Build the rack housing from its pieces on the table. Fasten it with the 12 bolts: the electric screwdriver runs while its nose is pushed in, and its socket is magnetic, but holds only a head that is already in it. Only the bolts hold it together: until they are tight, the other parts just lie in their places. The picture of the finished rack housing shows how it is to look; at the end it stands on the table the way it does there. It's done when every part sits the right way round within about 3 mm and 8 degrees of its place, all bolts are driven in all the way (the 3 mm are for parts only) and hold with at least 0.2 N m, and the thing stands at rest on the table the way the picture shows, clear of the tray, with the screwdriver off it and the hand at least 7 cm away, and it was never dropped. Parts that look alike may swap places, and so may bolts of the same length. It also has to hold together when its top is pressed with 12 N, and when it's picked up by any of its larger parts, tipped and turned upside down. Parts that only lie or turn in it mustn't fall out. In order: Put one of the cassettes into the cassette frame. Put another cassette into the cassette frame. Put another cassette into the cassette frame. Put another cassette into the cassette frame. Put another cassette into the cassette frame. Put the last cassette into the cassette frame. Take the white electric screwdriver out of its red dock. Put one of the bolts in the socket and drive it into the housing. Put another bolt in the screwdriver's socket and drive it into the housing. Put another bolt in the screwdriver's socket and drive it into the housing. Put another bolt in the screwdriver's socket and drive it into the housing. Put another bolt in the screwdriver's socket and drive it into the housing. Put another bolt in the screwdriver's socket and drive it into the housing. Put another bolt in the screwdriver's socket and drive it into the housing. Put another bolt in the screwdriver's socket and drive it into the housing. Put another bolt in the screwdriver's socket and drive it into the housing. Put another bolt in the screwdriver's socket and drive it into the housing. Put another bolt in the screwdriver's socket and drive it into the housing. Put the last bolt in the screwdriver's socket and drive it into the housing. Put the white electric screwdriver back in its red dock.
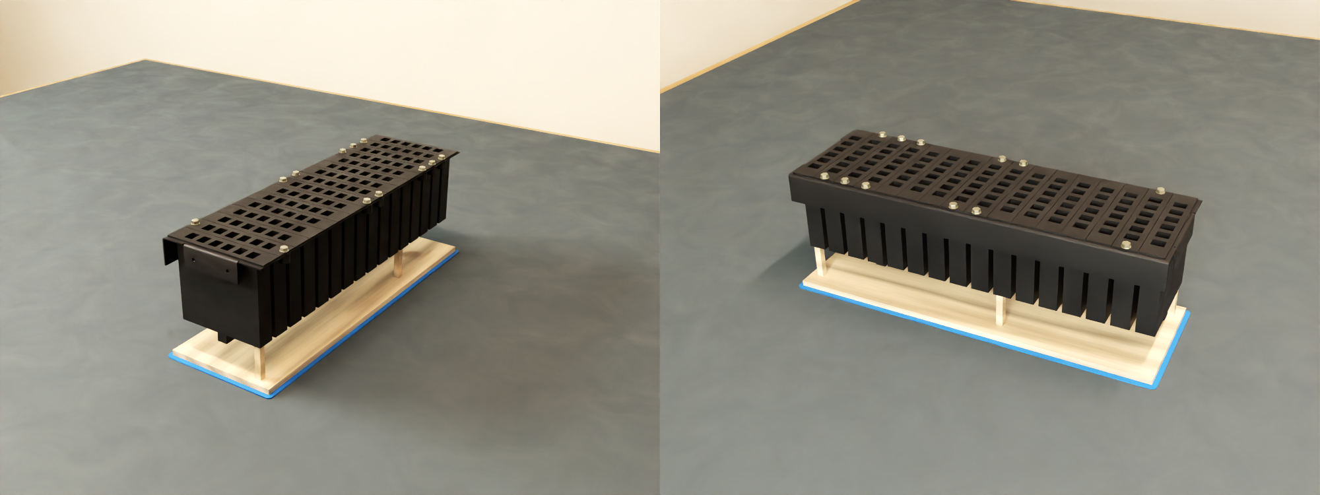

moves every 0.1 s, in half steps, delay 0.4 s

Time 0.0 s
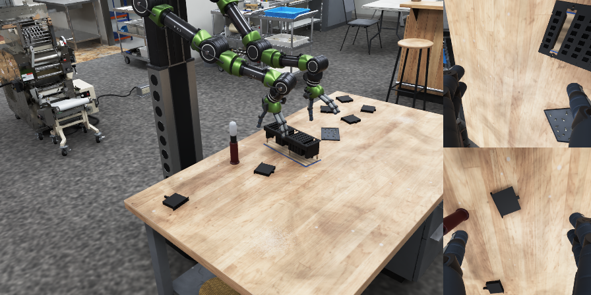C528 R544689638500600501570501428126t500425646i512574647m488574647e486605667 L608689670533588465439548563126t500575645i512426647m488426647e539627740

R493496503 L497498500
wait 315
L498498506500498500500t500495500i500505500m500505500
L504498522498488499500t500488500i500512500m500512500
L508498543495474496500t500488500i500512500m500512500
L516500571492456494500t500496500i500501500m500501500
R494496505 L521502590490442493500t500491501i500507501m500507501
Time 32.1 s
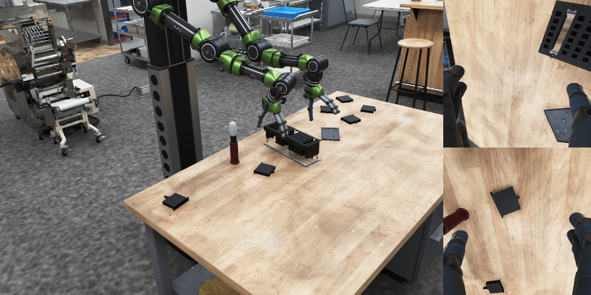C528 R544689638500600501570501428126t500425646i512574647m488574647e486604667 L608689669533588466439548563126t500575645i512426647m488426647e539627740

L525502605489432495500t500479502i500516502m500516502
L526502610489428495500t500468501i500526502m500526502
L528504614489426495500t500471499i500523500m500523500
L528504614488426496500t500514498i500490498m500490498
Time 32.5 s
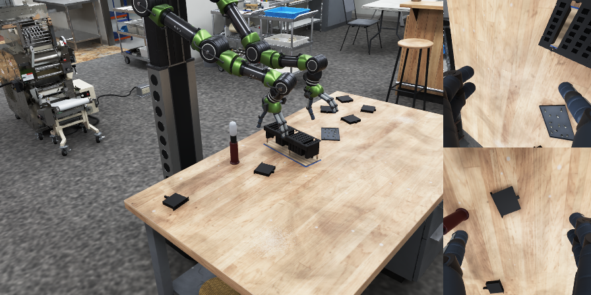C528 R544689638500600501570501428126t500425646i512574647m488574647e486604667 L609689675538587468432550554109t500564646i512437647m488437647e537631744

L529502613488426496500i500483498m500483498
L531502611488426496500
L531502611487426498500
L531504611487426498500
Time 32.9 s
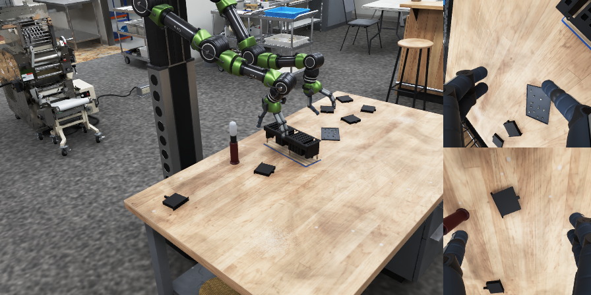C528 R544689638500600501570501428126t500425646i512574647m488574647e486604667 L614690692551584481419555522063t500537647i512457649m488457649e533638754

L531504611487426501500
L531502611487426501500
L532500610484426501500
L532500610484426501500
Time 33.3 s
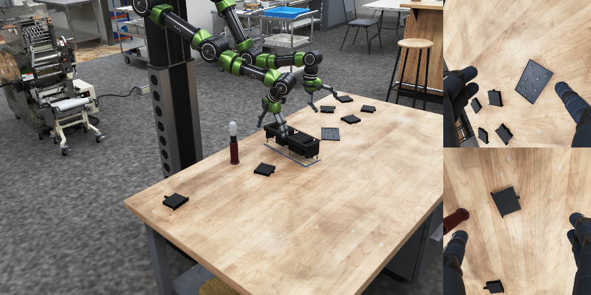C528 R544689638500600501570501428126t500425646i512574647m488574647e486604667 L620690711557582498419556483101t500560646i512441647m488441647e530642763

L531500611483426503500
L531500611483426503500
L531500611483426503500
L532500610482426504500
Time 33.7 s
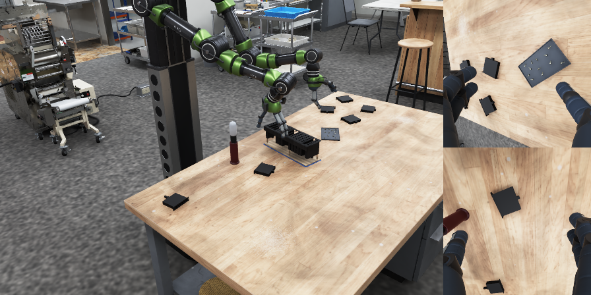C528 R544689638500600501570501428126t500425646i512574647m488574647e486604667 L625691729554583515433553448103t500561646i512441647m488441647e529644769

L532500610482428504500
L533500611480428503500
L533500611480428503500
L533500611478428504500
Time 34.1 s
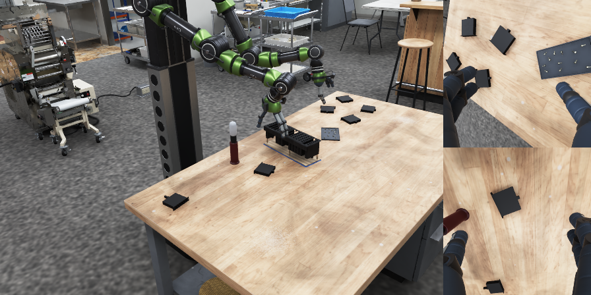C528 R544689638500600501570501428126t500425646i512574647m488574647e486604667 L630691747544586527460545420103t500561646i512441647m488441647e531644774

L531500611478428504500
L531500611476428505500
L531500611475430504500
L532498612475430504500
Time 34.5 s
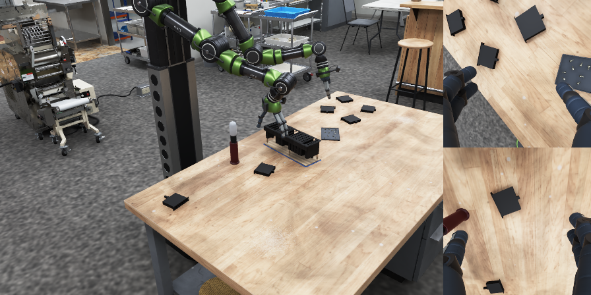C528 R544689638500600501570501428126t500425646i512574647m488574647e486604667 L636692765529590533495535407103t500561646i512441647m488441647e535642779

L532500612473430503500
L532498612473430503500
L531500611472430502500
L528500612470432500500
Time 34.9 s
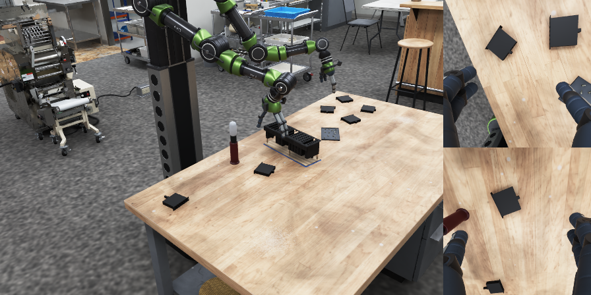C528 R544689638500600501570501428126t500425646i512574647m488574647e486604667 L641693783513595529533523408103t500561646i512441647m488441647e541640785

L527500606470434500500
L524498599473440500500
L520498581478452499500
L513498561484464498500
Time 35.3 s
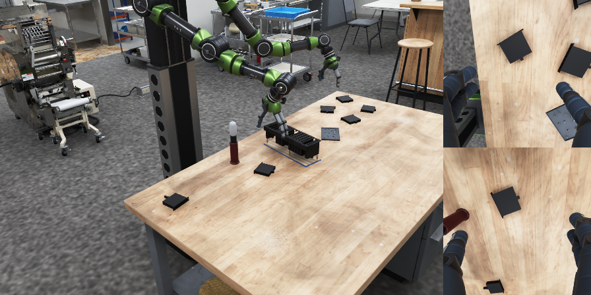C528 R544689638500600501570501428126t500425646i512574647m488574647e486604667 L646693801502599516566511425103t500561646i512441647m488441647e548635793

L506498536
L500496517496490499500
hold
L497498500
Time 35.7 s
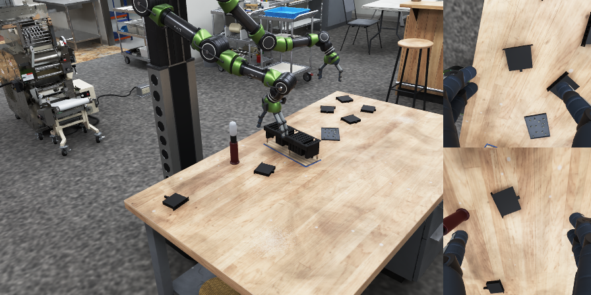C528 R544689638500600501570501428126t500425646i512574647m488574647e486604667 L651694817498600500587502451103t500561646i512441647m488441647e553629802

hold
hold
hold
hold
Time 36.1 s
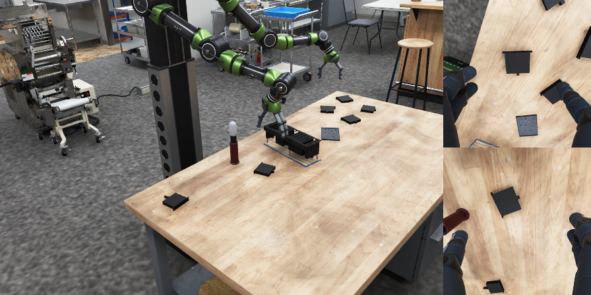C528 R544689638500600501570501428126t500425646i512574647m488574647e486604667 L652694821499600496591500459103t500561646i512441647m488441647e554628805

R494498495500502497500
R490498476497508493500
R486500451494516488500
R480500419490526480500
R472498396486534475500
R462496379486538472500
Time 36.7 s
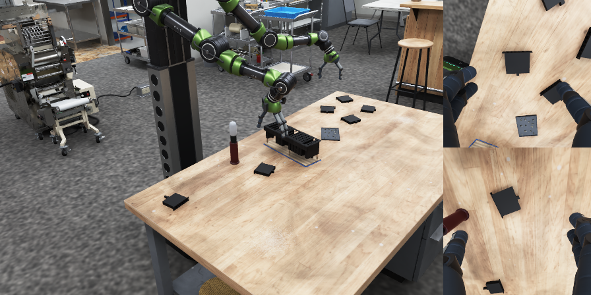C528 R544689637500600501569500428126t500425646i512574647m488574647e486604667 L652694821499600496591500459103t500561646i512441647m488441647e555628805

R454490373485540469500
R446486374483542468500
R439482379482542470500
R433478385481542471500
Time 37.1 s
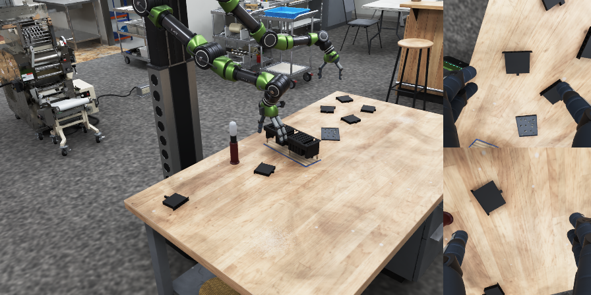C528 R542689624510599494558489419126t500425646i512574647m488574647e479610663 L652694821499600496591500459103t500561646i512441647m488441647e554628805

R427474390481542471500
R419470394483540473500
R412464399483540473500
R408460406483540473500
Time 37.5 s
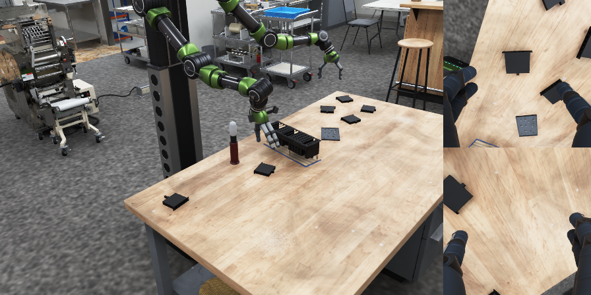C528 R534687603524595482534474410126t500425646i512574647m488574647e467619659 L652694821499600496591500459103t500561646i512441647m488441647e555628805

R405458414482540474500
R400454420482538474500
R395452426482538474500
R392448434480536473500
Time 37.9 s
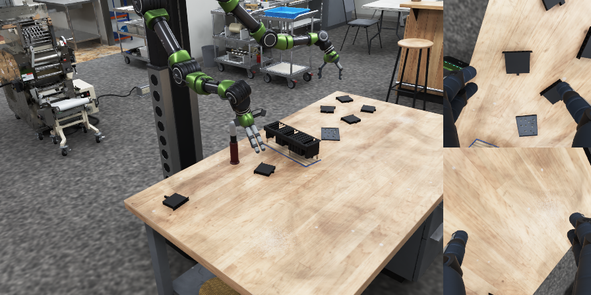C528 R522682586532588466508462408126t500425646i512574647m488574647e455626658 L652694821499600496591500459103t500561646i512441647m488441647e555628805

R386444442480536476500
R383440450480536476500
R383438457480536476500
R383436467479536478500
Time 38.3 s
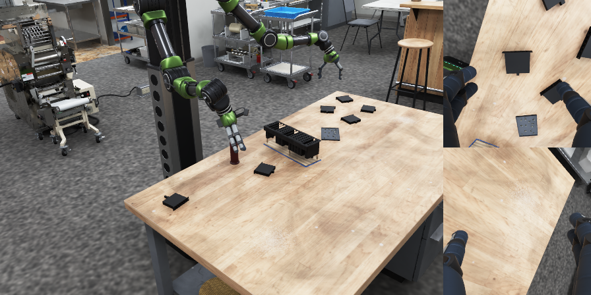C528 R506675572535579451483454413126t500425646i512574647m488574647e443633659 L652694821499600496591500459103t500561646i512441647m488441647e555627805

R383434474479534478500
R382430481481534479500
R382430489481532479500
R382428496481532479500
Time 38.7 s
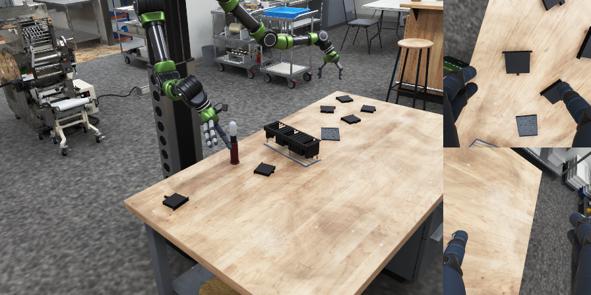C528 R488665564534569436460449424126t500425646i512574647m488574647e433639664 L652694821499600496591500459103t500561646i512441647m488441647e555627805

R382428503478532479500
R383424511478530479500
R385424518480530480500
R390422526480530480500
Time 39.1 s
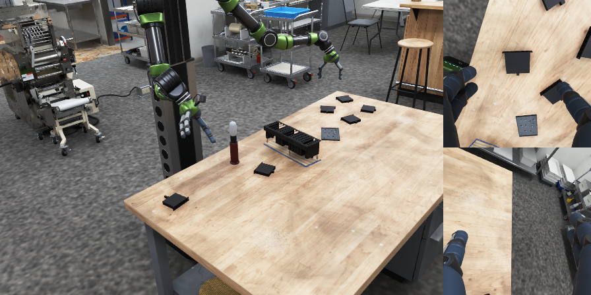C528 R469654560528557423440448439126t500425646i512574647m488574647e425643670 L652694821499600496591500459103t500561646i512441647m488441647e555627805

R393422531479528482500
R400424536479526482500
R410430536482524484500
R428442532484520488500
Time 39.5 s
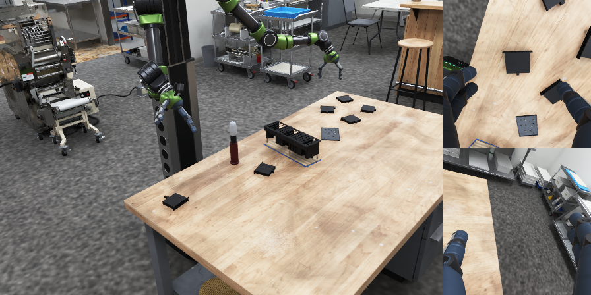C528 R451642562520545413426450456126t500425646i512574647m488574647e419647678 L652694821499600496591500459103t500561646i512441647m488441647e555627805

R448458524489514492500
R469476515492508494500
hold
R493496503498502499500
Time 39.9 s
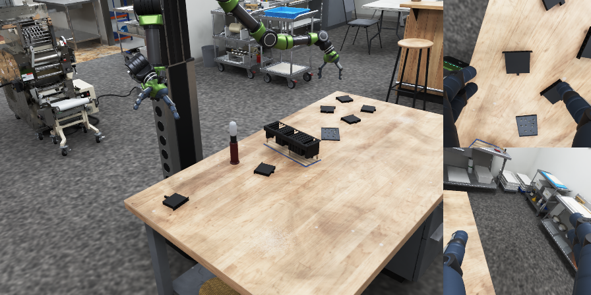C528 R435629567511534407416453473126t500425646i512574647m488574647e415649686 L652694821499600496591500459103t500561646i512441647m488441647e555627805

hold
hold
hold
hold
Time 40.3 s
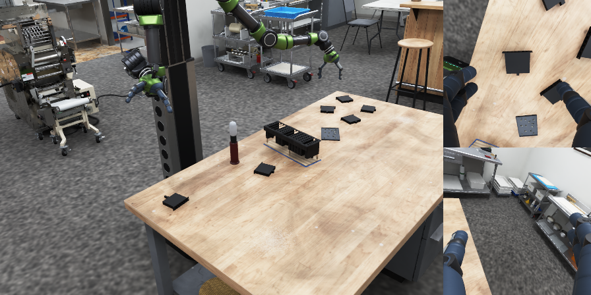C528 R430625569508529405413455479126t500425646i512574647m488574647e414650689 L652694821499600496591500459103t500561646i512441647m488441647e555627805

R497502500
R497508500e500508500 L497504500e500506500
R497520500e500520500 L497518500e500520500
R497536500e501536498 L497534500e500536500
R497550500e501552498 L497548500e500552500
R497564500e500566497 L497560500e500564500
R496574499e500576497 L497572500e500576500
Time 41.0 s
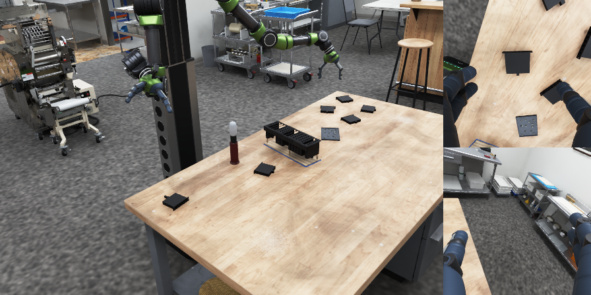C528 R430626570507529405413455479126t500425646i512574647m488574647e414650690 L652694821499600496591500459103t500561646i512441647m488441647e555627805

R496584499e500588497 L497582500e502586501
R496588499e499598494 L497588500e502596501
R496592502e499606492 L499590502e503606500
R496590502e499614487 L500588500e503614500
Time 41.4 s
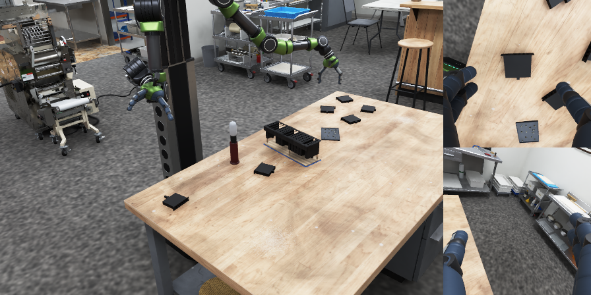C528 R430634570507530405413455479126t500425646i512574647m488574647e414657690 L652703821499600496591499459103t500561646i512441647m488441647e555634805

R496584502e499618482 L500582500e504618501
R497576500e499618477 L500574500e504618501
R499564502e499612474 L502562501e504614501
R499552502e498602472 L502548501e506604502
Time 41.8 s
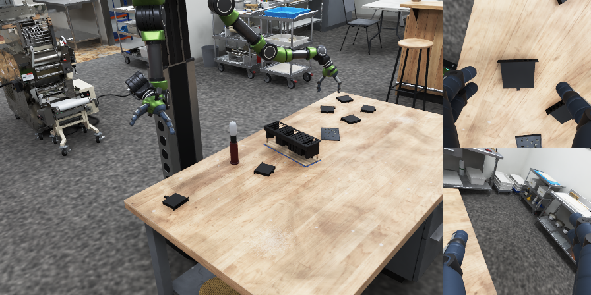C528 R430648569508530405413455479126t500425646i512574647m488574647e414667692 L652717821500600496591499459103t500561646i512441647m488441647e555645805

R498534503e498588472 L502532501e506588502
Re498568472 Le506568502
Re499548477 Le506548502
R497502500
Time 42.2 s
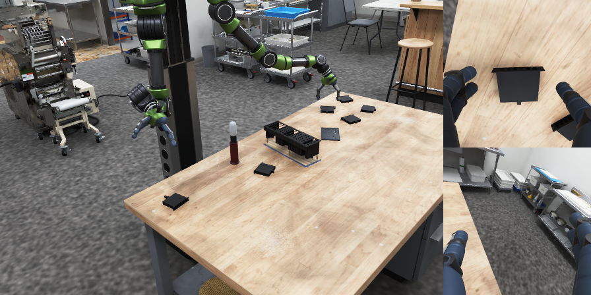C528 R430660569508530405413455479126t500425646i512574647m488574647e415678693 L651729821501600497591498459103t500561646i512441647m488441647e554655805

L499498502
hold
hold
hold
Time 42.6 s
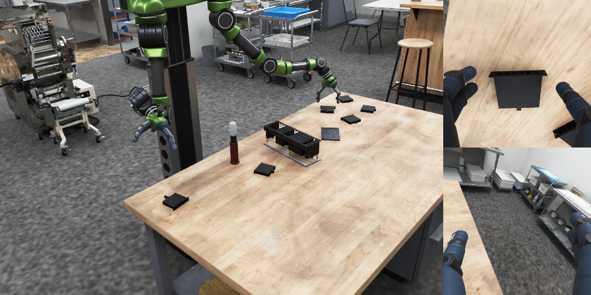C528 R430664570507530405413455479126t500425646i512574647m488574647e414687691 L652732821499600496591499459103t500561646i512441647m488441647e555664805

hold
hold
hold
hold
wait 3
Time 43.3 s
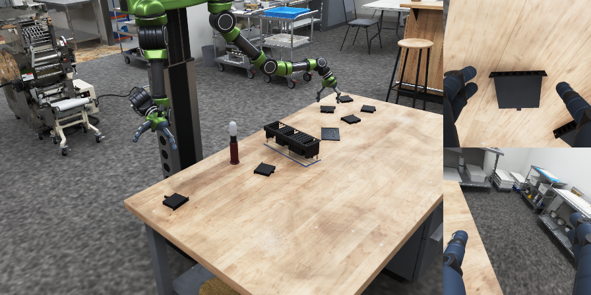C528 R430664570507529405413455479126t500425646i512574647m488574647e414688690 L652732821499600496591500459103t500561646i512441647m488441647e555666805

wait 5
L498500499
L497512493
L498524489t500497500i500503500m500503500
L498536489t500498500i500501500m500501500
L499542492t500493501i500505501m500505501
L498542496t500487501i500510501m500510501
L497536498t500484501i500512501m500512501
L497524500t500487500i500511500m500511500
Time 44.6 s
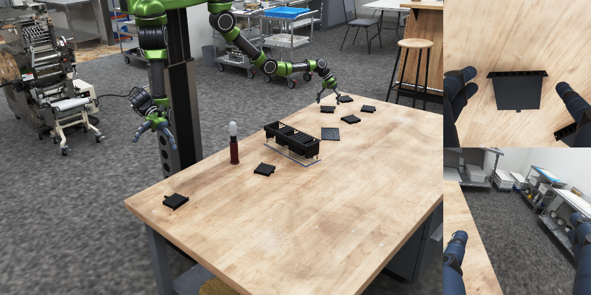C528 R430664570507529405413455479126t500425646i512574647m488574647e414688690 L652735820499600496591500459101t500559646i512442647m488442647e555666805

Lt500508499i500495499m500495499
Lt500514499i500493499m500491499
Lt500515498i500491499m500490499
Lt500506499i500491499m500496499
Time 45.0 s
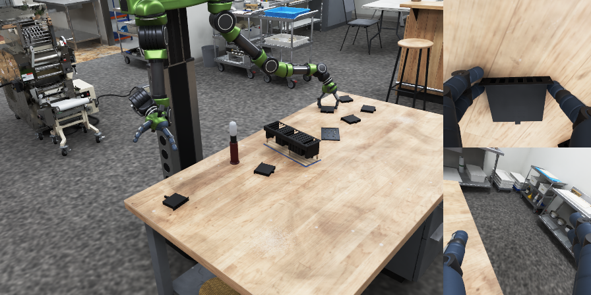C528 R430664570507529405413455479126t500425646i512574647m488574647e414688690 L652742819499600496591500459078t500546647i512451648m488451648e557664805

Lt500497500i500502500m500503500
Li500504500
Lt500495500i500505500m500505500
L494504501t500496500i500505500m500504500
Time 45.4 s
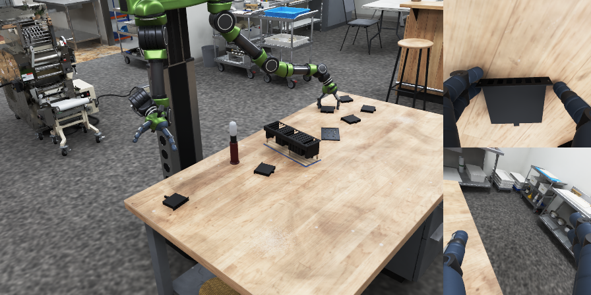C528 R430664569507530405413455479126t500425646i512574647m488574647e414688690 L652742819499600497591500459095t500558646i512449647m488444647e557664805

Lt500496500i500506501m500504500
Lt500495500i500506501m500505500
Lt500495500m500505500
Lt500496500m500505500
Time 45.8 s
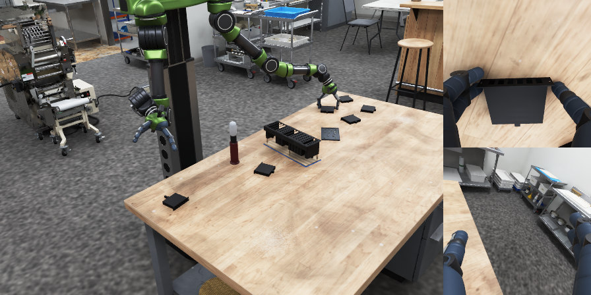C528 R430664569507529405413455479126t500425646i512574647m488574647e414688690 L652742819498600497591500459088t500554646i512451646m488448647e557664805

Lt500495500m500505500
Lt500495500m500500499
Li500501500m500499500
Lt500497500i500504500m500503500
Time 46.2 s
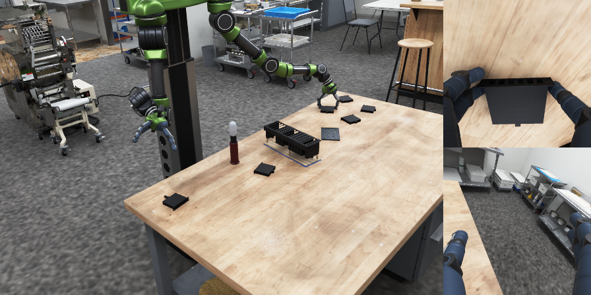C528 R430664569507530405413455479126t500425646i512574647m488574647e414688690 L652742820498600497591500459080t500549646i512451646m488453647e557664805

Lt500493499i500509500m500510500
Lt500488499i500514500m500515499
Lt500487498i500515500
Lt500486499i500516500m500516499
Lt500486499m500517499
Lt500486499m500519499
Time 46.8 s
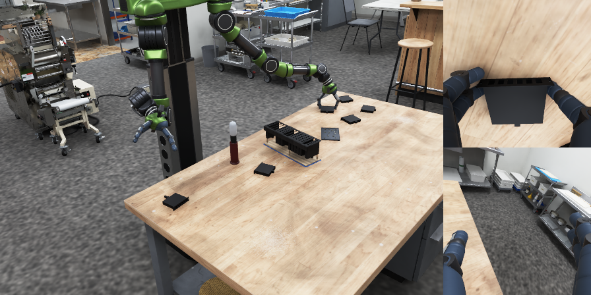C528 R430664569507529405413455479126t500425646i512574647m488574647e414688690 L652742820498600497591500459075t500544645i512451646m488454647e557664805

Li500509500m500520499
Lm500521498
hold
hold
hold
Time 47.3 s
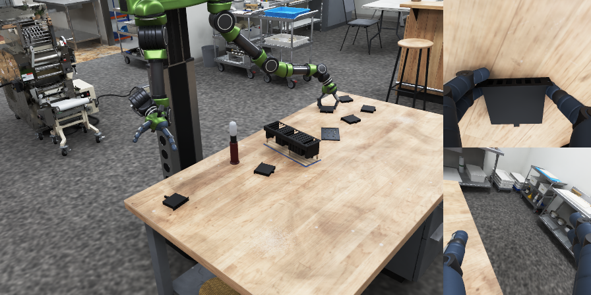C528 R430664569507529405413455479126t500425646i512574647m488574647e414688690 L652742820498600497591500459070t500542645i512457646m488453647e557664805

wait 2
L498492499
L498476499
L498454499i500504500
L497436500498502499500t500488499i500504500m500520499
L486426478501510496500
L474426447506524492500
R496500499 L463438411512538487500
L454450390515546483500
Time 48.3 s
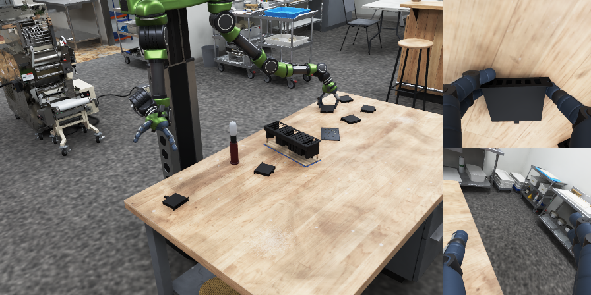C528 R430664570507529405413455479126t500425646i512574647m488574647e414688690 L652740819498600496591500459066t500542645i512465646m488453647e556665804

L448458378516552482500
L446462374515554479500
L446462374515554479500
L446462374514554478500
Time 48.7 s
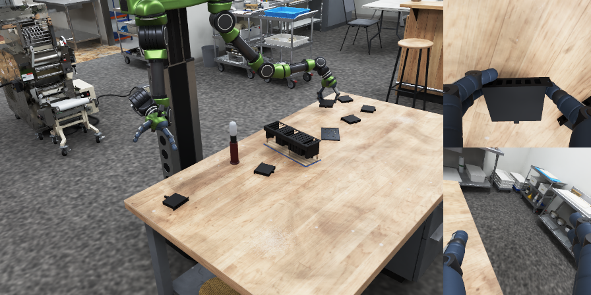C528 R430664570507529405413455479126t500425646i512574647m488574647e414688690 L649728813502600499586497450065t500542645i512467646m488453647e549671800

L446462374514552478500
L446462374512552477500
L444462376512552477500
L446462377512552474500
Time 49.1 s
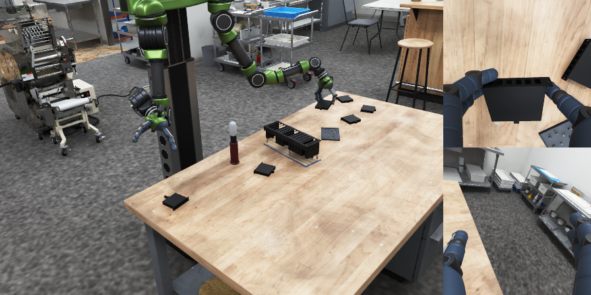C528 R430664569507530405413455479126t500425646i512574647m488574647e414688690 L642722793515599506568495426065t500542645i512468646m488453647e537680791

L446462377510552473500
L446462377510552473500
L447462375509552474500
L446464374508552471500
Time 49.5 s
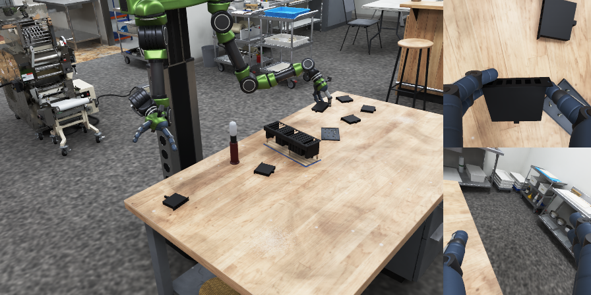C528 R430664569507530405413455479126t500425646i512574647m488574647e414688690 L634716773530595508542494410065t500542645i512468646m488453647e526685785

L446466374508552471500
L446468377507552470500
L448466378504550471500
L446466380504550471500
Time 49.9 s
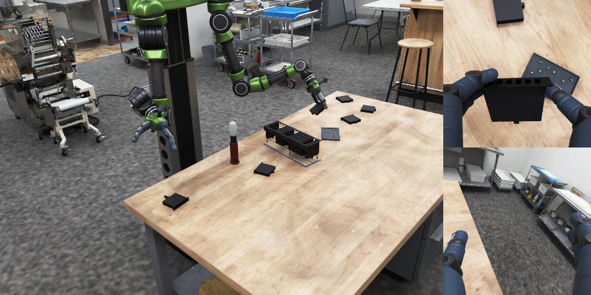C528 R430664569507530405413455479126t500425646i512574647m488574647e414688690 L626710752545589503514496401065t500542645i512468646m488453647e517688782

L446468377502550470500m500519498
L446468377502550470500
L448470378501550468500
L448470378501550468500
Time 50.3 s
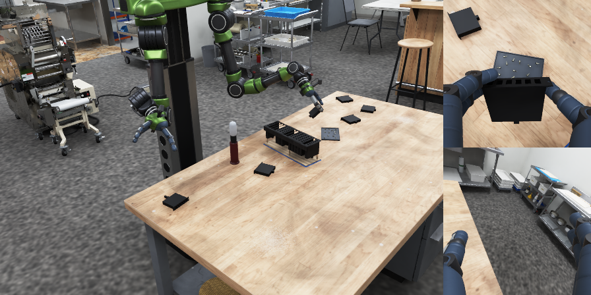C528 R430664569507530405413455479126t500425646i512574647m488574647e414688690 L618705732559580492485501401065t500542645i512468646m488453647e511689780

L448472378499550467500
L449476376497550466500
L450478378496550465500
L451480380496550465500
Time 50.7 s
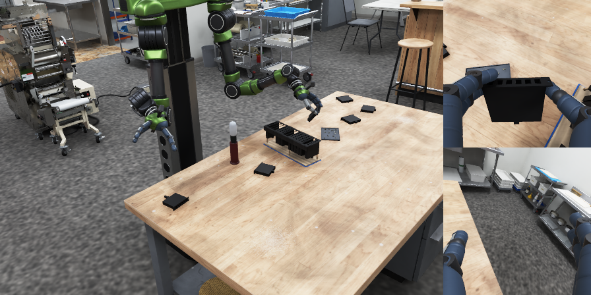C528 R430664569507530405413455479126t500425646i512574647m488574647e414688690 L609699711567570476459508409065t500542645i512468646m488453647e508689779

L449484379495550466500
L449488379493548465500
L451496380492548467500
L453506387492544467500
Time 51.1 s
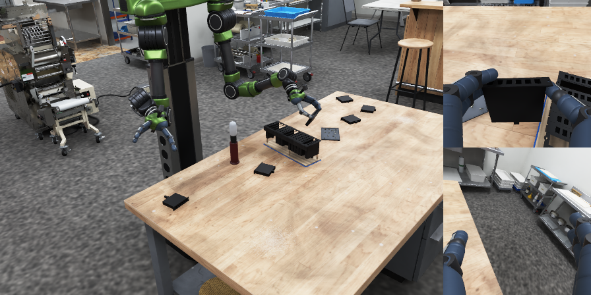C528 R430664569507530405413455479126t500425646i512574647m488574647e414688690 L602695690570557457438518423065t500542645i512468646m488453647e508689776

L462514406492538474500
L470524432494528481500
L482520460497518488500
hold
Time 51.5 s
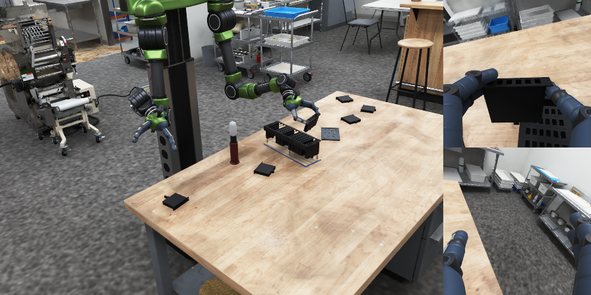C528 R430664569507530405413455479126t500425646i512574647m488574647e414688690 L594693670565542437424529441065t500542645i512468646m488453647e510688772

hold
hold
L499500502
hold
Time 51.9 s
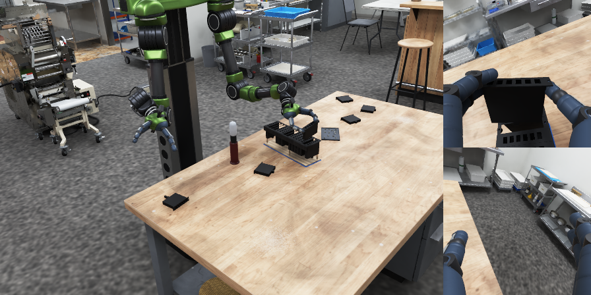C528 R430664569507530405413455479126t500425646i512574647m488574647e414688690 L588696656558532425419538454065t500542645i512468646m488453647e512687768

hold
hold
hold
hold
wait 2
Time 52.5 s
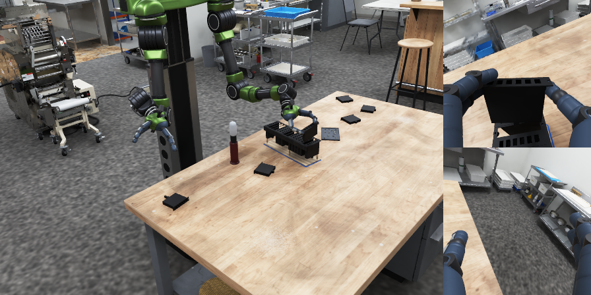C528 R430664569507530405413455479126t500425646i512574647m488574647e414688690 L588697655557531424419538455065t500542645i512468646m488453647e512687767

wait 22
L501500506
L501502508498498499500
L502506511
L502508511
L501508508
L500508507
L500508507
L500508507
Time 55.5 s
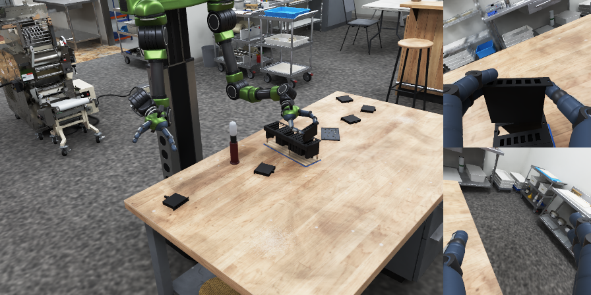C528 R430664569507530405413455479126t500425646i512574647m488574647e414688690 L588697656557530424420539455065t500542645i512468646m488453647e511687768

L501506506
L499506504
hold
L499504502
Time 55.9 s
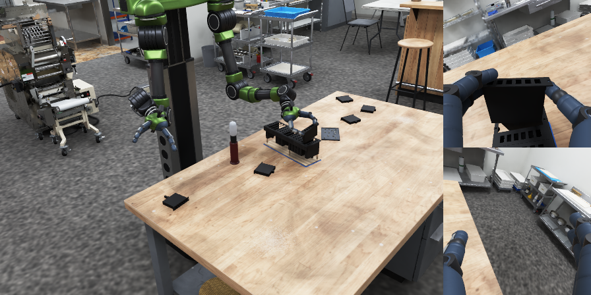C528 R430664569507530405413455479126t500425646i512574647m488574647e414688690 L588699657558530424420539455065t500542645i512468646m488453647e511687769

hold
L500502500
L500500500498500499500
L500500500497500498500
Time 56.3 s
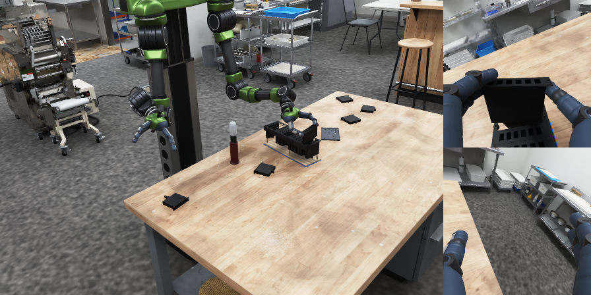C528 R430664569507530405413455479126t500425646i512574647m488574647e414688690 L588700657558530424420539454065t500542645i512468646m488453647e511688769

hold
L499498504495500496500
L498498506495500496500
L498500506494500495500
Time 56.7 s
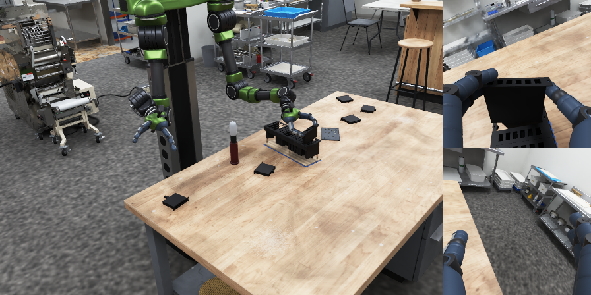C528 R430664569507530405413455479126t500425646i512574647m488574647e414688690 L588701657558530424420539454065t500542645i512468646m488453647e511688769

L496500505492500494500
L495502506492500494500
L497502508491500496500
L499502509491500499500
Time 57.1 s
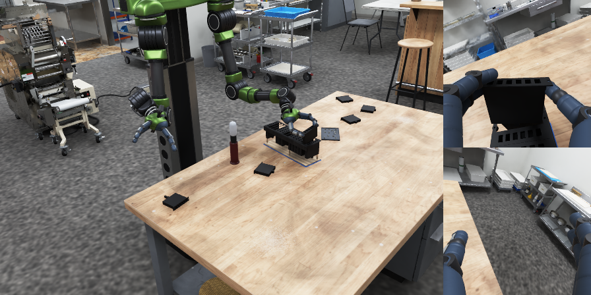C528 R430664569507530405413455479126t500425646i512574647m488574647e414688690 L588701657558527423420539454065t500542645i512468646m488453647e510688770

L499504509490500500500
L499504509489500502500
L500506510488498503500
L502506511488498506500
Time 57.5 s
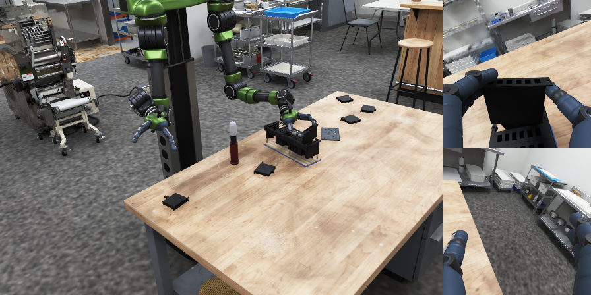C528 R430664569507530405413455479126t500425646i512574647m488574647e414688690 L588701658559522422422539452065t500542645i512468646m488453647e509688771

L502506511487498508500
L503504510487498508500
L503504510487498508500
L501504508487500508500
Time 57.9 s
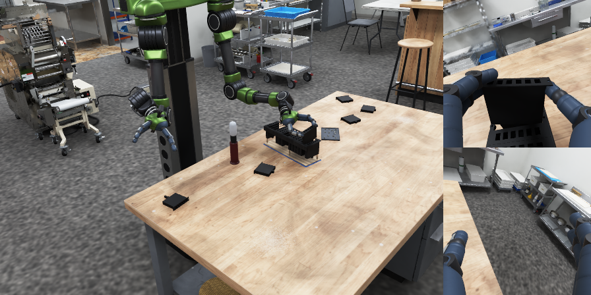C528 R430664569507530405413455479126t500425646i512574647m488574647e414688690 L588702659559518421421535449065t500542645i512468646m488453647e508689773

L501504508489500509500
L501504508490500507500
L501506508490500507500m500520498
L501508508491500506500
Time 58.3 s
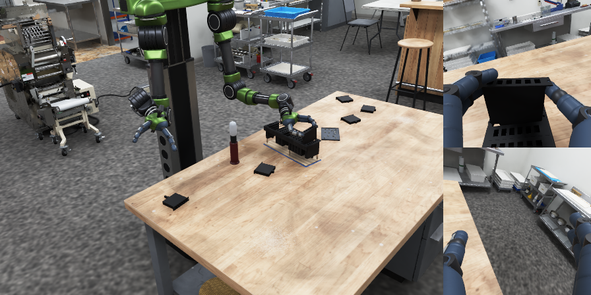C528 R430664569507530405413455479126t500425646i512574647m488574647e414688690 L589703660559515421420528446064t500542645i512468646m488453646e507689774

L500508507493500507500
L501508506495500506500
L501508506497500508500
L501510506497500508500
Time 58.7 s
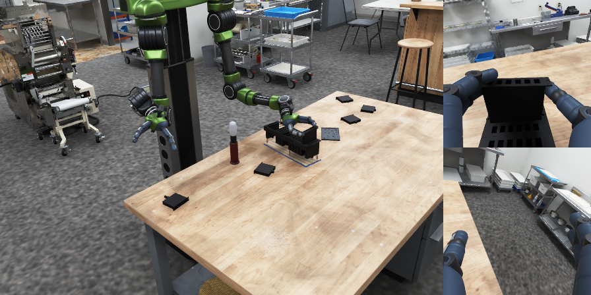C528 R430664569507530405413455479126t500425646i512574647m488574647e414688690 L589704661558513420419521445064t500541645i512468646m488452646e507689774

L501512506500500507500
L501512506501500508500
L500512503503500507500
L500512503504500505500
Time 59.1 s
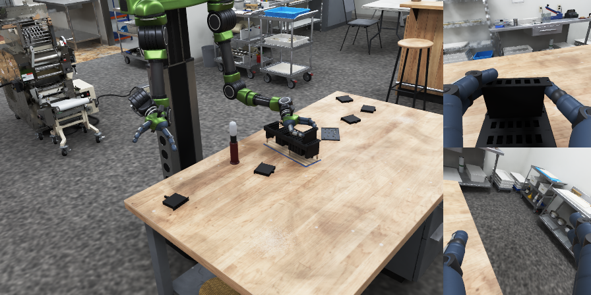C528 R430664569507530405413455479126t500425646i512574647m488574647e414688690 L589706662558513419419517444064t500541645i512468646m488452646e507689774

L499512502504500505500
L499512502505500504500
L499510502505500504500
L499512502505500504500
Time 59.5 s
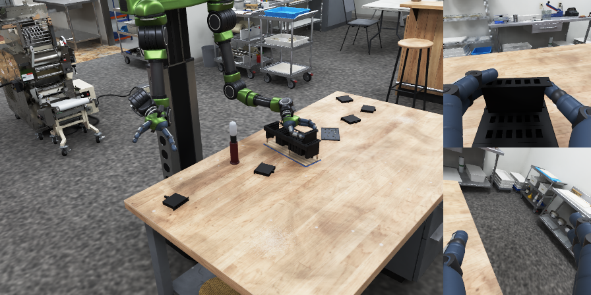C528 R430664569507530405413455479126t500425646i512574647m488574647e414688690 L590708663557516420418514444064t500541645i512468646m488452646e507689774

L499512502504500505500
L499512502505500506500
L499512502
L498512503505500504500
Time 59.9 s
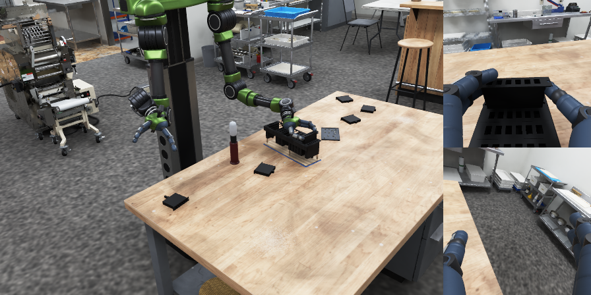C528 R430664569507530405413455479126t500425646i512574647m488574647e414688690 L590710663557519420418514445064t500541645i512468646m488452646e508689774

L498512503505500504500
L498512503505500504500
hold
hold
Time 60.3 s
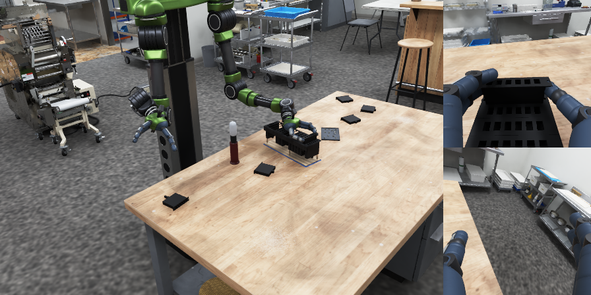C528 R430664569507530405413455479126t500425646i512574647m488574647e414688690 L590713662556522421417513445064t500541645i512468646m488452646e508689773

L499500502502500501500
hold
hold
hold
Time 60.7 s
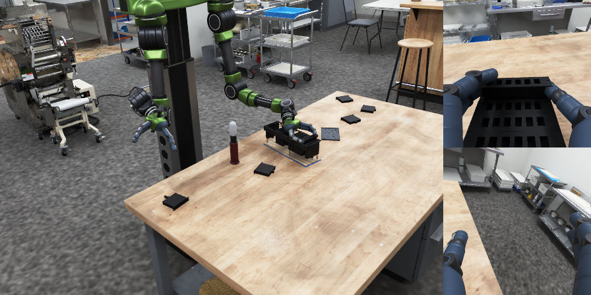C528 R430664569507530405413455479126t500425646i512574647m488574647e414688690 L590715662556525421417513445064t500541645i512468646m488452646e509688773

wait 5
L499500504t500494500m500511500
L503504507499500502500t500499500m500501500
L505504506t500501500i500498500m500499500
Lt500502500i500497500m500497500
L504500505499500502500t500501500i500498500m500499500
L502500504498500503500t500501500i500497500m500498500
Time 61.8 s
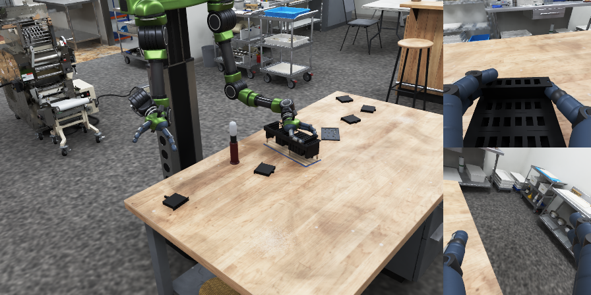C528 R430664569507530405413455479126t500425646i512574647m488574647e414688690 L590715662556526421417513445064t500541645i512468646m488452646e509688773

Lt500507500i500488500m500493500
L500500503t500510500i500483500m500491500
L500500503499500502500i500486500m500493500
Lt500516499i500484500m500487500
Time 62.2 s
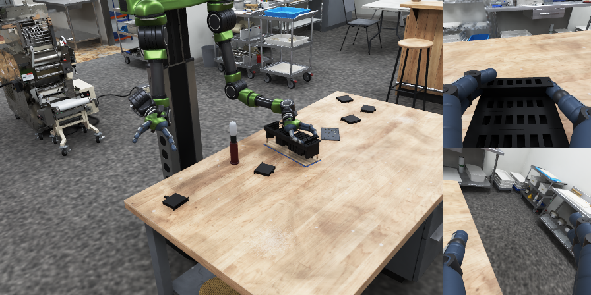C528 R430664569507530405413455479126t500425646i512574647m488574647e414688690 L590716663556526421417512445069t500544645i512466646m488450646e509688773

Lt500515499i500488500m500491500
Lt500508500m500496500
Lt500500501m500504500
Lt500496501m500506500
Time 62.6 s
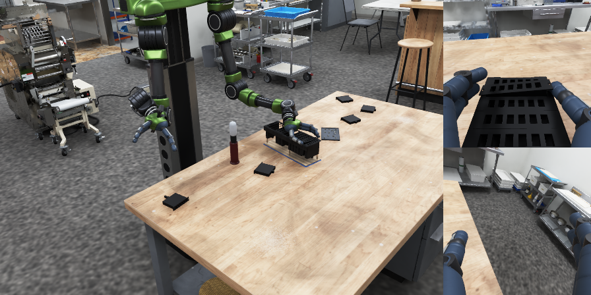C528 R430664569507530405413455479126t500425646i512574647m488574647e414688690 L591716663555526421417510445089t500553646i512452646m488442647e509688773

Lt500497500
hold
L499496502
L499488502
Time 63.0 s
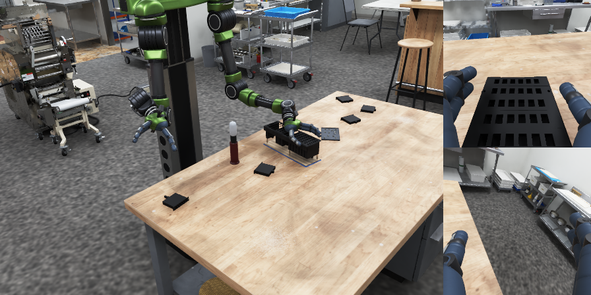C528 R430664569507530405413455479126t500425646i512574647m488574647e414688690 L591716663555526421417510445109t500564645i512441647m488436647e509688773

L500480503
L500476503
L500478503
hold
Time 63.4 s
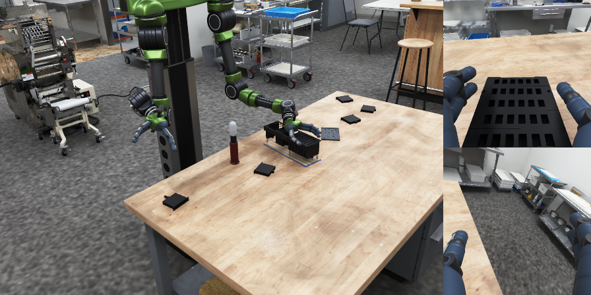C528 R430664569507530405413455479126t500425646i512574647m488574647e414688690 L591716663555526421417510445104t500561645i512440646m488440647e509688773

hold
L499496502
hold
hold
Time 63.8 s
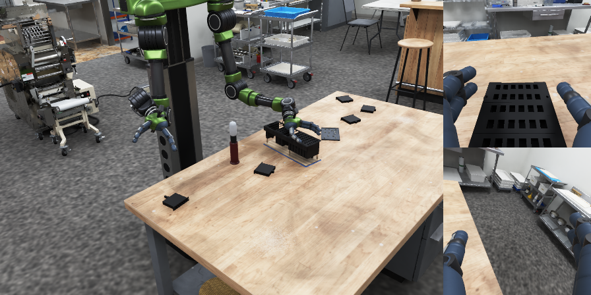C528 R430664569507530405413455479126t500425646i512574647m488574647e414688690 L591713663555526421417510445104t500561645i512440646m488440647e509688773

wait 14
L500492503
L500482503
L500474503
L499470502
L499474502
hold
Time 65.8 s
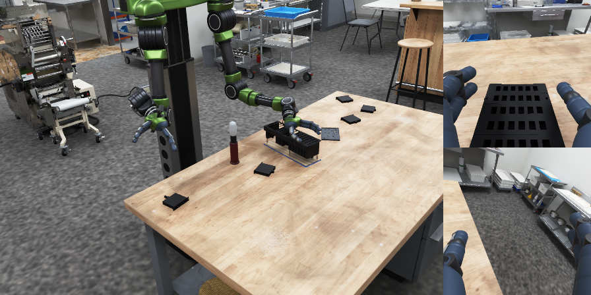C528 R430664569507530405413455479126t500425646i512574647m488574647e414688690 L591712663555526421417510445104t500561645i512440646m488440647e509688773

hold
L499496502
hold
hold
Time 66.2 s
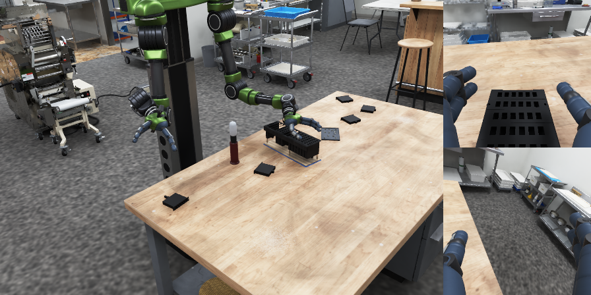C528 R430664569507530405413455479126t500425646i512574647m488574647e414688690 L591708663555526421417510445104t500561645i512440646m488440647e509688773

hold
B500501500
B500510500
B501524500
B501538500
B501549500
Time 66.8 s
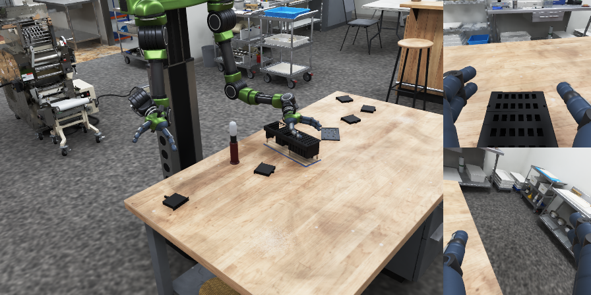C528 R430664569507530405413455479126t500425646i512574647m488574647e414688690 L591707663555526421417510445104t500561645i512440646m488440647e509688773

B501555500
B502555500
L496498499500500500500 B502549500
B501539500
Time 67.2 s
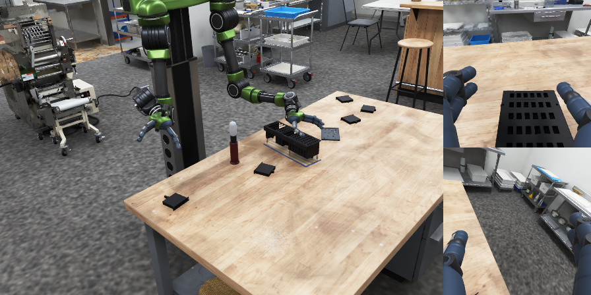C528 R436665575508530405413456479126t500425646i512574647m488574647e421688696 L597707669555526421417510445104t500561645i512440646m488440647e516688780

B500526501
L492496497 B500511501
hold
hold
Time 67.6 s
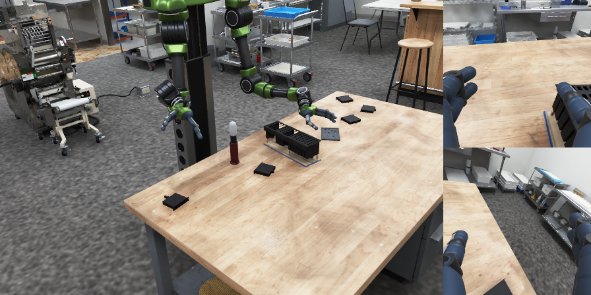C528 R455663592507529405413455479126t500425646i512574647m488574647e438688712 L615707686555526421417509445104t500561645i512440646m488440647e533688795

hold
hold
hold
hold
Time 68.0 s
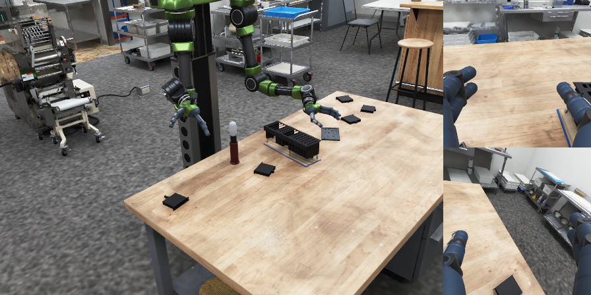C528 R460664597507529405413455479126t500425646i512574647m488574647e443688716 L620707691555526421417509445104t500561645i512440646m488440647e538688800

hold
hold
hold
hold
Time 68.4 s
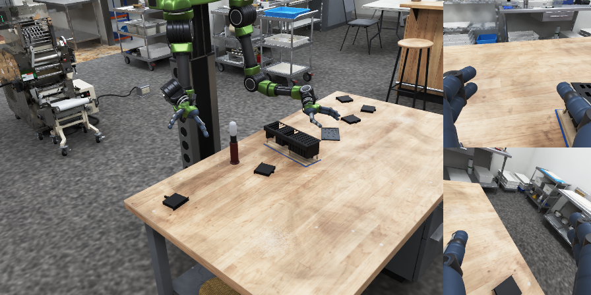C528 R459664596508530405413455479126t500425646i512574647m488574647e443688716 L620707690555526421417510445104t500561645i512440646m488440647e538688800

hold
hold
hold
hold
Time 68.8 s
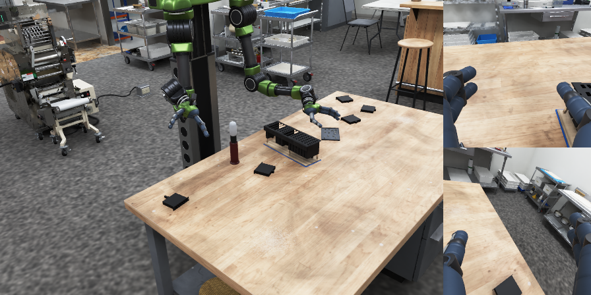C528 R459664596508530405413455479126t500425646i512574647m488574647e443688716 L620707690555526421417510445104t500561645i512440646m488440647e538688800

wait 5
L504500518502494504500
L512504538506488512500
L523508566510478520500
L533510591514468528500
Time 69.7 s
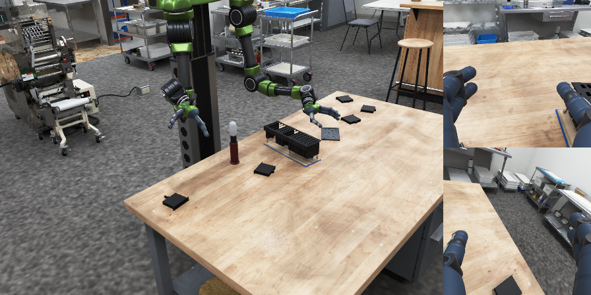C528 R459664596508530405413455479126t500425646i512574647m488574647e443688716 L620707690555526421417510445104t500561645i512440646m488440647e538688800

L540512608515462533500
L543514618515456538500
L546514620513454539500
L545516622513452539500
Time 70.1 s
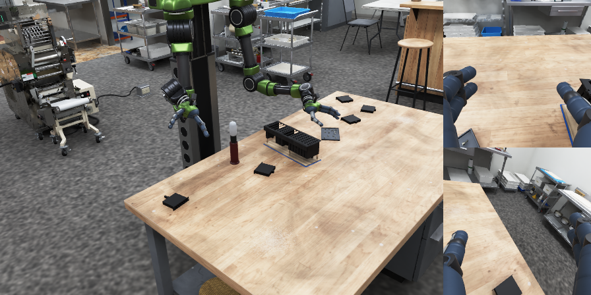C528 R459664596508530405413455479126t500425646i512574647m488574647e443688716 L622708697559533426421506439104t500561645i512440646m488440647e536689802

L547514623512452538500
L547514623510450537500
L550514622507448537500
L550516622507448537500
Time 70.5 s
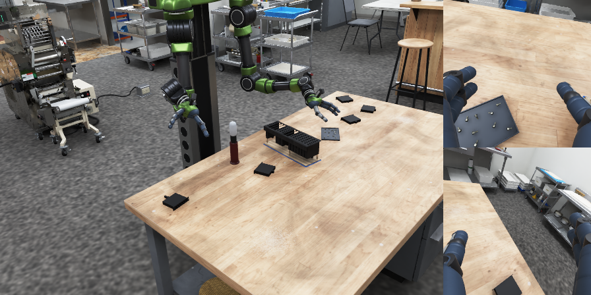C528 R459664596508530405413455479126t500425646i512574647m488574647e443688716 L629711716565551444437497423104t500561645i512440646m488440647e532690807

L550516622506448536500
L551516624504446535500
L550516625501446536500
L550516625500444534500
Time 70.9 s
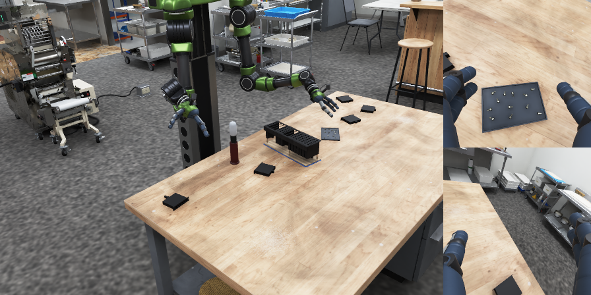C528 R459664596508530405413455479126t500425646i512574647m488574647e443688716 L637714736565568466462490408104t500561645i512440646m488440647e531690809

L550516625498444533500
L551516624498444530500
L551514624496444529500
L550514625494442528500
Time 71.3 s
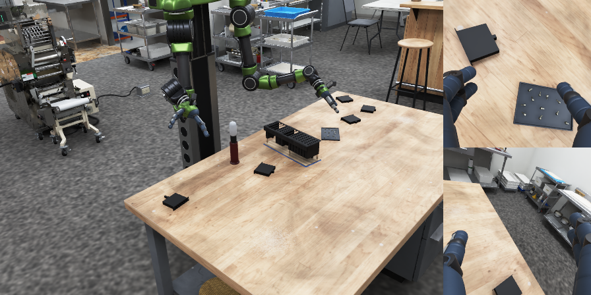C528 R459664596508530405413455479126t500425646i512574647m488574647e443688716 L645717756557581485492487401104t500561645i512440646m488440647e534690809

L548514624493442527500
L547514626494442525500
L548514624492442524500
L550516625491440523500
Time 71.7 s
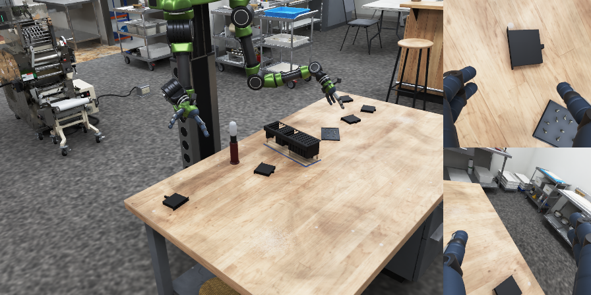C528 R459664596508530405413455479126t500425646i512574647m488574647e443688716 L653720776544590499525486404104t500561645i512440646m488440647e540689809

L550516625489440522500
L550516625490440520500
L550516625490440517500
L549516627488440516500
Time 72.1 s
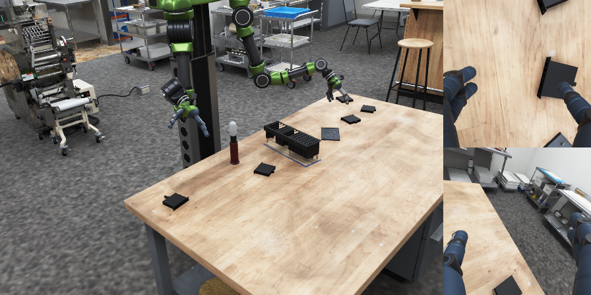C528 R459664596508529405413455479126t500425646i512574647m488574647e443688716 L661723796529596506557488418104t500561645i512440646m488440647e549687811

L549516627487440515500
L547516626488440513500
L547516626487438511500
L547516626487438511500
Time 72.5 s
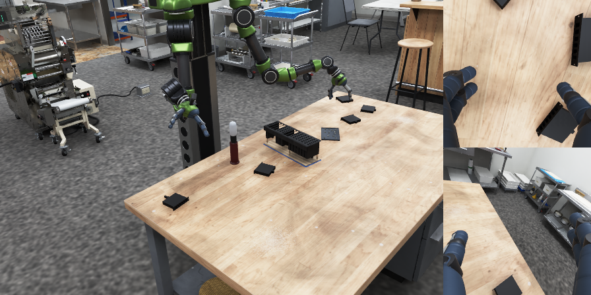C528 R459664596508529405413455479126t500425646i512574647m488574647e443688716 L669726816515599507582492443104t500561645i512440646m488440647e560683815

L547516623487440508500
L543514615488444506500
L536512597490454503500
L526508576493464503500
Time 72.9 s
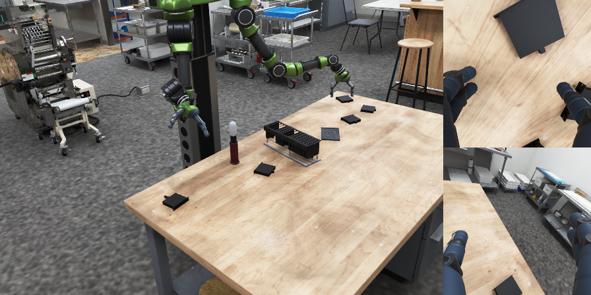C528 R459664596508529405413455479126t500425646i512574647m488574647e443688716 L677729837505600503597496474104t500561645i512440646m488440647e571677822

L515504548497478500500
hold
hold
hold
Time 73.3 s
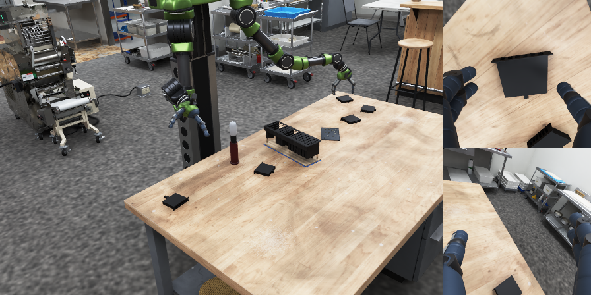C528 R459664596508529405413455479126t500425646i512574647m488574647e443688716 L684732854501600496600499504104t500561645i512440646m488440647e583667830

L499498502
hold
hold
hold
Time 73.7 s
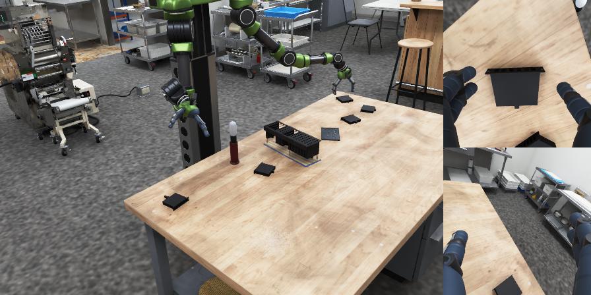C528 R459664596508529405413455479126t500425646i512574647m488574647e443688716 L686733859501600496599499511104t500561645i512440646m488440647e586663833

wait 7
L496510499
L494524498498498499500t500496500i500504500m500503500
L494536498t500496501i500503501m500502501
L494542498t500491501i500507501m500506501
L496540499500500500500t500485501i500511501m500511501
L496534499t500485501i500512501m500512501
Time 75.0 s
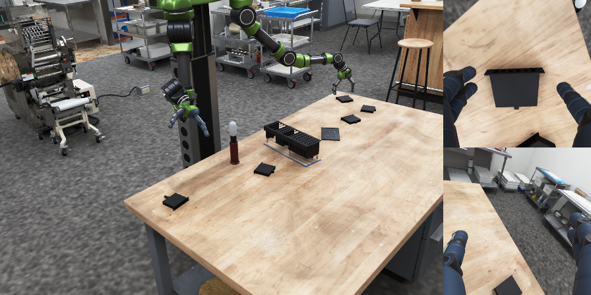C528 R459664596508529405413455479126t500425646i512574647m488574647e443688716 L686734859501600496599499511104t500561645i512440646m488440647e586663833

L496522499t500504499i500497499m500499499
Li500493499m500494499
Lt500512499i500491499
L496506499t500505499i500490499
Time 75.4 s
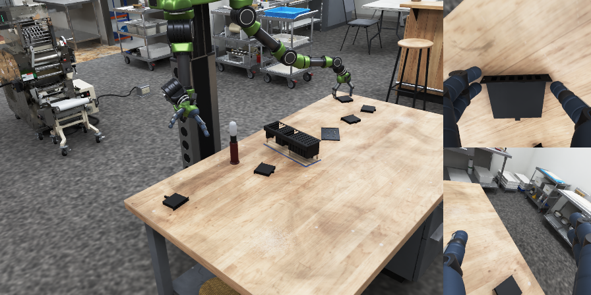C528 R459664596508529405413455479126t500425646i512574647m488574647e443688716 L685740859501600495599499512084t500550646i512449647m488448648e587662833

Li500490499
Lt500497500i500500499m500502500
Lt500495500i500504500m500504500
Lt500494500i500505500
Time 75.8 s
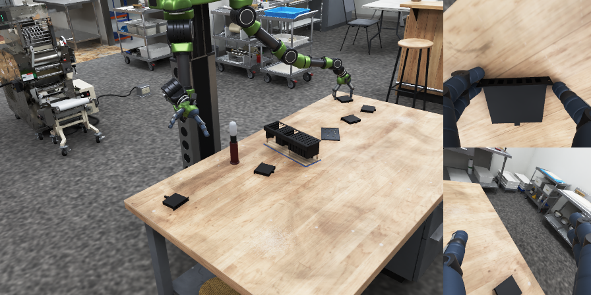C528 R459664596508529405413455479126t500425646i512574647m488574647e443688716 L685742859501600496599499512092t500557646i512450647m488445647e589661834

Lt500495500i500507501m500504500
Lt500495500m500504500
Lt500495500i500507501m500504500
Lt500495500m500505500
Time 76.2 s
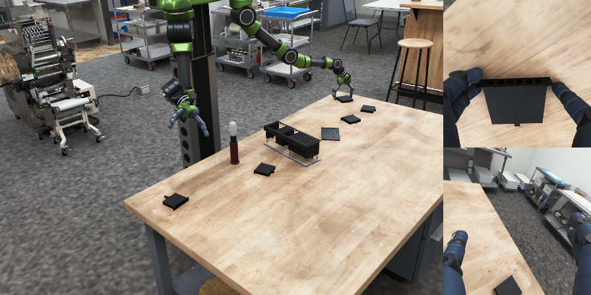C528 R459664596508529405413455479126t500425646i512574647m488574647e443688716 L685742859501600496599500512089t500554645i512450646m488446647e589660834

Lt500495500m500505500
Lt500495500m500505500
Lt500499500i500501501m500505500
Lt500498500i500503501m500502500
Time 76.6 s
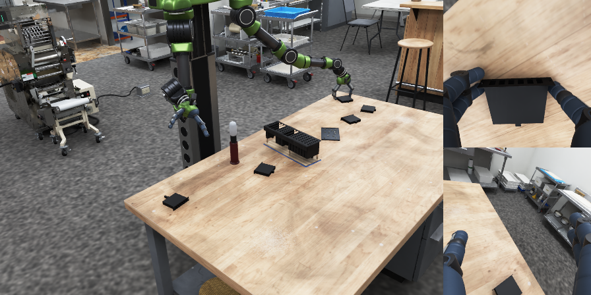C528 R459664596508529405413455479126t500425646i512574647m488574647e443688716 L685742859501600496599500512080t500548645i512451646m488451647e589661834

Lt500492500i500508501m500506500
Lt500486499i500513500m500510500
Lt500484498i500515500m500512499
Li500516500m500514499
Lm500518499
Lt500487499m500521499
hold
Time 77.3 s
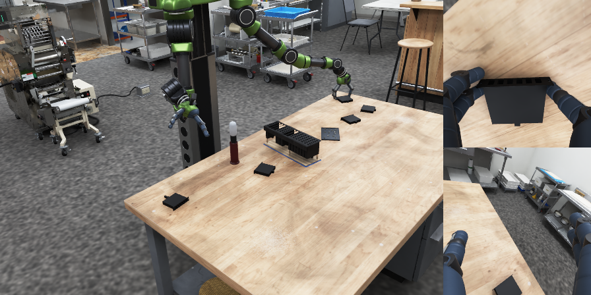C528 R459664596508529405413455479126t500425646i512574647m488574647e443688716 L685742859500600496599500512074t500543645i512451646m488453647e589660834

hold
Lm500521498
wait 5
L500498500
L500482500
L500464500i500507499
L500442500t500488499i500504500m500519499
L491430489501506498500
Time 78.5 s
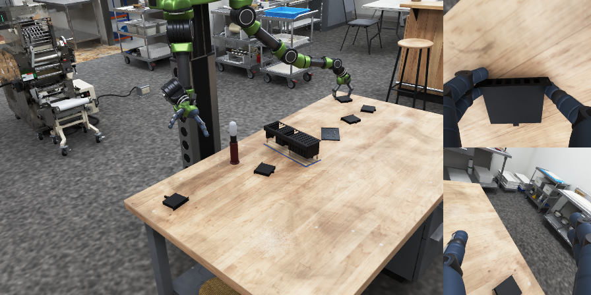C528 R459664596508530405413455479126t500425646i512574647m488574647e443688716 L685742859500600496599500512070t500541645i512455646m488452646e589661834

L472428460507518497500
L454434430511532495500i500501500
L439448404516544495500
L429460390517552493500
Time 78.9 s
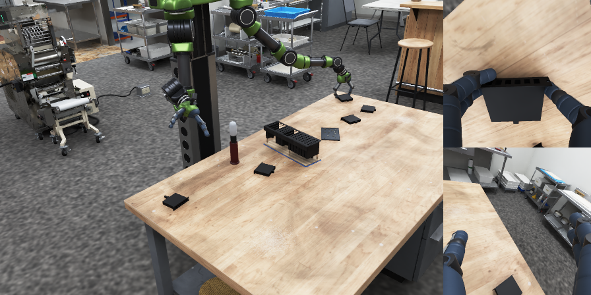C528 R460664596508529405413455479126t500425646i512574647m488574647e443688716 L685738859501600496599499512065t500541645i512466646m488452647e587663833

L424466383520556492500
L422468382519556491500
L420468382519556491500
L420470382519556491500
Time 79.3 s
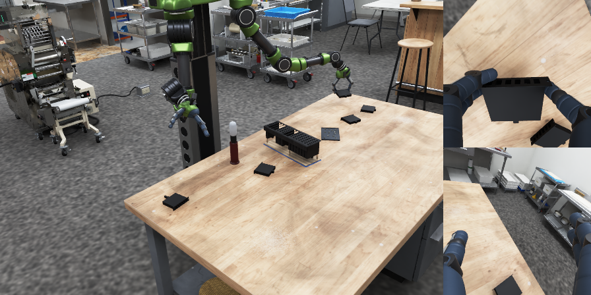C528 R459664596507529405413455479126t500425646i512574647m488574647e443688716 L680728850503600501600497497064t500541645i512467646m488452647e577672827

L421470384518556489500
L422470382518556489500
L424470383518556486500
L424470383518556486500
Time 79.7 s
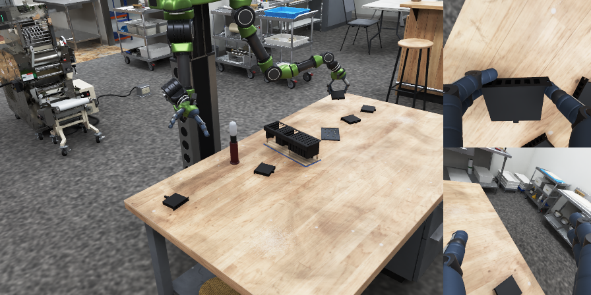C528 R459664596507529405413455479126t500425646i512574647m488574647e443688716 L668722831510599510594494467064t500541645i512467646m488452647e562682818

L421470384516554485500
L420470385516554485500
L420470385515554483500
L423468385513554482500
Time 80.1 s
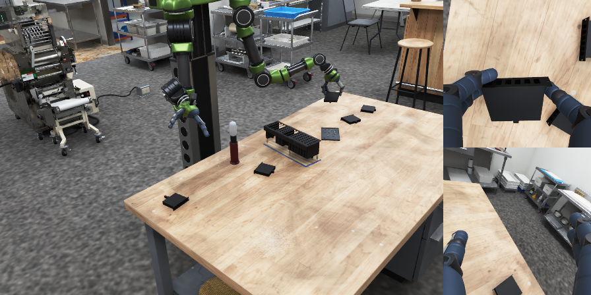C528 R459664596507530405413455479126t500425646i512574647m488574647e443688716 L656718812521596516579493439064t500541645i512467646m488452647e547687813

L425468386514554481500
L423468388514554481500
L423470388512554479500
L423470388511554478500
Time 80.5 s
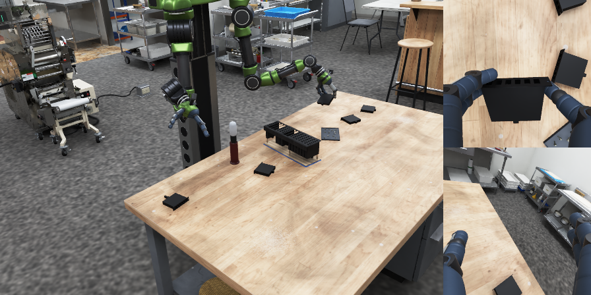C528 R459664596508530405413455479126t500425646i512574647m488574647e443688716 L644713793535592518556495417064t500541645i512467646m488452647e534690811

L423470388511554478500
L423470388509554477500
L423472388509552477500
L421474388508552476500
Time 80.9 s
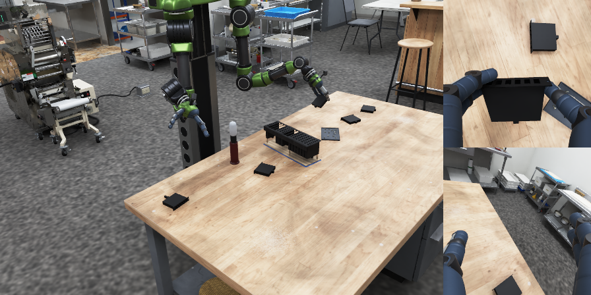C528 R459664596508530405413455479126t500425646i512574647m488574647e443688716 L632708774549586512529498404064t500541645i512467646m488452647e524690812

L422474389506552475500
L422474389504554474500
L423476388504554474500
L425476389504552474500
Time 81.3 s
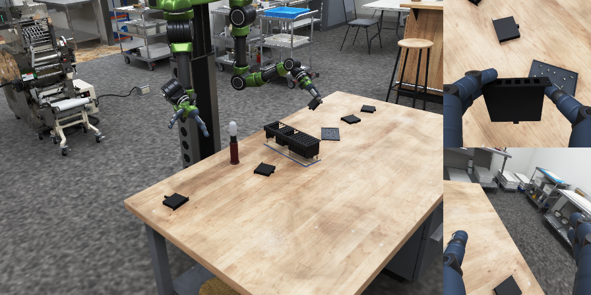C528 R459664596508530405413455479126t500425646i512574647m488574647e443688716 L620703756562578501499502400064t500541645i512467646m488452647e518690816

L426478387503552472500
L426480387501552471500
L426482387501552471500
L426484387498552472500
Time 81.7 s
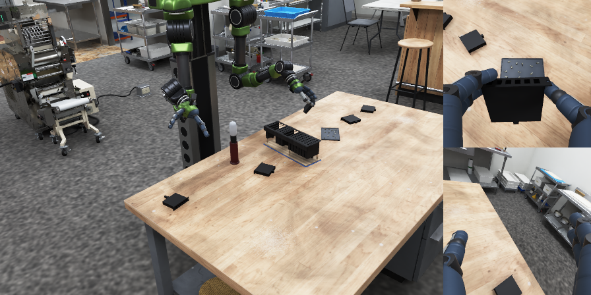C528 R459664596508530405413455479126t500425646i512574647m488574647e443688716 L608698737571569485471508405064t500541645i512467646m488452647e516690819

L426486387497552470500
L425492386497552470500
L426494384494552471500
L428500388494550471500
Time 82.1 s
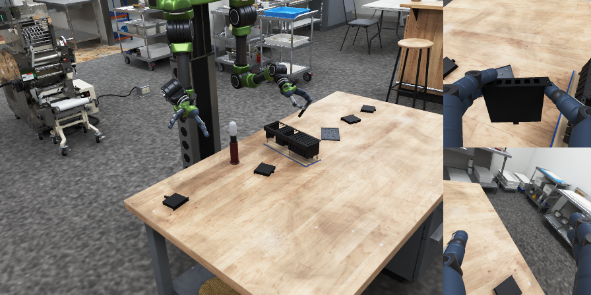C528 R459664596508530405413455479126t500425646i512574647m488574647e443688716 L596695718574557465447517417064t500541645i512467646m488452647e519690819

L433506392493548473500
L440512405493544475500
L452518426494534481500
L469522450495524486500
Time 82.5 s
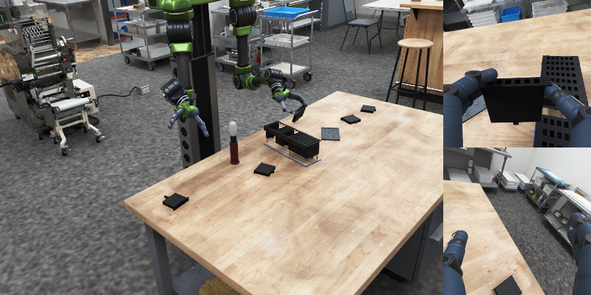C528 R459664596508530405413455479126t500425646i512574647m488574647e443688716 L584693699570545444430527434064t500541645i512467646m488452647e522690816

hold
L494508491
L498502499
hold
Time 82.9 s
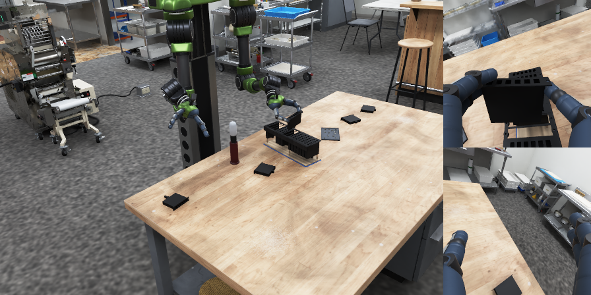C528 R459664596508530405413455479126t500425646i512574647m488574647e443688716 L574695682560533427420536451064t500541645i512467646m488452647e524690810

hold
hold
hold
hold
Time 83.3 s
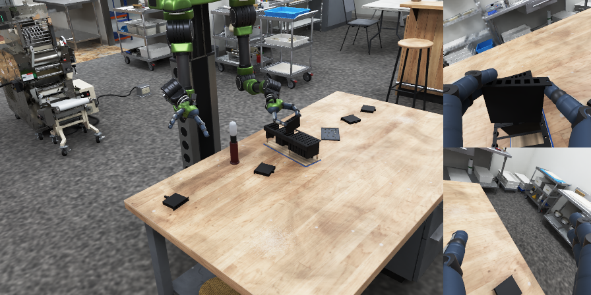C528 R459664596508530405413455479126t500425646i512574647m488574647e443688716 L572697679556530423419538455064t500541645i512467646m488452647e525690809

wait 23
Lt500488498
L499500504
L500502507501500498500
L500506510500498497500m500520499
L500506510
L501508508
L501508508
L503508507501500498500
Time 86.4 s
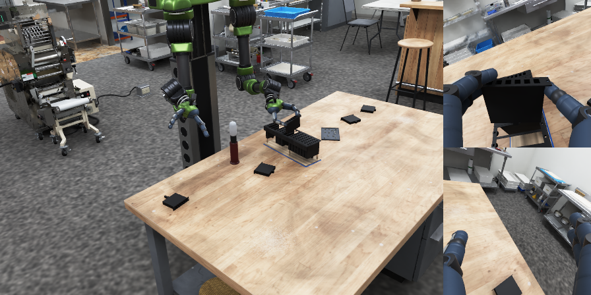C528 R459664596508530405413455479126t500425646i512574647m488574647e443688716 L572697679556530423419538456064t500540645i512467646m488452647e525690809

L500508507
L499508504
L499508504
hold
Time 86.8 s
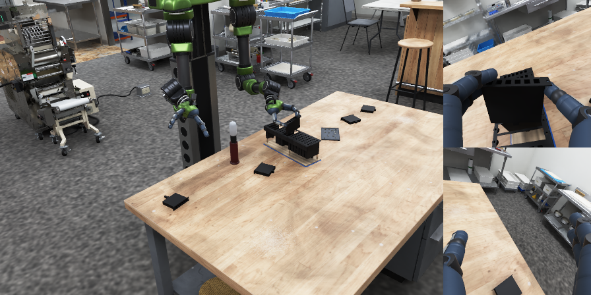C528 R459664596508530405413455479126t500425646i512574647m488574647e443688716 L572699680557530424420539455064t500540645i512467646m488452647e524690810

L500504503
hold
hold
L500500503
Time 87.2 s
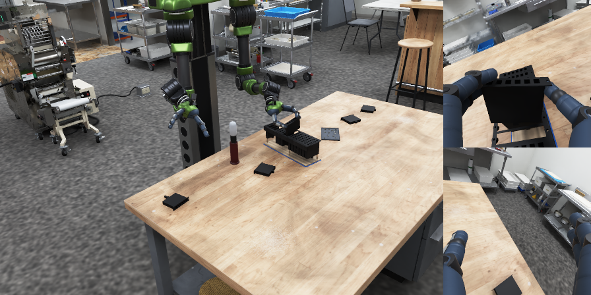C528 R459664596508530405413455479126t500425646i512574647m488574647e443688716 L572700681557530424420539455064t500540645i512467646m488452647e524690811

L500500503498500499500
L500500503497500498500
L500500503495500496500
L498500503495500496500
L496500505494500495500
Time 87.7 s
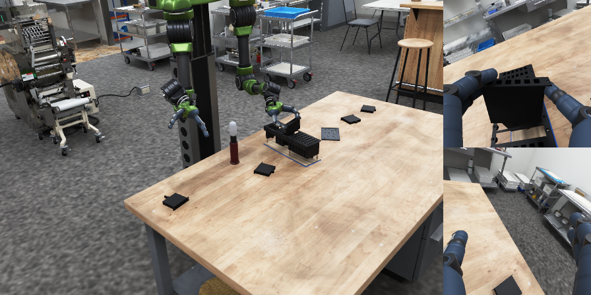C528 R459664596508530405413455479126t500425646i512574647m488574647e443688716 L572701681557530424420539455064t500540645i512467646m488452647e524690811

L496500505492500497500
L498502506491500496500
L498502506491500496500
L497502508492500497500
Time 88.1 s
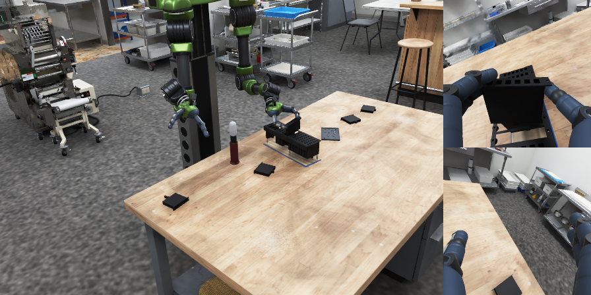C528 R459664596508530405413455479126t500425646i512574647m488574647e443688716 L572701681558528423420540454064t500540645i512467646m488452647e524690812

L499502509491500499500
L499502509490500500500
L500504510488500503500
L502504511488500506500
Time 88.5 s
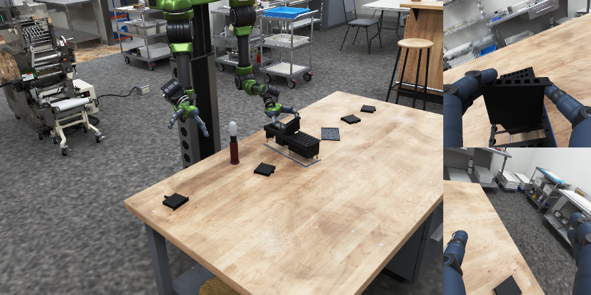C528 R459664596508530405413455479126t500425646i512574647m488574647e443688716 L572701681558523422421539453064t500540645i512467646m488452647e523690813

L502506511487498508500
L503504510487498508500
L501504508486498509500
L501504508486500509500
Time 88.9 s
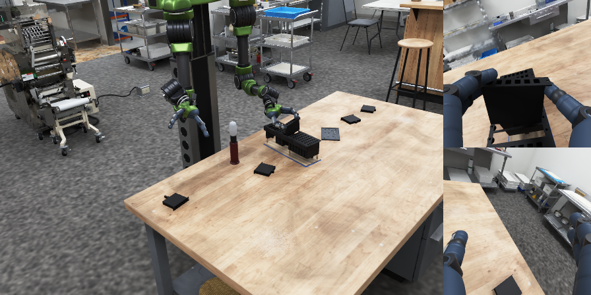C528 R459664596508530405413455479126t500425646i512574647m488574647e443688716 L571702682558519421421537451064t500540645i512467646m488452647e522690815

L501504508487500508500t500489499
L501506508490500507500
L501506508490500507500
L503508510491498506500
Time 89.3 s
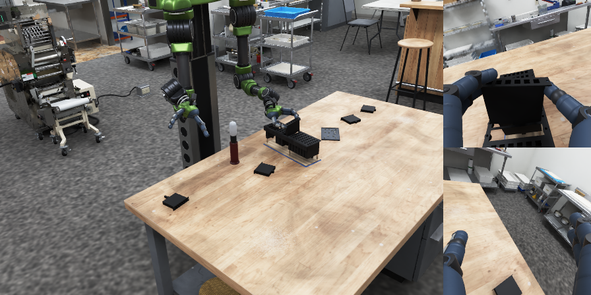C528 R459664596508530405413455479126t500425646i512574647m488574647e443688716 L572703683558516420420530448064t500540645i512467646m488451647e522690817

L501508508493498507500
L501510508495500506500
L503510507495500506500
L503510507497500508500
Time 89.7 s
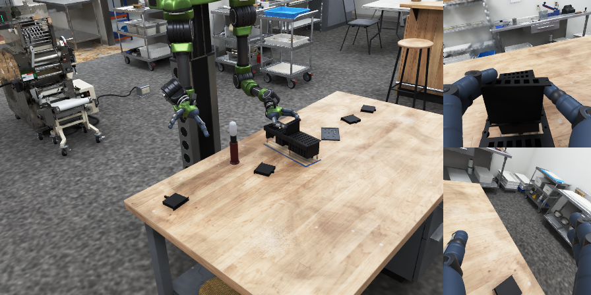C528 R459664596508530405413455479126t500425646i512574647m488574647e443688716 L572704684558513420419523446064t500540645i512467646m488451647e521690818

L503510507499500509500
L501510506501500508500
L501510506503500507500
L500512503504500505500
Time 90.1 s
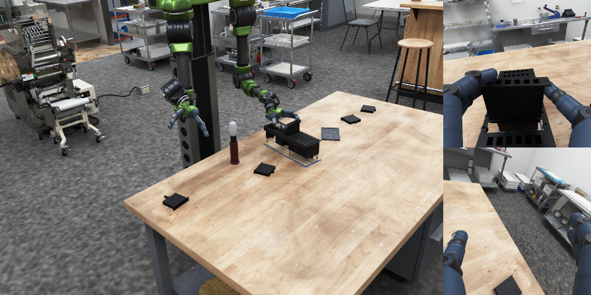C528 R459664596508530405413455479126t500425646i512574647m488574647e443688716 L573706685558513419419519445064t500540645i512467646m488451647e520690819

L500512503504500505500
L500512503504500505500
L500512503505500506500
L499512502
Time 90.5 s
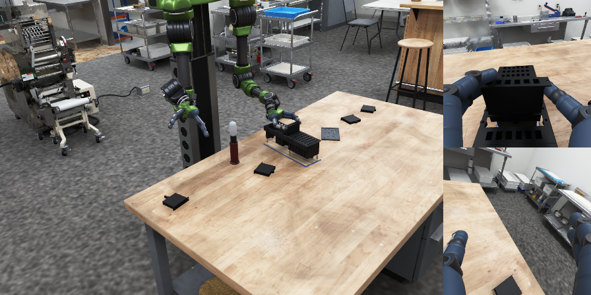C528 R459664596508530405413455479126t500425646i512574647m488574647e443688716 L573707686557515419418515445064t500540645i512467646m488451647e520690819

L499512502505500504500
L499512502505500504500
L499512502506500505500
L500512503506500505500
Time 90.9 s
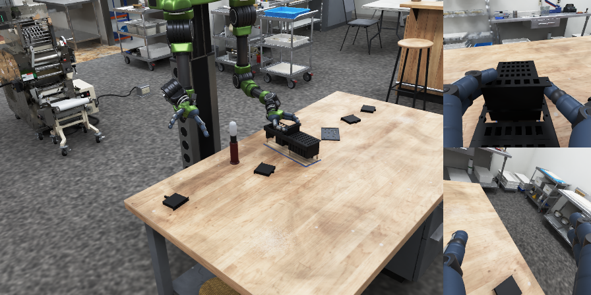C528 R459664596508530405413455479126t500425646i512574647m488574647e443688716 L573710686557519420418514445064t500540645i512467646m488451647e520690819

L499512504
L499512504505500504500
L498510503
hold
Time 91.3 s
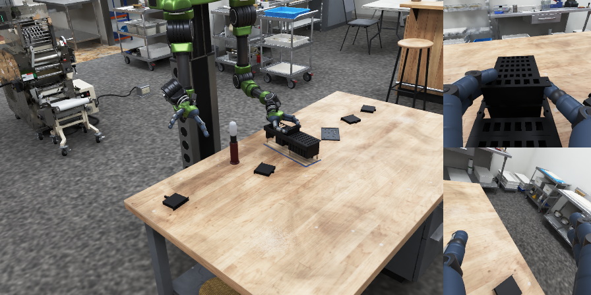C528 R459664596508530405413455479126t500425646i512574647m488574647e443688716 L573712686557522421418514445064t500540645i512467646m488451647e521690818

hold
hold
hold
hold
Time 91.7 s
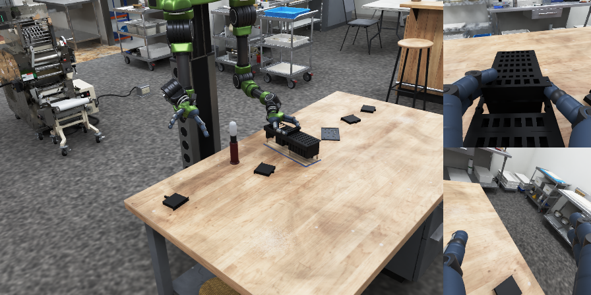C528 R459664596508530405413455479126t500425646i512574647m488574647e443688716 L573714686556525421417513445064t500540645i512467646m488451647e521690818

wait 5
Lm500519499
L502500504t500495500m500509500
L507504507499500502500t500501500m500499500
L509504509t500502500i500498500m500498500
L506504509498500503500t500500499i500499500m500499500
Lt500499500i500498500m500498500
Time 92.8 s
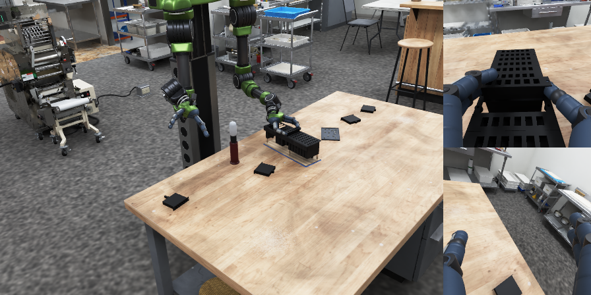C528 R459664596508530405413455479126t500425646i512574647m488574647e443688716 L573715686556526421417513445064t500540645i512467646m488451647e521690818

Lt500499500i500498500
L502500504499500502500t500510500i500484500m500490500
L500500503t500506500i500490500m500495500
L500500503499500502500t500511500i500485500m500491500
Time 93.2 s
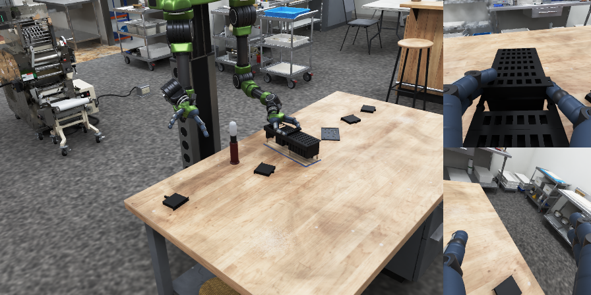C528 R459664596508530405413455479126t500425646i512574647m488574647e443688716 L574715686556526421417512445068t500544645i512466646m488450647e521690818

Lt500517499i500484500m500487499
Lt500518499m500490500
Lt500509500i500490500m500496500
Lt500500501m500503500
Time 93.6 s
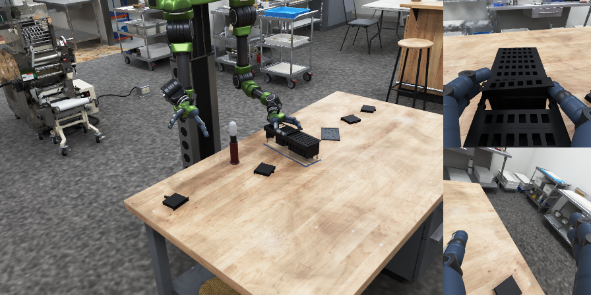C528 R459664596508530405413455479126t500425646i512574647m488574647e443688716 L574716687556526421417511445082t500549645i512457647m488444647e521690818

Lt500495501m500506500
Lm500505500
hold
hold
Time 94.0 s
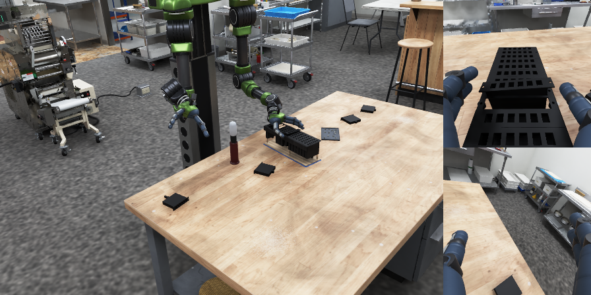C528 R459664596508530405413455479126t500425646i512574647m488574647e443688716 L574716687555526421417511445112t500566645i512442647m488433647e521690818

hold
L499494502
L499486502
L499480502
L500476503
L500480503
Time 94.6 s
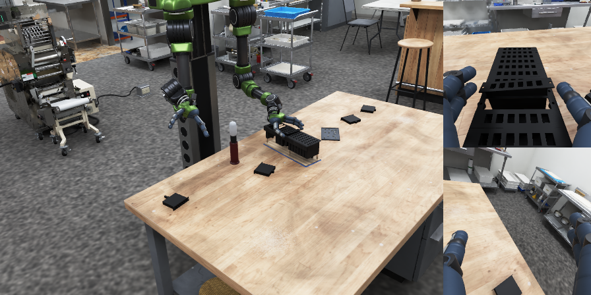C528 R459664596508530405413455479126t500425646i512574647m488574647e443688716 L574716687555526421417511445104t500561646i512440647m488440647e521690818

L500486503
hold
hold
hold
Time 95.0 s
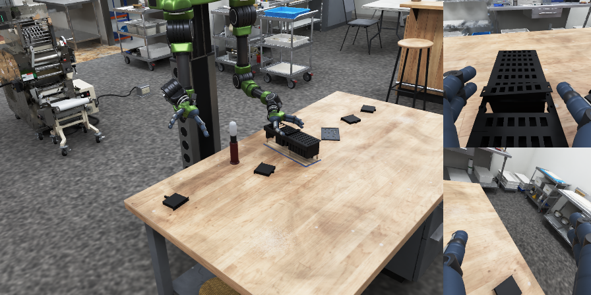C528 R459664596508530405413455479126t500425646i512574647m488574647e443688716 L574714687555526421417511445104t500561646i512440647m488440647e521690818

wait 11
L500496503t500494500i500505500m500505500
L500490500501502498500t500488500i500512500m500511500
L500486500t500488500m500511500
L500486500502502497500t500488500i500512500m500511500
L502490501504502495500t500488500i500512500m500511500
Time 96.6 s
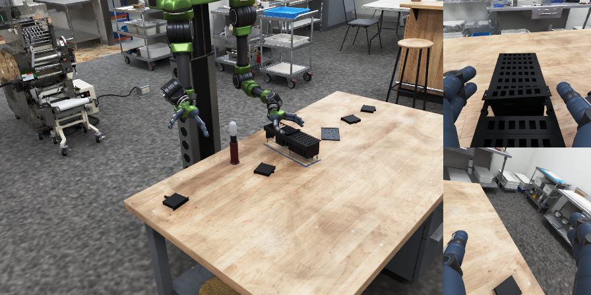C528 R459664596508530405413455479126t500425646i512574647m488574647e443688716 L574712687555526421417511445104t500561646i512440647m488440647e521690818

Lt500488500i500512500m500511500
Lt500499500i500501500m500501500
Lt500495500i500504500m500504500
Lt500490498i500508499m500508499
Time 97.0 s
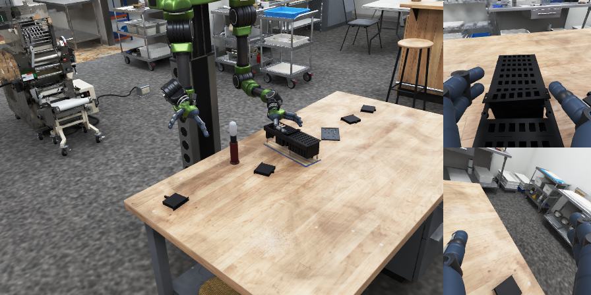C528 R459664596508530405413455479126t500425646i512574647m488574647e443688716 L574710687555526421417512446081t500549646i512452647m488450647e521690818

Lt500483497i500513498m500514498
Lt500485497i500512498m500513498
Lt500505501i500498500m500500501
Li500494501m500495501
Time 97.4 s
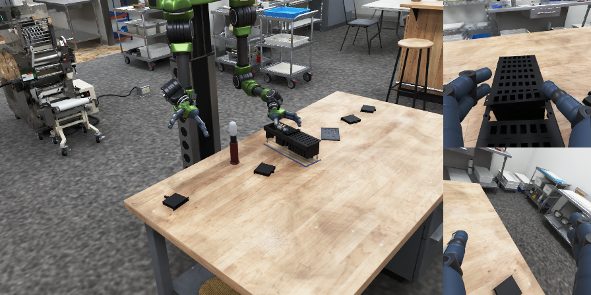C528 R459664596508530405413455479126t500425646i512574647m488574647e443688716 L575710686555526421416514447066t500541646i512459647m488457647e521690818

hold
hold
hold
hold
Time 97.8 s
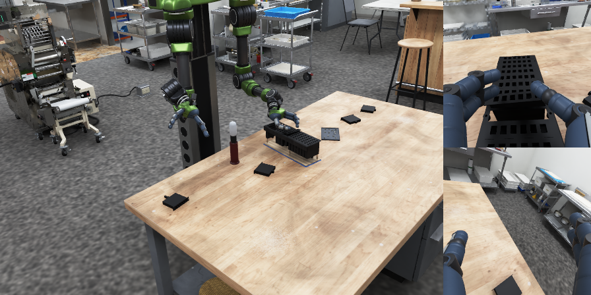C528 R459664596508530405413455479126t500425646i512574647m488574647e443688716 L575710686555526421416514447039t500526643i512471645m488470645e521690818

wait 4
L499502502
L499506502
L499508502
L499510502
L499510502
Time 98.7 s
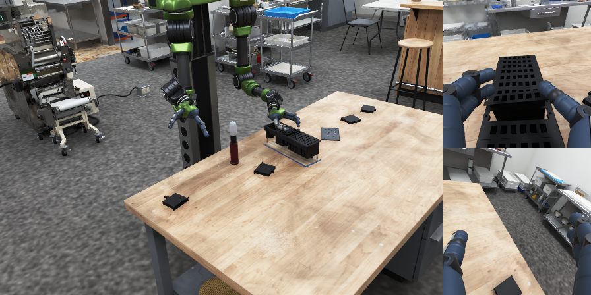C528 R459664596508530405413455479126t500425646i512574647m488574647e443688716 L575710686555526421416514447056t500537645i512464646m488464646e521690818

L500510503
L500510503
L500510503
L500510503
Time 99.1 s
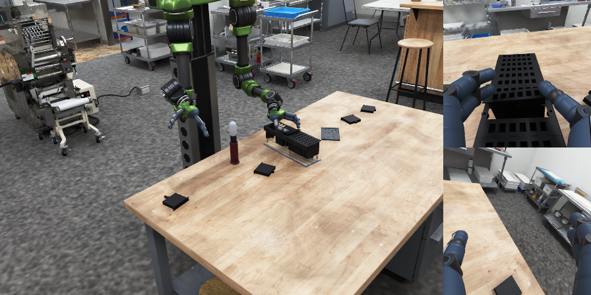C528 R459664596508530405413455479126t500425646i512574647m488574647e443688716 L574712686555526421416514447056t500537645i512464646m488464646e521690818

L500510503
L500510503
L500510503
hold
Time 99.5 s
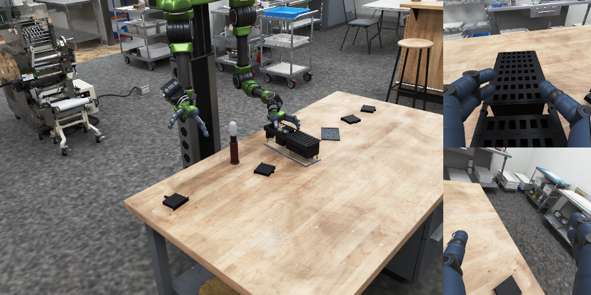C528 R459664596508530405413455479126t500425646i512574647m488574647e443688716 L575713686555526421416514447056t500537645i512464646m488464646e521690817

hold
hold
hold
hold
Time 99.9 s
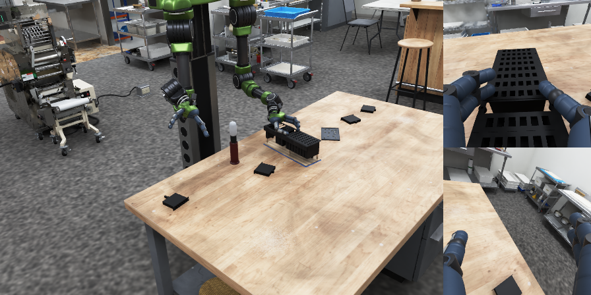C528 R459664596508530405413455479126t500425646i512574647m488574647e443688716 L575715686555526421416514447056t500537645i512464646m488464646e521690817

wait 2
L499498502t500509500i500492500m500492500
L499490502t500520500i500484500m500481500
L499484502t500531499i500477501m500470499
L500478503t500528498i500481500m500480500
L500478503t500511499i500489500m500491500
L500482503t500498500
Lm500502500
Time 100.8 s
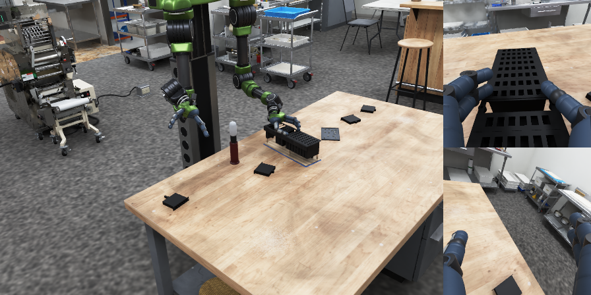C528 R459664596508530405413455479126t500425646i512574647m488574647e443688716 L575715686555526421416514447068t500544646i512459646m488458647e521690817

Lt500495501
hold
hold
hold
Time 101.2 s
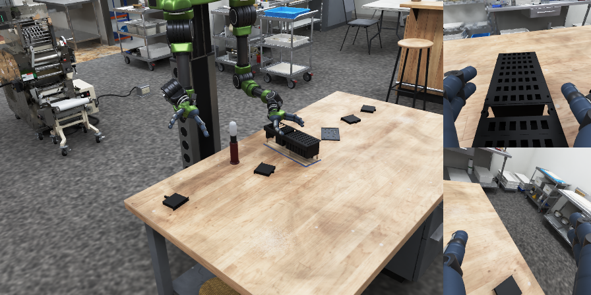C528 R459664596508530405413455479126t500425646i512574647m488574647e443688716 L575712687555526421416514447109t500566645i512441647m488439647e521690818

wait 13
L500496503
L500480503
L502456504500500497500
L514430515502502484500
L529414528505502466500
L543426543508504449500
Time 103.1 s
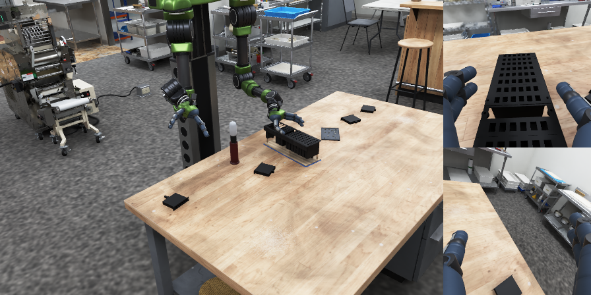C528 R459664596508530405413455479126t500425646i512574647m488574647e443688716 L575712686555526421416514447104t500561646i512441647m488440647e521690818

L552450555511504437500
L557474561513506431500
L560490563516508427500
L561500562517508429500
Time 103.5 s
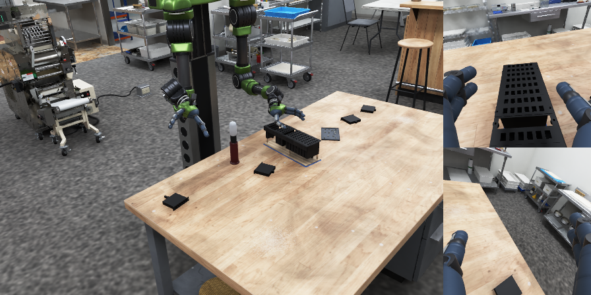C528 R459664596508530405413455479126t500425646i512574647m488574647e443688716 L576703688556523420417520448104t500561646i512441647m488440647e520690818

L560506563522510429500
L560510563523510430500
L562514565525512432500
L565518564527512433500
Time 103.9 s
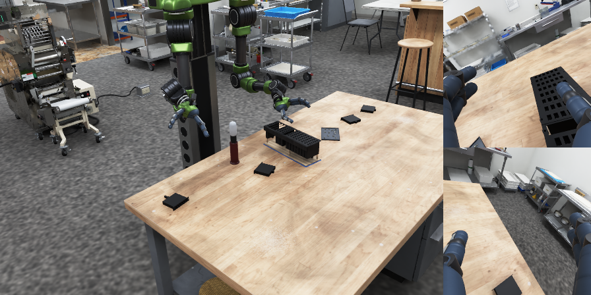C528 R459664596508530405413455479126t500425646i512574647m488574647e443688716 L585696697559507419429553453104t500561646i512441647m488440647e517690822

L565520564530514435500
L566522565533516435500
L566524565536516437500
L566526565537518438500
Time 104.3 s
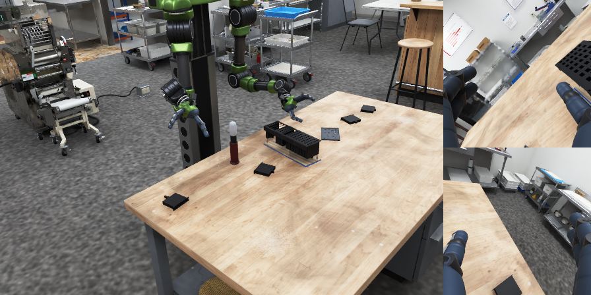C528 R459664596508530405413455479126t500425646i512574647m488574647e443688716 L595697707554495416454581465104t500561646i512441647m488440647e514689822

L567526564541518441500
L566528563542520442500
L567528564544520446500
L566530565548522448500
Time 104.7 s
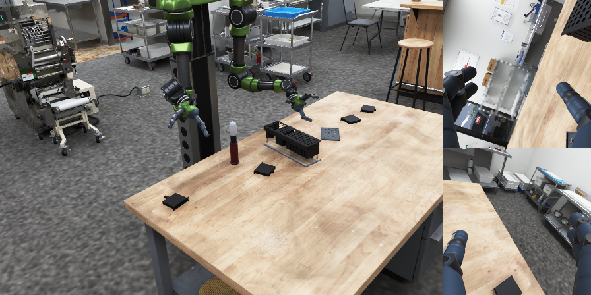C528 R459664596508530405413455479126t500425646i512574647m488574647e443688716 L606700717543492410485597484104t500561646i512441647m488440647e514690819

L568530567549522449500
L567530568551522453500
L569530568553524454500
L569530565555524458500
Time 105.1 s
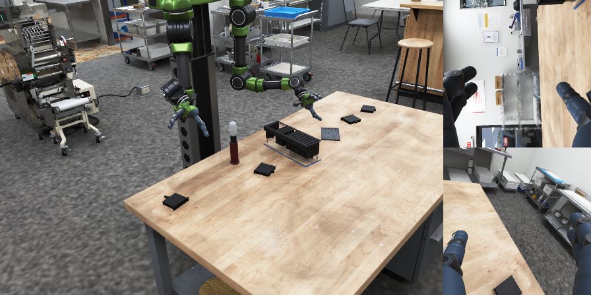C528 R459664596508530405413455479126t500425646i512574647m488574647e443688716 L616705727532501405517598506104t500561646i512441647m488440647e518690815

L569530565557526459500
L567530564559526463500
L567530564560528465500
L567530564562528469500
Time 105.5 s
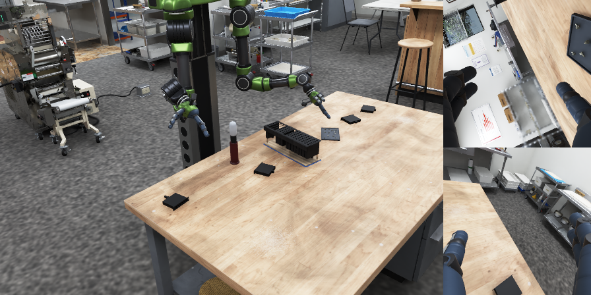C528 R459664596508530405413455479126t500425646i512574647m488574647e443688716 L627710737522520404545585528104t500561646i512441647m488440647e525690812

L569530565564528473500
L569530565564528477500
L567530564566528481500
L567532564566528484500
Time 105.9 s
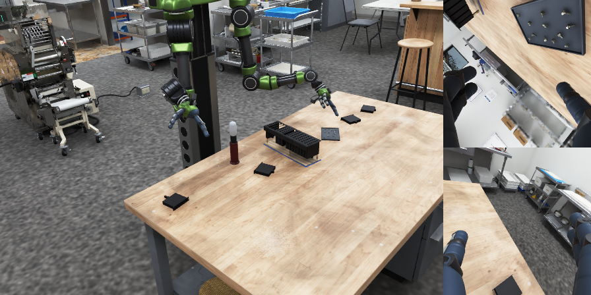C528 R459664596508530405413455479126t500425646i512574647m488574647e443688716 L638716747515546412567561543104t500561646i512441647m488440647e535690809

L567532561568528485500
L568530559567528489500
L568526559569528493500
L565524557567528497500
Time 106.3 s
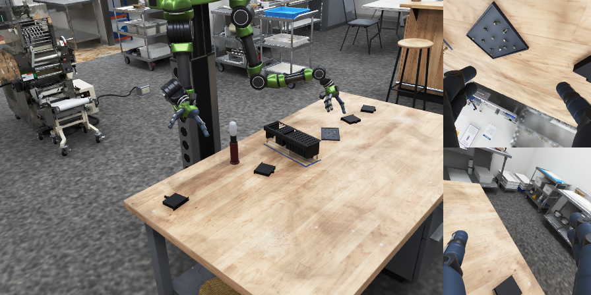C528 R459664596508530405413455479126t500425646i512574647m488574647e443688716 L649722758510572432581534548104t500561646i512441647m488440647e546687807

L560522553562526500500
L550518544550520502500
L539512535540516502500
L522506524
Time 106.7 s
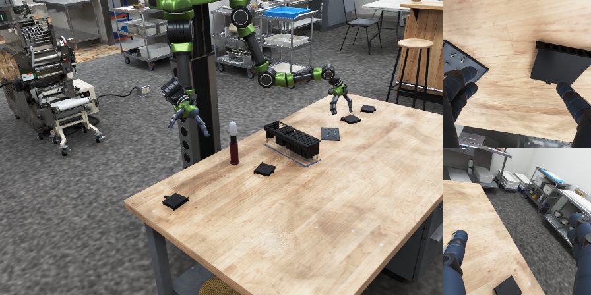C528 R459664596508530405413455479126t500425646i512574647m488574647e443688716 L660728768507592461590511542104t500561646i512441647m488440647e558684804

L511502513
L504500505506502499500
hold
hold
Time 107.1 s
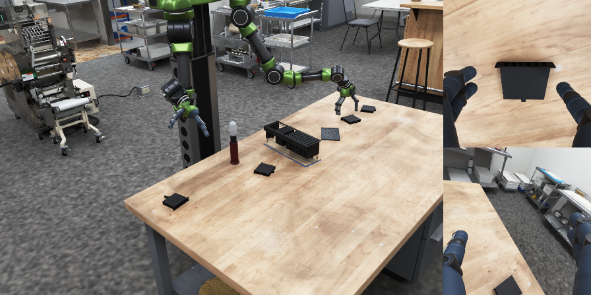C528 R459664596508530405413455479126t500425646i512574647m488574647e443688716 L669732776503599490595501532104t500561646i512441647m488440647e568678800

hold
hold
hold
hold
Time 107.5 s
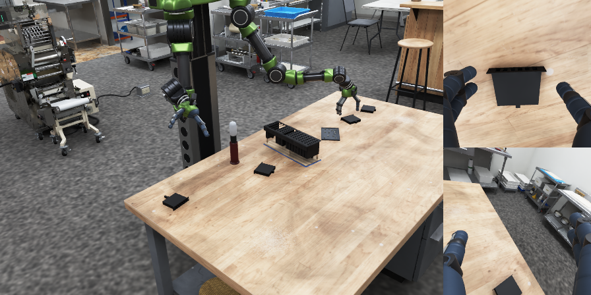C528 R459664596508529405413455479126t500425646i512574647m488574647e443688716 L671733778502600496595499530104t500561646i512441647m488440647e570677799

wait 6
L499502502
L499516502
L499530502
L499540502t500495501i500503501m500504501
L497542500t500489501i500508501m500508501
L497540500t500484501i500512501m500513501
L497532500t500486500i500511500m500511500
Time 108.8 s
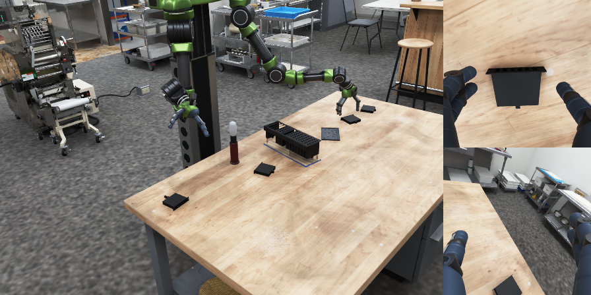C528 R459664596508529405413455479126t500425646i512574647m488574647e443688716 L671733778502600496596499530104t500561646i512441647m488440647e570677799

Lt500505499i500497499m500497499
Lt500510499
Lt500512499i500493499
Lt500505499i500492499
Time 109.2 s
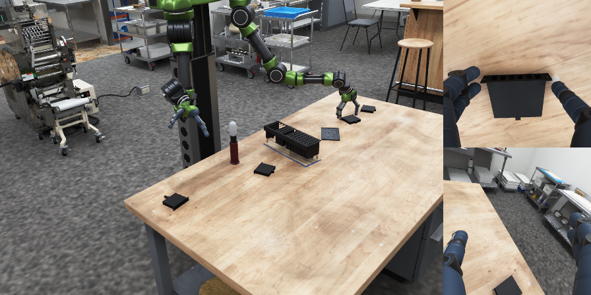C528 R459664596508530405413455479126t500425646i512574647m488574647e443688716 L671740778502600496596499530088t500552647i512447648m488447647e570677799

Li500491499m500499500
L494506501500498500500t500495500i500503500m500505500
Li500505500
Lt500495500
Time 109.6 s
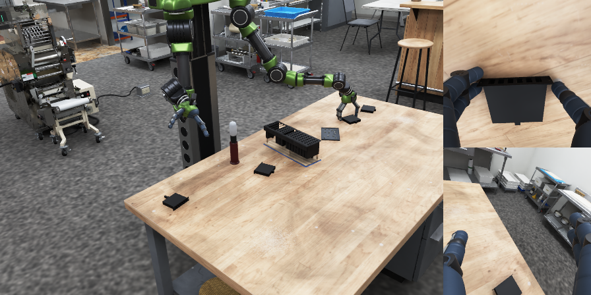C528 R459664596508529405413455479126t500425646i512574647m488574647e443688716 L671742778502600496596499529092t500556646i512449647m488445647e571677799

Lt500495500i500506500m500505500
L499504502498500499500t500495500i500506501m500505500
Lt500495500i500506501m500505500
Lt500495500i500506501m500505500
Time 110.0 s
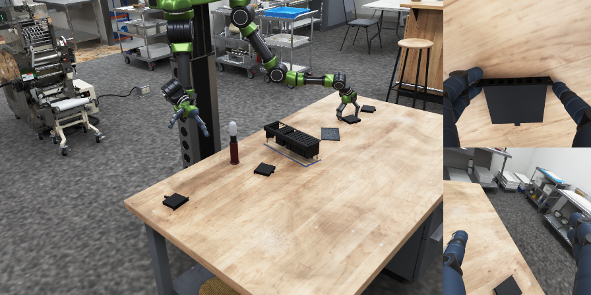C528 R459664596508530405413455479126t500425646i512574647m488574647e443688716 L671742778502600496595500530089t500554645i512449646m488447647e571676799

Lt500495500m500505500
Lt500495500m500505500
Lt500501500m500501500
Lt500496500i500504501m500503500
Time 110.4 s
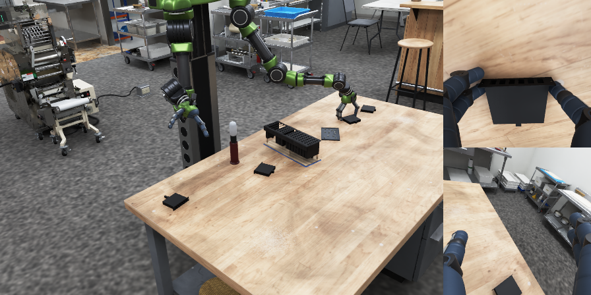C528 R459664596508530405413455479126t500425646i512574647m488574647e443688716 L671742778501600496595500530080t500549645i512450646m488453647e571676799

Lt500490500i500509501m500508500
Lt500484498i500513500m500512499
Li500514500m500513499
Lt500486498i500515500m500515499
Lt500487499i500515500m500519499
Lt500487499i500513500m500521499
hold
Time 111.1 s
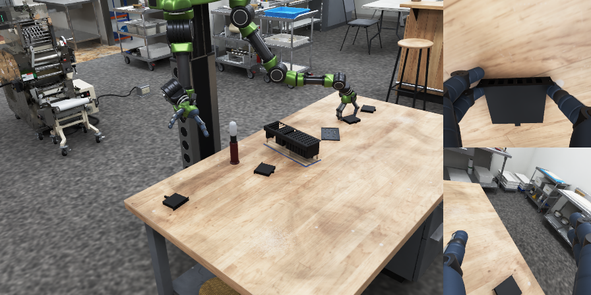C528 R459664596508530405413455479126t500425646i512574647m488574647e443688716 L671742778501600496595500530074t500543645i512451646m488453646e571676799

Li500510500
Li500509500m500521498
L500492503
L500478503
L500460503t500488499i500508500m500520499
L499446502
L496426502i500502500
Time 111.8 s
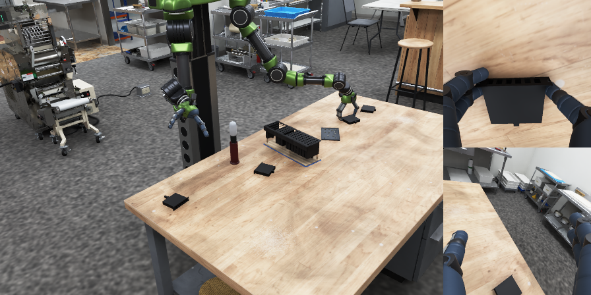C528 R459664596508530405413455479126t500425646i512574647m488574647e443688716 L670742778501600496595501530070t500541645i512456646m488452646e571676799

L496408502
L497390500
L498380499
L498380499
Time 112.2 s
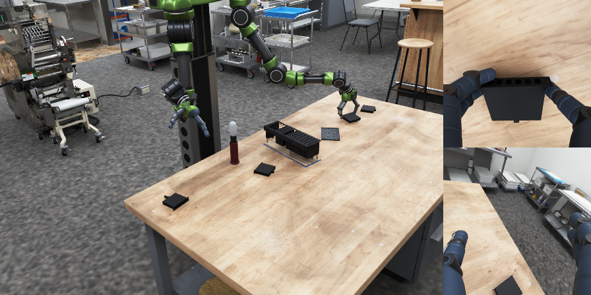C528 R460664596508529405413455479126t500425646i512574647m488574647e443688716 L671738778502600496595500530065t500541645i512466646m488452647e570677799

L498386499
L499404502
L499424502
L498452503m500520498
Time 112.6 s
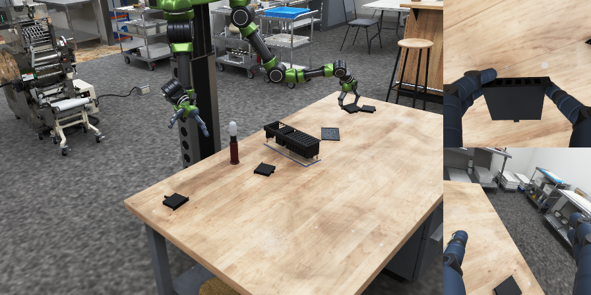C528 R459664596508529405413455479126t500425646i512574647m488574647e443688716 L671722778502600496595499530065t500541645i512466646m488452647e570677799

hold
hold
hold
hold
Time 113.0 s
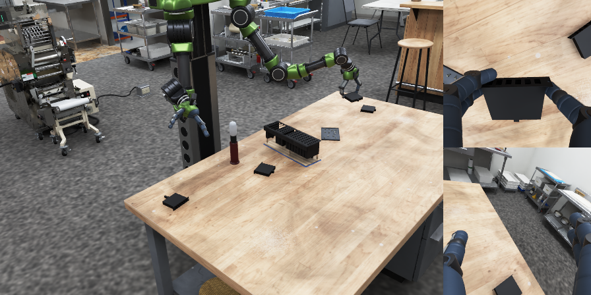C528 R459664596508529405413455479126t500425646i512574647m488574647e443688716 L671705778502600496595499530065t500541645i512466646m488452647e573675798

hold
hold
hold
hold
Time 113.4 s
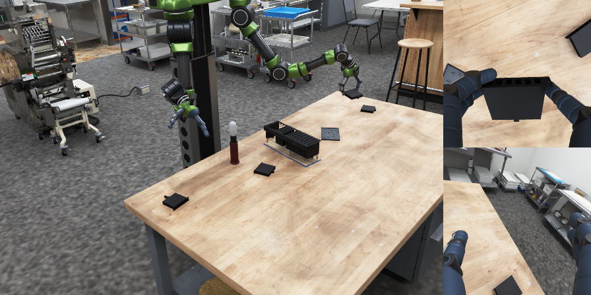C528 R459664596508529405413455479126t500425646i512574647m488574647e443688716 L671703778502600496595499530065t500542645i512466646m488452647e574674798

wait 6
B499497500
B498491500
B497483500
B495475500
B493467500
B492459500
B491453500
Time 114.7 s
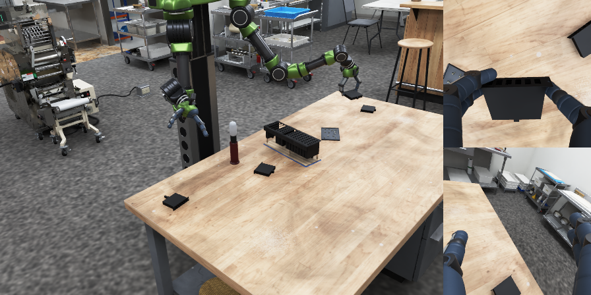C528 R458663595507529405413455479126t500425646i512574647m488574647e442688716 L669703777502600496595500530065t500542645i512466646m488452646e572674797

B490447500
B489442500
B488438500
B487436500
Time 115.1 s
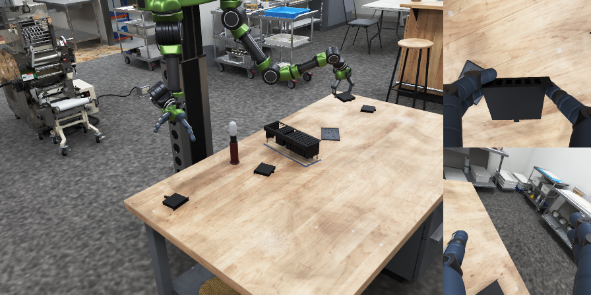C528 R444664586507529405413455479126t500425646i512574647m488574647e430688708 L655703768502600496595500530065t500542645i512466646m488452646e560675789

B486433500
B486431500
B487431501
B487432501
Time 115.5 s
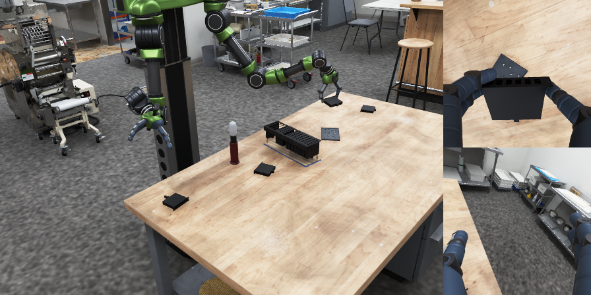C528 R422664572507529405413455479126t500425646i512574647m488574647e409688694 L633703754502600496595500530065t500542645i512466646m488452646e539674775

L500498500 B487434500
B487437500
B488441500
B489445500
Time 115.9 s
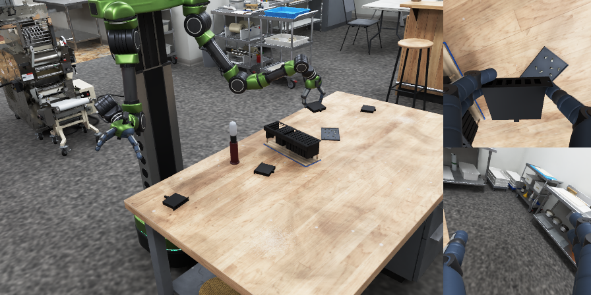C528 R396664555508530405413455479126t500425646i512574647m488574647e383688677 L607702737502600496595499530065t500542645i512466646m488452646e514674759

B490450500
B491457500
B493464500
B495471500
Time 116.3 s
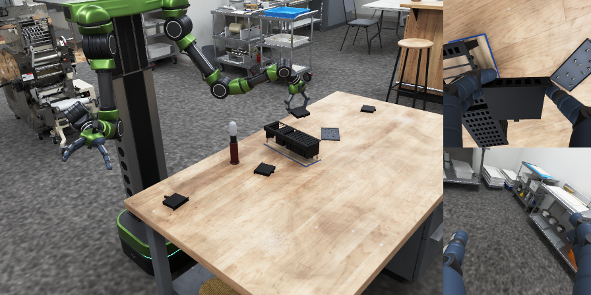C528 R373664539508530405413455479126t500425646i512574647m488574647e360688662 L584702722502600496595499530065t500542645i512466646m488452646e490674743

B496478500
B497487500
B499495500
hold
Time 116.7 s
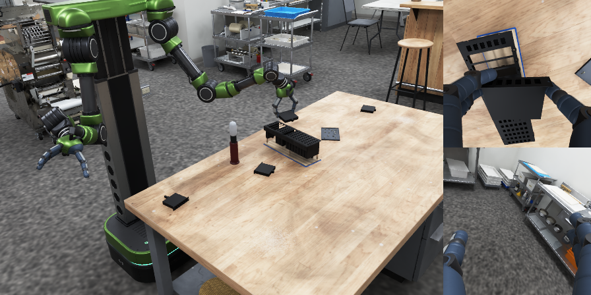C528 R357664529508530405413455479126t500425646i512574647m488574647e343688651 L568702712502600496595499530065t500542645i512466646m488452646e473674733

hold
hold
hold
hold
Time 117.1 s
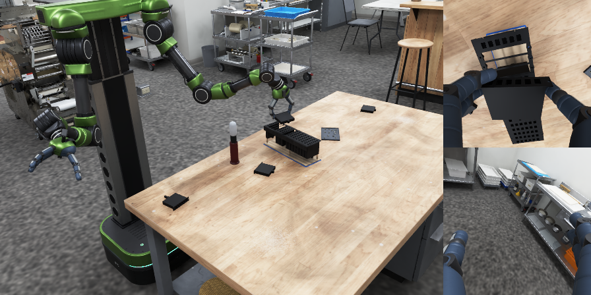C528 R353664527508530405413455479126t500425646i512574647m488574647e338688647 L564702709502600496595499530065t500542645i512466646m488452646e468674729

hold
hold
hold
hold
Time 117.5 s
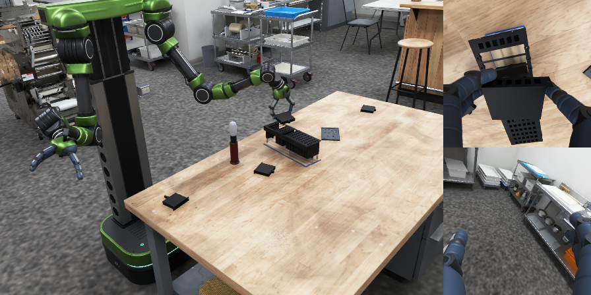C528 R354664527508529405413455479126t500425646i512574647m488574647e338688647 L565703709502600496595499530065t500542645i512466646m488452646e468674729

hold
hold
hold
hold
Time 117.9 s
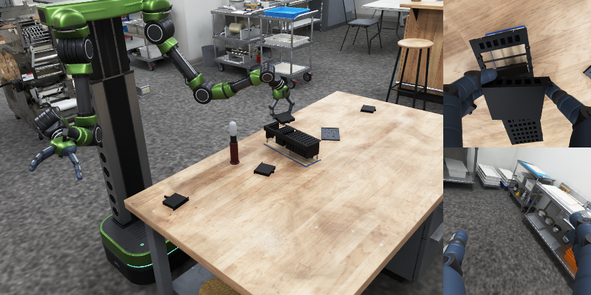C528 R354664527508529405413455479126t500425646i512574647m488574647e338688647 L565703709502600496595499530065t500542645i512466646m488452646e468674729

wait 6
L498498499494496501500
L500496497486490502500
L501496496472482504500
L502494494460474508500
L503492490450466511500
L502490487446460513500
L501490486444458516500
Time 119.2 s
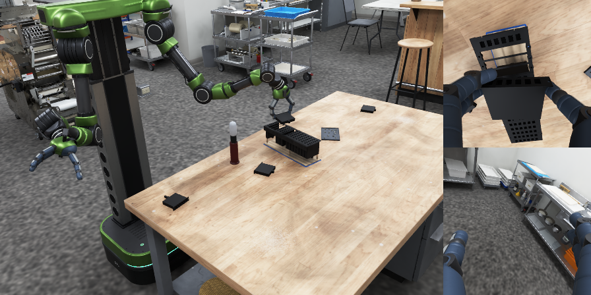C528 R354664527508530405413455479126t500425646i512574647m488574647e338688647 L565703709502600493595501532065t500542645i512466646m488452646e468674729

L501492486443456518500
L502492484444456519500
L501492486445454522500
L501492486446454523500
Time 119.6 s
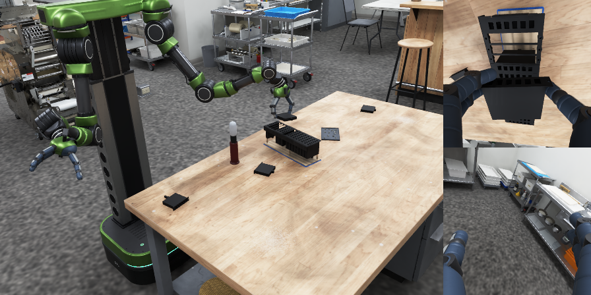C528 R354664527508529405413455479126t500425646i512574647m488574647e338688647 L566702707500595469588515546065t500542645i512466646m488452646e470674732

L500492483450454525500
L500490483450454528500
L500490483452454529500
L500492483452452532500
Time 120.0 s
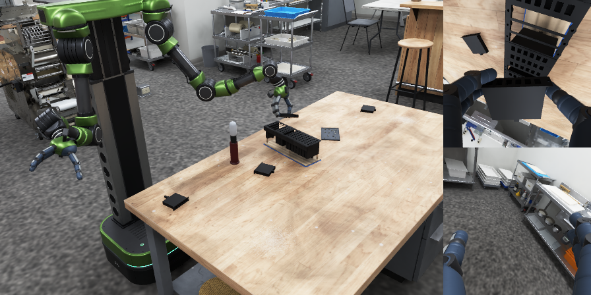C528 R354664527508529405413455479126t500425646i512574647m488574647e338688647 L566700703502581441572540557065t500542645i512466646m488452646e470674737

L499492484454452533500
L500492483454454536500
L499492482456454537500
L499492482457454538500
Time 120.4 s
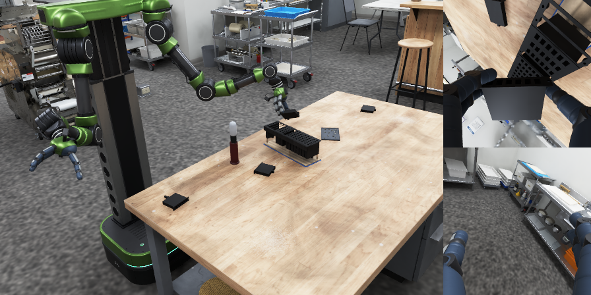C528 R354664527508529405413455479126t500425646i512574647m488574647e338688647 L567699700509562422548565558065t500542645i512466646m488453646e469675739

L500492480461454541500
L500492480461456543500
L500492480462456546500
L500492480462458546500
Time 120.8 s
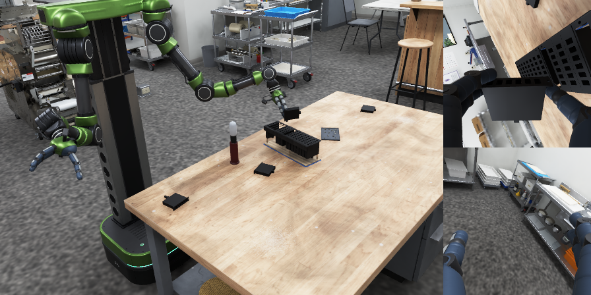C528 R354664527508529405413455479126t500425646i512574647m488574647e338688647 L567697697521544413519586547065t500542645i512466646m488453646e467676741

L498492479463458547500
L498492479466460550500
L498492479467460553500
L498494479468462554500
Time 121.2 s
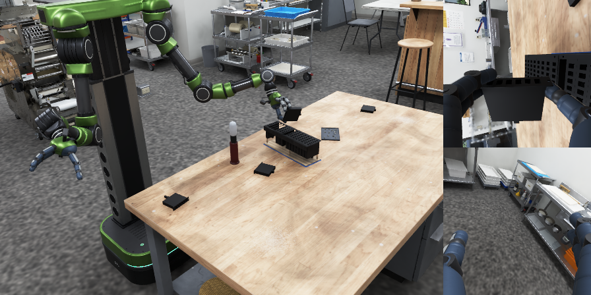C528 R354664527508529405413455479126t500425646i512574647m488574647e338688647 L568696693535531412487595528065t500542645i512466646m488453646e465677741

L499496477468462554500
L501496478469464557500
L501496478471466558500
L501498478472468559500
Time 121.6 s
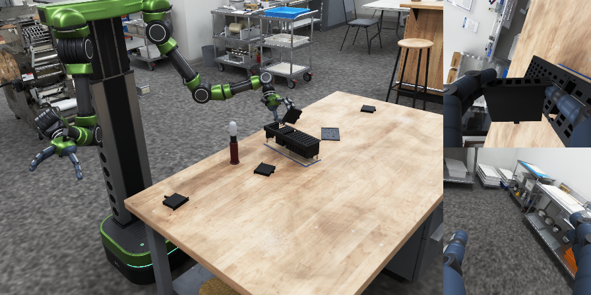C528 R354664527508529405413455479126t500425646i512574647m488574647e338688647 L568695690548525416458591503065t500542645i512466646m488453646e464678741

L501502478474472556500
L500506483479476549500
L499508487483482540500
L499508492488488526500
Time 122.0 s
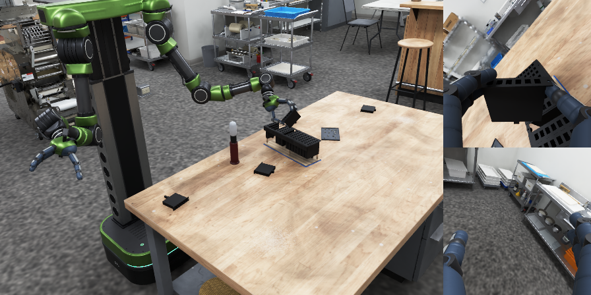C528 R354664527508529405413455479126t500425646i512574647m488574647e338688647 L569695686557527423434571477065t500542645i512466646m488453646e463678740

L499506494494494515500
hold
hold
hold
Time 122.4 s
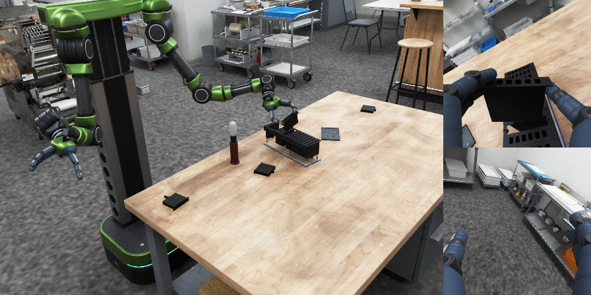C528 R354664527508530405413455479126t500425646i512574647m488574647e338688647 L569696683559535427421546459065t500542645i512466646m488453646e465678739

hold
hold
hold
hold
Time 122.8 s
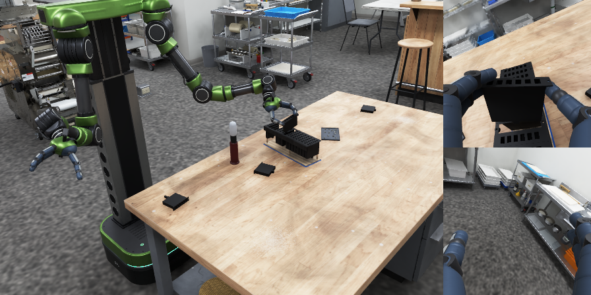C528 R354664527508529405413455479126t500425646i512574647m488574647e338688647 L569697682558537428420539455065t500542645i512466646m488453646e465677739

hold
hold
hold
hold
hold
hold
hold
hold
hold
hold
hold
hold
hold
hold
hold
hold
hold
Lm500519498
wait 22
L498498503
L498500506497500498500
L499502509495502496500
L499506512494502498500
L499506512494502498500
L500508510
L500508507
L498508506
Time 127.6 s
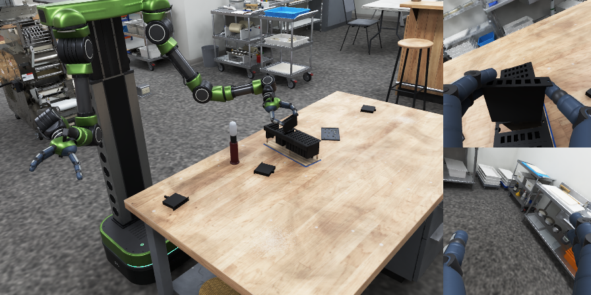C528 R354664527508529405413455479126t500425646i512574647m488574647e338688647 L569697683558535427420539455065t500542645i512466646m488453646e465677739

L499506504
L498506503
L498504503
L499504502
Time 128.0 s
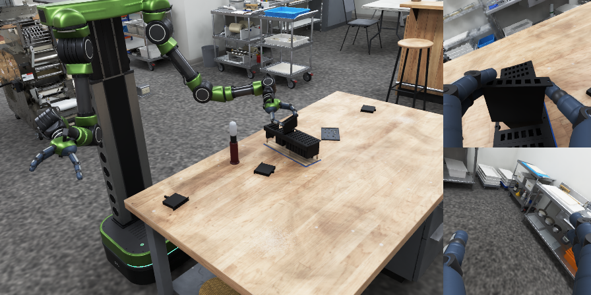C528 R354664527508529405413455479126t500425646i512574647m488574647e338688647 L570699684558533426420539455065t500542645i512466646m488453646e465677740

hold
hold
L498500499
L498500499498500499500
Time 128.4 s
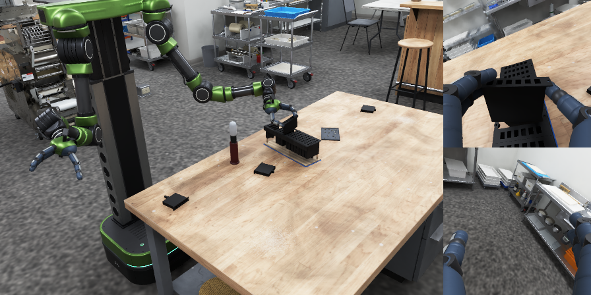C528 R354664527508529405413455479126t500425646i512574647m488574647e338688647 L570700685558533426420539455065t500542645i512466646m488453646e465677740

L498500499497500498500
L497500500
L496500502495500496500
L496500505494500495500
L495500506494500495500
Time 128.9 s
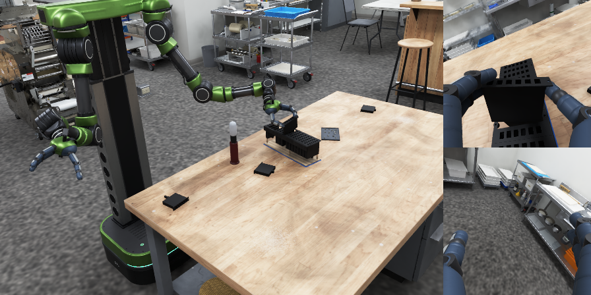C528 R354664527508529405413455479126t500425646i512574647m488574647e338688647 L570701684558533426420539455065t500542645i512466646m488453646e465677740

L495498506492500494500
L495500506492500494500
L495502506491500496500
L497502508491500499500
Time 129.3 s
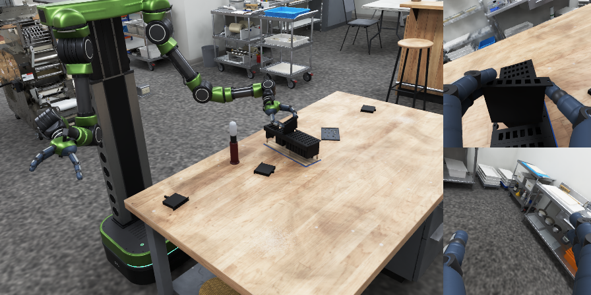C528 R354664527508529405413455479126t500425646i512574647m488574647e338688647 L570701685559530425420539454065t500542645i512466646m488453646e465678740

L497504508490500500500
L500504507490498503500
L500504507488498506500
L500504507487498508500
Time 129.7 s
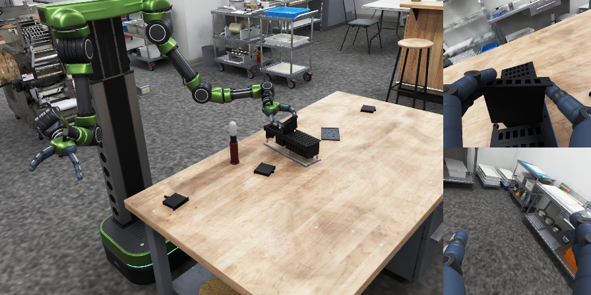C528 R354664527508529405413455479126t500425646i512574647m488574647e338688647 L569701685559525424422539452065t500542645i512466646m488453646e464678741

L499504509487500508500
L500504510487500508500
L501504508487500508500
L500504507487498508500
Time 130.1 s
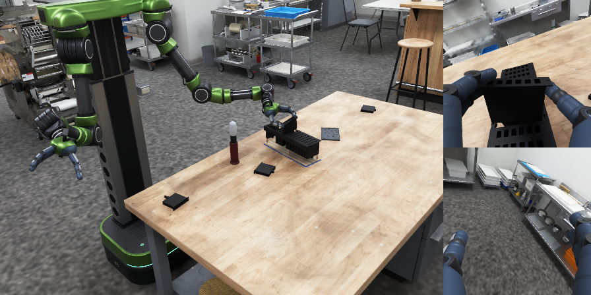C528 R354664527508529405413455479126t500425646i512574647m488574647e338688647 L569702686560522423421536449065t500542645i512466646m488453646e464678742

L500504507490498507500
L500504507490500507500
L500504507491500506500
L501506506491500506500
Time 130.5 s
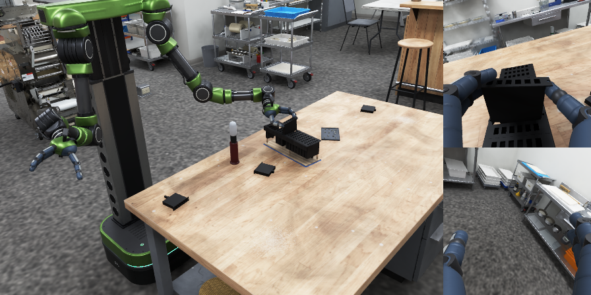C528 R354664527508529405413455479126t500425646i512574647m488574647e338688647 L570703688559519421420528447065t500541645i512466646m488452646e465678742

L499508504494500505500
L499510504495500506500
L499510504497500508500t500489499
L499510504
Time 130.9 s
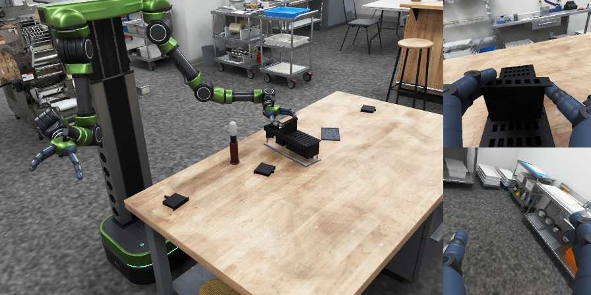C528 R354664527508529405413455479126t500425646i512574647m488574647e338688647 L570704689559516421419522445065t500541645i512466646m488452646e466677743

L499510504500500507500
L500510503501500506500
L499510502503500507500
L499512502
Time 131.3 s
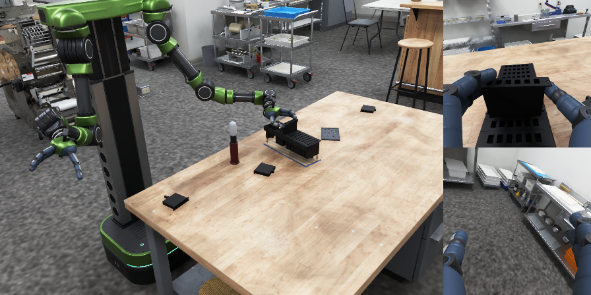C528 R354664527508529405413455479126t500425646i512574647m488574647e338688647 L570706689558516420419517444065t500541645i512466646m488452646e468676744

L497512500504500505500
L497512500
L497512500505500504500
L499512502505500504500
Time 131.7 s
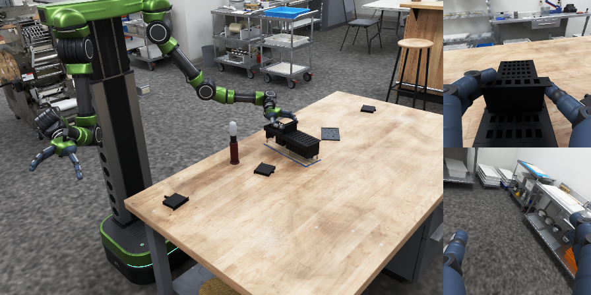C528 R354664527508529405413455479126t500425646i512574647m488574647e338688647 L571708690557518420418515444065t500541645i512466646m488452646e469675744

L499512502505500504500
L499512502
L497510500503500502500
L496510502505500504500
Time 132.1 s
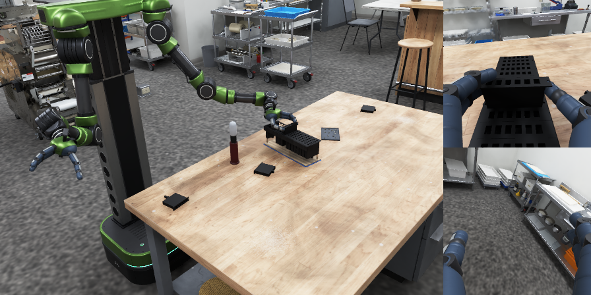C528 R354664527508529405413455479126t500425646i512574647m488574647e338688647 L571710690557521420418514445065t500541645i512466646m488452646e470675744

L496510502
L496510502
L497506500503498502500
hold
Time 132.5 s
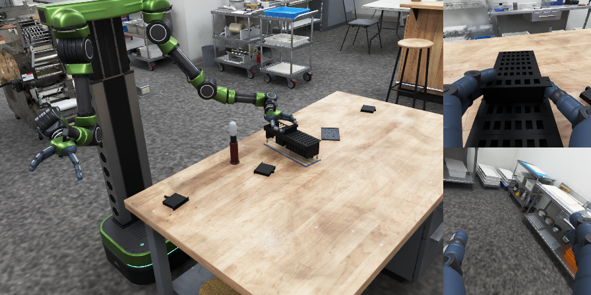C528 R354664527508529405413455479126t500425646i512574647m488574647e338688647 L571713690557523421418514445065t500541645i512466646m488452646e470674743

hold
L496498502500500500500
hold
hold
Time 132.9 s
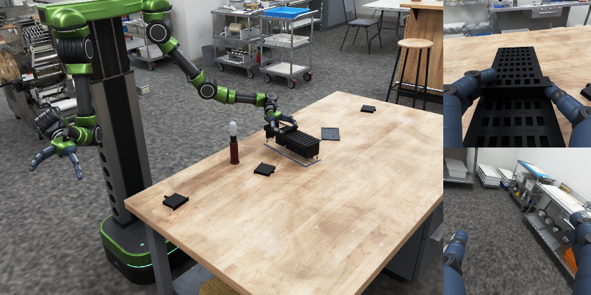C528 R354664527508529405413455479126t500425646i512574647m488574647e338688647 L571715690556526421417514445065t500541645i512466646m488452646e471674743

hold
hold
hold
hold
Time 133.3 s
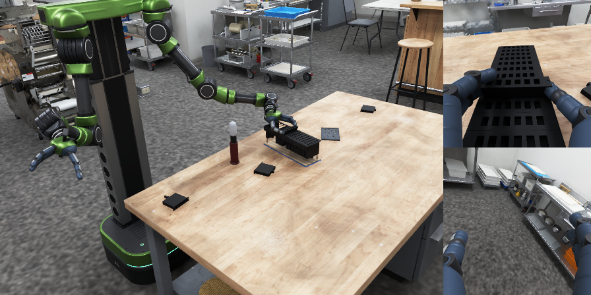C528 R354664527508529405413455479126t500425646i512574647m488574647e338688647 L571715690556527422418514445065t500541645i512466646m488452646e471674743

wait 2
L498498503t500492499m500515499
L502500504499500502500t500497500m500505500
L505502506t500501500i500499500m500499500
L505502506498500503500t500502500i500497500m500498500
Lt500500499i500499500m500499500
Lt500501500i500498500m500498500
L500500503499500502500t500503500i500494500m500495500
Lt500509500i500484500m500491500
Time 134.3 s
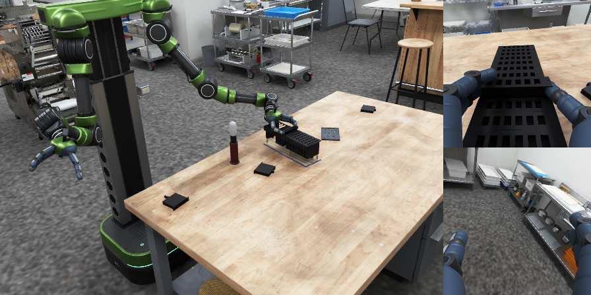C528 R354664527508529405413455479126t500425646i512574647m488574647e338688647 L571715690556526422417513445066t500542645i512466646m488451646e472673743

L498500503499500502500t500505500i500489500m500496500
L497500500499500502500t500513500i500485500m500490500
L497500500t500516500i500486500m500489500
Lt500517499m500492500
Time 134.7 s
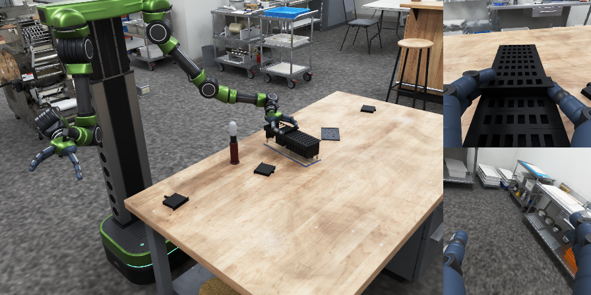C528 R354664527508529405413455479126t500425646i512574647m488574647e338688647 L572716691556526421417511445072t500546645i512464646m488449646e473672744

Lt500506500m500499500
Lt500498500m500505500
Lt500495501
hold
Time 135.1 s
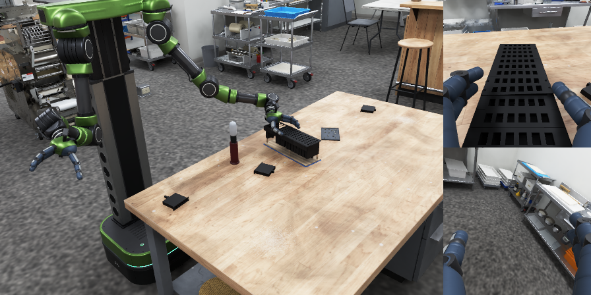C528 R354664527508529405413455479126t500425646i512574647m488574647e338688647 L572716691556527421417510445098t500558645i512447647m488439647e473672744

Lt500498500m500501500
L497490500
L497482500
L497476500
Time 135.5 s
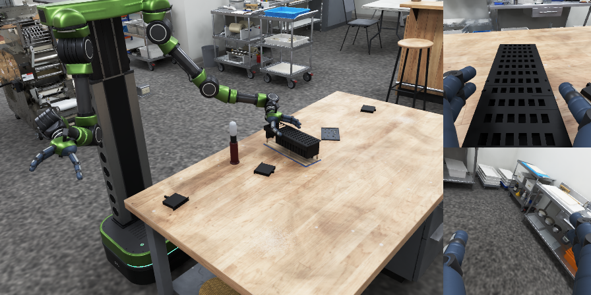C528 R354664527508529405413455479126t500425646i512574647m488574647e338688647 L572716691556527421417510445106t500563645i512440647m488439647e473672744

L499474502
hold
L499488502
hold
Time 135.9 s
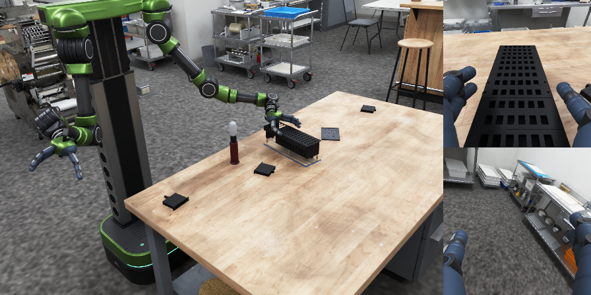C528 R354664527508529405413455479126t500425646i512574647m488574647e338688647 L572715691556527421417510445104t500561645i512440647m488440647e473672744

hold
hold
hold
hold
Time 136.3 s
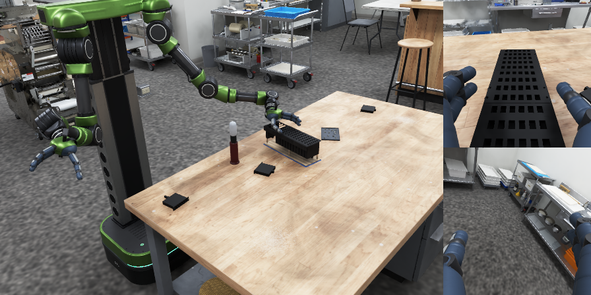C528 R354664527508529405413455479126t500425646i512574647m488574647e338688647 L572712691556527421417510445104t500561645i512440647m488440647e472673744

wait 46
L497496500
L497480500
L496458499501502498500
L487454491513510489500
L476466478529522477500
L467486467539532467500
L462502460545540461500
L461514459547544460500
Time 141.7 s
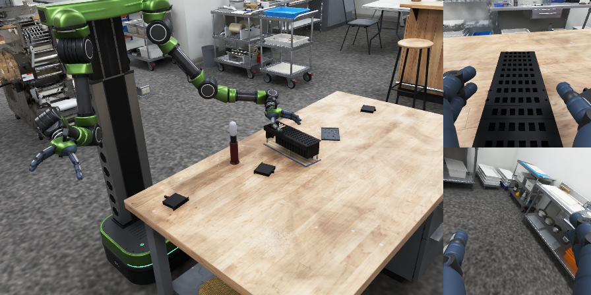C528 R354664527508529405413455479126t500425646i512574647m488574647e338688647 L572710691555527421417510445104t500561645i512440647m488440647e471674744

L459518461547546460500
L461520462544548460500
L461518462543550462500
L462518460541552463500
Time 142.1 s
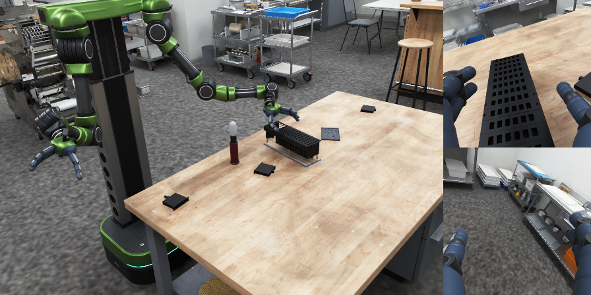C528 R354664527508529405413455479126t500425646i512574647m488574647e338688647 L567706686548533419413532462104t500561645i512440647m488440647e470675741

L462518460541554463500
L462518460542554466500
L461518462542556466500
L459518461541556468500
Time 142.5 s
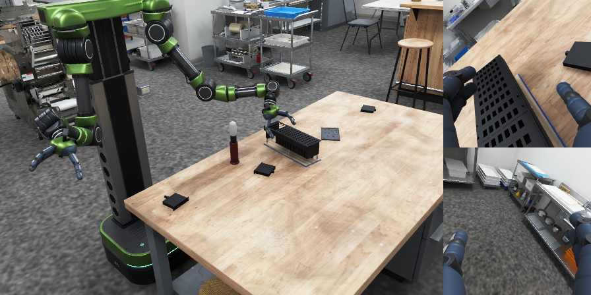C528 R354664527508529405413455479126t500425646i512574647m488574647e338688647 L561710679535544418418557496104t500561645i512440647m488440647e470674737

L459518461540558469500
L462518460540558469500
L463518459540558469500
L463520459540558472500
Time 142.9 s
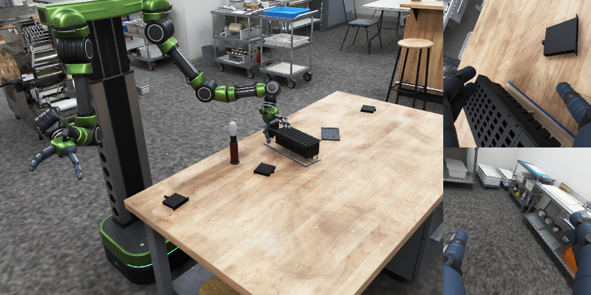C528 R354664527508530405413455479126t500425646i512574647m488574647e338688647 L555713673521558421435569533104t500561645i512440647m488440647e470673731

L463520459540560472500
L463522459540560475500
L462522460542560476500
L461522459542558476500
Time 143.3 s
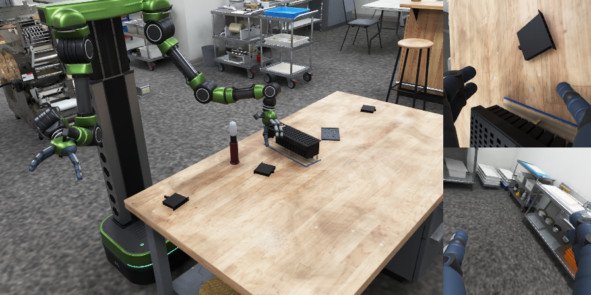C528 R354664527508530405413455479126t500425646i512574647m488574647e338688647 L548717667508572431464567565104t500561645i512440647m488440647e470672724

L461522459545558476500
L461524459545558476500
L459528458546558477500
L459530461545556478500
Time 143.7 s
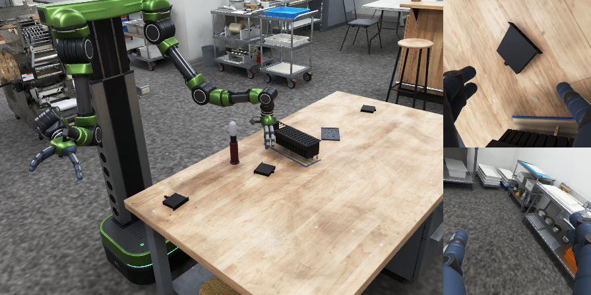C528 R354664527508530405413455479126t500425646i512574647m488574647e338688647 L542721660498585448498552585104t500561645i512440647m488440647e468671716

L461532462544552480500
L467530467537542483500
L474528474529532487500
L483520485519520491500
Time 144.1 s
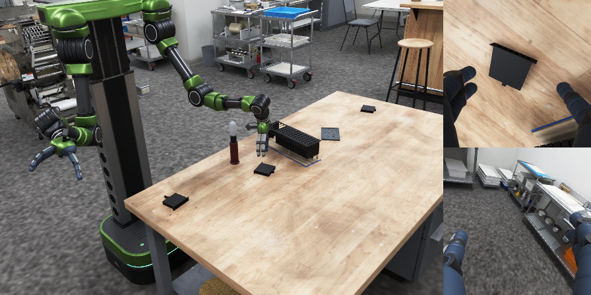C528 R354664527508530405413455479126t500425646i512574647m488574647e338688647 L536726654497596472533528590104t500561645i512440647m488440647e464670707

hold
hold
hold
hold
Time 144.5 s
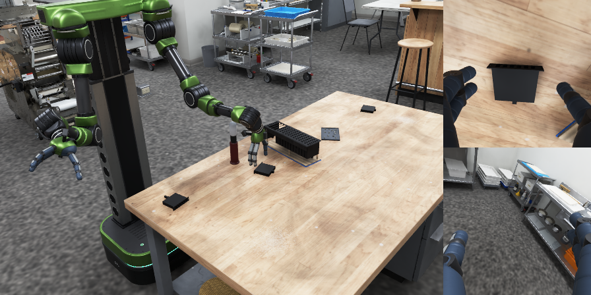C528 R354664527508530405413455479126t500425646i512574647m488574647e338688647 L531731648502600494557504582104t500561645i512440647m488440647e460668700

hold
hold
hold
hold
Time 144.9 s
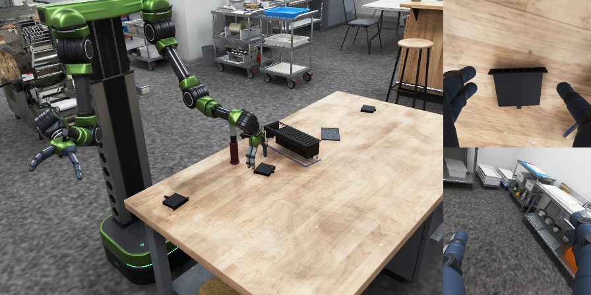C528 R354664527508530405413455479126t500425646i512574647m488574647e338688647 L530733647504600498561499580104t500561645i512440647m488440647e459668698

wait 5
L500510503
L502524504t500496500i500503500m500504500
L502538504t500496501m500503501
L502542504t500490501i500507501m500507501
L502540504t500485501i500511501m500511501
L499534504i500511501m500511501
L498524503t500505499i500498499m500498499
Li500494499
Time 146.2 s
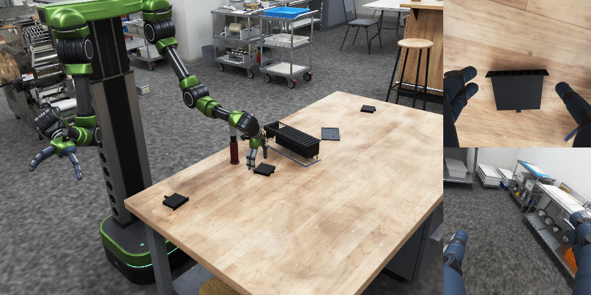C528 R354664527508530405413455479126t500425646i512574647m488574647e338688647 L530736648504600498561499580100t500559645i512442647m488442647e459667698

Lt500502499i500501499m500501499
Lt500501500i500505500m500504500
Lt500501500
Lt500503500i500506500m500505500
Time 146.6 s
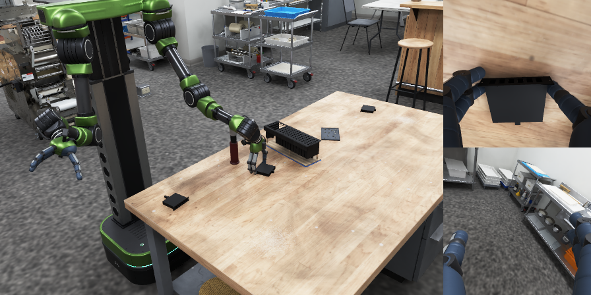C528 R354664527508530405413455479126t500425646i512574647m488574647e338688647 L530742648504600498561499580078t500547646i512451647m488451648e460666697

Lm500504500
Li500506501m500504500
Lm500505500
Li500506501
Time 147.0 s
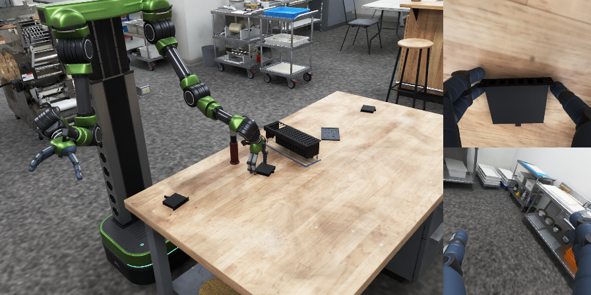C528 R354664527508530405413455479126t500425646i512574647m488574647e338688647 L530742648503600497561500579085t500553646i512452646m488451647e460666697

Lm500505500
Li500501500m500499500
Lt500496500i500503500m500502499
Lt500491500i500507500m500505499
Lt500485500i500512500m500511499
Lt500486500i500514500m500511499
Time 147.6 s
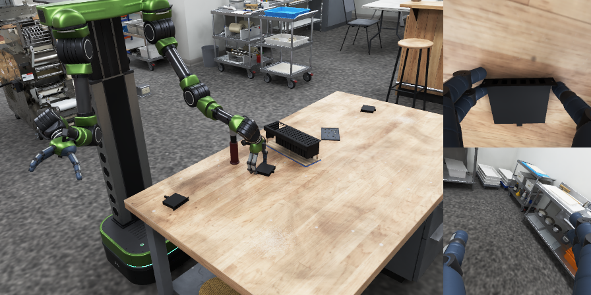C528 R353664527508530405413455479126t500425646i512574647m488574647e338688647 L530742647503600497561500579083t500555646i512453646m488457647e460666697

Lt500486499i500517499m500514499
Lt500486499m500516498
Lt500486499m500518498
Lt500486499i500505501m500521498
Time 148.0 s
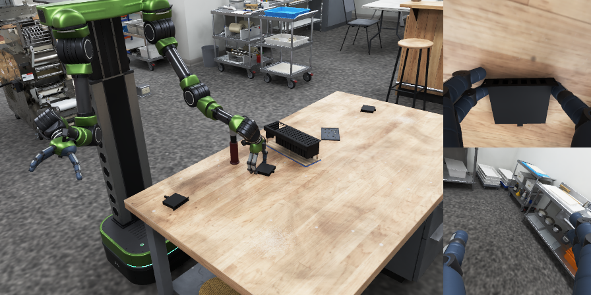C528 R354664527508530405413455479126t500425646i512574647m488574647e338688647 L530742647503600497561500579077t500549646i512453646m488458646e460666697

Lt500486499i500500501
hold
hold
hold
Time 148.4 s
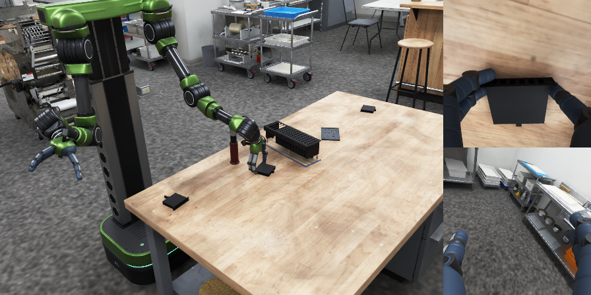C528 R354664527508530405413455479126t500425646i512574647m488574647e338688647 L530742647503600497561500580068t500546645i512466645m488457646e460666697

hold
Lm500521497
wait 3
L499498504
L499484504
L499468504
L499448502t500488499i500506499m500520498
L503432500498498499500
L517414490491494499500
L535404479481488499500i500502500
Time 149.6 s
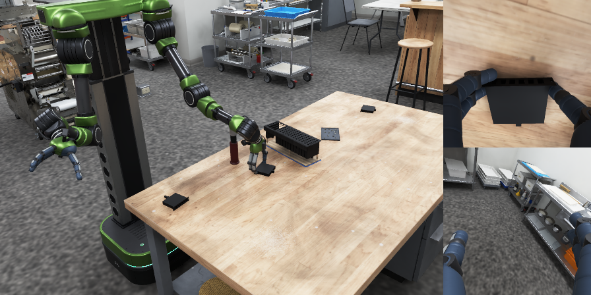C528 R354664527508530405413455479126t500425646i512574647m488574647e338688647 L530742648503600498561500580067t500546645i512466646m488457647e460666697

L555400468470480498500
L567402465460470498500
L574408472451462499500
L577412482447458501500
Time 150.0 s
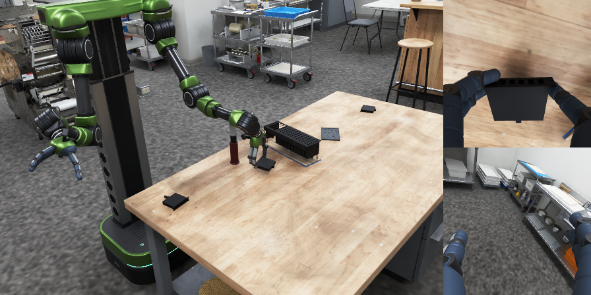C528 R354664527508530405413455479126t500425646i512574647m488574647e338688647 L531732647504600497560500580065t500546645i512471645m488457647e459668698

L576418494445456504500
L576422504444454506500
L571428514444452509500
L568432525446452510500
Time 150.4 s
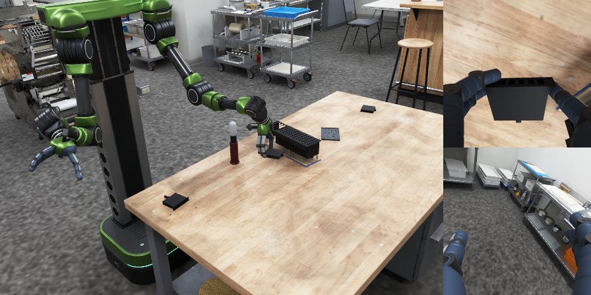C528 R354664527508530405413455479126t500425646i512574647m488574647e338688647 L541717641507597478548516586065t500546645i512472645m488457647e465664698

L565434533448452514500
L561438542448452517500
L556442548447452518500
L551446556449452520500
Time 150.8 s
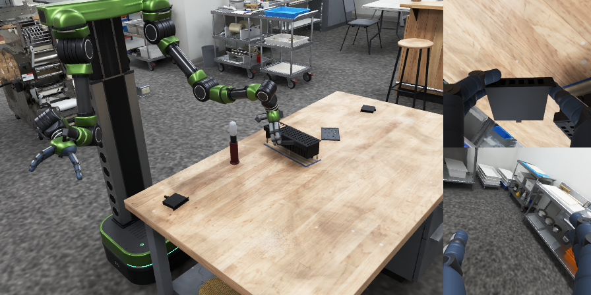C528 R354664527508530405413455479126t500425646i512574647m488574647e338688647 L553704640513587452524544586065t500546645i512472645m488457647e473661703

L546452566449452522500
L542456572450452525500
L534464579451454526500
L526470583452456529500
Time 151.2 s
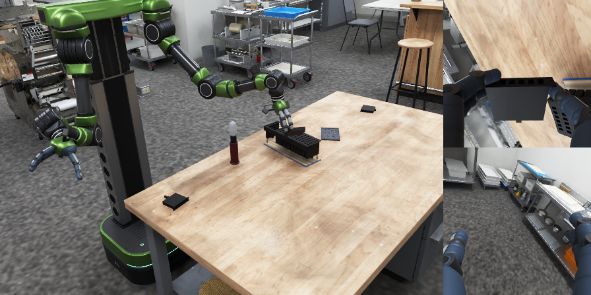C528 R354664527508530405413455479126t500425646i512574647m488574647e338688647 L564694645523571433497569573065t500546645i512472645m488457647e478661710

L518476587452456532500
L510482591453458535500
L502490596453458538500
L494498597455460539500
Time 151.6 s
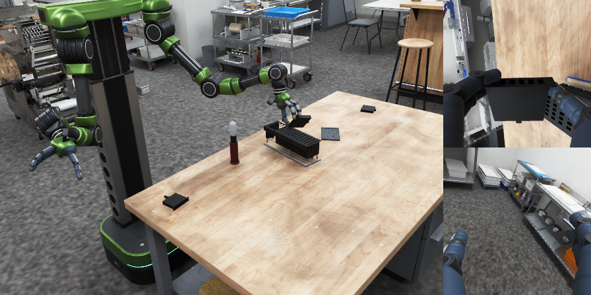C528 R354664527508529405413455479126t500425646i512574647m488574647e338688647 L571687656534555423470584546065t500546645i512472645m488457647e479663720

L483508599453462540500
L472516596454464543500
L460528597454466546500
L449536591457468545500
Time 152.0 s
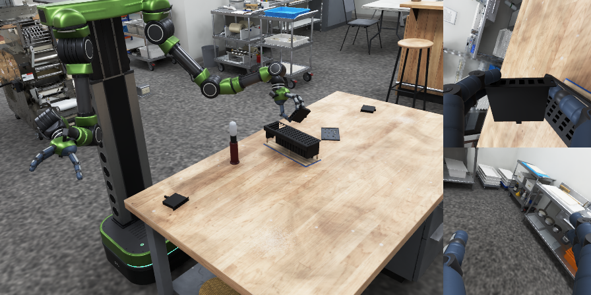C528 R354664527508529405413455479126t500425646i512574647m488574647e338688647 L574683670544541420447584514065t500546645i512472645m488457647e477668730

L439548581460472545500
L435552566466478540500
L443550545477484532500
L456540527485490521500
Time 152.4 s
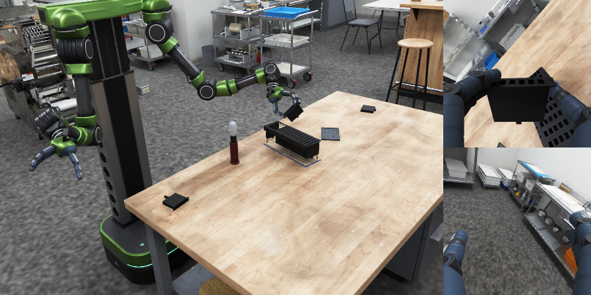C528 R354664527508529405413455479126t500425646i512574647m488574647e338688647 L571685686553533421429568481065t500546645i512472645m488457647e470674739

L473524513
L486512505496498505500
hold
hold
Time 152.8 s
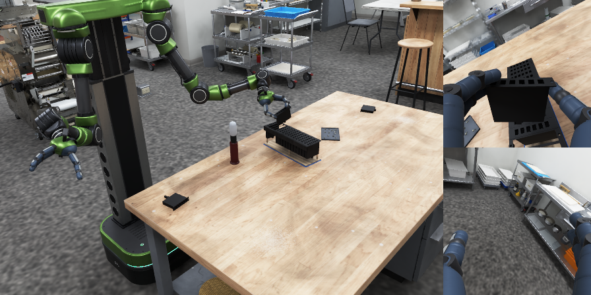C528 R354664527508529405413455479126t500425646i512574647m488574647e338688647 L562693697556530423420544459065t500546645i512472645m488457647e459681745

hold
hold
hold
hold
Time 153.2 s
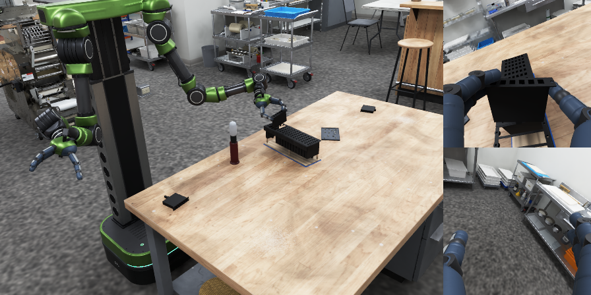C528 R354664527508530405413455479126t500425646i512574647m488574647e338688647 L559697699557530423419538455065t500546645i512472645m488457647e456682745

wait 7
Lm500520497
hold
L498498503
L499500504500498500500
L503500507
L504502508503496500500
L504504508503496500500
L503506507
L500508507
L498508506
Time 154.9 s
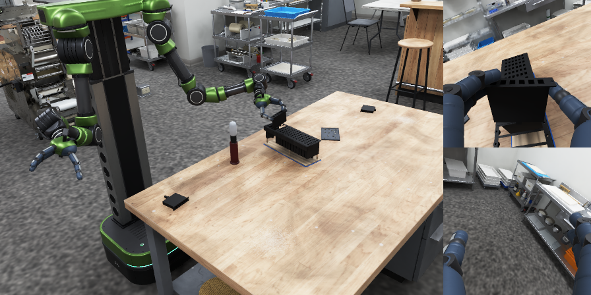C528 R354664527508529405413455479126t500425646i512574647m488574647e338688647 L559697699557530424419538455065t500546645i512472645m488457647e455682745

L498508506
L498506503
L499506502
L499504502
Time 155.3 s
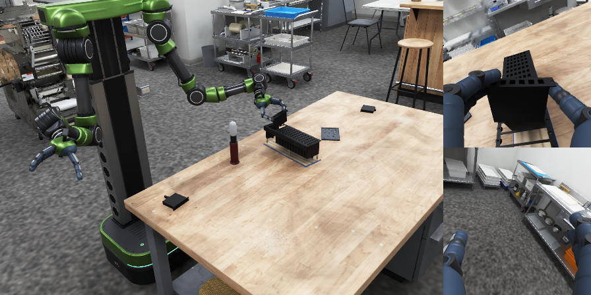C528 R354664527508529405413455479126t500425646i512574647m488574647e338688647 L560698700558531425420539454065t500546645i512472645m488457647e455682745

hold
L499500502
L498500499
L498500499498500499500
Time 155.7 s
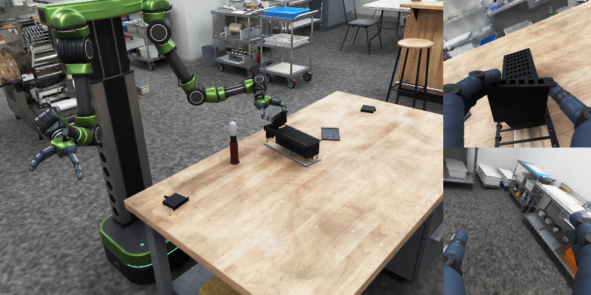C528 R354664527508529405413455479126t500425646i512574647m488574647e338688647 L560700701558531425420539454065t500546645i512472645m488457647e455682746

hold
L497500500497500498500
L498500503495500496500
L496500505494500495500
L496498505494500495500
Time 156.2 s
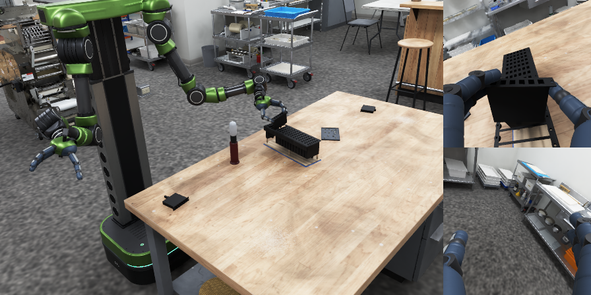C528 R354664527508529405413455479126t500425646i512574647m488574647e338688647 L560700701558531425420539454065t500546645i512472645m488457647e455682746

L495498504494500495500
L495500506492500494500
L495502506491500496500
L497504508491500499500
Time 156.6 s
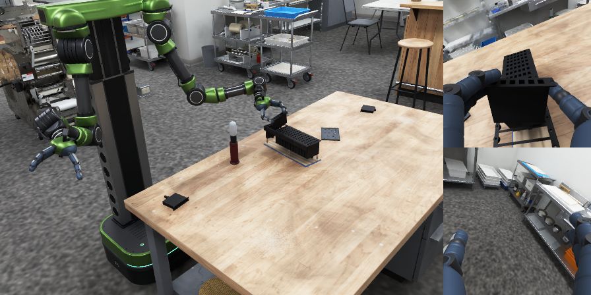C528 R354664527508529405413455479126t500425646i512574647m488574647e338688647 L560701701559529424421539453065t500546645i512472645m488457647e455683746

L500504507490500500500
L500504507490498503500
L501504508489498505500
L499504509488498506500
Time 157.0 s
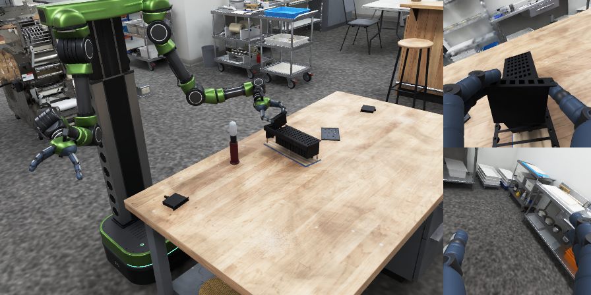C528 R354664527508529405413455479126t500425646i512574647m488574647e338688647 L559701701559524423422539452065t500546645i512472645m488457647e454683746

L500504510487498508500
L501504508486500509500
L501504508487500508500
L500504507487500508500t500488500
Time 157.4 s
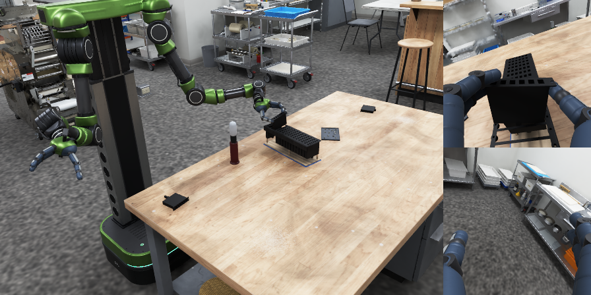C528 R354664527508529405413455479126t500425646i512574647m488574647e338688647 L559702703560520422422535449065t500546645i512472645m488457647e454683747

L500506507488498506500
L500506507490498507500
L500506507491500506500
L500506507491500506500
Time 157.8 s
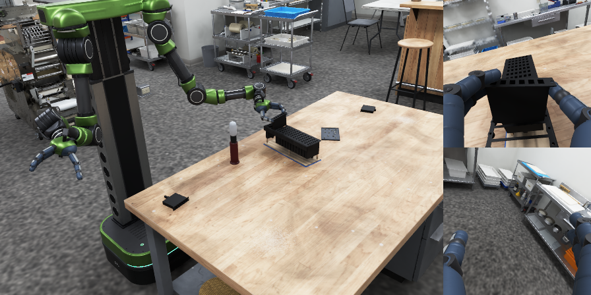C528 R354664527508529405413455479126t500425646i512574647m488574647e338688647 L560703704559517421420528446065t500546645i512472645m488457647e455682748

L501508506493500507500
L501508506495500506500
L499510504497500508500
L499510504500500507500
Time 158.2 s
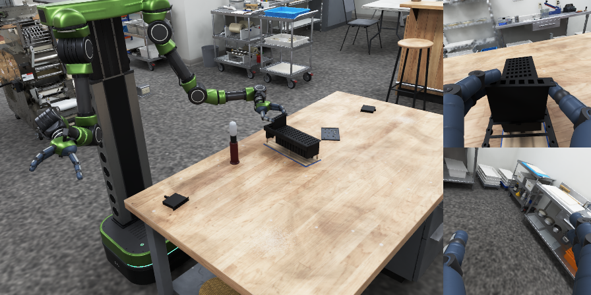C528 R354664527508529405413455479126t500425646i512574647m488574647e338688647 L560704705559515421420522444064t500546645i512472645m488457647e456682748

L499512504500500507500
L499512504501500508500
L499512502503500507500
L499512502504500505500
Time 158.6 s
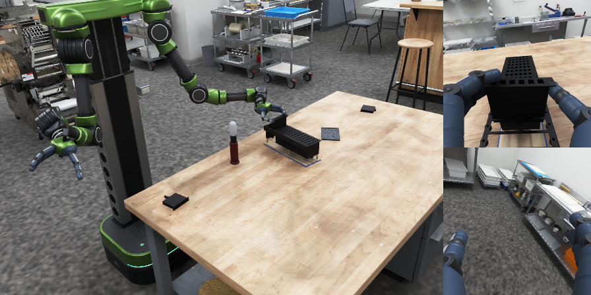C528 R354664527508529405413455479126t500425646i512574647m488574647e338688647 L561705706559514420419517444064t500546645i512472645m488457647e458681749

L499512502505500504500
L499510502505500504500
L497510500
L497512500505500504500
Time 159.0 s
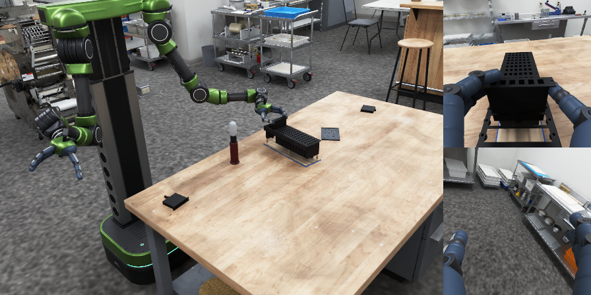C528 R354664527508529405413455479126t500425646i512574647m488574647e338688647 L561708706558517420418514444064t500546645i512472645m488457647e459681749

L497512500505500504500
L499512502504500505500
L499512502504498505500
L499512502504498505500
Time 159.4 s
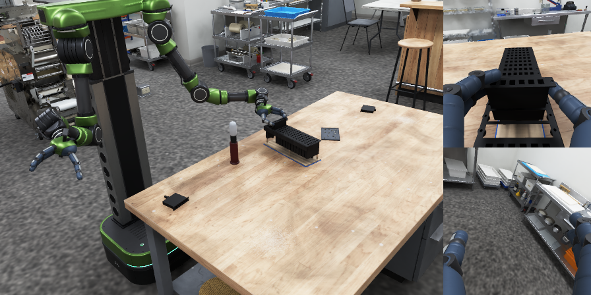C528 R354664527508529405413455479126t500425646i512574647m488574647e338688647 L561710706557520421418514444064t500546646i512472645m488457647e459680749

L497512500505500504500
L497510500
L496506502503500502500
hold
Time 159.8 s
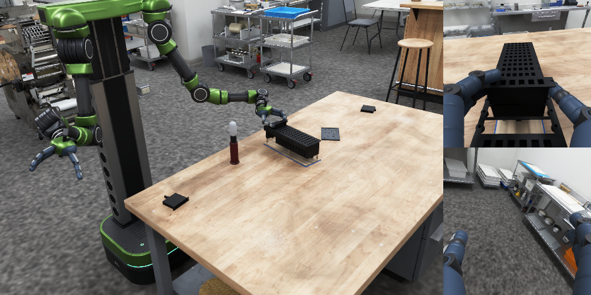C528 R354664527508529405413455479126t500425646i512574647m488574647e338688647 L561712706557523421418513444064t500546646i512472645m488457647e460680749

hold
hold
hold
hold
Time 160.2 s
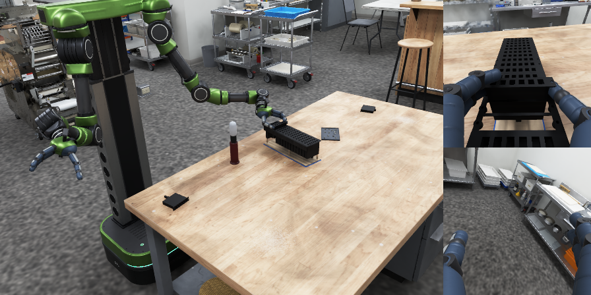C528 R354664527508529405413455479126t500425646i512574647m488574647e338688647 L561714706556526422418513445064t500546646i512472645m488457647e460680749

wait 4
Lt500489500m500518498
L497500500t500495500m500508499
L497504500t500501500m500499500
Lt500502500i500498500m500498500
Lt500501500i500499500m500501500
L499500502499500502500t500501500i500498500m500499500
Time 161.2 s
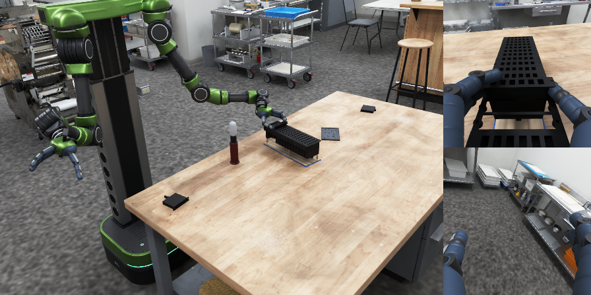C528 R354664527508529405413455479126t500425646i512574647m488574647e338688647 L561715706556526422418513445065t500546646i512472645m488457647e460680749

Lt500502500i500497500
L499500502498500503500t500510500i500483501m500491500
Lt500505500i500486501m500497500
L498500503t500513499i500480500m500488499
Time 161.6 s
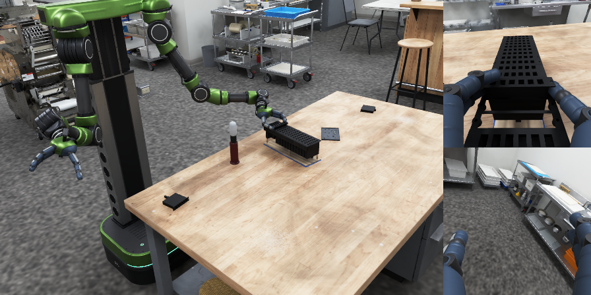C528 R354664527508529405413455479126t500425646i512574647m488574647e338688647 L561715706557527422418512445068t500547646i512471646m488454647e460680749

Lt500517498i500481500m500483499
Lt500518498i500484500m500481498
Lt500505500m500494500
Lt500494501m500504500
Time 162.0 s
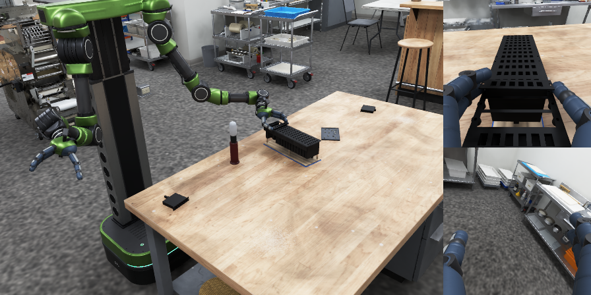C528 R354664527508529405413455479126t500425646i512574647m488574647e338688647 L561716706556527422417510445084t500554646i512458647m488449647e461680749

Lm500507501
hold
hold
L498492499t500499500
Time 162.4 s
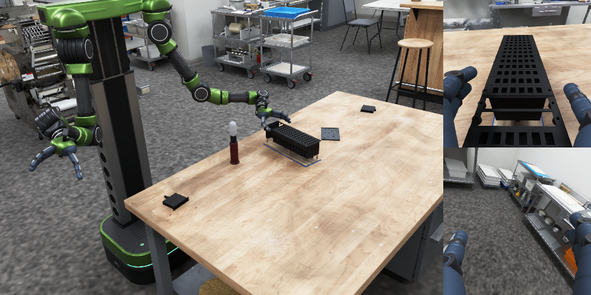C528 R354664527508529405413455479126t500425646i512574647m488574647e338688647 L561716707556527422417510445115t500569644i512441647m488434646e461680749

L498486499
L497478500
L497476500
L497480500
hold
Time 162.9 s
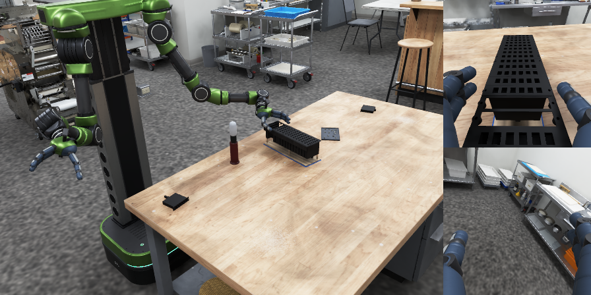C528 R354664527508529405413455479126t500425646i512574647m488574647e338688647 L561716707556527422417510444105t500562645i512440647m488439647e461680749

hold
L499496502
hold
hold
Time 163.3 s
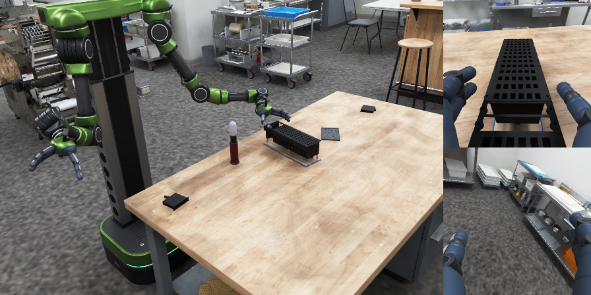C528 R354664527508529405413455479126t500425646i512574647m488574647e338688647 L561713706556527422417510444104t500561645i512440647m488439647e460680749

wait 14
R502502504503500500500t500506500i500494500m500494500 L497492500
R516512512508496499500t500512500i500488500m500488500 L497474500
R534524522515492496500 L499450502500498500500
R555540537524488495500t500503500i500500499m500500499 L497420508506494499500
R570554546531486495500t500510501i500493501m500493501 L494400515516488499500
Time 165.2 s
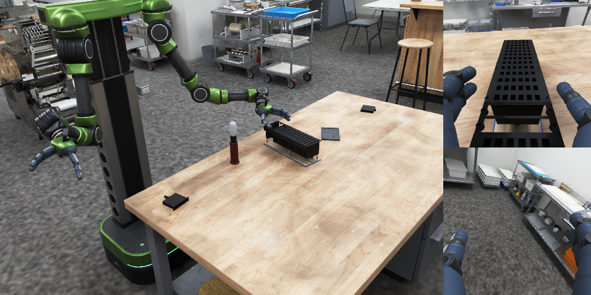C528 R354664527508530405413455479126t500425646i512574647m488574647e338688647 L561712706556527422417510445104t500561645i512440647m488439647e460680749

R580562553537484497500t500522502i500483502m500483502 L488390526527476497500
R585566557540482497500t500533501i500473502m500473502 L485388538538464495500
R588568559541482498500t500526499i500479500m500479500 L483390544539454491500
R590570560542482501500t500485498i500510498m500510498 L482394549537446487500
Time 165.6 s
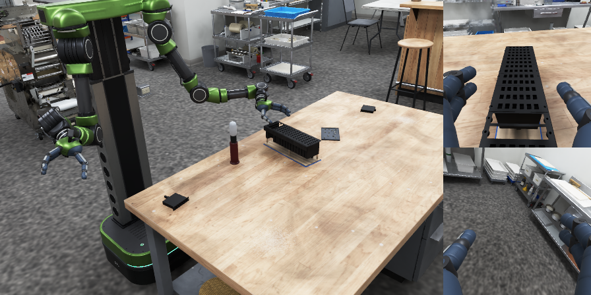C528 R360668531512538408413459471112t500435646i512564647m488564647e338689648 L561704707558528423419511443104t500561645i512440647m488439647e458681749

R591568561540482502500i500518498m500518498 L482398549529442484500
R591568561542484503500 L482400549522440479500
R593568560541484505500 L484408545516442477500
R591568559541484508500 L485418541509448477500
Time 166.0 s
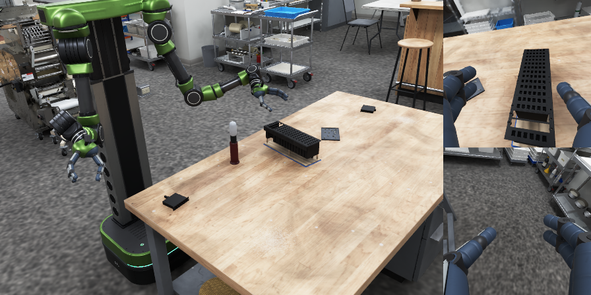C528 R374680540521556420416468456057t500466647i512540648m488540648e340689649 L559687713572540443431526432104t500561645i512440647m488439647e451684747

R591570559540482509500 L487436532504458481500
R591568559539484511500 L490452525502470484500
R593568560538484513500 L492474514500482490500
R594568558538484515500 L497486508
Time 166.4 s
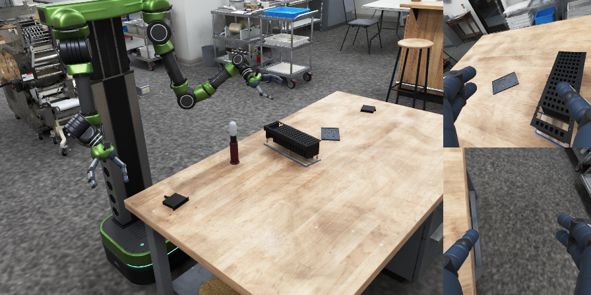C528 R390691550526573437422478442102t500440646i512559647m488559647e343689648 L557671721589537475460541419104t500561645i512440647m488439647e442687745

R594570558537484517500
R594570558536484519500
R595570559535484520500
R595570559534484522500
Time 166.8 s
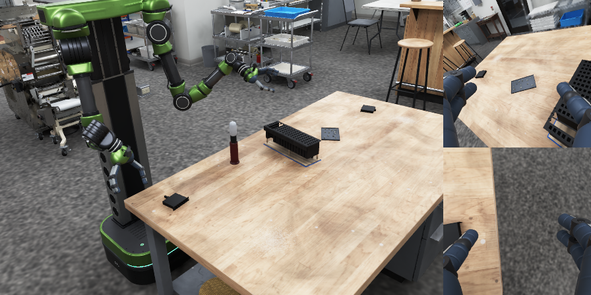C528 R405703560525587457428486432103t500439646i512560647m488560647e347688645 L556664725595530490477545414104t500561645i512440647m488439647e437688744

R595570559532484523500
R594568558531484525500
R591566556528486523500
R581560551525488523500
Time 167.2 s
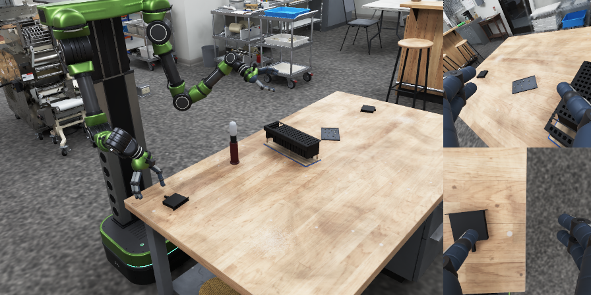C528 R420715570518596477436493424103t500439646i512560647m488560647e354685640 L556664726595530491478545413104t500561645i512440647m488439647e436688744

R564548541519490519500
R545534530514492515500
R526518519
hold
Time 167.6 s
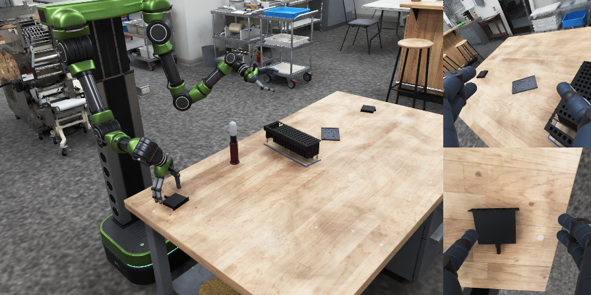C528 R435727579505600495443499418103t500439646i512560647m488560647e365680633 L556664725595530491478545413104t500561645i512440647m488439647e436688744

hold
hold
hold
hold
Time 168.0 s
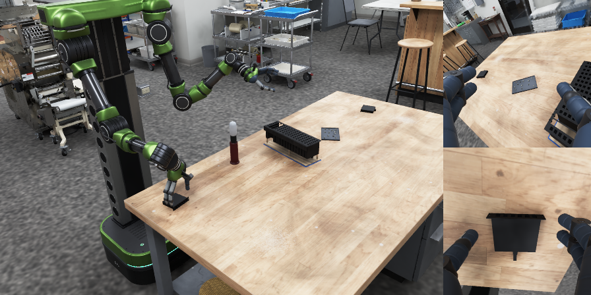C528 R443732584496600502447500415103t500439646i512560647m488560647e374675629 L556664726595530491478545413104t500561645i512440647m488439647e436688744

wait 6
R497500500
R497510500
R497524500t500501500i500498500m500498500
R497536500i500499500m500499500
R497542500501500498500t500506501i500495501m500495501
R498542499t500512501i500491501m500491501
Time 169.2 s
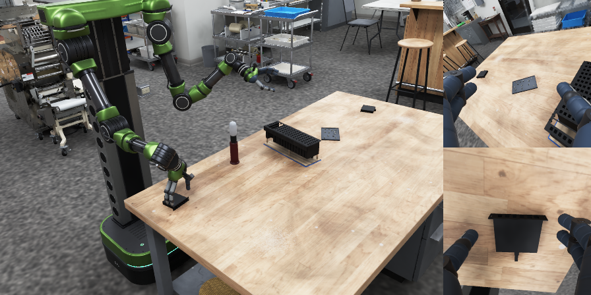C528 R443733584497600503447500415103t500439646i512560647m488560647e375675629 L556664726595530491478545413104t500561645i512440647m488439647e436688744

R497536500t500516501i500488501m500488501
R497524500t500514500i500489500m500489500
R497512500t500493499i500504499m500504499
Rt500488498i500507499
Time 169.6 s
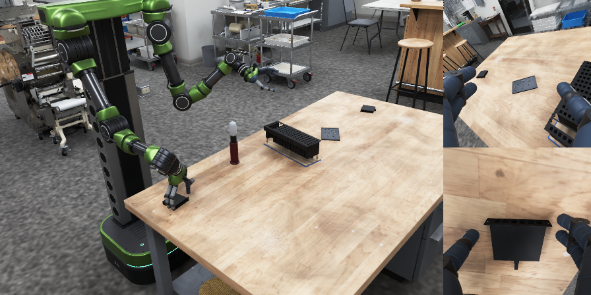C528 R443738584497600503447501415098t500442646i512557647m488557647e375675629 L556664726595530491478545413104t500561645i512440647m488439647e436688744

Rt500486498i500509499m500509499
Rt500495499i500509499m500504499
Rt500505500i500497500m500496500
Rt500506500i500495500
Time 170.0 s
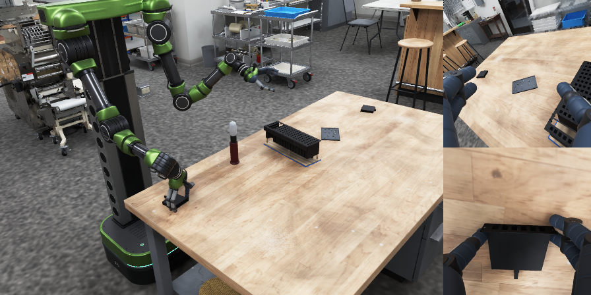C528 R443742584497600503447501415082t500451647i512549647m488550647e375675629 L556664726595529491478545413104t500561645i512440647m488439647e436688744

Rt500506500m500494500
Rt500505500i500494500m500495500
Rt500506500i500494500m500495500
Rt500506500m500495500
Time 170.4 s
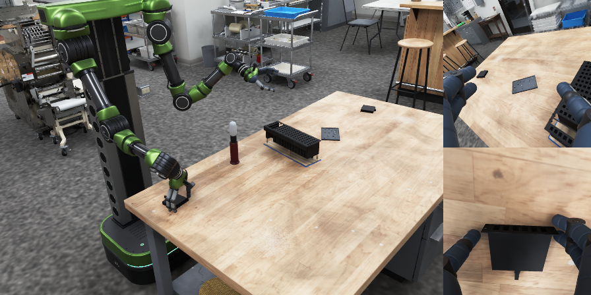C528 R443742584497600502447501415091t500445645i512551646m488554646e375675629 L556664726595530491478545413104t500561645i512440647m488439647e436688744

Rt500506500i500494501m500495500
Rt500506500i500493501m500495500
Rt500501500m500499500
Ri500494500
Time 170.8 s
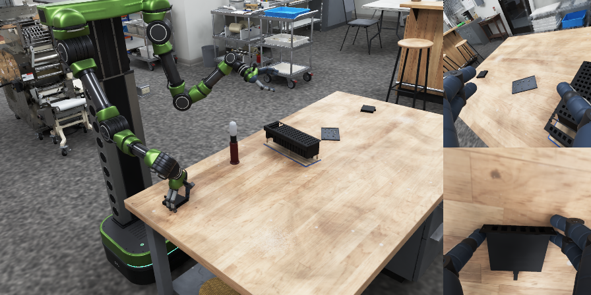C528 R443742584497600502447500415080t500451645i512550646m488548647e375675629 L556664725595530491478545413104t500561645i512440647m488439647e436688744

Rt500504500i500496500m500497500
Rt500511500i500492501m500492500
Rt500517498i500487500m500487499
Ri500486500
Rt500514498i500485500m500484499
Rt500514499i500490500m500479499
hold
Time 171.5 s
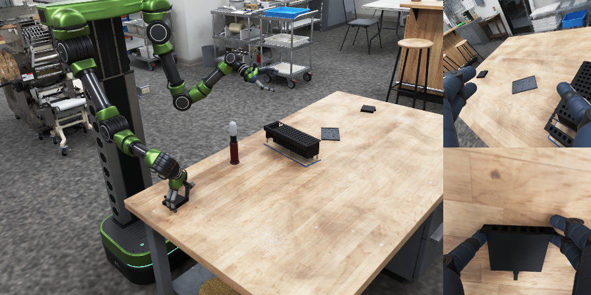C528 R443742584497600502447500415075t500455645i512550646m488547647e375675629 L556664726595530491478545413104t500561645i512440647m488439647e436688744

Ri500494500
Rt500513498
hold
R498492503
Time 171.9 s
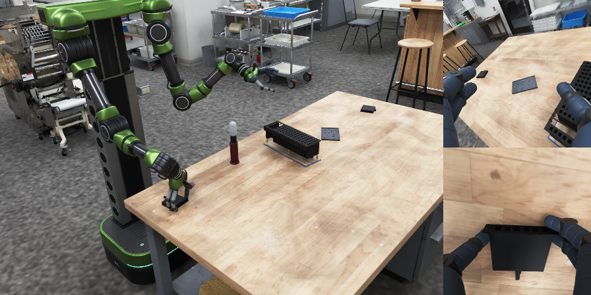C528 R443742584497600502447500415069t500460645i512542646m488549646e375675629 L556664726595530491478545413104t500561645i512440647m488439647e436688744

R498480503m500479499
R499466502i500497500
R497456500t500511499i500496500m500480499
R497446500
R497442500m500479499
R499444502
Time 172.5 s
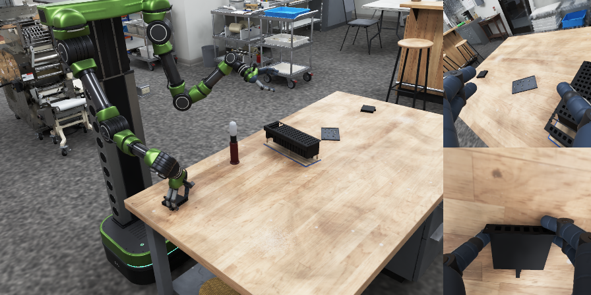C528 R443741584497600503447501415066t500460645i512537646m488549646e375675629 L556664726595530491478545413104t500561645i512440647m488439647e436689744

R499454502
R499468502
hold
hold
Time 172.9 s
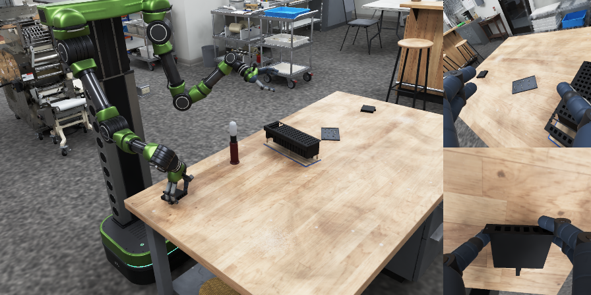C528 R443732584498600503447501415065t500460645i512535646m488549646e375675629 L556664726595529491478545413104t500561645i512440647m488439647e436688744

hold
hold
hold
hold
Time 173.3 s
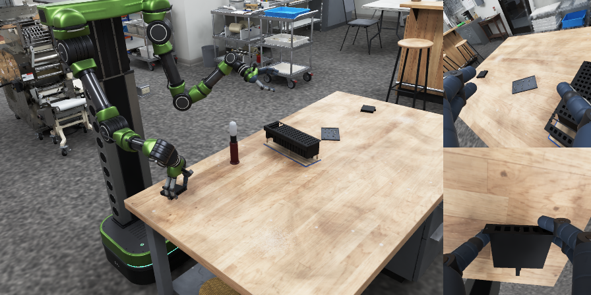C528 R443728584497600503447501415065t500460645i512534646m488549647e375675629 L556664726595530491478545413104t500561645i512440647m488439647e436688744

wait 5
R497498500
hold
R487490493497502498500
R472480484493504493500
R450464471486508485500
R428450460481510479500
R414440452476512475500
R404434448472514474500
R403432447469516475500
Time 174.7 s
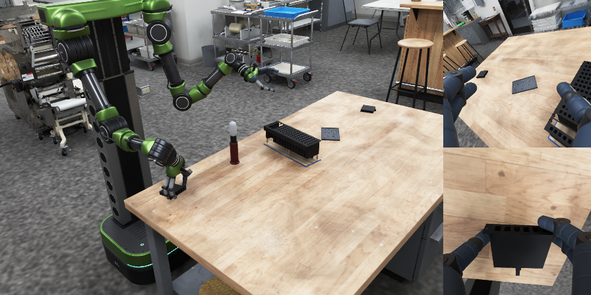C528 R442727583499600502446501416065t500460645i512534646m488549647e373676630 L556664726595530491478545413104t500561645i512440647m488439647e436688744

R401432446468516477500
R404432445466516478500
R404434445467514481500
R403434447466516483500
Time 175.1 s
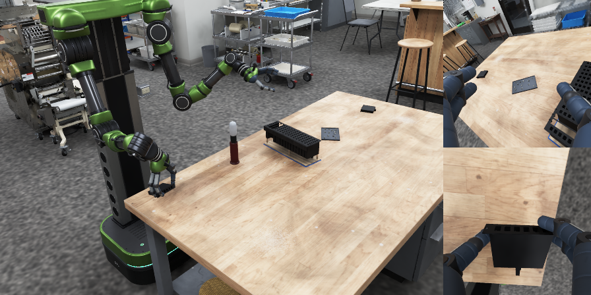C528 R430718575511599489441498419065t500460645i512534646m488549647e362682635 L556664726595529491478545413104t500561645i512440647m488439647e436688744

R401434446465516484500
R402432444462516485500
R405432444461516486500
R405434444460516491500
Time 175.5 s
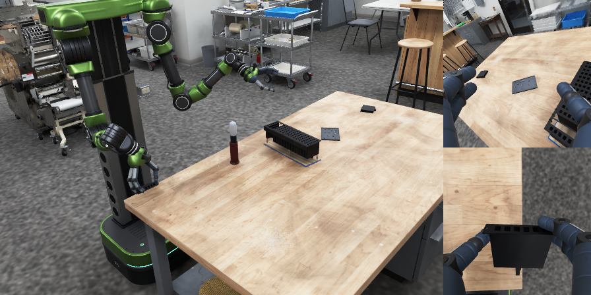C528 R415707566523593470433492426065t500460645i512534646m488549647e352686640 L556664726595529491478545413104t500561645i512440647m488439647e436688744

R405434444460516491500
R405434444460516493500
R404434445459518495500
R404434445458518497500
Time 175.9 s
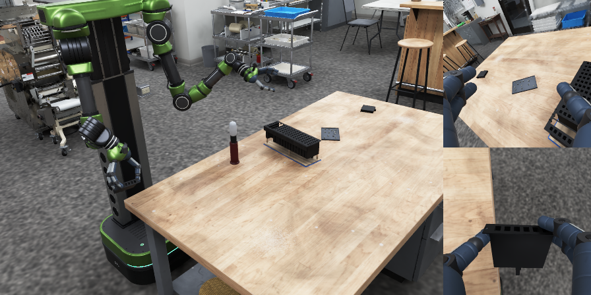C528 R399696556527582450426484434065t500460645i512534646m488549647e346688645 L556664726595529491478545413104t500561645i512440647m488439647e436688744

R404434445457518498500
R403434447458518499500
R403434447459518502500
R407436447460518503500
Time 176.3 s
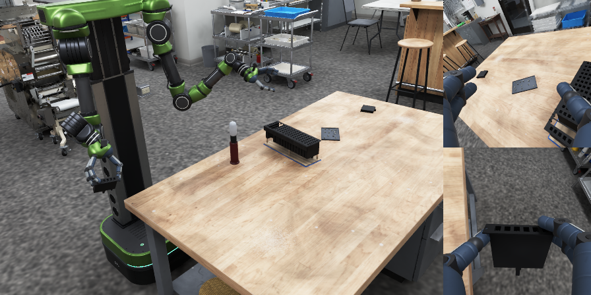C528 R384686546526568431420475446065t500460645i512534646m488549647e342688647 L556664725595529491478545413104t500561645i512440647m488439647e436688744

R413440449462518505500
R427448457468516504500
R443458466475512504500
R462472477483508503500
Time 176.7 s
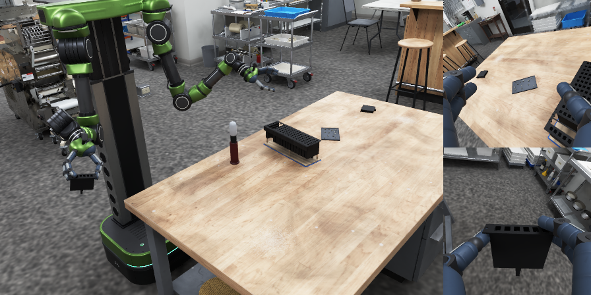C528 R369675537519550415415465461065t500460645i512534646m488549647e340689648 L556664725595529491478545413104t500561645i512440647m488439647e436688744

R478484489490504503500
hold
hold
hold
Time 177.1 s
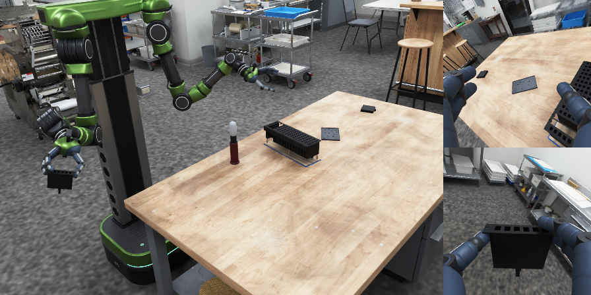C528 R356666529510533406413457475065t500460645i512534646m488549647e338689647 L556664725595529491478545413104t500561645i512440647m488439647e436688744

hold
hold
B500502500
B502507500
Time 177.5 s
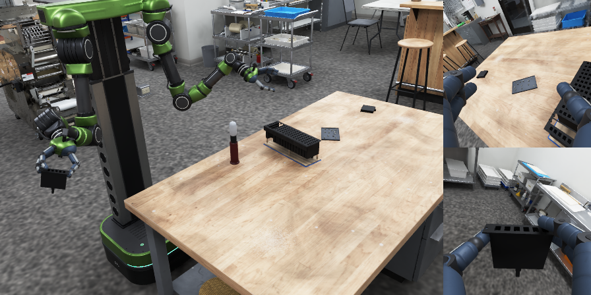C528 R354664527508529405413455479065t500460645i512534646m488549647e338688647 L556664725595529491478545413104t500561645i512440647m488439647e436688744

R500498503 B504515500
B505525500
B507534500
B509541500
B511547500
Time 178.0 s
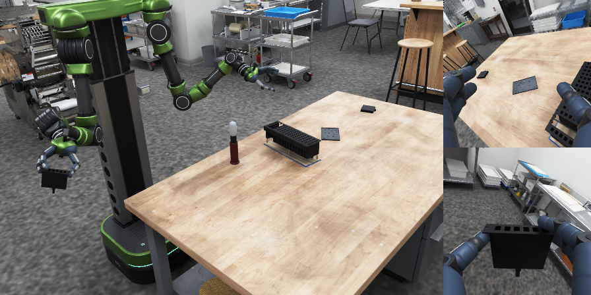C528 R355664528508530405413455479065t500460645i512534646m488549647e339688648 L557663726595529491478545414104t500561645i512440647m488439647e437688745

B512553500
B513558500
B514562500
B515565500
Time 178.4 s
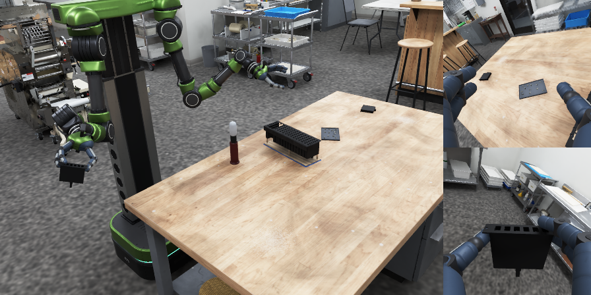C528 R369664537508529405413455479065t500460645i512534646m488549647e351688655 L571664735595529491478545413104t500561645i512440647m488439647e450688752

B515568500
B515568500
B515567500
B514565500
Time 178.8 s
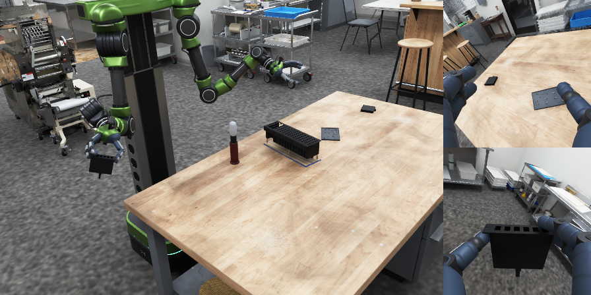C528 R391664550508529405413455479065t500460645i512534646m488549647e373688669 L594663749595529491478545414104t500561645i512440647m488439647e471688765

B514563500
B513558500
B512553500
B510547500
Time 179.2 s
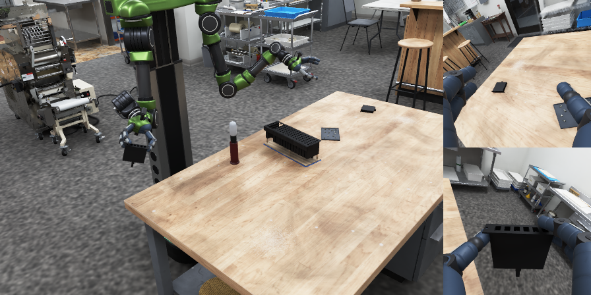C528 R418664567508529405413455479065t500460645i512534646m488549647e398688685 L620664765595530491478545413104t500561645i512440647m488439647e497688781

B509540500
B507533500
B506525500
B504516500
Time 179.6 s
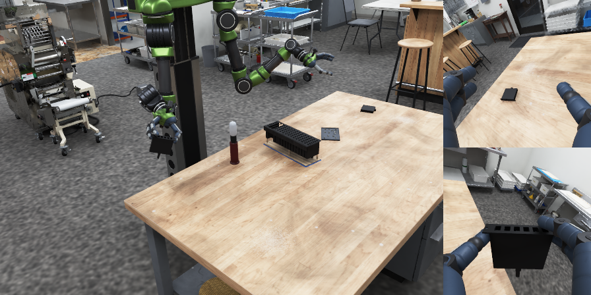C528 R440664580508529405413455479065t500460645i512534646m488549647e421688699 L642664779595530491478545413104t500561645i512440647m488439647e520688795

B502507500
hold
hold
hold
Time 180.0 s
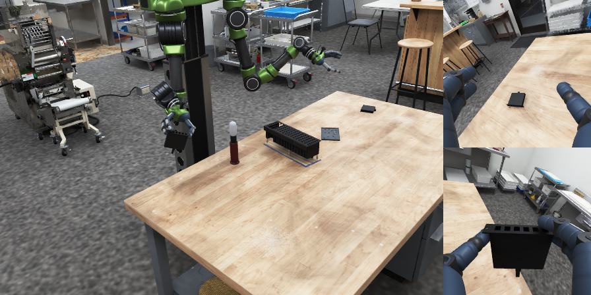C528 R451664588508529405413455479065t500460645i512534646m488549647e434688707 L654664786595530491478545413104t500561645i512440647m488439647e533688804

hold
hold
hold
hold
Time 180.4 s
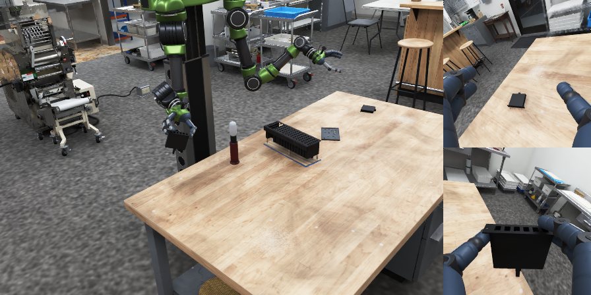C528 R451664587508529405413455479065t500460645i512534646m488549647e435688708 L654663786595529491478545414104t500561645i512440647m488439647e534688804

hold
hold
hold
hold
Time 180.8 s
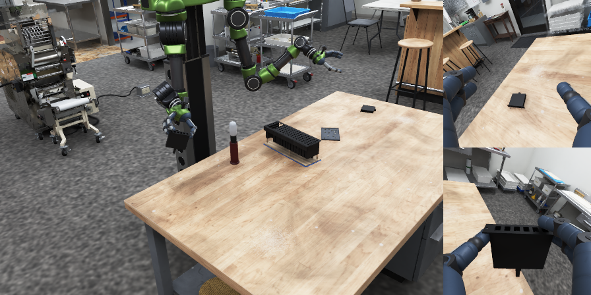C528 R452664588508529405413455479065t500460645i512534646m488549647e435688708 L654664786595530491478545413104t500561645i512440647m488439647e534688804

hold
hold
hold
hold
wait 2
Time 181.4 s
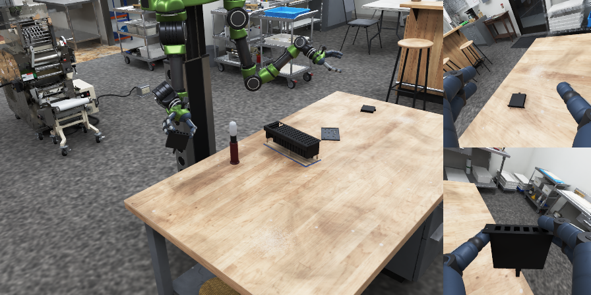C528 R451664588508529405413455479065t500460645i512534646m488549647e435688708 L654664786595529491478545413104t500561645i512440647m488439647e534688804

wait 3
R514502508503500500500
R534508517506498499500
R562516530509498501500
R584524544512496501500
R601526556512496501500
R609528561512494501500
R611528568512494501500
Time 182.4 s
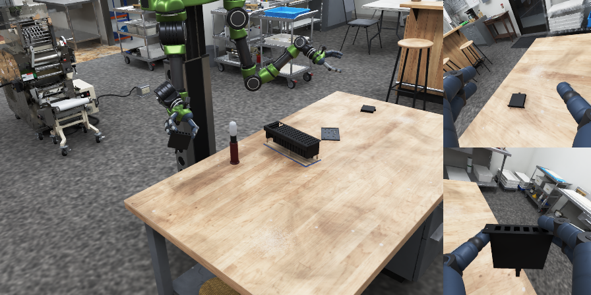C528 R455665589508531405413455478065t500460645i512534646m488549647e436689708 L654664786595529491478545413104t500561645i512440647m488439647e534688804

R612530571512494501500
R611530575510494503500
R610528577510494503500
R607528580508494503500
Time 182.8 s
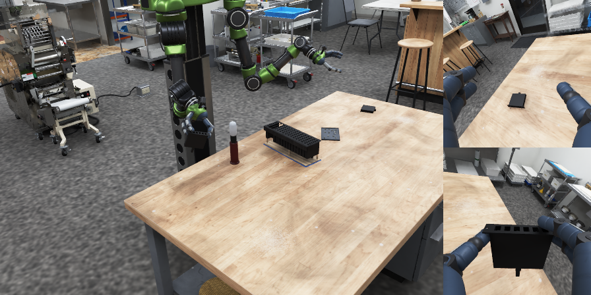C528 R471670597510537408414456473065t500460645i512534646m488549647e438689713 L654664786595530491478545413104t500561645i512440647m488439647e534688804

R606526582508494503500
R604524585505492504500
R601524588503492502500
R599522592503492502500
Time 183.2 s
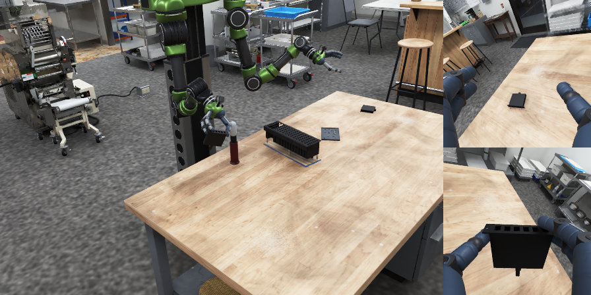C528 R489675609512543411416457468065t500460645i512534646m488549647e439690719 L654664786595530491478545413104t500561645i512440647m488439647e534688804

R596522592502492501500
R596522596502492501500
R593522597500490500500
R590520600500490500500
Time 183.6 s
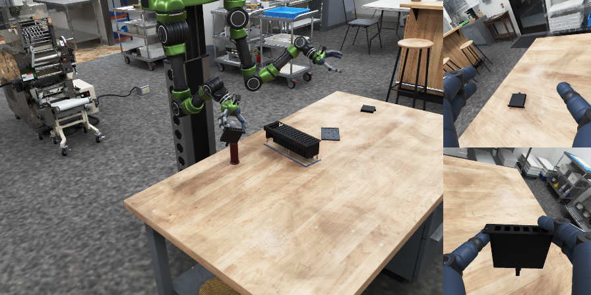C528 R506679623514546412418456464065t500460645i512534646m488549647e439690723 L654664786595530491478545413104t500561645i512440647m488439647e534688804

R588518601498490499500
R585518604498490499500
R582518604497488498500
R580516605497488498500
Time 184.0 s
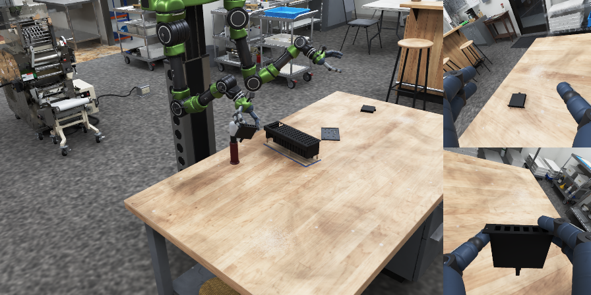C528 R522683638517546413420455460065t500460645i512534646m488549647e438690725 L654664786595530491478545413104t500561645i512440647m488439647e534688804

R577516608495486496500
R576514610496486495500
R574516613496486495500
R570514615495486494500
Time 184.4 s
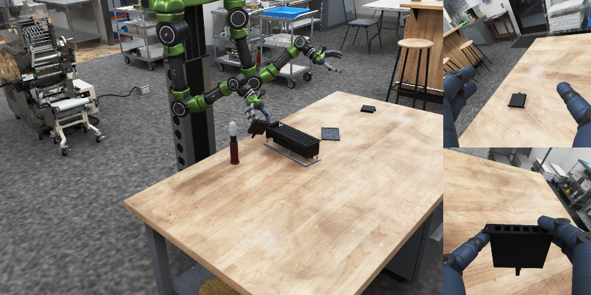C528 R536686655522545413422455457065t500460645i512534646m488549647e439690726 L654664786595530491478545413104t500561645i512440647m488439647e534688804

R568514618495484494500
R565514619496482492500
R561514621497482490500
R556514617495482489500
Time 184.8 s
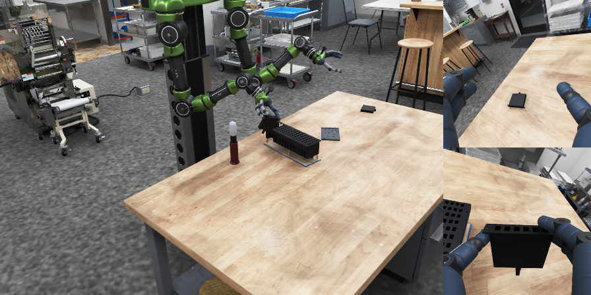C528 R549689673529542414424455453065t500460645i512534646m488549647e441690726 L654664786595530491478545413104t500561645i512440647m488439647e534688804

R552512612495482489500
R541510597497484490500
R529506576497488493500
R518502547
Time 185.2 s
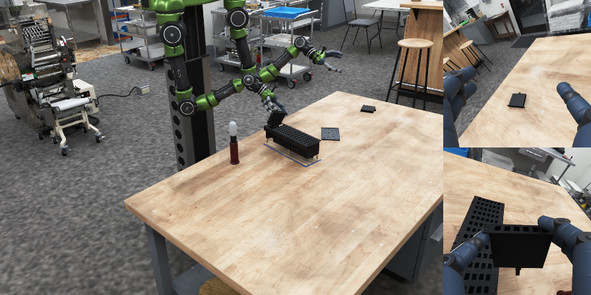C528 R560691692538538416427457447065t500460645i512534646m488549647e444690727 L654664786595530491478545413104t500561645i512440647m488439647e534688804

R508500523500496497500
hold
hold
hold
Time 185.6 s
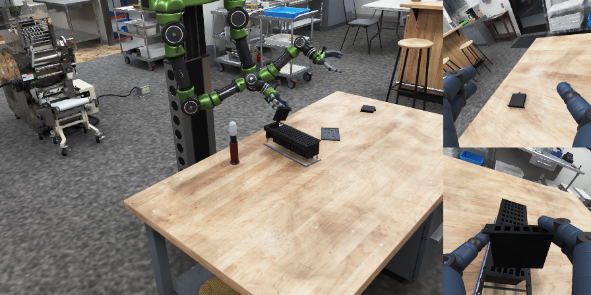C528 R568693707546535418429459443065t500460645i512534646m488549647e447690728 L654664786595530491478545413104t500561645i512440647m488439647e534688804

hold
hold
hold
hold
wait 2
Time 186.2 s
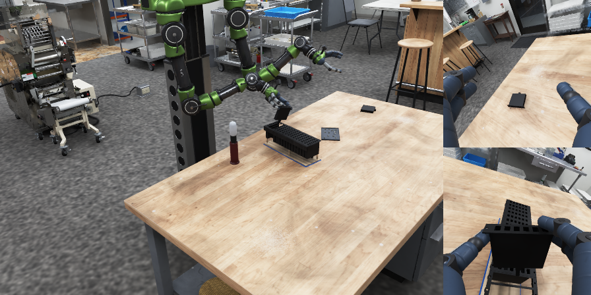C528 R569693709548534419429460442065t500460645i512534646m488549647e448690729 L654664786595530491478545413104t500561645i512440647m488439647e534688804

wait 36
R495500504500498500500
R494504505
R491506506500498497500
R491508506500498497500
R490510503
R492510501
R492510501
R492510501
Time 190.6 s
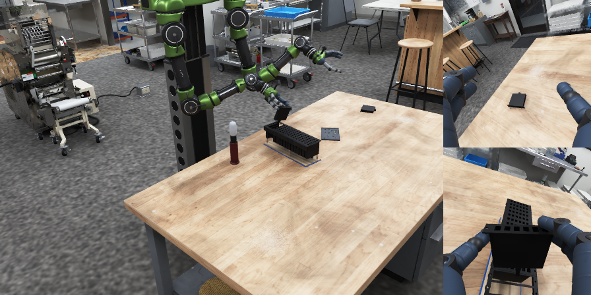C528 R568694710549534419430460441065t500460645i512534646m488549647e447690729 L654664786595530491478545413104t500561645i512440647m488439647e534688804

R492510501
R492510501
R493510503
R493510503
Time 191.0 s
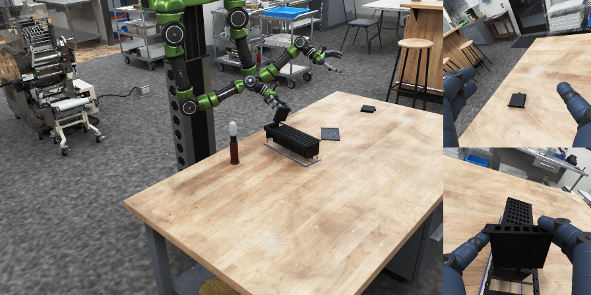C528 R567696710549534420430461441065t500460645i512534646m488549647e445690728 L654664786595530491478545413104t500561645i512440647m488439647e534688804

R493510503
R492510501
R492510501
R492508501
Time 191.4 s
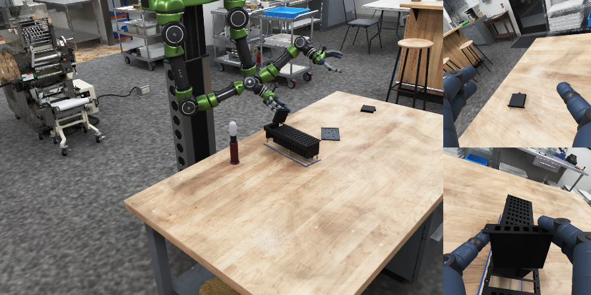C528 R566698710549534420430460441065t500460645i512534646m488549647e444690728 L654664786595530491478545413104t500561645i512440647m488439647e534688804

R493508503
R496506502
R497506500
R497504500
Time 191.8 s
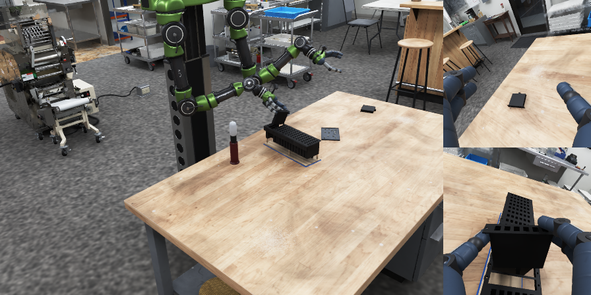C528 R565699710549534420430461441065t500460645i512534646m488549647e443690728 L654664786595530491478545413104t500561645i512440647m488439647e534688804

hold
R498500499
R498500499
R498500499498500499500
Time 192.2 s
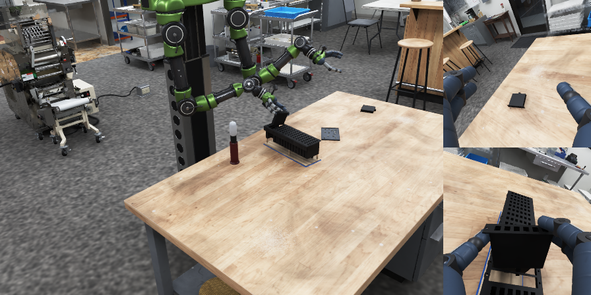C528 R565701711549534420430461441065t500460645i512534646m488549647e442690728 L654664786595530491478545413104t500561645i512440647m488439647e534688804

R497500500497500498500
R497500500495500496500
R496500502495500496500
R495500504494500495500
R495498504494500495500
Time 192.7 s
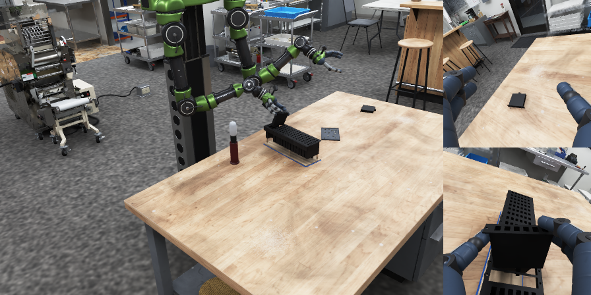C528 R565701710549533420430460441065t500460645i512534646m488549647e442690728 L654664786595530491478545413104t500561645i512440647m488439647e534688804

R495500504492498494500
R495500504493500493500
R493502503495500494500
R492504504496500492500
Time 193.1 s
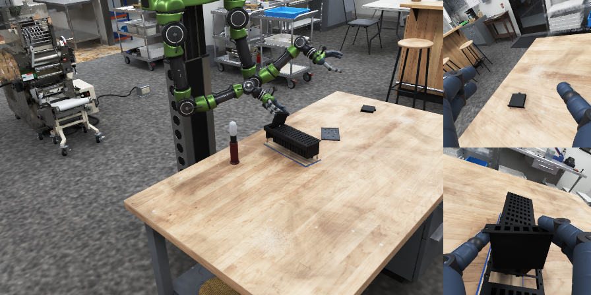C528 R565701711550530419429460442065t500460645i512534646m488549647e441690728 L654664786595530491478545413104t500561645i512440647m488439647e534688804

R490504503497500490500
R489506502499500487500
R489504502501500486500
R489504502503502485500
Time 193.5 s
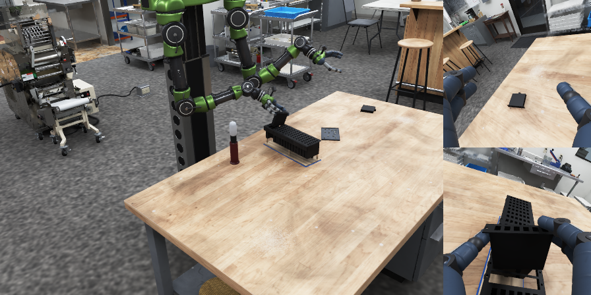C528 R565702711551526418428460443065t500460645i512534646m488549647e440690727 L654664786595530491478545413104t500561645i512440647m488439647e534688804

R489504502503502485500
R490504500503502485500
R490504500503500485500
R490504500503500485500
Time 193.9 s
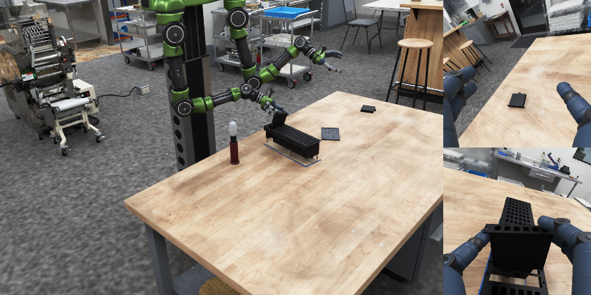C528 R564702711552522417425464444065t500460645i512534646m488549647e438690727 L654664786595530491478545413104t500561645i512440647m488439647e534688804

R492506501503500485500
R492508501502500487500
R493508500503500490500
R493508500503500490500
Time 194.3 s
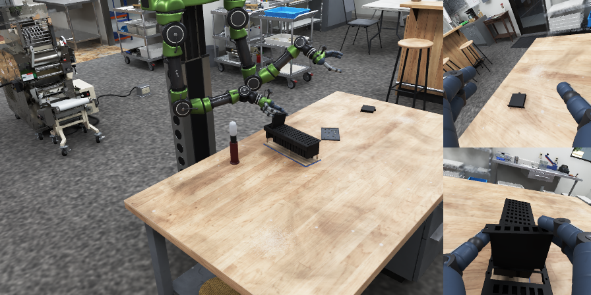C528 R562703712553519417422472444065t500460645i512534646m488549647e435690726 L654664786595530491478545413104t500561645i512440647m488439647e534688804

R493510500503500492500
R493510500505500494500m500479498
R493510500505500494500
R493510500506500495500
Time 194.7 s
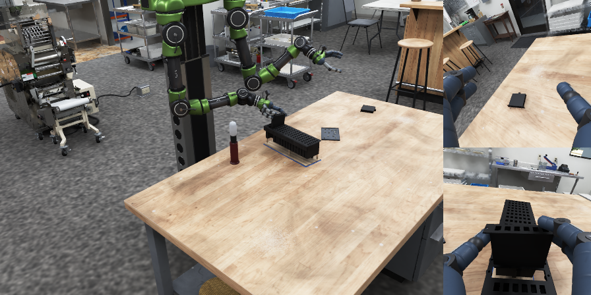C528 R561704711554517418421478443065t500460645i512534646m488549647e433690726 L654664786595530491478545413104t500561645i512440647m488439647e534688804

R493512500507500497500
R496512499
R497512500506500499500
R497512500504500501500
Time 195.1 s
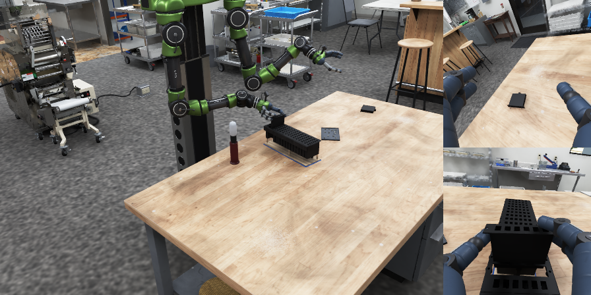C528 R560706711555516418420482443065t500460645i512534646m488549647e432690725 L654664786595530491478545413104t500561645i512440647m488439647e534688804

R497512500504500501500m500480499
R497512500504500501500
R498512499506500502500
R498512499
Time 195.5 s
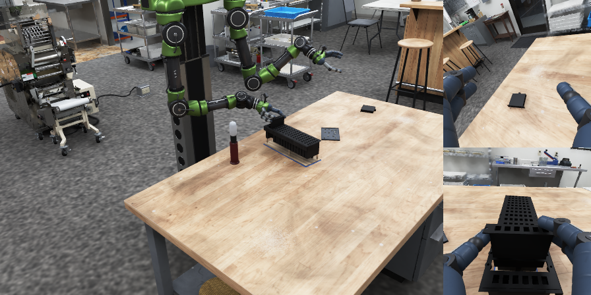C528 R560708711555518418420485443065t500460645i512534646m488549646e431690725 L654664786595530491478545413104t500561645i512440647m488439647e534688804

R497512500503500502500
R497512500503500502500
R497512500503500502500
R497512500506500502500
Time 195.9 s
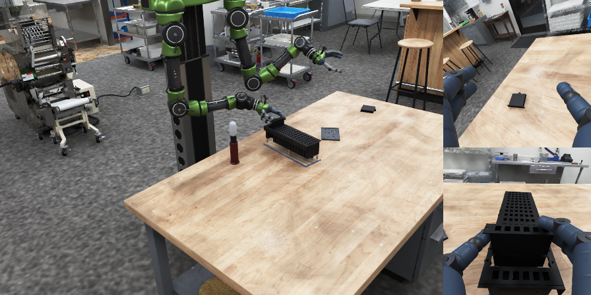C528 R560711711555521419420486442065t500460645i512534646m488549647e431690725 L654664786595530491478545413104t500561645i512440647m488439647e534688804

R497514500
R497510500504500501500
hold
hold
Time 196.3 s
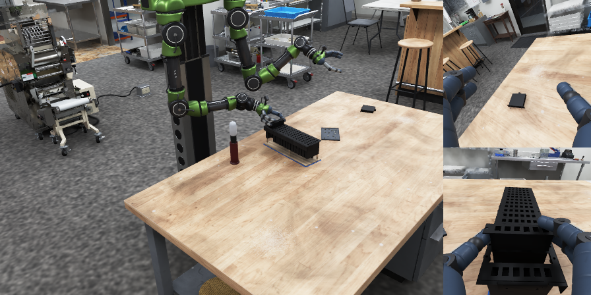C528 R560713711554523419420486442065t500460645i512534646m488549647e432690725 L654664786595530491478545413104t500561645i512440647m488439647e534688804

hold
hold
hold
hold
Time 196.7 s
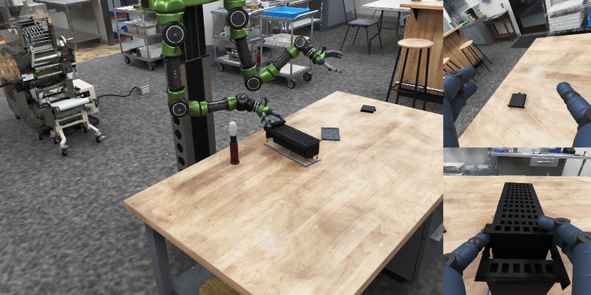C528 R560715711554526420420487442065t500460645i512534646m488549647e432690725 L654664786595530491478545413104t500561645i512440647m488439647e534688804

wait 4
R497500500t500508499m500486499
R492502497t500502500m500497500
R489502495501500498500t500499500i500501500m500501500
Rt500498500i500503500m500502500
R492502497i500502500m500501500
R494500498501500498500t500499500i500503500m500502500
R496500499t500494500i500509500m500507500
R496502499501500498500t500490500i500515500m500509500
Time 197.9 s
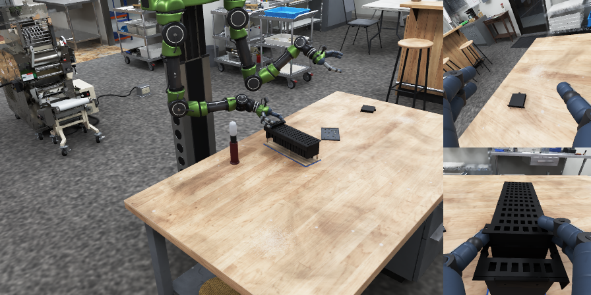C528 R559715711554526420420487442067t500457645i512534646m488550646e431690725 L654664786595530491478545413104t500561645i512440647m488439647e534688804

Rt500492500i500511500m500506500
Rt500485499i500515500m500511500
Rt500484499i500513500
Rt500488499m500506500
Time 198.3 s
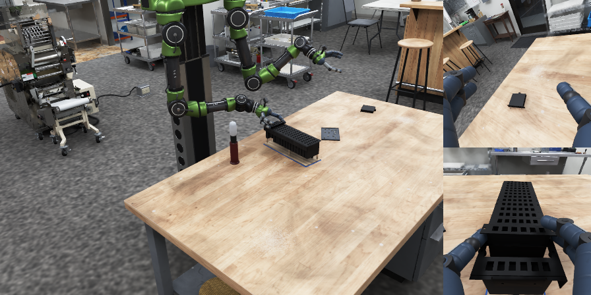C528 R559716710554526420420488442076t500453645i512540646m488554647e430690725 L654664786595530491478545413104t500561645i512440647m488439647e534688804

Rt500498500m500499500
Rt500504501m500495500
Rm500495500
hold
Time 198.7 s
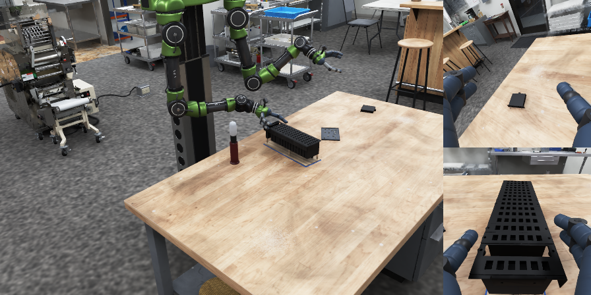C528 R559716710554526420420489442107t500437645i512557647m488565647e430690725 L654664786595530491478545413104t500561645i512440647m488439647e534688804

R497496500
R497490500
R497482500
R497478500
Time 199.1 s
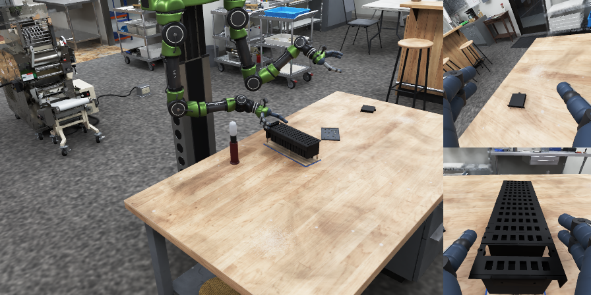C528 R559716710554526420420489442105t500438645i512560646m488561647e430690725 L654664786595530491478545413104t500561645i512440647m488439647e534688804

R497476500
R497482500
hold
hold
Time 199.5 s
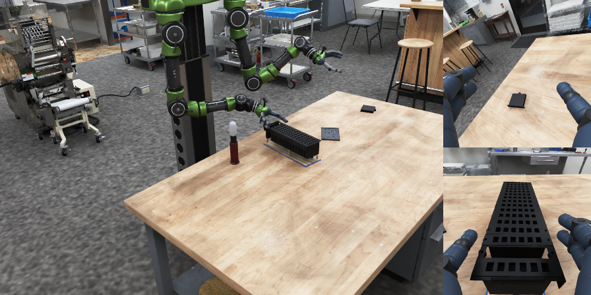C528 R559715710554526420420489441104t500438646i512560646m488560647e430690725 L654664786595530491478545413104t500561645i512440647m488439647e534688804

hold
hold
hold
hold
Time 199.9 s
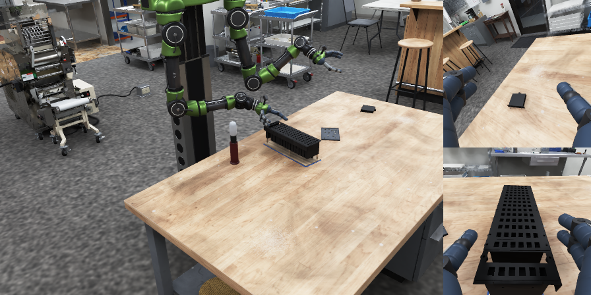C528 R558712710554526420420489441104t500438646i512560646m488560647e430690725 L654664786595530491478545413104t500561645i512440647m488439647e534688804

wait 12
R498484499
R498462499
R488436489500504500500
R474418474499510504500
R455416450500518510500
R437426430501526513500
R423440415501530516500
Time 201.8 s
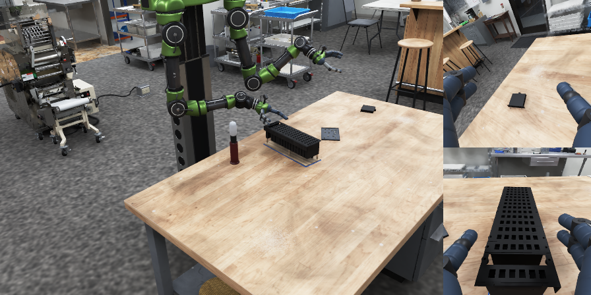C528 R559710710554526420420489441104t500438646i512560646m488560647e430690725 L654664786595530491478545413104t500561645i512440647m488439647e534688804

R415452406501532518500
R412460404503532520500
R411464401503530520500
R410466400504526518500
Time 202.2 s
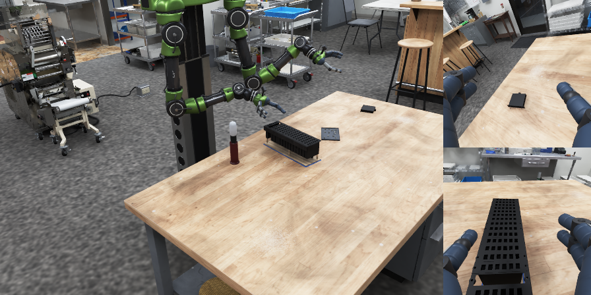C528 R553697704547528416416485448104t500438646i512560646m488560647e428690725 L654664786595530491478545413104t500561645i512440647m488439647e534688804

R409466397505524516500
R409468397507522515500
R409468397507520515500
R410470400507518515500
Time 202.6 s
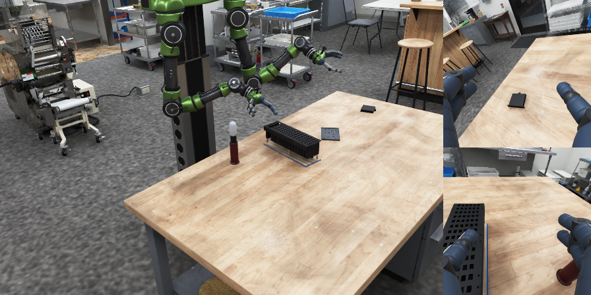C528 R539691688529534410410477462104t500438646i512560646m488560647e424690726 L654664786595530491478545413104t500561645i512440647m488439647e534688804

R410470400508516513500
R410470400506514512500
R410470400506512509500
R410468400504508508500
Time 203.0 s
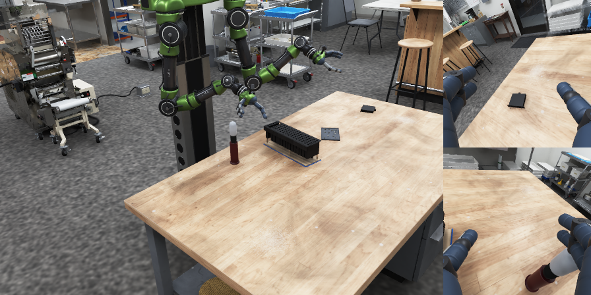C528 R525686671515539409409470472104t500438646i512560646m488560647e420689729 L654664786595530491478545413104t500561645i512440647m488439647e534688804

R408470399504506508500
R405470399
R405470399502504504500
R408472399500502503500
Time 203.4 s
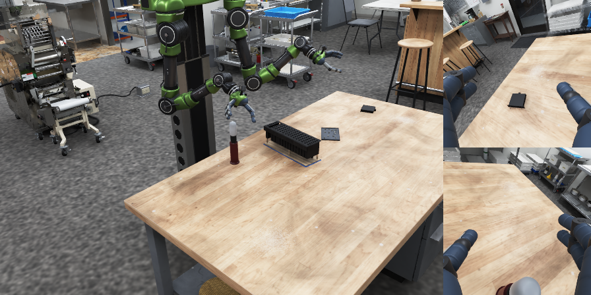C528 R510681655505543410409465478104t500438646i512560646m488560647e421689734 L654664786595530491478545413104t500561645i512440647m488439647e534688804

R408470399
R408470399496500502500
R406470397493498503500
R406472397493496503500
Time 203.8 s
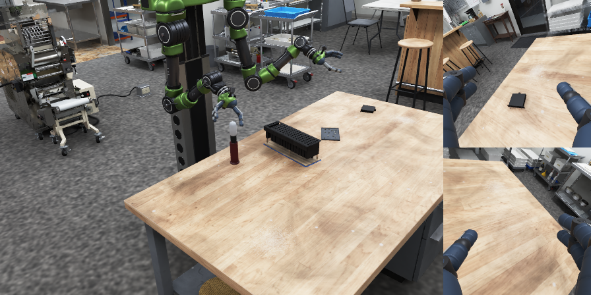C528 R496676638502545411410462479104t500438646i512560646m488560647e427689736 L654664786595530491478545413104t500561645i512440647m488439647e534688804

R406472397492496501500
R408474399489494502500
R407476400486494502500
R407476403483494503500
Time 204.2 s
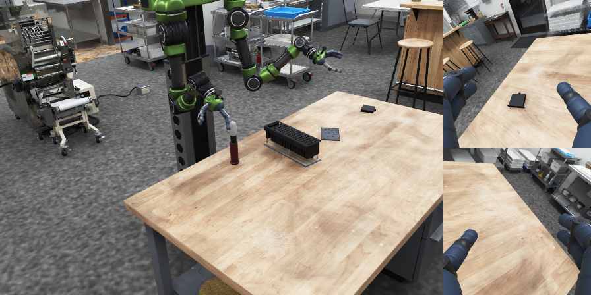C528 R481672622501544410410461479104t500438646i512560646m488560647e434690731 L654664786595530491478545413104t500561645i512440647m488439647e534688804

R409478407483494503500
R423480419483494503500
R437484437486496502500
R458488459
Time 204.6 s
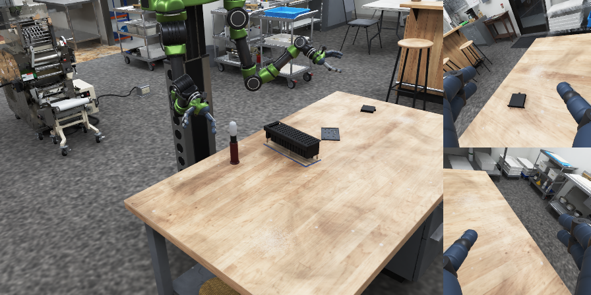C528 R467668605504540408411459478104t500438646i512560646m488560647e438690720 L654664786595530491478545413104t500561645i512440647m488439647e534688804

R477494481494498501500
R490496493
hold
hold
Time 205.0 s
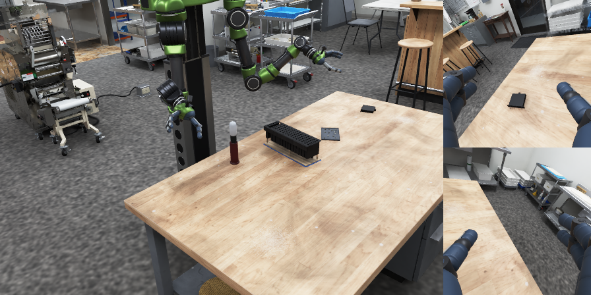C528 R454664591507531405413456479104t500438646i512560646m488560647e436689710 L654664786595529491478545413104t500561645i512440647m488439647e534688804

hold
hold
B500502500
B500509500
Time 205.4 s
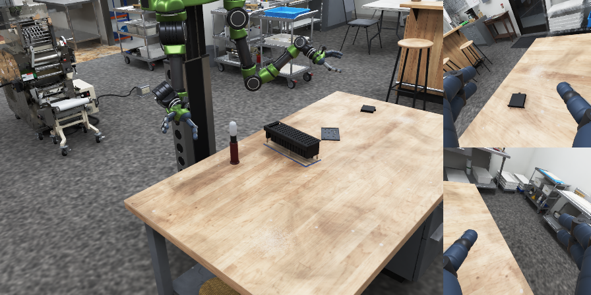C528 R451664588508529405413455479104t500438646i512560646m488560647e435688708 L654664786595529491478545413104t500561645i512440647m488439647e534688804

B500521500
B500533500
B500544500
B500553500
B500559499
B500562499
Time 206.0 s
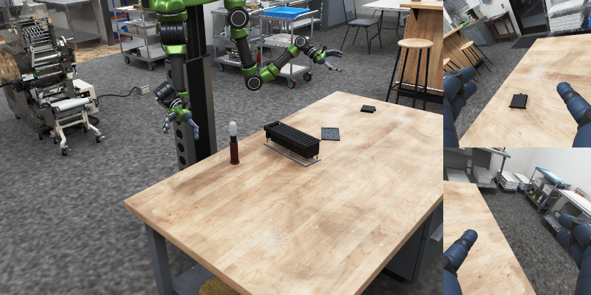C528 R453664590508530405413456479104t500438646i512560646m488560647e439688711 L656663788595529491478545414104t500561645i512440647m488439647e537688807

B500562500
B500561500
B500557500
B500550500
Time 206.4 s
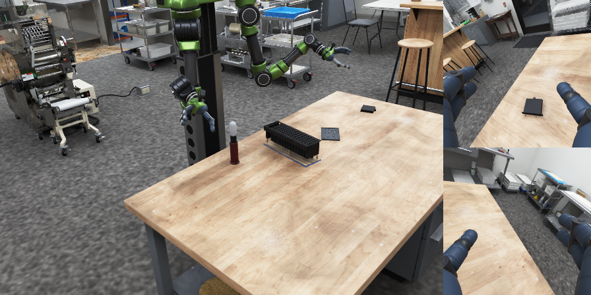C528 R470664606508529405413455479104t500438646i512560646m488560647e454689727 L673664804595530491478545413104t500561645i512440647m488439647e553688823

B500541500
B500531500
B500519500
hold
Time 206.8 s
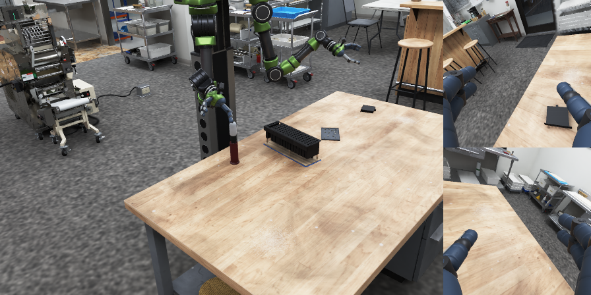C528 R489663625508529405413455479104t500438646i512560646m488560647e473688745 L692664823595530491477545413104t500561645i512440647m488439647e572688841

hold
hold
hold
hold
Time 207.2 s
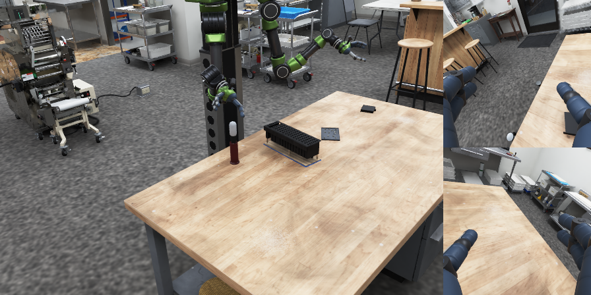C528 R500663635508529405413455479104t500438646i512560646m488560647e483688755 L703664833595530491477545413104t500561645i512440647m488439647e582688851

hold
hold
hold
hold
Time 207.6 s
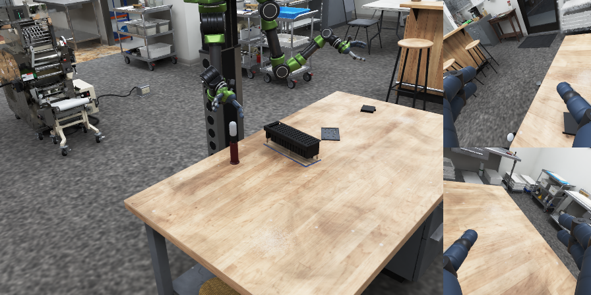C528 R499664634508529405413455479104t500438646i512560646m488560647e483688755 L701663832595529491478545414104t500561645i512440647m488439647e582688851

hold
hold
hold
hold
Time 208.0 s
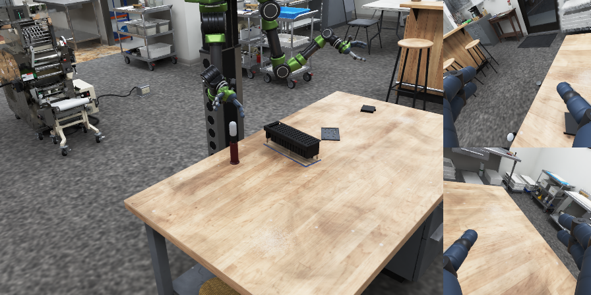C528 R499664635508529405413455479104t500438646i512560646m488560647e483688755 L702664833595530491478545413104t500561645i512440647m488439647e582688851

hold
hold
hold
hold
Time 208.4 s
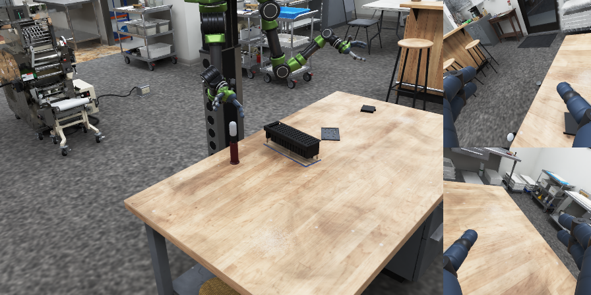C528 R499664635508529405413455479104t500438646i512560646m488560647e483688755 L702664833595529491478545413104t500561645i512440647m488439647e582688851

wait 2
L499500502
L498508499510504497500
L498520496520508492500
L499534492537514487500
L499546487549520484500
L499554484557524482500
L497560483561528480500
L497562483563532481500
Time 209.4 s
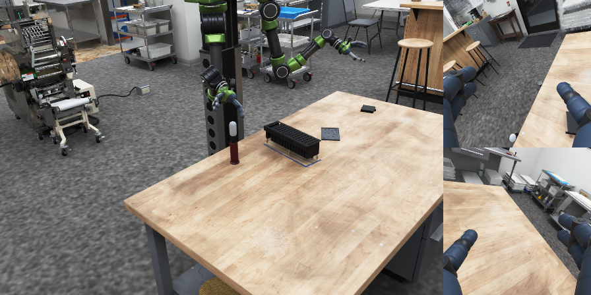C528 R499664635508529405413455479104t500438646i512560646m488560647e483688755 L702665832595529490477549416104t500561645i512440647m488439647e582689851

L497558483563534484500
L499558484564536487500
L499558484563538489500
L499558484563540491500
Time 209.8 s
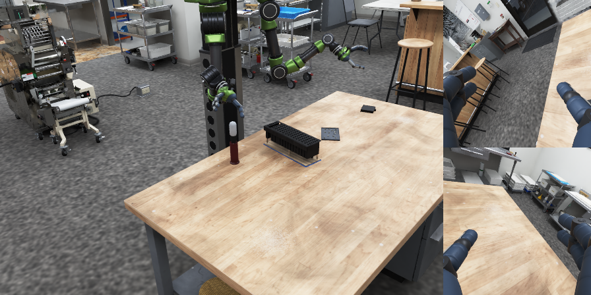C528 R499664635508529405413455479104t500438646i512560646m488560647e483688755 L702673830596523486474573437104t500561645i512440647m488439647e578689850

L498554486562542493500
L499552487560544496500
L499552487558544498500
L499552487558546498500
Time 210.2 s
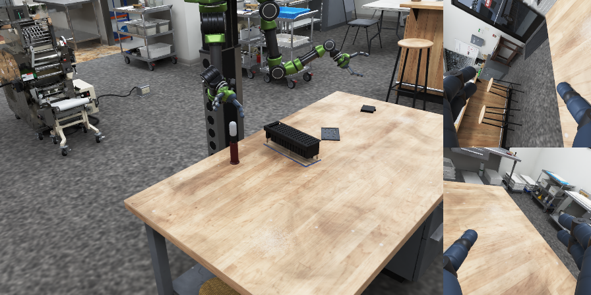C528 R499664635508529405413455479104t500438646i512560646m488560647e483688755 L702682827594521475472592473104t500561645i512440647m488439647e576690850

L501550486557546499500
L502550487558546502500
L501550486556546504500
L501548486555548506500
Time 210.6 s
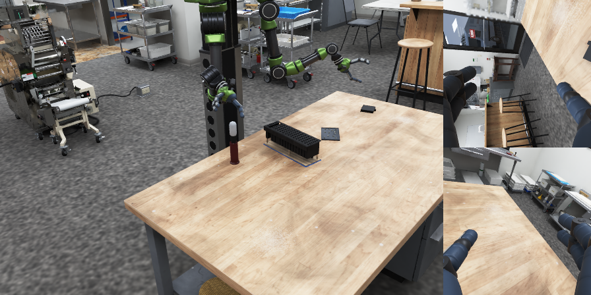C528 R499664635508529405413455479104t500438646i512560646m488560647e483688755 L702692824587529461473596512104t500561645i512440647m488439647e578689850

L501548486557550507500
L501546486556550508500
L502548484555550510500
L502546484553550512500
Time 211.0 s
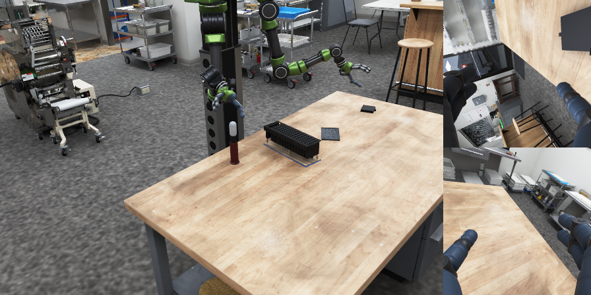C528 R499664635508529405413455479104t500438646i512560646m488560647e483688755 L702700821576544451481586548104t500561645i512440647m488439647e582688849

L502546484554550514500
L502544484554550514500
L503544482553548516500
L501544481551548518500
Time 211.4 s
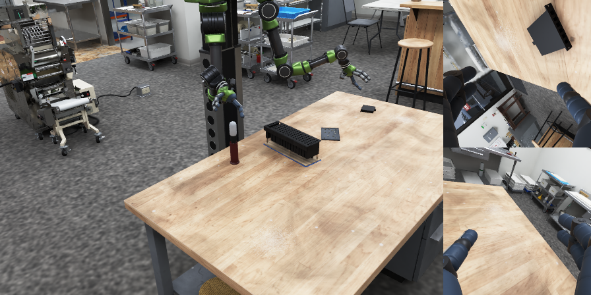C528 R499664635508529405413455479104t500438646i512560646m488560647e483688755 L702709818559562449496566575104t500561645i512440647m488439647e588687847

L501544481553548519500
L500546483552550520500
L503546482552550520500
L502544484549546521500
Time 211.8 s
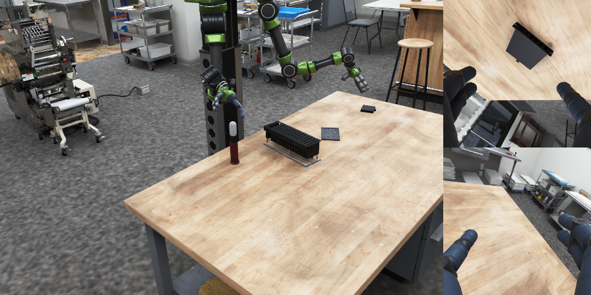C528 R499664635508529405413455479104t500438646i512560646m488560647e483688755 L702717816540581456515541590104t500561645i512440647m488439647e596684843

L502540484546542521500
L501532486539534518500
L501524488529526514500
L499514494519516509500
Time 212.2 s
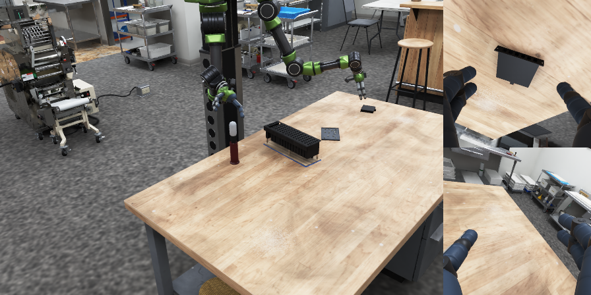C528 R499664635508529405413455479104t500438646i512560646m488560647e483689755 L703725813520594474537517591104t500561645i512440647m488439647e603681838

hold
hold
L499500502
hold
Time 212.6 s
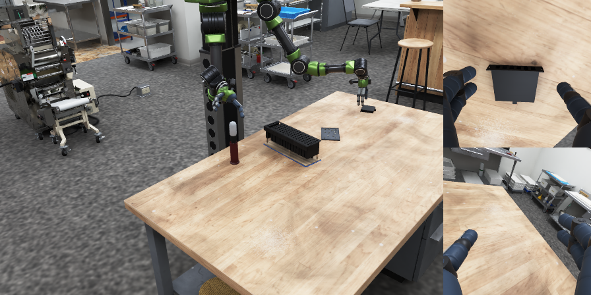C528 R499664635508529405413455479104t500438646i512560646m488560647e483689755 L703731811506600494555502584104t500561645i512440647m488439647e609676832

hold
hold
hold
hold
hold
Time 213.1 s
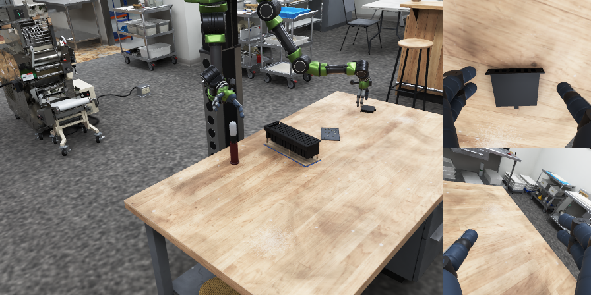C528 R499664635508529405413455479104t500438646i512560646m488560647e483689755 L703733810504600498558499582104t500561645i512440647m488439647e610675831

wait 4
L500504500
L500516497500502500500
L500530497t500498500
L500540497t500495501i500503501m500503501
L500542497t500490501i500508501m500508501
L498540499t500485501i500512501m500512501
L497532500t500485501i500512501m500512501
Lt500505499i500497499m500498499
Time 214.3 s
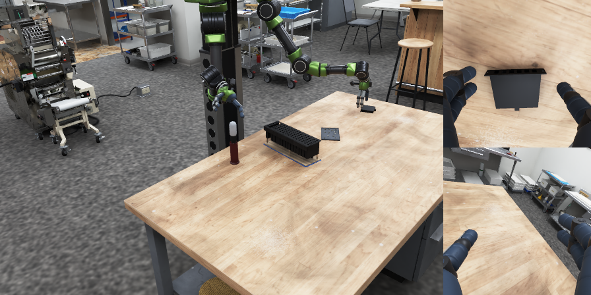C528 R499664635508529405413455479104t500438646i512560646m488560647e483689755 L703735810504600498558500581104t500561645i512440647m488439647e611675831

hold
L499506502t500512498i500492499
Lt500505499i500492499
Lt500501500i500491499
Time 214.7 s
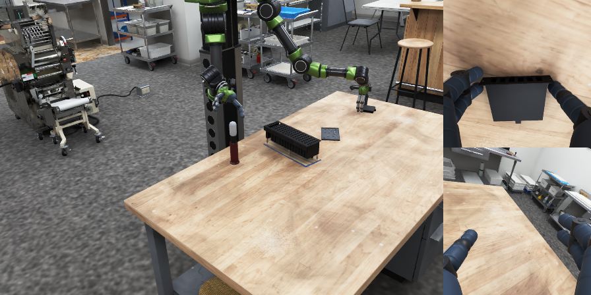C528 R499664635508529405413455479104t500438646i512560646m488560647e483689755 L703742810504600498558500581080t500547647i512450648m488450648e611675830

Lt500494500i500503500m500505500
Li500505500
Lm500505500
Lt500494500i500506500m500505500
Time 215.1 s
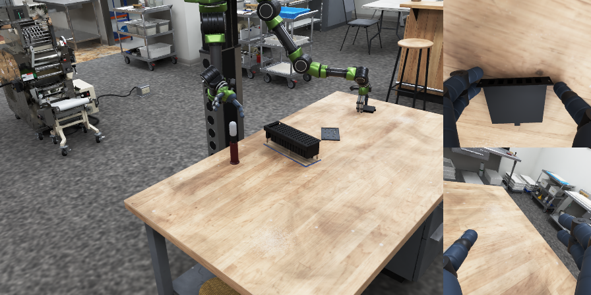C528 R499664635508529405413455479104t500438646i512560646m488560647e483688755 L703742810504600497558500581094t500558645i512449647m488444647e612674830

Lt500494500i500506500m500505500
Lt500494500m500505500
Lt500494500i500506501m500505500
Lt500499500m500505500
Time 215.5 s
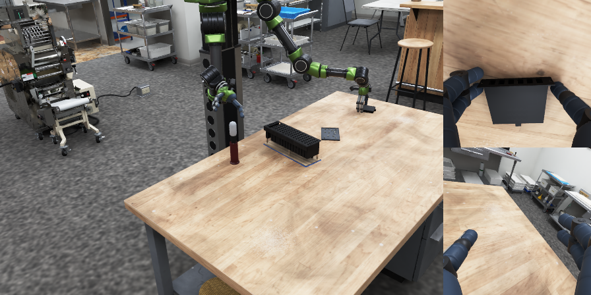C528 R499664635508529405413455479104t500438646i512560646m488560647e483689755 L703742809503600497559500581086t500552645i512450646m488449646e612674830

Lm500505500
Lm500501500
Lt500497500i500503500m500501500
Lt500490500i500507501m500505500
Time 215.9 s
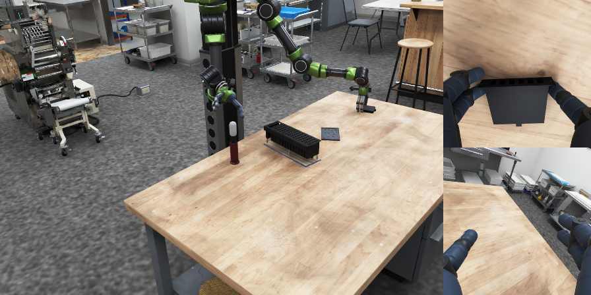C528 R499664635508529405413455479104t500438646i512560646m488560647e483689755 L703742809503600497558500581077t500546645i512451646m488454646e612674830

Lt500485499i500511500m500510500
Lt500484498i500514500m500513499
Li500515500m500515499
Lt500486499i500513500m500518499
Lm500521498
Lt500487499
Li500509500
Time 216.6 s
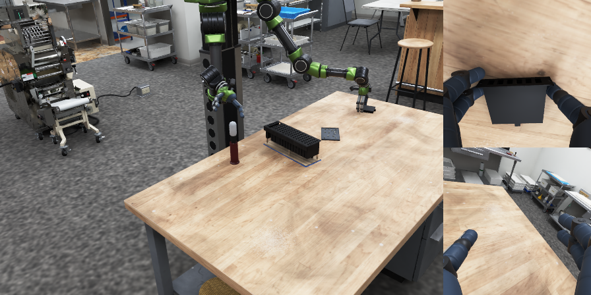C528 R499664635508529405413455479104t500438646i512560646m488560647e483689755 L703742809503600497558500581072t500542645i512453646m488453647e612674830

Li500508500
hold
L499494504
L501478506
L500460503t500486498i500505500
L502442501t500488499i500504500m500520499
L491434486495498494500
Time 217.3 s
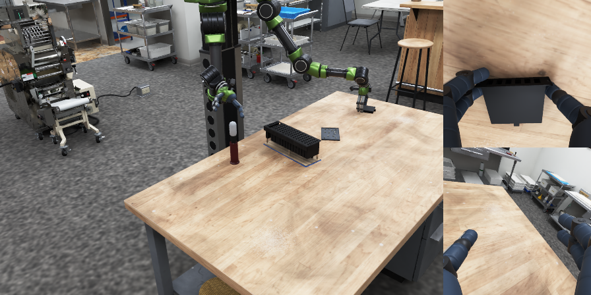C528 R499664635508529405413455479104t500438646i512560646m488560647e483689755 L703742809503600497558501581070t500541645i512457646m488452646e612674830

L477436456485494484500
L460446426473492476500
L449460404465488470500
L440470392458486469500
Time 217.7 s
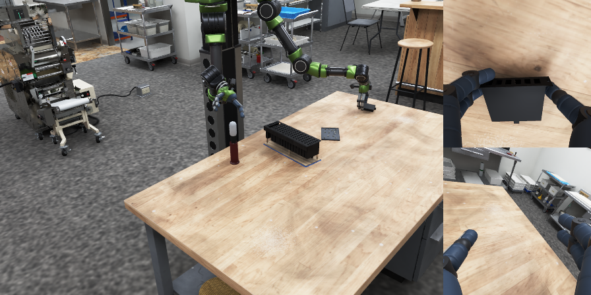C528 R499664635508529405413455479104t500438646i512560646m488560647e483689755 L703737810504600498558500581066t500541645i512464646m488452646e611675831

L436474387453486469500
L432474386451486472500
L427472390450486474500
L421472394448486477500
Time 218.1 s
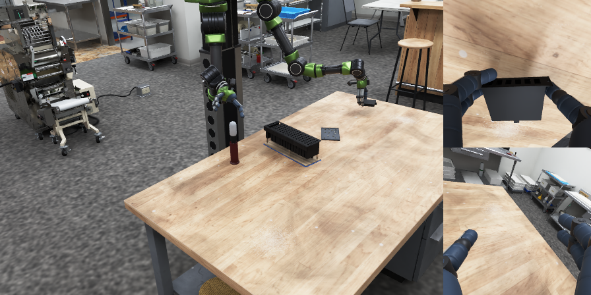C528 R499664635508529405413455479104t500438646i512560646m488560647e483689755 L699728800515598487555503583065t500541645i512466646m488452647e603679831

L419470397447486481500
L417466400445486484500
L414464403444486489500
L410464405443486491500
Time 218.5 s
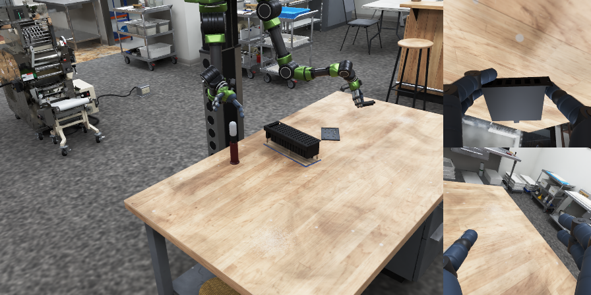C528 R499664635508529405413455479104t500438646i512560646m488560647e483689755 L688724781533587465550516585065t500541645i512466646m488452647e590685833

L406464407442486495500
L403462412442486498500
L401460416442486502500
L400460420441486507500
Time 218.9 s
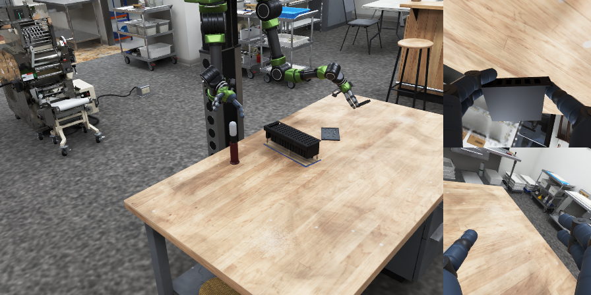C528 R499664635508529405413455479104t500438646i512560646m488560647e483689755 L676719763545570444545536582065t500541645i512466646m488452647e579688837

L398460423441486509500
L395460426441486514500
L390462430441488517500
L388462433440488521500
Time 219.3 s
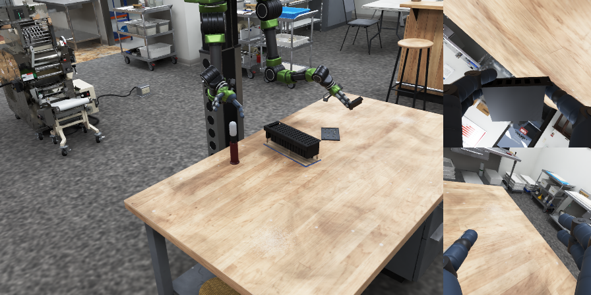C528 R499664635508529405413455479104t500438646i512560646m488560647e483689755 L660712748552548430540559570065t500541645i512466646m488452647e571690841

L384464438440488525500
L382466441440488531500
L377466445443488535500
L374468448445488539500
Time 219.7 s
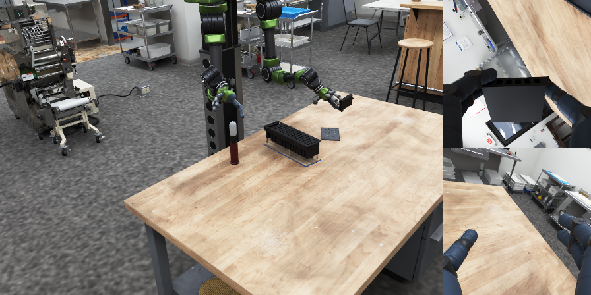C528 R499664635508529405413455479104t500438646i512560646m488560647e483688755 L644705735556527422530582550065t500541645i512466646m488452647e567690845

L374470453445490542500
L371472456446490547500
L371476460450490552500
L369480462453492558500
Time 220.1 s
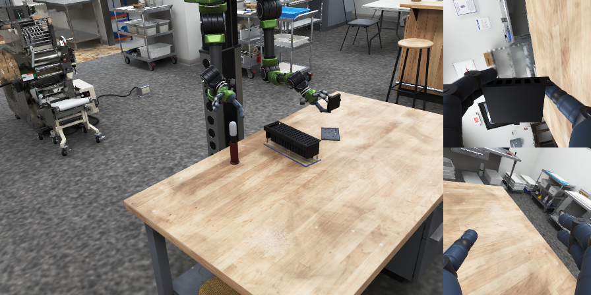C528 R499664635508529405413455479104t500438646i512560646m488560647e483688755 L625700725559510420513597522065t500541645i512466646m488453647e565690847

L371482466457492560500
L372486469460494562500
L371488473463494565500
L373494477469496567500
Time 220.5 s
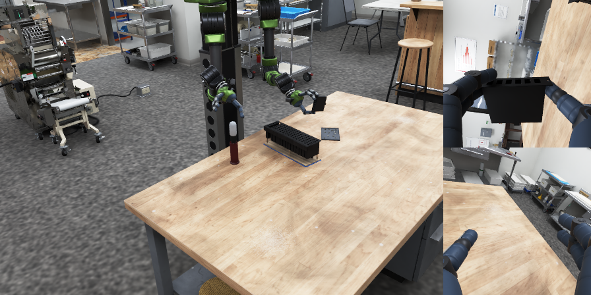C528 R499664635508529405413455479104t500438646i512560646m488560647e483688755 L604695717563501423488599492065t500541645i512466646m488453647e564690846

L372500482472496569500
L379504484477498570500
L383510487481498568500
L399512489487500559500
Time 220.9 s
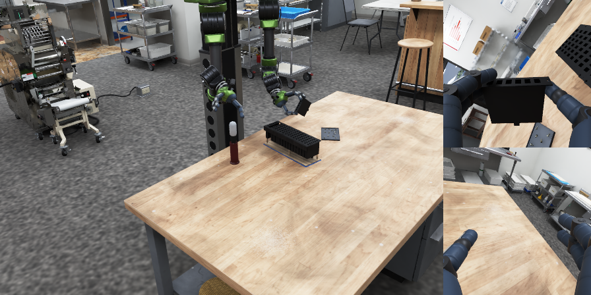C528 R499664635508529405413455479104t500438646i512560646m488560647e483688755 L583693711566506425457584468065t500541645i512466646m488453647e563690843

L420516491492502546500
L446514496495502531500
hold
hold
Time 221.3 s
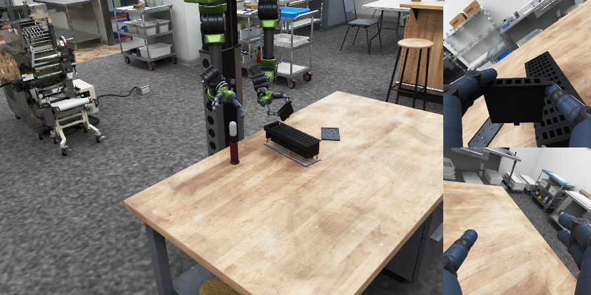C528 R499664635508529405413455479104t500438646i512560646m488560647e483688755 L563694708563520425430557457065t500541645i512466646m488453647e561690840

hold
hold
L499498504
hold
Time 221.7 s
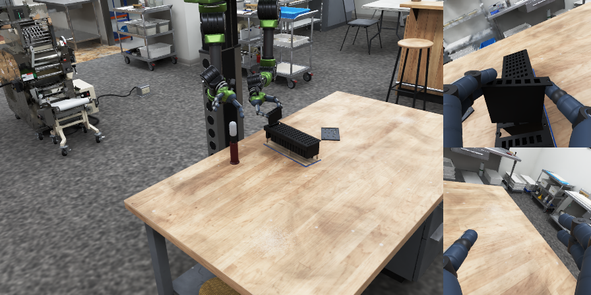C528 R499664635508529405413455479104t500438646i512560646m488560647e483688755 L553696706557530424420539455065t500541645i512466646m488453647e560689838

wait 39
L500500503
L504504505
L505508506500498497500
L505508506
L503508507
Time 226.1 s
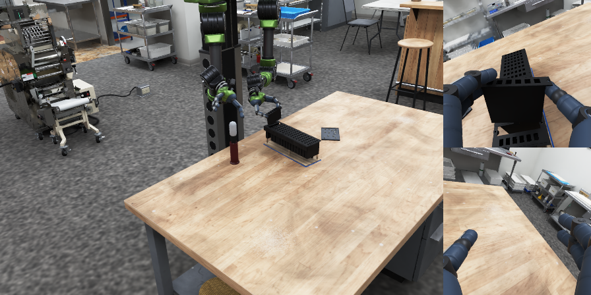C528 R499664635508529405413455479104t500438646i512560646m488560647e483688755 L552697706557530424419539455065t500541645i512466646m488453647e560689838

L503508507
L503508507501500498500
L503508507
L501508506
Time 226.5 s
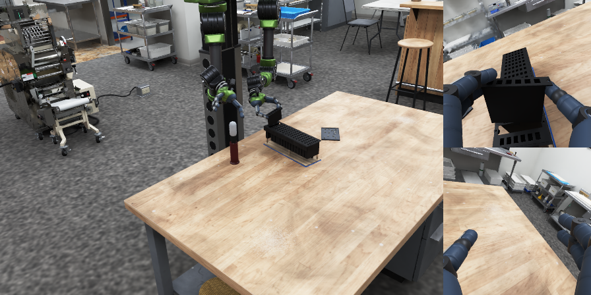C528 R499664635508529405413455479104t500438646i512560646m488560647e483688755 L553698707558530424420539455065t500541645i512466646m488453647e560689839

L501506506
L499504504
L499504504
L500504503
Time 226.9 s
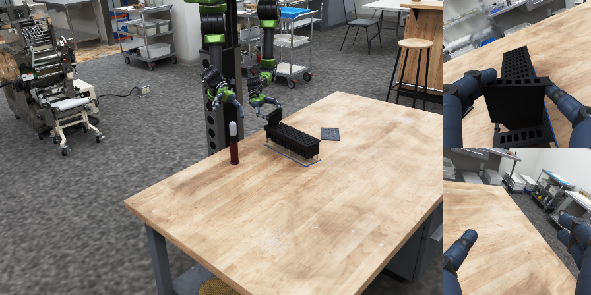C528 R499664635508529405413455479104t500438646i512560646m488560647e483688755 L553700708558530424420540455065t500541645i512466646m488453647e560690839

hold
L502500501
L502498501498500499500
L500498503497500498500
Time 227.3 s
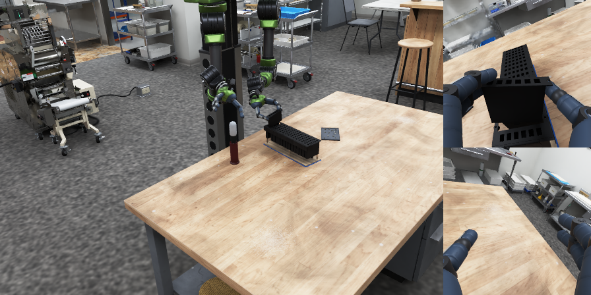C528 R499664635508529405413455479104t500438646i512560646m488560647e483688755 L553701708558530424420540455065t500541645i512466646m488453647e560690840

L500498503495500496500
L498500503494500498500
L498500503492500497500
L496500505494500495500
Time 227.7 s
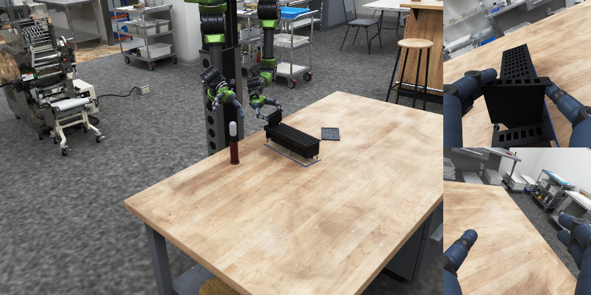C528 R499664635508529405413455479104t500438646i512560646m488560647e483688755 L554701708558529424421540455065t500541645i512466646m488453647e560690840

L497500508492500494500
L497502508492500494500
L499504509492500497500
L499504509491500499500
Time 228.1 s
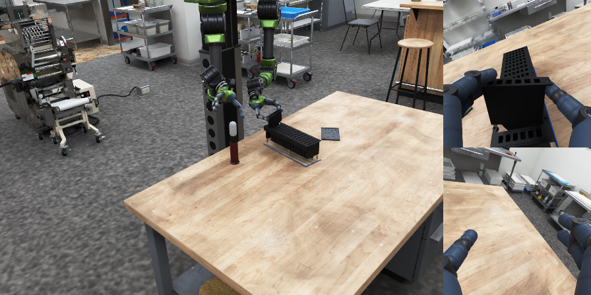C528 R499664635508529405413455479104t500438646i512560646m488560647e483688755 L553701708559526423421540453065t500541645i512466646m488453647e560690840

L500504510489500502500
L500504510488500503500
L500504510486500505500
L500504510487500508500
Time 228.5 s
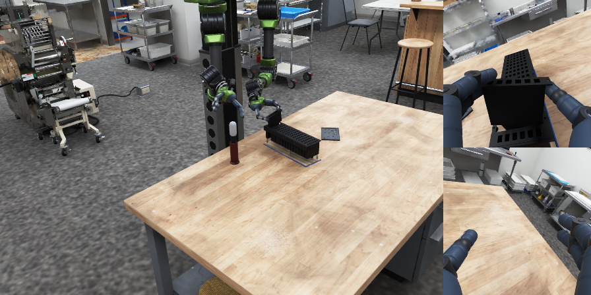C528 R499664635508529405413455479104t500438646i512560646m488560647e483688755 L553702709559521422422540452065t500541645i512466646m488453647e561690842

L502504511487498508500
L503504510487498508500
L503504510487498508500
L503504510487500508500
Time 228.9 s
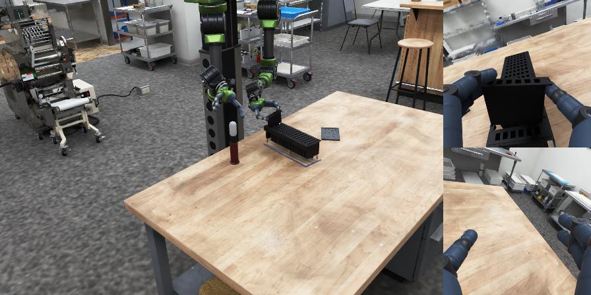C528 R499664635508529405413455479104t500438646i512560646m488560647e483688755 L553702710559517421422535449065t500541645i512466646m488453647e561690844

L503504510489500509500
L501506508490500507500m500520498
L501508508491500506500
L501508508491500506500
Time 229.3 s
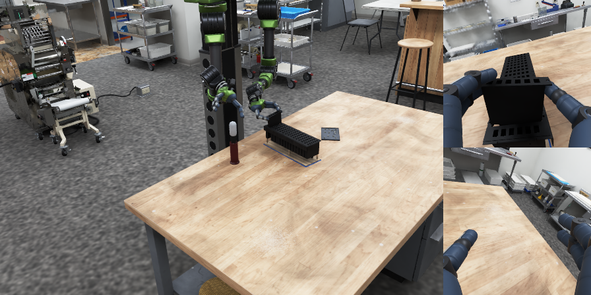C528 R499664635508529405413455479104t500438646i512560646m488560647e483688755 L553703711559514421421528446065t500541645i512466646m488452647e562690846

L501508508494500505500
L503508507497500508500
L503510507497500508500
L503510507499500509500
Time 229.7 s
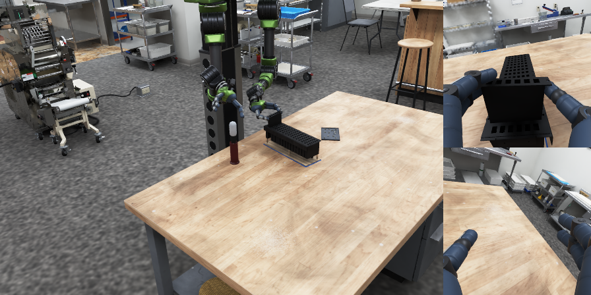C528 R499664635508529405413455479104t500438646i512560646m488560647e483688755 L554704712559512420420522445064t500541645i512466646m488452647e563690848

L501512506500500507500
L502510504503500507500
L500512503503500507500
L500512503504500505500
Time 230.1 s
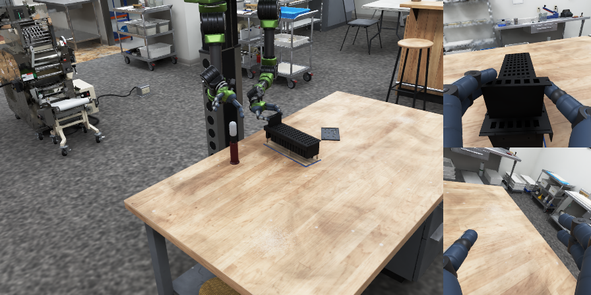C528 R499664635508529405413455479104t500438646i512560646m488560647e483688755 L554706713558513420419518444064t500541645i512466646m488452647e563690849

L500512503504500505500
L500512503504500505500
L499512502506500505500
L499512502506500505500
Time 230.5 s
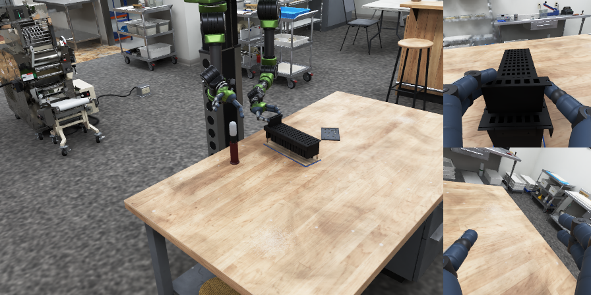C528 R499664635508529405413455479104t500438646i512560646m488560647e483688755 L554708713558516420418515444064t500541645i512466646m488452647e563690850

L500512503
L500512503504500505500
L500512503504500505500
L500512503505500504500
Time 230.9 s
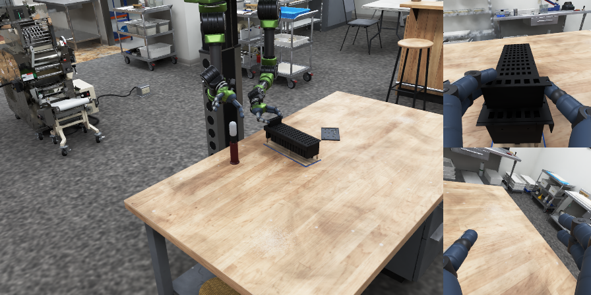C528 R499664635508529405413455479104t500438646i512560646m488560647e483688755 L555711713557520420418515445064t500541645i512466646m488452647e563690849

L499512504505500504500
L499510502505500504500
hold
hold
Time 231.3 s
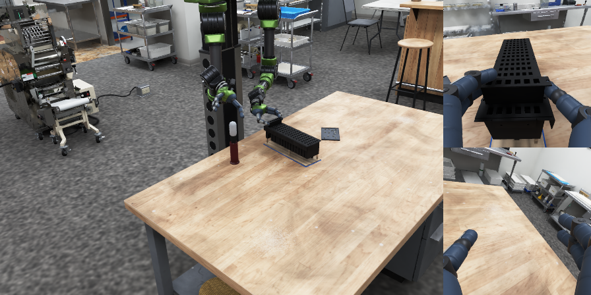C528 R499664635508529405413455479104t500438646i512560646m488560647e483688755 L555713713557523421418514445064t500541645i512466646m488452647e563690849

Lm500519499
hold
hold
Lm500520499
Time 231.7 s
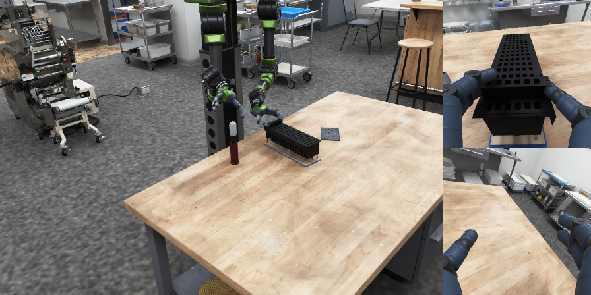C528 R499664635508529405413455479104t500438646i512560646m488560647e483688755 L555715713556526422417514445064t500541645i512466646m488452646e563690849

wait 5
L501500506t500494500m500510500
L504502508499500502500t500501500m500501500
L506504509t500502500i500498500m500498500
L507504507498500503500t500502500i500497500m500497500
Li500498500m500499500
L504502505498500503500t500501500i500497500m500498500
Lt500508500i500486500m500491500
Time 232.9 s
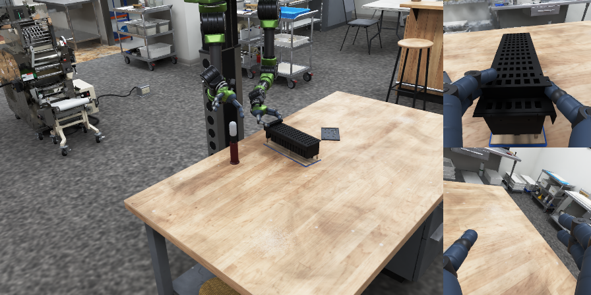C528 R499664635508529405413455479104t500438646i512560646m488560647e483688755 L555715713556526421417514446066t500542646i512466646m488451647e563690849

L500502503498500503500t500510500i500484500
Lt500510500i500486500m500492500
Lt500516499i500485500m500488500
Lt500511499m500493500
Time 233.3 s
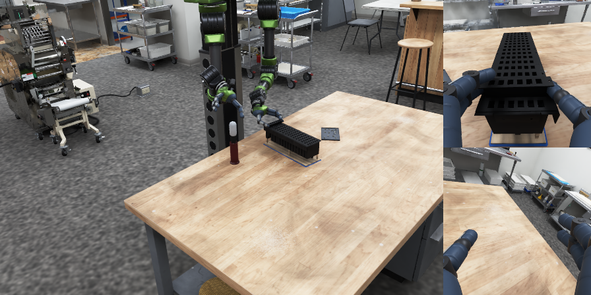C528 R499664635508529405413455479104t500438646i512560646m488560647e483688755 L555716714556526421417512445072t500545645i512464646m488449647e563690850

Lt500505500m500497500
Lm500504500
Lm500506500
L500494503
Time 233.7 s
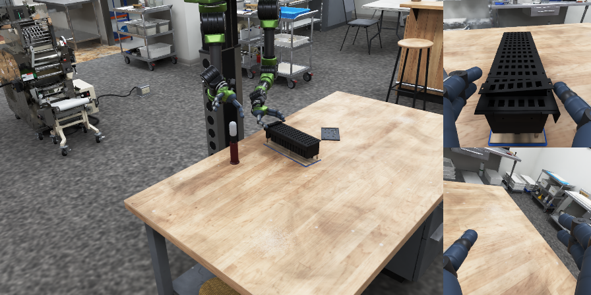C528 R499664635508529405413455479104t500438646i512560646m488560647e483688755 L556716714555526421417510445102t500560645i512445647m488436647e563690850

L500486503t500499500
L500480503
L500476503
L500480503
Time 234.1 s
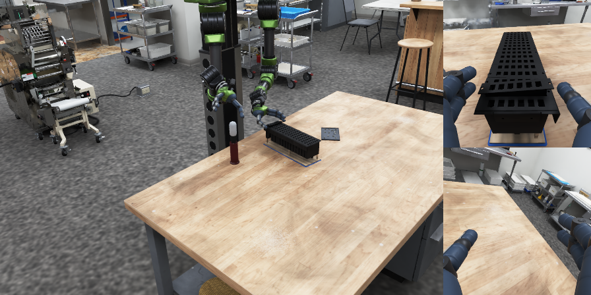C528 R499664635508529405413455479104t500438646i512560646m488560647e483688755 L556716714555526421417510445105t500562645i512441647m488439647e563690850

L500486503
hold
hold
hold
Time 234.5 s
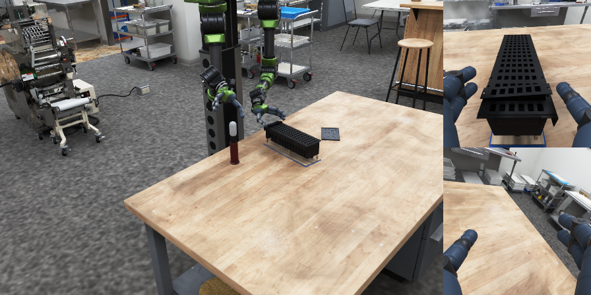C528 R499664635508529405413455479104t500438646i512560646m488560647e483688755 L556713714555526421417510445104t500561645i512441647m488440647e563690850

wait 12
L500496503t500492500i500508500m500507500
L499490502501500498500t500488500i500512500m500511500
L499486502502502497500t500488500i500512500m500511500
L500486500504502495500t500488500i500512500m500511500
L502490501504502495500t500488500i500512500m500511500
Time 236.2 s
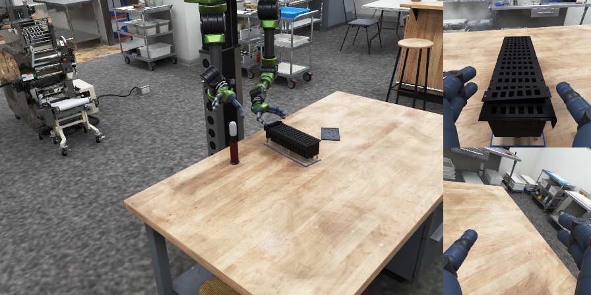C528 R499664635508529405413455479104t500438646i512560646m488560647e483688755 L556712714555526421417510445103t500561645i512441647m488440647e563690850

Lt500489500i500511500m500511500
L500498503t500495500i500505500m500505500
Lt500496500i500504500m500505500
Lm500502500
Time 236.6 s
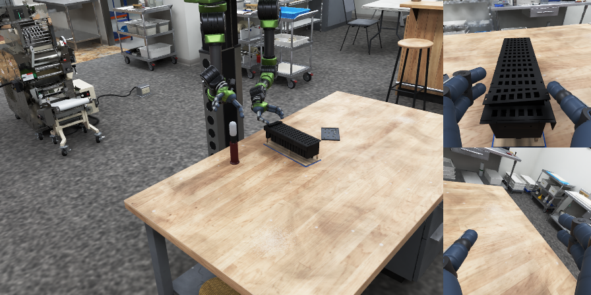C528 R499664635508529405413455479104t500438646i512560646m488560647e483688755 L556710714555527421417513446076t500547646i512454647m488453647e563690850

Lt500493499i500505499m500505499
Lt500488498i500509499m500509499
Lt500501500i500501500m500502500
Lt500504501i500498501
hold
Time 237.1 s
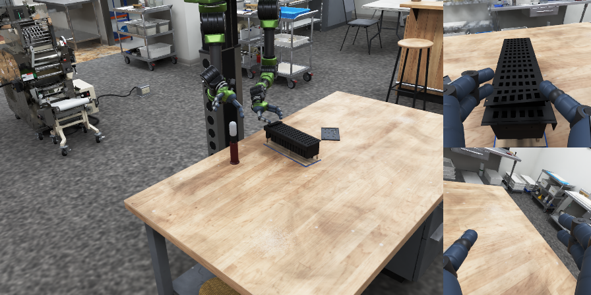C528 R499664635508529405413455479104t500438646i512560646m488560647e483688755 L556710714555527421417514446058t500538646i512463647m488462647e563690850

Lm500498500
Lt500501500i500499500
hold
hold
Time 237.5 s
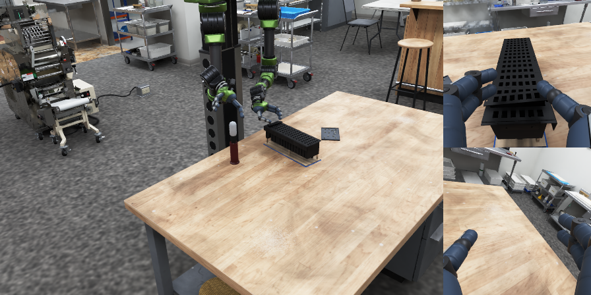C528 R499664635508529405413455479104t500438646i512560646m488560647e483688755 L556710714555527421417514446053t500536645i512466647m488465647e563690850

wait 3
L500502503
L500506503
L500508503
L500510503
L500510503
L500510503
L500510503
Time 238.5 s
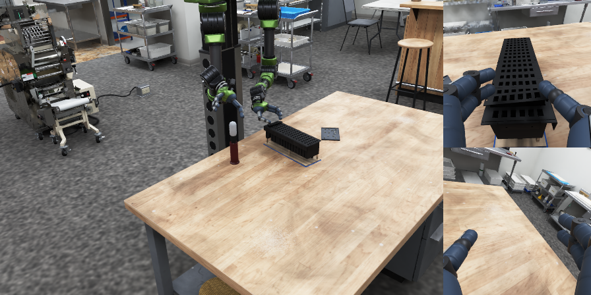C528 R499664635508529405413455479104t500438646i512560646m488560647e483688755 L556711714555527421417514446056t500537646i512464647m488464647e563690850

L499510502
L499510502
L499510502
L500510503
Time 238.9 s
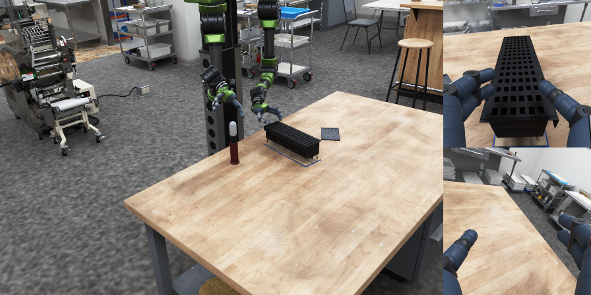C528 R499664635508529405413455479104t500438646i512560646m488560647e483688755 L556712714555527421417514446056t500537646i512464647m488464647e563690850

L500510503
hold
hold
hold
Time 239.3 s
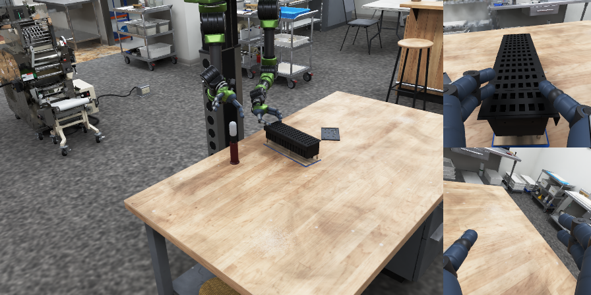C528 R499664635508529405413455479104t500438646i512560646m488560647e483688755 L556714714555527421417514446056t500537646i512464647m488464647e563690850

hold
hold
hold
Lt500501500i500499500
L500496503t500510500i500491500m500490500
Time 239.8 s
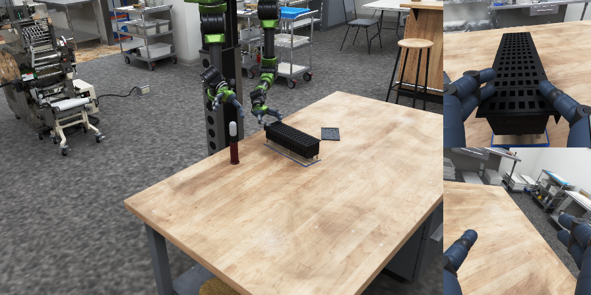C528 R499664635508529405413455479104t500438646i512560646m488560647e483688755 L556715714555526421417514446056t500537646i512464647m488464647e563690850

L500488503t500521499i500482500m500479499
L500482503t500531498i500477500m500469498
L500476503t500526497m500481499
L500478503t500509499m500493500
Lt500498501
Lt500494502
hold
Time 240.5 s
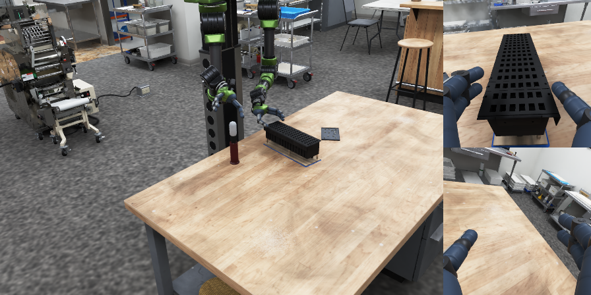C528 R499664635508529405413455479104t500438646i512560646m488560647e483689755 L556714714555527421417514446099t500560645i512446647m488442646e563690850

hold
hold
hold
hold
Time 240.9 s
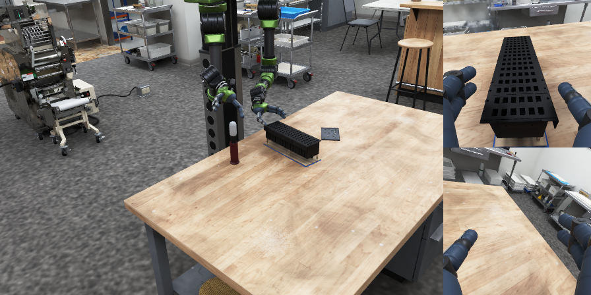C528 R499664635508529405413455479104t500438646i512560646m488560647e483688755 L556712714555527421417514447106t500562645i512440647m488439646e563690850

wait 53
R501498506501502498500t500505500i500495500m500496500 L499494502
R502502511509506494500t500512500i500488500m500489500 L499474502
R503504520518512489500i500488500m500489500 L505452504
R503510530531522481500t500511500i500488500m500489500 L525430510501494498500
R505514538542530476500t500504500i500495500m500495500 L551424518504488498500
R506518544547536472500t500505500i500495500m500495500 L582434527507482497500
R506520546551540470500t500500499i500499500m500500499 L606452535508476496500
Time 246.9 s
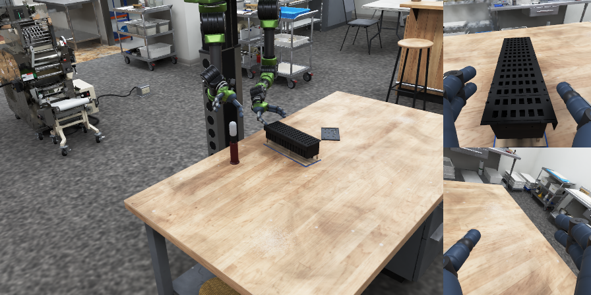C528 R499664635507532405412457479091t500445646i512553646m488554647e483689755 L556710714555527421417514446104t500561646i512440647m488439647e563690850

R508522547551542470500t500504500i500496500m500497500 L618466541510474497500
R506522546553544472500t500510500i500492500m500493500 L625474546510472497500
R506522546551546470500t500516499i500487500m500488500 L624478550510474497500
R504520545550546472500t500515498i500489499m500488499 L624480553510474497500
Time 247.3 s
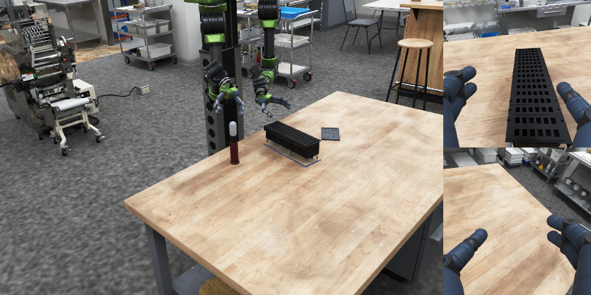C528 R499667641497552414405473487076t500453646i512545646m488546647e484688754 L565699716560528425420516442104t500561646i512440647m488439647e564690851

R506522546550548472500t500495500i500504500m500502500 L622480556508476499500
R504522545549550474500 L620480560510476500500
R504522545549550474500 L617480563510476500500
R504522545546552474500 L615480566510478500500
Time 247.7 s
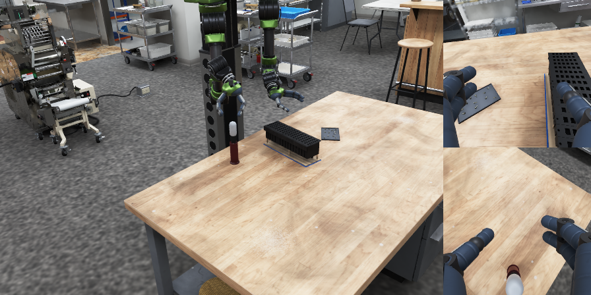C528 R500672648489575435401491506056t500464645i512536646m488539647e486687749 L585695723571531436430521432104t500561646i512440647m488439647e564690855

R504522545546554474500 L614478568508478499500
R504524545545554476500 L612476571508480499500
R502522541541552478500 L612474574507480500500
R503522537537548480500 L611476575507482500500
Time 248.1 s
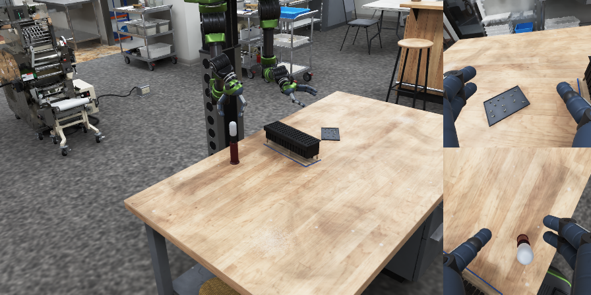C528 R501676656487591461405500531068t500457645i512542646m488542647e487686745 L604692733578534448439525425104t500561646i512440647m488439647e563690858

R502518531529540484500 L610476580507482500500
R501512523521530488500 L608476583507484500500
R501506516512518494500 L605476584506484499500
L604474585506484499500
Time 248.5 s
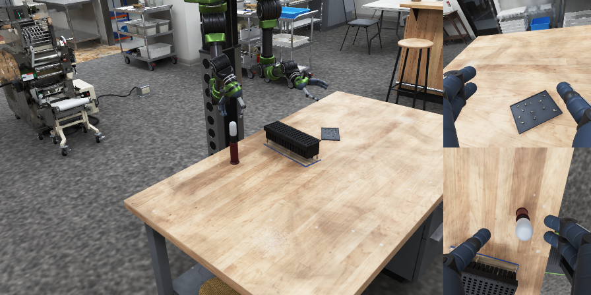C528 R502680663493599488419501558069t500456645i512542646m488542647e487685743 L623688744583536458447528420104t500561646i512440647m488439647e561690860

L601474588506486499500
L600472590506486499500
L598474593506488499500
R499498502500500500500 L596474596504488498500
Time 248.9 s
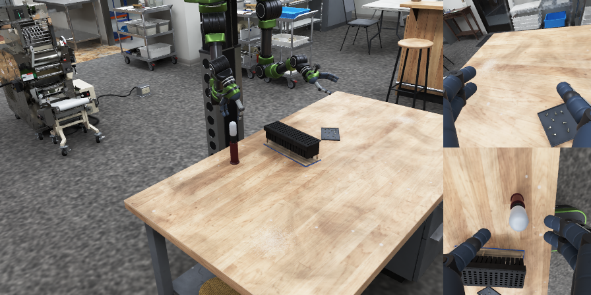C528 R502683667498600500429498571069t500456645i512542646m488542647e486685742 L640685757586538467454531417104t500561646i512440647m488439647e559690859

L592472599504488498500
L590470600504488498500
L589470602505490496500
L585470604505490496500
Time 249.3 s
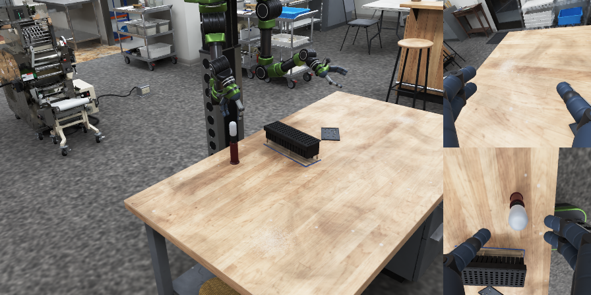C528 R502683667498600501430498571069t500456645i512542646m488542647e486685742 L657681772589539474460534415104t500561646i512440647m488439647e558690856

L584470605504490495500
L580468608504490495500
L579468609505492494500
L575468611505492494500
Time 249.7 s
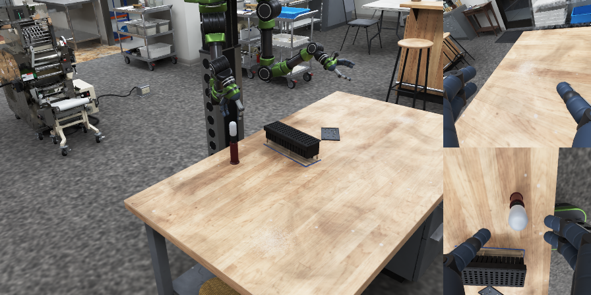C528 R502683667498600501430498571069t500456645i512542646m488542647e486685742 L672676788590538480465536414104t500561646i512440647m488439647e561690852

L571470613505494494500
L568470614504494491500
L563470610504494491500
L556472603506494492500
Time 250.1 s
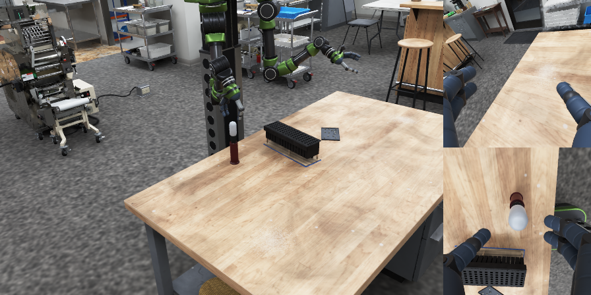C528 R502683667498600501430498571069t500456645i512542646m488542647e486685742 L685671805592536484470539413104t500561646i512440647m488439647e568690849

L545474584505496494500
L530480564504496495500
L516488539
L508492520
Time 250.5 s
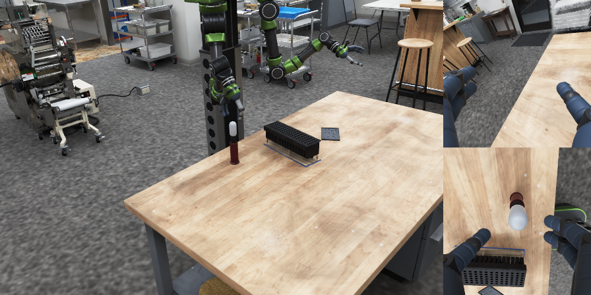C528 R502683667498600501430498571069t500456645i512542646m488542647e486685742 L696667823594532488474542413104t500561646i512440647m488439647e576690850

hold
hold
hold
hold
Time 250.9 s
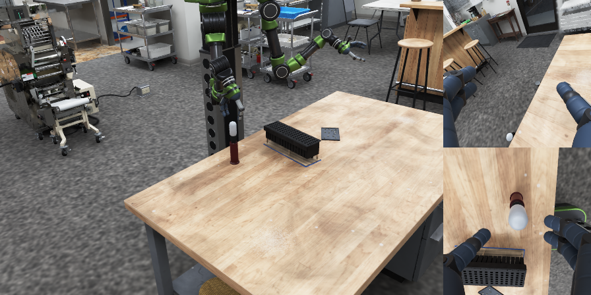C528 R502683667498600501430498571069t500456645i512542646m488542647e486685742 L701664832595530490477545414104t500561646i512440647m488439647e582689851

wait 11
R498510503
R498528506498500496500
R497550508t500505500i500495500m500495500
R498566506498500496500
R499576504t500505500i500495500m500495500
R499582502t500505500i500495500m500495500
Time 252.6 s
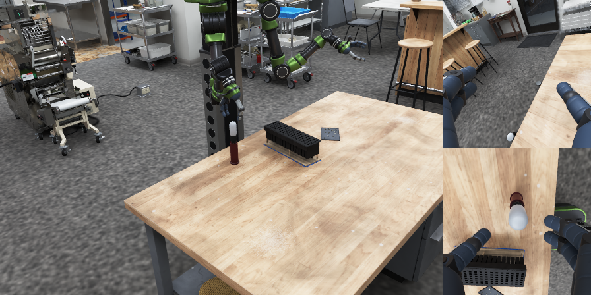C528 R502683667498600501430498571069t500456645i512542646m488542647e486685743 L702664833595530490477545414104t500561646i512440647m488439647e582689851

R499584502t500505500i500495500m500495500
R499584502t500503500i500498500m500497500
R499578502t500511498i500491499m500491499
R499566502t500518495i500486497m500486497
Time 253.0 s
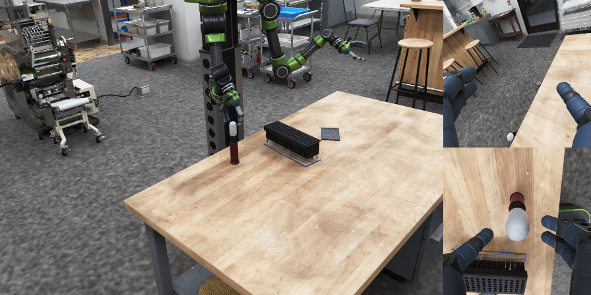C528 R502692668500600500430500571061t500461645i512538646m488538647e486687750 L702664833595530490477545414104t500561646i512440647m488439647e582689851

R499546502t500516496i500487498
R499526502t500494502i500504501m500504501
Rt500487503
Rt500485504
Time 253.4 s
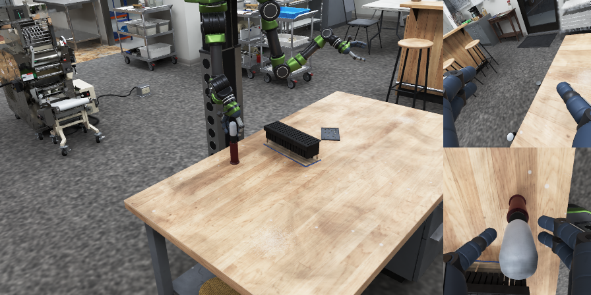C528 R502706668500600500430500571051t500466645i512534646m488534647e485689757 L702664833595530490477545414104t500561646i512440647m488439647e582689851

Rt500494501
hold
Rt500501500
R499500502
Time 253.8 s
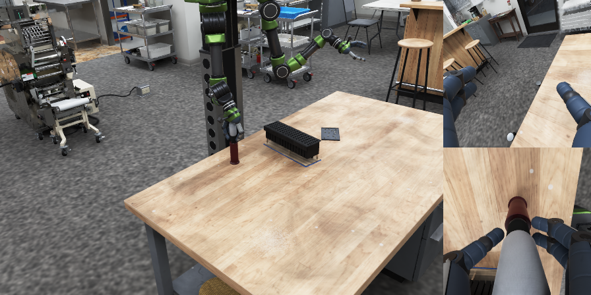C528 R502712668500600500430500571040t500471645i512529646m488529646e485689760 L702664833595530490477545414104t500561646i512440647m488439647e582689851

R499504502
R499506502
R499508502
R499510502
R499510502
R499510502
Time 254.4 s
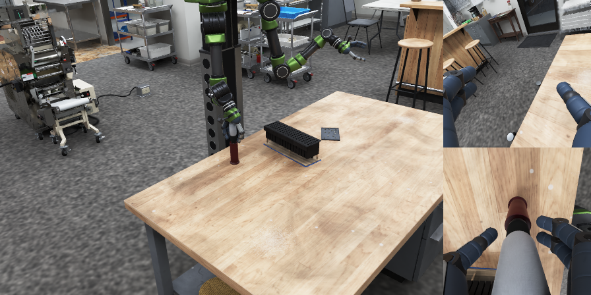C528 R502712668500600500430500571050t500466646i512533647m488533647e485689760 L702664833595530490477545414104t500561646i512440647m488439647e582689851

R499498502
R499498502
hold
hold
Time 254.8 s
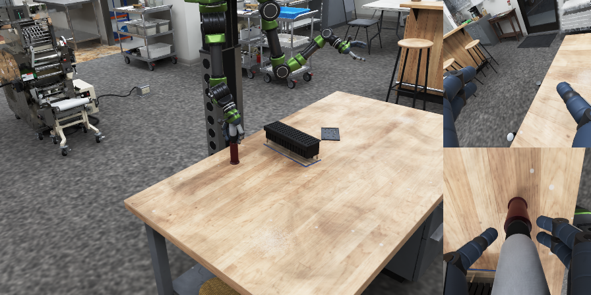C528 R502714668500600500430500571050t500466646i512533647m488533647e485689761 L702664833595530490477545414104t500561646i512440647m488439647e582689851

hold
hold
Rt500501500i500499500m500499500
Rt500510500i500491500m500491500
Rt500513500i500488500m500488500
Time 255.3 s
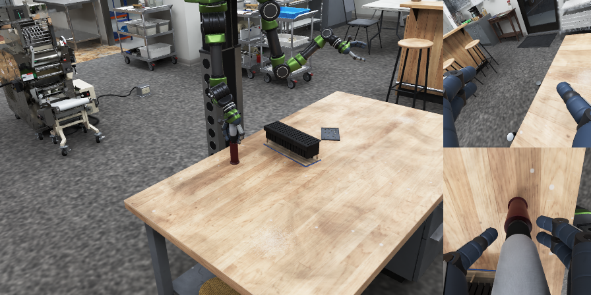C528 R502714668500600500430500571050t500466646i512533647m488533647e485689761 L702664833595530490477545414104t500561646i512440647m488439647e582689851

Rt500513500i500488500m500488500
Rt500508500i500488500m500488500
Rt500509497i500494498m500493498
Rt500518492i500488495m500488495
Rt500524488i500484493m500484493
Rt500522490
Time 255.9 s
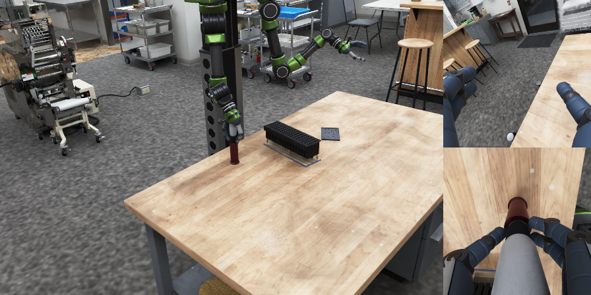C528 R502714668500600500430500571026t500478646i512522647m488522647e485689761 L702664833595530490477545414104t500561646i512440647m488439647e582689851

Rt500524488i500482493m500482493
Rt500525487i500481492m500481492
hold
Ri500481492
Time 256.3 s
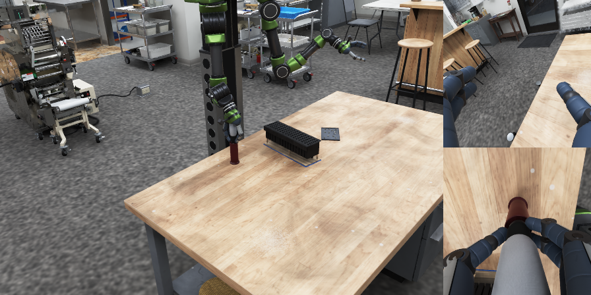C528 R502714668500600500430500571020t500482644i512519646m488518646e485689761 L702664833595530490477545414104t500561646i512440647m488439647e582689851

hold
Rm500480492
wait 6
Rm500481492
R498494503
R498482503
R499466502502500501500
R500454500
R501448498502500501500i500480492m500480492
R501448498502500501500
R500446500t500525488
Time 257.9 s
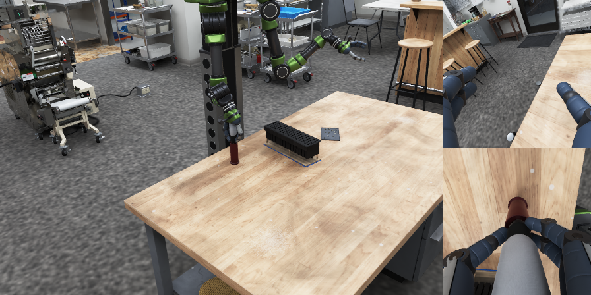C528 R502713668500600500430500571019t500482644i512518646m488518646e485689761 L702664833595530490477545414104t500561646i512440647m488439647e582689851

R500436500502500501500
R500426500
R499416502
R499410502
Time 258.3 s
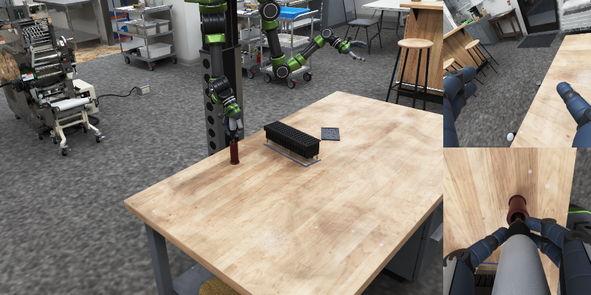C528 R502705668499600501430499571019t500482644i512518646m488518646e485689757 L702664833595530490477545414104t500561646i512440647m488439647e582689851

R499406502
R499410502502500501500
R499424502
R499442502
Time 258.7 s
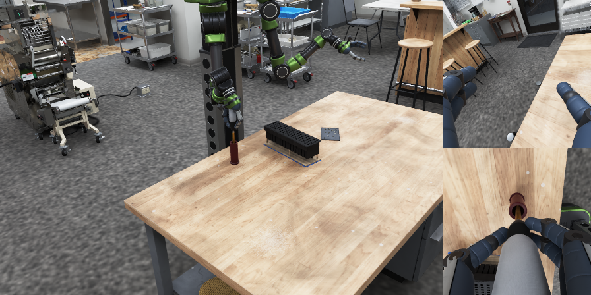C528 R503694667499600501430499571019t500482644i512518646m488518646e486688751 L702664833595530490477545414104t500561646i512440647m488439647e582689851

R499464502
hold
hold
Rt500524488
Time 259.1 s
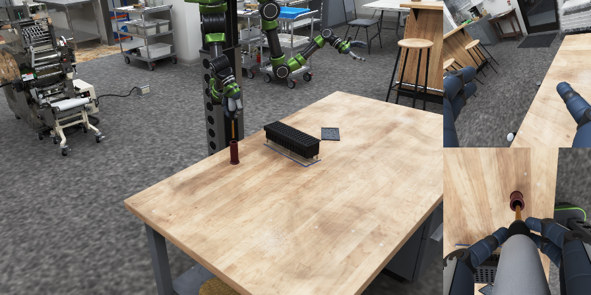C528 R503680667498600501430498571019t500482644i512518646m488518646e487685742 L702664833595530490477545414104t500561646i512440647m488439647e582689851

hold
hold
Rm500480491
hold
hold
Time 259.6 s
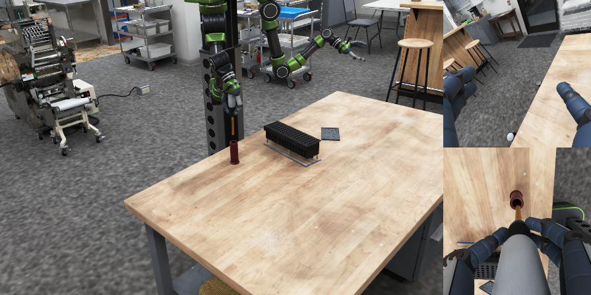C528 R503677667498600502430498571019t500482644i512518646m488518646e487683738 L702664833595530490477545414104t500561646i512440647m488439647e582689851

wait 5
B500496500
B498485500
R496498499 B497472500
B496465500
B496469500
B498483500
hold
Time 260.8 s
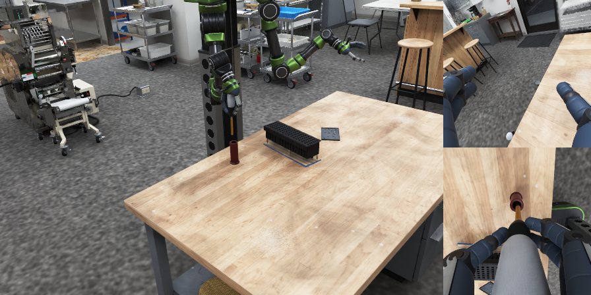C528 R501677666498600501430498571019t500482644i512518646m488518646e485683737 L700665831595530490477544413104t500561646i512440647m488439647e580689850

hold
hold
hold
hold
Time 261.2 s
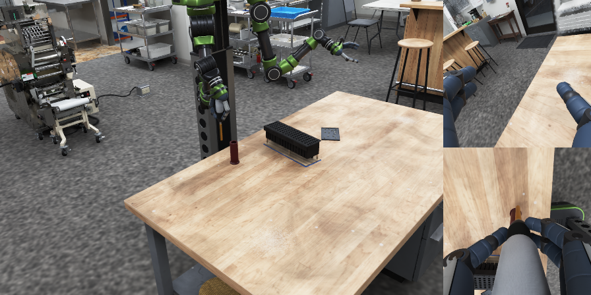C528 R488679656499600502430498571019t500482644i512518646m488518646e475683729 L687662822595529491478546414104t500561646i512440647m488439647e570689842

hold
hold
Rt500524489
hold
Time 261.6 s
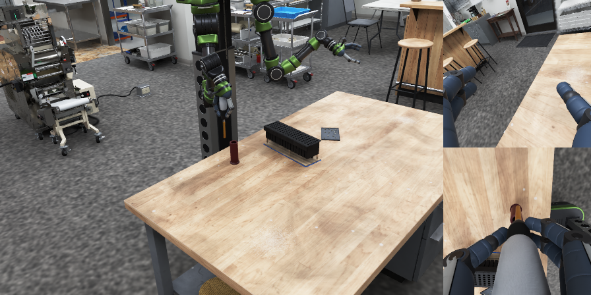C528 R492677659498600501430498571019t500482644i512518646m488518646e476683729 L691664825595530490477545413104t500561646i512440647m488439647e571689843

hold
hold
hold
hold
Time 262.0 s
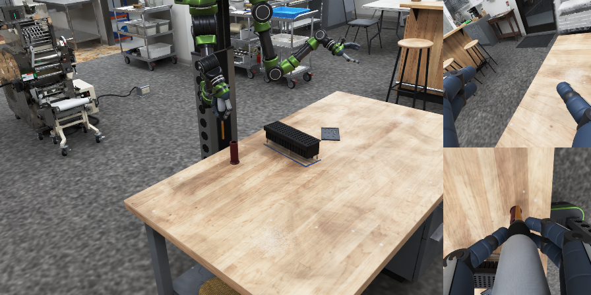C528 R491678658498600502430498571019t500482644i512518646m488518646e475683729 L690664824595530490477545414104t500561646i512440647m488439647e571689842

hold
hold
hold
hold
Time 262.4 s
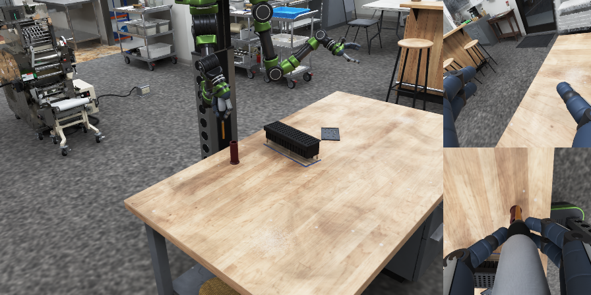C528 R491677658498600502430498571019t500482644i512518646m488518646e475683729 L690664824595530490477545414104t500561646i512440647m488439647e571689842

hold
hold
hold
hold
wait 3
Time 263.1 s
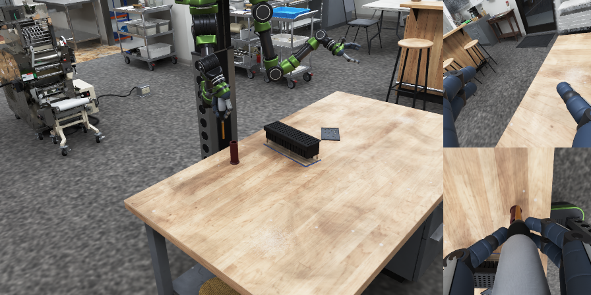C528 R491677658498600502430498571019t500482644i512518645m488518646e475683729 L690664824595530490477545414105t500562646i512440647m488439647e571689842

hold
hold
hold
hold
hold
hold
hold
hold
hold
hold
hold
hold
Ri500480491
hold
hold
hold
hold
Rm500479490
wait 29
Lt500502500i500498500m500498500
Lt500507501i500493501m500494501
Lt500511500i500489500m500489500
Ri500479491 Lt500511500i500488500m500489500
hold
hold
Lt500501500
hold
hold
hold
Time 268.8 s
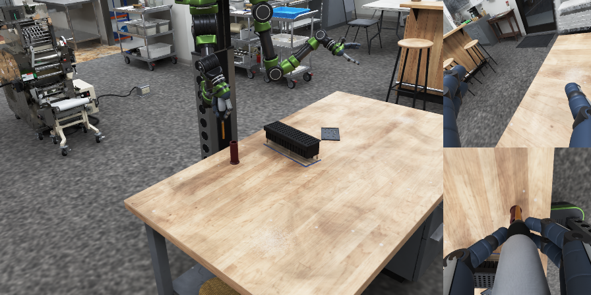C528 R491677658498600502430498571019t500482644i512518645m488518646e475683729 L690664824595530490477545414126t500574646i512426647m488427647e571689842

Rt500523490
hold
hold
Ri500480491
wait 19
Lt500499500i500501500m500501500
R511496508500498500500 L499506492506504499500t500491500i500510500m500509500
R529494518500494500500 L498520476516510499500t500488500i500512500m500512500
R557490534500488500500 L496536455528520498500t500489499i500510499m500511499
R582486550500482500500 L494552434541530498500t500490499i500509499m500511499
R600484560500480500500 L490562419552538496500t500489499i500510499m500511499
R609484567500478500500 L486570411557544497500t500488500i500511500m500513500
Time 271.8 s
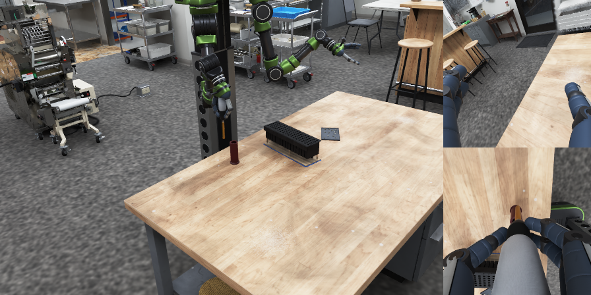C528 R492677659498600502429498571019t500481645i512518645m488518646e475683729 L690664823595529490477546414122t500570646i512431648m488431647e571689842

R613484569501476498500 L482570405557548497500t500488500i500512500m500513499
R616484572501476498500 L478570405557550497500t500487496i500512497m500513494
R616484572501476498500 L470568404554552497500t500488492i500512494m500513490
R616484572501476498500 L466568407553554499500t500487486i500513488m500514486
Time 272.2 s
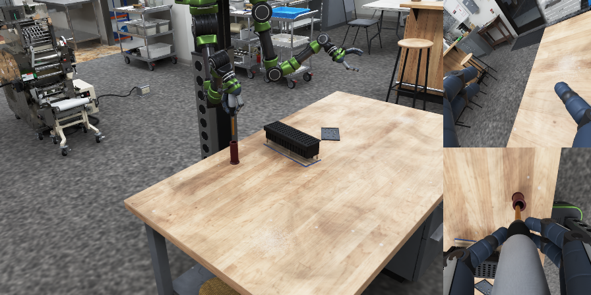C528 R505676666498600501423497564019t500481645i512518645m488518646e479684732 L689673812593531482465565432095t500556645i512444647m488445646e570689841

R617484570501476498500 L464568407553554499500t500488487i500513486m500512489
R616484569500474497500 L462566406553556499500t500489491i500511489m500511493
R617484570500474497500 L459566406550558499500t500489496i500510495m500509498
R616482572500476497500 L455566408549558501500t500490499i500509499m500512500
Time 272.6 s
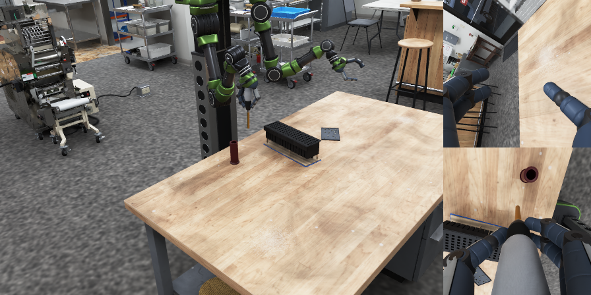C528 R524674677497600501415497553019t500482645i512518645m488518646e486684735 L686684796587537467453582468063t500541640i512459643m488462639e571688838

R616482572501476498500 L450566412549558501500t500488500i500512500m500512500
R616482572501476498500 L448564415548558502500t500488500i500512500m500511500
R617482570501476498500 L444562417548560502500t500495500i500511500m500505500
R617484570500474497500 L443562419546560504500t500495500i500505500m500504500
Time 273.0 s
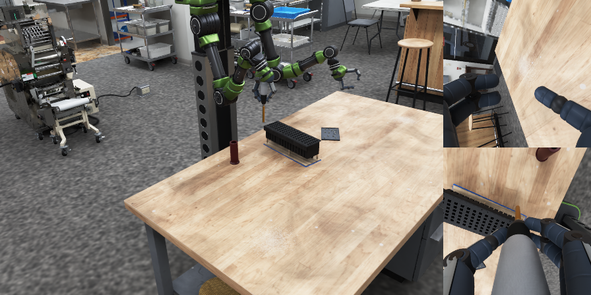C528 R543671688498600501409498540019t500482645i512518645m488518646e494683736 L680696780575548454450586508036t500527630i512473631m488475631e573688834

R618484569500474497500 L440560422546560504500t500498499i500501499m500502499
R617484570500474497500 L438558425546560504500t500494497i500502498m500504498
R616484569501476498500 L436556429545560506500t500492495i500505497m500506497
R616484569501476498500 L433556432545560506500
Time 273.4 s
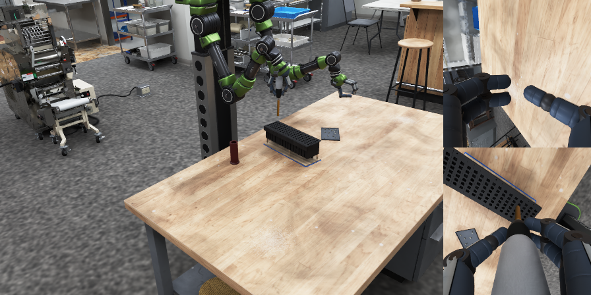C528 R562669700498600501404497528019t500482645i512518645m488518646e504681738 L671707766558562447458578546013t500516630i512486631m488486631e575687829

R616482569500476497500 L433552436545560506500t500496499
R616482569500476497500 L430550440545560506500t500504504i500498502m500496502
R614482568500476497500 L428548443546560508500
R609482564500476497500 L429546444546558508500t500505503
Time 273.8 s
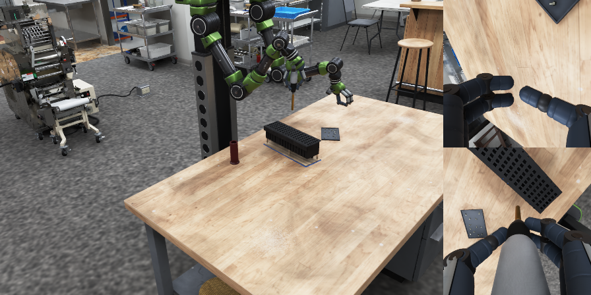C528 R582667711498600500401498514019t500482645i512518645m488518646e515677740 L661717754538577449477561576003t500510626i512489629m488491629e578685822

R592484557500480497500 L429544448547558510500m500498501
R572488544500484497500 L428542450547558510500
R546492528 L430538454547556510500
R522494514500494497500 L435534457546554508500
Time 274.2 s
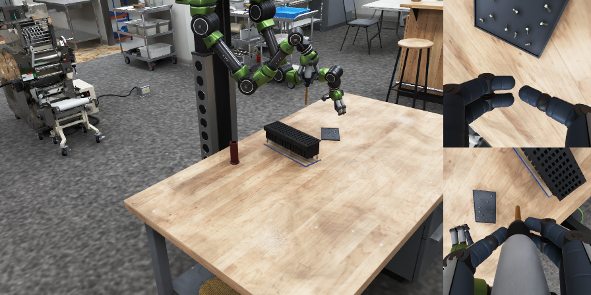C528 R601665722498600500400498500019t500482645i512518645m488518646e526671743 L650726744520590461504539592006t500511629i512489630m488489630e579682813

L444526464540546507500
L454518474531536505500
Rt500522490 L467512484520524502500
hold
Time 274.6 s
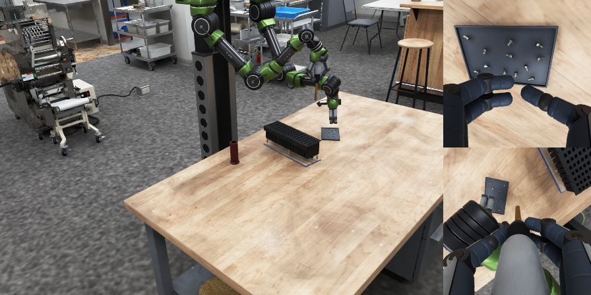C528 R613664729499600499400499492019t500482645i512518645m488518645e534666746 L639734736505598482533515593008t500513629i512488630m488488630e580677802

hold
Rt500523489i500478493 L496498499
Rt500524489
hold
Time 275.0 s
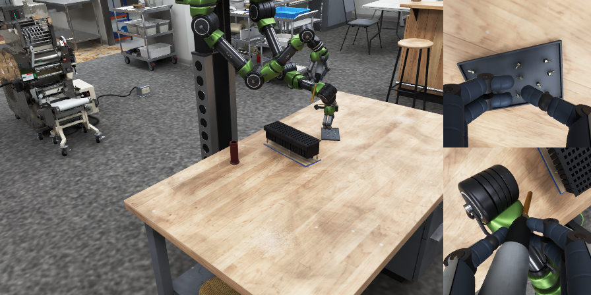C528 R612663728498600498400498491020t500482645i512520644m488518645e535665746 L632737732500600499550501586008t500513629i512488630m488488630e580672793

Rm500479490
hold
Rt500524488
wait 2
Ri500479494
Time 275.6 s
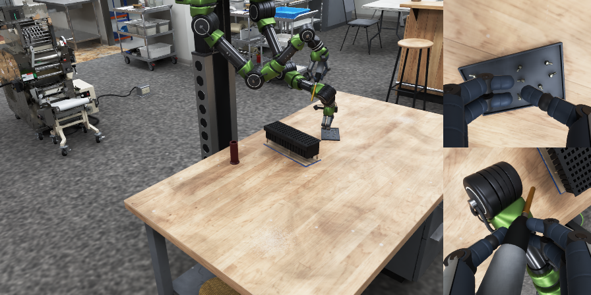C528 R613663728498600498400498491020t500481645i512520644m488517645e535665746 L631737732500600500552500586008t500513629i512488630m488488630e580671792

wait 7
Rt500525488
hold
L498498499
Ri500480495 L497502500
L494506501
L493510503
L493512503
L495512504497500500500
L495512504
Rt500525487 L495512504
L494512505500500500500
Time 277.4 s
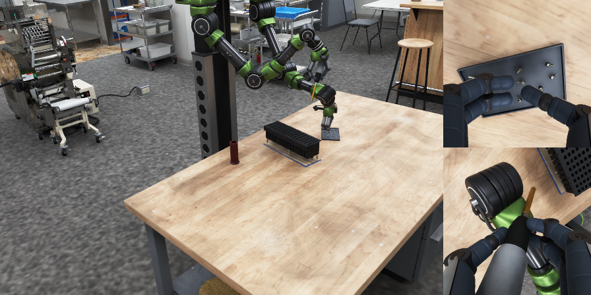C528 R613663728498600498400498491020t500482645i512520644m488517645e535665746 L631739732500600500552500586008t500513629i512488630m488488630e580671792

L493512503
L493512503
L496512502498500499500
L496512502
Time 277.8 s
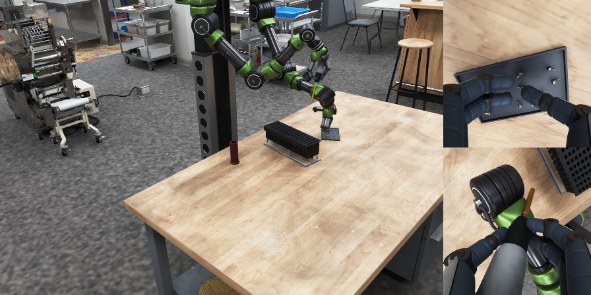C528 R613663729498600498400498491020t500482645i512520644m488517645e535665746 L630741733500600500552500585008t500513629i512488630m488488630e579672793

L496514502
Rm500478489 L497514500
L497514500
Ri500481495 L500510500
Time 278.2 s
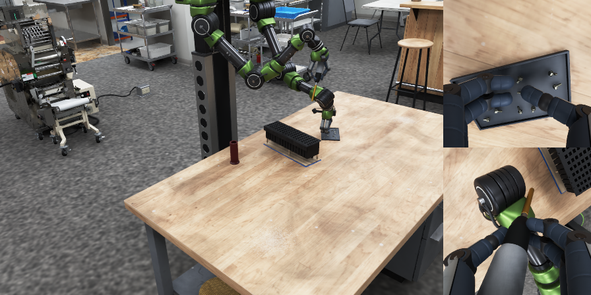C528 R613663729498600498400498491020t500482645i512519644m488517645e535665746 L630743733500600500552500585008t500513629i512488630m488488630e579672793

R497498500500500500500 L499498502
hold
Lt500501502
hold
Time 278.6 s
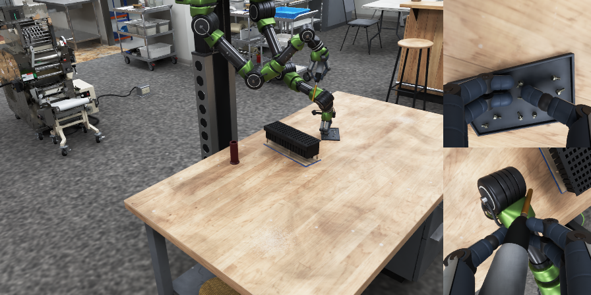C528 R613663729499600499400498491019t500482645i512519644m488517645e535665746 L629745733500600500552500585008t500513629i512488630m488488630e579672793

hold
hold
Lt500502501
hold
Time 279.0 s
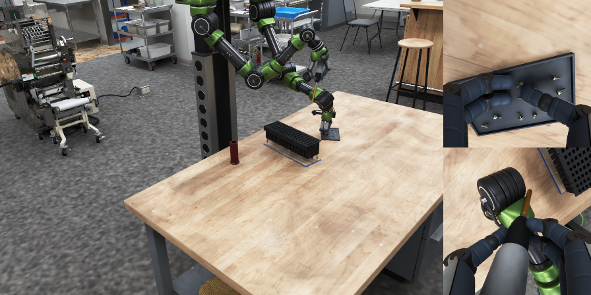C528 R613663729498600498400498491019t500482645i512519644m488517645e535665746 L629745733500600500552500585007t500512629i512488630m488488630e579672793

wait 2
L499502502
Lt500496500i500505500m500505500
L499504502t500495500
Ri500482495 Li500505500
Lt500496501i500505500m500505500
Rm500479490 Lt500500501i500501500m500501500
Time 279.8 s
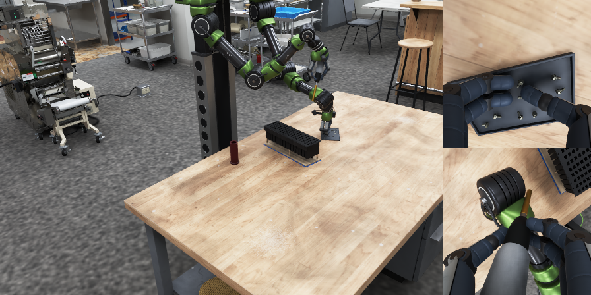C528 R613663729498600498400498491019t500482645i512519645m488517645e535665746 L629745733500600500552500585008t500513629i512488630m488488630e579672793

Rt500524488 Lt500497499i500503499m500503499
L496504502t500494496i500505497m500506497
Lt500492495i500507496m500507496
L496498502
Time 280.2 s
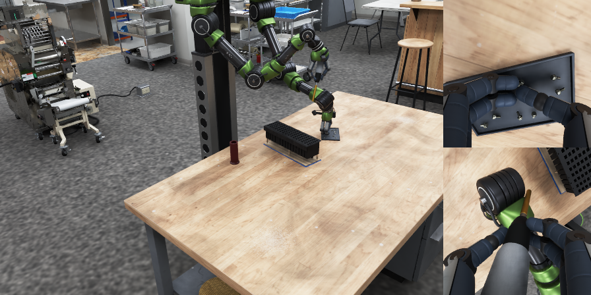C528 R613663729498600498400498491019t500482645i512519645m488517645e535665747 L630746733500600500552500585000t500507628i512494631m488494631e579672793

L496502502t500496498i500504498m500504498
Lt500497499i500503499m500503499
L499502502t500496498
Lt500497499
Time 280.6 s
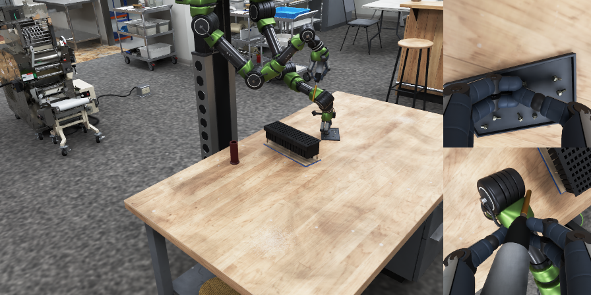C528 R613663729498600498400498491019t500482645i512520645m488518645e535665746 L630746733500600500552500585000t500503626i512497629m488497629e579672793

Lt500499500i500501500m500501500
Lt500500501
L499500502
L499496502
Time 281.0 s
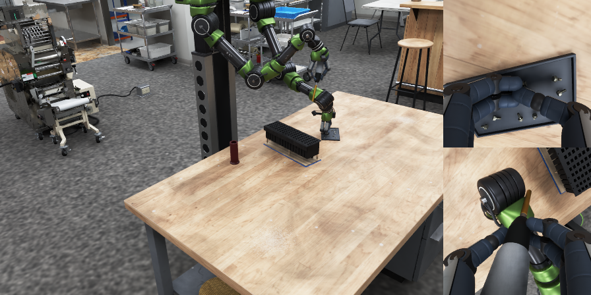C528 R613663729498600498400498491019t500482645i512520645m488518645e535665747 L629746733500600500552500585000t500503627i512497629m488497629e579672793

L499490502m500501500
L499482502t500499500
L497474500
R498496503i500482496 L497468500t500500501i500501500m500501500
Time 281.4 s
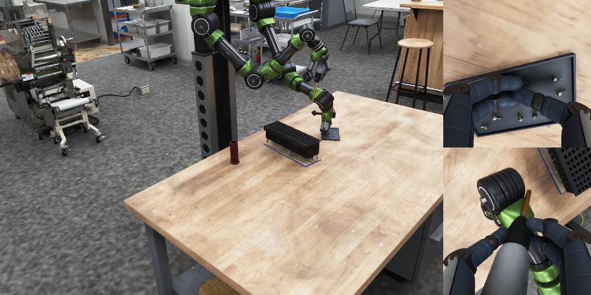C528 R613663729498600498400498491019t500482645i512520645m488518645e535665746 L629746733500600500552500585000t500504627i512497629m488496629e579672792

L497468500
hold
hold
hold
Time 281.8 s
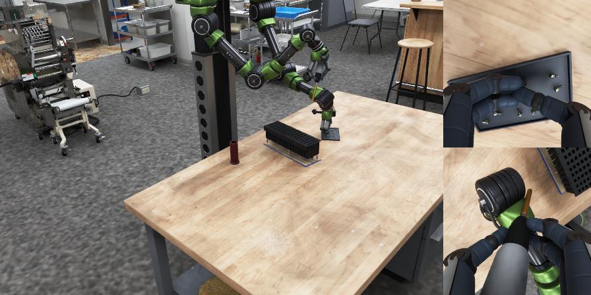C528 R613663729498600498400497491019t500482645i512520645m488517645e535665746 L630743733500600500552500585000t500504628i512497630m488496630e579672793

hold
hold
hold
hold
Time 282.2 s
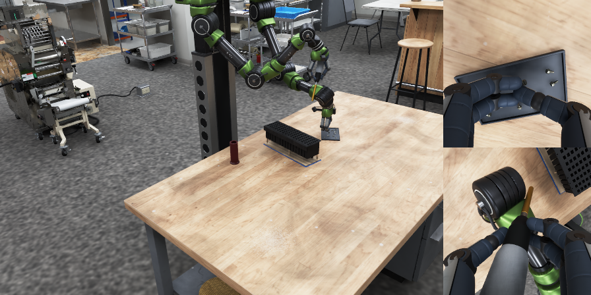C528 R613663729497600498400497491020t500482645i512520645m488517645e535665746 L629740733500600500552500585000t500504629i512497631m488496631e578673794

hold
hold
hold
hold
hold
hold
hold
hold
Ri500482496
hold
hold
hold
Rt500524487
hold
hold
Rt500525487m500478489
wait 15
R499508502 L496498499496498502500
R499522502 L491500499493492507500
R499526502 L487502498486484512500
R500520503 L482506497481476519500
L480508498478472524500
Ri500480495 L477508498476468527500
Ri500479493m500476488 L475506497477466528500
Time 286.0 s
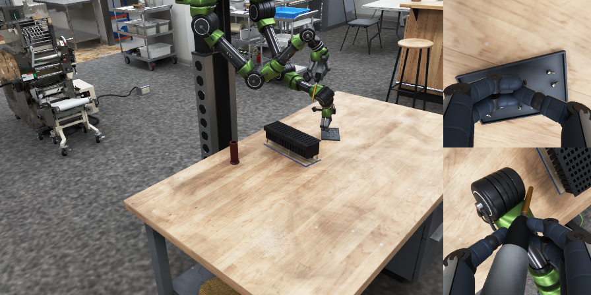C528 R613664728497600498400497491020t500482645i512520645m488517645e535665747 L629741733499600498551502586000t500504629i512497631m488496631e579673794

L475502497477464528500
Rt500523489 L476500495479462529500
Rm500477489 L476500495479462529500m500502499
Rt500522489 L476498495482462529500
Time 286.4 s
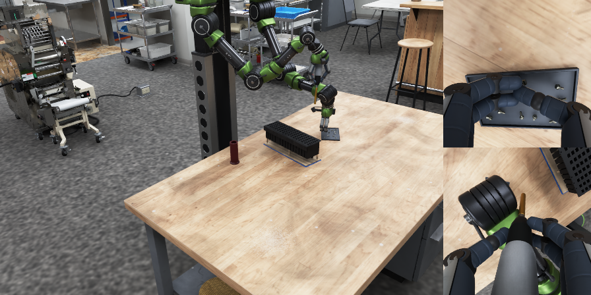C528 R613667729498600498400498491019t500484644i512521647m488518645e533666747 L626742732489598487538517591000t500504629i512497631m488496631e580674797

L477496494482462529500
L477494494483462530500t500499500
L479492495485462531500
L478490496485462531500t500500501i500500499m500501500
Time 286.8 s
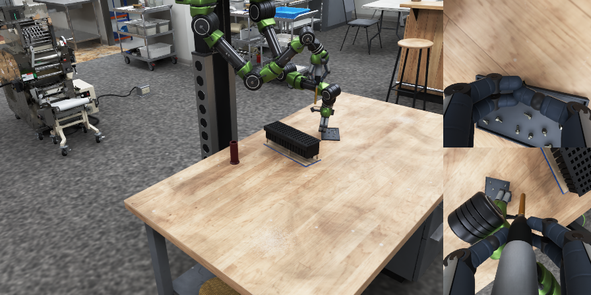C528 R613667729498600499400498491019t500484644i512521647m488518645e533666747 L622742731478593471514532594000t500504629i512497631m488496631e581676801

L481488496487462532500t500499500i500501499m500502499
L481488496487464532500
L482488494488464533500
Rt500522490 L484486495491464533500
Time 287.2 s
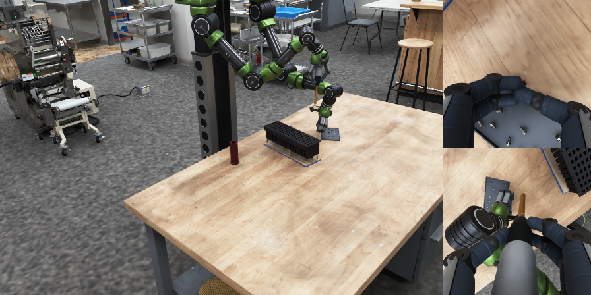C528 R613667729498600499400498491019t500484644i512520647m488518645e533667747 L618742730471586457488541590000t500504629i512497631m488496631e582677805

L485484494491464533500
Ri500479492 L486482495490464535500
L486482495491464536500
L487480498491464536500
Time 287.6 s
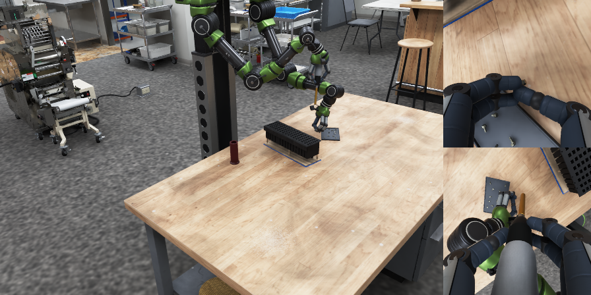C528 R613667729498600499400498491019t500484644i512520647m488518645e533667747 L615740728467576445462543582000t500504629i512496631m488496631e582679808

L488478496493466537500
Rt500521490 L490478497493466537500
L490478497493468540500
L491478499493468540500
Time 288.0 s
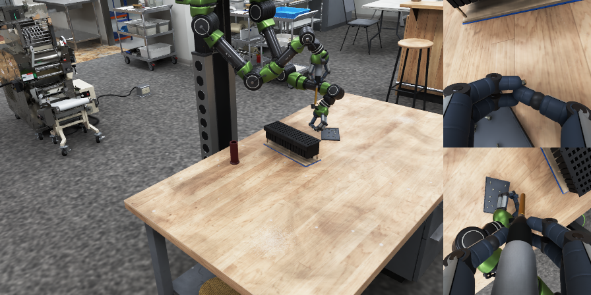C528 R613667729498600499400498491019t500483644i512520647m488518645e533666747 L613738727466567434439537570000t500504629i512496631m488496631e582680812

L493476500493470540500
Rt500522490 L493474500495470541500
L493474500495472541500
L494472501494472543500
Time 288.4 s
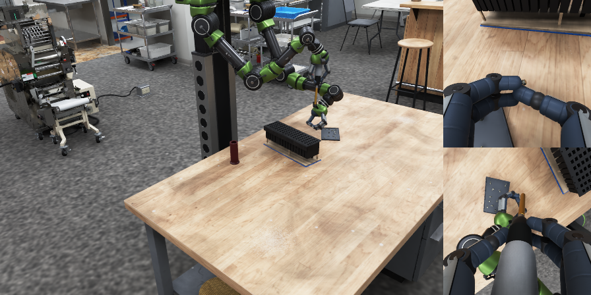C528 R613667729498600499400498491019t500483644i512520647m488518645e533666747 L612734726466557425420525555000t500504629i512496631m488496631e581682815

L494472501494474543500
Ri500478491 L496472502494474543500
Rt500521490 L498472503494474543500
L499472504493476544500
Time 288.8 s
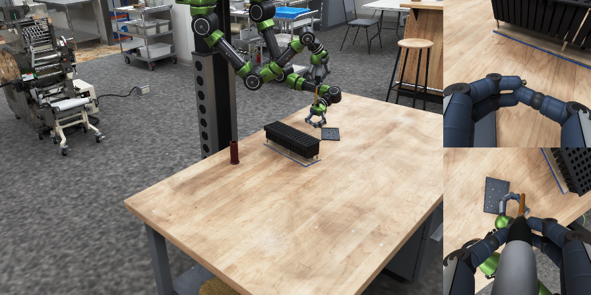C528 R613667729498600499400498491019t500483644i512520647m488518645e533666747 L611730726468548418408507540000t500504629i512496631m488496631e580683819

L499472504492478546500
Rt500522490 L501470506492480546500
L503470507492480546500
L501470508490482545500
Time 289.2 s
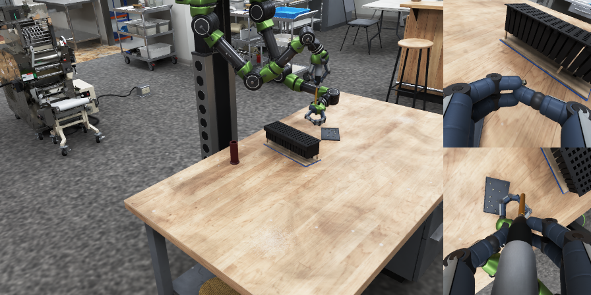C528 R613667729498600499400498491019t500483644i512520647m488518645e533666747 L611726726470538412405485526000t500504629i512497631m488496631e578684822

L501472508491484543500
L501474508490486537500
L503480507493490530500t500501500i500499500m500500499
L501486506493492520500t500499499i500502499m500502499
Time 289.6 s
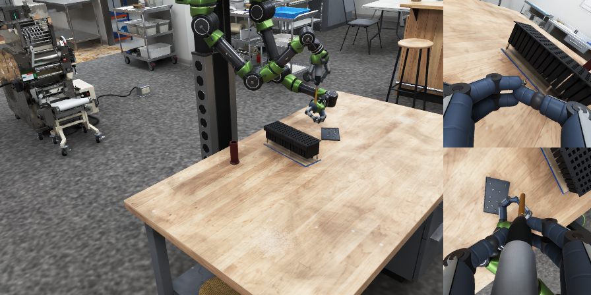C528 R613667729498600499400498491019t500483644i512520647m488518645e533666747 L611721727473527407409462516000t500504629i512497631m488496631e576685824

Lt500501500i500500499m500501499
Ri500478491
hold
Rt500521491 Lt500499500
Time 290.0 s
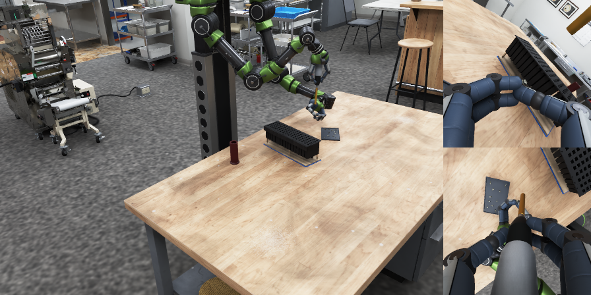C528 R613667729498600499400498491019t500483644i512520647m488518645e533666747 L612717728476517404418443511000t500504629i512497631m488496631e574686826

hold
hold
Li500502500m500502499
hold
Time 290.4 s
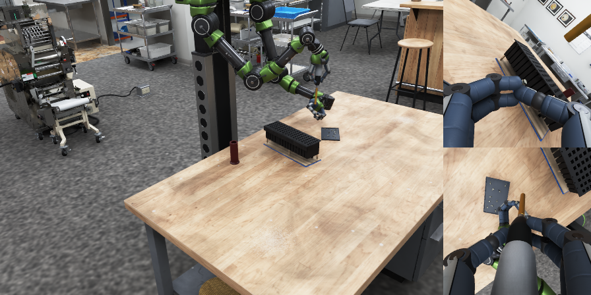C528 R613667729498600499400498491019t500483644i512520647m488518645e533666747 L612716728477514404421440510000t500505629i512496630m488496631e574687827

hold
hold
hold
hold
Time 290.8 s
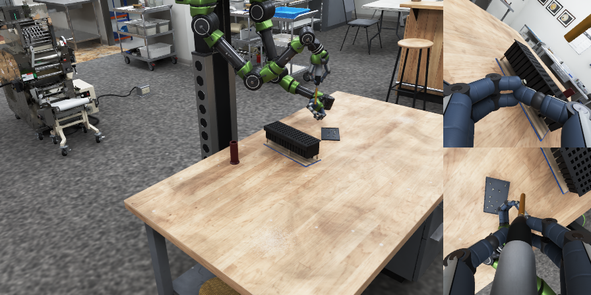C528 R613667729498600499400498491019t500483644i512520646m488518645e533666747 L612716728477514404421440510000t500504629i512496630m488496631e574687827

Rt500521491
hold
hold
Ri500478490
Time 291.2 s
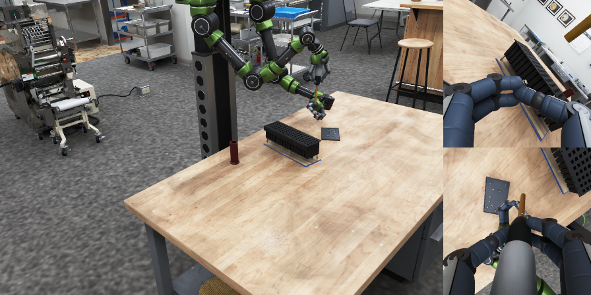C528 R613667729498600499400498491019t500483644i512520646m488518645e533666747 L612716728477514404421440510000t500504629i512497631m488496631e574687827

hold
hold
Ri500478491m500478490
hold
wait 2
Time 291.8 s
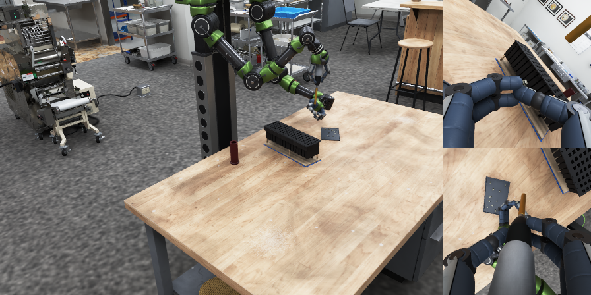C528 R613667729498600499400498491019t500483644i512520646m488518645e533666747 L612716728477514404421440510000t500504629i512497631m488496631e574687827

hold
Rm500479490
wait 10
Ri500478490
hold
hold
hold
hold
hold
hold
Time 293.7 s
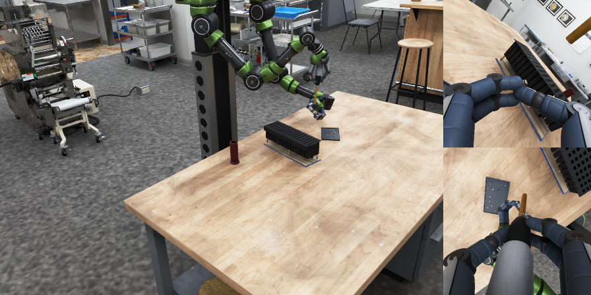C528 R613667729498600499400498491019t500482644i512519646m488517645e533666747 L612716728477514404421440510000t500504629i512497631m488496631e574687827

hold
hold
hold
hold
hold
Ri500477490
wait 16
Rt500521491
hold
hold
hold
hold
hold
hold
hold
hold
Ri500477489
hold
hold
hold
Rt500522491
hold
hold
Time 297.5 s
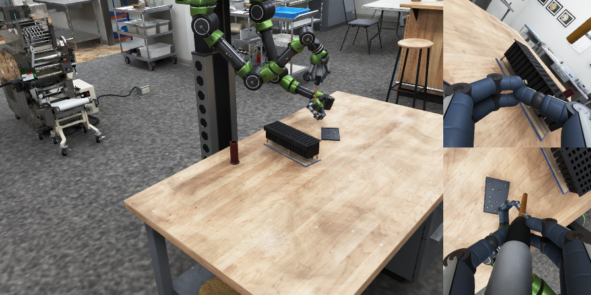C528 R613667729498600499400498491019t500482644i512519646m488517645e533666747 L612716728477514404421440510000t500504629i512497631m488496631e574687827

Rt500523490m500480491
hold
Ri500478490
Rt500522490
hold
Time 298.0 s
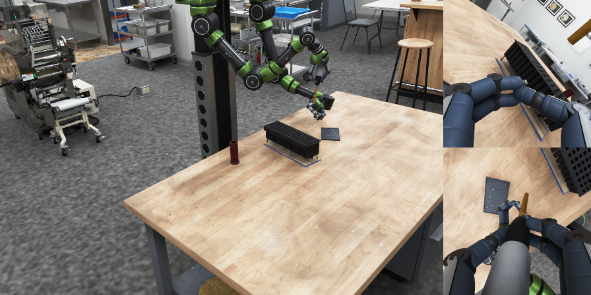C528 R613667729498600499400498491019t500482645i512519645m488517645e533666747 L612716728477514404421440510000t500504629i512497631m488496631e574687827

Rm500481491
hold
hold
hold
hold
hold
hold
hold
hold
hold
hold
hold
hold
Rm500481492
hold
hold
hold
hold
hold
hold
hold
hold
hold
hold
hold
hold
hold
hold
hold
hold
hold
hold
hold
hold
hold
hold
hold
hold
hold
hold
hold
Rt500523490
hold
hold
hold
Rm500482492
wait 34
Rm500482493
hold
hold
hold
Rt500522490
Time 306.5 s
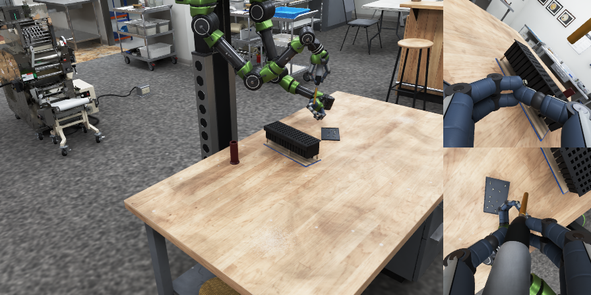C528 R613667729498600499400498491019t500482645i512519645m488517645e533666747 L612716728477514404421440510000t500504629i512497631m488496631e574687827

hold
hold
Rm500483492
hold
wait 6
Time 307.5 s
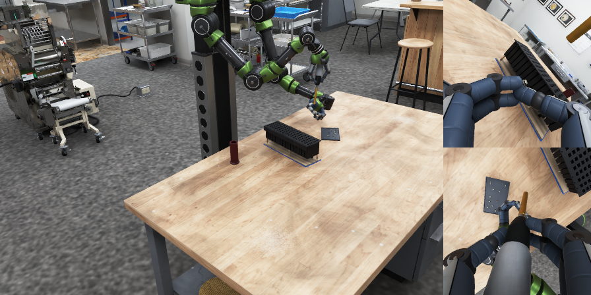C528 R613667729498600499400498491019t500482645i512519645m488517645e533666747 L612716728477514404421440510000t500504629i512497631m488496631e574687827

hold
hold
hold
hold
hold
hold
hold
hold
Ri500479491
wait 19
R493496500
R477498491501504498500
R456502478504508498500
R431506462506514499500
R408506450507518497500
R392508441510520497500
R384510438510522497500
R383510437510524497500
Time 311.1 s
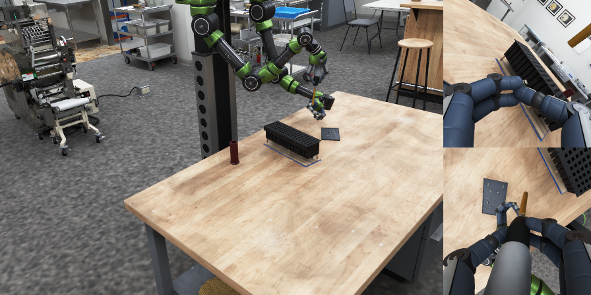C528 R610667727499600500400499493019t500482645i512519645m488517645e531668746 L613716728477514404421440510000t500504629i512497631m488496631e574687827

R380510438508524496500
R380510438508524496500
R380510438506524495500
R380508438506522495500
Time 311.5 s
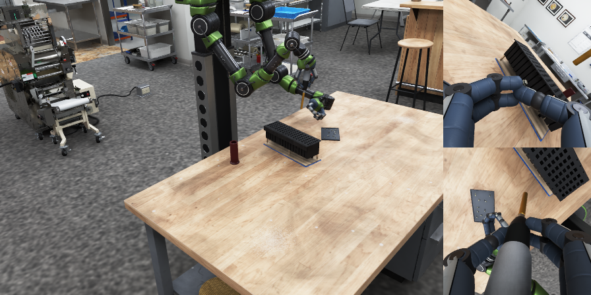C528 R593669718501600505400501505019t500482645i512519645m488517645e521674743 L612716728477514404421440510000t500504629i512497631m488496631e574687827

R381508436506522495500
R381508436506522495500
R381510436506524495500
R381512439505524494500
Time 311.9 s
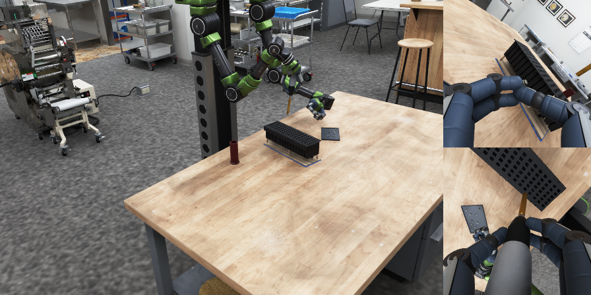C528 R574671707505600508402504519019t500482645i512519645m488517645e509680740 L612716728477514404421440510000t500504629i512497631m488496631e574687827

R380512440505524494500
R380512440503524492500
R380510438503524492500
R381510436503524492500
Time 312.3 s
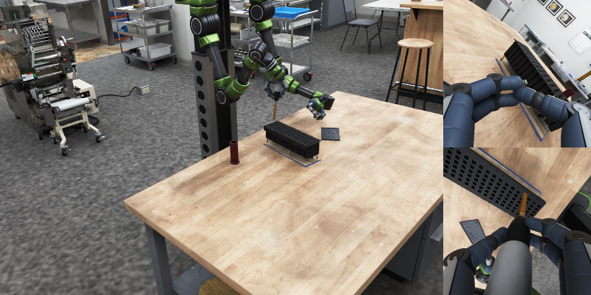C528 R555673696510599511405506531019t500482645i512519645m488517645e497683739 L612716728477514404421440510000t500504629i512497631m488496631e574687827

R381510436503522492500
R380510438501522491500
R381510439500522493500m500483493
R386510442500522493500
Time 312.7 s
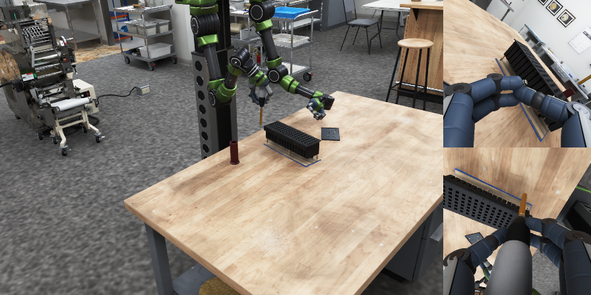C528 R536675686516598512411510544019t500482645i512519645m488517645e487686739 L612716728477514404421440510000t500504629i512497631m488496631e574687827

R394510448499522494500
R412508458499518494500
R433504469498514496500
R460500483t500522490
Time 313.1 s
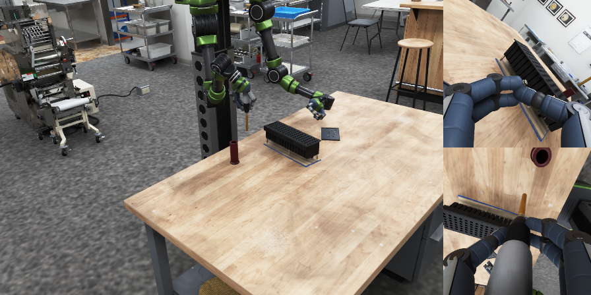C528 R517677675523597511417513555019t500482645i512519645m488517645e479687739 L612716728477514404421440510000t500504629i512497631m488496631e574687826

R480498493
hold
hold
hold
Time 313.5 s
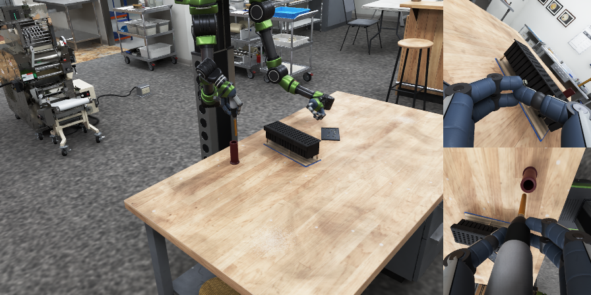C528 R504679668527596508424516562019t500482645i512519645m488517645e474687738 L612716728477514404421440510000t500504629i512497631m488496631e574687826

hold
hold
hold
hold
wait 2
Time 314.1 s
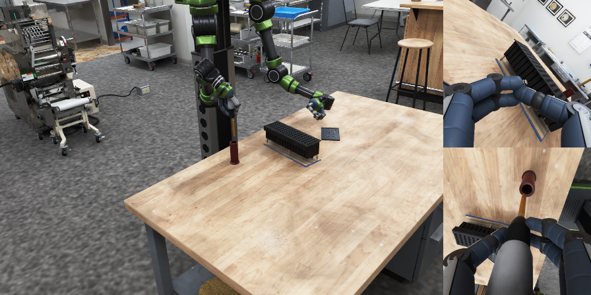C528 R502679668527596507424516563019t500482645i512519645m488517645e473687738 L612716728477514404421440510000t500504629i512497631m488496631e574687826

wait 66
Ri500478490
hold
hold
hold
hold
hold
hold
hold
hold
hold
hold
hold
R500500503
R500516503500500503500
R500538503501500506500
R502558504500500507500
R502572504500500507500
R500580503
R499584502
R498584503
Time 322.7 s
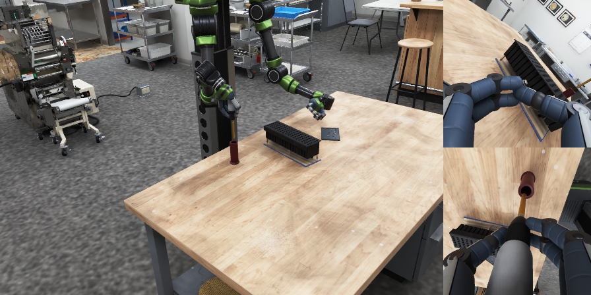C528 R503683668525596508424515563019t500482645i512519645m488517645e473687740 L612716728477514404421440510000t500504629i512497631m488496631e574687826

R498578503
R498564503
R498550503
R498538503
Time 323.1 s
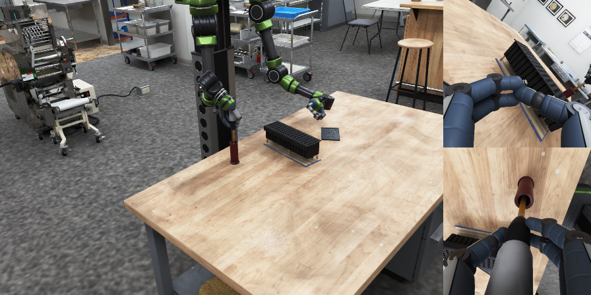C528 R503696668523597508424513563019t500482645i512519645m488517645e474689747 L612716728477514404421440510000t500504629i512497631m488496631e574687826

R498532503
R499520502
hold
hold
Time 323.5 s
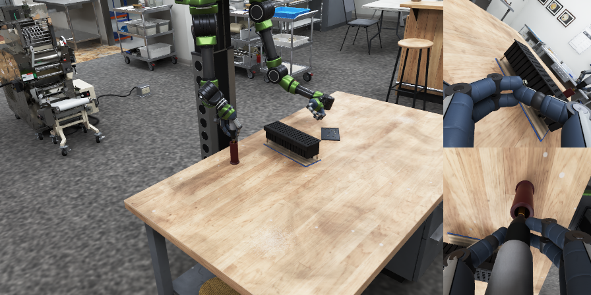C528 R503707668523597508424513563019t500482645i512519645m488517645e473690753 L612716728477514404421440510000t500504629i512497631m488496631e574687826

hold
hold
hold
hold
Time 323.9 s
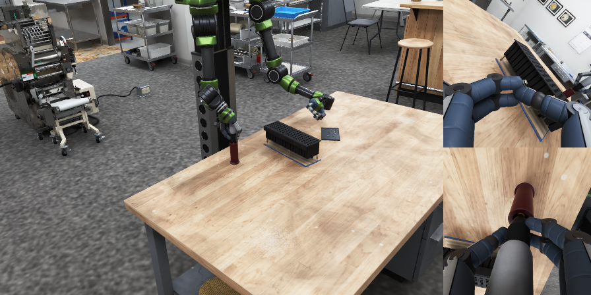C528 R503711668523597508424513563019t500482645i512519645m488517645e473690755 L612716728477514404421440510000t500504629i512497631m488496631e574687826

R500498503
R499502502
R499506502
R499508502
R499508502
R499508502
R499508502
R499508502
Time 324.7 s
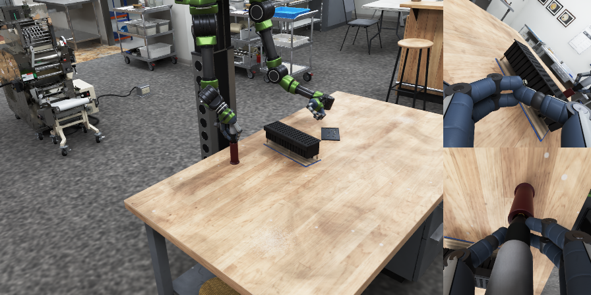C528 R503711668523597508424513563019t500482645i512519645m488517645e473690755 L612716728477514404421440510000t500504629i512497631m488496631e574687826

R499496502
Rt500523490
Ri500479491
hold
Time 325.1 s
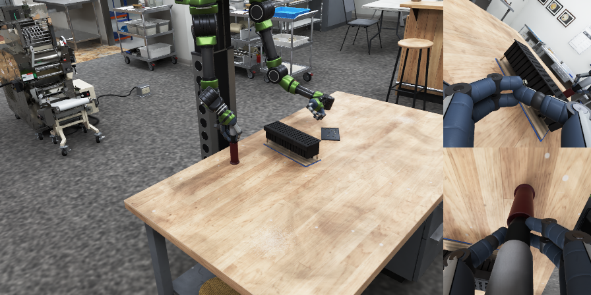C528 R503713668523597508424513563019t500482645i512519645m488517645e473690756 L612716728477514404421440510000t500504629i512497631m488496631e574687826

hold
hold
hold
Ri500478491
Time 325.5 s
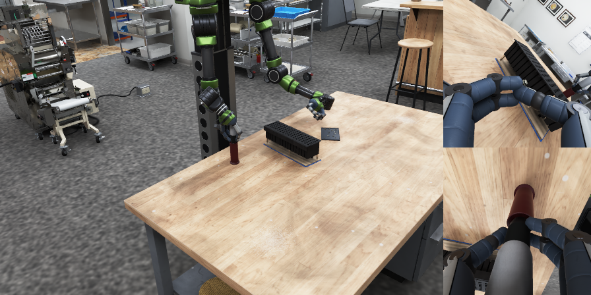C528 R503713668523597508424513563019t500482645i512519645m488517645e473690756 L612716728477514404421440510000t500504629i512497631m488496631e574687826

hold
R500498503t500519492i500482493m500486495
Rt500507498i500493498m500494499
Rt500499500i500501500m500501500
Rt500498500i500502500m500502500
Rt500497500i500503500m500503500
Rt500497500i500504500m500504500
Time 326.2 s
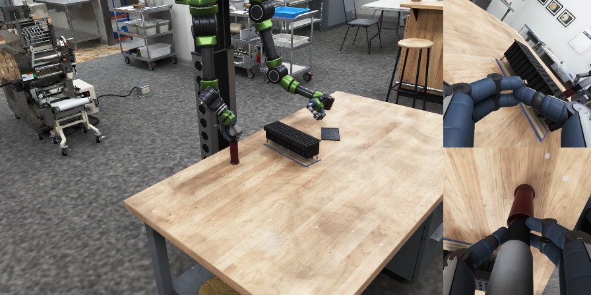C528 R503713668523597508424513563019t500482645i512519645m488517645e473690756 L612716728477514404421440510000t500504629i512497631m488496631e574687826

Rt500492500i500508501m500508500
Ri500509501
hold
Ri500501500
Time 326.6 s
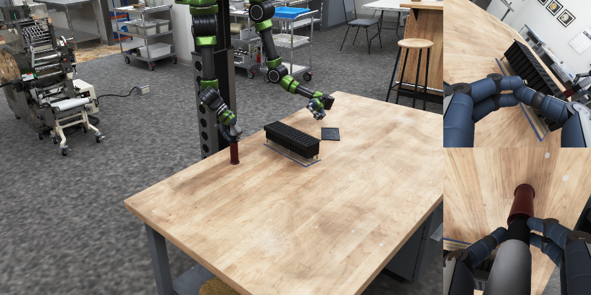C528 R503713668523597508424513563024t500479645i512521645m488520646e473690756 L612716728477514404421440510000t500504629i512497631m488496631e574687826

Rt500496500i500502500m500505500
Rt500490500i500508500m500511500
hold
hold
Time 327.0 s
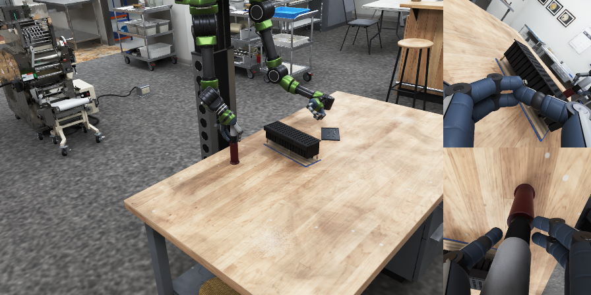C528 R503713668523597508424513563039t500472645i512529646m488527646e473690756 L612716728477514404421440510000t500504629i512497631m488496631e574687826

hold
hold
R499496502t500496500i500503500m500503500
R499480502t500494500i500505500m500505500
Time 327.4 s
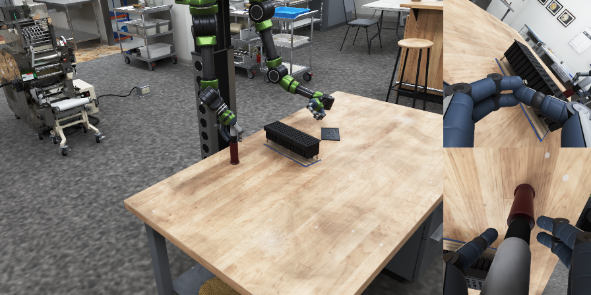C528 R503713668523597508424513563053t500464645i512535646m488535646e473690756 L612716728477514404421440510000t500504629i512497631m488496631e574687826

R499458502
R499432502
R499410502499500502500i500502500
R500396503496500512500
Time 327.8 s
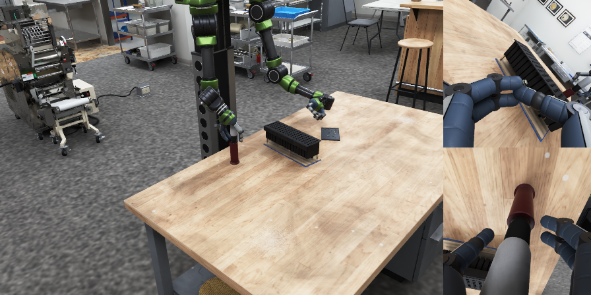C528 R503713668523597508424513563061t500460645i512538646m488539646e473690756 L612716728477514404421440510000t500504629i512497631m488496631e574687826

R500392503494498523500
R502402504492498531500
R503418502493500534500
R503438502493500530500
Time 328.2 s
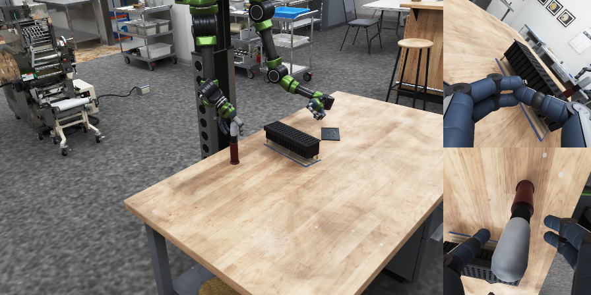C528 R503702668522597507424513563069t500456645i512542646m488542646e474690752 L612716728477514404421440510000t500504629i512497631m488496631e574687826

R503456502495500521500
R500472503496500512500
R499486502498500506500
hold
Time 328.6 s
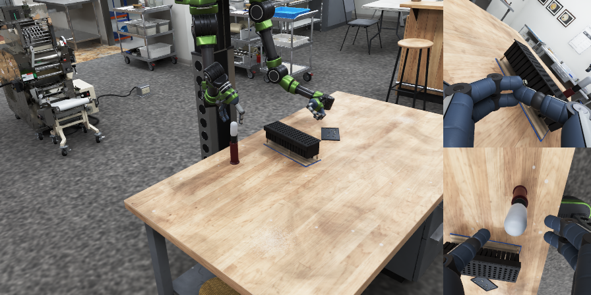C528 R503687668506600503422503562069t500456645i512543646m488542646e476688743 L612716728477514404421440510000t500504629i512497631m488496631e574687826

R499498502
hold
hold
hold
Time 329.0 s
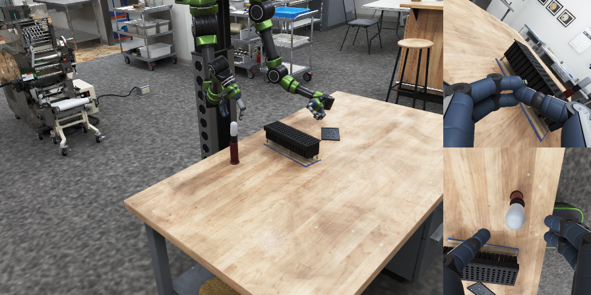C528 R503683668499600501422498562069t500456645i512543646m488542646e478687739 L612716728477514404421440510000t500504629i512497631m488496631e574687826

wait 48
R502512501500500503500
R506532499503500507500t500502500i500498500m500498500
R506554499503500507500t500506500i500495500m500495500
R503570500503500507500
R499578502t500505500i500495500m500495500
R496582502t500505500i500495500m500495500
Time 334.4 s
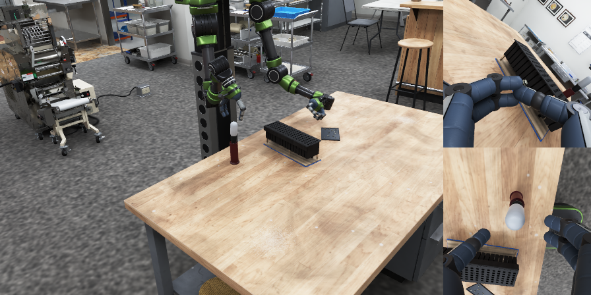C528 R503684668498600501422497562069t500456645i512543646m488542646e478687739 L612716728477514404421440510000t500504629i512497631m488496631e574687826

R495584504t500505500i500495500m500495500
R495584504i500497500m500497500
R495574504t500512498i500491499m500491499
R496560505t500518496i500486498m500486498
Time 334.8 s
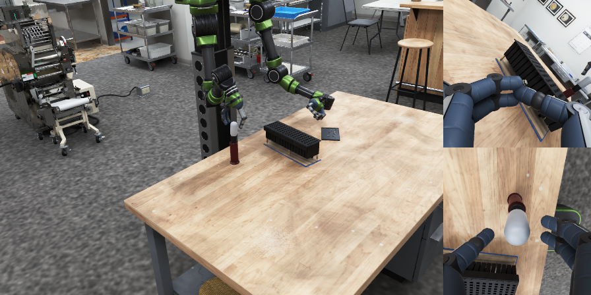C528 R503695667494600503422494562059t500462645i512538646m488538646e478688744 L612716728477514404421440510000t500504629i512497631m488496631e574687826

R498540503t500499500i500500501m500500501
R498522503t500492502i500504501
hold
hold
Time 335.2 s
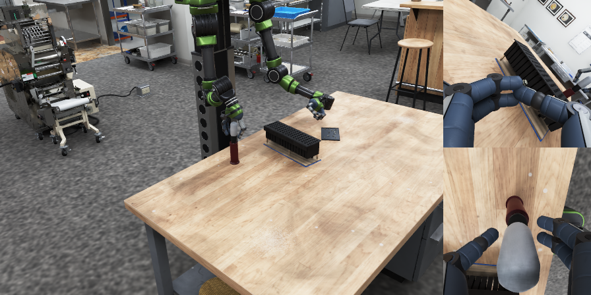C528 R503708667494600503422493562044t500470644i512531646m488531646e476689751 L612716728477514404421440510000t500504629i512497631m488496631e574687826

Rm500501500
hold
hold
R499500502
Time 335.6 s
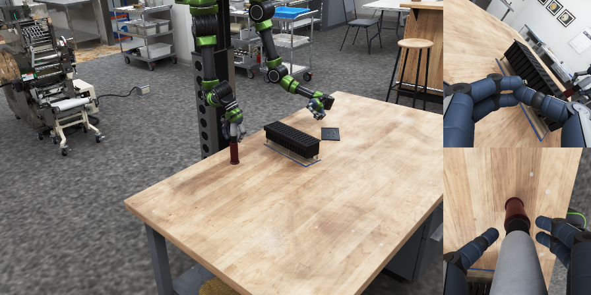C528 R502712668494600503422494562048t500467645i512532647m488532647e475690754 L612716728477514404421440510000t500504629i512497631m488496631e574687826

R499504502
R499506502
R499508502
R498510503
R498510503
R498508503
R499498502
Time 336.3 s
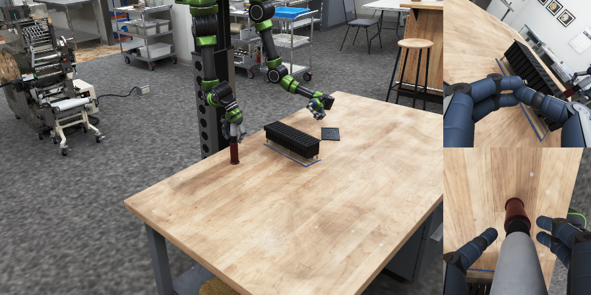C528 R502713668494600503422494562050t500466646i512533647m488533647e475690755 L612716728477514404421440510000t500504629i512497631m488496631e574687826

hold
hold
hold
hold
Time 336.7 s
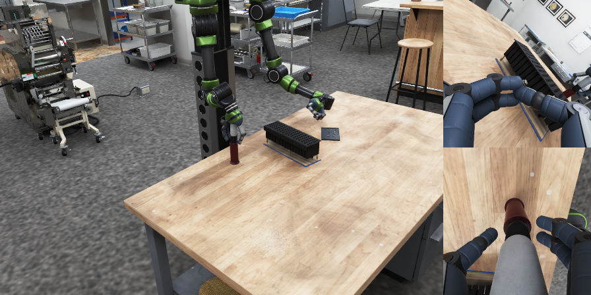C528 R502714668494600503422494562050t500466646i512533647m488533647e475690755 L612716728477514404421440510000t500504629i512497631m488496631e574687826

hold
Rt500506500i500494500m500493500
Rt500512500i500488500m500487500
Rt500512500i500488500
Rt500513500i500488500m500487500
Rt500505498i500496499m500495498
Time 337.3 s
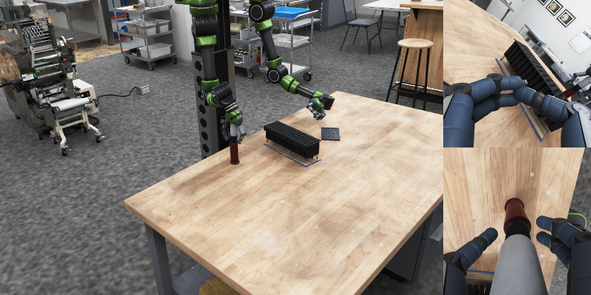C528 R502714668494600503422494562050t500466646i512532647m488533647e475690755 L612716728477514404421440510000t500504629i512497631m488496631e574687826

Rt500514495i500489497m500488496
Rt500523489i500483493m500482492
Rt500527487i500480492m500479491
Rm500479491
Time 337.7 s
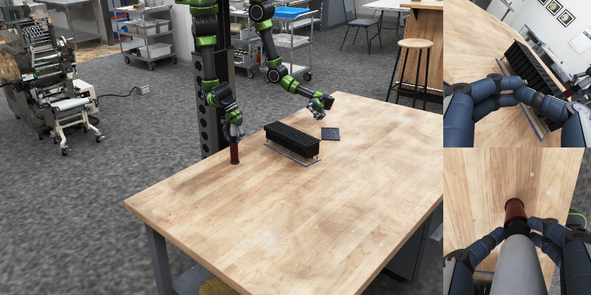C528 R502714668494600503422494562024t500479646i512520647m488519647e475690755 L612716728477514404421440510000t500504629i512497631m488496631e574687826

Ri500480492
hold
Ri500481492
hold
Rm500480492
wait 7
R499496502t500525488
R499484502498500499500
R500468503
R500456500498500496500
R500448500498498496500
R500448500498500496500
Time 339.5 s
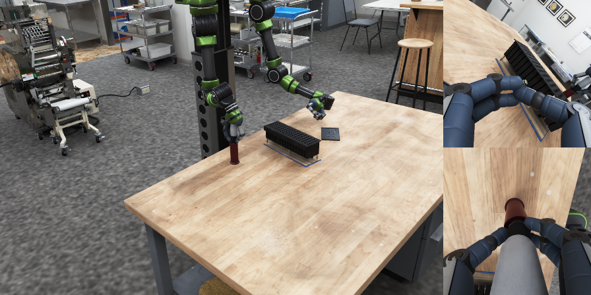C528 R502714668494600503422494562019t500481644i512517646m488517646e475690755 L612716728477514404421440510000t500504629i512497631m488496631e574687826

R500446500498500496500
R502440501
R502430501500500497500
R499420502
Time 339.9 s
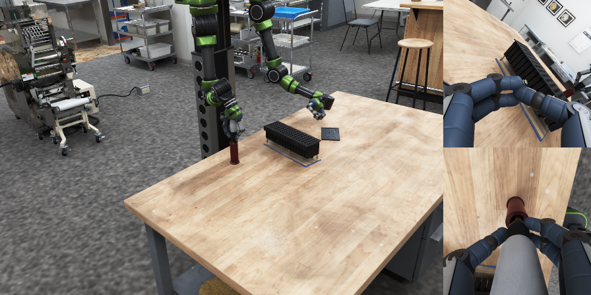C528 R502707667496600502422496562019t500481644i512517646m488517646e475690754 L612716728477514404421440510000t500504629i512497631m488496631e574687826

R499412502
R499408502
R500410503
R500420503
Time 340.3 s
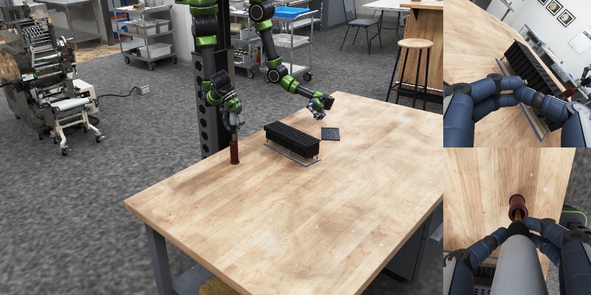C528 R503698667498600501422498562019t500481644i512517646m488517646e476689749 L612716728477514404421440510000t500504629i512497631m488496631e574687826

R499436502
R498458503
R498476503t500525489
hold
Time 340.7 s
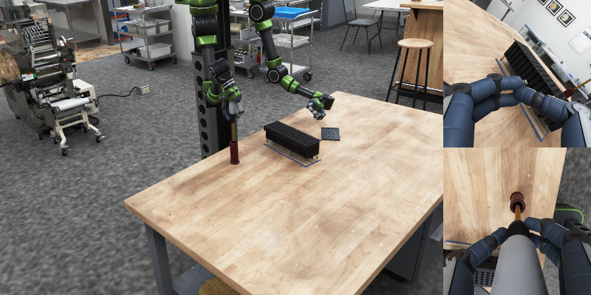C528 R503684667498600501422498562019t500481644i512517646m488517646e478687740 L612716728477514404421440510000t500504629i512497631m488496631e574687826

R499494502
Rt500524489
hold
hold
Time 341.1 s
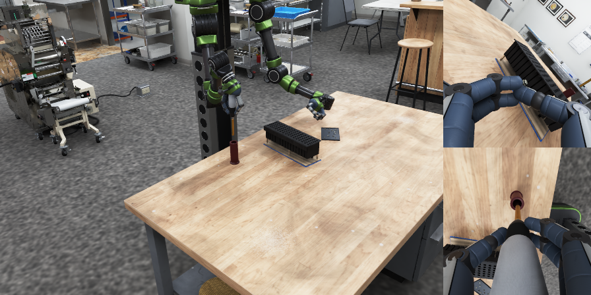C528 R503678667498600501422498562019t500481644i512518646m488517646e479685735 L612716728477514404421440510000t500504629i512497631m488496631e574687826

hold
hold
hold
hold
hold
hold
hold
hold
hold
hold
hold
hold
hold
hold
hold
hold
hold
Rt500523490
hold
hold
Rm500481492
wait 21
R500496503
R513494509500498500500 L499498502501500498500
R532492521500494500500 L499498502504500498500
R557490534500488500500
R581488549500484500500
R598488559500480497500
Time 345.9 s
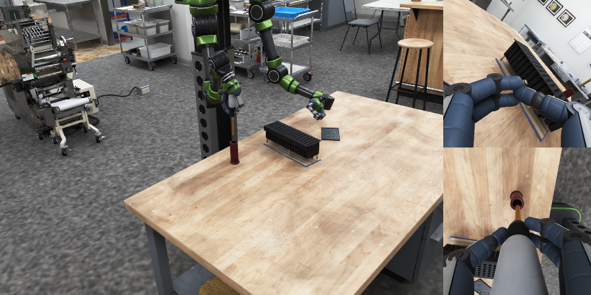C528 R503677667498600501422498562019t500481644i512517646m488517646e479685734 L612716728477514404421440510000t500504629i512497631m488496631e574687826

R609488564500478497500 L500500503
R612488567500478497500
R615486566501476498500
R615486566501476498500i500480491
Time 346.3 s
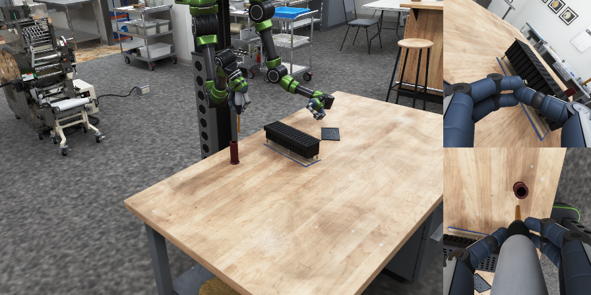C528 R512676672498600501418497557019t500481644i512517646m488517646e482685735 L612716728477516404420440509000t500504629i512497631m488496631e573687827

R615486566501476498500
R615486566501478498500
R614486568500478497500
R616486569500478497500
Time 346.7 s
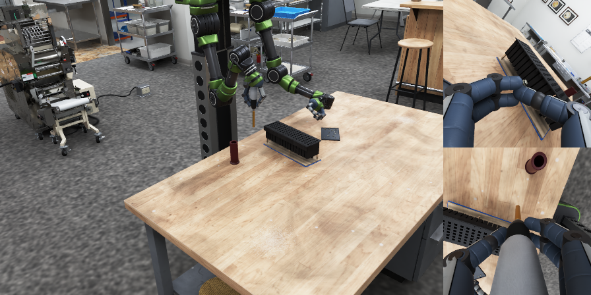C528 R531675683498600501411498546019t500481644i512517646m488517646e488685738 L612716728477516404420440509000t500504629i512497631m488496631e573687827

R616486569500476497500
R616486569501476498500
R617486567501476498500
R617486567501476498500
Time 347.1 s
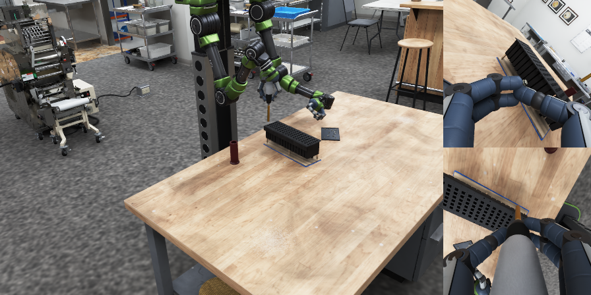C528 R550673693498600501406498534019t500481644i512517646m488517646e496684739 L612716728477516404420440509000t500504629i512497631m488496631e573687827

R617486567500478497500
R617486567500478497500
R614486568500476497500
R612486567500476497500
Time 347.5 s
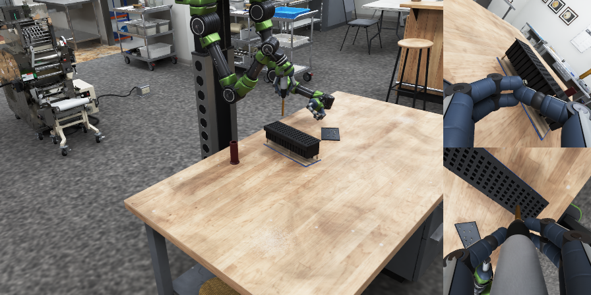C528 R569671704498600501402498521019t500481644i512517646m488517646e506681740 L612716728477516404420440509000t500504629i512497631m488496631e573687827

R612484567500476497500
R609486564500478497500
R604486561500478497500
R587488551501482498500
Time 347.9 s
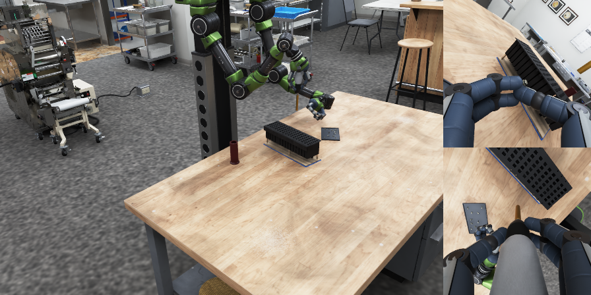C528 R588670715499600500400499509019t500481644i512517646m488517646e516677742 L612716728477516404420440509000t500504629i512497631m488496631e573687827

R568490539501486498500
R541492525501490498500
hold
R506494505500498497500
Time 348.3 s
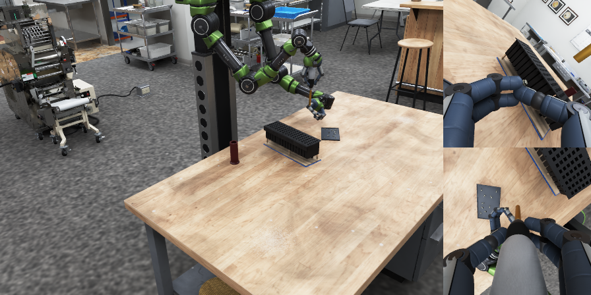C528 R606668725499600500400499496019t500481644i512517646m488517646e527671745 L612716728477516404420440509000t500504629i512497631m488496631e573687827

hold
hold
hold
hold
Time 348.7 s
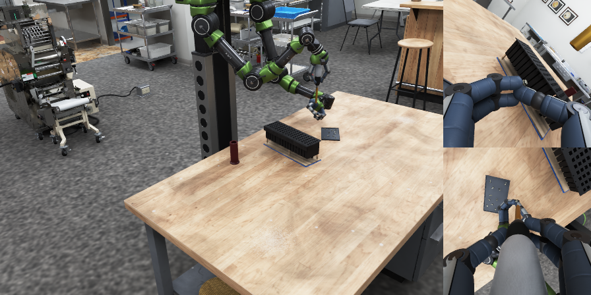C528 R613667729499600500400499491019t500481644i512517646m488517646e533667746 L612716728477516404420440509000t500504629i512497631m488496631e573687827

hold
hold
Rt500522490
hold
hold
hold
Rt500523490
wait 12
R496500502500494500500
R494504501499488502500
R496512499499478502500
R496516499499470502500
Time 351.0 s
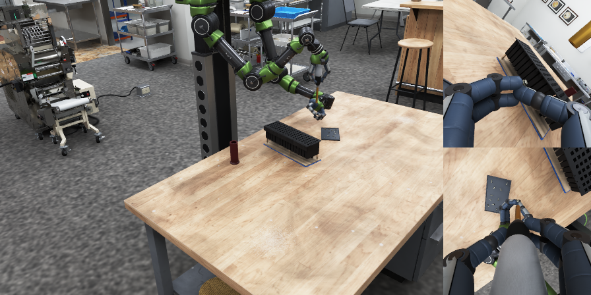C528 R613667729500600500400500491019t500481644i512517646m488517646e533667747 L612716728477516404420440509000t500504629i512497631m488496631e573687827

R496520502500462503500
R496522502502458501500
R494524501500458500500
R494522501501460498500
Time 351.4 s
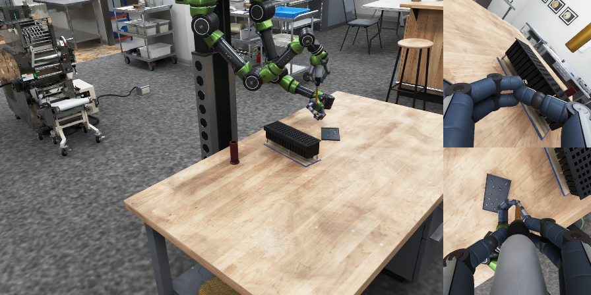C528 R613668729499600499401499483019t500481644i512517646m488517646e532667746 L612716728477516404420440509000t500504629i512497631m488496631e573687827

R494518501502468497500
R496514502502474497500
R496508502
Rt500522491
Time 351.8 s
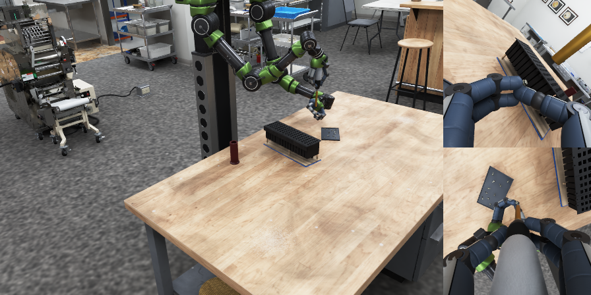C528 R613673729499600499408498461019t500481644i512517646m488517646e532667745 L612716728477516404420440509000t500504629i512497631m488496631e573687827

R497500500500496500500
hold
hold
hold
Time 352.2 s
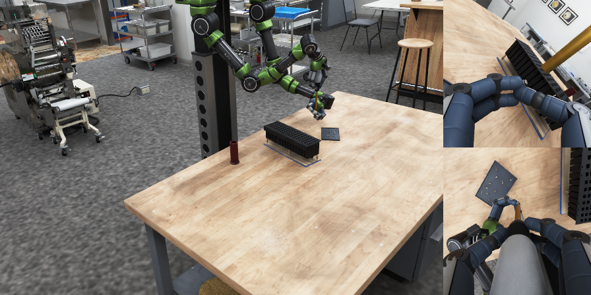C528 R613675729500600500414500449019t500481644i512517646m488517646e530668744 L612716728477516404420440509000t500504629i512497631m488496631e573687827

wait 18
Rt500521491
Ri500480490
hold
Rt500522491
hold
Ri500479490
Rm500481492
hold
hold
hold
hold
hold
hold
hold
hold
hold
hold
hold
hold
hold
hold
hold
hold
hold
R497500500500502500500
R498508499500506500500
R500516497500512500500
R500522497500516500500
R498520496498514499500
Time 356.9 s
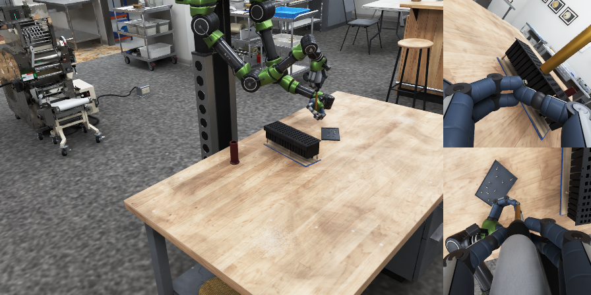C528 R613675729500600500415500448019t500481645i512517645m488517646e530668744 L612716728477516404420440509000t500504629i512497631m488496631e573687827

R498514499
R498508499
R497506500500502500500
R497504500
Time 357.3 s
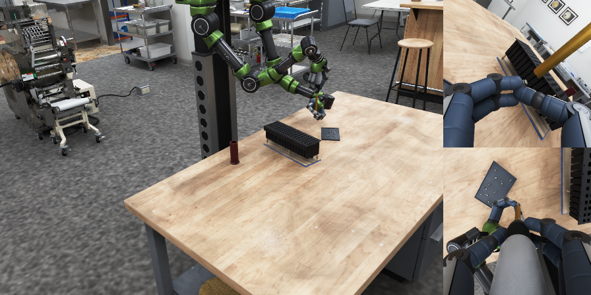C528 R613678729499600500412500453019t500481645i512517645m488517646e529669745 L612716728477516404420440509000t500504629i512497631m488496631e573687827

R497502500
R497500500
R496500502
hold
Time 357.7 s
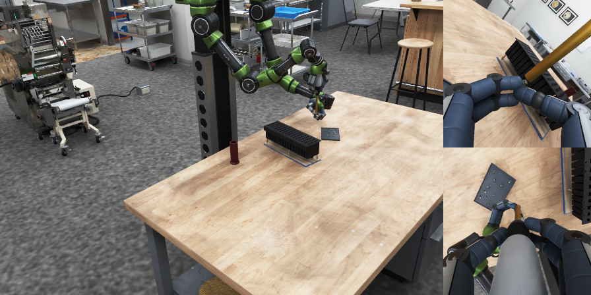C528 R613680729500600500410500456019t500481645i512517645m488517646e528670745 L612716728477516404420440509000t500504629i512497631m488496631e573687827

R494498501
R494498501
hold
R496498502
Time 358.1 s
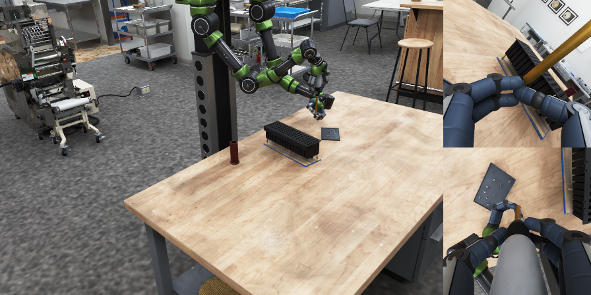C528 R613681729500600500410500456019t500481645i512517645m488517646e528670745 L612716728477516404420440509000t500504629i512497631m488496631e573687827

R496498502 Li500499500m500501500
hold
hold
Lm500501499
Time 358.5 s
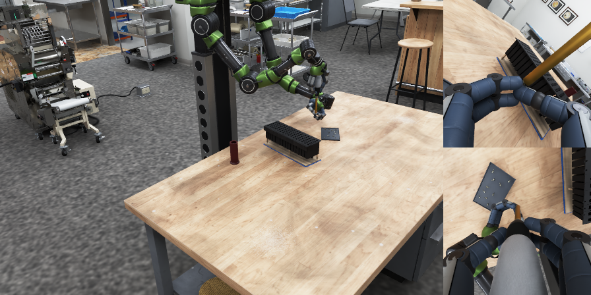C528 R613681729500600500410500456019t500481645i512517645m488517646e528671746 L612716728477516404420440509000t500504629i512497631m488496631e573687827

hold
hold
L497496500
hold
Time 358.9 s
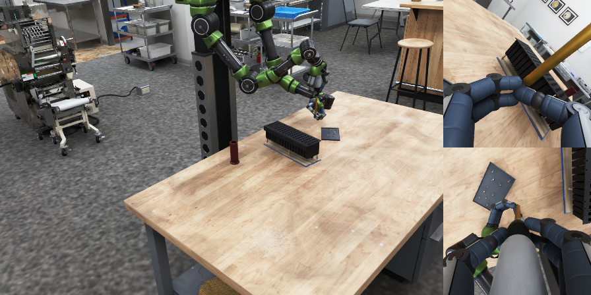C528 R613682729500600500410500456019t500481645i512517645m488517646e527671746 L612716728477516404420440509000t500504629i512496631m488496631e573687827

hold
L497498500503498502500
L496498502509500511500
L496498502515500521500
R497498500 L494496501517500527500
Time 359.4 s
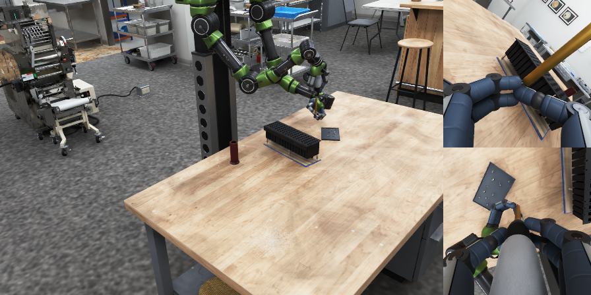C528 R613682729500600500410500456019t500481645i512517645m488517646e527671746 L612716728477516404420440509000t500504629i512496631m488496631e573687827

L494496501519500531500
L493496503520500534500
L493496503519500531500t500501500
L495498504514500522500
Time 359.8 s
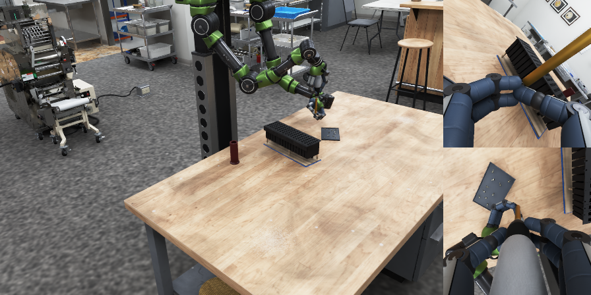C528 R613681729500600500410500456019t500481645i512517645m488517646e527671746 L612716728477518405423436507000t500504629i512496631m488496631e572687827

hold
L497498500
Lt500499500
R499494502
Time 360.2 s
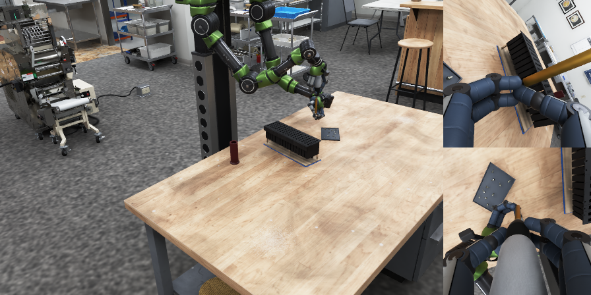C528 R613682729500600500410499456019t500481645i512517645m488517646e527671746 L612716729473524407436423499000t500504629i512496631m488496631e571687828

R497490500
R497484500
R497482500
R497480500
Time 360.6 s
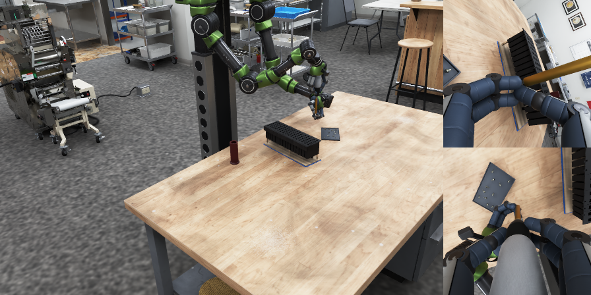C528 R613682729500600500410499456019t500481645i512517645m488517646e527671746 L611716729471525408440420496000t500505629i512496631m488496631e571687828

R497480500
R497484500
hold
hold
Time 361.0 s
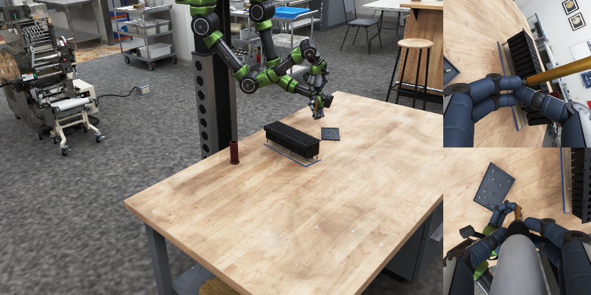C528 R613680729500600500410500456019t500481645i512517645m488517646e528670745 L611716729471525408440420497000t500504629i512496631m488496631e571687828

hold
hold
hold
hold
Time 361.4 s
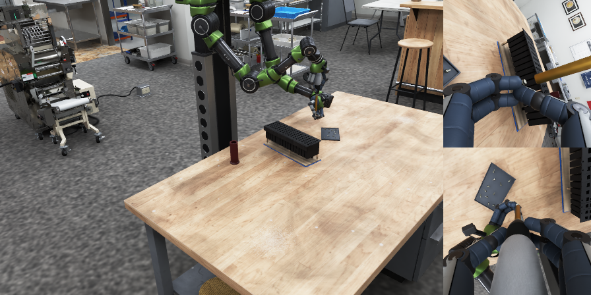C528 R613678729500600500410500456019t500481645i512517645m488517646e529670745 L611716729471525408440420497000t500504629i512496631m488496631e571687828

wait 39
R496496505501498498500 L497498500497500493500
R497496508501496498500 L498498499493498485500
L500500500489498477500
L500500500486498472500
L500500500483500468500
L501500498483500468500
R497496500 L501500498486500472500
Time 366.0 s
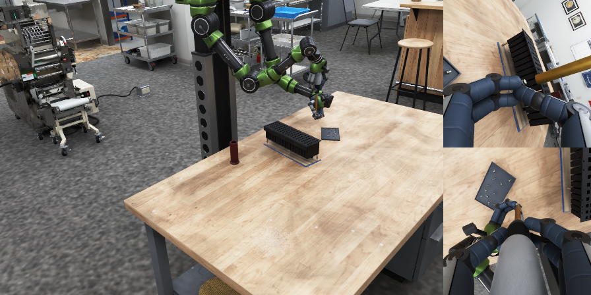C528 R613678729500600500410500456019t500481645i512517645m488517646e529670745 L611716729472525407438422497000t500504629i512496631m488496631e571687828

L498500499491500479500
L498498499495500486500
hold
L497498500
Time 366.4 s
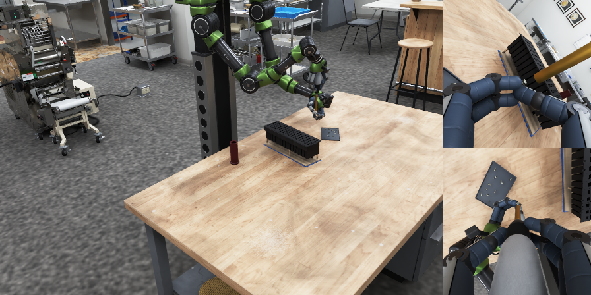C528 R613678730500600500411500455019t500481645i512517645m488517646e529670745 L612716728477521405426433503000t500504629i512496631m488496631e571687828

hold
hold
hold
hold
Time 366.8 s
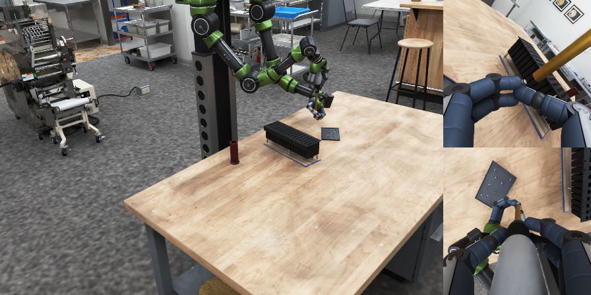C528 R613678730500600500411500455019t500481645i512517645m488517646e529670745 L612716728479519404420440506000t500504629i512496631m488496631e571687828

hold
hold
hold
L497498500498500499500
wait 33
R498502499
R498506496
R497510493
R499510492
R499508494
R498506496
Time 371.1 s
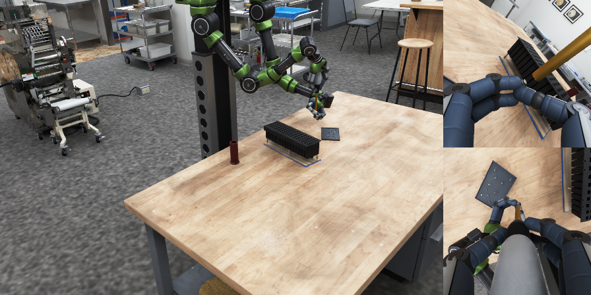C528 R613678730500600500411500455019t500481645i512517645m488517646e529670745 L612716728479519404420441506000t500504629i512496631m488496631e572687828

R498504499
R497502500
R497502500
hold
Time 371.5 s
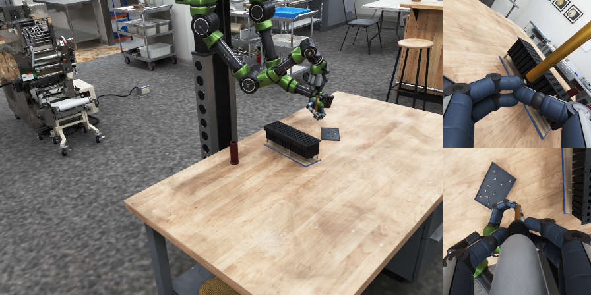C528 R613680729500600500411500455019t500481645i512517645m488517646e528670745 L612716728479519404420441506000t500504629i512496631m488496631e572687828

R497500500
hold
R496498502
R494498501
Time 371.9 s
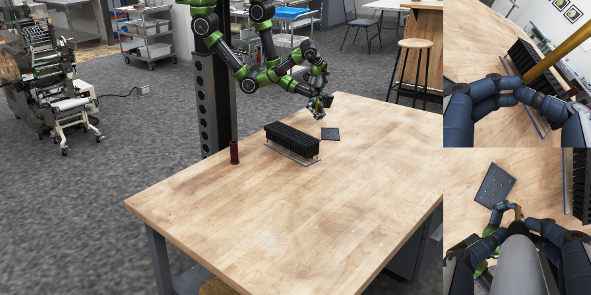C528 R613681729500600500411500455019t500481645i512517645m488517646e528670745 L612716728479519404420441506000t500504629i512496631m488496631e572687828

R493498503
hold
hold
R497498500
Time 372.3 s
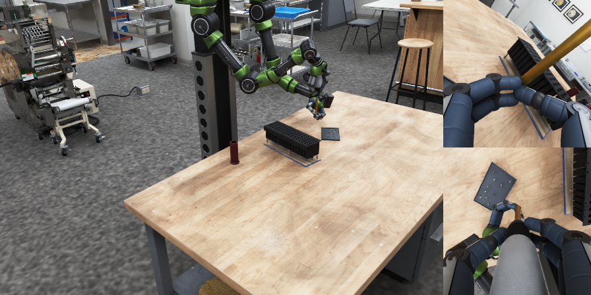C528 R613681728500600500411500455019t500481645i512517645m488517646e528670745 L612716728479519404420441506000t500504629i512496631m488496631e572687828

hold
hold
hold
hold
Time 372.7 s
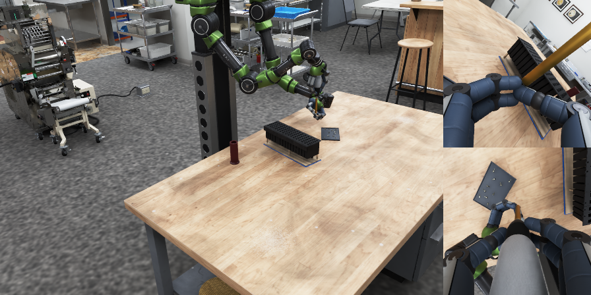C528 R613681729500600500411500455019t500481645i512517645m488517646e527671745 L612716728479519404420441506000t500504629i512496631m488496631e572687828

hold
hold
hold
L497496500505500511500
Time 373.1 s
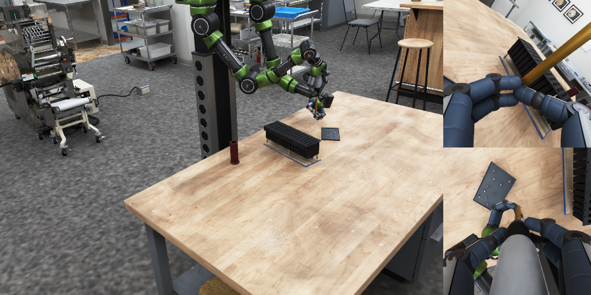C528 R613682729500600500411500455019t500481645i512517645m488517646e527671745 L612716728479519404420441506000t500504629i512496631m488496631e572687828

L496496502511500523500
R497498500 L493496503517500532500
L493496503519500536500
L493496503515500531500
R497500500
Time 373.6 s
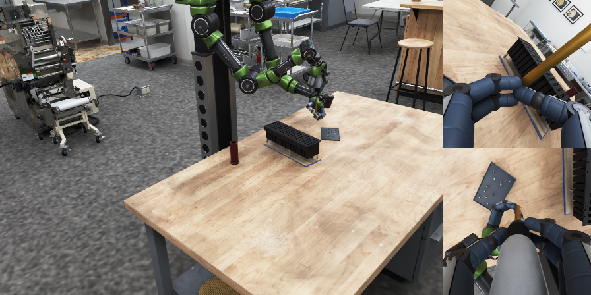C528 R613682729500600500411500455019t500481645i512517645m488517646e527671745 L612716728478519404421439505000t500504629i512496631m488496631e572687828

L497498500
R497498500 Lt500501500
R496494502 Lt500499500i500503499m500502499
R496490502
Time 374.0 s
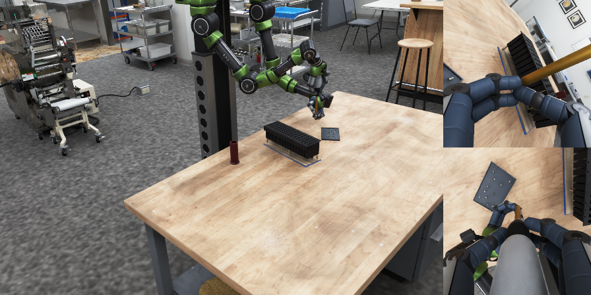C528 R613682729500600500411500455019t500481645i512517645m488517646e527671745 L611716729474524406434425499000t500504629i512496631m488496631e571688828

R496486502 Lt500500501i500501499m500501499
R497482500 Lt500499500i500501499m500502499
R497480500 L497498500
R497478500 Lt500501500i500499500m500501500
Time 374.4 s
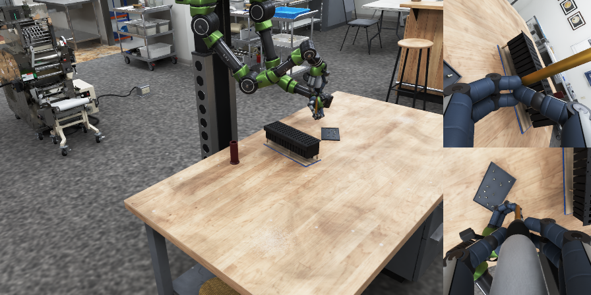C528 R613682729500600500411500455019t500481645i512517645m488517646e527671745 L611716729474524407435424499000t500504629i512496631m488496631e571688828

R497482500
hold
Lm500501499
Lt500499500
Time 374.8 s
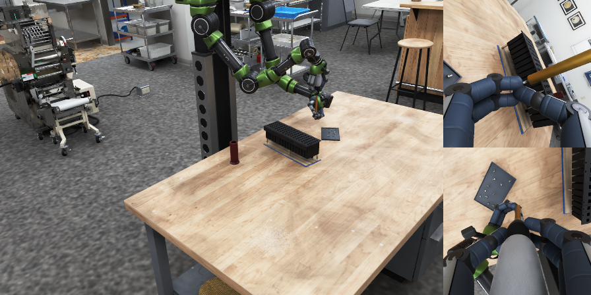C528 R613679729500600500411500455019t500481645i512517645m488517646e528670745 L611716728474524406435424499000t500504629i512497630m488496631e571688828

hold
hold
hold
hold
hold
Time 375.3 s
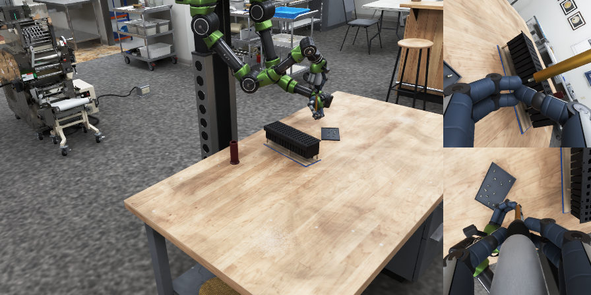C528 R613678729500600500411500455019t500481645i512517645m488517646e529670745 L611716728474524406435424499000t500505629i512496631m488496631e571688828

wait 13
R496496499 L497500500
R488488499500504500500m500480491 L500510500506502499500t500502500i500499500m500499500
R475478497499508502500 L504526501511504498500t500505500i500495500m500496500
R446482493499518502500 L516532502526508499500t500508500i500492500m500493500
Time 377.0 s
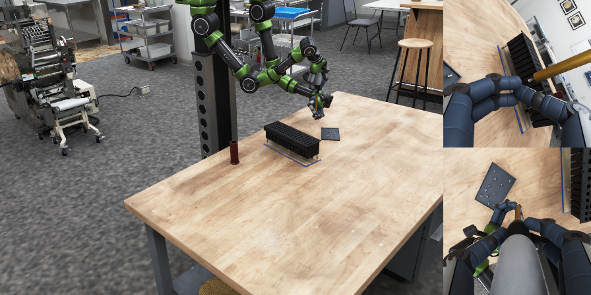C528 R613678729500600500411500455019t500481645i512517645m488517646e529670745 L611716728474524406435424499000t500504629i512496631m488496631e571688828

R415496488499528502500 L526532502541512498500t500507500
R389512483499538502500 L533528502555512496500m500495500
R376518480499544502500 L538526503563512491500
R369520479499546502500 L540526502567508489500
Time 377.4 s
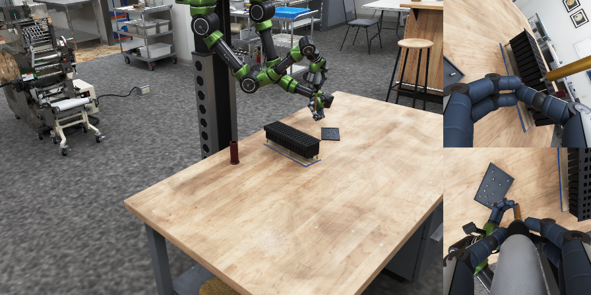C528 R611676728500600500410500457019t500481645i512517645m488517646e528670745 L612718728473527408435424497000t500507629i512494631m488494631e572687828

R369522479499546502500 L543526502570504489500
R372522482500546500500 L543526502570498489500
R380520482500544500500 L544528500569494486500
R400516484500536500500 L543528502566490484500
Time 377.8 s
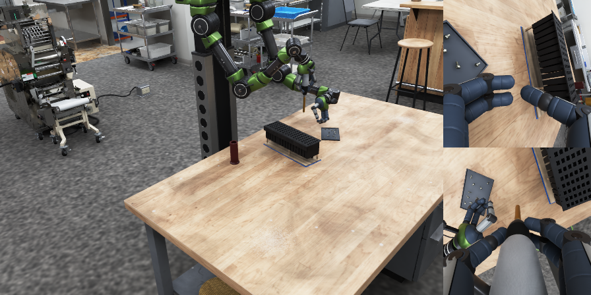C528 R594678725499600500403499477019t500481645i512517645m488517646e518677746 L617724729468553422432429480007t500513629i512488631m488488631e577685824

R422512488500528500500 L544530500566486481500
R451508492500518500500 L544530500564480480500
L544530500561476477500
L540530502556472477500
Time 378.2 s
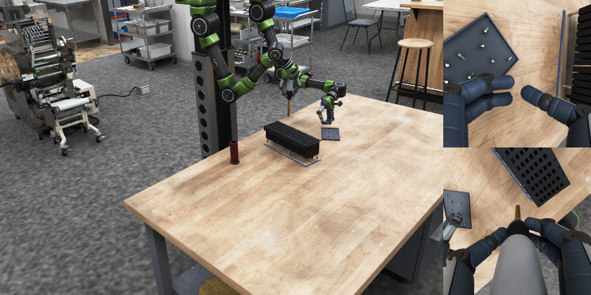C528 R574682722500600500400500501019t500481645i512517645m488517646e502685750 L625730730472581448429446455008t500513629i512488631m488488631e583682819

L539528501549472476500
L532524501538474478500
L523518502529478481500
L514510501517486487500
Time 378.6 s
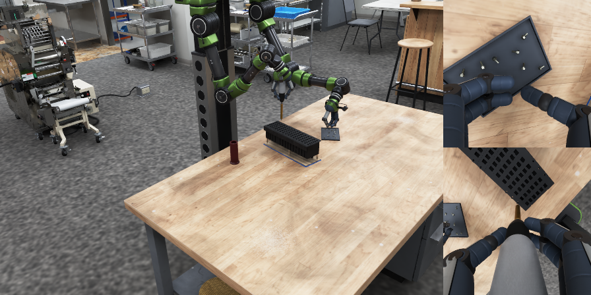C528 R566683721500600500401500512019t500481645i512517645m488517646e494687753 L632735730485596477431474433008t500513629i512488631m488488631e587678812

hold
hold
hold
hold
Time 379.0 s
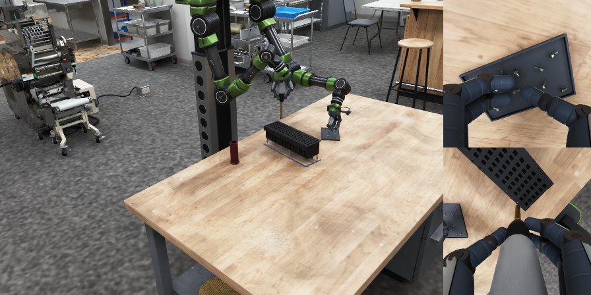C528 R566684721500600500401500512019t500481645i512517645m488517646e494687753 L638740731498600498439497421008t500513629i512488631m488488631e588676807

hold
hold
hold
hold
hold
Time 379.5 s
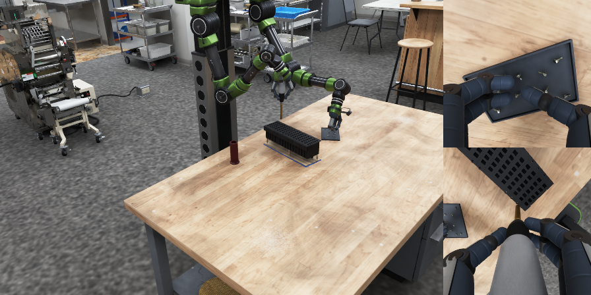C528 R566684721500600500401500512019t500481645i512517645m488517646e494687753 L639740731500600500441500419008t500513629i512488631m488488631e588676806

hold
hold
hold
hold
hold
L499498502
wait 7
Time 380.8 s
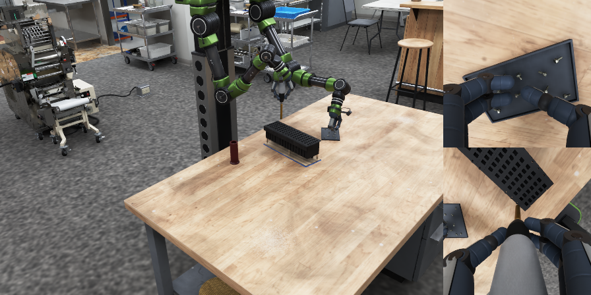C528 R566684721500600500401500512019t500481645i512517645m488517646e494687753 L639740731500600500441500420008t500513629i512488631m488488631e588676806

hold
hold
hold
hold
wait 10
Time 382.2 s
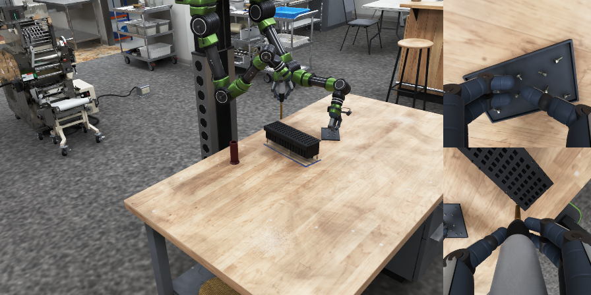C528 R566684721500600500401500512019t500481645i512517645m488517646e494687753 L639740731500600500441500420008t500513629i512488631m488488631e588676806

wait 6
Rm500481492
hold
hold
hold
hold
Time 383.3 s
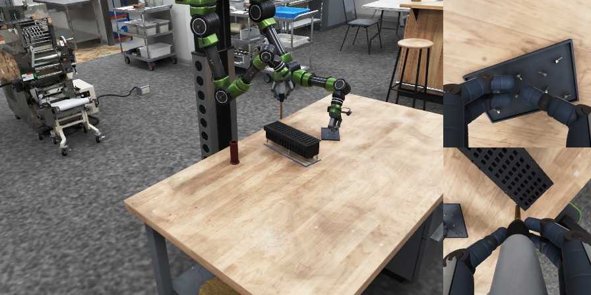C528 R566684721500600500401500512019t500481645i512517645m488517646e494687753 L639740731500600500441500420008t500513629i512488631m488488631e588676806

hold
hold
hold
hold
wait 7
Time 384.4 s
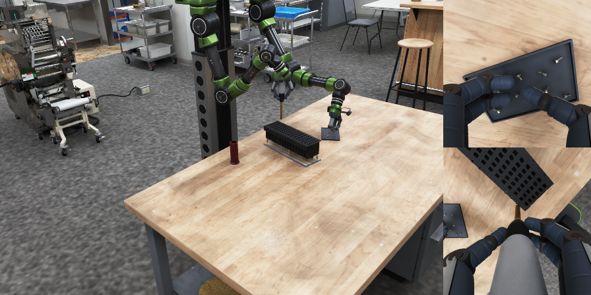C528 R566684721500600500401500512019t500481645i512517645m488517646e494687753 L639740731500600500441500420008t500513629i512488631m488488631e588676806

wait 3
R496500499
R498504496
R497508493
R497508493
R498506496
R498504499
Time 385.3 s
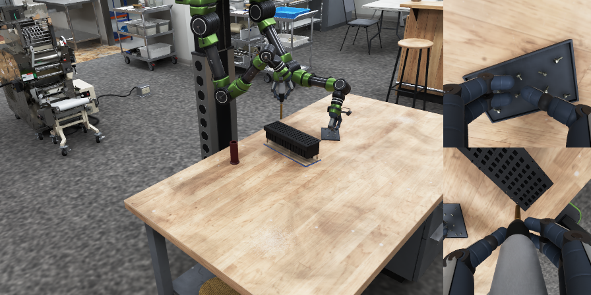C528 R566684721500600500401500512019t500481645i512517645m488517646e494687753 L639740731500600500441500420008t500513629i512488631m488488631e588676806

hold
R497500500
hold
hold
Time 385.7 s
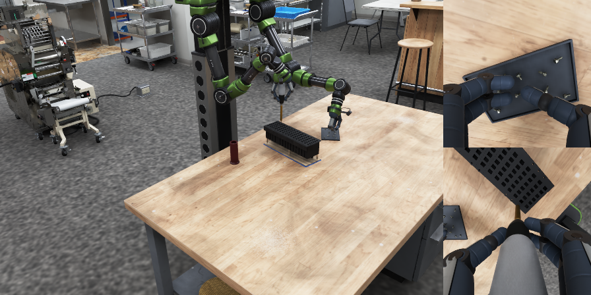C528 R566685719500600500401500512019t500481645i512517645m488517646e493687753 L639740731500600500441500420008t500513629i512488631m488488631e588676806

R499498502
R499500502
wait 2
R499500502
hold
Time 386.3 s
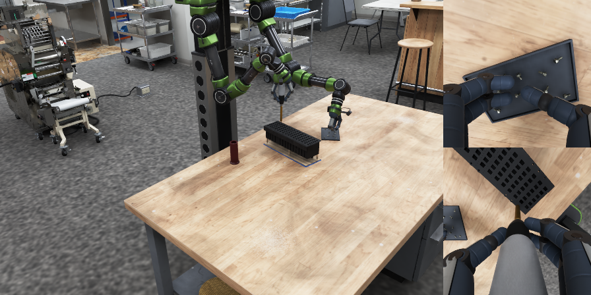C528 R566686719500600500401500512019t500481645i512517645m488517646e493688753 L639740731500600500441500420008t500513629i512488631m488488631e588676806

R499502502
R497502500
R497504500
R497504500
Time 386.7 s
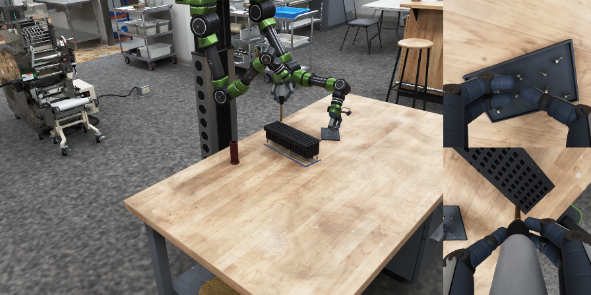C528 R566686719500600500401500512019t500481645i512517645m488517646e493688753 L639740731500600500441500420008t500513629i512488631m488488631e588676806

R499504502
R499506502
R499498502
hold
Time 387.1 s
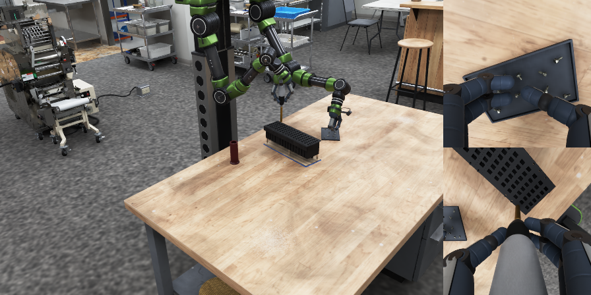C528 R566687719500600500401500512019t500481645i512517645m488517646e492688754 L639740731500600500441500420008t500513629i512488631m488488631e588676806

hold
hold
hold
hold
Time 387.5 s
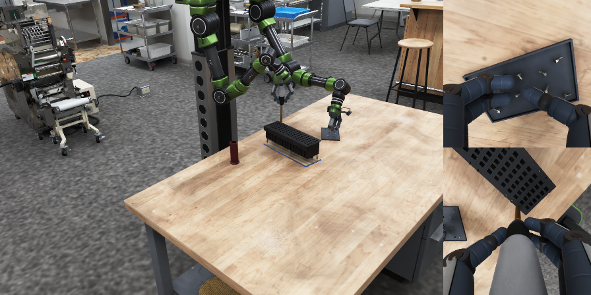C528 R566687719500600500401500512019t500481645i512517645m488517646e492688754 L638740731500600500441500420008t500513629i512488631m488488631e588675806

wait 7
R497502500
R497506500
hold
hold
hold
hold
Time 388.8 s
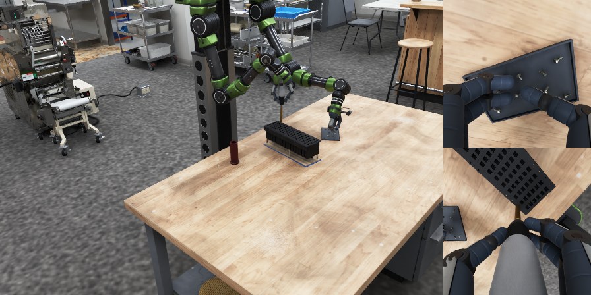C528 R566687719500600500401500512019t500481645i512517645m488517646e492688754 L639740731500600500441500420008t500513629i512488631m488488631e588676806

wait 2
R499506502
R499508502 L499504502
L500514500500502500500
R496508502 L500522500
R497510500 L500522500
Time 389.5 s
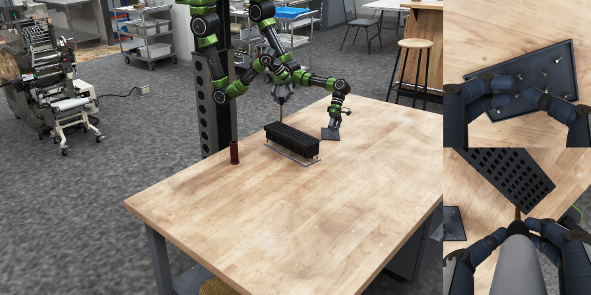C528 R566688719500600500401500512019t500481645i512517645m488517646e492688754 L639740731500600500441500420008t500513629i512488631m488488631e588675806

L499522502500502500500
L497518500
L497514500
R496508502
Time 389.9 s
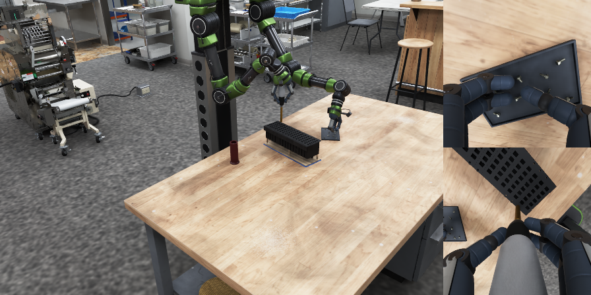C528 R566688719500600500401500512019t500481645i512517645m488516646e492688754 L639743731500600500440500420008t500513629i512488631m488488631e589675806

L500502500
R497510500 Lt500499501i500502500m500502500
Lt500496501i500505500m500505500
L499502502
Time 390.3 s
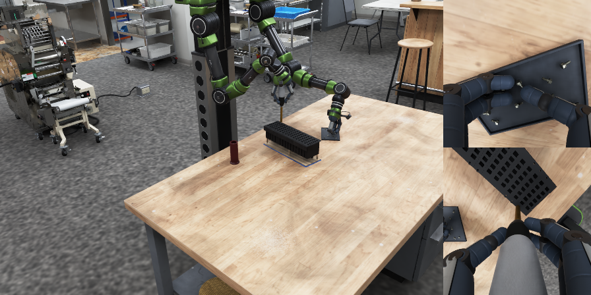C528 R566688719500600500401500512019t500481645i512517645m488517646e491688754 L639745731500600500439500420007t500513629i512488631m488488631e589675805

L499504502t500496501i500505500m500505500
R499510502 Lt500496501i500501500m500505500
L500506503t500498499i500502499m500502499
L499508504t500498498i500503498m500501498
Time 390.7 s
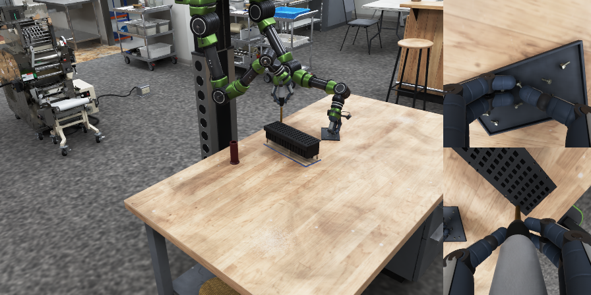C528 R566689719500600500401500512019t500481645i512517645m488516646e491688754 L639745731500600499439499420003t500510629i512491631m488490631e589674805

R499510502 Lt500496498i500506497m500503498
Lt500496498
R497512500 Lt500495498i500506498m500503499
Li500507498
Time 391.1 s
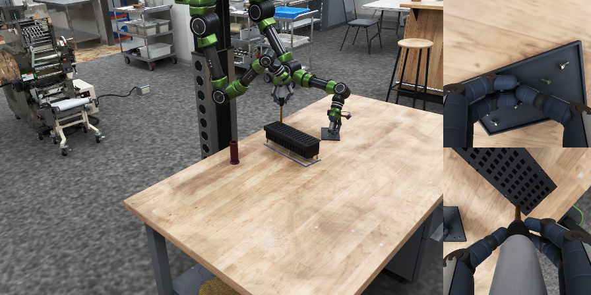C528 R566689719500600500401500512019t500481645i512517645m488516646e491688754 L639745730500600499439499420000t500507629i512491631m488495631e589674805

Lt500494497i500507497
Lm500502499
Lt500493496i500508496
L499504502i500507497
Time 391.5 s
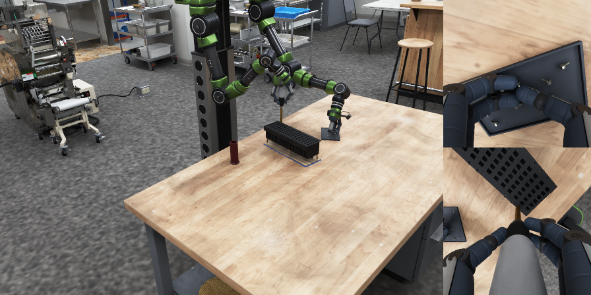C528 R566689719500600500401500512019t500481645i512517645m488516646e491688754 L639746731500600499439499420000t500508628i512492631m488497629e589674805

L499498502t500495498i500506498
L498492503t500496499m500500499
L499482502i500502500m500499500
L499472502t500499500i500501500
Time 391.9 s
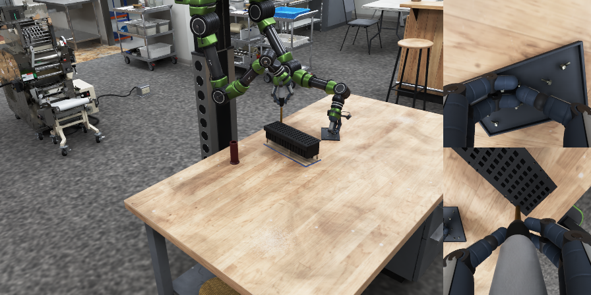C528 R566689719500600500401500512019t500481645i512517645m488516646e491688754 L639746731500600499440499420000t500508628i512492630m488498629e589674805

L497468500
L497472500m500501500
Ri500480491 L497482500
R496510502 Lt500500501
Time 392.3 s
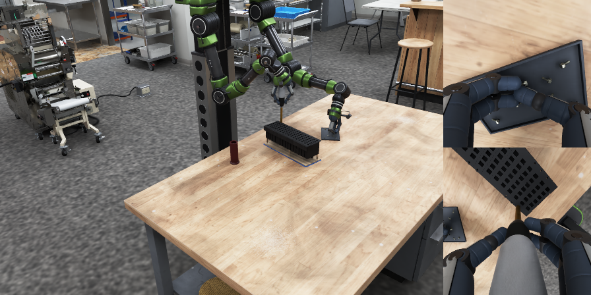C528 R566689719500600500401500512019t500481644i512517645m488517646e491688754 L639744731500600500440500420000t500505628i512496630m488496629e589675805

Lm500501500
hold
hold
hold
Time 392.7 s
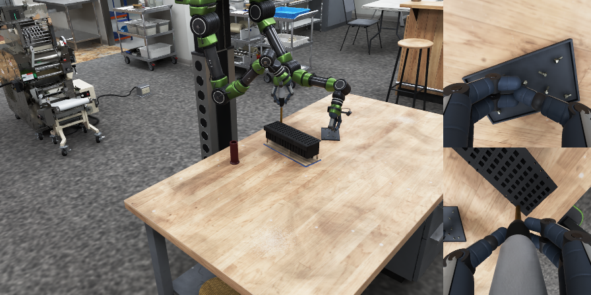C528 R566689719500600500401500511019t500481645i512517645m488516646e491688754 L639740731500600500440500420000t500505628i512496630m488496630e588675806

hold
hold
R497512500
hold
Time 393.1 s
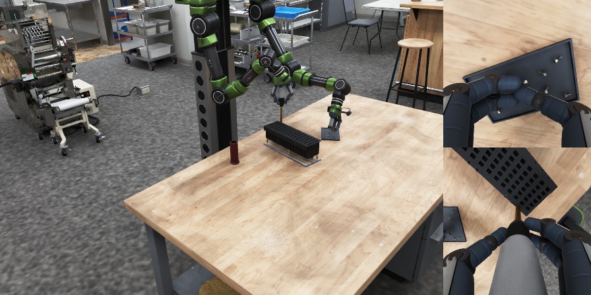C528 R566689719500600500401500512019t500481645i512517645m488516646e491688755 L639740731500600500439500420000t500505629i512495630m488496630e588675806

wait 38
L497504498
L492512494
L490518493
L490522493
L494520495
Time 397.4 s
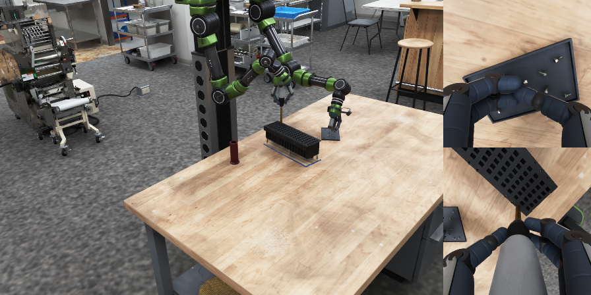C528 R566689719500600500401500512019t500481645i512517645m488516646e491688755 L639740731500600500439500420000t500505629i512495630m488496630e589675806

L495520496
L498516499i500500499m500500501
Lt500503500i500497500m500497500
Lt500506500i500494500m500494500
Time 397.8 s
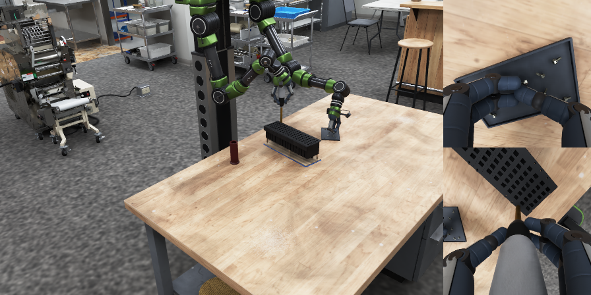C528 R566689719500600500401500512019t500481645i512517645m488516646e491688755 L637743730500600500439500420000t500505629i512495630m488496630e588675805

Lt500508501i500493500m500493500
Lt500508501
hold
Lt500505501
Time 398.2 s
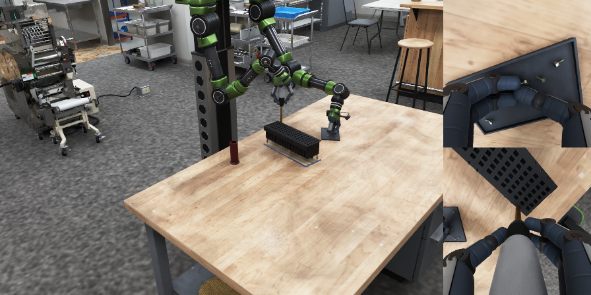C528 R566689719500600500401500512019t500481645i512517645m488516646e491688755 L637746729500600500439500420000t500506628i512494630m488495630e589675804

Lt500504502m500499500
hold
L497498500
hold
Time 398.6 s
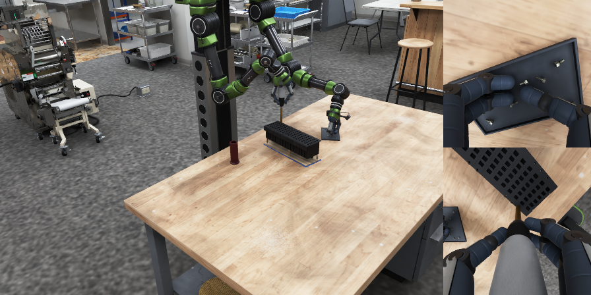C528 R566689719500600500401500512019t500481645i512517645m488516646e491688755 L637746730500600500440500420007t500513628i512488630m488489630e589675804

Lt500502502
Rm500480491 L498494499t500501502
L500486500
L500478500t500500501
L499470502t500498499
L499472502
L499480502
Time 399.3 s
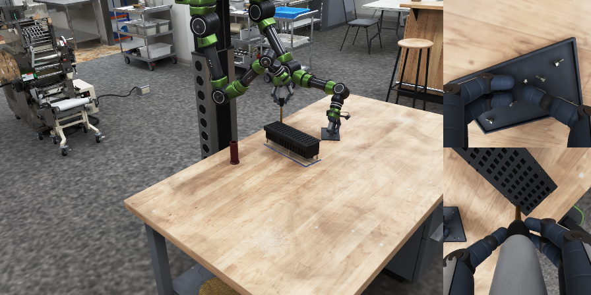C528 R566689719500600500401500512019t500481645i512517645m488516646e491688755 L637745730500600500440499420010t500515630i512488630m488488631e588675805

Lt500499499
hold
hold
hold
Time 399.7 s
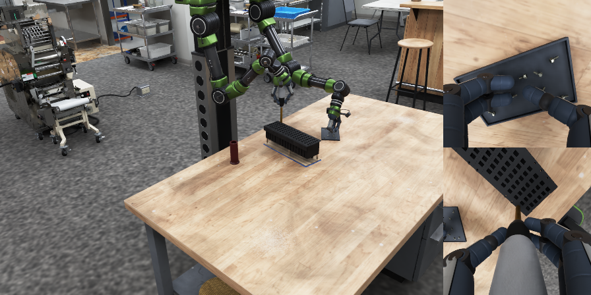C528 R566689719500600500401500512019t500481645i512517645m488516646e491688755 L637741730500600500439500420009t500514630i512488630m488488631e588675805

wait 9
L498500496
L497500490500498500500
L498500489
hold
hold
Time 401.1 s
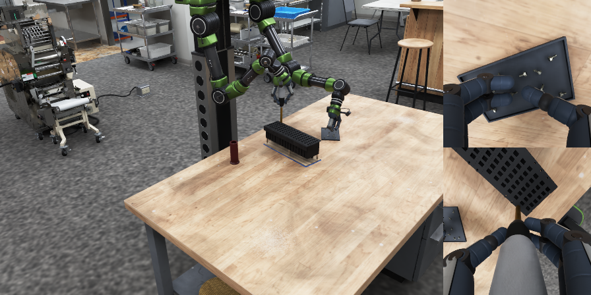C528 R566689719500600500401500512019t500481645i512517645m488516646e491688755 L637740730500600500439500420008t500513629i512488630m488488631e588675805

L498498499
hold
hold
hold
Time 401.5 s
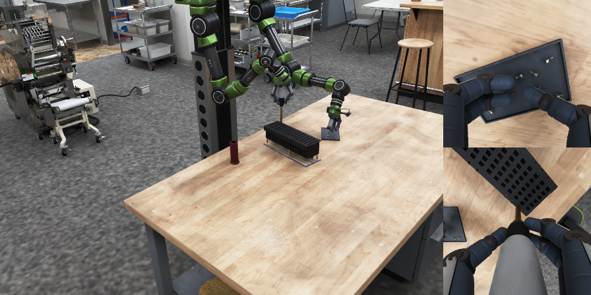C528 R566689719500600500401500512019t500481645i512517645m488516646e491688755 L637740728500600500440500420008t500513629i512488630m488488631e588675804

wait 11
L499502502
L499510502
L499518502
L499522502
L500522500
L500520500
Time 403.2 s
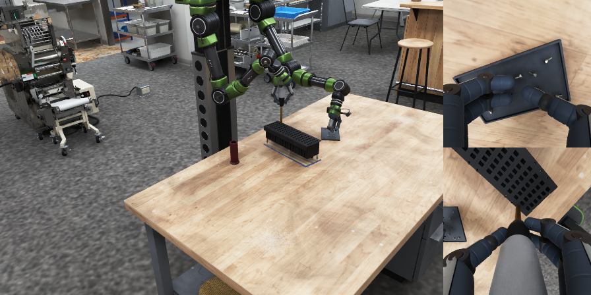C528 R566689719500600500401500512019t500481645i512517645m488516646e491688755 L637740728500600500440500420008t500513629i512488630m488488631e588675804

L498516499
L497510500
hold
hold
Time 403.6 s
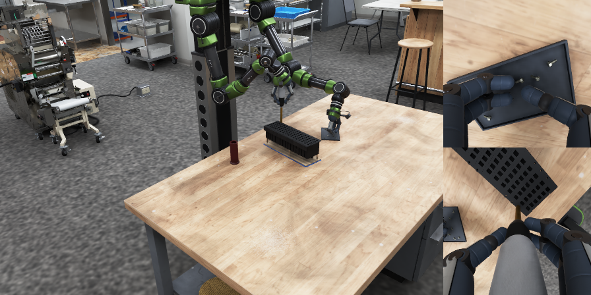C528 R566689719500600500401500512019t500481645i512517645m488516646e491688755 L637744728500600500440500420008t500513629i512488630m488488631e589674804

L499504502t500496500i500505500m500505500
Ri500480492
Lt500496501m500505500
Lt500496501i500505500m500505500
Lt500496501
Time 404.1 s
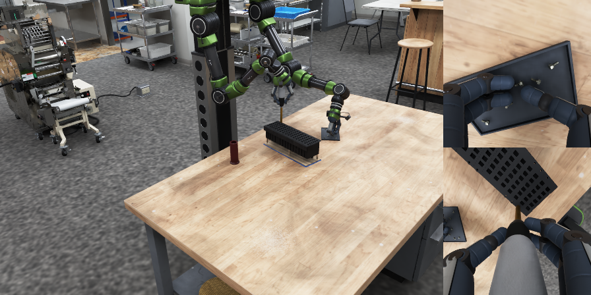C528 R566689719500600500401500512019t500481645i512517645m488516646e491688755 L637745728500600500440499420008t500513629i512488630m488488631e589674804

L499504502501500498500t500499499i500501499m500502499
Lt500496498i500504498m500504498
L499506502t500493495i500507496m500507496
Rm500481492 Lt500492496
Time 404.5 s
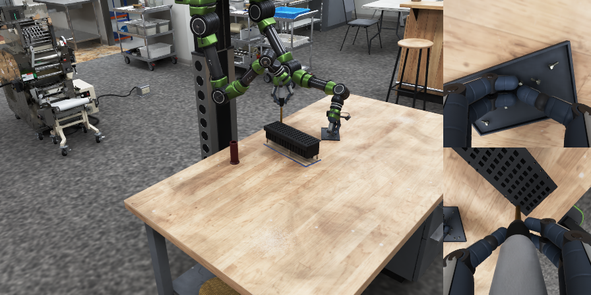C528 R566689719501600500401501512019t500481645i512517645m488516646e491688755 L637745728500600499440499420000t500508629i512493630m488493631e589674803

Lm500506497
Lt500497499i500503499m500503499
Lt500499500i500501500m500501500
Lt500500501
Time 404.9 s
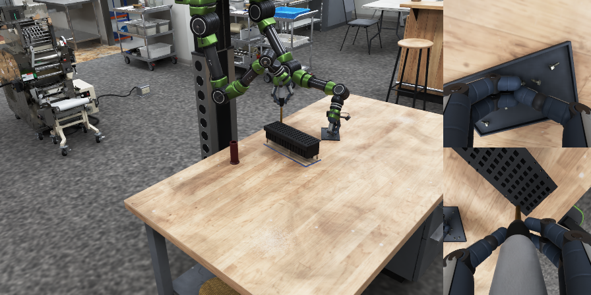C528 R566689719501600500401501512019t500481645i512517645m488516646e491688755 L637746728500600500440500420000t500505627i512496629m488496629e589674803

hold
hold
hold
L499498502
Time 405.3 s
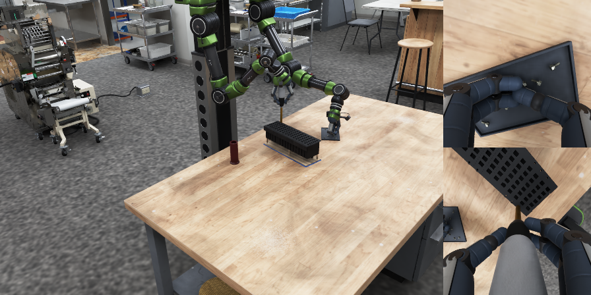C528 R566689719501600500401501512019t500481645i512517645m488516646e491688755 L637746728500600500440500420000t500504627i512497629m488497629e589674803

L499494502
L497486500
L498478499t500499500
L498470499
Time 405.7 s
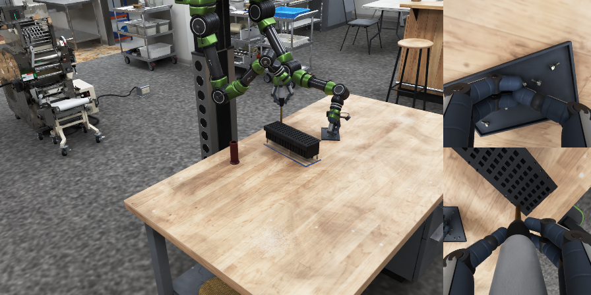C528 R566689719501600500401501512019t500481645i512517645m488516646e491688755 L637746728500600500440500420000t500504627i512497629m488497629e589674803

L499468502
L499476502
Lt500500501i500501500m500501500
hold
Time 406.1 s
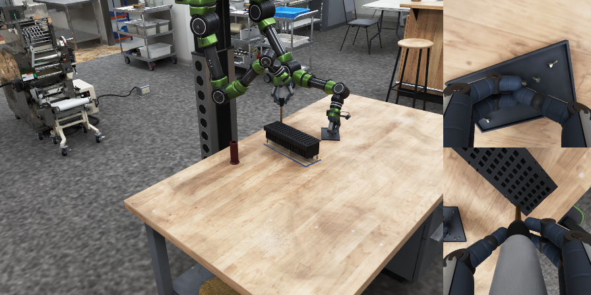C528 R566689719500600500401500512019t500481645i512517645m488516646e491688755 L637744728500600500440500420000t500504628i512497630m488497630e588674804

hold
Lm500502499
hold
hold
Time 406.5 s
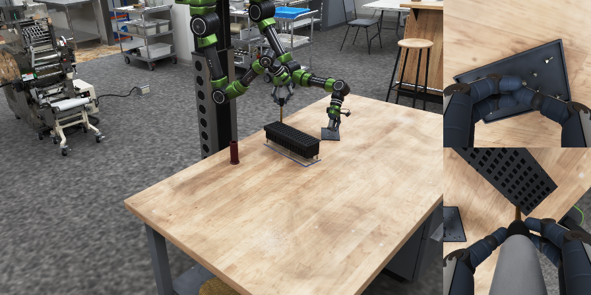C528 R566689719500600500401500512019t500481645i512517645m488516646e491688755 L637740728500600500440500420000t500504628i512497630m488496630e588675804

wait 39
L497496500496502502500
L493492500490508503500
L487488501484514505500
L483486503477520508500
L479482502470524510500
L479480502463524513500
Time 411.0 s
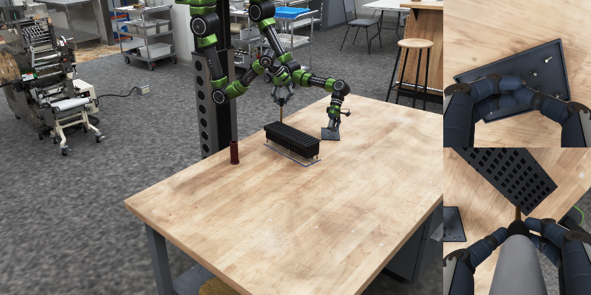C528 R566689719500600500401500512019t500481645i512517645m488516646e491688755 L637740728500600499440499420000t500504629i512497631m488496631e588675804

R497506500 L476478502461524513500
R497494500 L476478502459522512500
R499482502 L476478502457520511500
R500468503 L476478502456518510500
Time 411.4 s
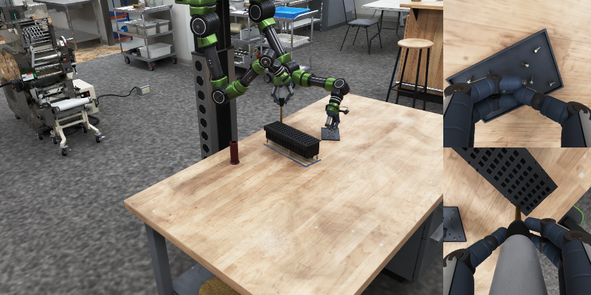C528 R566689719500600500401500512019t500481645i512517645m488516646e491688755 L634738728495599486432486428000t500504629i512497631m488496631e587676807

R517460507500498500500t500523490 L475478504454516509500
R545450513500494500500 L474478506454514506500
R576448521500488500500 L474480506452510505500
R601444524500486500500t500522491 L475480504452508505500i500500499m500500499
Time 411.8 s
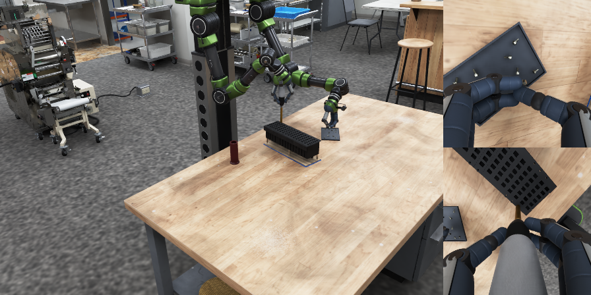C528 R566688719500600500401500512019t500481645i512518645m488516646e492688754 L630734728485593465425467443000t500504629i512497631m488496631e586679812

R616440527500484500500 L475482504450504504500
R623438528500482500500 L475482504450502504500
R625446529501482498500 L472482504450500504500m500501500
R626460530501482498500 L472482504452496502500
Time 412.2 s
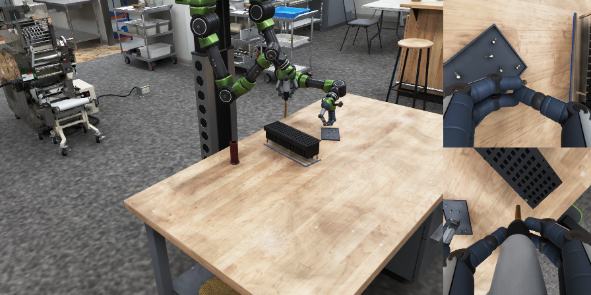C528 R574681721500600500400500508019t500481645i512518645m488516646e499686751 L626731728479580444423451459000t500504629i512497631m488496631e584681817

R618484529501484498500 L473482503452494502500
R603508525500484497500 L473482503451490499500
R576528518500488497500 L474482501451488499500
R548540512 L472484502453486500500
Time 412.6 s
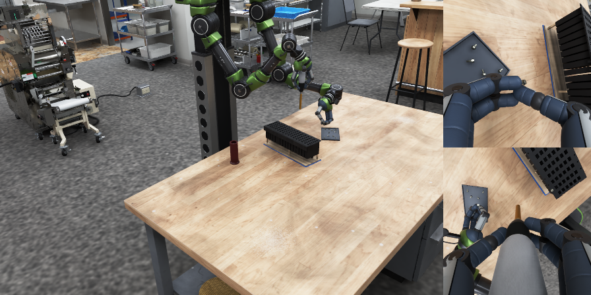C528 R594672725499600500400499498019t500481645i512518645m488516646e517677747 L622728728477562425423441475000t500504629i512496631m488495631e580684822

R525536506 L472482502454482499500
L472482502455480497500
L473480500458478497500
L474480501460478498500
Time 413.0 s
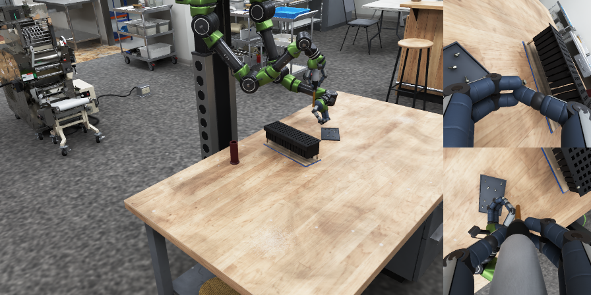C528 R611673729499600500400499490019t500481645i512518645m488516646e528671747 L619724728481539410424436488000t500504629i512496631m488496631e575686826

L477476501467480498500
L484470501476486500500
L489472502486492499500
hold
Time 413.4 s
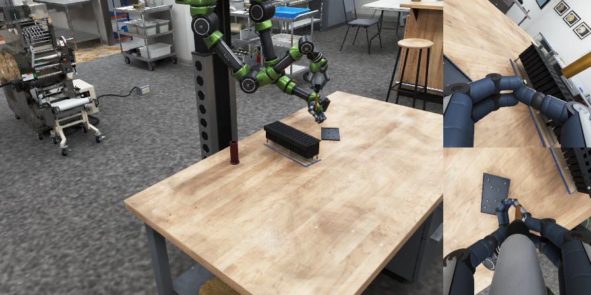C528 R613677730500600500401500489019t500481645i512518645m488516646e528671748 L615721727492516402424435495000t500504629i512496630m488496631e569688829

L494490501496498499500
hold
hold
hold
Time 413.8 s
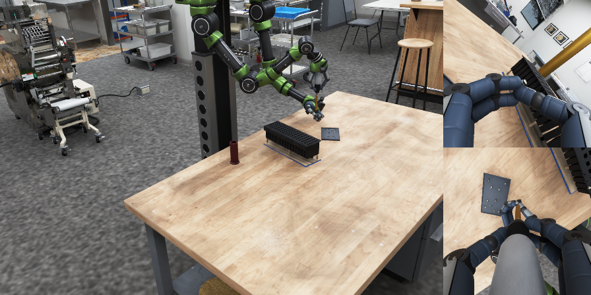C528 R613677730500600500401500489019t500481645i512518645m488516646e528671748 L613717727500503400424434498000t500504629i512496630m488496631e565689832

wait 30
Rm500482492
hold
hold
hold
R497498500
R497502498
R498506496
R500510493
R500512493
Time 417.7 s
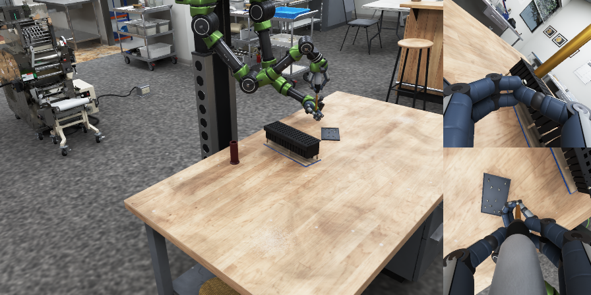C528 R613678730500600500401500489019t500481645i512518645m488516646e528671748 L612716727500502400424435499000t500504629i512496630m488496631e564689832

R499510494
R498506499
R497504500 L497496500
R497502500
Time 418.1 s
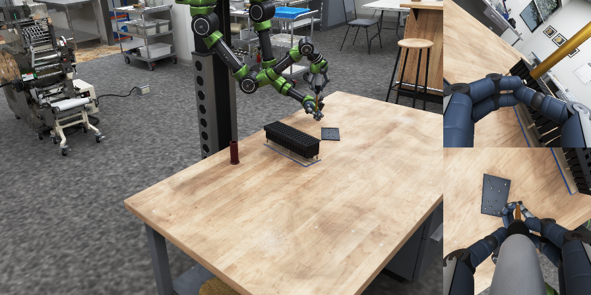C528 R613679729500600500401500489019t500481645i512518645m488516646e527671748 L612716727500502400424435499000t500504629i512496630m488496631e564689832

R497502500
hold
R496500502
hold
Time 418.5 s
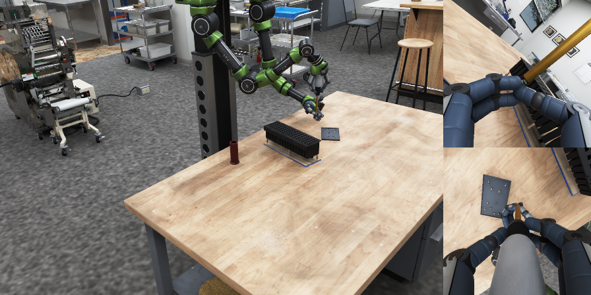C528 R614681729500600500401500489019t500481645i512518645m488516646e527672748 L612716727500502400424435499000t500504629i512496630m488496631e564689832

Li500502500m500503499
R496498502
R496498502
R495498504
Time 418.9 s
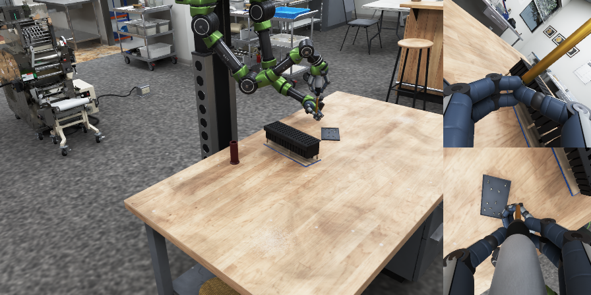C528 R614681729500600500401500489019t500481645i512518645m488516646e527672748 L612716727500502400424435499000t500504629i512496630m488496631e564689832

R496498502 Li500501499
hold
hold
R497498500 Lt500499499
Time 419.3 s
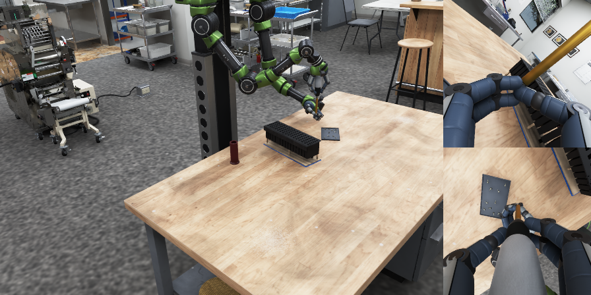C528 R613681729500600500401500489019t500481645i512518646m488516646e526672748 L612716727500502400424435499000t500505629i512497631m488497631e564689832

hold
hold
Lt500499500
hold
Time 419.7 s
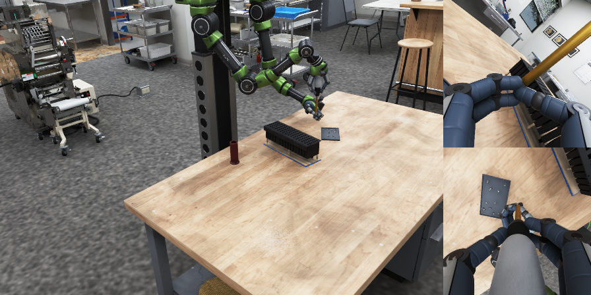C528 R613681729500600500401500489019t500481645i512518646m488516646e526672748 L612716728500502400424435499000t500504629i512497631m488497631e564689832

L499498502503500500500
L497498500509500504500
R497498500 L496498502516500512500
L495498504524500518500
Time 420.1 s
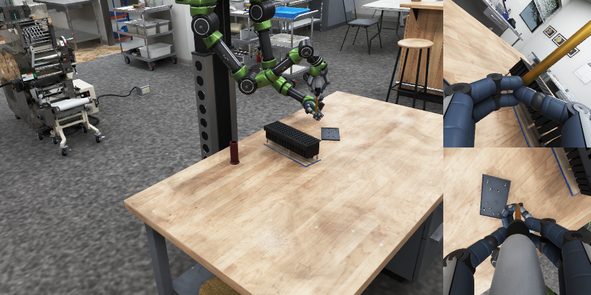C528 R613682729500600500401500489019t500481645i512518646m488516646e526672748 L612716728500502400424435499000t500504629i512497631m488497631e564689832

R497498500 L495496504528500520500
L495496504529500521500
R497498500 L495496504528500520500
L496496502519500514500
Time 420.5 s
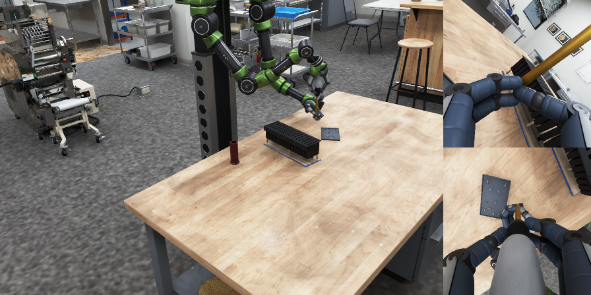C528 R613682729500600500401500489019t500481645i512518646m488516646e526672748 L612716728500508400427432495000t500504629i512497631m488497631e563689833

L496498502511500508500
L497498500
hold
R497494500
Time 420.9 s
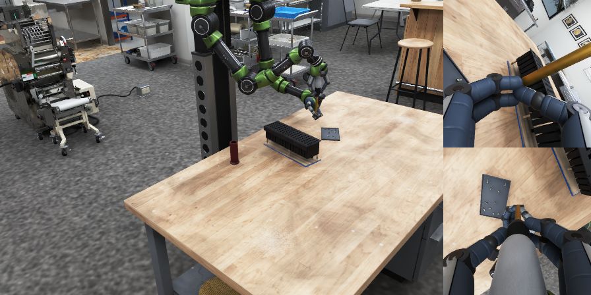C528 R613682729500600500401500489019t500481645i512518646m488516646e526672748 L612716728498523403435426484000t500504629i512497631m488497631e560690836

R497492500
R499486502
R499482502
R497478500
R497478500 Lt500501500i500499500m500500499
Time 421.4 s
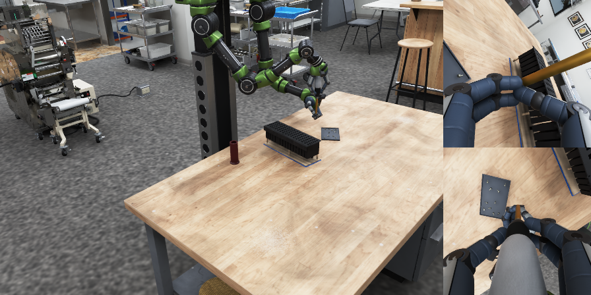C528 R613682729500600500401500489019t500481645i512518646m488516646e526672748 L612716728498526404437425481000t500504629i512497631m488497631e559690837

hold
R497488500
Lt500499500
hold
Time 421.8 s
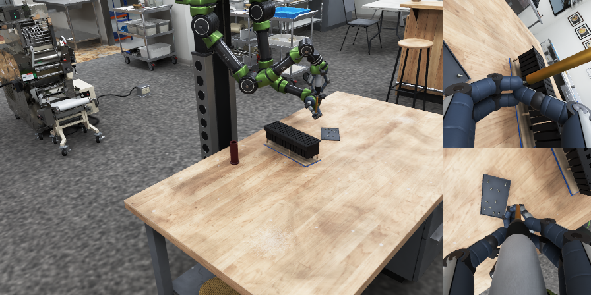C528 R613680729500600500401500489019t500481645i512518646m488516646e527672748 L612716728498526404437425481000t500504629i512498630m488497631e559690837

hold
hold
hold
hold
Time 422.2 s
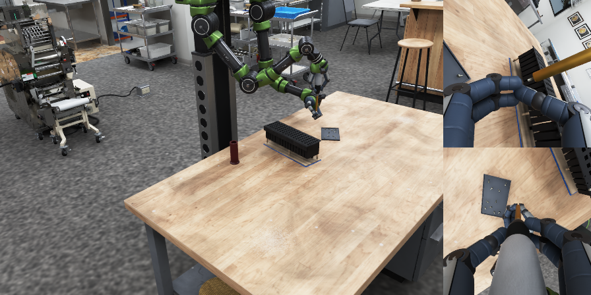C528 R613678729500600500401500489019t500481645i512518646m488516646e528671748 L612716728498526404437425481000t500505629i512497630m488496631e559690837

hold
hold
hold
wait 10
R491492499 L500506500501502498500t500501500
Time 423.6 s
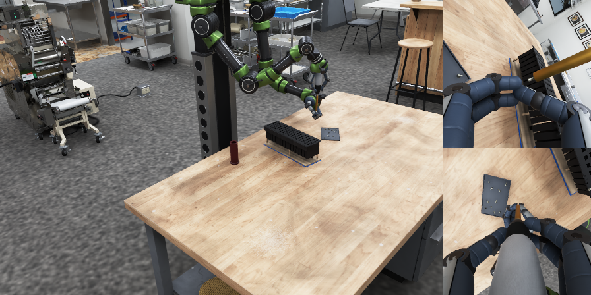C528 R613678729500600500401500489019t500481645i512518646m488516646e528671748 L612716728498526404437425481000t500504629i512496630m488496631e559690837

R481480496500502500500 L503520500507504497500t500504500i500497500m500497500
R459478488500506500500 L511530498516510495500t500507500i500493500m500494500
R429486478500512500500 L521534495529520491500t500508500i500492500m500493500
R401500470500518500500 L532532493539528487500m500494500
R383510464500522500500 L539528491549532484500
R374514463500524500500 L541528491556532481500
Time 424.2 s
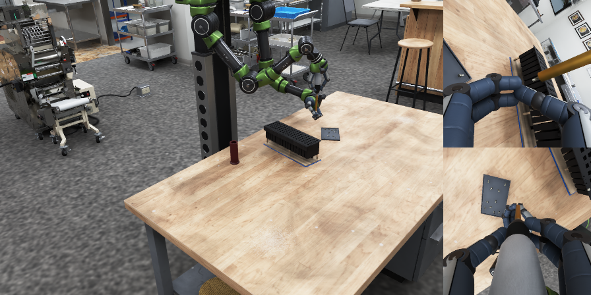C528 R613677729500600500401500490019t500481645i512518646m488516646e527671748 L612717728497527404436425481000t500505629i512496630m488495631e560690836

R372514462502524501500 L541528491560530482500
R372514462500524503500 L541528491561528480500
R372514462500524503500 L541528491561526480500
R372516462499524502500 L541528491562524479500
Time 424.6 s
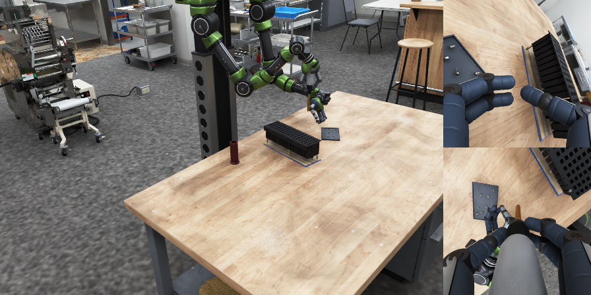C528 R600677724501600500400501498019t500481645i512518646m488516646e520676747 L616723727487544411429433477007t500513629i512489630m488489631e568688830

R371516460500524500500 L541528491564522477500
R375514461500524500500 L540528489562518476500
R381514463499522502500 L540528489563516474500
R395512468499520502500 L537528490562514473500
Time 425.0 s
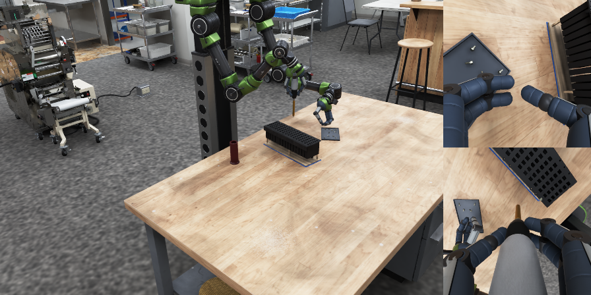C528 R580679718500600501401500511019t500481645i512518646m488516646e506683748 L623729726480572434419450470008t500513629i512488630m488488631e580683820

R417510475499516502500 L536526491557512472500
R441506482 L530522492549508476500
L524516495538506481500
L515510496526504484500
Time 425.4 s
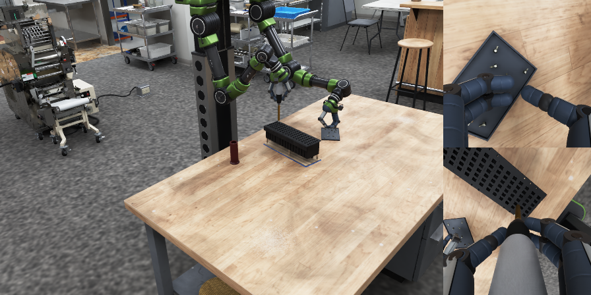C528 R560682711501600501403501524019t500481645i512518646m488516646e492687751 L630735725485592464410472466008t500513629i512488630m488488631e590675808

L507506500514502491500
L502502501
hold
hold
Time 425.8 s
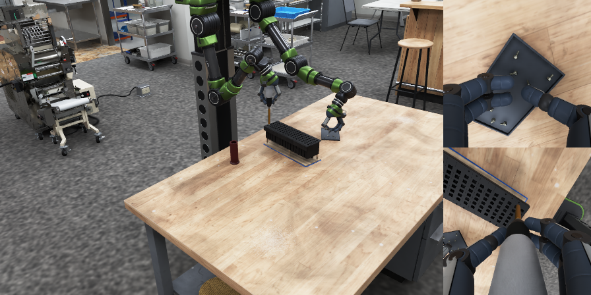C528 R549684708501600500405501531019t500481645i512518646m488516646e486689754 L635739724496600493406494467008t500513629i512488630m488488631e596665795

hold
hold
hold
hold
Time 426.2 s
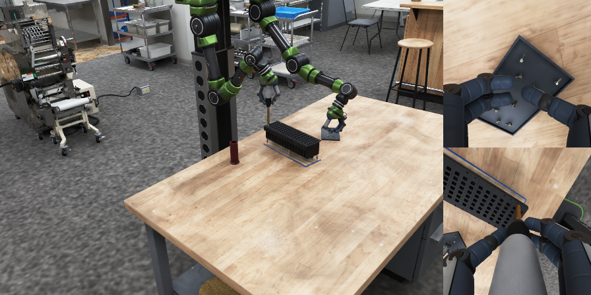C528 R548684707500600500405500531019t500481645i512518646m488516646e486689754 L637740724500600500405500467008t500513629i512488630m488488631e597662792

hold
hold
Ri500480491
hold
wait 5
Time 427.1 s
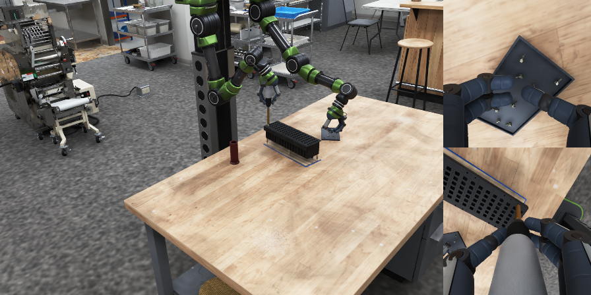C528 R548684707500600500405500531019t500481645i512518645m488516646e486689754 L637740724500600500405500467008t500513629i512488630m488488631e597662792

hold
hold
hold
hold
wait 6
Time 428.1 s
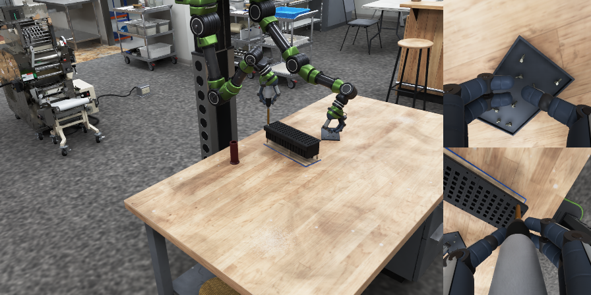C528 R548684707500600500405500531019t500481645i512518645m488516646e486689754 L637740724500600500405500467008t500513629i512488630m488488631e597662792

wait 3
R497498500
R497502500
R497506498
R498508499
R498506499
hold
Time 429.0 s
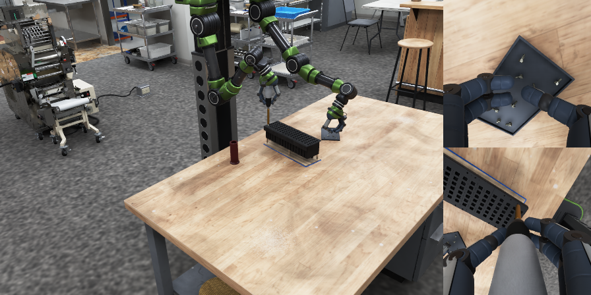C528 R548684707500600500405500531019t500481645i512518645m488516646e486689754 L637740724500600500405500467008t500513629i512488630m488488631e597662792

R499502502
Rm500482493
R499500502
hold
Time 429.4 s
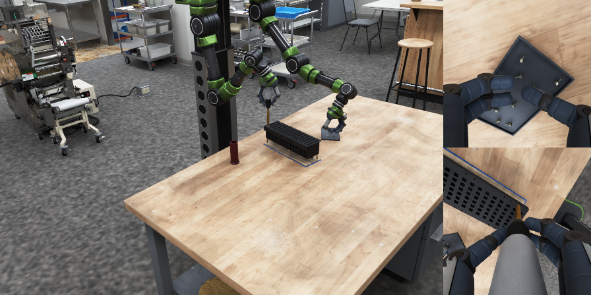C528 R548685707500600500405500531019t500481645i512518645m488516646e485689754 L637740724500600500405500467008t500513629i512488630m488488631e597662792

R499500502
hold
Rm500483493
hold
R499500502
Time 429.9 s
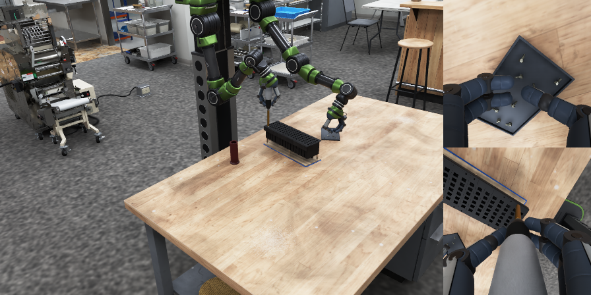C528 R548686707500600500405500531019t500481645i512518646m488516646e484689754 L637740724500600500405500467008t500513629i512488630m488488631e597662792

hold
R499502502
R499502502
R499504502
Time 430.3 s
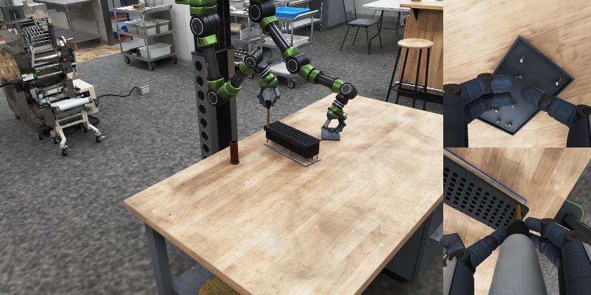C528 R548686707500600500405500531019t500481645i512518646m488516646e484689755 L637740724500600500405500467008t500513629i512488630m488488631e597662792

R499504502
R499504502
R499506502
R499498502
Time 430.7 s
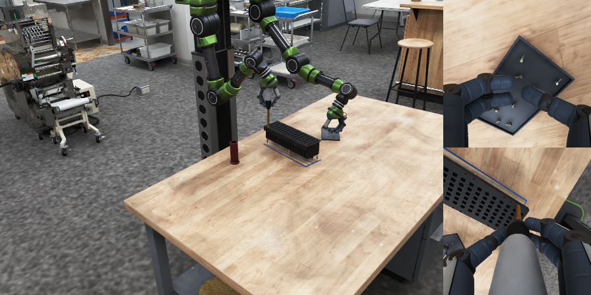C528 R548687707500600500405500531019t500481645i512518645m488516646e484689755 L637740724500600500405500467008t500513629i512488630m488488631e597662792

hold
hold
hold
hold
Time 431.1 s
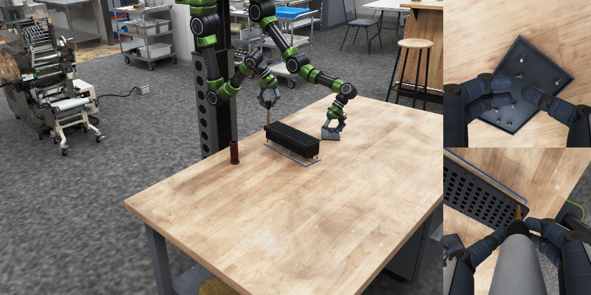C528 R548687707501600500405501531019t500481645i512518645m488516646e483689755 L636740724500600499405500467008t500513629i512488630m488488631e597662792

hold
hold
hold
hold
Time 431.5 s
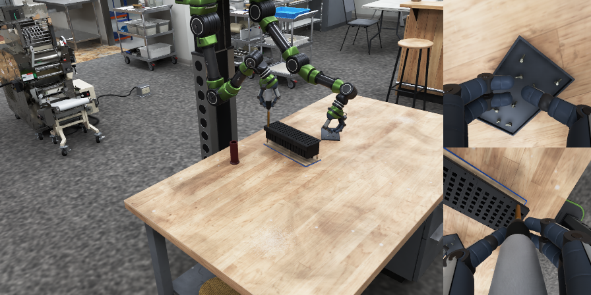C528 R548687707500600500405500531019t500481645i512518645m488516646e484689755 L637740724500600500405500467008t500513629i512488630m488488631e597662792

hold
hold
hold
hold
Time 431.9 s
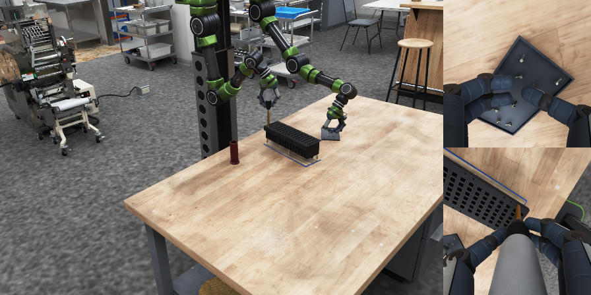C528 R548687707500600500405500531019t500481645i512518645m488516646e484689755 L637740724500600500405500467008t500513629i512488630m488488631e597662792

R499500502
R499504502
R499506502
hold
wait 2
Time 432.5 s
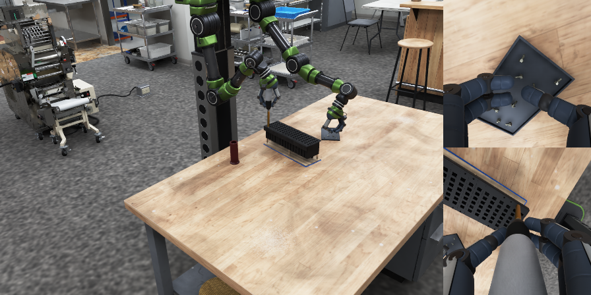C528 R548687707500600500405500531019t500481645i512518645m488516646e484689755 L637740724500600500405500467008t500513629i512488630m488488631e597662792

hold
hold
R497504500t500521491
R497506500 L499502502
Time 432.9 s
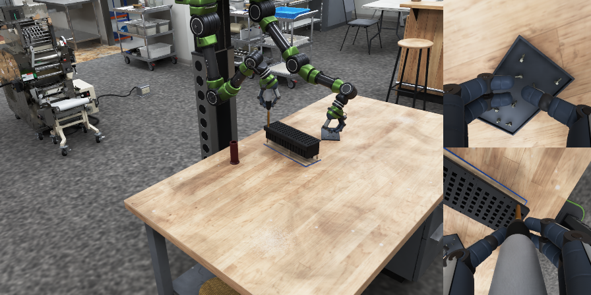C528 R548687707500600500405500531019t500481645i512518645m488516646e483689755 L636740724500600499405500467008t500513629i512488630m488488631e597662792

R497508500 L499512502500498500500
L499520502500496500500
R499508502t500522491 L499522502
R499508502 L500520500
L500518500
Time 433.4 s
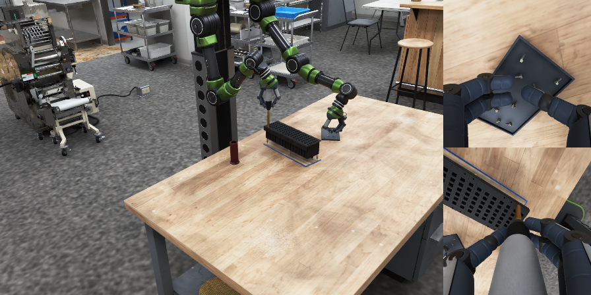C528 R548688707500600500405500531019t500481645i512518645m488516646e483689755 L637740724500600499405500467008t500513629i512488630m488488631e597662792

R497508500 L499514502
hold
R496508502
Lt500500501
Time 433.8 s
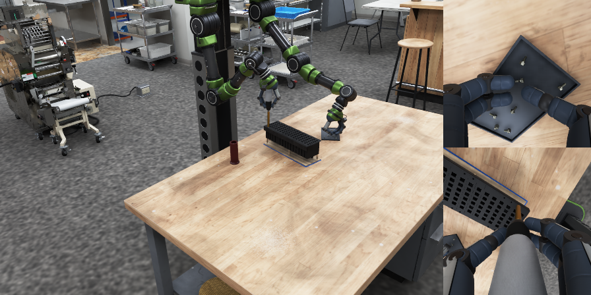C528 R548688707500600500405500531019t500481645i512518645m488516646e483689756 L637744724500600500406500466008t500513629i512488630m488488631e598661791

R499508502 Lt500496501i500505500m500505500
R499508502 L499504502
Lt500496501m500505500
R499508502 L499500502t500496501i500505500m500505500
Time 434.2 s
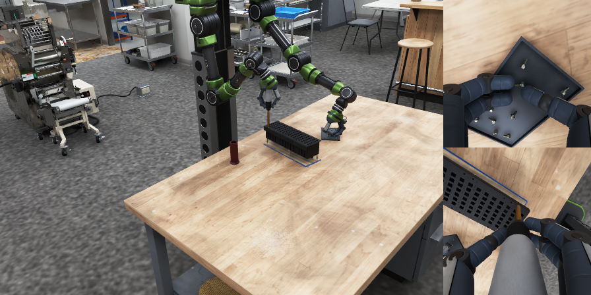C528 R548688707501600500405501531019t500481645i512518645m488516646e483689756 L637745724500600499406500466008t500513629i512488630m488488631e599659790

R499510502 Lt500498501i500501500m500501500
Lt500498499i500503499m500503499
Rt500521491 L498502503t500494496i500505497m500506497
Lt500492495i500508496m500508496
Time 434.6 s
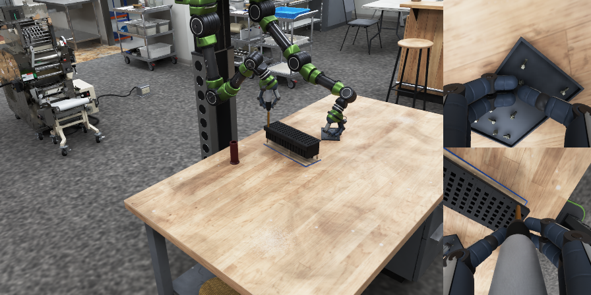C528 R548689707501600500405501531019t500481645i512518645m488516646e483689756 L637746724500600499406500466000t500509628i512492631m488492631e599659790

L497506500
Lt500495497m500505497
Lt500495497m500505497
hold
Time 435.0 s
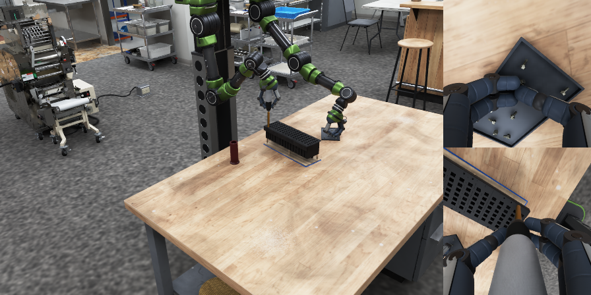C528 R548689707501600500405501531019t500481645i512518645m488516646e483689756 L637746724500600499406500466000t500506628i512495630m488495630e599659790

R497508500502502501500
R497510500 Lm500504498
L496500502t500497499i500503499m500503499
L496494502t500498499i500502499m500502499
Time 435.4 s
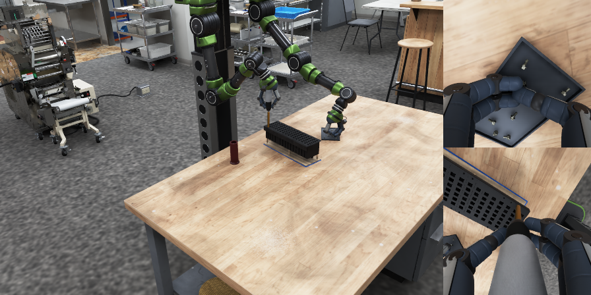C528 R548689707501600500405501531019t500481645i512518645m488516646e483689756 L637746724500600499406500465000t500504627i512497629m488497629e599659790

L496486502t500499500i500501500m500501499
L499478502t500500501m500501500
L499470502
L499468502
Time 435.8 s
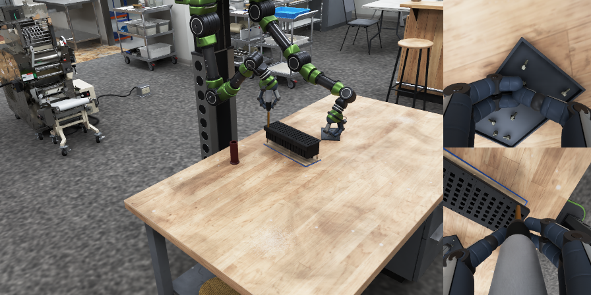C528 R548689707501600500405501532019t500481645i512518645m488516646e483689756 L637746724501600499406500465000t500504627i512497629m488497629e599659790

L499474502
Rt500522491
R499510502
hold
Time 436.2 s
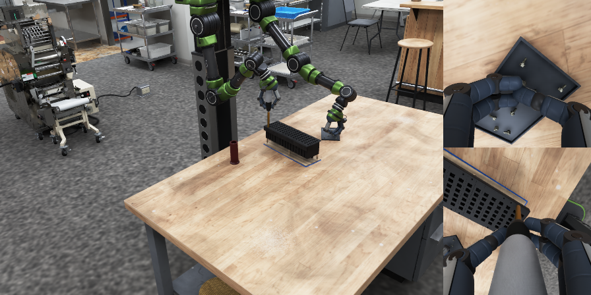C528 R548689707500600500405500532019t500481645i512517645m488516646e483690756 L637743724500600499406500466000t500504628i512497630m488496630e598661791

hold
Rm500482492
hold
hold
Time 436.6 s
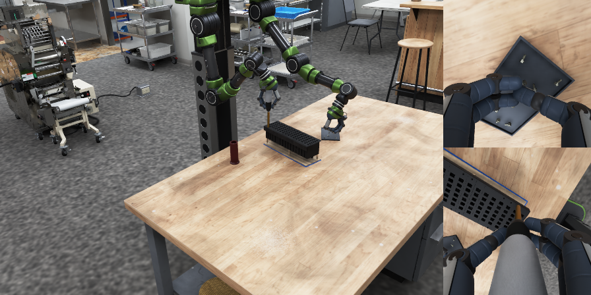C528 R548689707501600500405501532019t500481645i512518645m488516646e482689756 L637740724500600499406500466000t500504628i512497630m488496631e597662792

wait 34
R496504502 L496498502496500502500
R496494502 L493494503491500506500
R497482500 L488488506485502511500
R499472502 L483482507475504517500
R513466507500496500500 L477478508468506521500
R537460517500492500500 L475476511462506522500
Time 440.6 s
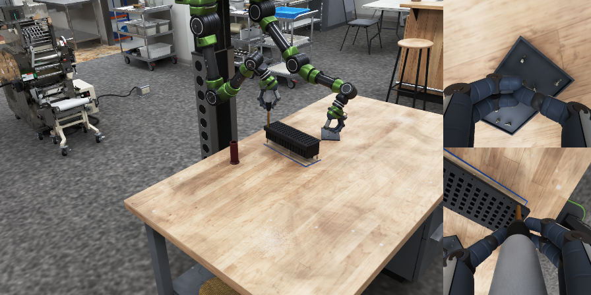C528 R548689707500600500405500532019t500481645i512518645m488516646e483689756 L637740724500600499406499466000t500504628i512497630m488496631e597662792

R566462528500486500500 L475476511459506522500
R595464536500482500500 L475476511458504521500
R613464542500478500500 L474476508458502521500
R622462544501478498500 L473476510458500521500
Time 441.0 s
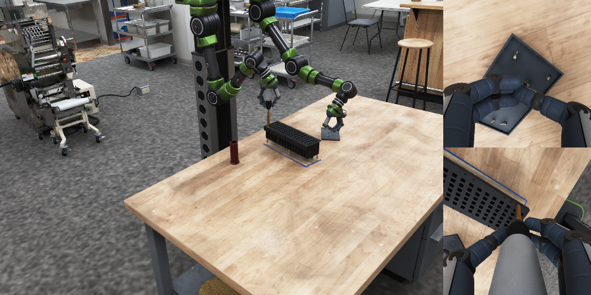C528 R549686707500600500405500531019t500481645i512518645m488516646e485689754 L634738724492599488406488468000t500504628i512497630m488496631e596667797

R623460545501476498500 L474476508456500520500
R622460546501476498500i500481492 L474476508455498517500
R622462546501476498500m500483493 L471478509455496517500
R624466548501476498500 L471478509455494514500
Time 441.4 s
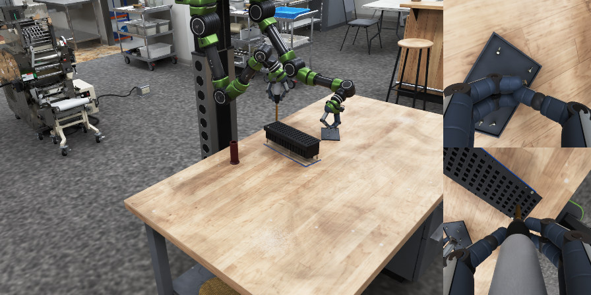C528 R562680712500600500403500523019t500481645i512518645m488516646e495686749 L630734725480592466408471475000t500504628i512497630m488496631e594672805

R625472546501476498500t500521491 L471478509455492514500
R625480546500476497500 L473478507455490514500
R615494542500478497500 L473480507456490513500
R602508537500480497500 L471480506455488512500
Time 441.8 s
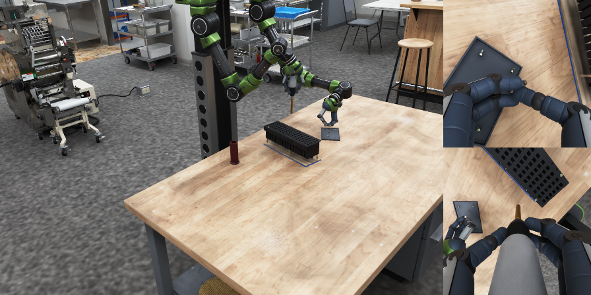C528 R582675719499600501400499510019t500481645i512518645m488516646e511681746 L626730726471578445412456483000t500504628i512497630m488496631e590677812

R577520526500486497500 L471480506456486510500i500501500
R549530518501490498500 L470480508456484510500
R524528508 L470480508457484508500
R508520503 L470480508457482508500
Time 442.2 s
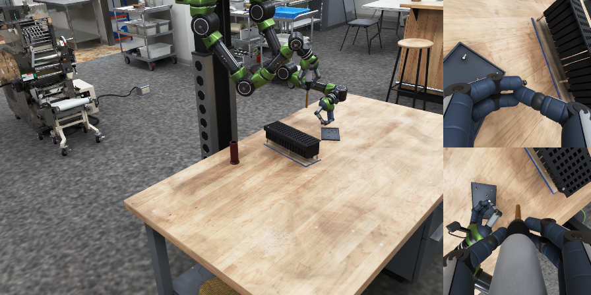C528 R602672726499600501400499496019t500481645i512518645m488516646e524673746 L622727726469560426416446491000t500504628i512497630m488496631e585681818

L471478506458480507500
L474476506461480506500
R497498500498500499500 L476472505466484505500
L483470503476488505500
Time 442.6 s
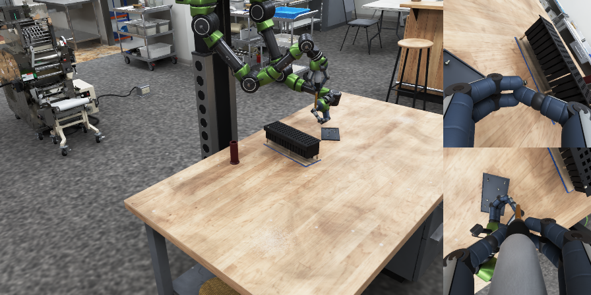C528 R613676730499600501401499490019t500481645i512518645m488516646e529670748 L617723727473538412420441499000t500504628i512497630m488496631e579685823

L489472502
L492480501
L494488501496498499500t500500501i500499500m500500499
hold
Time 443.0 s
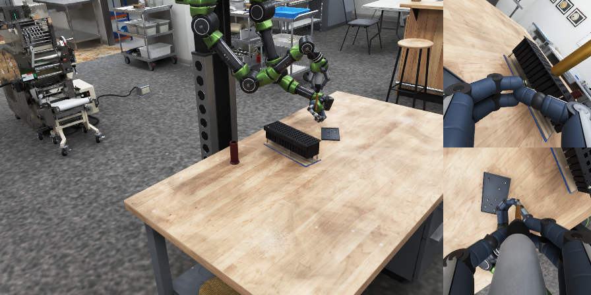C528 R613677730500600501401500489019t500481645i512518645m488516646e528671748 L613719728482517403422438504000t500504628i512497630m488496631e572687827

L497498500
Lm500501500
hold
hold
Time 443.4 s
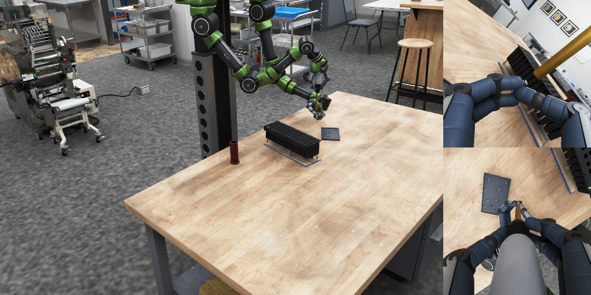C528 R614677730500600501401500489019t500481645i512518645m488516646e528671748 L612716728485512402422437505000t500504628i512497630m488496631e570688829

hold
hold
hold
hold
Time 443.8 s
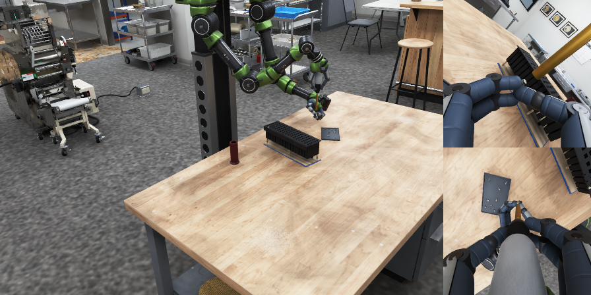C528 R614677730500600501401500489019t500481645i512518645m488516646e528671748 L612715728485511402422437505000t500504629i512496631m488495631e570688829

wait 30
R498500499
R498506496
R499510492
R499510492
R497508493
hold
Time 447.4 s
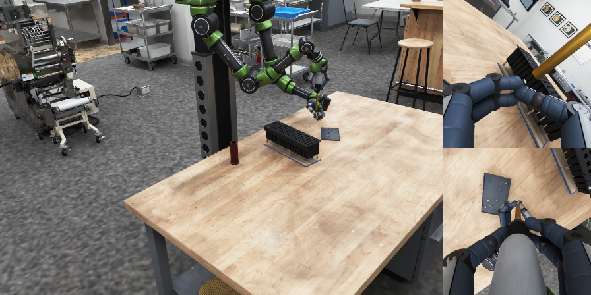C528 R614677730500600501401500489019t500481645i512518645m488516646e528671748 L612716728485511402422437505000t500505629i512496631m488496631e570688829

R497504498
R497504500
hold
hold
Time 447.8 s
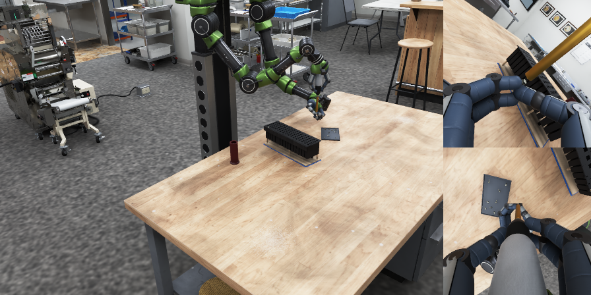C528 R614679728500600501401500489019t500481645i512518645m488516646e528671748 L612716728485511402422437505000t500505629i512496631m488496631e570688829

R497500500
hold
R496500502
hold
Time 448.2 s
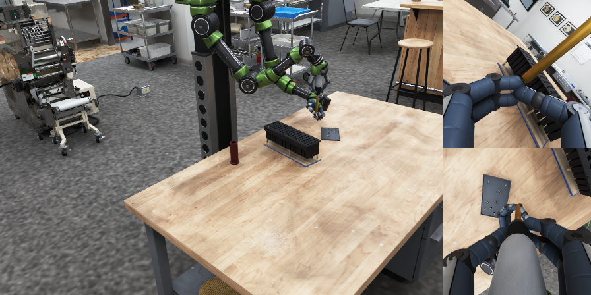C528 R614680728500600501401500489019t500481645i512518645m488516646e527671748 L612716728485511402422437505000t500505629i512496631m488496631e570688829

R495498504
hold
R494498501
hold
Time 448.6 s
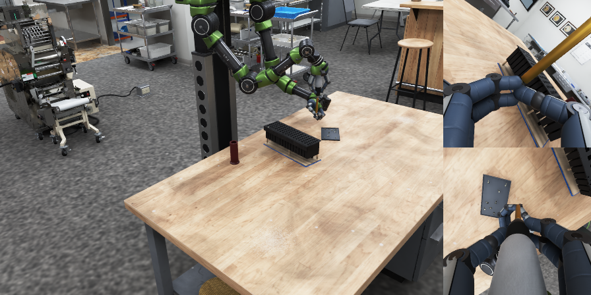C528 R614681728500600501401500489019t500481645i512518645m488516646e527672748 L612716728485511402422437505000t500505629i512496631m488496631e570688829

hold
hold
hold
hold
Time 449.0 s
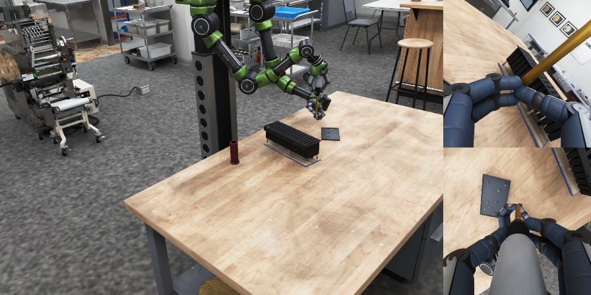C528 R613681729500600501401500489019t500481645i512518645m488516646e527672748 L612716728485511402422437505000t500505629i512496631m488496631e570688829

hold
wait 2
L497496500505500506500
R497498500 L496496502512500514500
L493496503518500523500
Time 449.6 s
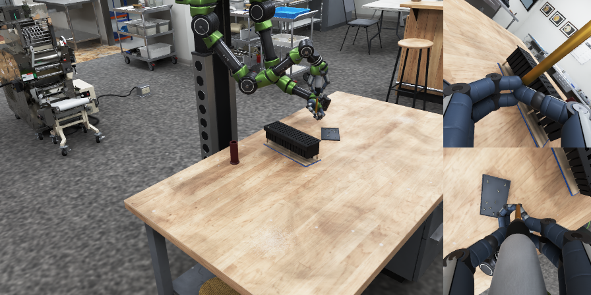C528 R613681728500600501401500489019t500481645i512518645m488516646e526672748 L612716728485511402422437505000t500505629i512496631m488496631e570688829

Rt500522491 L493496503521500525500
R496498502 L496496502518500523500
hold
L497498500
L497498500
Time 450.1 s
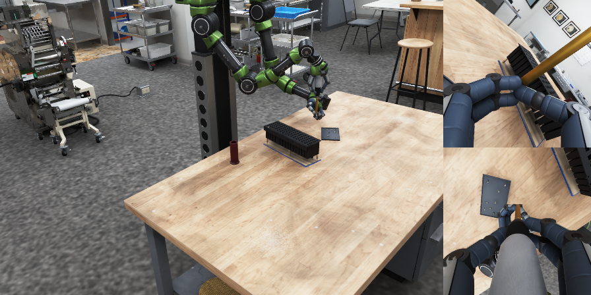C528 R613681728500600501401500489019t500481645i512518645m488516646e526672748 L612715728484515402426432502000t500505629i512496631m488496631e569688830

R497494500
R497492500
R497488500t500521491
R497484500
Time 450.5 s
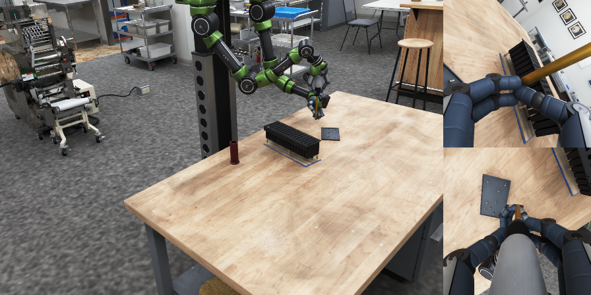C528 R613681729500600501401500489019t500481645i512518645m488516646e526672748 L612715728482521404433426496000t500504629i512496631m488496631e567688831

R497480500 Lt500499499i500502499m500503499
R497478500 Lt500501500i500500499m500501499
R497480500
Lt500501500
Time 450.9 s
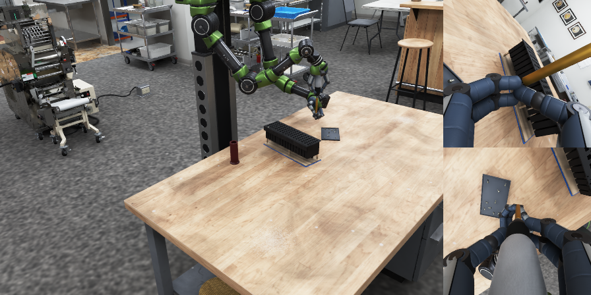C528 R613681729500600501401500489019t500481645i512518645m488516646e527672748 L612715728482521404434425496000t500504629i512496631m488496631e567688831

Lt500499500
Li500501500
hold
hold
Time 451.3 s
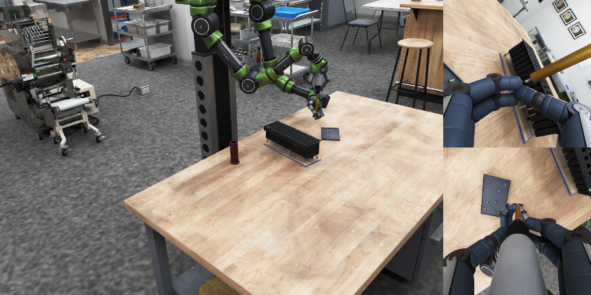C528 R613678729500600501401500489019t500481645i512518645m488516646e528671748 L612715728482521404434425496000t500505629i512497630m488496631e567688831

hold
Li500500501
hold
hold
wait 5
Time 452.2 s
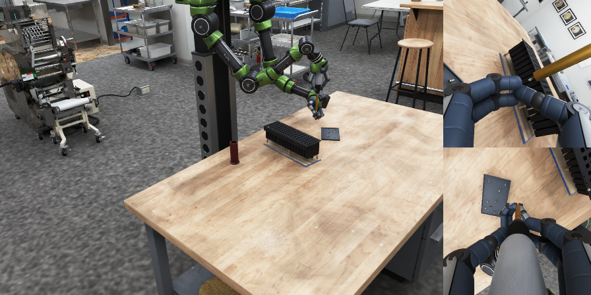C528 R613677729500600501401500489019t500481645i512518645m488516646e528671747 L612715728482521404434425496000t500505629i512497631m488496631e567688831

hold
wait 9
Rt500522491
hold
hold
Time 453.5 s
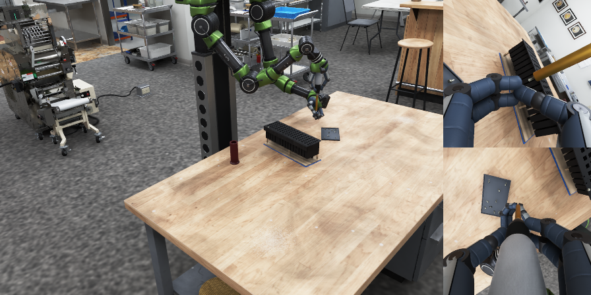C528 R613677729500600501401500489019t500481645i512518645m488516646e528671747 L612715728482521404434425496000t500505629i512497631m488496631e567688831

hold
hold
hold
Rt500521491
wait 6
Rt500522491
hold
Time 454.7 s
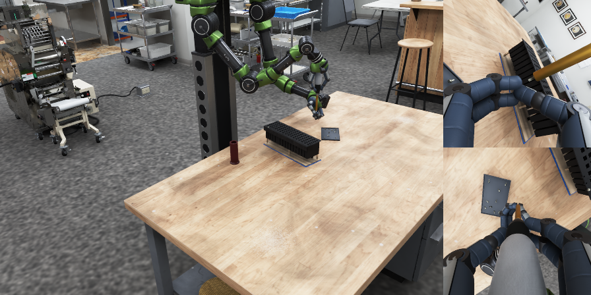C528 R613677729500600501401500489019t500481645i512518645m488516646e528671747 L612715728482521404434425496000t500505629i512497631m488496631e567688831

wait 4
R491492499 L499506502501502496500t500501500i500499500m500500499
R481480496500502500500 L502520501503502490500t500504500i500496500m500497500
R458480489500506500500t500521491 L506528502506506477500t500507500i500493500m500494500
R427492482500512500500 L513526502509508460500t500508500i500492500m500493500
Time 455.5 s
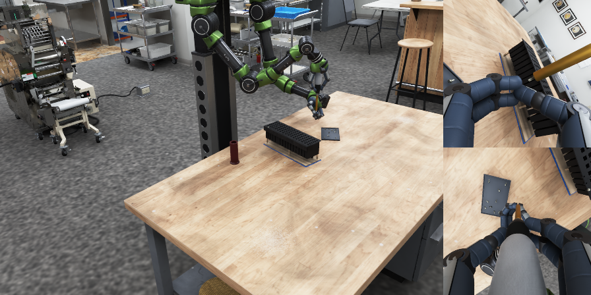C528 R613677729500600501401500489019t500481645i512518645m488516646e528671747 L612715728482521404434425496000t500505629i512497631m488496631e567688831

R401508473500516500500 L518520503513514445500
R384518470500518500500 L520516502514518436500
R377522468500520500500t500522491 L522514504514522433500
R373524467500520500500 L525512503512524432500
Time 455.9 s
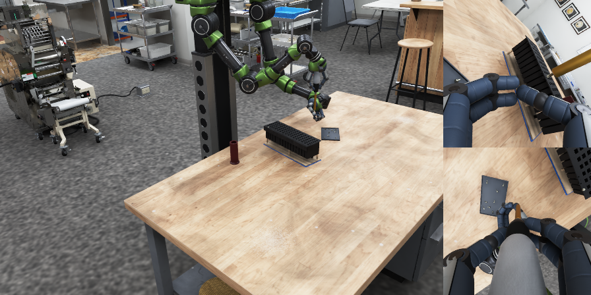C528 R610675728500600501400500491019t500481645i512518645m488516646e527671747 L612719728482524405428431496000t500509629i512492631m488492631e568688830

R376524467500520500500 L525512503510528431500
R382522469500518500500 L525512503509530433500
R398520473502516501500 L523512502510534435500
R419514478500512503500 L522514504510536435500
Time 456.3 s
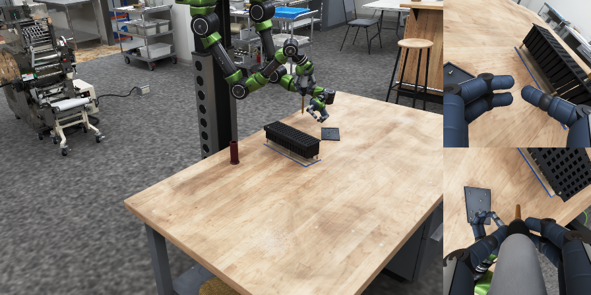C528 R592678722501600501400501501019t500481645i512518645m488516646e516678747 L616722729483536408409459501008t500513629i512488631m488488631e572687828

R445508487500508503500 L522514504509538437500
R469502492 L522514504509540440500
L524512505509544440500
L524512505509546443500
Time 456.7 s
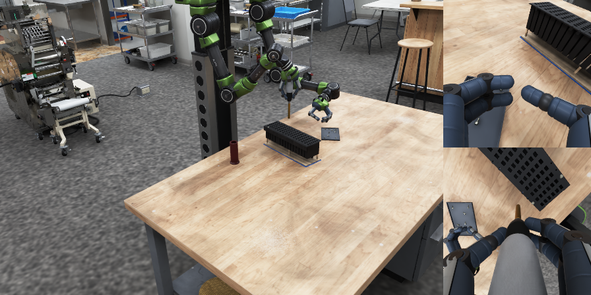C528 R574682717501600501401501511019t500481645i512518645m488516646e501685749 L620725729484547413401495516008t500513629i512488631m488488631e576686825

Rt500521491 L525512503511548444500
R499498502 L522514504512548447500
L523512502513550448500
L523512502514552451500
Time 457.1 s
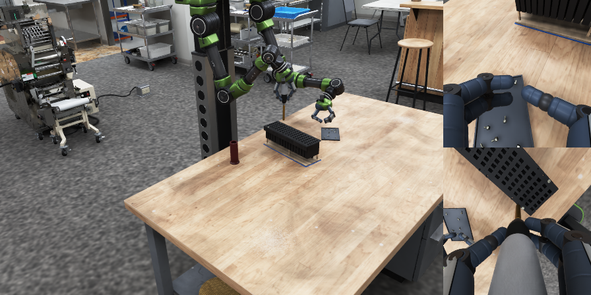C528 R569683716500600501401500514019t500481645i512518645m488516646e497686750 L624727730482556419412527538008t500513629i512488631m488488631e580684821

Rt500522491 L523512502515554452500
L523514502517556453500
L523514502518556454500
L523512502522556456500
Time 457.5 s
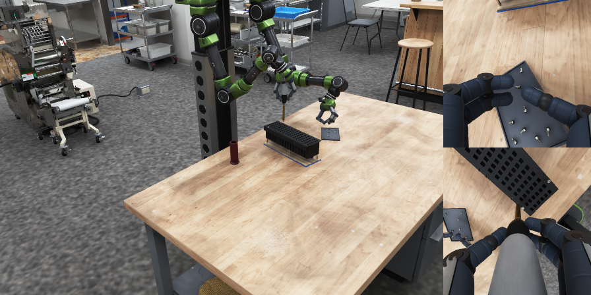C528 R569684716500600501401500514019t500481645i512518645m488516646e497686750 L628730730480567428437547561008t500513629i512488631m488488631e584681816

L523512502523556458500
L524512500525556459500
L522514501528558461500
L522514501530556462500
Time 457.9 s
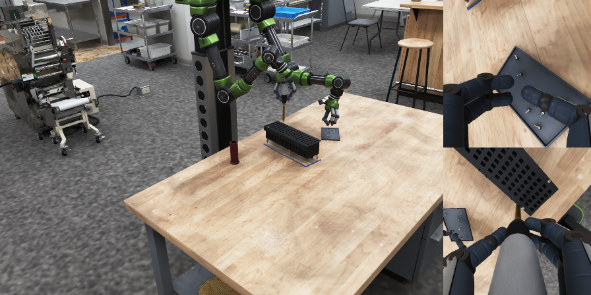C528 R569684716500600501401500514019t500481645i512518645m488516646e497686750 L632733731478578441473553580008t500513629i512488631m488488631e586678810

L520514500533556465500
L520512500535556466500
L520512500536552467500
L519512501538550468500
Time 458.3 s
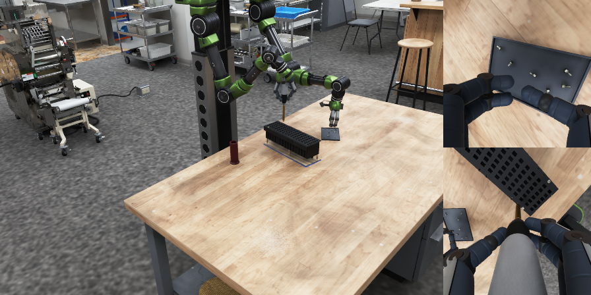C528 R569684716500600501401500514019t500481645i512518645m488516646e497686750 L636736731481590460511543590008t500513629i512488631m488488631e587675803

L516510502533542472500
L512508501528532478500
L509504501518522486500
L504502501510512493500
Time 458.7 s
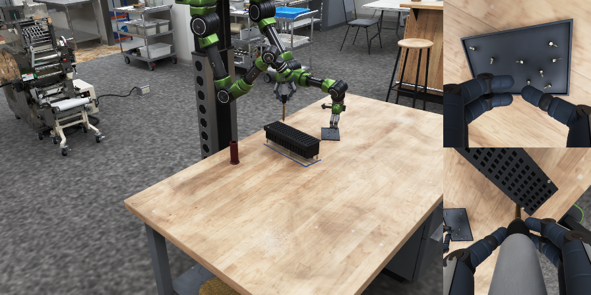C528 R569684716500600501401500514019t500481645i512518645m488516646e497686750 L640738732489598483545520587008t500513629i512488631m488488631e587671796

hold
hold
hold
hold
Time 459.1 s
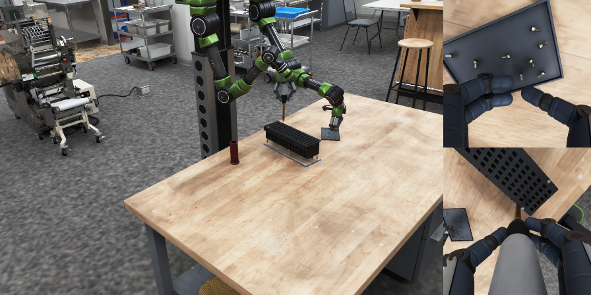C528 R569684716500600501401500514019t500481645i512518645m488516646e497686750 L642740732499600499561502579008t500513629i512488631m488488631e586668790

hold
hold
hold
hold
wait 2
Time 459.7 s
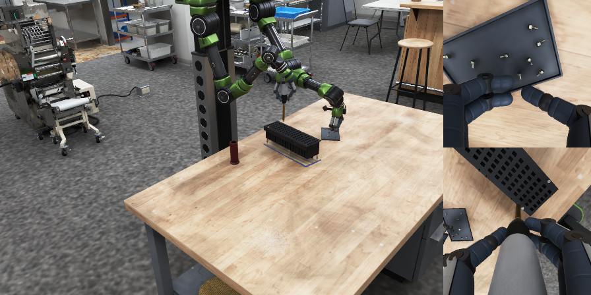C528 R569684716500600501401500514019t500481645i512518645m488516646e497686750 L643740732500600500562500578008t500513629i512488631m488488631e586667790

hold
hold
hold
hold
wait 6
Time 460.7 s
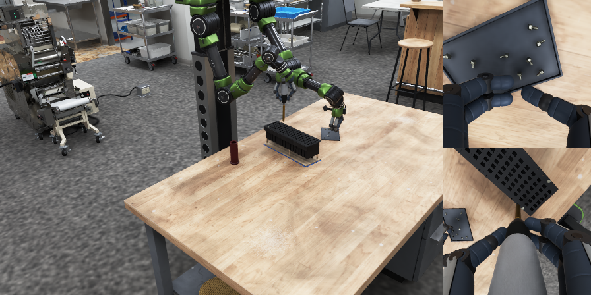C528 R569684716500600501401500514019t500481645i512518645m488516646e497686750 L643740732500600500562500578008t500513629i512488631m488488631e586667790

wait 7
R499500502
R498504499
R498506499
R500508497
R498508499
hold
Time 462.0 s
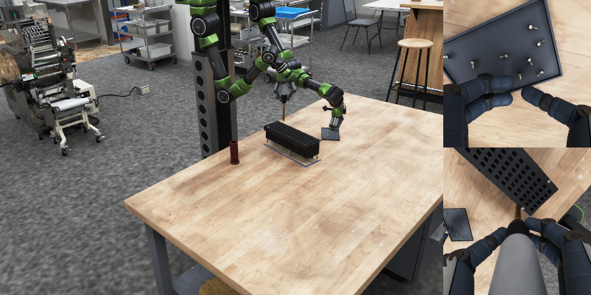C528 R569684716500600501401500514019t500481645i512518645m488516646e497686750 L643740732500600500562500578008t500513629i512488631m488488631e586667790

R499502502
R499500502
hold
R499500502
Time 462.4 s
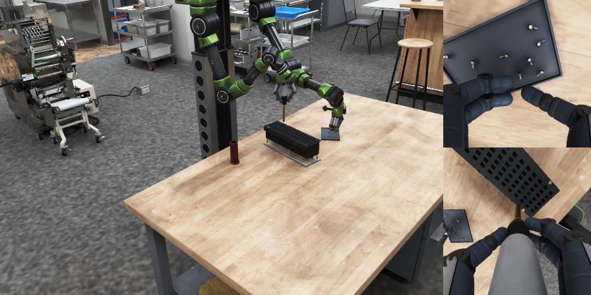C528 R569685715500600501401500514019t500481645i512518645m488516646e496686751 L643740732500600500562500578008t500513629i512488631m488488631e586667790

hold
hold
hold
R499498502
R499500502
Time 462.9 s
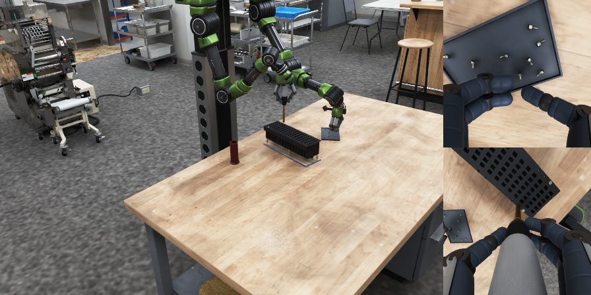C528 R569686715500600501401500514019t500481645i512518645m488516646e496687751 L643740732500600500562500578008t500513629i512488631m488488631e586667790

R498502503
R498502503
R499502502
R499502502
R499504502
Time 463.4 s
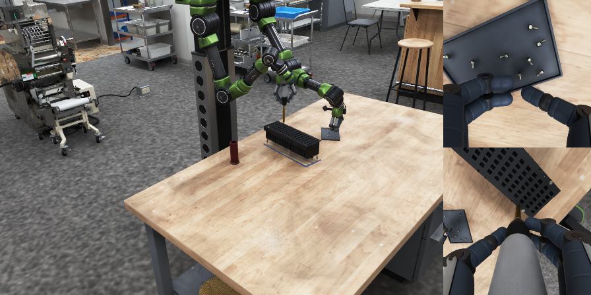C528 R569686715500600501401500514019t500481645i512518645m488516646e496687751 L643740732500600500562500578008t500513629i512488631m488488631e586667790

R499504502
R499506502
R499498502
hold
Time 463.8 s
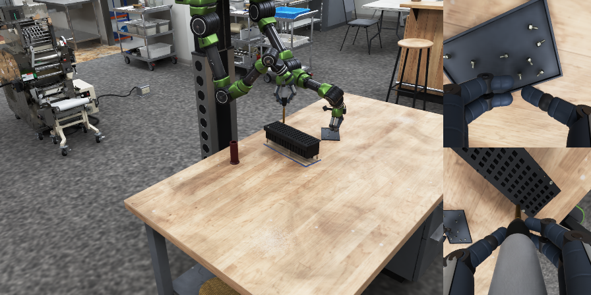C528 R569687715500600501401500514019t500481645i512518645m488516646e495687751 L643740732500600500562500578008t500513629i512488631m488488631e586667790

hold
hold
hold
hold
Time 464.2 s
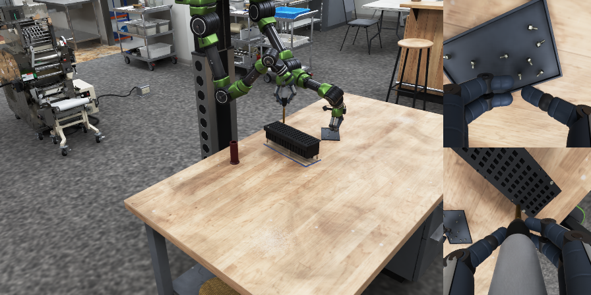C528 R569687715500600501401500514019t500481645i512518645m488516646e495687752 L643740732500600500562500578008t500513629i512488631m488488631e586667790

hold
hold
hold
hold
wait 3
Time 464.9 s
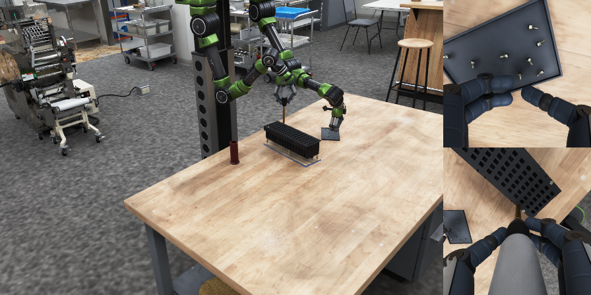C528 R569687715500600501401500514019t500481645i512518645m488516646e495687751 L643740732500600500562500578008t500513629i512488631m488488631e586667790

R497500500
R497504500
R499506502
hold
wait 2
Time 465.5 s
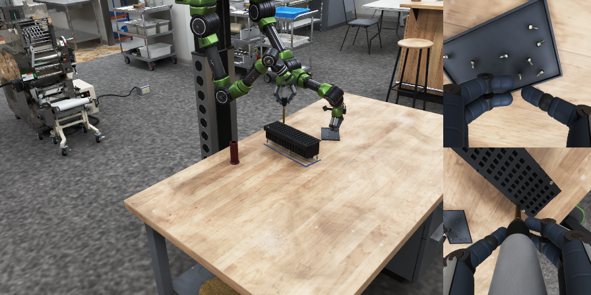C528 R569687715500600501401500514019t500481645i512518645m488516646e495687751 L643740732500600500562500578008t500513629i512488631m488488631e586667790

hold
Rt500521491
hold
R497506500 L499502502
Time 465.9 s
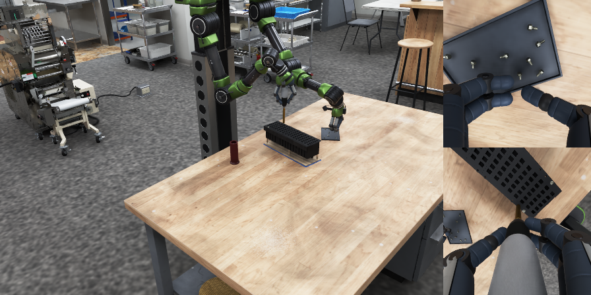C528 R569688715500600501401500514019t500481645i512518645m488516646e495687752 L643740732500600500562500578008t500513629i512488631m488488631e586667790

R497508500 L499510502
L499520502
R498508503 L499522502
L499522502
R499508502 L499520502
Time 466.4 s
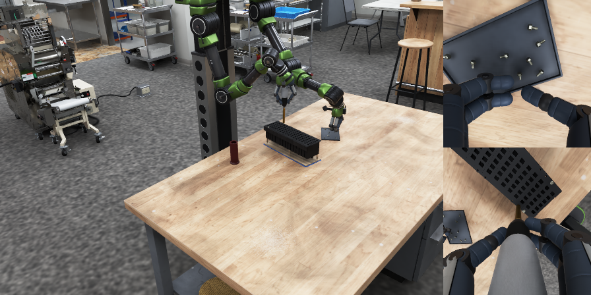C528 R569688715500600501401500514019t500481645i512518645m488516646e495687752 L643741732500600500562500578008t500513629i512488631m488488631e586667790

R497508500 L497516500
hold
R497508500
Rt500522491 Lt500500501
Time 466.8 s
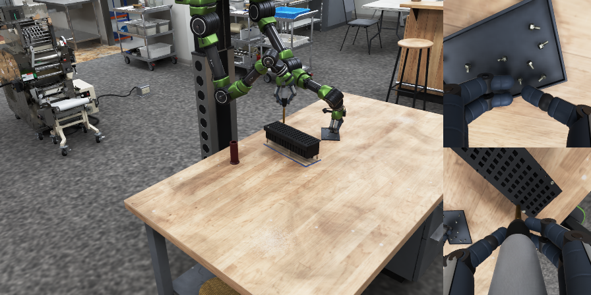C528 R569688715500600501401500514019t500481645i512518645m488516646e494687752 L643744732500600500562500578008t500513629i512488631m488488631e586666789

R499508502 L499502502t500496501i500505500m500505500
R499508502
R499510502 L499504502t500496501i500505500m500505500
L499500502t500496501i500505500m500505500
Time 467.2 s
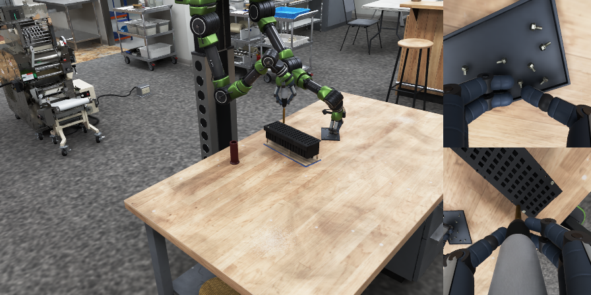C528 R569688715501600501401500514019t500481645i512518645m488516646e494687752 L643745732500600500562500578008t500513629i512488631m488488631e587665788

Lt500500501i500501499m500502499
Rt500521491 Lt500497498i500504498m500505498
L500502503t500493495i500506496m500508495
Lt500491494i500507496m500509495
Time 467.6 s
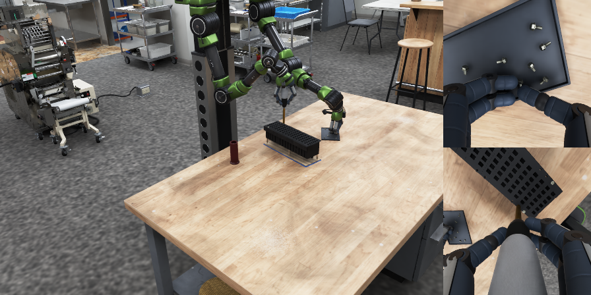C528 R569689715501600501401500514019t500481645i512518645m488516646e494687752 L643745732500600500562500578000t500508629i512492631m488491631e587665788

R496508502 L502506501t500493496
hold
R499510502 Li500505498
R499510502
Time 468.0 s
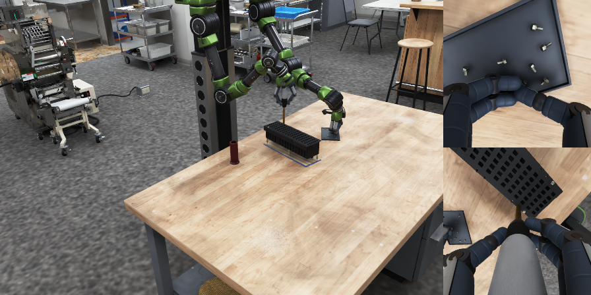C528 R569689715500600501401500514019t500481645i512518645m488516646e494687752 L642746732500600500562500578000t500504627i512496629m488494630e587665788

hold
L503502502t500496498i500504498m500506498
R499510502 L503498502t500498499i500503499m500504499
L503492502t500499500i500502500
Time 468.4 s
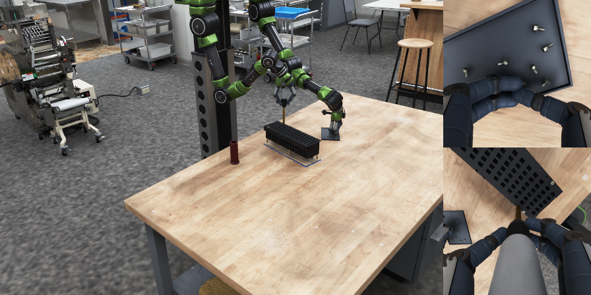C528 R569689715501600501401501514019t500481645i512518645m488516646e494687752 L642746732500600500562500578000t500503626i512497629m488495629e587665788

R499510502 L503484502t500500501m500503499
L503476502i500501500m500503499
L503470502
L502466501
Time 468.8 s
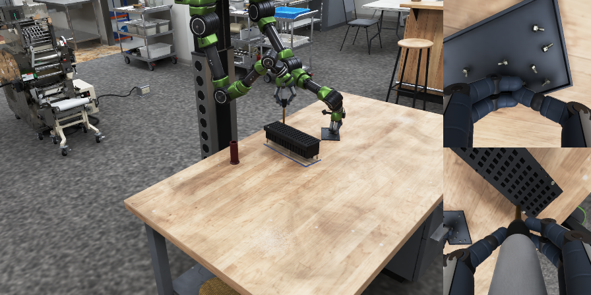C528 R569689715501600501401501514019t500481645i512518645m488516646e494687752 L642746732500600500562500578000t500503627i512497629m488495630e587665788

Rm500482492 Lm500502499
R496510502500502500500t500522490 L498486503
Lt500500501i500501500
hold
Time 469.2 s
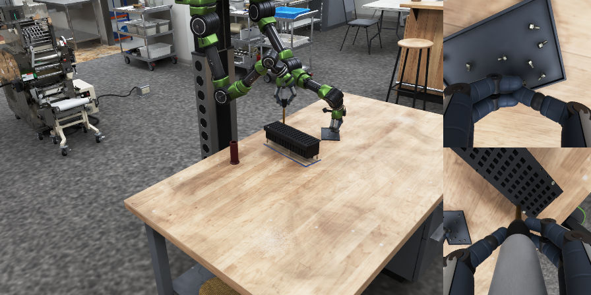C528 R569689715500600501401500513019t500481645i512518645m488516646e494687752 L643742732500600500562500578000t500504628i512497630m488496630e586666789

Ri500480492
R499510502
hold
hold
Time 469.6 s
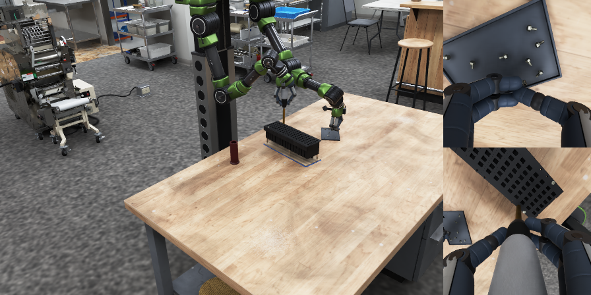C528 R569689715501600501401501514018t500482644i512518645m488516646e494687752 L643740732500600500562500578000t500504628i512497630m488496631e586667790

Rm500482492
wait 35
Ri500479491
hold
hold
hold
hold
L496500499499498502500
L491504499494492505500
L487506498487486511500
L480510498483478517500
L475510497479472522500
L471512496477468525500
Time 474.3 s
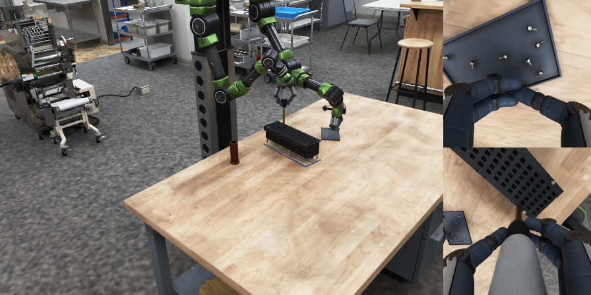C528 R569689715501600501401501514018t500482644i512518645m488516646e494687752 L643740732500600500562501579000t500504628i512497631m488496631e586667790

L469510495477464528500
L468508497477464528500
Rt500522491 L469504495479462529500
L471504496480462528500
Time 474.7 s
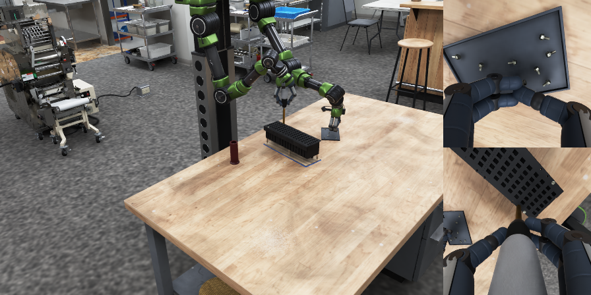C528 R569689715501600501401501514018t500482644i512518645m488516646e494687752 L640742731492599491553512584000t500504628i512497631m488496631e586668792

L471502496482462529500
L471502496482462529500
L471498496483462530500
L471498496485462531500
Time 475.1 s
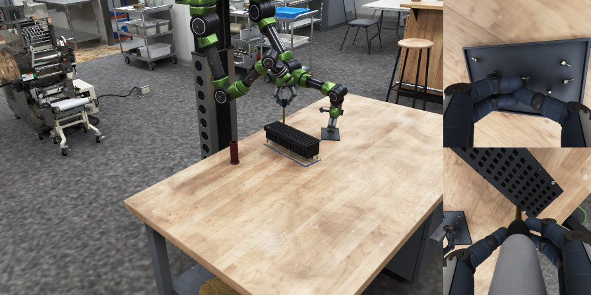C528 R569689715501600501401501514018t500482644i512518645m488516646e494687752 L635743730481595476532529590000t500504628i512497631m488496631e588670795

L474496496487462532500
L475494494487462532500
R497506500 L474492496487464532500
R497496500 L475490497488464533500
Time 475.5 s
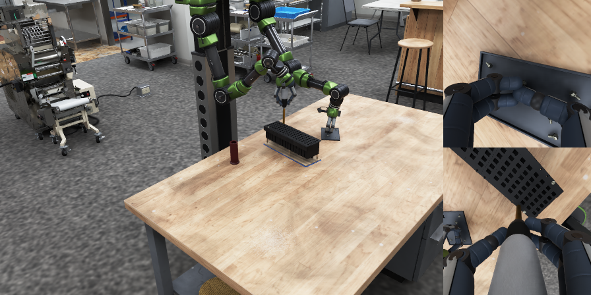C528 R569689715501600501401501514018t500482644i512518645m488516646e494687752 L630744729473588461507542591000t500504628i512497631m488496631e588672799

R497484500 L475490497490464535500
R499470502 L478488496491464533500
R513462507500496500500 L475488497493464534500
R540454517498490499500i500480491 L477486498491464536500
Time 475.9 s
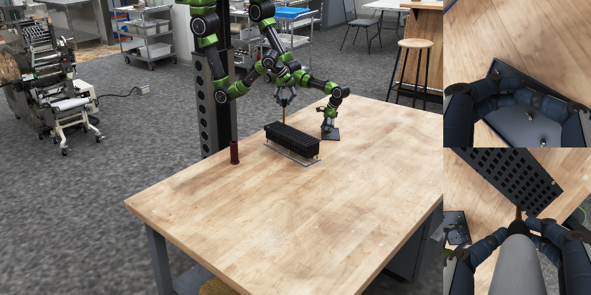C528 R569689715501600501401501514018t500482644i512518645m488516646e494687752 L625743728468580449480547586000t500504628i512497631m488496631e588674803

R569454528500486500500t500522491 L480484498491464536500
R593452535500480500500m500483493 L480484498493466537500t500501501i500499500m500501500
R608450539500478500500t500521491i500480492 L480484498495466538500
R617450540500476500500 L482482497495468538500
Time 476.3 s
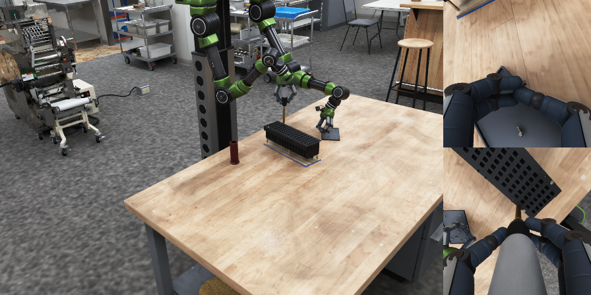C528 R570686715500600501401500514019t500481645i512518645m488516646e496687751 L622741727466571438454545577000t500504628i512497631m488496631e588676807

R618454541500476500500 L481482499493468540500
R620464542500474497500 L483480500493470540500
R612478539500476497500 L484480501495470541500
R600496536500478497500 L486478499495470541500
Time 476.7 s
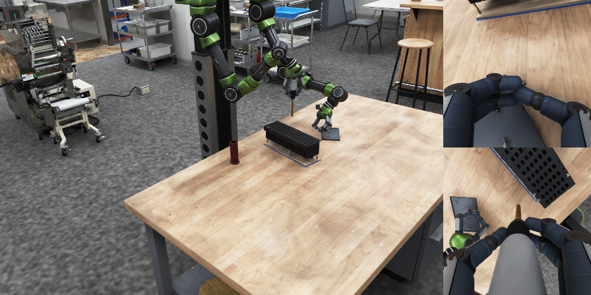C528 R583679720500600501400500504019t500481645i512518646m488516646e508682748 L618738726466561429432536564000t500505629i512496631m488495631e587678811

R577512526501484498500 L484478501496472544500
R549526518500490497500 L487476501496472544500
R526528509500494497500 L489476502496474544500
L488476503494476543500
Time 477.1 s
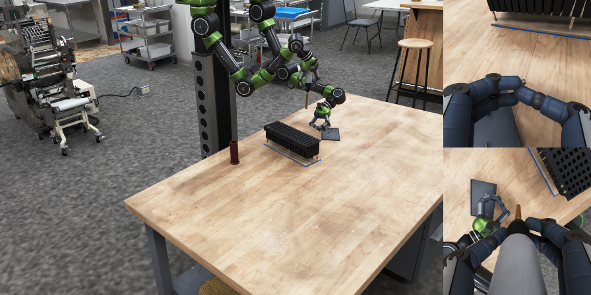C528 R602673726500600501400500490019t500481645i512518646m488516646e524674746 L616735725466551421415521549000t500505629i512496631m488495631e585680814

L489474505493476544500
L490474503493478544500
L492474504493478547500
L494472505493480547500
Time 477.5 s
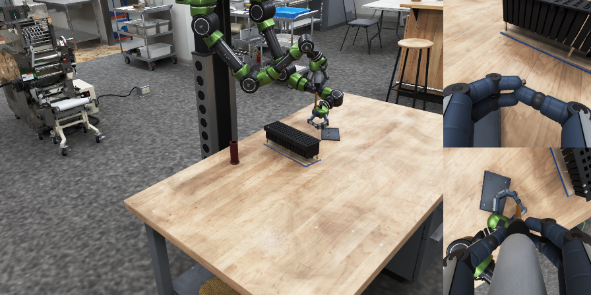C528 R613676730500600501401500483019t500481645i512518646m488516646e528670747 L614732725468542415406500535000t500505629i512496631m488495631e583682817

L494472508492482546500
L494472508492484546500
L494470508489484546500
L496468509490486545500
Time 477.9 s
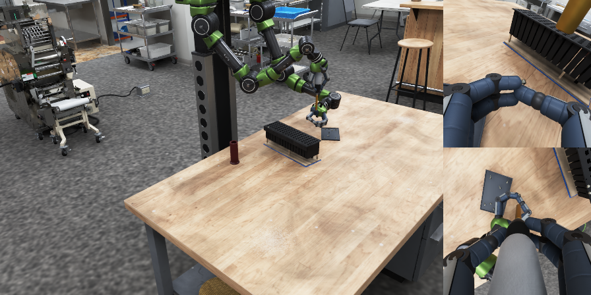C528 R614678730500600501402500482019t500481645i512518646m488516646e528671748 L613728725471531410405477523000t500505629i512496631m488495631e581683820

L496468509492488539500
L497464508493492530500
L496466505494494518500
L498476503
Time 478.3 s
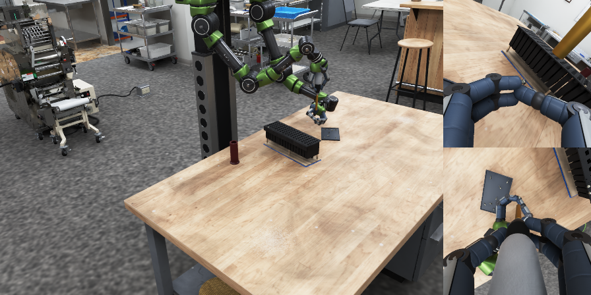C528 R614678730500600501402501482019t500481645i512518646m488516646e528671748 L613723726473520406413454515000t500505629i512496631m488495631e579684822

L496488502
hold
hold
hold
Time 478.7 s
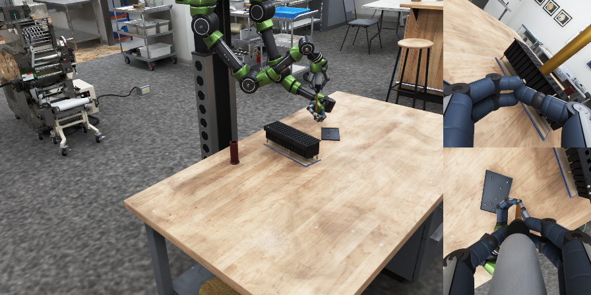C528 R614678730500600501402501482019t500481645i512518646m488516646e528671748 L613717728476511404422439513000t500505629i512496631m488495631e576686825

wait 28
Ri500480491
hold
hold
hold
hold
hold
hold
hold
hold
hold
R498500499500494500500
R498502496500490500500
R498506496500484500500
R499506494501482498500
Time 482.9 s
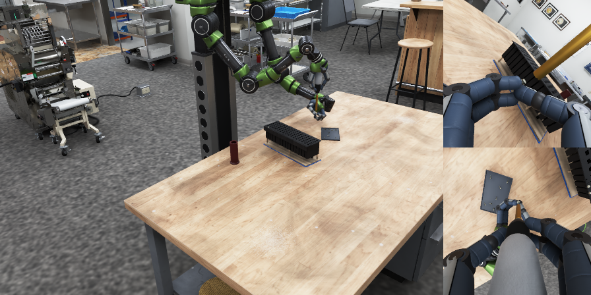C528 R614678730500600501402501482019t500481645i512518646m488516646e528671748 L613716728476510403423438513000t500505629i512496631m488495631e575686825

R499508494501482498500
R497506493500482500500
R496506495500486500500
R497504498
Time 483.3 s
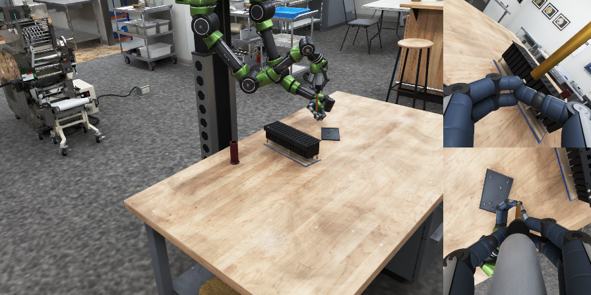C528 R614679730500600501403500476019t500481645i512518646m488516646e528671747 L613716728476510403423438513000t500505629i512496631m488495631e575686825

R497504500
R497504500
hold
R497502500
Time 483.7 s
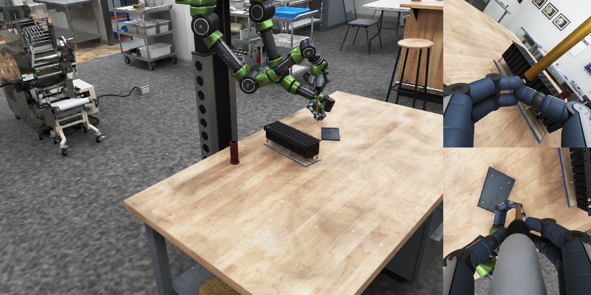C528 R614680729501600501405501468019t500481645i512518646m488516646e528671746 L613716728476510403423438513000t500505629i512496631m488495631e575686825

hold
hold
R494498501
hold
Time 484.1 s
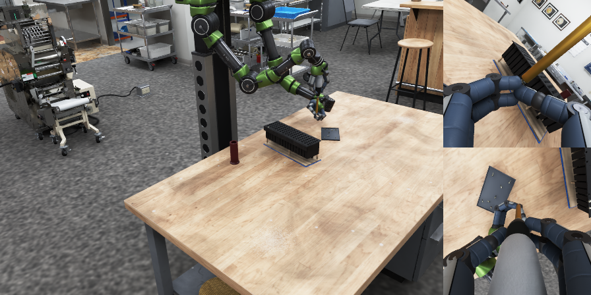C528 R614681729500600501406501467019t500481645i512518646m488516646e527671746 L613716728476510403423438513000t500505629i512496631m488495631e575686825

hold
hold
R496498502
hold
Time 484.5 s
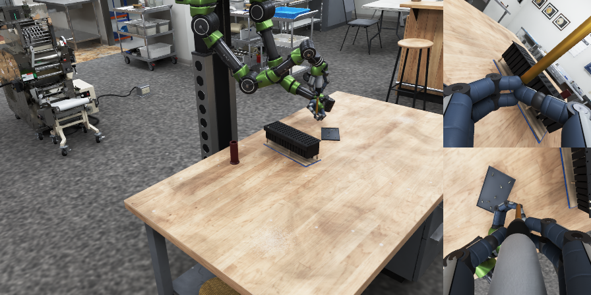C528 R614682729500600501406501467019t500481645i512518646m488516646e527671746 L613716728476510403423438513000t500505629i512496631m488495631e575686825

hold
hold
hold
hold
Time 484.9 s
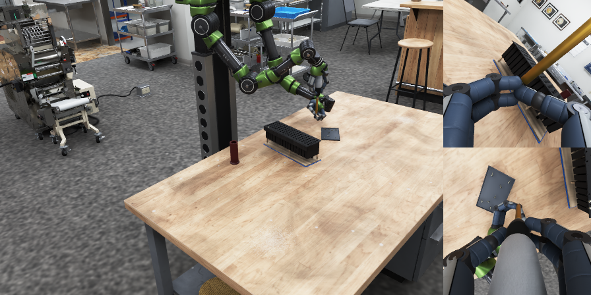C528 R614682729501600501406501467019t500481645i512518646m488516646e527671746 L613716728476510403423438513000t500505629i512496631m488495631e575686825

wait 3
R497498500 L497496500504500508500
L496496502508500520500
L494496501510500530500
L494496501513500534500
R497498500 L494498501512500528500t500499499i500502499m500502498
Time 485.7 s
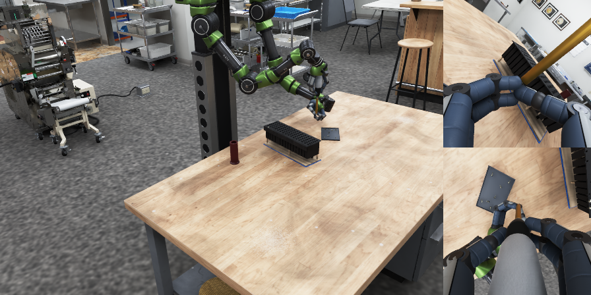C528 R613682729501600501406501467019t500481645i512518646m488516646e527671746 L613716728476510403423438513000t500505629i512496631m488495631e575686825

Li500501499m500501499
hold
hold
R497496500
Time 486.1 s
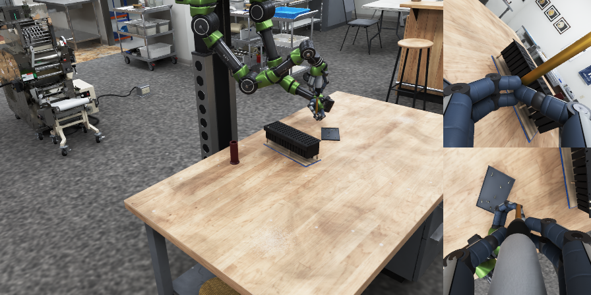C528 R613682729501600501406501467019t500481645i512518646m488516646e527671746 L612716728475511404432428510000t500505629i512496631m488495631e574686826

R497492500
R497488500
R497482500m500484493
R497478500
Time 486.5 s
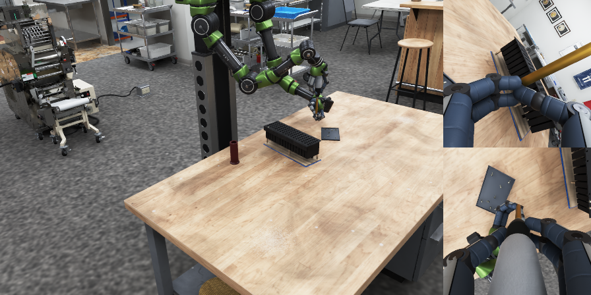C528 R614682729501600501406501467019t500481645i512518646m488516646e527671746 L612716728474512404437422507000t500504628i512496631m488495631e574686826

R497478500
R497482500
hold
hold
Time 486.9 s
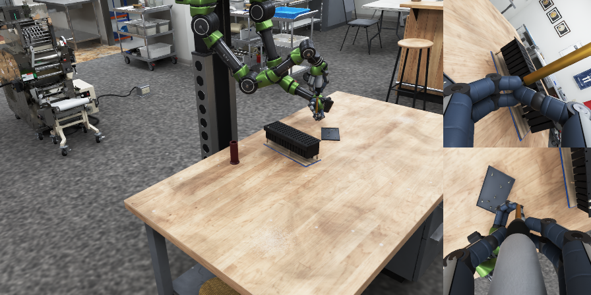C528 R614681729501600501406501467019t500481645i512518646m488516646e527671746 L612716728474512404437422507000t500504628i512496630m488495631e574686826

hold
hold
hold
hold
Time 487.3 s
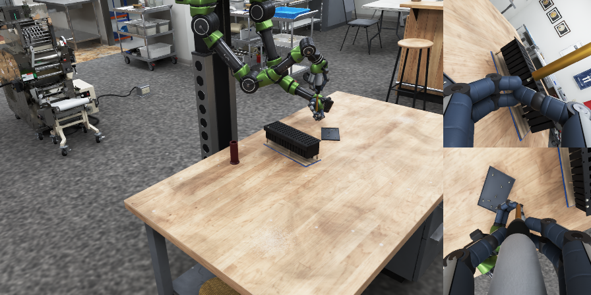C528 R614678729501600501406501467019t500481645i512518646m488516646e528670746 L612716728474512404437422507000t500504628i512496630m488495631e574686826

hold
hold
hold
hold
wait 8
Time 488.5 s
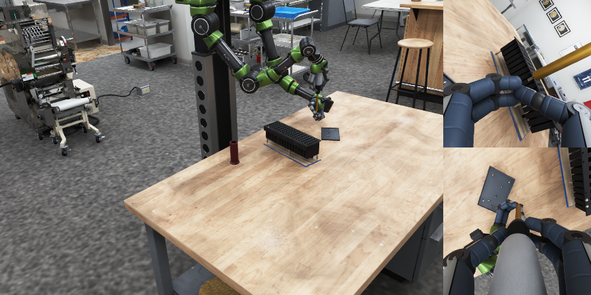C528 R614678729500600501406501467019t500481645i512518646m488516646e528670746 L612716728474512404437422507000t500504628i512496630m488495631e574686826

hold
hold
hold
hold
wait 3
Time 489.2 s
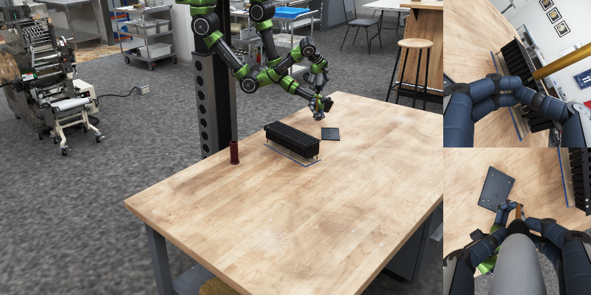C528 R614678729500600501406501467019t500481645i512518646m488516646e528670746 L612716728474512404437422507000t500504628i512496630m488495631e574686826

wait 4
Ri500479491
hold
hold
hold
R496496502 L497500500
R488486499500502500500 L503506492500502493500t500502501i500499500m500500499
R476476492500506500500 L509512481502504484500t500506501i500495500m500496499
R448478480500516500500 L516512465503510468500t500508501i500492500m500493500
R420492467500524500500 L519506450505514452500m500493500
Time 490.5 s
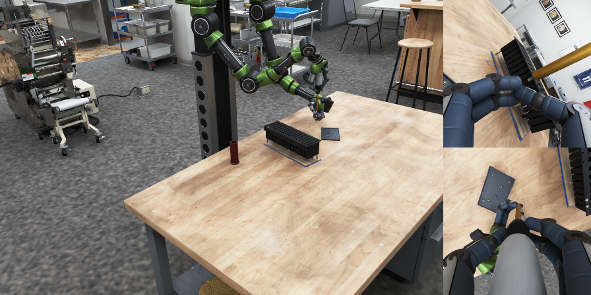C528 R614678729500600501406501467019t500481645i512518646m488516646e528670746 L612716728474512404437422507000t500504628i512496630m488495631e574686826

R396504459499532502500 L518506444507520439500t500504500
R382510454499534502500 L514508446510524431500t500502500
R378512454499536502500 L514512453512526429500
R375514454500536500500 L514516461512528429500
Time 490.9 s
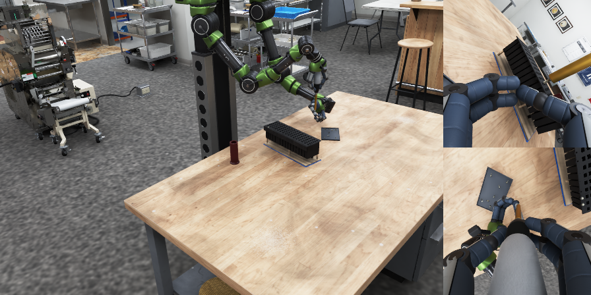C528 R611676728501600501405501470019t500481645i512518646m488516646e527671745 L613718726473515405432427508000t500509629i512493630m488493630e577685823

R375514454500538500500 L515520466512530429500
R375514454500538500500 L517524473512532429500
R377514455500538503500 L518526479512534432500
R378516456500538503500 L521526485514536433500
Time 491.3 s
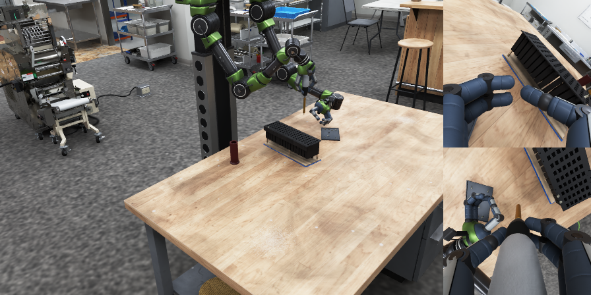C528 R594677720501600501401501488019t500481645i512518646m488516646e516678745 L616720717470530409412455515007t500513629i512488630m488488631e585680815

R383516457499536502500 L523526492515540435500
R392514459500534500500 L526526499517542436500
R410510464500528500500 L528528506519544440500
R432508475500522500500 L529526511521544441500
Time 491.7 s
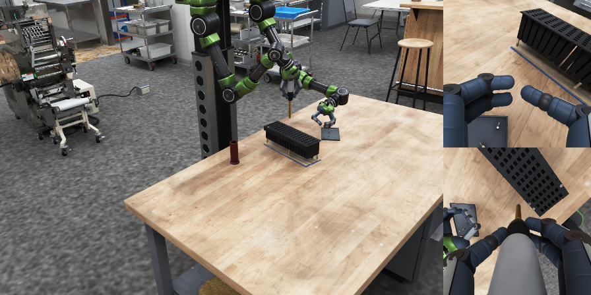C528 R574680713501600501400501509019t500481645i512518646m488516646e502684747 L619724712469547417405490529008t500513629i512488630m488488631e590675808

R457504484 L534524517521546444500
L534522525523548445500
L537518531526550447500
R496498502 L539516535529550450500
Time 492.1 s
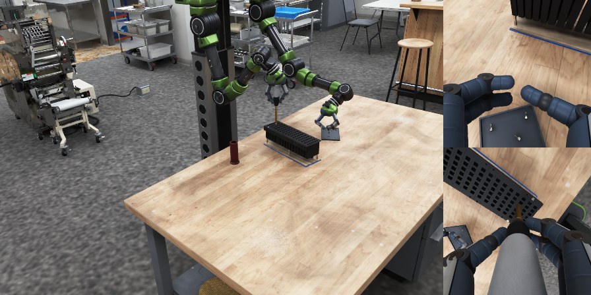C528 R556683706502600501404501528019t500481645i512518646m488516646e491687750 L623729711472564428416519551008t500513629i512488630m488488631e594670801

L541512542532552452500
L542510548536552454500
L540508554541552458500
L535508560544550460500
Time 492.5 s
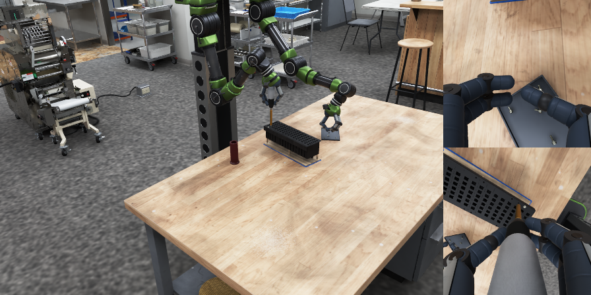C528 R551684703501600501406501533019t500481645i512518646m488516646e488688751 L629734715477579444441534573008t500513629i512488630m488488631e595666796

Rm500484494 L532508565545548466500
L525508568544544470500
L514512562538536478500
L503516554531526485500
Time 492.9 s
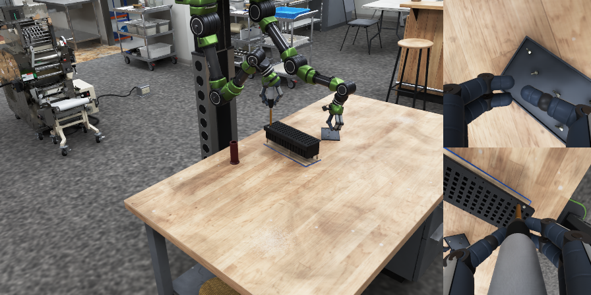C528 R551684704501600501406501533019t500481645i512518646m488516646e488688751 L636737722486593466474530592008t500513629i512488630m488488631e594663791

L499514539
Ri500480491 L496508522511506495500
hold
hold
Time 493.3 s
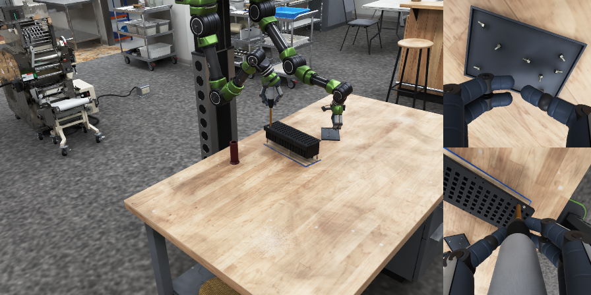C528 R551684704501600501406501533019t500481645i512518646m488516646e488688751 L641738733497600491502509600008t500513629i512488630m488488631e592663789

Rt500520492
Rm500485494
hold
hold
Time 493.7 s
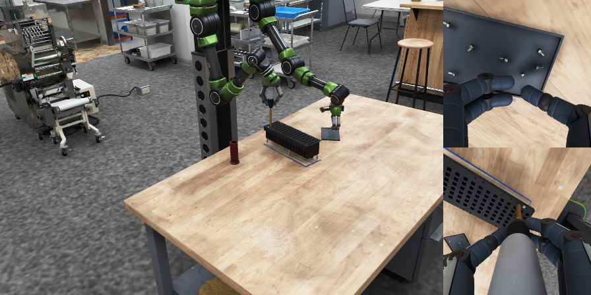C528 R551684704501600501406501533019t500481645i512518646m488516646e488688751 L641740738500600500509500600008t500513629i512488630m488488631e590664789

hold
hold
hold
hold
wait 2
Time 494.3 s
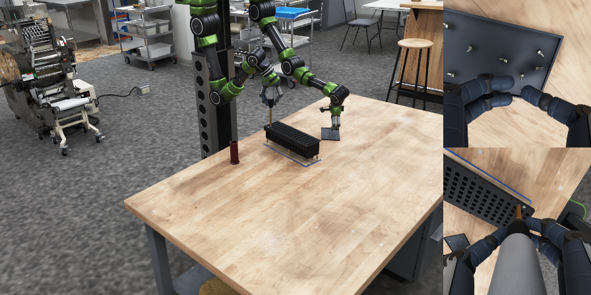C528 R551684704501600501406501533019t500481645i512518646m488516646e488688751 L641740738500600500509500600008t500513629i512488630m488488631e590664789

hold
hold
hold
hold
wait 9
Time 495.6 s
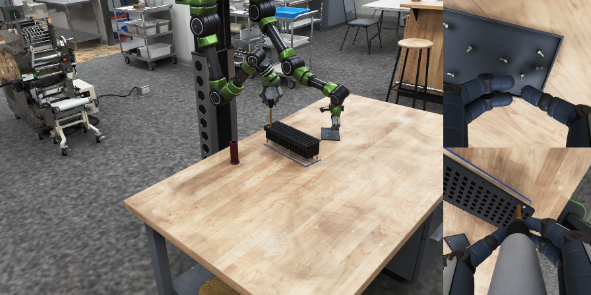C528 R551684704501600501406501533019t500481645i512518646m488516646e488688751 L641740738500600500509500600008t500513629i512488630m488488631e590664789

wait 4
R499498502
R500502500
R498504499
R498508499
R498508499
hold
R497502500
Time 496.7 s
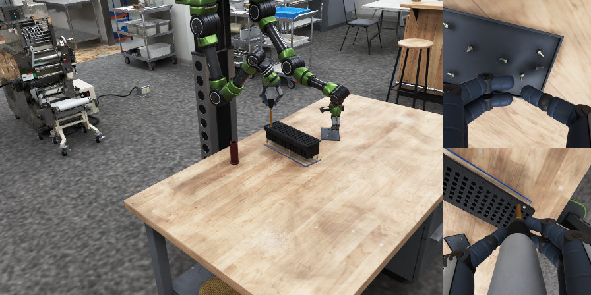C528 R551684703501600501406501533019t500481645i512518646m488516646e488688751 L641740738500600500509500600008t500513629i512488630m488488631e590664789

hold
hold
R499500502
hold
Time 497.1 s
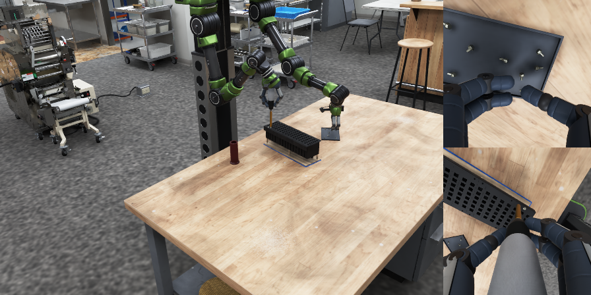C528 R551686703501600501406501533019t500481645i512518646m488516646e487688752 L641740738500600500509500600008t500513629i512488630m488488631e590664789

hold
hold
R499500502
hold
R499500502
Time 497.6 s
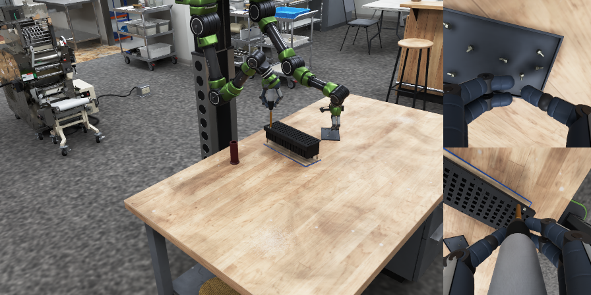C528 R551686703501600501406501533019t500481645i512518646m488516646e487688752 L641740738500600500509500600008t500513629i512488630m488488631e590664789

R499500502
R498502503
R498502503
R499504502
R499504502
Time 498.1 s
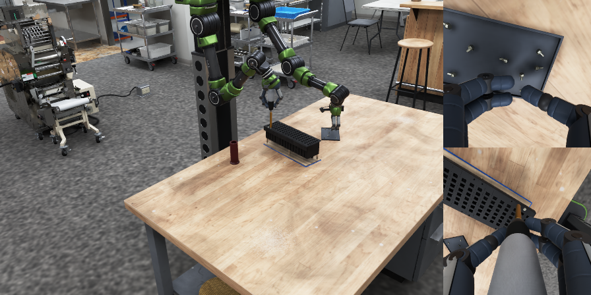C528 R551686703501600501406501533019t500481645i512518646m488516646e487689752 L641740738500600500509500600008t500513629i512488630m488488631e590664789

R499506502
hold
R499496502
hold
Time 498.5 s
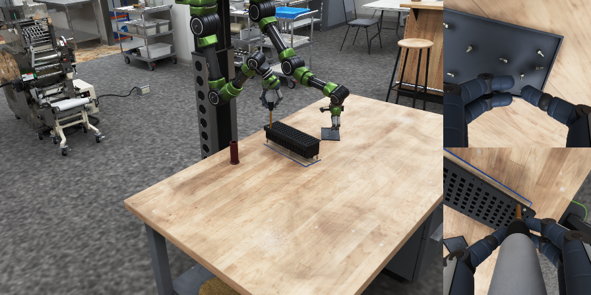C528 R551687703501600501406501533019t500481645i512518646m488516646e486689753 L641740738500600500509500600008t500513629i512488630m488488631e590664789

hold
hold
hold
hold
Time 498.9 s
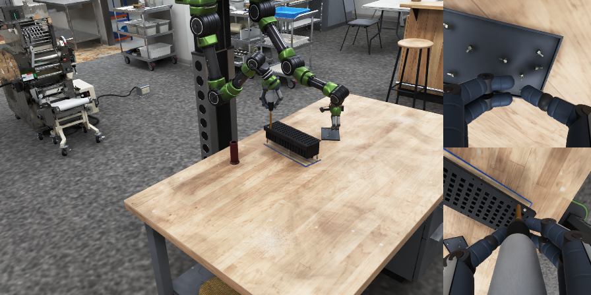C528 R551687703501600500406501533019t500481645i512518646m488516646e486689753 L641740738500600500509500600008t500513629i512488630m488488631e590664789

hold
R499498502
hold
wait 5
R499500502
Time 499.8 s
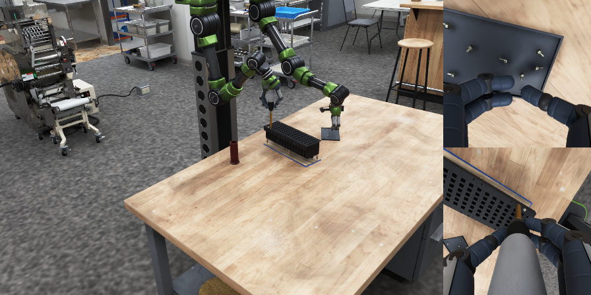C528 R551687703501600501406501533019t500481645i512518646m488516646e486689752 L641740738500600500509500600008t500513629i512488630m488488631e590664789

R499504502
hold
hold
R499504502
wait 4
R499506502
R499508502 L499502502500506500500
L499508502500512500500
L499514502500516500500
R499508502 L499516502500518500500
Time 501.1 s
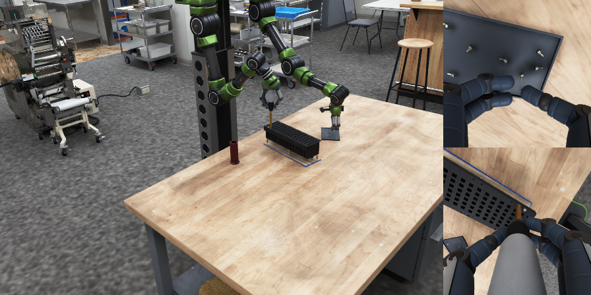C528 R551687703501600500406501533019t500481645i512518646m488516646e486689753 L641740738500600500509500600008t500513629i512488630m488488631e590664789

L499516502500514500500
L499516502500510500500
L499516502
R499508502 L499516502
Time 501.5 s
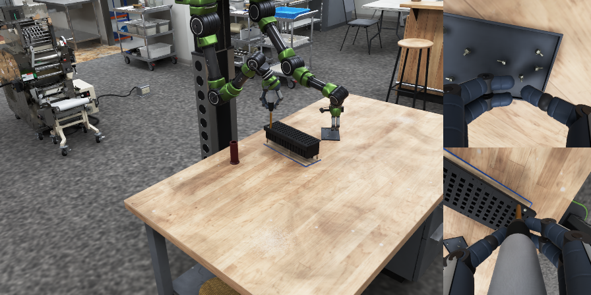C528 R551688703501600500406501533019t500481645i512518645m488516646e486689753 L641742738500600500515500599008t500513629i512488630m488488631e590664789

hold
R497508500
R497508500
Lt500497501i500504500m500504500
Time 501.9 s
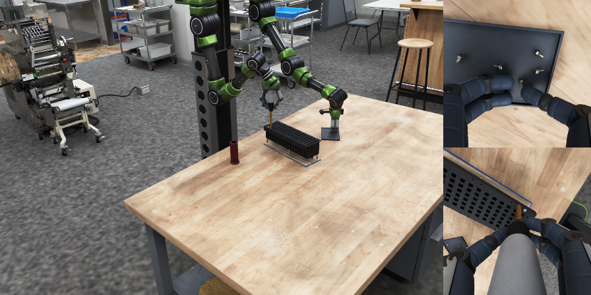C528 R551688703501600500406501533019t500481645i512518645m488516646e486689753 L641745738500600500520500598008t500513629i512488630m488488631e590664788

R499510502 L500504500t500496501i500505500m500505500
hold
Lt500496501i500505500m500505500
Lt500499501i500501500m500502500
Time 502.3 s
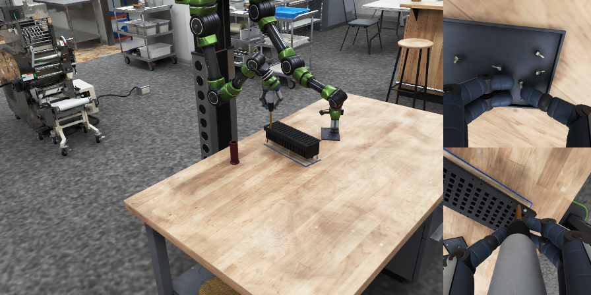C528 R551688703501600500406501533019t500481645i512518645m488516646e486689753 L641746738500600500520500598007t500512628i512488630m488488631e590663788

L499504502t500498499i500502499m500503499
Lt500495497i500505497m500505497
L499506502t500492495i500507496m500507496
R499508502
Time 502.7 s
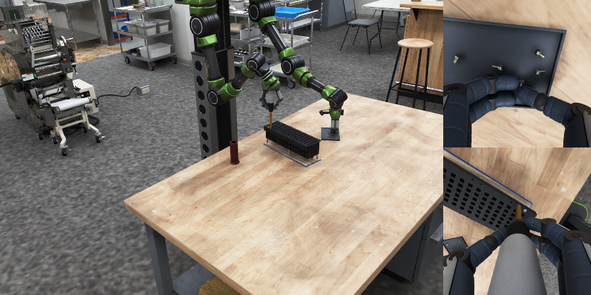C528 R551689703502600500406501533019t500481645i512518645m488516646e485689753 L641746738500600500520500598000t500507628i512494630m488493630e590663788

Lt500496498i500504498m500504498
L498502503t500496498
R499508502 Li500505498m500504498
Lt500495497
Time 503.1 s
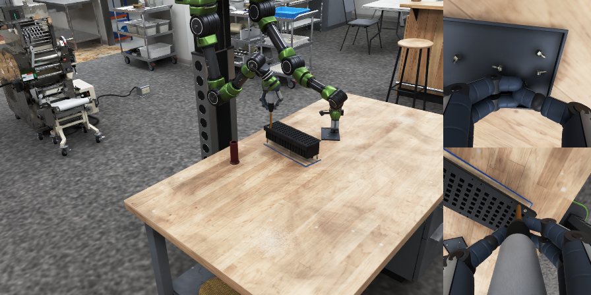C528 R551689703501600500406501533019t500481645i512518645m488516646e485689753 L641746738500600500520500598000t500503626i512497628m488497628e590663788

hold
R497510500m500484493
hold
Lt500496498m500504499
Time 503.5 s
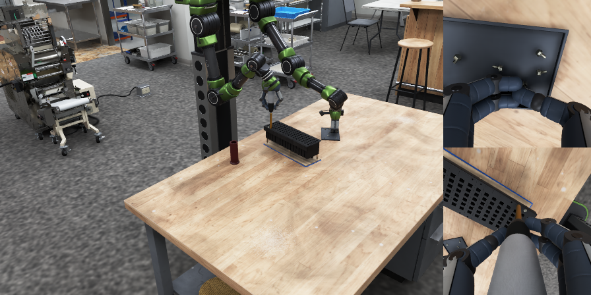C528 R551689703501600500406501533019t500481645i512518645m488516646e485689753 L641746738500600500520500598000t500503626i512497629m488497628e590663787

R499508502 L498498503t500498499i500503499m500502499
L498494503t500499500i500502500m500501500
Rt500521491 L499486502t500499500i500501500m500501500
R499510502i500479491 L499478502t500500501m500501500
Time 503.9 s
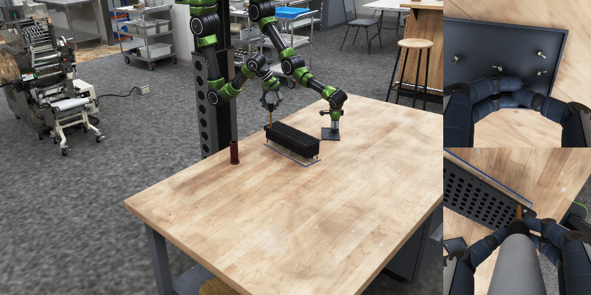C528 R551689703501600500406501533018t500481645i512518645m488516646e485689753 L641746738500600500520500598000t500503626i512497629m488497628e590663787

L499472502t500501502i500499501m500500501
R496508502m500483493 L498470503
Rt500521491 L499474502
hold
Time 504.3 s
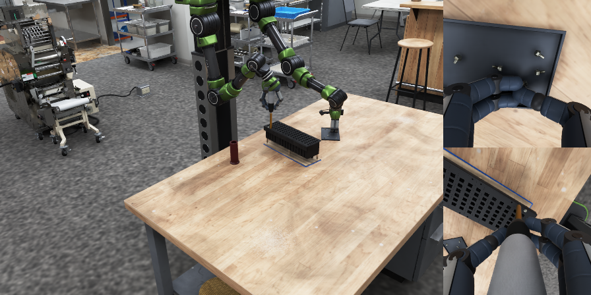C528 R551689703501600500405501533018t500481645i512518645m488516646e485689753 L641745738500600500520500598000t500504627i512497629m488496629e590664788

R499510502
hold
hold
hold
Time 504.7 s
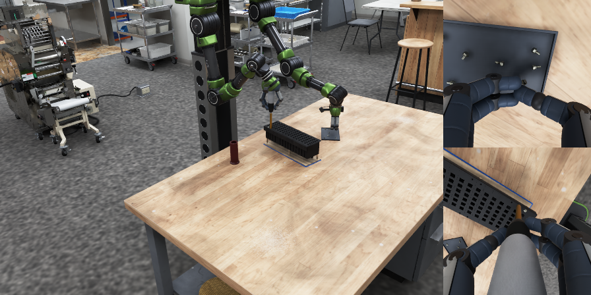C528 R551689703502600500406501533018t500481645i512518645m488516646e485689754 L641741738500600500520500598000t500505629i512496631m488496631e589665790

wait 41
L500494490494496501500
L502486477488492503500
L500482463480486508500
L493482455475480514500
L484486454471476519500
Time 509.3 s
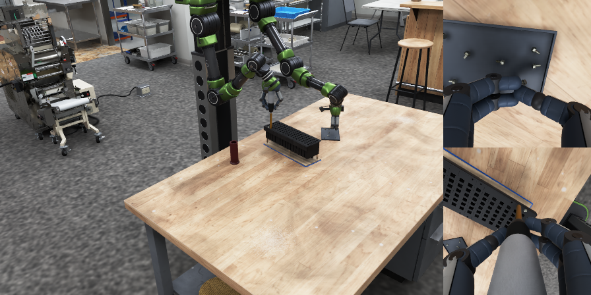C528 R551689703502600500406501533018t500481644i512518645m488516646e485689754 L641740738500600500520500598000t500505629i512496631m488496631e589665790

L476490455471472523500
L472490457470470525500
L471490462470470528500
L470492463472470529500
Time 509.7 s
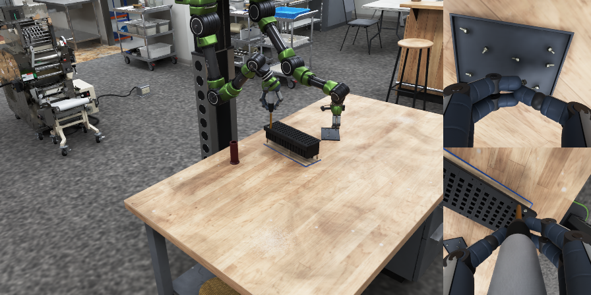C528 R551689703502600500406501533018t500481644i512518645m488516646e485689754 L641738733497600491514509599000t500505629i512496631m488496631e590664789

L467492467473470530500
L468490469475468531500
L468490472477468532500
L469488475478468534500
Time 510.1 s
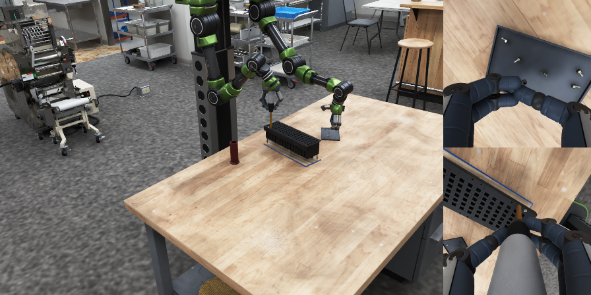C528 R551689703502600500406501533018t500481644i512518645m488516646e485689754 L637737725487596474495526596000t500505629i512496631m488496631e592664790

L470488476478470534500
R497502500 L471486479480470535500
R496490502 L472484480481470536500
R497478500 L473482483484470535500
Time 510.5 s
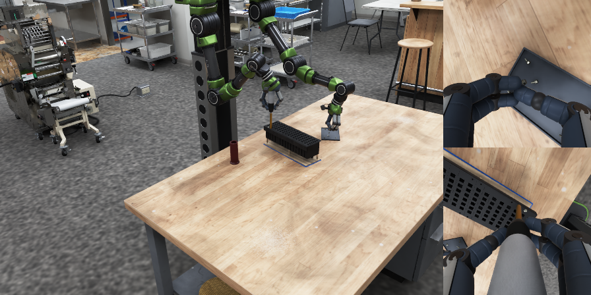C528 R551689703502600500406501533018t500481644i512518645m488516646e485689754 L631735719477588457474537589000t500505629i512496631m488496631e594665793

R499468502 L473482486484470535500
R514464508500492503500 L473480490485470538500
R531462518500482503500 L475478494485472538500
R553470526499470504500 L478478496486472539500
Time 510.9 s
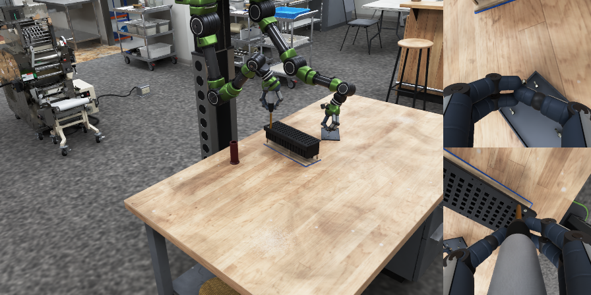C528 R551689703501600500406501533018t500481645i512518645m488516646e485689753 L626733715470577444452539578000t500505629i512496631m488496631e594667795

R570478533499462504500m500484493 L480478498488472541500
R579482538501456506500 L481478499488474541500i500501500
R585482539502454504500 L482478501488474541500
R585482539500452503500 L484476505489476542500
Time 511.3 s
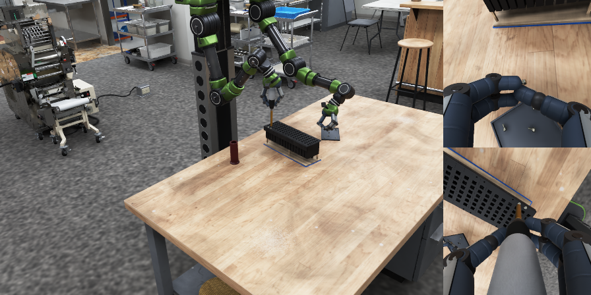C528 R553684704500600501404500529019t500481645i512518646m488516646e489688750 L622730713466565432432533566000t500505629i512496631m488496631e594669799

R587482541502452501500 L484476508489476542500
R585482539500452500500 L485476511491476543500
R586484538500452500500 L488478513490476545500
R586484538501452498500 L488480516490478545500
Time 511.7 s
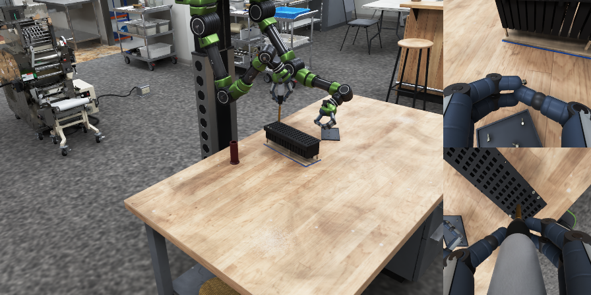C528 R565681709497600500400497507019t500481645i512518646m488516646e499685746 L619726712464553423417520552000t500505629i512497631m488496631e593672803

R587484541501452498500 L490480517490478545500
R587482541502452497500 L489482522493480544500
R585482539502452497500 L491482523492480546500
R583482538502452497500 L490484527492482546500
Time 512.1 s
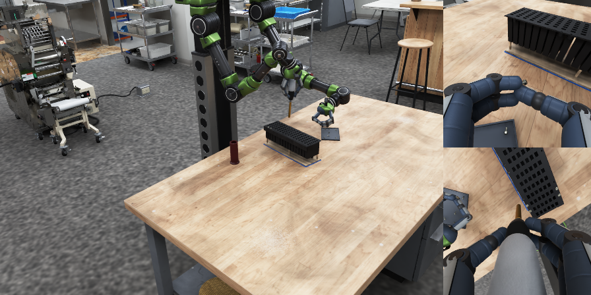C528 R579679715496600500402496480019t500481645i512518646m488516646e509681744 L617723713464540416408501540000t500505629i512497631m488496631e591675808

R583482538504452495500 L490486530492482546500
R582486537504454495500 L490492537492482546500
R576490535504458495500 L488496541492482546500
R557502527504468495500 L486500544493484544500
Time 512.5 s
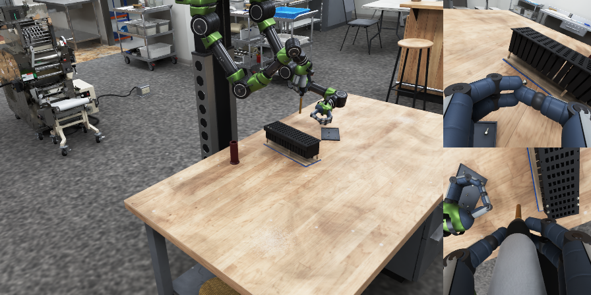C528 R593677721496600499411497455019t500481645i512518646m488516646e520675742 L616719716466527410407479529000t500505629i512497631m488496631e588678812

R536514519502478497500 L483502544495486541500
R517516510 L484494535495488534500
L487484525498492523500
L492482514498496513500
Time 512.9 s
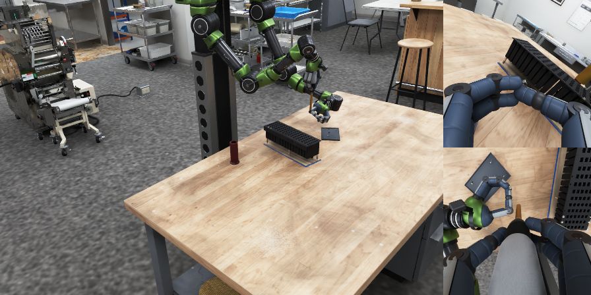C528 R607675727498600500426499433019t500481645i512518646m488516646e530668742 L615718721470515406412457521000t500505629i512497631m488496631e584681818

hold
hold
R497498500
hold
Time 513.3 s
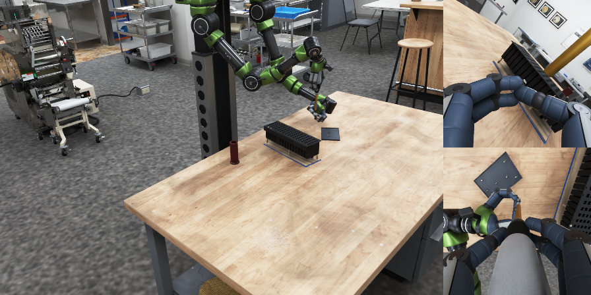C528 R612677730499600501432500426019t500481645i512518646m488516646e532666742 L613717727475507404421440516000t500505629i512497631m488496631e578685823

hold
hold
hold
hold
hold
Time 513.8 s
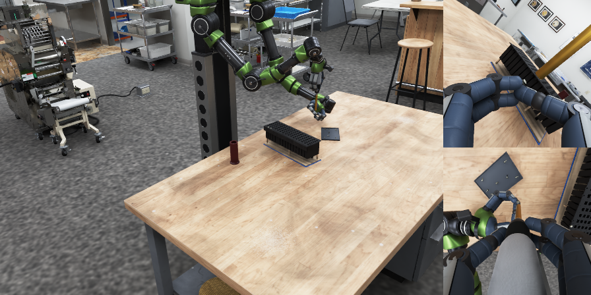C528 R612677730499600501433500426019t500481645i512518646m488516646e532666742 L613716728475506403423438516000t500505629i512497631m488496631e577685824

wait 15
Ri500478490
Rm500484494
hold
hold
hold
Ri500479490
hold
hold
hold
hold
hold
hold
Rt500521492
hold
Ri500479491
hold
R498498499t500520492i500480491m500485494
R501504498
R502508497t500519492m500486494
R504510495
R504510495
R502508497 L497496500
R500506497
hold
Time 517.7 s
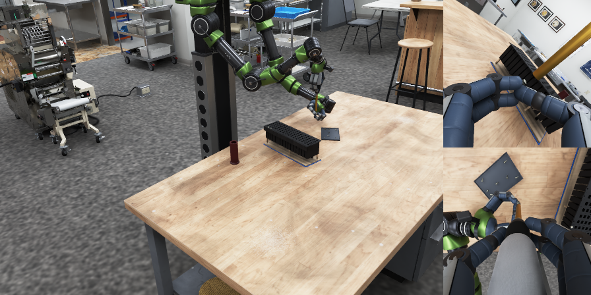C528 R613678729499600501432500426019t500481645i512518646m488516646e532666742 L613716728475506403423438516000t500505629i512497631m488496631e577685824

R497502500
hold
R496500502
R496500502
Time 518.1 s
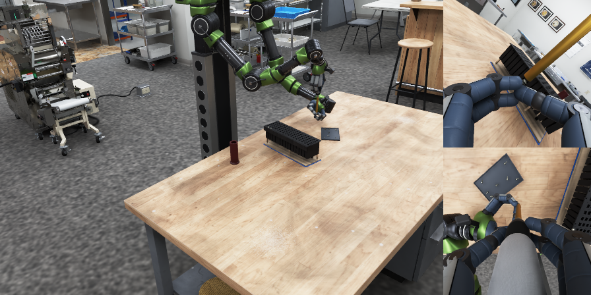C528 R614680729499600501432500426019t500481645i512518646m488516646e532666742 L613716728475506403423438516000t500505629i512497631m488496631e577685824

hold
R496498502
R496498502
hold
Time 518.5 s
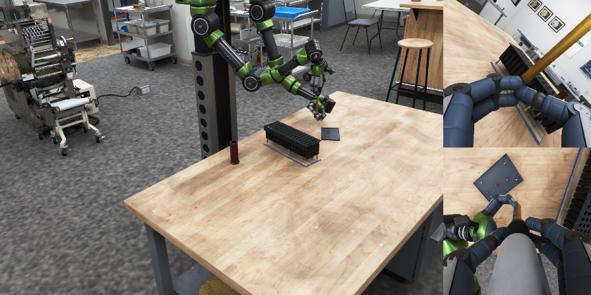C528 R614681729499600501432500426019t500481645i512518646m488516646e532667742 L613716728475506403423438516000t500505629i512497631m488496631e577685824

R496498502
R496498502
hold
hold
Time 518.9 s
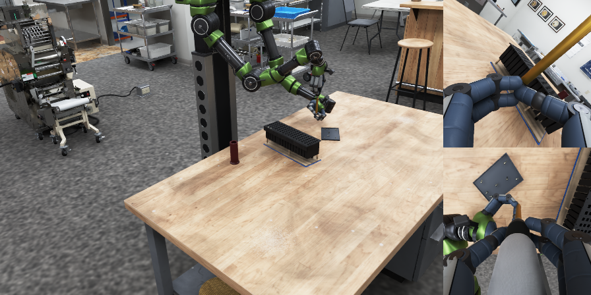C528 R613681729499600501432500426019t500481645i512518646m488516646e531667742 L613716728475506403423438516000t500505629i512497631m488496631e577685824

hold
L497498500
hold
hold
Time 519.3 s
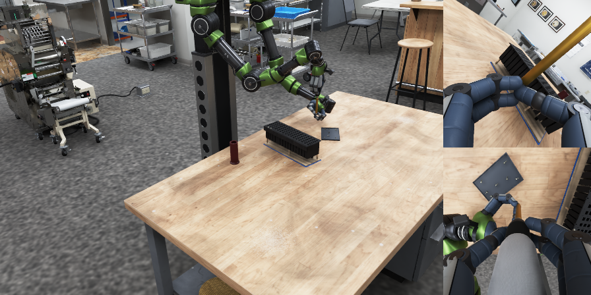C528 R613681729499600501432500426019t500481645i512518646m488516646e531667743 L613716728475506403423438516000t500505629i512497631m488496631e577685824

hold
L497498500502500501500
R497498500 L496498502509500511500t500499499i500501499m500502499
L495496504519500521500t500499500i500500499m500501499
L495496504526500529500i500501499m500502499
R497498500 L495496504528500530500
L496498502518500523500i500500499
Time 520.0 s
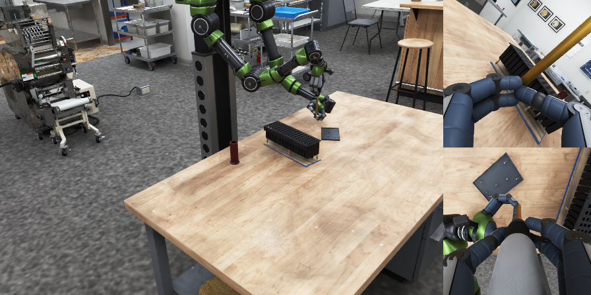C528 R613681729499600501432500426019t500481645i512518646m488516646e531667743 L613716728475506403423438516000t500505629i512497631m488496631e577685824

Ri500481492 L496498502m500501500
R497498500 L497498500504500505500
hold
R497494500
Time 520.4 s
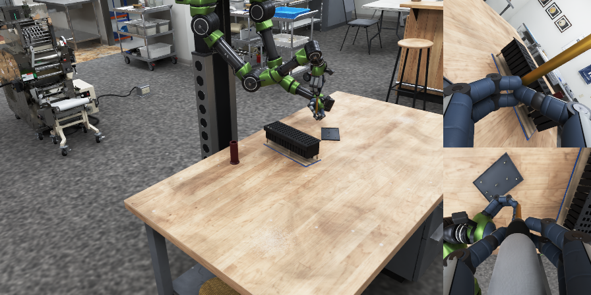C528 R613682729499600501432500426019t500481645i512518646m488516646e531667743 L612716728473514405432427508000t500504629i512496631m488496630e574686826

R497490500 Li500501500
R497484500
R497480500
R496478502
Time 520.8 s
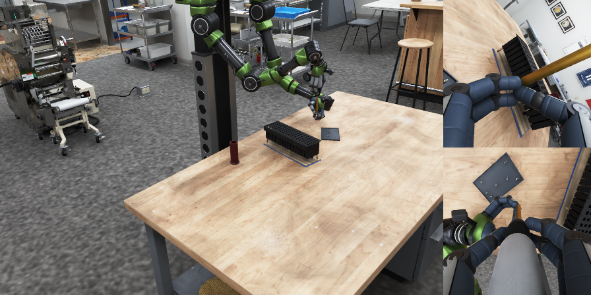C528 R613682729499600501432501426019t500481645i512518646m488516646e531667743 L612716728472517405437423505000t500504629i512496631m488496631e573687827

R496480502
R496484502
hold
hold
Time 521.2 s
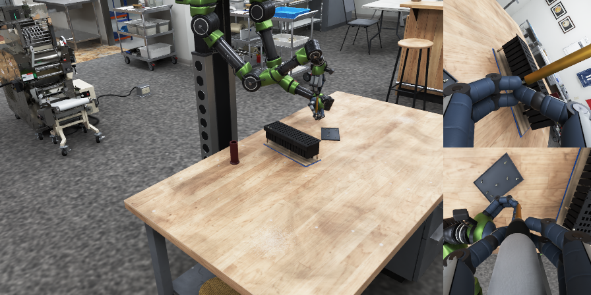C528 R613680729499600501432501426019t500481645i512518646m488516646e532667742 L612716728472517405437423505000t500504629i512496631m488496631e573687827

hold
hold
hold
hold
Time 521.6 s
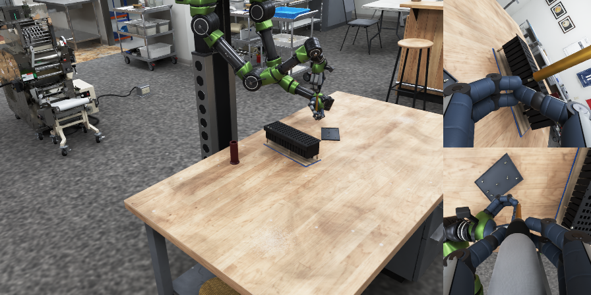C528 R613678729499600501432500426019t500481645i512518646m488516646e532666742 L612716728472517405437423505000t500504629i512496631m488496631e573687827

hold
hold
hold
hold
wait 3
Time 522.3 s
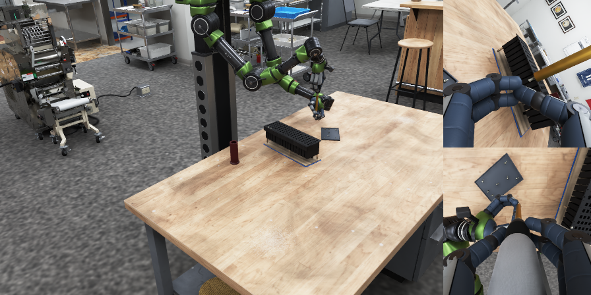C528 R613678729499600501432500426019t500481645i512518646m488516646e532666742 L612716728472517405437423505000t500504629i512496631m488496631e573687827

hold
hold
hold
hold
hold
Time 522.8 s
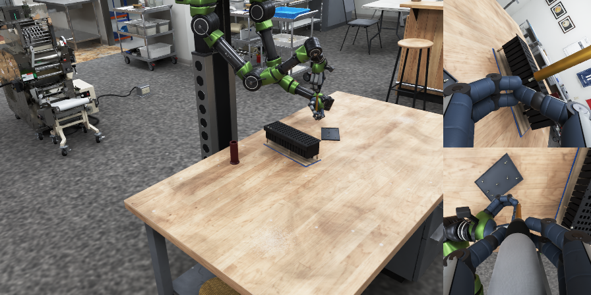C528 R613678729499600501432500426019t500481645i512518646m488516646e532666742 L612716728472517405437423505000t500504629i512496631m488496631e573687827

hold
hold
hold
hold
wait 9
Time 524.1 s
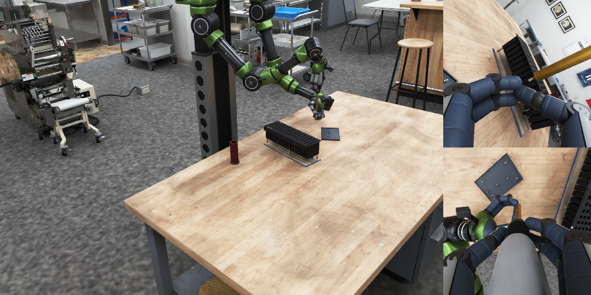C528 R613678729499600501432500426019t500481645i512518646m488516646e532666742 L612716728472517405437423505000t500504629i512496631m488496631e573687827

hold
hold
hold
hold
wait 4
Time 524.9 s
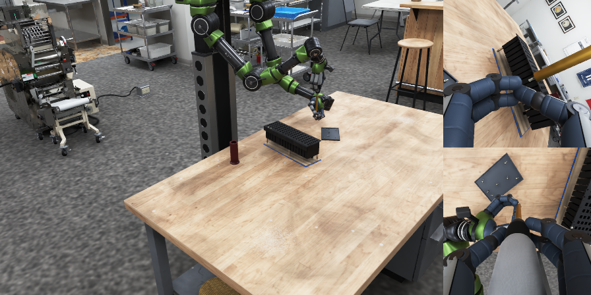C528 R613678729499600501432500426019t500481645i512518646m488516646e532666742 L612716728472517405437423505000t500504629i512496631m488496631e573687827

hold
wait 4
L497500500
R491488499498504499500 L494510498502500494500t500502500i500499500m500499499
R482478494498510499500 L492524494502502487500t500505500i500495500m500496499
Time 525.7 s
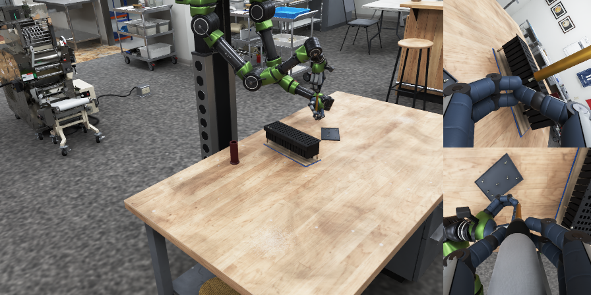C528 R613678729499600501432500426019t500481645i512518646m488516646e532666742 L612716728472517405437423505000t500504629i512496631m488496631e573687827

R461480486499524502500 L486532485506506472500t500508501i500492500m500493500
R438492477498540503500 L481530479508512454500m500493500
R419506468496554505500 L477526474509516440500i500495500
R408512463496560505500 L477520474509520433500t500502500
R404516462498564503500 L480518476508524431500
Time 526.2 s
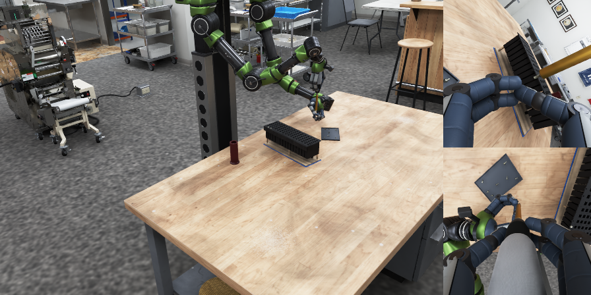C528 R613677729499600501431500428019t500481645i512518646m488516646e532666742 L612717728473518406435424504000t500506629i512496631m488495630e573687826

R401518463497566500500 L482518480505526432500
R401518463498566499500 L487518483505530432500
R401518463498566499500 L489518487504532434500
R405516464500564497500 L494516491503534435500
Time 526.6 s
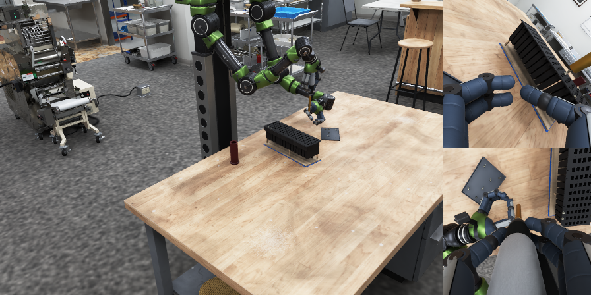C528 R602677724498600500415498447019t500481645i512518646m488516646e524672743 L609722724473530409416446507007t500512630i512489631m488488630e574686824

R413516467501558496500 L497516493503538435500
R428512473499548494500 L501514496503540438500
R445508480499536494500 L501514498503542438500
R465504487500522497500 L504514501503544441500
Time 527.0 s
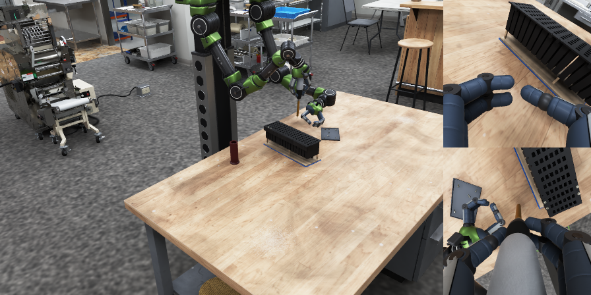C528 R586680718498600500402498482019t500481645i512518646m488516646e512680745 L606726721473543414404480520008t500513630i512488631m488488631e575685821

L508512503504546444500
L511512505506548445500
L514510508504550446500
L516510509506552447500
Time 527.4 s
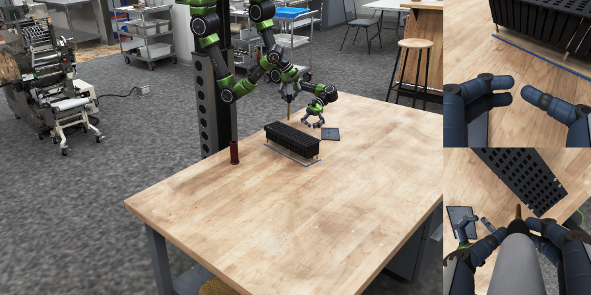C528 R574683713501600501401501511019t500481645i512518646m488516646e501685748 L606729720472554420410514541008t500513630i512488631m488488631e577684817

L517508510508554449500
L523506512511556451500
L527506514512556452500
L531506515514556453500
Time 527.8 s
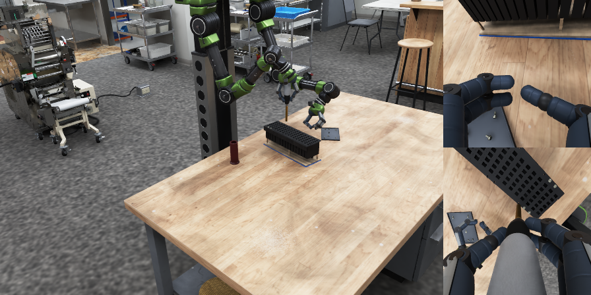C528 R572683712501600501401501515019t500481645i512518646m488516646e499685748 L608732721471564429432538563008t500513630i512488631m488488631e578682813

L531504515516556455500
L534502517517558456500
L539498518521558458500
L543498519523558458500
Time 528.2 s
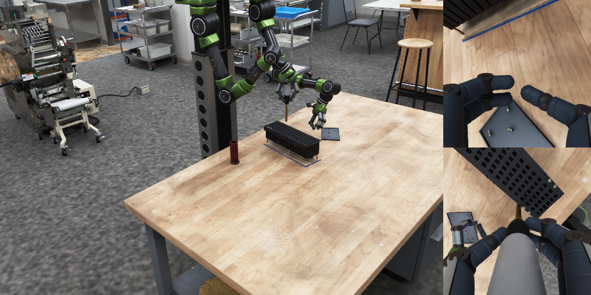C528 R572683712501600501401501515019t500481645i512518646m488516646e499685748 L612733723470575441467549580008t500513630i512488631m488488631e579680808

L544496517525556459500
L547496517529556460500
L550498516531554461500
L550502516534552463500
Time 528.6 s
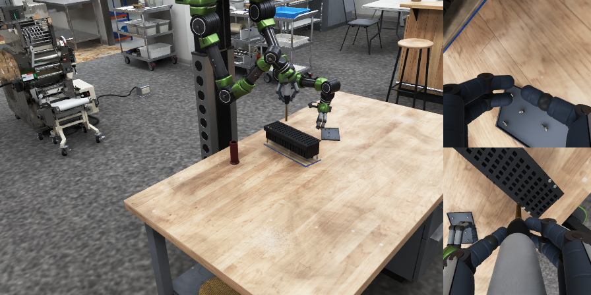C528 R572683712501600501401501515019t500481645i512518646m488516646e499685748 L618735726474587458507545589008t500513630i512488631m488488631e580678804

L548510515533548465500
L538520513527538473500
L527532510520526480500
L515528506511514488500
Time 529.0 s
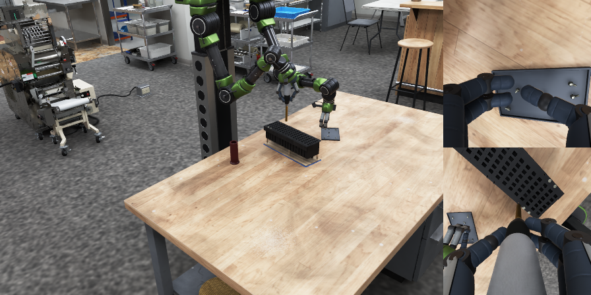C528 R572683712501600501401501515019t500481645i512518646m488516646e499685748 L626735729484596479543526586008t500513630i512488631m488488631e580675798

hold
L502506504502502497500
hold
hold
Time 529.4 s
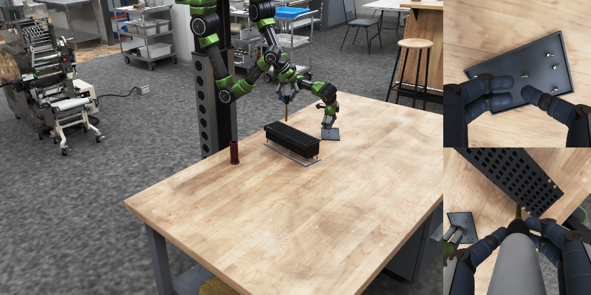C528 R572683712501600501401501515019t500481645i512518646m488516646e499685748 L633738731497600497564504576008t500513630i512488631m488488631e580673794

L499498502
hold
hold
hold
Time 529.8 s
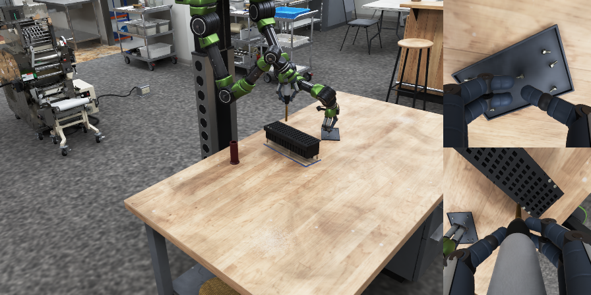C528 R572683712501600501401501515019t500481645i512518646m488516646e499685748 L634740732500600500567500575008t500513630i512488631m488488631e580672793

hold
hold
hold
hold
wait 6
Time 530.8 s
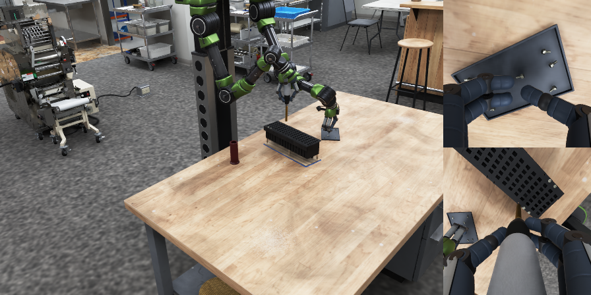C528 R572683712501600501401501515019t500481645i512518646m488516646e499685748 L634740732500600500567500575008t500513630i512488631m488488631e580672793

hold
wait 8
R499498502
R497502500
R498508499
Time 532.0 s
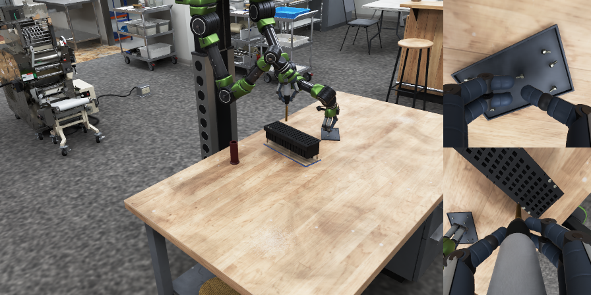C528 R572683712501600501401501515019t500481645i512518646m488516646e499685748 L634740732500600500567500575008t500513630i512488631m488488631e580672793

R498510499
R498510499t500520491
R498508499
hold
hold
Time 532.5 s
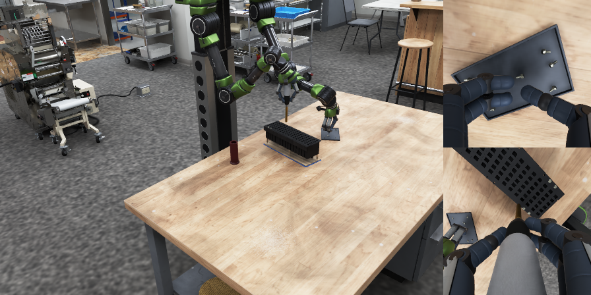C528 R572684712501600501401501515019t500481645i512518646m488516646e499685749 L634740732500600500567500575008t500513630i512488631m488488631e580672793

hold
R498498503
hold
R499500502
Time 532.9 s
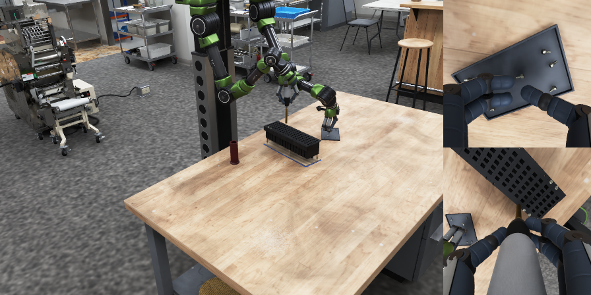C528 R572686711501600501401501515019t500481645i512518646m488516646e498686749 L634740732500600500567500575008t500513630i512488631m488488631e580672793

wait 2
R499500502
hold
R499500502
R499502502
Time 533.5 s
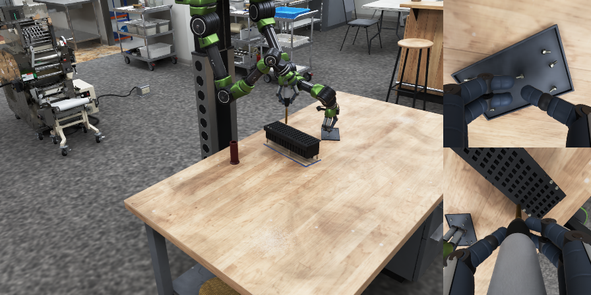C528 R572686711501600501401501515019t500481645i512518646m488516646e498686749 L634740732500600500567500575008t500513630i512488631m488488631e580672793

R499502502
R498504503
R498504503
R497506500
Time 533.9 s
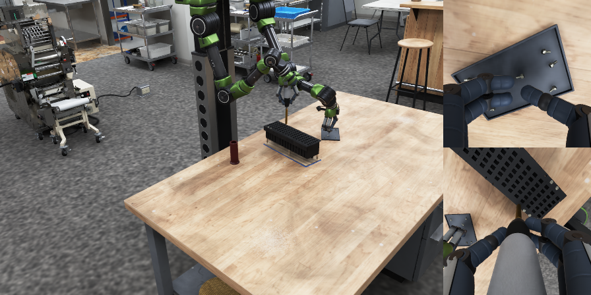C528 R572687711501600501401501515019t500481645i512518646m488516646e497686749 L634740732500600500567500575008t500513630i512488631m488488631e580672793

R499498502
Rt500520491m500485494
R499496502
hold
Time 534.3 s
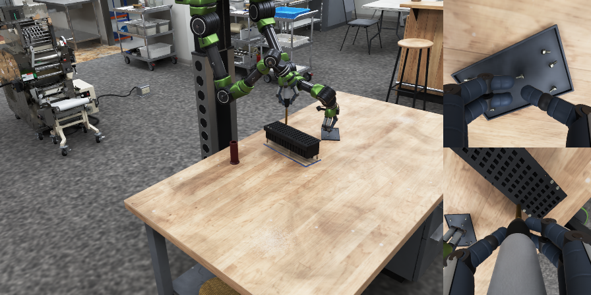C528 R572687712501600501401501515019t500481645i512518646m488516646e497686750 L634740732500600500567500575008t500513630i512488631m488488631e580672793

hold
hold
hold
hold
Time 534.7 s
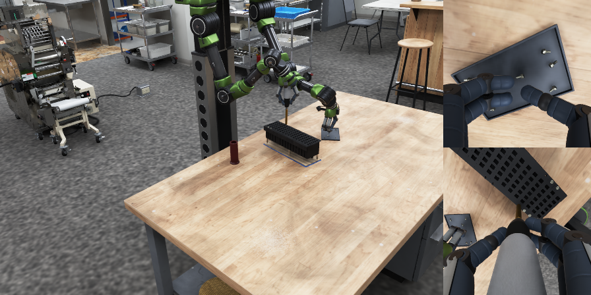C528 R572687711501600501401501515019t500481645i512518646m488516646e497686750 L634740732500600500567500575008t500513630i512488631m488488631e580672793

Rt500521491
Ri500480492
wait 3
R497500500t500520491
R497504500
R497508500
hold
hold
R499506502
hold
hold
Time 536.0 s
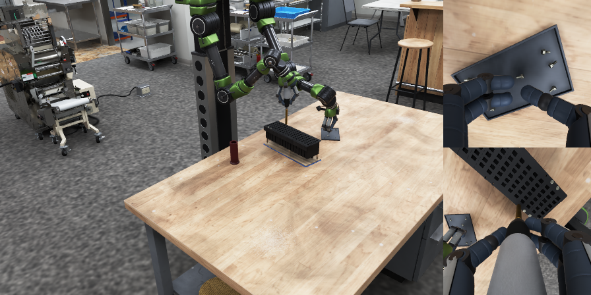C528 R572688711502600501401501515018t500481645i512518646m488516646e497686750 L634740732500600500567500575008t500513630i512488631m488488631e580672793

hold
R497506500 L499500502
R497508500 L500508503
R497510500 L500518503500498500500
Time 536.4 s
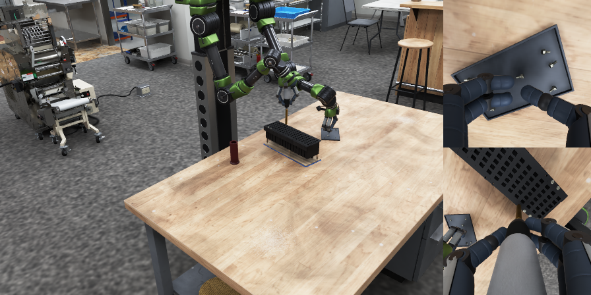C528 R572688711502600501401501515018t500482645i512518646m488516646e497686750 L634740732500600500567500575008t500513630i512488631m488488631e580672793

L502522501
R499510502 L502522501
Rt500520491 L502520501
L502516501
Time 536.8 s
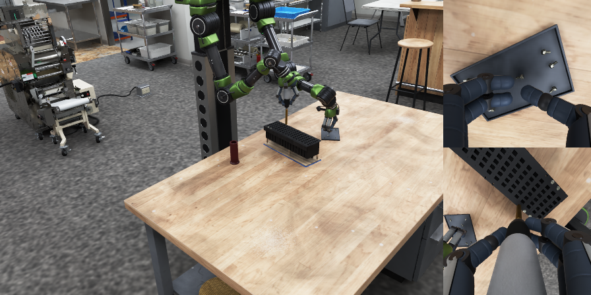C528 R572688711502600501401501515018t500482645i512518646m488516646e497686750 L634741732500600500567500575008t500513630i512488631m488488631e580672793

R496510502 L499510502
hold
hold
Rt500521491i500480491 Lt500496500i500504500m500504500
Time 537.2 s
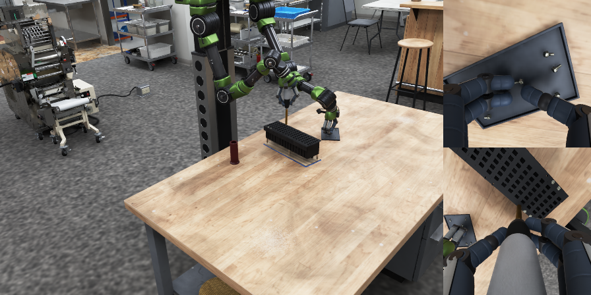C528 R572688711502600501401501515018t500482644i512518646m488516646e496686750 L634745732500600500566500575008t500513630i512488631m488488631e581671792

R497510500 L499504502t500495500i500505500m500505500
R497512500 Li500505500
Lt500496501i500505500m500505500
Rm500484493 Lt500499500i500501499m500501499
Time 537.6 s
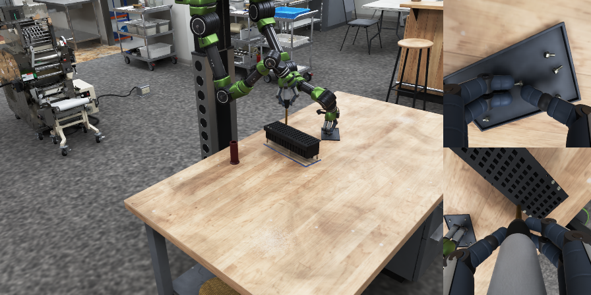C528 R572689711502600501401502515018t500482644i512518646m488516646e496686750 L634745732500600500566500575007t500513629i512488631m488488631e581671792

L497504500t500496498i500504498m500504498
Lt500493495i500506496m500506496
L497504500t500492495i500507496m500507496
R499510502499502502500 Li500506497m500506497
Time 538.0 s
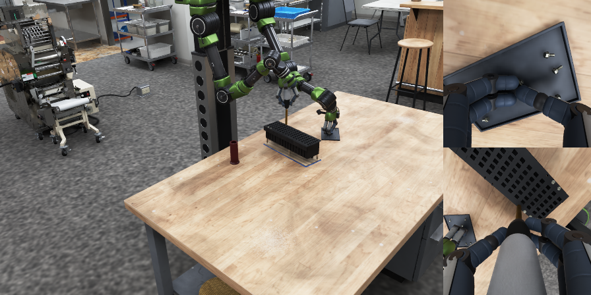C528 R572689711502600501401502515018t500482644i512518645m488516646e496686750 L635745732500600500566500575000t500507629i512494631m488493631e581671792

Lt500497499i500503499m500503499
Ri500479491 Lt500500501i500501501m500501501
R497510500 Li500500501m500500501
hold
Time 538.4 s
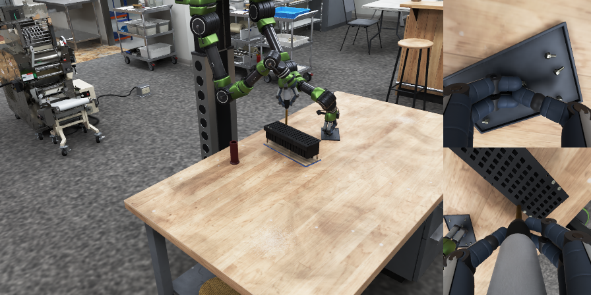C528 R572689711502600501401502515018t500482644i512518645m488516646e496686750 L634746732500600500566500575000t500503626i512496629m488496628e581671792

R497510500 Li500501500m500501500
R497512500
hold
hold
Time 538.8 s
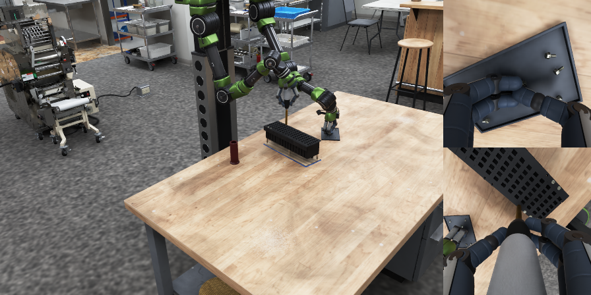C528 R572689711501600500401501516018t500482644i512518645m488516646e496686750 L634746732500600500566500575000t500504627i512497629m488496629e581671792

Rm500483493 L499500502
L500494500
L500486500
L500478500
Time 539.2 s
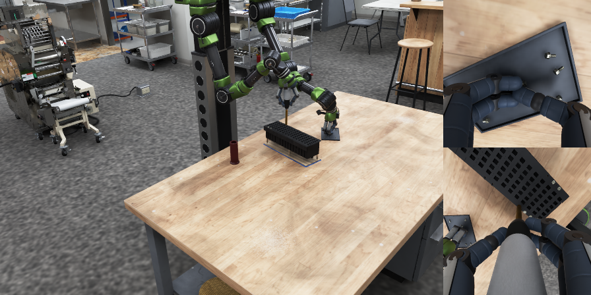C528 R572689711502600500401502516018t500482644i512518645m488516646e496686750 L634746732500600500566500575000t500504627i512497630m488496629e581671792

L499472502t500499500
L499468502
L499474502
hold
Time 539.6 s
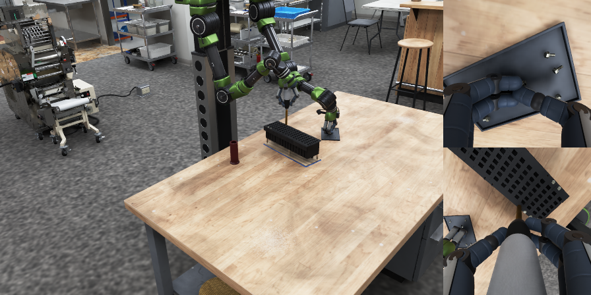C528 R572689711502600500401501516018t500482644i512518645m488516646e496686750 L634745732500600500566500575000t500504628i512497630m488496630e581671792

Lt500500501
Lm500501500
hold
hold
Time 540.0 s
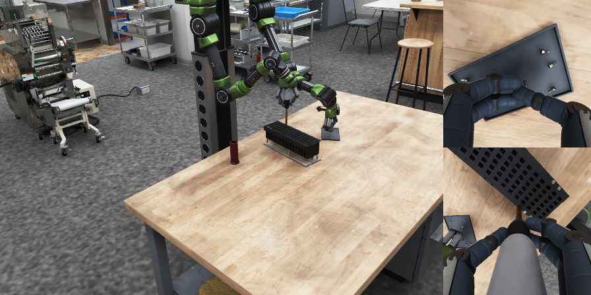C528 R572689711502600500401501516018t500482644i512518645m488516646e496686750 L634740732500600500566500575000t500504628i512497630m488496630e580672793

hold
hold
hold
hold
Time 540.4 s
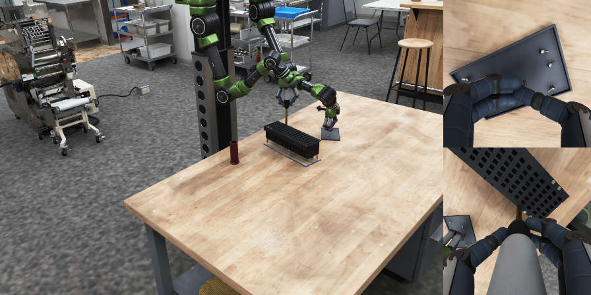C528 R572689711502600500401501516018t500482644i512518645m488516646e496686750 L634740732500600500566500575000t500504628i512496630m488495631e580672793

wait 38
L497500500500498500500
L496502499496494505500
L491504499491490509500
L486508499487484515500
L478512499483476520500
L474512498481472526500
L473510500480468528500
L472508497480466530500
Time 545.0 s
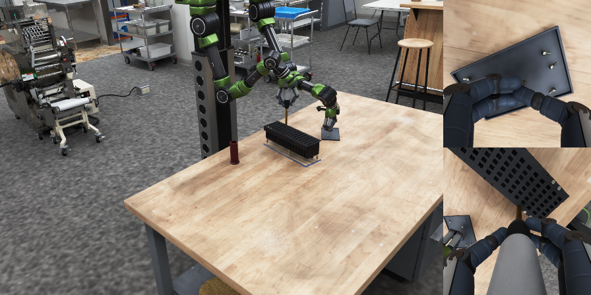C528 R572689711502600500401501516018t500482644i512518645m488516646e496686750 L634740732498600498564503577000t500504628i512496630m488495631e581672793

L472506497480466530500
L474504496482466531500
R497510500 L472504494483466530500
R496502502 L474502496485464531500
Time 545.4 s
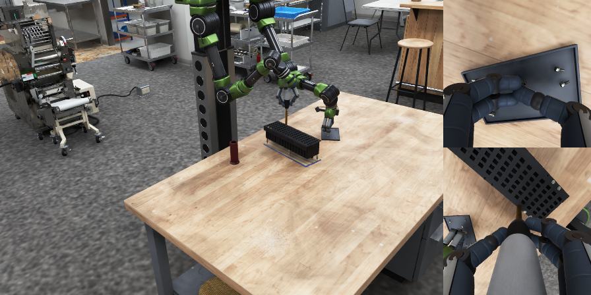C528 R572689711502600500401501516018t500482644i512518645m488516646e496686750 L630742731487598487551518584000t500504629i512496630m488495631e582673796

R496492502 L474502496485464531500
R497478500 L475498497487464532500
R499468502500498500500 L475496497488464531500
R511464508499488502500 L476494495489464532500
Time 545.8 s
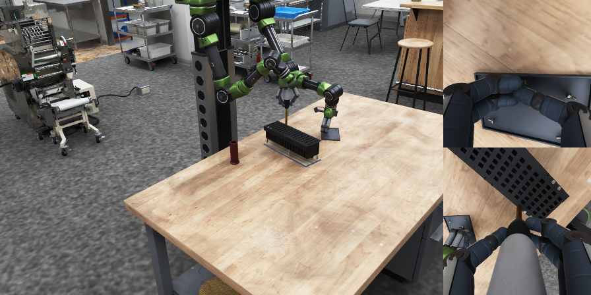C528 R572689711501600500401501516018t500482644i512518645m488516646e496686750 L625743730474593473530534589000t500504629i512496630m488495631e584673798

R528464516499476504500 L475492497489464532500
R544472524500466507500 L477492498491464533500
R556478528501458506500 L480492498493464534500
R560480529501454506500 L481490496493464534500
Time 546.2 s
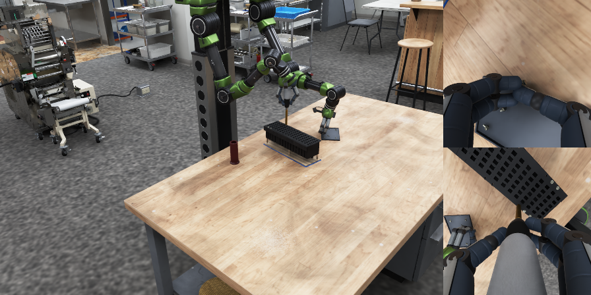C528 R572687711501600501401501516019t500481645i512518646m488516646e497686750 L621744729466585460505544590000t500504629i512496630m488495631e585675802

R562482530500452503500 L481488496493466534500
R562480530500452503500 L480488498494466535500
R562482530502452501500 L481486496494466535500
R562480530502452501500 L482486497496466536500
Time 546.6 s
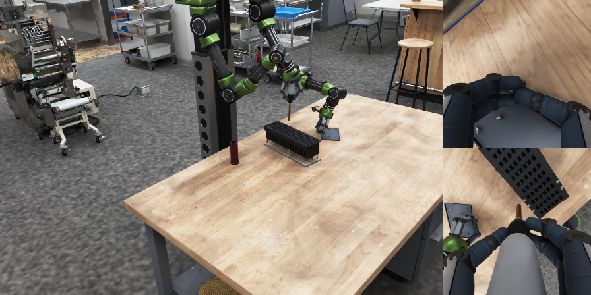C528 R578682714498600500400498500019t500481645i512518646m488516646e505683747 L617742728461576449478547586000t500504629i512496630m488495631e586676805

R562482530501452498500 L484484498496466536500
R562480530501450498500 L487484498496468536500
R562480530502450497500 L487482498497468538500
R562480530502452497500 L487482498497470538500i500501500
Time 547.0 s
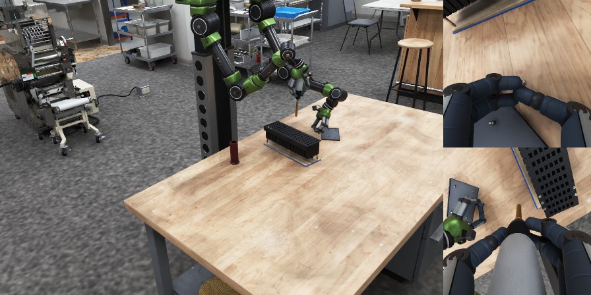C528 R588680719496600500404496473019t500481645i512518646m488516646e514678744 L615740727458566438453543577000t500504629i512496630m488495631e586677808

R559482531504452495500m500484494 L488480499496470539500
R556486528504454495500 L490480497498470540500
R553490526505458494500 L491480499498472540500i500501499m500502499
R540502519504468495500 L491478499498472540500
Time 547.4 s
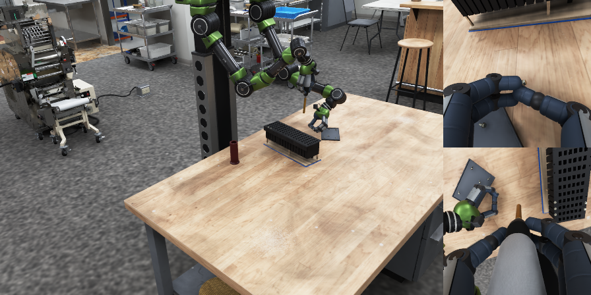C528 R599677724496600499415496448019t500481645i512518646m488516646e523673743 L612738726458556429432532566000t500504629i512496630m488495631e586678811

R526514512502478497500 L493478500498474540500
R511516505 L494478501497474542500
L494476501497474542500i500500499m500501500
R499502502t500520492 L496476502497476542500
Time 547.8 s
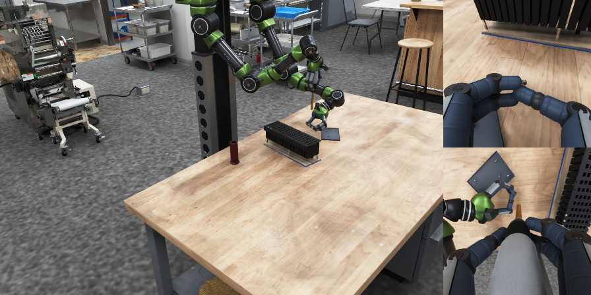C528 R608675728498600500431499428019t500481645i512518646m488516646e530667742 L611735725459546421417516553000t500504629i512497631m488495631e586679813

L496476502497476542500
L498476503497478545500
L499476504497478545500
L501474506494480545500
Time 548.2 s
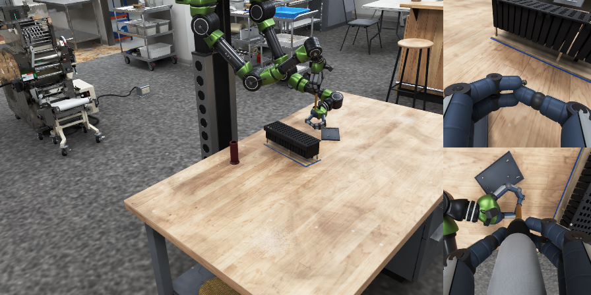C528 R612678730499600501438501421019t500481645i512518646m488516646e532666742 L610731725462536415408496540000t500504629i512497631m488496631e585681816

Ri500480491m500485493 L500474507494480545500
Rm500485494 L501474508493482544500
L503474510493484544500
L505472511491484543500
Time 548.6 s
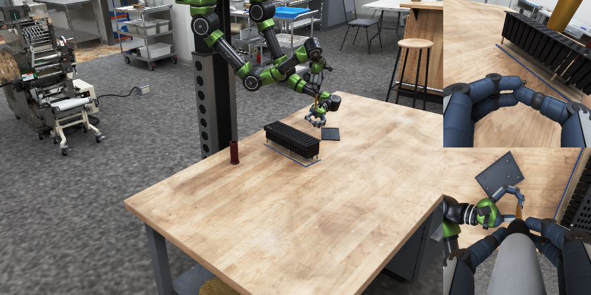C528 R612678730500600501438501421019t500481645i512518646m488516646e532666742 L611727725465526410408474528000t500504629i512496630m488495631e583682818

L503472510491486540500
L501468508492488531500
L501464506494492523500
L499472504
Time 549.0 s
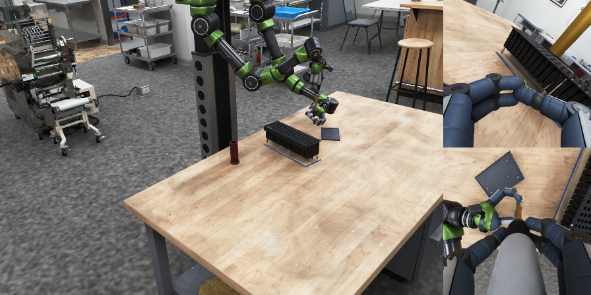C528 R612678730500600501438501421019t500481645i512518646m488516646e532666742 L611723726470515406415452520000t500504629i512496630m488495631e581683821

L499482502
hold
L497496500
hold
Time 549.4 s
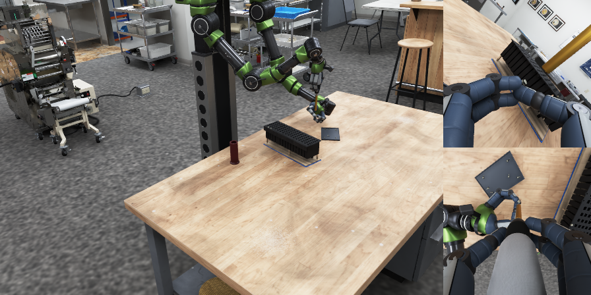C528 R612678730500600501438501421019t500481645i512518646m488516646e532666742 L612718727474506404424437516000t500504629i512496630m488495631e578685823

hold
hold
hold
hold
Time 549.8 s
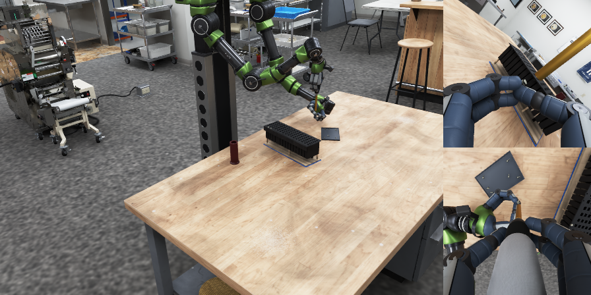C528 R612678730500600501438501421019t500481645i512518646m488516646e532666742 L612716728475504403426435516000t500504629i512496630m488495631e577685824

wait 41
R498500499
R500504497
R504508495
R504508495
R502508497
R500506497
R498504499
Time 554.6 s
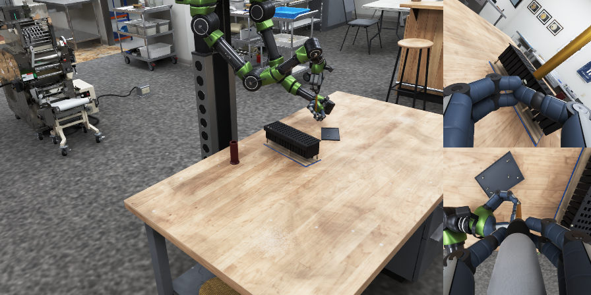C528 R612679729500600501438501421019t500481645i512518646m488516646e532666742 L612716728475504403426435516000t500504629i512496630m488495631e577685824

R497502500
R496502502
R496502502
hold
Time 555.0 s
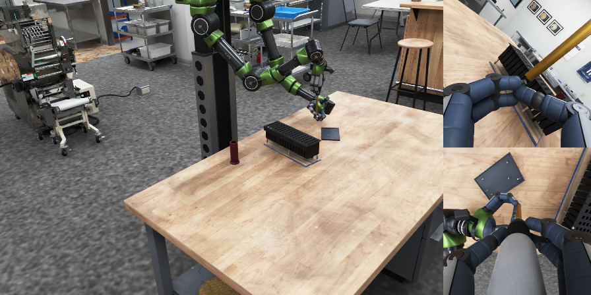C528 R613680729500600501438501421019t500481645i512518646m488516646e532666742 L612716728475504403426435516000t500504629i512496630m488495631e577685824

hold
R496498502
hold
R496498502
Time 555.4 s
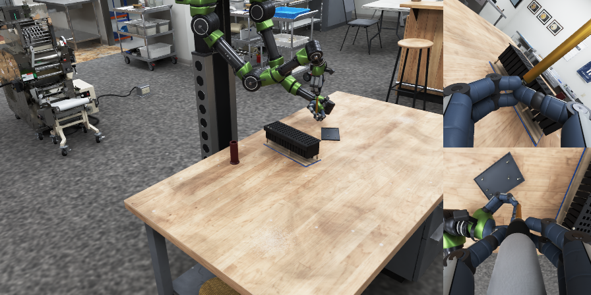C528 R613681729500600501438501421019t500481645i512518646m488516646e532666742 L612716728475504403426435516000t500504629i512496630m488495631e577685824

R498498503
hold
R496498502
hold
R497498500
R497498500
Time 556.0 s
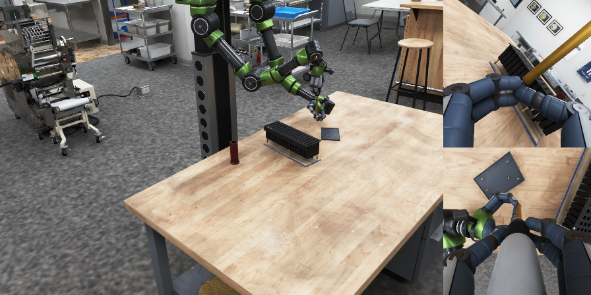C528 R613681729500600501438501421019t500481645i512518646m488516646e531667742 L612716728475504403426435516000t500504629i512496630m488495631e577685824

hold
hold
hold
hold
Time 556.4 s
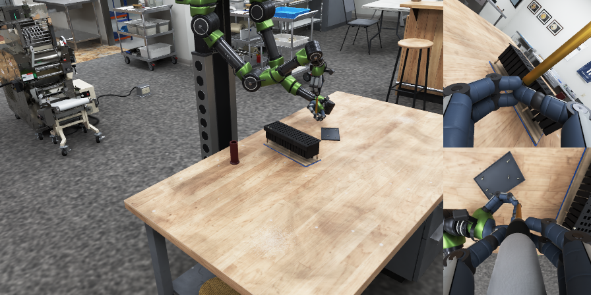C528 R613682729500600501438501421019t500481645i512518646m488516646e531667742 L612716728475504403426435516000t500504629i512496630m488495631e577685824

L497496500503500502500
L496496502513500507500
R497498500 L496496502519500511500
L495496504527500514500i500501500m500502499
L496496505528500516500m500501499
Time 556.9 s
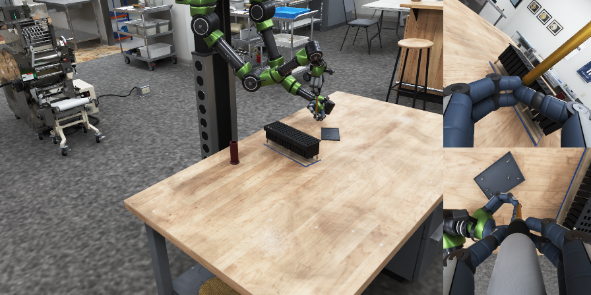C528 R613682729500600501438501421019t500481645i512518646m488516646e531667742 L612716728475504403426435516000t500504629i512496630m488495631e577685824

L496494505530500517500m500502499
L498496503525500516500
R497498500 L496496502517500510500
hold
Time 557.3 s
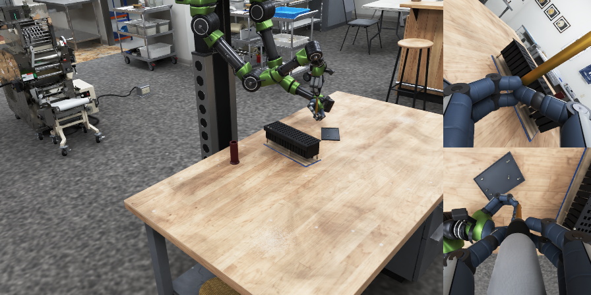C528 R613682729500600501438501421019t500481645i512518646m488516646e531667742 L612716728474513404430429509000t500504629i512496630m488496631e575686826

Li500501499
R497496500 Lt500499500
R497494500
R497490500
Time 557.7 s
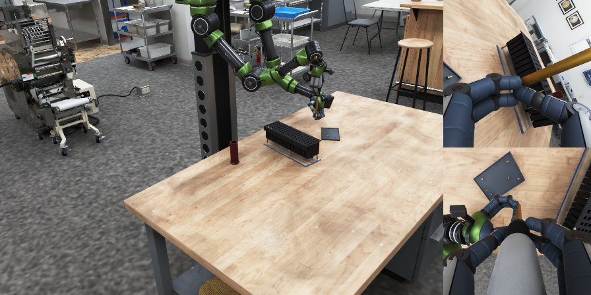C528 R613682729500600501438501421019t500481645i512518646m488516646e531667742 L612716728473524407436423499000t500504629i512496631m488496631e572687828

R497484500
R497480500
R497478500
R496480502 Lt500501500i500499500m500501499
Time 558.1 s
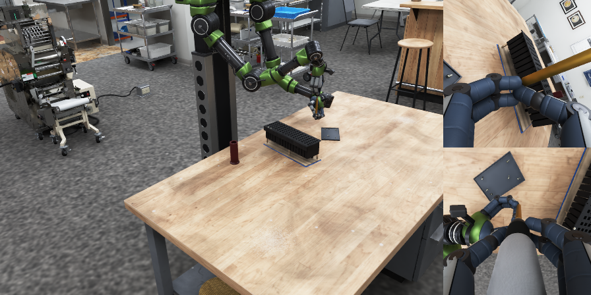C528 R613682729500600501438501421019t500481645i512518646m488516646e531667742 L612716728473524407436423499000t500504629i512496631m488496631e572687828

hold
R497490500
hold
Lt500499499i500501500
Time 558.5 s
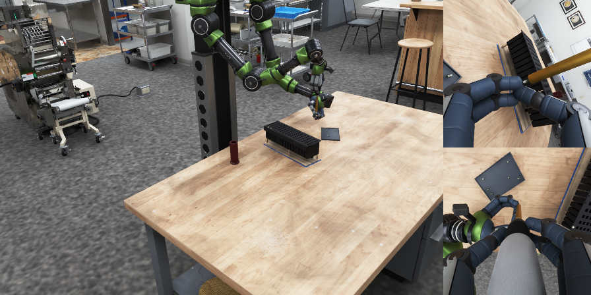C528 R613679729500600501438501421019t500481645i512518646m488516646e532666742 L612716728473524407436423499000t500504629i512497630m488496631e572687828

Lt500499500
hold
hold
hold
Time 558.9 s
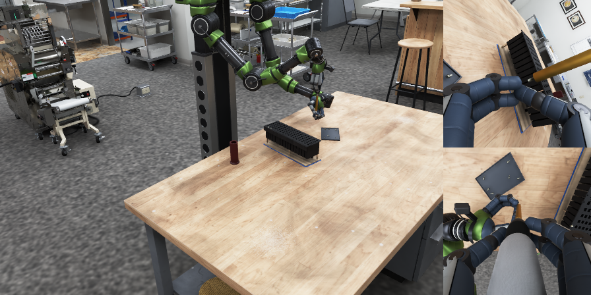C528 R613678729500600501438501421019t500481645i512518646m488516646e533666742 L612716728473524407436423499000t500505629i512496630m488496631e572687828

hold
hold
hold
hold
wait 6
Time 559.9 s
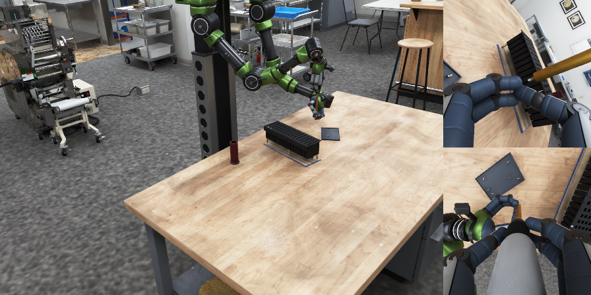C528 R613678729500600501438501421019t500481645i512518646m488516646e533665742 L612716728473524407436423499000t500505629i512497630m488496631e572687828

hold
hold
hold
hold
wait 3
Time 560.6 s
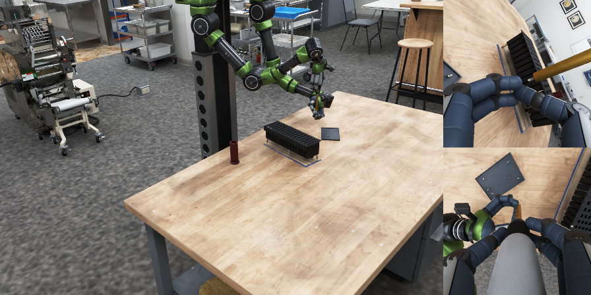C528 R613678729500600501438501421019t500481645i512518646m488516646e533665742 L612716728473524407436423499000t500505629i512497630m488496631e572687828

hold
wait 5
R496494499 L498502499501500498500i500499500
R487486493500506500500 L498518499502502494500t500502500i500497500m500498500
R472478484498516499500m500485493 L499534494505506484500t500506500i500494500m500495500
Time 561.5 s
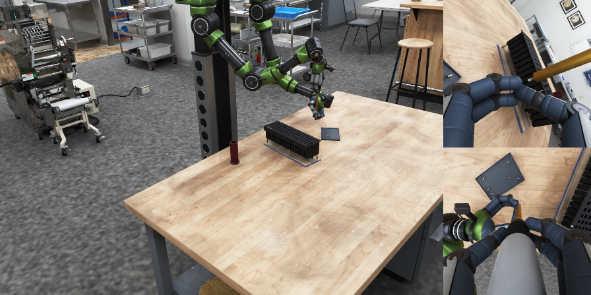C528 R613678729500600501438501421019t500481645i512518646m488516646e533665742 L612716728473524407436423499000t500505629i512497630m488496631e572687828

R447486467496532502500 L498540489509510467500t500508500i500492500m500493500
R423502449495546504500 L499538482512516452500t500507500m500494500
R403514440496558505500 L500534480513520441500
R393518437496564505500m500484493 L500534480514526436500m500498500
R387518438498568503500 L502530484514530433500
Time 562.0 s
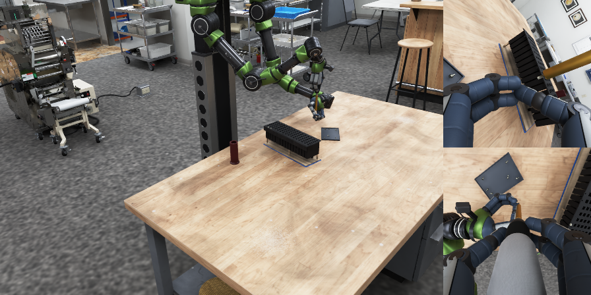C528 R612677728500600501436501423019t500481645i512518646m488516646e532666741 L612718728473526407434425499000t500506629i512494630m488494631e573687827

R383518440496570502500 L502528487511532434500
R381516443497570500500 L507524487510536435500
R380514448497570500500 L505524489509538437500
R379512449498570499500 L508520489507540439500
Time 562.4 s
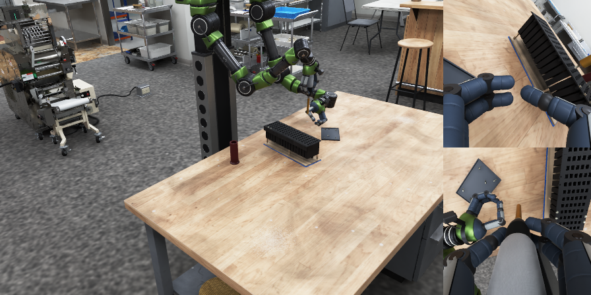C528 R599678719498600499417498445019t500481645i512518646m488516646e522673741 L612725725473540412415448502007t500513629i512488630m488489631e576685823

R379510452498570496500 L506518492509544440500
R386508457499568494500 L510516493508546441500
R397504465499562494500 L511514495508548444500
R417502475499550494500 L512512497509550447500
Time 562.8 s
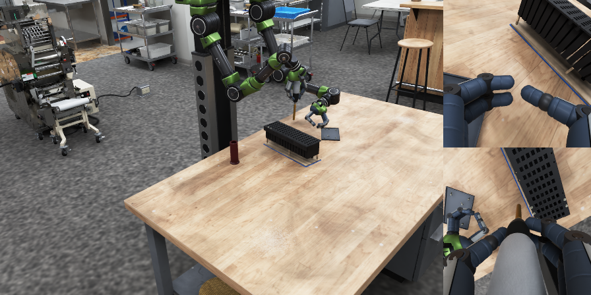C528 R580681710497600499402497481019t500481645i512518646m488516646e508680742 L613730723474554420403481518008t500513629i512488630m488488631e580683819

R439500483498536496500 L511512498509552450500
R463500490 L514510498509554450500
R481498496498510499500 L516508499511556451500
R493498500 L518506499511556454500
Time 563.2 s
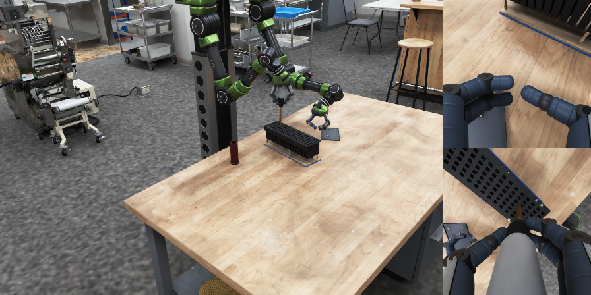C528 R562683702500600500402500519019t500481645i512518646m488516646e496686746 L615734722475565428410511541008t500513629i512488630m488488631e582681813

L518504499514558456500
L520502500515558459500
L520500500517560460500
L522500501518560461500
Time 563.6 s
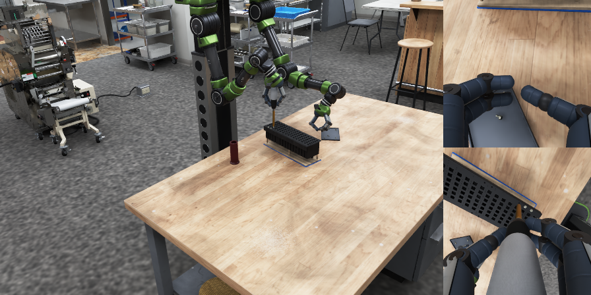C528 R554683700502600499406502534019t500481645i512518646m488516646e490687749 L617736721475575439432531566008t500513629i512488630m488488631e584677807

L522500501520560462500
L523498502523560462500
L524498500524560463500
L526496499527560466500
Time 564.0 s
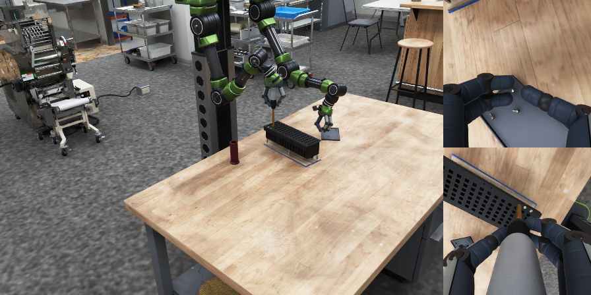C528 R554684700502600499406502535019t500481645i512518646m488516646e490687749 L620737721477585453466538586008t500513629i512488630m488488631e586674800

L526498499529560467500
L526500499530556470500
L523504499528550471500
L519510501525540476500
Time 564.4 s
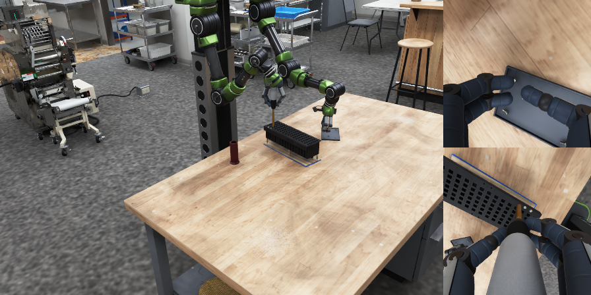C528 R554684700502600499406502534019t500481645i512518646m488516646e490687749 L624738722482594471504530595008t500513629i512488630m488488631e585669793

L513514502519530481500
L509510501
L503506502506508495500
hold
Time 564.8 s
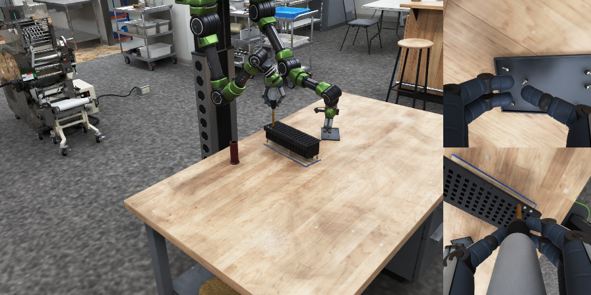C528 R554684700502600499406502534019t500481645i512518646m488516646e490687749 L629738722493599491538512592008t500513629i512488630m488488631e584664785

hold
hold
hold
hold
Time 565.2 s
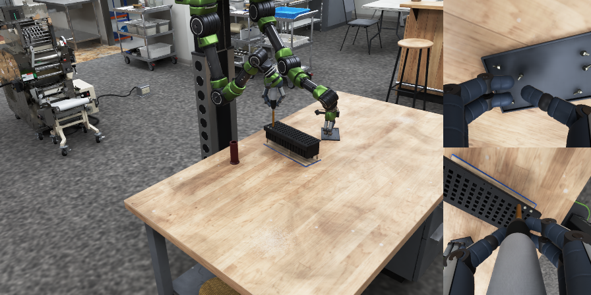C528 R554684699502600499406502534019t500481645i512518646m488516646e490687749 L631740722500600500550501586008t500513629i512488630m488488631e584661781

hold
hold
hold
hold
hold
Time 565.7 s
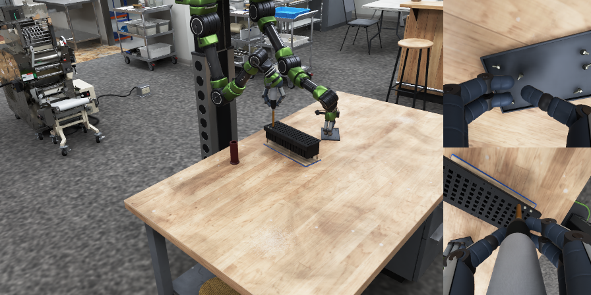C528 R554684700502600499406502534019t500481645i512518646m488516646e490687749 L631740722500600500551500586008t500513629i512488630m488488631e584660780

hold
hold
hold
hold
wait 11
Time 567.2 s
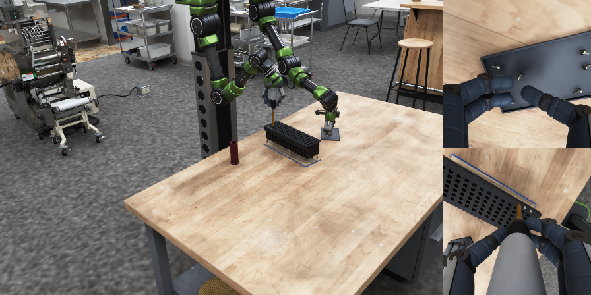C528 R554684700502600499406502534019t500481645i512518646m488516646e490687749 L631740722500600500551500586008t500513629i512488630m488488631e584660780

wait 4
R499500502
R499504502
R497508500
R497508500
R499506502
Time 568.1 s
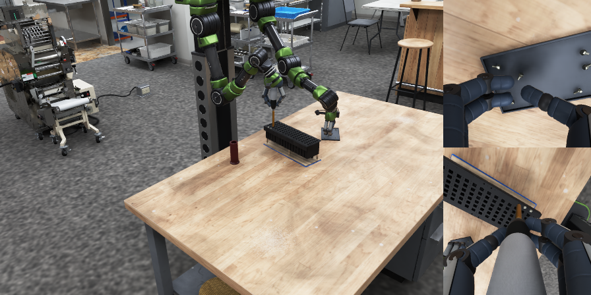C528 R554684700502600499406502534019t500481645i512518646m488516646e490687749 L631740722500600500551500586008t500513629i512488630m488488631e584660780

R499504502
hold
hold
R499500502
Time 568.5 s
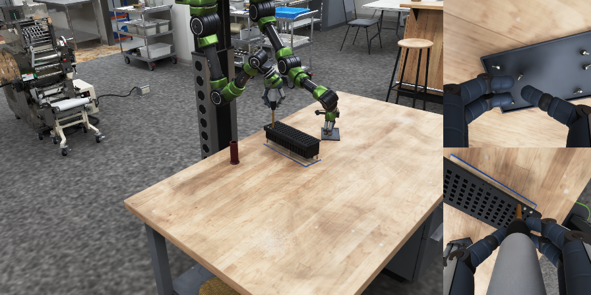C528 R554685699502600499406502534019t500481645i512518646m488516646e489688749 L631740722500600500551500586008t500513629i512488630m488488631e584660780

hold
hold
hold
R500500503
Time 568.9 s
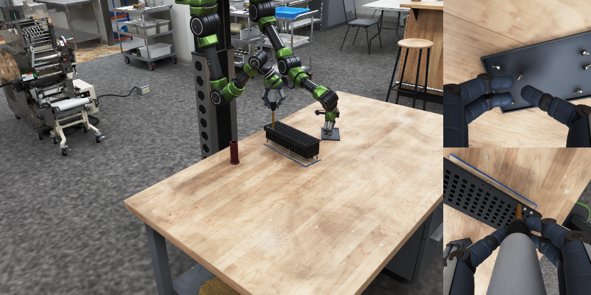C528 R554686699502600499406502534019t500481645i512518646m488516646e489688750 L631740722500600500551500586008t500513629i512488630m488488631e584660780

hold
hold
R499502502
R499504502
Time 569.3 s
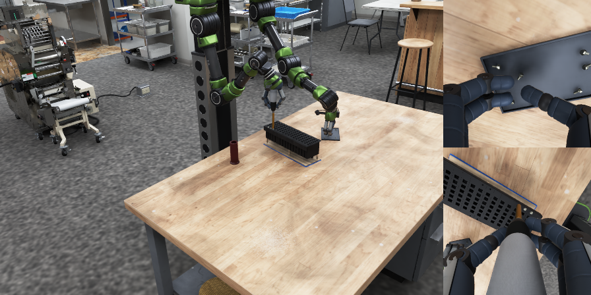C528 R554686699502600499406502534019t500481645i512518646m488516646e489688750 L631740722500600500551500586008t500513629i512488630m488488631e584660780

R498506503
R499496502
R499496502
hold
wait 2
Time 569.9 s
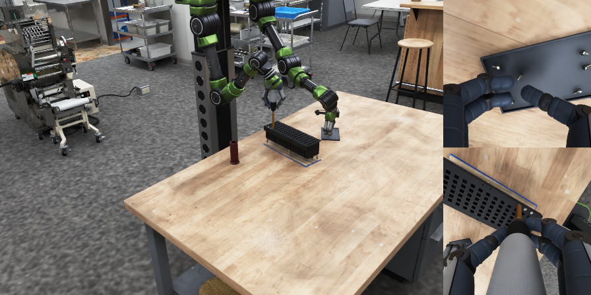C528 R554686699502600499406502534018t500481645i512518645m488516646e489688750 L631740722500600500551500586008t500513629i512488630m488488631e584660780

hold
hold
hold
hold
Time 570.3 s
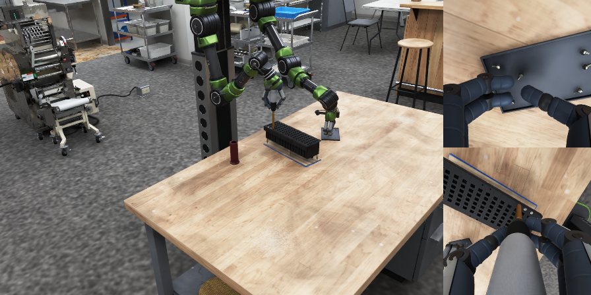C528 R554686699502600499406502534019t500481645i512518646m488516646e489688750 L631740722500600500551500586008t500513629i512488630m488488631e584660780

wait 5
R499498504
hold
R499500504
R499498504
R499498504
R501498506
R499498504
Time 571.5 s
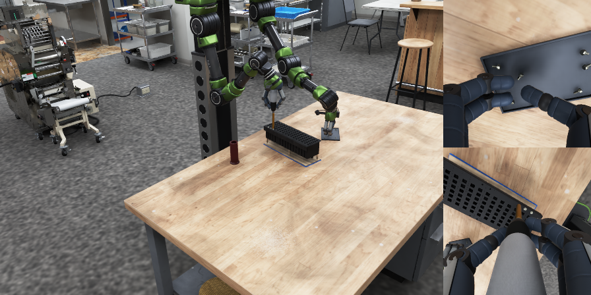C528 R554686699502600499406502534019t500481645i512518646m488516646e489688750 L631740722500600500551500586008t500513629i512488630m488488631e584660780

hold
R499500502
R497502500
R497502500
R497504500
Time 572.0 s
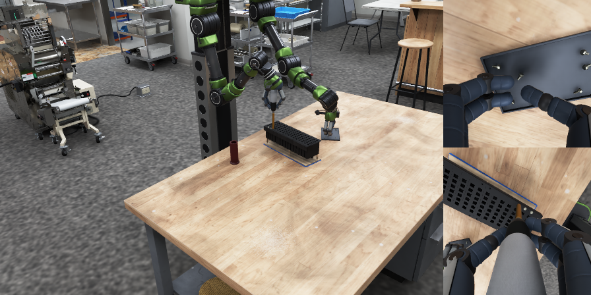C528 R554687700502600499406502535019t500481645i512518646m488516646e488688751 L631740722500600500551500586008t500513629i512488630m488488631e584660780

R499504502
R499506502
hold
R499496502
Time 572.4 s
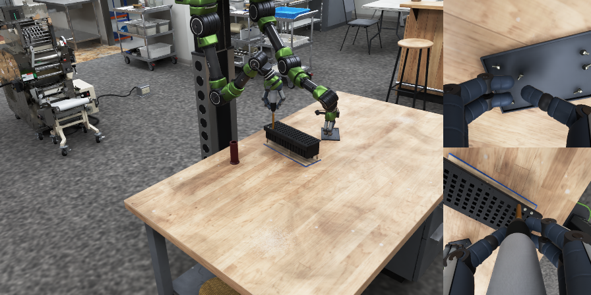C528 R554687699502600499406502534019t500481645i512518646m488516646e488688751 L631740722500600500551500586008t500513629i512488630m488488631e584660780

hold
hold
R499498502
hold
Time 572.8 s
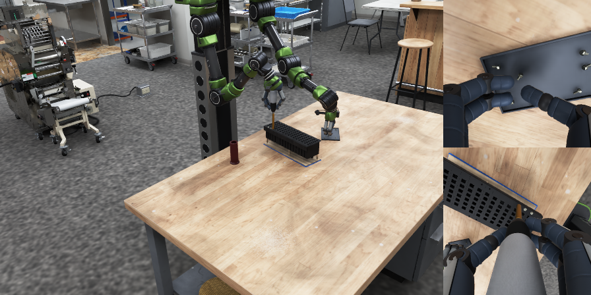C528 R554687699502600499406502534018t500481645i512518645m488516646e488688751 L631740722500600500551500586008t500513629i512488630m488488631e584660780

hold
hold
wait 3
Rm500485494
hold
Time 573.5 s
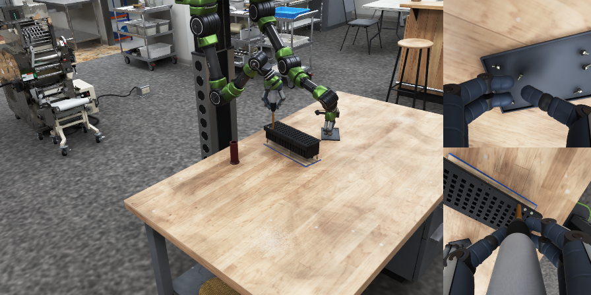C528 R554687699502600499406502534019t500481645i512518646m488516646e488688751 L631740722500600500551500586008t500513629i512488630m488488631e584660780

R499500502
R499504502
R499506502
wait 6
R499506502
L499506502
R499508502 L500516503500502500500
L500522503
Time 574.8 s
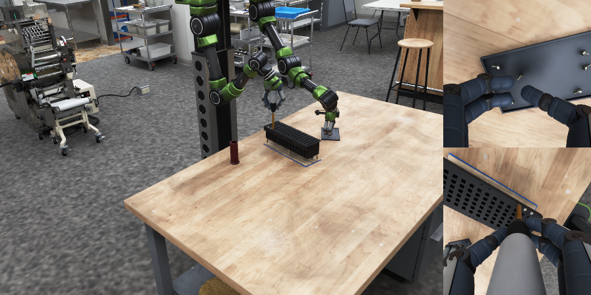C528 R554687699502600499406502534018t500481645i512518645m488516646e488688751 L631740722500600500551500586008t500513629i512488630m488488631e584660780

R499508502 L500522503
L500520503
R499508502 L499516502
L499512502
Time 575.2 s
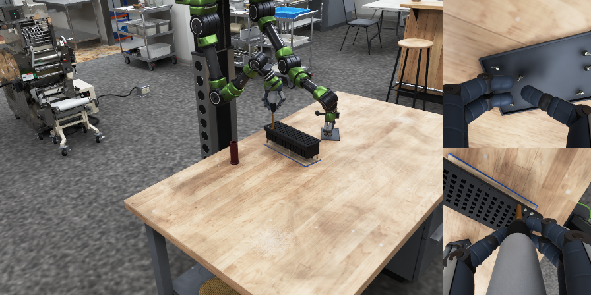C528 R554688699502600499406502534018t500481645i512518645m488516646e488688751 L631742722500600500551500586008t500513629i512488630m488488631e584660780

R499508502
R499508502
R499508502502500501500 Lt500499501i500502500m500503500
R499510502 Lt500496501i500505500m500505500
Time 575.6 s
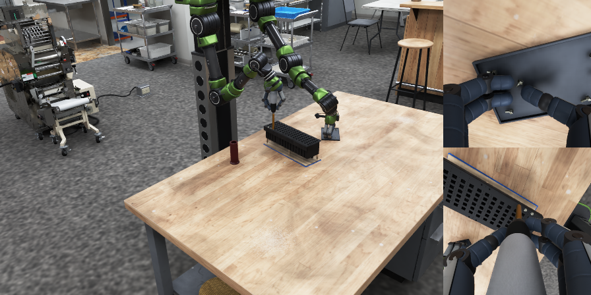C528 R554688699502600499406503534018t500481645i512518645m488516646e488688751 L631745722500600500551500586008t500513629i512488630m488488631e585657778

L498504503
L498506503t500496501i500505500m500505500
Lt500496501i500505500m500504500
L498506503t500501501i500501500m500501500
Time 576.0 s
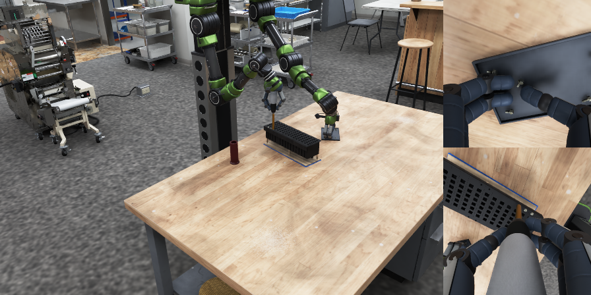C528 R554689699502600499406502534018t500481645i512518645m488516646e487688751 L631746722500600500551500586006t500512628i512489630m488489631e586656777

R499508502 Lt500497498i500503498m500503498
R499510502 L498508503t500494497i500505497m500506497
L498506503t500492496i500506497m500507497
Lt500494497
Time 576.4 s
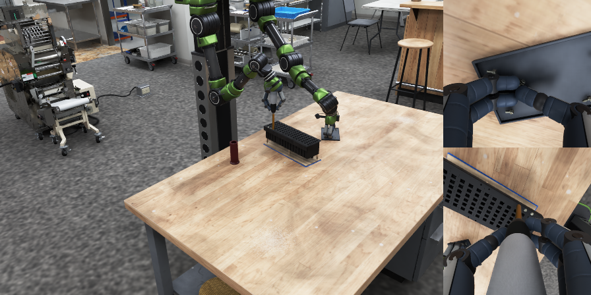C528 R554689699502600499406502534018t500481645i512518645m488515646e487688751 L631746722500600500551500586000t500506628i512495630m488495630e586655777

Lt500497499i500503499m500504499
Lt500500501i500501500m500501500
Li500500501
R499510502 Lt500501501
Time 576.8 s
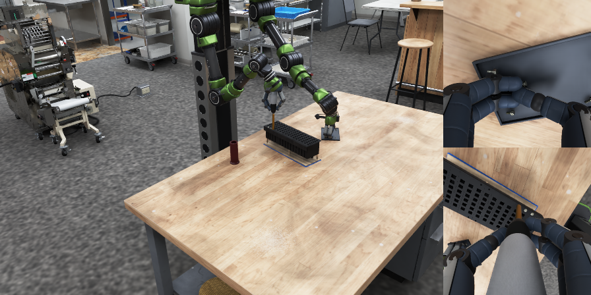C528 R554689699502600499406502534018t500481645i512518645m488515646e487688751 L631746721500600500551500586000t500503626i512497629m488497629e586655776

L498502506m500501500
L498496506
L498490506t500500501
L498482503i500501500
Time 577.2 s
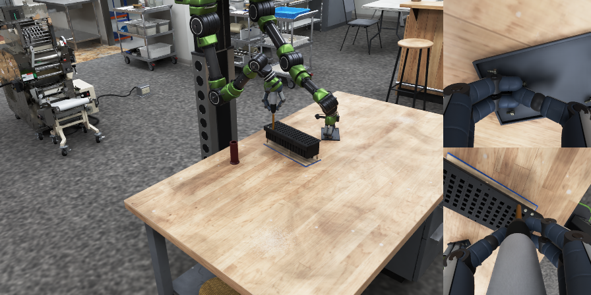C528 R554689699502600499406502534018t500481645i512518645m488515646e487688751 L631746721500600500551500586000t500503627i512497629m488497629e586654776

Rt500520491 L499474502t500501501i500500501m500501500
L499468502
L498472503t500500501
Rt500521491i500479491m500484493 Lm500501500
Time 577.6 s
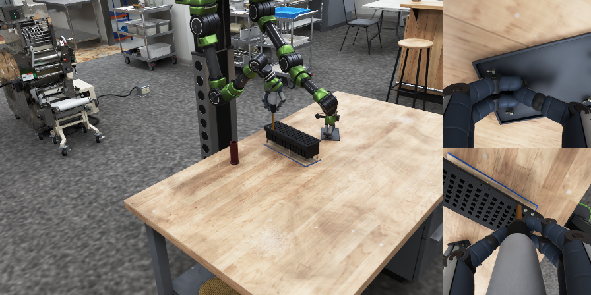C528 R554689699502600499406502534018t500481645i512518645m488516646e487688751 L631745722500600500551500586000t500505628i512496630m488497630e586656777

R498510503 L499490502i500501499
hold
hold
hold
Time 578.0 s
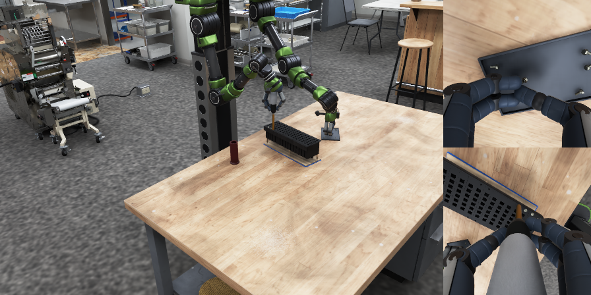C528 R554689699502600499406502534018t500482644i512518645m488516646e487688751 L631741722500600500551500586000t500505628i512496631m488496630e584659780

hold
hold
hold
hold
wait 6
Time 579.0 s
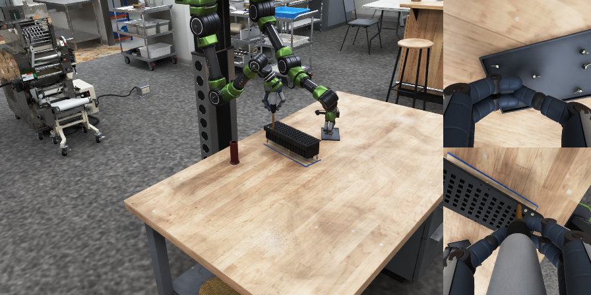C528 R554689699502600499406503535018t500482644i512518645m488515646e487688752 L631740722500600500551500586000t500505629i512497630m488496631e584660780

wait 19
Lm500500499
Lt500502500i500497500m500498500
Lt500506501i500494501m500494500
Lt500508501i500492501m500492500
Li500493500
hold
hold
hold
hold
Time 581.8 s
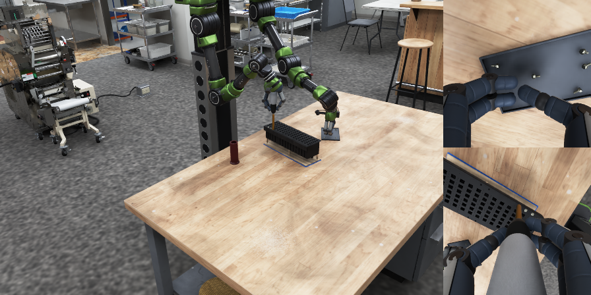C528 R554689699502600499406503535018t500482644i512518645m488515646e487688752 L631740722500600500551500586003t500511630i512491631m488491630e584660780

hold
hold
hold
Ri500478490
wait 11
Lt500504500i500496500m500496500
L499496502t500513500i500488500m500488500
L499492502t500520501i500480501m500480501
L499490502t500525512i500474513m500474513
L499488502t500520514i500478515m500478515
L499488502
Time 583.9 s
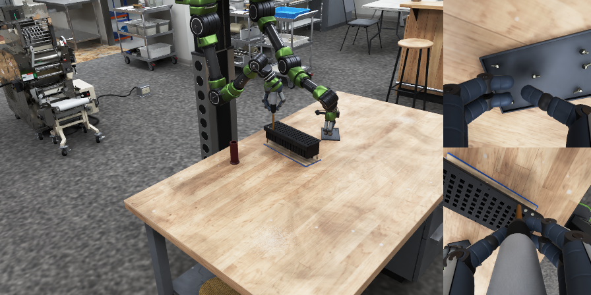C528 R554689699502600499406503535018t500482644i512518645m488515646e487688752 L631740722500600500551500586009t500514630i512487630m488487631e584660780

L499488502t500505505m500495504
hold
hold
hold
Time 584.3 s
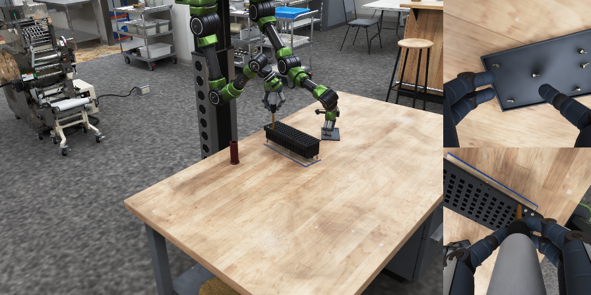C528 R554689699502600499406503535018t500482644i512518645m488515646e487688752 L631739722500600500551500586060t500539639i512462641m488462641e584661781

hold
hold
hold
hold
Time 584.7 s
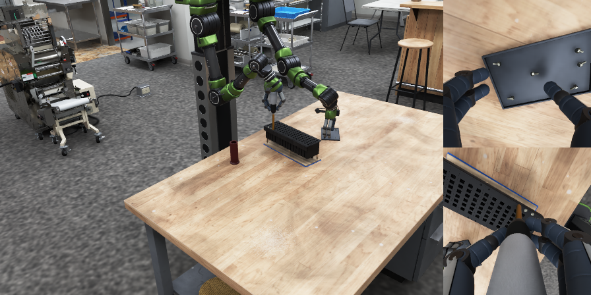C528 R554689699502600499406503535018t500482644i512518645m488515646e487688752 L631738722500600500551500586070t500544644i512456646m488457645e583661781

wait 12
Lt500498497i500503497m500503497
L501490498496492499500t500489485i500511485m500511485
L502482494488482499500t500489486i500512486m500512486
L505478489481468499500t500489489i500510489m500510489
L508482486477454498500t500490496i500510496m500510496
L509486484474444498500t500490499i500510499m500510499
L511488485471438499500t500487499i500513499m500512499
L514490488473434500500t500487500i500513500m500512500
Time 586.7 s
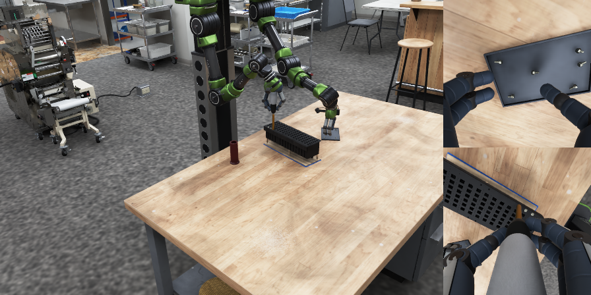C528 R554689699502600499406503535018t500482644i512518645m488515646e487688752 L631737721500600498548502588051t500535634i512467635m488467634e583662782

L516492492474432501500t500498499i500501499m500501500
L515496496478430504500t500497498i500503499m500503499
L513496499480430503500t500494497i500505498m500505498
L514498505484430505500t500491497i500508498m500508498
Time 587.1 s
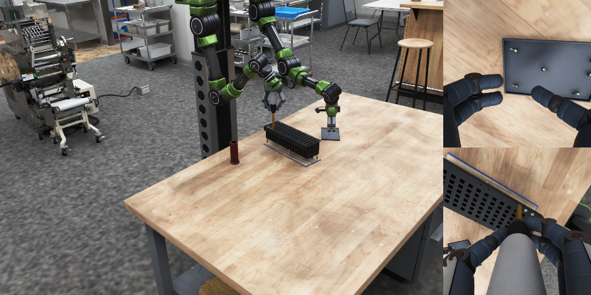C528 R554689699502600499406503535018t500482644i512518645m488515646e487688752 L633734718504599485522514596028t500523630i512478631m488478631e584663784

L513498507485430507500t500493497i500506498m500506498
L513498509487428508500t500496498i500504499m500504499
L512500514490428510500t500497499i500503499m500503499
L507502517495428511500t500498500i500502500m500502500
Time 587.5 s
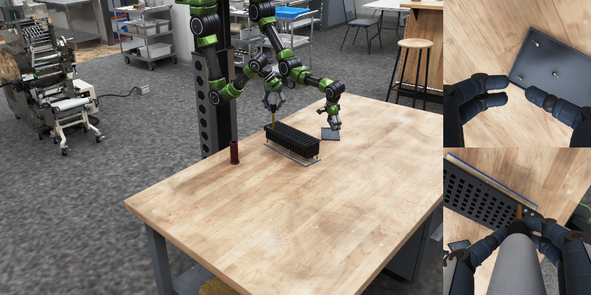C528 R554689699502600499406503535018t500482644i512518645m488515646e487688752 L636733717511596474484527595016t500516628i512484630m488483630e586665787

L505504521496428512500t500504504i500498502m500498502
L501504523499428514500
L498506523500430517500
L495506524503430520500m500499501
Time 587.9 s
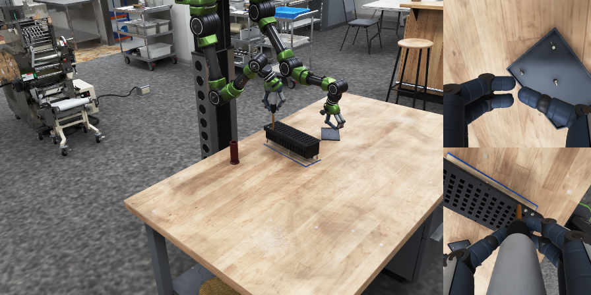C528 R554689699502600499406503535018t500482644i512518645m488515646e487688752 L638733718518595473448532579002t500509626i512490628m488490628e588666790

L493508527505430521500
L487510528506432522500
L483512530508432526500
L480512528510436527500
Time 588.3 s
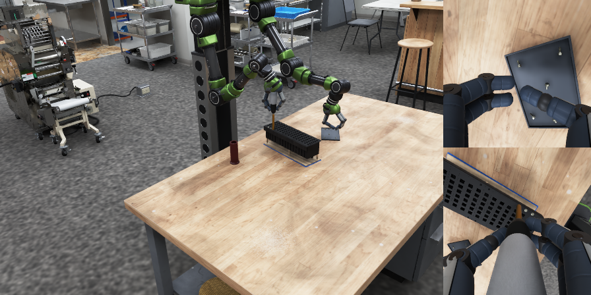C528 R554689699502600499406502535018t500482644i512518645m488515646e487688752 L639734722521596480419528551007t500512629i512489630m488488630e589667792

L478514526510440527500
L480518520511452523500
L483522517509464519500
L487518511505478511500
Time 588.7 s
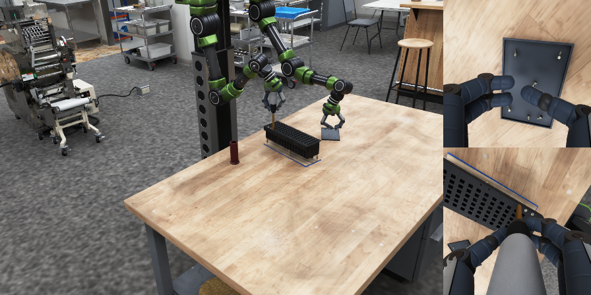C528 R554689699502600499406502535018t500482644i512518645m488515646e487688752 L637736726515598490403516516008t500513629i512488630m488488630e591668795

hold
hold
hold
hold
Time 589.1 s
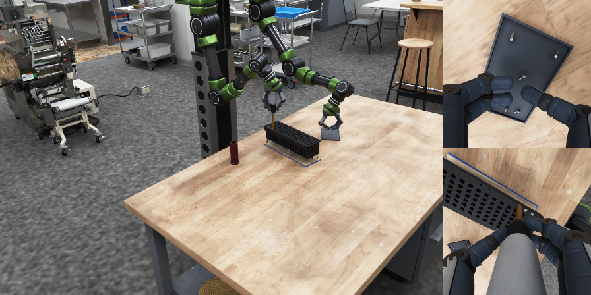C528 R554689699502600499406502535018t500482644i512518645m488515646e487688752 L634739730503600499401503488008t500513629i512488630m488488630e593668796

hold
hold
hold
hold
hold
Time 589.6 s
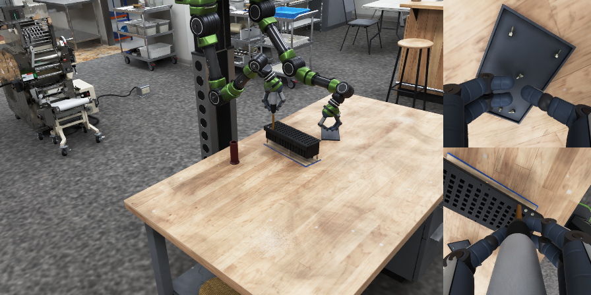C528 R554689699502600499406502535018t500482644i512518645m488515646e487688752 L633740731501600500401501483008t500513629i512488630m488488630e593668797

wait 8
L499500502500498500500
L499508502502494501500
L497516500502490501500
L497520500500488500500
L497522500
L497522500
L497518500
L497512500500498500500
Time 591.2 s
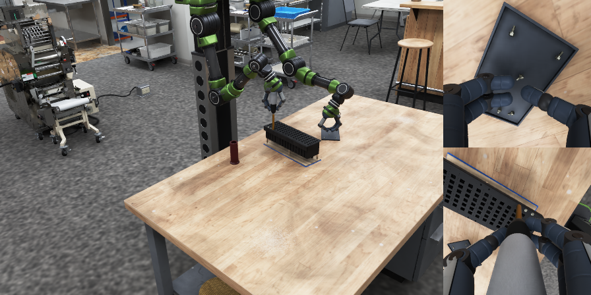C528 R554689699502600499406502535018t500482644i512518645m488515646e487688752 L633742731500600500402500480008t500513629i512488630m488488630e593668797

hold
hold
Lt500497500i500504500m500504500
Lt500496501m500505500
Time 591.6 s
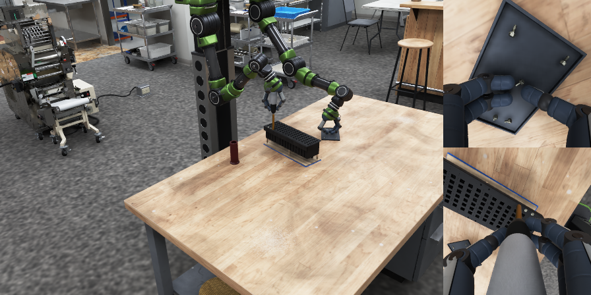C528 R554689699502600499406502535018t500482644i512518645m488515646e487688752 L632745730500600500403500477008t500513629i512488630m488488630e593668797

L502504501i500505500
Lt500496501i500505500m500505500
Lt500500501i500500501m500501500
L499504502t500498499i500502499m500502499
L499506502t500495497i500504497m500505497
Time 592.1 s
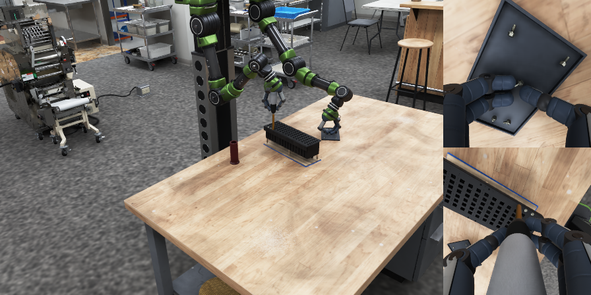C528 R554689699502600499406503535018t500482644i512518645m488515646e487688752 L632746730500600500403500476003t500510628i512491630m488490630e593668796

Lt500492495i500507496m500507496
hold
Lt500495498
Lt500498500i500502500m500502500
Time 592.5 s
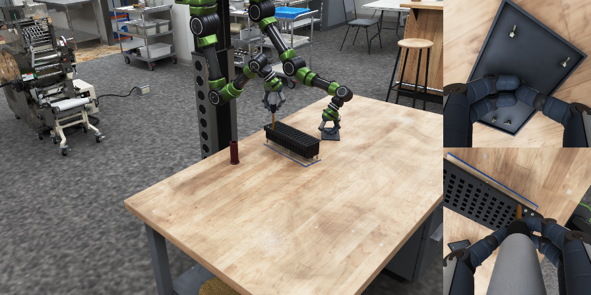C528 R554689699502600499406503535018t500482644i512518645m488515646e487688752 L632746730500600500403500476000t500507628i512494630m488494630e593667796

Lt500501502i500500501m500500501
Lt500501501
Lt500500501m500501500
Li500501500
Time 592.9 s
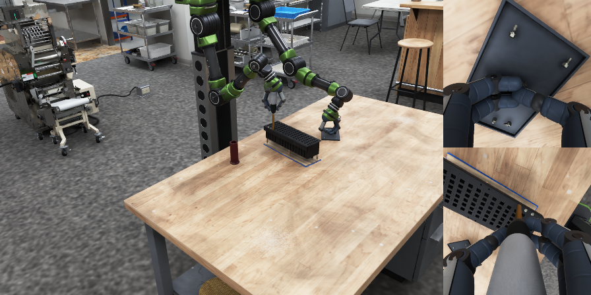C528 R554689699502600499406502535018t500482644i512518645m488515646e487688752 L632746730500600500403500476000t500503626i512497628m488497628e593667796

hold
L499500502
L499494502
L499488502
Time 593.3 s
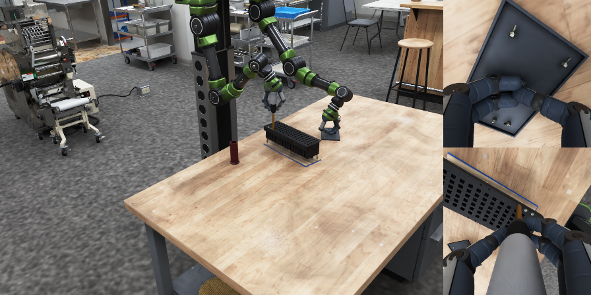C528 R554689699502600499406503535018t500482644i512518645m488515646e487688752 L632746730500600500403500476000t500504627i512496629m488496629e593667796

L499480502
L499472502t500501501i500500499m500501500
L499468502i500500499
L497474500i500501500
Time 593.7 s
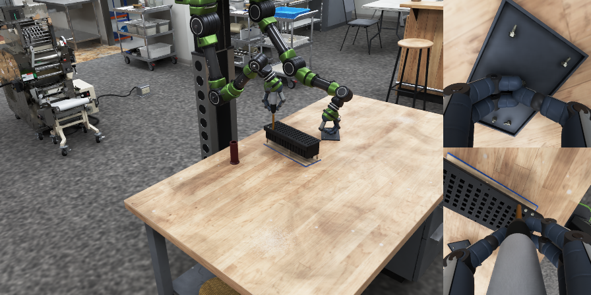C528 R554689699502600499406503535018t500482644i512518645m488515646e487688752 L632746730500600500403500476000t500504628i512496630m488496630e593668796

Li500501500
hold
hold
L500498500t500499500
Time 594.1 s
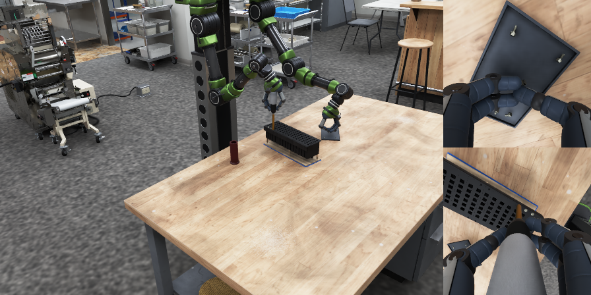C528 R554689699502600499406502535018t500482644i512518645m488515646e487688752 L632742730500600500403500476000t500505628i512496630m488496630e592669797

hold
hold
hold
hold
hold
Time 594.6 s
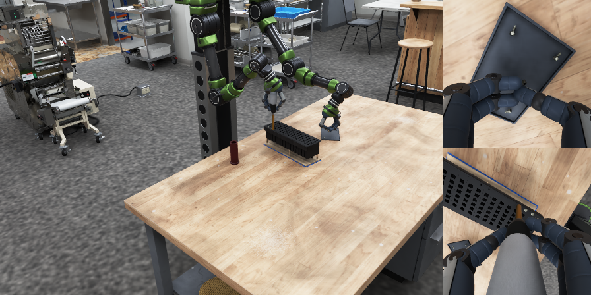C528 R554689699502600499406502535018t500482644i512518645m488515646e487688752 L632740730500600500403500476000t500505628i512496630m488496630e592669798

hold
hold
hold
hold
hold
hold
hold
hold
hold
hold
Rm500485494
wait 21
R497504500 L494496501496502502500
R499494502 L490490500490502507500
R499482502 L481486499482504514500
R499470502 L475484497474506518500
R515464511500496500500 L468484497466506523500
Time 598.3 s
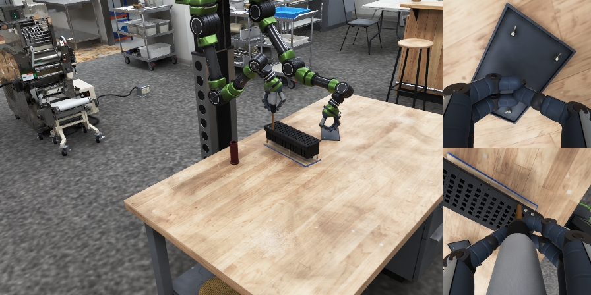C528 R554689699502600499406502535018t500482644i512518645m488515646e487688752 L632740730500600500403500476000t500504629i512496630m488496630e592669797

R537458524500492500500 L465486497462506525500
R566460538500486500500 L465486497460504525500
R590464550500482500500 L466486495458502524500
R605464556500478500500 L466486495458500524500
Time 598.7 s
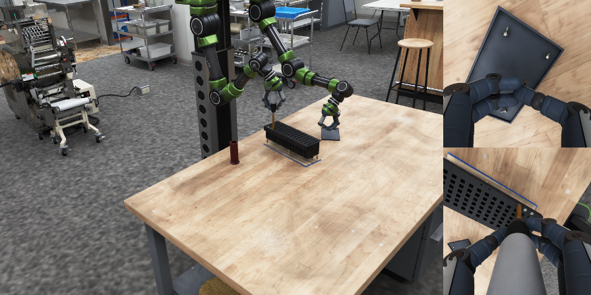C528 R554688699502600499406502534018t500481645i512518645m488516646e488688751 L630739730494600492403493478000t500504629i512496630m488496630e592671800

R613464559500476500500 L469486495458498521500
R614464561500476500500 L470484498458498521500
R613464562500476500500t500520492 L472482497456496520500
R613464562501476498500 L472482497456494520500
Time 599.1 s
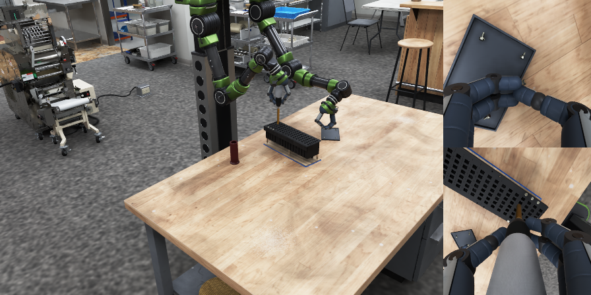C528 R562682704502600499404502529018t500481645i512518645m488516646e496686747 L624736728481594472404476484000t500504629i512496630m488496630e590675806

R613466562501476498500 L475480497455492517500
R613474562501476498500 L477480498455490517500
R613482562501476498500 L478478499457488515500
R602496557500478497500 L482478501457486515500
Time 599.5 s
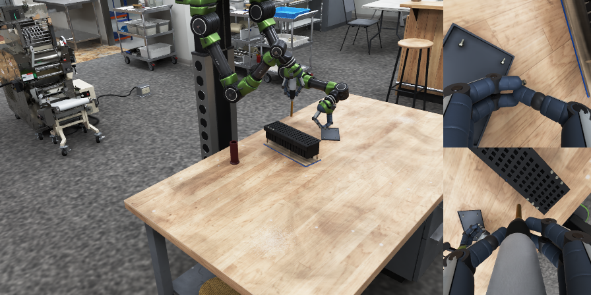C528 R581676713501600499401501516018t500481645i512518645m488516646e509681745 L619734727471582450408461491000t500504629i512496630m488496630e587678812

R588508549500480497500 L480476503455484514500
R566522535500486497500 L482474504456484513500
R541530522 L485474507457482511500
R520526510501496498500 L488472506457480511500
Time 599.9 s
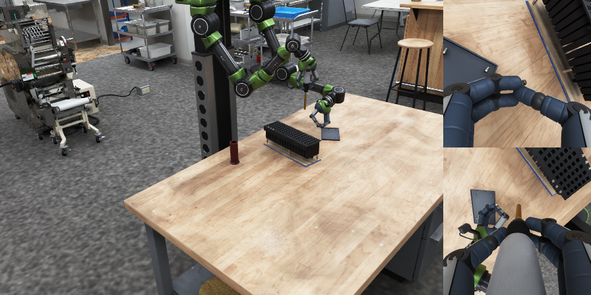C528 R600672723501600500400501502018t500481645i512518645m488515646e522675746 L616730726467564431413451497000t500504629i512496630m488496630e584681817

R505516504 L491470509457478511500
R500506500 L493470510460478511500
L495468511464478509500
L496466509470480508500
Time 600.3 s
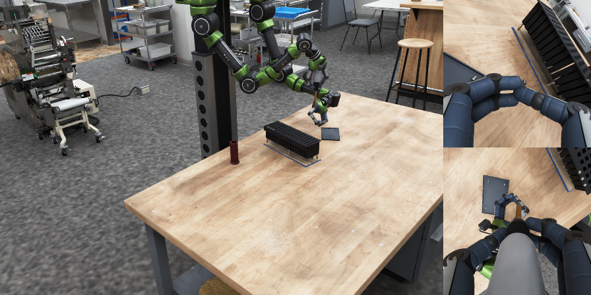C528 R612675730501600500400501493018t500481645i512518645m488515646e528671748 L613726726469543415417445502000t500504629i512496630m488496630e579684822

R497498500498500499500 L495464506479486505500
L496470502488492503500
L496480502
hold
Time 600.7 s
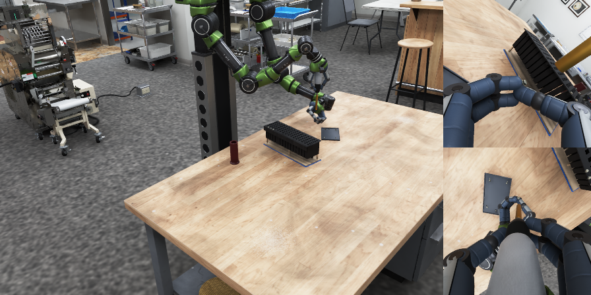C528 R614677730501600501400501492018t500481645i512518645m488515646e527671749 L613721727479521405419441505000t500504629i512496630m488496630e574686826

hold
hold
hold
hold
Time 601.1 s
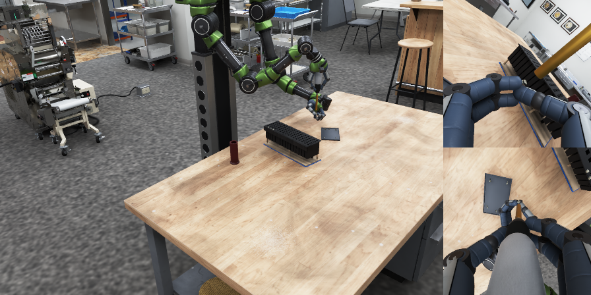C528 R614678730502600500400502492018t500481645i512518645m488515646e527672749 L613716728484512402421439505000t500504629i512496630m488496630e570688829

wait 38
R497500498
R498504496
R497508493
R497510493
R497508493
R497506498m500486494
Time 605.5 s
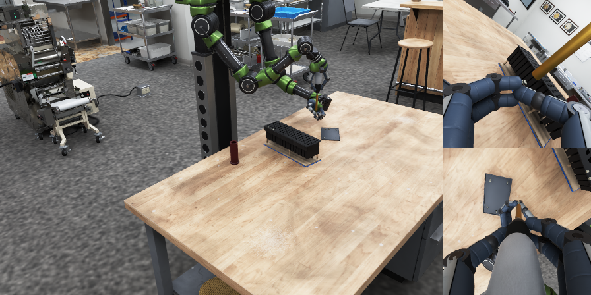C528 R614678730502600500400502492018t500481645i512518645m488515646e527672749 L613716728484511402421439506000t500504629i512496630m488496630e570688829

R497504500
R497504500
hold
R497502500
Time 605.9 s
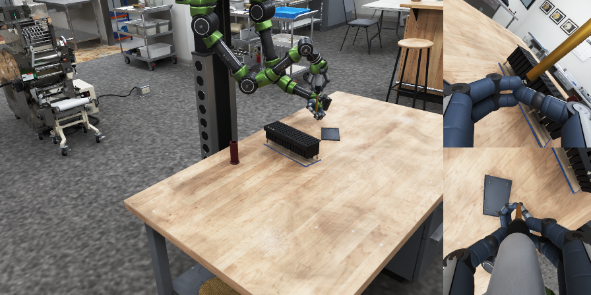C528 R614679729502600500400502492018t500481645i512518645m488515646e526672749 L613716728484511402421439506000t500504629i512496630m488496630e570688829

hold
hold
R496498502
hold
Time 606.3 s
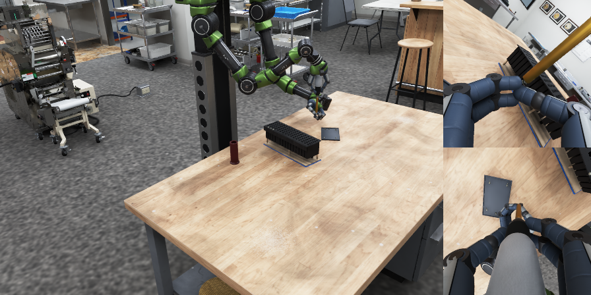C528 R614681729502600500400502492018t500481645i512518645m488515646e526672749 L613716728484511402421439506000t500504629i512496630m488496630e570688829

R494498501
R494498501
hold
hold
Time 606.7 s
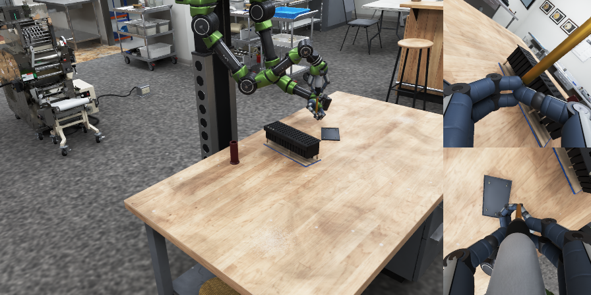C528 R614681729502600500400502492018t500481645i512518645m488515646e526673749 L613716728484511402421439506000t500504629i512496630m488496630e570688829

hold
hold
hold
hold
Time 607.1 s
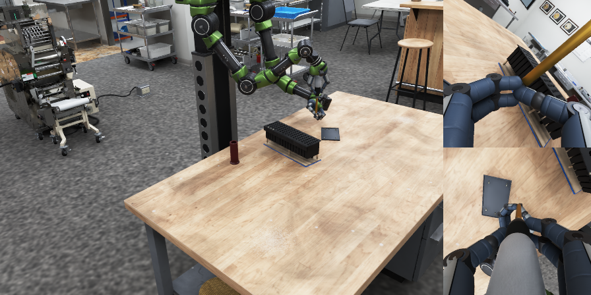C528 R613681729502600500400502492018t500481645i512518645m488515646e525673749 L613716728484511402421439506000t500504629i512496630m488496630e570688829

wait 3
R499498502 L497498500502500504500
L496498502508500513500
L496496502514500522500
L495496504517500527500
L495496504519500529500
R497498500 L493498503520500530500
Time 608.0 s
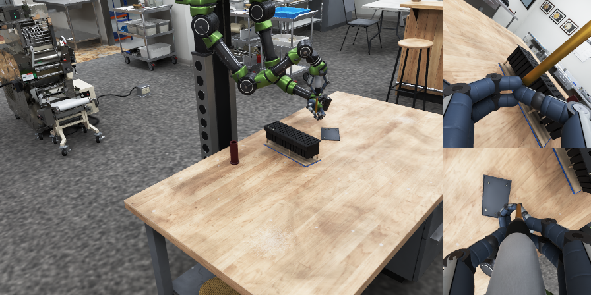C528 R613681729502600500400502492018t500481645i512518645m488515646e525673749 L613716728484512402421439506000t500504629i512496630m488496630e570688829

L496498502517500525500
hold
L497496500504500508500
hold
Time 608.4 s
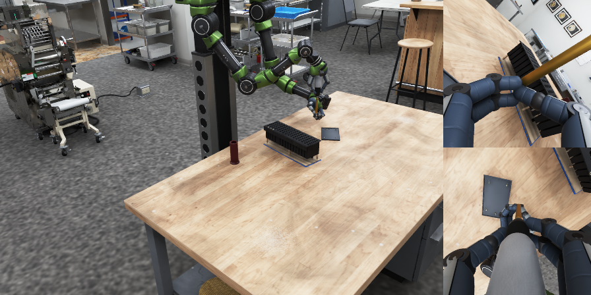C528 R613682729502600500400502492018t500481645i512518645m488515646e525673749 L612716728482518403430429500000t500504628i512496630m488496630e569688830

R497494500
R496492502 L497498500
R496488502
R497484500
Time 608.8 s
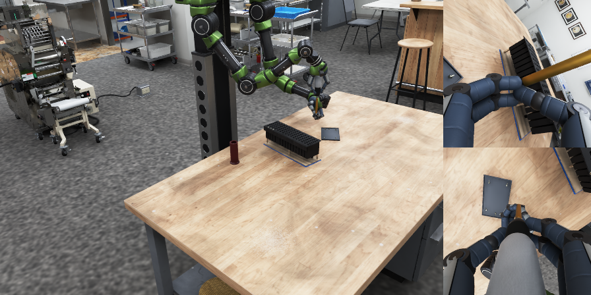C528 R614682729502600500400502492018t500481645i512518645m488515646e525673749 L612716728480522405438422495000t500504628i512496631m488496630e568688830

R497480500
R497478500
R497482500
hold
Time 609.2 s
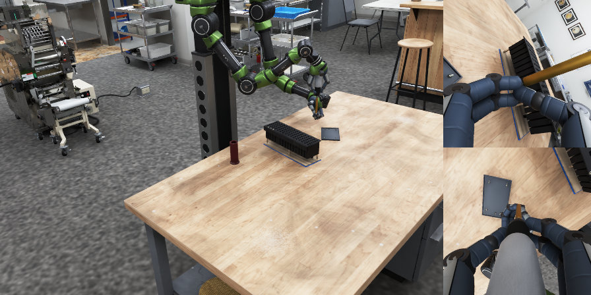C528 R613681729502600500400502492018t500481645i512518645m488515646e526673749 L612716728480522405439421495000t500504628i512496630m488496630e568688830

R497492500
hold
hold
hold
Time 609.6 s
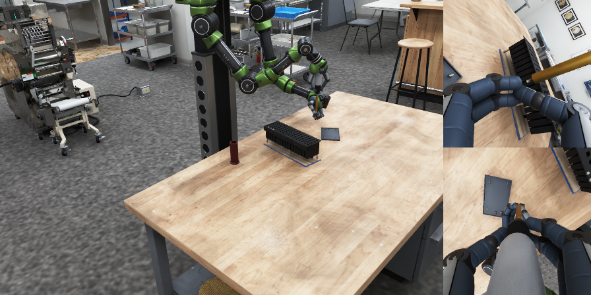C528 R613678729502600500400502492018t500481645i512518645m488515646e527672749 L612716728480522405439421495000t500504629i512497630m488496630e568688830

hold
hold
hold
hold
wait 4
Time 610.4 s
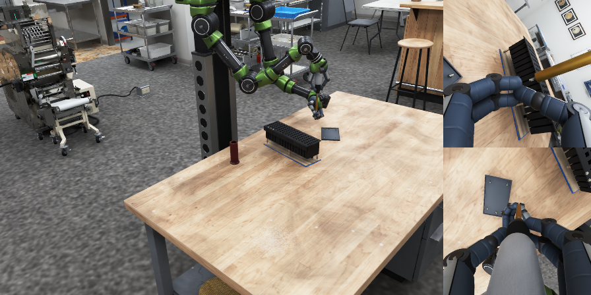C528 R614678729502600500400502492018t500481645i512518645m488515646e527672748 L612716728480522405439421495000t500504629i512497630m488496630e568688830

hold
hold
hold
hold
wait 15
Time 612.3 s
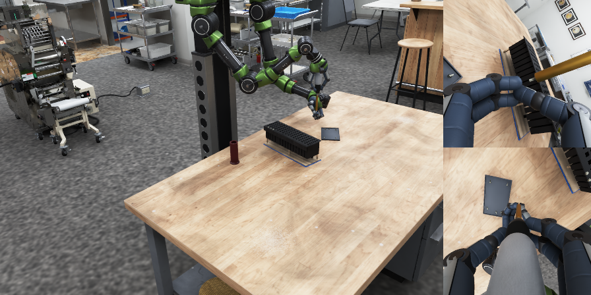C528 R613678729502600500400502492018t500481645i512518645m488515646e527672748 L612716728480522405439421495000t500504629i512497630m488496630e568688830

hold
hold
hold
hold
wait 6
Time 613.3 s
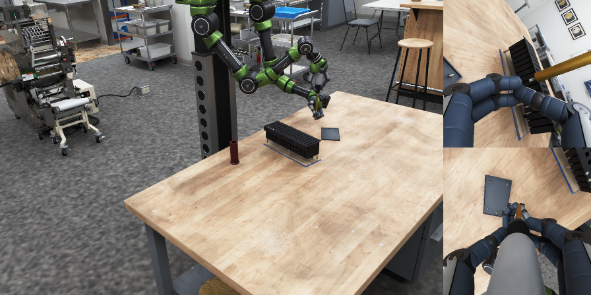C528 R613678729502600500400502492018t500481645i512518645m488515646e527672748 L612716728480522405439421495000t500504629i512497630m488496630e568688830

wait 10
R494494498 L500500503501498498500t500501500i500499500m500501500
R487484491500502500500 L506508512502498494500t500505501i500495500m500496500
R475478477500506500500 L517508527504496488500t500511501i500489500m500490500
R454488454500512500500 L538492550507492480500t500514501i500487501m500487500
R435502436500518500500 L556470570513490472500i500489500m500489500
R420516420500522500500 L566452583515486466500
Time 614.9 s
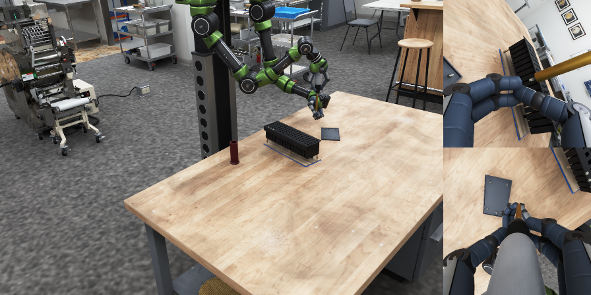C528 R613678729502600500400502492018t500481645i512518645m488515646e527672748 L612716728480523405438421494000t500504629i512497630m488496631e568688831

R415520413500524500500 L571444589517484463500i500497500
R411524411502524501500 L571442593517480463500
R413522412502524501500 L572440594520480462500
R418520416500522500500 L572440594520478462500
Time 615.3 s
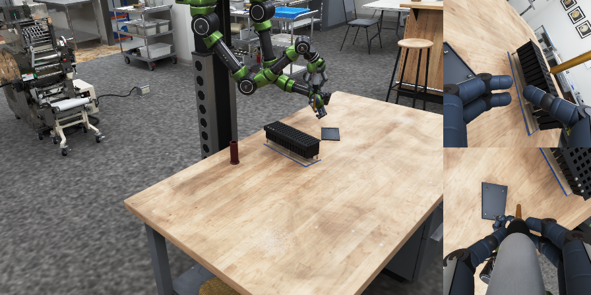C528 R608676723502600500400502498018t500481645i512518645m488515646e524673746 L617715735486527405432428490015t500517630i512485631m488485631e566689833

R425518423499520502500 L574440593521476464500
R440512439499516502500 L572442594521474464500
R455508457499512502500 L572444594521472464500
R473502476 L572444594521472464500
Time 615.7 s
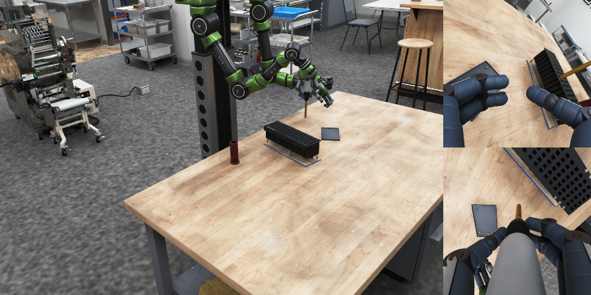C528 R594680709502600501401502511018t500481645i512518645m488515646e515677742 L630707750502538407420445476020t500519630i512482630m488482631e563690838

L574444593523470465500
L574444593523468465500
R497498500 L574444593522468466500
L572444592522466466500
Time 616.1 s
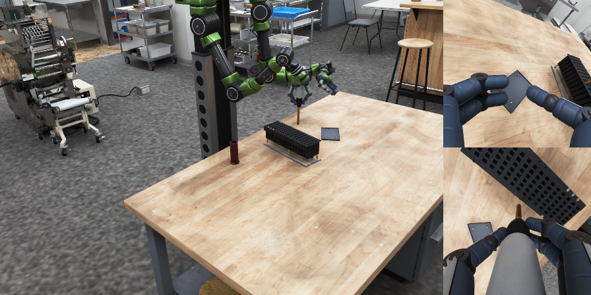C528 R584683698501600500402501521018t500481645i512518645m488515646e509680740 L642698765523546414415466459020t500519630i512482631m488482631e561690840

L570442590523464468500
L570442590523462468500
L571444593523462468500
L571444593523460468500
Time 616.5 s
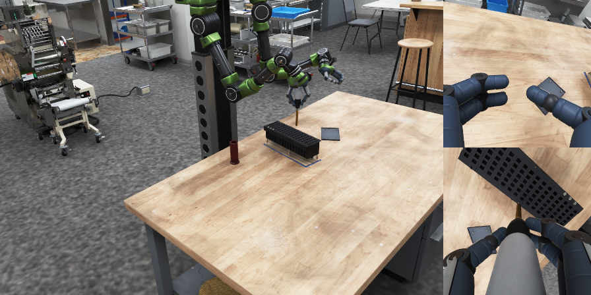C528 R583683697501600500402501522018t500481645i512518645m488515646e508680740 L655689780545550426419488442020t500519630i512482631m488482631e562690841

L572446592523460468500
L572446592525458469500
L571446589524458470500
L568446587522458469500
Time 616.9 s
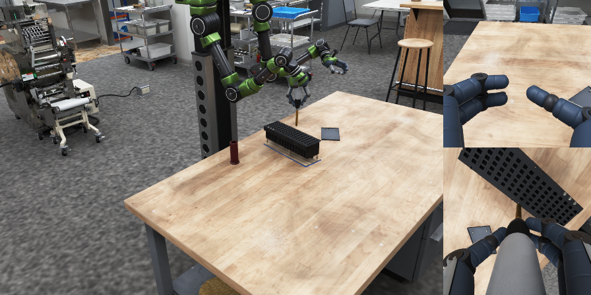C528 R583683697501600500402501522018t500481645i512518645m488515646e508680740 L667680795567548444432510427020t500519630i512482631m488482631e564690842

L562450577520462472500
L550460564516468477500
L536470546512476484500
L520482527
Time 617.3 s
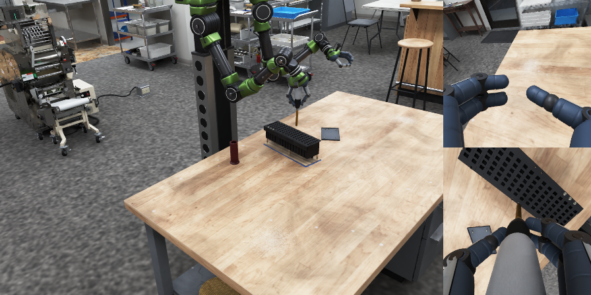C528 R583683697501600500402501522018t500481645i512518645m488515646e508680740 L680672811585541467453530417020t500519630i512482631m488482630e567689842

hold
hold
hold
hold
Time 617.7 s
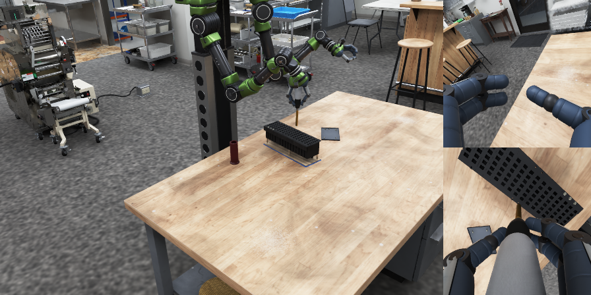C528 R583683697501600500402501522018t500481645i512518645m488515646e508680740 L690665822594531487474543414020t500519630i512482631m488482630e571689842

hold
hold
hold
hold
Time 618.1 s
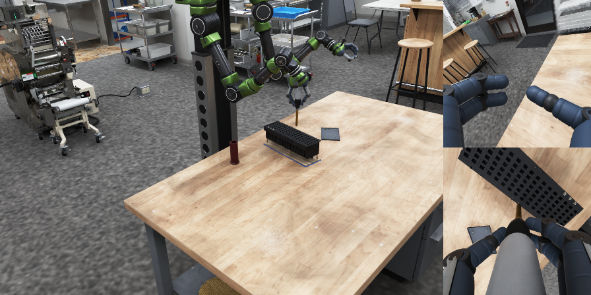C528 R583683697501600500402501522018t500481645i512518645m488515646e508680740 L691664824595529490477545414020t500519630i512482631m488482630e571688842

hold
hold
hold
hold
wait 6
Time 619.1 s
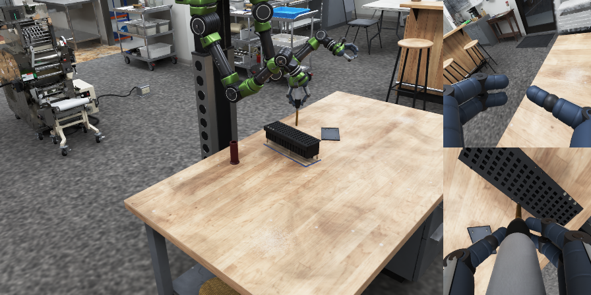C528 R583683697501600500402501522018t500481645i512518645m488515646e508680740 L691664824595529490477545414020t500519630i512482631m488482630e571688842

R497500500
R498504499
R497508498
R498510496
R497508498
R497506498
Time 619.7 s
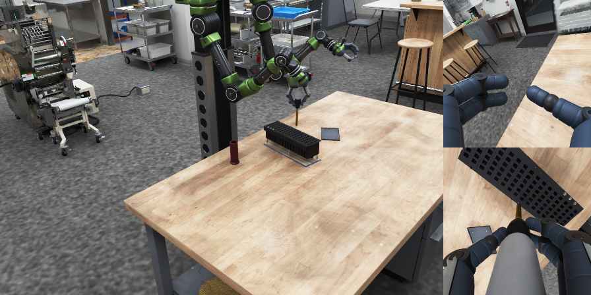C528 R583683697501600500402501522018t500481645i512518645m488515646e508680740 L691664824595529490477545414020t500519630i512482631m488482630e571688842

hold
hold
R497498500
hold
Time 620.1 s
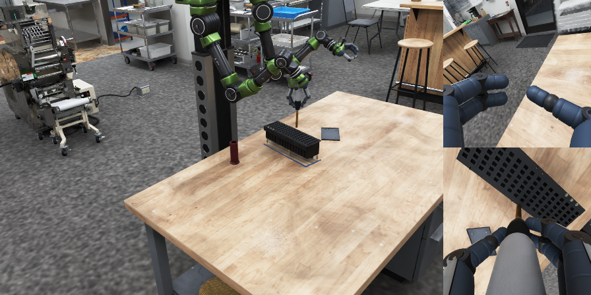C528 R583685696501600500402501522018t500481645i512518645m488515646e508680740 L691664824595530490477545414020t500519630i512482631m488482630e571688842

R497500500
hold
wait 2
R497500500
hold
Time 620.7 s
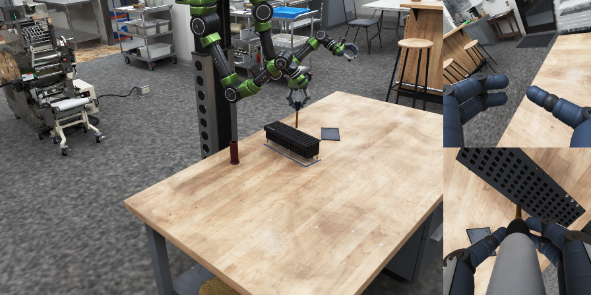C528 R583686696501600500402501522018t500481645i512518645m488515646e507680740 L691664824595529490477545414020t500519630i512482631m488482630e571688842

R497502500
R497504500
R497498500
hold
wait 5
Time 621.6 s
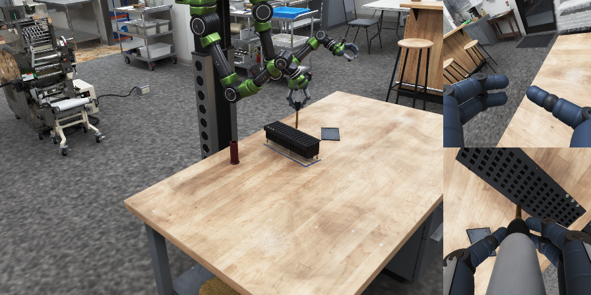C528 R583686696501600500402501522018t500481645i512518645m488515646e507680740 L691664824595529490477545414020t500519630i512482631m488482630e571688842

hold
hold
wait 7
R498498503m500486495
hold
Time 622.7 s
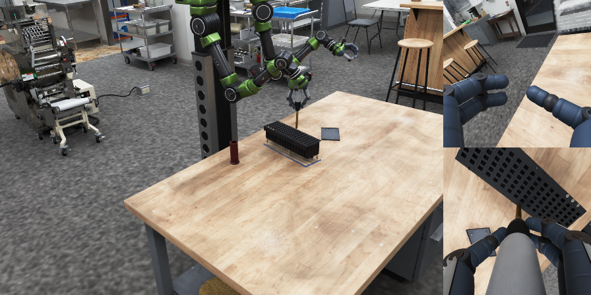C528 R583686696501600500402501522018t500481645i512518645m488515646e507681740 L691664824595529490477545414020t500519630i512482631m488482630e571688842

R499498504
hold
R498498503
hold
R497500500501500498500m500487495
R497500498t500520492i500479491
R497502498
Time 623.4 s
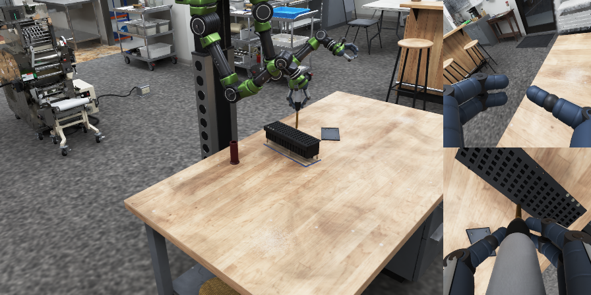C528 R583687696501600500402501522018t500481645i512518645m488515646e507681741 L691664824595529490477545414020t500519630i512482631m488482630e571688842

R497502498
R497504500t500519492
R497506500
R497508500
hold
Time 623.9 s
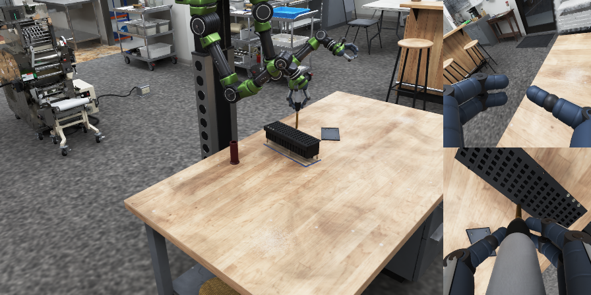C528 R583687696501600500402501522018t500481645i512519646m488515646e507681741 L691664824595529490477545414020t500519630i512482631m488482630e571688842

R498498499
hold
R497498500
hold
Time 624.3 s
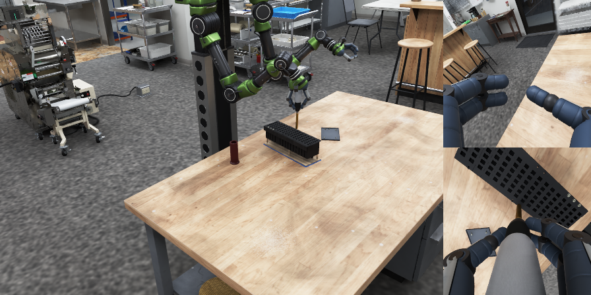C528 R583687696502600500402502522018t500481645i512518646m488515646e507681741 L691664824595529490477545414020t500519630i512482631m488482630e571688842

hold
hold
hold
hold
hold
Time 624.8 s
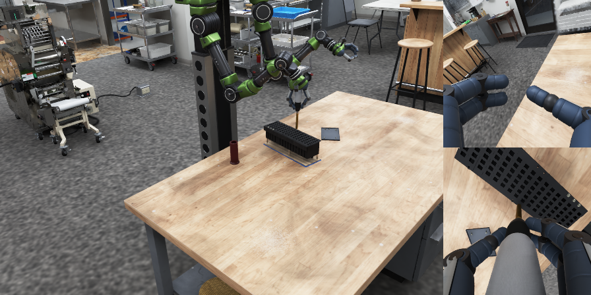C528 R583687696501600500402501522018t500481645i512518646m488515646e507681741 L691664824595530490477545414020t500519630i512482631m488482630e571688842

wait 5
R497502500
R497506500
R497510500
hold
R497508500
R497508500
R498510499
hold
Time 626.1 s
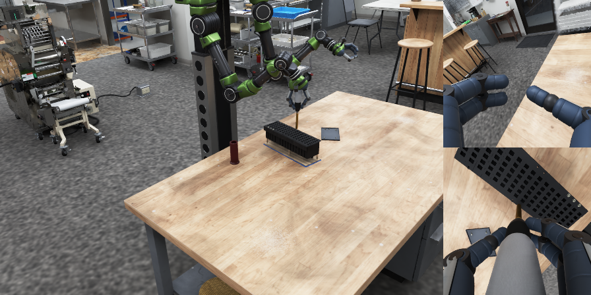C528 R583687696502600500402502522018t500481645i512518646m488515646e507681741 L691664824595529490477545414020t500519630i512482631m488482630e571688842

hold
R497508500m500486494
hold
R497510500
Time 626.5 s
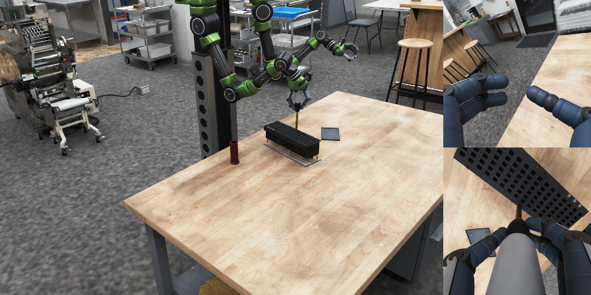C528 R583688696502600500402501522018t500481645i512518646m488515646e506681741 L691664824595529490477545414020t500519630i512482631m488482630e571688842

hold
hold
Rt500519492
R497510500
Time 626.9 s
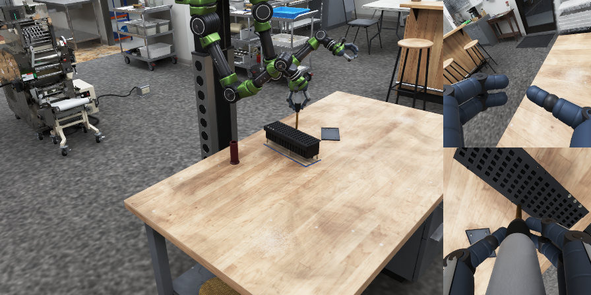C528 R583688696501600500402501522018t500481645i512518646m488515646e506681741 L691664824595529490477545414020t500519630i512482631m488482630e571688842

hold
hold
Ri500478490
R497510500
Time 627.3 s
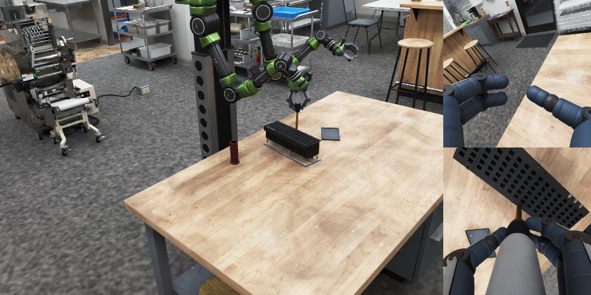C528 R583689696501600500402501522018t500481645i512519646m488515646e506681741 L691664824595529490477545414020t500519630i512482631m488482630e571688842

hold
hold
R497510500
hold
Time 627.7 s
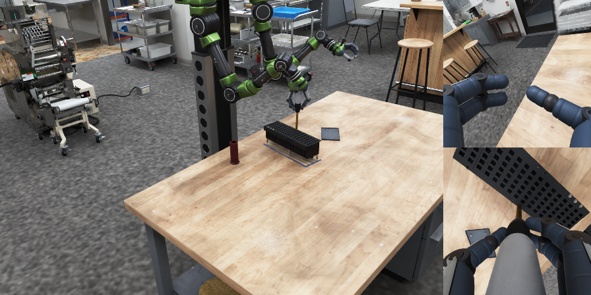C528 R583689696502600500402501522018t500482644i512519645m488515646e506681741 L691664824595529490477545414020t500519630i512482631m488482630e571688842

R497512500
hold
R497510500
hold
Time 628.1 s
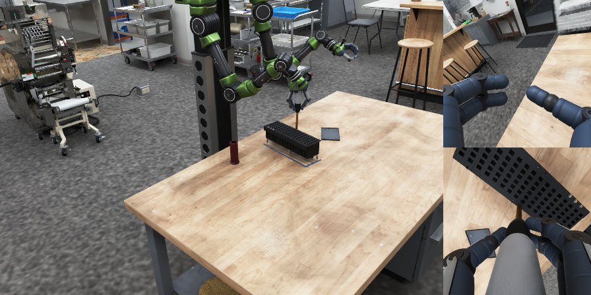C528 R583689696501600500402501522018t500482644i512518645m488515646e506681741 L691664824595529490477545414020t500519630i512482631m488482630e571688842

hold
R497510500
hold
hold
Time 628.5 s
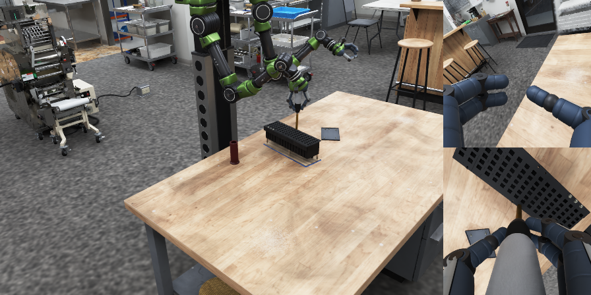C528 R583689696502600500402501522018t500482644i512519645m488515646e506681741 L691664824595529490477545414020t500519630i512482631m488482630e571688842

hold
hold
hold
hold
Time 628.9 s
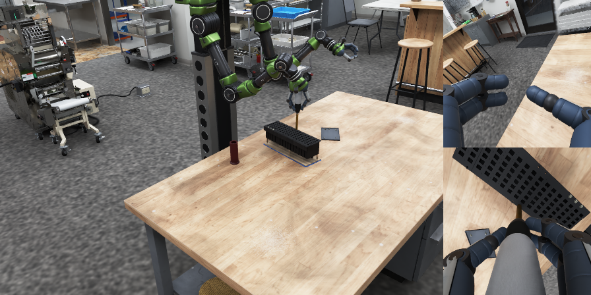C528 R583689696501600500402501522018t500482644i512519645m488515646e506681741 L691664824595529490477545414020t500519630i512482631m488482630e571688842

Rm500485494
hold
R497510500
hold
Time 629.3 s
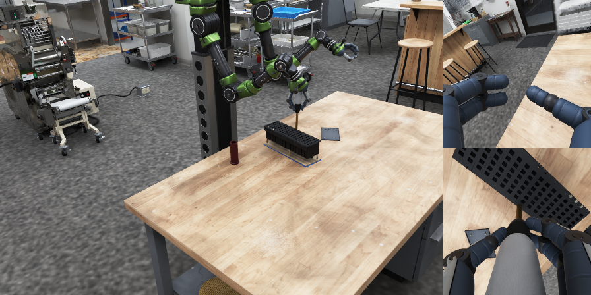C528 R583689696502600500402501522018t500482644i512518645m488516646e506681741 L691664824595529490477545414020t500519630i512482631m488482630e571688842

hold
hold
hold
hold
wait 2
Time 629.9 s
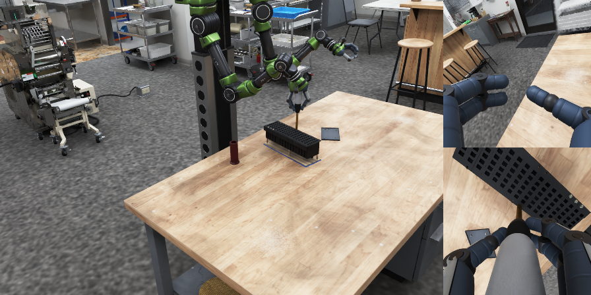C528 R583689696502600500402502522018t500482645i512519646m488515646e506681741 L691664824595529490477545414020t500519630i512482631m488482630e571688842

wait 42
Rt500519493
hold
hold
hold
hold
Rt500518493
hold
hold
hold
hold
hold
hold
hold
hold
hold
hold
hold
hold
hold
hold
hold
hold
hold
hold
hold
hold
hold
hold
hold
hold
hold
hold
hold
hold
hold
hold
hold
hold
hold
hold
R494508501
R494502501
R496494499
R497484500i500479490
R497478500
R497472500
R497466500
Rt500518493m500486494
hold
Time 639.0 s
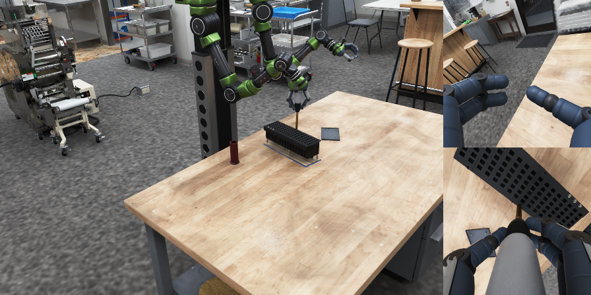C528 R583688696501600500402501522018t500481645i512519646m488515646e506681741 L691664824595530490477545414020t500519630i512482631m488482630e571688842

Ri500479491
R497496500
hold
hold
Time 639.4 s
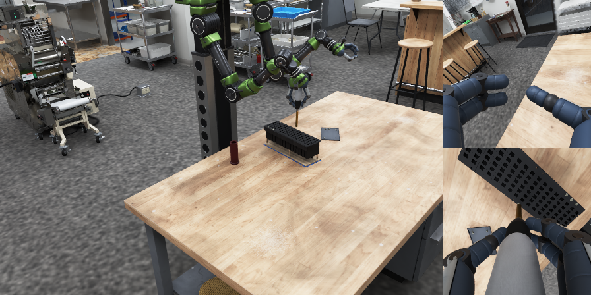C528 R583684696502600500402502522018t500481645i512519646m488515646e508680740 L691664824595529490477545414020t500519630i512482631m488482630e571688842

hold
R497496500 L497496500
R497486500e500488500 L497486500e500488500
R497468500e500470500 L497470500e500470500
R497450500e500452500 L497452500e500452500
R497444500e500446500 L496446502e500446500
R497450500e500450500 L496450502e500450500
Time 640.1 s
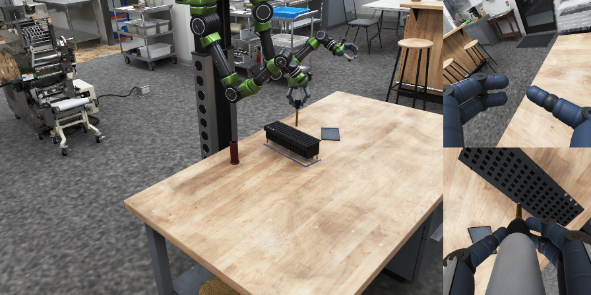C528 R583684696502600500402502522018t500481645i512519646m488515646e508680740 L691664824595530490477545414020t500519630i512482631m488482630e571688842

R497466500 L497466500
hold
hold
L497496500
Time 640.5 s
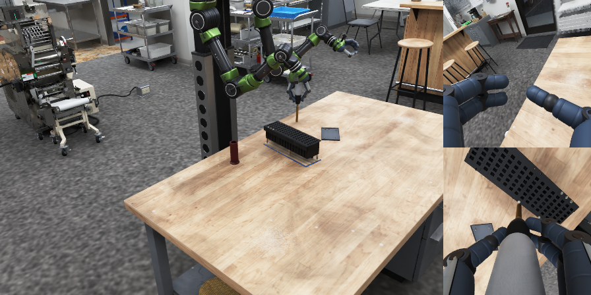C528 R583677696502600500402502522018t500481645i512519646m488515646e508674740 L691657824595529490477545414020t500519630i512482631m488482630e571682842

R497496500
hold
hold
hold
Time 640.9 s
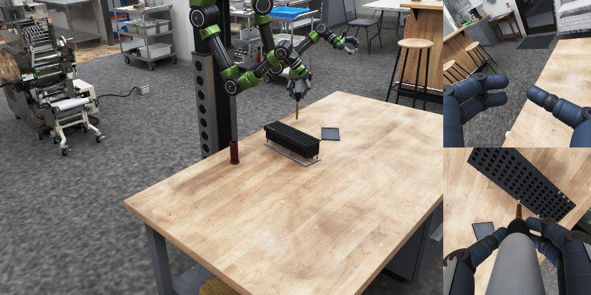C528 R583674696502600500402501522018t500481645i512519646m488515646e508670740 L691654824595530490477545414020t500519630i512482631m488482630e571679842

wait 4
B500502500
B500511500
B500526500
B499537500
B499540500
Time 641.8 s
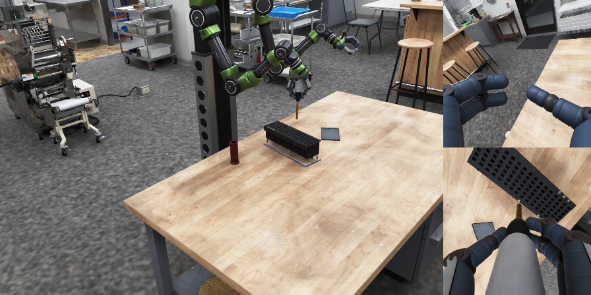C528 R583674696502600500402501522018t500481645i512519646m488515646e508670740 L691654824595530490477545414020t500519630i512482631m488482630e571679842

B499535501
B500522500
hold
hold
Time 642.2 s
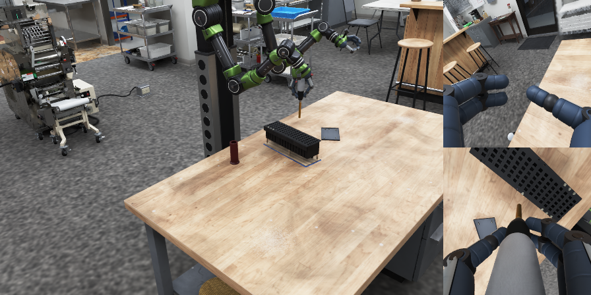C528 R588674702502600501403502522018t500481645i512519646m488515646e515670747 L696653829595529490477546414020t500519630i512482631m488482630e578679849

hold
hold
hold
hold
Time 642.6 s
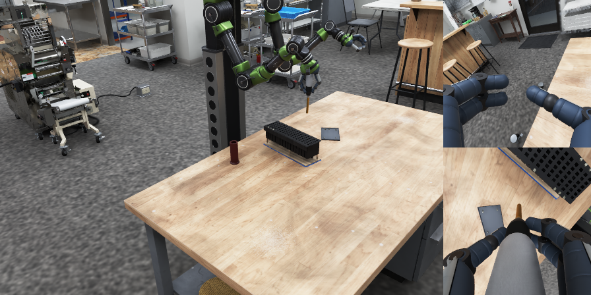C528 R598674712501600500402501522018t500481645i512519646m488515646e522670754 L706655840595530490477544413020t500519630i512482631m488482630e585679857

hold
hold
hold
hold
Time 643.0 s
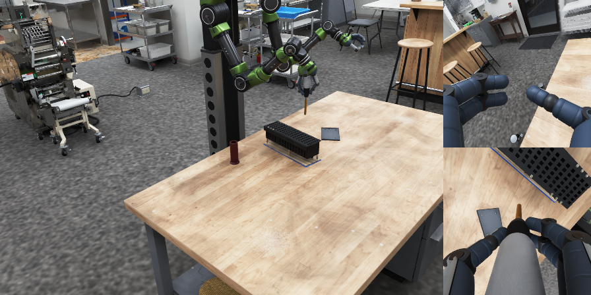C528 R596674709502600501402502522018t500481645i512519646m488515646e522670753 L704653837595529490477545414020t500519630i512482631m488482630e585679856

hold
hold
hold
hold
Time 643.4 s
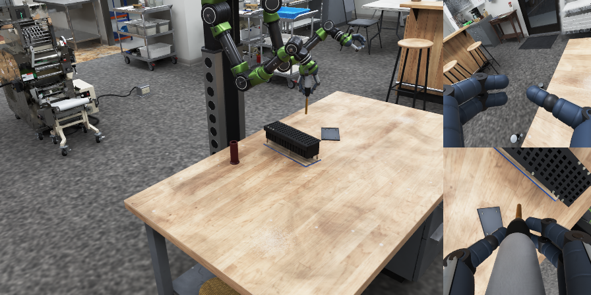C528 R597674710502600500402501522018t500481645i512519646m488515646e522670754 L705654838595529490477545414020t500519630i512482631m488482630e585679856

hold
hold
hold
hold
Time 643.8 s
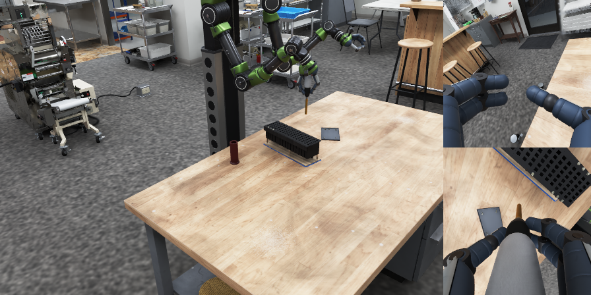C528 R597674710502600500402501522018t500481645i512519646m488515646e522670753 L705654838595530490477545414020t500519630i512482631m488482630e585679856

hold
hold
hold
hold
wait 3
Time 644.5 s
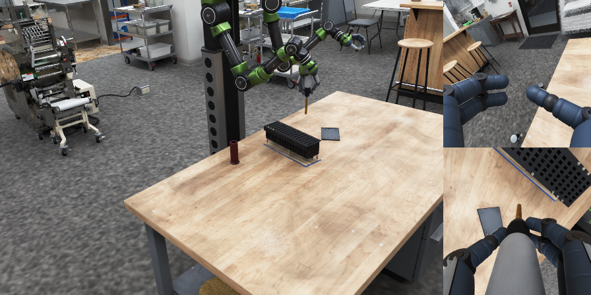C528 R597674710502600500402501522018t500481645i512519646m488515646e522670753 L705654838595529490477545414020t500519630i512482631m488482630e585679856

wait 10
R492496497 L497502498t500495500i500505500m500505500
R478496486500506500500 L493514483501504506500
R458498469500512500500 L490532466503510512500t500495500i500505500m500505500
R434496447500520500500 L485552442505516521500t500498499i500501500m500501500
R414496431500524500500 L480568426507520525500t500498499i500501500m500501500
R403494420500528500500 L473578411509524529500t500498499i500501500m500501500
R397496418500530500500 L468584405509526531500
R397496420500530500500 L463584404511528533500
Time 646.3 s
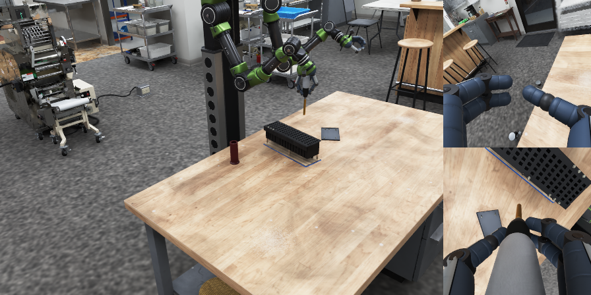C528 R593674707502600500403501526018t500481645i512519646m488515646e521670753 L704657834593533488473545415011t500515630i512487631m488487631e585679856

R404496425499526502500 L460584405511528533500t500500501
R420496440499522502500 L458582405514528532500
R441496455499516502500 L455582406514526532500
R464496474 L449580406515526531500
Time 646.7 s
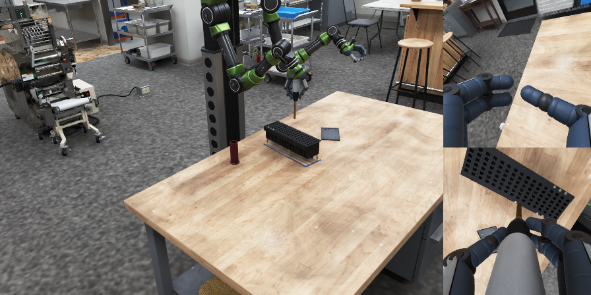C528 R578674694502600500409502540018t500481645i512519646m488515646e515672750 L700670820585548478455543422008t500513629i512487631m488487630e586678854

L445580408515528531500
Ri500480491 L441580408516528529500
L439580411518528530500
L434578410519528529500
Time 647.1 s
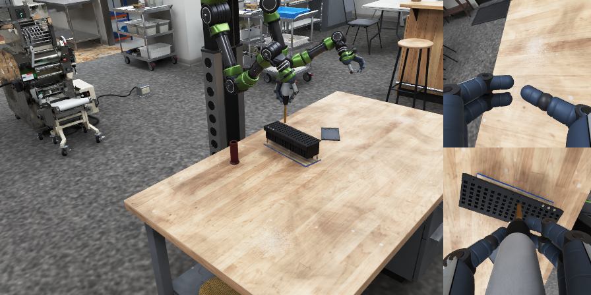C528 R566673684502600500414501551018t500481645i512519646m488515646e510672747 L693684804571564471437539433008t500513630i512488630m488488630e588678851

L430576412520528530500
L425576413522530528500
L422574416522530528500
L419574421523530526500
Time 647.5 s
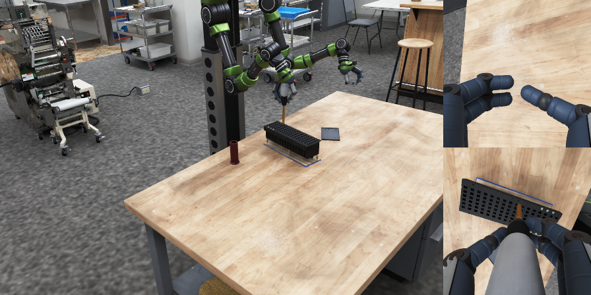C528 R565673683501600500414501552018t500481645i512519646m488515646e509672747 L684698789554578468422533447008t500513630i512488630m488488630e590677847

L418572423523530526500
L414570425526530526500
L411568425527530524500
L407568427528532526500
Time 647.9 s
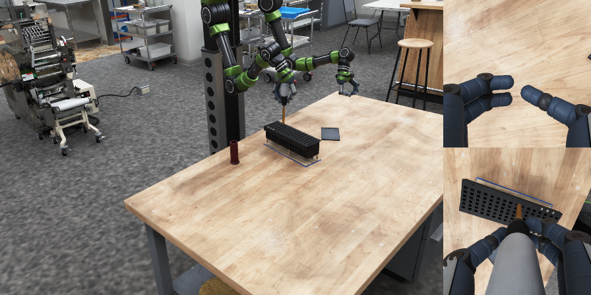C528 R565673683501600500414501552018t500481645i512519646m488515646e509672747 L672711775536588471410525464008t500513630i512488630m488488630e593675840

L404566431530532524500
L405562436528532523500
L409558441528530520500
L424546455523524516500
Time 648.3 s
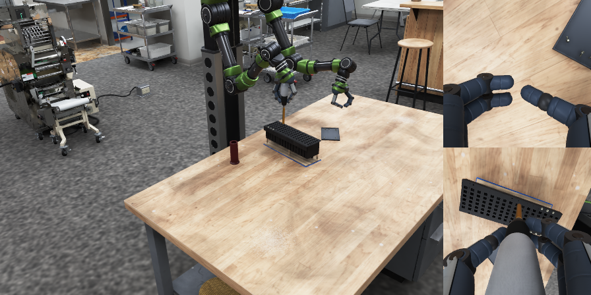C528 R565673683501600500414501552018t500481645i512519646m488515646e509672747 L658723762519596480403516483008t500513630i512488630m488488630e596672832

L442532468516518512500
L465518484510510507500
hold
hold
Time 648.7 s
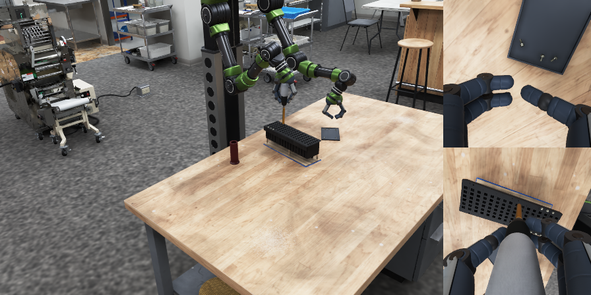C528 R565673683501600500414501552018t500481645i512519646m488515646e509672747 L643734752504600494400505502008t500513630i512488630m488488630e599667820

hold
hold
hold
hold
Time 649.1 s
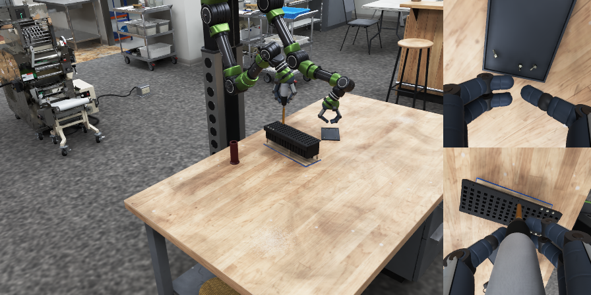C528 R565673683501600500414501552018t500481645i512519646m488515646e509672747 L637737749500600500400500508008t500513630i512488630m488488630e601663813

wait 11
L498506499
L499516494
L499524492500502500500
L499528492
L497528493
L498524496
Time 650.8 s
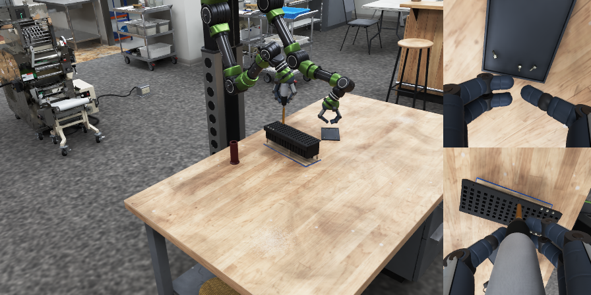C528 R565673683501600500414501552018t500481645i512519646m488515646e509672747 L637738748500600499400500508008t500513630i512488630m488488630e601663813

L498520499
L499518502
L499512502
hold
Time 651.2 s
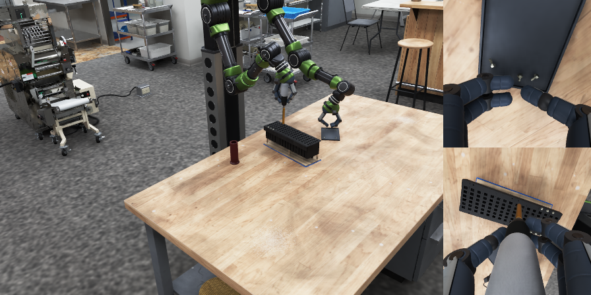C528 R565673683501600500414501552018t500481645i512519646m488515646e509672747 L637743747500600500400500509008t500513630i512488630m488488630e602660810

hold
L498504503t500497500i500502500m500501502
Lt500495500i500505500m500503502
L498506503t500495500
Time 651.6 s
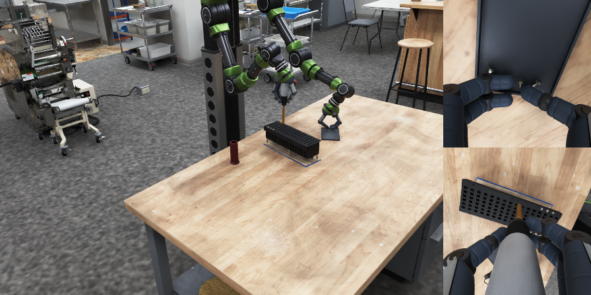C528 R565673683501600500414501552018t500481645i512519646m488515646e509672747 L637745746500600500400500509008t500513630i512488630m488488629e604659808

Lt500495500i500505500m500503502
Lt500496500i500505500m500503502
L494508505m500503502
Lm500503502
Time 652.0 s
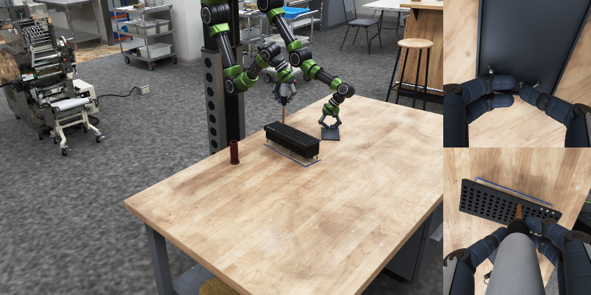C528 R565673683501600500414501552018t500481645i512519646m488515646e509672747 L637745746500600499400500509002t500510630i512490631m488490629e604658808

Lt500498499i500501499m500499502
Lt500494496i500504497m500501500
L496508505t500490493i500508495m500504498
L496508505t500489492i500509495m500506498
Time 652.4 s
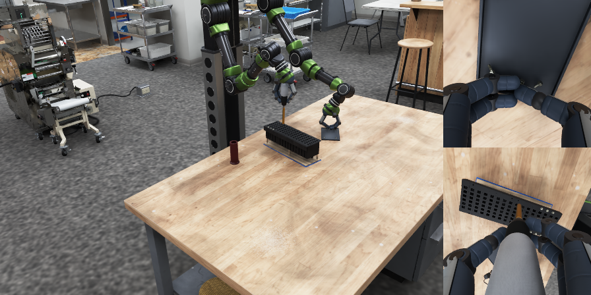C528 R565673683501600500414501552018t500481645i512519646m488515646e509672747 L637745746500600499400500509000t500505630i512495631m488494628e604658808

hold
hold
hold
hold
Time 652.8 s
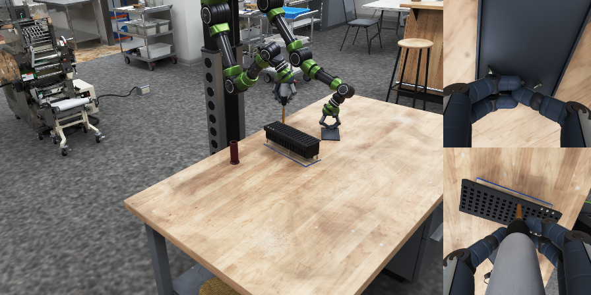C528 R565673683501600500414501552018t500481645i512519646m488515646e509672747 L637746746500600500400500509000t500502627i512496630m488495627e604658808

hold
L494502505t500494496i500506497m500503501
L494498505t500496498i500504498m500502502
L496492505t500497499i500503499m500501502
L496484505t500499499i500502499m500500502
L496476505t500501500m500499502
L498468503i500501499
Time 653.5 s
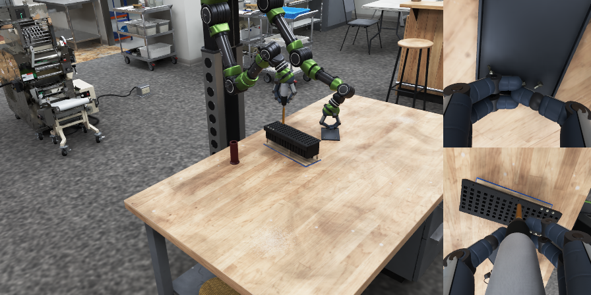C528 R565673683501600500414501552018t500481645i512519646m488515646e509672747 L637746746500600500400500509000t500502627i512497630m488495627e604658808

L499470504
Lt500498500
hold
L499496502
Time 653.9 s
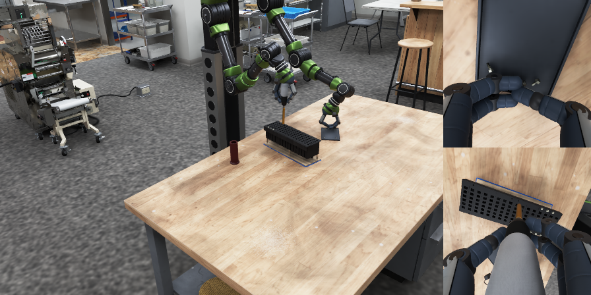C528 R565673683501600500414501552018t500481645i512519646m488515646e509672747 L637744746500600500400500509000t500503628i512497630m488495629e603659809

hold
Li500502499
hold
hold
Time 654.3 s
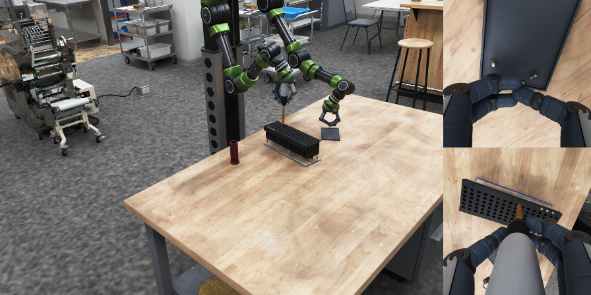C528 R565673683501600500414501552018t500481645i512519646m488515646e509672747 L637740747500600500400500509000t500503629i512496631m488494630e602661811

hold
hold
hold
hold
hold
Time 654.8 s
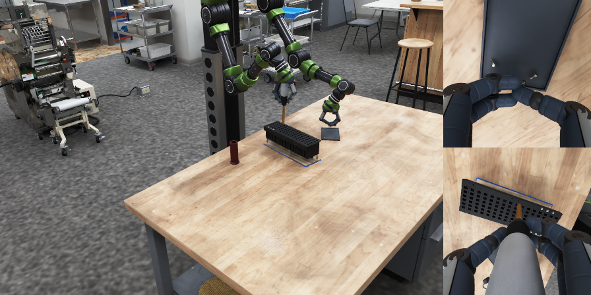C528 R565673683501600500414501552018t500481645i512519646m488515646e509672747 L637740747500600500400500509000t500503629i512496631m488494630e602661810

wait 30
R506496509498498499500 L497496500498500503500
R521496522500490500500 L494492498491502509500
R539496541500480500500 L489488495485502517500
R561496562500470500500 L483482490478502524500
R578498579500462500500 L478478486472500529500
R589498592500456500500 L476476485467500533500
R593498597500454500500 L476474485463498535500
R594496598500452500500 L475474484461496533500
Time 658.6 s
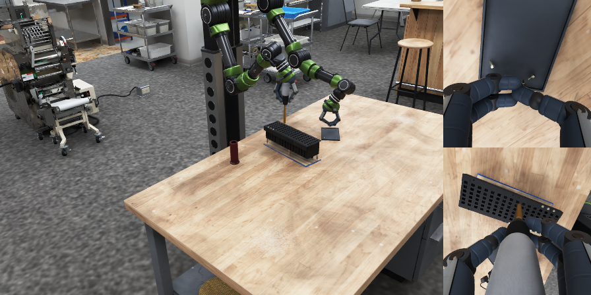C528 R567673686501600500412501548018t500481645i512519646m488515646e510672748 L636740746496600496401496509000t500503629i512496631m488494630e603661811

R596496596500452500500 L473474486461494533500
R594498595500452500500 L472476484461494533500
R594498595501452498500 L472476484460492531500
R592498594501452498500 L472476484460490531500
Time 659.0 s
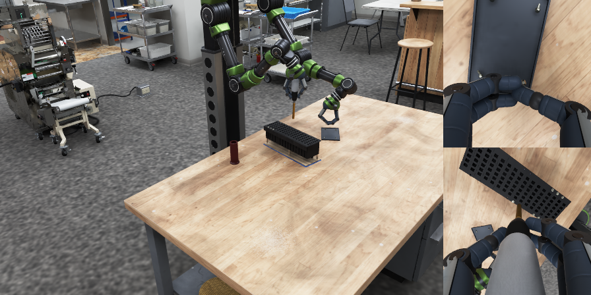C528 R581674699501600500404501527018t500481645i512519646m488515646e515672751 L632736743479596480402481511000t500503629i512496631m488494630e604661814

R589498589502456497500 L472474484459488529500
R580502580501460498500 L470474483459486529500
R562508565501468498500 L469476482460484528500
R540520544501478498500 L469476482461482526500
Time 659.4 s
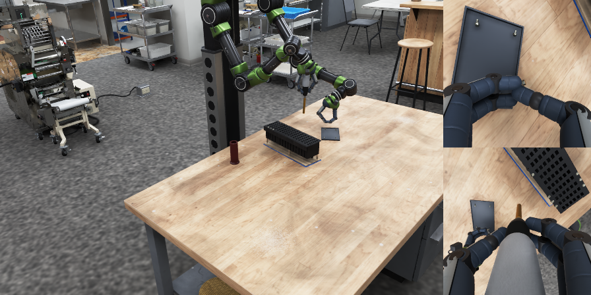C528 R596674714500600500400500500018t500481645i512519646m488515646e522670754 L627732740464584459407466514000t500503629i512496631m488494630e605663817

R520522524 L469474482461480526500
L467476484461478526500
R499506504 L469476482461476523500t500502500i500500499
L467478484462472522500
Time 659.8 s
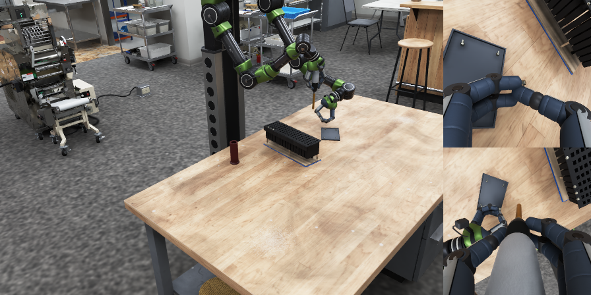C528 R610674727501600500403501477018t500481645i512519646m488515646e529667756 L623728736455566439412455516000t500503629i512496631m488494630e604665821

L469476482463472520500t500499500i500502499
L467474484465472521500i500502499
L473470486470476518500
L478466489478482514500
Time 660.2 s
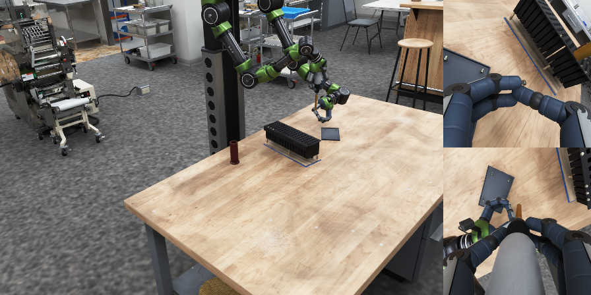C528 R613678730501600501404501472018t500481645i512519646m488515646e529668757 L618724733456544422417446517000t500503629i512496631m488494630e600668824

L487468493487488508500m500501500
L491478499
hold
hold
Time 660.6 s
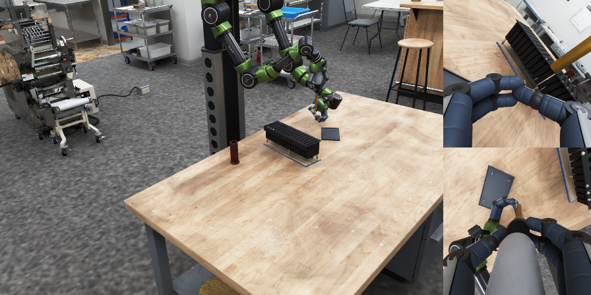C528 R613678731501600501404502472018t500481645i512519646m488515646e529668758 L614720729464523409421440515000t500503629i512496631m488494630e594672828

L497496500
hold
hold
hold
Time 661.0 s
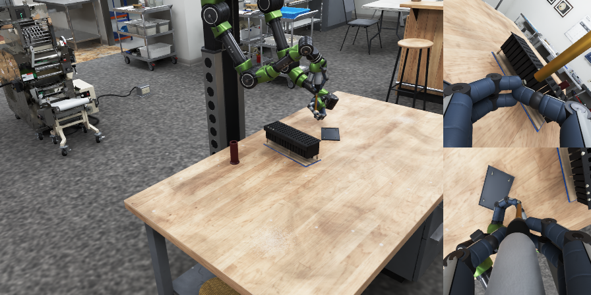C528 R613678731501600501404502472018t500481645i512519646m488515646e529668758 L612716728469517407423438515000t500503629i512496631m488494630e590674831

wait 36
R498500499
R500504497
R501508496
R500510493
R499508494
R500506497
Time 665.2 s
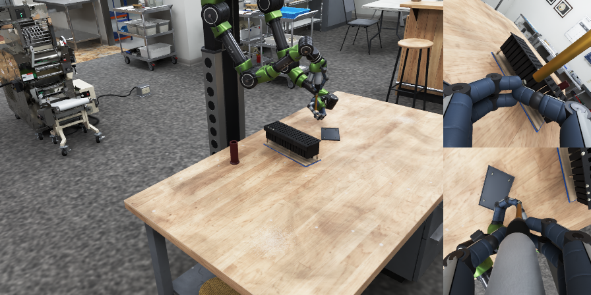C528 R613678730501600501404502472018t500481645i512519646m488515646e529668758 L612716728469517407423438515000t500503629i512496631m488494630e590674831

hold
R499502502
R497502500
R497502500
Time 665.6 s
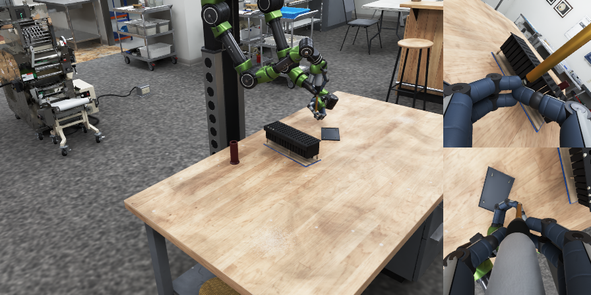C528 R613680729501600501404502472018t500481645i512519646m488515646e529668757 L612716728469517407423438515000t500503629i512496631m488494630e590674831

hold
R497500500
R496498502
R496498502
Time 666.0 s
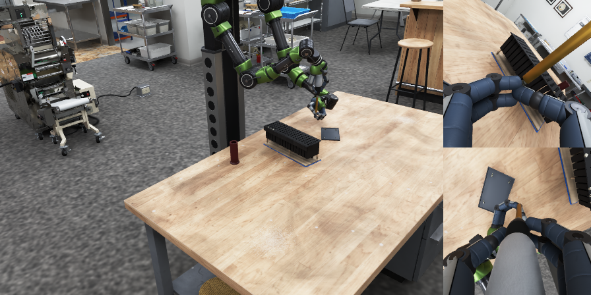C528 R613681729501600501404502472018t500481645i512519646m488515646e529668757 L612716728469517407423438515000t500503629i512496631m488494630e590674831

R496498502 Lt500502500i500500499m500500501
R496498502 Lt500499499i500502499m500501500
R496498502
hold
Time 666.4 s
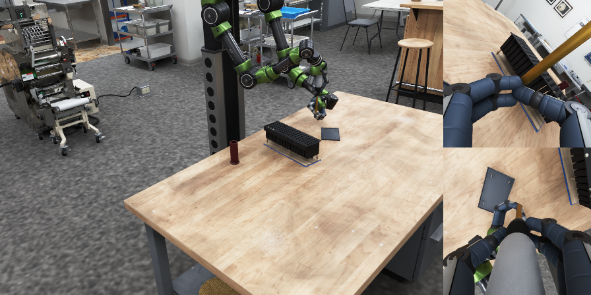C528 R613681729501600501404502472018t500481645i512519646m488515646e528668757 L612716728469517407423438515000t500503629i512496631m488494630e590674831

hold
hold
hold
Lt500501500i500500499m500499500
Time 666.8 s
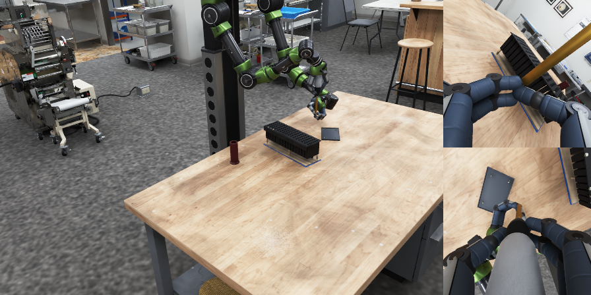C528 R613681729501600501404502472018t500481645i512519646m488515646e528668758 L612716728469517407423438515000t500503629i512496631m488494631e590674831

hold
hold
Lm500501500
L499496502503500507500
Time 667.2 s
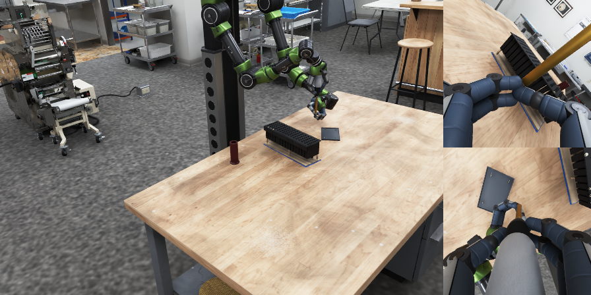C528 R613681729501600501404502472018t500481645i512519646m488515646e528668758 L612716728469517407423438515000t500503629i512497631m488494631e590674831

R497498500 L496496502508500516500
L495496504514500525500
R497500500 L495496504518500530500
L495496504520500534500
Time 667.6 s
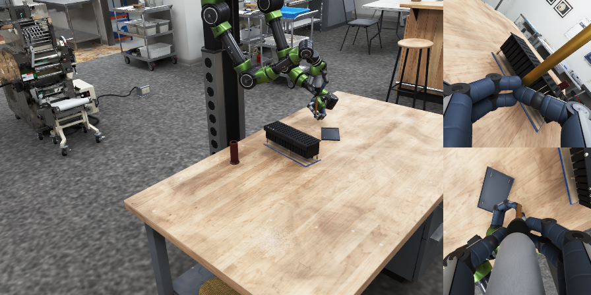C528 R613681729501600501404502472018t500481645i512519646m488515646e528668758 L612716728469517407423438515000t500504629i512496631m488494630e590674831

L495496504520500534500
L496498502514500528500
L496498502510500517500
hold
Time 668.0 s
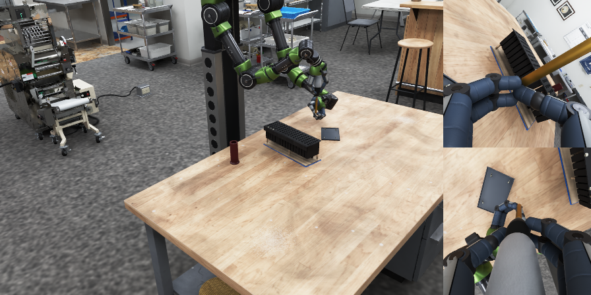C528 R613681729501600501404502472018t500481645i512519646m488515646e528668758 L612715729466520408432427510000t500504629i512496631m488494630e590674832

hold
R498494503
R498492503
R499488502
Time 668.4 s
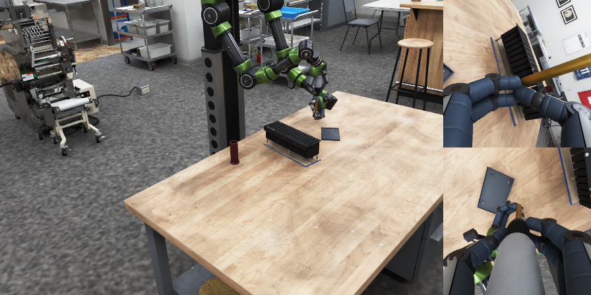C528 R613682729502600501404502472018t500481645i512519646m488515646e528668758 L611715729463522410443418503000t500504629i512496631m488494630e589674832

R499484502
R499480502 Lt500497499i500503499
R499478502 Lt500499500i500501500
R499480502
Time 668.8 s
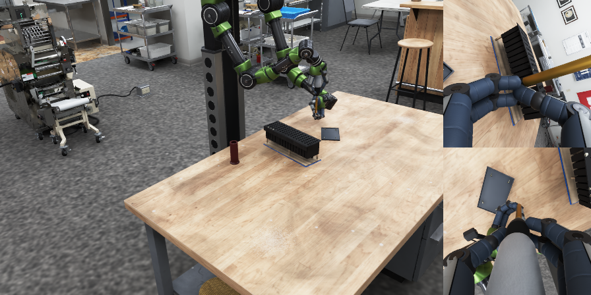C528 R613681729501600501404502472018t500481645i512519646m488515646e528668758 L611715729463522410444418503000t500504629i512496631m488494630e589675832

Lt500501500
hold
R497496500
hold
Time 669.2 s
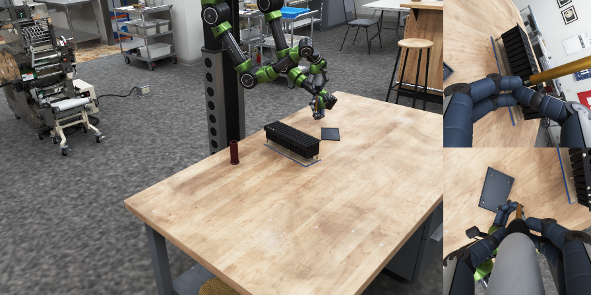C528 R613679729501600501404502472018t500481645i512519646m488515646e529668757 L611715729463522410444418503000t500503629i512497630m488494631e589675832

hold
hold
hold
hold
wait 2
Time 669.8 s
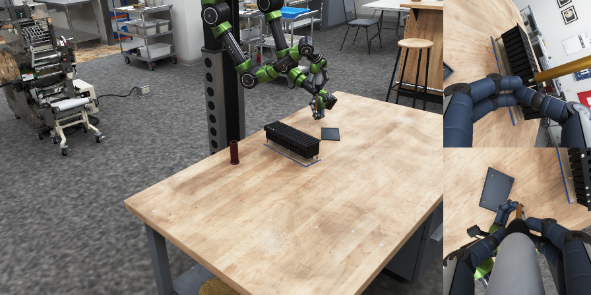C528 R613678729501600501404502472018t500481645i512519646m488515646e530667757 L611715729463522410443418503000t500505629i512497630m488494631e589675832

hold
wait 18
R497496500 L499500502
R490486493500504500500 L502514504502504497500t500502500i500498500m500499500
R480476483500508500500 L505528506507510490500t500506500i500494500m500496500
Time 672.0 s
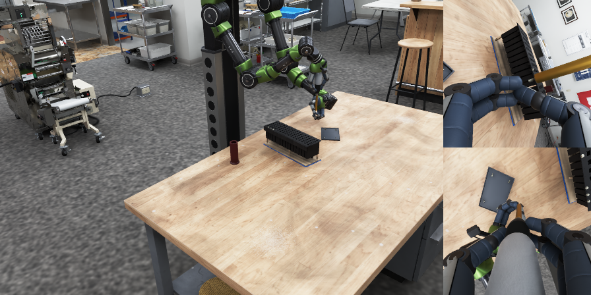C528 R613678729501600501404502472018t500481645i512519646m488515646e530667757 L611715729463522410444418503000t500505629i512497630m488494631e589675832

R458480462500520500500 L515534513517522480500t500508500i500492500m500494500
R437494444500530500500 L523532519526532472500i500493500
R418508429500540500500 L530530524534538463500
R409512421500544500500 L533530526538540458500
R407514417499546502500 L533528526543540455500
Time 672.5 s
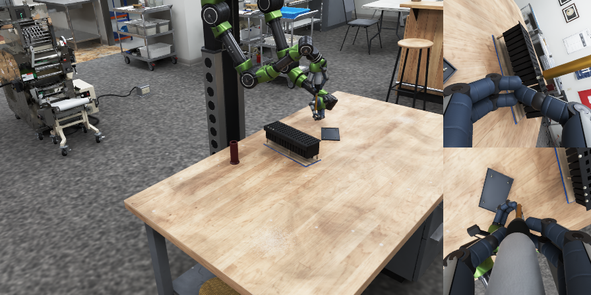C528 R612676728501600501403502474018t500481645i512519646m488515646e529667756 L612717729462524411442418503000t500506629i512495630m488493631e591674831

R405514416499546502500 L534528527544540453500
R406514415499546502500 L534528527545536451500
R405514416500546500500 L534530527545534451500
R405514416500546500500 L532530528546530450500
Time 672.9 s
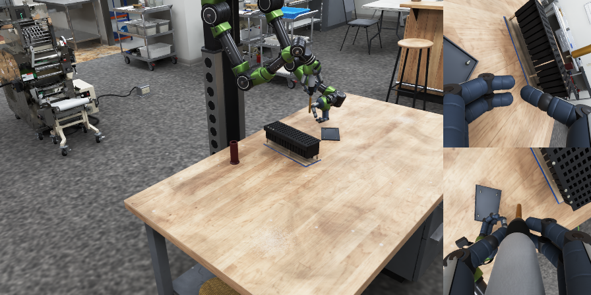C528 R601677718502600501400502493018t500481645i512519646m488515646e523670755 L616723733452545424429430503007t500513629i512489630m488489631e598669826

R404516418500546500500 L530530527546528450500
R410514420497544500500 L530530527546524447500
R417514427497540500500 L530530527546522447500
R433510442497532500500 L528528526543518447500
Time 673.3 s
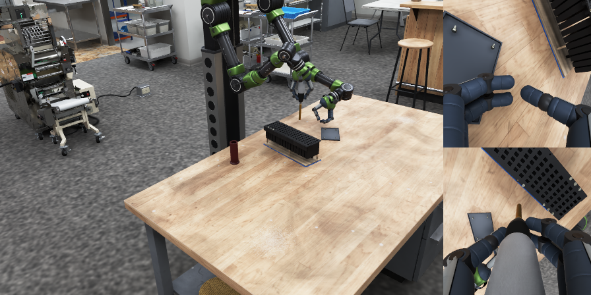C528 R586680704502600501402501519018t500481645i512519646m488515646e515673754 L621729737454573449414449505007t500513629i512488630m488488631e603665820

R450506456498524499500 L527526524541514451500
R470504476 L522522521533510457500
R484500488499508502500 L515516516525508469500
R494498498 L509508511515504479500
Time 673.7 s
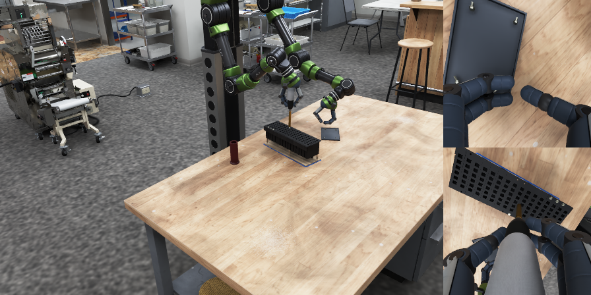C528 R572682691502600500409502542018t500481645i512519646m488515646e508674753 L627735742473593476404474508007t500513629i512488630m488488631e603663816

hold
hold
hold
hold
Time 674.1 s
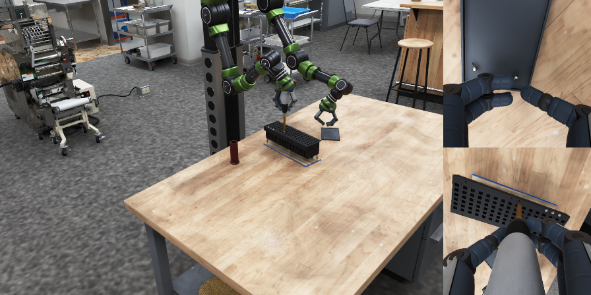C528 R565684685503600500414502552018t500481645i512519646m488515646e506675753 L631740746495600496401496512007t500513629i512488630m488488631e600663812

hold
hold
hold
hold
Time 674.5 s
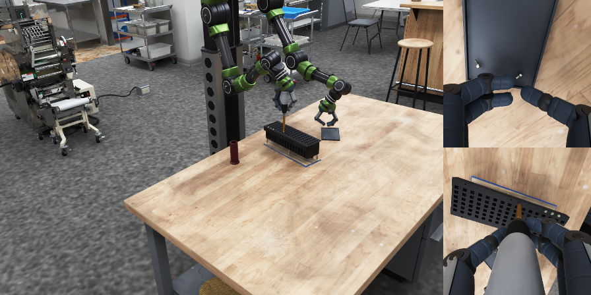C528 R565684685502600500415502552018t500481645i512519646m488515646e506675753 L632740747500600500401500513007t500513629i512488630m488488631e599663812

hold
hold
hold
hold
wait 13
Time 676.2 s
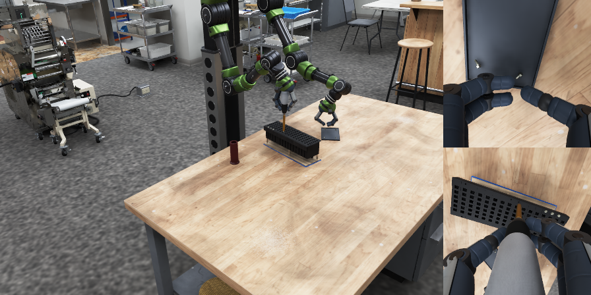C528 R565684685502600499415502552018t500481645i512519646m488515646e506675753 L632740747500600500401500513007t500513629i512488630m488488631e599663812

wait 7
Ri500480492
hold
hold
hold
hold
hold
hold
Rt500517493
hold
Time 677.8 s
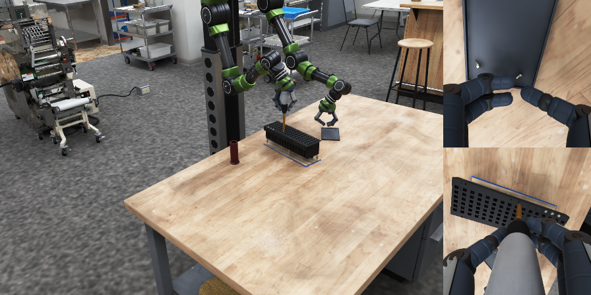C528 R565684685502600499415502552018t500481645i512519646m488515646e506675753 L632740747500600500401500513007t500513629i512488630m488488631e599663812

hold
hold
hold
hold
Rt500518493
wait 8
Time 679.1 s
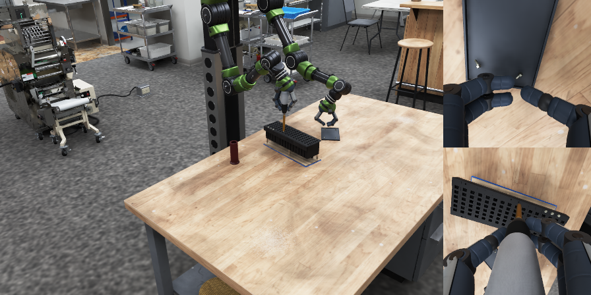C528 R565684685502600499415502552018t500481645i512519646m488515646e506675753 L632740747500600500401500513007t500513629i512488630m488488631e599663812

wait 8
R499498502
R497500500
R497504498
R498506496
R498506496
R497504498
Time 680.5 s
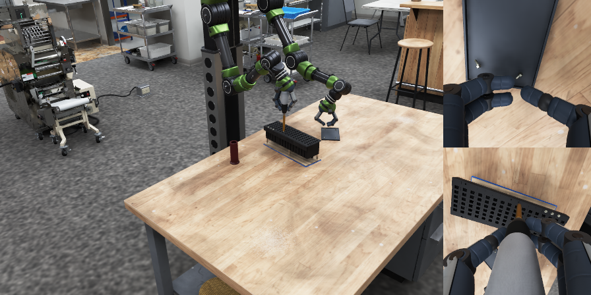C528 R565684684502600499415502552018t500481645i512519646m488515646e506675753 L632740747500600500401500513007t500513629i512488630m488488631e599663812

R497502500
R497500500
hold
R499498502
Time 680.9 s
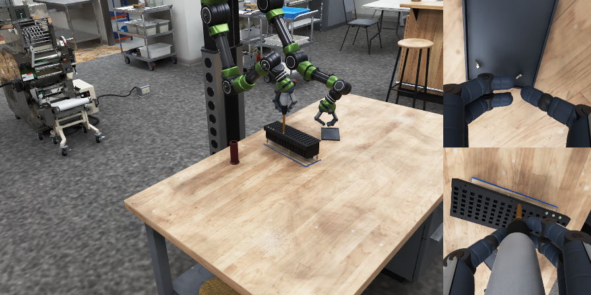C528 R565685684502600500415502552018t500481645i512519646m488515646e506675753 L632740747500600500401500513007t500513629i512488630m488488631e599663812

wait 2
R500498503
R499500502
hold
R499500502
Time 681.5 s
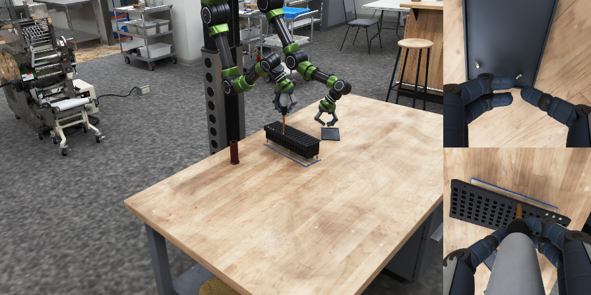C528 R565686683502600500415502552018t500481645i512519646m488515646e505675753 L632740747500600500401500513007t500513629i512488630m488488631e599663812

R499500502
R499502502
R499502502
R499502502
R499502502
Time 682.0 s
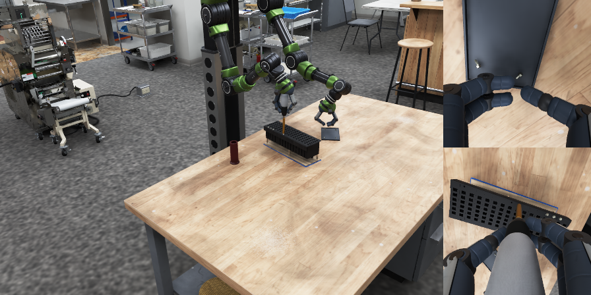C528 R565686683502600500415502552018t500481645i512519646m488515646e505675753 L632740747500600500401500513007t500513629i512488630m488488631e599663812

R499504502
R499506502
R499496502
R499496502
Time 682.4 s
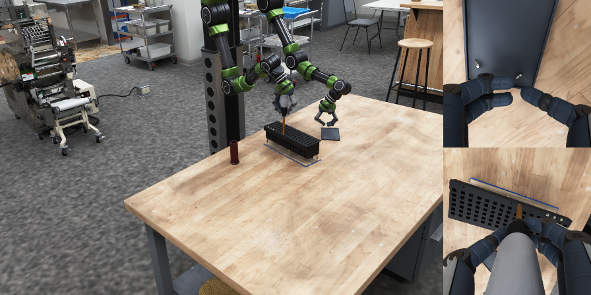C528 R565687683502600500415502552018t500481645i512519646m488515646e505675753 L632740747500600500401500513007t500513629i512488630m488488631e599663812

hold
hold
hold
hold
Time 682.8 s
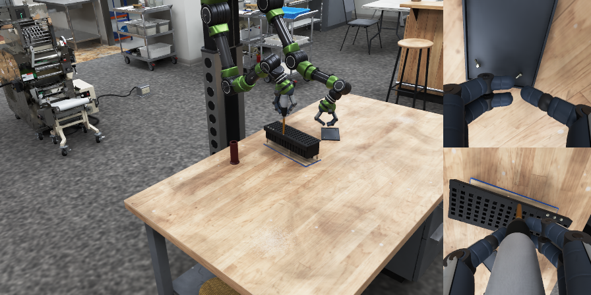C528 R565687683502600500415502552018t500481645i512519646m488515646e505675753 L632740747500600500401500513007t500513629i512488630m488488631e599663812

hold
hold
hold
hold
hold
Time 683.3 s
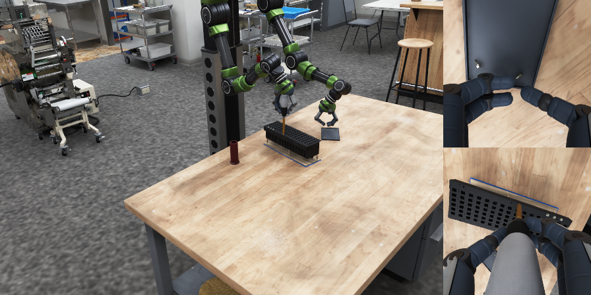C528 R565687683502600500415502552018t500481645i512519646m488515646e505675753 L632740747500600500401500513007t500513629i512488630m488488631e599663812

hold
hold
hold
R499502502
R499506502
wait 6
R498504503
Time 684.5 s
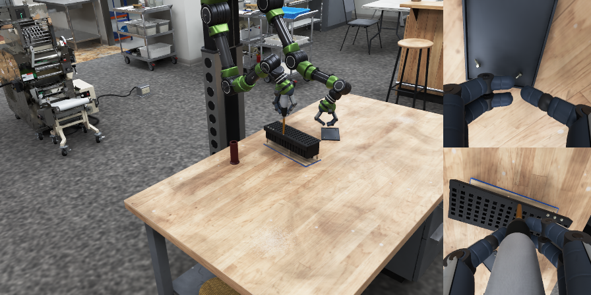C528 R565687683502600499415502552018t500481645i512519646m488515646e505675753 L632740747500600500401500513007t500513629i512488630m488488631e599663812

R498508503 L499504502500498500500
L500514500500496500500
R499510502 L500520500500494500500
L500522500
L499522502
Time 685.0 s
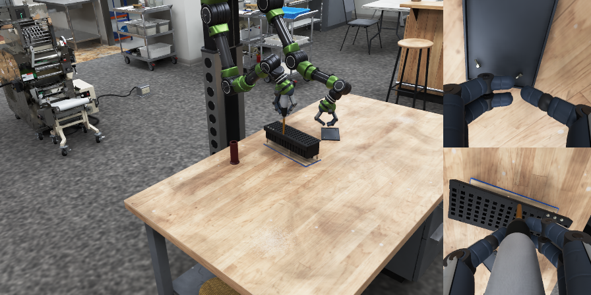C528 R565688683502600499415502552018t500481645i512519646m488515646e505675753 L632740747500600500401500513007t500513629i512488630m488488631e599663812

R498510503t500517494 L499520502
L499514502
L499508502
R499510502
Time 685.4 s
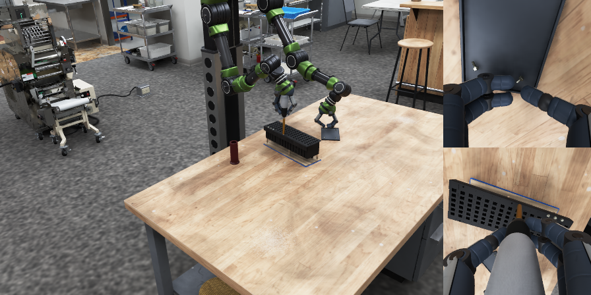C528 R565688683502600499415502552018t500482645i512519646m488515646e505675754 L632743747500600500401500510007t500513629i512488630m488488631e600662811

R499510502 Li500501500
R499510502 Lt500495500i500505500m500503502
R499510502
Rt500516494i500481492m500487494 Li500505500
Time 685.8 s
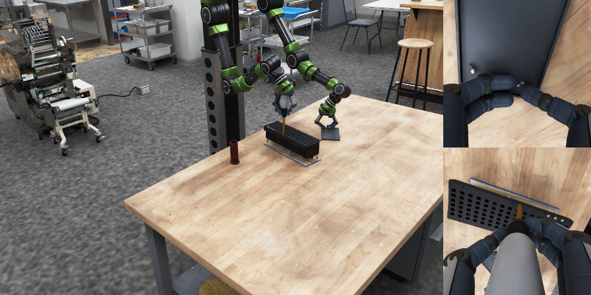C528 R565688683502600499415502552018t500481645i512519646m488515646e505675754 L632745747500600500400500510007t500513629i512488630m488489629e600661810

R498512503 L496506502t500495500i500505500m500503502
Li500503500
Lm500502502
Rt500517493i500480491 L496506502t500499500m500498503
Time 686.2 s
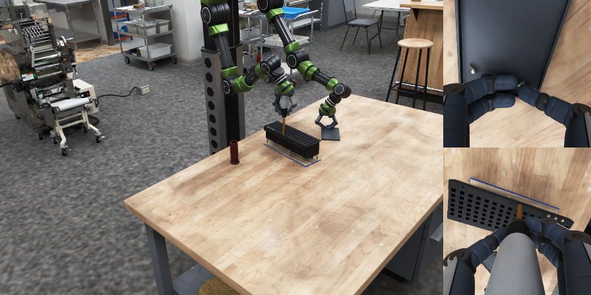C528 R565689683502600499415502552018t500482645i512519646m488515646e505675754 L632745747500600500400500510000t500509629i512492631m488492628e600661810

Rm500486494 L496508502t500495497i500504498m500501501
Lt500491494i500508496m500504499
Lt500489492i500509494m500506498
R497510500 Li500508495
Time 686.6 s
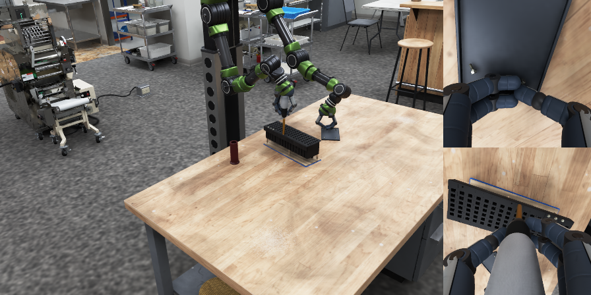C528 R565689683502600499415502552018t500482645i512519646m488515646e505675754 L632745747500600500400500510000t500505629i512495631m488495628e600661810

R497512500 Li500508495
hold
hold
hold
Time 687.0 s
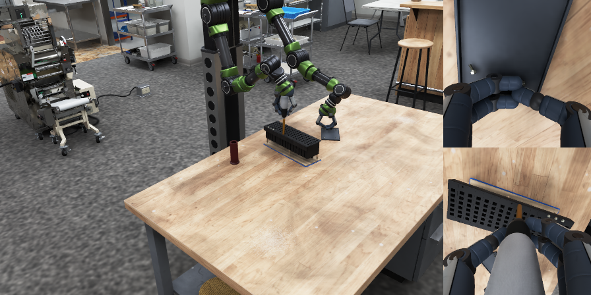C528 R565689683502600499415502552018t500482645i512519646m488515646e505675754 L632746746500600500400500510000t500503628i512497630m488496627e601661810

Rt500518493
hold
L496504502t500494495i500506496m500503500
L496500502t500496497i500504497m500502501
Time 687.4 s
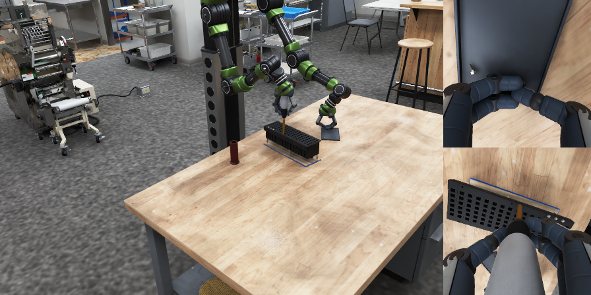C528 R565689683502600499415502552018t500482645i512519646m488515646e505675754 L632746746500600500400500510000t500503628i512497630m488496627e601661810

Rt500517493 L496494502t500497499i500503499m500501502
L496484502t500498499m500500502
L498476503t500499500i500502499m500500502
R498510503i500479491 L499470502t500500501i500501499m500499501
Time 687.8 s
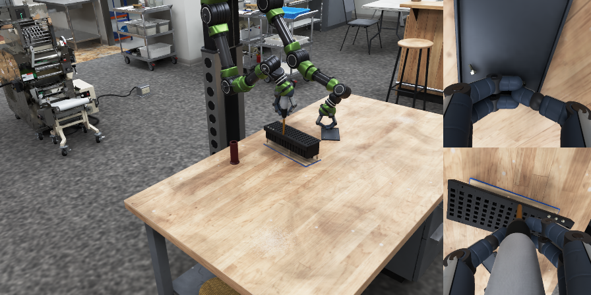C528 R565689683502600499415502552018t500482645i512519646m488515646e504675754 L632746746500600500400500510000t500503627i512497630m488496627e601661810

R498510503500500500500t500518493 L500472503i500500499
L499480502i500500499
R498512503 Lt500499499i500502498m500501500
Li500503499
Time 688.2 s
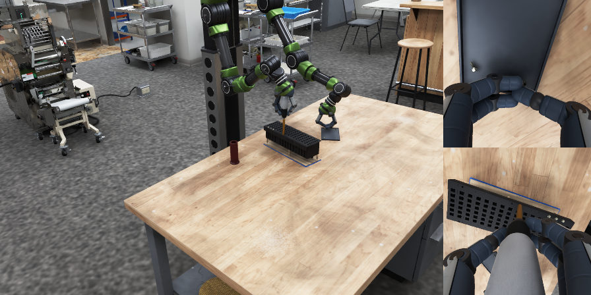C528 R565689683502600499415502552018t500482645i512519646m488515646e504676754 L632743747500600500400500510000t500503628i512497630m488495629e600662811

hold
Lm500500501
Rt500517493 Lt500501500i500500499
hold
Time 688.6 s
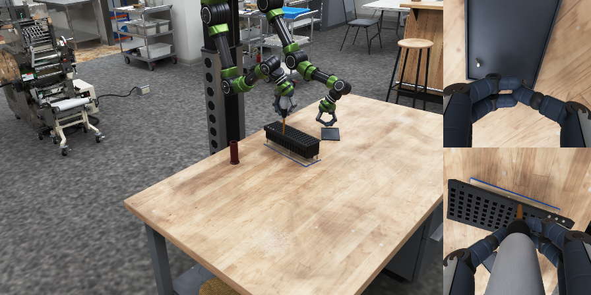C528 R565689683502600499415502552018t500482645i512519646m488515646e504676754 L632740747500600500400500510000t500503629i512496631m488494629e599663812

Lt500499500i500501499
Li500502499
hold
hold
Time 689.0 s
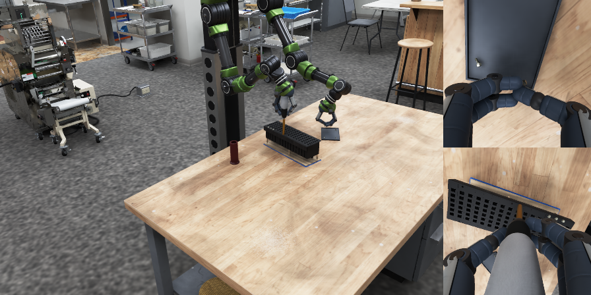C528 R565689683502600499415502552018t500482645i512519646m488515646e504676754 L632740747500600500400500510000t500504629i512497631m488494630e599663812

hold
hold
hold
hold
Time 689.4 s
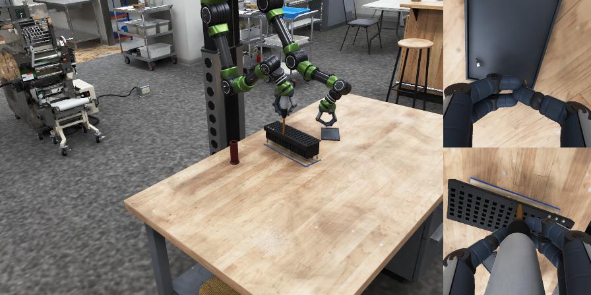C528 R565689683502600499415502552018t500482645i512519646m488515646e504676754 L632740747500600500400500510000t500504629i512497631m488494630e599663812

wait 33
R496510502 L500498500499500502500
R496500502 L497494498493500507500
R497490500t500518493 L495490494488502513500
R499478502 L489486492479502522500
R501472506500498500500 L487482488474504528500
R513464517500492500500 L485482489469502532500
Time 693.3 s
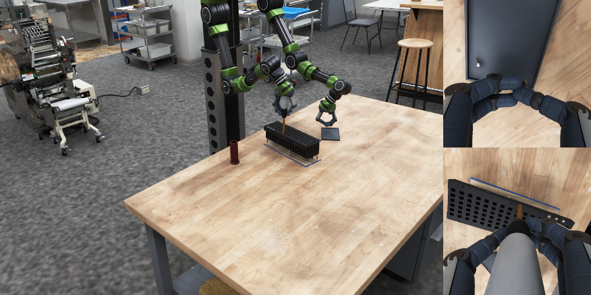C528 R565689683502600499415502552018t500482645i512519646m488515646e504676754 L632740747500600499400500510000t500504629i512497631m488494630e599663812

R525462530500482500500t500518493 L484480488465502534500
R543468546502470501500 L483480490464500536500
R557476558500462503500m500487495 L482478487463498535500
R565480567502458504500t500517493 L483480485464496533500
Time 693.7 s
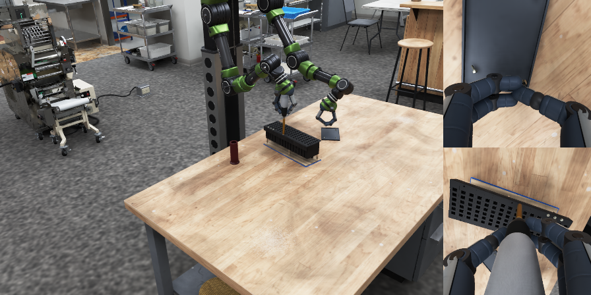C528 R565687683502600500414502552018t500482645i512519646m488515646e505675753 L630738745487599489401489512000t500504629i512497631m488494630e601663813

R570482570502454501500 L483480485462494532500
R569482572502454501500 L482480487462490532500
R569482572502452501500 L481478486460488531500
R567482571501454498500 L481480486462486529500
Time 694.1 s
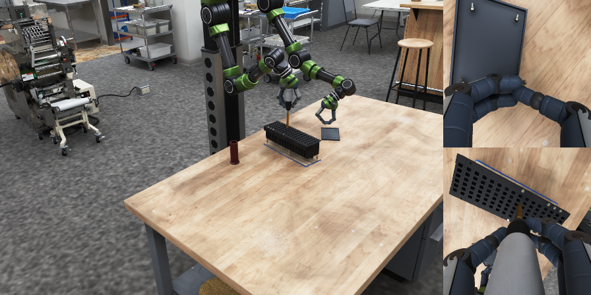C528 R572682690501600500407501537018t500482645i512519646m488515646e508674752 L627735742469590470405473516000t500503629i512497631m488494630e604663815

R567482571501454498500 L481480486462486529500
R567482571501454498500 L481480486463484527500
R567482571501452498500 L479480485463482527500
R567484571501452498500 L478480486462478525500
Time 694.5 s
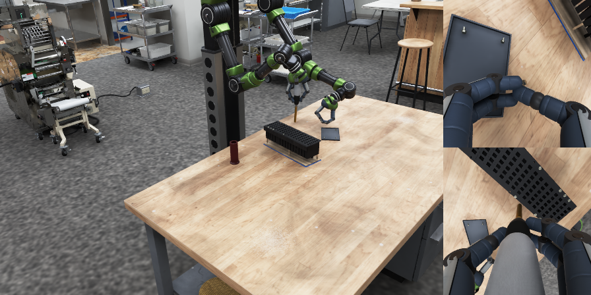C528 R584679702500600501401500512018t500481645i512519646m488515646e514673752 L624732739457575450410460518000t500503629i512497631m488494630e606663818

R568484569501454498500 L478480486462476525500
R567484568501454496500 L478480486464474523500
R566484565501454496500 L476480485464472523500
R561488562501456496500 L475482487466472523500
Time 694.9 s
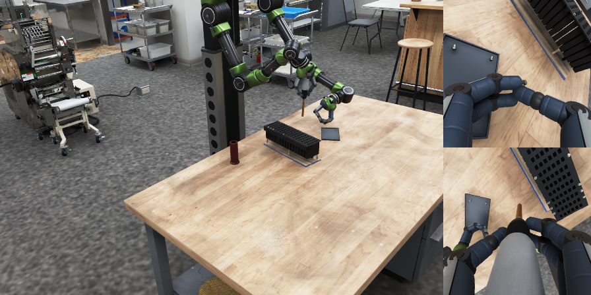C528 R595677713500600501401500486018t500481645i512519646m488515646e520671753 L621728735452556432415451520000t500503629i512497631m488494630e606663820

R553496553501462496500 L476480485468470521500
R536508539501474498500 L475480484469466519500m500501500
R521516525501484498500 L475478484470464518500
R508514513 L475478487473466517500
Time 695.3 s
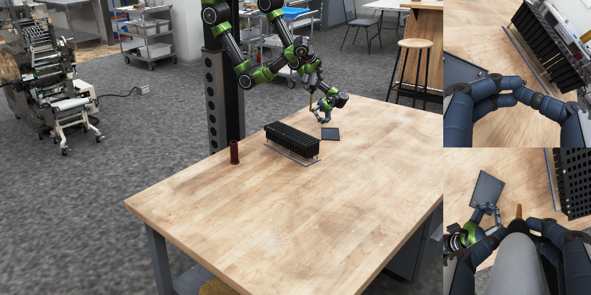C528 R606675724501600501408502461018t500481645i512519646m488515646e527668753 L618725732457534417419444518000t500503629i512497631m488494630e603667823

R501508506 L477474488474468516500
L481470491482476511500
L486468495487484508500
hold
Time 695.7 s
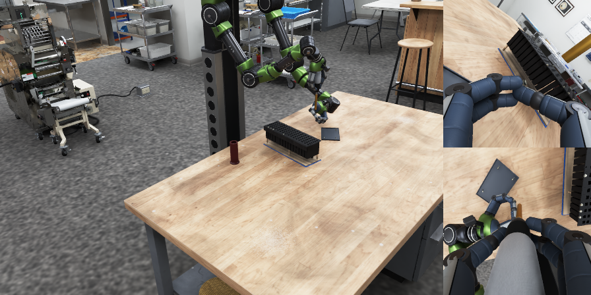C528 R612677730502600502415502448018t500481645i512519646m488515646e531666754 L615722729471515406423438514000t500503629i512497631m488494630e596671827

Lt500499499
L497494500
hold
Lt500501500i500499499m500500501
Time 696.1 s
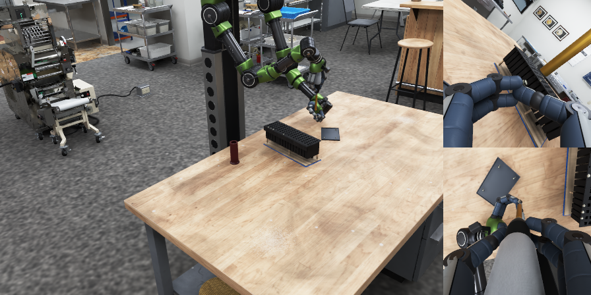C528 R612678730502600502415503447018t500481645i512519646m488515646e531666755 L612717728482504402425434511000t500503629i512497631m488495630e588674831

hold
hold
hold
Li500501500m500500499
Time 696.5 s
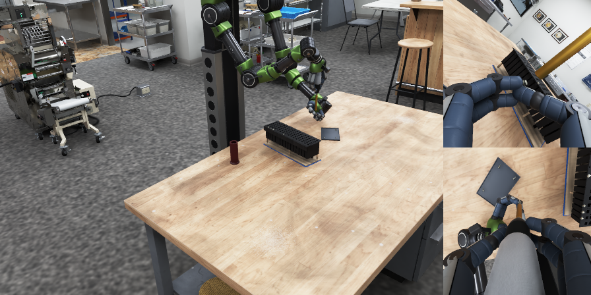C528 R612678730502600502415503447018t500481645i512519646m488515646e531666755 L612716727483503401426434511000t500503629i512497631m488495630e587675832

hold
hold
hold
hold
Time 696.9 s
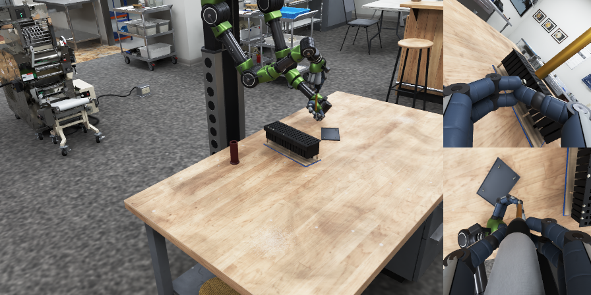C528 R612678730502600502415503447018t500481645i512519646m488515646e531666755 L612716727483503401426434511000t500505629i512496630m488494631e587675832

hold
hold
hold
hold
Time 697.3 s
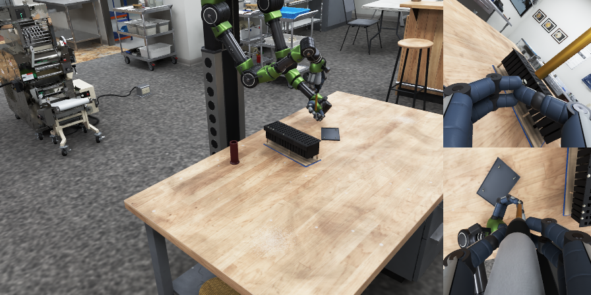C528 R612678730502600502415503447018t500481645i512519646m488515646e531666755 L612716727483503401426434511000t500505629i512497631m488494630e587675832

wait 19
Rm500488495
hold
hold
hold
hold
hold
hold
R499498502
R498502499
R501506496
R502510494
R502510494
R501508496
R498506499
R497504500
hold
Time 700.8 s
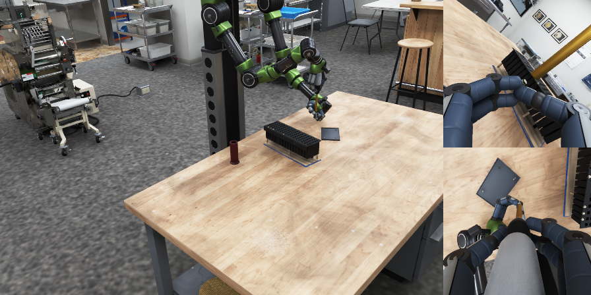C528 R613679729502600502415503447018t500481645i512519646m488515646e531666755 L612716727483503401426434511000t500505629i512497631m488494630e587675832

R499502502
hold
R498500503
hold
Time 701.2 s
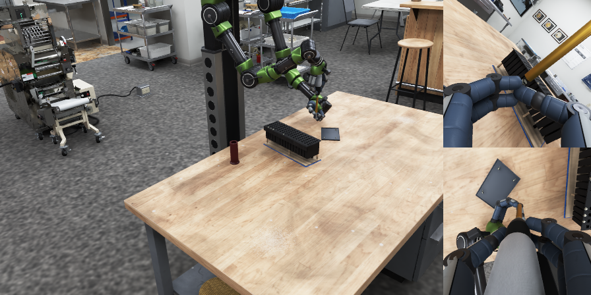C528 R613680729502600502415503447018t500481645i512519646m488515646e530666755 L612716727483503401426434511000t500505629i512497631m488494630e587675832

R496498502
R496498502
R496498502
R496498502
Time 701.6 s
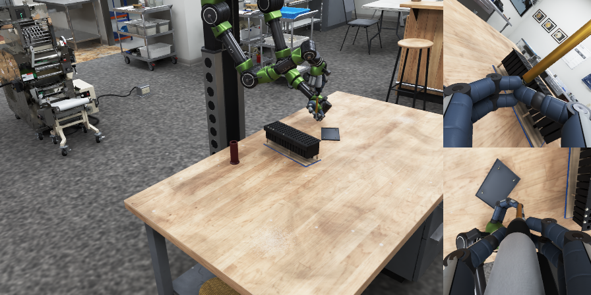C528 R613681729502600502415503447018t500481645i512519646m488515646e530666755 L612716727483503401426434511000t500505629i512497631m488494630e587675832

hold
R498498503
hold
hold
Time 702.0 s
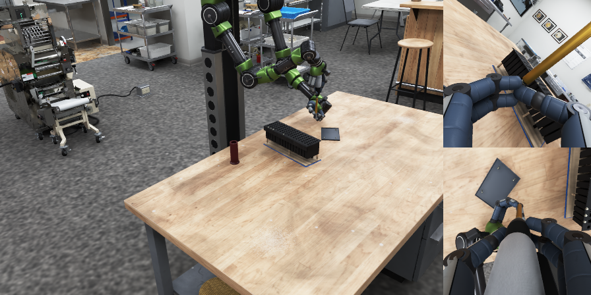C528 R613681729502600502415503447018t500481645i512519646m488515646e530667755 L612716727483503401426434511000t500505629i512497631m488494630e587675832

R497498500
hold
hold
hold
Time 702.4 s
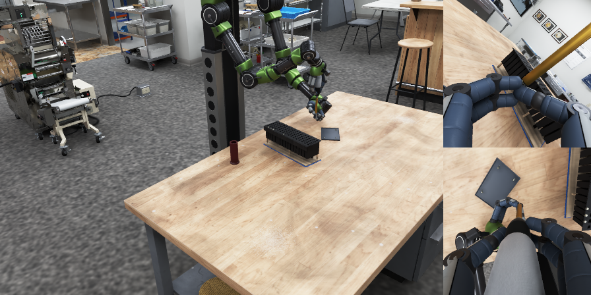C528 R613681729502600502415503447018t500482645i512519646m488515646e530667755 L612716727483503401426434511000t500505629i512497631m488494630e587675832

L499496502502500501500
L498496503513500507500
R499498502 L496496505525500513500
L496494505534500517500t500499500
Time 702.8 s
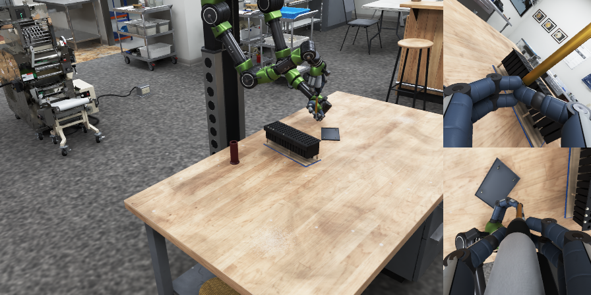C528 R613682729502600502415503447018t500481645i512519646m488515646e530667755 L612716727483503401426434511000t500505629i512497631m488494630e587675832

L495494506538500520500
L496494505528500516500
hold
hold
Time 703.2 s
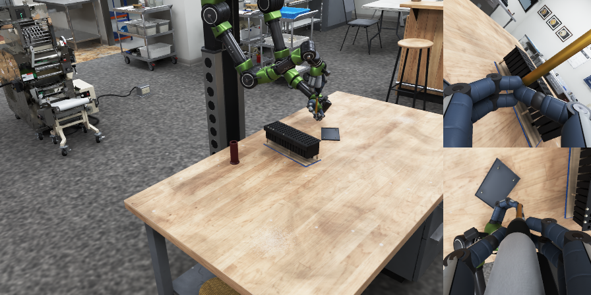C528 R613682729502600502415503447018t500481645i512519646m488515646e530667755 L612716728483510402429430505000t500505629i512497631m488494630e585676835

Lt500498499i500503499m500501500
R497496500
R497492500
R497486500
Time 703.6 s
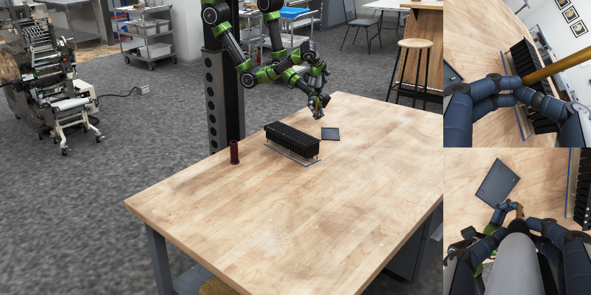C528 R613682729502600502415503447018t500481645i512519646m488515646e530667755 L612716728481523405434425495000t500504629i512496631m488494630e581678839

R497482500
R499478502
R499478502 Lt500501500i500498499m500500501
R498482503 Li500498500
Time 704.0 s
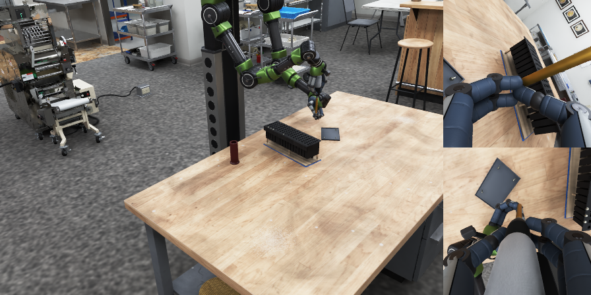C528 R613681729502600502415503447018t500481645i512519646m488515646e530667755 L612716728481523405435424494000t500504629i512497631m488494630e581678840

hold
Lm500501499
R497496500
hold
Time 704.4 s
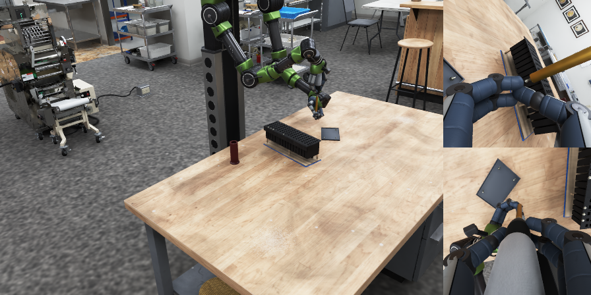C528 R613679729502600502415503447018t500481645i512519646m488515646e531666755 L612716728481523405435424494000t500504629i512498630m488494631e581678840

hold
hold
hold
hold
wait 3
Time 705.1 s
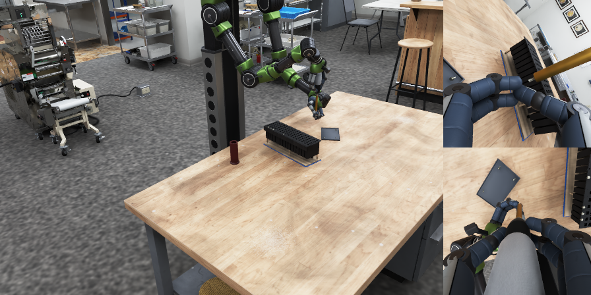C528 R613678729502600502415503447018t500481645i512519646m488515646e531666754 L612716728481523405435424494000t500504629i512497630m488495630e581678840

hold
hold
hold
hold
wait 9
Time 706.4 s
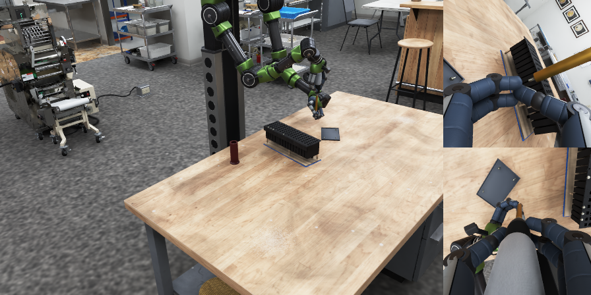C528 R613678729502600502415503447018t500481645i512519646m488515646e531666754 L612716728481523405435424494000t500504629i512497630m488495630e581678840

hold
hold
hold
hold
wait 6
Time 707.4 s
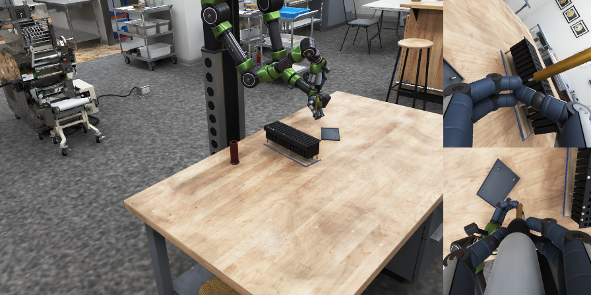C528 R613678729502600502415503447018t500481645i512519646m488515646e531666754 L612716728481523405435424494000t500504629i512497630m488495630e581678840

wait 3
R494490495500504500500 L504506495503498500500t500501500i500499500m500499500
R488480486500510500500 L515516486505494504500t500504500i500496500m500497500
R473480466499526502500 L538516468510484510500t500507500i500492500m500494500
R455492443499544502500 L565508448517474517500t500508500i500492500
R438506423500560503500 L587500432526462529500
R427516410500570503500 L600496424531454540500
R423520405499574502500 L606496426532448551500
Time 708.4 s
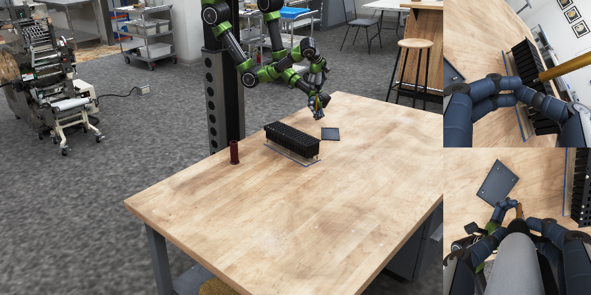C528 R612677728502600502414503449018t500481645i512519646m488515646e531666754 L613717728482524405435424493000t500505629i512496630m488494630e581678839

R422520404497574500500 L610498429533442561500
R425520406498572499500 L608502440531438567500
R428518408497570498500 L601506450529434573500
R438516423497560498500i500479490 L597514462528430570500
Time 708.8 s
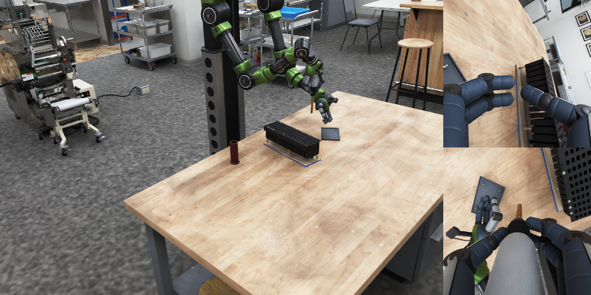C528 R604677717501600502403502475018t500481645i512519646m488515646e526668752 L625718718494534406449418473007t500513629i512488630m488489630e586676833

R450512439495546496500 L596520473531426562500
R465508460497530498500 L595530495536422549500
L591536517544420534500
L584538541550420524500
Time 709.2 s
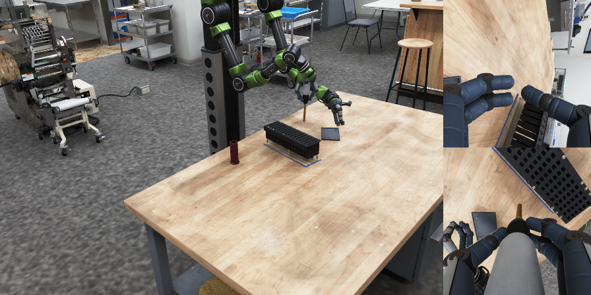C528 R592681702502600501401502516018t500481645i512519646m488515646e518671752 L643719707508551414492415449008t500513629i512488630m488489630e590673826

L569536565556418518500
R499498502499502502500 L547532578552418523500
L517528579541416535500
L487528572527414544500
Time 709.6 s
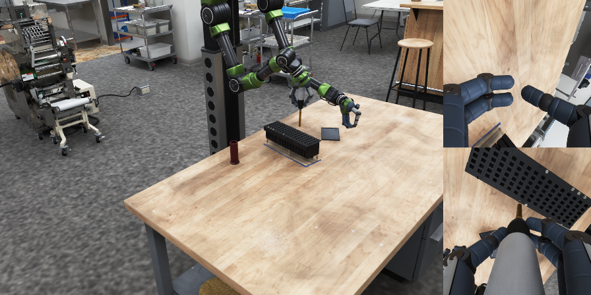C528 R586683693504600499407504536018t500481645i512519646m488515646e514672752 L659724705522570432540430441008t500513629i512488630m488489630e592669819

R499496502 L461526563515412548500
L442526559509410549500
L428524559508408547500
L418520562507408545500
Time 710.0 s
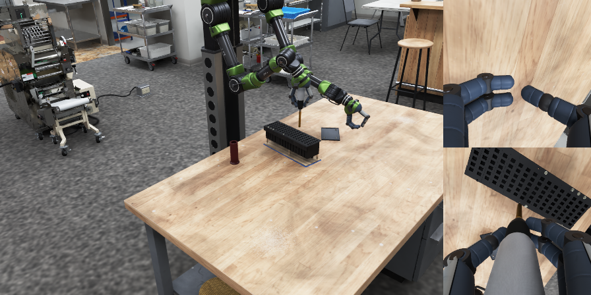C528 R586683693503600499407503537018t500481645i512519646m488515646e514672752 L669731716533589467573454450008t500513629i512488630m488489630e593666813

L411520564511410540500
L417516561514422532500
L431514554514440525500
L451510541513460517500
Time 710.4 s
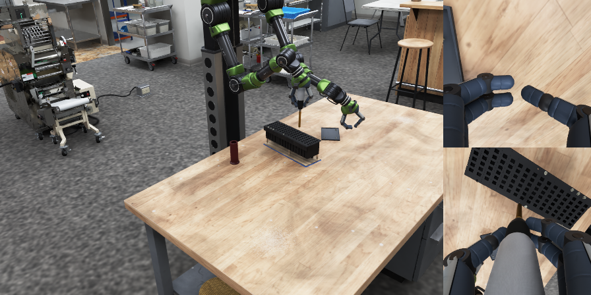C528 R586683693503600499407503537018t500481645i512519646m488515646e514672752 L661736726519597486598480491008t500513629i512488630m488489630e592663808

L471506526509478509500
hold
hold
hold
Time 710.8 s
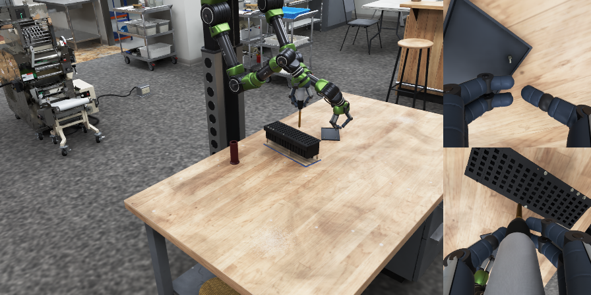C528 R586683693503600499407503537018t500481645i512519646m488515646e514672752 L648739735503600496594498534008t500513629i512488630m488489630e591662806

hold
hold
hold
hold
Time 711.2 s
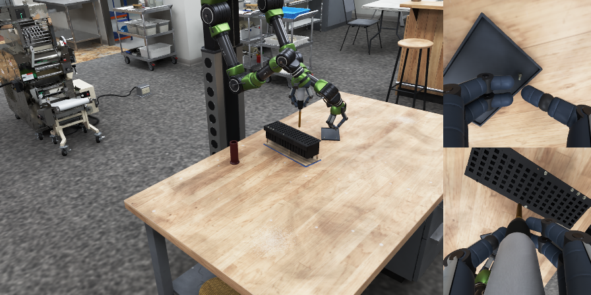C528 R586683693503600499407503537018t500481645i512519646m488515646e514672752 L644740738500600500591500542008t500513629i512488630m488489630e591662806

hold
hold
hold
hold
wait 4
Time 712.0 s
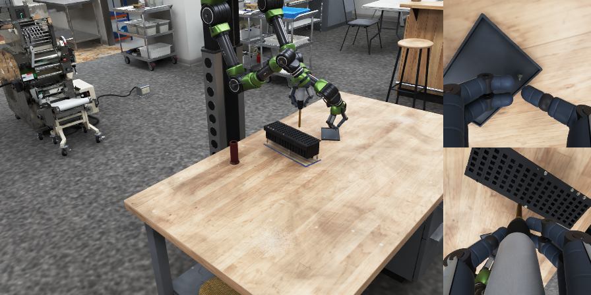C528 R586683693503600499407503537018t500481645i512519646m488515646e514672752 L644740738500600500591500542008t500513629i512488630m488489630e591662805

hold
hold
hold
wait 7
R499500502
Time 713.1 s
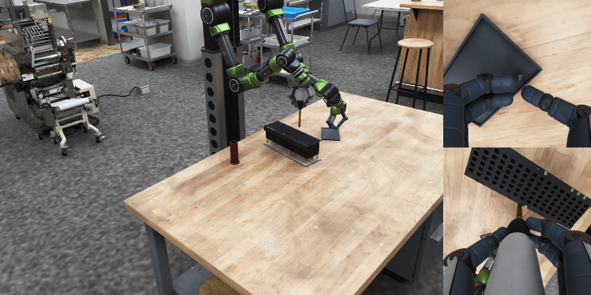C528 R586683693503600499407503537018t500481645i512519646m488515646e514672752 L644740738500600500591500542008t500513629i512488630m488489630e591662805

R499506502
R498510499
R498510499
R498508499
hold
R499502502
hold
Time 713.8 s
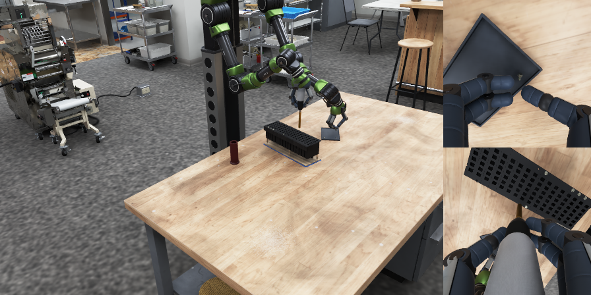C528 R586684692503600499407503537018t500481645i512519646m488515646e514672752 L644740738500600500591500542008t500513629i512488630m488489630e591662805

hold
hold
hold
R498498503
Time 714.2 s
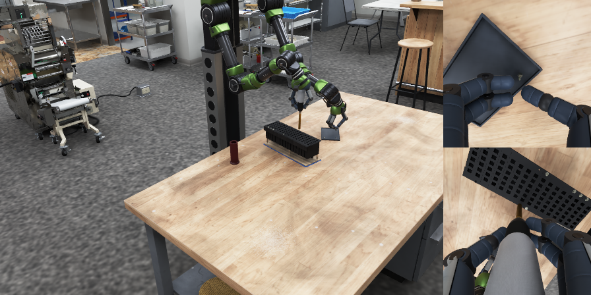C528 R586686692503600499407503537018t500481645i512519646m488515646e514673752 L644740738500600500591500542008t500513629i512488630m488489630e591662805

hold
R499500502
hold
R500502503
hold
R500506503
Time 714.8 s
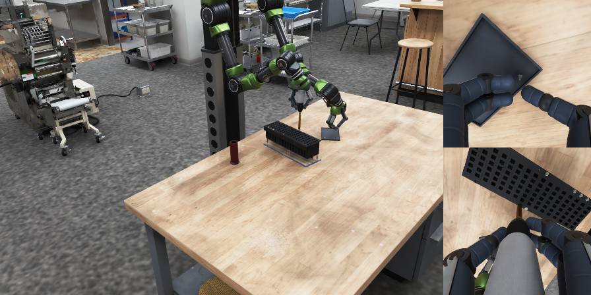C528 R585686692503600499407503537018t500481645i512519646m488515646e513673752 L644740738500600500591500542008t500513629i512488630m488489630e591662805

R499496502
hold
hold
hold
hold
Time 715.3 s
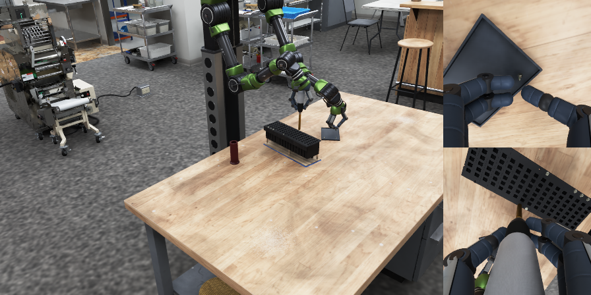C528 R586687692503600499407503537018t500481645i512519646m488515646e513673752 L644740738500600500591500542008t500513629i512488630m488489630e591662805

hold
hold
hold
hold
hold
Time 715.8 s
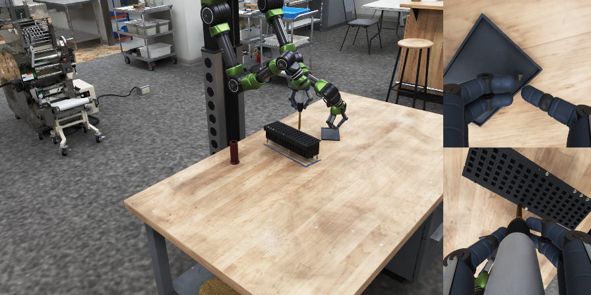C528 R586686692503600499407503537018t500481645i512519646m488515646e513673752 L644740738500600500591500542008t500513629i512488630m488489630e591662805

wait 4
R500498503
Rm500489496
R499500504
R501498506
R501498506
hold
hold
R499498504
R499500502
R497500500501500498500
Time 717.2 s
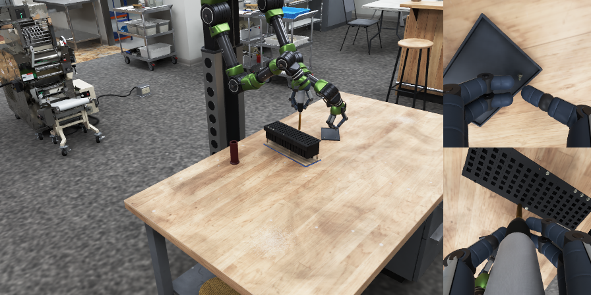C528 R586687692503600499407503537018t500482645i512519646m488515646e513673753 L644740738500600500591500542008t500513629i512488630m488489630e591662805

R497502500
R497502500
R499504502
R499504502
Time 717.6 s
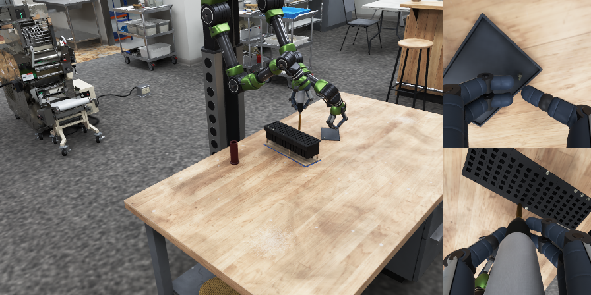C528 R586687692503600499407503537018t500482645i512519646m488515646e513673753 L644740738500600500591500542008t500513629i512488630m488489630e591662805

R500506503
hold
hold
R499496502
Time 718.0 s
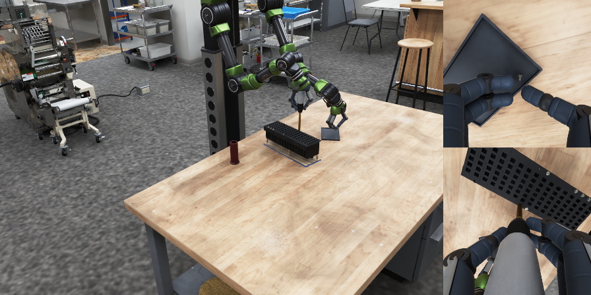C528 R586687692503600499407503537018t500482645i512519646m488515646e513673753 L644740738500600500591500542008t500513629i512488630m488489630e591662805

R499496502
hold
hold
hold
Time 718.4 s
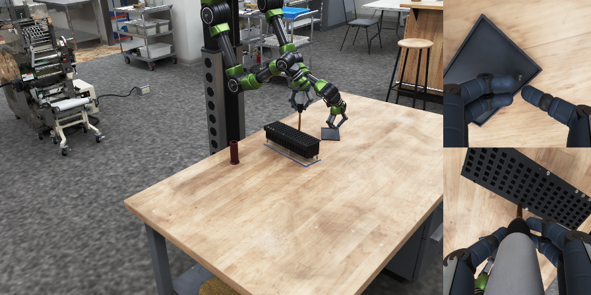C528 R586688692503600499407503537018t500482645i512519646m488515646e513673753 L644740738500600500591500542008t500513629i512488630m488489630e591662805

hold
hold
Rm500488495
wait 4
Ri500478490
R500502503
R500506503
hold
R499506502
hold
hold
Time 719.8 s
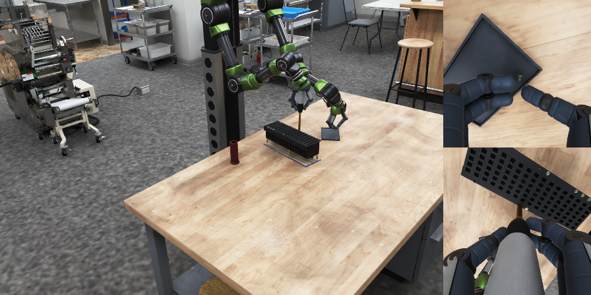C528 R586687692503600499407503538018t500482645i512519646m488515646e513673753 L644740738500600500591500542008t500513629i512488630m488489630e591662805

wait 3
R499508502 L499502502
L502510501
R499510502 L502518501
L503522500
R499510502 L501522498
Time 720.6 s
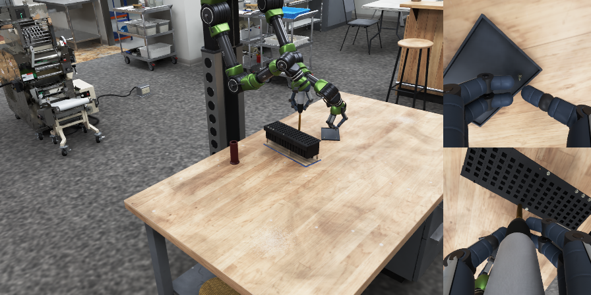C528 R586688692503600499407503537018t500482645i512519646m488515646e513673753 L644740738500600500591500542008t500513629i512488630m488489630e591662805

L500520500
Rt500517493 L499516502
R500510503
Lt500501501
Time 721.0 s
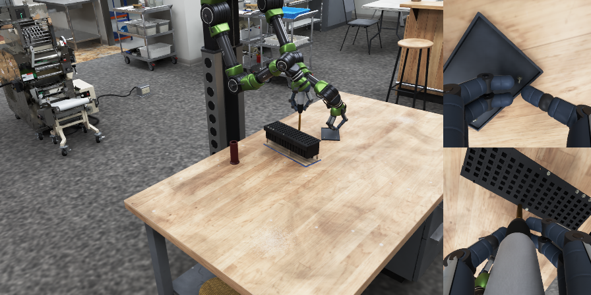C528 R586688692503600499407503537018t500482645i512519646m488515646e513673753 L645743738500600500591500542008t500513629i512488630m488489630e592661804

L496508502t500501502
R499510502 Lt500498502i500505500m500504500
R499510502 L496508502
L496510502t500498502i500505500m500504500
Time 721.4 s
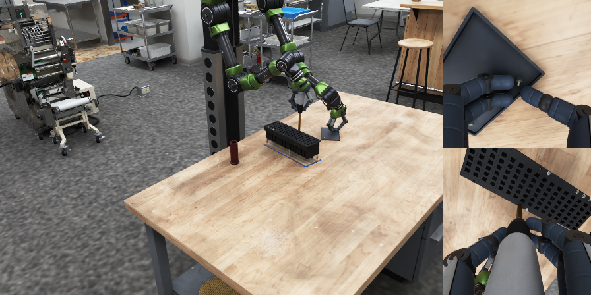C528 R586688692503600499407503537018t500482645i512519646m488515646e513673753 L645745738500600500590500543007t500512628i512488630m488489630e592660803

R499510502 Lt500498502i500505500m500505500
Lt500498502m500500501
Lt500498502
R499510502 Li500501500m500501500
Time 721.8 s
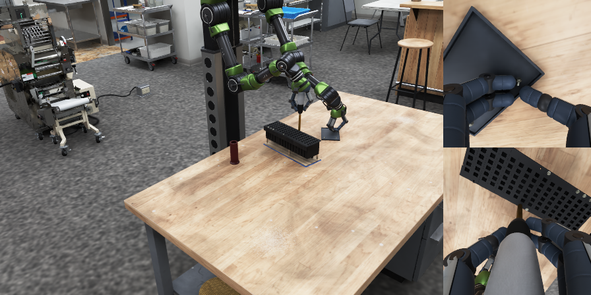C528 R586689692503600499407503537018t500482645i512519646m488515646e513673753 L645745738500600500590500543003t500511628i512491631m488491630e592660803

Lt500500501i500503498m500504498
L499506502t500497498i500506496m500507496
Lt500495497i500508496m500508496
R499510502 L500500503
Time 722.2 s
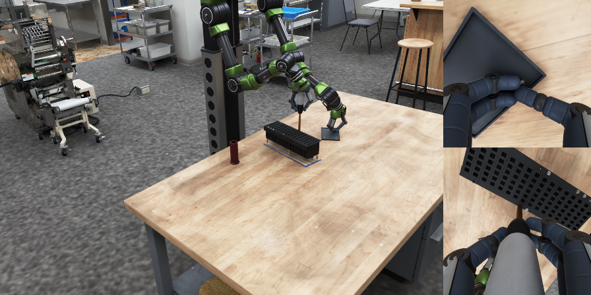C528 R586689692503600499407504537018t500482645i512519646m488515646e513673753 L645745738500600500591500542000t500506627i512495631m488493631e592659803

L502504501
L503504502t500496498m500507497
hold
R500510503
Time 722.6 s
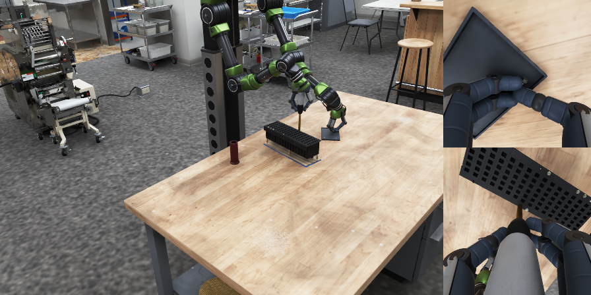C528 R586689692503600499407504537018t500482645i512519646m488515646e513673753 L644746738500600500591500542000t500504626i512497629m488495629e592659802

hold
R500512503 Lt500496498
hold
Lm500506498
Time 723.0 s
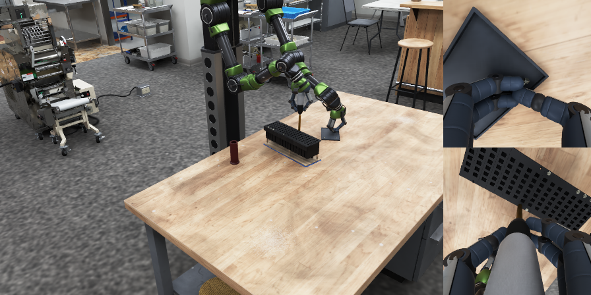C528 R586689692504600499407504537018t500482645i512519646m488515646e513673753 L644746738500600500591500542000t500503626i512498629m488496629e592659802

L503498502t500498500i500503499m500505499
L503494502t500499500i500502499m500504499
L502486504t500500501i500502499m500503499
R499510502500500500500 L502478504t500500501i500502499m500503499
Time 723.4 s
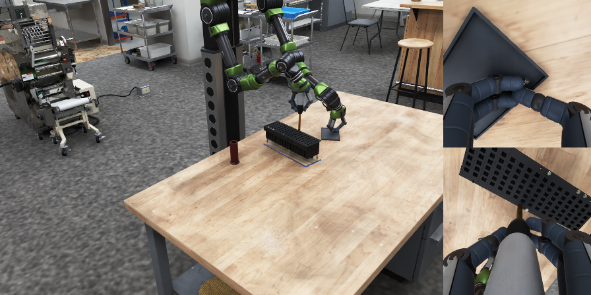C528 R586689692504600499407504537018t500482645i512519646m488515646e513673753 L644746738500600500591500542000t500503626i512498629m488496629e592659802

L502470501
Rt500517493 L500466500t500501501i500500499m500502499
L499476502i500500499
hold
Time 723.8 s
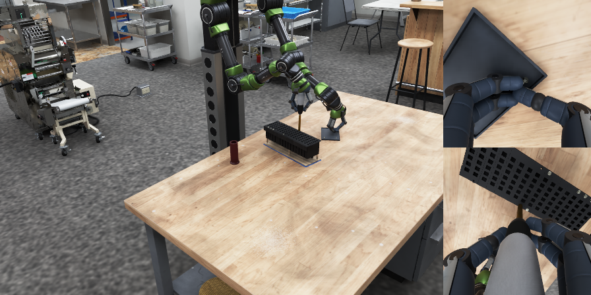C528 R586689692503600499407504537018t500482645i512519646m488515646e513673753 L645745738500600500591500542000t500504627i512498630m488495631e592660803

L499494502
hold
Ri500477489
hold
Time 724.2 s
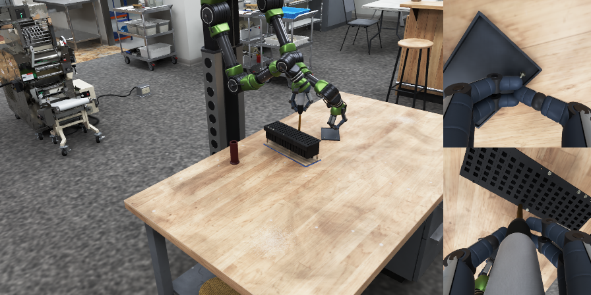C528 R586689692503600499407503537018t500482645i512519646m488515646e513673753 L645741738500600500591500542000t500505628i512497631m488496631e591661805

hold
hold
hold
hold
Rm500488495
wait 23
Lt500501501i500499500m500500499
Lt500504501i500496500m500496500
Lt500507501i500493500m500493500
Lt500507501i500493500m500493500
hold
Li500497500m500497500
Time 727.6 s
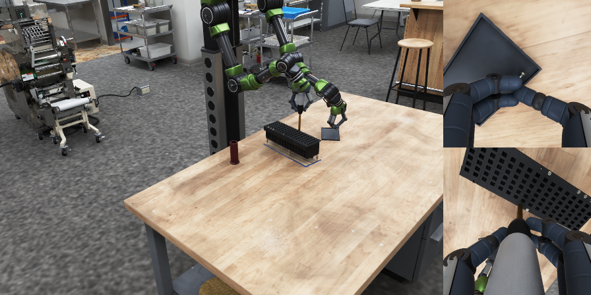C528 R586689692503600499407504537018t500482645i512519646m488515646e513673753 L645740738500600500591500542000t500505628i512496631m488496631e591662805

Lt500501500
hold
hold
hold
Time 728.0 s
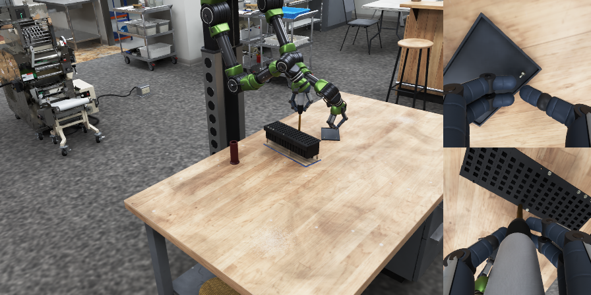C528 R586689692503600499407504537018t500482645i512519646m488515646e513673753 L645740738500600500591500542005t500512629i512490631m488489631e591662805

hold
hold
hold
hold
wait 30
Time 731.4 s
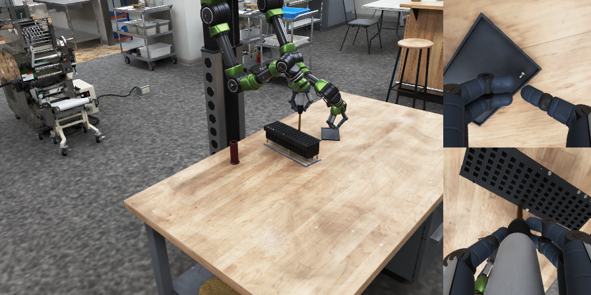C528 R586689692503600499407504537018t500482645i512519646m488515646e513673753 L645740738500600500591500542008t500513629i512488631m488488631e591662805

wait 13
L497494493499508502500
L496488485500518503500
L491484471499532504500
L485482459499544504500
L482486450499556504500
L481488442499564504500
L479494438498568503500
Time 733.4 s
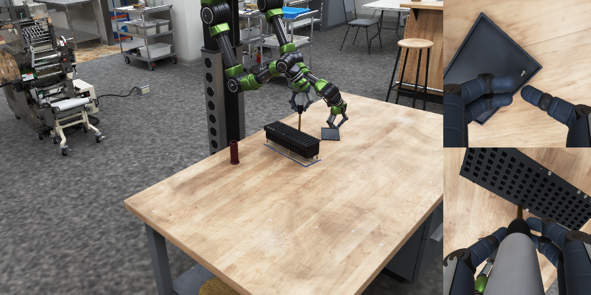C528 R586689692503600499407504537018t500482645i512519646m488515646e513673753 L644740737499600500592501539008t500513629i512488631m488488631e591662805

L477498436497568500500
L476506441497566498500
Rt500517494 L479508443496562495500
L482512453496552495500
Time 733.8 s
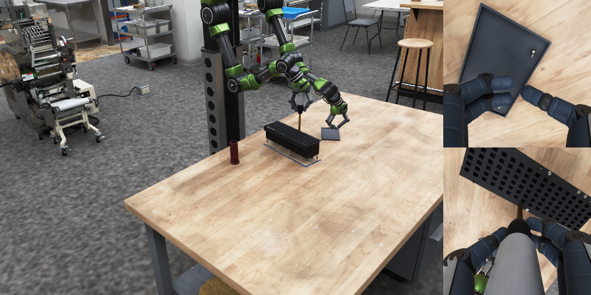C528 R586689692503600499407504537018t500482645i512519646m488515646e513673753 L642737730496600501599503512008t500513629i512488631m488488631e591660803

L484516464496540495500
L489514477498526496500
hold
Rt500516494 L498502496498506499500
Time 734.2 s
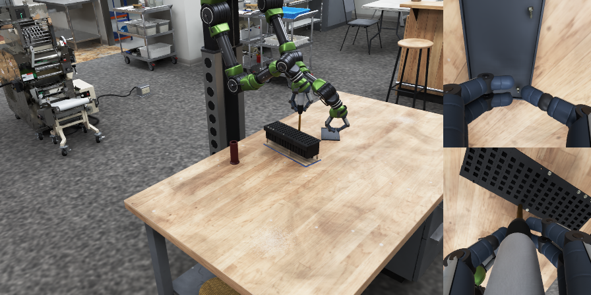C528 R586689692503600499407504537018t500482645i512519646m488515646e513673753 L638738720497600501597503475008t500513629i512488631m488488631e590658800

hold
L500500500
hold
hold
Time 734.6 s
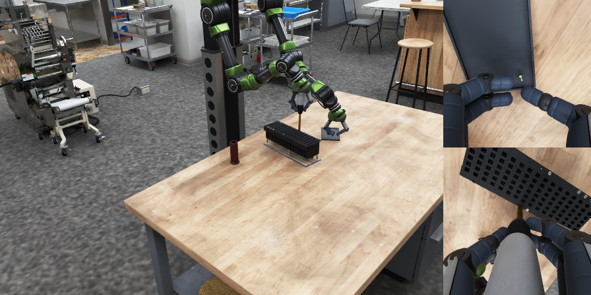C528 R586689692504600499407504537018t500482645i512519646m488515646e513673753 L637740715500600501591501458008t500513629i512488631m488488631e590657798

Rt500515494
hold
hold
hold
hold
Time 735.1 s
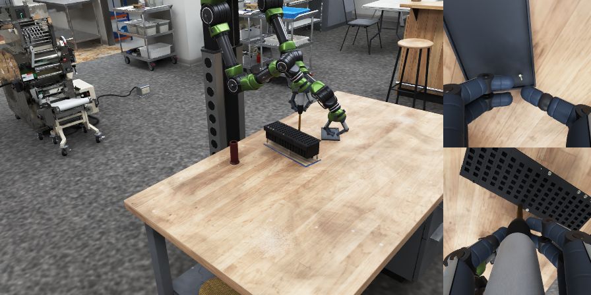C528 R586689692504600499407504537018t500482645i512519646m488515646e513673753 L637740714500600500590500457008t500513629i512488631m488488631e590657798

Rt500516494
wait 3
L499502502
L500510500
L500518500
L502522501
L502522501
L500518500
L499516502
Rt500515494
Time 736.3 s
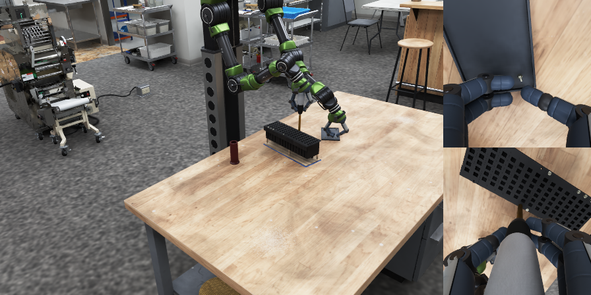C528 R586689692504600499407504537018t500482645i512519646m488515646e513673753 L637742714500600500590500457008t500513629i512488631m488488631e590656797

Ri500478490m500489496
R499512502 Lm500499502
Lt500495500i500505500m500503502
L502506501
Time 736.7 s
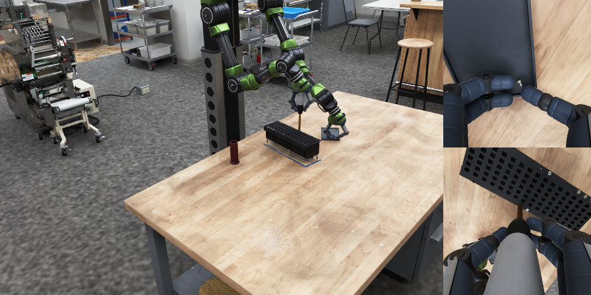C528 R586689692504600499407504537018t500482645i512519646m488515646e513673753 L637745714500600500590500457008t500513629i512488631m488489629e591653795

Lt500495500i500505500
L500508503t500495500i500505500m500503502
L499502504m500503502
L499504504
Lt500499500i500501500m500500502
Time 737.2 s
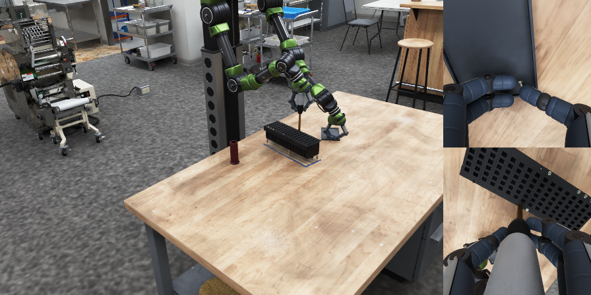C528 R586689692504600499407504537018t500482645i512519646m488515646e512673753 L637745714500600500590500457002t500510630i512491631m488491629e591653794

Lt500495497i500504498m500501501
Lt500491493i500508495m500504498
Lt500488491i500510494m500506497
L499510504t500490493
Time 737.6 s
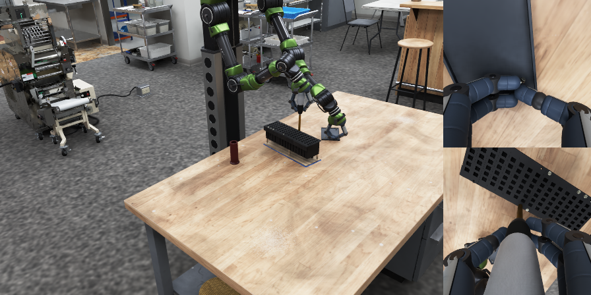C528 R586689692504600499407504537018t500482645i512519646m488515646e513673753 L637745714500600500590500457000t500506630i512495631m488495629e591653794

Li500507496m500505499
Lt500492494
L499506504
hold
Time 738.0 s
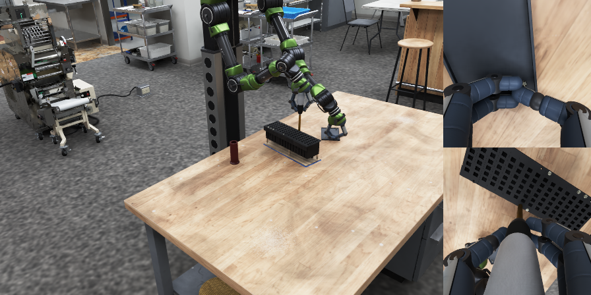C528 R586689692504600499407504537018t500482645i512519646m488515646e513673753 L637745714500600500590500457000t500503628i512497630m488496627e591653794

Lt500492495m500504500
L499504504t500495496i500505497m500502500
L499498504t500497498i500504498m500501501
L499490504t500498499i500503499m500500502
L499482504t500499499i500502499m500499502
L499474504t500499500i500501500m500499502
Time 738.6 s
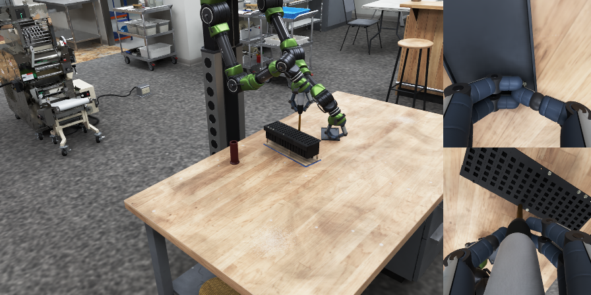C528 R586689692504600499407504537018t500482645i512519646m488515646e513673753 L637746714500600500590500457000t500502628i512497630m488496627e592652793

R498510503 L500468503t500500501m500499501
L498474503i500500499
Li500500499
L499492502t500501500
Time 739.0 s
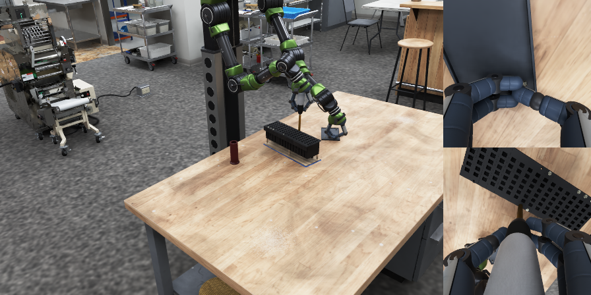C528 R586689692503600499407504537018t500482645i512519646m488515646e513673753 L637744714500600500590500457000t500503628i512497630m488495629e591654795

Lt500499499i500502498
R499512502 Li500502499
hold
hold
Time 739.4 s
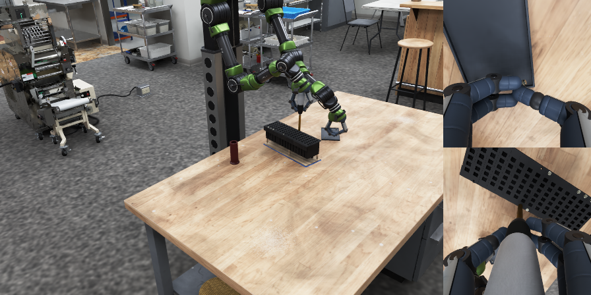C528 R586689692504600499407504537018t500482645i512519646m488515646e513673753 L637740714500600500590500457000t500503629i512496631m488494629e590656797

Lt500499500
hold
hold
hold
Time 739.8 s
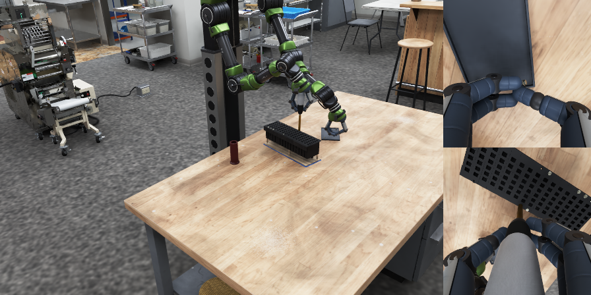C528 R586689692504600499407504537018t500482645i512519646m488515646e513673753 L637740714500600500590500457000t500503629i512496631m488494629e590657798

hold
hold
R498510503
hold
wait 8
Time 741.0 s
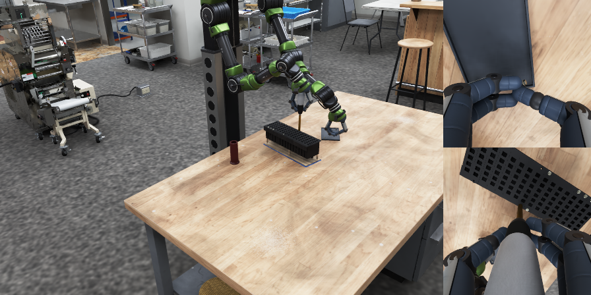C528 R586689692504600499407504537018t500482645i512519646m488515646e512673753 L637740714500600500590500457000t500503629i512496631m488494629e590657798

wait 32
Rm500488495
hold
hold
hold
hold
hold
hold
hold
hold
hold
hold
hold
hold
hold
R499512502
hold
hold
hold
hold
hold
hold
hold
hold
hold
hold
hold
hold
hold
hold
hold
L502498501501500498500
L506490499501500491500
L507486500503498482500
L510484507507496470500
L509486514508496461500
L509486519507496456500
R498508503 L508486523505496452500
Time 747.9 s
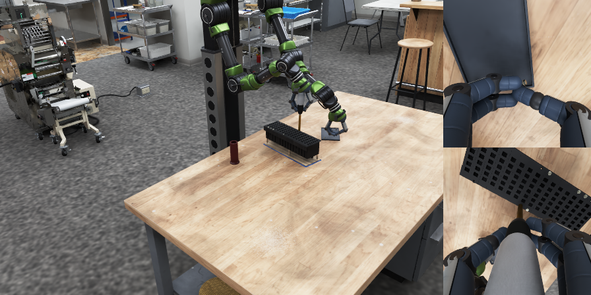C528 R586689692503600499407504537018t500482645i512519646m488515646e513673753 L637740714501600501590499457000t500503629i512496631m488494629e590656797

R498500503 L505486524504496451500
R499488502 L502484521502498450500
R499476502 L498480520500500448500
R501468506500498500500t500516494 L494476518498504449500
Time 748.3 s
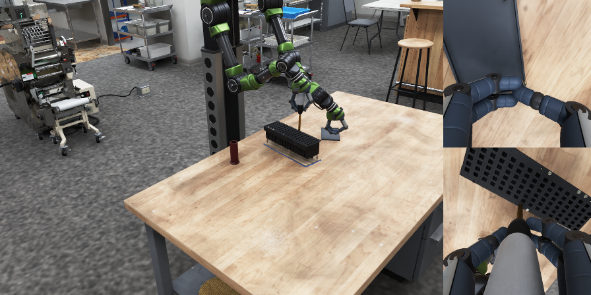C528 R586689692503600499407504537018t500482645i512519646m488515646e513673753 L639738716519598505590484458000t500503629i512496631m488494629e586658798

R510460517500488500500i500477489 L491472519495506449500
R519456531502478501500 L485468517494508451500
R529458546502468504500 L479468515491512451500
R536460553502460504500 L473468513490514453500
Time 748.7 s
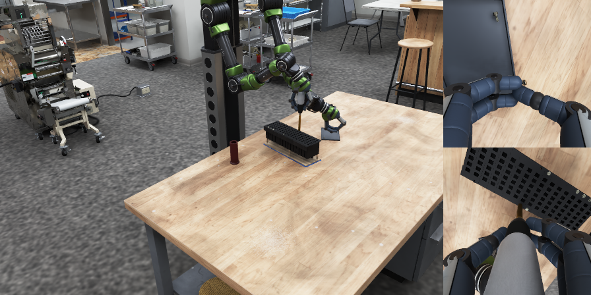C528 R586688692503600499407503537018t500482645i512519646m488515646e513673753 L641735719545589507583461459000t500503629i512497631m488494629e580662801

R539458558502456504500i500478489 L467468511488516455500
R540456561502452504500 L463468510487518456500
R538452560502452501500 L457468508487522456500
R538454560502452501500 L453470510486524458500
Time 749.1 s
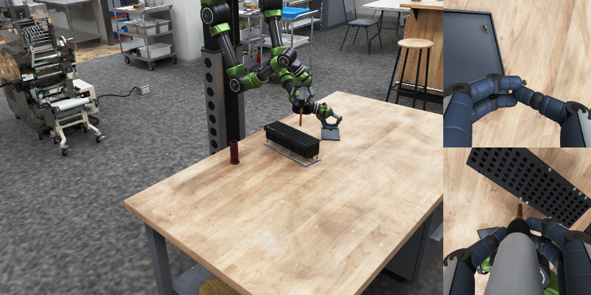C528 R588682696503600500404503528018t500482645i512519646m488515646e516672751 L639730721568573502567439458000t500503629i512497631m488494629e575666806

R539454558502452501500 L446472510485526459500
R541458559502452501500 L441474509487528461500
R539460558501452498500 L435478512487532463500
R538466560501454498500 L429484516489534465500
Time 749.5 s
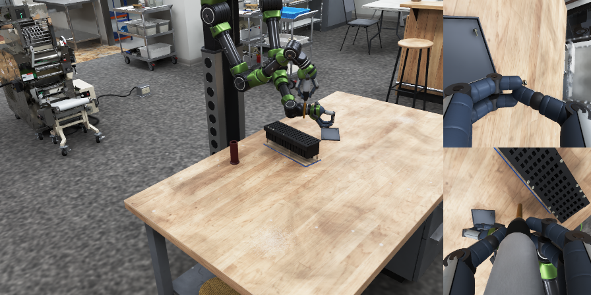C528 R594676705500600501400500503018t500482645i512519646m488515646e522669750 L634725722584554490545422457000t500503629i512497631m488494629e571670813

R537474559501454498500 L426490520489534467500
R538484557501454496500 L431490524491532471500
R536502556501454496500 L448484521492524480500
R534522552501456496500 L467478515495516486500
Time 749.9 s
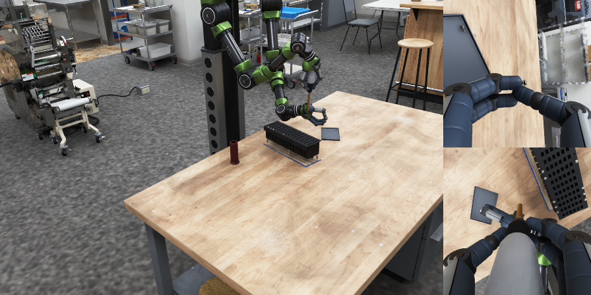C528 R601669714500600501403500476018t500482645i512519646m488515646e528666749 L625720723590533473520411458000t500503629i512497631m488494629e568674820

R530540547501460496500 L481482509
R525550538501468496500 L492488504
R514552525502480497500
R507544515501488498500
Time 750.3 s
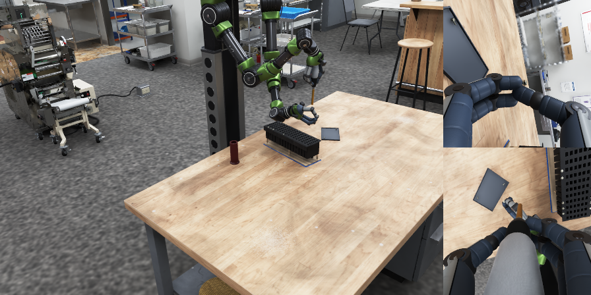C528 R607667723501600502412502452018t500482645i512519646m488515646e533663750 L614718726588517456499408461000t500503629i512497631m488494629e566677829

R501526508
R499510504
hold
hold
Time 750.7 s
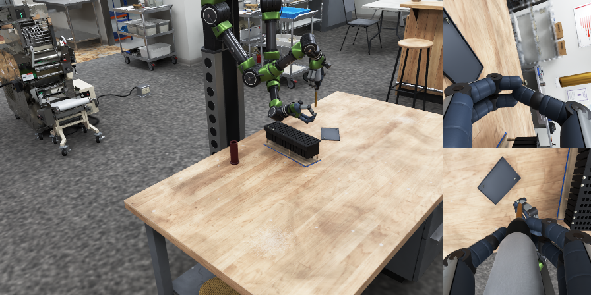C528 R612674729502600502423503436018t500482645i512519646m488515646e533664753 L612716727587514453495408462000t500503629i512497631m488494629e565678832

R499498502
hold
hold
hold
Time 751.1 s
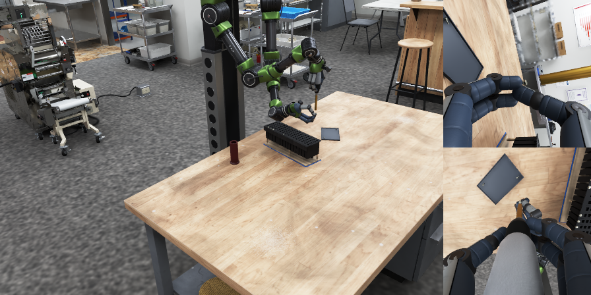C528 R612678730503600503425504434018t500482645i512519646m488515646e532665754 L612716727587514453494408462000t500503629i512497631m488494629e565678832

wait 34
Rm500489496
R500500500
R501506498
R501510496
R502512494
R501510496t500516494i500478490
R501506498
R499504502
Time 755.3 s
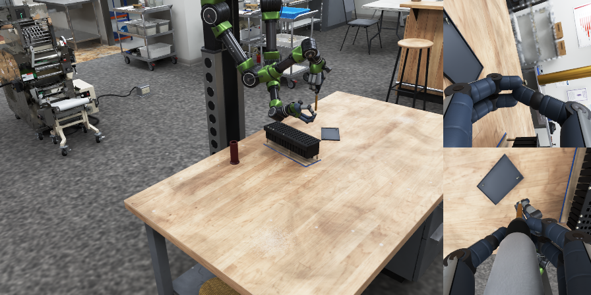C528 R612678730503600503425504434018t500482645i512519646m488515646e532665754 L612716727587514453494408462000t500503629i512497631m488494629e565678832

R499504502
hold
R499502502
Rt500515494
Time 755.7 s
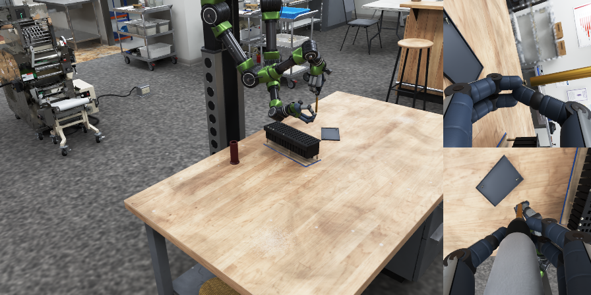C528 R613680729503600503425504434018t500482645i512519646m488515646e532665753 L612716727587514453494408462000t500503629i512497631m488494629e565678832

R498500503
hold
R499498504
R499498504
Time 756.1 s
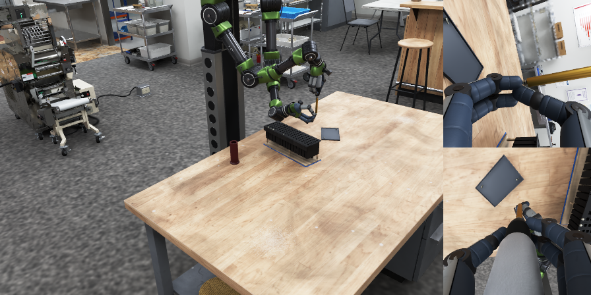C528 R613681729503600503425504434018t500482645i512519646m488515646e531665753 L612716727587514453494408462000t500503629i512497631m488494629e565678832

R499498504
hold
R498498503
hold
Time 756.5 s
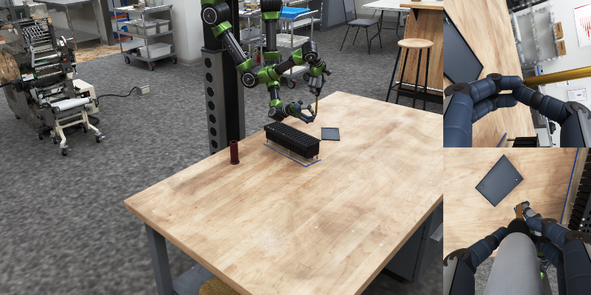C528 R613682729503600503425504434018t500482645i512519646m488515646e531666754 L612716727587514453494408462000t500503629i512497631m488494629e565678832

hold
R499498502
hold
hold
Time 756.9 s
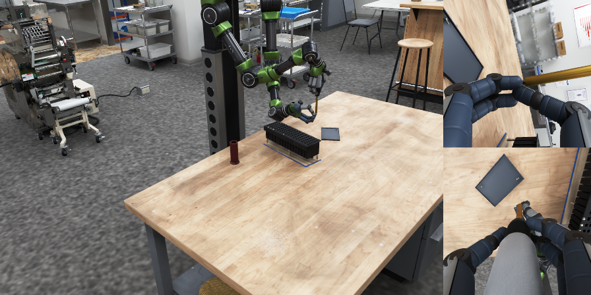C528 R613682729503600503425504434018t500482645i512519646m488515646e531666754 L612716727587514453494408462000t500503629i512497631m488494629e565678832

hold
hold
L499498502507500500500
L498498503518500503500
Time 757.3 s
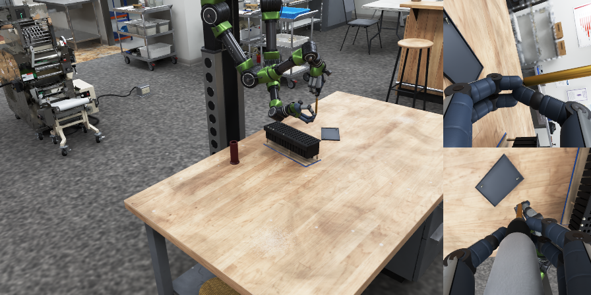C528 R613682729503600503425504434018t500482645i512519646m488515646e531666754 L612716727587514453494408462000t500503629i512497631m488494629e565678832

L498498503526500504500
L496496505531500505500
L498496503526500504500t500501500i500500499m500500501
L498496503
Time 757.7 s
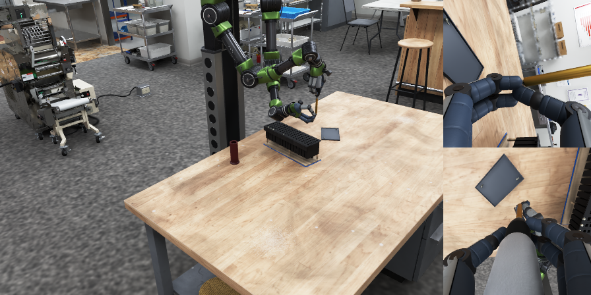C528 R613682729503600503425504434018t500482645i512519646m488515646e531666754 L612716727587515453495408460000t500503629i512497631m488494629e566678833

Lt500499499i500502499
L499498502
R499496502
R499492502
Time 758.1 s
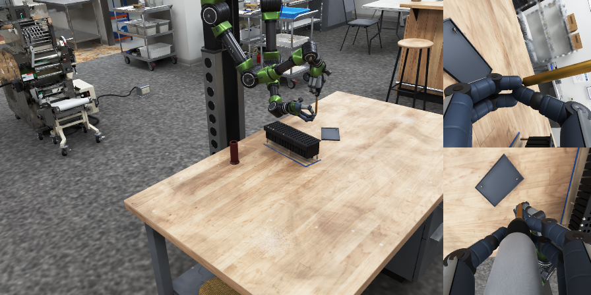C528 R613682729503600503425504434018t500482645i512519646m488515646e531666754 L612716727587524457497415447000t500503629i512496631m488494630e566679838

R499488502
R499484502
R499480502 L499500502
R498478503 Lt500501500i500499499
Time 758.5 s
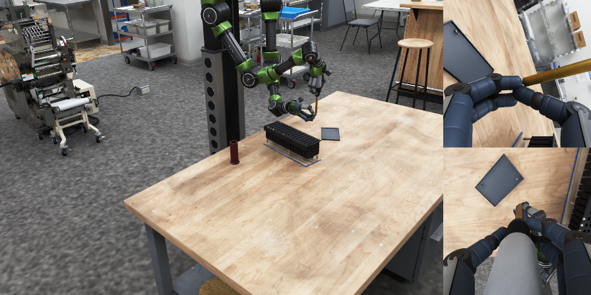C528 R613682729502600503425504434018t500482645i512519646m488515646e531666754 L612716727587525457497416445000t500504629i512497631m488494630e566679839

R498482503 Li500499500
hold
R499492502
Ri500479490
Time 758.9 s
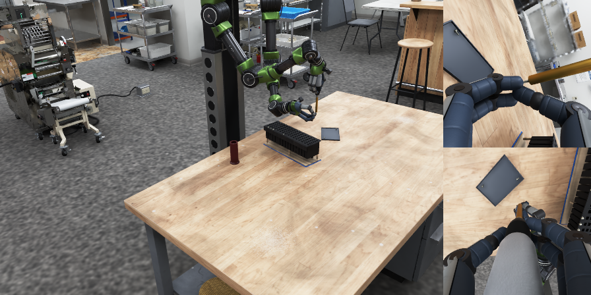C528 R613680729503600503425504434018t500482645i512519646m488515646e532665754 L612716727587525457497416445000t500503629i512498630m488494630e566679839

hold
hold
hold
hold
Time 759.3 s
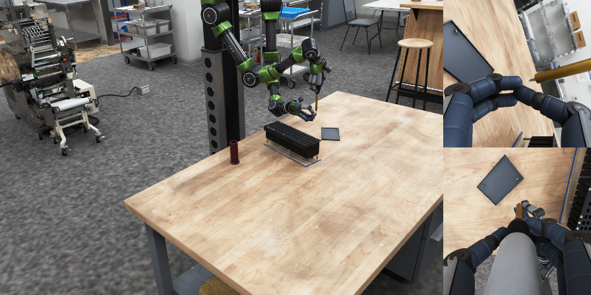C528 R613678730503600503425504434018t500482645i512519646m488515646e532665753 L612716727587525457497416445000t500504629i512497630m488494630e566679839

hold
hold
hold
hold
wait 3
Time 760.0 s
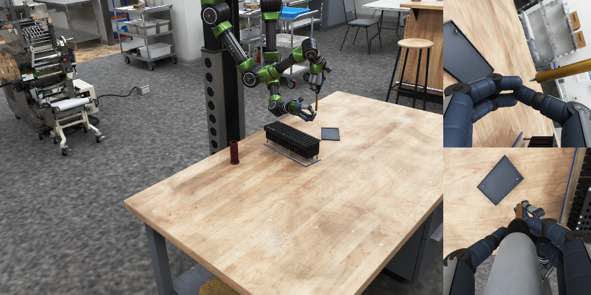C528 R613678729503600503425504434018t500482645i512519646m488515646e532665753 L612716727587525457497416445000t500504629i512497630m488494630e566679839

Rm500489495
hold
hold
Rt500516494
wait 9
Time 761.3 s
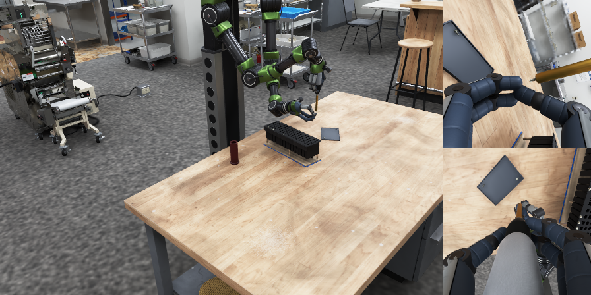C528 R613678729503600503425504434018t500482645i512519646m488515646e532665753 L612716727587525457497416445000t500504629i512497630m488494630e566679839

hold
hold
hold
hold
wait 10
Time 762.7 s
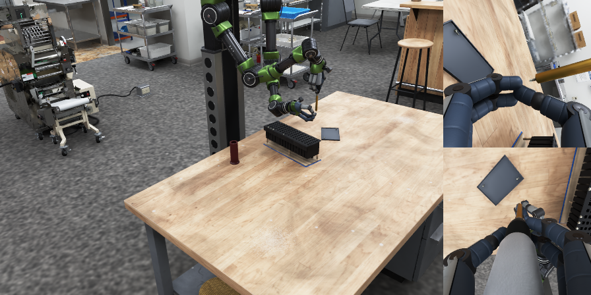C528 R613678729503600503425504434018t500482645i512519646m488515646e532665753 L612716727587525457497416445000t500504629i512497630m488494630e566679839

hold
hold
hold
hold
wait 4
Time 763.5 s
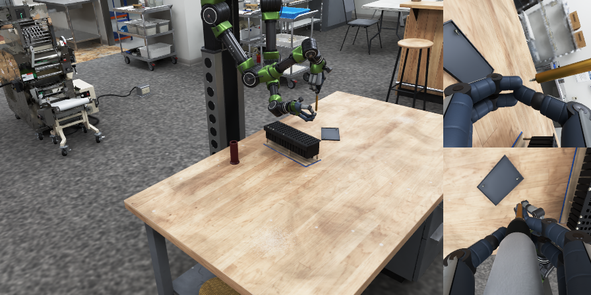C528 R613678729503600503425504434018t500482645i512519646m488515646e532665753 L612716727587525457497416445000t500504629i512497630m488494630e566679839

hold
R499492502
R497474500500502500500
R497450498
R490422493500506500500
R483404485499514502500
R468398469499526502500
R451406452499538504500
R433434432499552504500
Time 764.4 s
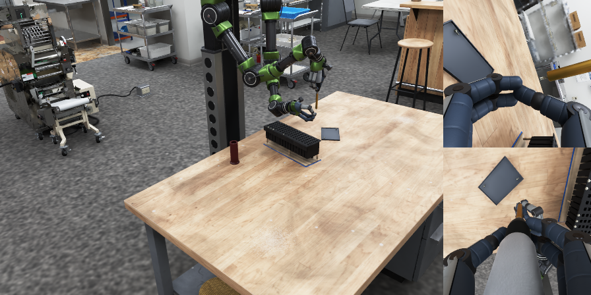C528 R613674729503600503424504435018t500482645i512519646m488515646e533664753 L612716727587525457497416445000t500504629i512497630m488494630e566679839

R423466419498562506500
R419502414499566504500
R418528416499566504500
R421548418499564502500
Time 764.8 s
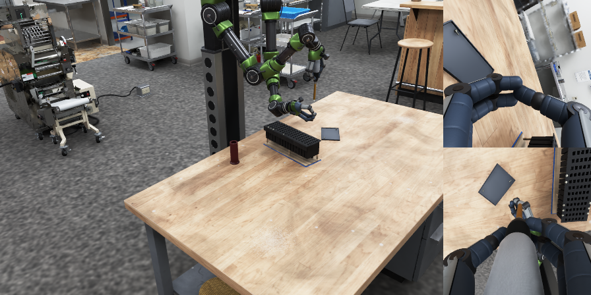C528 R607659723502600502415503447018t500482645i512519646m488515646e536660748 L612716727587525457497416445000t500504629i512497630m488494630e566679839

R423560422499562502500
R425568423497558500500
R426572424497558500500
R426572424497556498500
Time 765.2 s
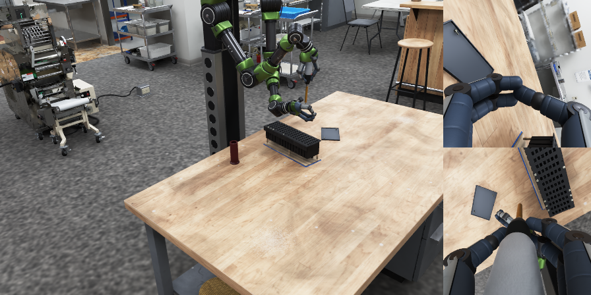C528 R595659709500600502402500481018t500482645i512519646m488515646e530662744 L612716727587525457497416445000t500504629i512497630m488494630e566679839

R428570426497556498500
R428564428495554496500
R435556433495550496500
R446540446495542496500
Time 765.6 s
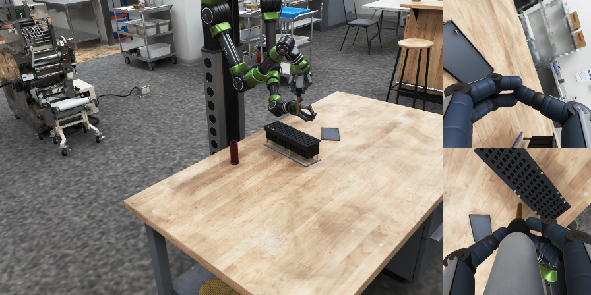C528 R583670696501600502401500514018t500482645i512519646m488515646e520668746 L612716727587525457497416445000t500504629i512497630m488494630e566679839

R459524461497532498500
R476510478
R489502492498510499500
hold
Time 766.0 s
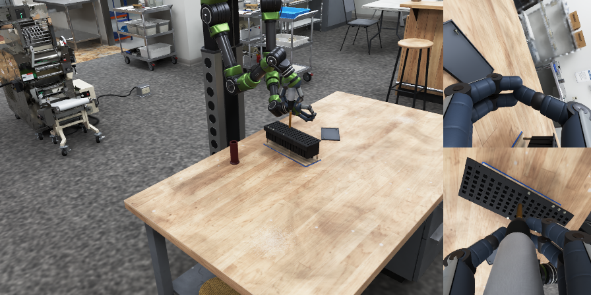C528 R572681684503600500409503542018t500482645i512519646m488515646e511672749 L612716727587525457497416445000t500504629i512497630m488494630e566679839

hold
hold
hold
hold
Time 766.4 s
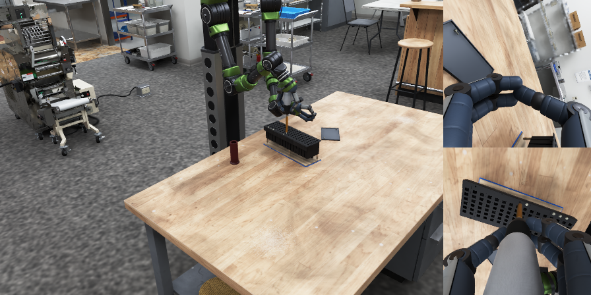C528 R568684680504600499415504552018t500482645i512519646m488515646e508674750 L612716727587525457497416445000t500504629i512497630m488494630e566679839

hold
L502510504500498503500t500501500i500499500m500499500
L506524505500492507500t500504500i500495500m500497500
L515532506498482516500t500508500i500492500m500494500
L526530509497468528500i500492500
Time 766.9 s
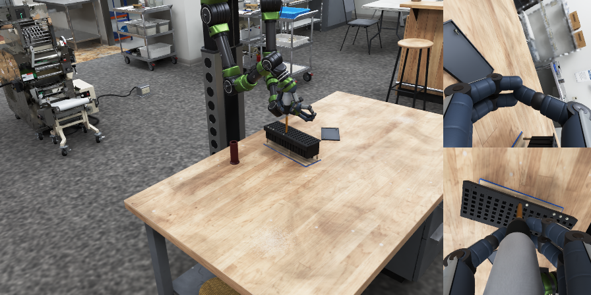C528 R568684680504600498415504553018t500482645i512519646m488515646e507674750 L612716727587525457497416445000t500504629i512497630m488494630e566679839

L535526513497458538500
L541524515497452545500
L543524516498450548500
L543526516498450550500
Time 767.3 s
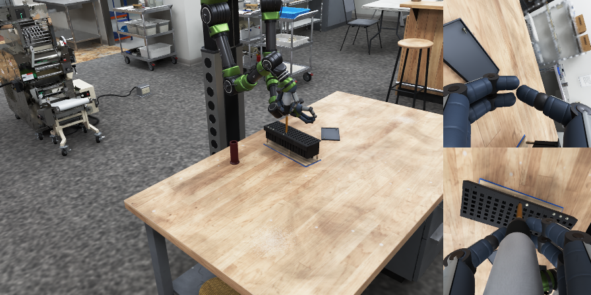C528 R568684680504600498415504553018t500482645i512519646m488515646e507674750 L614720727587530462505416446001t500509629i512492630m488491630e565678836

L545524516497452552500
L547524517497454555500
L547524517496456556500
L549524518495458558500
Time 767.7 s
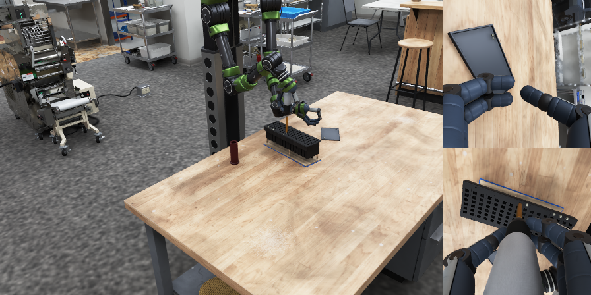C528 R568684680504600498415504552018t500482645i512519646m488515646e507674750 L620724730585550484538420453007t500513629i512488630m488488630e566676828

L550524516492462559500
L551526518489464559500
L553528519488466561500
L555528520487470562500
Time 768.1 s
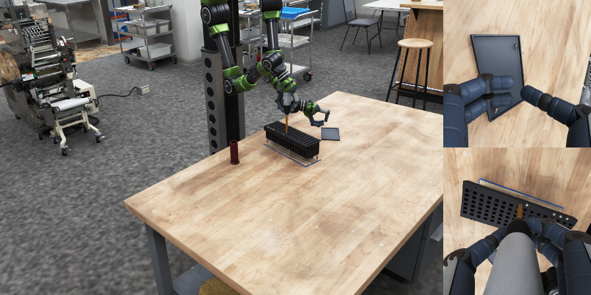C528 R568684680504600498415504552018t500482645i512519646m488515646e507674750 L628730733568574502570436468007t500513629i512488630m488488630e569673820

L552528520485474561500
L549526521482478559500
L540522519482482549500
L533516516486486537500
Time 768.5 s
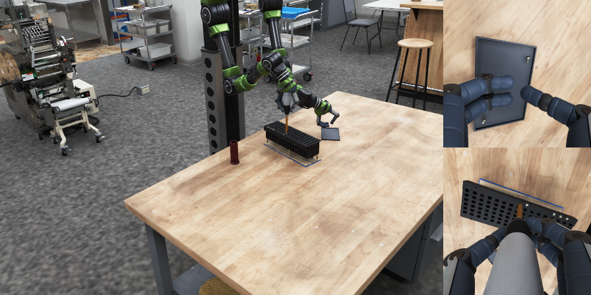C528 R568684680504600498415504552018t500482645i512519646m488515646e507674750 L635735736539592509592463488007t500513629i512488630m488488630e575671815

L522508511491492523500
R499496502
hold
L500500503499500502500
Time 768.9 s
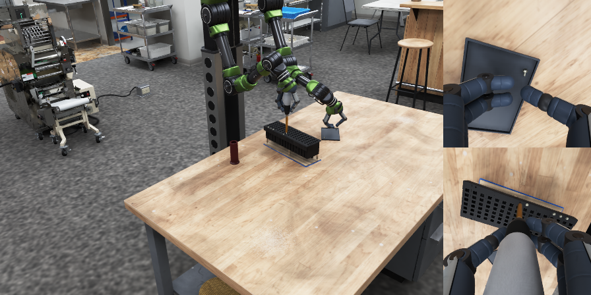C528 R568684680504600498415504552018t500482645i512519646m488515646e507674750 L642739738508600503600492502007t500513629i512488630m488488630e584669814

hold
hold
hold
hold
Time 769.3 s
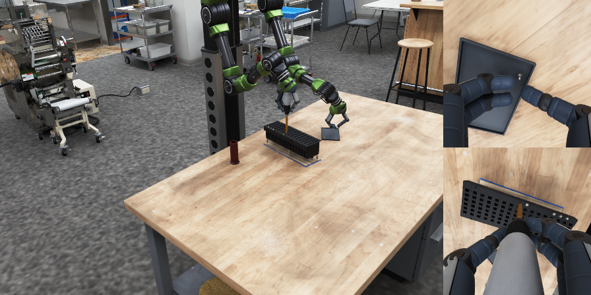C528 R568684680504600498415504552018t500482645i512519646m488515646e507674750 L644740739500600500600500504007t500513629i512488630m488488630e587668814

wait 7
L500498503497494500500t500496500i500505500m500505500
L505496504497482500500
L509496504494468501500t500496500
L515494503491452499500t500496500i500505500m500505500
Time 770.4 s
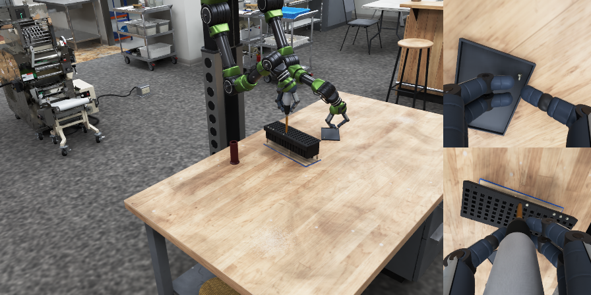C528 R568684680504600498415504552018t500482645i512519646m488515646e507674750 L644741739500600500600500504007t500513629i512488630m488488630e587668814

L518496506490438497500t500499500i500501500m500501500
L521496505489430495500t500499500i500501500m500501500
L521496505490426490500t500499499i500501499m500501499
L521494505489426485500
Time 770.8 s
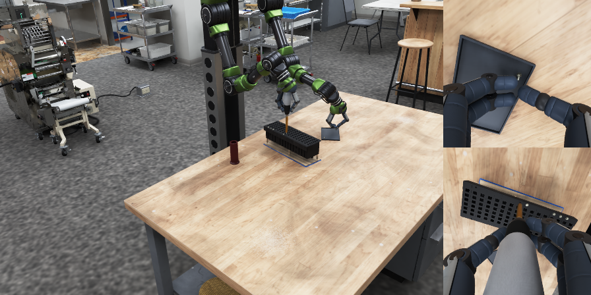C528 R568684680504600498415504552018t500482645i512519646m488515646e507674750 L645740739500600499599500512000t500509629i512492630m488492630e588667813

L521494505491428481500
L519494504492432477500t500499500
L516496505495440476500
L514496505497452480500
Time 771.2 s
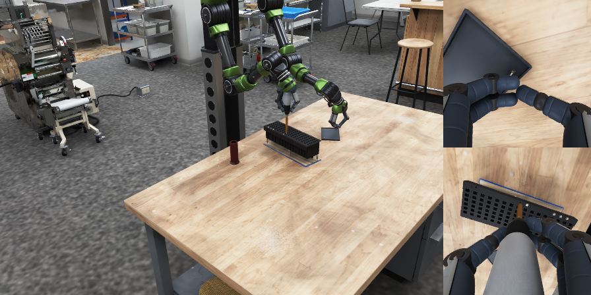C528 R568684680504600498415504552018t500482645i512519646m488515646e507674750 L648740739504600493588500547000t500507629i512494630m488494630e591665810

L509496504498468486500
L505496504499482492500
hold
hold
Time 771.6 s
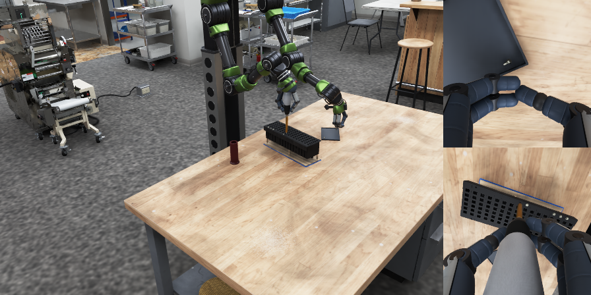C528 R568684680504600498415504552018t500482645i512519646m488515646e507674750 L652740740518598493564494577000t500506628i512495630m488495630e592661804

hold
hold
hold
L499502502
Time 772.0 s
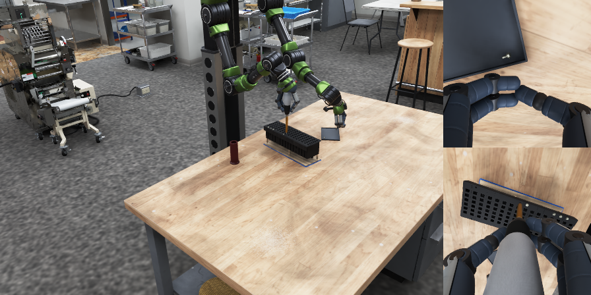C528 R568684680504600498415504552018t500482645i512519646m488515646e507674750 L653739740525597495552491585000t500506629i512495630m488495630e593658801

L499510502
L499520502
L496522502
L492520504
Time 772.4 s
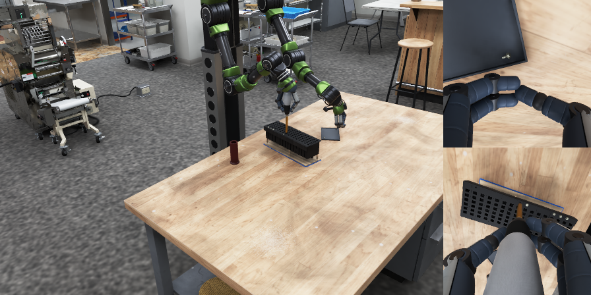C528 R568684680504600498415504552018t500482645i512519646m488515646e507674750 L653739740525597495552491585000t500506629i512495630m488495630e593658801

L488512506
L487506508
L485502507
L485500507
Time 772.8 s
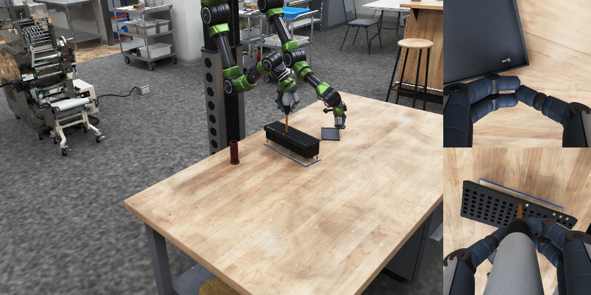C528 R568684680504600498415504552018t500482645i512519646m488515646e507674750 L653742740525597495552491585000t500506629i512495630m488495630e594656799

L486500505
L486500505
L486500505
L485498507
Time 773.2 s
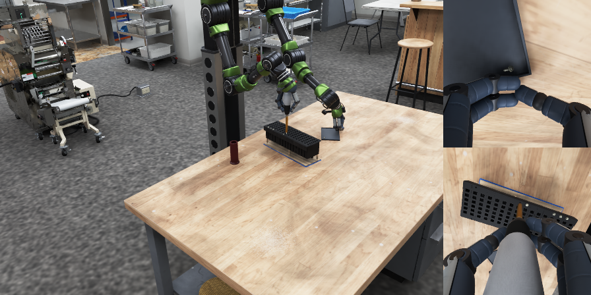C528 R568684680504600498415504552018t500482645i512519646m488515646e507674750 L651744740525597495552491585000t500506629i512495630m488495630e593657800

L488492506
L492484504
Ri500479491 L496474502
L499470502
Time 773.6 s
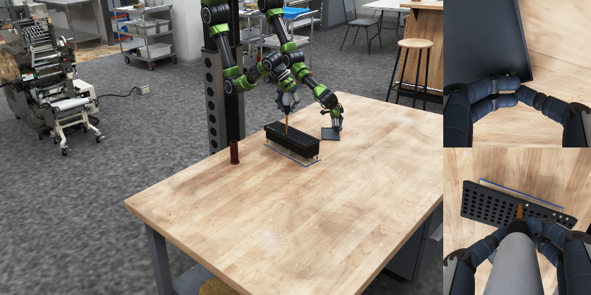C528 R568684680504600498415504552018t500482645i512519646m488515646e507674750 L649744741525597495552491585000t500506628i512495630m488495630e592659801

L500476503
L500484503
hold
hold
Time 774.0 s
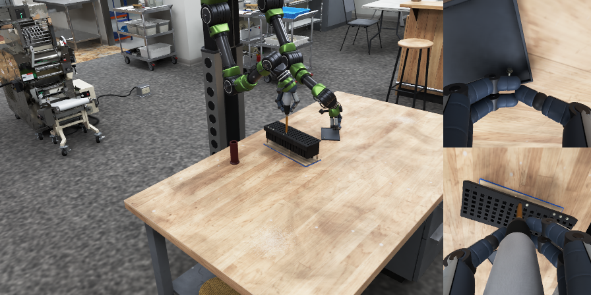C528 R568684680504600498415504552018t500482645i512519646m488515646e507674750 L648742741525597495552491585000t500506629i512495630m488495630e590660803

hold
hold
hold
L499496502t500505504i500495504m500495504
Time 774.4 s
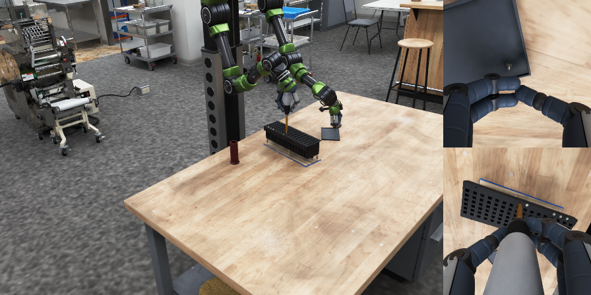C528 R568684680504600498415504552018t500482645i512519646m488515646e507674750 L648740741525597495552491585000t500506629i512495630m488495630e590661804

L500492503t500519511i500480512m500482510
L500490503t500534514i500469513m500467514
L500488503t500531511i500467511m500470510
L500488503t500523506m500477506
L499488502
L499490502t500504501
hold
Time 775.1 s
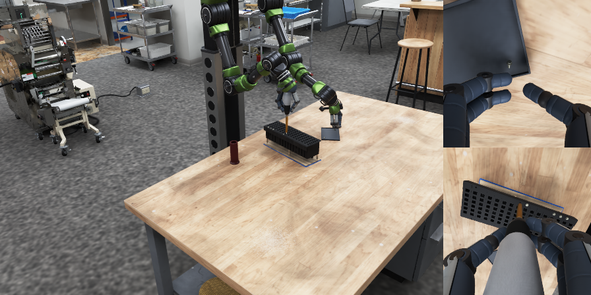C528 R568684680504600498415504552018t500482645i512519646m488515646e507674750 L648739741525597495552491585024t500522638i512480640m488480639e590662804

hold
hold
hold
hold
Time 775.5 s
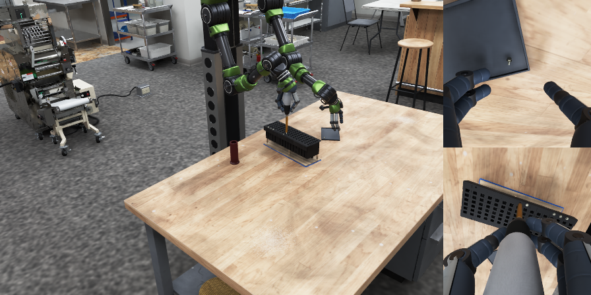C528 R568684680504600498415504552018t500482645i512519646m488515646e507674750 L648737741525597495552491585069t500544644i512458645m488458645e590662805

hold
hold
hold
hold
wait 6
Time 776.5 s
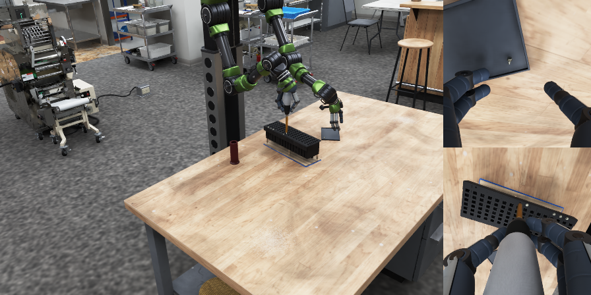C528 R568684680504600498415504552018t500482645i512519646m488515646e507674750 L648737741525597495552491585069t500544644i512458645m488458645e589662805

hold
hold
hold
hold
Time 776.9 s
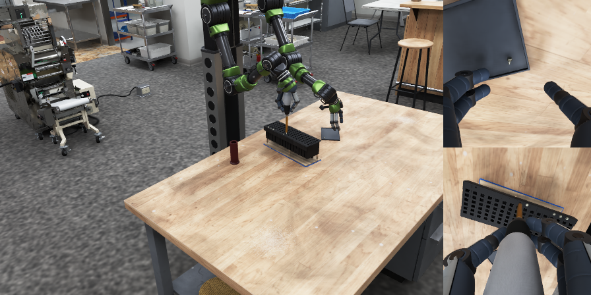C528 R568684680504600498415504552018t500482645i512519646m488515646e507674750 L648737741525597495552491585069t500544644i512458645m488458645e589662805

hold
hold
hold
hold
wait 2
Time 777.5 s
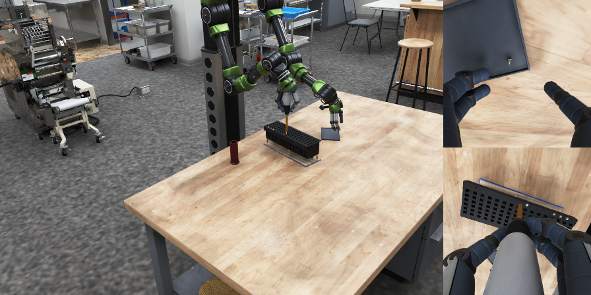C528 R568684680504600498415504552018t500482645i512519646m488515646e507674750 L648737741525597495552491585069t500544644i512458645m488458645e589662805

hold
hold
hold
hold
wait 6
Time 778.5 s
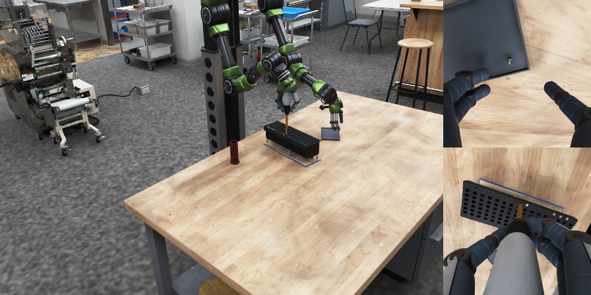C528 R568684680504600498415504552018t500482645i512519646m488515646e507674750 L648737741525597495552491585069t500544644i512458645m488458645e589662805

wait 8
Lt500497496i500503496m500503496
L496500502502506504500t500489485i500512486m500511486
L494502501505516511500t500489485m500511486
L488506499506528519500t500489489i500510490m500510490
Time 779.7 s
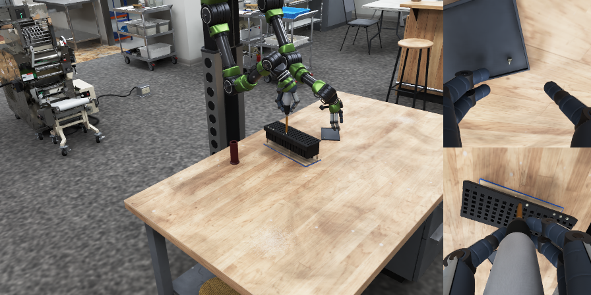C528 R568684680504600498415504552018t500482645i512519646m488515646e507674750 L648737741525597495552491585069t500544644i512458645m488458645e589662805

L485508497510536524500t500490496i500509496m500509496
L484510495510542527500t500490499i500510499m500510499
L484510495510542527500t500488500i500512500m500512500
L485508497508536523500t500488500i500512500m500512500
L490506497507528517500t500499500i500501500m500501500
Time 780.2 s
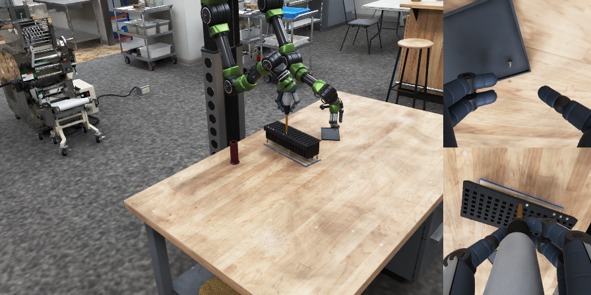C528 R568684680504600498415504552018t500482645i512519646m488515646e507674750 L647738741520598495558492581045t500532630i512470632m488470632e590662805

L493502500505518511500t500496498i500503498m500503498
Lt500494497i500505498m500505498
Lt500491496i500507497m500507497
Lm500506498
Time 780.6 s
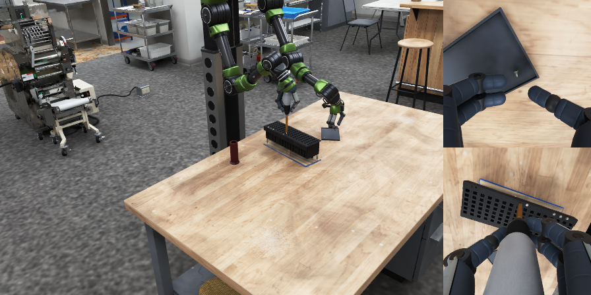C528 R568684680504600498415504552018t500482645i512519646m488515646e507674750 L644740740505600498575498566021t500519630i512482631m488482631e591661804

Li500504499m500504499
Lt500498500i500503500
Lt500498500m500502500
Li500502500m500502500
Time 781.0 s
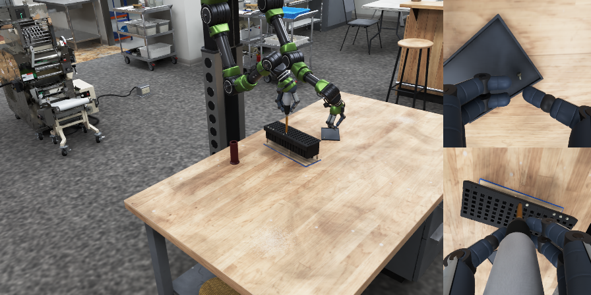C528 R568684680504600498415504552018t500482645i512519646m488515646e507674750 L643740739500600500580500560010t500513627i512487629m488487629e592660803

Lt500498500i500502500m500502500
Lt500504504i500497503m500497503
hold
hold
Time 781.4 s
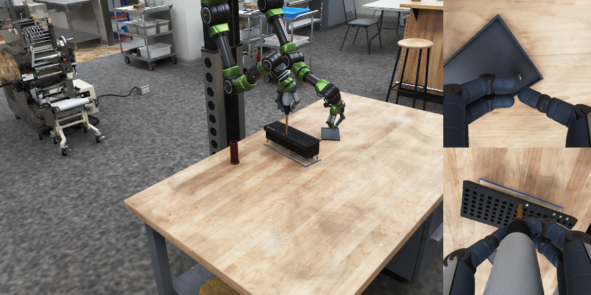C528 R568684680504600498415504552018t500482645i512519646m488515646e507674750 L643740739500600500580500560001t500509626i512491628m488491628e592660803

Li500498500
Li500499500
hold
hold
hold
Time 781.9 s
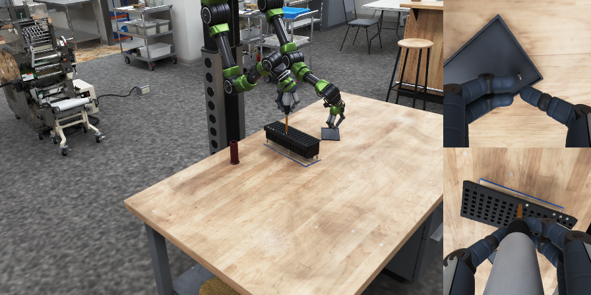C528 R568684680504600498415504552018t500482645i512519646m488515646e507674750 L643740739500600500580500560007t500513629i512488631m488488631e592660803

hold
hold
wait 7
R499498502
R499502502
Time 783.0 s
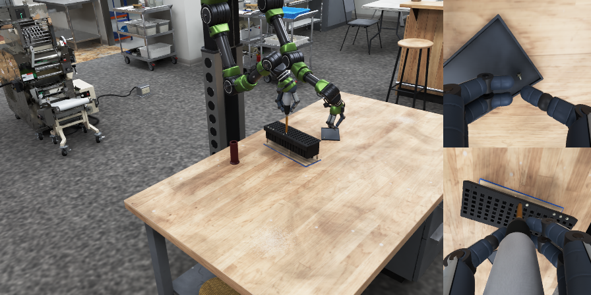C528 R568684680504600498415504552018t500482645i512519646m488515646e507674750 L643740739500600500580500560008t500513630i512488631m488488631e592660803

R497506500
R497508500
R497508500
hold
R499502502
hold
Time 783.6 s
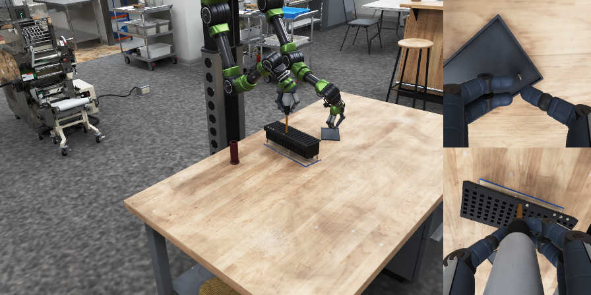C528 R568684680504600498415504553018t500482645i512519646m488515646e507674750 L643740739500600500580500560008t500513630i512488631m488488631e592660803

hold
R499498502
hold
hold
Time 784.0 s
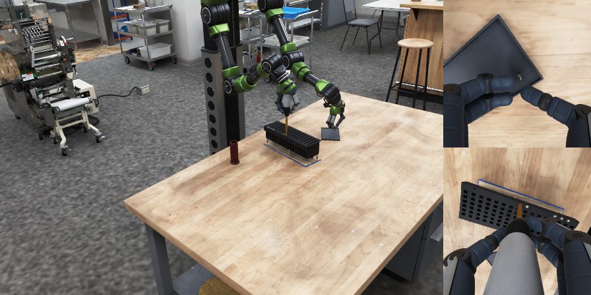C528 R568686680504600498415504553018t500482645i512519646m488515646e507674751 L643740739500600500580500560008t500513630i512488631m488488631e592660803

R500498503
hold
R500500503
hold
R498500503
R498500503
R498502503
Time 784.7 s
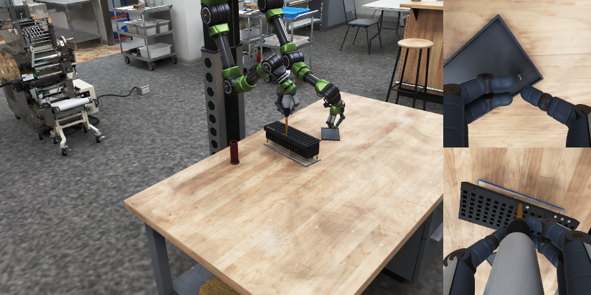C528 R568686679504600498415504553018t500482645i512519646m488515646e507674751 L643740739500600500580500560008t500513630i512488631m488488631e592660803

R499504502
R499504502
R500504503
R500506503
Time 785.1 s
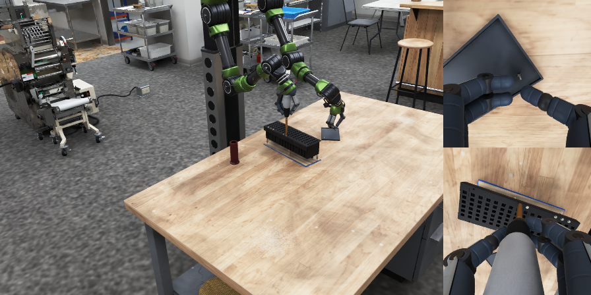C528 R567687680504600498415504552018t500482645i512519646m488515646e506674751 L643740739500600500580500560008t500513630i512488631m488488631e592660803

R499496502
R499496502
hold
hold
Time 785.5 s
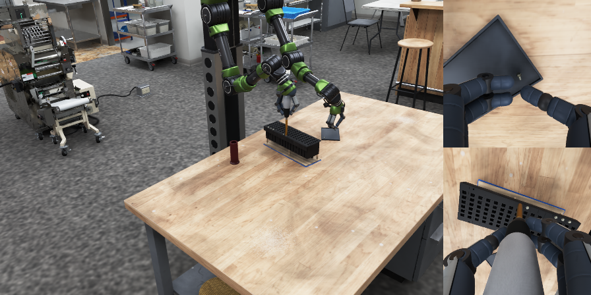C528 R568687680504600498415504553018t500482645i512519646m488515646e506674751 L643740739500600500580500560008t500513630i512488631m488488631e592660803

hold
hold
hold
hold
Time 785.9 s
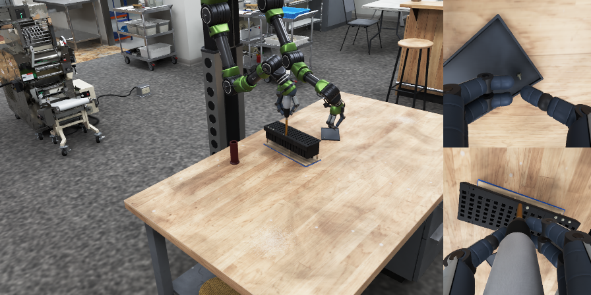C528 R568687679504600499415504553018t500482645i512519646m488515646e506674751 L643740739500600500580500560008t500513630i512488631m488488631e592660803

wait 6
R499502502
R499506502
hold
hold
hold
hold
hold
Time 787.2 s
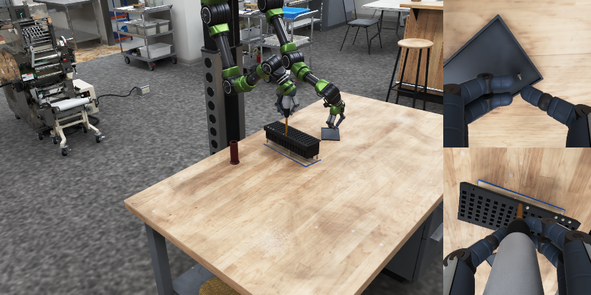C528 R568687679504600498415504553018t500482645i512519646m488515646e506674751 L643740739500600500580500560008t500513630i512488631m488488631e592660803

R499504504
R499506504
R498508503 L499504502
R499510502 L499514502500502500500
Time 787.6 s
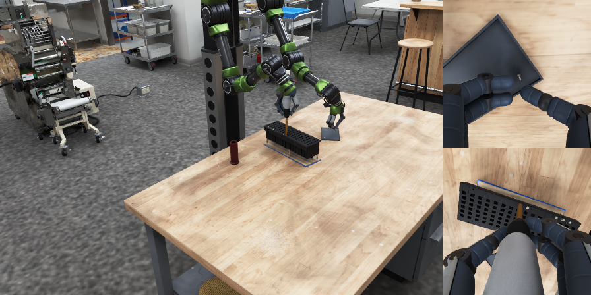C528 R568688679504600498415504553018t500482645i512519646m488515646e506674751 L643740739500600500580500560008t500513630i512488631m488488631e592660803

L499520502
L499522502
R499508502 L500520500
R499510502 L500518500
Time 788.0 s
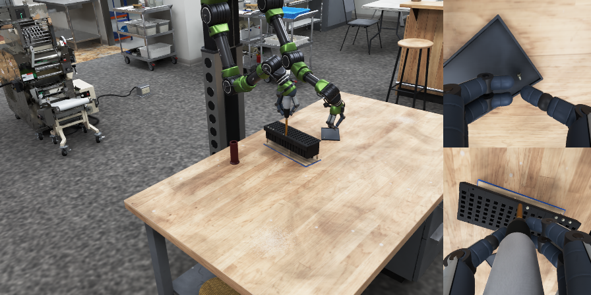C528 R568688680504600498415504552018t500482645i512519646m488515646e506674751 L643740739500600500580500560008t500513630i512488631m488488631e592660803

L500514500
hold
R498508503
R498510503
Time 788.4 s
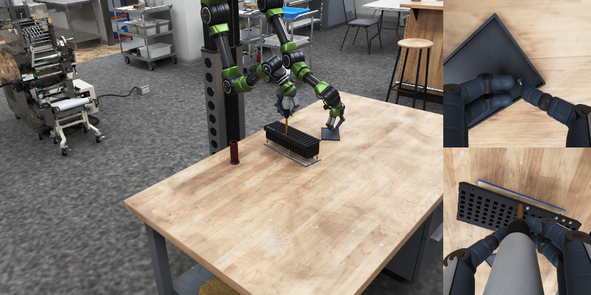C528 R568688679504600498415504552018t500482645i512519646m488515646e506674751 L643744739500600500581500559008t500513630i512488631m488488631e593659802

Lt500496501i500505500m500505500
L499504502
R499510502 Lt500496501i500505500m500505500
Lt500496501i500505500m500505500
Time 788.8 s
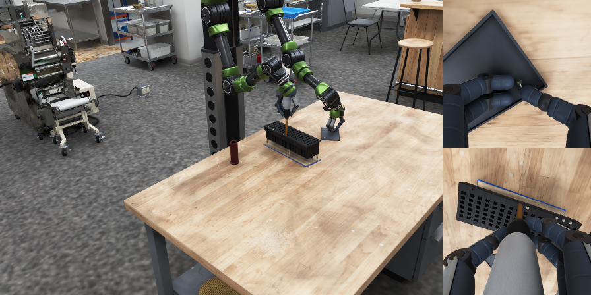C528 R568689680504600498415504552018t500482645i512519646m488515646e506674751 L643745739500600500581500559007t500512629i512488631m488488631e593658801

Lt500498499i500502499m500502499
R499510502 Lt500495497i500505497m500505497
L499506502t500492495i500507496m500507496
hold
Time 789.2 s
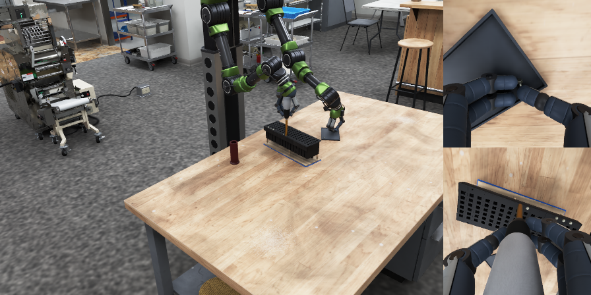C528 R568689680504600498415504552018t500482645i512519646m488515646e506675752 L644745739500600500581500559000t500508629i512492631m488492631e593657800

L499504502
hold
R499510502 Lm500505498
R499512502
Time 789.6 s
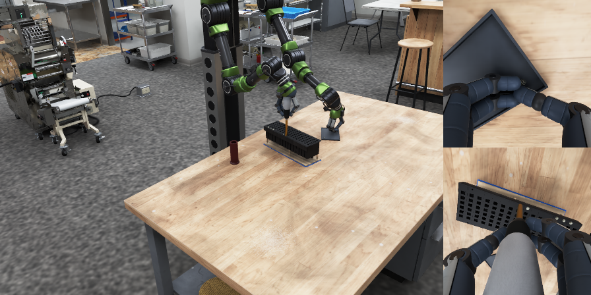C528 R568689680504600498415504552018t500482645i512519646m488515646e506675752 L643746739500600500581500559000t500504627i512496629m488496629e593657800

hold
hold
Rm500490496
L499500502t500496498i500504498m500503498
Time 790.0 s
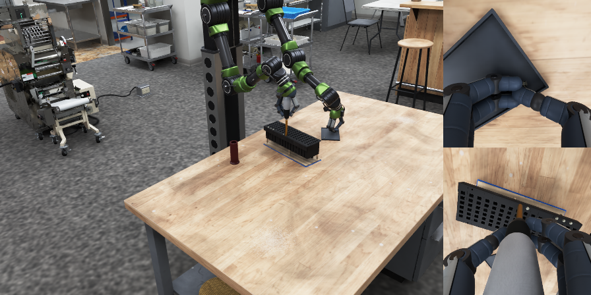C528 R568689680504600498415504552018t500482645i512519646m488515646e506675752 L643746739500600500581500559000t500503627i512497629m488497629e594657800

L498496503t500498499i500502499m500502499
L498490503t500499500i500501500m500501500
L499482502
L499474502t500501502i500499501m500500501
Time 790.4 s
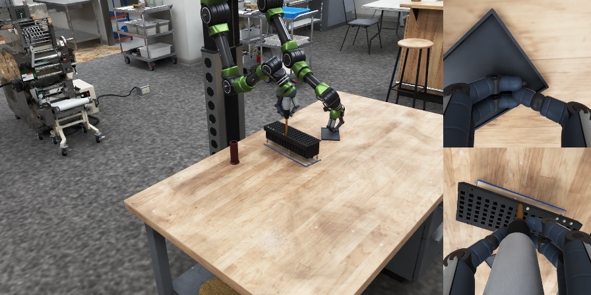C528 R568689680504600498415504552018t500482645i512519646m488515646e506675752 L643746739500600500581500559000t500503627i512497629m488497629e594657800

Rm500489496 L500470503
R498512503 L500470503
Li500501499m500501499
hold
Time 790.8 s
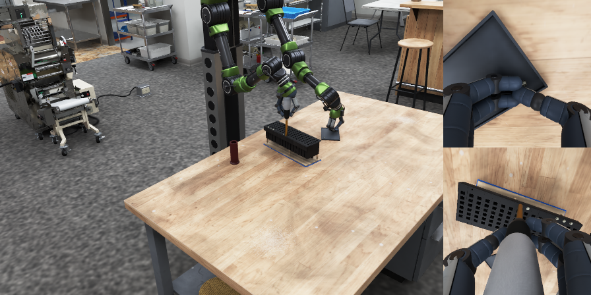C528 R568689679504600498415504552018t500482645i512519646m488515646e506675752 L643745739500600500581500559000t500504627i512497630m488496630e593658801

Li500501500
hold
hold
Lm500501500
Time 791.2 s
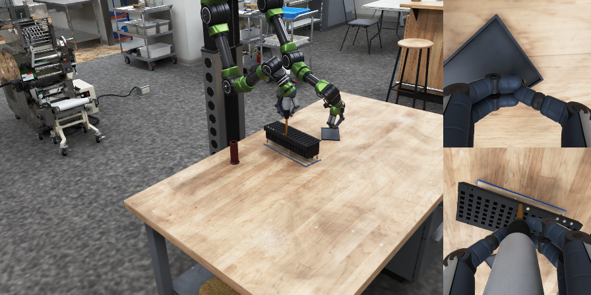C528 R568689679504600498415504552018t500482645i512519646m488515646e506675752 L643741739500600500581500559000t500505629i512496630m488496631e592660803

hold
hold
hold
hold
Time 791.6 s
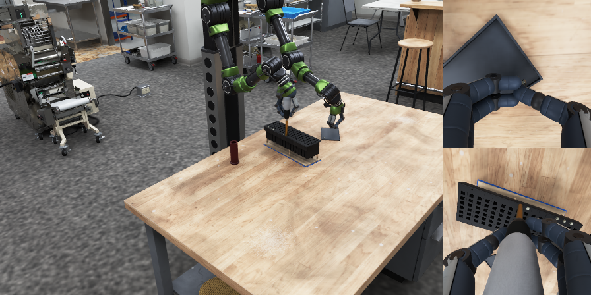C528 R568689679504600498415504552018t500482645i512519646m488515646e506675752 L643740739500600500581500559000t500505629i512496631m488496630e592660803

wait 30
Rm500490496
hold
hold
hold
hold
hold
hold
hold
hold
hold
hold
hold
hold
hold
hold
hold
hold
hold
hold
hold
hold
hold
hold
hold
hold
hold
hold
L497498500501502498500
L494496498502506494500
L490492497505512489500
L484490495509520481500
L477486494510526475500
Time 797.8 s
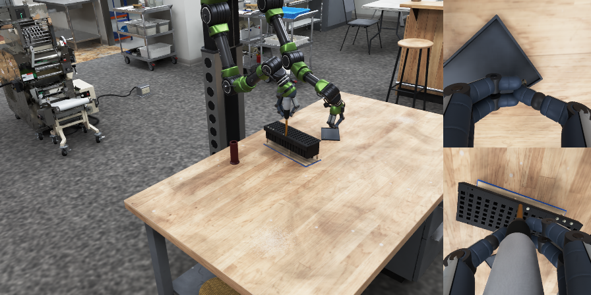C528 R568689679504600498415504552018t500482645i512519646m488515646e506675752 L643740739500600500581500559000t500505629i512496631m488496631e592660803

L473484490513532472500
L473484490515534469500
L473484490515534469500
L473484490515534469500
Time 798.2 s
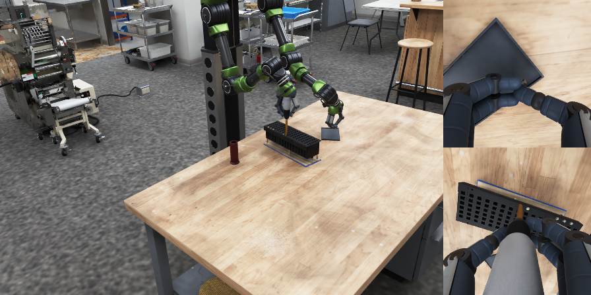C528 R568689679504600498415504552018t500482645i512519646m488515646e506675752 L642739739507600503585493553000t500505629i512496631m488496631e590661804

L473484490515534469500
R498510503 L473484490515536469500
R498500503 L471486492517536470500
R498490503 L473484493517536470500
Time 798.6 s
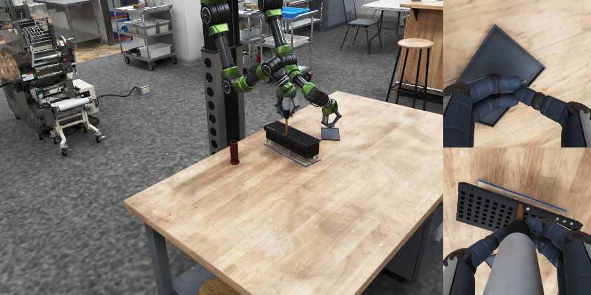C528 R568689679504600498415505552018t500482645i512519646m488515646e506675752 L638737737524597508590475535000t500505629i512496631m488496631e583664805

R498478503 L473484493517534470500
R503470507500498500500 L475484494517536470500
R518462520500490500500 L475484494517534470500
R537456537500482503500 L474484496517536470500
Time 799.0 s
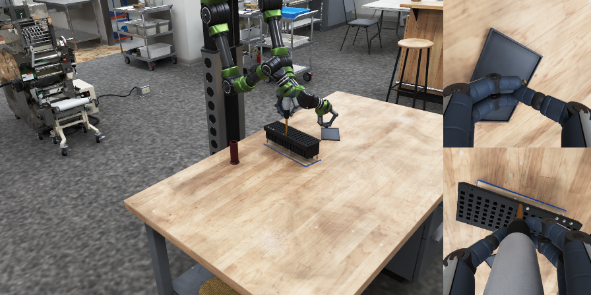C528 R568689680504600498415504552018t500482645i512519646m488515646e506675752 L634734736542590510589457514000t500505629i512496631m488496631e577667808

R559454558500470503500 L474484496517534470500
R576454572502462501500 L475486497517536470500
R585452581502456501500 L476486495517534470500
R585450584502456501500 L475486497520534470500
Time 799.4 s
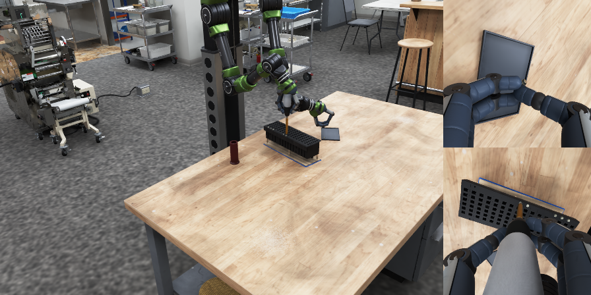C528 R569685681504600499414504550018t500482645i512519646m488515646e507674751 L630731734558581509581443492000t500505629i512496631m488496631e572670812

R584448588500454500500 L475486494520534470500
R580446590500454500500 L476486495520534470500
R580448595501454498500 L476486495520534470500
R578452596501454498500 L476486495520534470500
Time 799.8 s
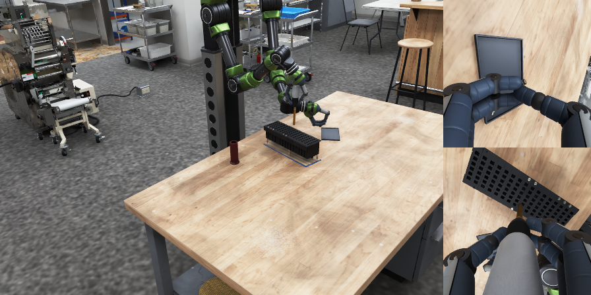C528 R581678692503600500405503531018t500482645i512519646m488515646e513672750 L627729733572570504567432471000t500505629i512496631m488496631e569672817

R577460598501452498500 L475486497520534470500
R574474598500452500500m500491497 L475486497518534469500
R570496595500454500500 L477488498518534469500
R561520589501458498500 L478488496518532469500
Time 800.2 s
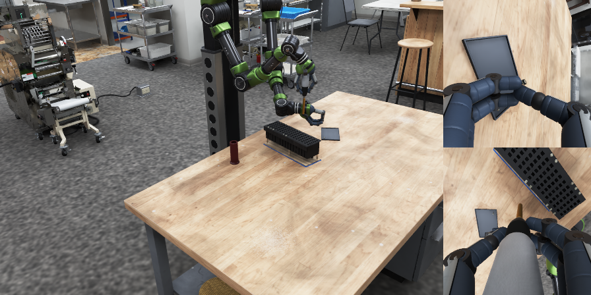C528 R594670706503600500400503506018t500482645i512519646m488515646e521669749 L623726732582556496548427452000t500505629i512496631m488496631e567674821

R550538574501466498500 L476486495520532470500
R536550556501476498500 L476486495521532468500
R523550536501484498500i500480491 L476486495519532467500
R512544521t500515494 L478486496519532467500
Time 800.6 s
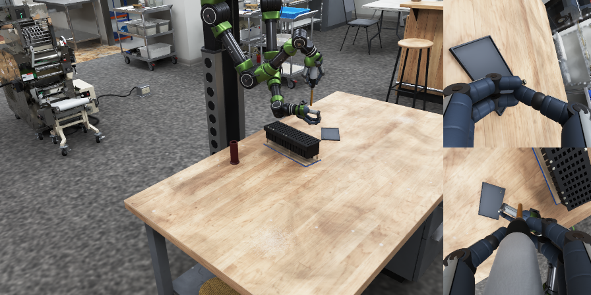C528 R606667721502600501402503480018t500482645i512519646m488515646e529666752 L620724730589543485525426437000t500505629i512496631m488496631e566676827

R505528511 L479484495518530469500
L481480496516526472500
R499504502 L484474498511520478500
L490470500508514486500
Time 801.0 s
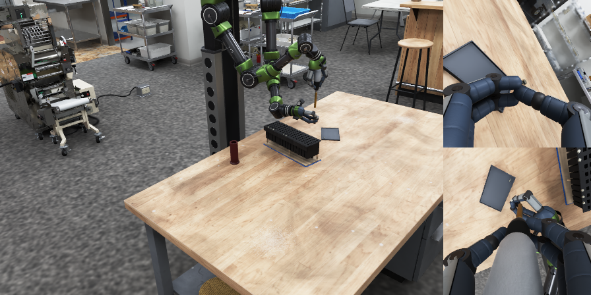C528 R612675730503600502406503467018t500482645i512519646m488515646e530667756 L616722729592529473500432427000t500505629i512496631m488496631e566678833

L494476501
hold
hold
R499496502
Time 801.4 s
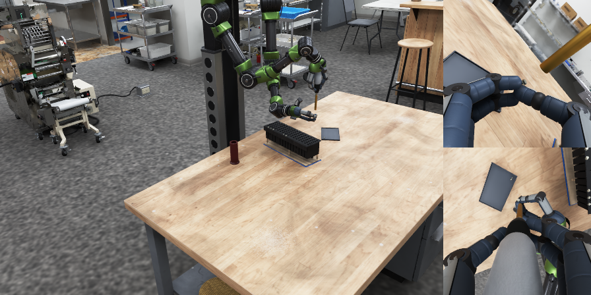C528 R613678731503600502406504466018t500482645i512519646m488515646e529668757 L613718728591518463480440423000t500505629i512496631m488496631e566679839

hold
hold
hold
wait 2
L499498502
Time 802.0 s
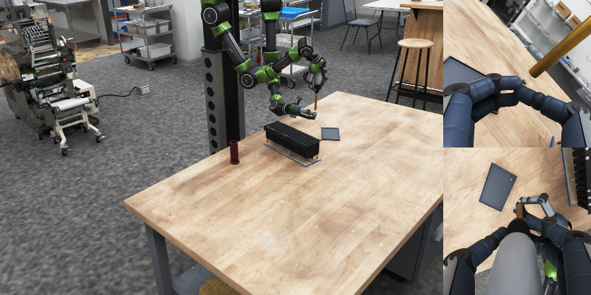C528 R613678731503600502406504466018t500482645i512519646m488515646e529668757 L613716728590517461477441422000t500505629i512496631m488496631e566679841

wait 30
R500500500m500491496
R501506498
R504510495
R504510495
R504508498
R503506500498500499500
R500504500
R499504502
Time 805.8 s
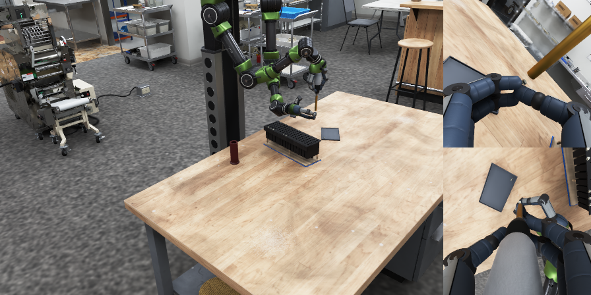C528 R613679730503600502406504466018t500482645i512519646m488515646e529668757 L613716728590517461477441422000t500505629i512496631m488496631e566679841

R499502502
R499502502
hold
R497500500
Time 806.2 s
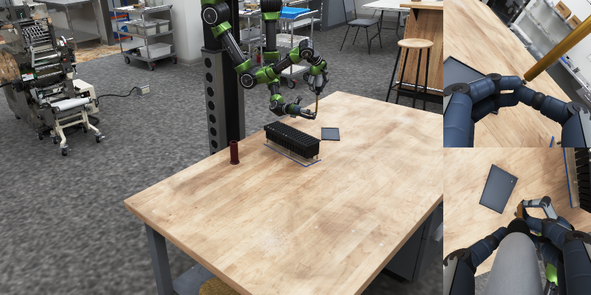C528 R614680730503600502406504466018t500482645i512519646m488515646e529668757 L613716728590517461477441422000t500505629i512496631m488496631e566679841

hold
hold
R497498500
hold
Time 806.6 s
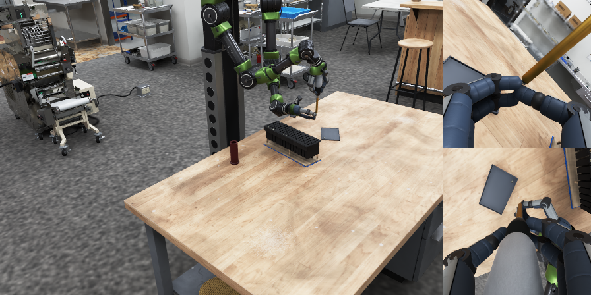C528 R614681729503600502406504466018t500482645i512519646m488515646e528668757 L613716728590517461477441422000t500505629i512496631m488496631e566679841

R498498499
hold
hold
hold
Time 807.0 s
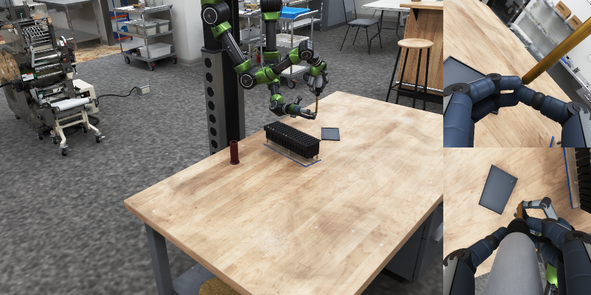C528 R614681729503600502406504466018t500482645i512519646m488515646e528668757 L613716728590517461477441422000t500505629i512496631m488496631e566679841

hold
hold
hold
hold
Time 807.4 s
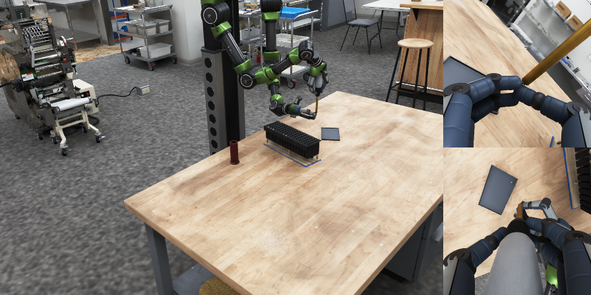C528 R614682729503600502406504466018t500482645i512519646m488515646e528668757 L613716728590517461477441422000t500505629i512496631m488496631e566679841

hold
R498498503 L499498502492500504500
L497498500482500511500
L497496498471500519500
L497496498465500524500
R499498502 L497496498470500520500
Rt500516494
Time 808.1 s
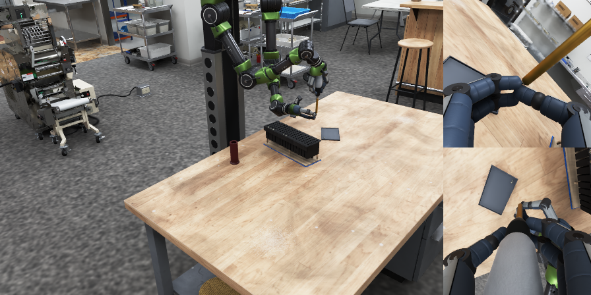C528 R614682729503600502406504466018t500482645i512519646m488515646e528668757 L613716728590517461477440423000t500505629i512496631m488496631e566679841

hold
hold
R498496503
R498492503
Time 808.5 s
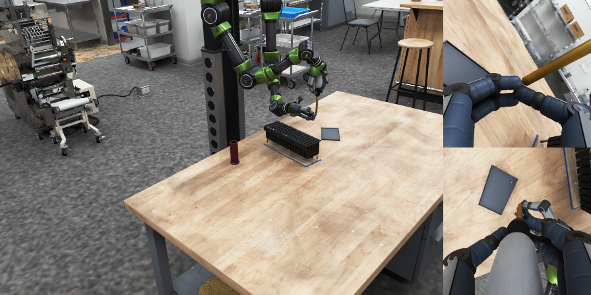C528 R613682729504600502406504466018t500482645i512519646m488515646e528668757 L613716727588520458485426434000t500505629i512496631m488496631e566679840

R499488502
R499484502
R499480502
R499478502
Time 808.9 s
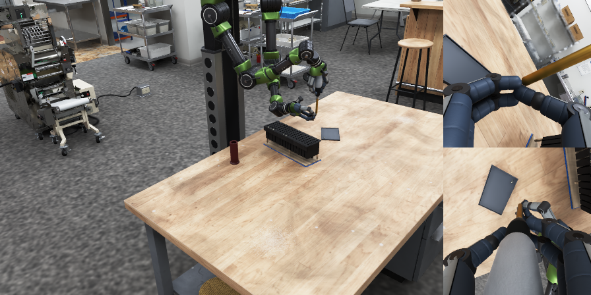C528 R614682729503600502406504466018t500482645i512519646m488515646e528668757 L613716727588521457487424436000t500505629i512496631m488496631e566679840

R499480502
Rt500515494
L499500502
hold
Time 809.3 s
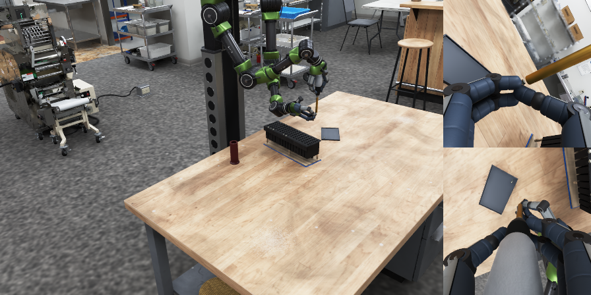C528 R613680729503600502406504466018t500482645i512519646m488515646e529668757 L613716727588521457487424436000t500505629i512496631m488496631e566679840

hold
Rt500516494
hold
hold
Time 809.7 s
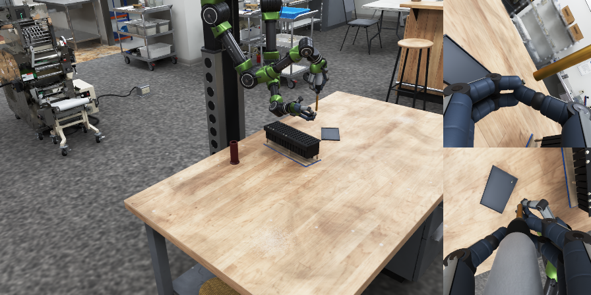C528 R614678729503600502406504466018t500482645i512519646m488515646e529667756 L613716727588521457487424436000t500505629i512496631m488496631e566679840

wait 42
L499498502498500499500
R496496505500496500500 L499498502494500501500
R494496508500492500500 L499496502488502503500
R493494510500490500500 L497496500481504506500
R492494511500490500500 L497494500474506508500
R493494510500492500500 L497494500469508509500
R495496506 L497496500469508509500
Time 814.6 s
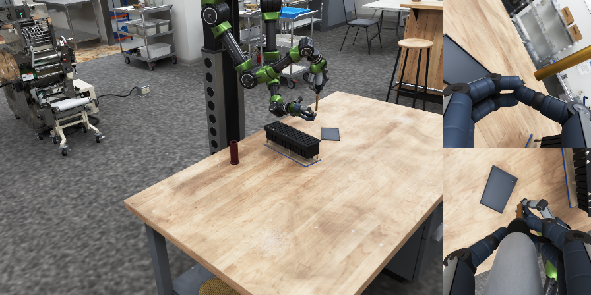C528 R613678729503600502406504465018t500482645i512519646m488515646e529667756 L613716727588520457487423438000t500505629i512496631m488496631e566679840

L497496500473508507500
L497496500478506506500
L499496502485504504500
hold
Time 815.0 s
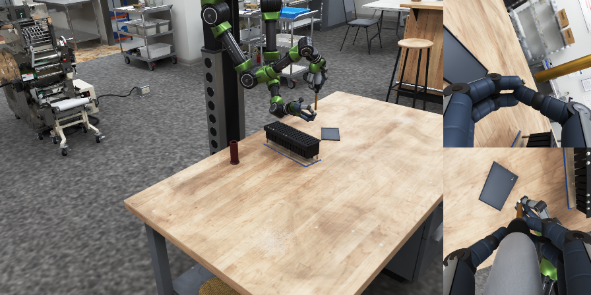C528 R612678731503600502408504460018t500482645i512519646m488515646e529667757 L612715727585517451489414450000t500505629i512496631m488496631e566679839

hold
hold
hold
hold
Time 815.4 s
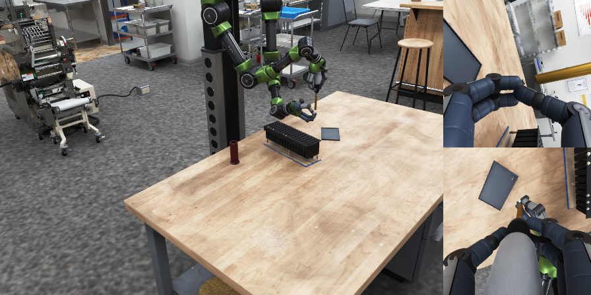C528 R612678731503600502409504460018t500482645i512519646m488515646e529668757 L612715727583514446490409461000t500505629i512496631m488496631e566679838

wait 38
R500500500
R502504497
R502508494
R503510492
R502508494
R500506497
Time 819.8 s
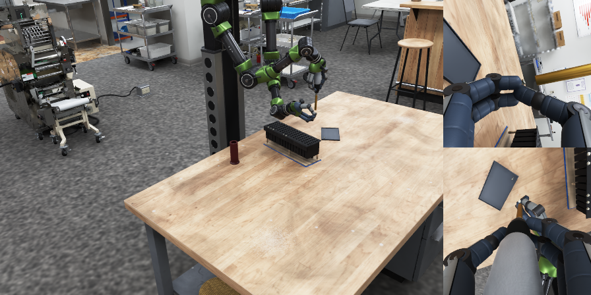C528 R613678731503600502409504460018t500482645i512519646m488515646e529667757 L612715727583514446490408461000t500505629i512496631m488496631e566679838

R498504499
R499504502
R499504502
hold
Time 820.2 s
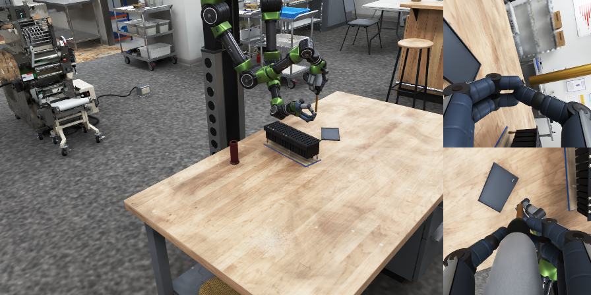C528 R613680729503600502409504460018t500482645i512519646m488515646e529667756 L612715727583514446490408461000t500505629i512496631m488496631e566679838

hold
R499498502
R500498503
hold
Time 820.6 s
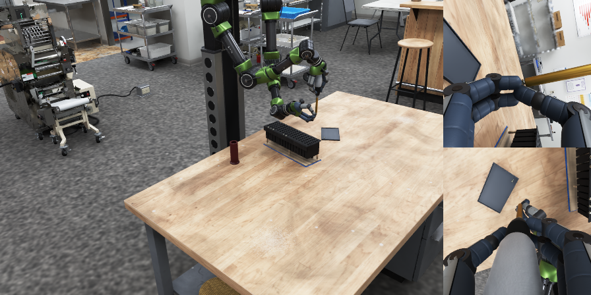C528 R613681729503600502409504460018t500482645i512519646m488515646e529668756 L612715727583514446490408461000t500505629i512496631m488496631e566679838

R499498504
R499498504
hold
hold
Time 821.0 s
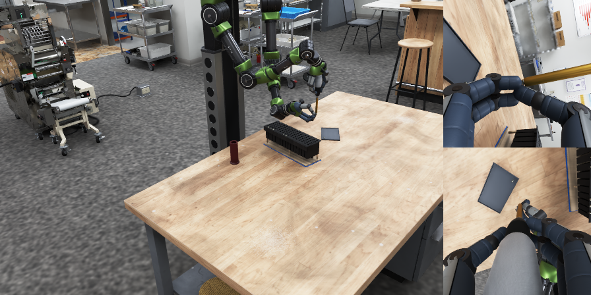C528 R613681729503600502409504460018t500482645i512519646m488515646e529668756 L612715727583514446490408461000t500505629i512496631m488496631e566679838

R499498502
hold
hold
R499498502 Lt500499500i500501499m500502499
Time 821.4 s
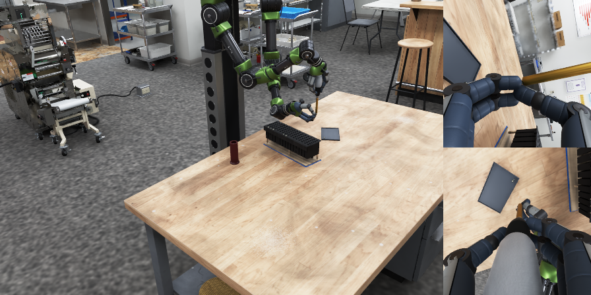C528 R613681730503600502409504460018t500482645i512519646m488515646e529668757 L612715727583514446490408461000t500505629i512496631m488496631e566679838

Lm500501499
hold
hold
L499498502504502495500
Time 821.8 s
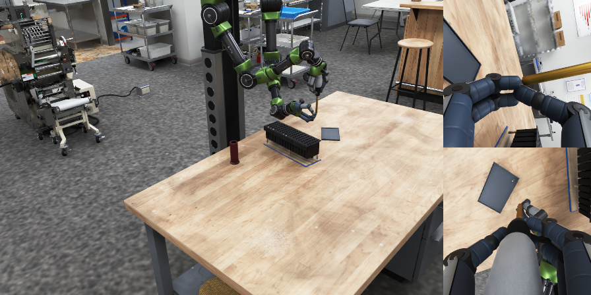C528 R614681729503600502409504460018t500482645i512519646m488515646e529668757 L612715727583514446490408461000t500505629i512496631m488496631e566679838

L500498503511502488500
L500500503517500480500
R499498502 L500500503522500476500m500502499
L500500503523500475500m500501499
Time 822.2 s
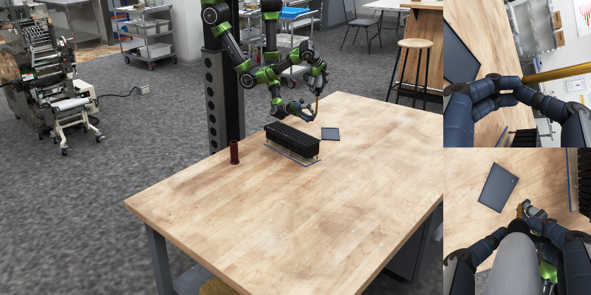C528 R614682729503600502409504460018t500482645i512519646m488515646e529668757 L612715727583514446490408461000t500504629i512496631m488496631e566679838

L502500504524500473500m500502499
R498498503 L499500504521500478500t500501500m500501499
L499500504513500485500
Lt500499500i500502499m500502499
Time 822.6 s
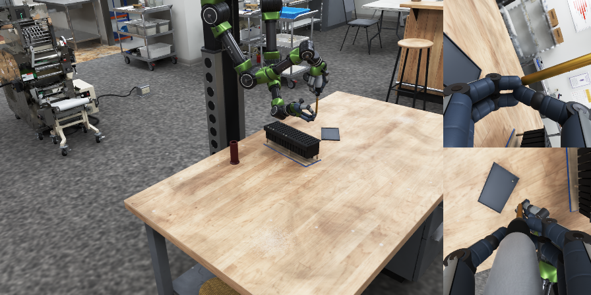C528 R614682729503600502409504460018t500482645i512519646m488515646e529668757 L612715727584510447481414453000t500504629i512496631m488496631e566679838

L499498502
R499496502
R499492502
R499488502
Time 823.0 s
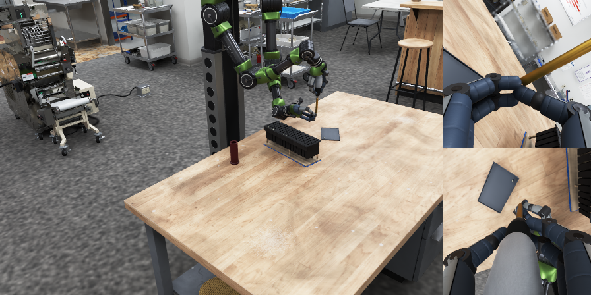C528 R614682730503600502409504460018t500482645i512519646m488515646e529668757 L613715727585507448472422444000t500504629i512496631m488496631e567679839

R499484502
R499480502
R499478502
R497480500 Lt500501500i500499500m500501500
Li500499500
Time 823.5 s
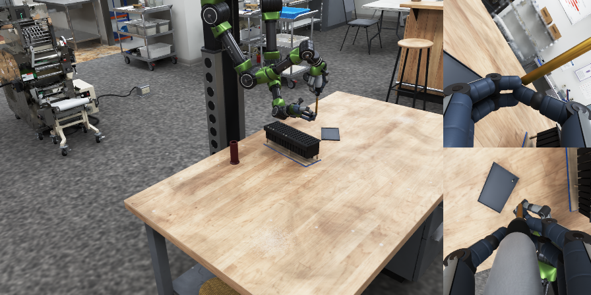C528 R614681730503600502409504460018t500482645i512519646m488515646e529668757 L613715727585506448471423444000t500504629i512496631m488496631e567679839

hold
R499496502 Lm500501499
hold
hold
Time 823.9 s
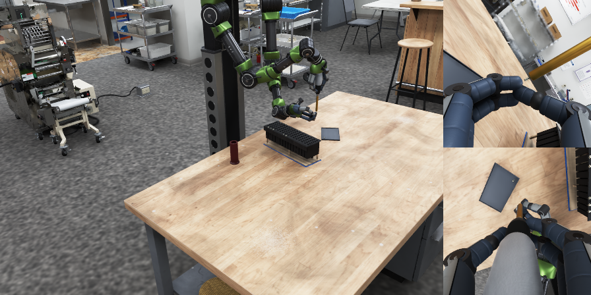C528 R614678730503600502409504460018t500482645i512519646m488515646e530667756 L613715727585506448471423444000t500504629i512497630m488496631e567679839

hold
Lt500499500
hold
hold
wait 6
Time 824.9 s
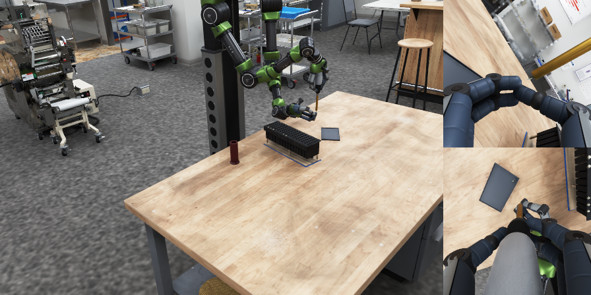C528 R614678729503600502409504460018t500482645i512519646m488515646e530667756 L613715727585506448471423444000t500504629i512496630m488496631e567679839

hold
hold
hold
hold
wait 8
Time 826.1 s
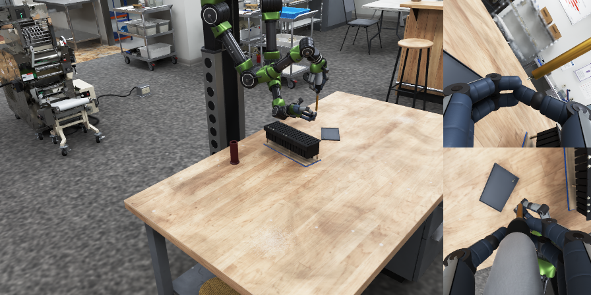C528 R614678729503600502409504460018t500482645i512519646m488515646e530667756 L613715727585506448471423444000t500504629i512496630m488496631e567679839

hold
hold
hold
hold
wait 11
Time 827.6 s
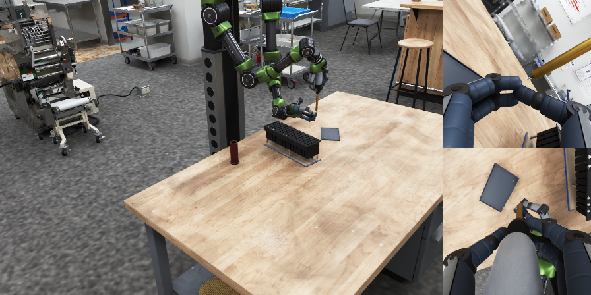C528 R614678729503600502409504460018t500482645i512519646m488515646e530667756 L613715727585506448471423444000t500504629i512496630m488496631e567679839

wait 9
R499496502
R501482498500500497500 L500508500499496504500t500502500i500499500m500499500
R506462492500502497500 L501518498499488509500t500505500i500495500m500496500
R516442475497508493500 L503518492499476519500t500508500i500492500m500493499
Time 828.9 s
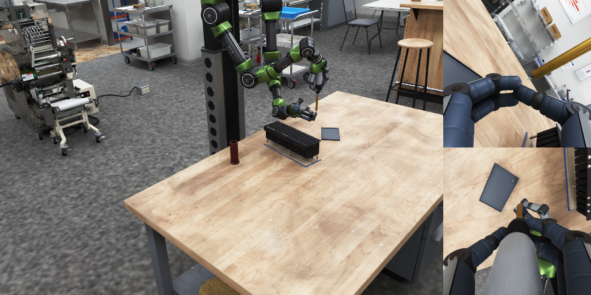C528 R614678729503600502409504460018t500482645i512519646m488515646e530667756 L613715727585506448471423444000t500504629i512496630m488496631e567679839

R528430454494514491500 L507512487499462532500t500507500
R533426430494522488500 L506506485501454543500m500495500
R533426410494530488500 L507506483502450548500
R525434397497536488500 L507510483503450554500
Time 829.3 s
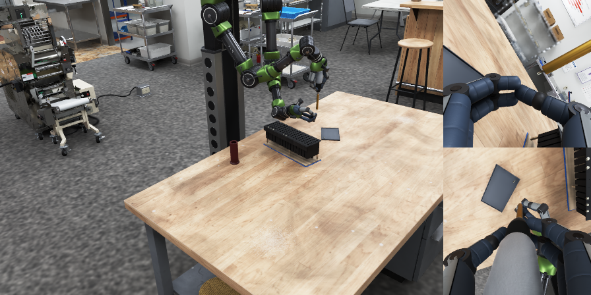C528 R614675729504600502408505460018t500482645i512519646m488515646e531666755 L613717727587508451475422443000t500507629i512494630m488494631e567679838

R518444387495540489500 L507514483503452557500
R507460381497542490500 L509520484504454562500
R496474379497544493500 L510524483503458564500
R484492379501546496500 L512528484503462567500
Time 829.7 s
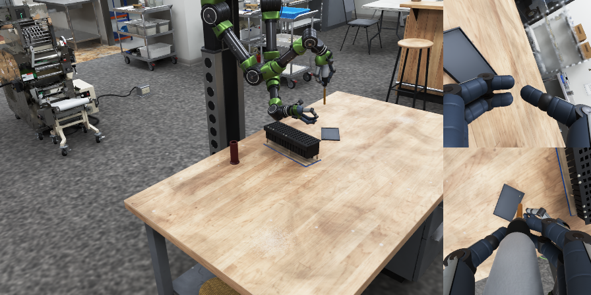C528 R620664717510599498404509472018t500482645i512519646m488515646e536661750 L615719725592528473508419441007t500513629i512488630m488488630e565676828

R472508381502546497500 L513532485502466568500
R461528387503546500500 L515536486501472570500
R452546396503544502500 L515540486497476572500
R444562410504540505500 L517542487494482573500
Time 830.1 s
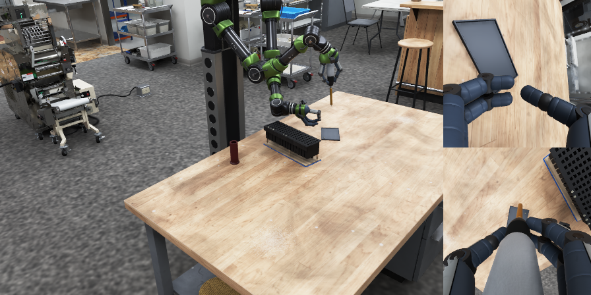C528 R621658697514599495401513495018t500482645i512519646m488515646e539656742 L617723723581558496548430447008t500513629i512488630m488488631e565672816

R439576424505538506500 L518542486492484573500
R438584445507532507500 L518542489490490572500
R441584462509526509500 L518538489488494568500
R451572482507518507500 L514532491488498558500
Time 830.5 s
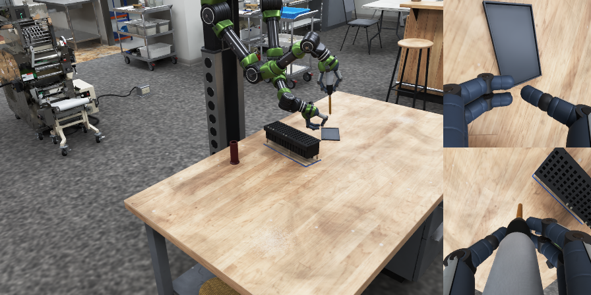C528 R615663679512599494403513520018t500482645i512519646m488515646e536654736 L619730720553585507578455457008t500513629i512488630m488488631e568667808

R462558495505512506500 L510520493488498543500
R478534504504506505500 L505510496492500529500
R486516505
hold
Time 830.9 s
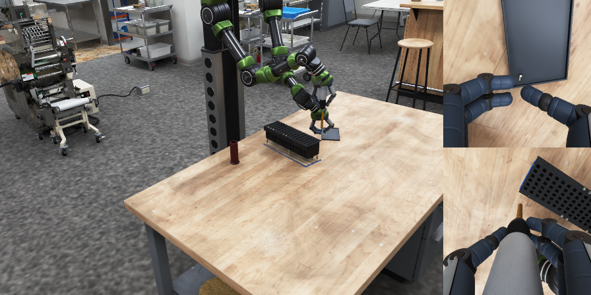C528 R606677669507600497408507537018t500482645i512519646m488515646e531657734 L621738718516599505592487463008t500513629i512488630m488488631e576665804

R498498503 L500500503
hold
hold
hold
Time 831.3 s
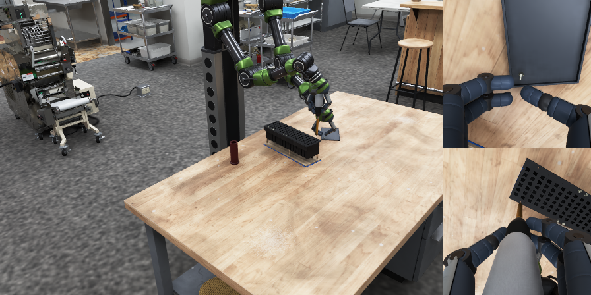C528 R602683669504600499409504541018t500482645i512519646m488515646e528659735 L621740717500600501593500464008t500513629i512488630m488488631e581664804

hold
hold
hold
hold
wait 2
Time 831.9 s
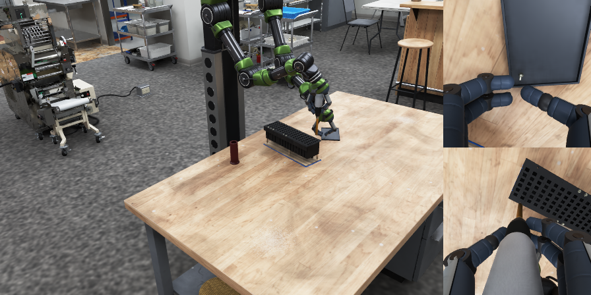C528 R602683669504600499409504541018t500482645i512519646m488515646e528659735 L621740717500600500593500464008t500513629i512488630m488488631e581664804

hold
hold
hold
hold
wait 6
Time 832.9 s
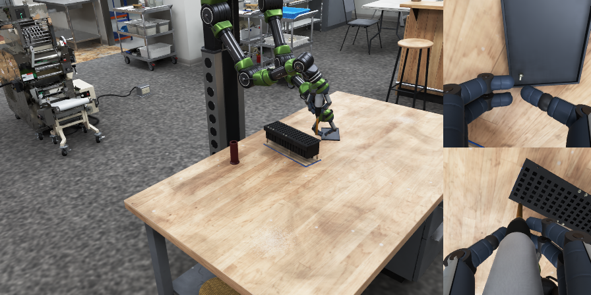C528 R602683669504600499409504541018t500482645i512519646m488515646e528659735 L621740717500600500593500464008t500513629i512488630m488488631e581664804

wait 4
L502496501498500499500t500496500i500504500m500504500
L517490493493498490500t500495500i500505500m500505500
L538482481486496482500m500505500
L562468466475496470500t500495500i500505500m500505500
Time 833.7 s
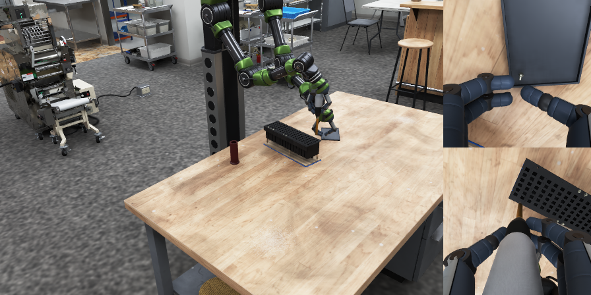C528 R602683669504600499409504541018t500482645i512519646m488515646e528659735 L621740717500600500593500464008t500513629i512488630m488488631e581664804

L578454453467498461500t500499500i500501500m500501500
L585438441461502455500t500498499i500501499m500501499
L584428435458506452500i500501499m500501499
L574418428455514453500t500498499
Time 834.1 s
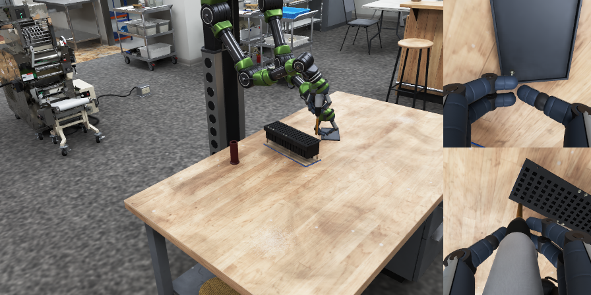C528 R602683669504600499409504541018t500482645i512519646m488515646e528659735 L625739715506600496593493465000t500508629i512492631m488492631e581664804

L562410424455522453500
L542404419455532453500t500499500i500501500m500501500
L517406416459544458500
L478430415468562472500
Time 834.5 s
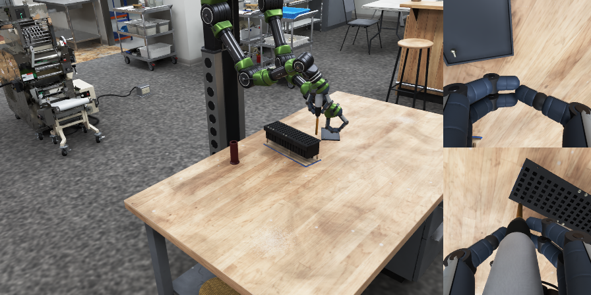C528 R602683669504600499409504541018t500482645i512519646m488515646e528659735 L640729704529592476588464469000t500506629i512494630m488494630e582663804

L439462421481578489500
L407494440495588504500
L386510459501594513500
L376514484505594516500
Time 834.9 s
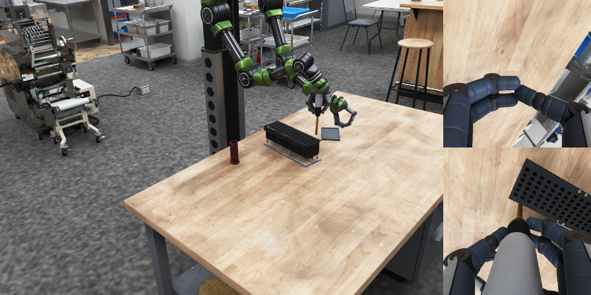C528 R602683669504600499409504541018t500482645i512519646m488515646e528659735 L647714690543574449569436466000t500506629i512495630m488495630e583664804

L374516507509592519500
L386532538521584518500
L407550566534572515500
L437566587547554510500
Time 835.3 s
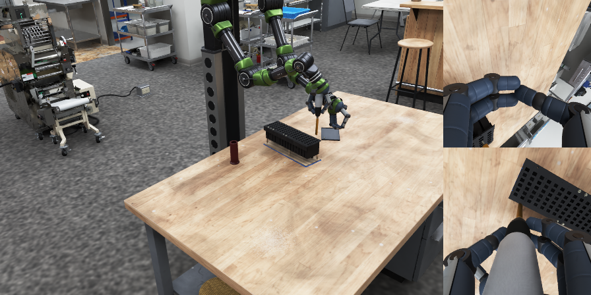C528 R602683669504600499409504541018t500482645i512519646m488515646e528659735 L632713679513572432547435441000t500506629i512495630m488495630e585664806

L464576600558538505500
L489578611565522503500
L507574614567512499500
L518566615567502497500
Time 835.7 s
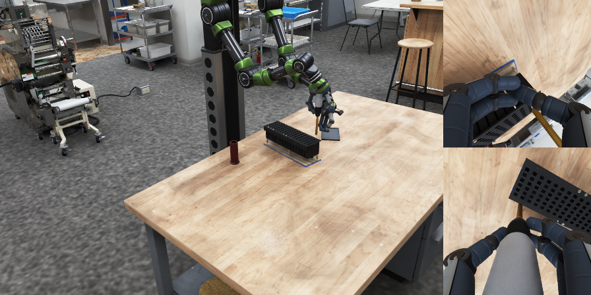C528 R602683669504600499409504541018t500482645i512519646m488515646e528659735 L614719684478579443520447418000t500506629i512495630m488495630e587664807

L525554609562496496500
L525540592551492495500
L523526571539492494500
L515514543525494496500
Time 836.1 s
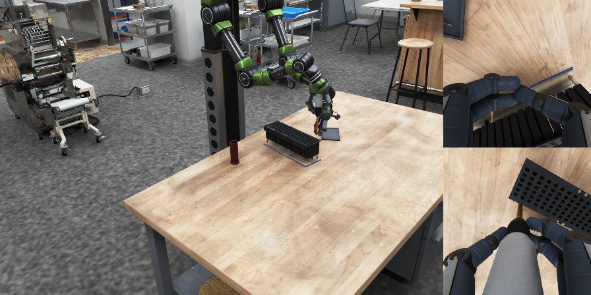C528 R602683669504600499409504541018t500482645i512519646m488515646e528659735 L611732702471593476509478403000t500506629i512495630m488495630e589664808

hold
hold
hold
hold
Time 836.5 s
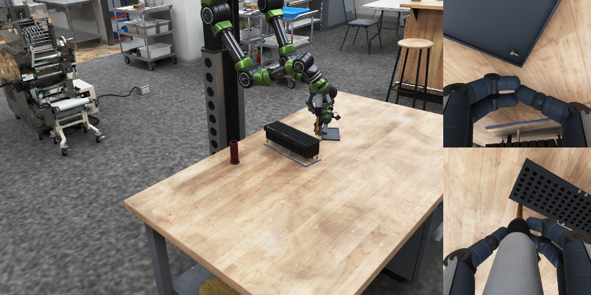C528 R602683669504600499409504541018t500482645i512519646m488515646e528659735 L615739716474597501513505401000t500506629i512495630m488495630e589664808

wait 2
L499506502
L499516502
L500522503
L503520502
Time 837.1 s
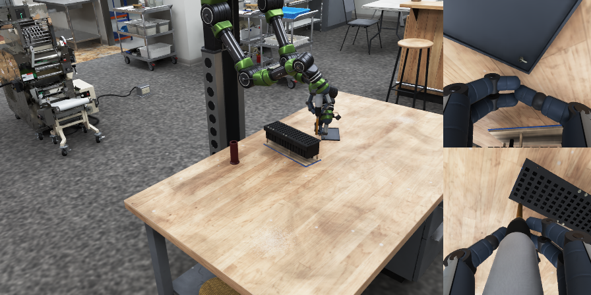C528 R602683669504600499409504541018t500482645i512519646m488515646e528659735 L616740718474597505514509401000t500506629i512495630m488495630e590664808

L506514502
L510506500
L513502499
L513500499
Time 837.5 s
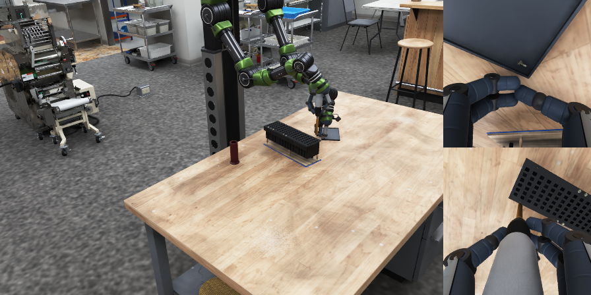C528 R602683669504600499409504541018t500482645i512519646m488515646e528659735 L616743718474597505513509401000t500506629i512495630m488495630e590663807

L513500499
L513502499
L513502499
L513500499
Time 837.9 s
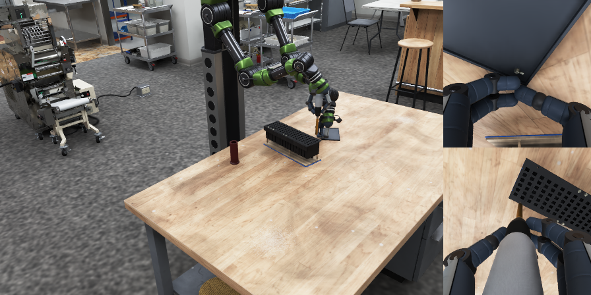C528 R602683669504600499409504541018t500482645i512519646m488515646e528659735 L618744717474597505514509401000t500505629i512495630m488495630e592662806

L510494500
L506486502
L503476502i500501500
L498468503
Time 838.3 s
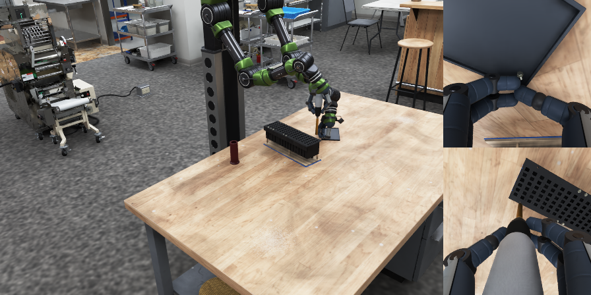C528 R602683669504600499409504541018t500482645i512519646m488515646e528659735 L620745717474597505514509401000t500505628i512495630m488495630e593660804

L498470503
L495480504m500501500
hold
hold
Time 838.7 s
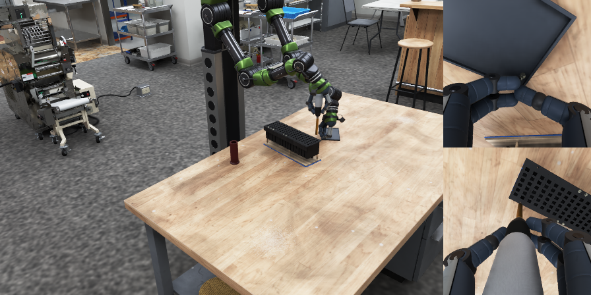C528 R602683669504600499409504541018t500482645i512519646m488515646e528659735 L621743717475597505514509401000t500505629i512495630m488495630e594660804

hold
hold
hold
L499496502t500501501i500499501m500499501
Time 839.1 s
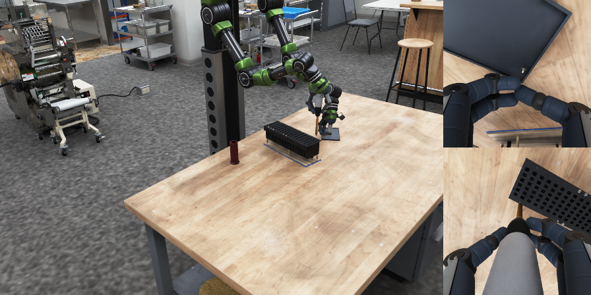C528 R602683669504600499409504541018t500482645i512519646m488515646e528659736 L621740717475597505514509401000t500506629i512495630m488495630e593661805

L499492502t500513508i500487508m500487508
L499490502t500528513i500474512m500474512
L500488503t500534513i500468512m500468512
L500488503i500475507m500475507
L500488503t500516504i500483504m500483504
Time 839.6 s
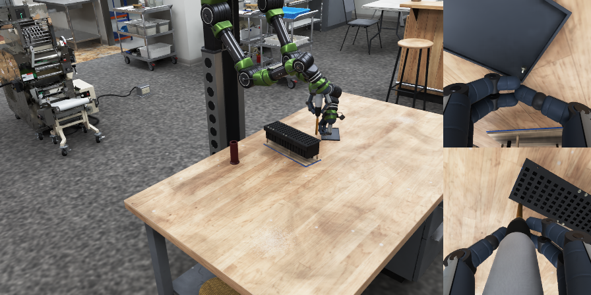C528 R602683669504600499409504541018t500482645i512519646m488515646e528659735 L621740717474597505514509401000t500506629i512495631m488495631e593661805

L498490503t500507501i500491502
L498492503m500495501
hold
hold
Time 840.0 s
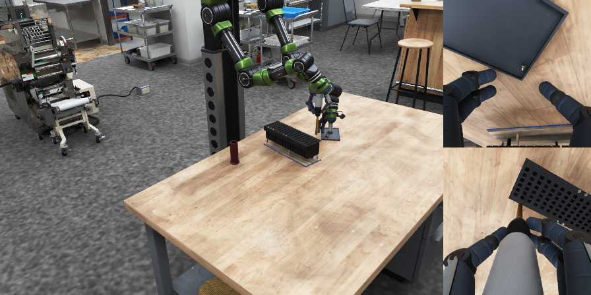C528 R602683669504600499409504541018t500482645i512519646m488515646e528659735 L621738717475597505514509401058t500539643i512464644m488464644e593661805

hold
hold
hold
hold
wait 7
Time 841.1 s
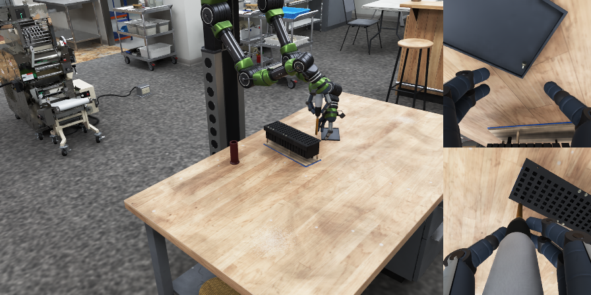C528 R602683669504600499409504541018t500482645i512519646m488515646e528659735 L621737717474597505514509401069t500544644i512457646m488457645e593662806

hold
Lt500500499i500500499m500501499
L500498503500506497500t500491488i500509488m500509488
L500500503497514493500t500488485i500512485m500512485
L500502503495526489500t500488487i500511487m500511487
L502504504493538485500t500489494i500509494m500510494
L504506505491546481500t500490498i500510498m500510498
L504508505488552479500t500488500i500512500m500512500
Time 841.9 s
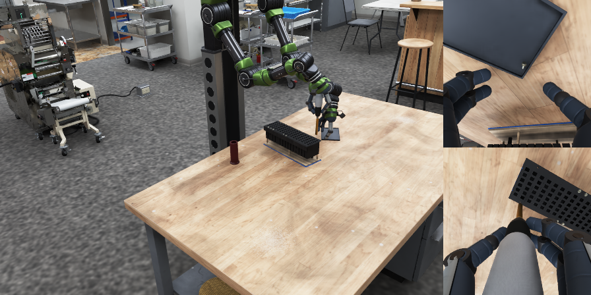C528 R602683669504600499409504541018t500482645i512519646m488515646e528659735 L621737717475597505512509401059t500539639i512463640m488463640e593662806

L504508505488552479500t500488500i500512500m500512500
L504508505487550481500t500494500i500505500m500505500
L504506505489542482500t500497499i500502499m500502499
L504504505491532486500t500495497i500504498m500504498
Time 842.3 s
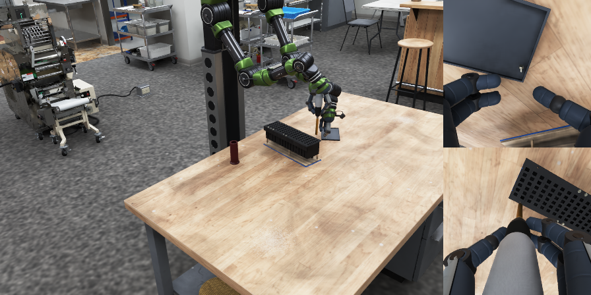C528 R602683669504600499409504541018t500482645i512519646m488515646e528659735 L622738717485599506492505400033t500525630i512475631m488476631e592662806

L502502504493520490500t500493496i500506497m500506497
L499500504496512495500i500506498m500506498
Li500504499
Lt500497500i500503500m500503500
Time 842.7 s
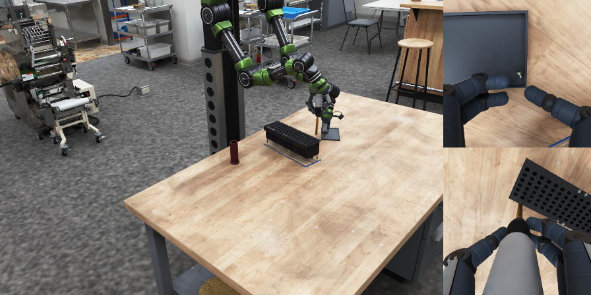C528 R602683669504600499409504541018t500482645i512519646m488515646e528659735 L623740717497600502466501406017t500517629i512483630m488483630e591663807

hold
Lt500498500i500502500m500502500
Lt500504503i500498502m500498502
hold
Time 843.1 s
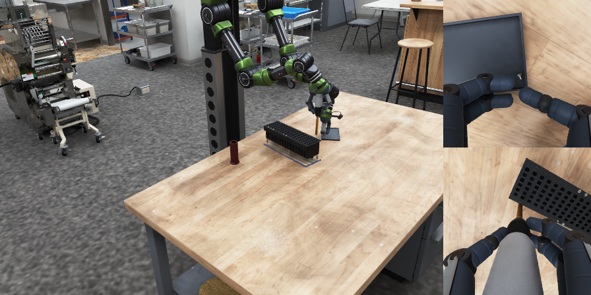C528 R602683669504600499409504541018t500482645i512519646m488515646e528659735 L623740718500600500459500409005t500511626i512489628m488489628e591664809

Lt500504503
hold
hold
hold
hold
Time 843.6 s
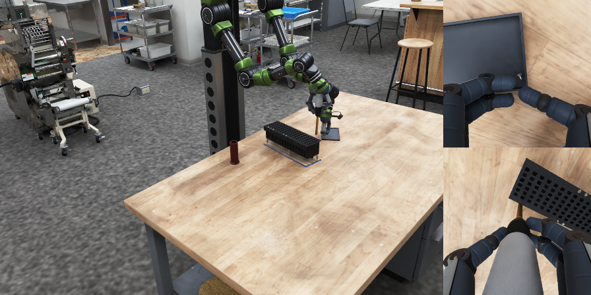C528 R602683669504600499409504541018t500482645i512519646m488515646e528659735 L623740718500600500459500409005t500511628i512489630m488489629e591664809

hold
hold
hold
L499498502
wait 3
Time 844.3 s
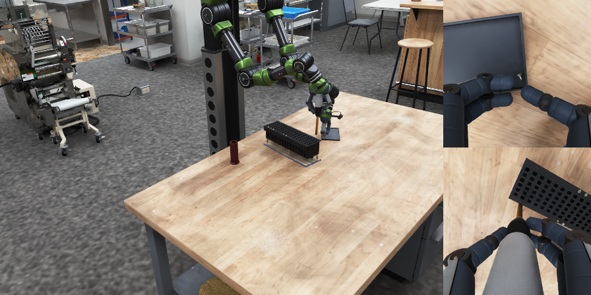C528 R602683669504600499409504541018t500482645i512519646m488515646e528659735 L623740718500600500459500409008t500513629i512488630m488488630e591664809

hold
L500498503500502500500
L500498503500512500500
L500498503500520500500
L500498503499526502500
L500498503499524502500
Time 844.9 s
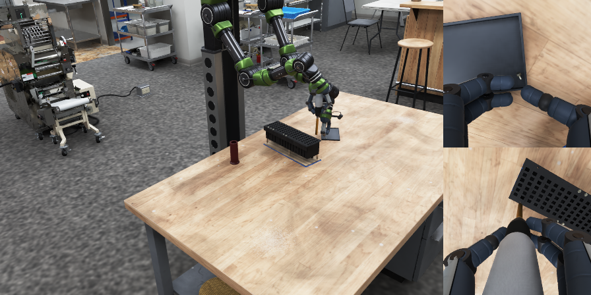C528 R602683669504600499409504541018t500482645i512519646m488515646e528659735 L623740717500600500459500409008t500513629i512488630m488488630e591664808

L500496503
hold
L498496503500504500500
hold
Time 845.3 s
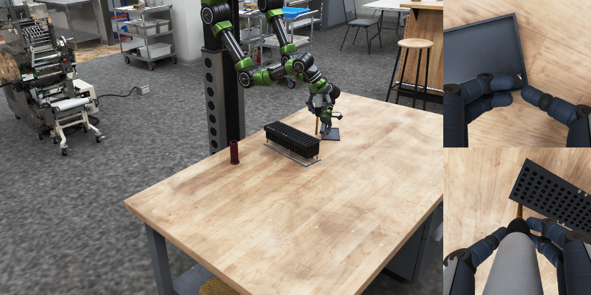C528 R602683669504600499409504541018t500482645i512519646m488515646e528659735 L623740718500600500450500413008t500513629i512488630m488488630e592663807

L499498502
hold
hold
hold
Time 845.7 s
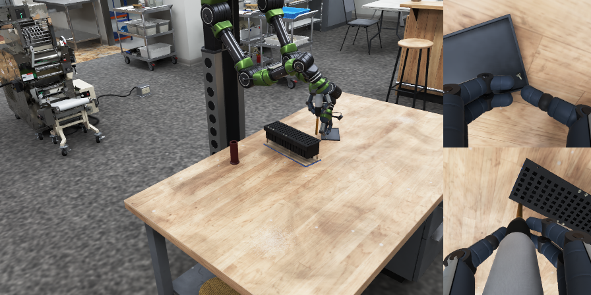C528 R602683669504600499409504541018t500482645i512519646m488515646e528659735 L623740718500600500446500416008t500513629i512488630m488488630e593662806

hold
hold
hold
hold
hold
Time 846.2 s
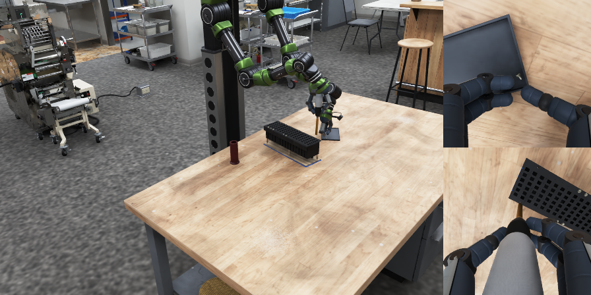C528 R602683669504600499409504541018t500482645i512519646m488515646e528659735 L623740717500600500445500416008t500513629i512488630m488488630e593662806

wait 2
Ri500481492
hold
L498496503498504496500t500495500i500505500m500504500
L498494503497510488500
L496492502494522478500m500504500
L496488499492532467500t500495500i500505500m500504500
L496484499491542459500m500504500
L496484499490548453500t500498499i500501500m500501500
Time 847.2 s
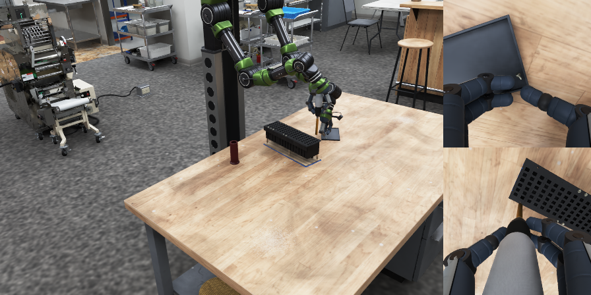C528 R602683669504600499409504541018t500482645i512519646m488515646e528659735 L623740718501600499444500417005t500511629i512490630m488489630e593662806

L496484499489552450500t500496497i500503498m500503498
L496486499492554450500t500494496i500505497m500505498
L496486499492556450500
L497488500494556451500
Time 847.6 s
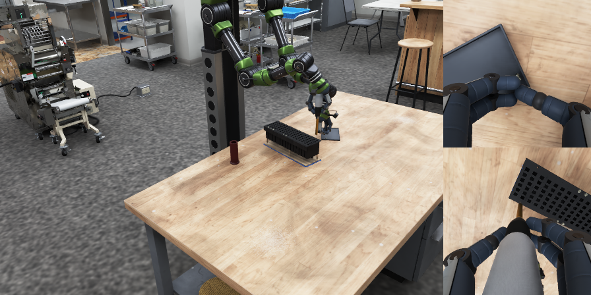C528 R602683669504600499409504541018t500482645i512519646m488515646e528659735 L623738717518598493431508428000t500506629i512495631m488494630e589665810

L497488500495556452500m500503498
L497490500495556452500m500503498
L497490500497558453500
L497490500497558453500t500495497i500504498
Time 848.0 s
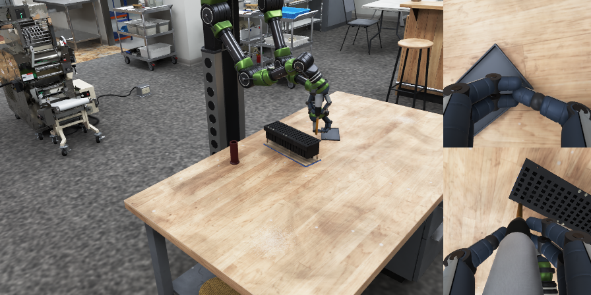C528 R602683669504600499409504541018t500482645i512519646m488515646e528659735 L623736716541589479417526451000t500504628i512496629m488496630e583670815

L499492502500558453500
L499494502501558454500t500496498
Rm500492497 L500494500503560455500
L500494500503560455500
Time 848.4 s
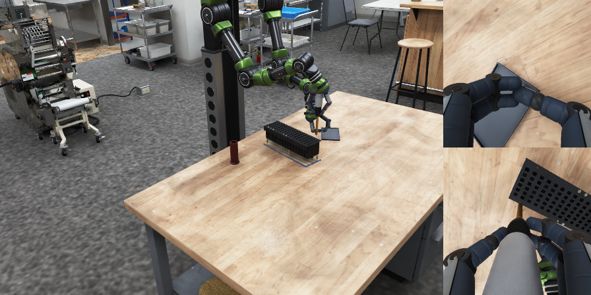C528 R602683669504600499409504541018t500482645i512519646m488515646e528659735 L623735716553576462415548477000t500504628i512496629m488496629e579673821

L500496500504560456500i500503499m500503499
L502496501504560456500
L502496501507560456500
L503496500509560457500t500497498
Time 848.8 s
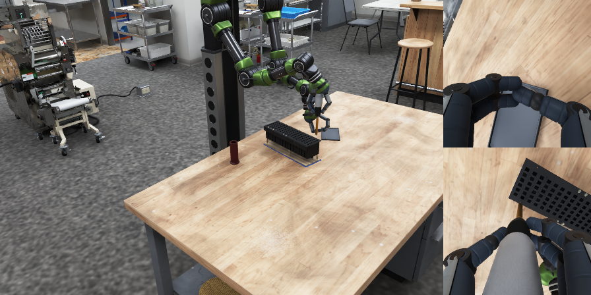C528 R602683669504600499409504541018t500482645i512519646m488515646e528659735 L624733715555562444428569504000t500503628i512496629m488496629e576675826

L503498500509560457500
L503500500511560458500m500502499
L503500500512560459500
L501498498513560458500
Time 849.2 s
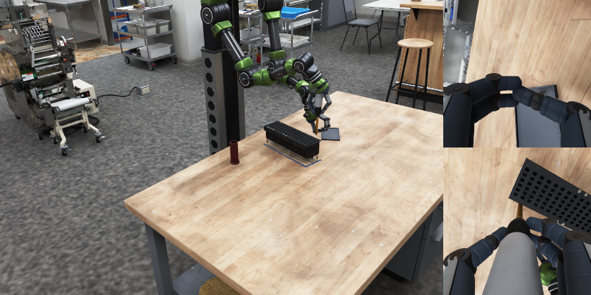C528 R602683669504600499409504541018t500482645i512519646m488515646e528659735 L624732714547551428452583527000t500503628i512496630m488496630e576676829

L504498498515560459500
L504500498518560459500
L502500497518560459500
L502502497519560460500
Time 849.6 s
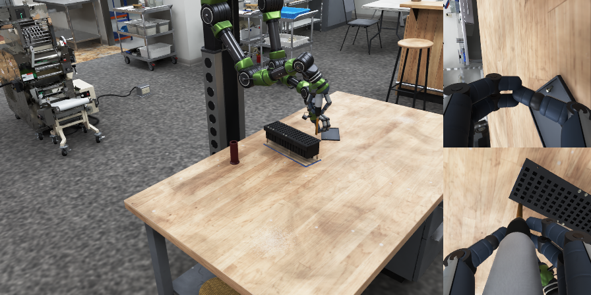C528 R602683669504600499409504541018t500482645i512519646m488515646e528659735 L624732713532546417485589543000t500504628i512496630m488496630e576677831

L502502497519560460500
L504502498521560461500
L502502497524560460500
L502502497524558460500
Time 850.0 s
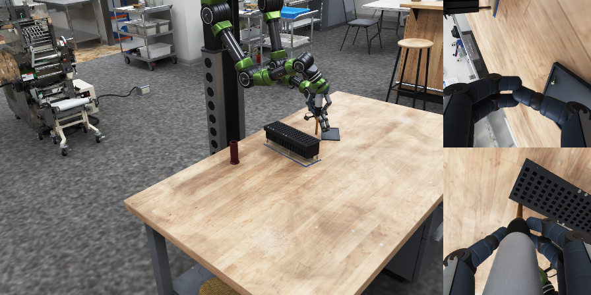C528 R602683669504600499409504541018t500482645i512519646m488515646e528659735 L624733713514549414521584551000t500504628i512496630m488496630e577676830

L502502494525558462500
L502504494527558460500
L502504494528558461500
L502506494528556461500
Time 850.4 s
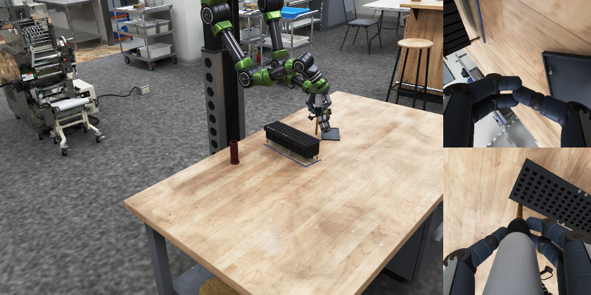C528 R602683669504600499409504541018t500482645i512519646m488515646e528659735 L624734712497558418555569547000t500504628i512496630m488496630e579675827

L502506494528556461500
L501506496531556461500
L499508494531554461500
L499508494534554460500
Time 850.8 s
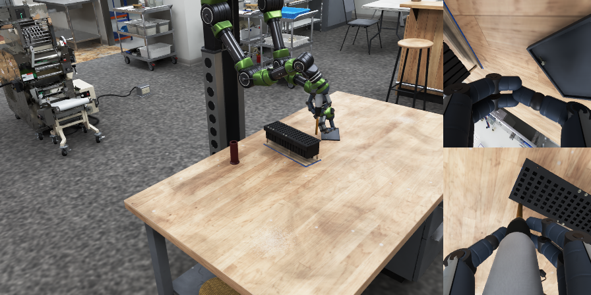C528 R602683669504600499409504541018t500482645i512519646m488515646e528659735 L625735711486571431581548533000t500504628i512496630m488496630e581673822

L499508492533552462500
L499508494533550465500
L499508494529544467500
L498506496524534473500
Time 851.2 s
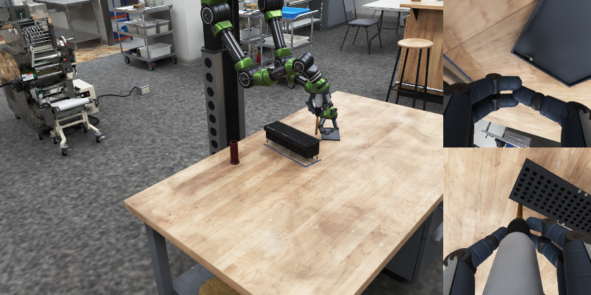C528 R602683669504600499409504541018t500482645i512519646m488515646e528659735 L625737710484584449596524511000t500504628i512496630m488496630e583670816

L498504499516524482500
L499500502510512490500
hold
L500498503501502498500
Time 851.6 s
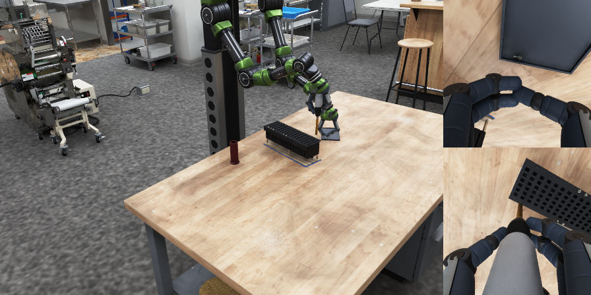C528 R602683669504600499409504541018t500482645i512519646m488515646e528659735 L625739709491594469599505487000t500504628i512496630m488496630e583666809

hold
hold
hold
L499500502
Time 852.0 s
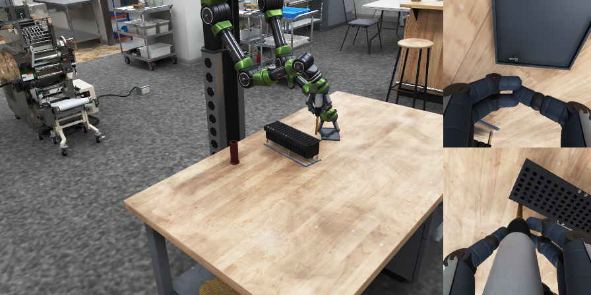C528 R602683669504600499409504541018t500482645i512519646m488515646e528659735 L625739709495597475598500479000t500504628i512496630m488496630e583665806

L498510503
L498520503
L498522506
L501520508
L502512511
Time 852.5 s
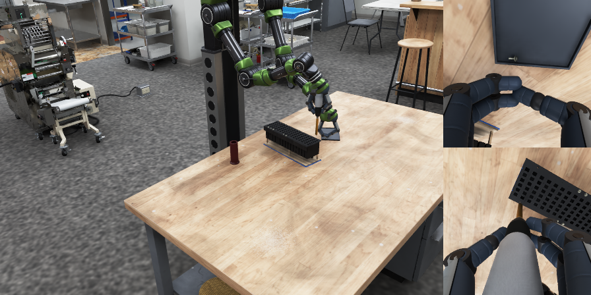C528 R602683669504600499409504541018t500482645i512519646m488515646e528659735 L625739709494597475598500479000t500504628i512496630m488496630e583665806

L504506515
L503502517
L503500517
L503502517
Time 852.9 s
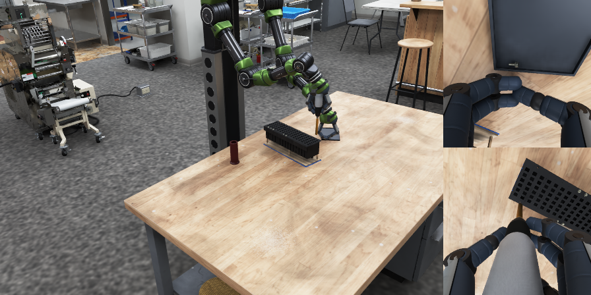C528 R602683669504600499409504541018t500482645i512519646m488515646e528659735 L625743709494597475598500479000t500504628i512496630m488496630e583664806

L501502516
L503500517
L501498516
L502492514
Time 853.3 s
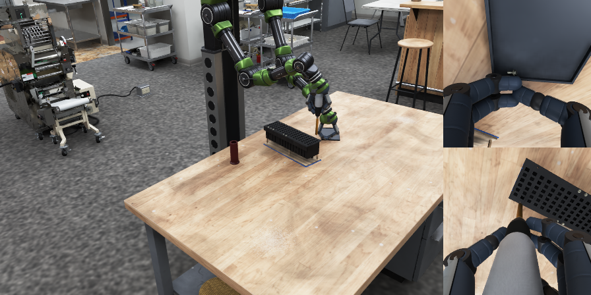C528 R602683669504600499409504541018t500482645i512519646m488515646e528659735 L625744711494597475598500479000t500504628i512496630m488496630e583665808

L499484512
L501472506
L499466502
L500474500
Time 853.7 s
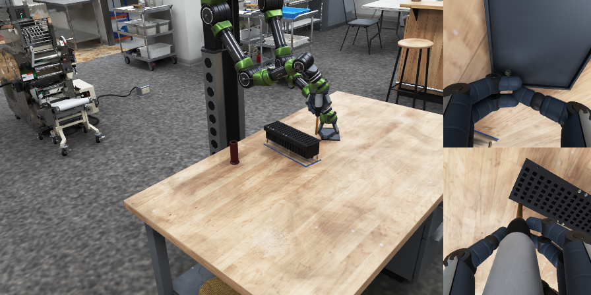C528 R602683669504600499409504541018t500482645i512519646m488515646e528659735 L626744713495597474598500479000t500504628i512496630m488496630e583667810

hold
L499494502
L499496502
hold
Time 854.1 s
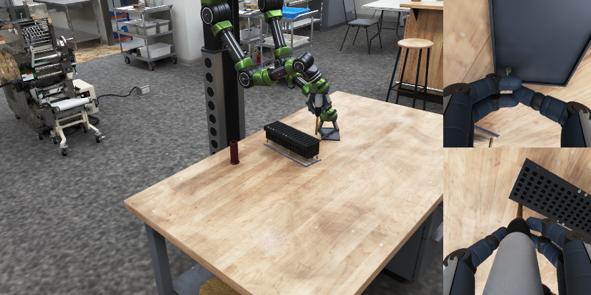C528 R602683669504600499409504541018t500482645i512519646m488515646e528659735 L626741714495597474598500479000t500504628i512496630m488496630e582668812

hold
hold
L499496502t500504504i500496504m500495504
L499492502t500523513i500480511m500480511
L499490502t500533515i500470513m500471513
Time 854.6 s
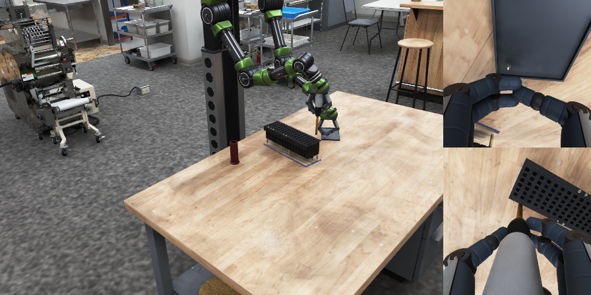C528 R602683669504600499409504541018t500482645i512519646m488515646e528659735 L626739714494597475598500479000t500504628i512496630m488496630e582668812

L499488502t500536512i500466511m500466511
L500488503i500475506m500476506
L500488503
hold
L499494502
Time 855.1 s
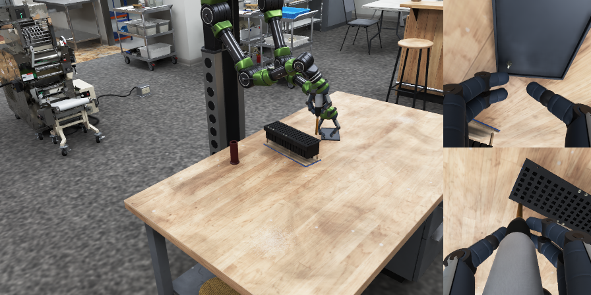C528 R602683669504600499409504541018t500482645i512519646m488515646e528659735 L626739714494597475598500479033t500527641i512476641m488476641e582668812

hold
hold
hold
hold
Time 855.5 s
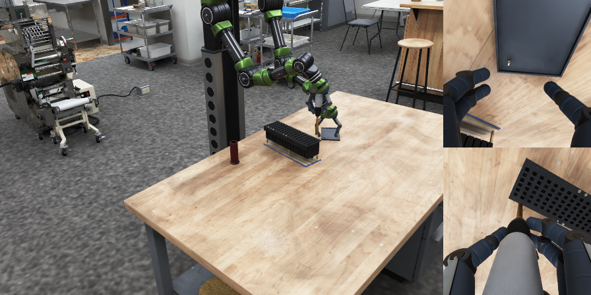C528 R602683669504600499409504541018t500482645i512519646m488515646e528659735 L626737714494597475598500479069t500544644i512457645m488458645e582668812

hold
hold
hold
hold
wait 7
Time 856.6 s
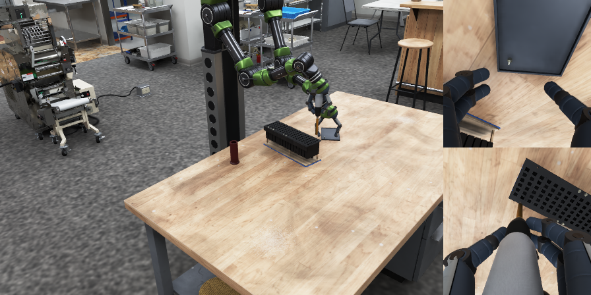C528 R602683669504600499409504541018t500482645i512519646m488515646e528659735 L626737714494597475598500479069t500544644i512457645m488458645e582668812

hold
hold
hold
hold
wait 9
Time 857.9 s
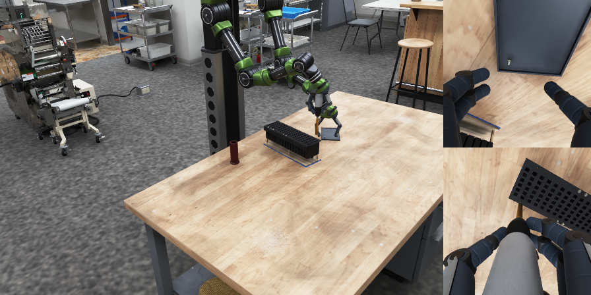C528 R602683669504600499409504541018t500482645i512519646m488515646e528659735 L626737714494597475598500479069t500544644i512457645m488458645e582668812

hold
hold
hold
hold
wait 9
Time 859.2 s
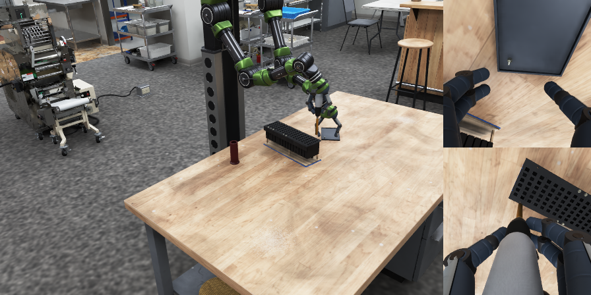C528 R602683669504600499409504541018t500482645i512519646m488515646e528659735 L626737714494597475598500479069t500544644i512457645m488458645e582668812

hold
hold
hold
hold
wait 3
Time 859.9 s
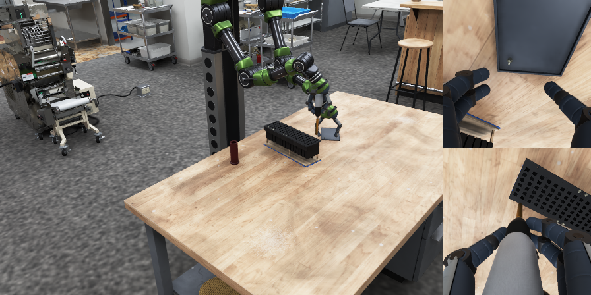C528 R602683669504600499409504541018t500482645i512519646m488515646e528659735 L626737714494597475598500479069t500544644i512457645m488458645e582668812

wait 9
R499500502
R500504500
R500508500
R498510499
R497508500
R499504502
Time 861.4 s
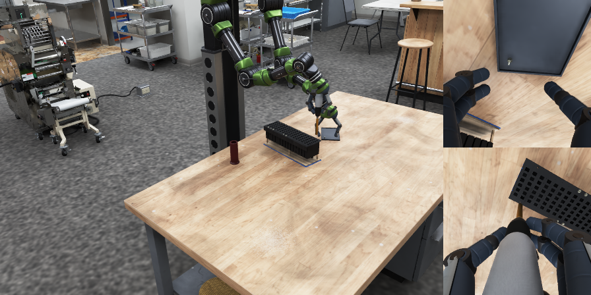C528 R602683669504600499409504541018t500482645i512519646m488515646e528659735 L626737714494597475598500479069t500544644i512457645m488458645e582668812

hold
R500500503
hold
hold
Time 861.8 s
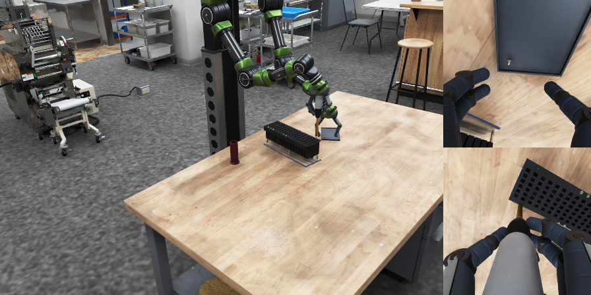C528 R602685669504600499409504541018t500482645i512519646m488515646e527660736 L626737714494597475598500479069t500544644i512457645m488458645e582668812

hold
hold
R499498502
hold
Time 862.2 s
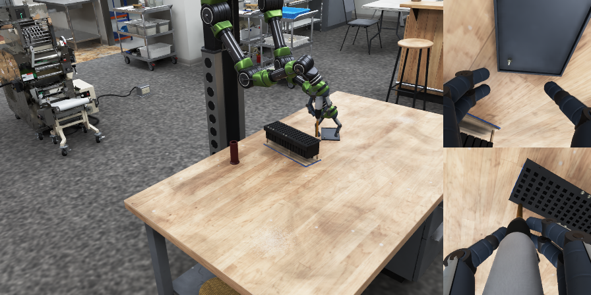C528 R602686669504600499409504541018t500482645i512519646m488515646e527660736 L626737714494597475598500479069t500544644i512457645m488458645e582668812

R499500504
R499500504
R499502504
hold
R499502502
R499504502
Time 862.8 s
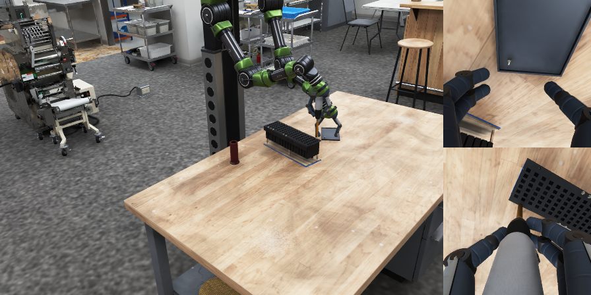C528 R602687669504600499409504541018t500482645i512519646m488515646e527660736 L626737714494597475598500479069t500544644i512457645m488458645e582668812

R499504502
R499506502
R499496502
hold
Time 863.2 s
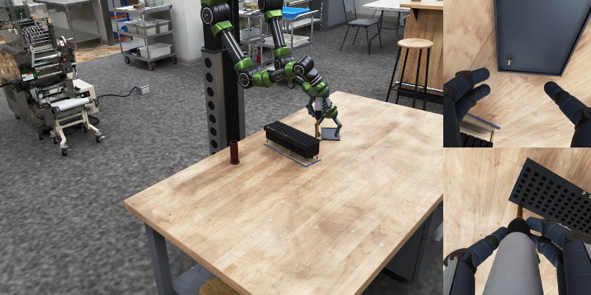C528 R602687669504600499409504541018t500482645i512519646m488515646e527660736 L626737714494597475598500479069t500544644i512457645m488458645e582668812

hold
hold
hold
hold
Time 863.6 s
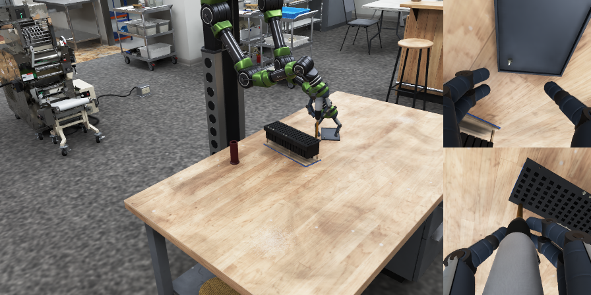C528 R602687669504600499409504541018t500482645i512519646m488515646e527660736 L626737714495597475598500479069t500544644i512457645m488458645e582668812

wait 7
R500500503
R500504503
R499510504
R498512503t500515494
R498512503
R499510502
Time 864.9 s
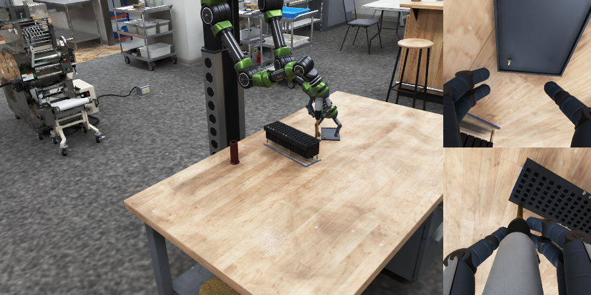C528 R602687668504600499409504541018t500482645i512519646m488515646e527660736 L626737714494597475598500479069t500544644i512457645m488458645e582668812

R499510502
R499510502
R498512503
hold
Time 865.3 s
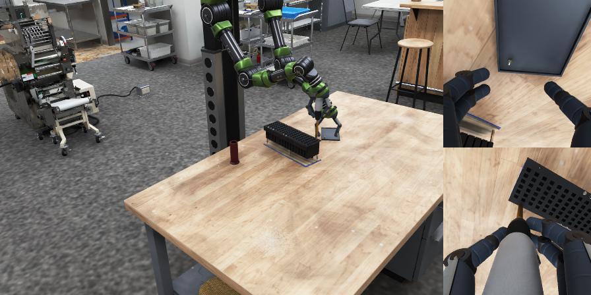C528 R602688669504600499409504541018t500482645i512519646m488515646e527660736 L626737714495597474598500479069t500544644i512457645m488458645e582668812

hold
R498512503
hold
hold
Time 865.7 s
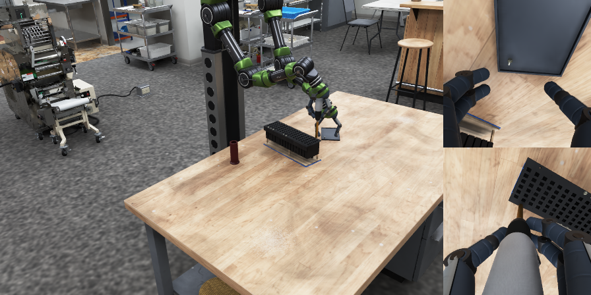C528 R602688669504600499409504541018t500482645i512519646m488515646e527660736 L626737714495597474598500479069t500544644i512457645m488458645e582668812

R498512503
Rm500491497
R498514503
hold
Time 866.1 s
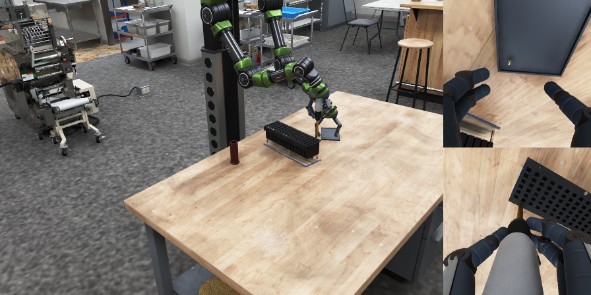C528 R602689669504600499409504541018t500482645i512519646m488515646e527660736 L626737714495597474598500479069t500544644i512457645m488458645e582668812

hold
hold
hold
hold
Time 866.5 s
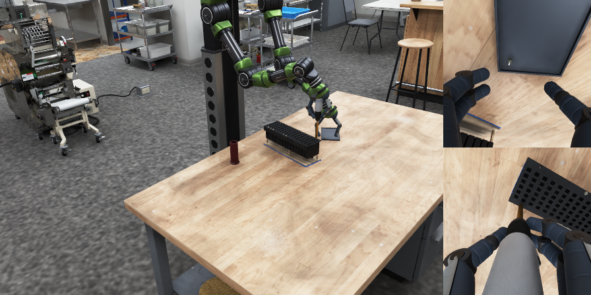C528 R602689669504600499409504541018t500482645i512519646m488515646e527660736 L626737714495597474598500479069t500544644i512457645m488458645e582668812

hold
hold
hold
hold
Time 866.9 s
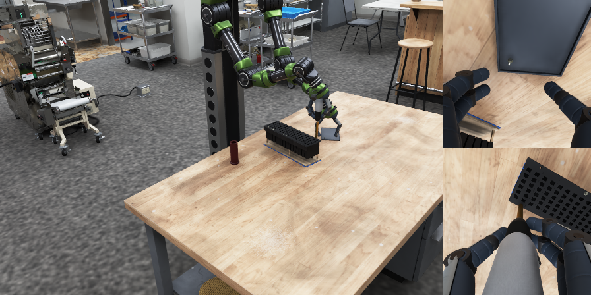C528 R602689669504600499409504541018t500482645i512519646m488515646e527660736 L626737714495597474598500479069t500544644i512457645m488458645e582668812

R498512503
hold
Rm500491496
R498512503
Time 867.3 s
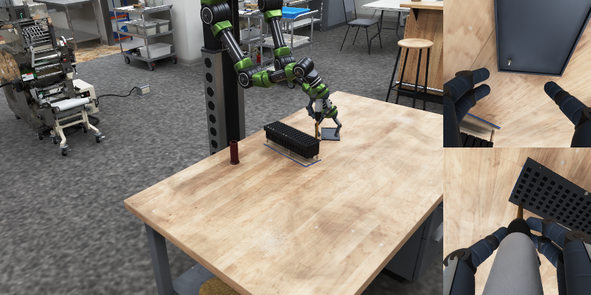C528 R602689669504600499409504541018t500482645i512519646m488515646e527660736 L626737714495597474598500479069t500544644i512457645m488458645e582668812

hold
Ri500480492
R498512503
Rt500516493m500490496
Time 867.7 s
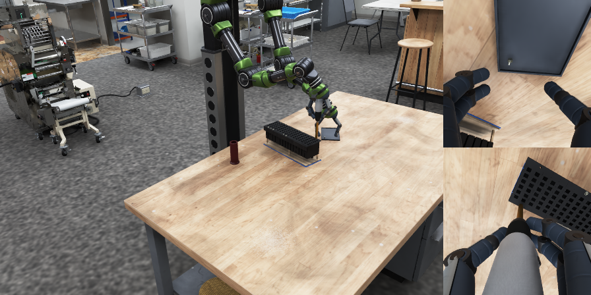C528 R602689669504600499409504541018t500482645i512519646m488515646e527660736 L626737714495597474598500479069t500544644i512457645m488458645e582668812

Ri500481492m500487495
R498512503500502500500i500480491
hold
Ri500479491
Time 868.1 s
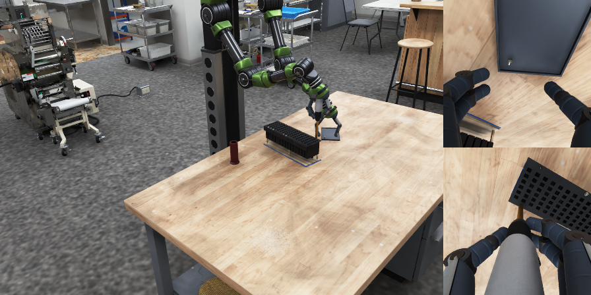C528 R602689668504600498409504541018t500482645i512519646m488517646e527660736 L626737714495597474598500479069t500544644i512457645m488458645e582668812

Rt500517493
hold
R498514503
hold
Rt500516493
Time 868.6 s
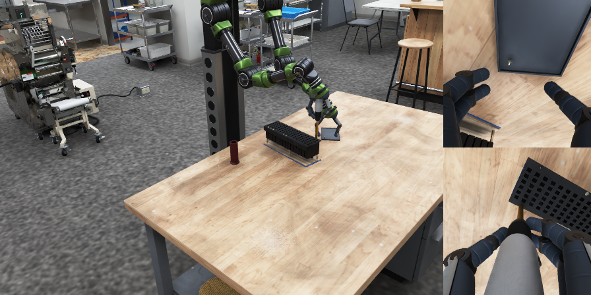C528 R602689668504600498409505541018t500482645i512519646m488516646e527660736 L626737714495597474598500479069t500544644i512457645m488458645e582668812

hold
hold
hold
hold
hold
hold
hold
hold
hold
hold
hold
hold
hold
hold
Rm500487495
hold
hold
hold
hold
hold
hold
hold
hold
hold
hold
hold
hold
hold
hold
hold
hold
hold
hold
hold
hold
hold
hold
hold
hold
hold
hold
hold
hold
hold
hold
Rt500516494
hold
hold
hold
hold
hold
hold
Rt500515494
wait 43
R498512503 L500496500
R498506503 L500478500
R498496503 L494458495496498505500t500496495i500504494m500504494
R498486503 L473450476484494518500t500488485i500512485m500511485
R496476502 L450454454470486535500m500511486
R486466495500502500500 L429460434458480548500t500489490i500510491m500510491
R473452486500506500500 L420458422451476558500t500490496i500510497m500510497
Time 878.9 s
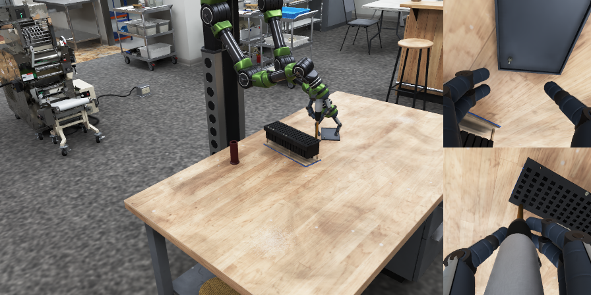C528 R602689668504600498409504541018t500482645i512519646m488516646e527660736 L626735714494597474598500479069t500544644i512457645m488458645e582668812

R451446472500510500500 L417450420447472566500t500490499i500511499m500511499
R433448459500514500500i500480491 L421440418448470571500t500488500i500513500m500513500
R426450452500516500500 L429430421448466576500t500488500i500512500m500512500
R428454450500516500500 L438420423450464580500t500498499i500501499m500501499
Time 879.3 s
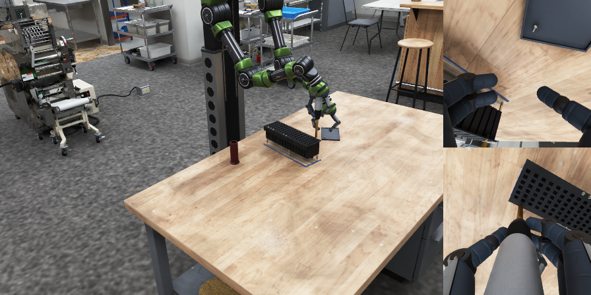C528 R601686668504600499409504542018t500482645i512519646m488516646e527660736 L618728705480588458598516485043t500531630i512470631m488471631e582669813

R441462459500514500500t500515494 L449412431453462582500t500496498i500503498m500503498
R454470472500510500500 L461406437455462583500t500494497i500505498m500505498
R472480484 L476400445458462585500t500491497i500507498m500507498
L487400453459464587500
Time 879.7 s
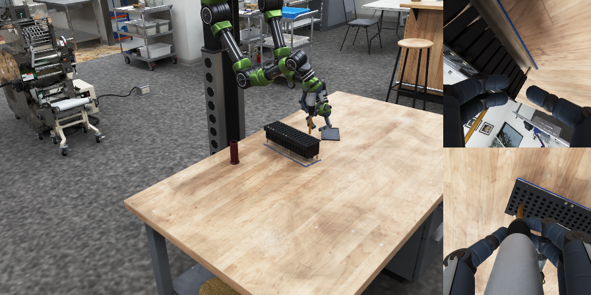C528 R591678661504600498413504549018t500482645i512519646m488516646e525659733 L605718691460560431587549492016t500517630i512484631m488484631e582669812

L501400461461464588500i500504499m500504499
L513404468465464589500t500498500i500503500m500503500
L525408476467464590500t500504503i500498502m500498502
L533414482470466589500
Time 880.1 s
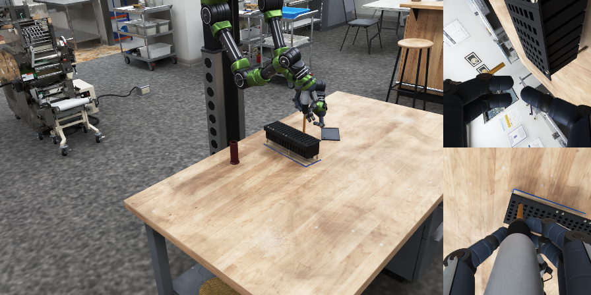C528 R584674656504600498415505553018t500482645i512519646m488516646e522658729 L598702680458521411558581492006t500511627i512488629m488488629e582668812

L543422489471466590500t500504503
L551430495473468592500
L557442499475468593500
L564452504475470593500
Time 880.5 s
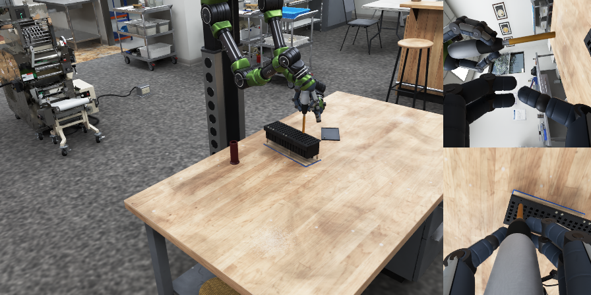C528 R584674656504600498415504553018t500482645i512519646m488516646e522658729 L601686674476486404515597482003t500511627i512490629m488490629e582668812

L570462509475468593500
L579470513474466590500
L591482521476460581500
L602490530475454568500
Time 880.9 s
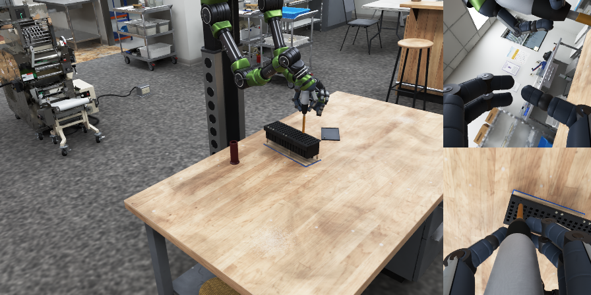C528 R584674656504600498415504553018t500482645i512519646m488516646e522658729 L610675673507467406470589466008t500513630i512488630m488488630e582668812

L610492543478444544500
L614492553482436521500
L609490567486432505500
L604488578490430497500
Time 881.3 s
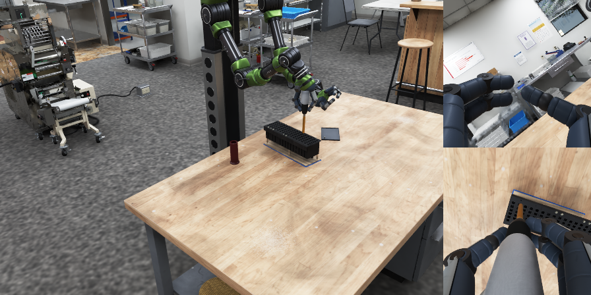C528 R584674656504600498415504553018t500482645i512519646m488516646e522658729 L624671675542466416442561446008t500513630i512488630m488488630e582668812

L595486591492428494500
L586490599491428496500
L575508601486434512500
L564532599478442531500
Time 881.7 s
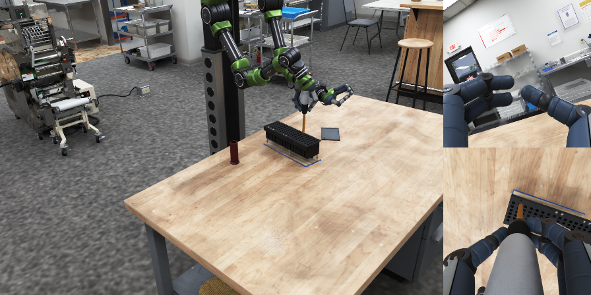C528 R584674656504600498415504553018t500482645i512519646m488516646e522658729 L643670683572466439457547423008t500513630i512488630m488488630e582668812

L553558588469452549500
L542582578463458565500
L529600566459464574500
L513612557456468577500
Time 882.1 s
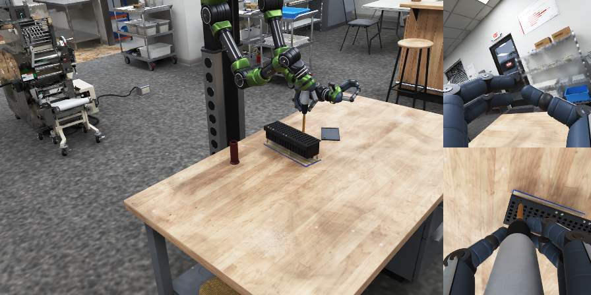C528 R584674656504600498415504553018t500482645i512519646m488516646e522658729 L658670699590466472488541410008t500513630i512488630m488488630e581668811

L496618549455468579500
L484620543455468579500
L470618535456468577500
L457614528456466577500
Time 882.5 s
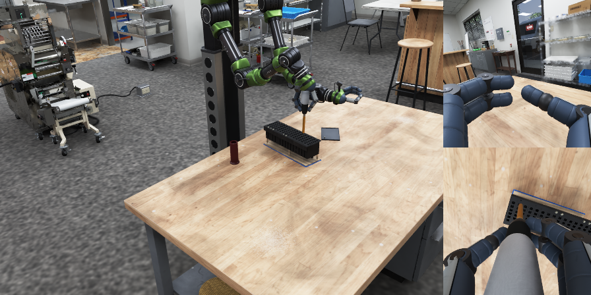C528 R584674656504600498415504553018t500482645i512519646m488516646e522658729 L665685712600497498498520402008t500513630i512488630m488488630e581668811

L445610522458464575500
L434606516459464577500
L423600511462462576500
L414592507462462576500
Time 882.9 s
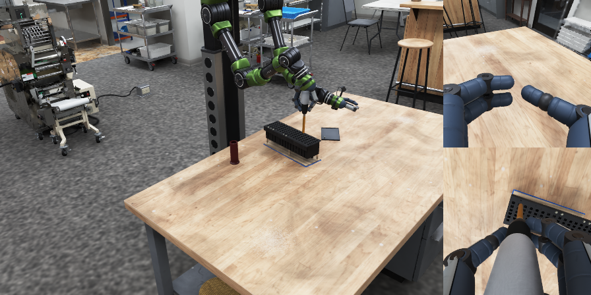C528 R584674656504600498415504553018t500482645i512519646m488516646e522658729 L662705718591540510512497401008t500513630i512488630m488488630e581668811

L404582502465460576500
L397574499468458575500
L395560495472458573500
L397548492475460568500
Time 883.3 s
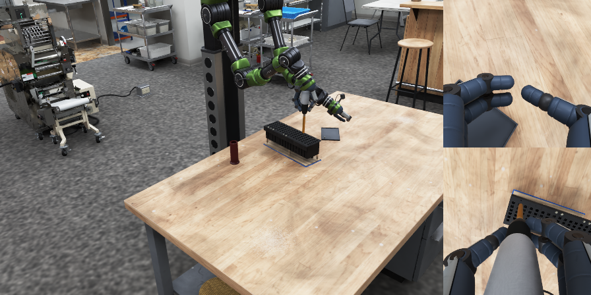C528 R584674656504600498415504553018t500482645i512519646m488516646e522658729 L651724721563576513537485408008t500513630i512488630m488488630e581668811

L413532491479468556500
L433522493486476544500
L458510497490484527500
hold
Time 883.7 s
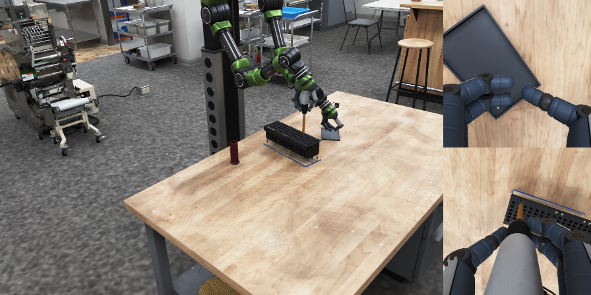C528 R584674656504600498415504553018t500482645i512519646m488516646e522658729 L633736720525597507562490422008t500513630i512488630m488488630e581667810

hold
hold
hold
hold
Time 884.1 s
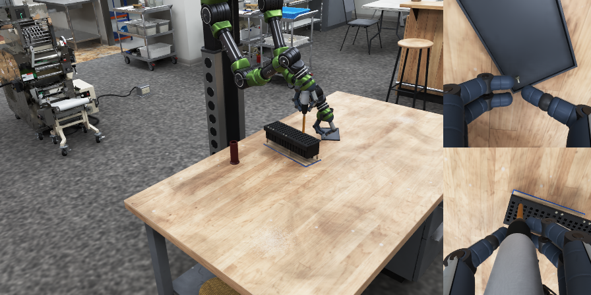C528 R584674656504600498415504553018t500482645i512519646m488516646e522658729 L622740718501600501573499432008t500513630i512488630m488488630e581668810

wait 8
L500502503
L502510501
L503518500500502500500
L503522500
L502522501
L500518503
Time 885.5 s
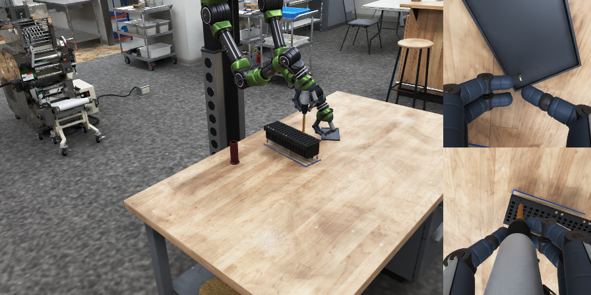C528 R584674656504600498415504553018t500482645i512519646m488516646e522658729 L622740718500600500574500433008t500513630i512488630m488488630e581668811

L500514503
L499508502
hold
L498506503m500500501
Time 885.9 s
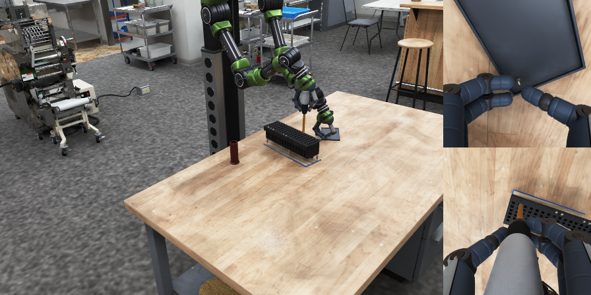C528 R584674656504600498415504553018t500482645i512519646m488516646e522658729 L622744717500600500573500432008t500513630i512488630m488488630e582667809

Lt500496501i500505500m500504501
hold
R499496502 L498508503
Lt500496500i500505500m500504501
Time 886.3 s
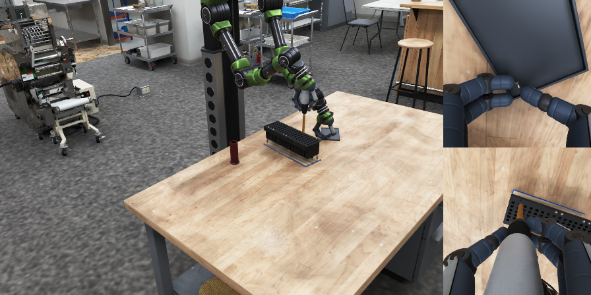C528 R584674656504600498415504553018t500482645i512519646m488516646e522658729 L623745718500600500573500432007t500512628i512488630m488488630e582666809

L500508503
Rt500514495 Lm500503502
L500508503m500503502
Lm500498502
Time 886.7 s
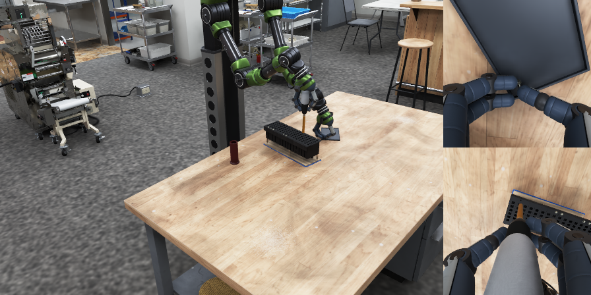C528 R584674656504600498415504553018t500482645i512519646m488516646e522658729 L622745718500600500573500432000t500508629i512492630m488491629e582666809

Lt500495497i500504498m500500501
Lt500491494i500507496m500503499
Lt500489492i500508495m500505498
hold
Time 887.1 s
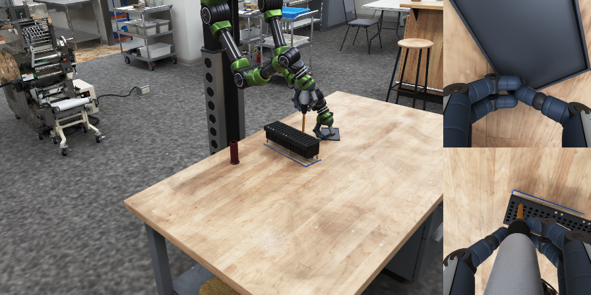C528 R584674656504600498415504553018t500482645i512519646m488516646e522658729 L622745717500600500573500432000t500506629i512495630m488495628e582666808

L499506504
Lm500504499
hold
Lt500492494i500508496m500503499
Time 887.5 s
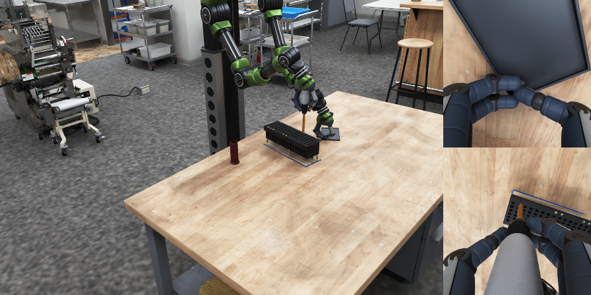C528 R584674656504600498415504553018t500482645i512519646m488516646e522658729 L622746717500600500573500432000t500504628i512496630m488496627e582666808

L499502504t500494496i500506497m500501500
L499496504t500496497i500505498m500500501
L499488504t500497498i500504499m500499502
L499478504t500498499i500503499m500498502
L499470504
L498468503t500499500i500501499
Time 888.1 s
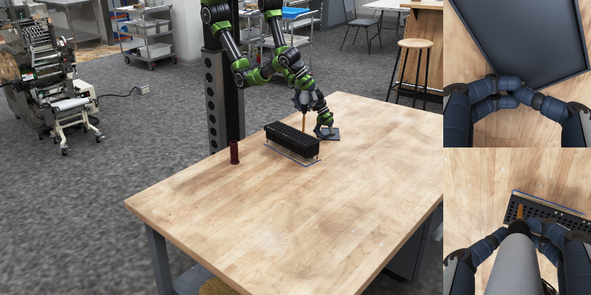C528 R584674656504600498415504553018t500482645i512519646m488516646e522658729 L622746717500600500573500432000t500504628i512496629m488497627e582666808

L499476504m500499501
hold
hold
Li500501500
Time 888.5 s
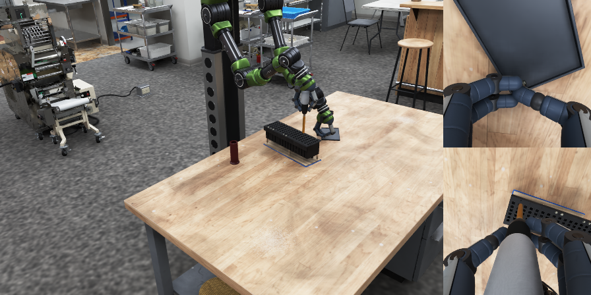C528 R584674656504600498415504553018t500482645i512519646m488516646e522658729 L622742717500600500573500432000t500504628i512497630m488495629e582667809

hold
hold
hold
L498498503
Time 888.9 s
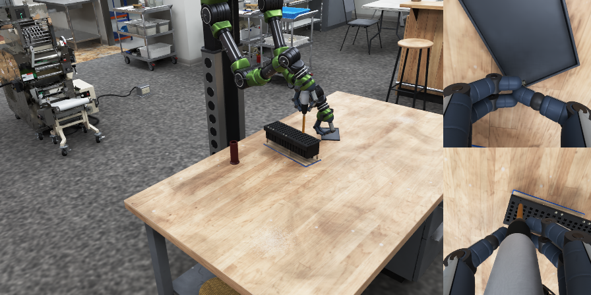C528 R584674656504600498415504553018t500482645i512519646m488516646e522658729 L622740718500600500573500432000t500503628i512496630m488494629e582667810

hold
hold
hold
hold
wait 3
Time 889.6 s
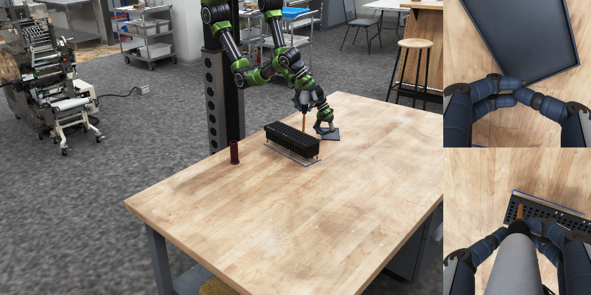C528 R584674656504600498415504553018t500482645i512519646m488516646e522658729 L622740718500600500573500432000t500504628i512497631m488494629e581667810

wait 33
L498494503502500494500
R501496506 L496490505505498486500
R508494523500492500500 L491484509509498474500
R516492546500484500500 L487480511510498465500
R526486573502472501500 L486478512511500458500
R534482596502462501500 L486476512510502453500
R541476611500456503500 L485476514508502451500
R545474619502452501500 L485476514506504450500
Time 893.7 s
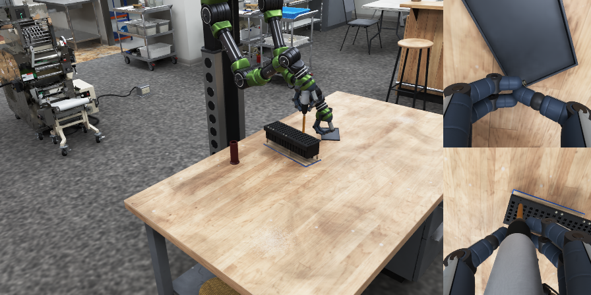C528 R584674656504600498415504553018t500482645i512519646m488516646e522658729 L622739718506600503574497432000t500504628i512497631m488494629e580668810

R547472623503450502500 L485474514504506451500
R545470622502450501500 L485474514502510452500
R546470620502450501500 L485476514502512452500
R545472619502450501500 L485478514500514453500
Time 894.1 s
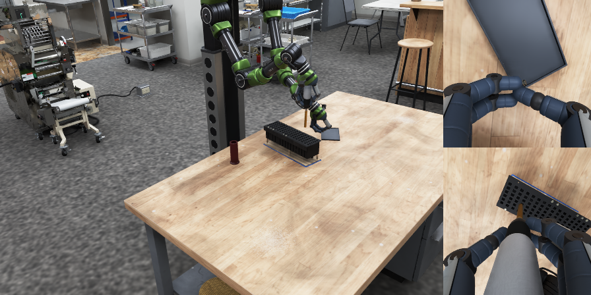C528 R589672669504600499407504536018t500482645i512519646m488516646e523661734 L620736720530595508571483431000t500504628i512497631m488494629e575669811

R545476619502450501500 L485478514497516453500
R545482619501450498500 L485478517497518453500
R543488618501450498500 L485478514496520455500
R543496618501450498500 L487480515497522456500
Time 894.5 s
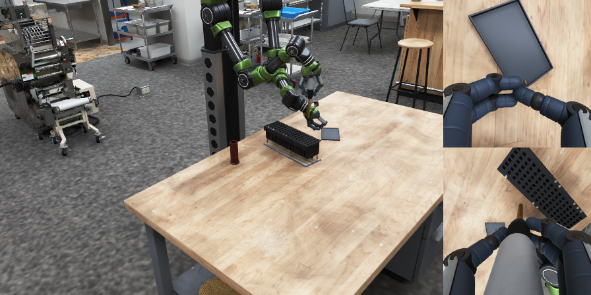C528 R596668689503600501400503509018t500482645i512519646m488516646e527662739 L619732722555583508561467428000t500504628i512497631m488494629e570671814

R541512614501452498500 L487480515496524458500t500500501
R539530607500454497500 L488480516495524459500
R530548591500460497500 L488478516492526460500
R524558572500470497500 L489480515494528461500t500499500
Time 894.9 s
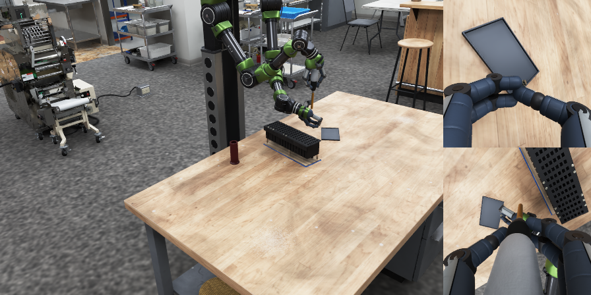C528 R604665707503600502402503482018t500482645i512519646m488516646e531662745 L617728724575566501543452424000t500504628i512497631m488494629e566673819

R515558548501480498500 L488480516494532461500
R507548527 L488480513495532462500
R502532514 L489480515496532465500i500502499
L491478513495530469500m500501500
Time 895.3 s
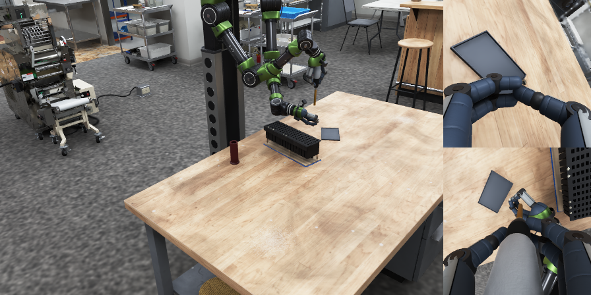C528 R610669725503600502410504457018t500482645i512519646m488516646e532664752 L615724725587547489521443421000t500504629i512497631m488494629e565676826

L492472511496524478500
L494468508497516483500
L495474506
hold
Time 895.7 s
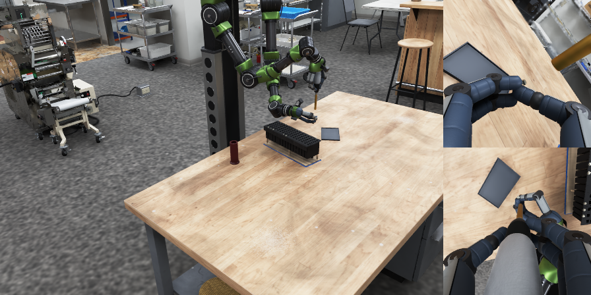C528 R612677731503600503414504449018t500482645i512519646m488516646e530667755 L614721727592528472494439421000t500503629i512497631m488494629e565678834

hold
hold
hold
hold
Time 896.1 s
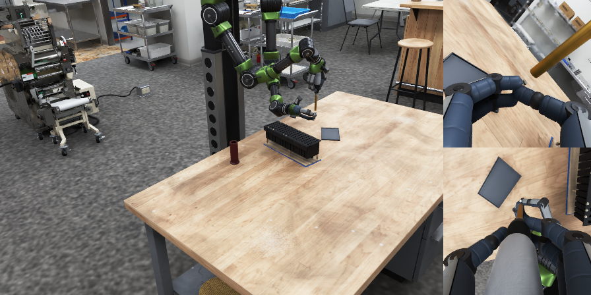C528 R612678731504600503414504449018t500482645i512519646m488516646e530667756 L613716728591518462480439423000t500503629i512497631m488494630e566679841

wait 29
Ri500481492
hold
hold
hold
hold
hold
hold
hold
hold
hold
R500498500500504500500
R501500498500510500500
R502502497500516500500
R504504498498518499500
R504504498498518499500
R504504498498518499500
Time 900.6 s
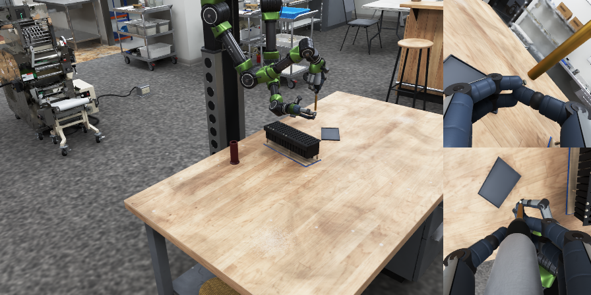C528 R612678731504600503414504449018t500482645i512519646m488516646e530667756 L613716728591517461479439424000t500503629i512497631m488494630e566679841

R501504498
hold
R499502502
R499502502
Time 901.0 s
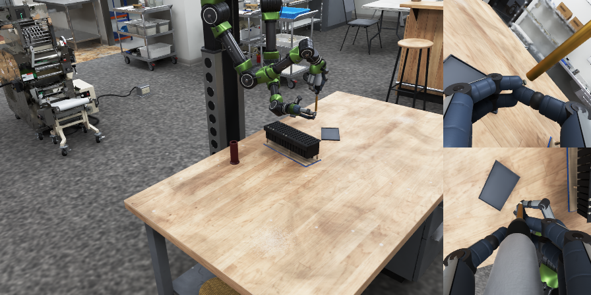C528 R613679730504600502410505457018t500482645i512519646m488516646e529668756 L613716728591517461479439424000t500503629i512497631m488494630e566679841

R498502503
R498502503
R499500502
hold
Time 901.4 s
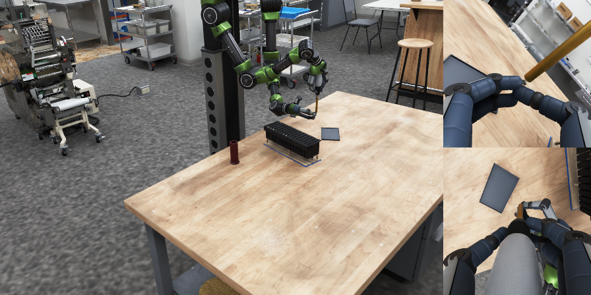C528 R614680730504600502407505462018t500482645i512519646m488516646e528668757 L613716728591517461479439424000t500503629i512497631m488494630e566679841

R498498499 Lt500501500i500500499m500500501
hold
R497498500
R497498500
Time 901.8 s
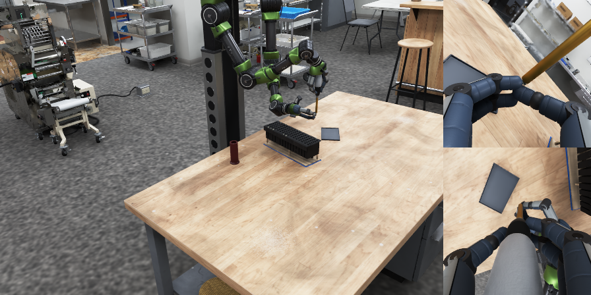C528 R614681730504600502407505462018t500482645i512519646m488516646e528668757 L613716728591517461479439424000t500503629i512497631m488494630e566679841

R497500500
hold
hold
hold
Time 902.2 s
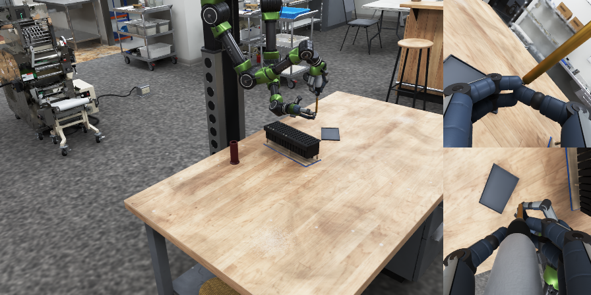C528 R614681729504600502407505462018t500482645i512519646m488516646e528668757 L613716728591517461479439424000t500504629i512496631m488494630e566679841

hold
hold
hold
hold
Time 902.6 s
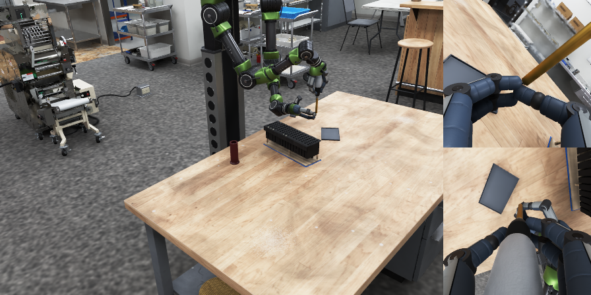C528 R613682729504600502407505462018t500482645i512519646m488516646e528668757 L613716728591517461479439424000t500504629i512496631m488494630e566679841

hold
L499498502492502504500
L498496499482502511500
L498496499471500516500
L497496498466500520500
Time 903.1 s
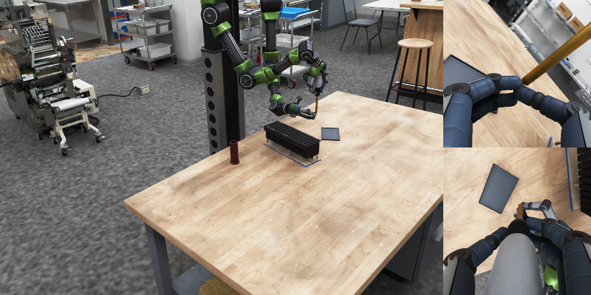C528 R613682729504600502407505462018t500482645i512519646m488516646e528668757 L613716728591517461479439424000t500504629i512496631m488494630e566679841

L497496498463500520500
R498500503m500488495 L497498498465500521500
L496498499473500517500
L497498500483500510500
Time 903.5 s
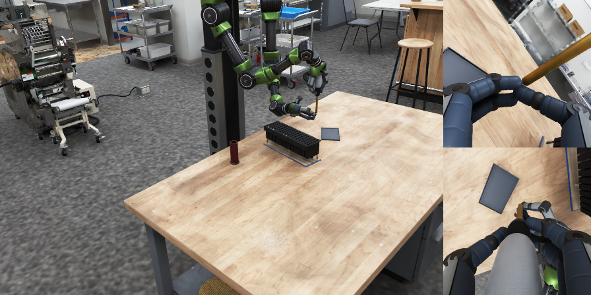C528 R613682729504600502407505462018t500482645i512519646m488516646e528668757 L613716728589518459482430430000t500504629i512496631m488494630e566679841

hold
R499496502
R497494500
R497492500
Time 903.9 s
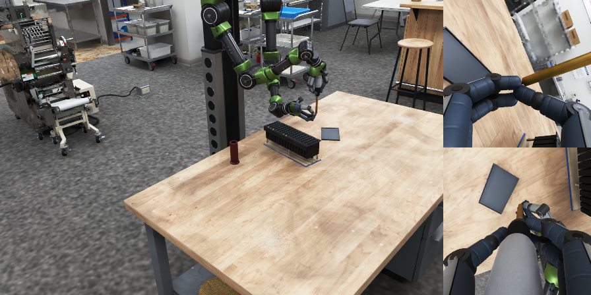C528 R613682729504600502407505462018t500482645i512519646m488516646e528668757 L612716727587520455491418444000t500504629i512496631m488494630e566679839

R497488500
R499482502
R499480502 L499498502t500498499i500503499m500501500
R499478502 Lt500499500i500501500
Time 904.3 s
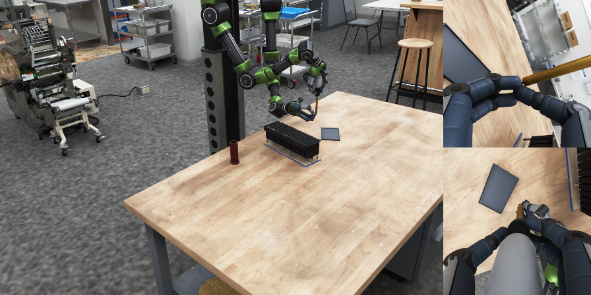C528 R613682729504600502408505462018t500482645i512519646m488516646e528668757 L612715727587520455491416446000t500504629i512496631m488494630e566679839

R499482502
Li500499500m500499500
Lt500500499
hold
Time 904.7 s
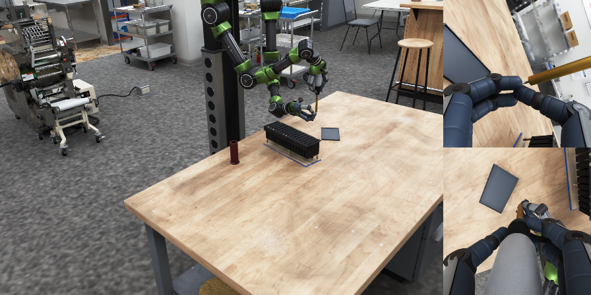C528 R613680729504600502407505462018t500482645i512519646m488516646e528668757 L612715727587520455491416446000t500504629i512497630m488494630e566679839

Lm500501500
Li500501500
Lt500499500
hold
hold
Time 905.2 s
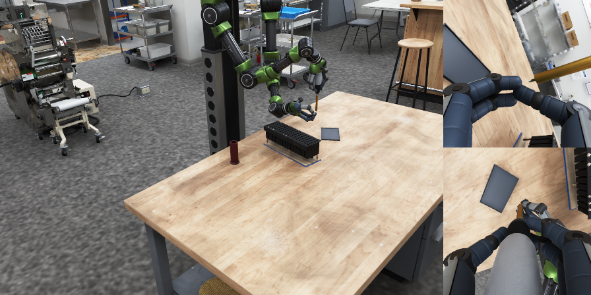C528 R613678729504600502407505462018t500482645i512519646m488516646e529667756 L612715727587520455491416446000t500504629i512497630m488494630e566679839

hold
Lt500500499
Lt500500499
Lt500500499
Lt500499500
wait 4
Lt500500499
R499496502500502500500 Lt500501500i500499500
R496486492500504500500 L505500504500498493500t500503500i500497500m500497500
R490476480500510500500 L510498507503494485500t500509501i500490500m500492500
R478478452502520501500 L523476516505488469500t500513500i500486500m500488500
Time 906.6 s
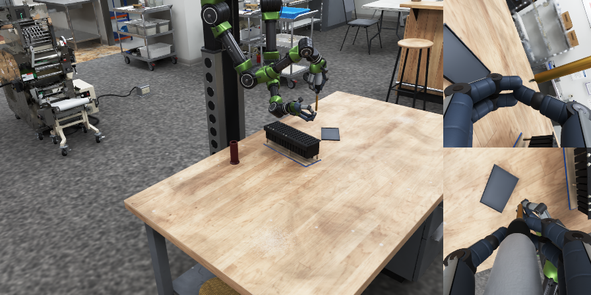C528 R613678729504600502407505462018t500482645i512519646m488516646e529667756 L612715727587520455491416446000t500504629i512497631m488494630e566679839

R465490423502530501500 L532448523508480454500t500512500
R455504398502538501500 L540426529509474443500
R451510388502544501500 L543418533511470437500
R449512384500546503500 L540416537513468435500
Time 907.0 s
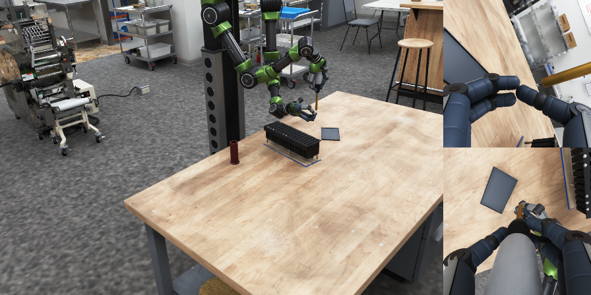C528 R613676727504600502406505465018t500482645i512519646m488516646e529667756 L613715728589516457488417445001t500509629i512492630m488490630e566679838

R450510382499546502500 L538418540513466435500i500499500
R450510382499546502500 L534420542511462437500
R451510380498546499500 L529422541510462435500
R451512380498546499500 L527426542509460437500
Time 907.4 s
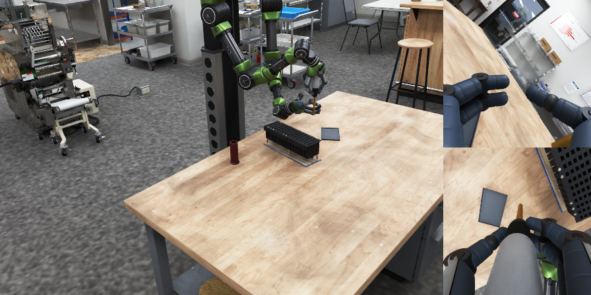C528 R606677711504600502401504486018t500482645i512519646m488516646e527667751 L620704733595490470472427438019t500519629i512483631m488482630e567678835

R448512381497546500500 L524428542509458437500
R450512382497544500500 L520432544509456440500
R449512384497544500500 L515434543509456440500
R452510389497542500500 L513440544508456441500
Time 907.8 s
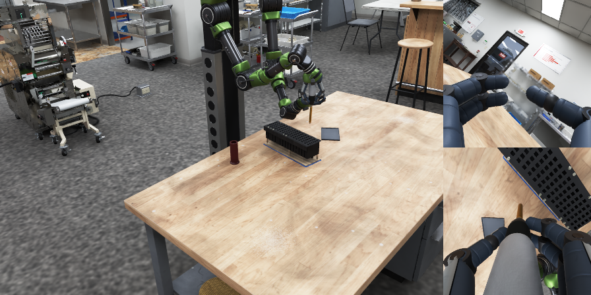C528 R598679692504600502401504512018t500482645i512519646m488516646e524666745 L626690739590458487463443426020t500519629i512482631m488482630e569677832

R455508396496540499500 L509442541506454440500
R462506416496532499500 L507446542506454440500
R473504436496524499500 L505450541505452442500
R483500463497514500500 L503454540505452442500
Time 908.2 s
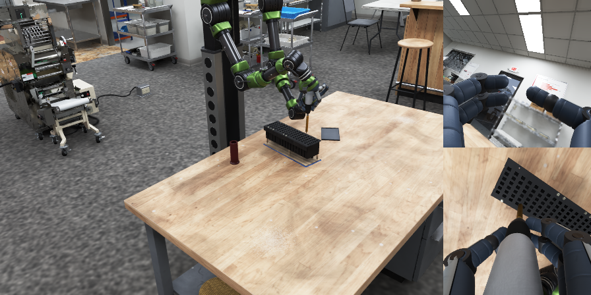C528 R590682672504600500407503536018t500482645i512519646m488516646e521664739 L629679746572430504466460415020t500519629i512482631m488482630e573676828

R490498483 L502458538504450444500
L500462537504450444500
L499464536501450444500
L500468534501450444500
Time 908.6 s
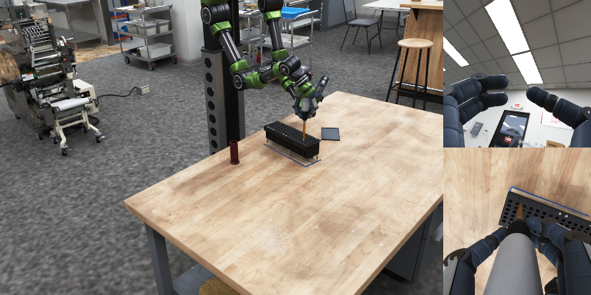C528 R585684658504600499414504552018t500482645i512519646m488516646e520662733 L629670753542411516478473406020t500519629i512482631m488482630e579675826

R500496503 L498470533501450444500
L498474530501450444500
L499478529501450444500
L500484527499450443500
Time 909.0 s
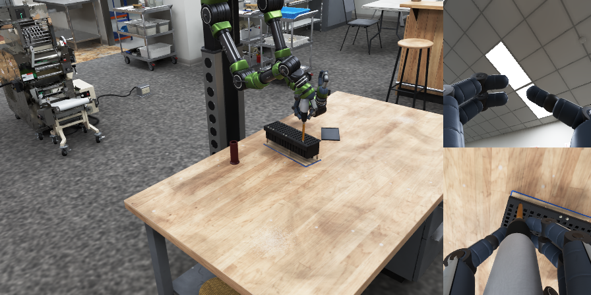C528 R584684656504600498415504553018t500482645i512519646m488516646e520661732 L629664758507402521498479402020t500519629i512482631m488482630e585673825

L501486526498450444500
L502490524498452444500
L504492522498452444500
L505494521499452443500
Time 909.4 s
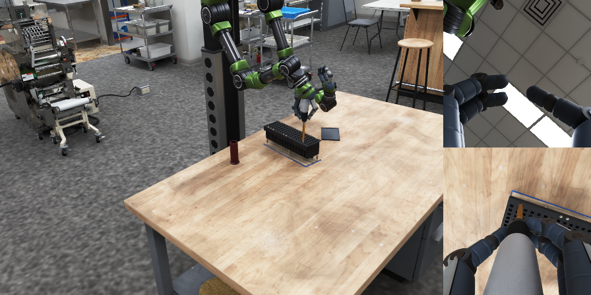C528 R584684656504600498415504553018t500482645i512519646m488516646e520661732 L628660763471406517519478404020t500519629i512482631m488482630e590672827

L506498519499452443500
L510500517497452443500
L513504517497452443500
L515504516496452440500
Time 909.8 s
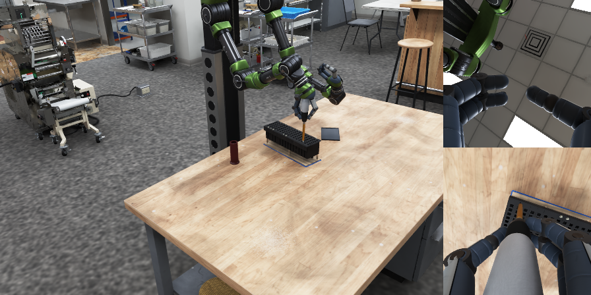C528 R584684656504600498415504553018t500482645i512519646m488516646e520661732 L627659766440420505536468412020t500519629i512482631m488482630e594672830

L518506516498454442500
L523508516498454442500
L525510516499456440500
L530510517497456439500
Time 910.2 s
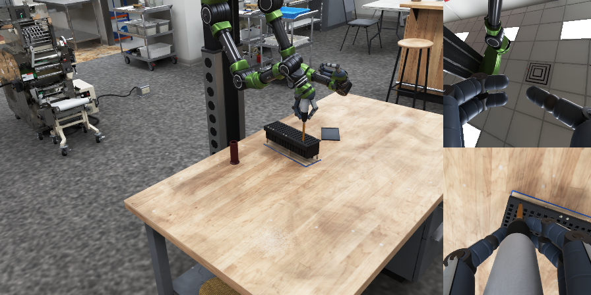C528 R584684657504600498415504553018t500482645i512519646m488516646e520661732 L629659768419443486546454424020t500519629i512482631m488482630e597673834

L533510519497456439500
L538512520499458437500
L539512521500458438500
L544512522501460437500
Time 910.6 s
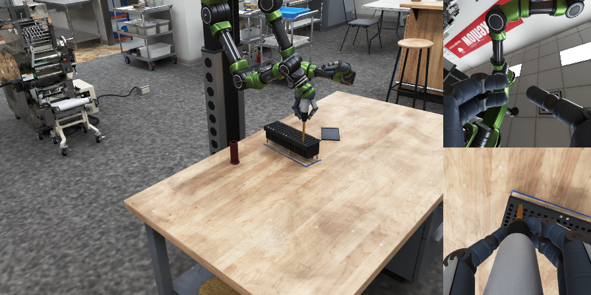C528 R584684657504600498415504553018t500482645i512519646m488516646e520661732 L632662770411471465546438436020t500519629i512482631m488482630e597673839

L545512523501460437500
L548512525503462435500
L552512528503464435500
L555510530505464435500
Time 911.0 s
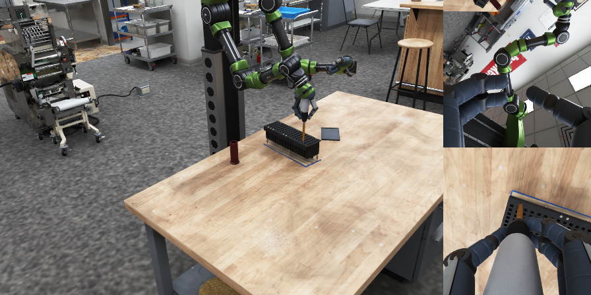C528 R584684657504600498415504553018t500482645i512519646m488516646e520661732 L638665772417501444535423446020t500519629i512482631m488482630e597674843

L558506532505466435500
L560504536508466434500
L561504539509468433500
L562502545511468434500
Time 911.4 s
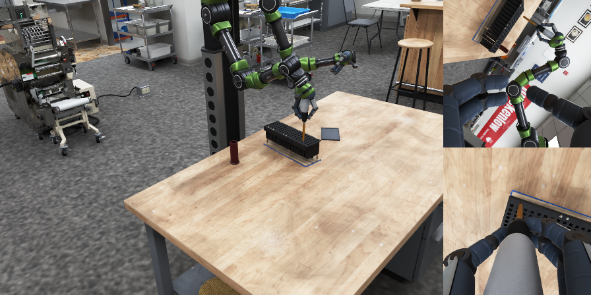C528 R584684657504600498415504553018t500482645i512519646m488516646e520661732 L647668775437529428517414451020t500519629i512482631m488482630e596675847

L562500547512470432500
L564498551514470433500
L564494551517472433500
L565492557521472434500
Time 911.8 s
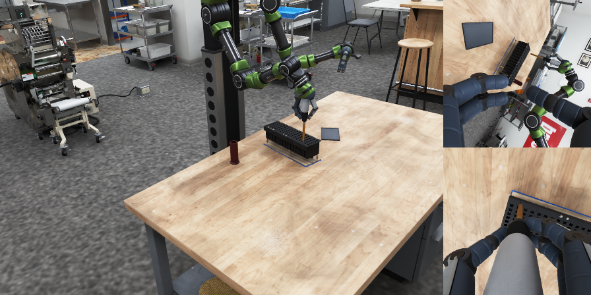C528 R584684657504600498415504553018t500482645i512519646m488516646e520661732 L658669781466551420494415448020t500519629i512482631m488482630e595676850

L564490559524474433500
L565488564524474433500
L562486567525476434500
L562484572530476435500
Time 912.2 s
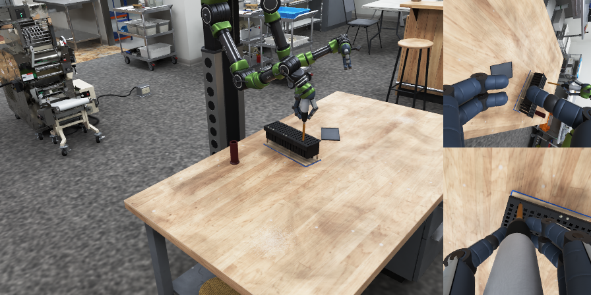C528 R584684657504600498415504553018t500482645i512519646m488516646e520661732 L669670789501563422473425439020t500519629i512482631m488482630e593677852

L560482573531478436500
L558478577536478437500
L556474580537480438500
L552470582541480441500
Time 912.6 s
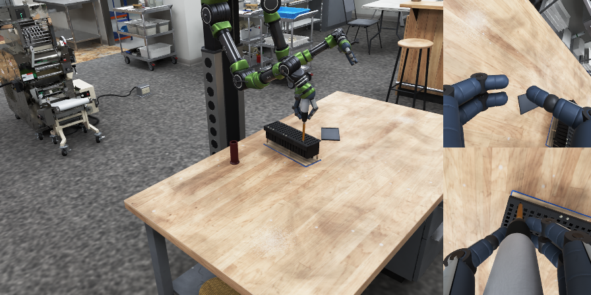C528 R584684657504600498415504553018t500482645i512519646m488516646e520661732 L681668799536566434459448425020t500519629i512482631m488482630e590677854

L551468584544480443500
L545468584547480445500
L542466585549482446500
L536464583551484450500
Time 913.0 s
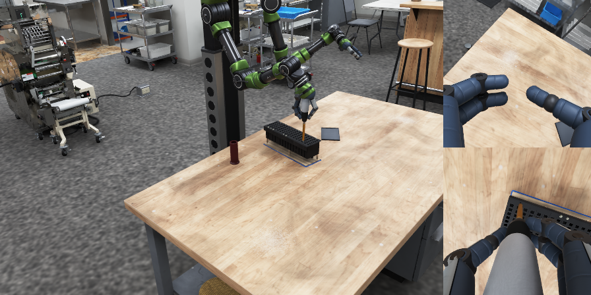C528 R584684657504600498415504553018t500482645i512519646m488516646e520661732 L691665812565559452455479413020t500519629i512482631m488482630e588678855

L531466580550484455500
L523470566543486465500
L515476551532490473500
L508484533521494485500
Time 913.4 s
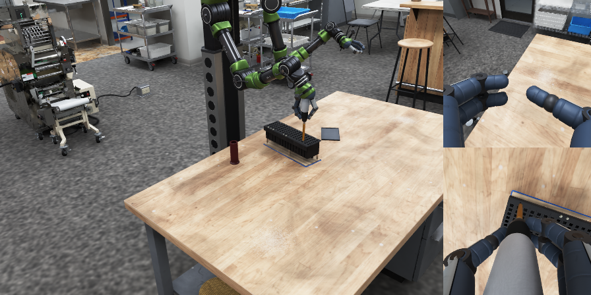C528 R584684657504600498415504553018t500482645i512519646m488516646e520661732 L700660825585545474464515408020t500519629i512482631m488482630e586678856

hold
L500496507505498496500
hold
hold
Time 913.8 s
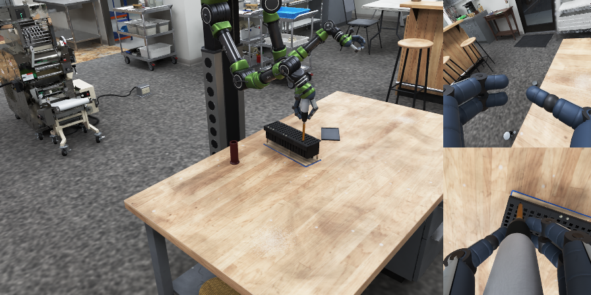C528 R584684657504600498415504553018t500482645i512519646m488516646e520661732 L704655836594532488475542413020t500519629i512482631m488482630e585679856

hold
hold
hold
hold
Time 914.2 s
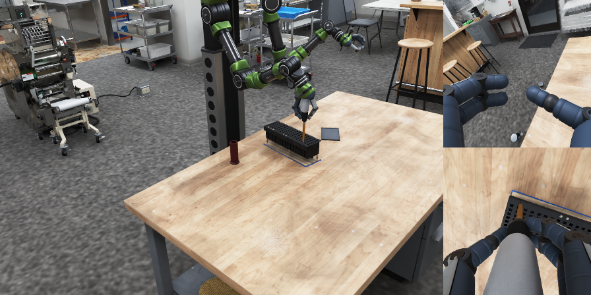C528 R584684657504600498415504553018t500482645i512519646m488516646e520661732 L704654837595530491477545414020t500519629i512482631m488482630e585679856

hold
hold
hold
hold
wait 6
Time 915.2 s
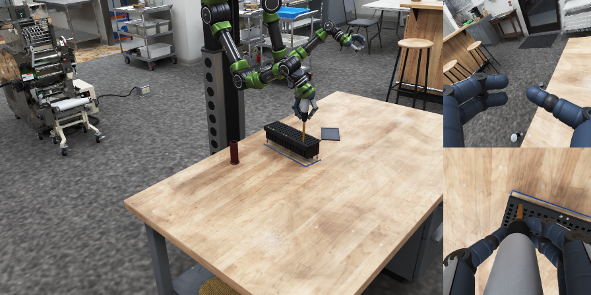C528 R584684657504600498415504553018t500482645i512519646m488516646e520661732 L704654837595530491477545414020t500519629i512482631m488482630e585679856

R497500500
R497504500
R496508499
R497508498
R497506498
hold
R497500500
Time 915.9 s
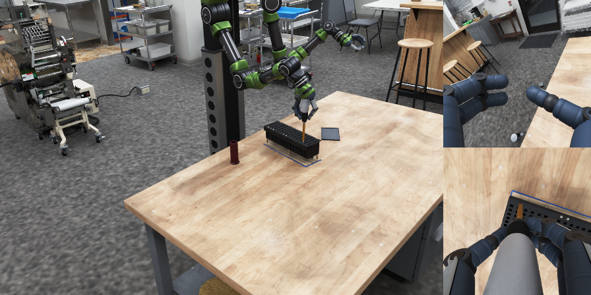C528 R584684656504600498415504553018t500482645i512519646m488516646e520661732 L704654837595530491477545414020t500519629i512482631m488482630e585679856

hold
R498500503
hold
R499500502
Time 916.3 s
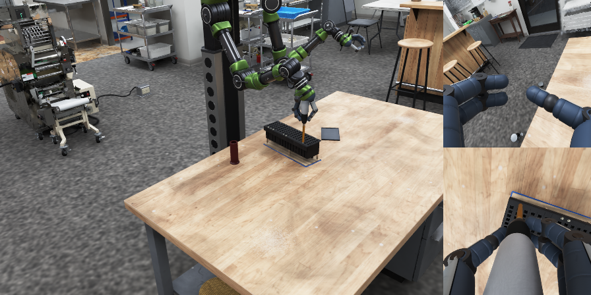C528 R584686656504600498415504553018t500482645i512519646m488516646e520661732 L704654837595530491477545414020t500519629i512482631m488482630e585679856

hold
hold
R497498500
hold
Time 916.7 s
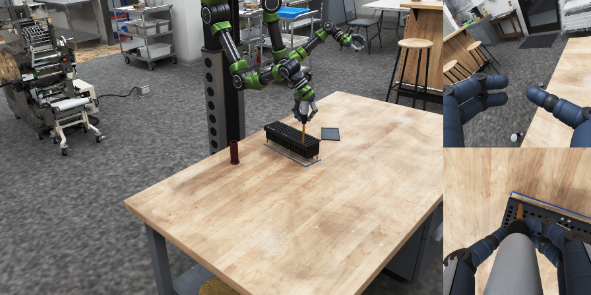C528 R584686656504600498415504553018t500482645i512519646m488516646e520662732 L704654837595530491477545414020t500519629i512482631m488482630e585679856

R499500502
R499502502
R499504502
hold
R496504502
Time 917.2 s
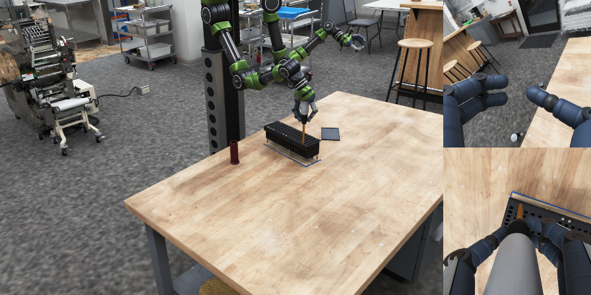C528 R584686656504600498415504553018t500482645i512519646m488516646e520662732 L704654837595530491477545414020t500519629i512482631m488482630e585679856

R496504502
R498506503
hold
R499498502
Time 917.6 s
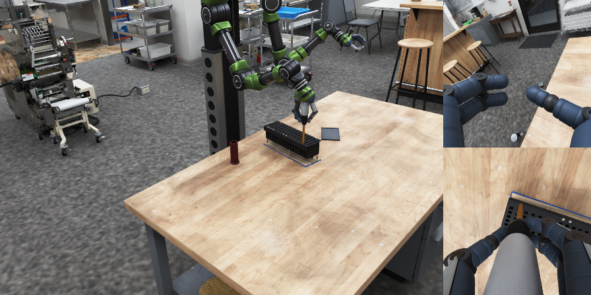C528 R584687656504600498415504553018t500482645i512519646m488516646e520662733 L704654837595530491477545414020t500519629i512482631m488482630e585679856

R497496500
hold
hold
hold
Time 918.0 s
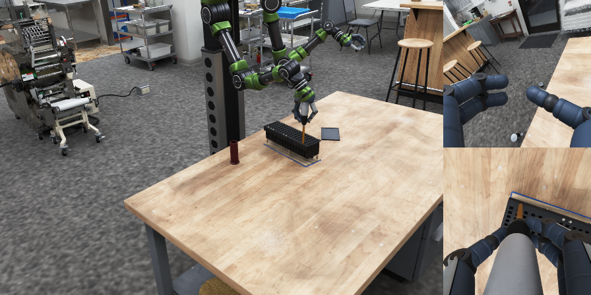C528 R584687656504600498415504553018t500482645i512519646m488516646e519662733 L704654838595530491477545414020t500519629i512482631m488482630e585679856

hold
hold
hold
hold
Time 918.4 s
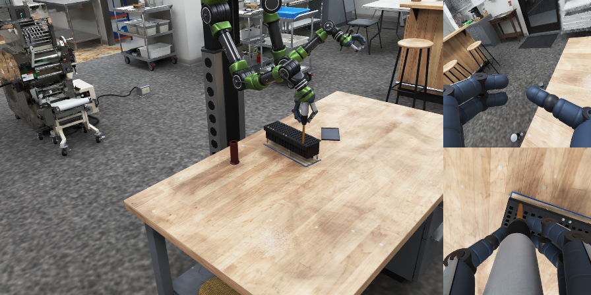C528 R584687656504600498415504553018t500482645i512519646m488516646e519662733 L704654837595530491477545414020t500519629i512482631m488482630e585679856

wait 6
R499500502
R499506502
R499510502
R499514502
hold
hold
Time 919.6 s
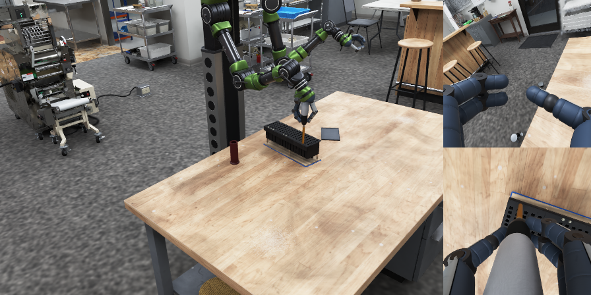C528 R584687656504600498415504553018t500482645i512519646m488516646e519662733 L704654837595530491477545414020t500519629i512482631m488482630e585679856

R497510500
R497510500
R497512500
hold
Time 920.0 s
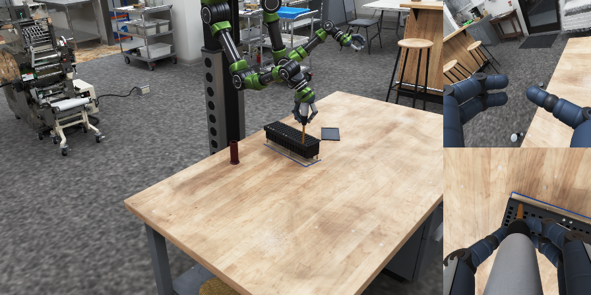C528 R584688656504600498415504553018t500482645i512519646m488516646e519662733 L704654838595530491477545414020t500519629i512482631m488482630e585679856

hold
hold
R496512502
hold
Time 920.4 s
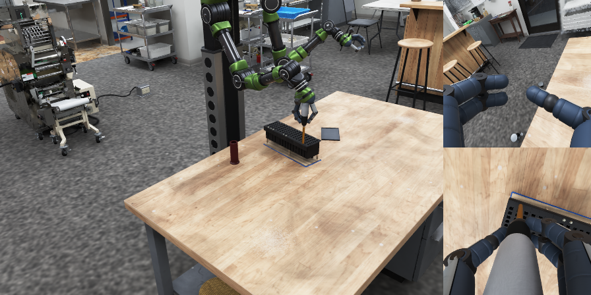C528 R584688656503600498415504553018t500482645i512519646m488516646e519662733 L704654838595530491477545414020t500519629i512482631m488482630e585679856

hold
hold
R497512500
hold
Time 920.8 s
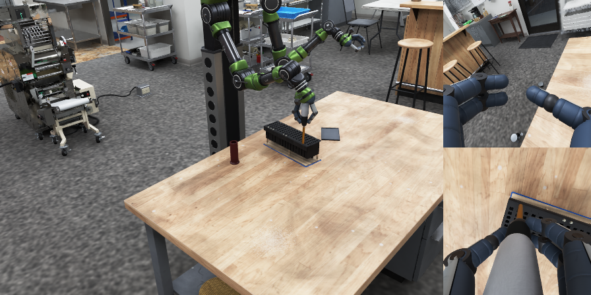C528 R584689656503600498415504553018t500482645i512519646m488516646e519662733 L704654838595530491477545414020t500519629i512482631m488482630e585679856

hold
hold
R497512500
hold
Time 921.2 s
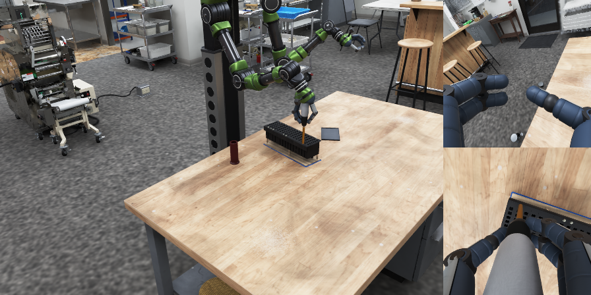C528 R584689656504600497415504553018t500482645i512519646m488516646e519662733 L704654838595530491477545414020t500519629i512482631m488482630e585679856

hold
R496514502
hold
R496512502
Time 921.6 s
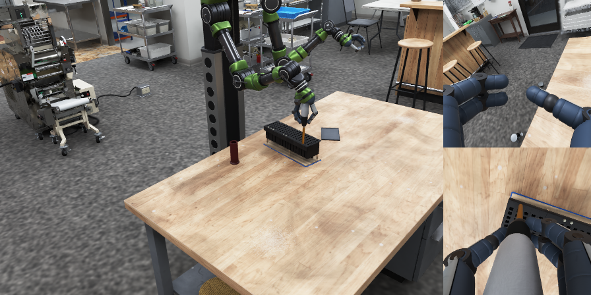C528 R584689656504600498415504553018t500482645i512519646m488516646e519662733 L704654838595530491477545414020t500519629i512482631m488482630e585679856

hold
R497512500
hold
R497514500
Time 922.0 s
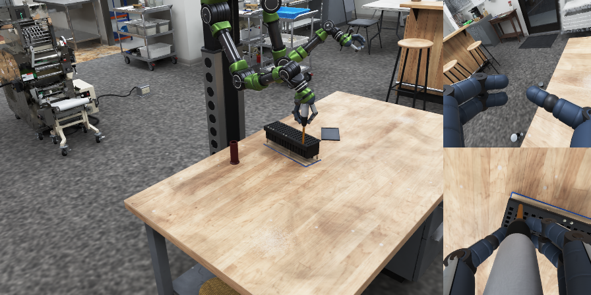C528 R584689656504600498415504553018t500482645i512519646m488516646e519662733 L704654838595530491477545414020t500519629i512482631m488482630e585679856

hold
hold
hold
hold
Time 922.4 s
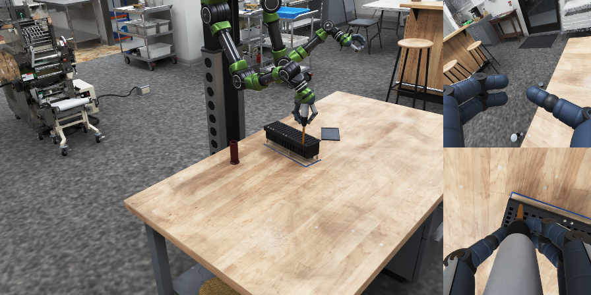C528 R584689656504600498415504553018t500482645i512519646m488516646e519662733 L704654838595530491477545414020t500519629i512482631m488482630e585679856

hold
Ri500482492
Ri500481492
hold
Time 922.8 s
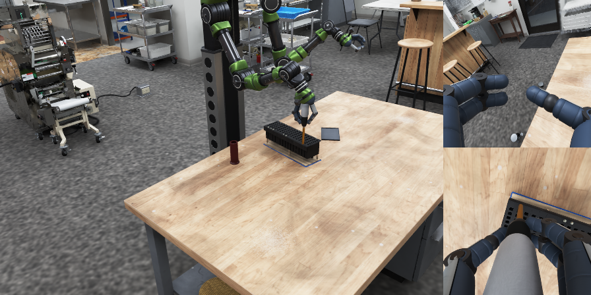C528 R584689656504600498415504553018t500482645i512519646m488516646e519662733 L704654838595530491477545414020t500519629i512482631m488482630e585679856

R496512502
hold
hold
hold
hold
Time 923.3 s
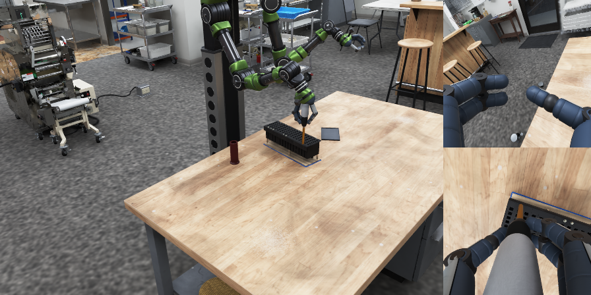C528 R584689656504600498415504553018t500482645i512519646m488516646e519662733 L704654838595530491477545414020t500519629i512482631m488482630e585679856

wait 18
R496514502
Rt500515494
hold
hold
hold
hold
hold
hold
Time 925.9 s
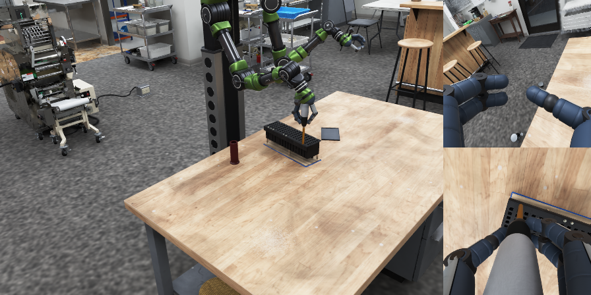C528 R584689656504600497415505553018t500482645i512519646m488516646e519662733 L704654838595530491477545414020t500519629i512482631m488482630e585679856

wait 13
R497508500
R497500500
R497488500
R497478500
R486472502
R465468507501502498500
R435470512
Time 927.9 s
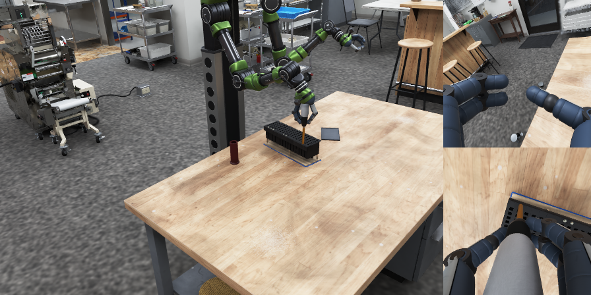C528 R584689656504600498415504553018t500482645i512519646m488516646e519662733 L704654838595530491477545414020t500519629i512482631m488482630e585679856

R407480516503502500500
R387486517503502500500
R375488518504502501500
R373488519
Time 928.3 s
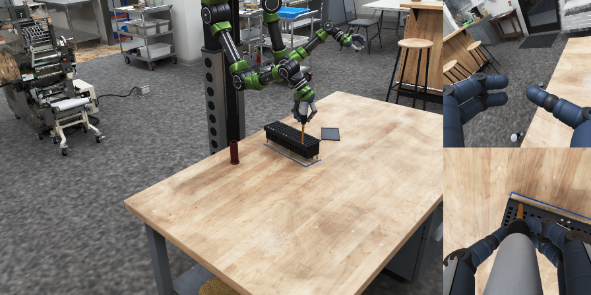C528 R582686656504600498416504553018t500482645i512519646m488516646e519662733 L705654837595530491477545414020t500519629i512482631m488482630e585679856

R372488520
R370488522
R369490524
R370490522
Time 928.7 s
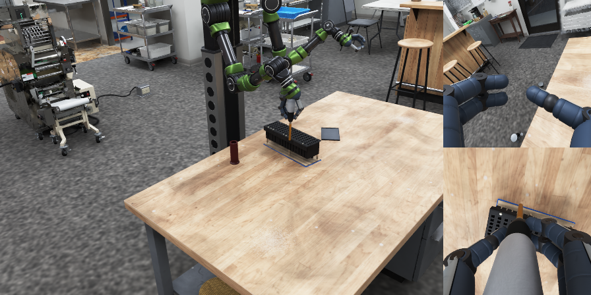C528 R566683659504600499416504554018t500482645i512519646m488516646e511667736 L704654837595530491477545414020t500519629i512482631m488482630e585679856

R370490522
R370490522500498500500
R370492522
R373492519497498500500
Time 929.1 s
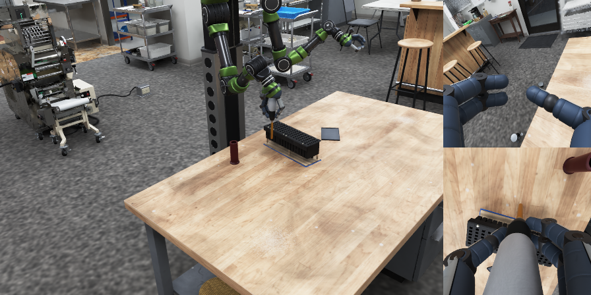C528 R546682662504600500416504555018t500482645i512519646m488516646e501671740 L704654837595530491477545414020t500519629i512482631m488482630e585679856

R378492518
R394492517499498502500
R416492513499498502500
R443494511499498502500
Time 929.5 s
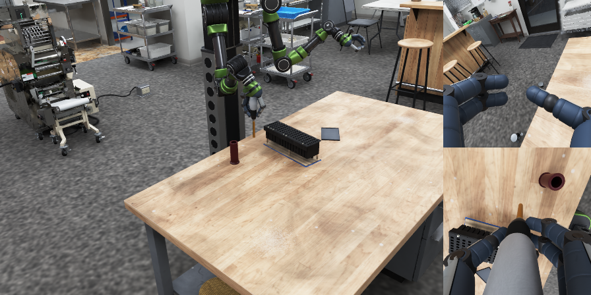C528 R525681665505600500416504554018t500482645i512519646m488516646e493674745 L704654837595530491477545414020t500519629i512482631m488482630e585679856

R468494507
hold
hold
hold
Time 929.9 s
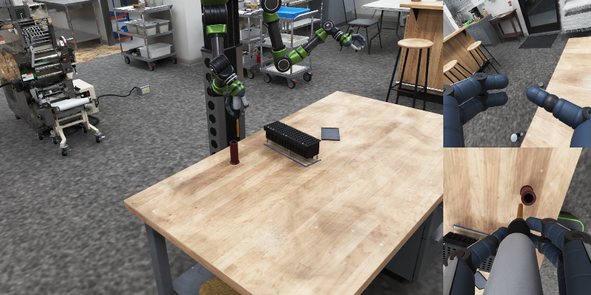C528 R507680667505600498416505553018t500482645i512519646m488516646e488675747 L704654837595530491477545414020t500519629i512482631m488482630e585679856

hold
hold
R499498502
hold
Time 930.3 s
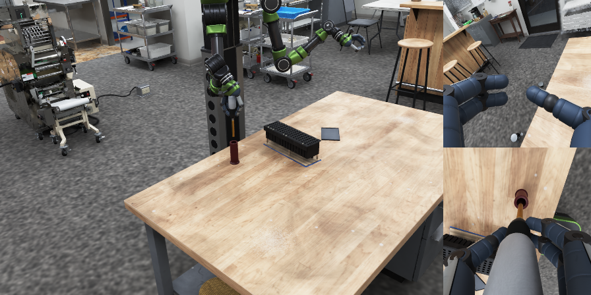C528 R503679668504600498415505553018t500482645i512519646m488516646e486675748 L704654837595530491477545414020t500519629i512482631m488482630e585679856

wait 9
R499502502
R498518503
R498538506
R498554506500500497500
R498566506
R498572503
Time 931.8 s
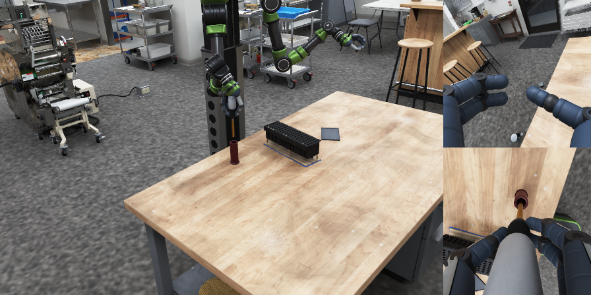C528 R503680668504600498415505553018t500482645i512519646m488516646e486675748 L704654837595530491477545414020t500519629i512482631m488482630e585679856

R498576503
R499576502
R499574502
R499566502
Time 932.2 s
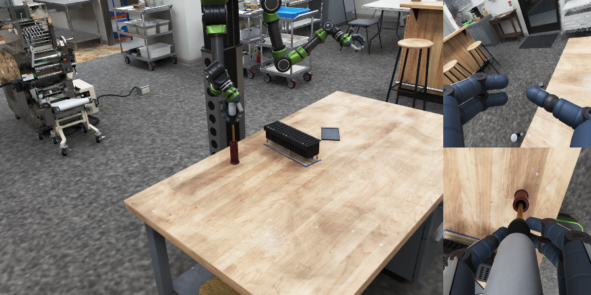C528 R503689668505600498415505553018t500482645i512519646m488516646e486677753 L704654837595530491477545414020t500519629i512482631m488482630e585679856

R499556504
R500544503
R500536503
R499530502
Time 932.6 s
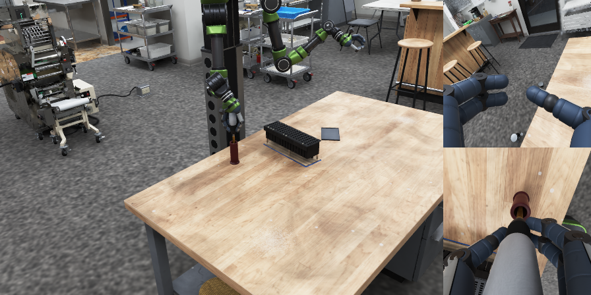C528 R503702668505600498415505553018t500482645i512519646m488515646e486678758 L704654837595530491477545414020t500519629i512482631m488482630e585679856

R499524502
hold
hold
hold
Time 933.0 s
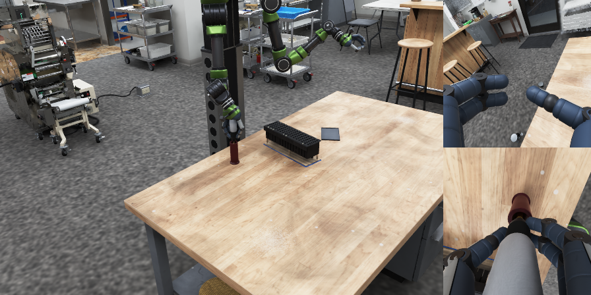C528 R503710668505600498415505553018t500482645i512519646m488515646e486679761 L704654837595530491477545414020t500519629i512482631m488482630e585679856

hold
hold
hold
R499498502
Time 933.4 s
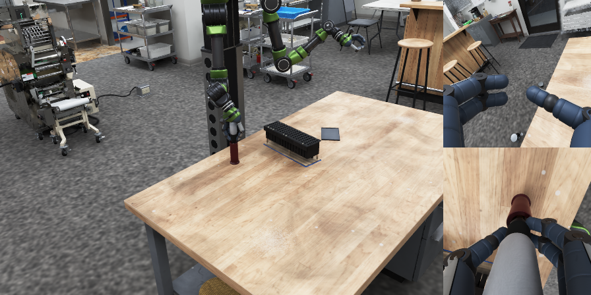C528 R503712668505600498415506553018t500482645i512519646m488515646e487679762 L704654837595530491477545414020t500519629i512482631m488482630e585679856

R499500502
R499504502
R499506502
R499508502
R499508502
R499508502m500489495
R502508501
R500496503i500482492
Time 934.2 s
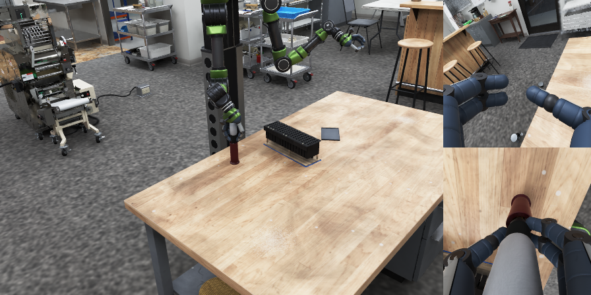C528 R503713668505600498415506553018t500482645i512519646m488516646e486679763 L704654837595530491477545414020t500519629i512482631m488482630e585679856

hold
Ri500481492
hold
hold
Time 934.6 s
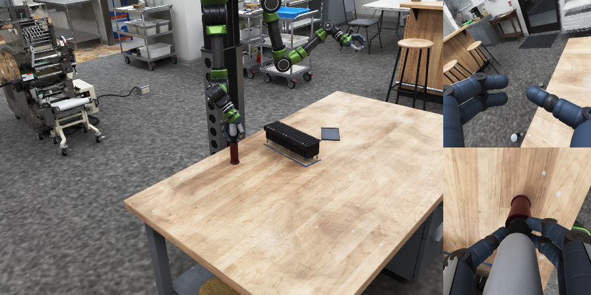C528 R503714668505600498415506553018t500482645i512519646m488515646e486679763 L704654837595530491477545414020t500519629i512482631m488482630e585679856

hold
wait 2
Rm500489496
R502498501t500507498i500491497m500495498
Rt500499500i500501500m500501500
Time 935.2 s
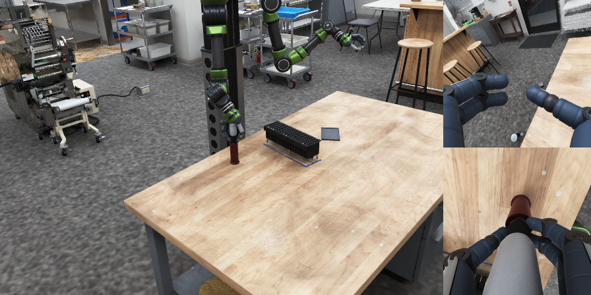C528 R503714668505600498415506553018t500482645i512519646m488516646e486679763 L704654837595530491477545414020t500519629i512482631m488482630e585679856

Rt500498500i500502500m500502500
Rt500497500i500502500m500502500
Rt500496500i500503500m500503500
R499500502t500492500i500507500m500509500
Rt500492500i500508500m500511499
Ri500508500m500508500
Ri500502500m500503500
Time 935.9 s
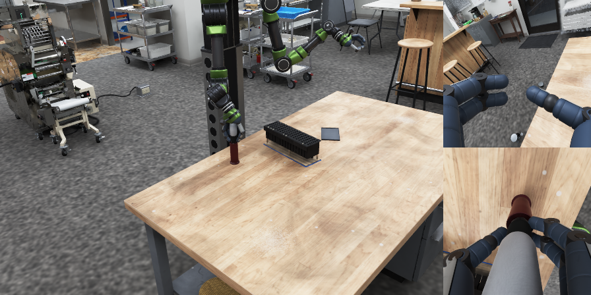C528 R503714668505600498415506553024t500480645i512523647m488519647e487679763 L704654837595530491477545414020t500519629i512482631m488482630e585679856

Rt500498500m500501500
Rt500490500i500507500m500509500
Rt500490500
hold
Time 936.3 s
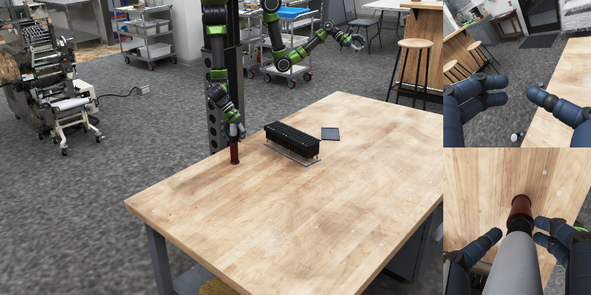C528 R503714668505600498415506553041t500472645i512531647m488528646e487679762 L704654837595530491477545414020t500519629i512482631m488482630e585679856

Rm500504500
hold
hold
R499486502t500495500i500505500m500506500
R499464502
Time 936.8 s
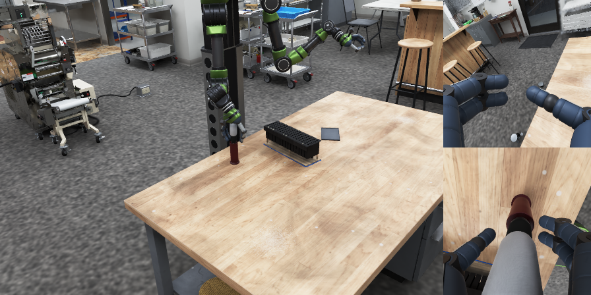C528 R503714668505600498415506553057t500462645i512537647m488536647e487679763 L704654837595530491477545414020t500519629i512482631m488482630e585679856

R499430502i500505500
R500400500
R500382500t500499500
R499374502
R499388502
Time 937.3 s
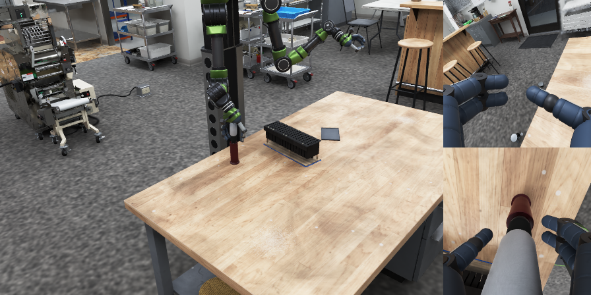C528 R503712668505600498415506553065t500458645i512540647m488541647e487679762 L704654837595530491477545414020t500519629i512482631m488482630e585679856

R498410503
R499440502
R499466502
hold
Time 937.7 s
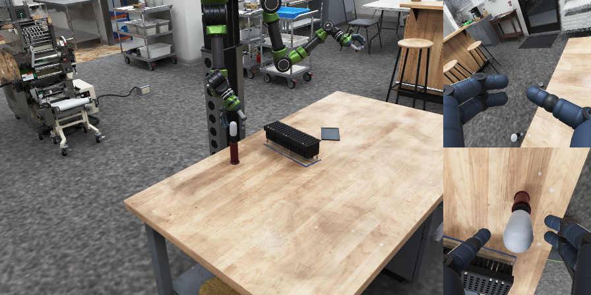C528 R503695668505600497415506553069t500456645i512543647m488543647e486678756 L704654837595530491477545414020t500519629i512482631m488482630e585679856

hold
hold
hold
hold
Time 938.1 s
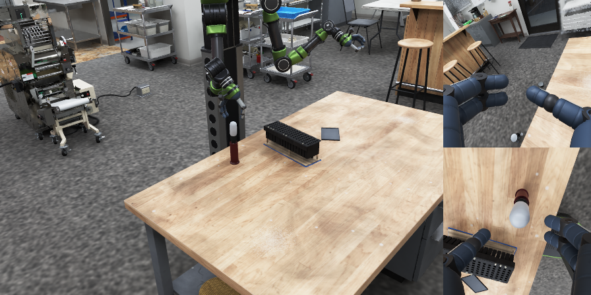C528 R503683668505600498415506553069t500456645i512543647m488543647e486676751 L704654837595530491477545414020t500519629i512482631m488482630e585679856

hold
hold
hold
hold
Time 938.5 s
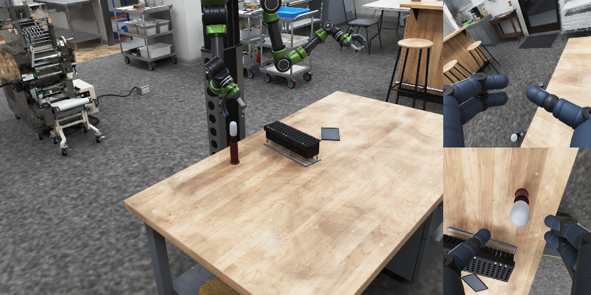C528 R503683668505600498415506553069t500456645i512543647m488543647e486676750 L704654837595530491477545414020t500519629i512482631m488482630e585679856

hold
hold
hold
hold
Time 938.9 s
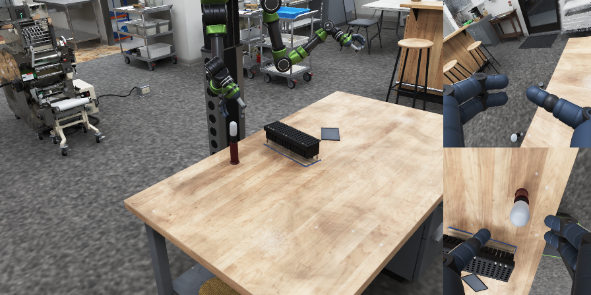C528 R503683668505600498415506553069t500456645i512543647m488543647e486676750 L704654837595530491477545414020t500519629i512482631m488482630e585679856

done
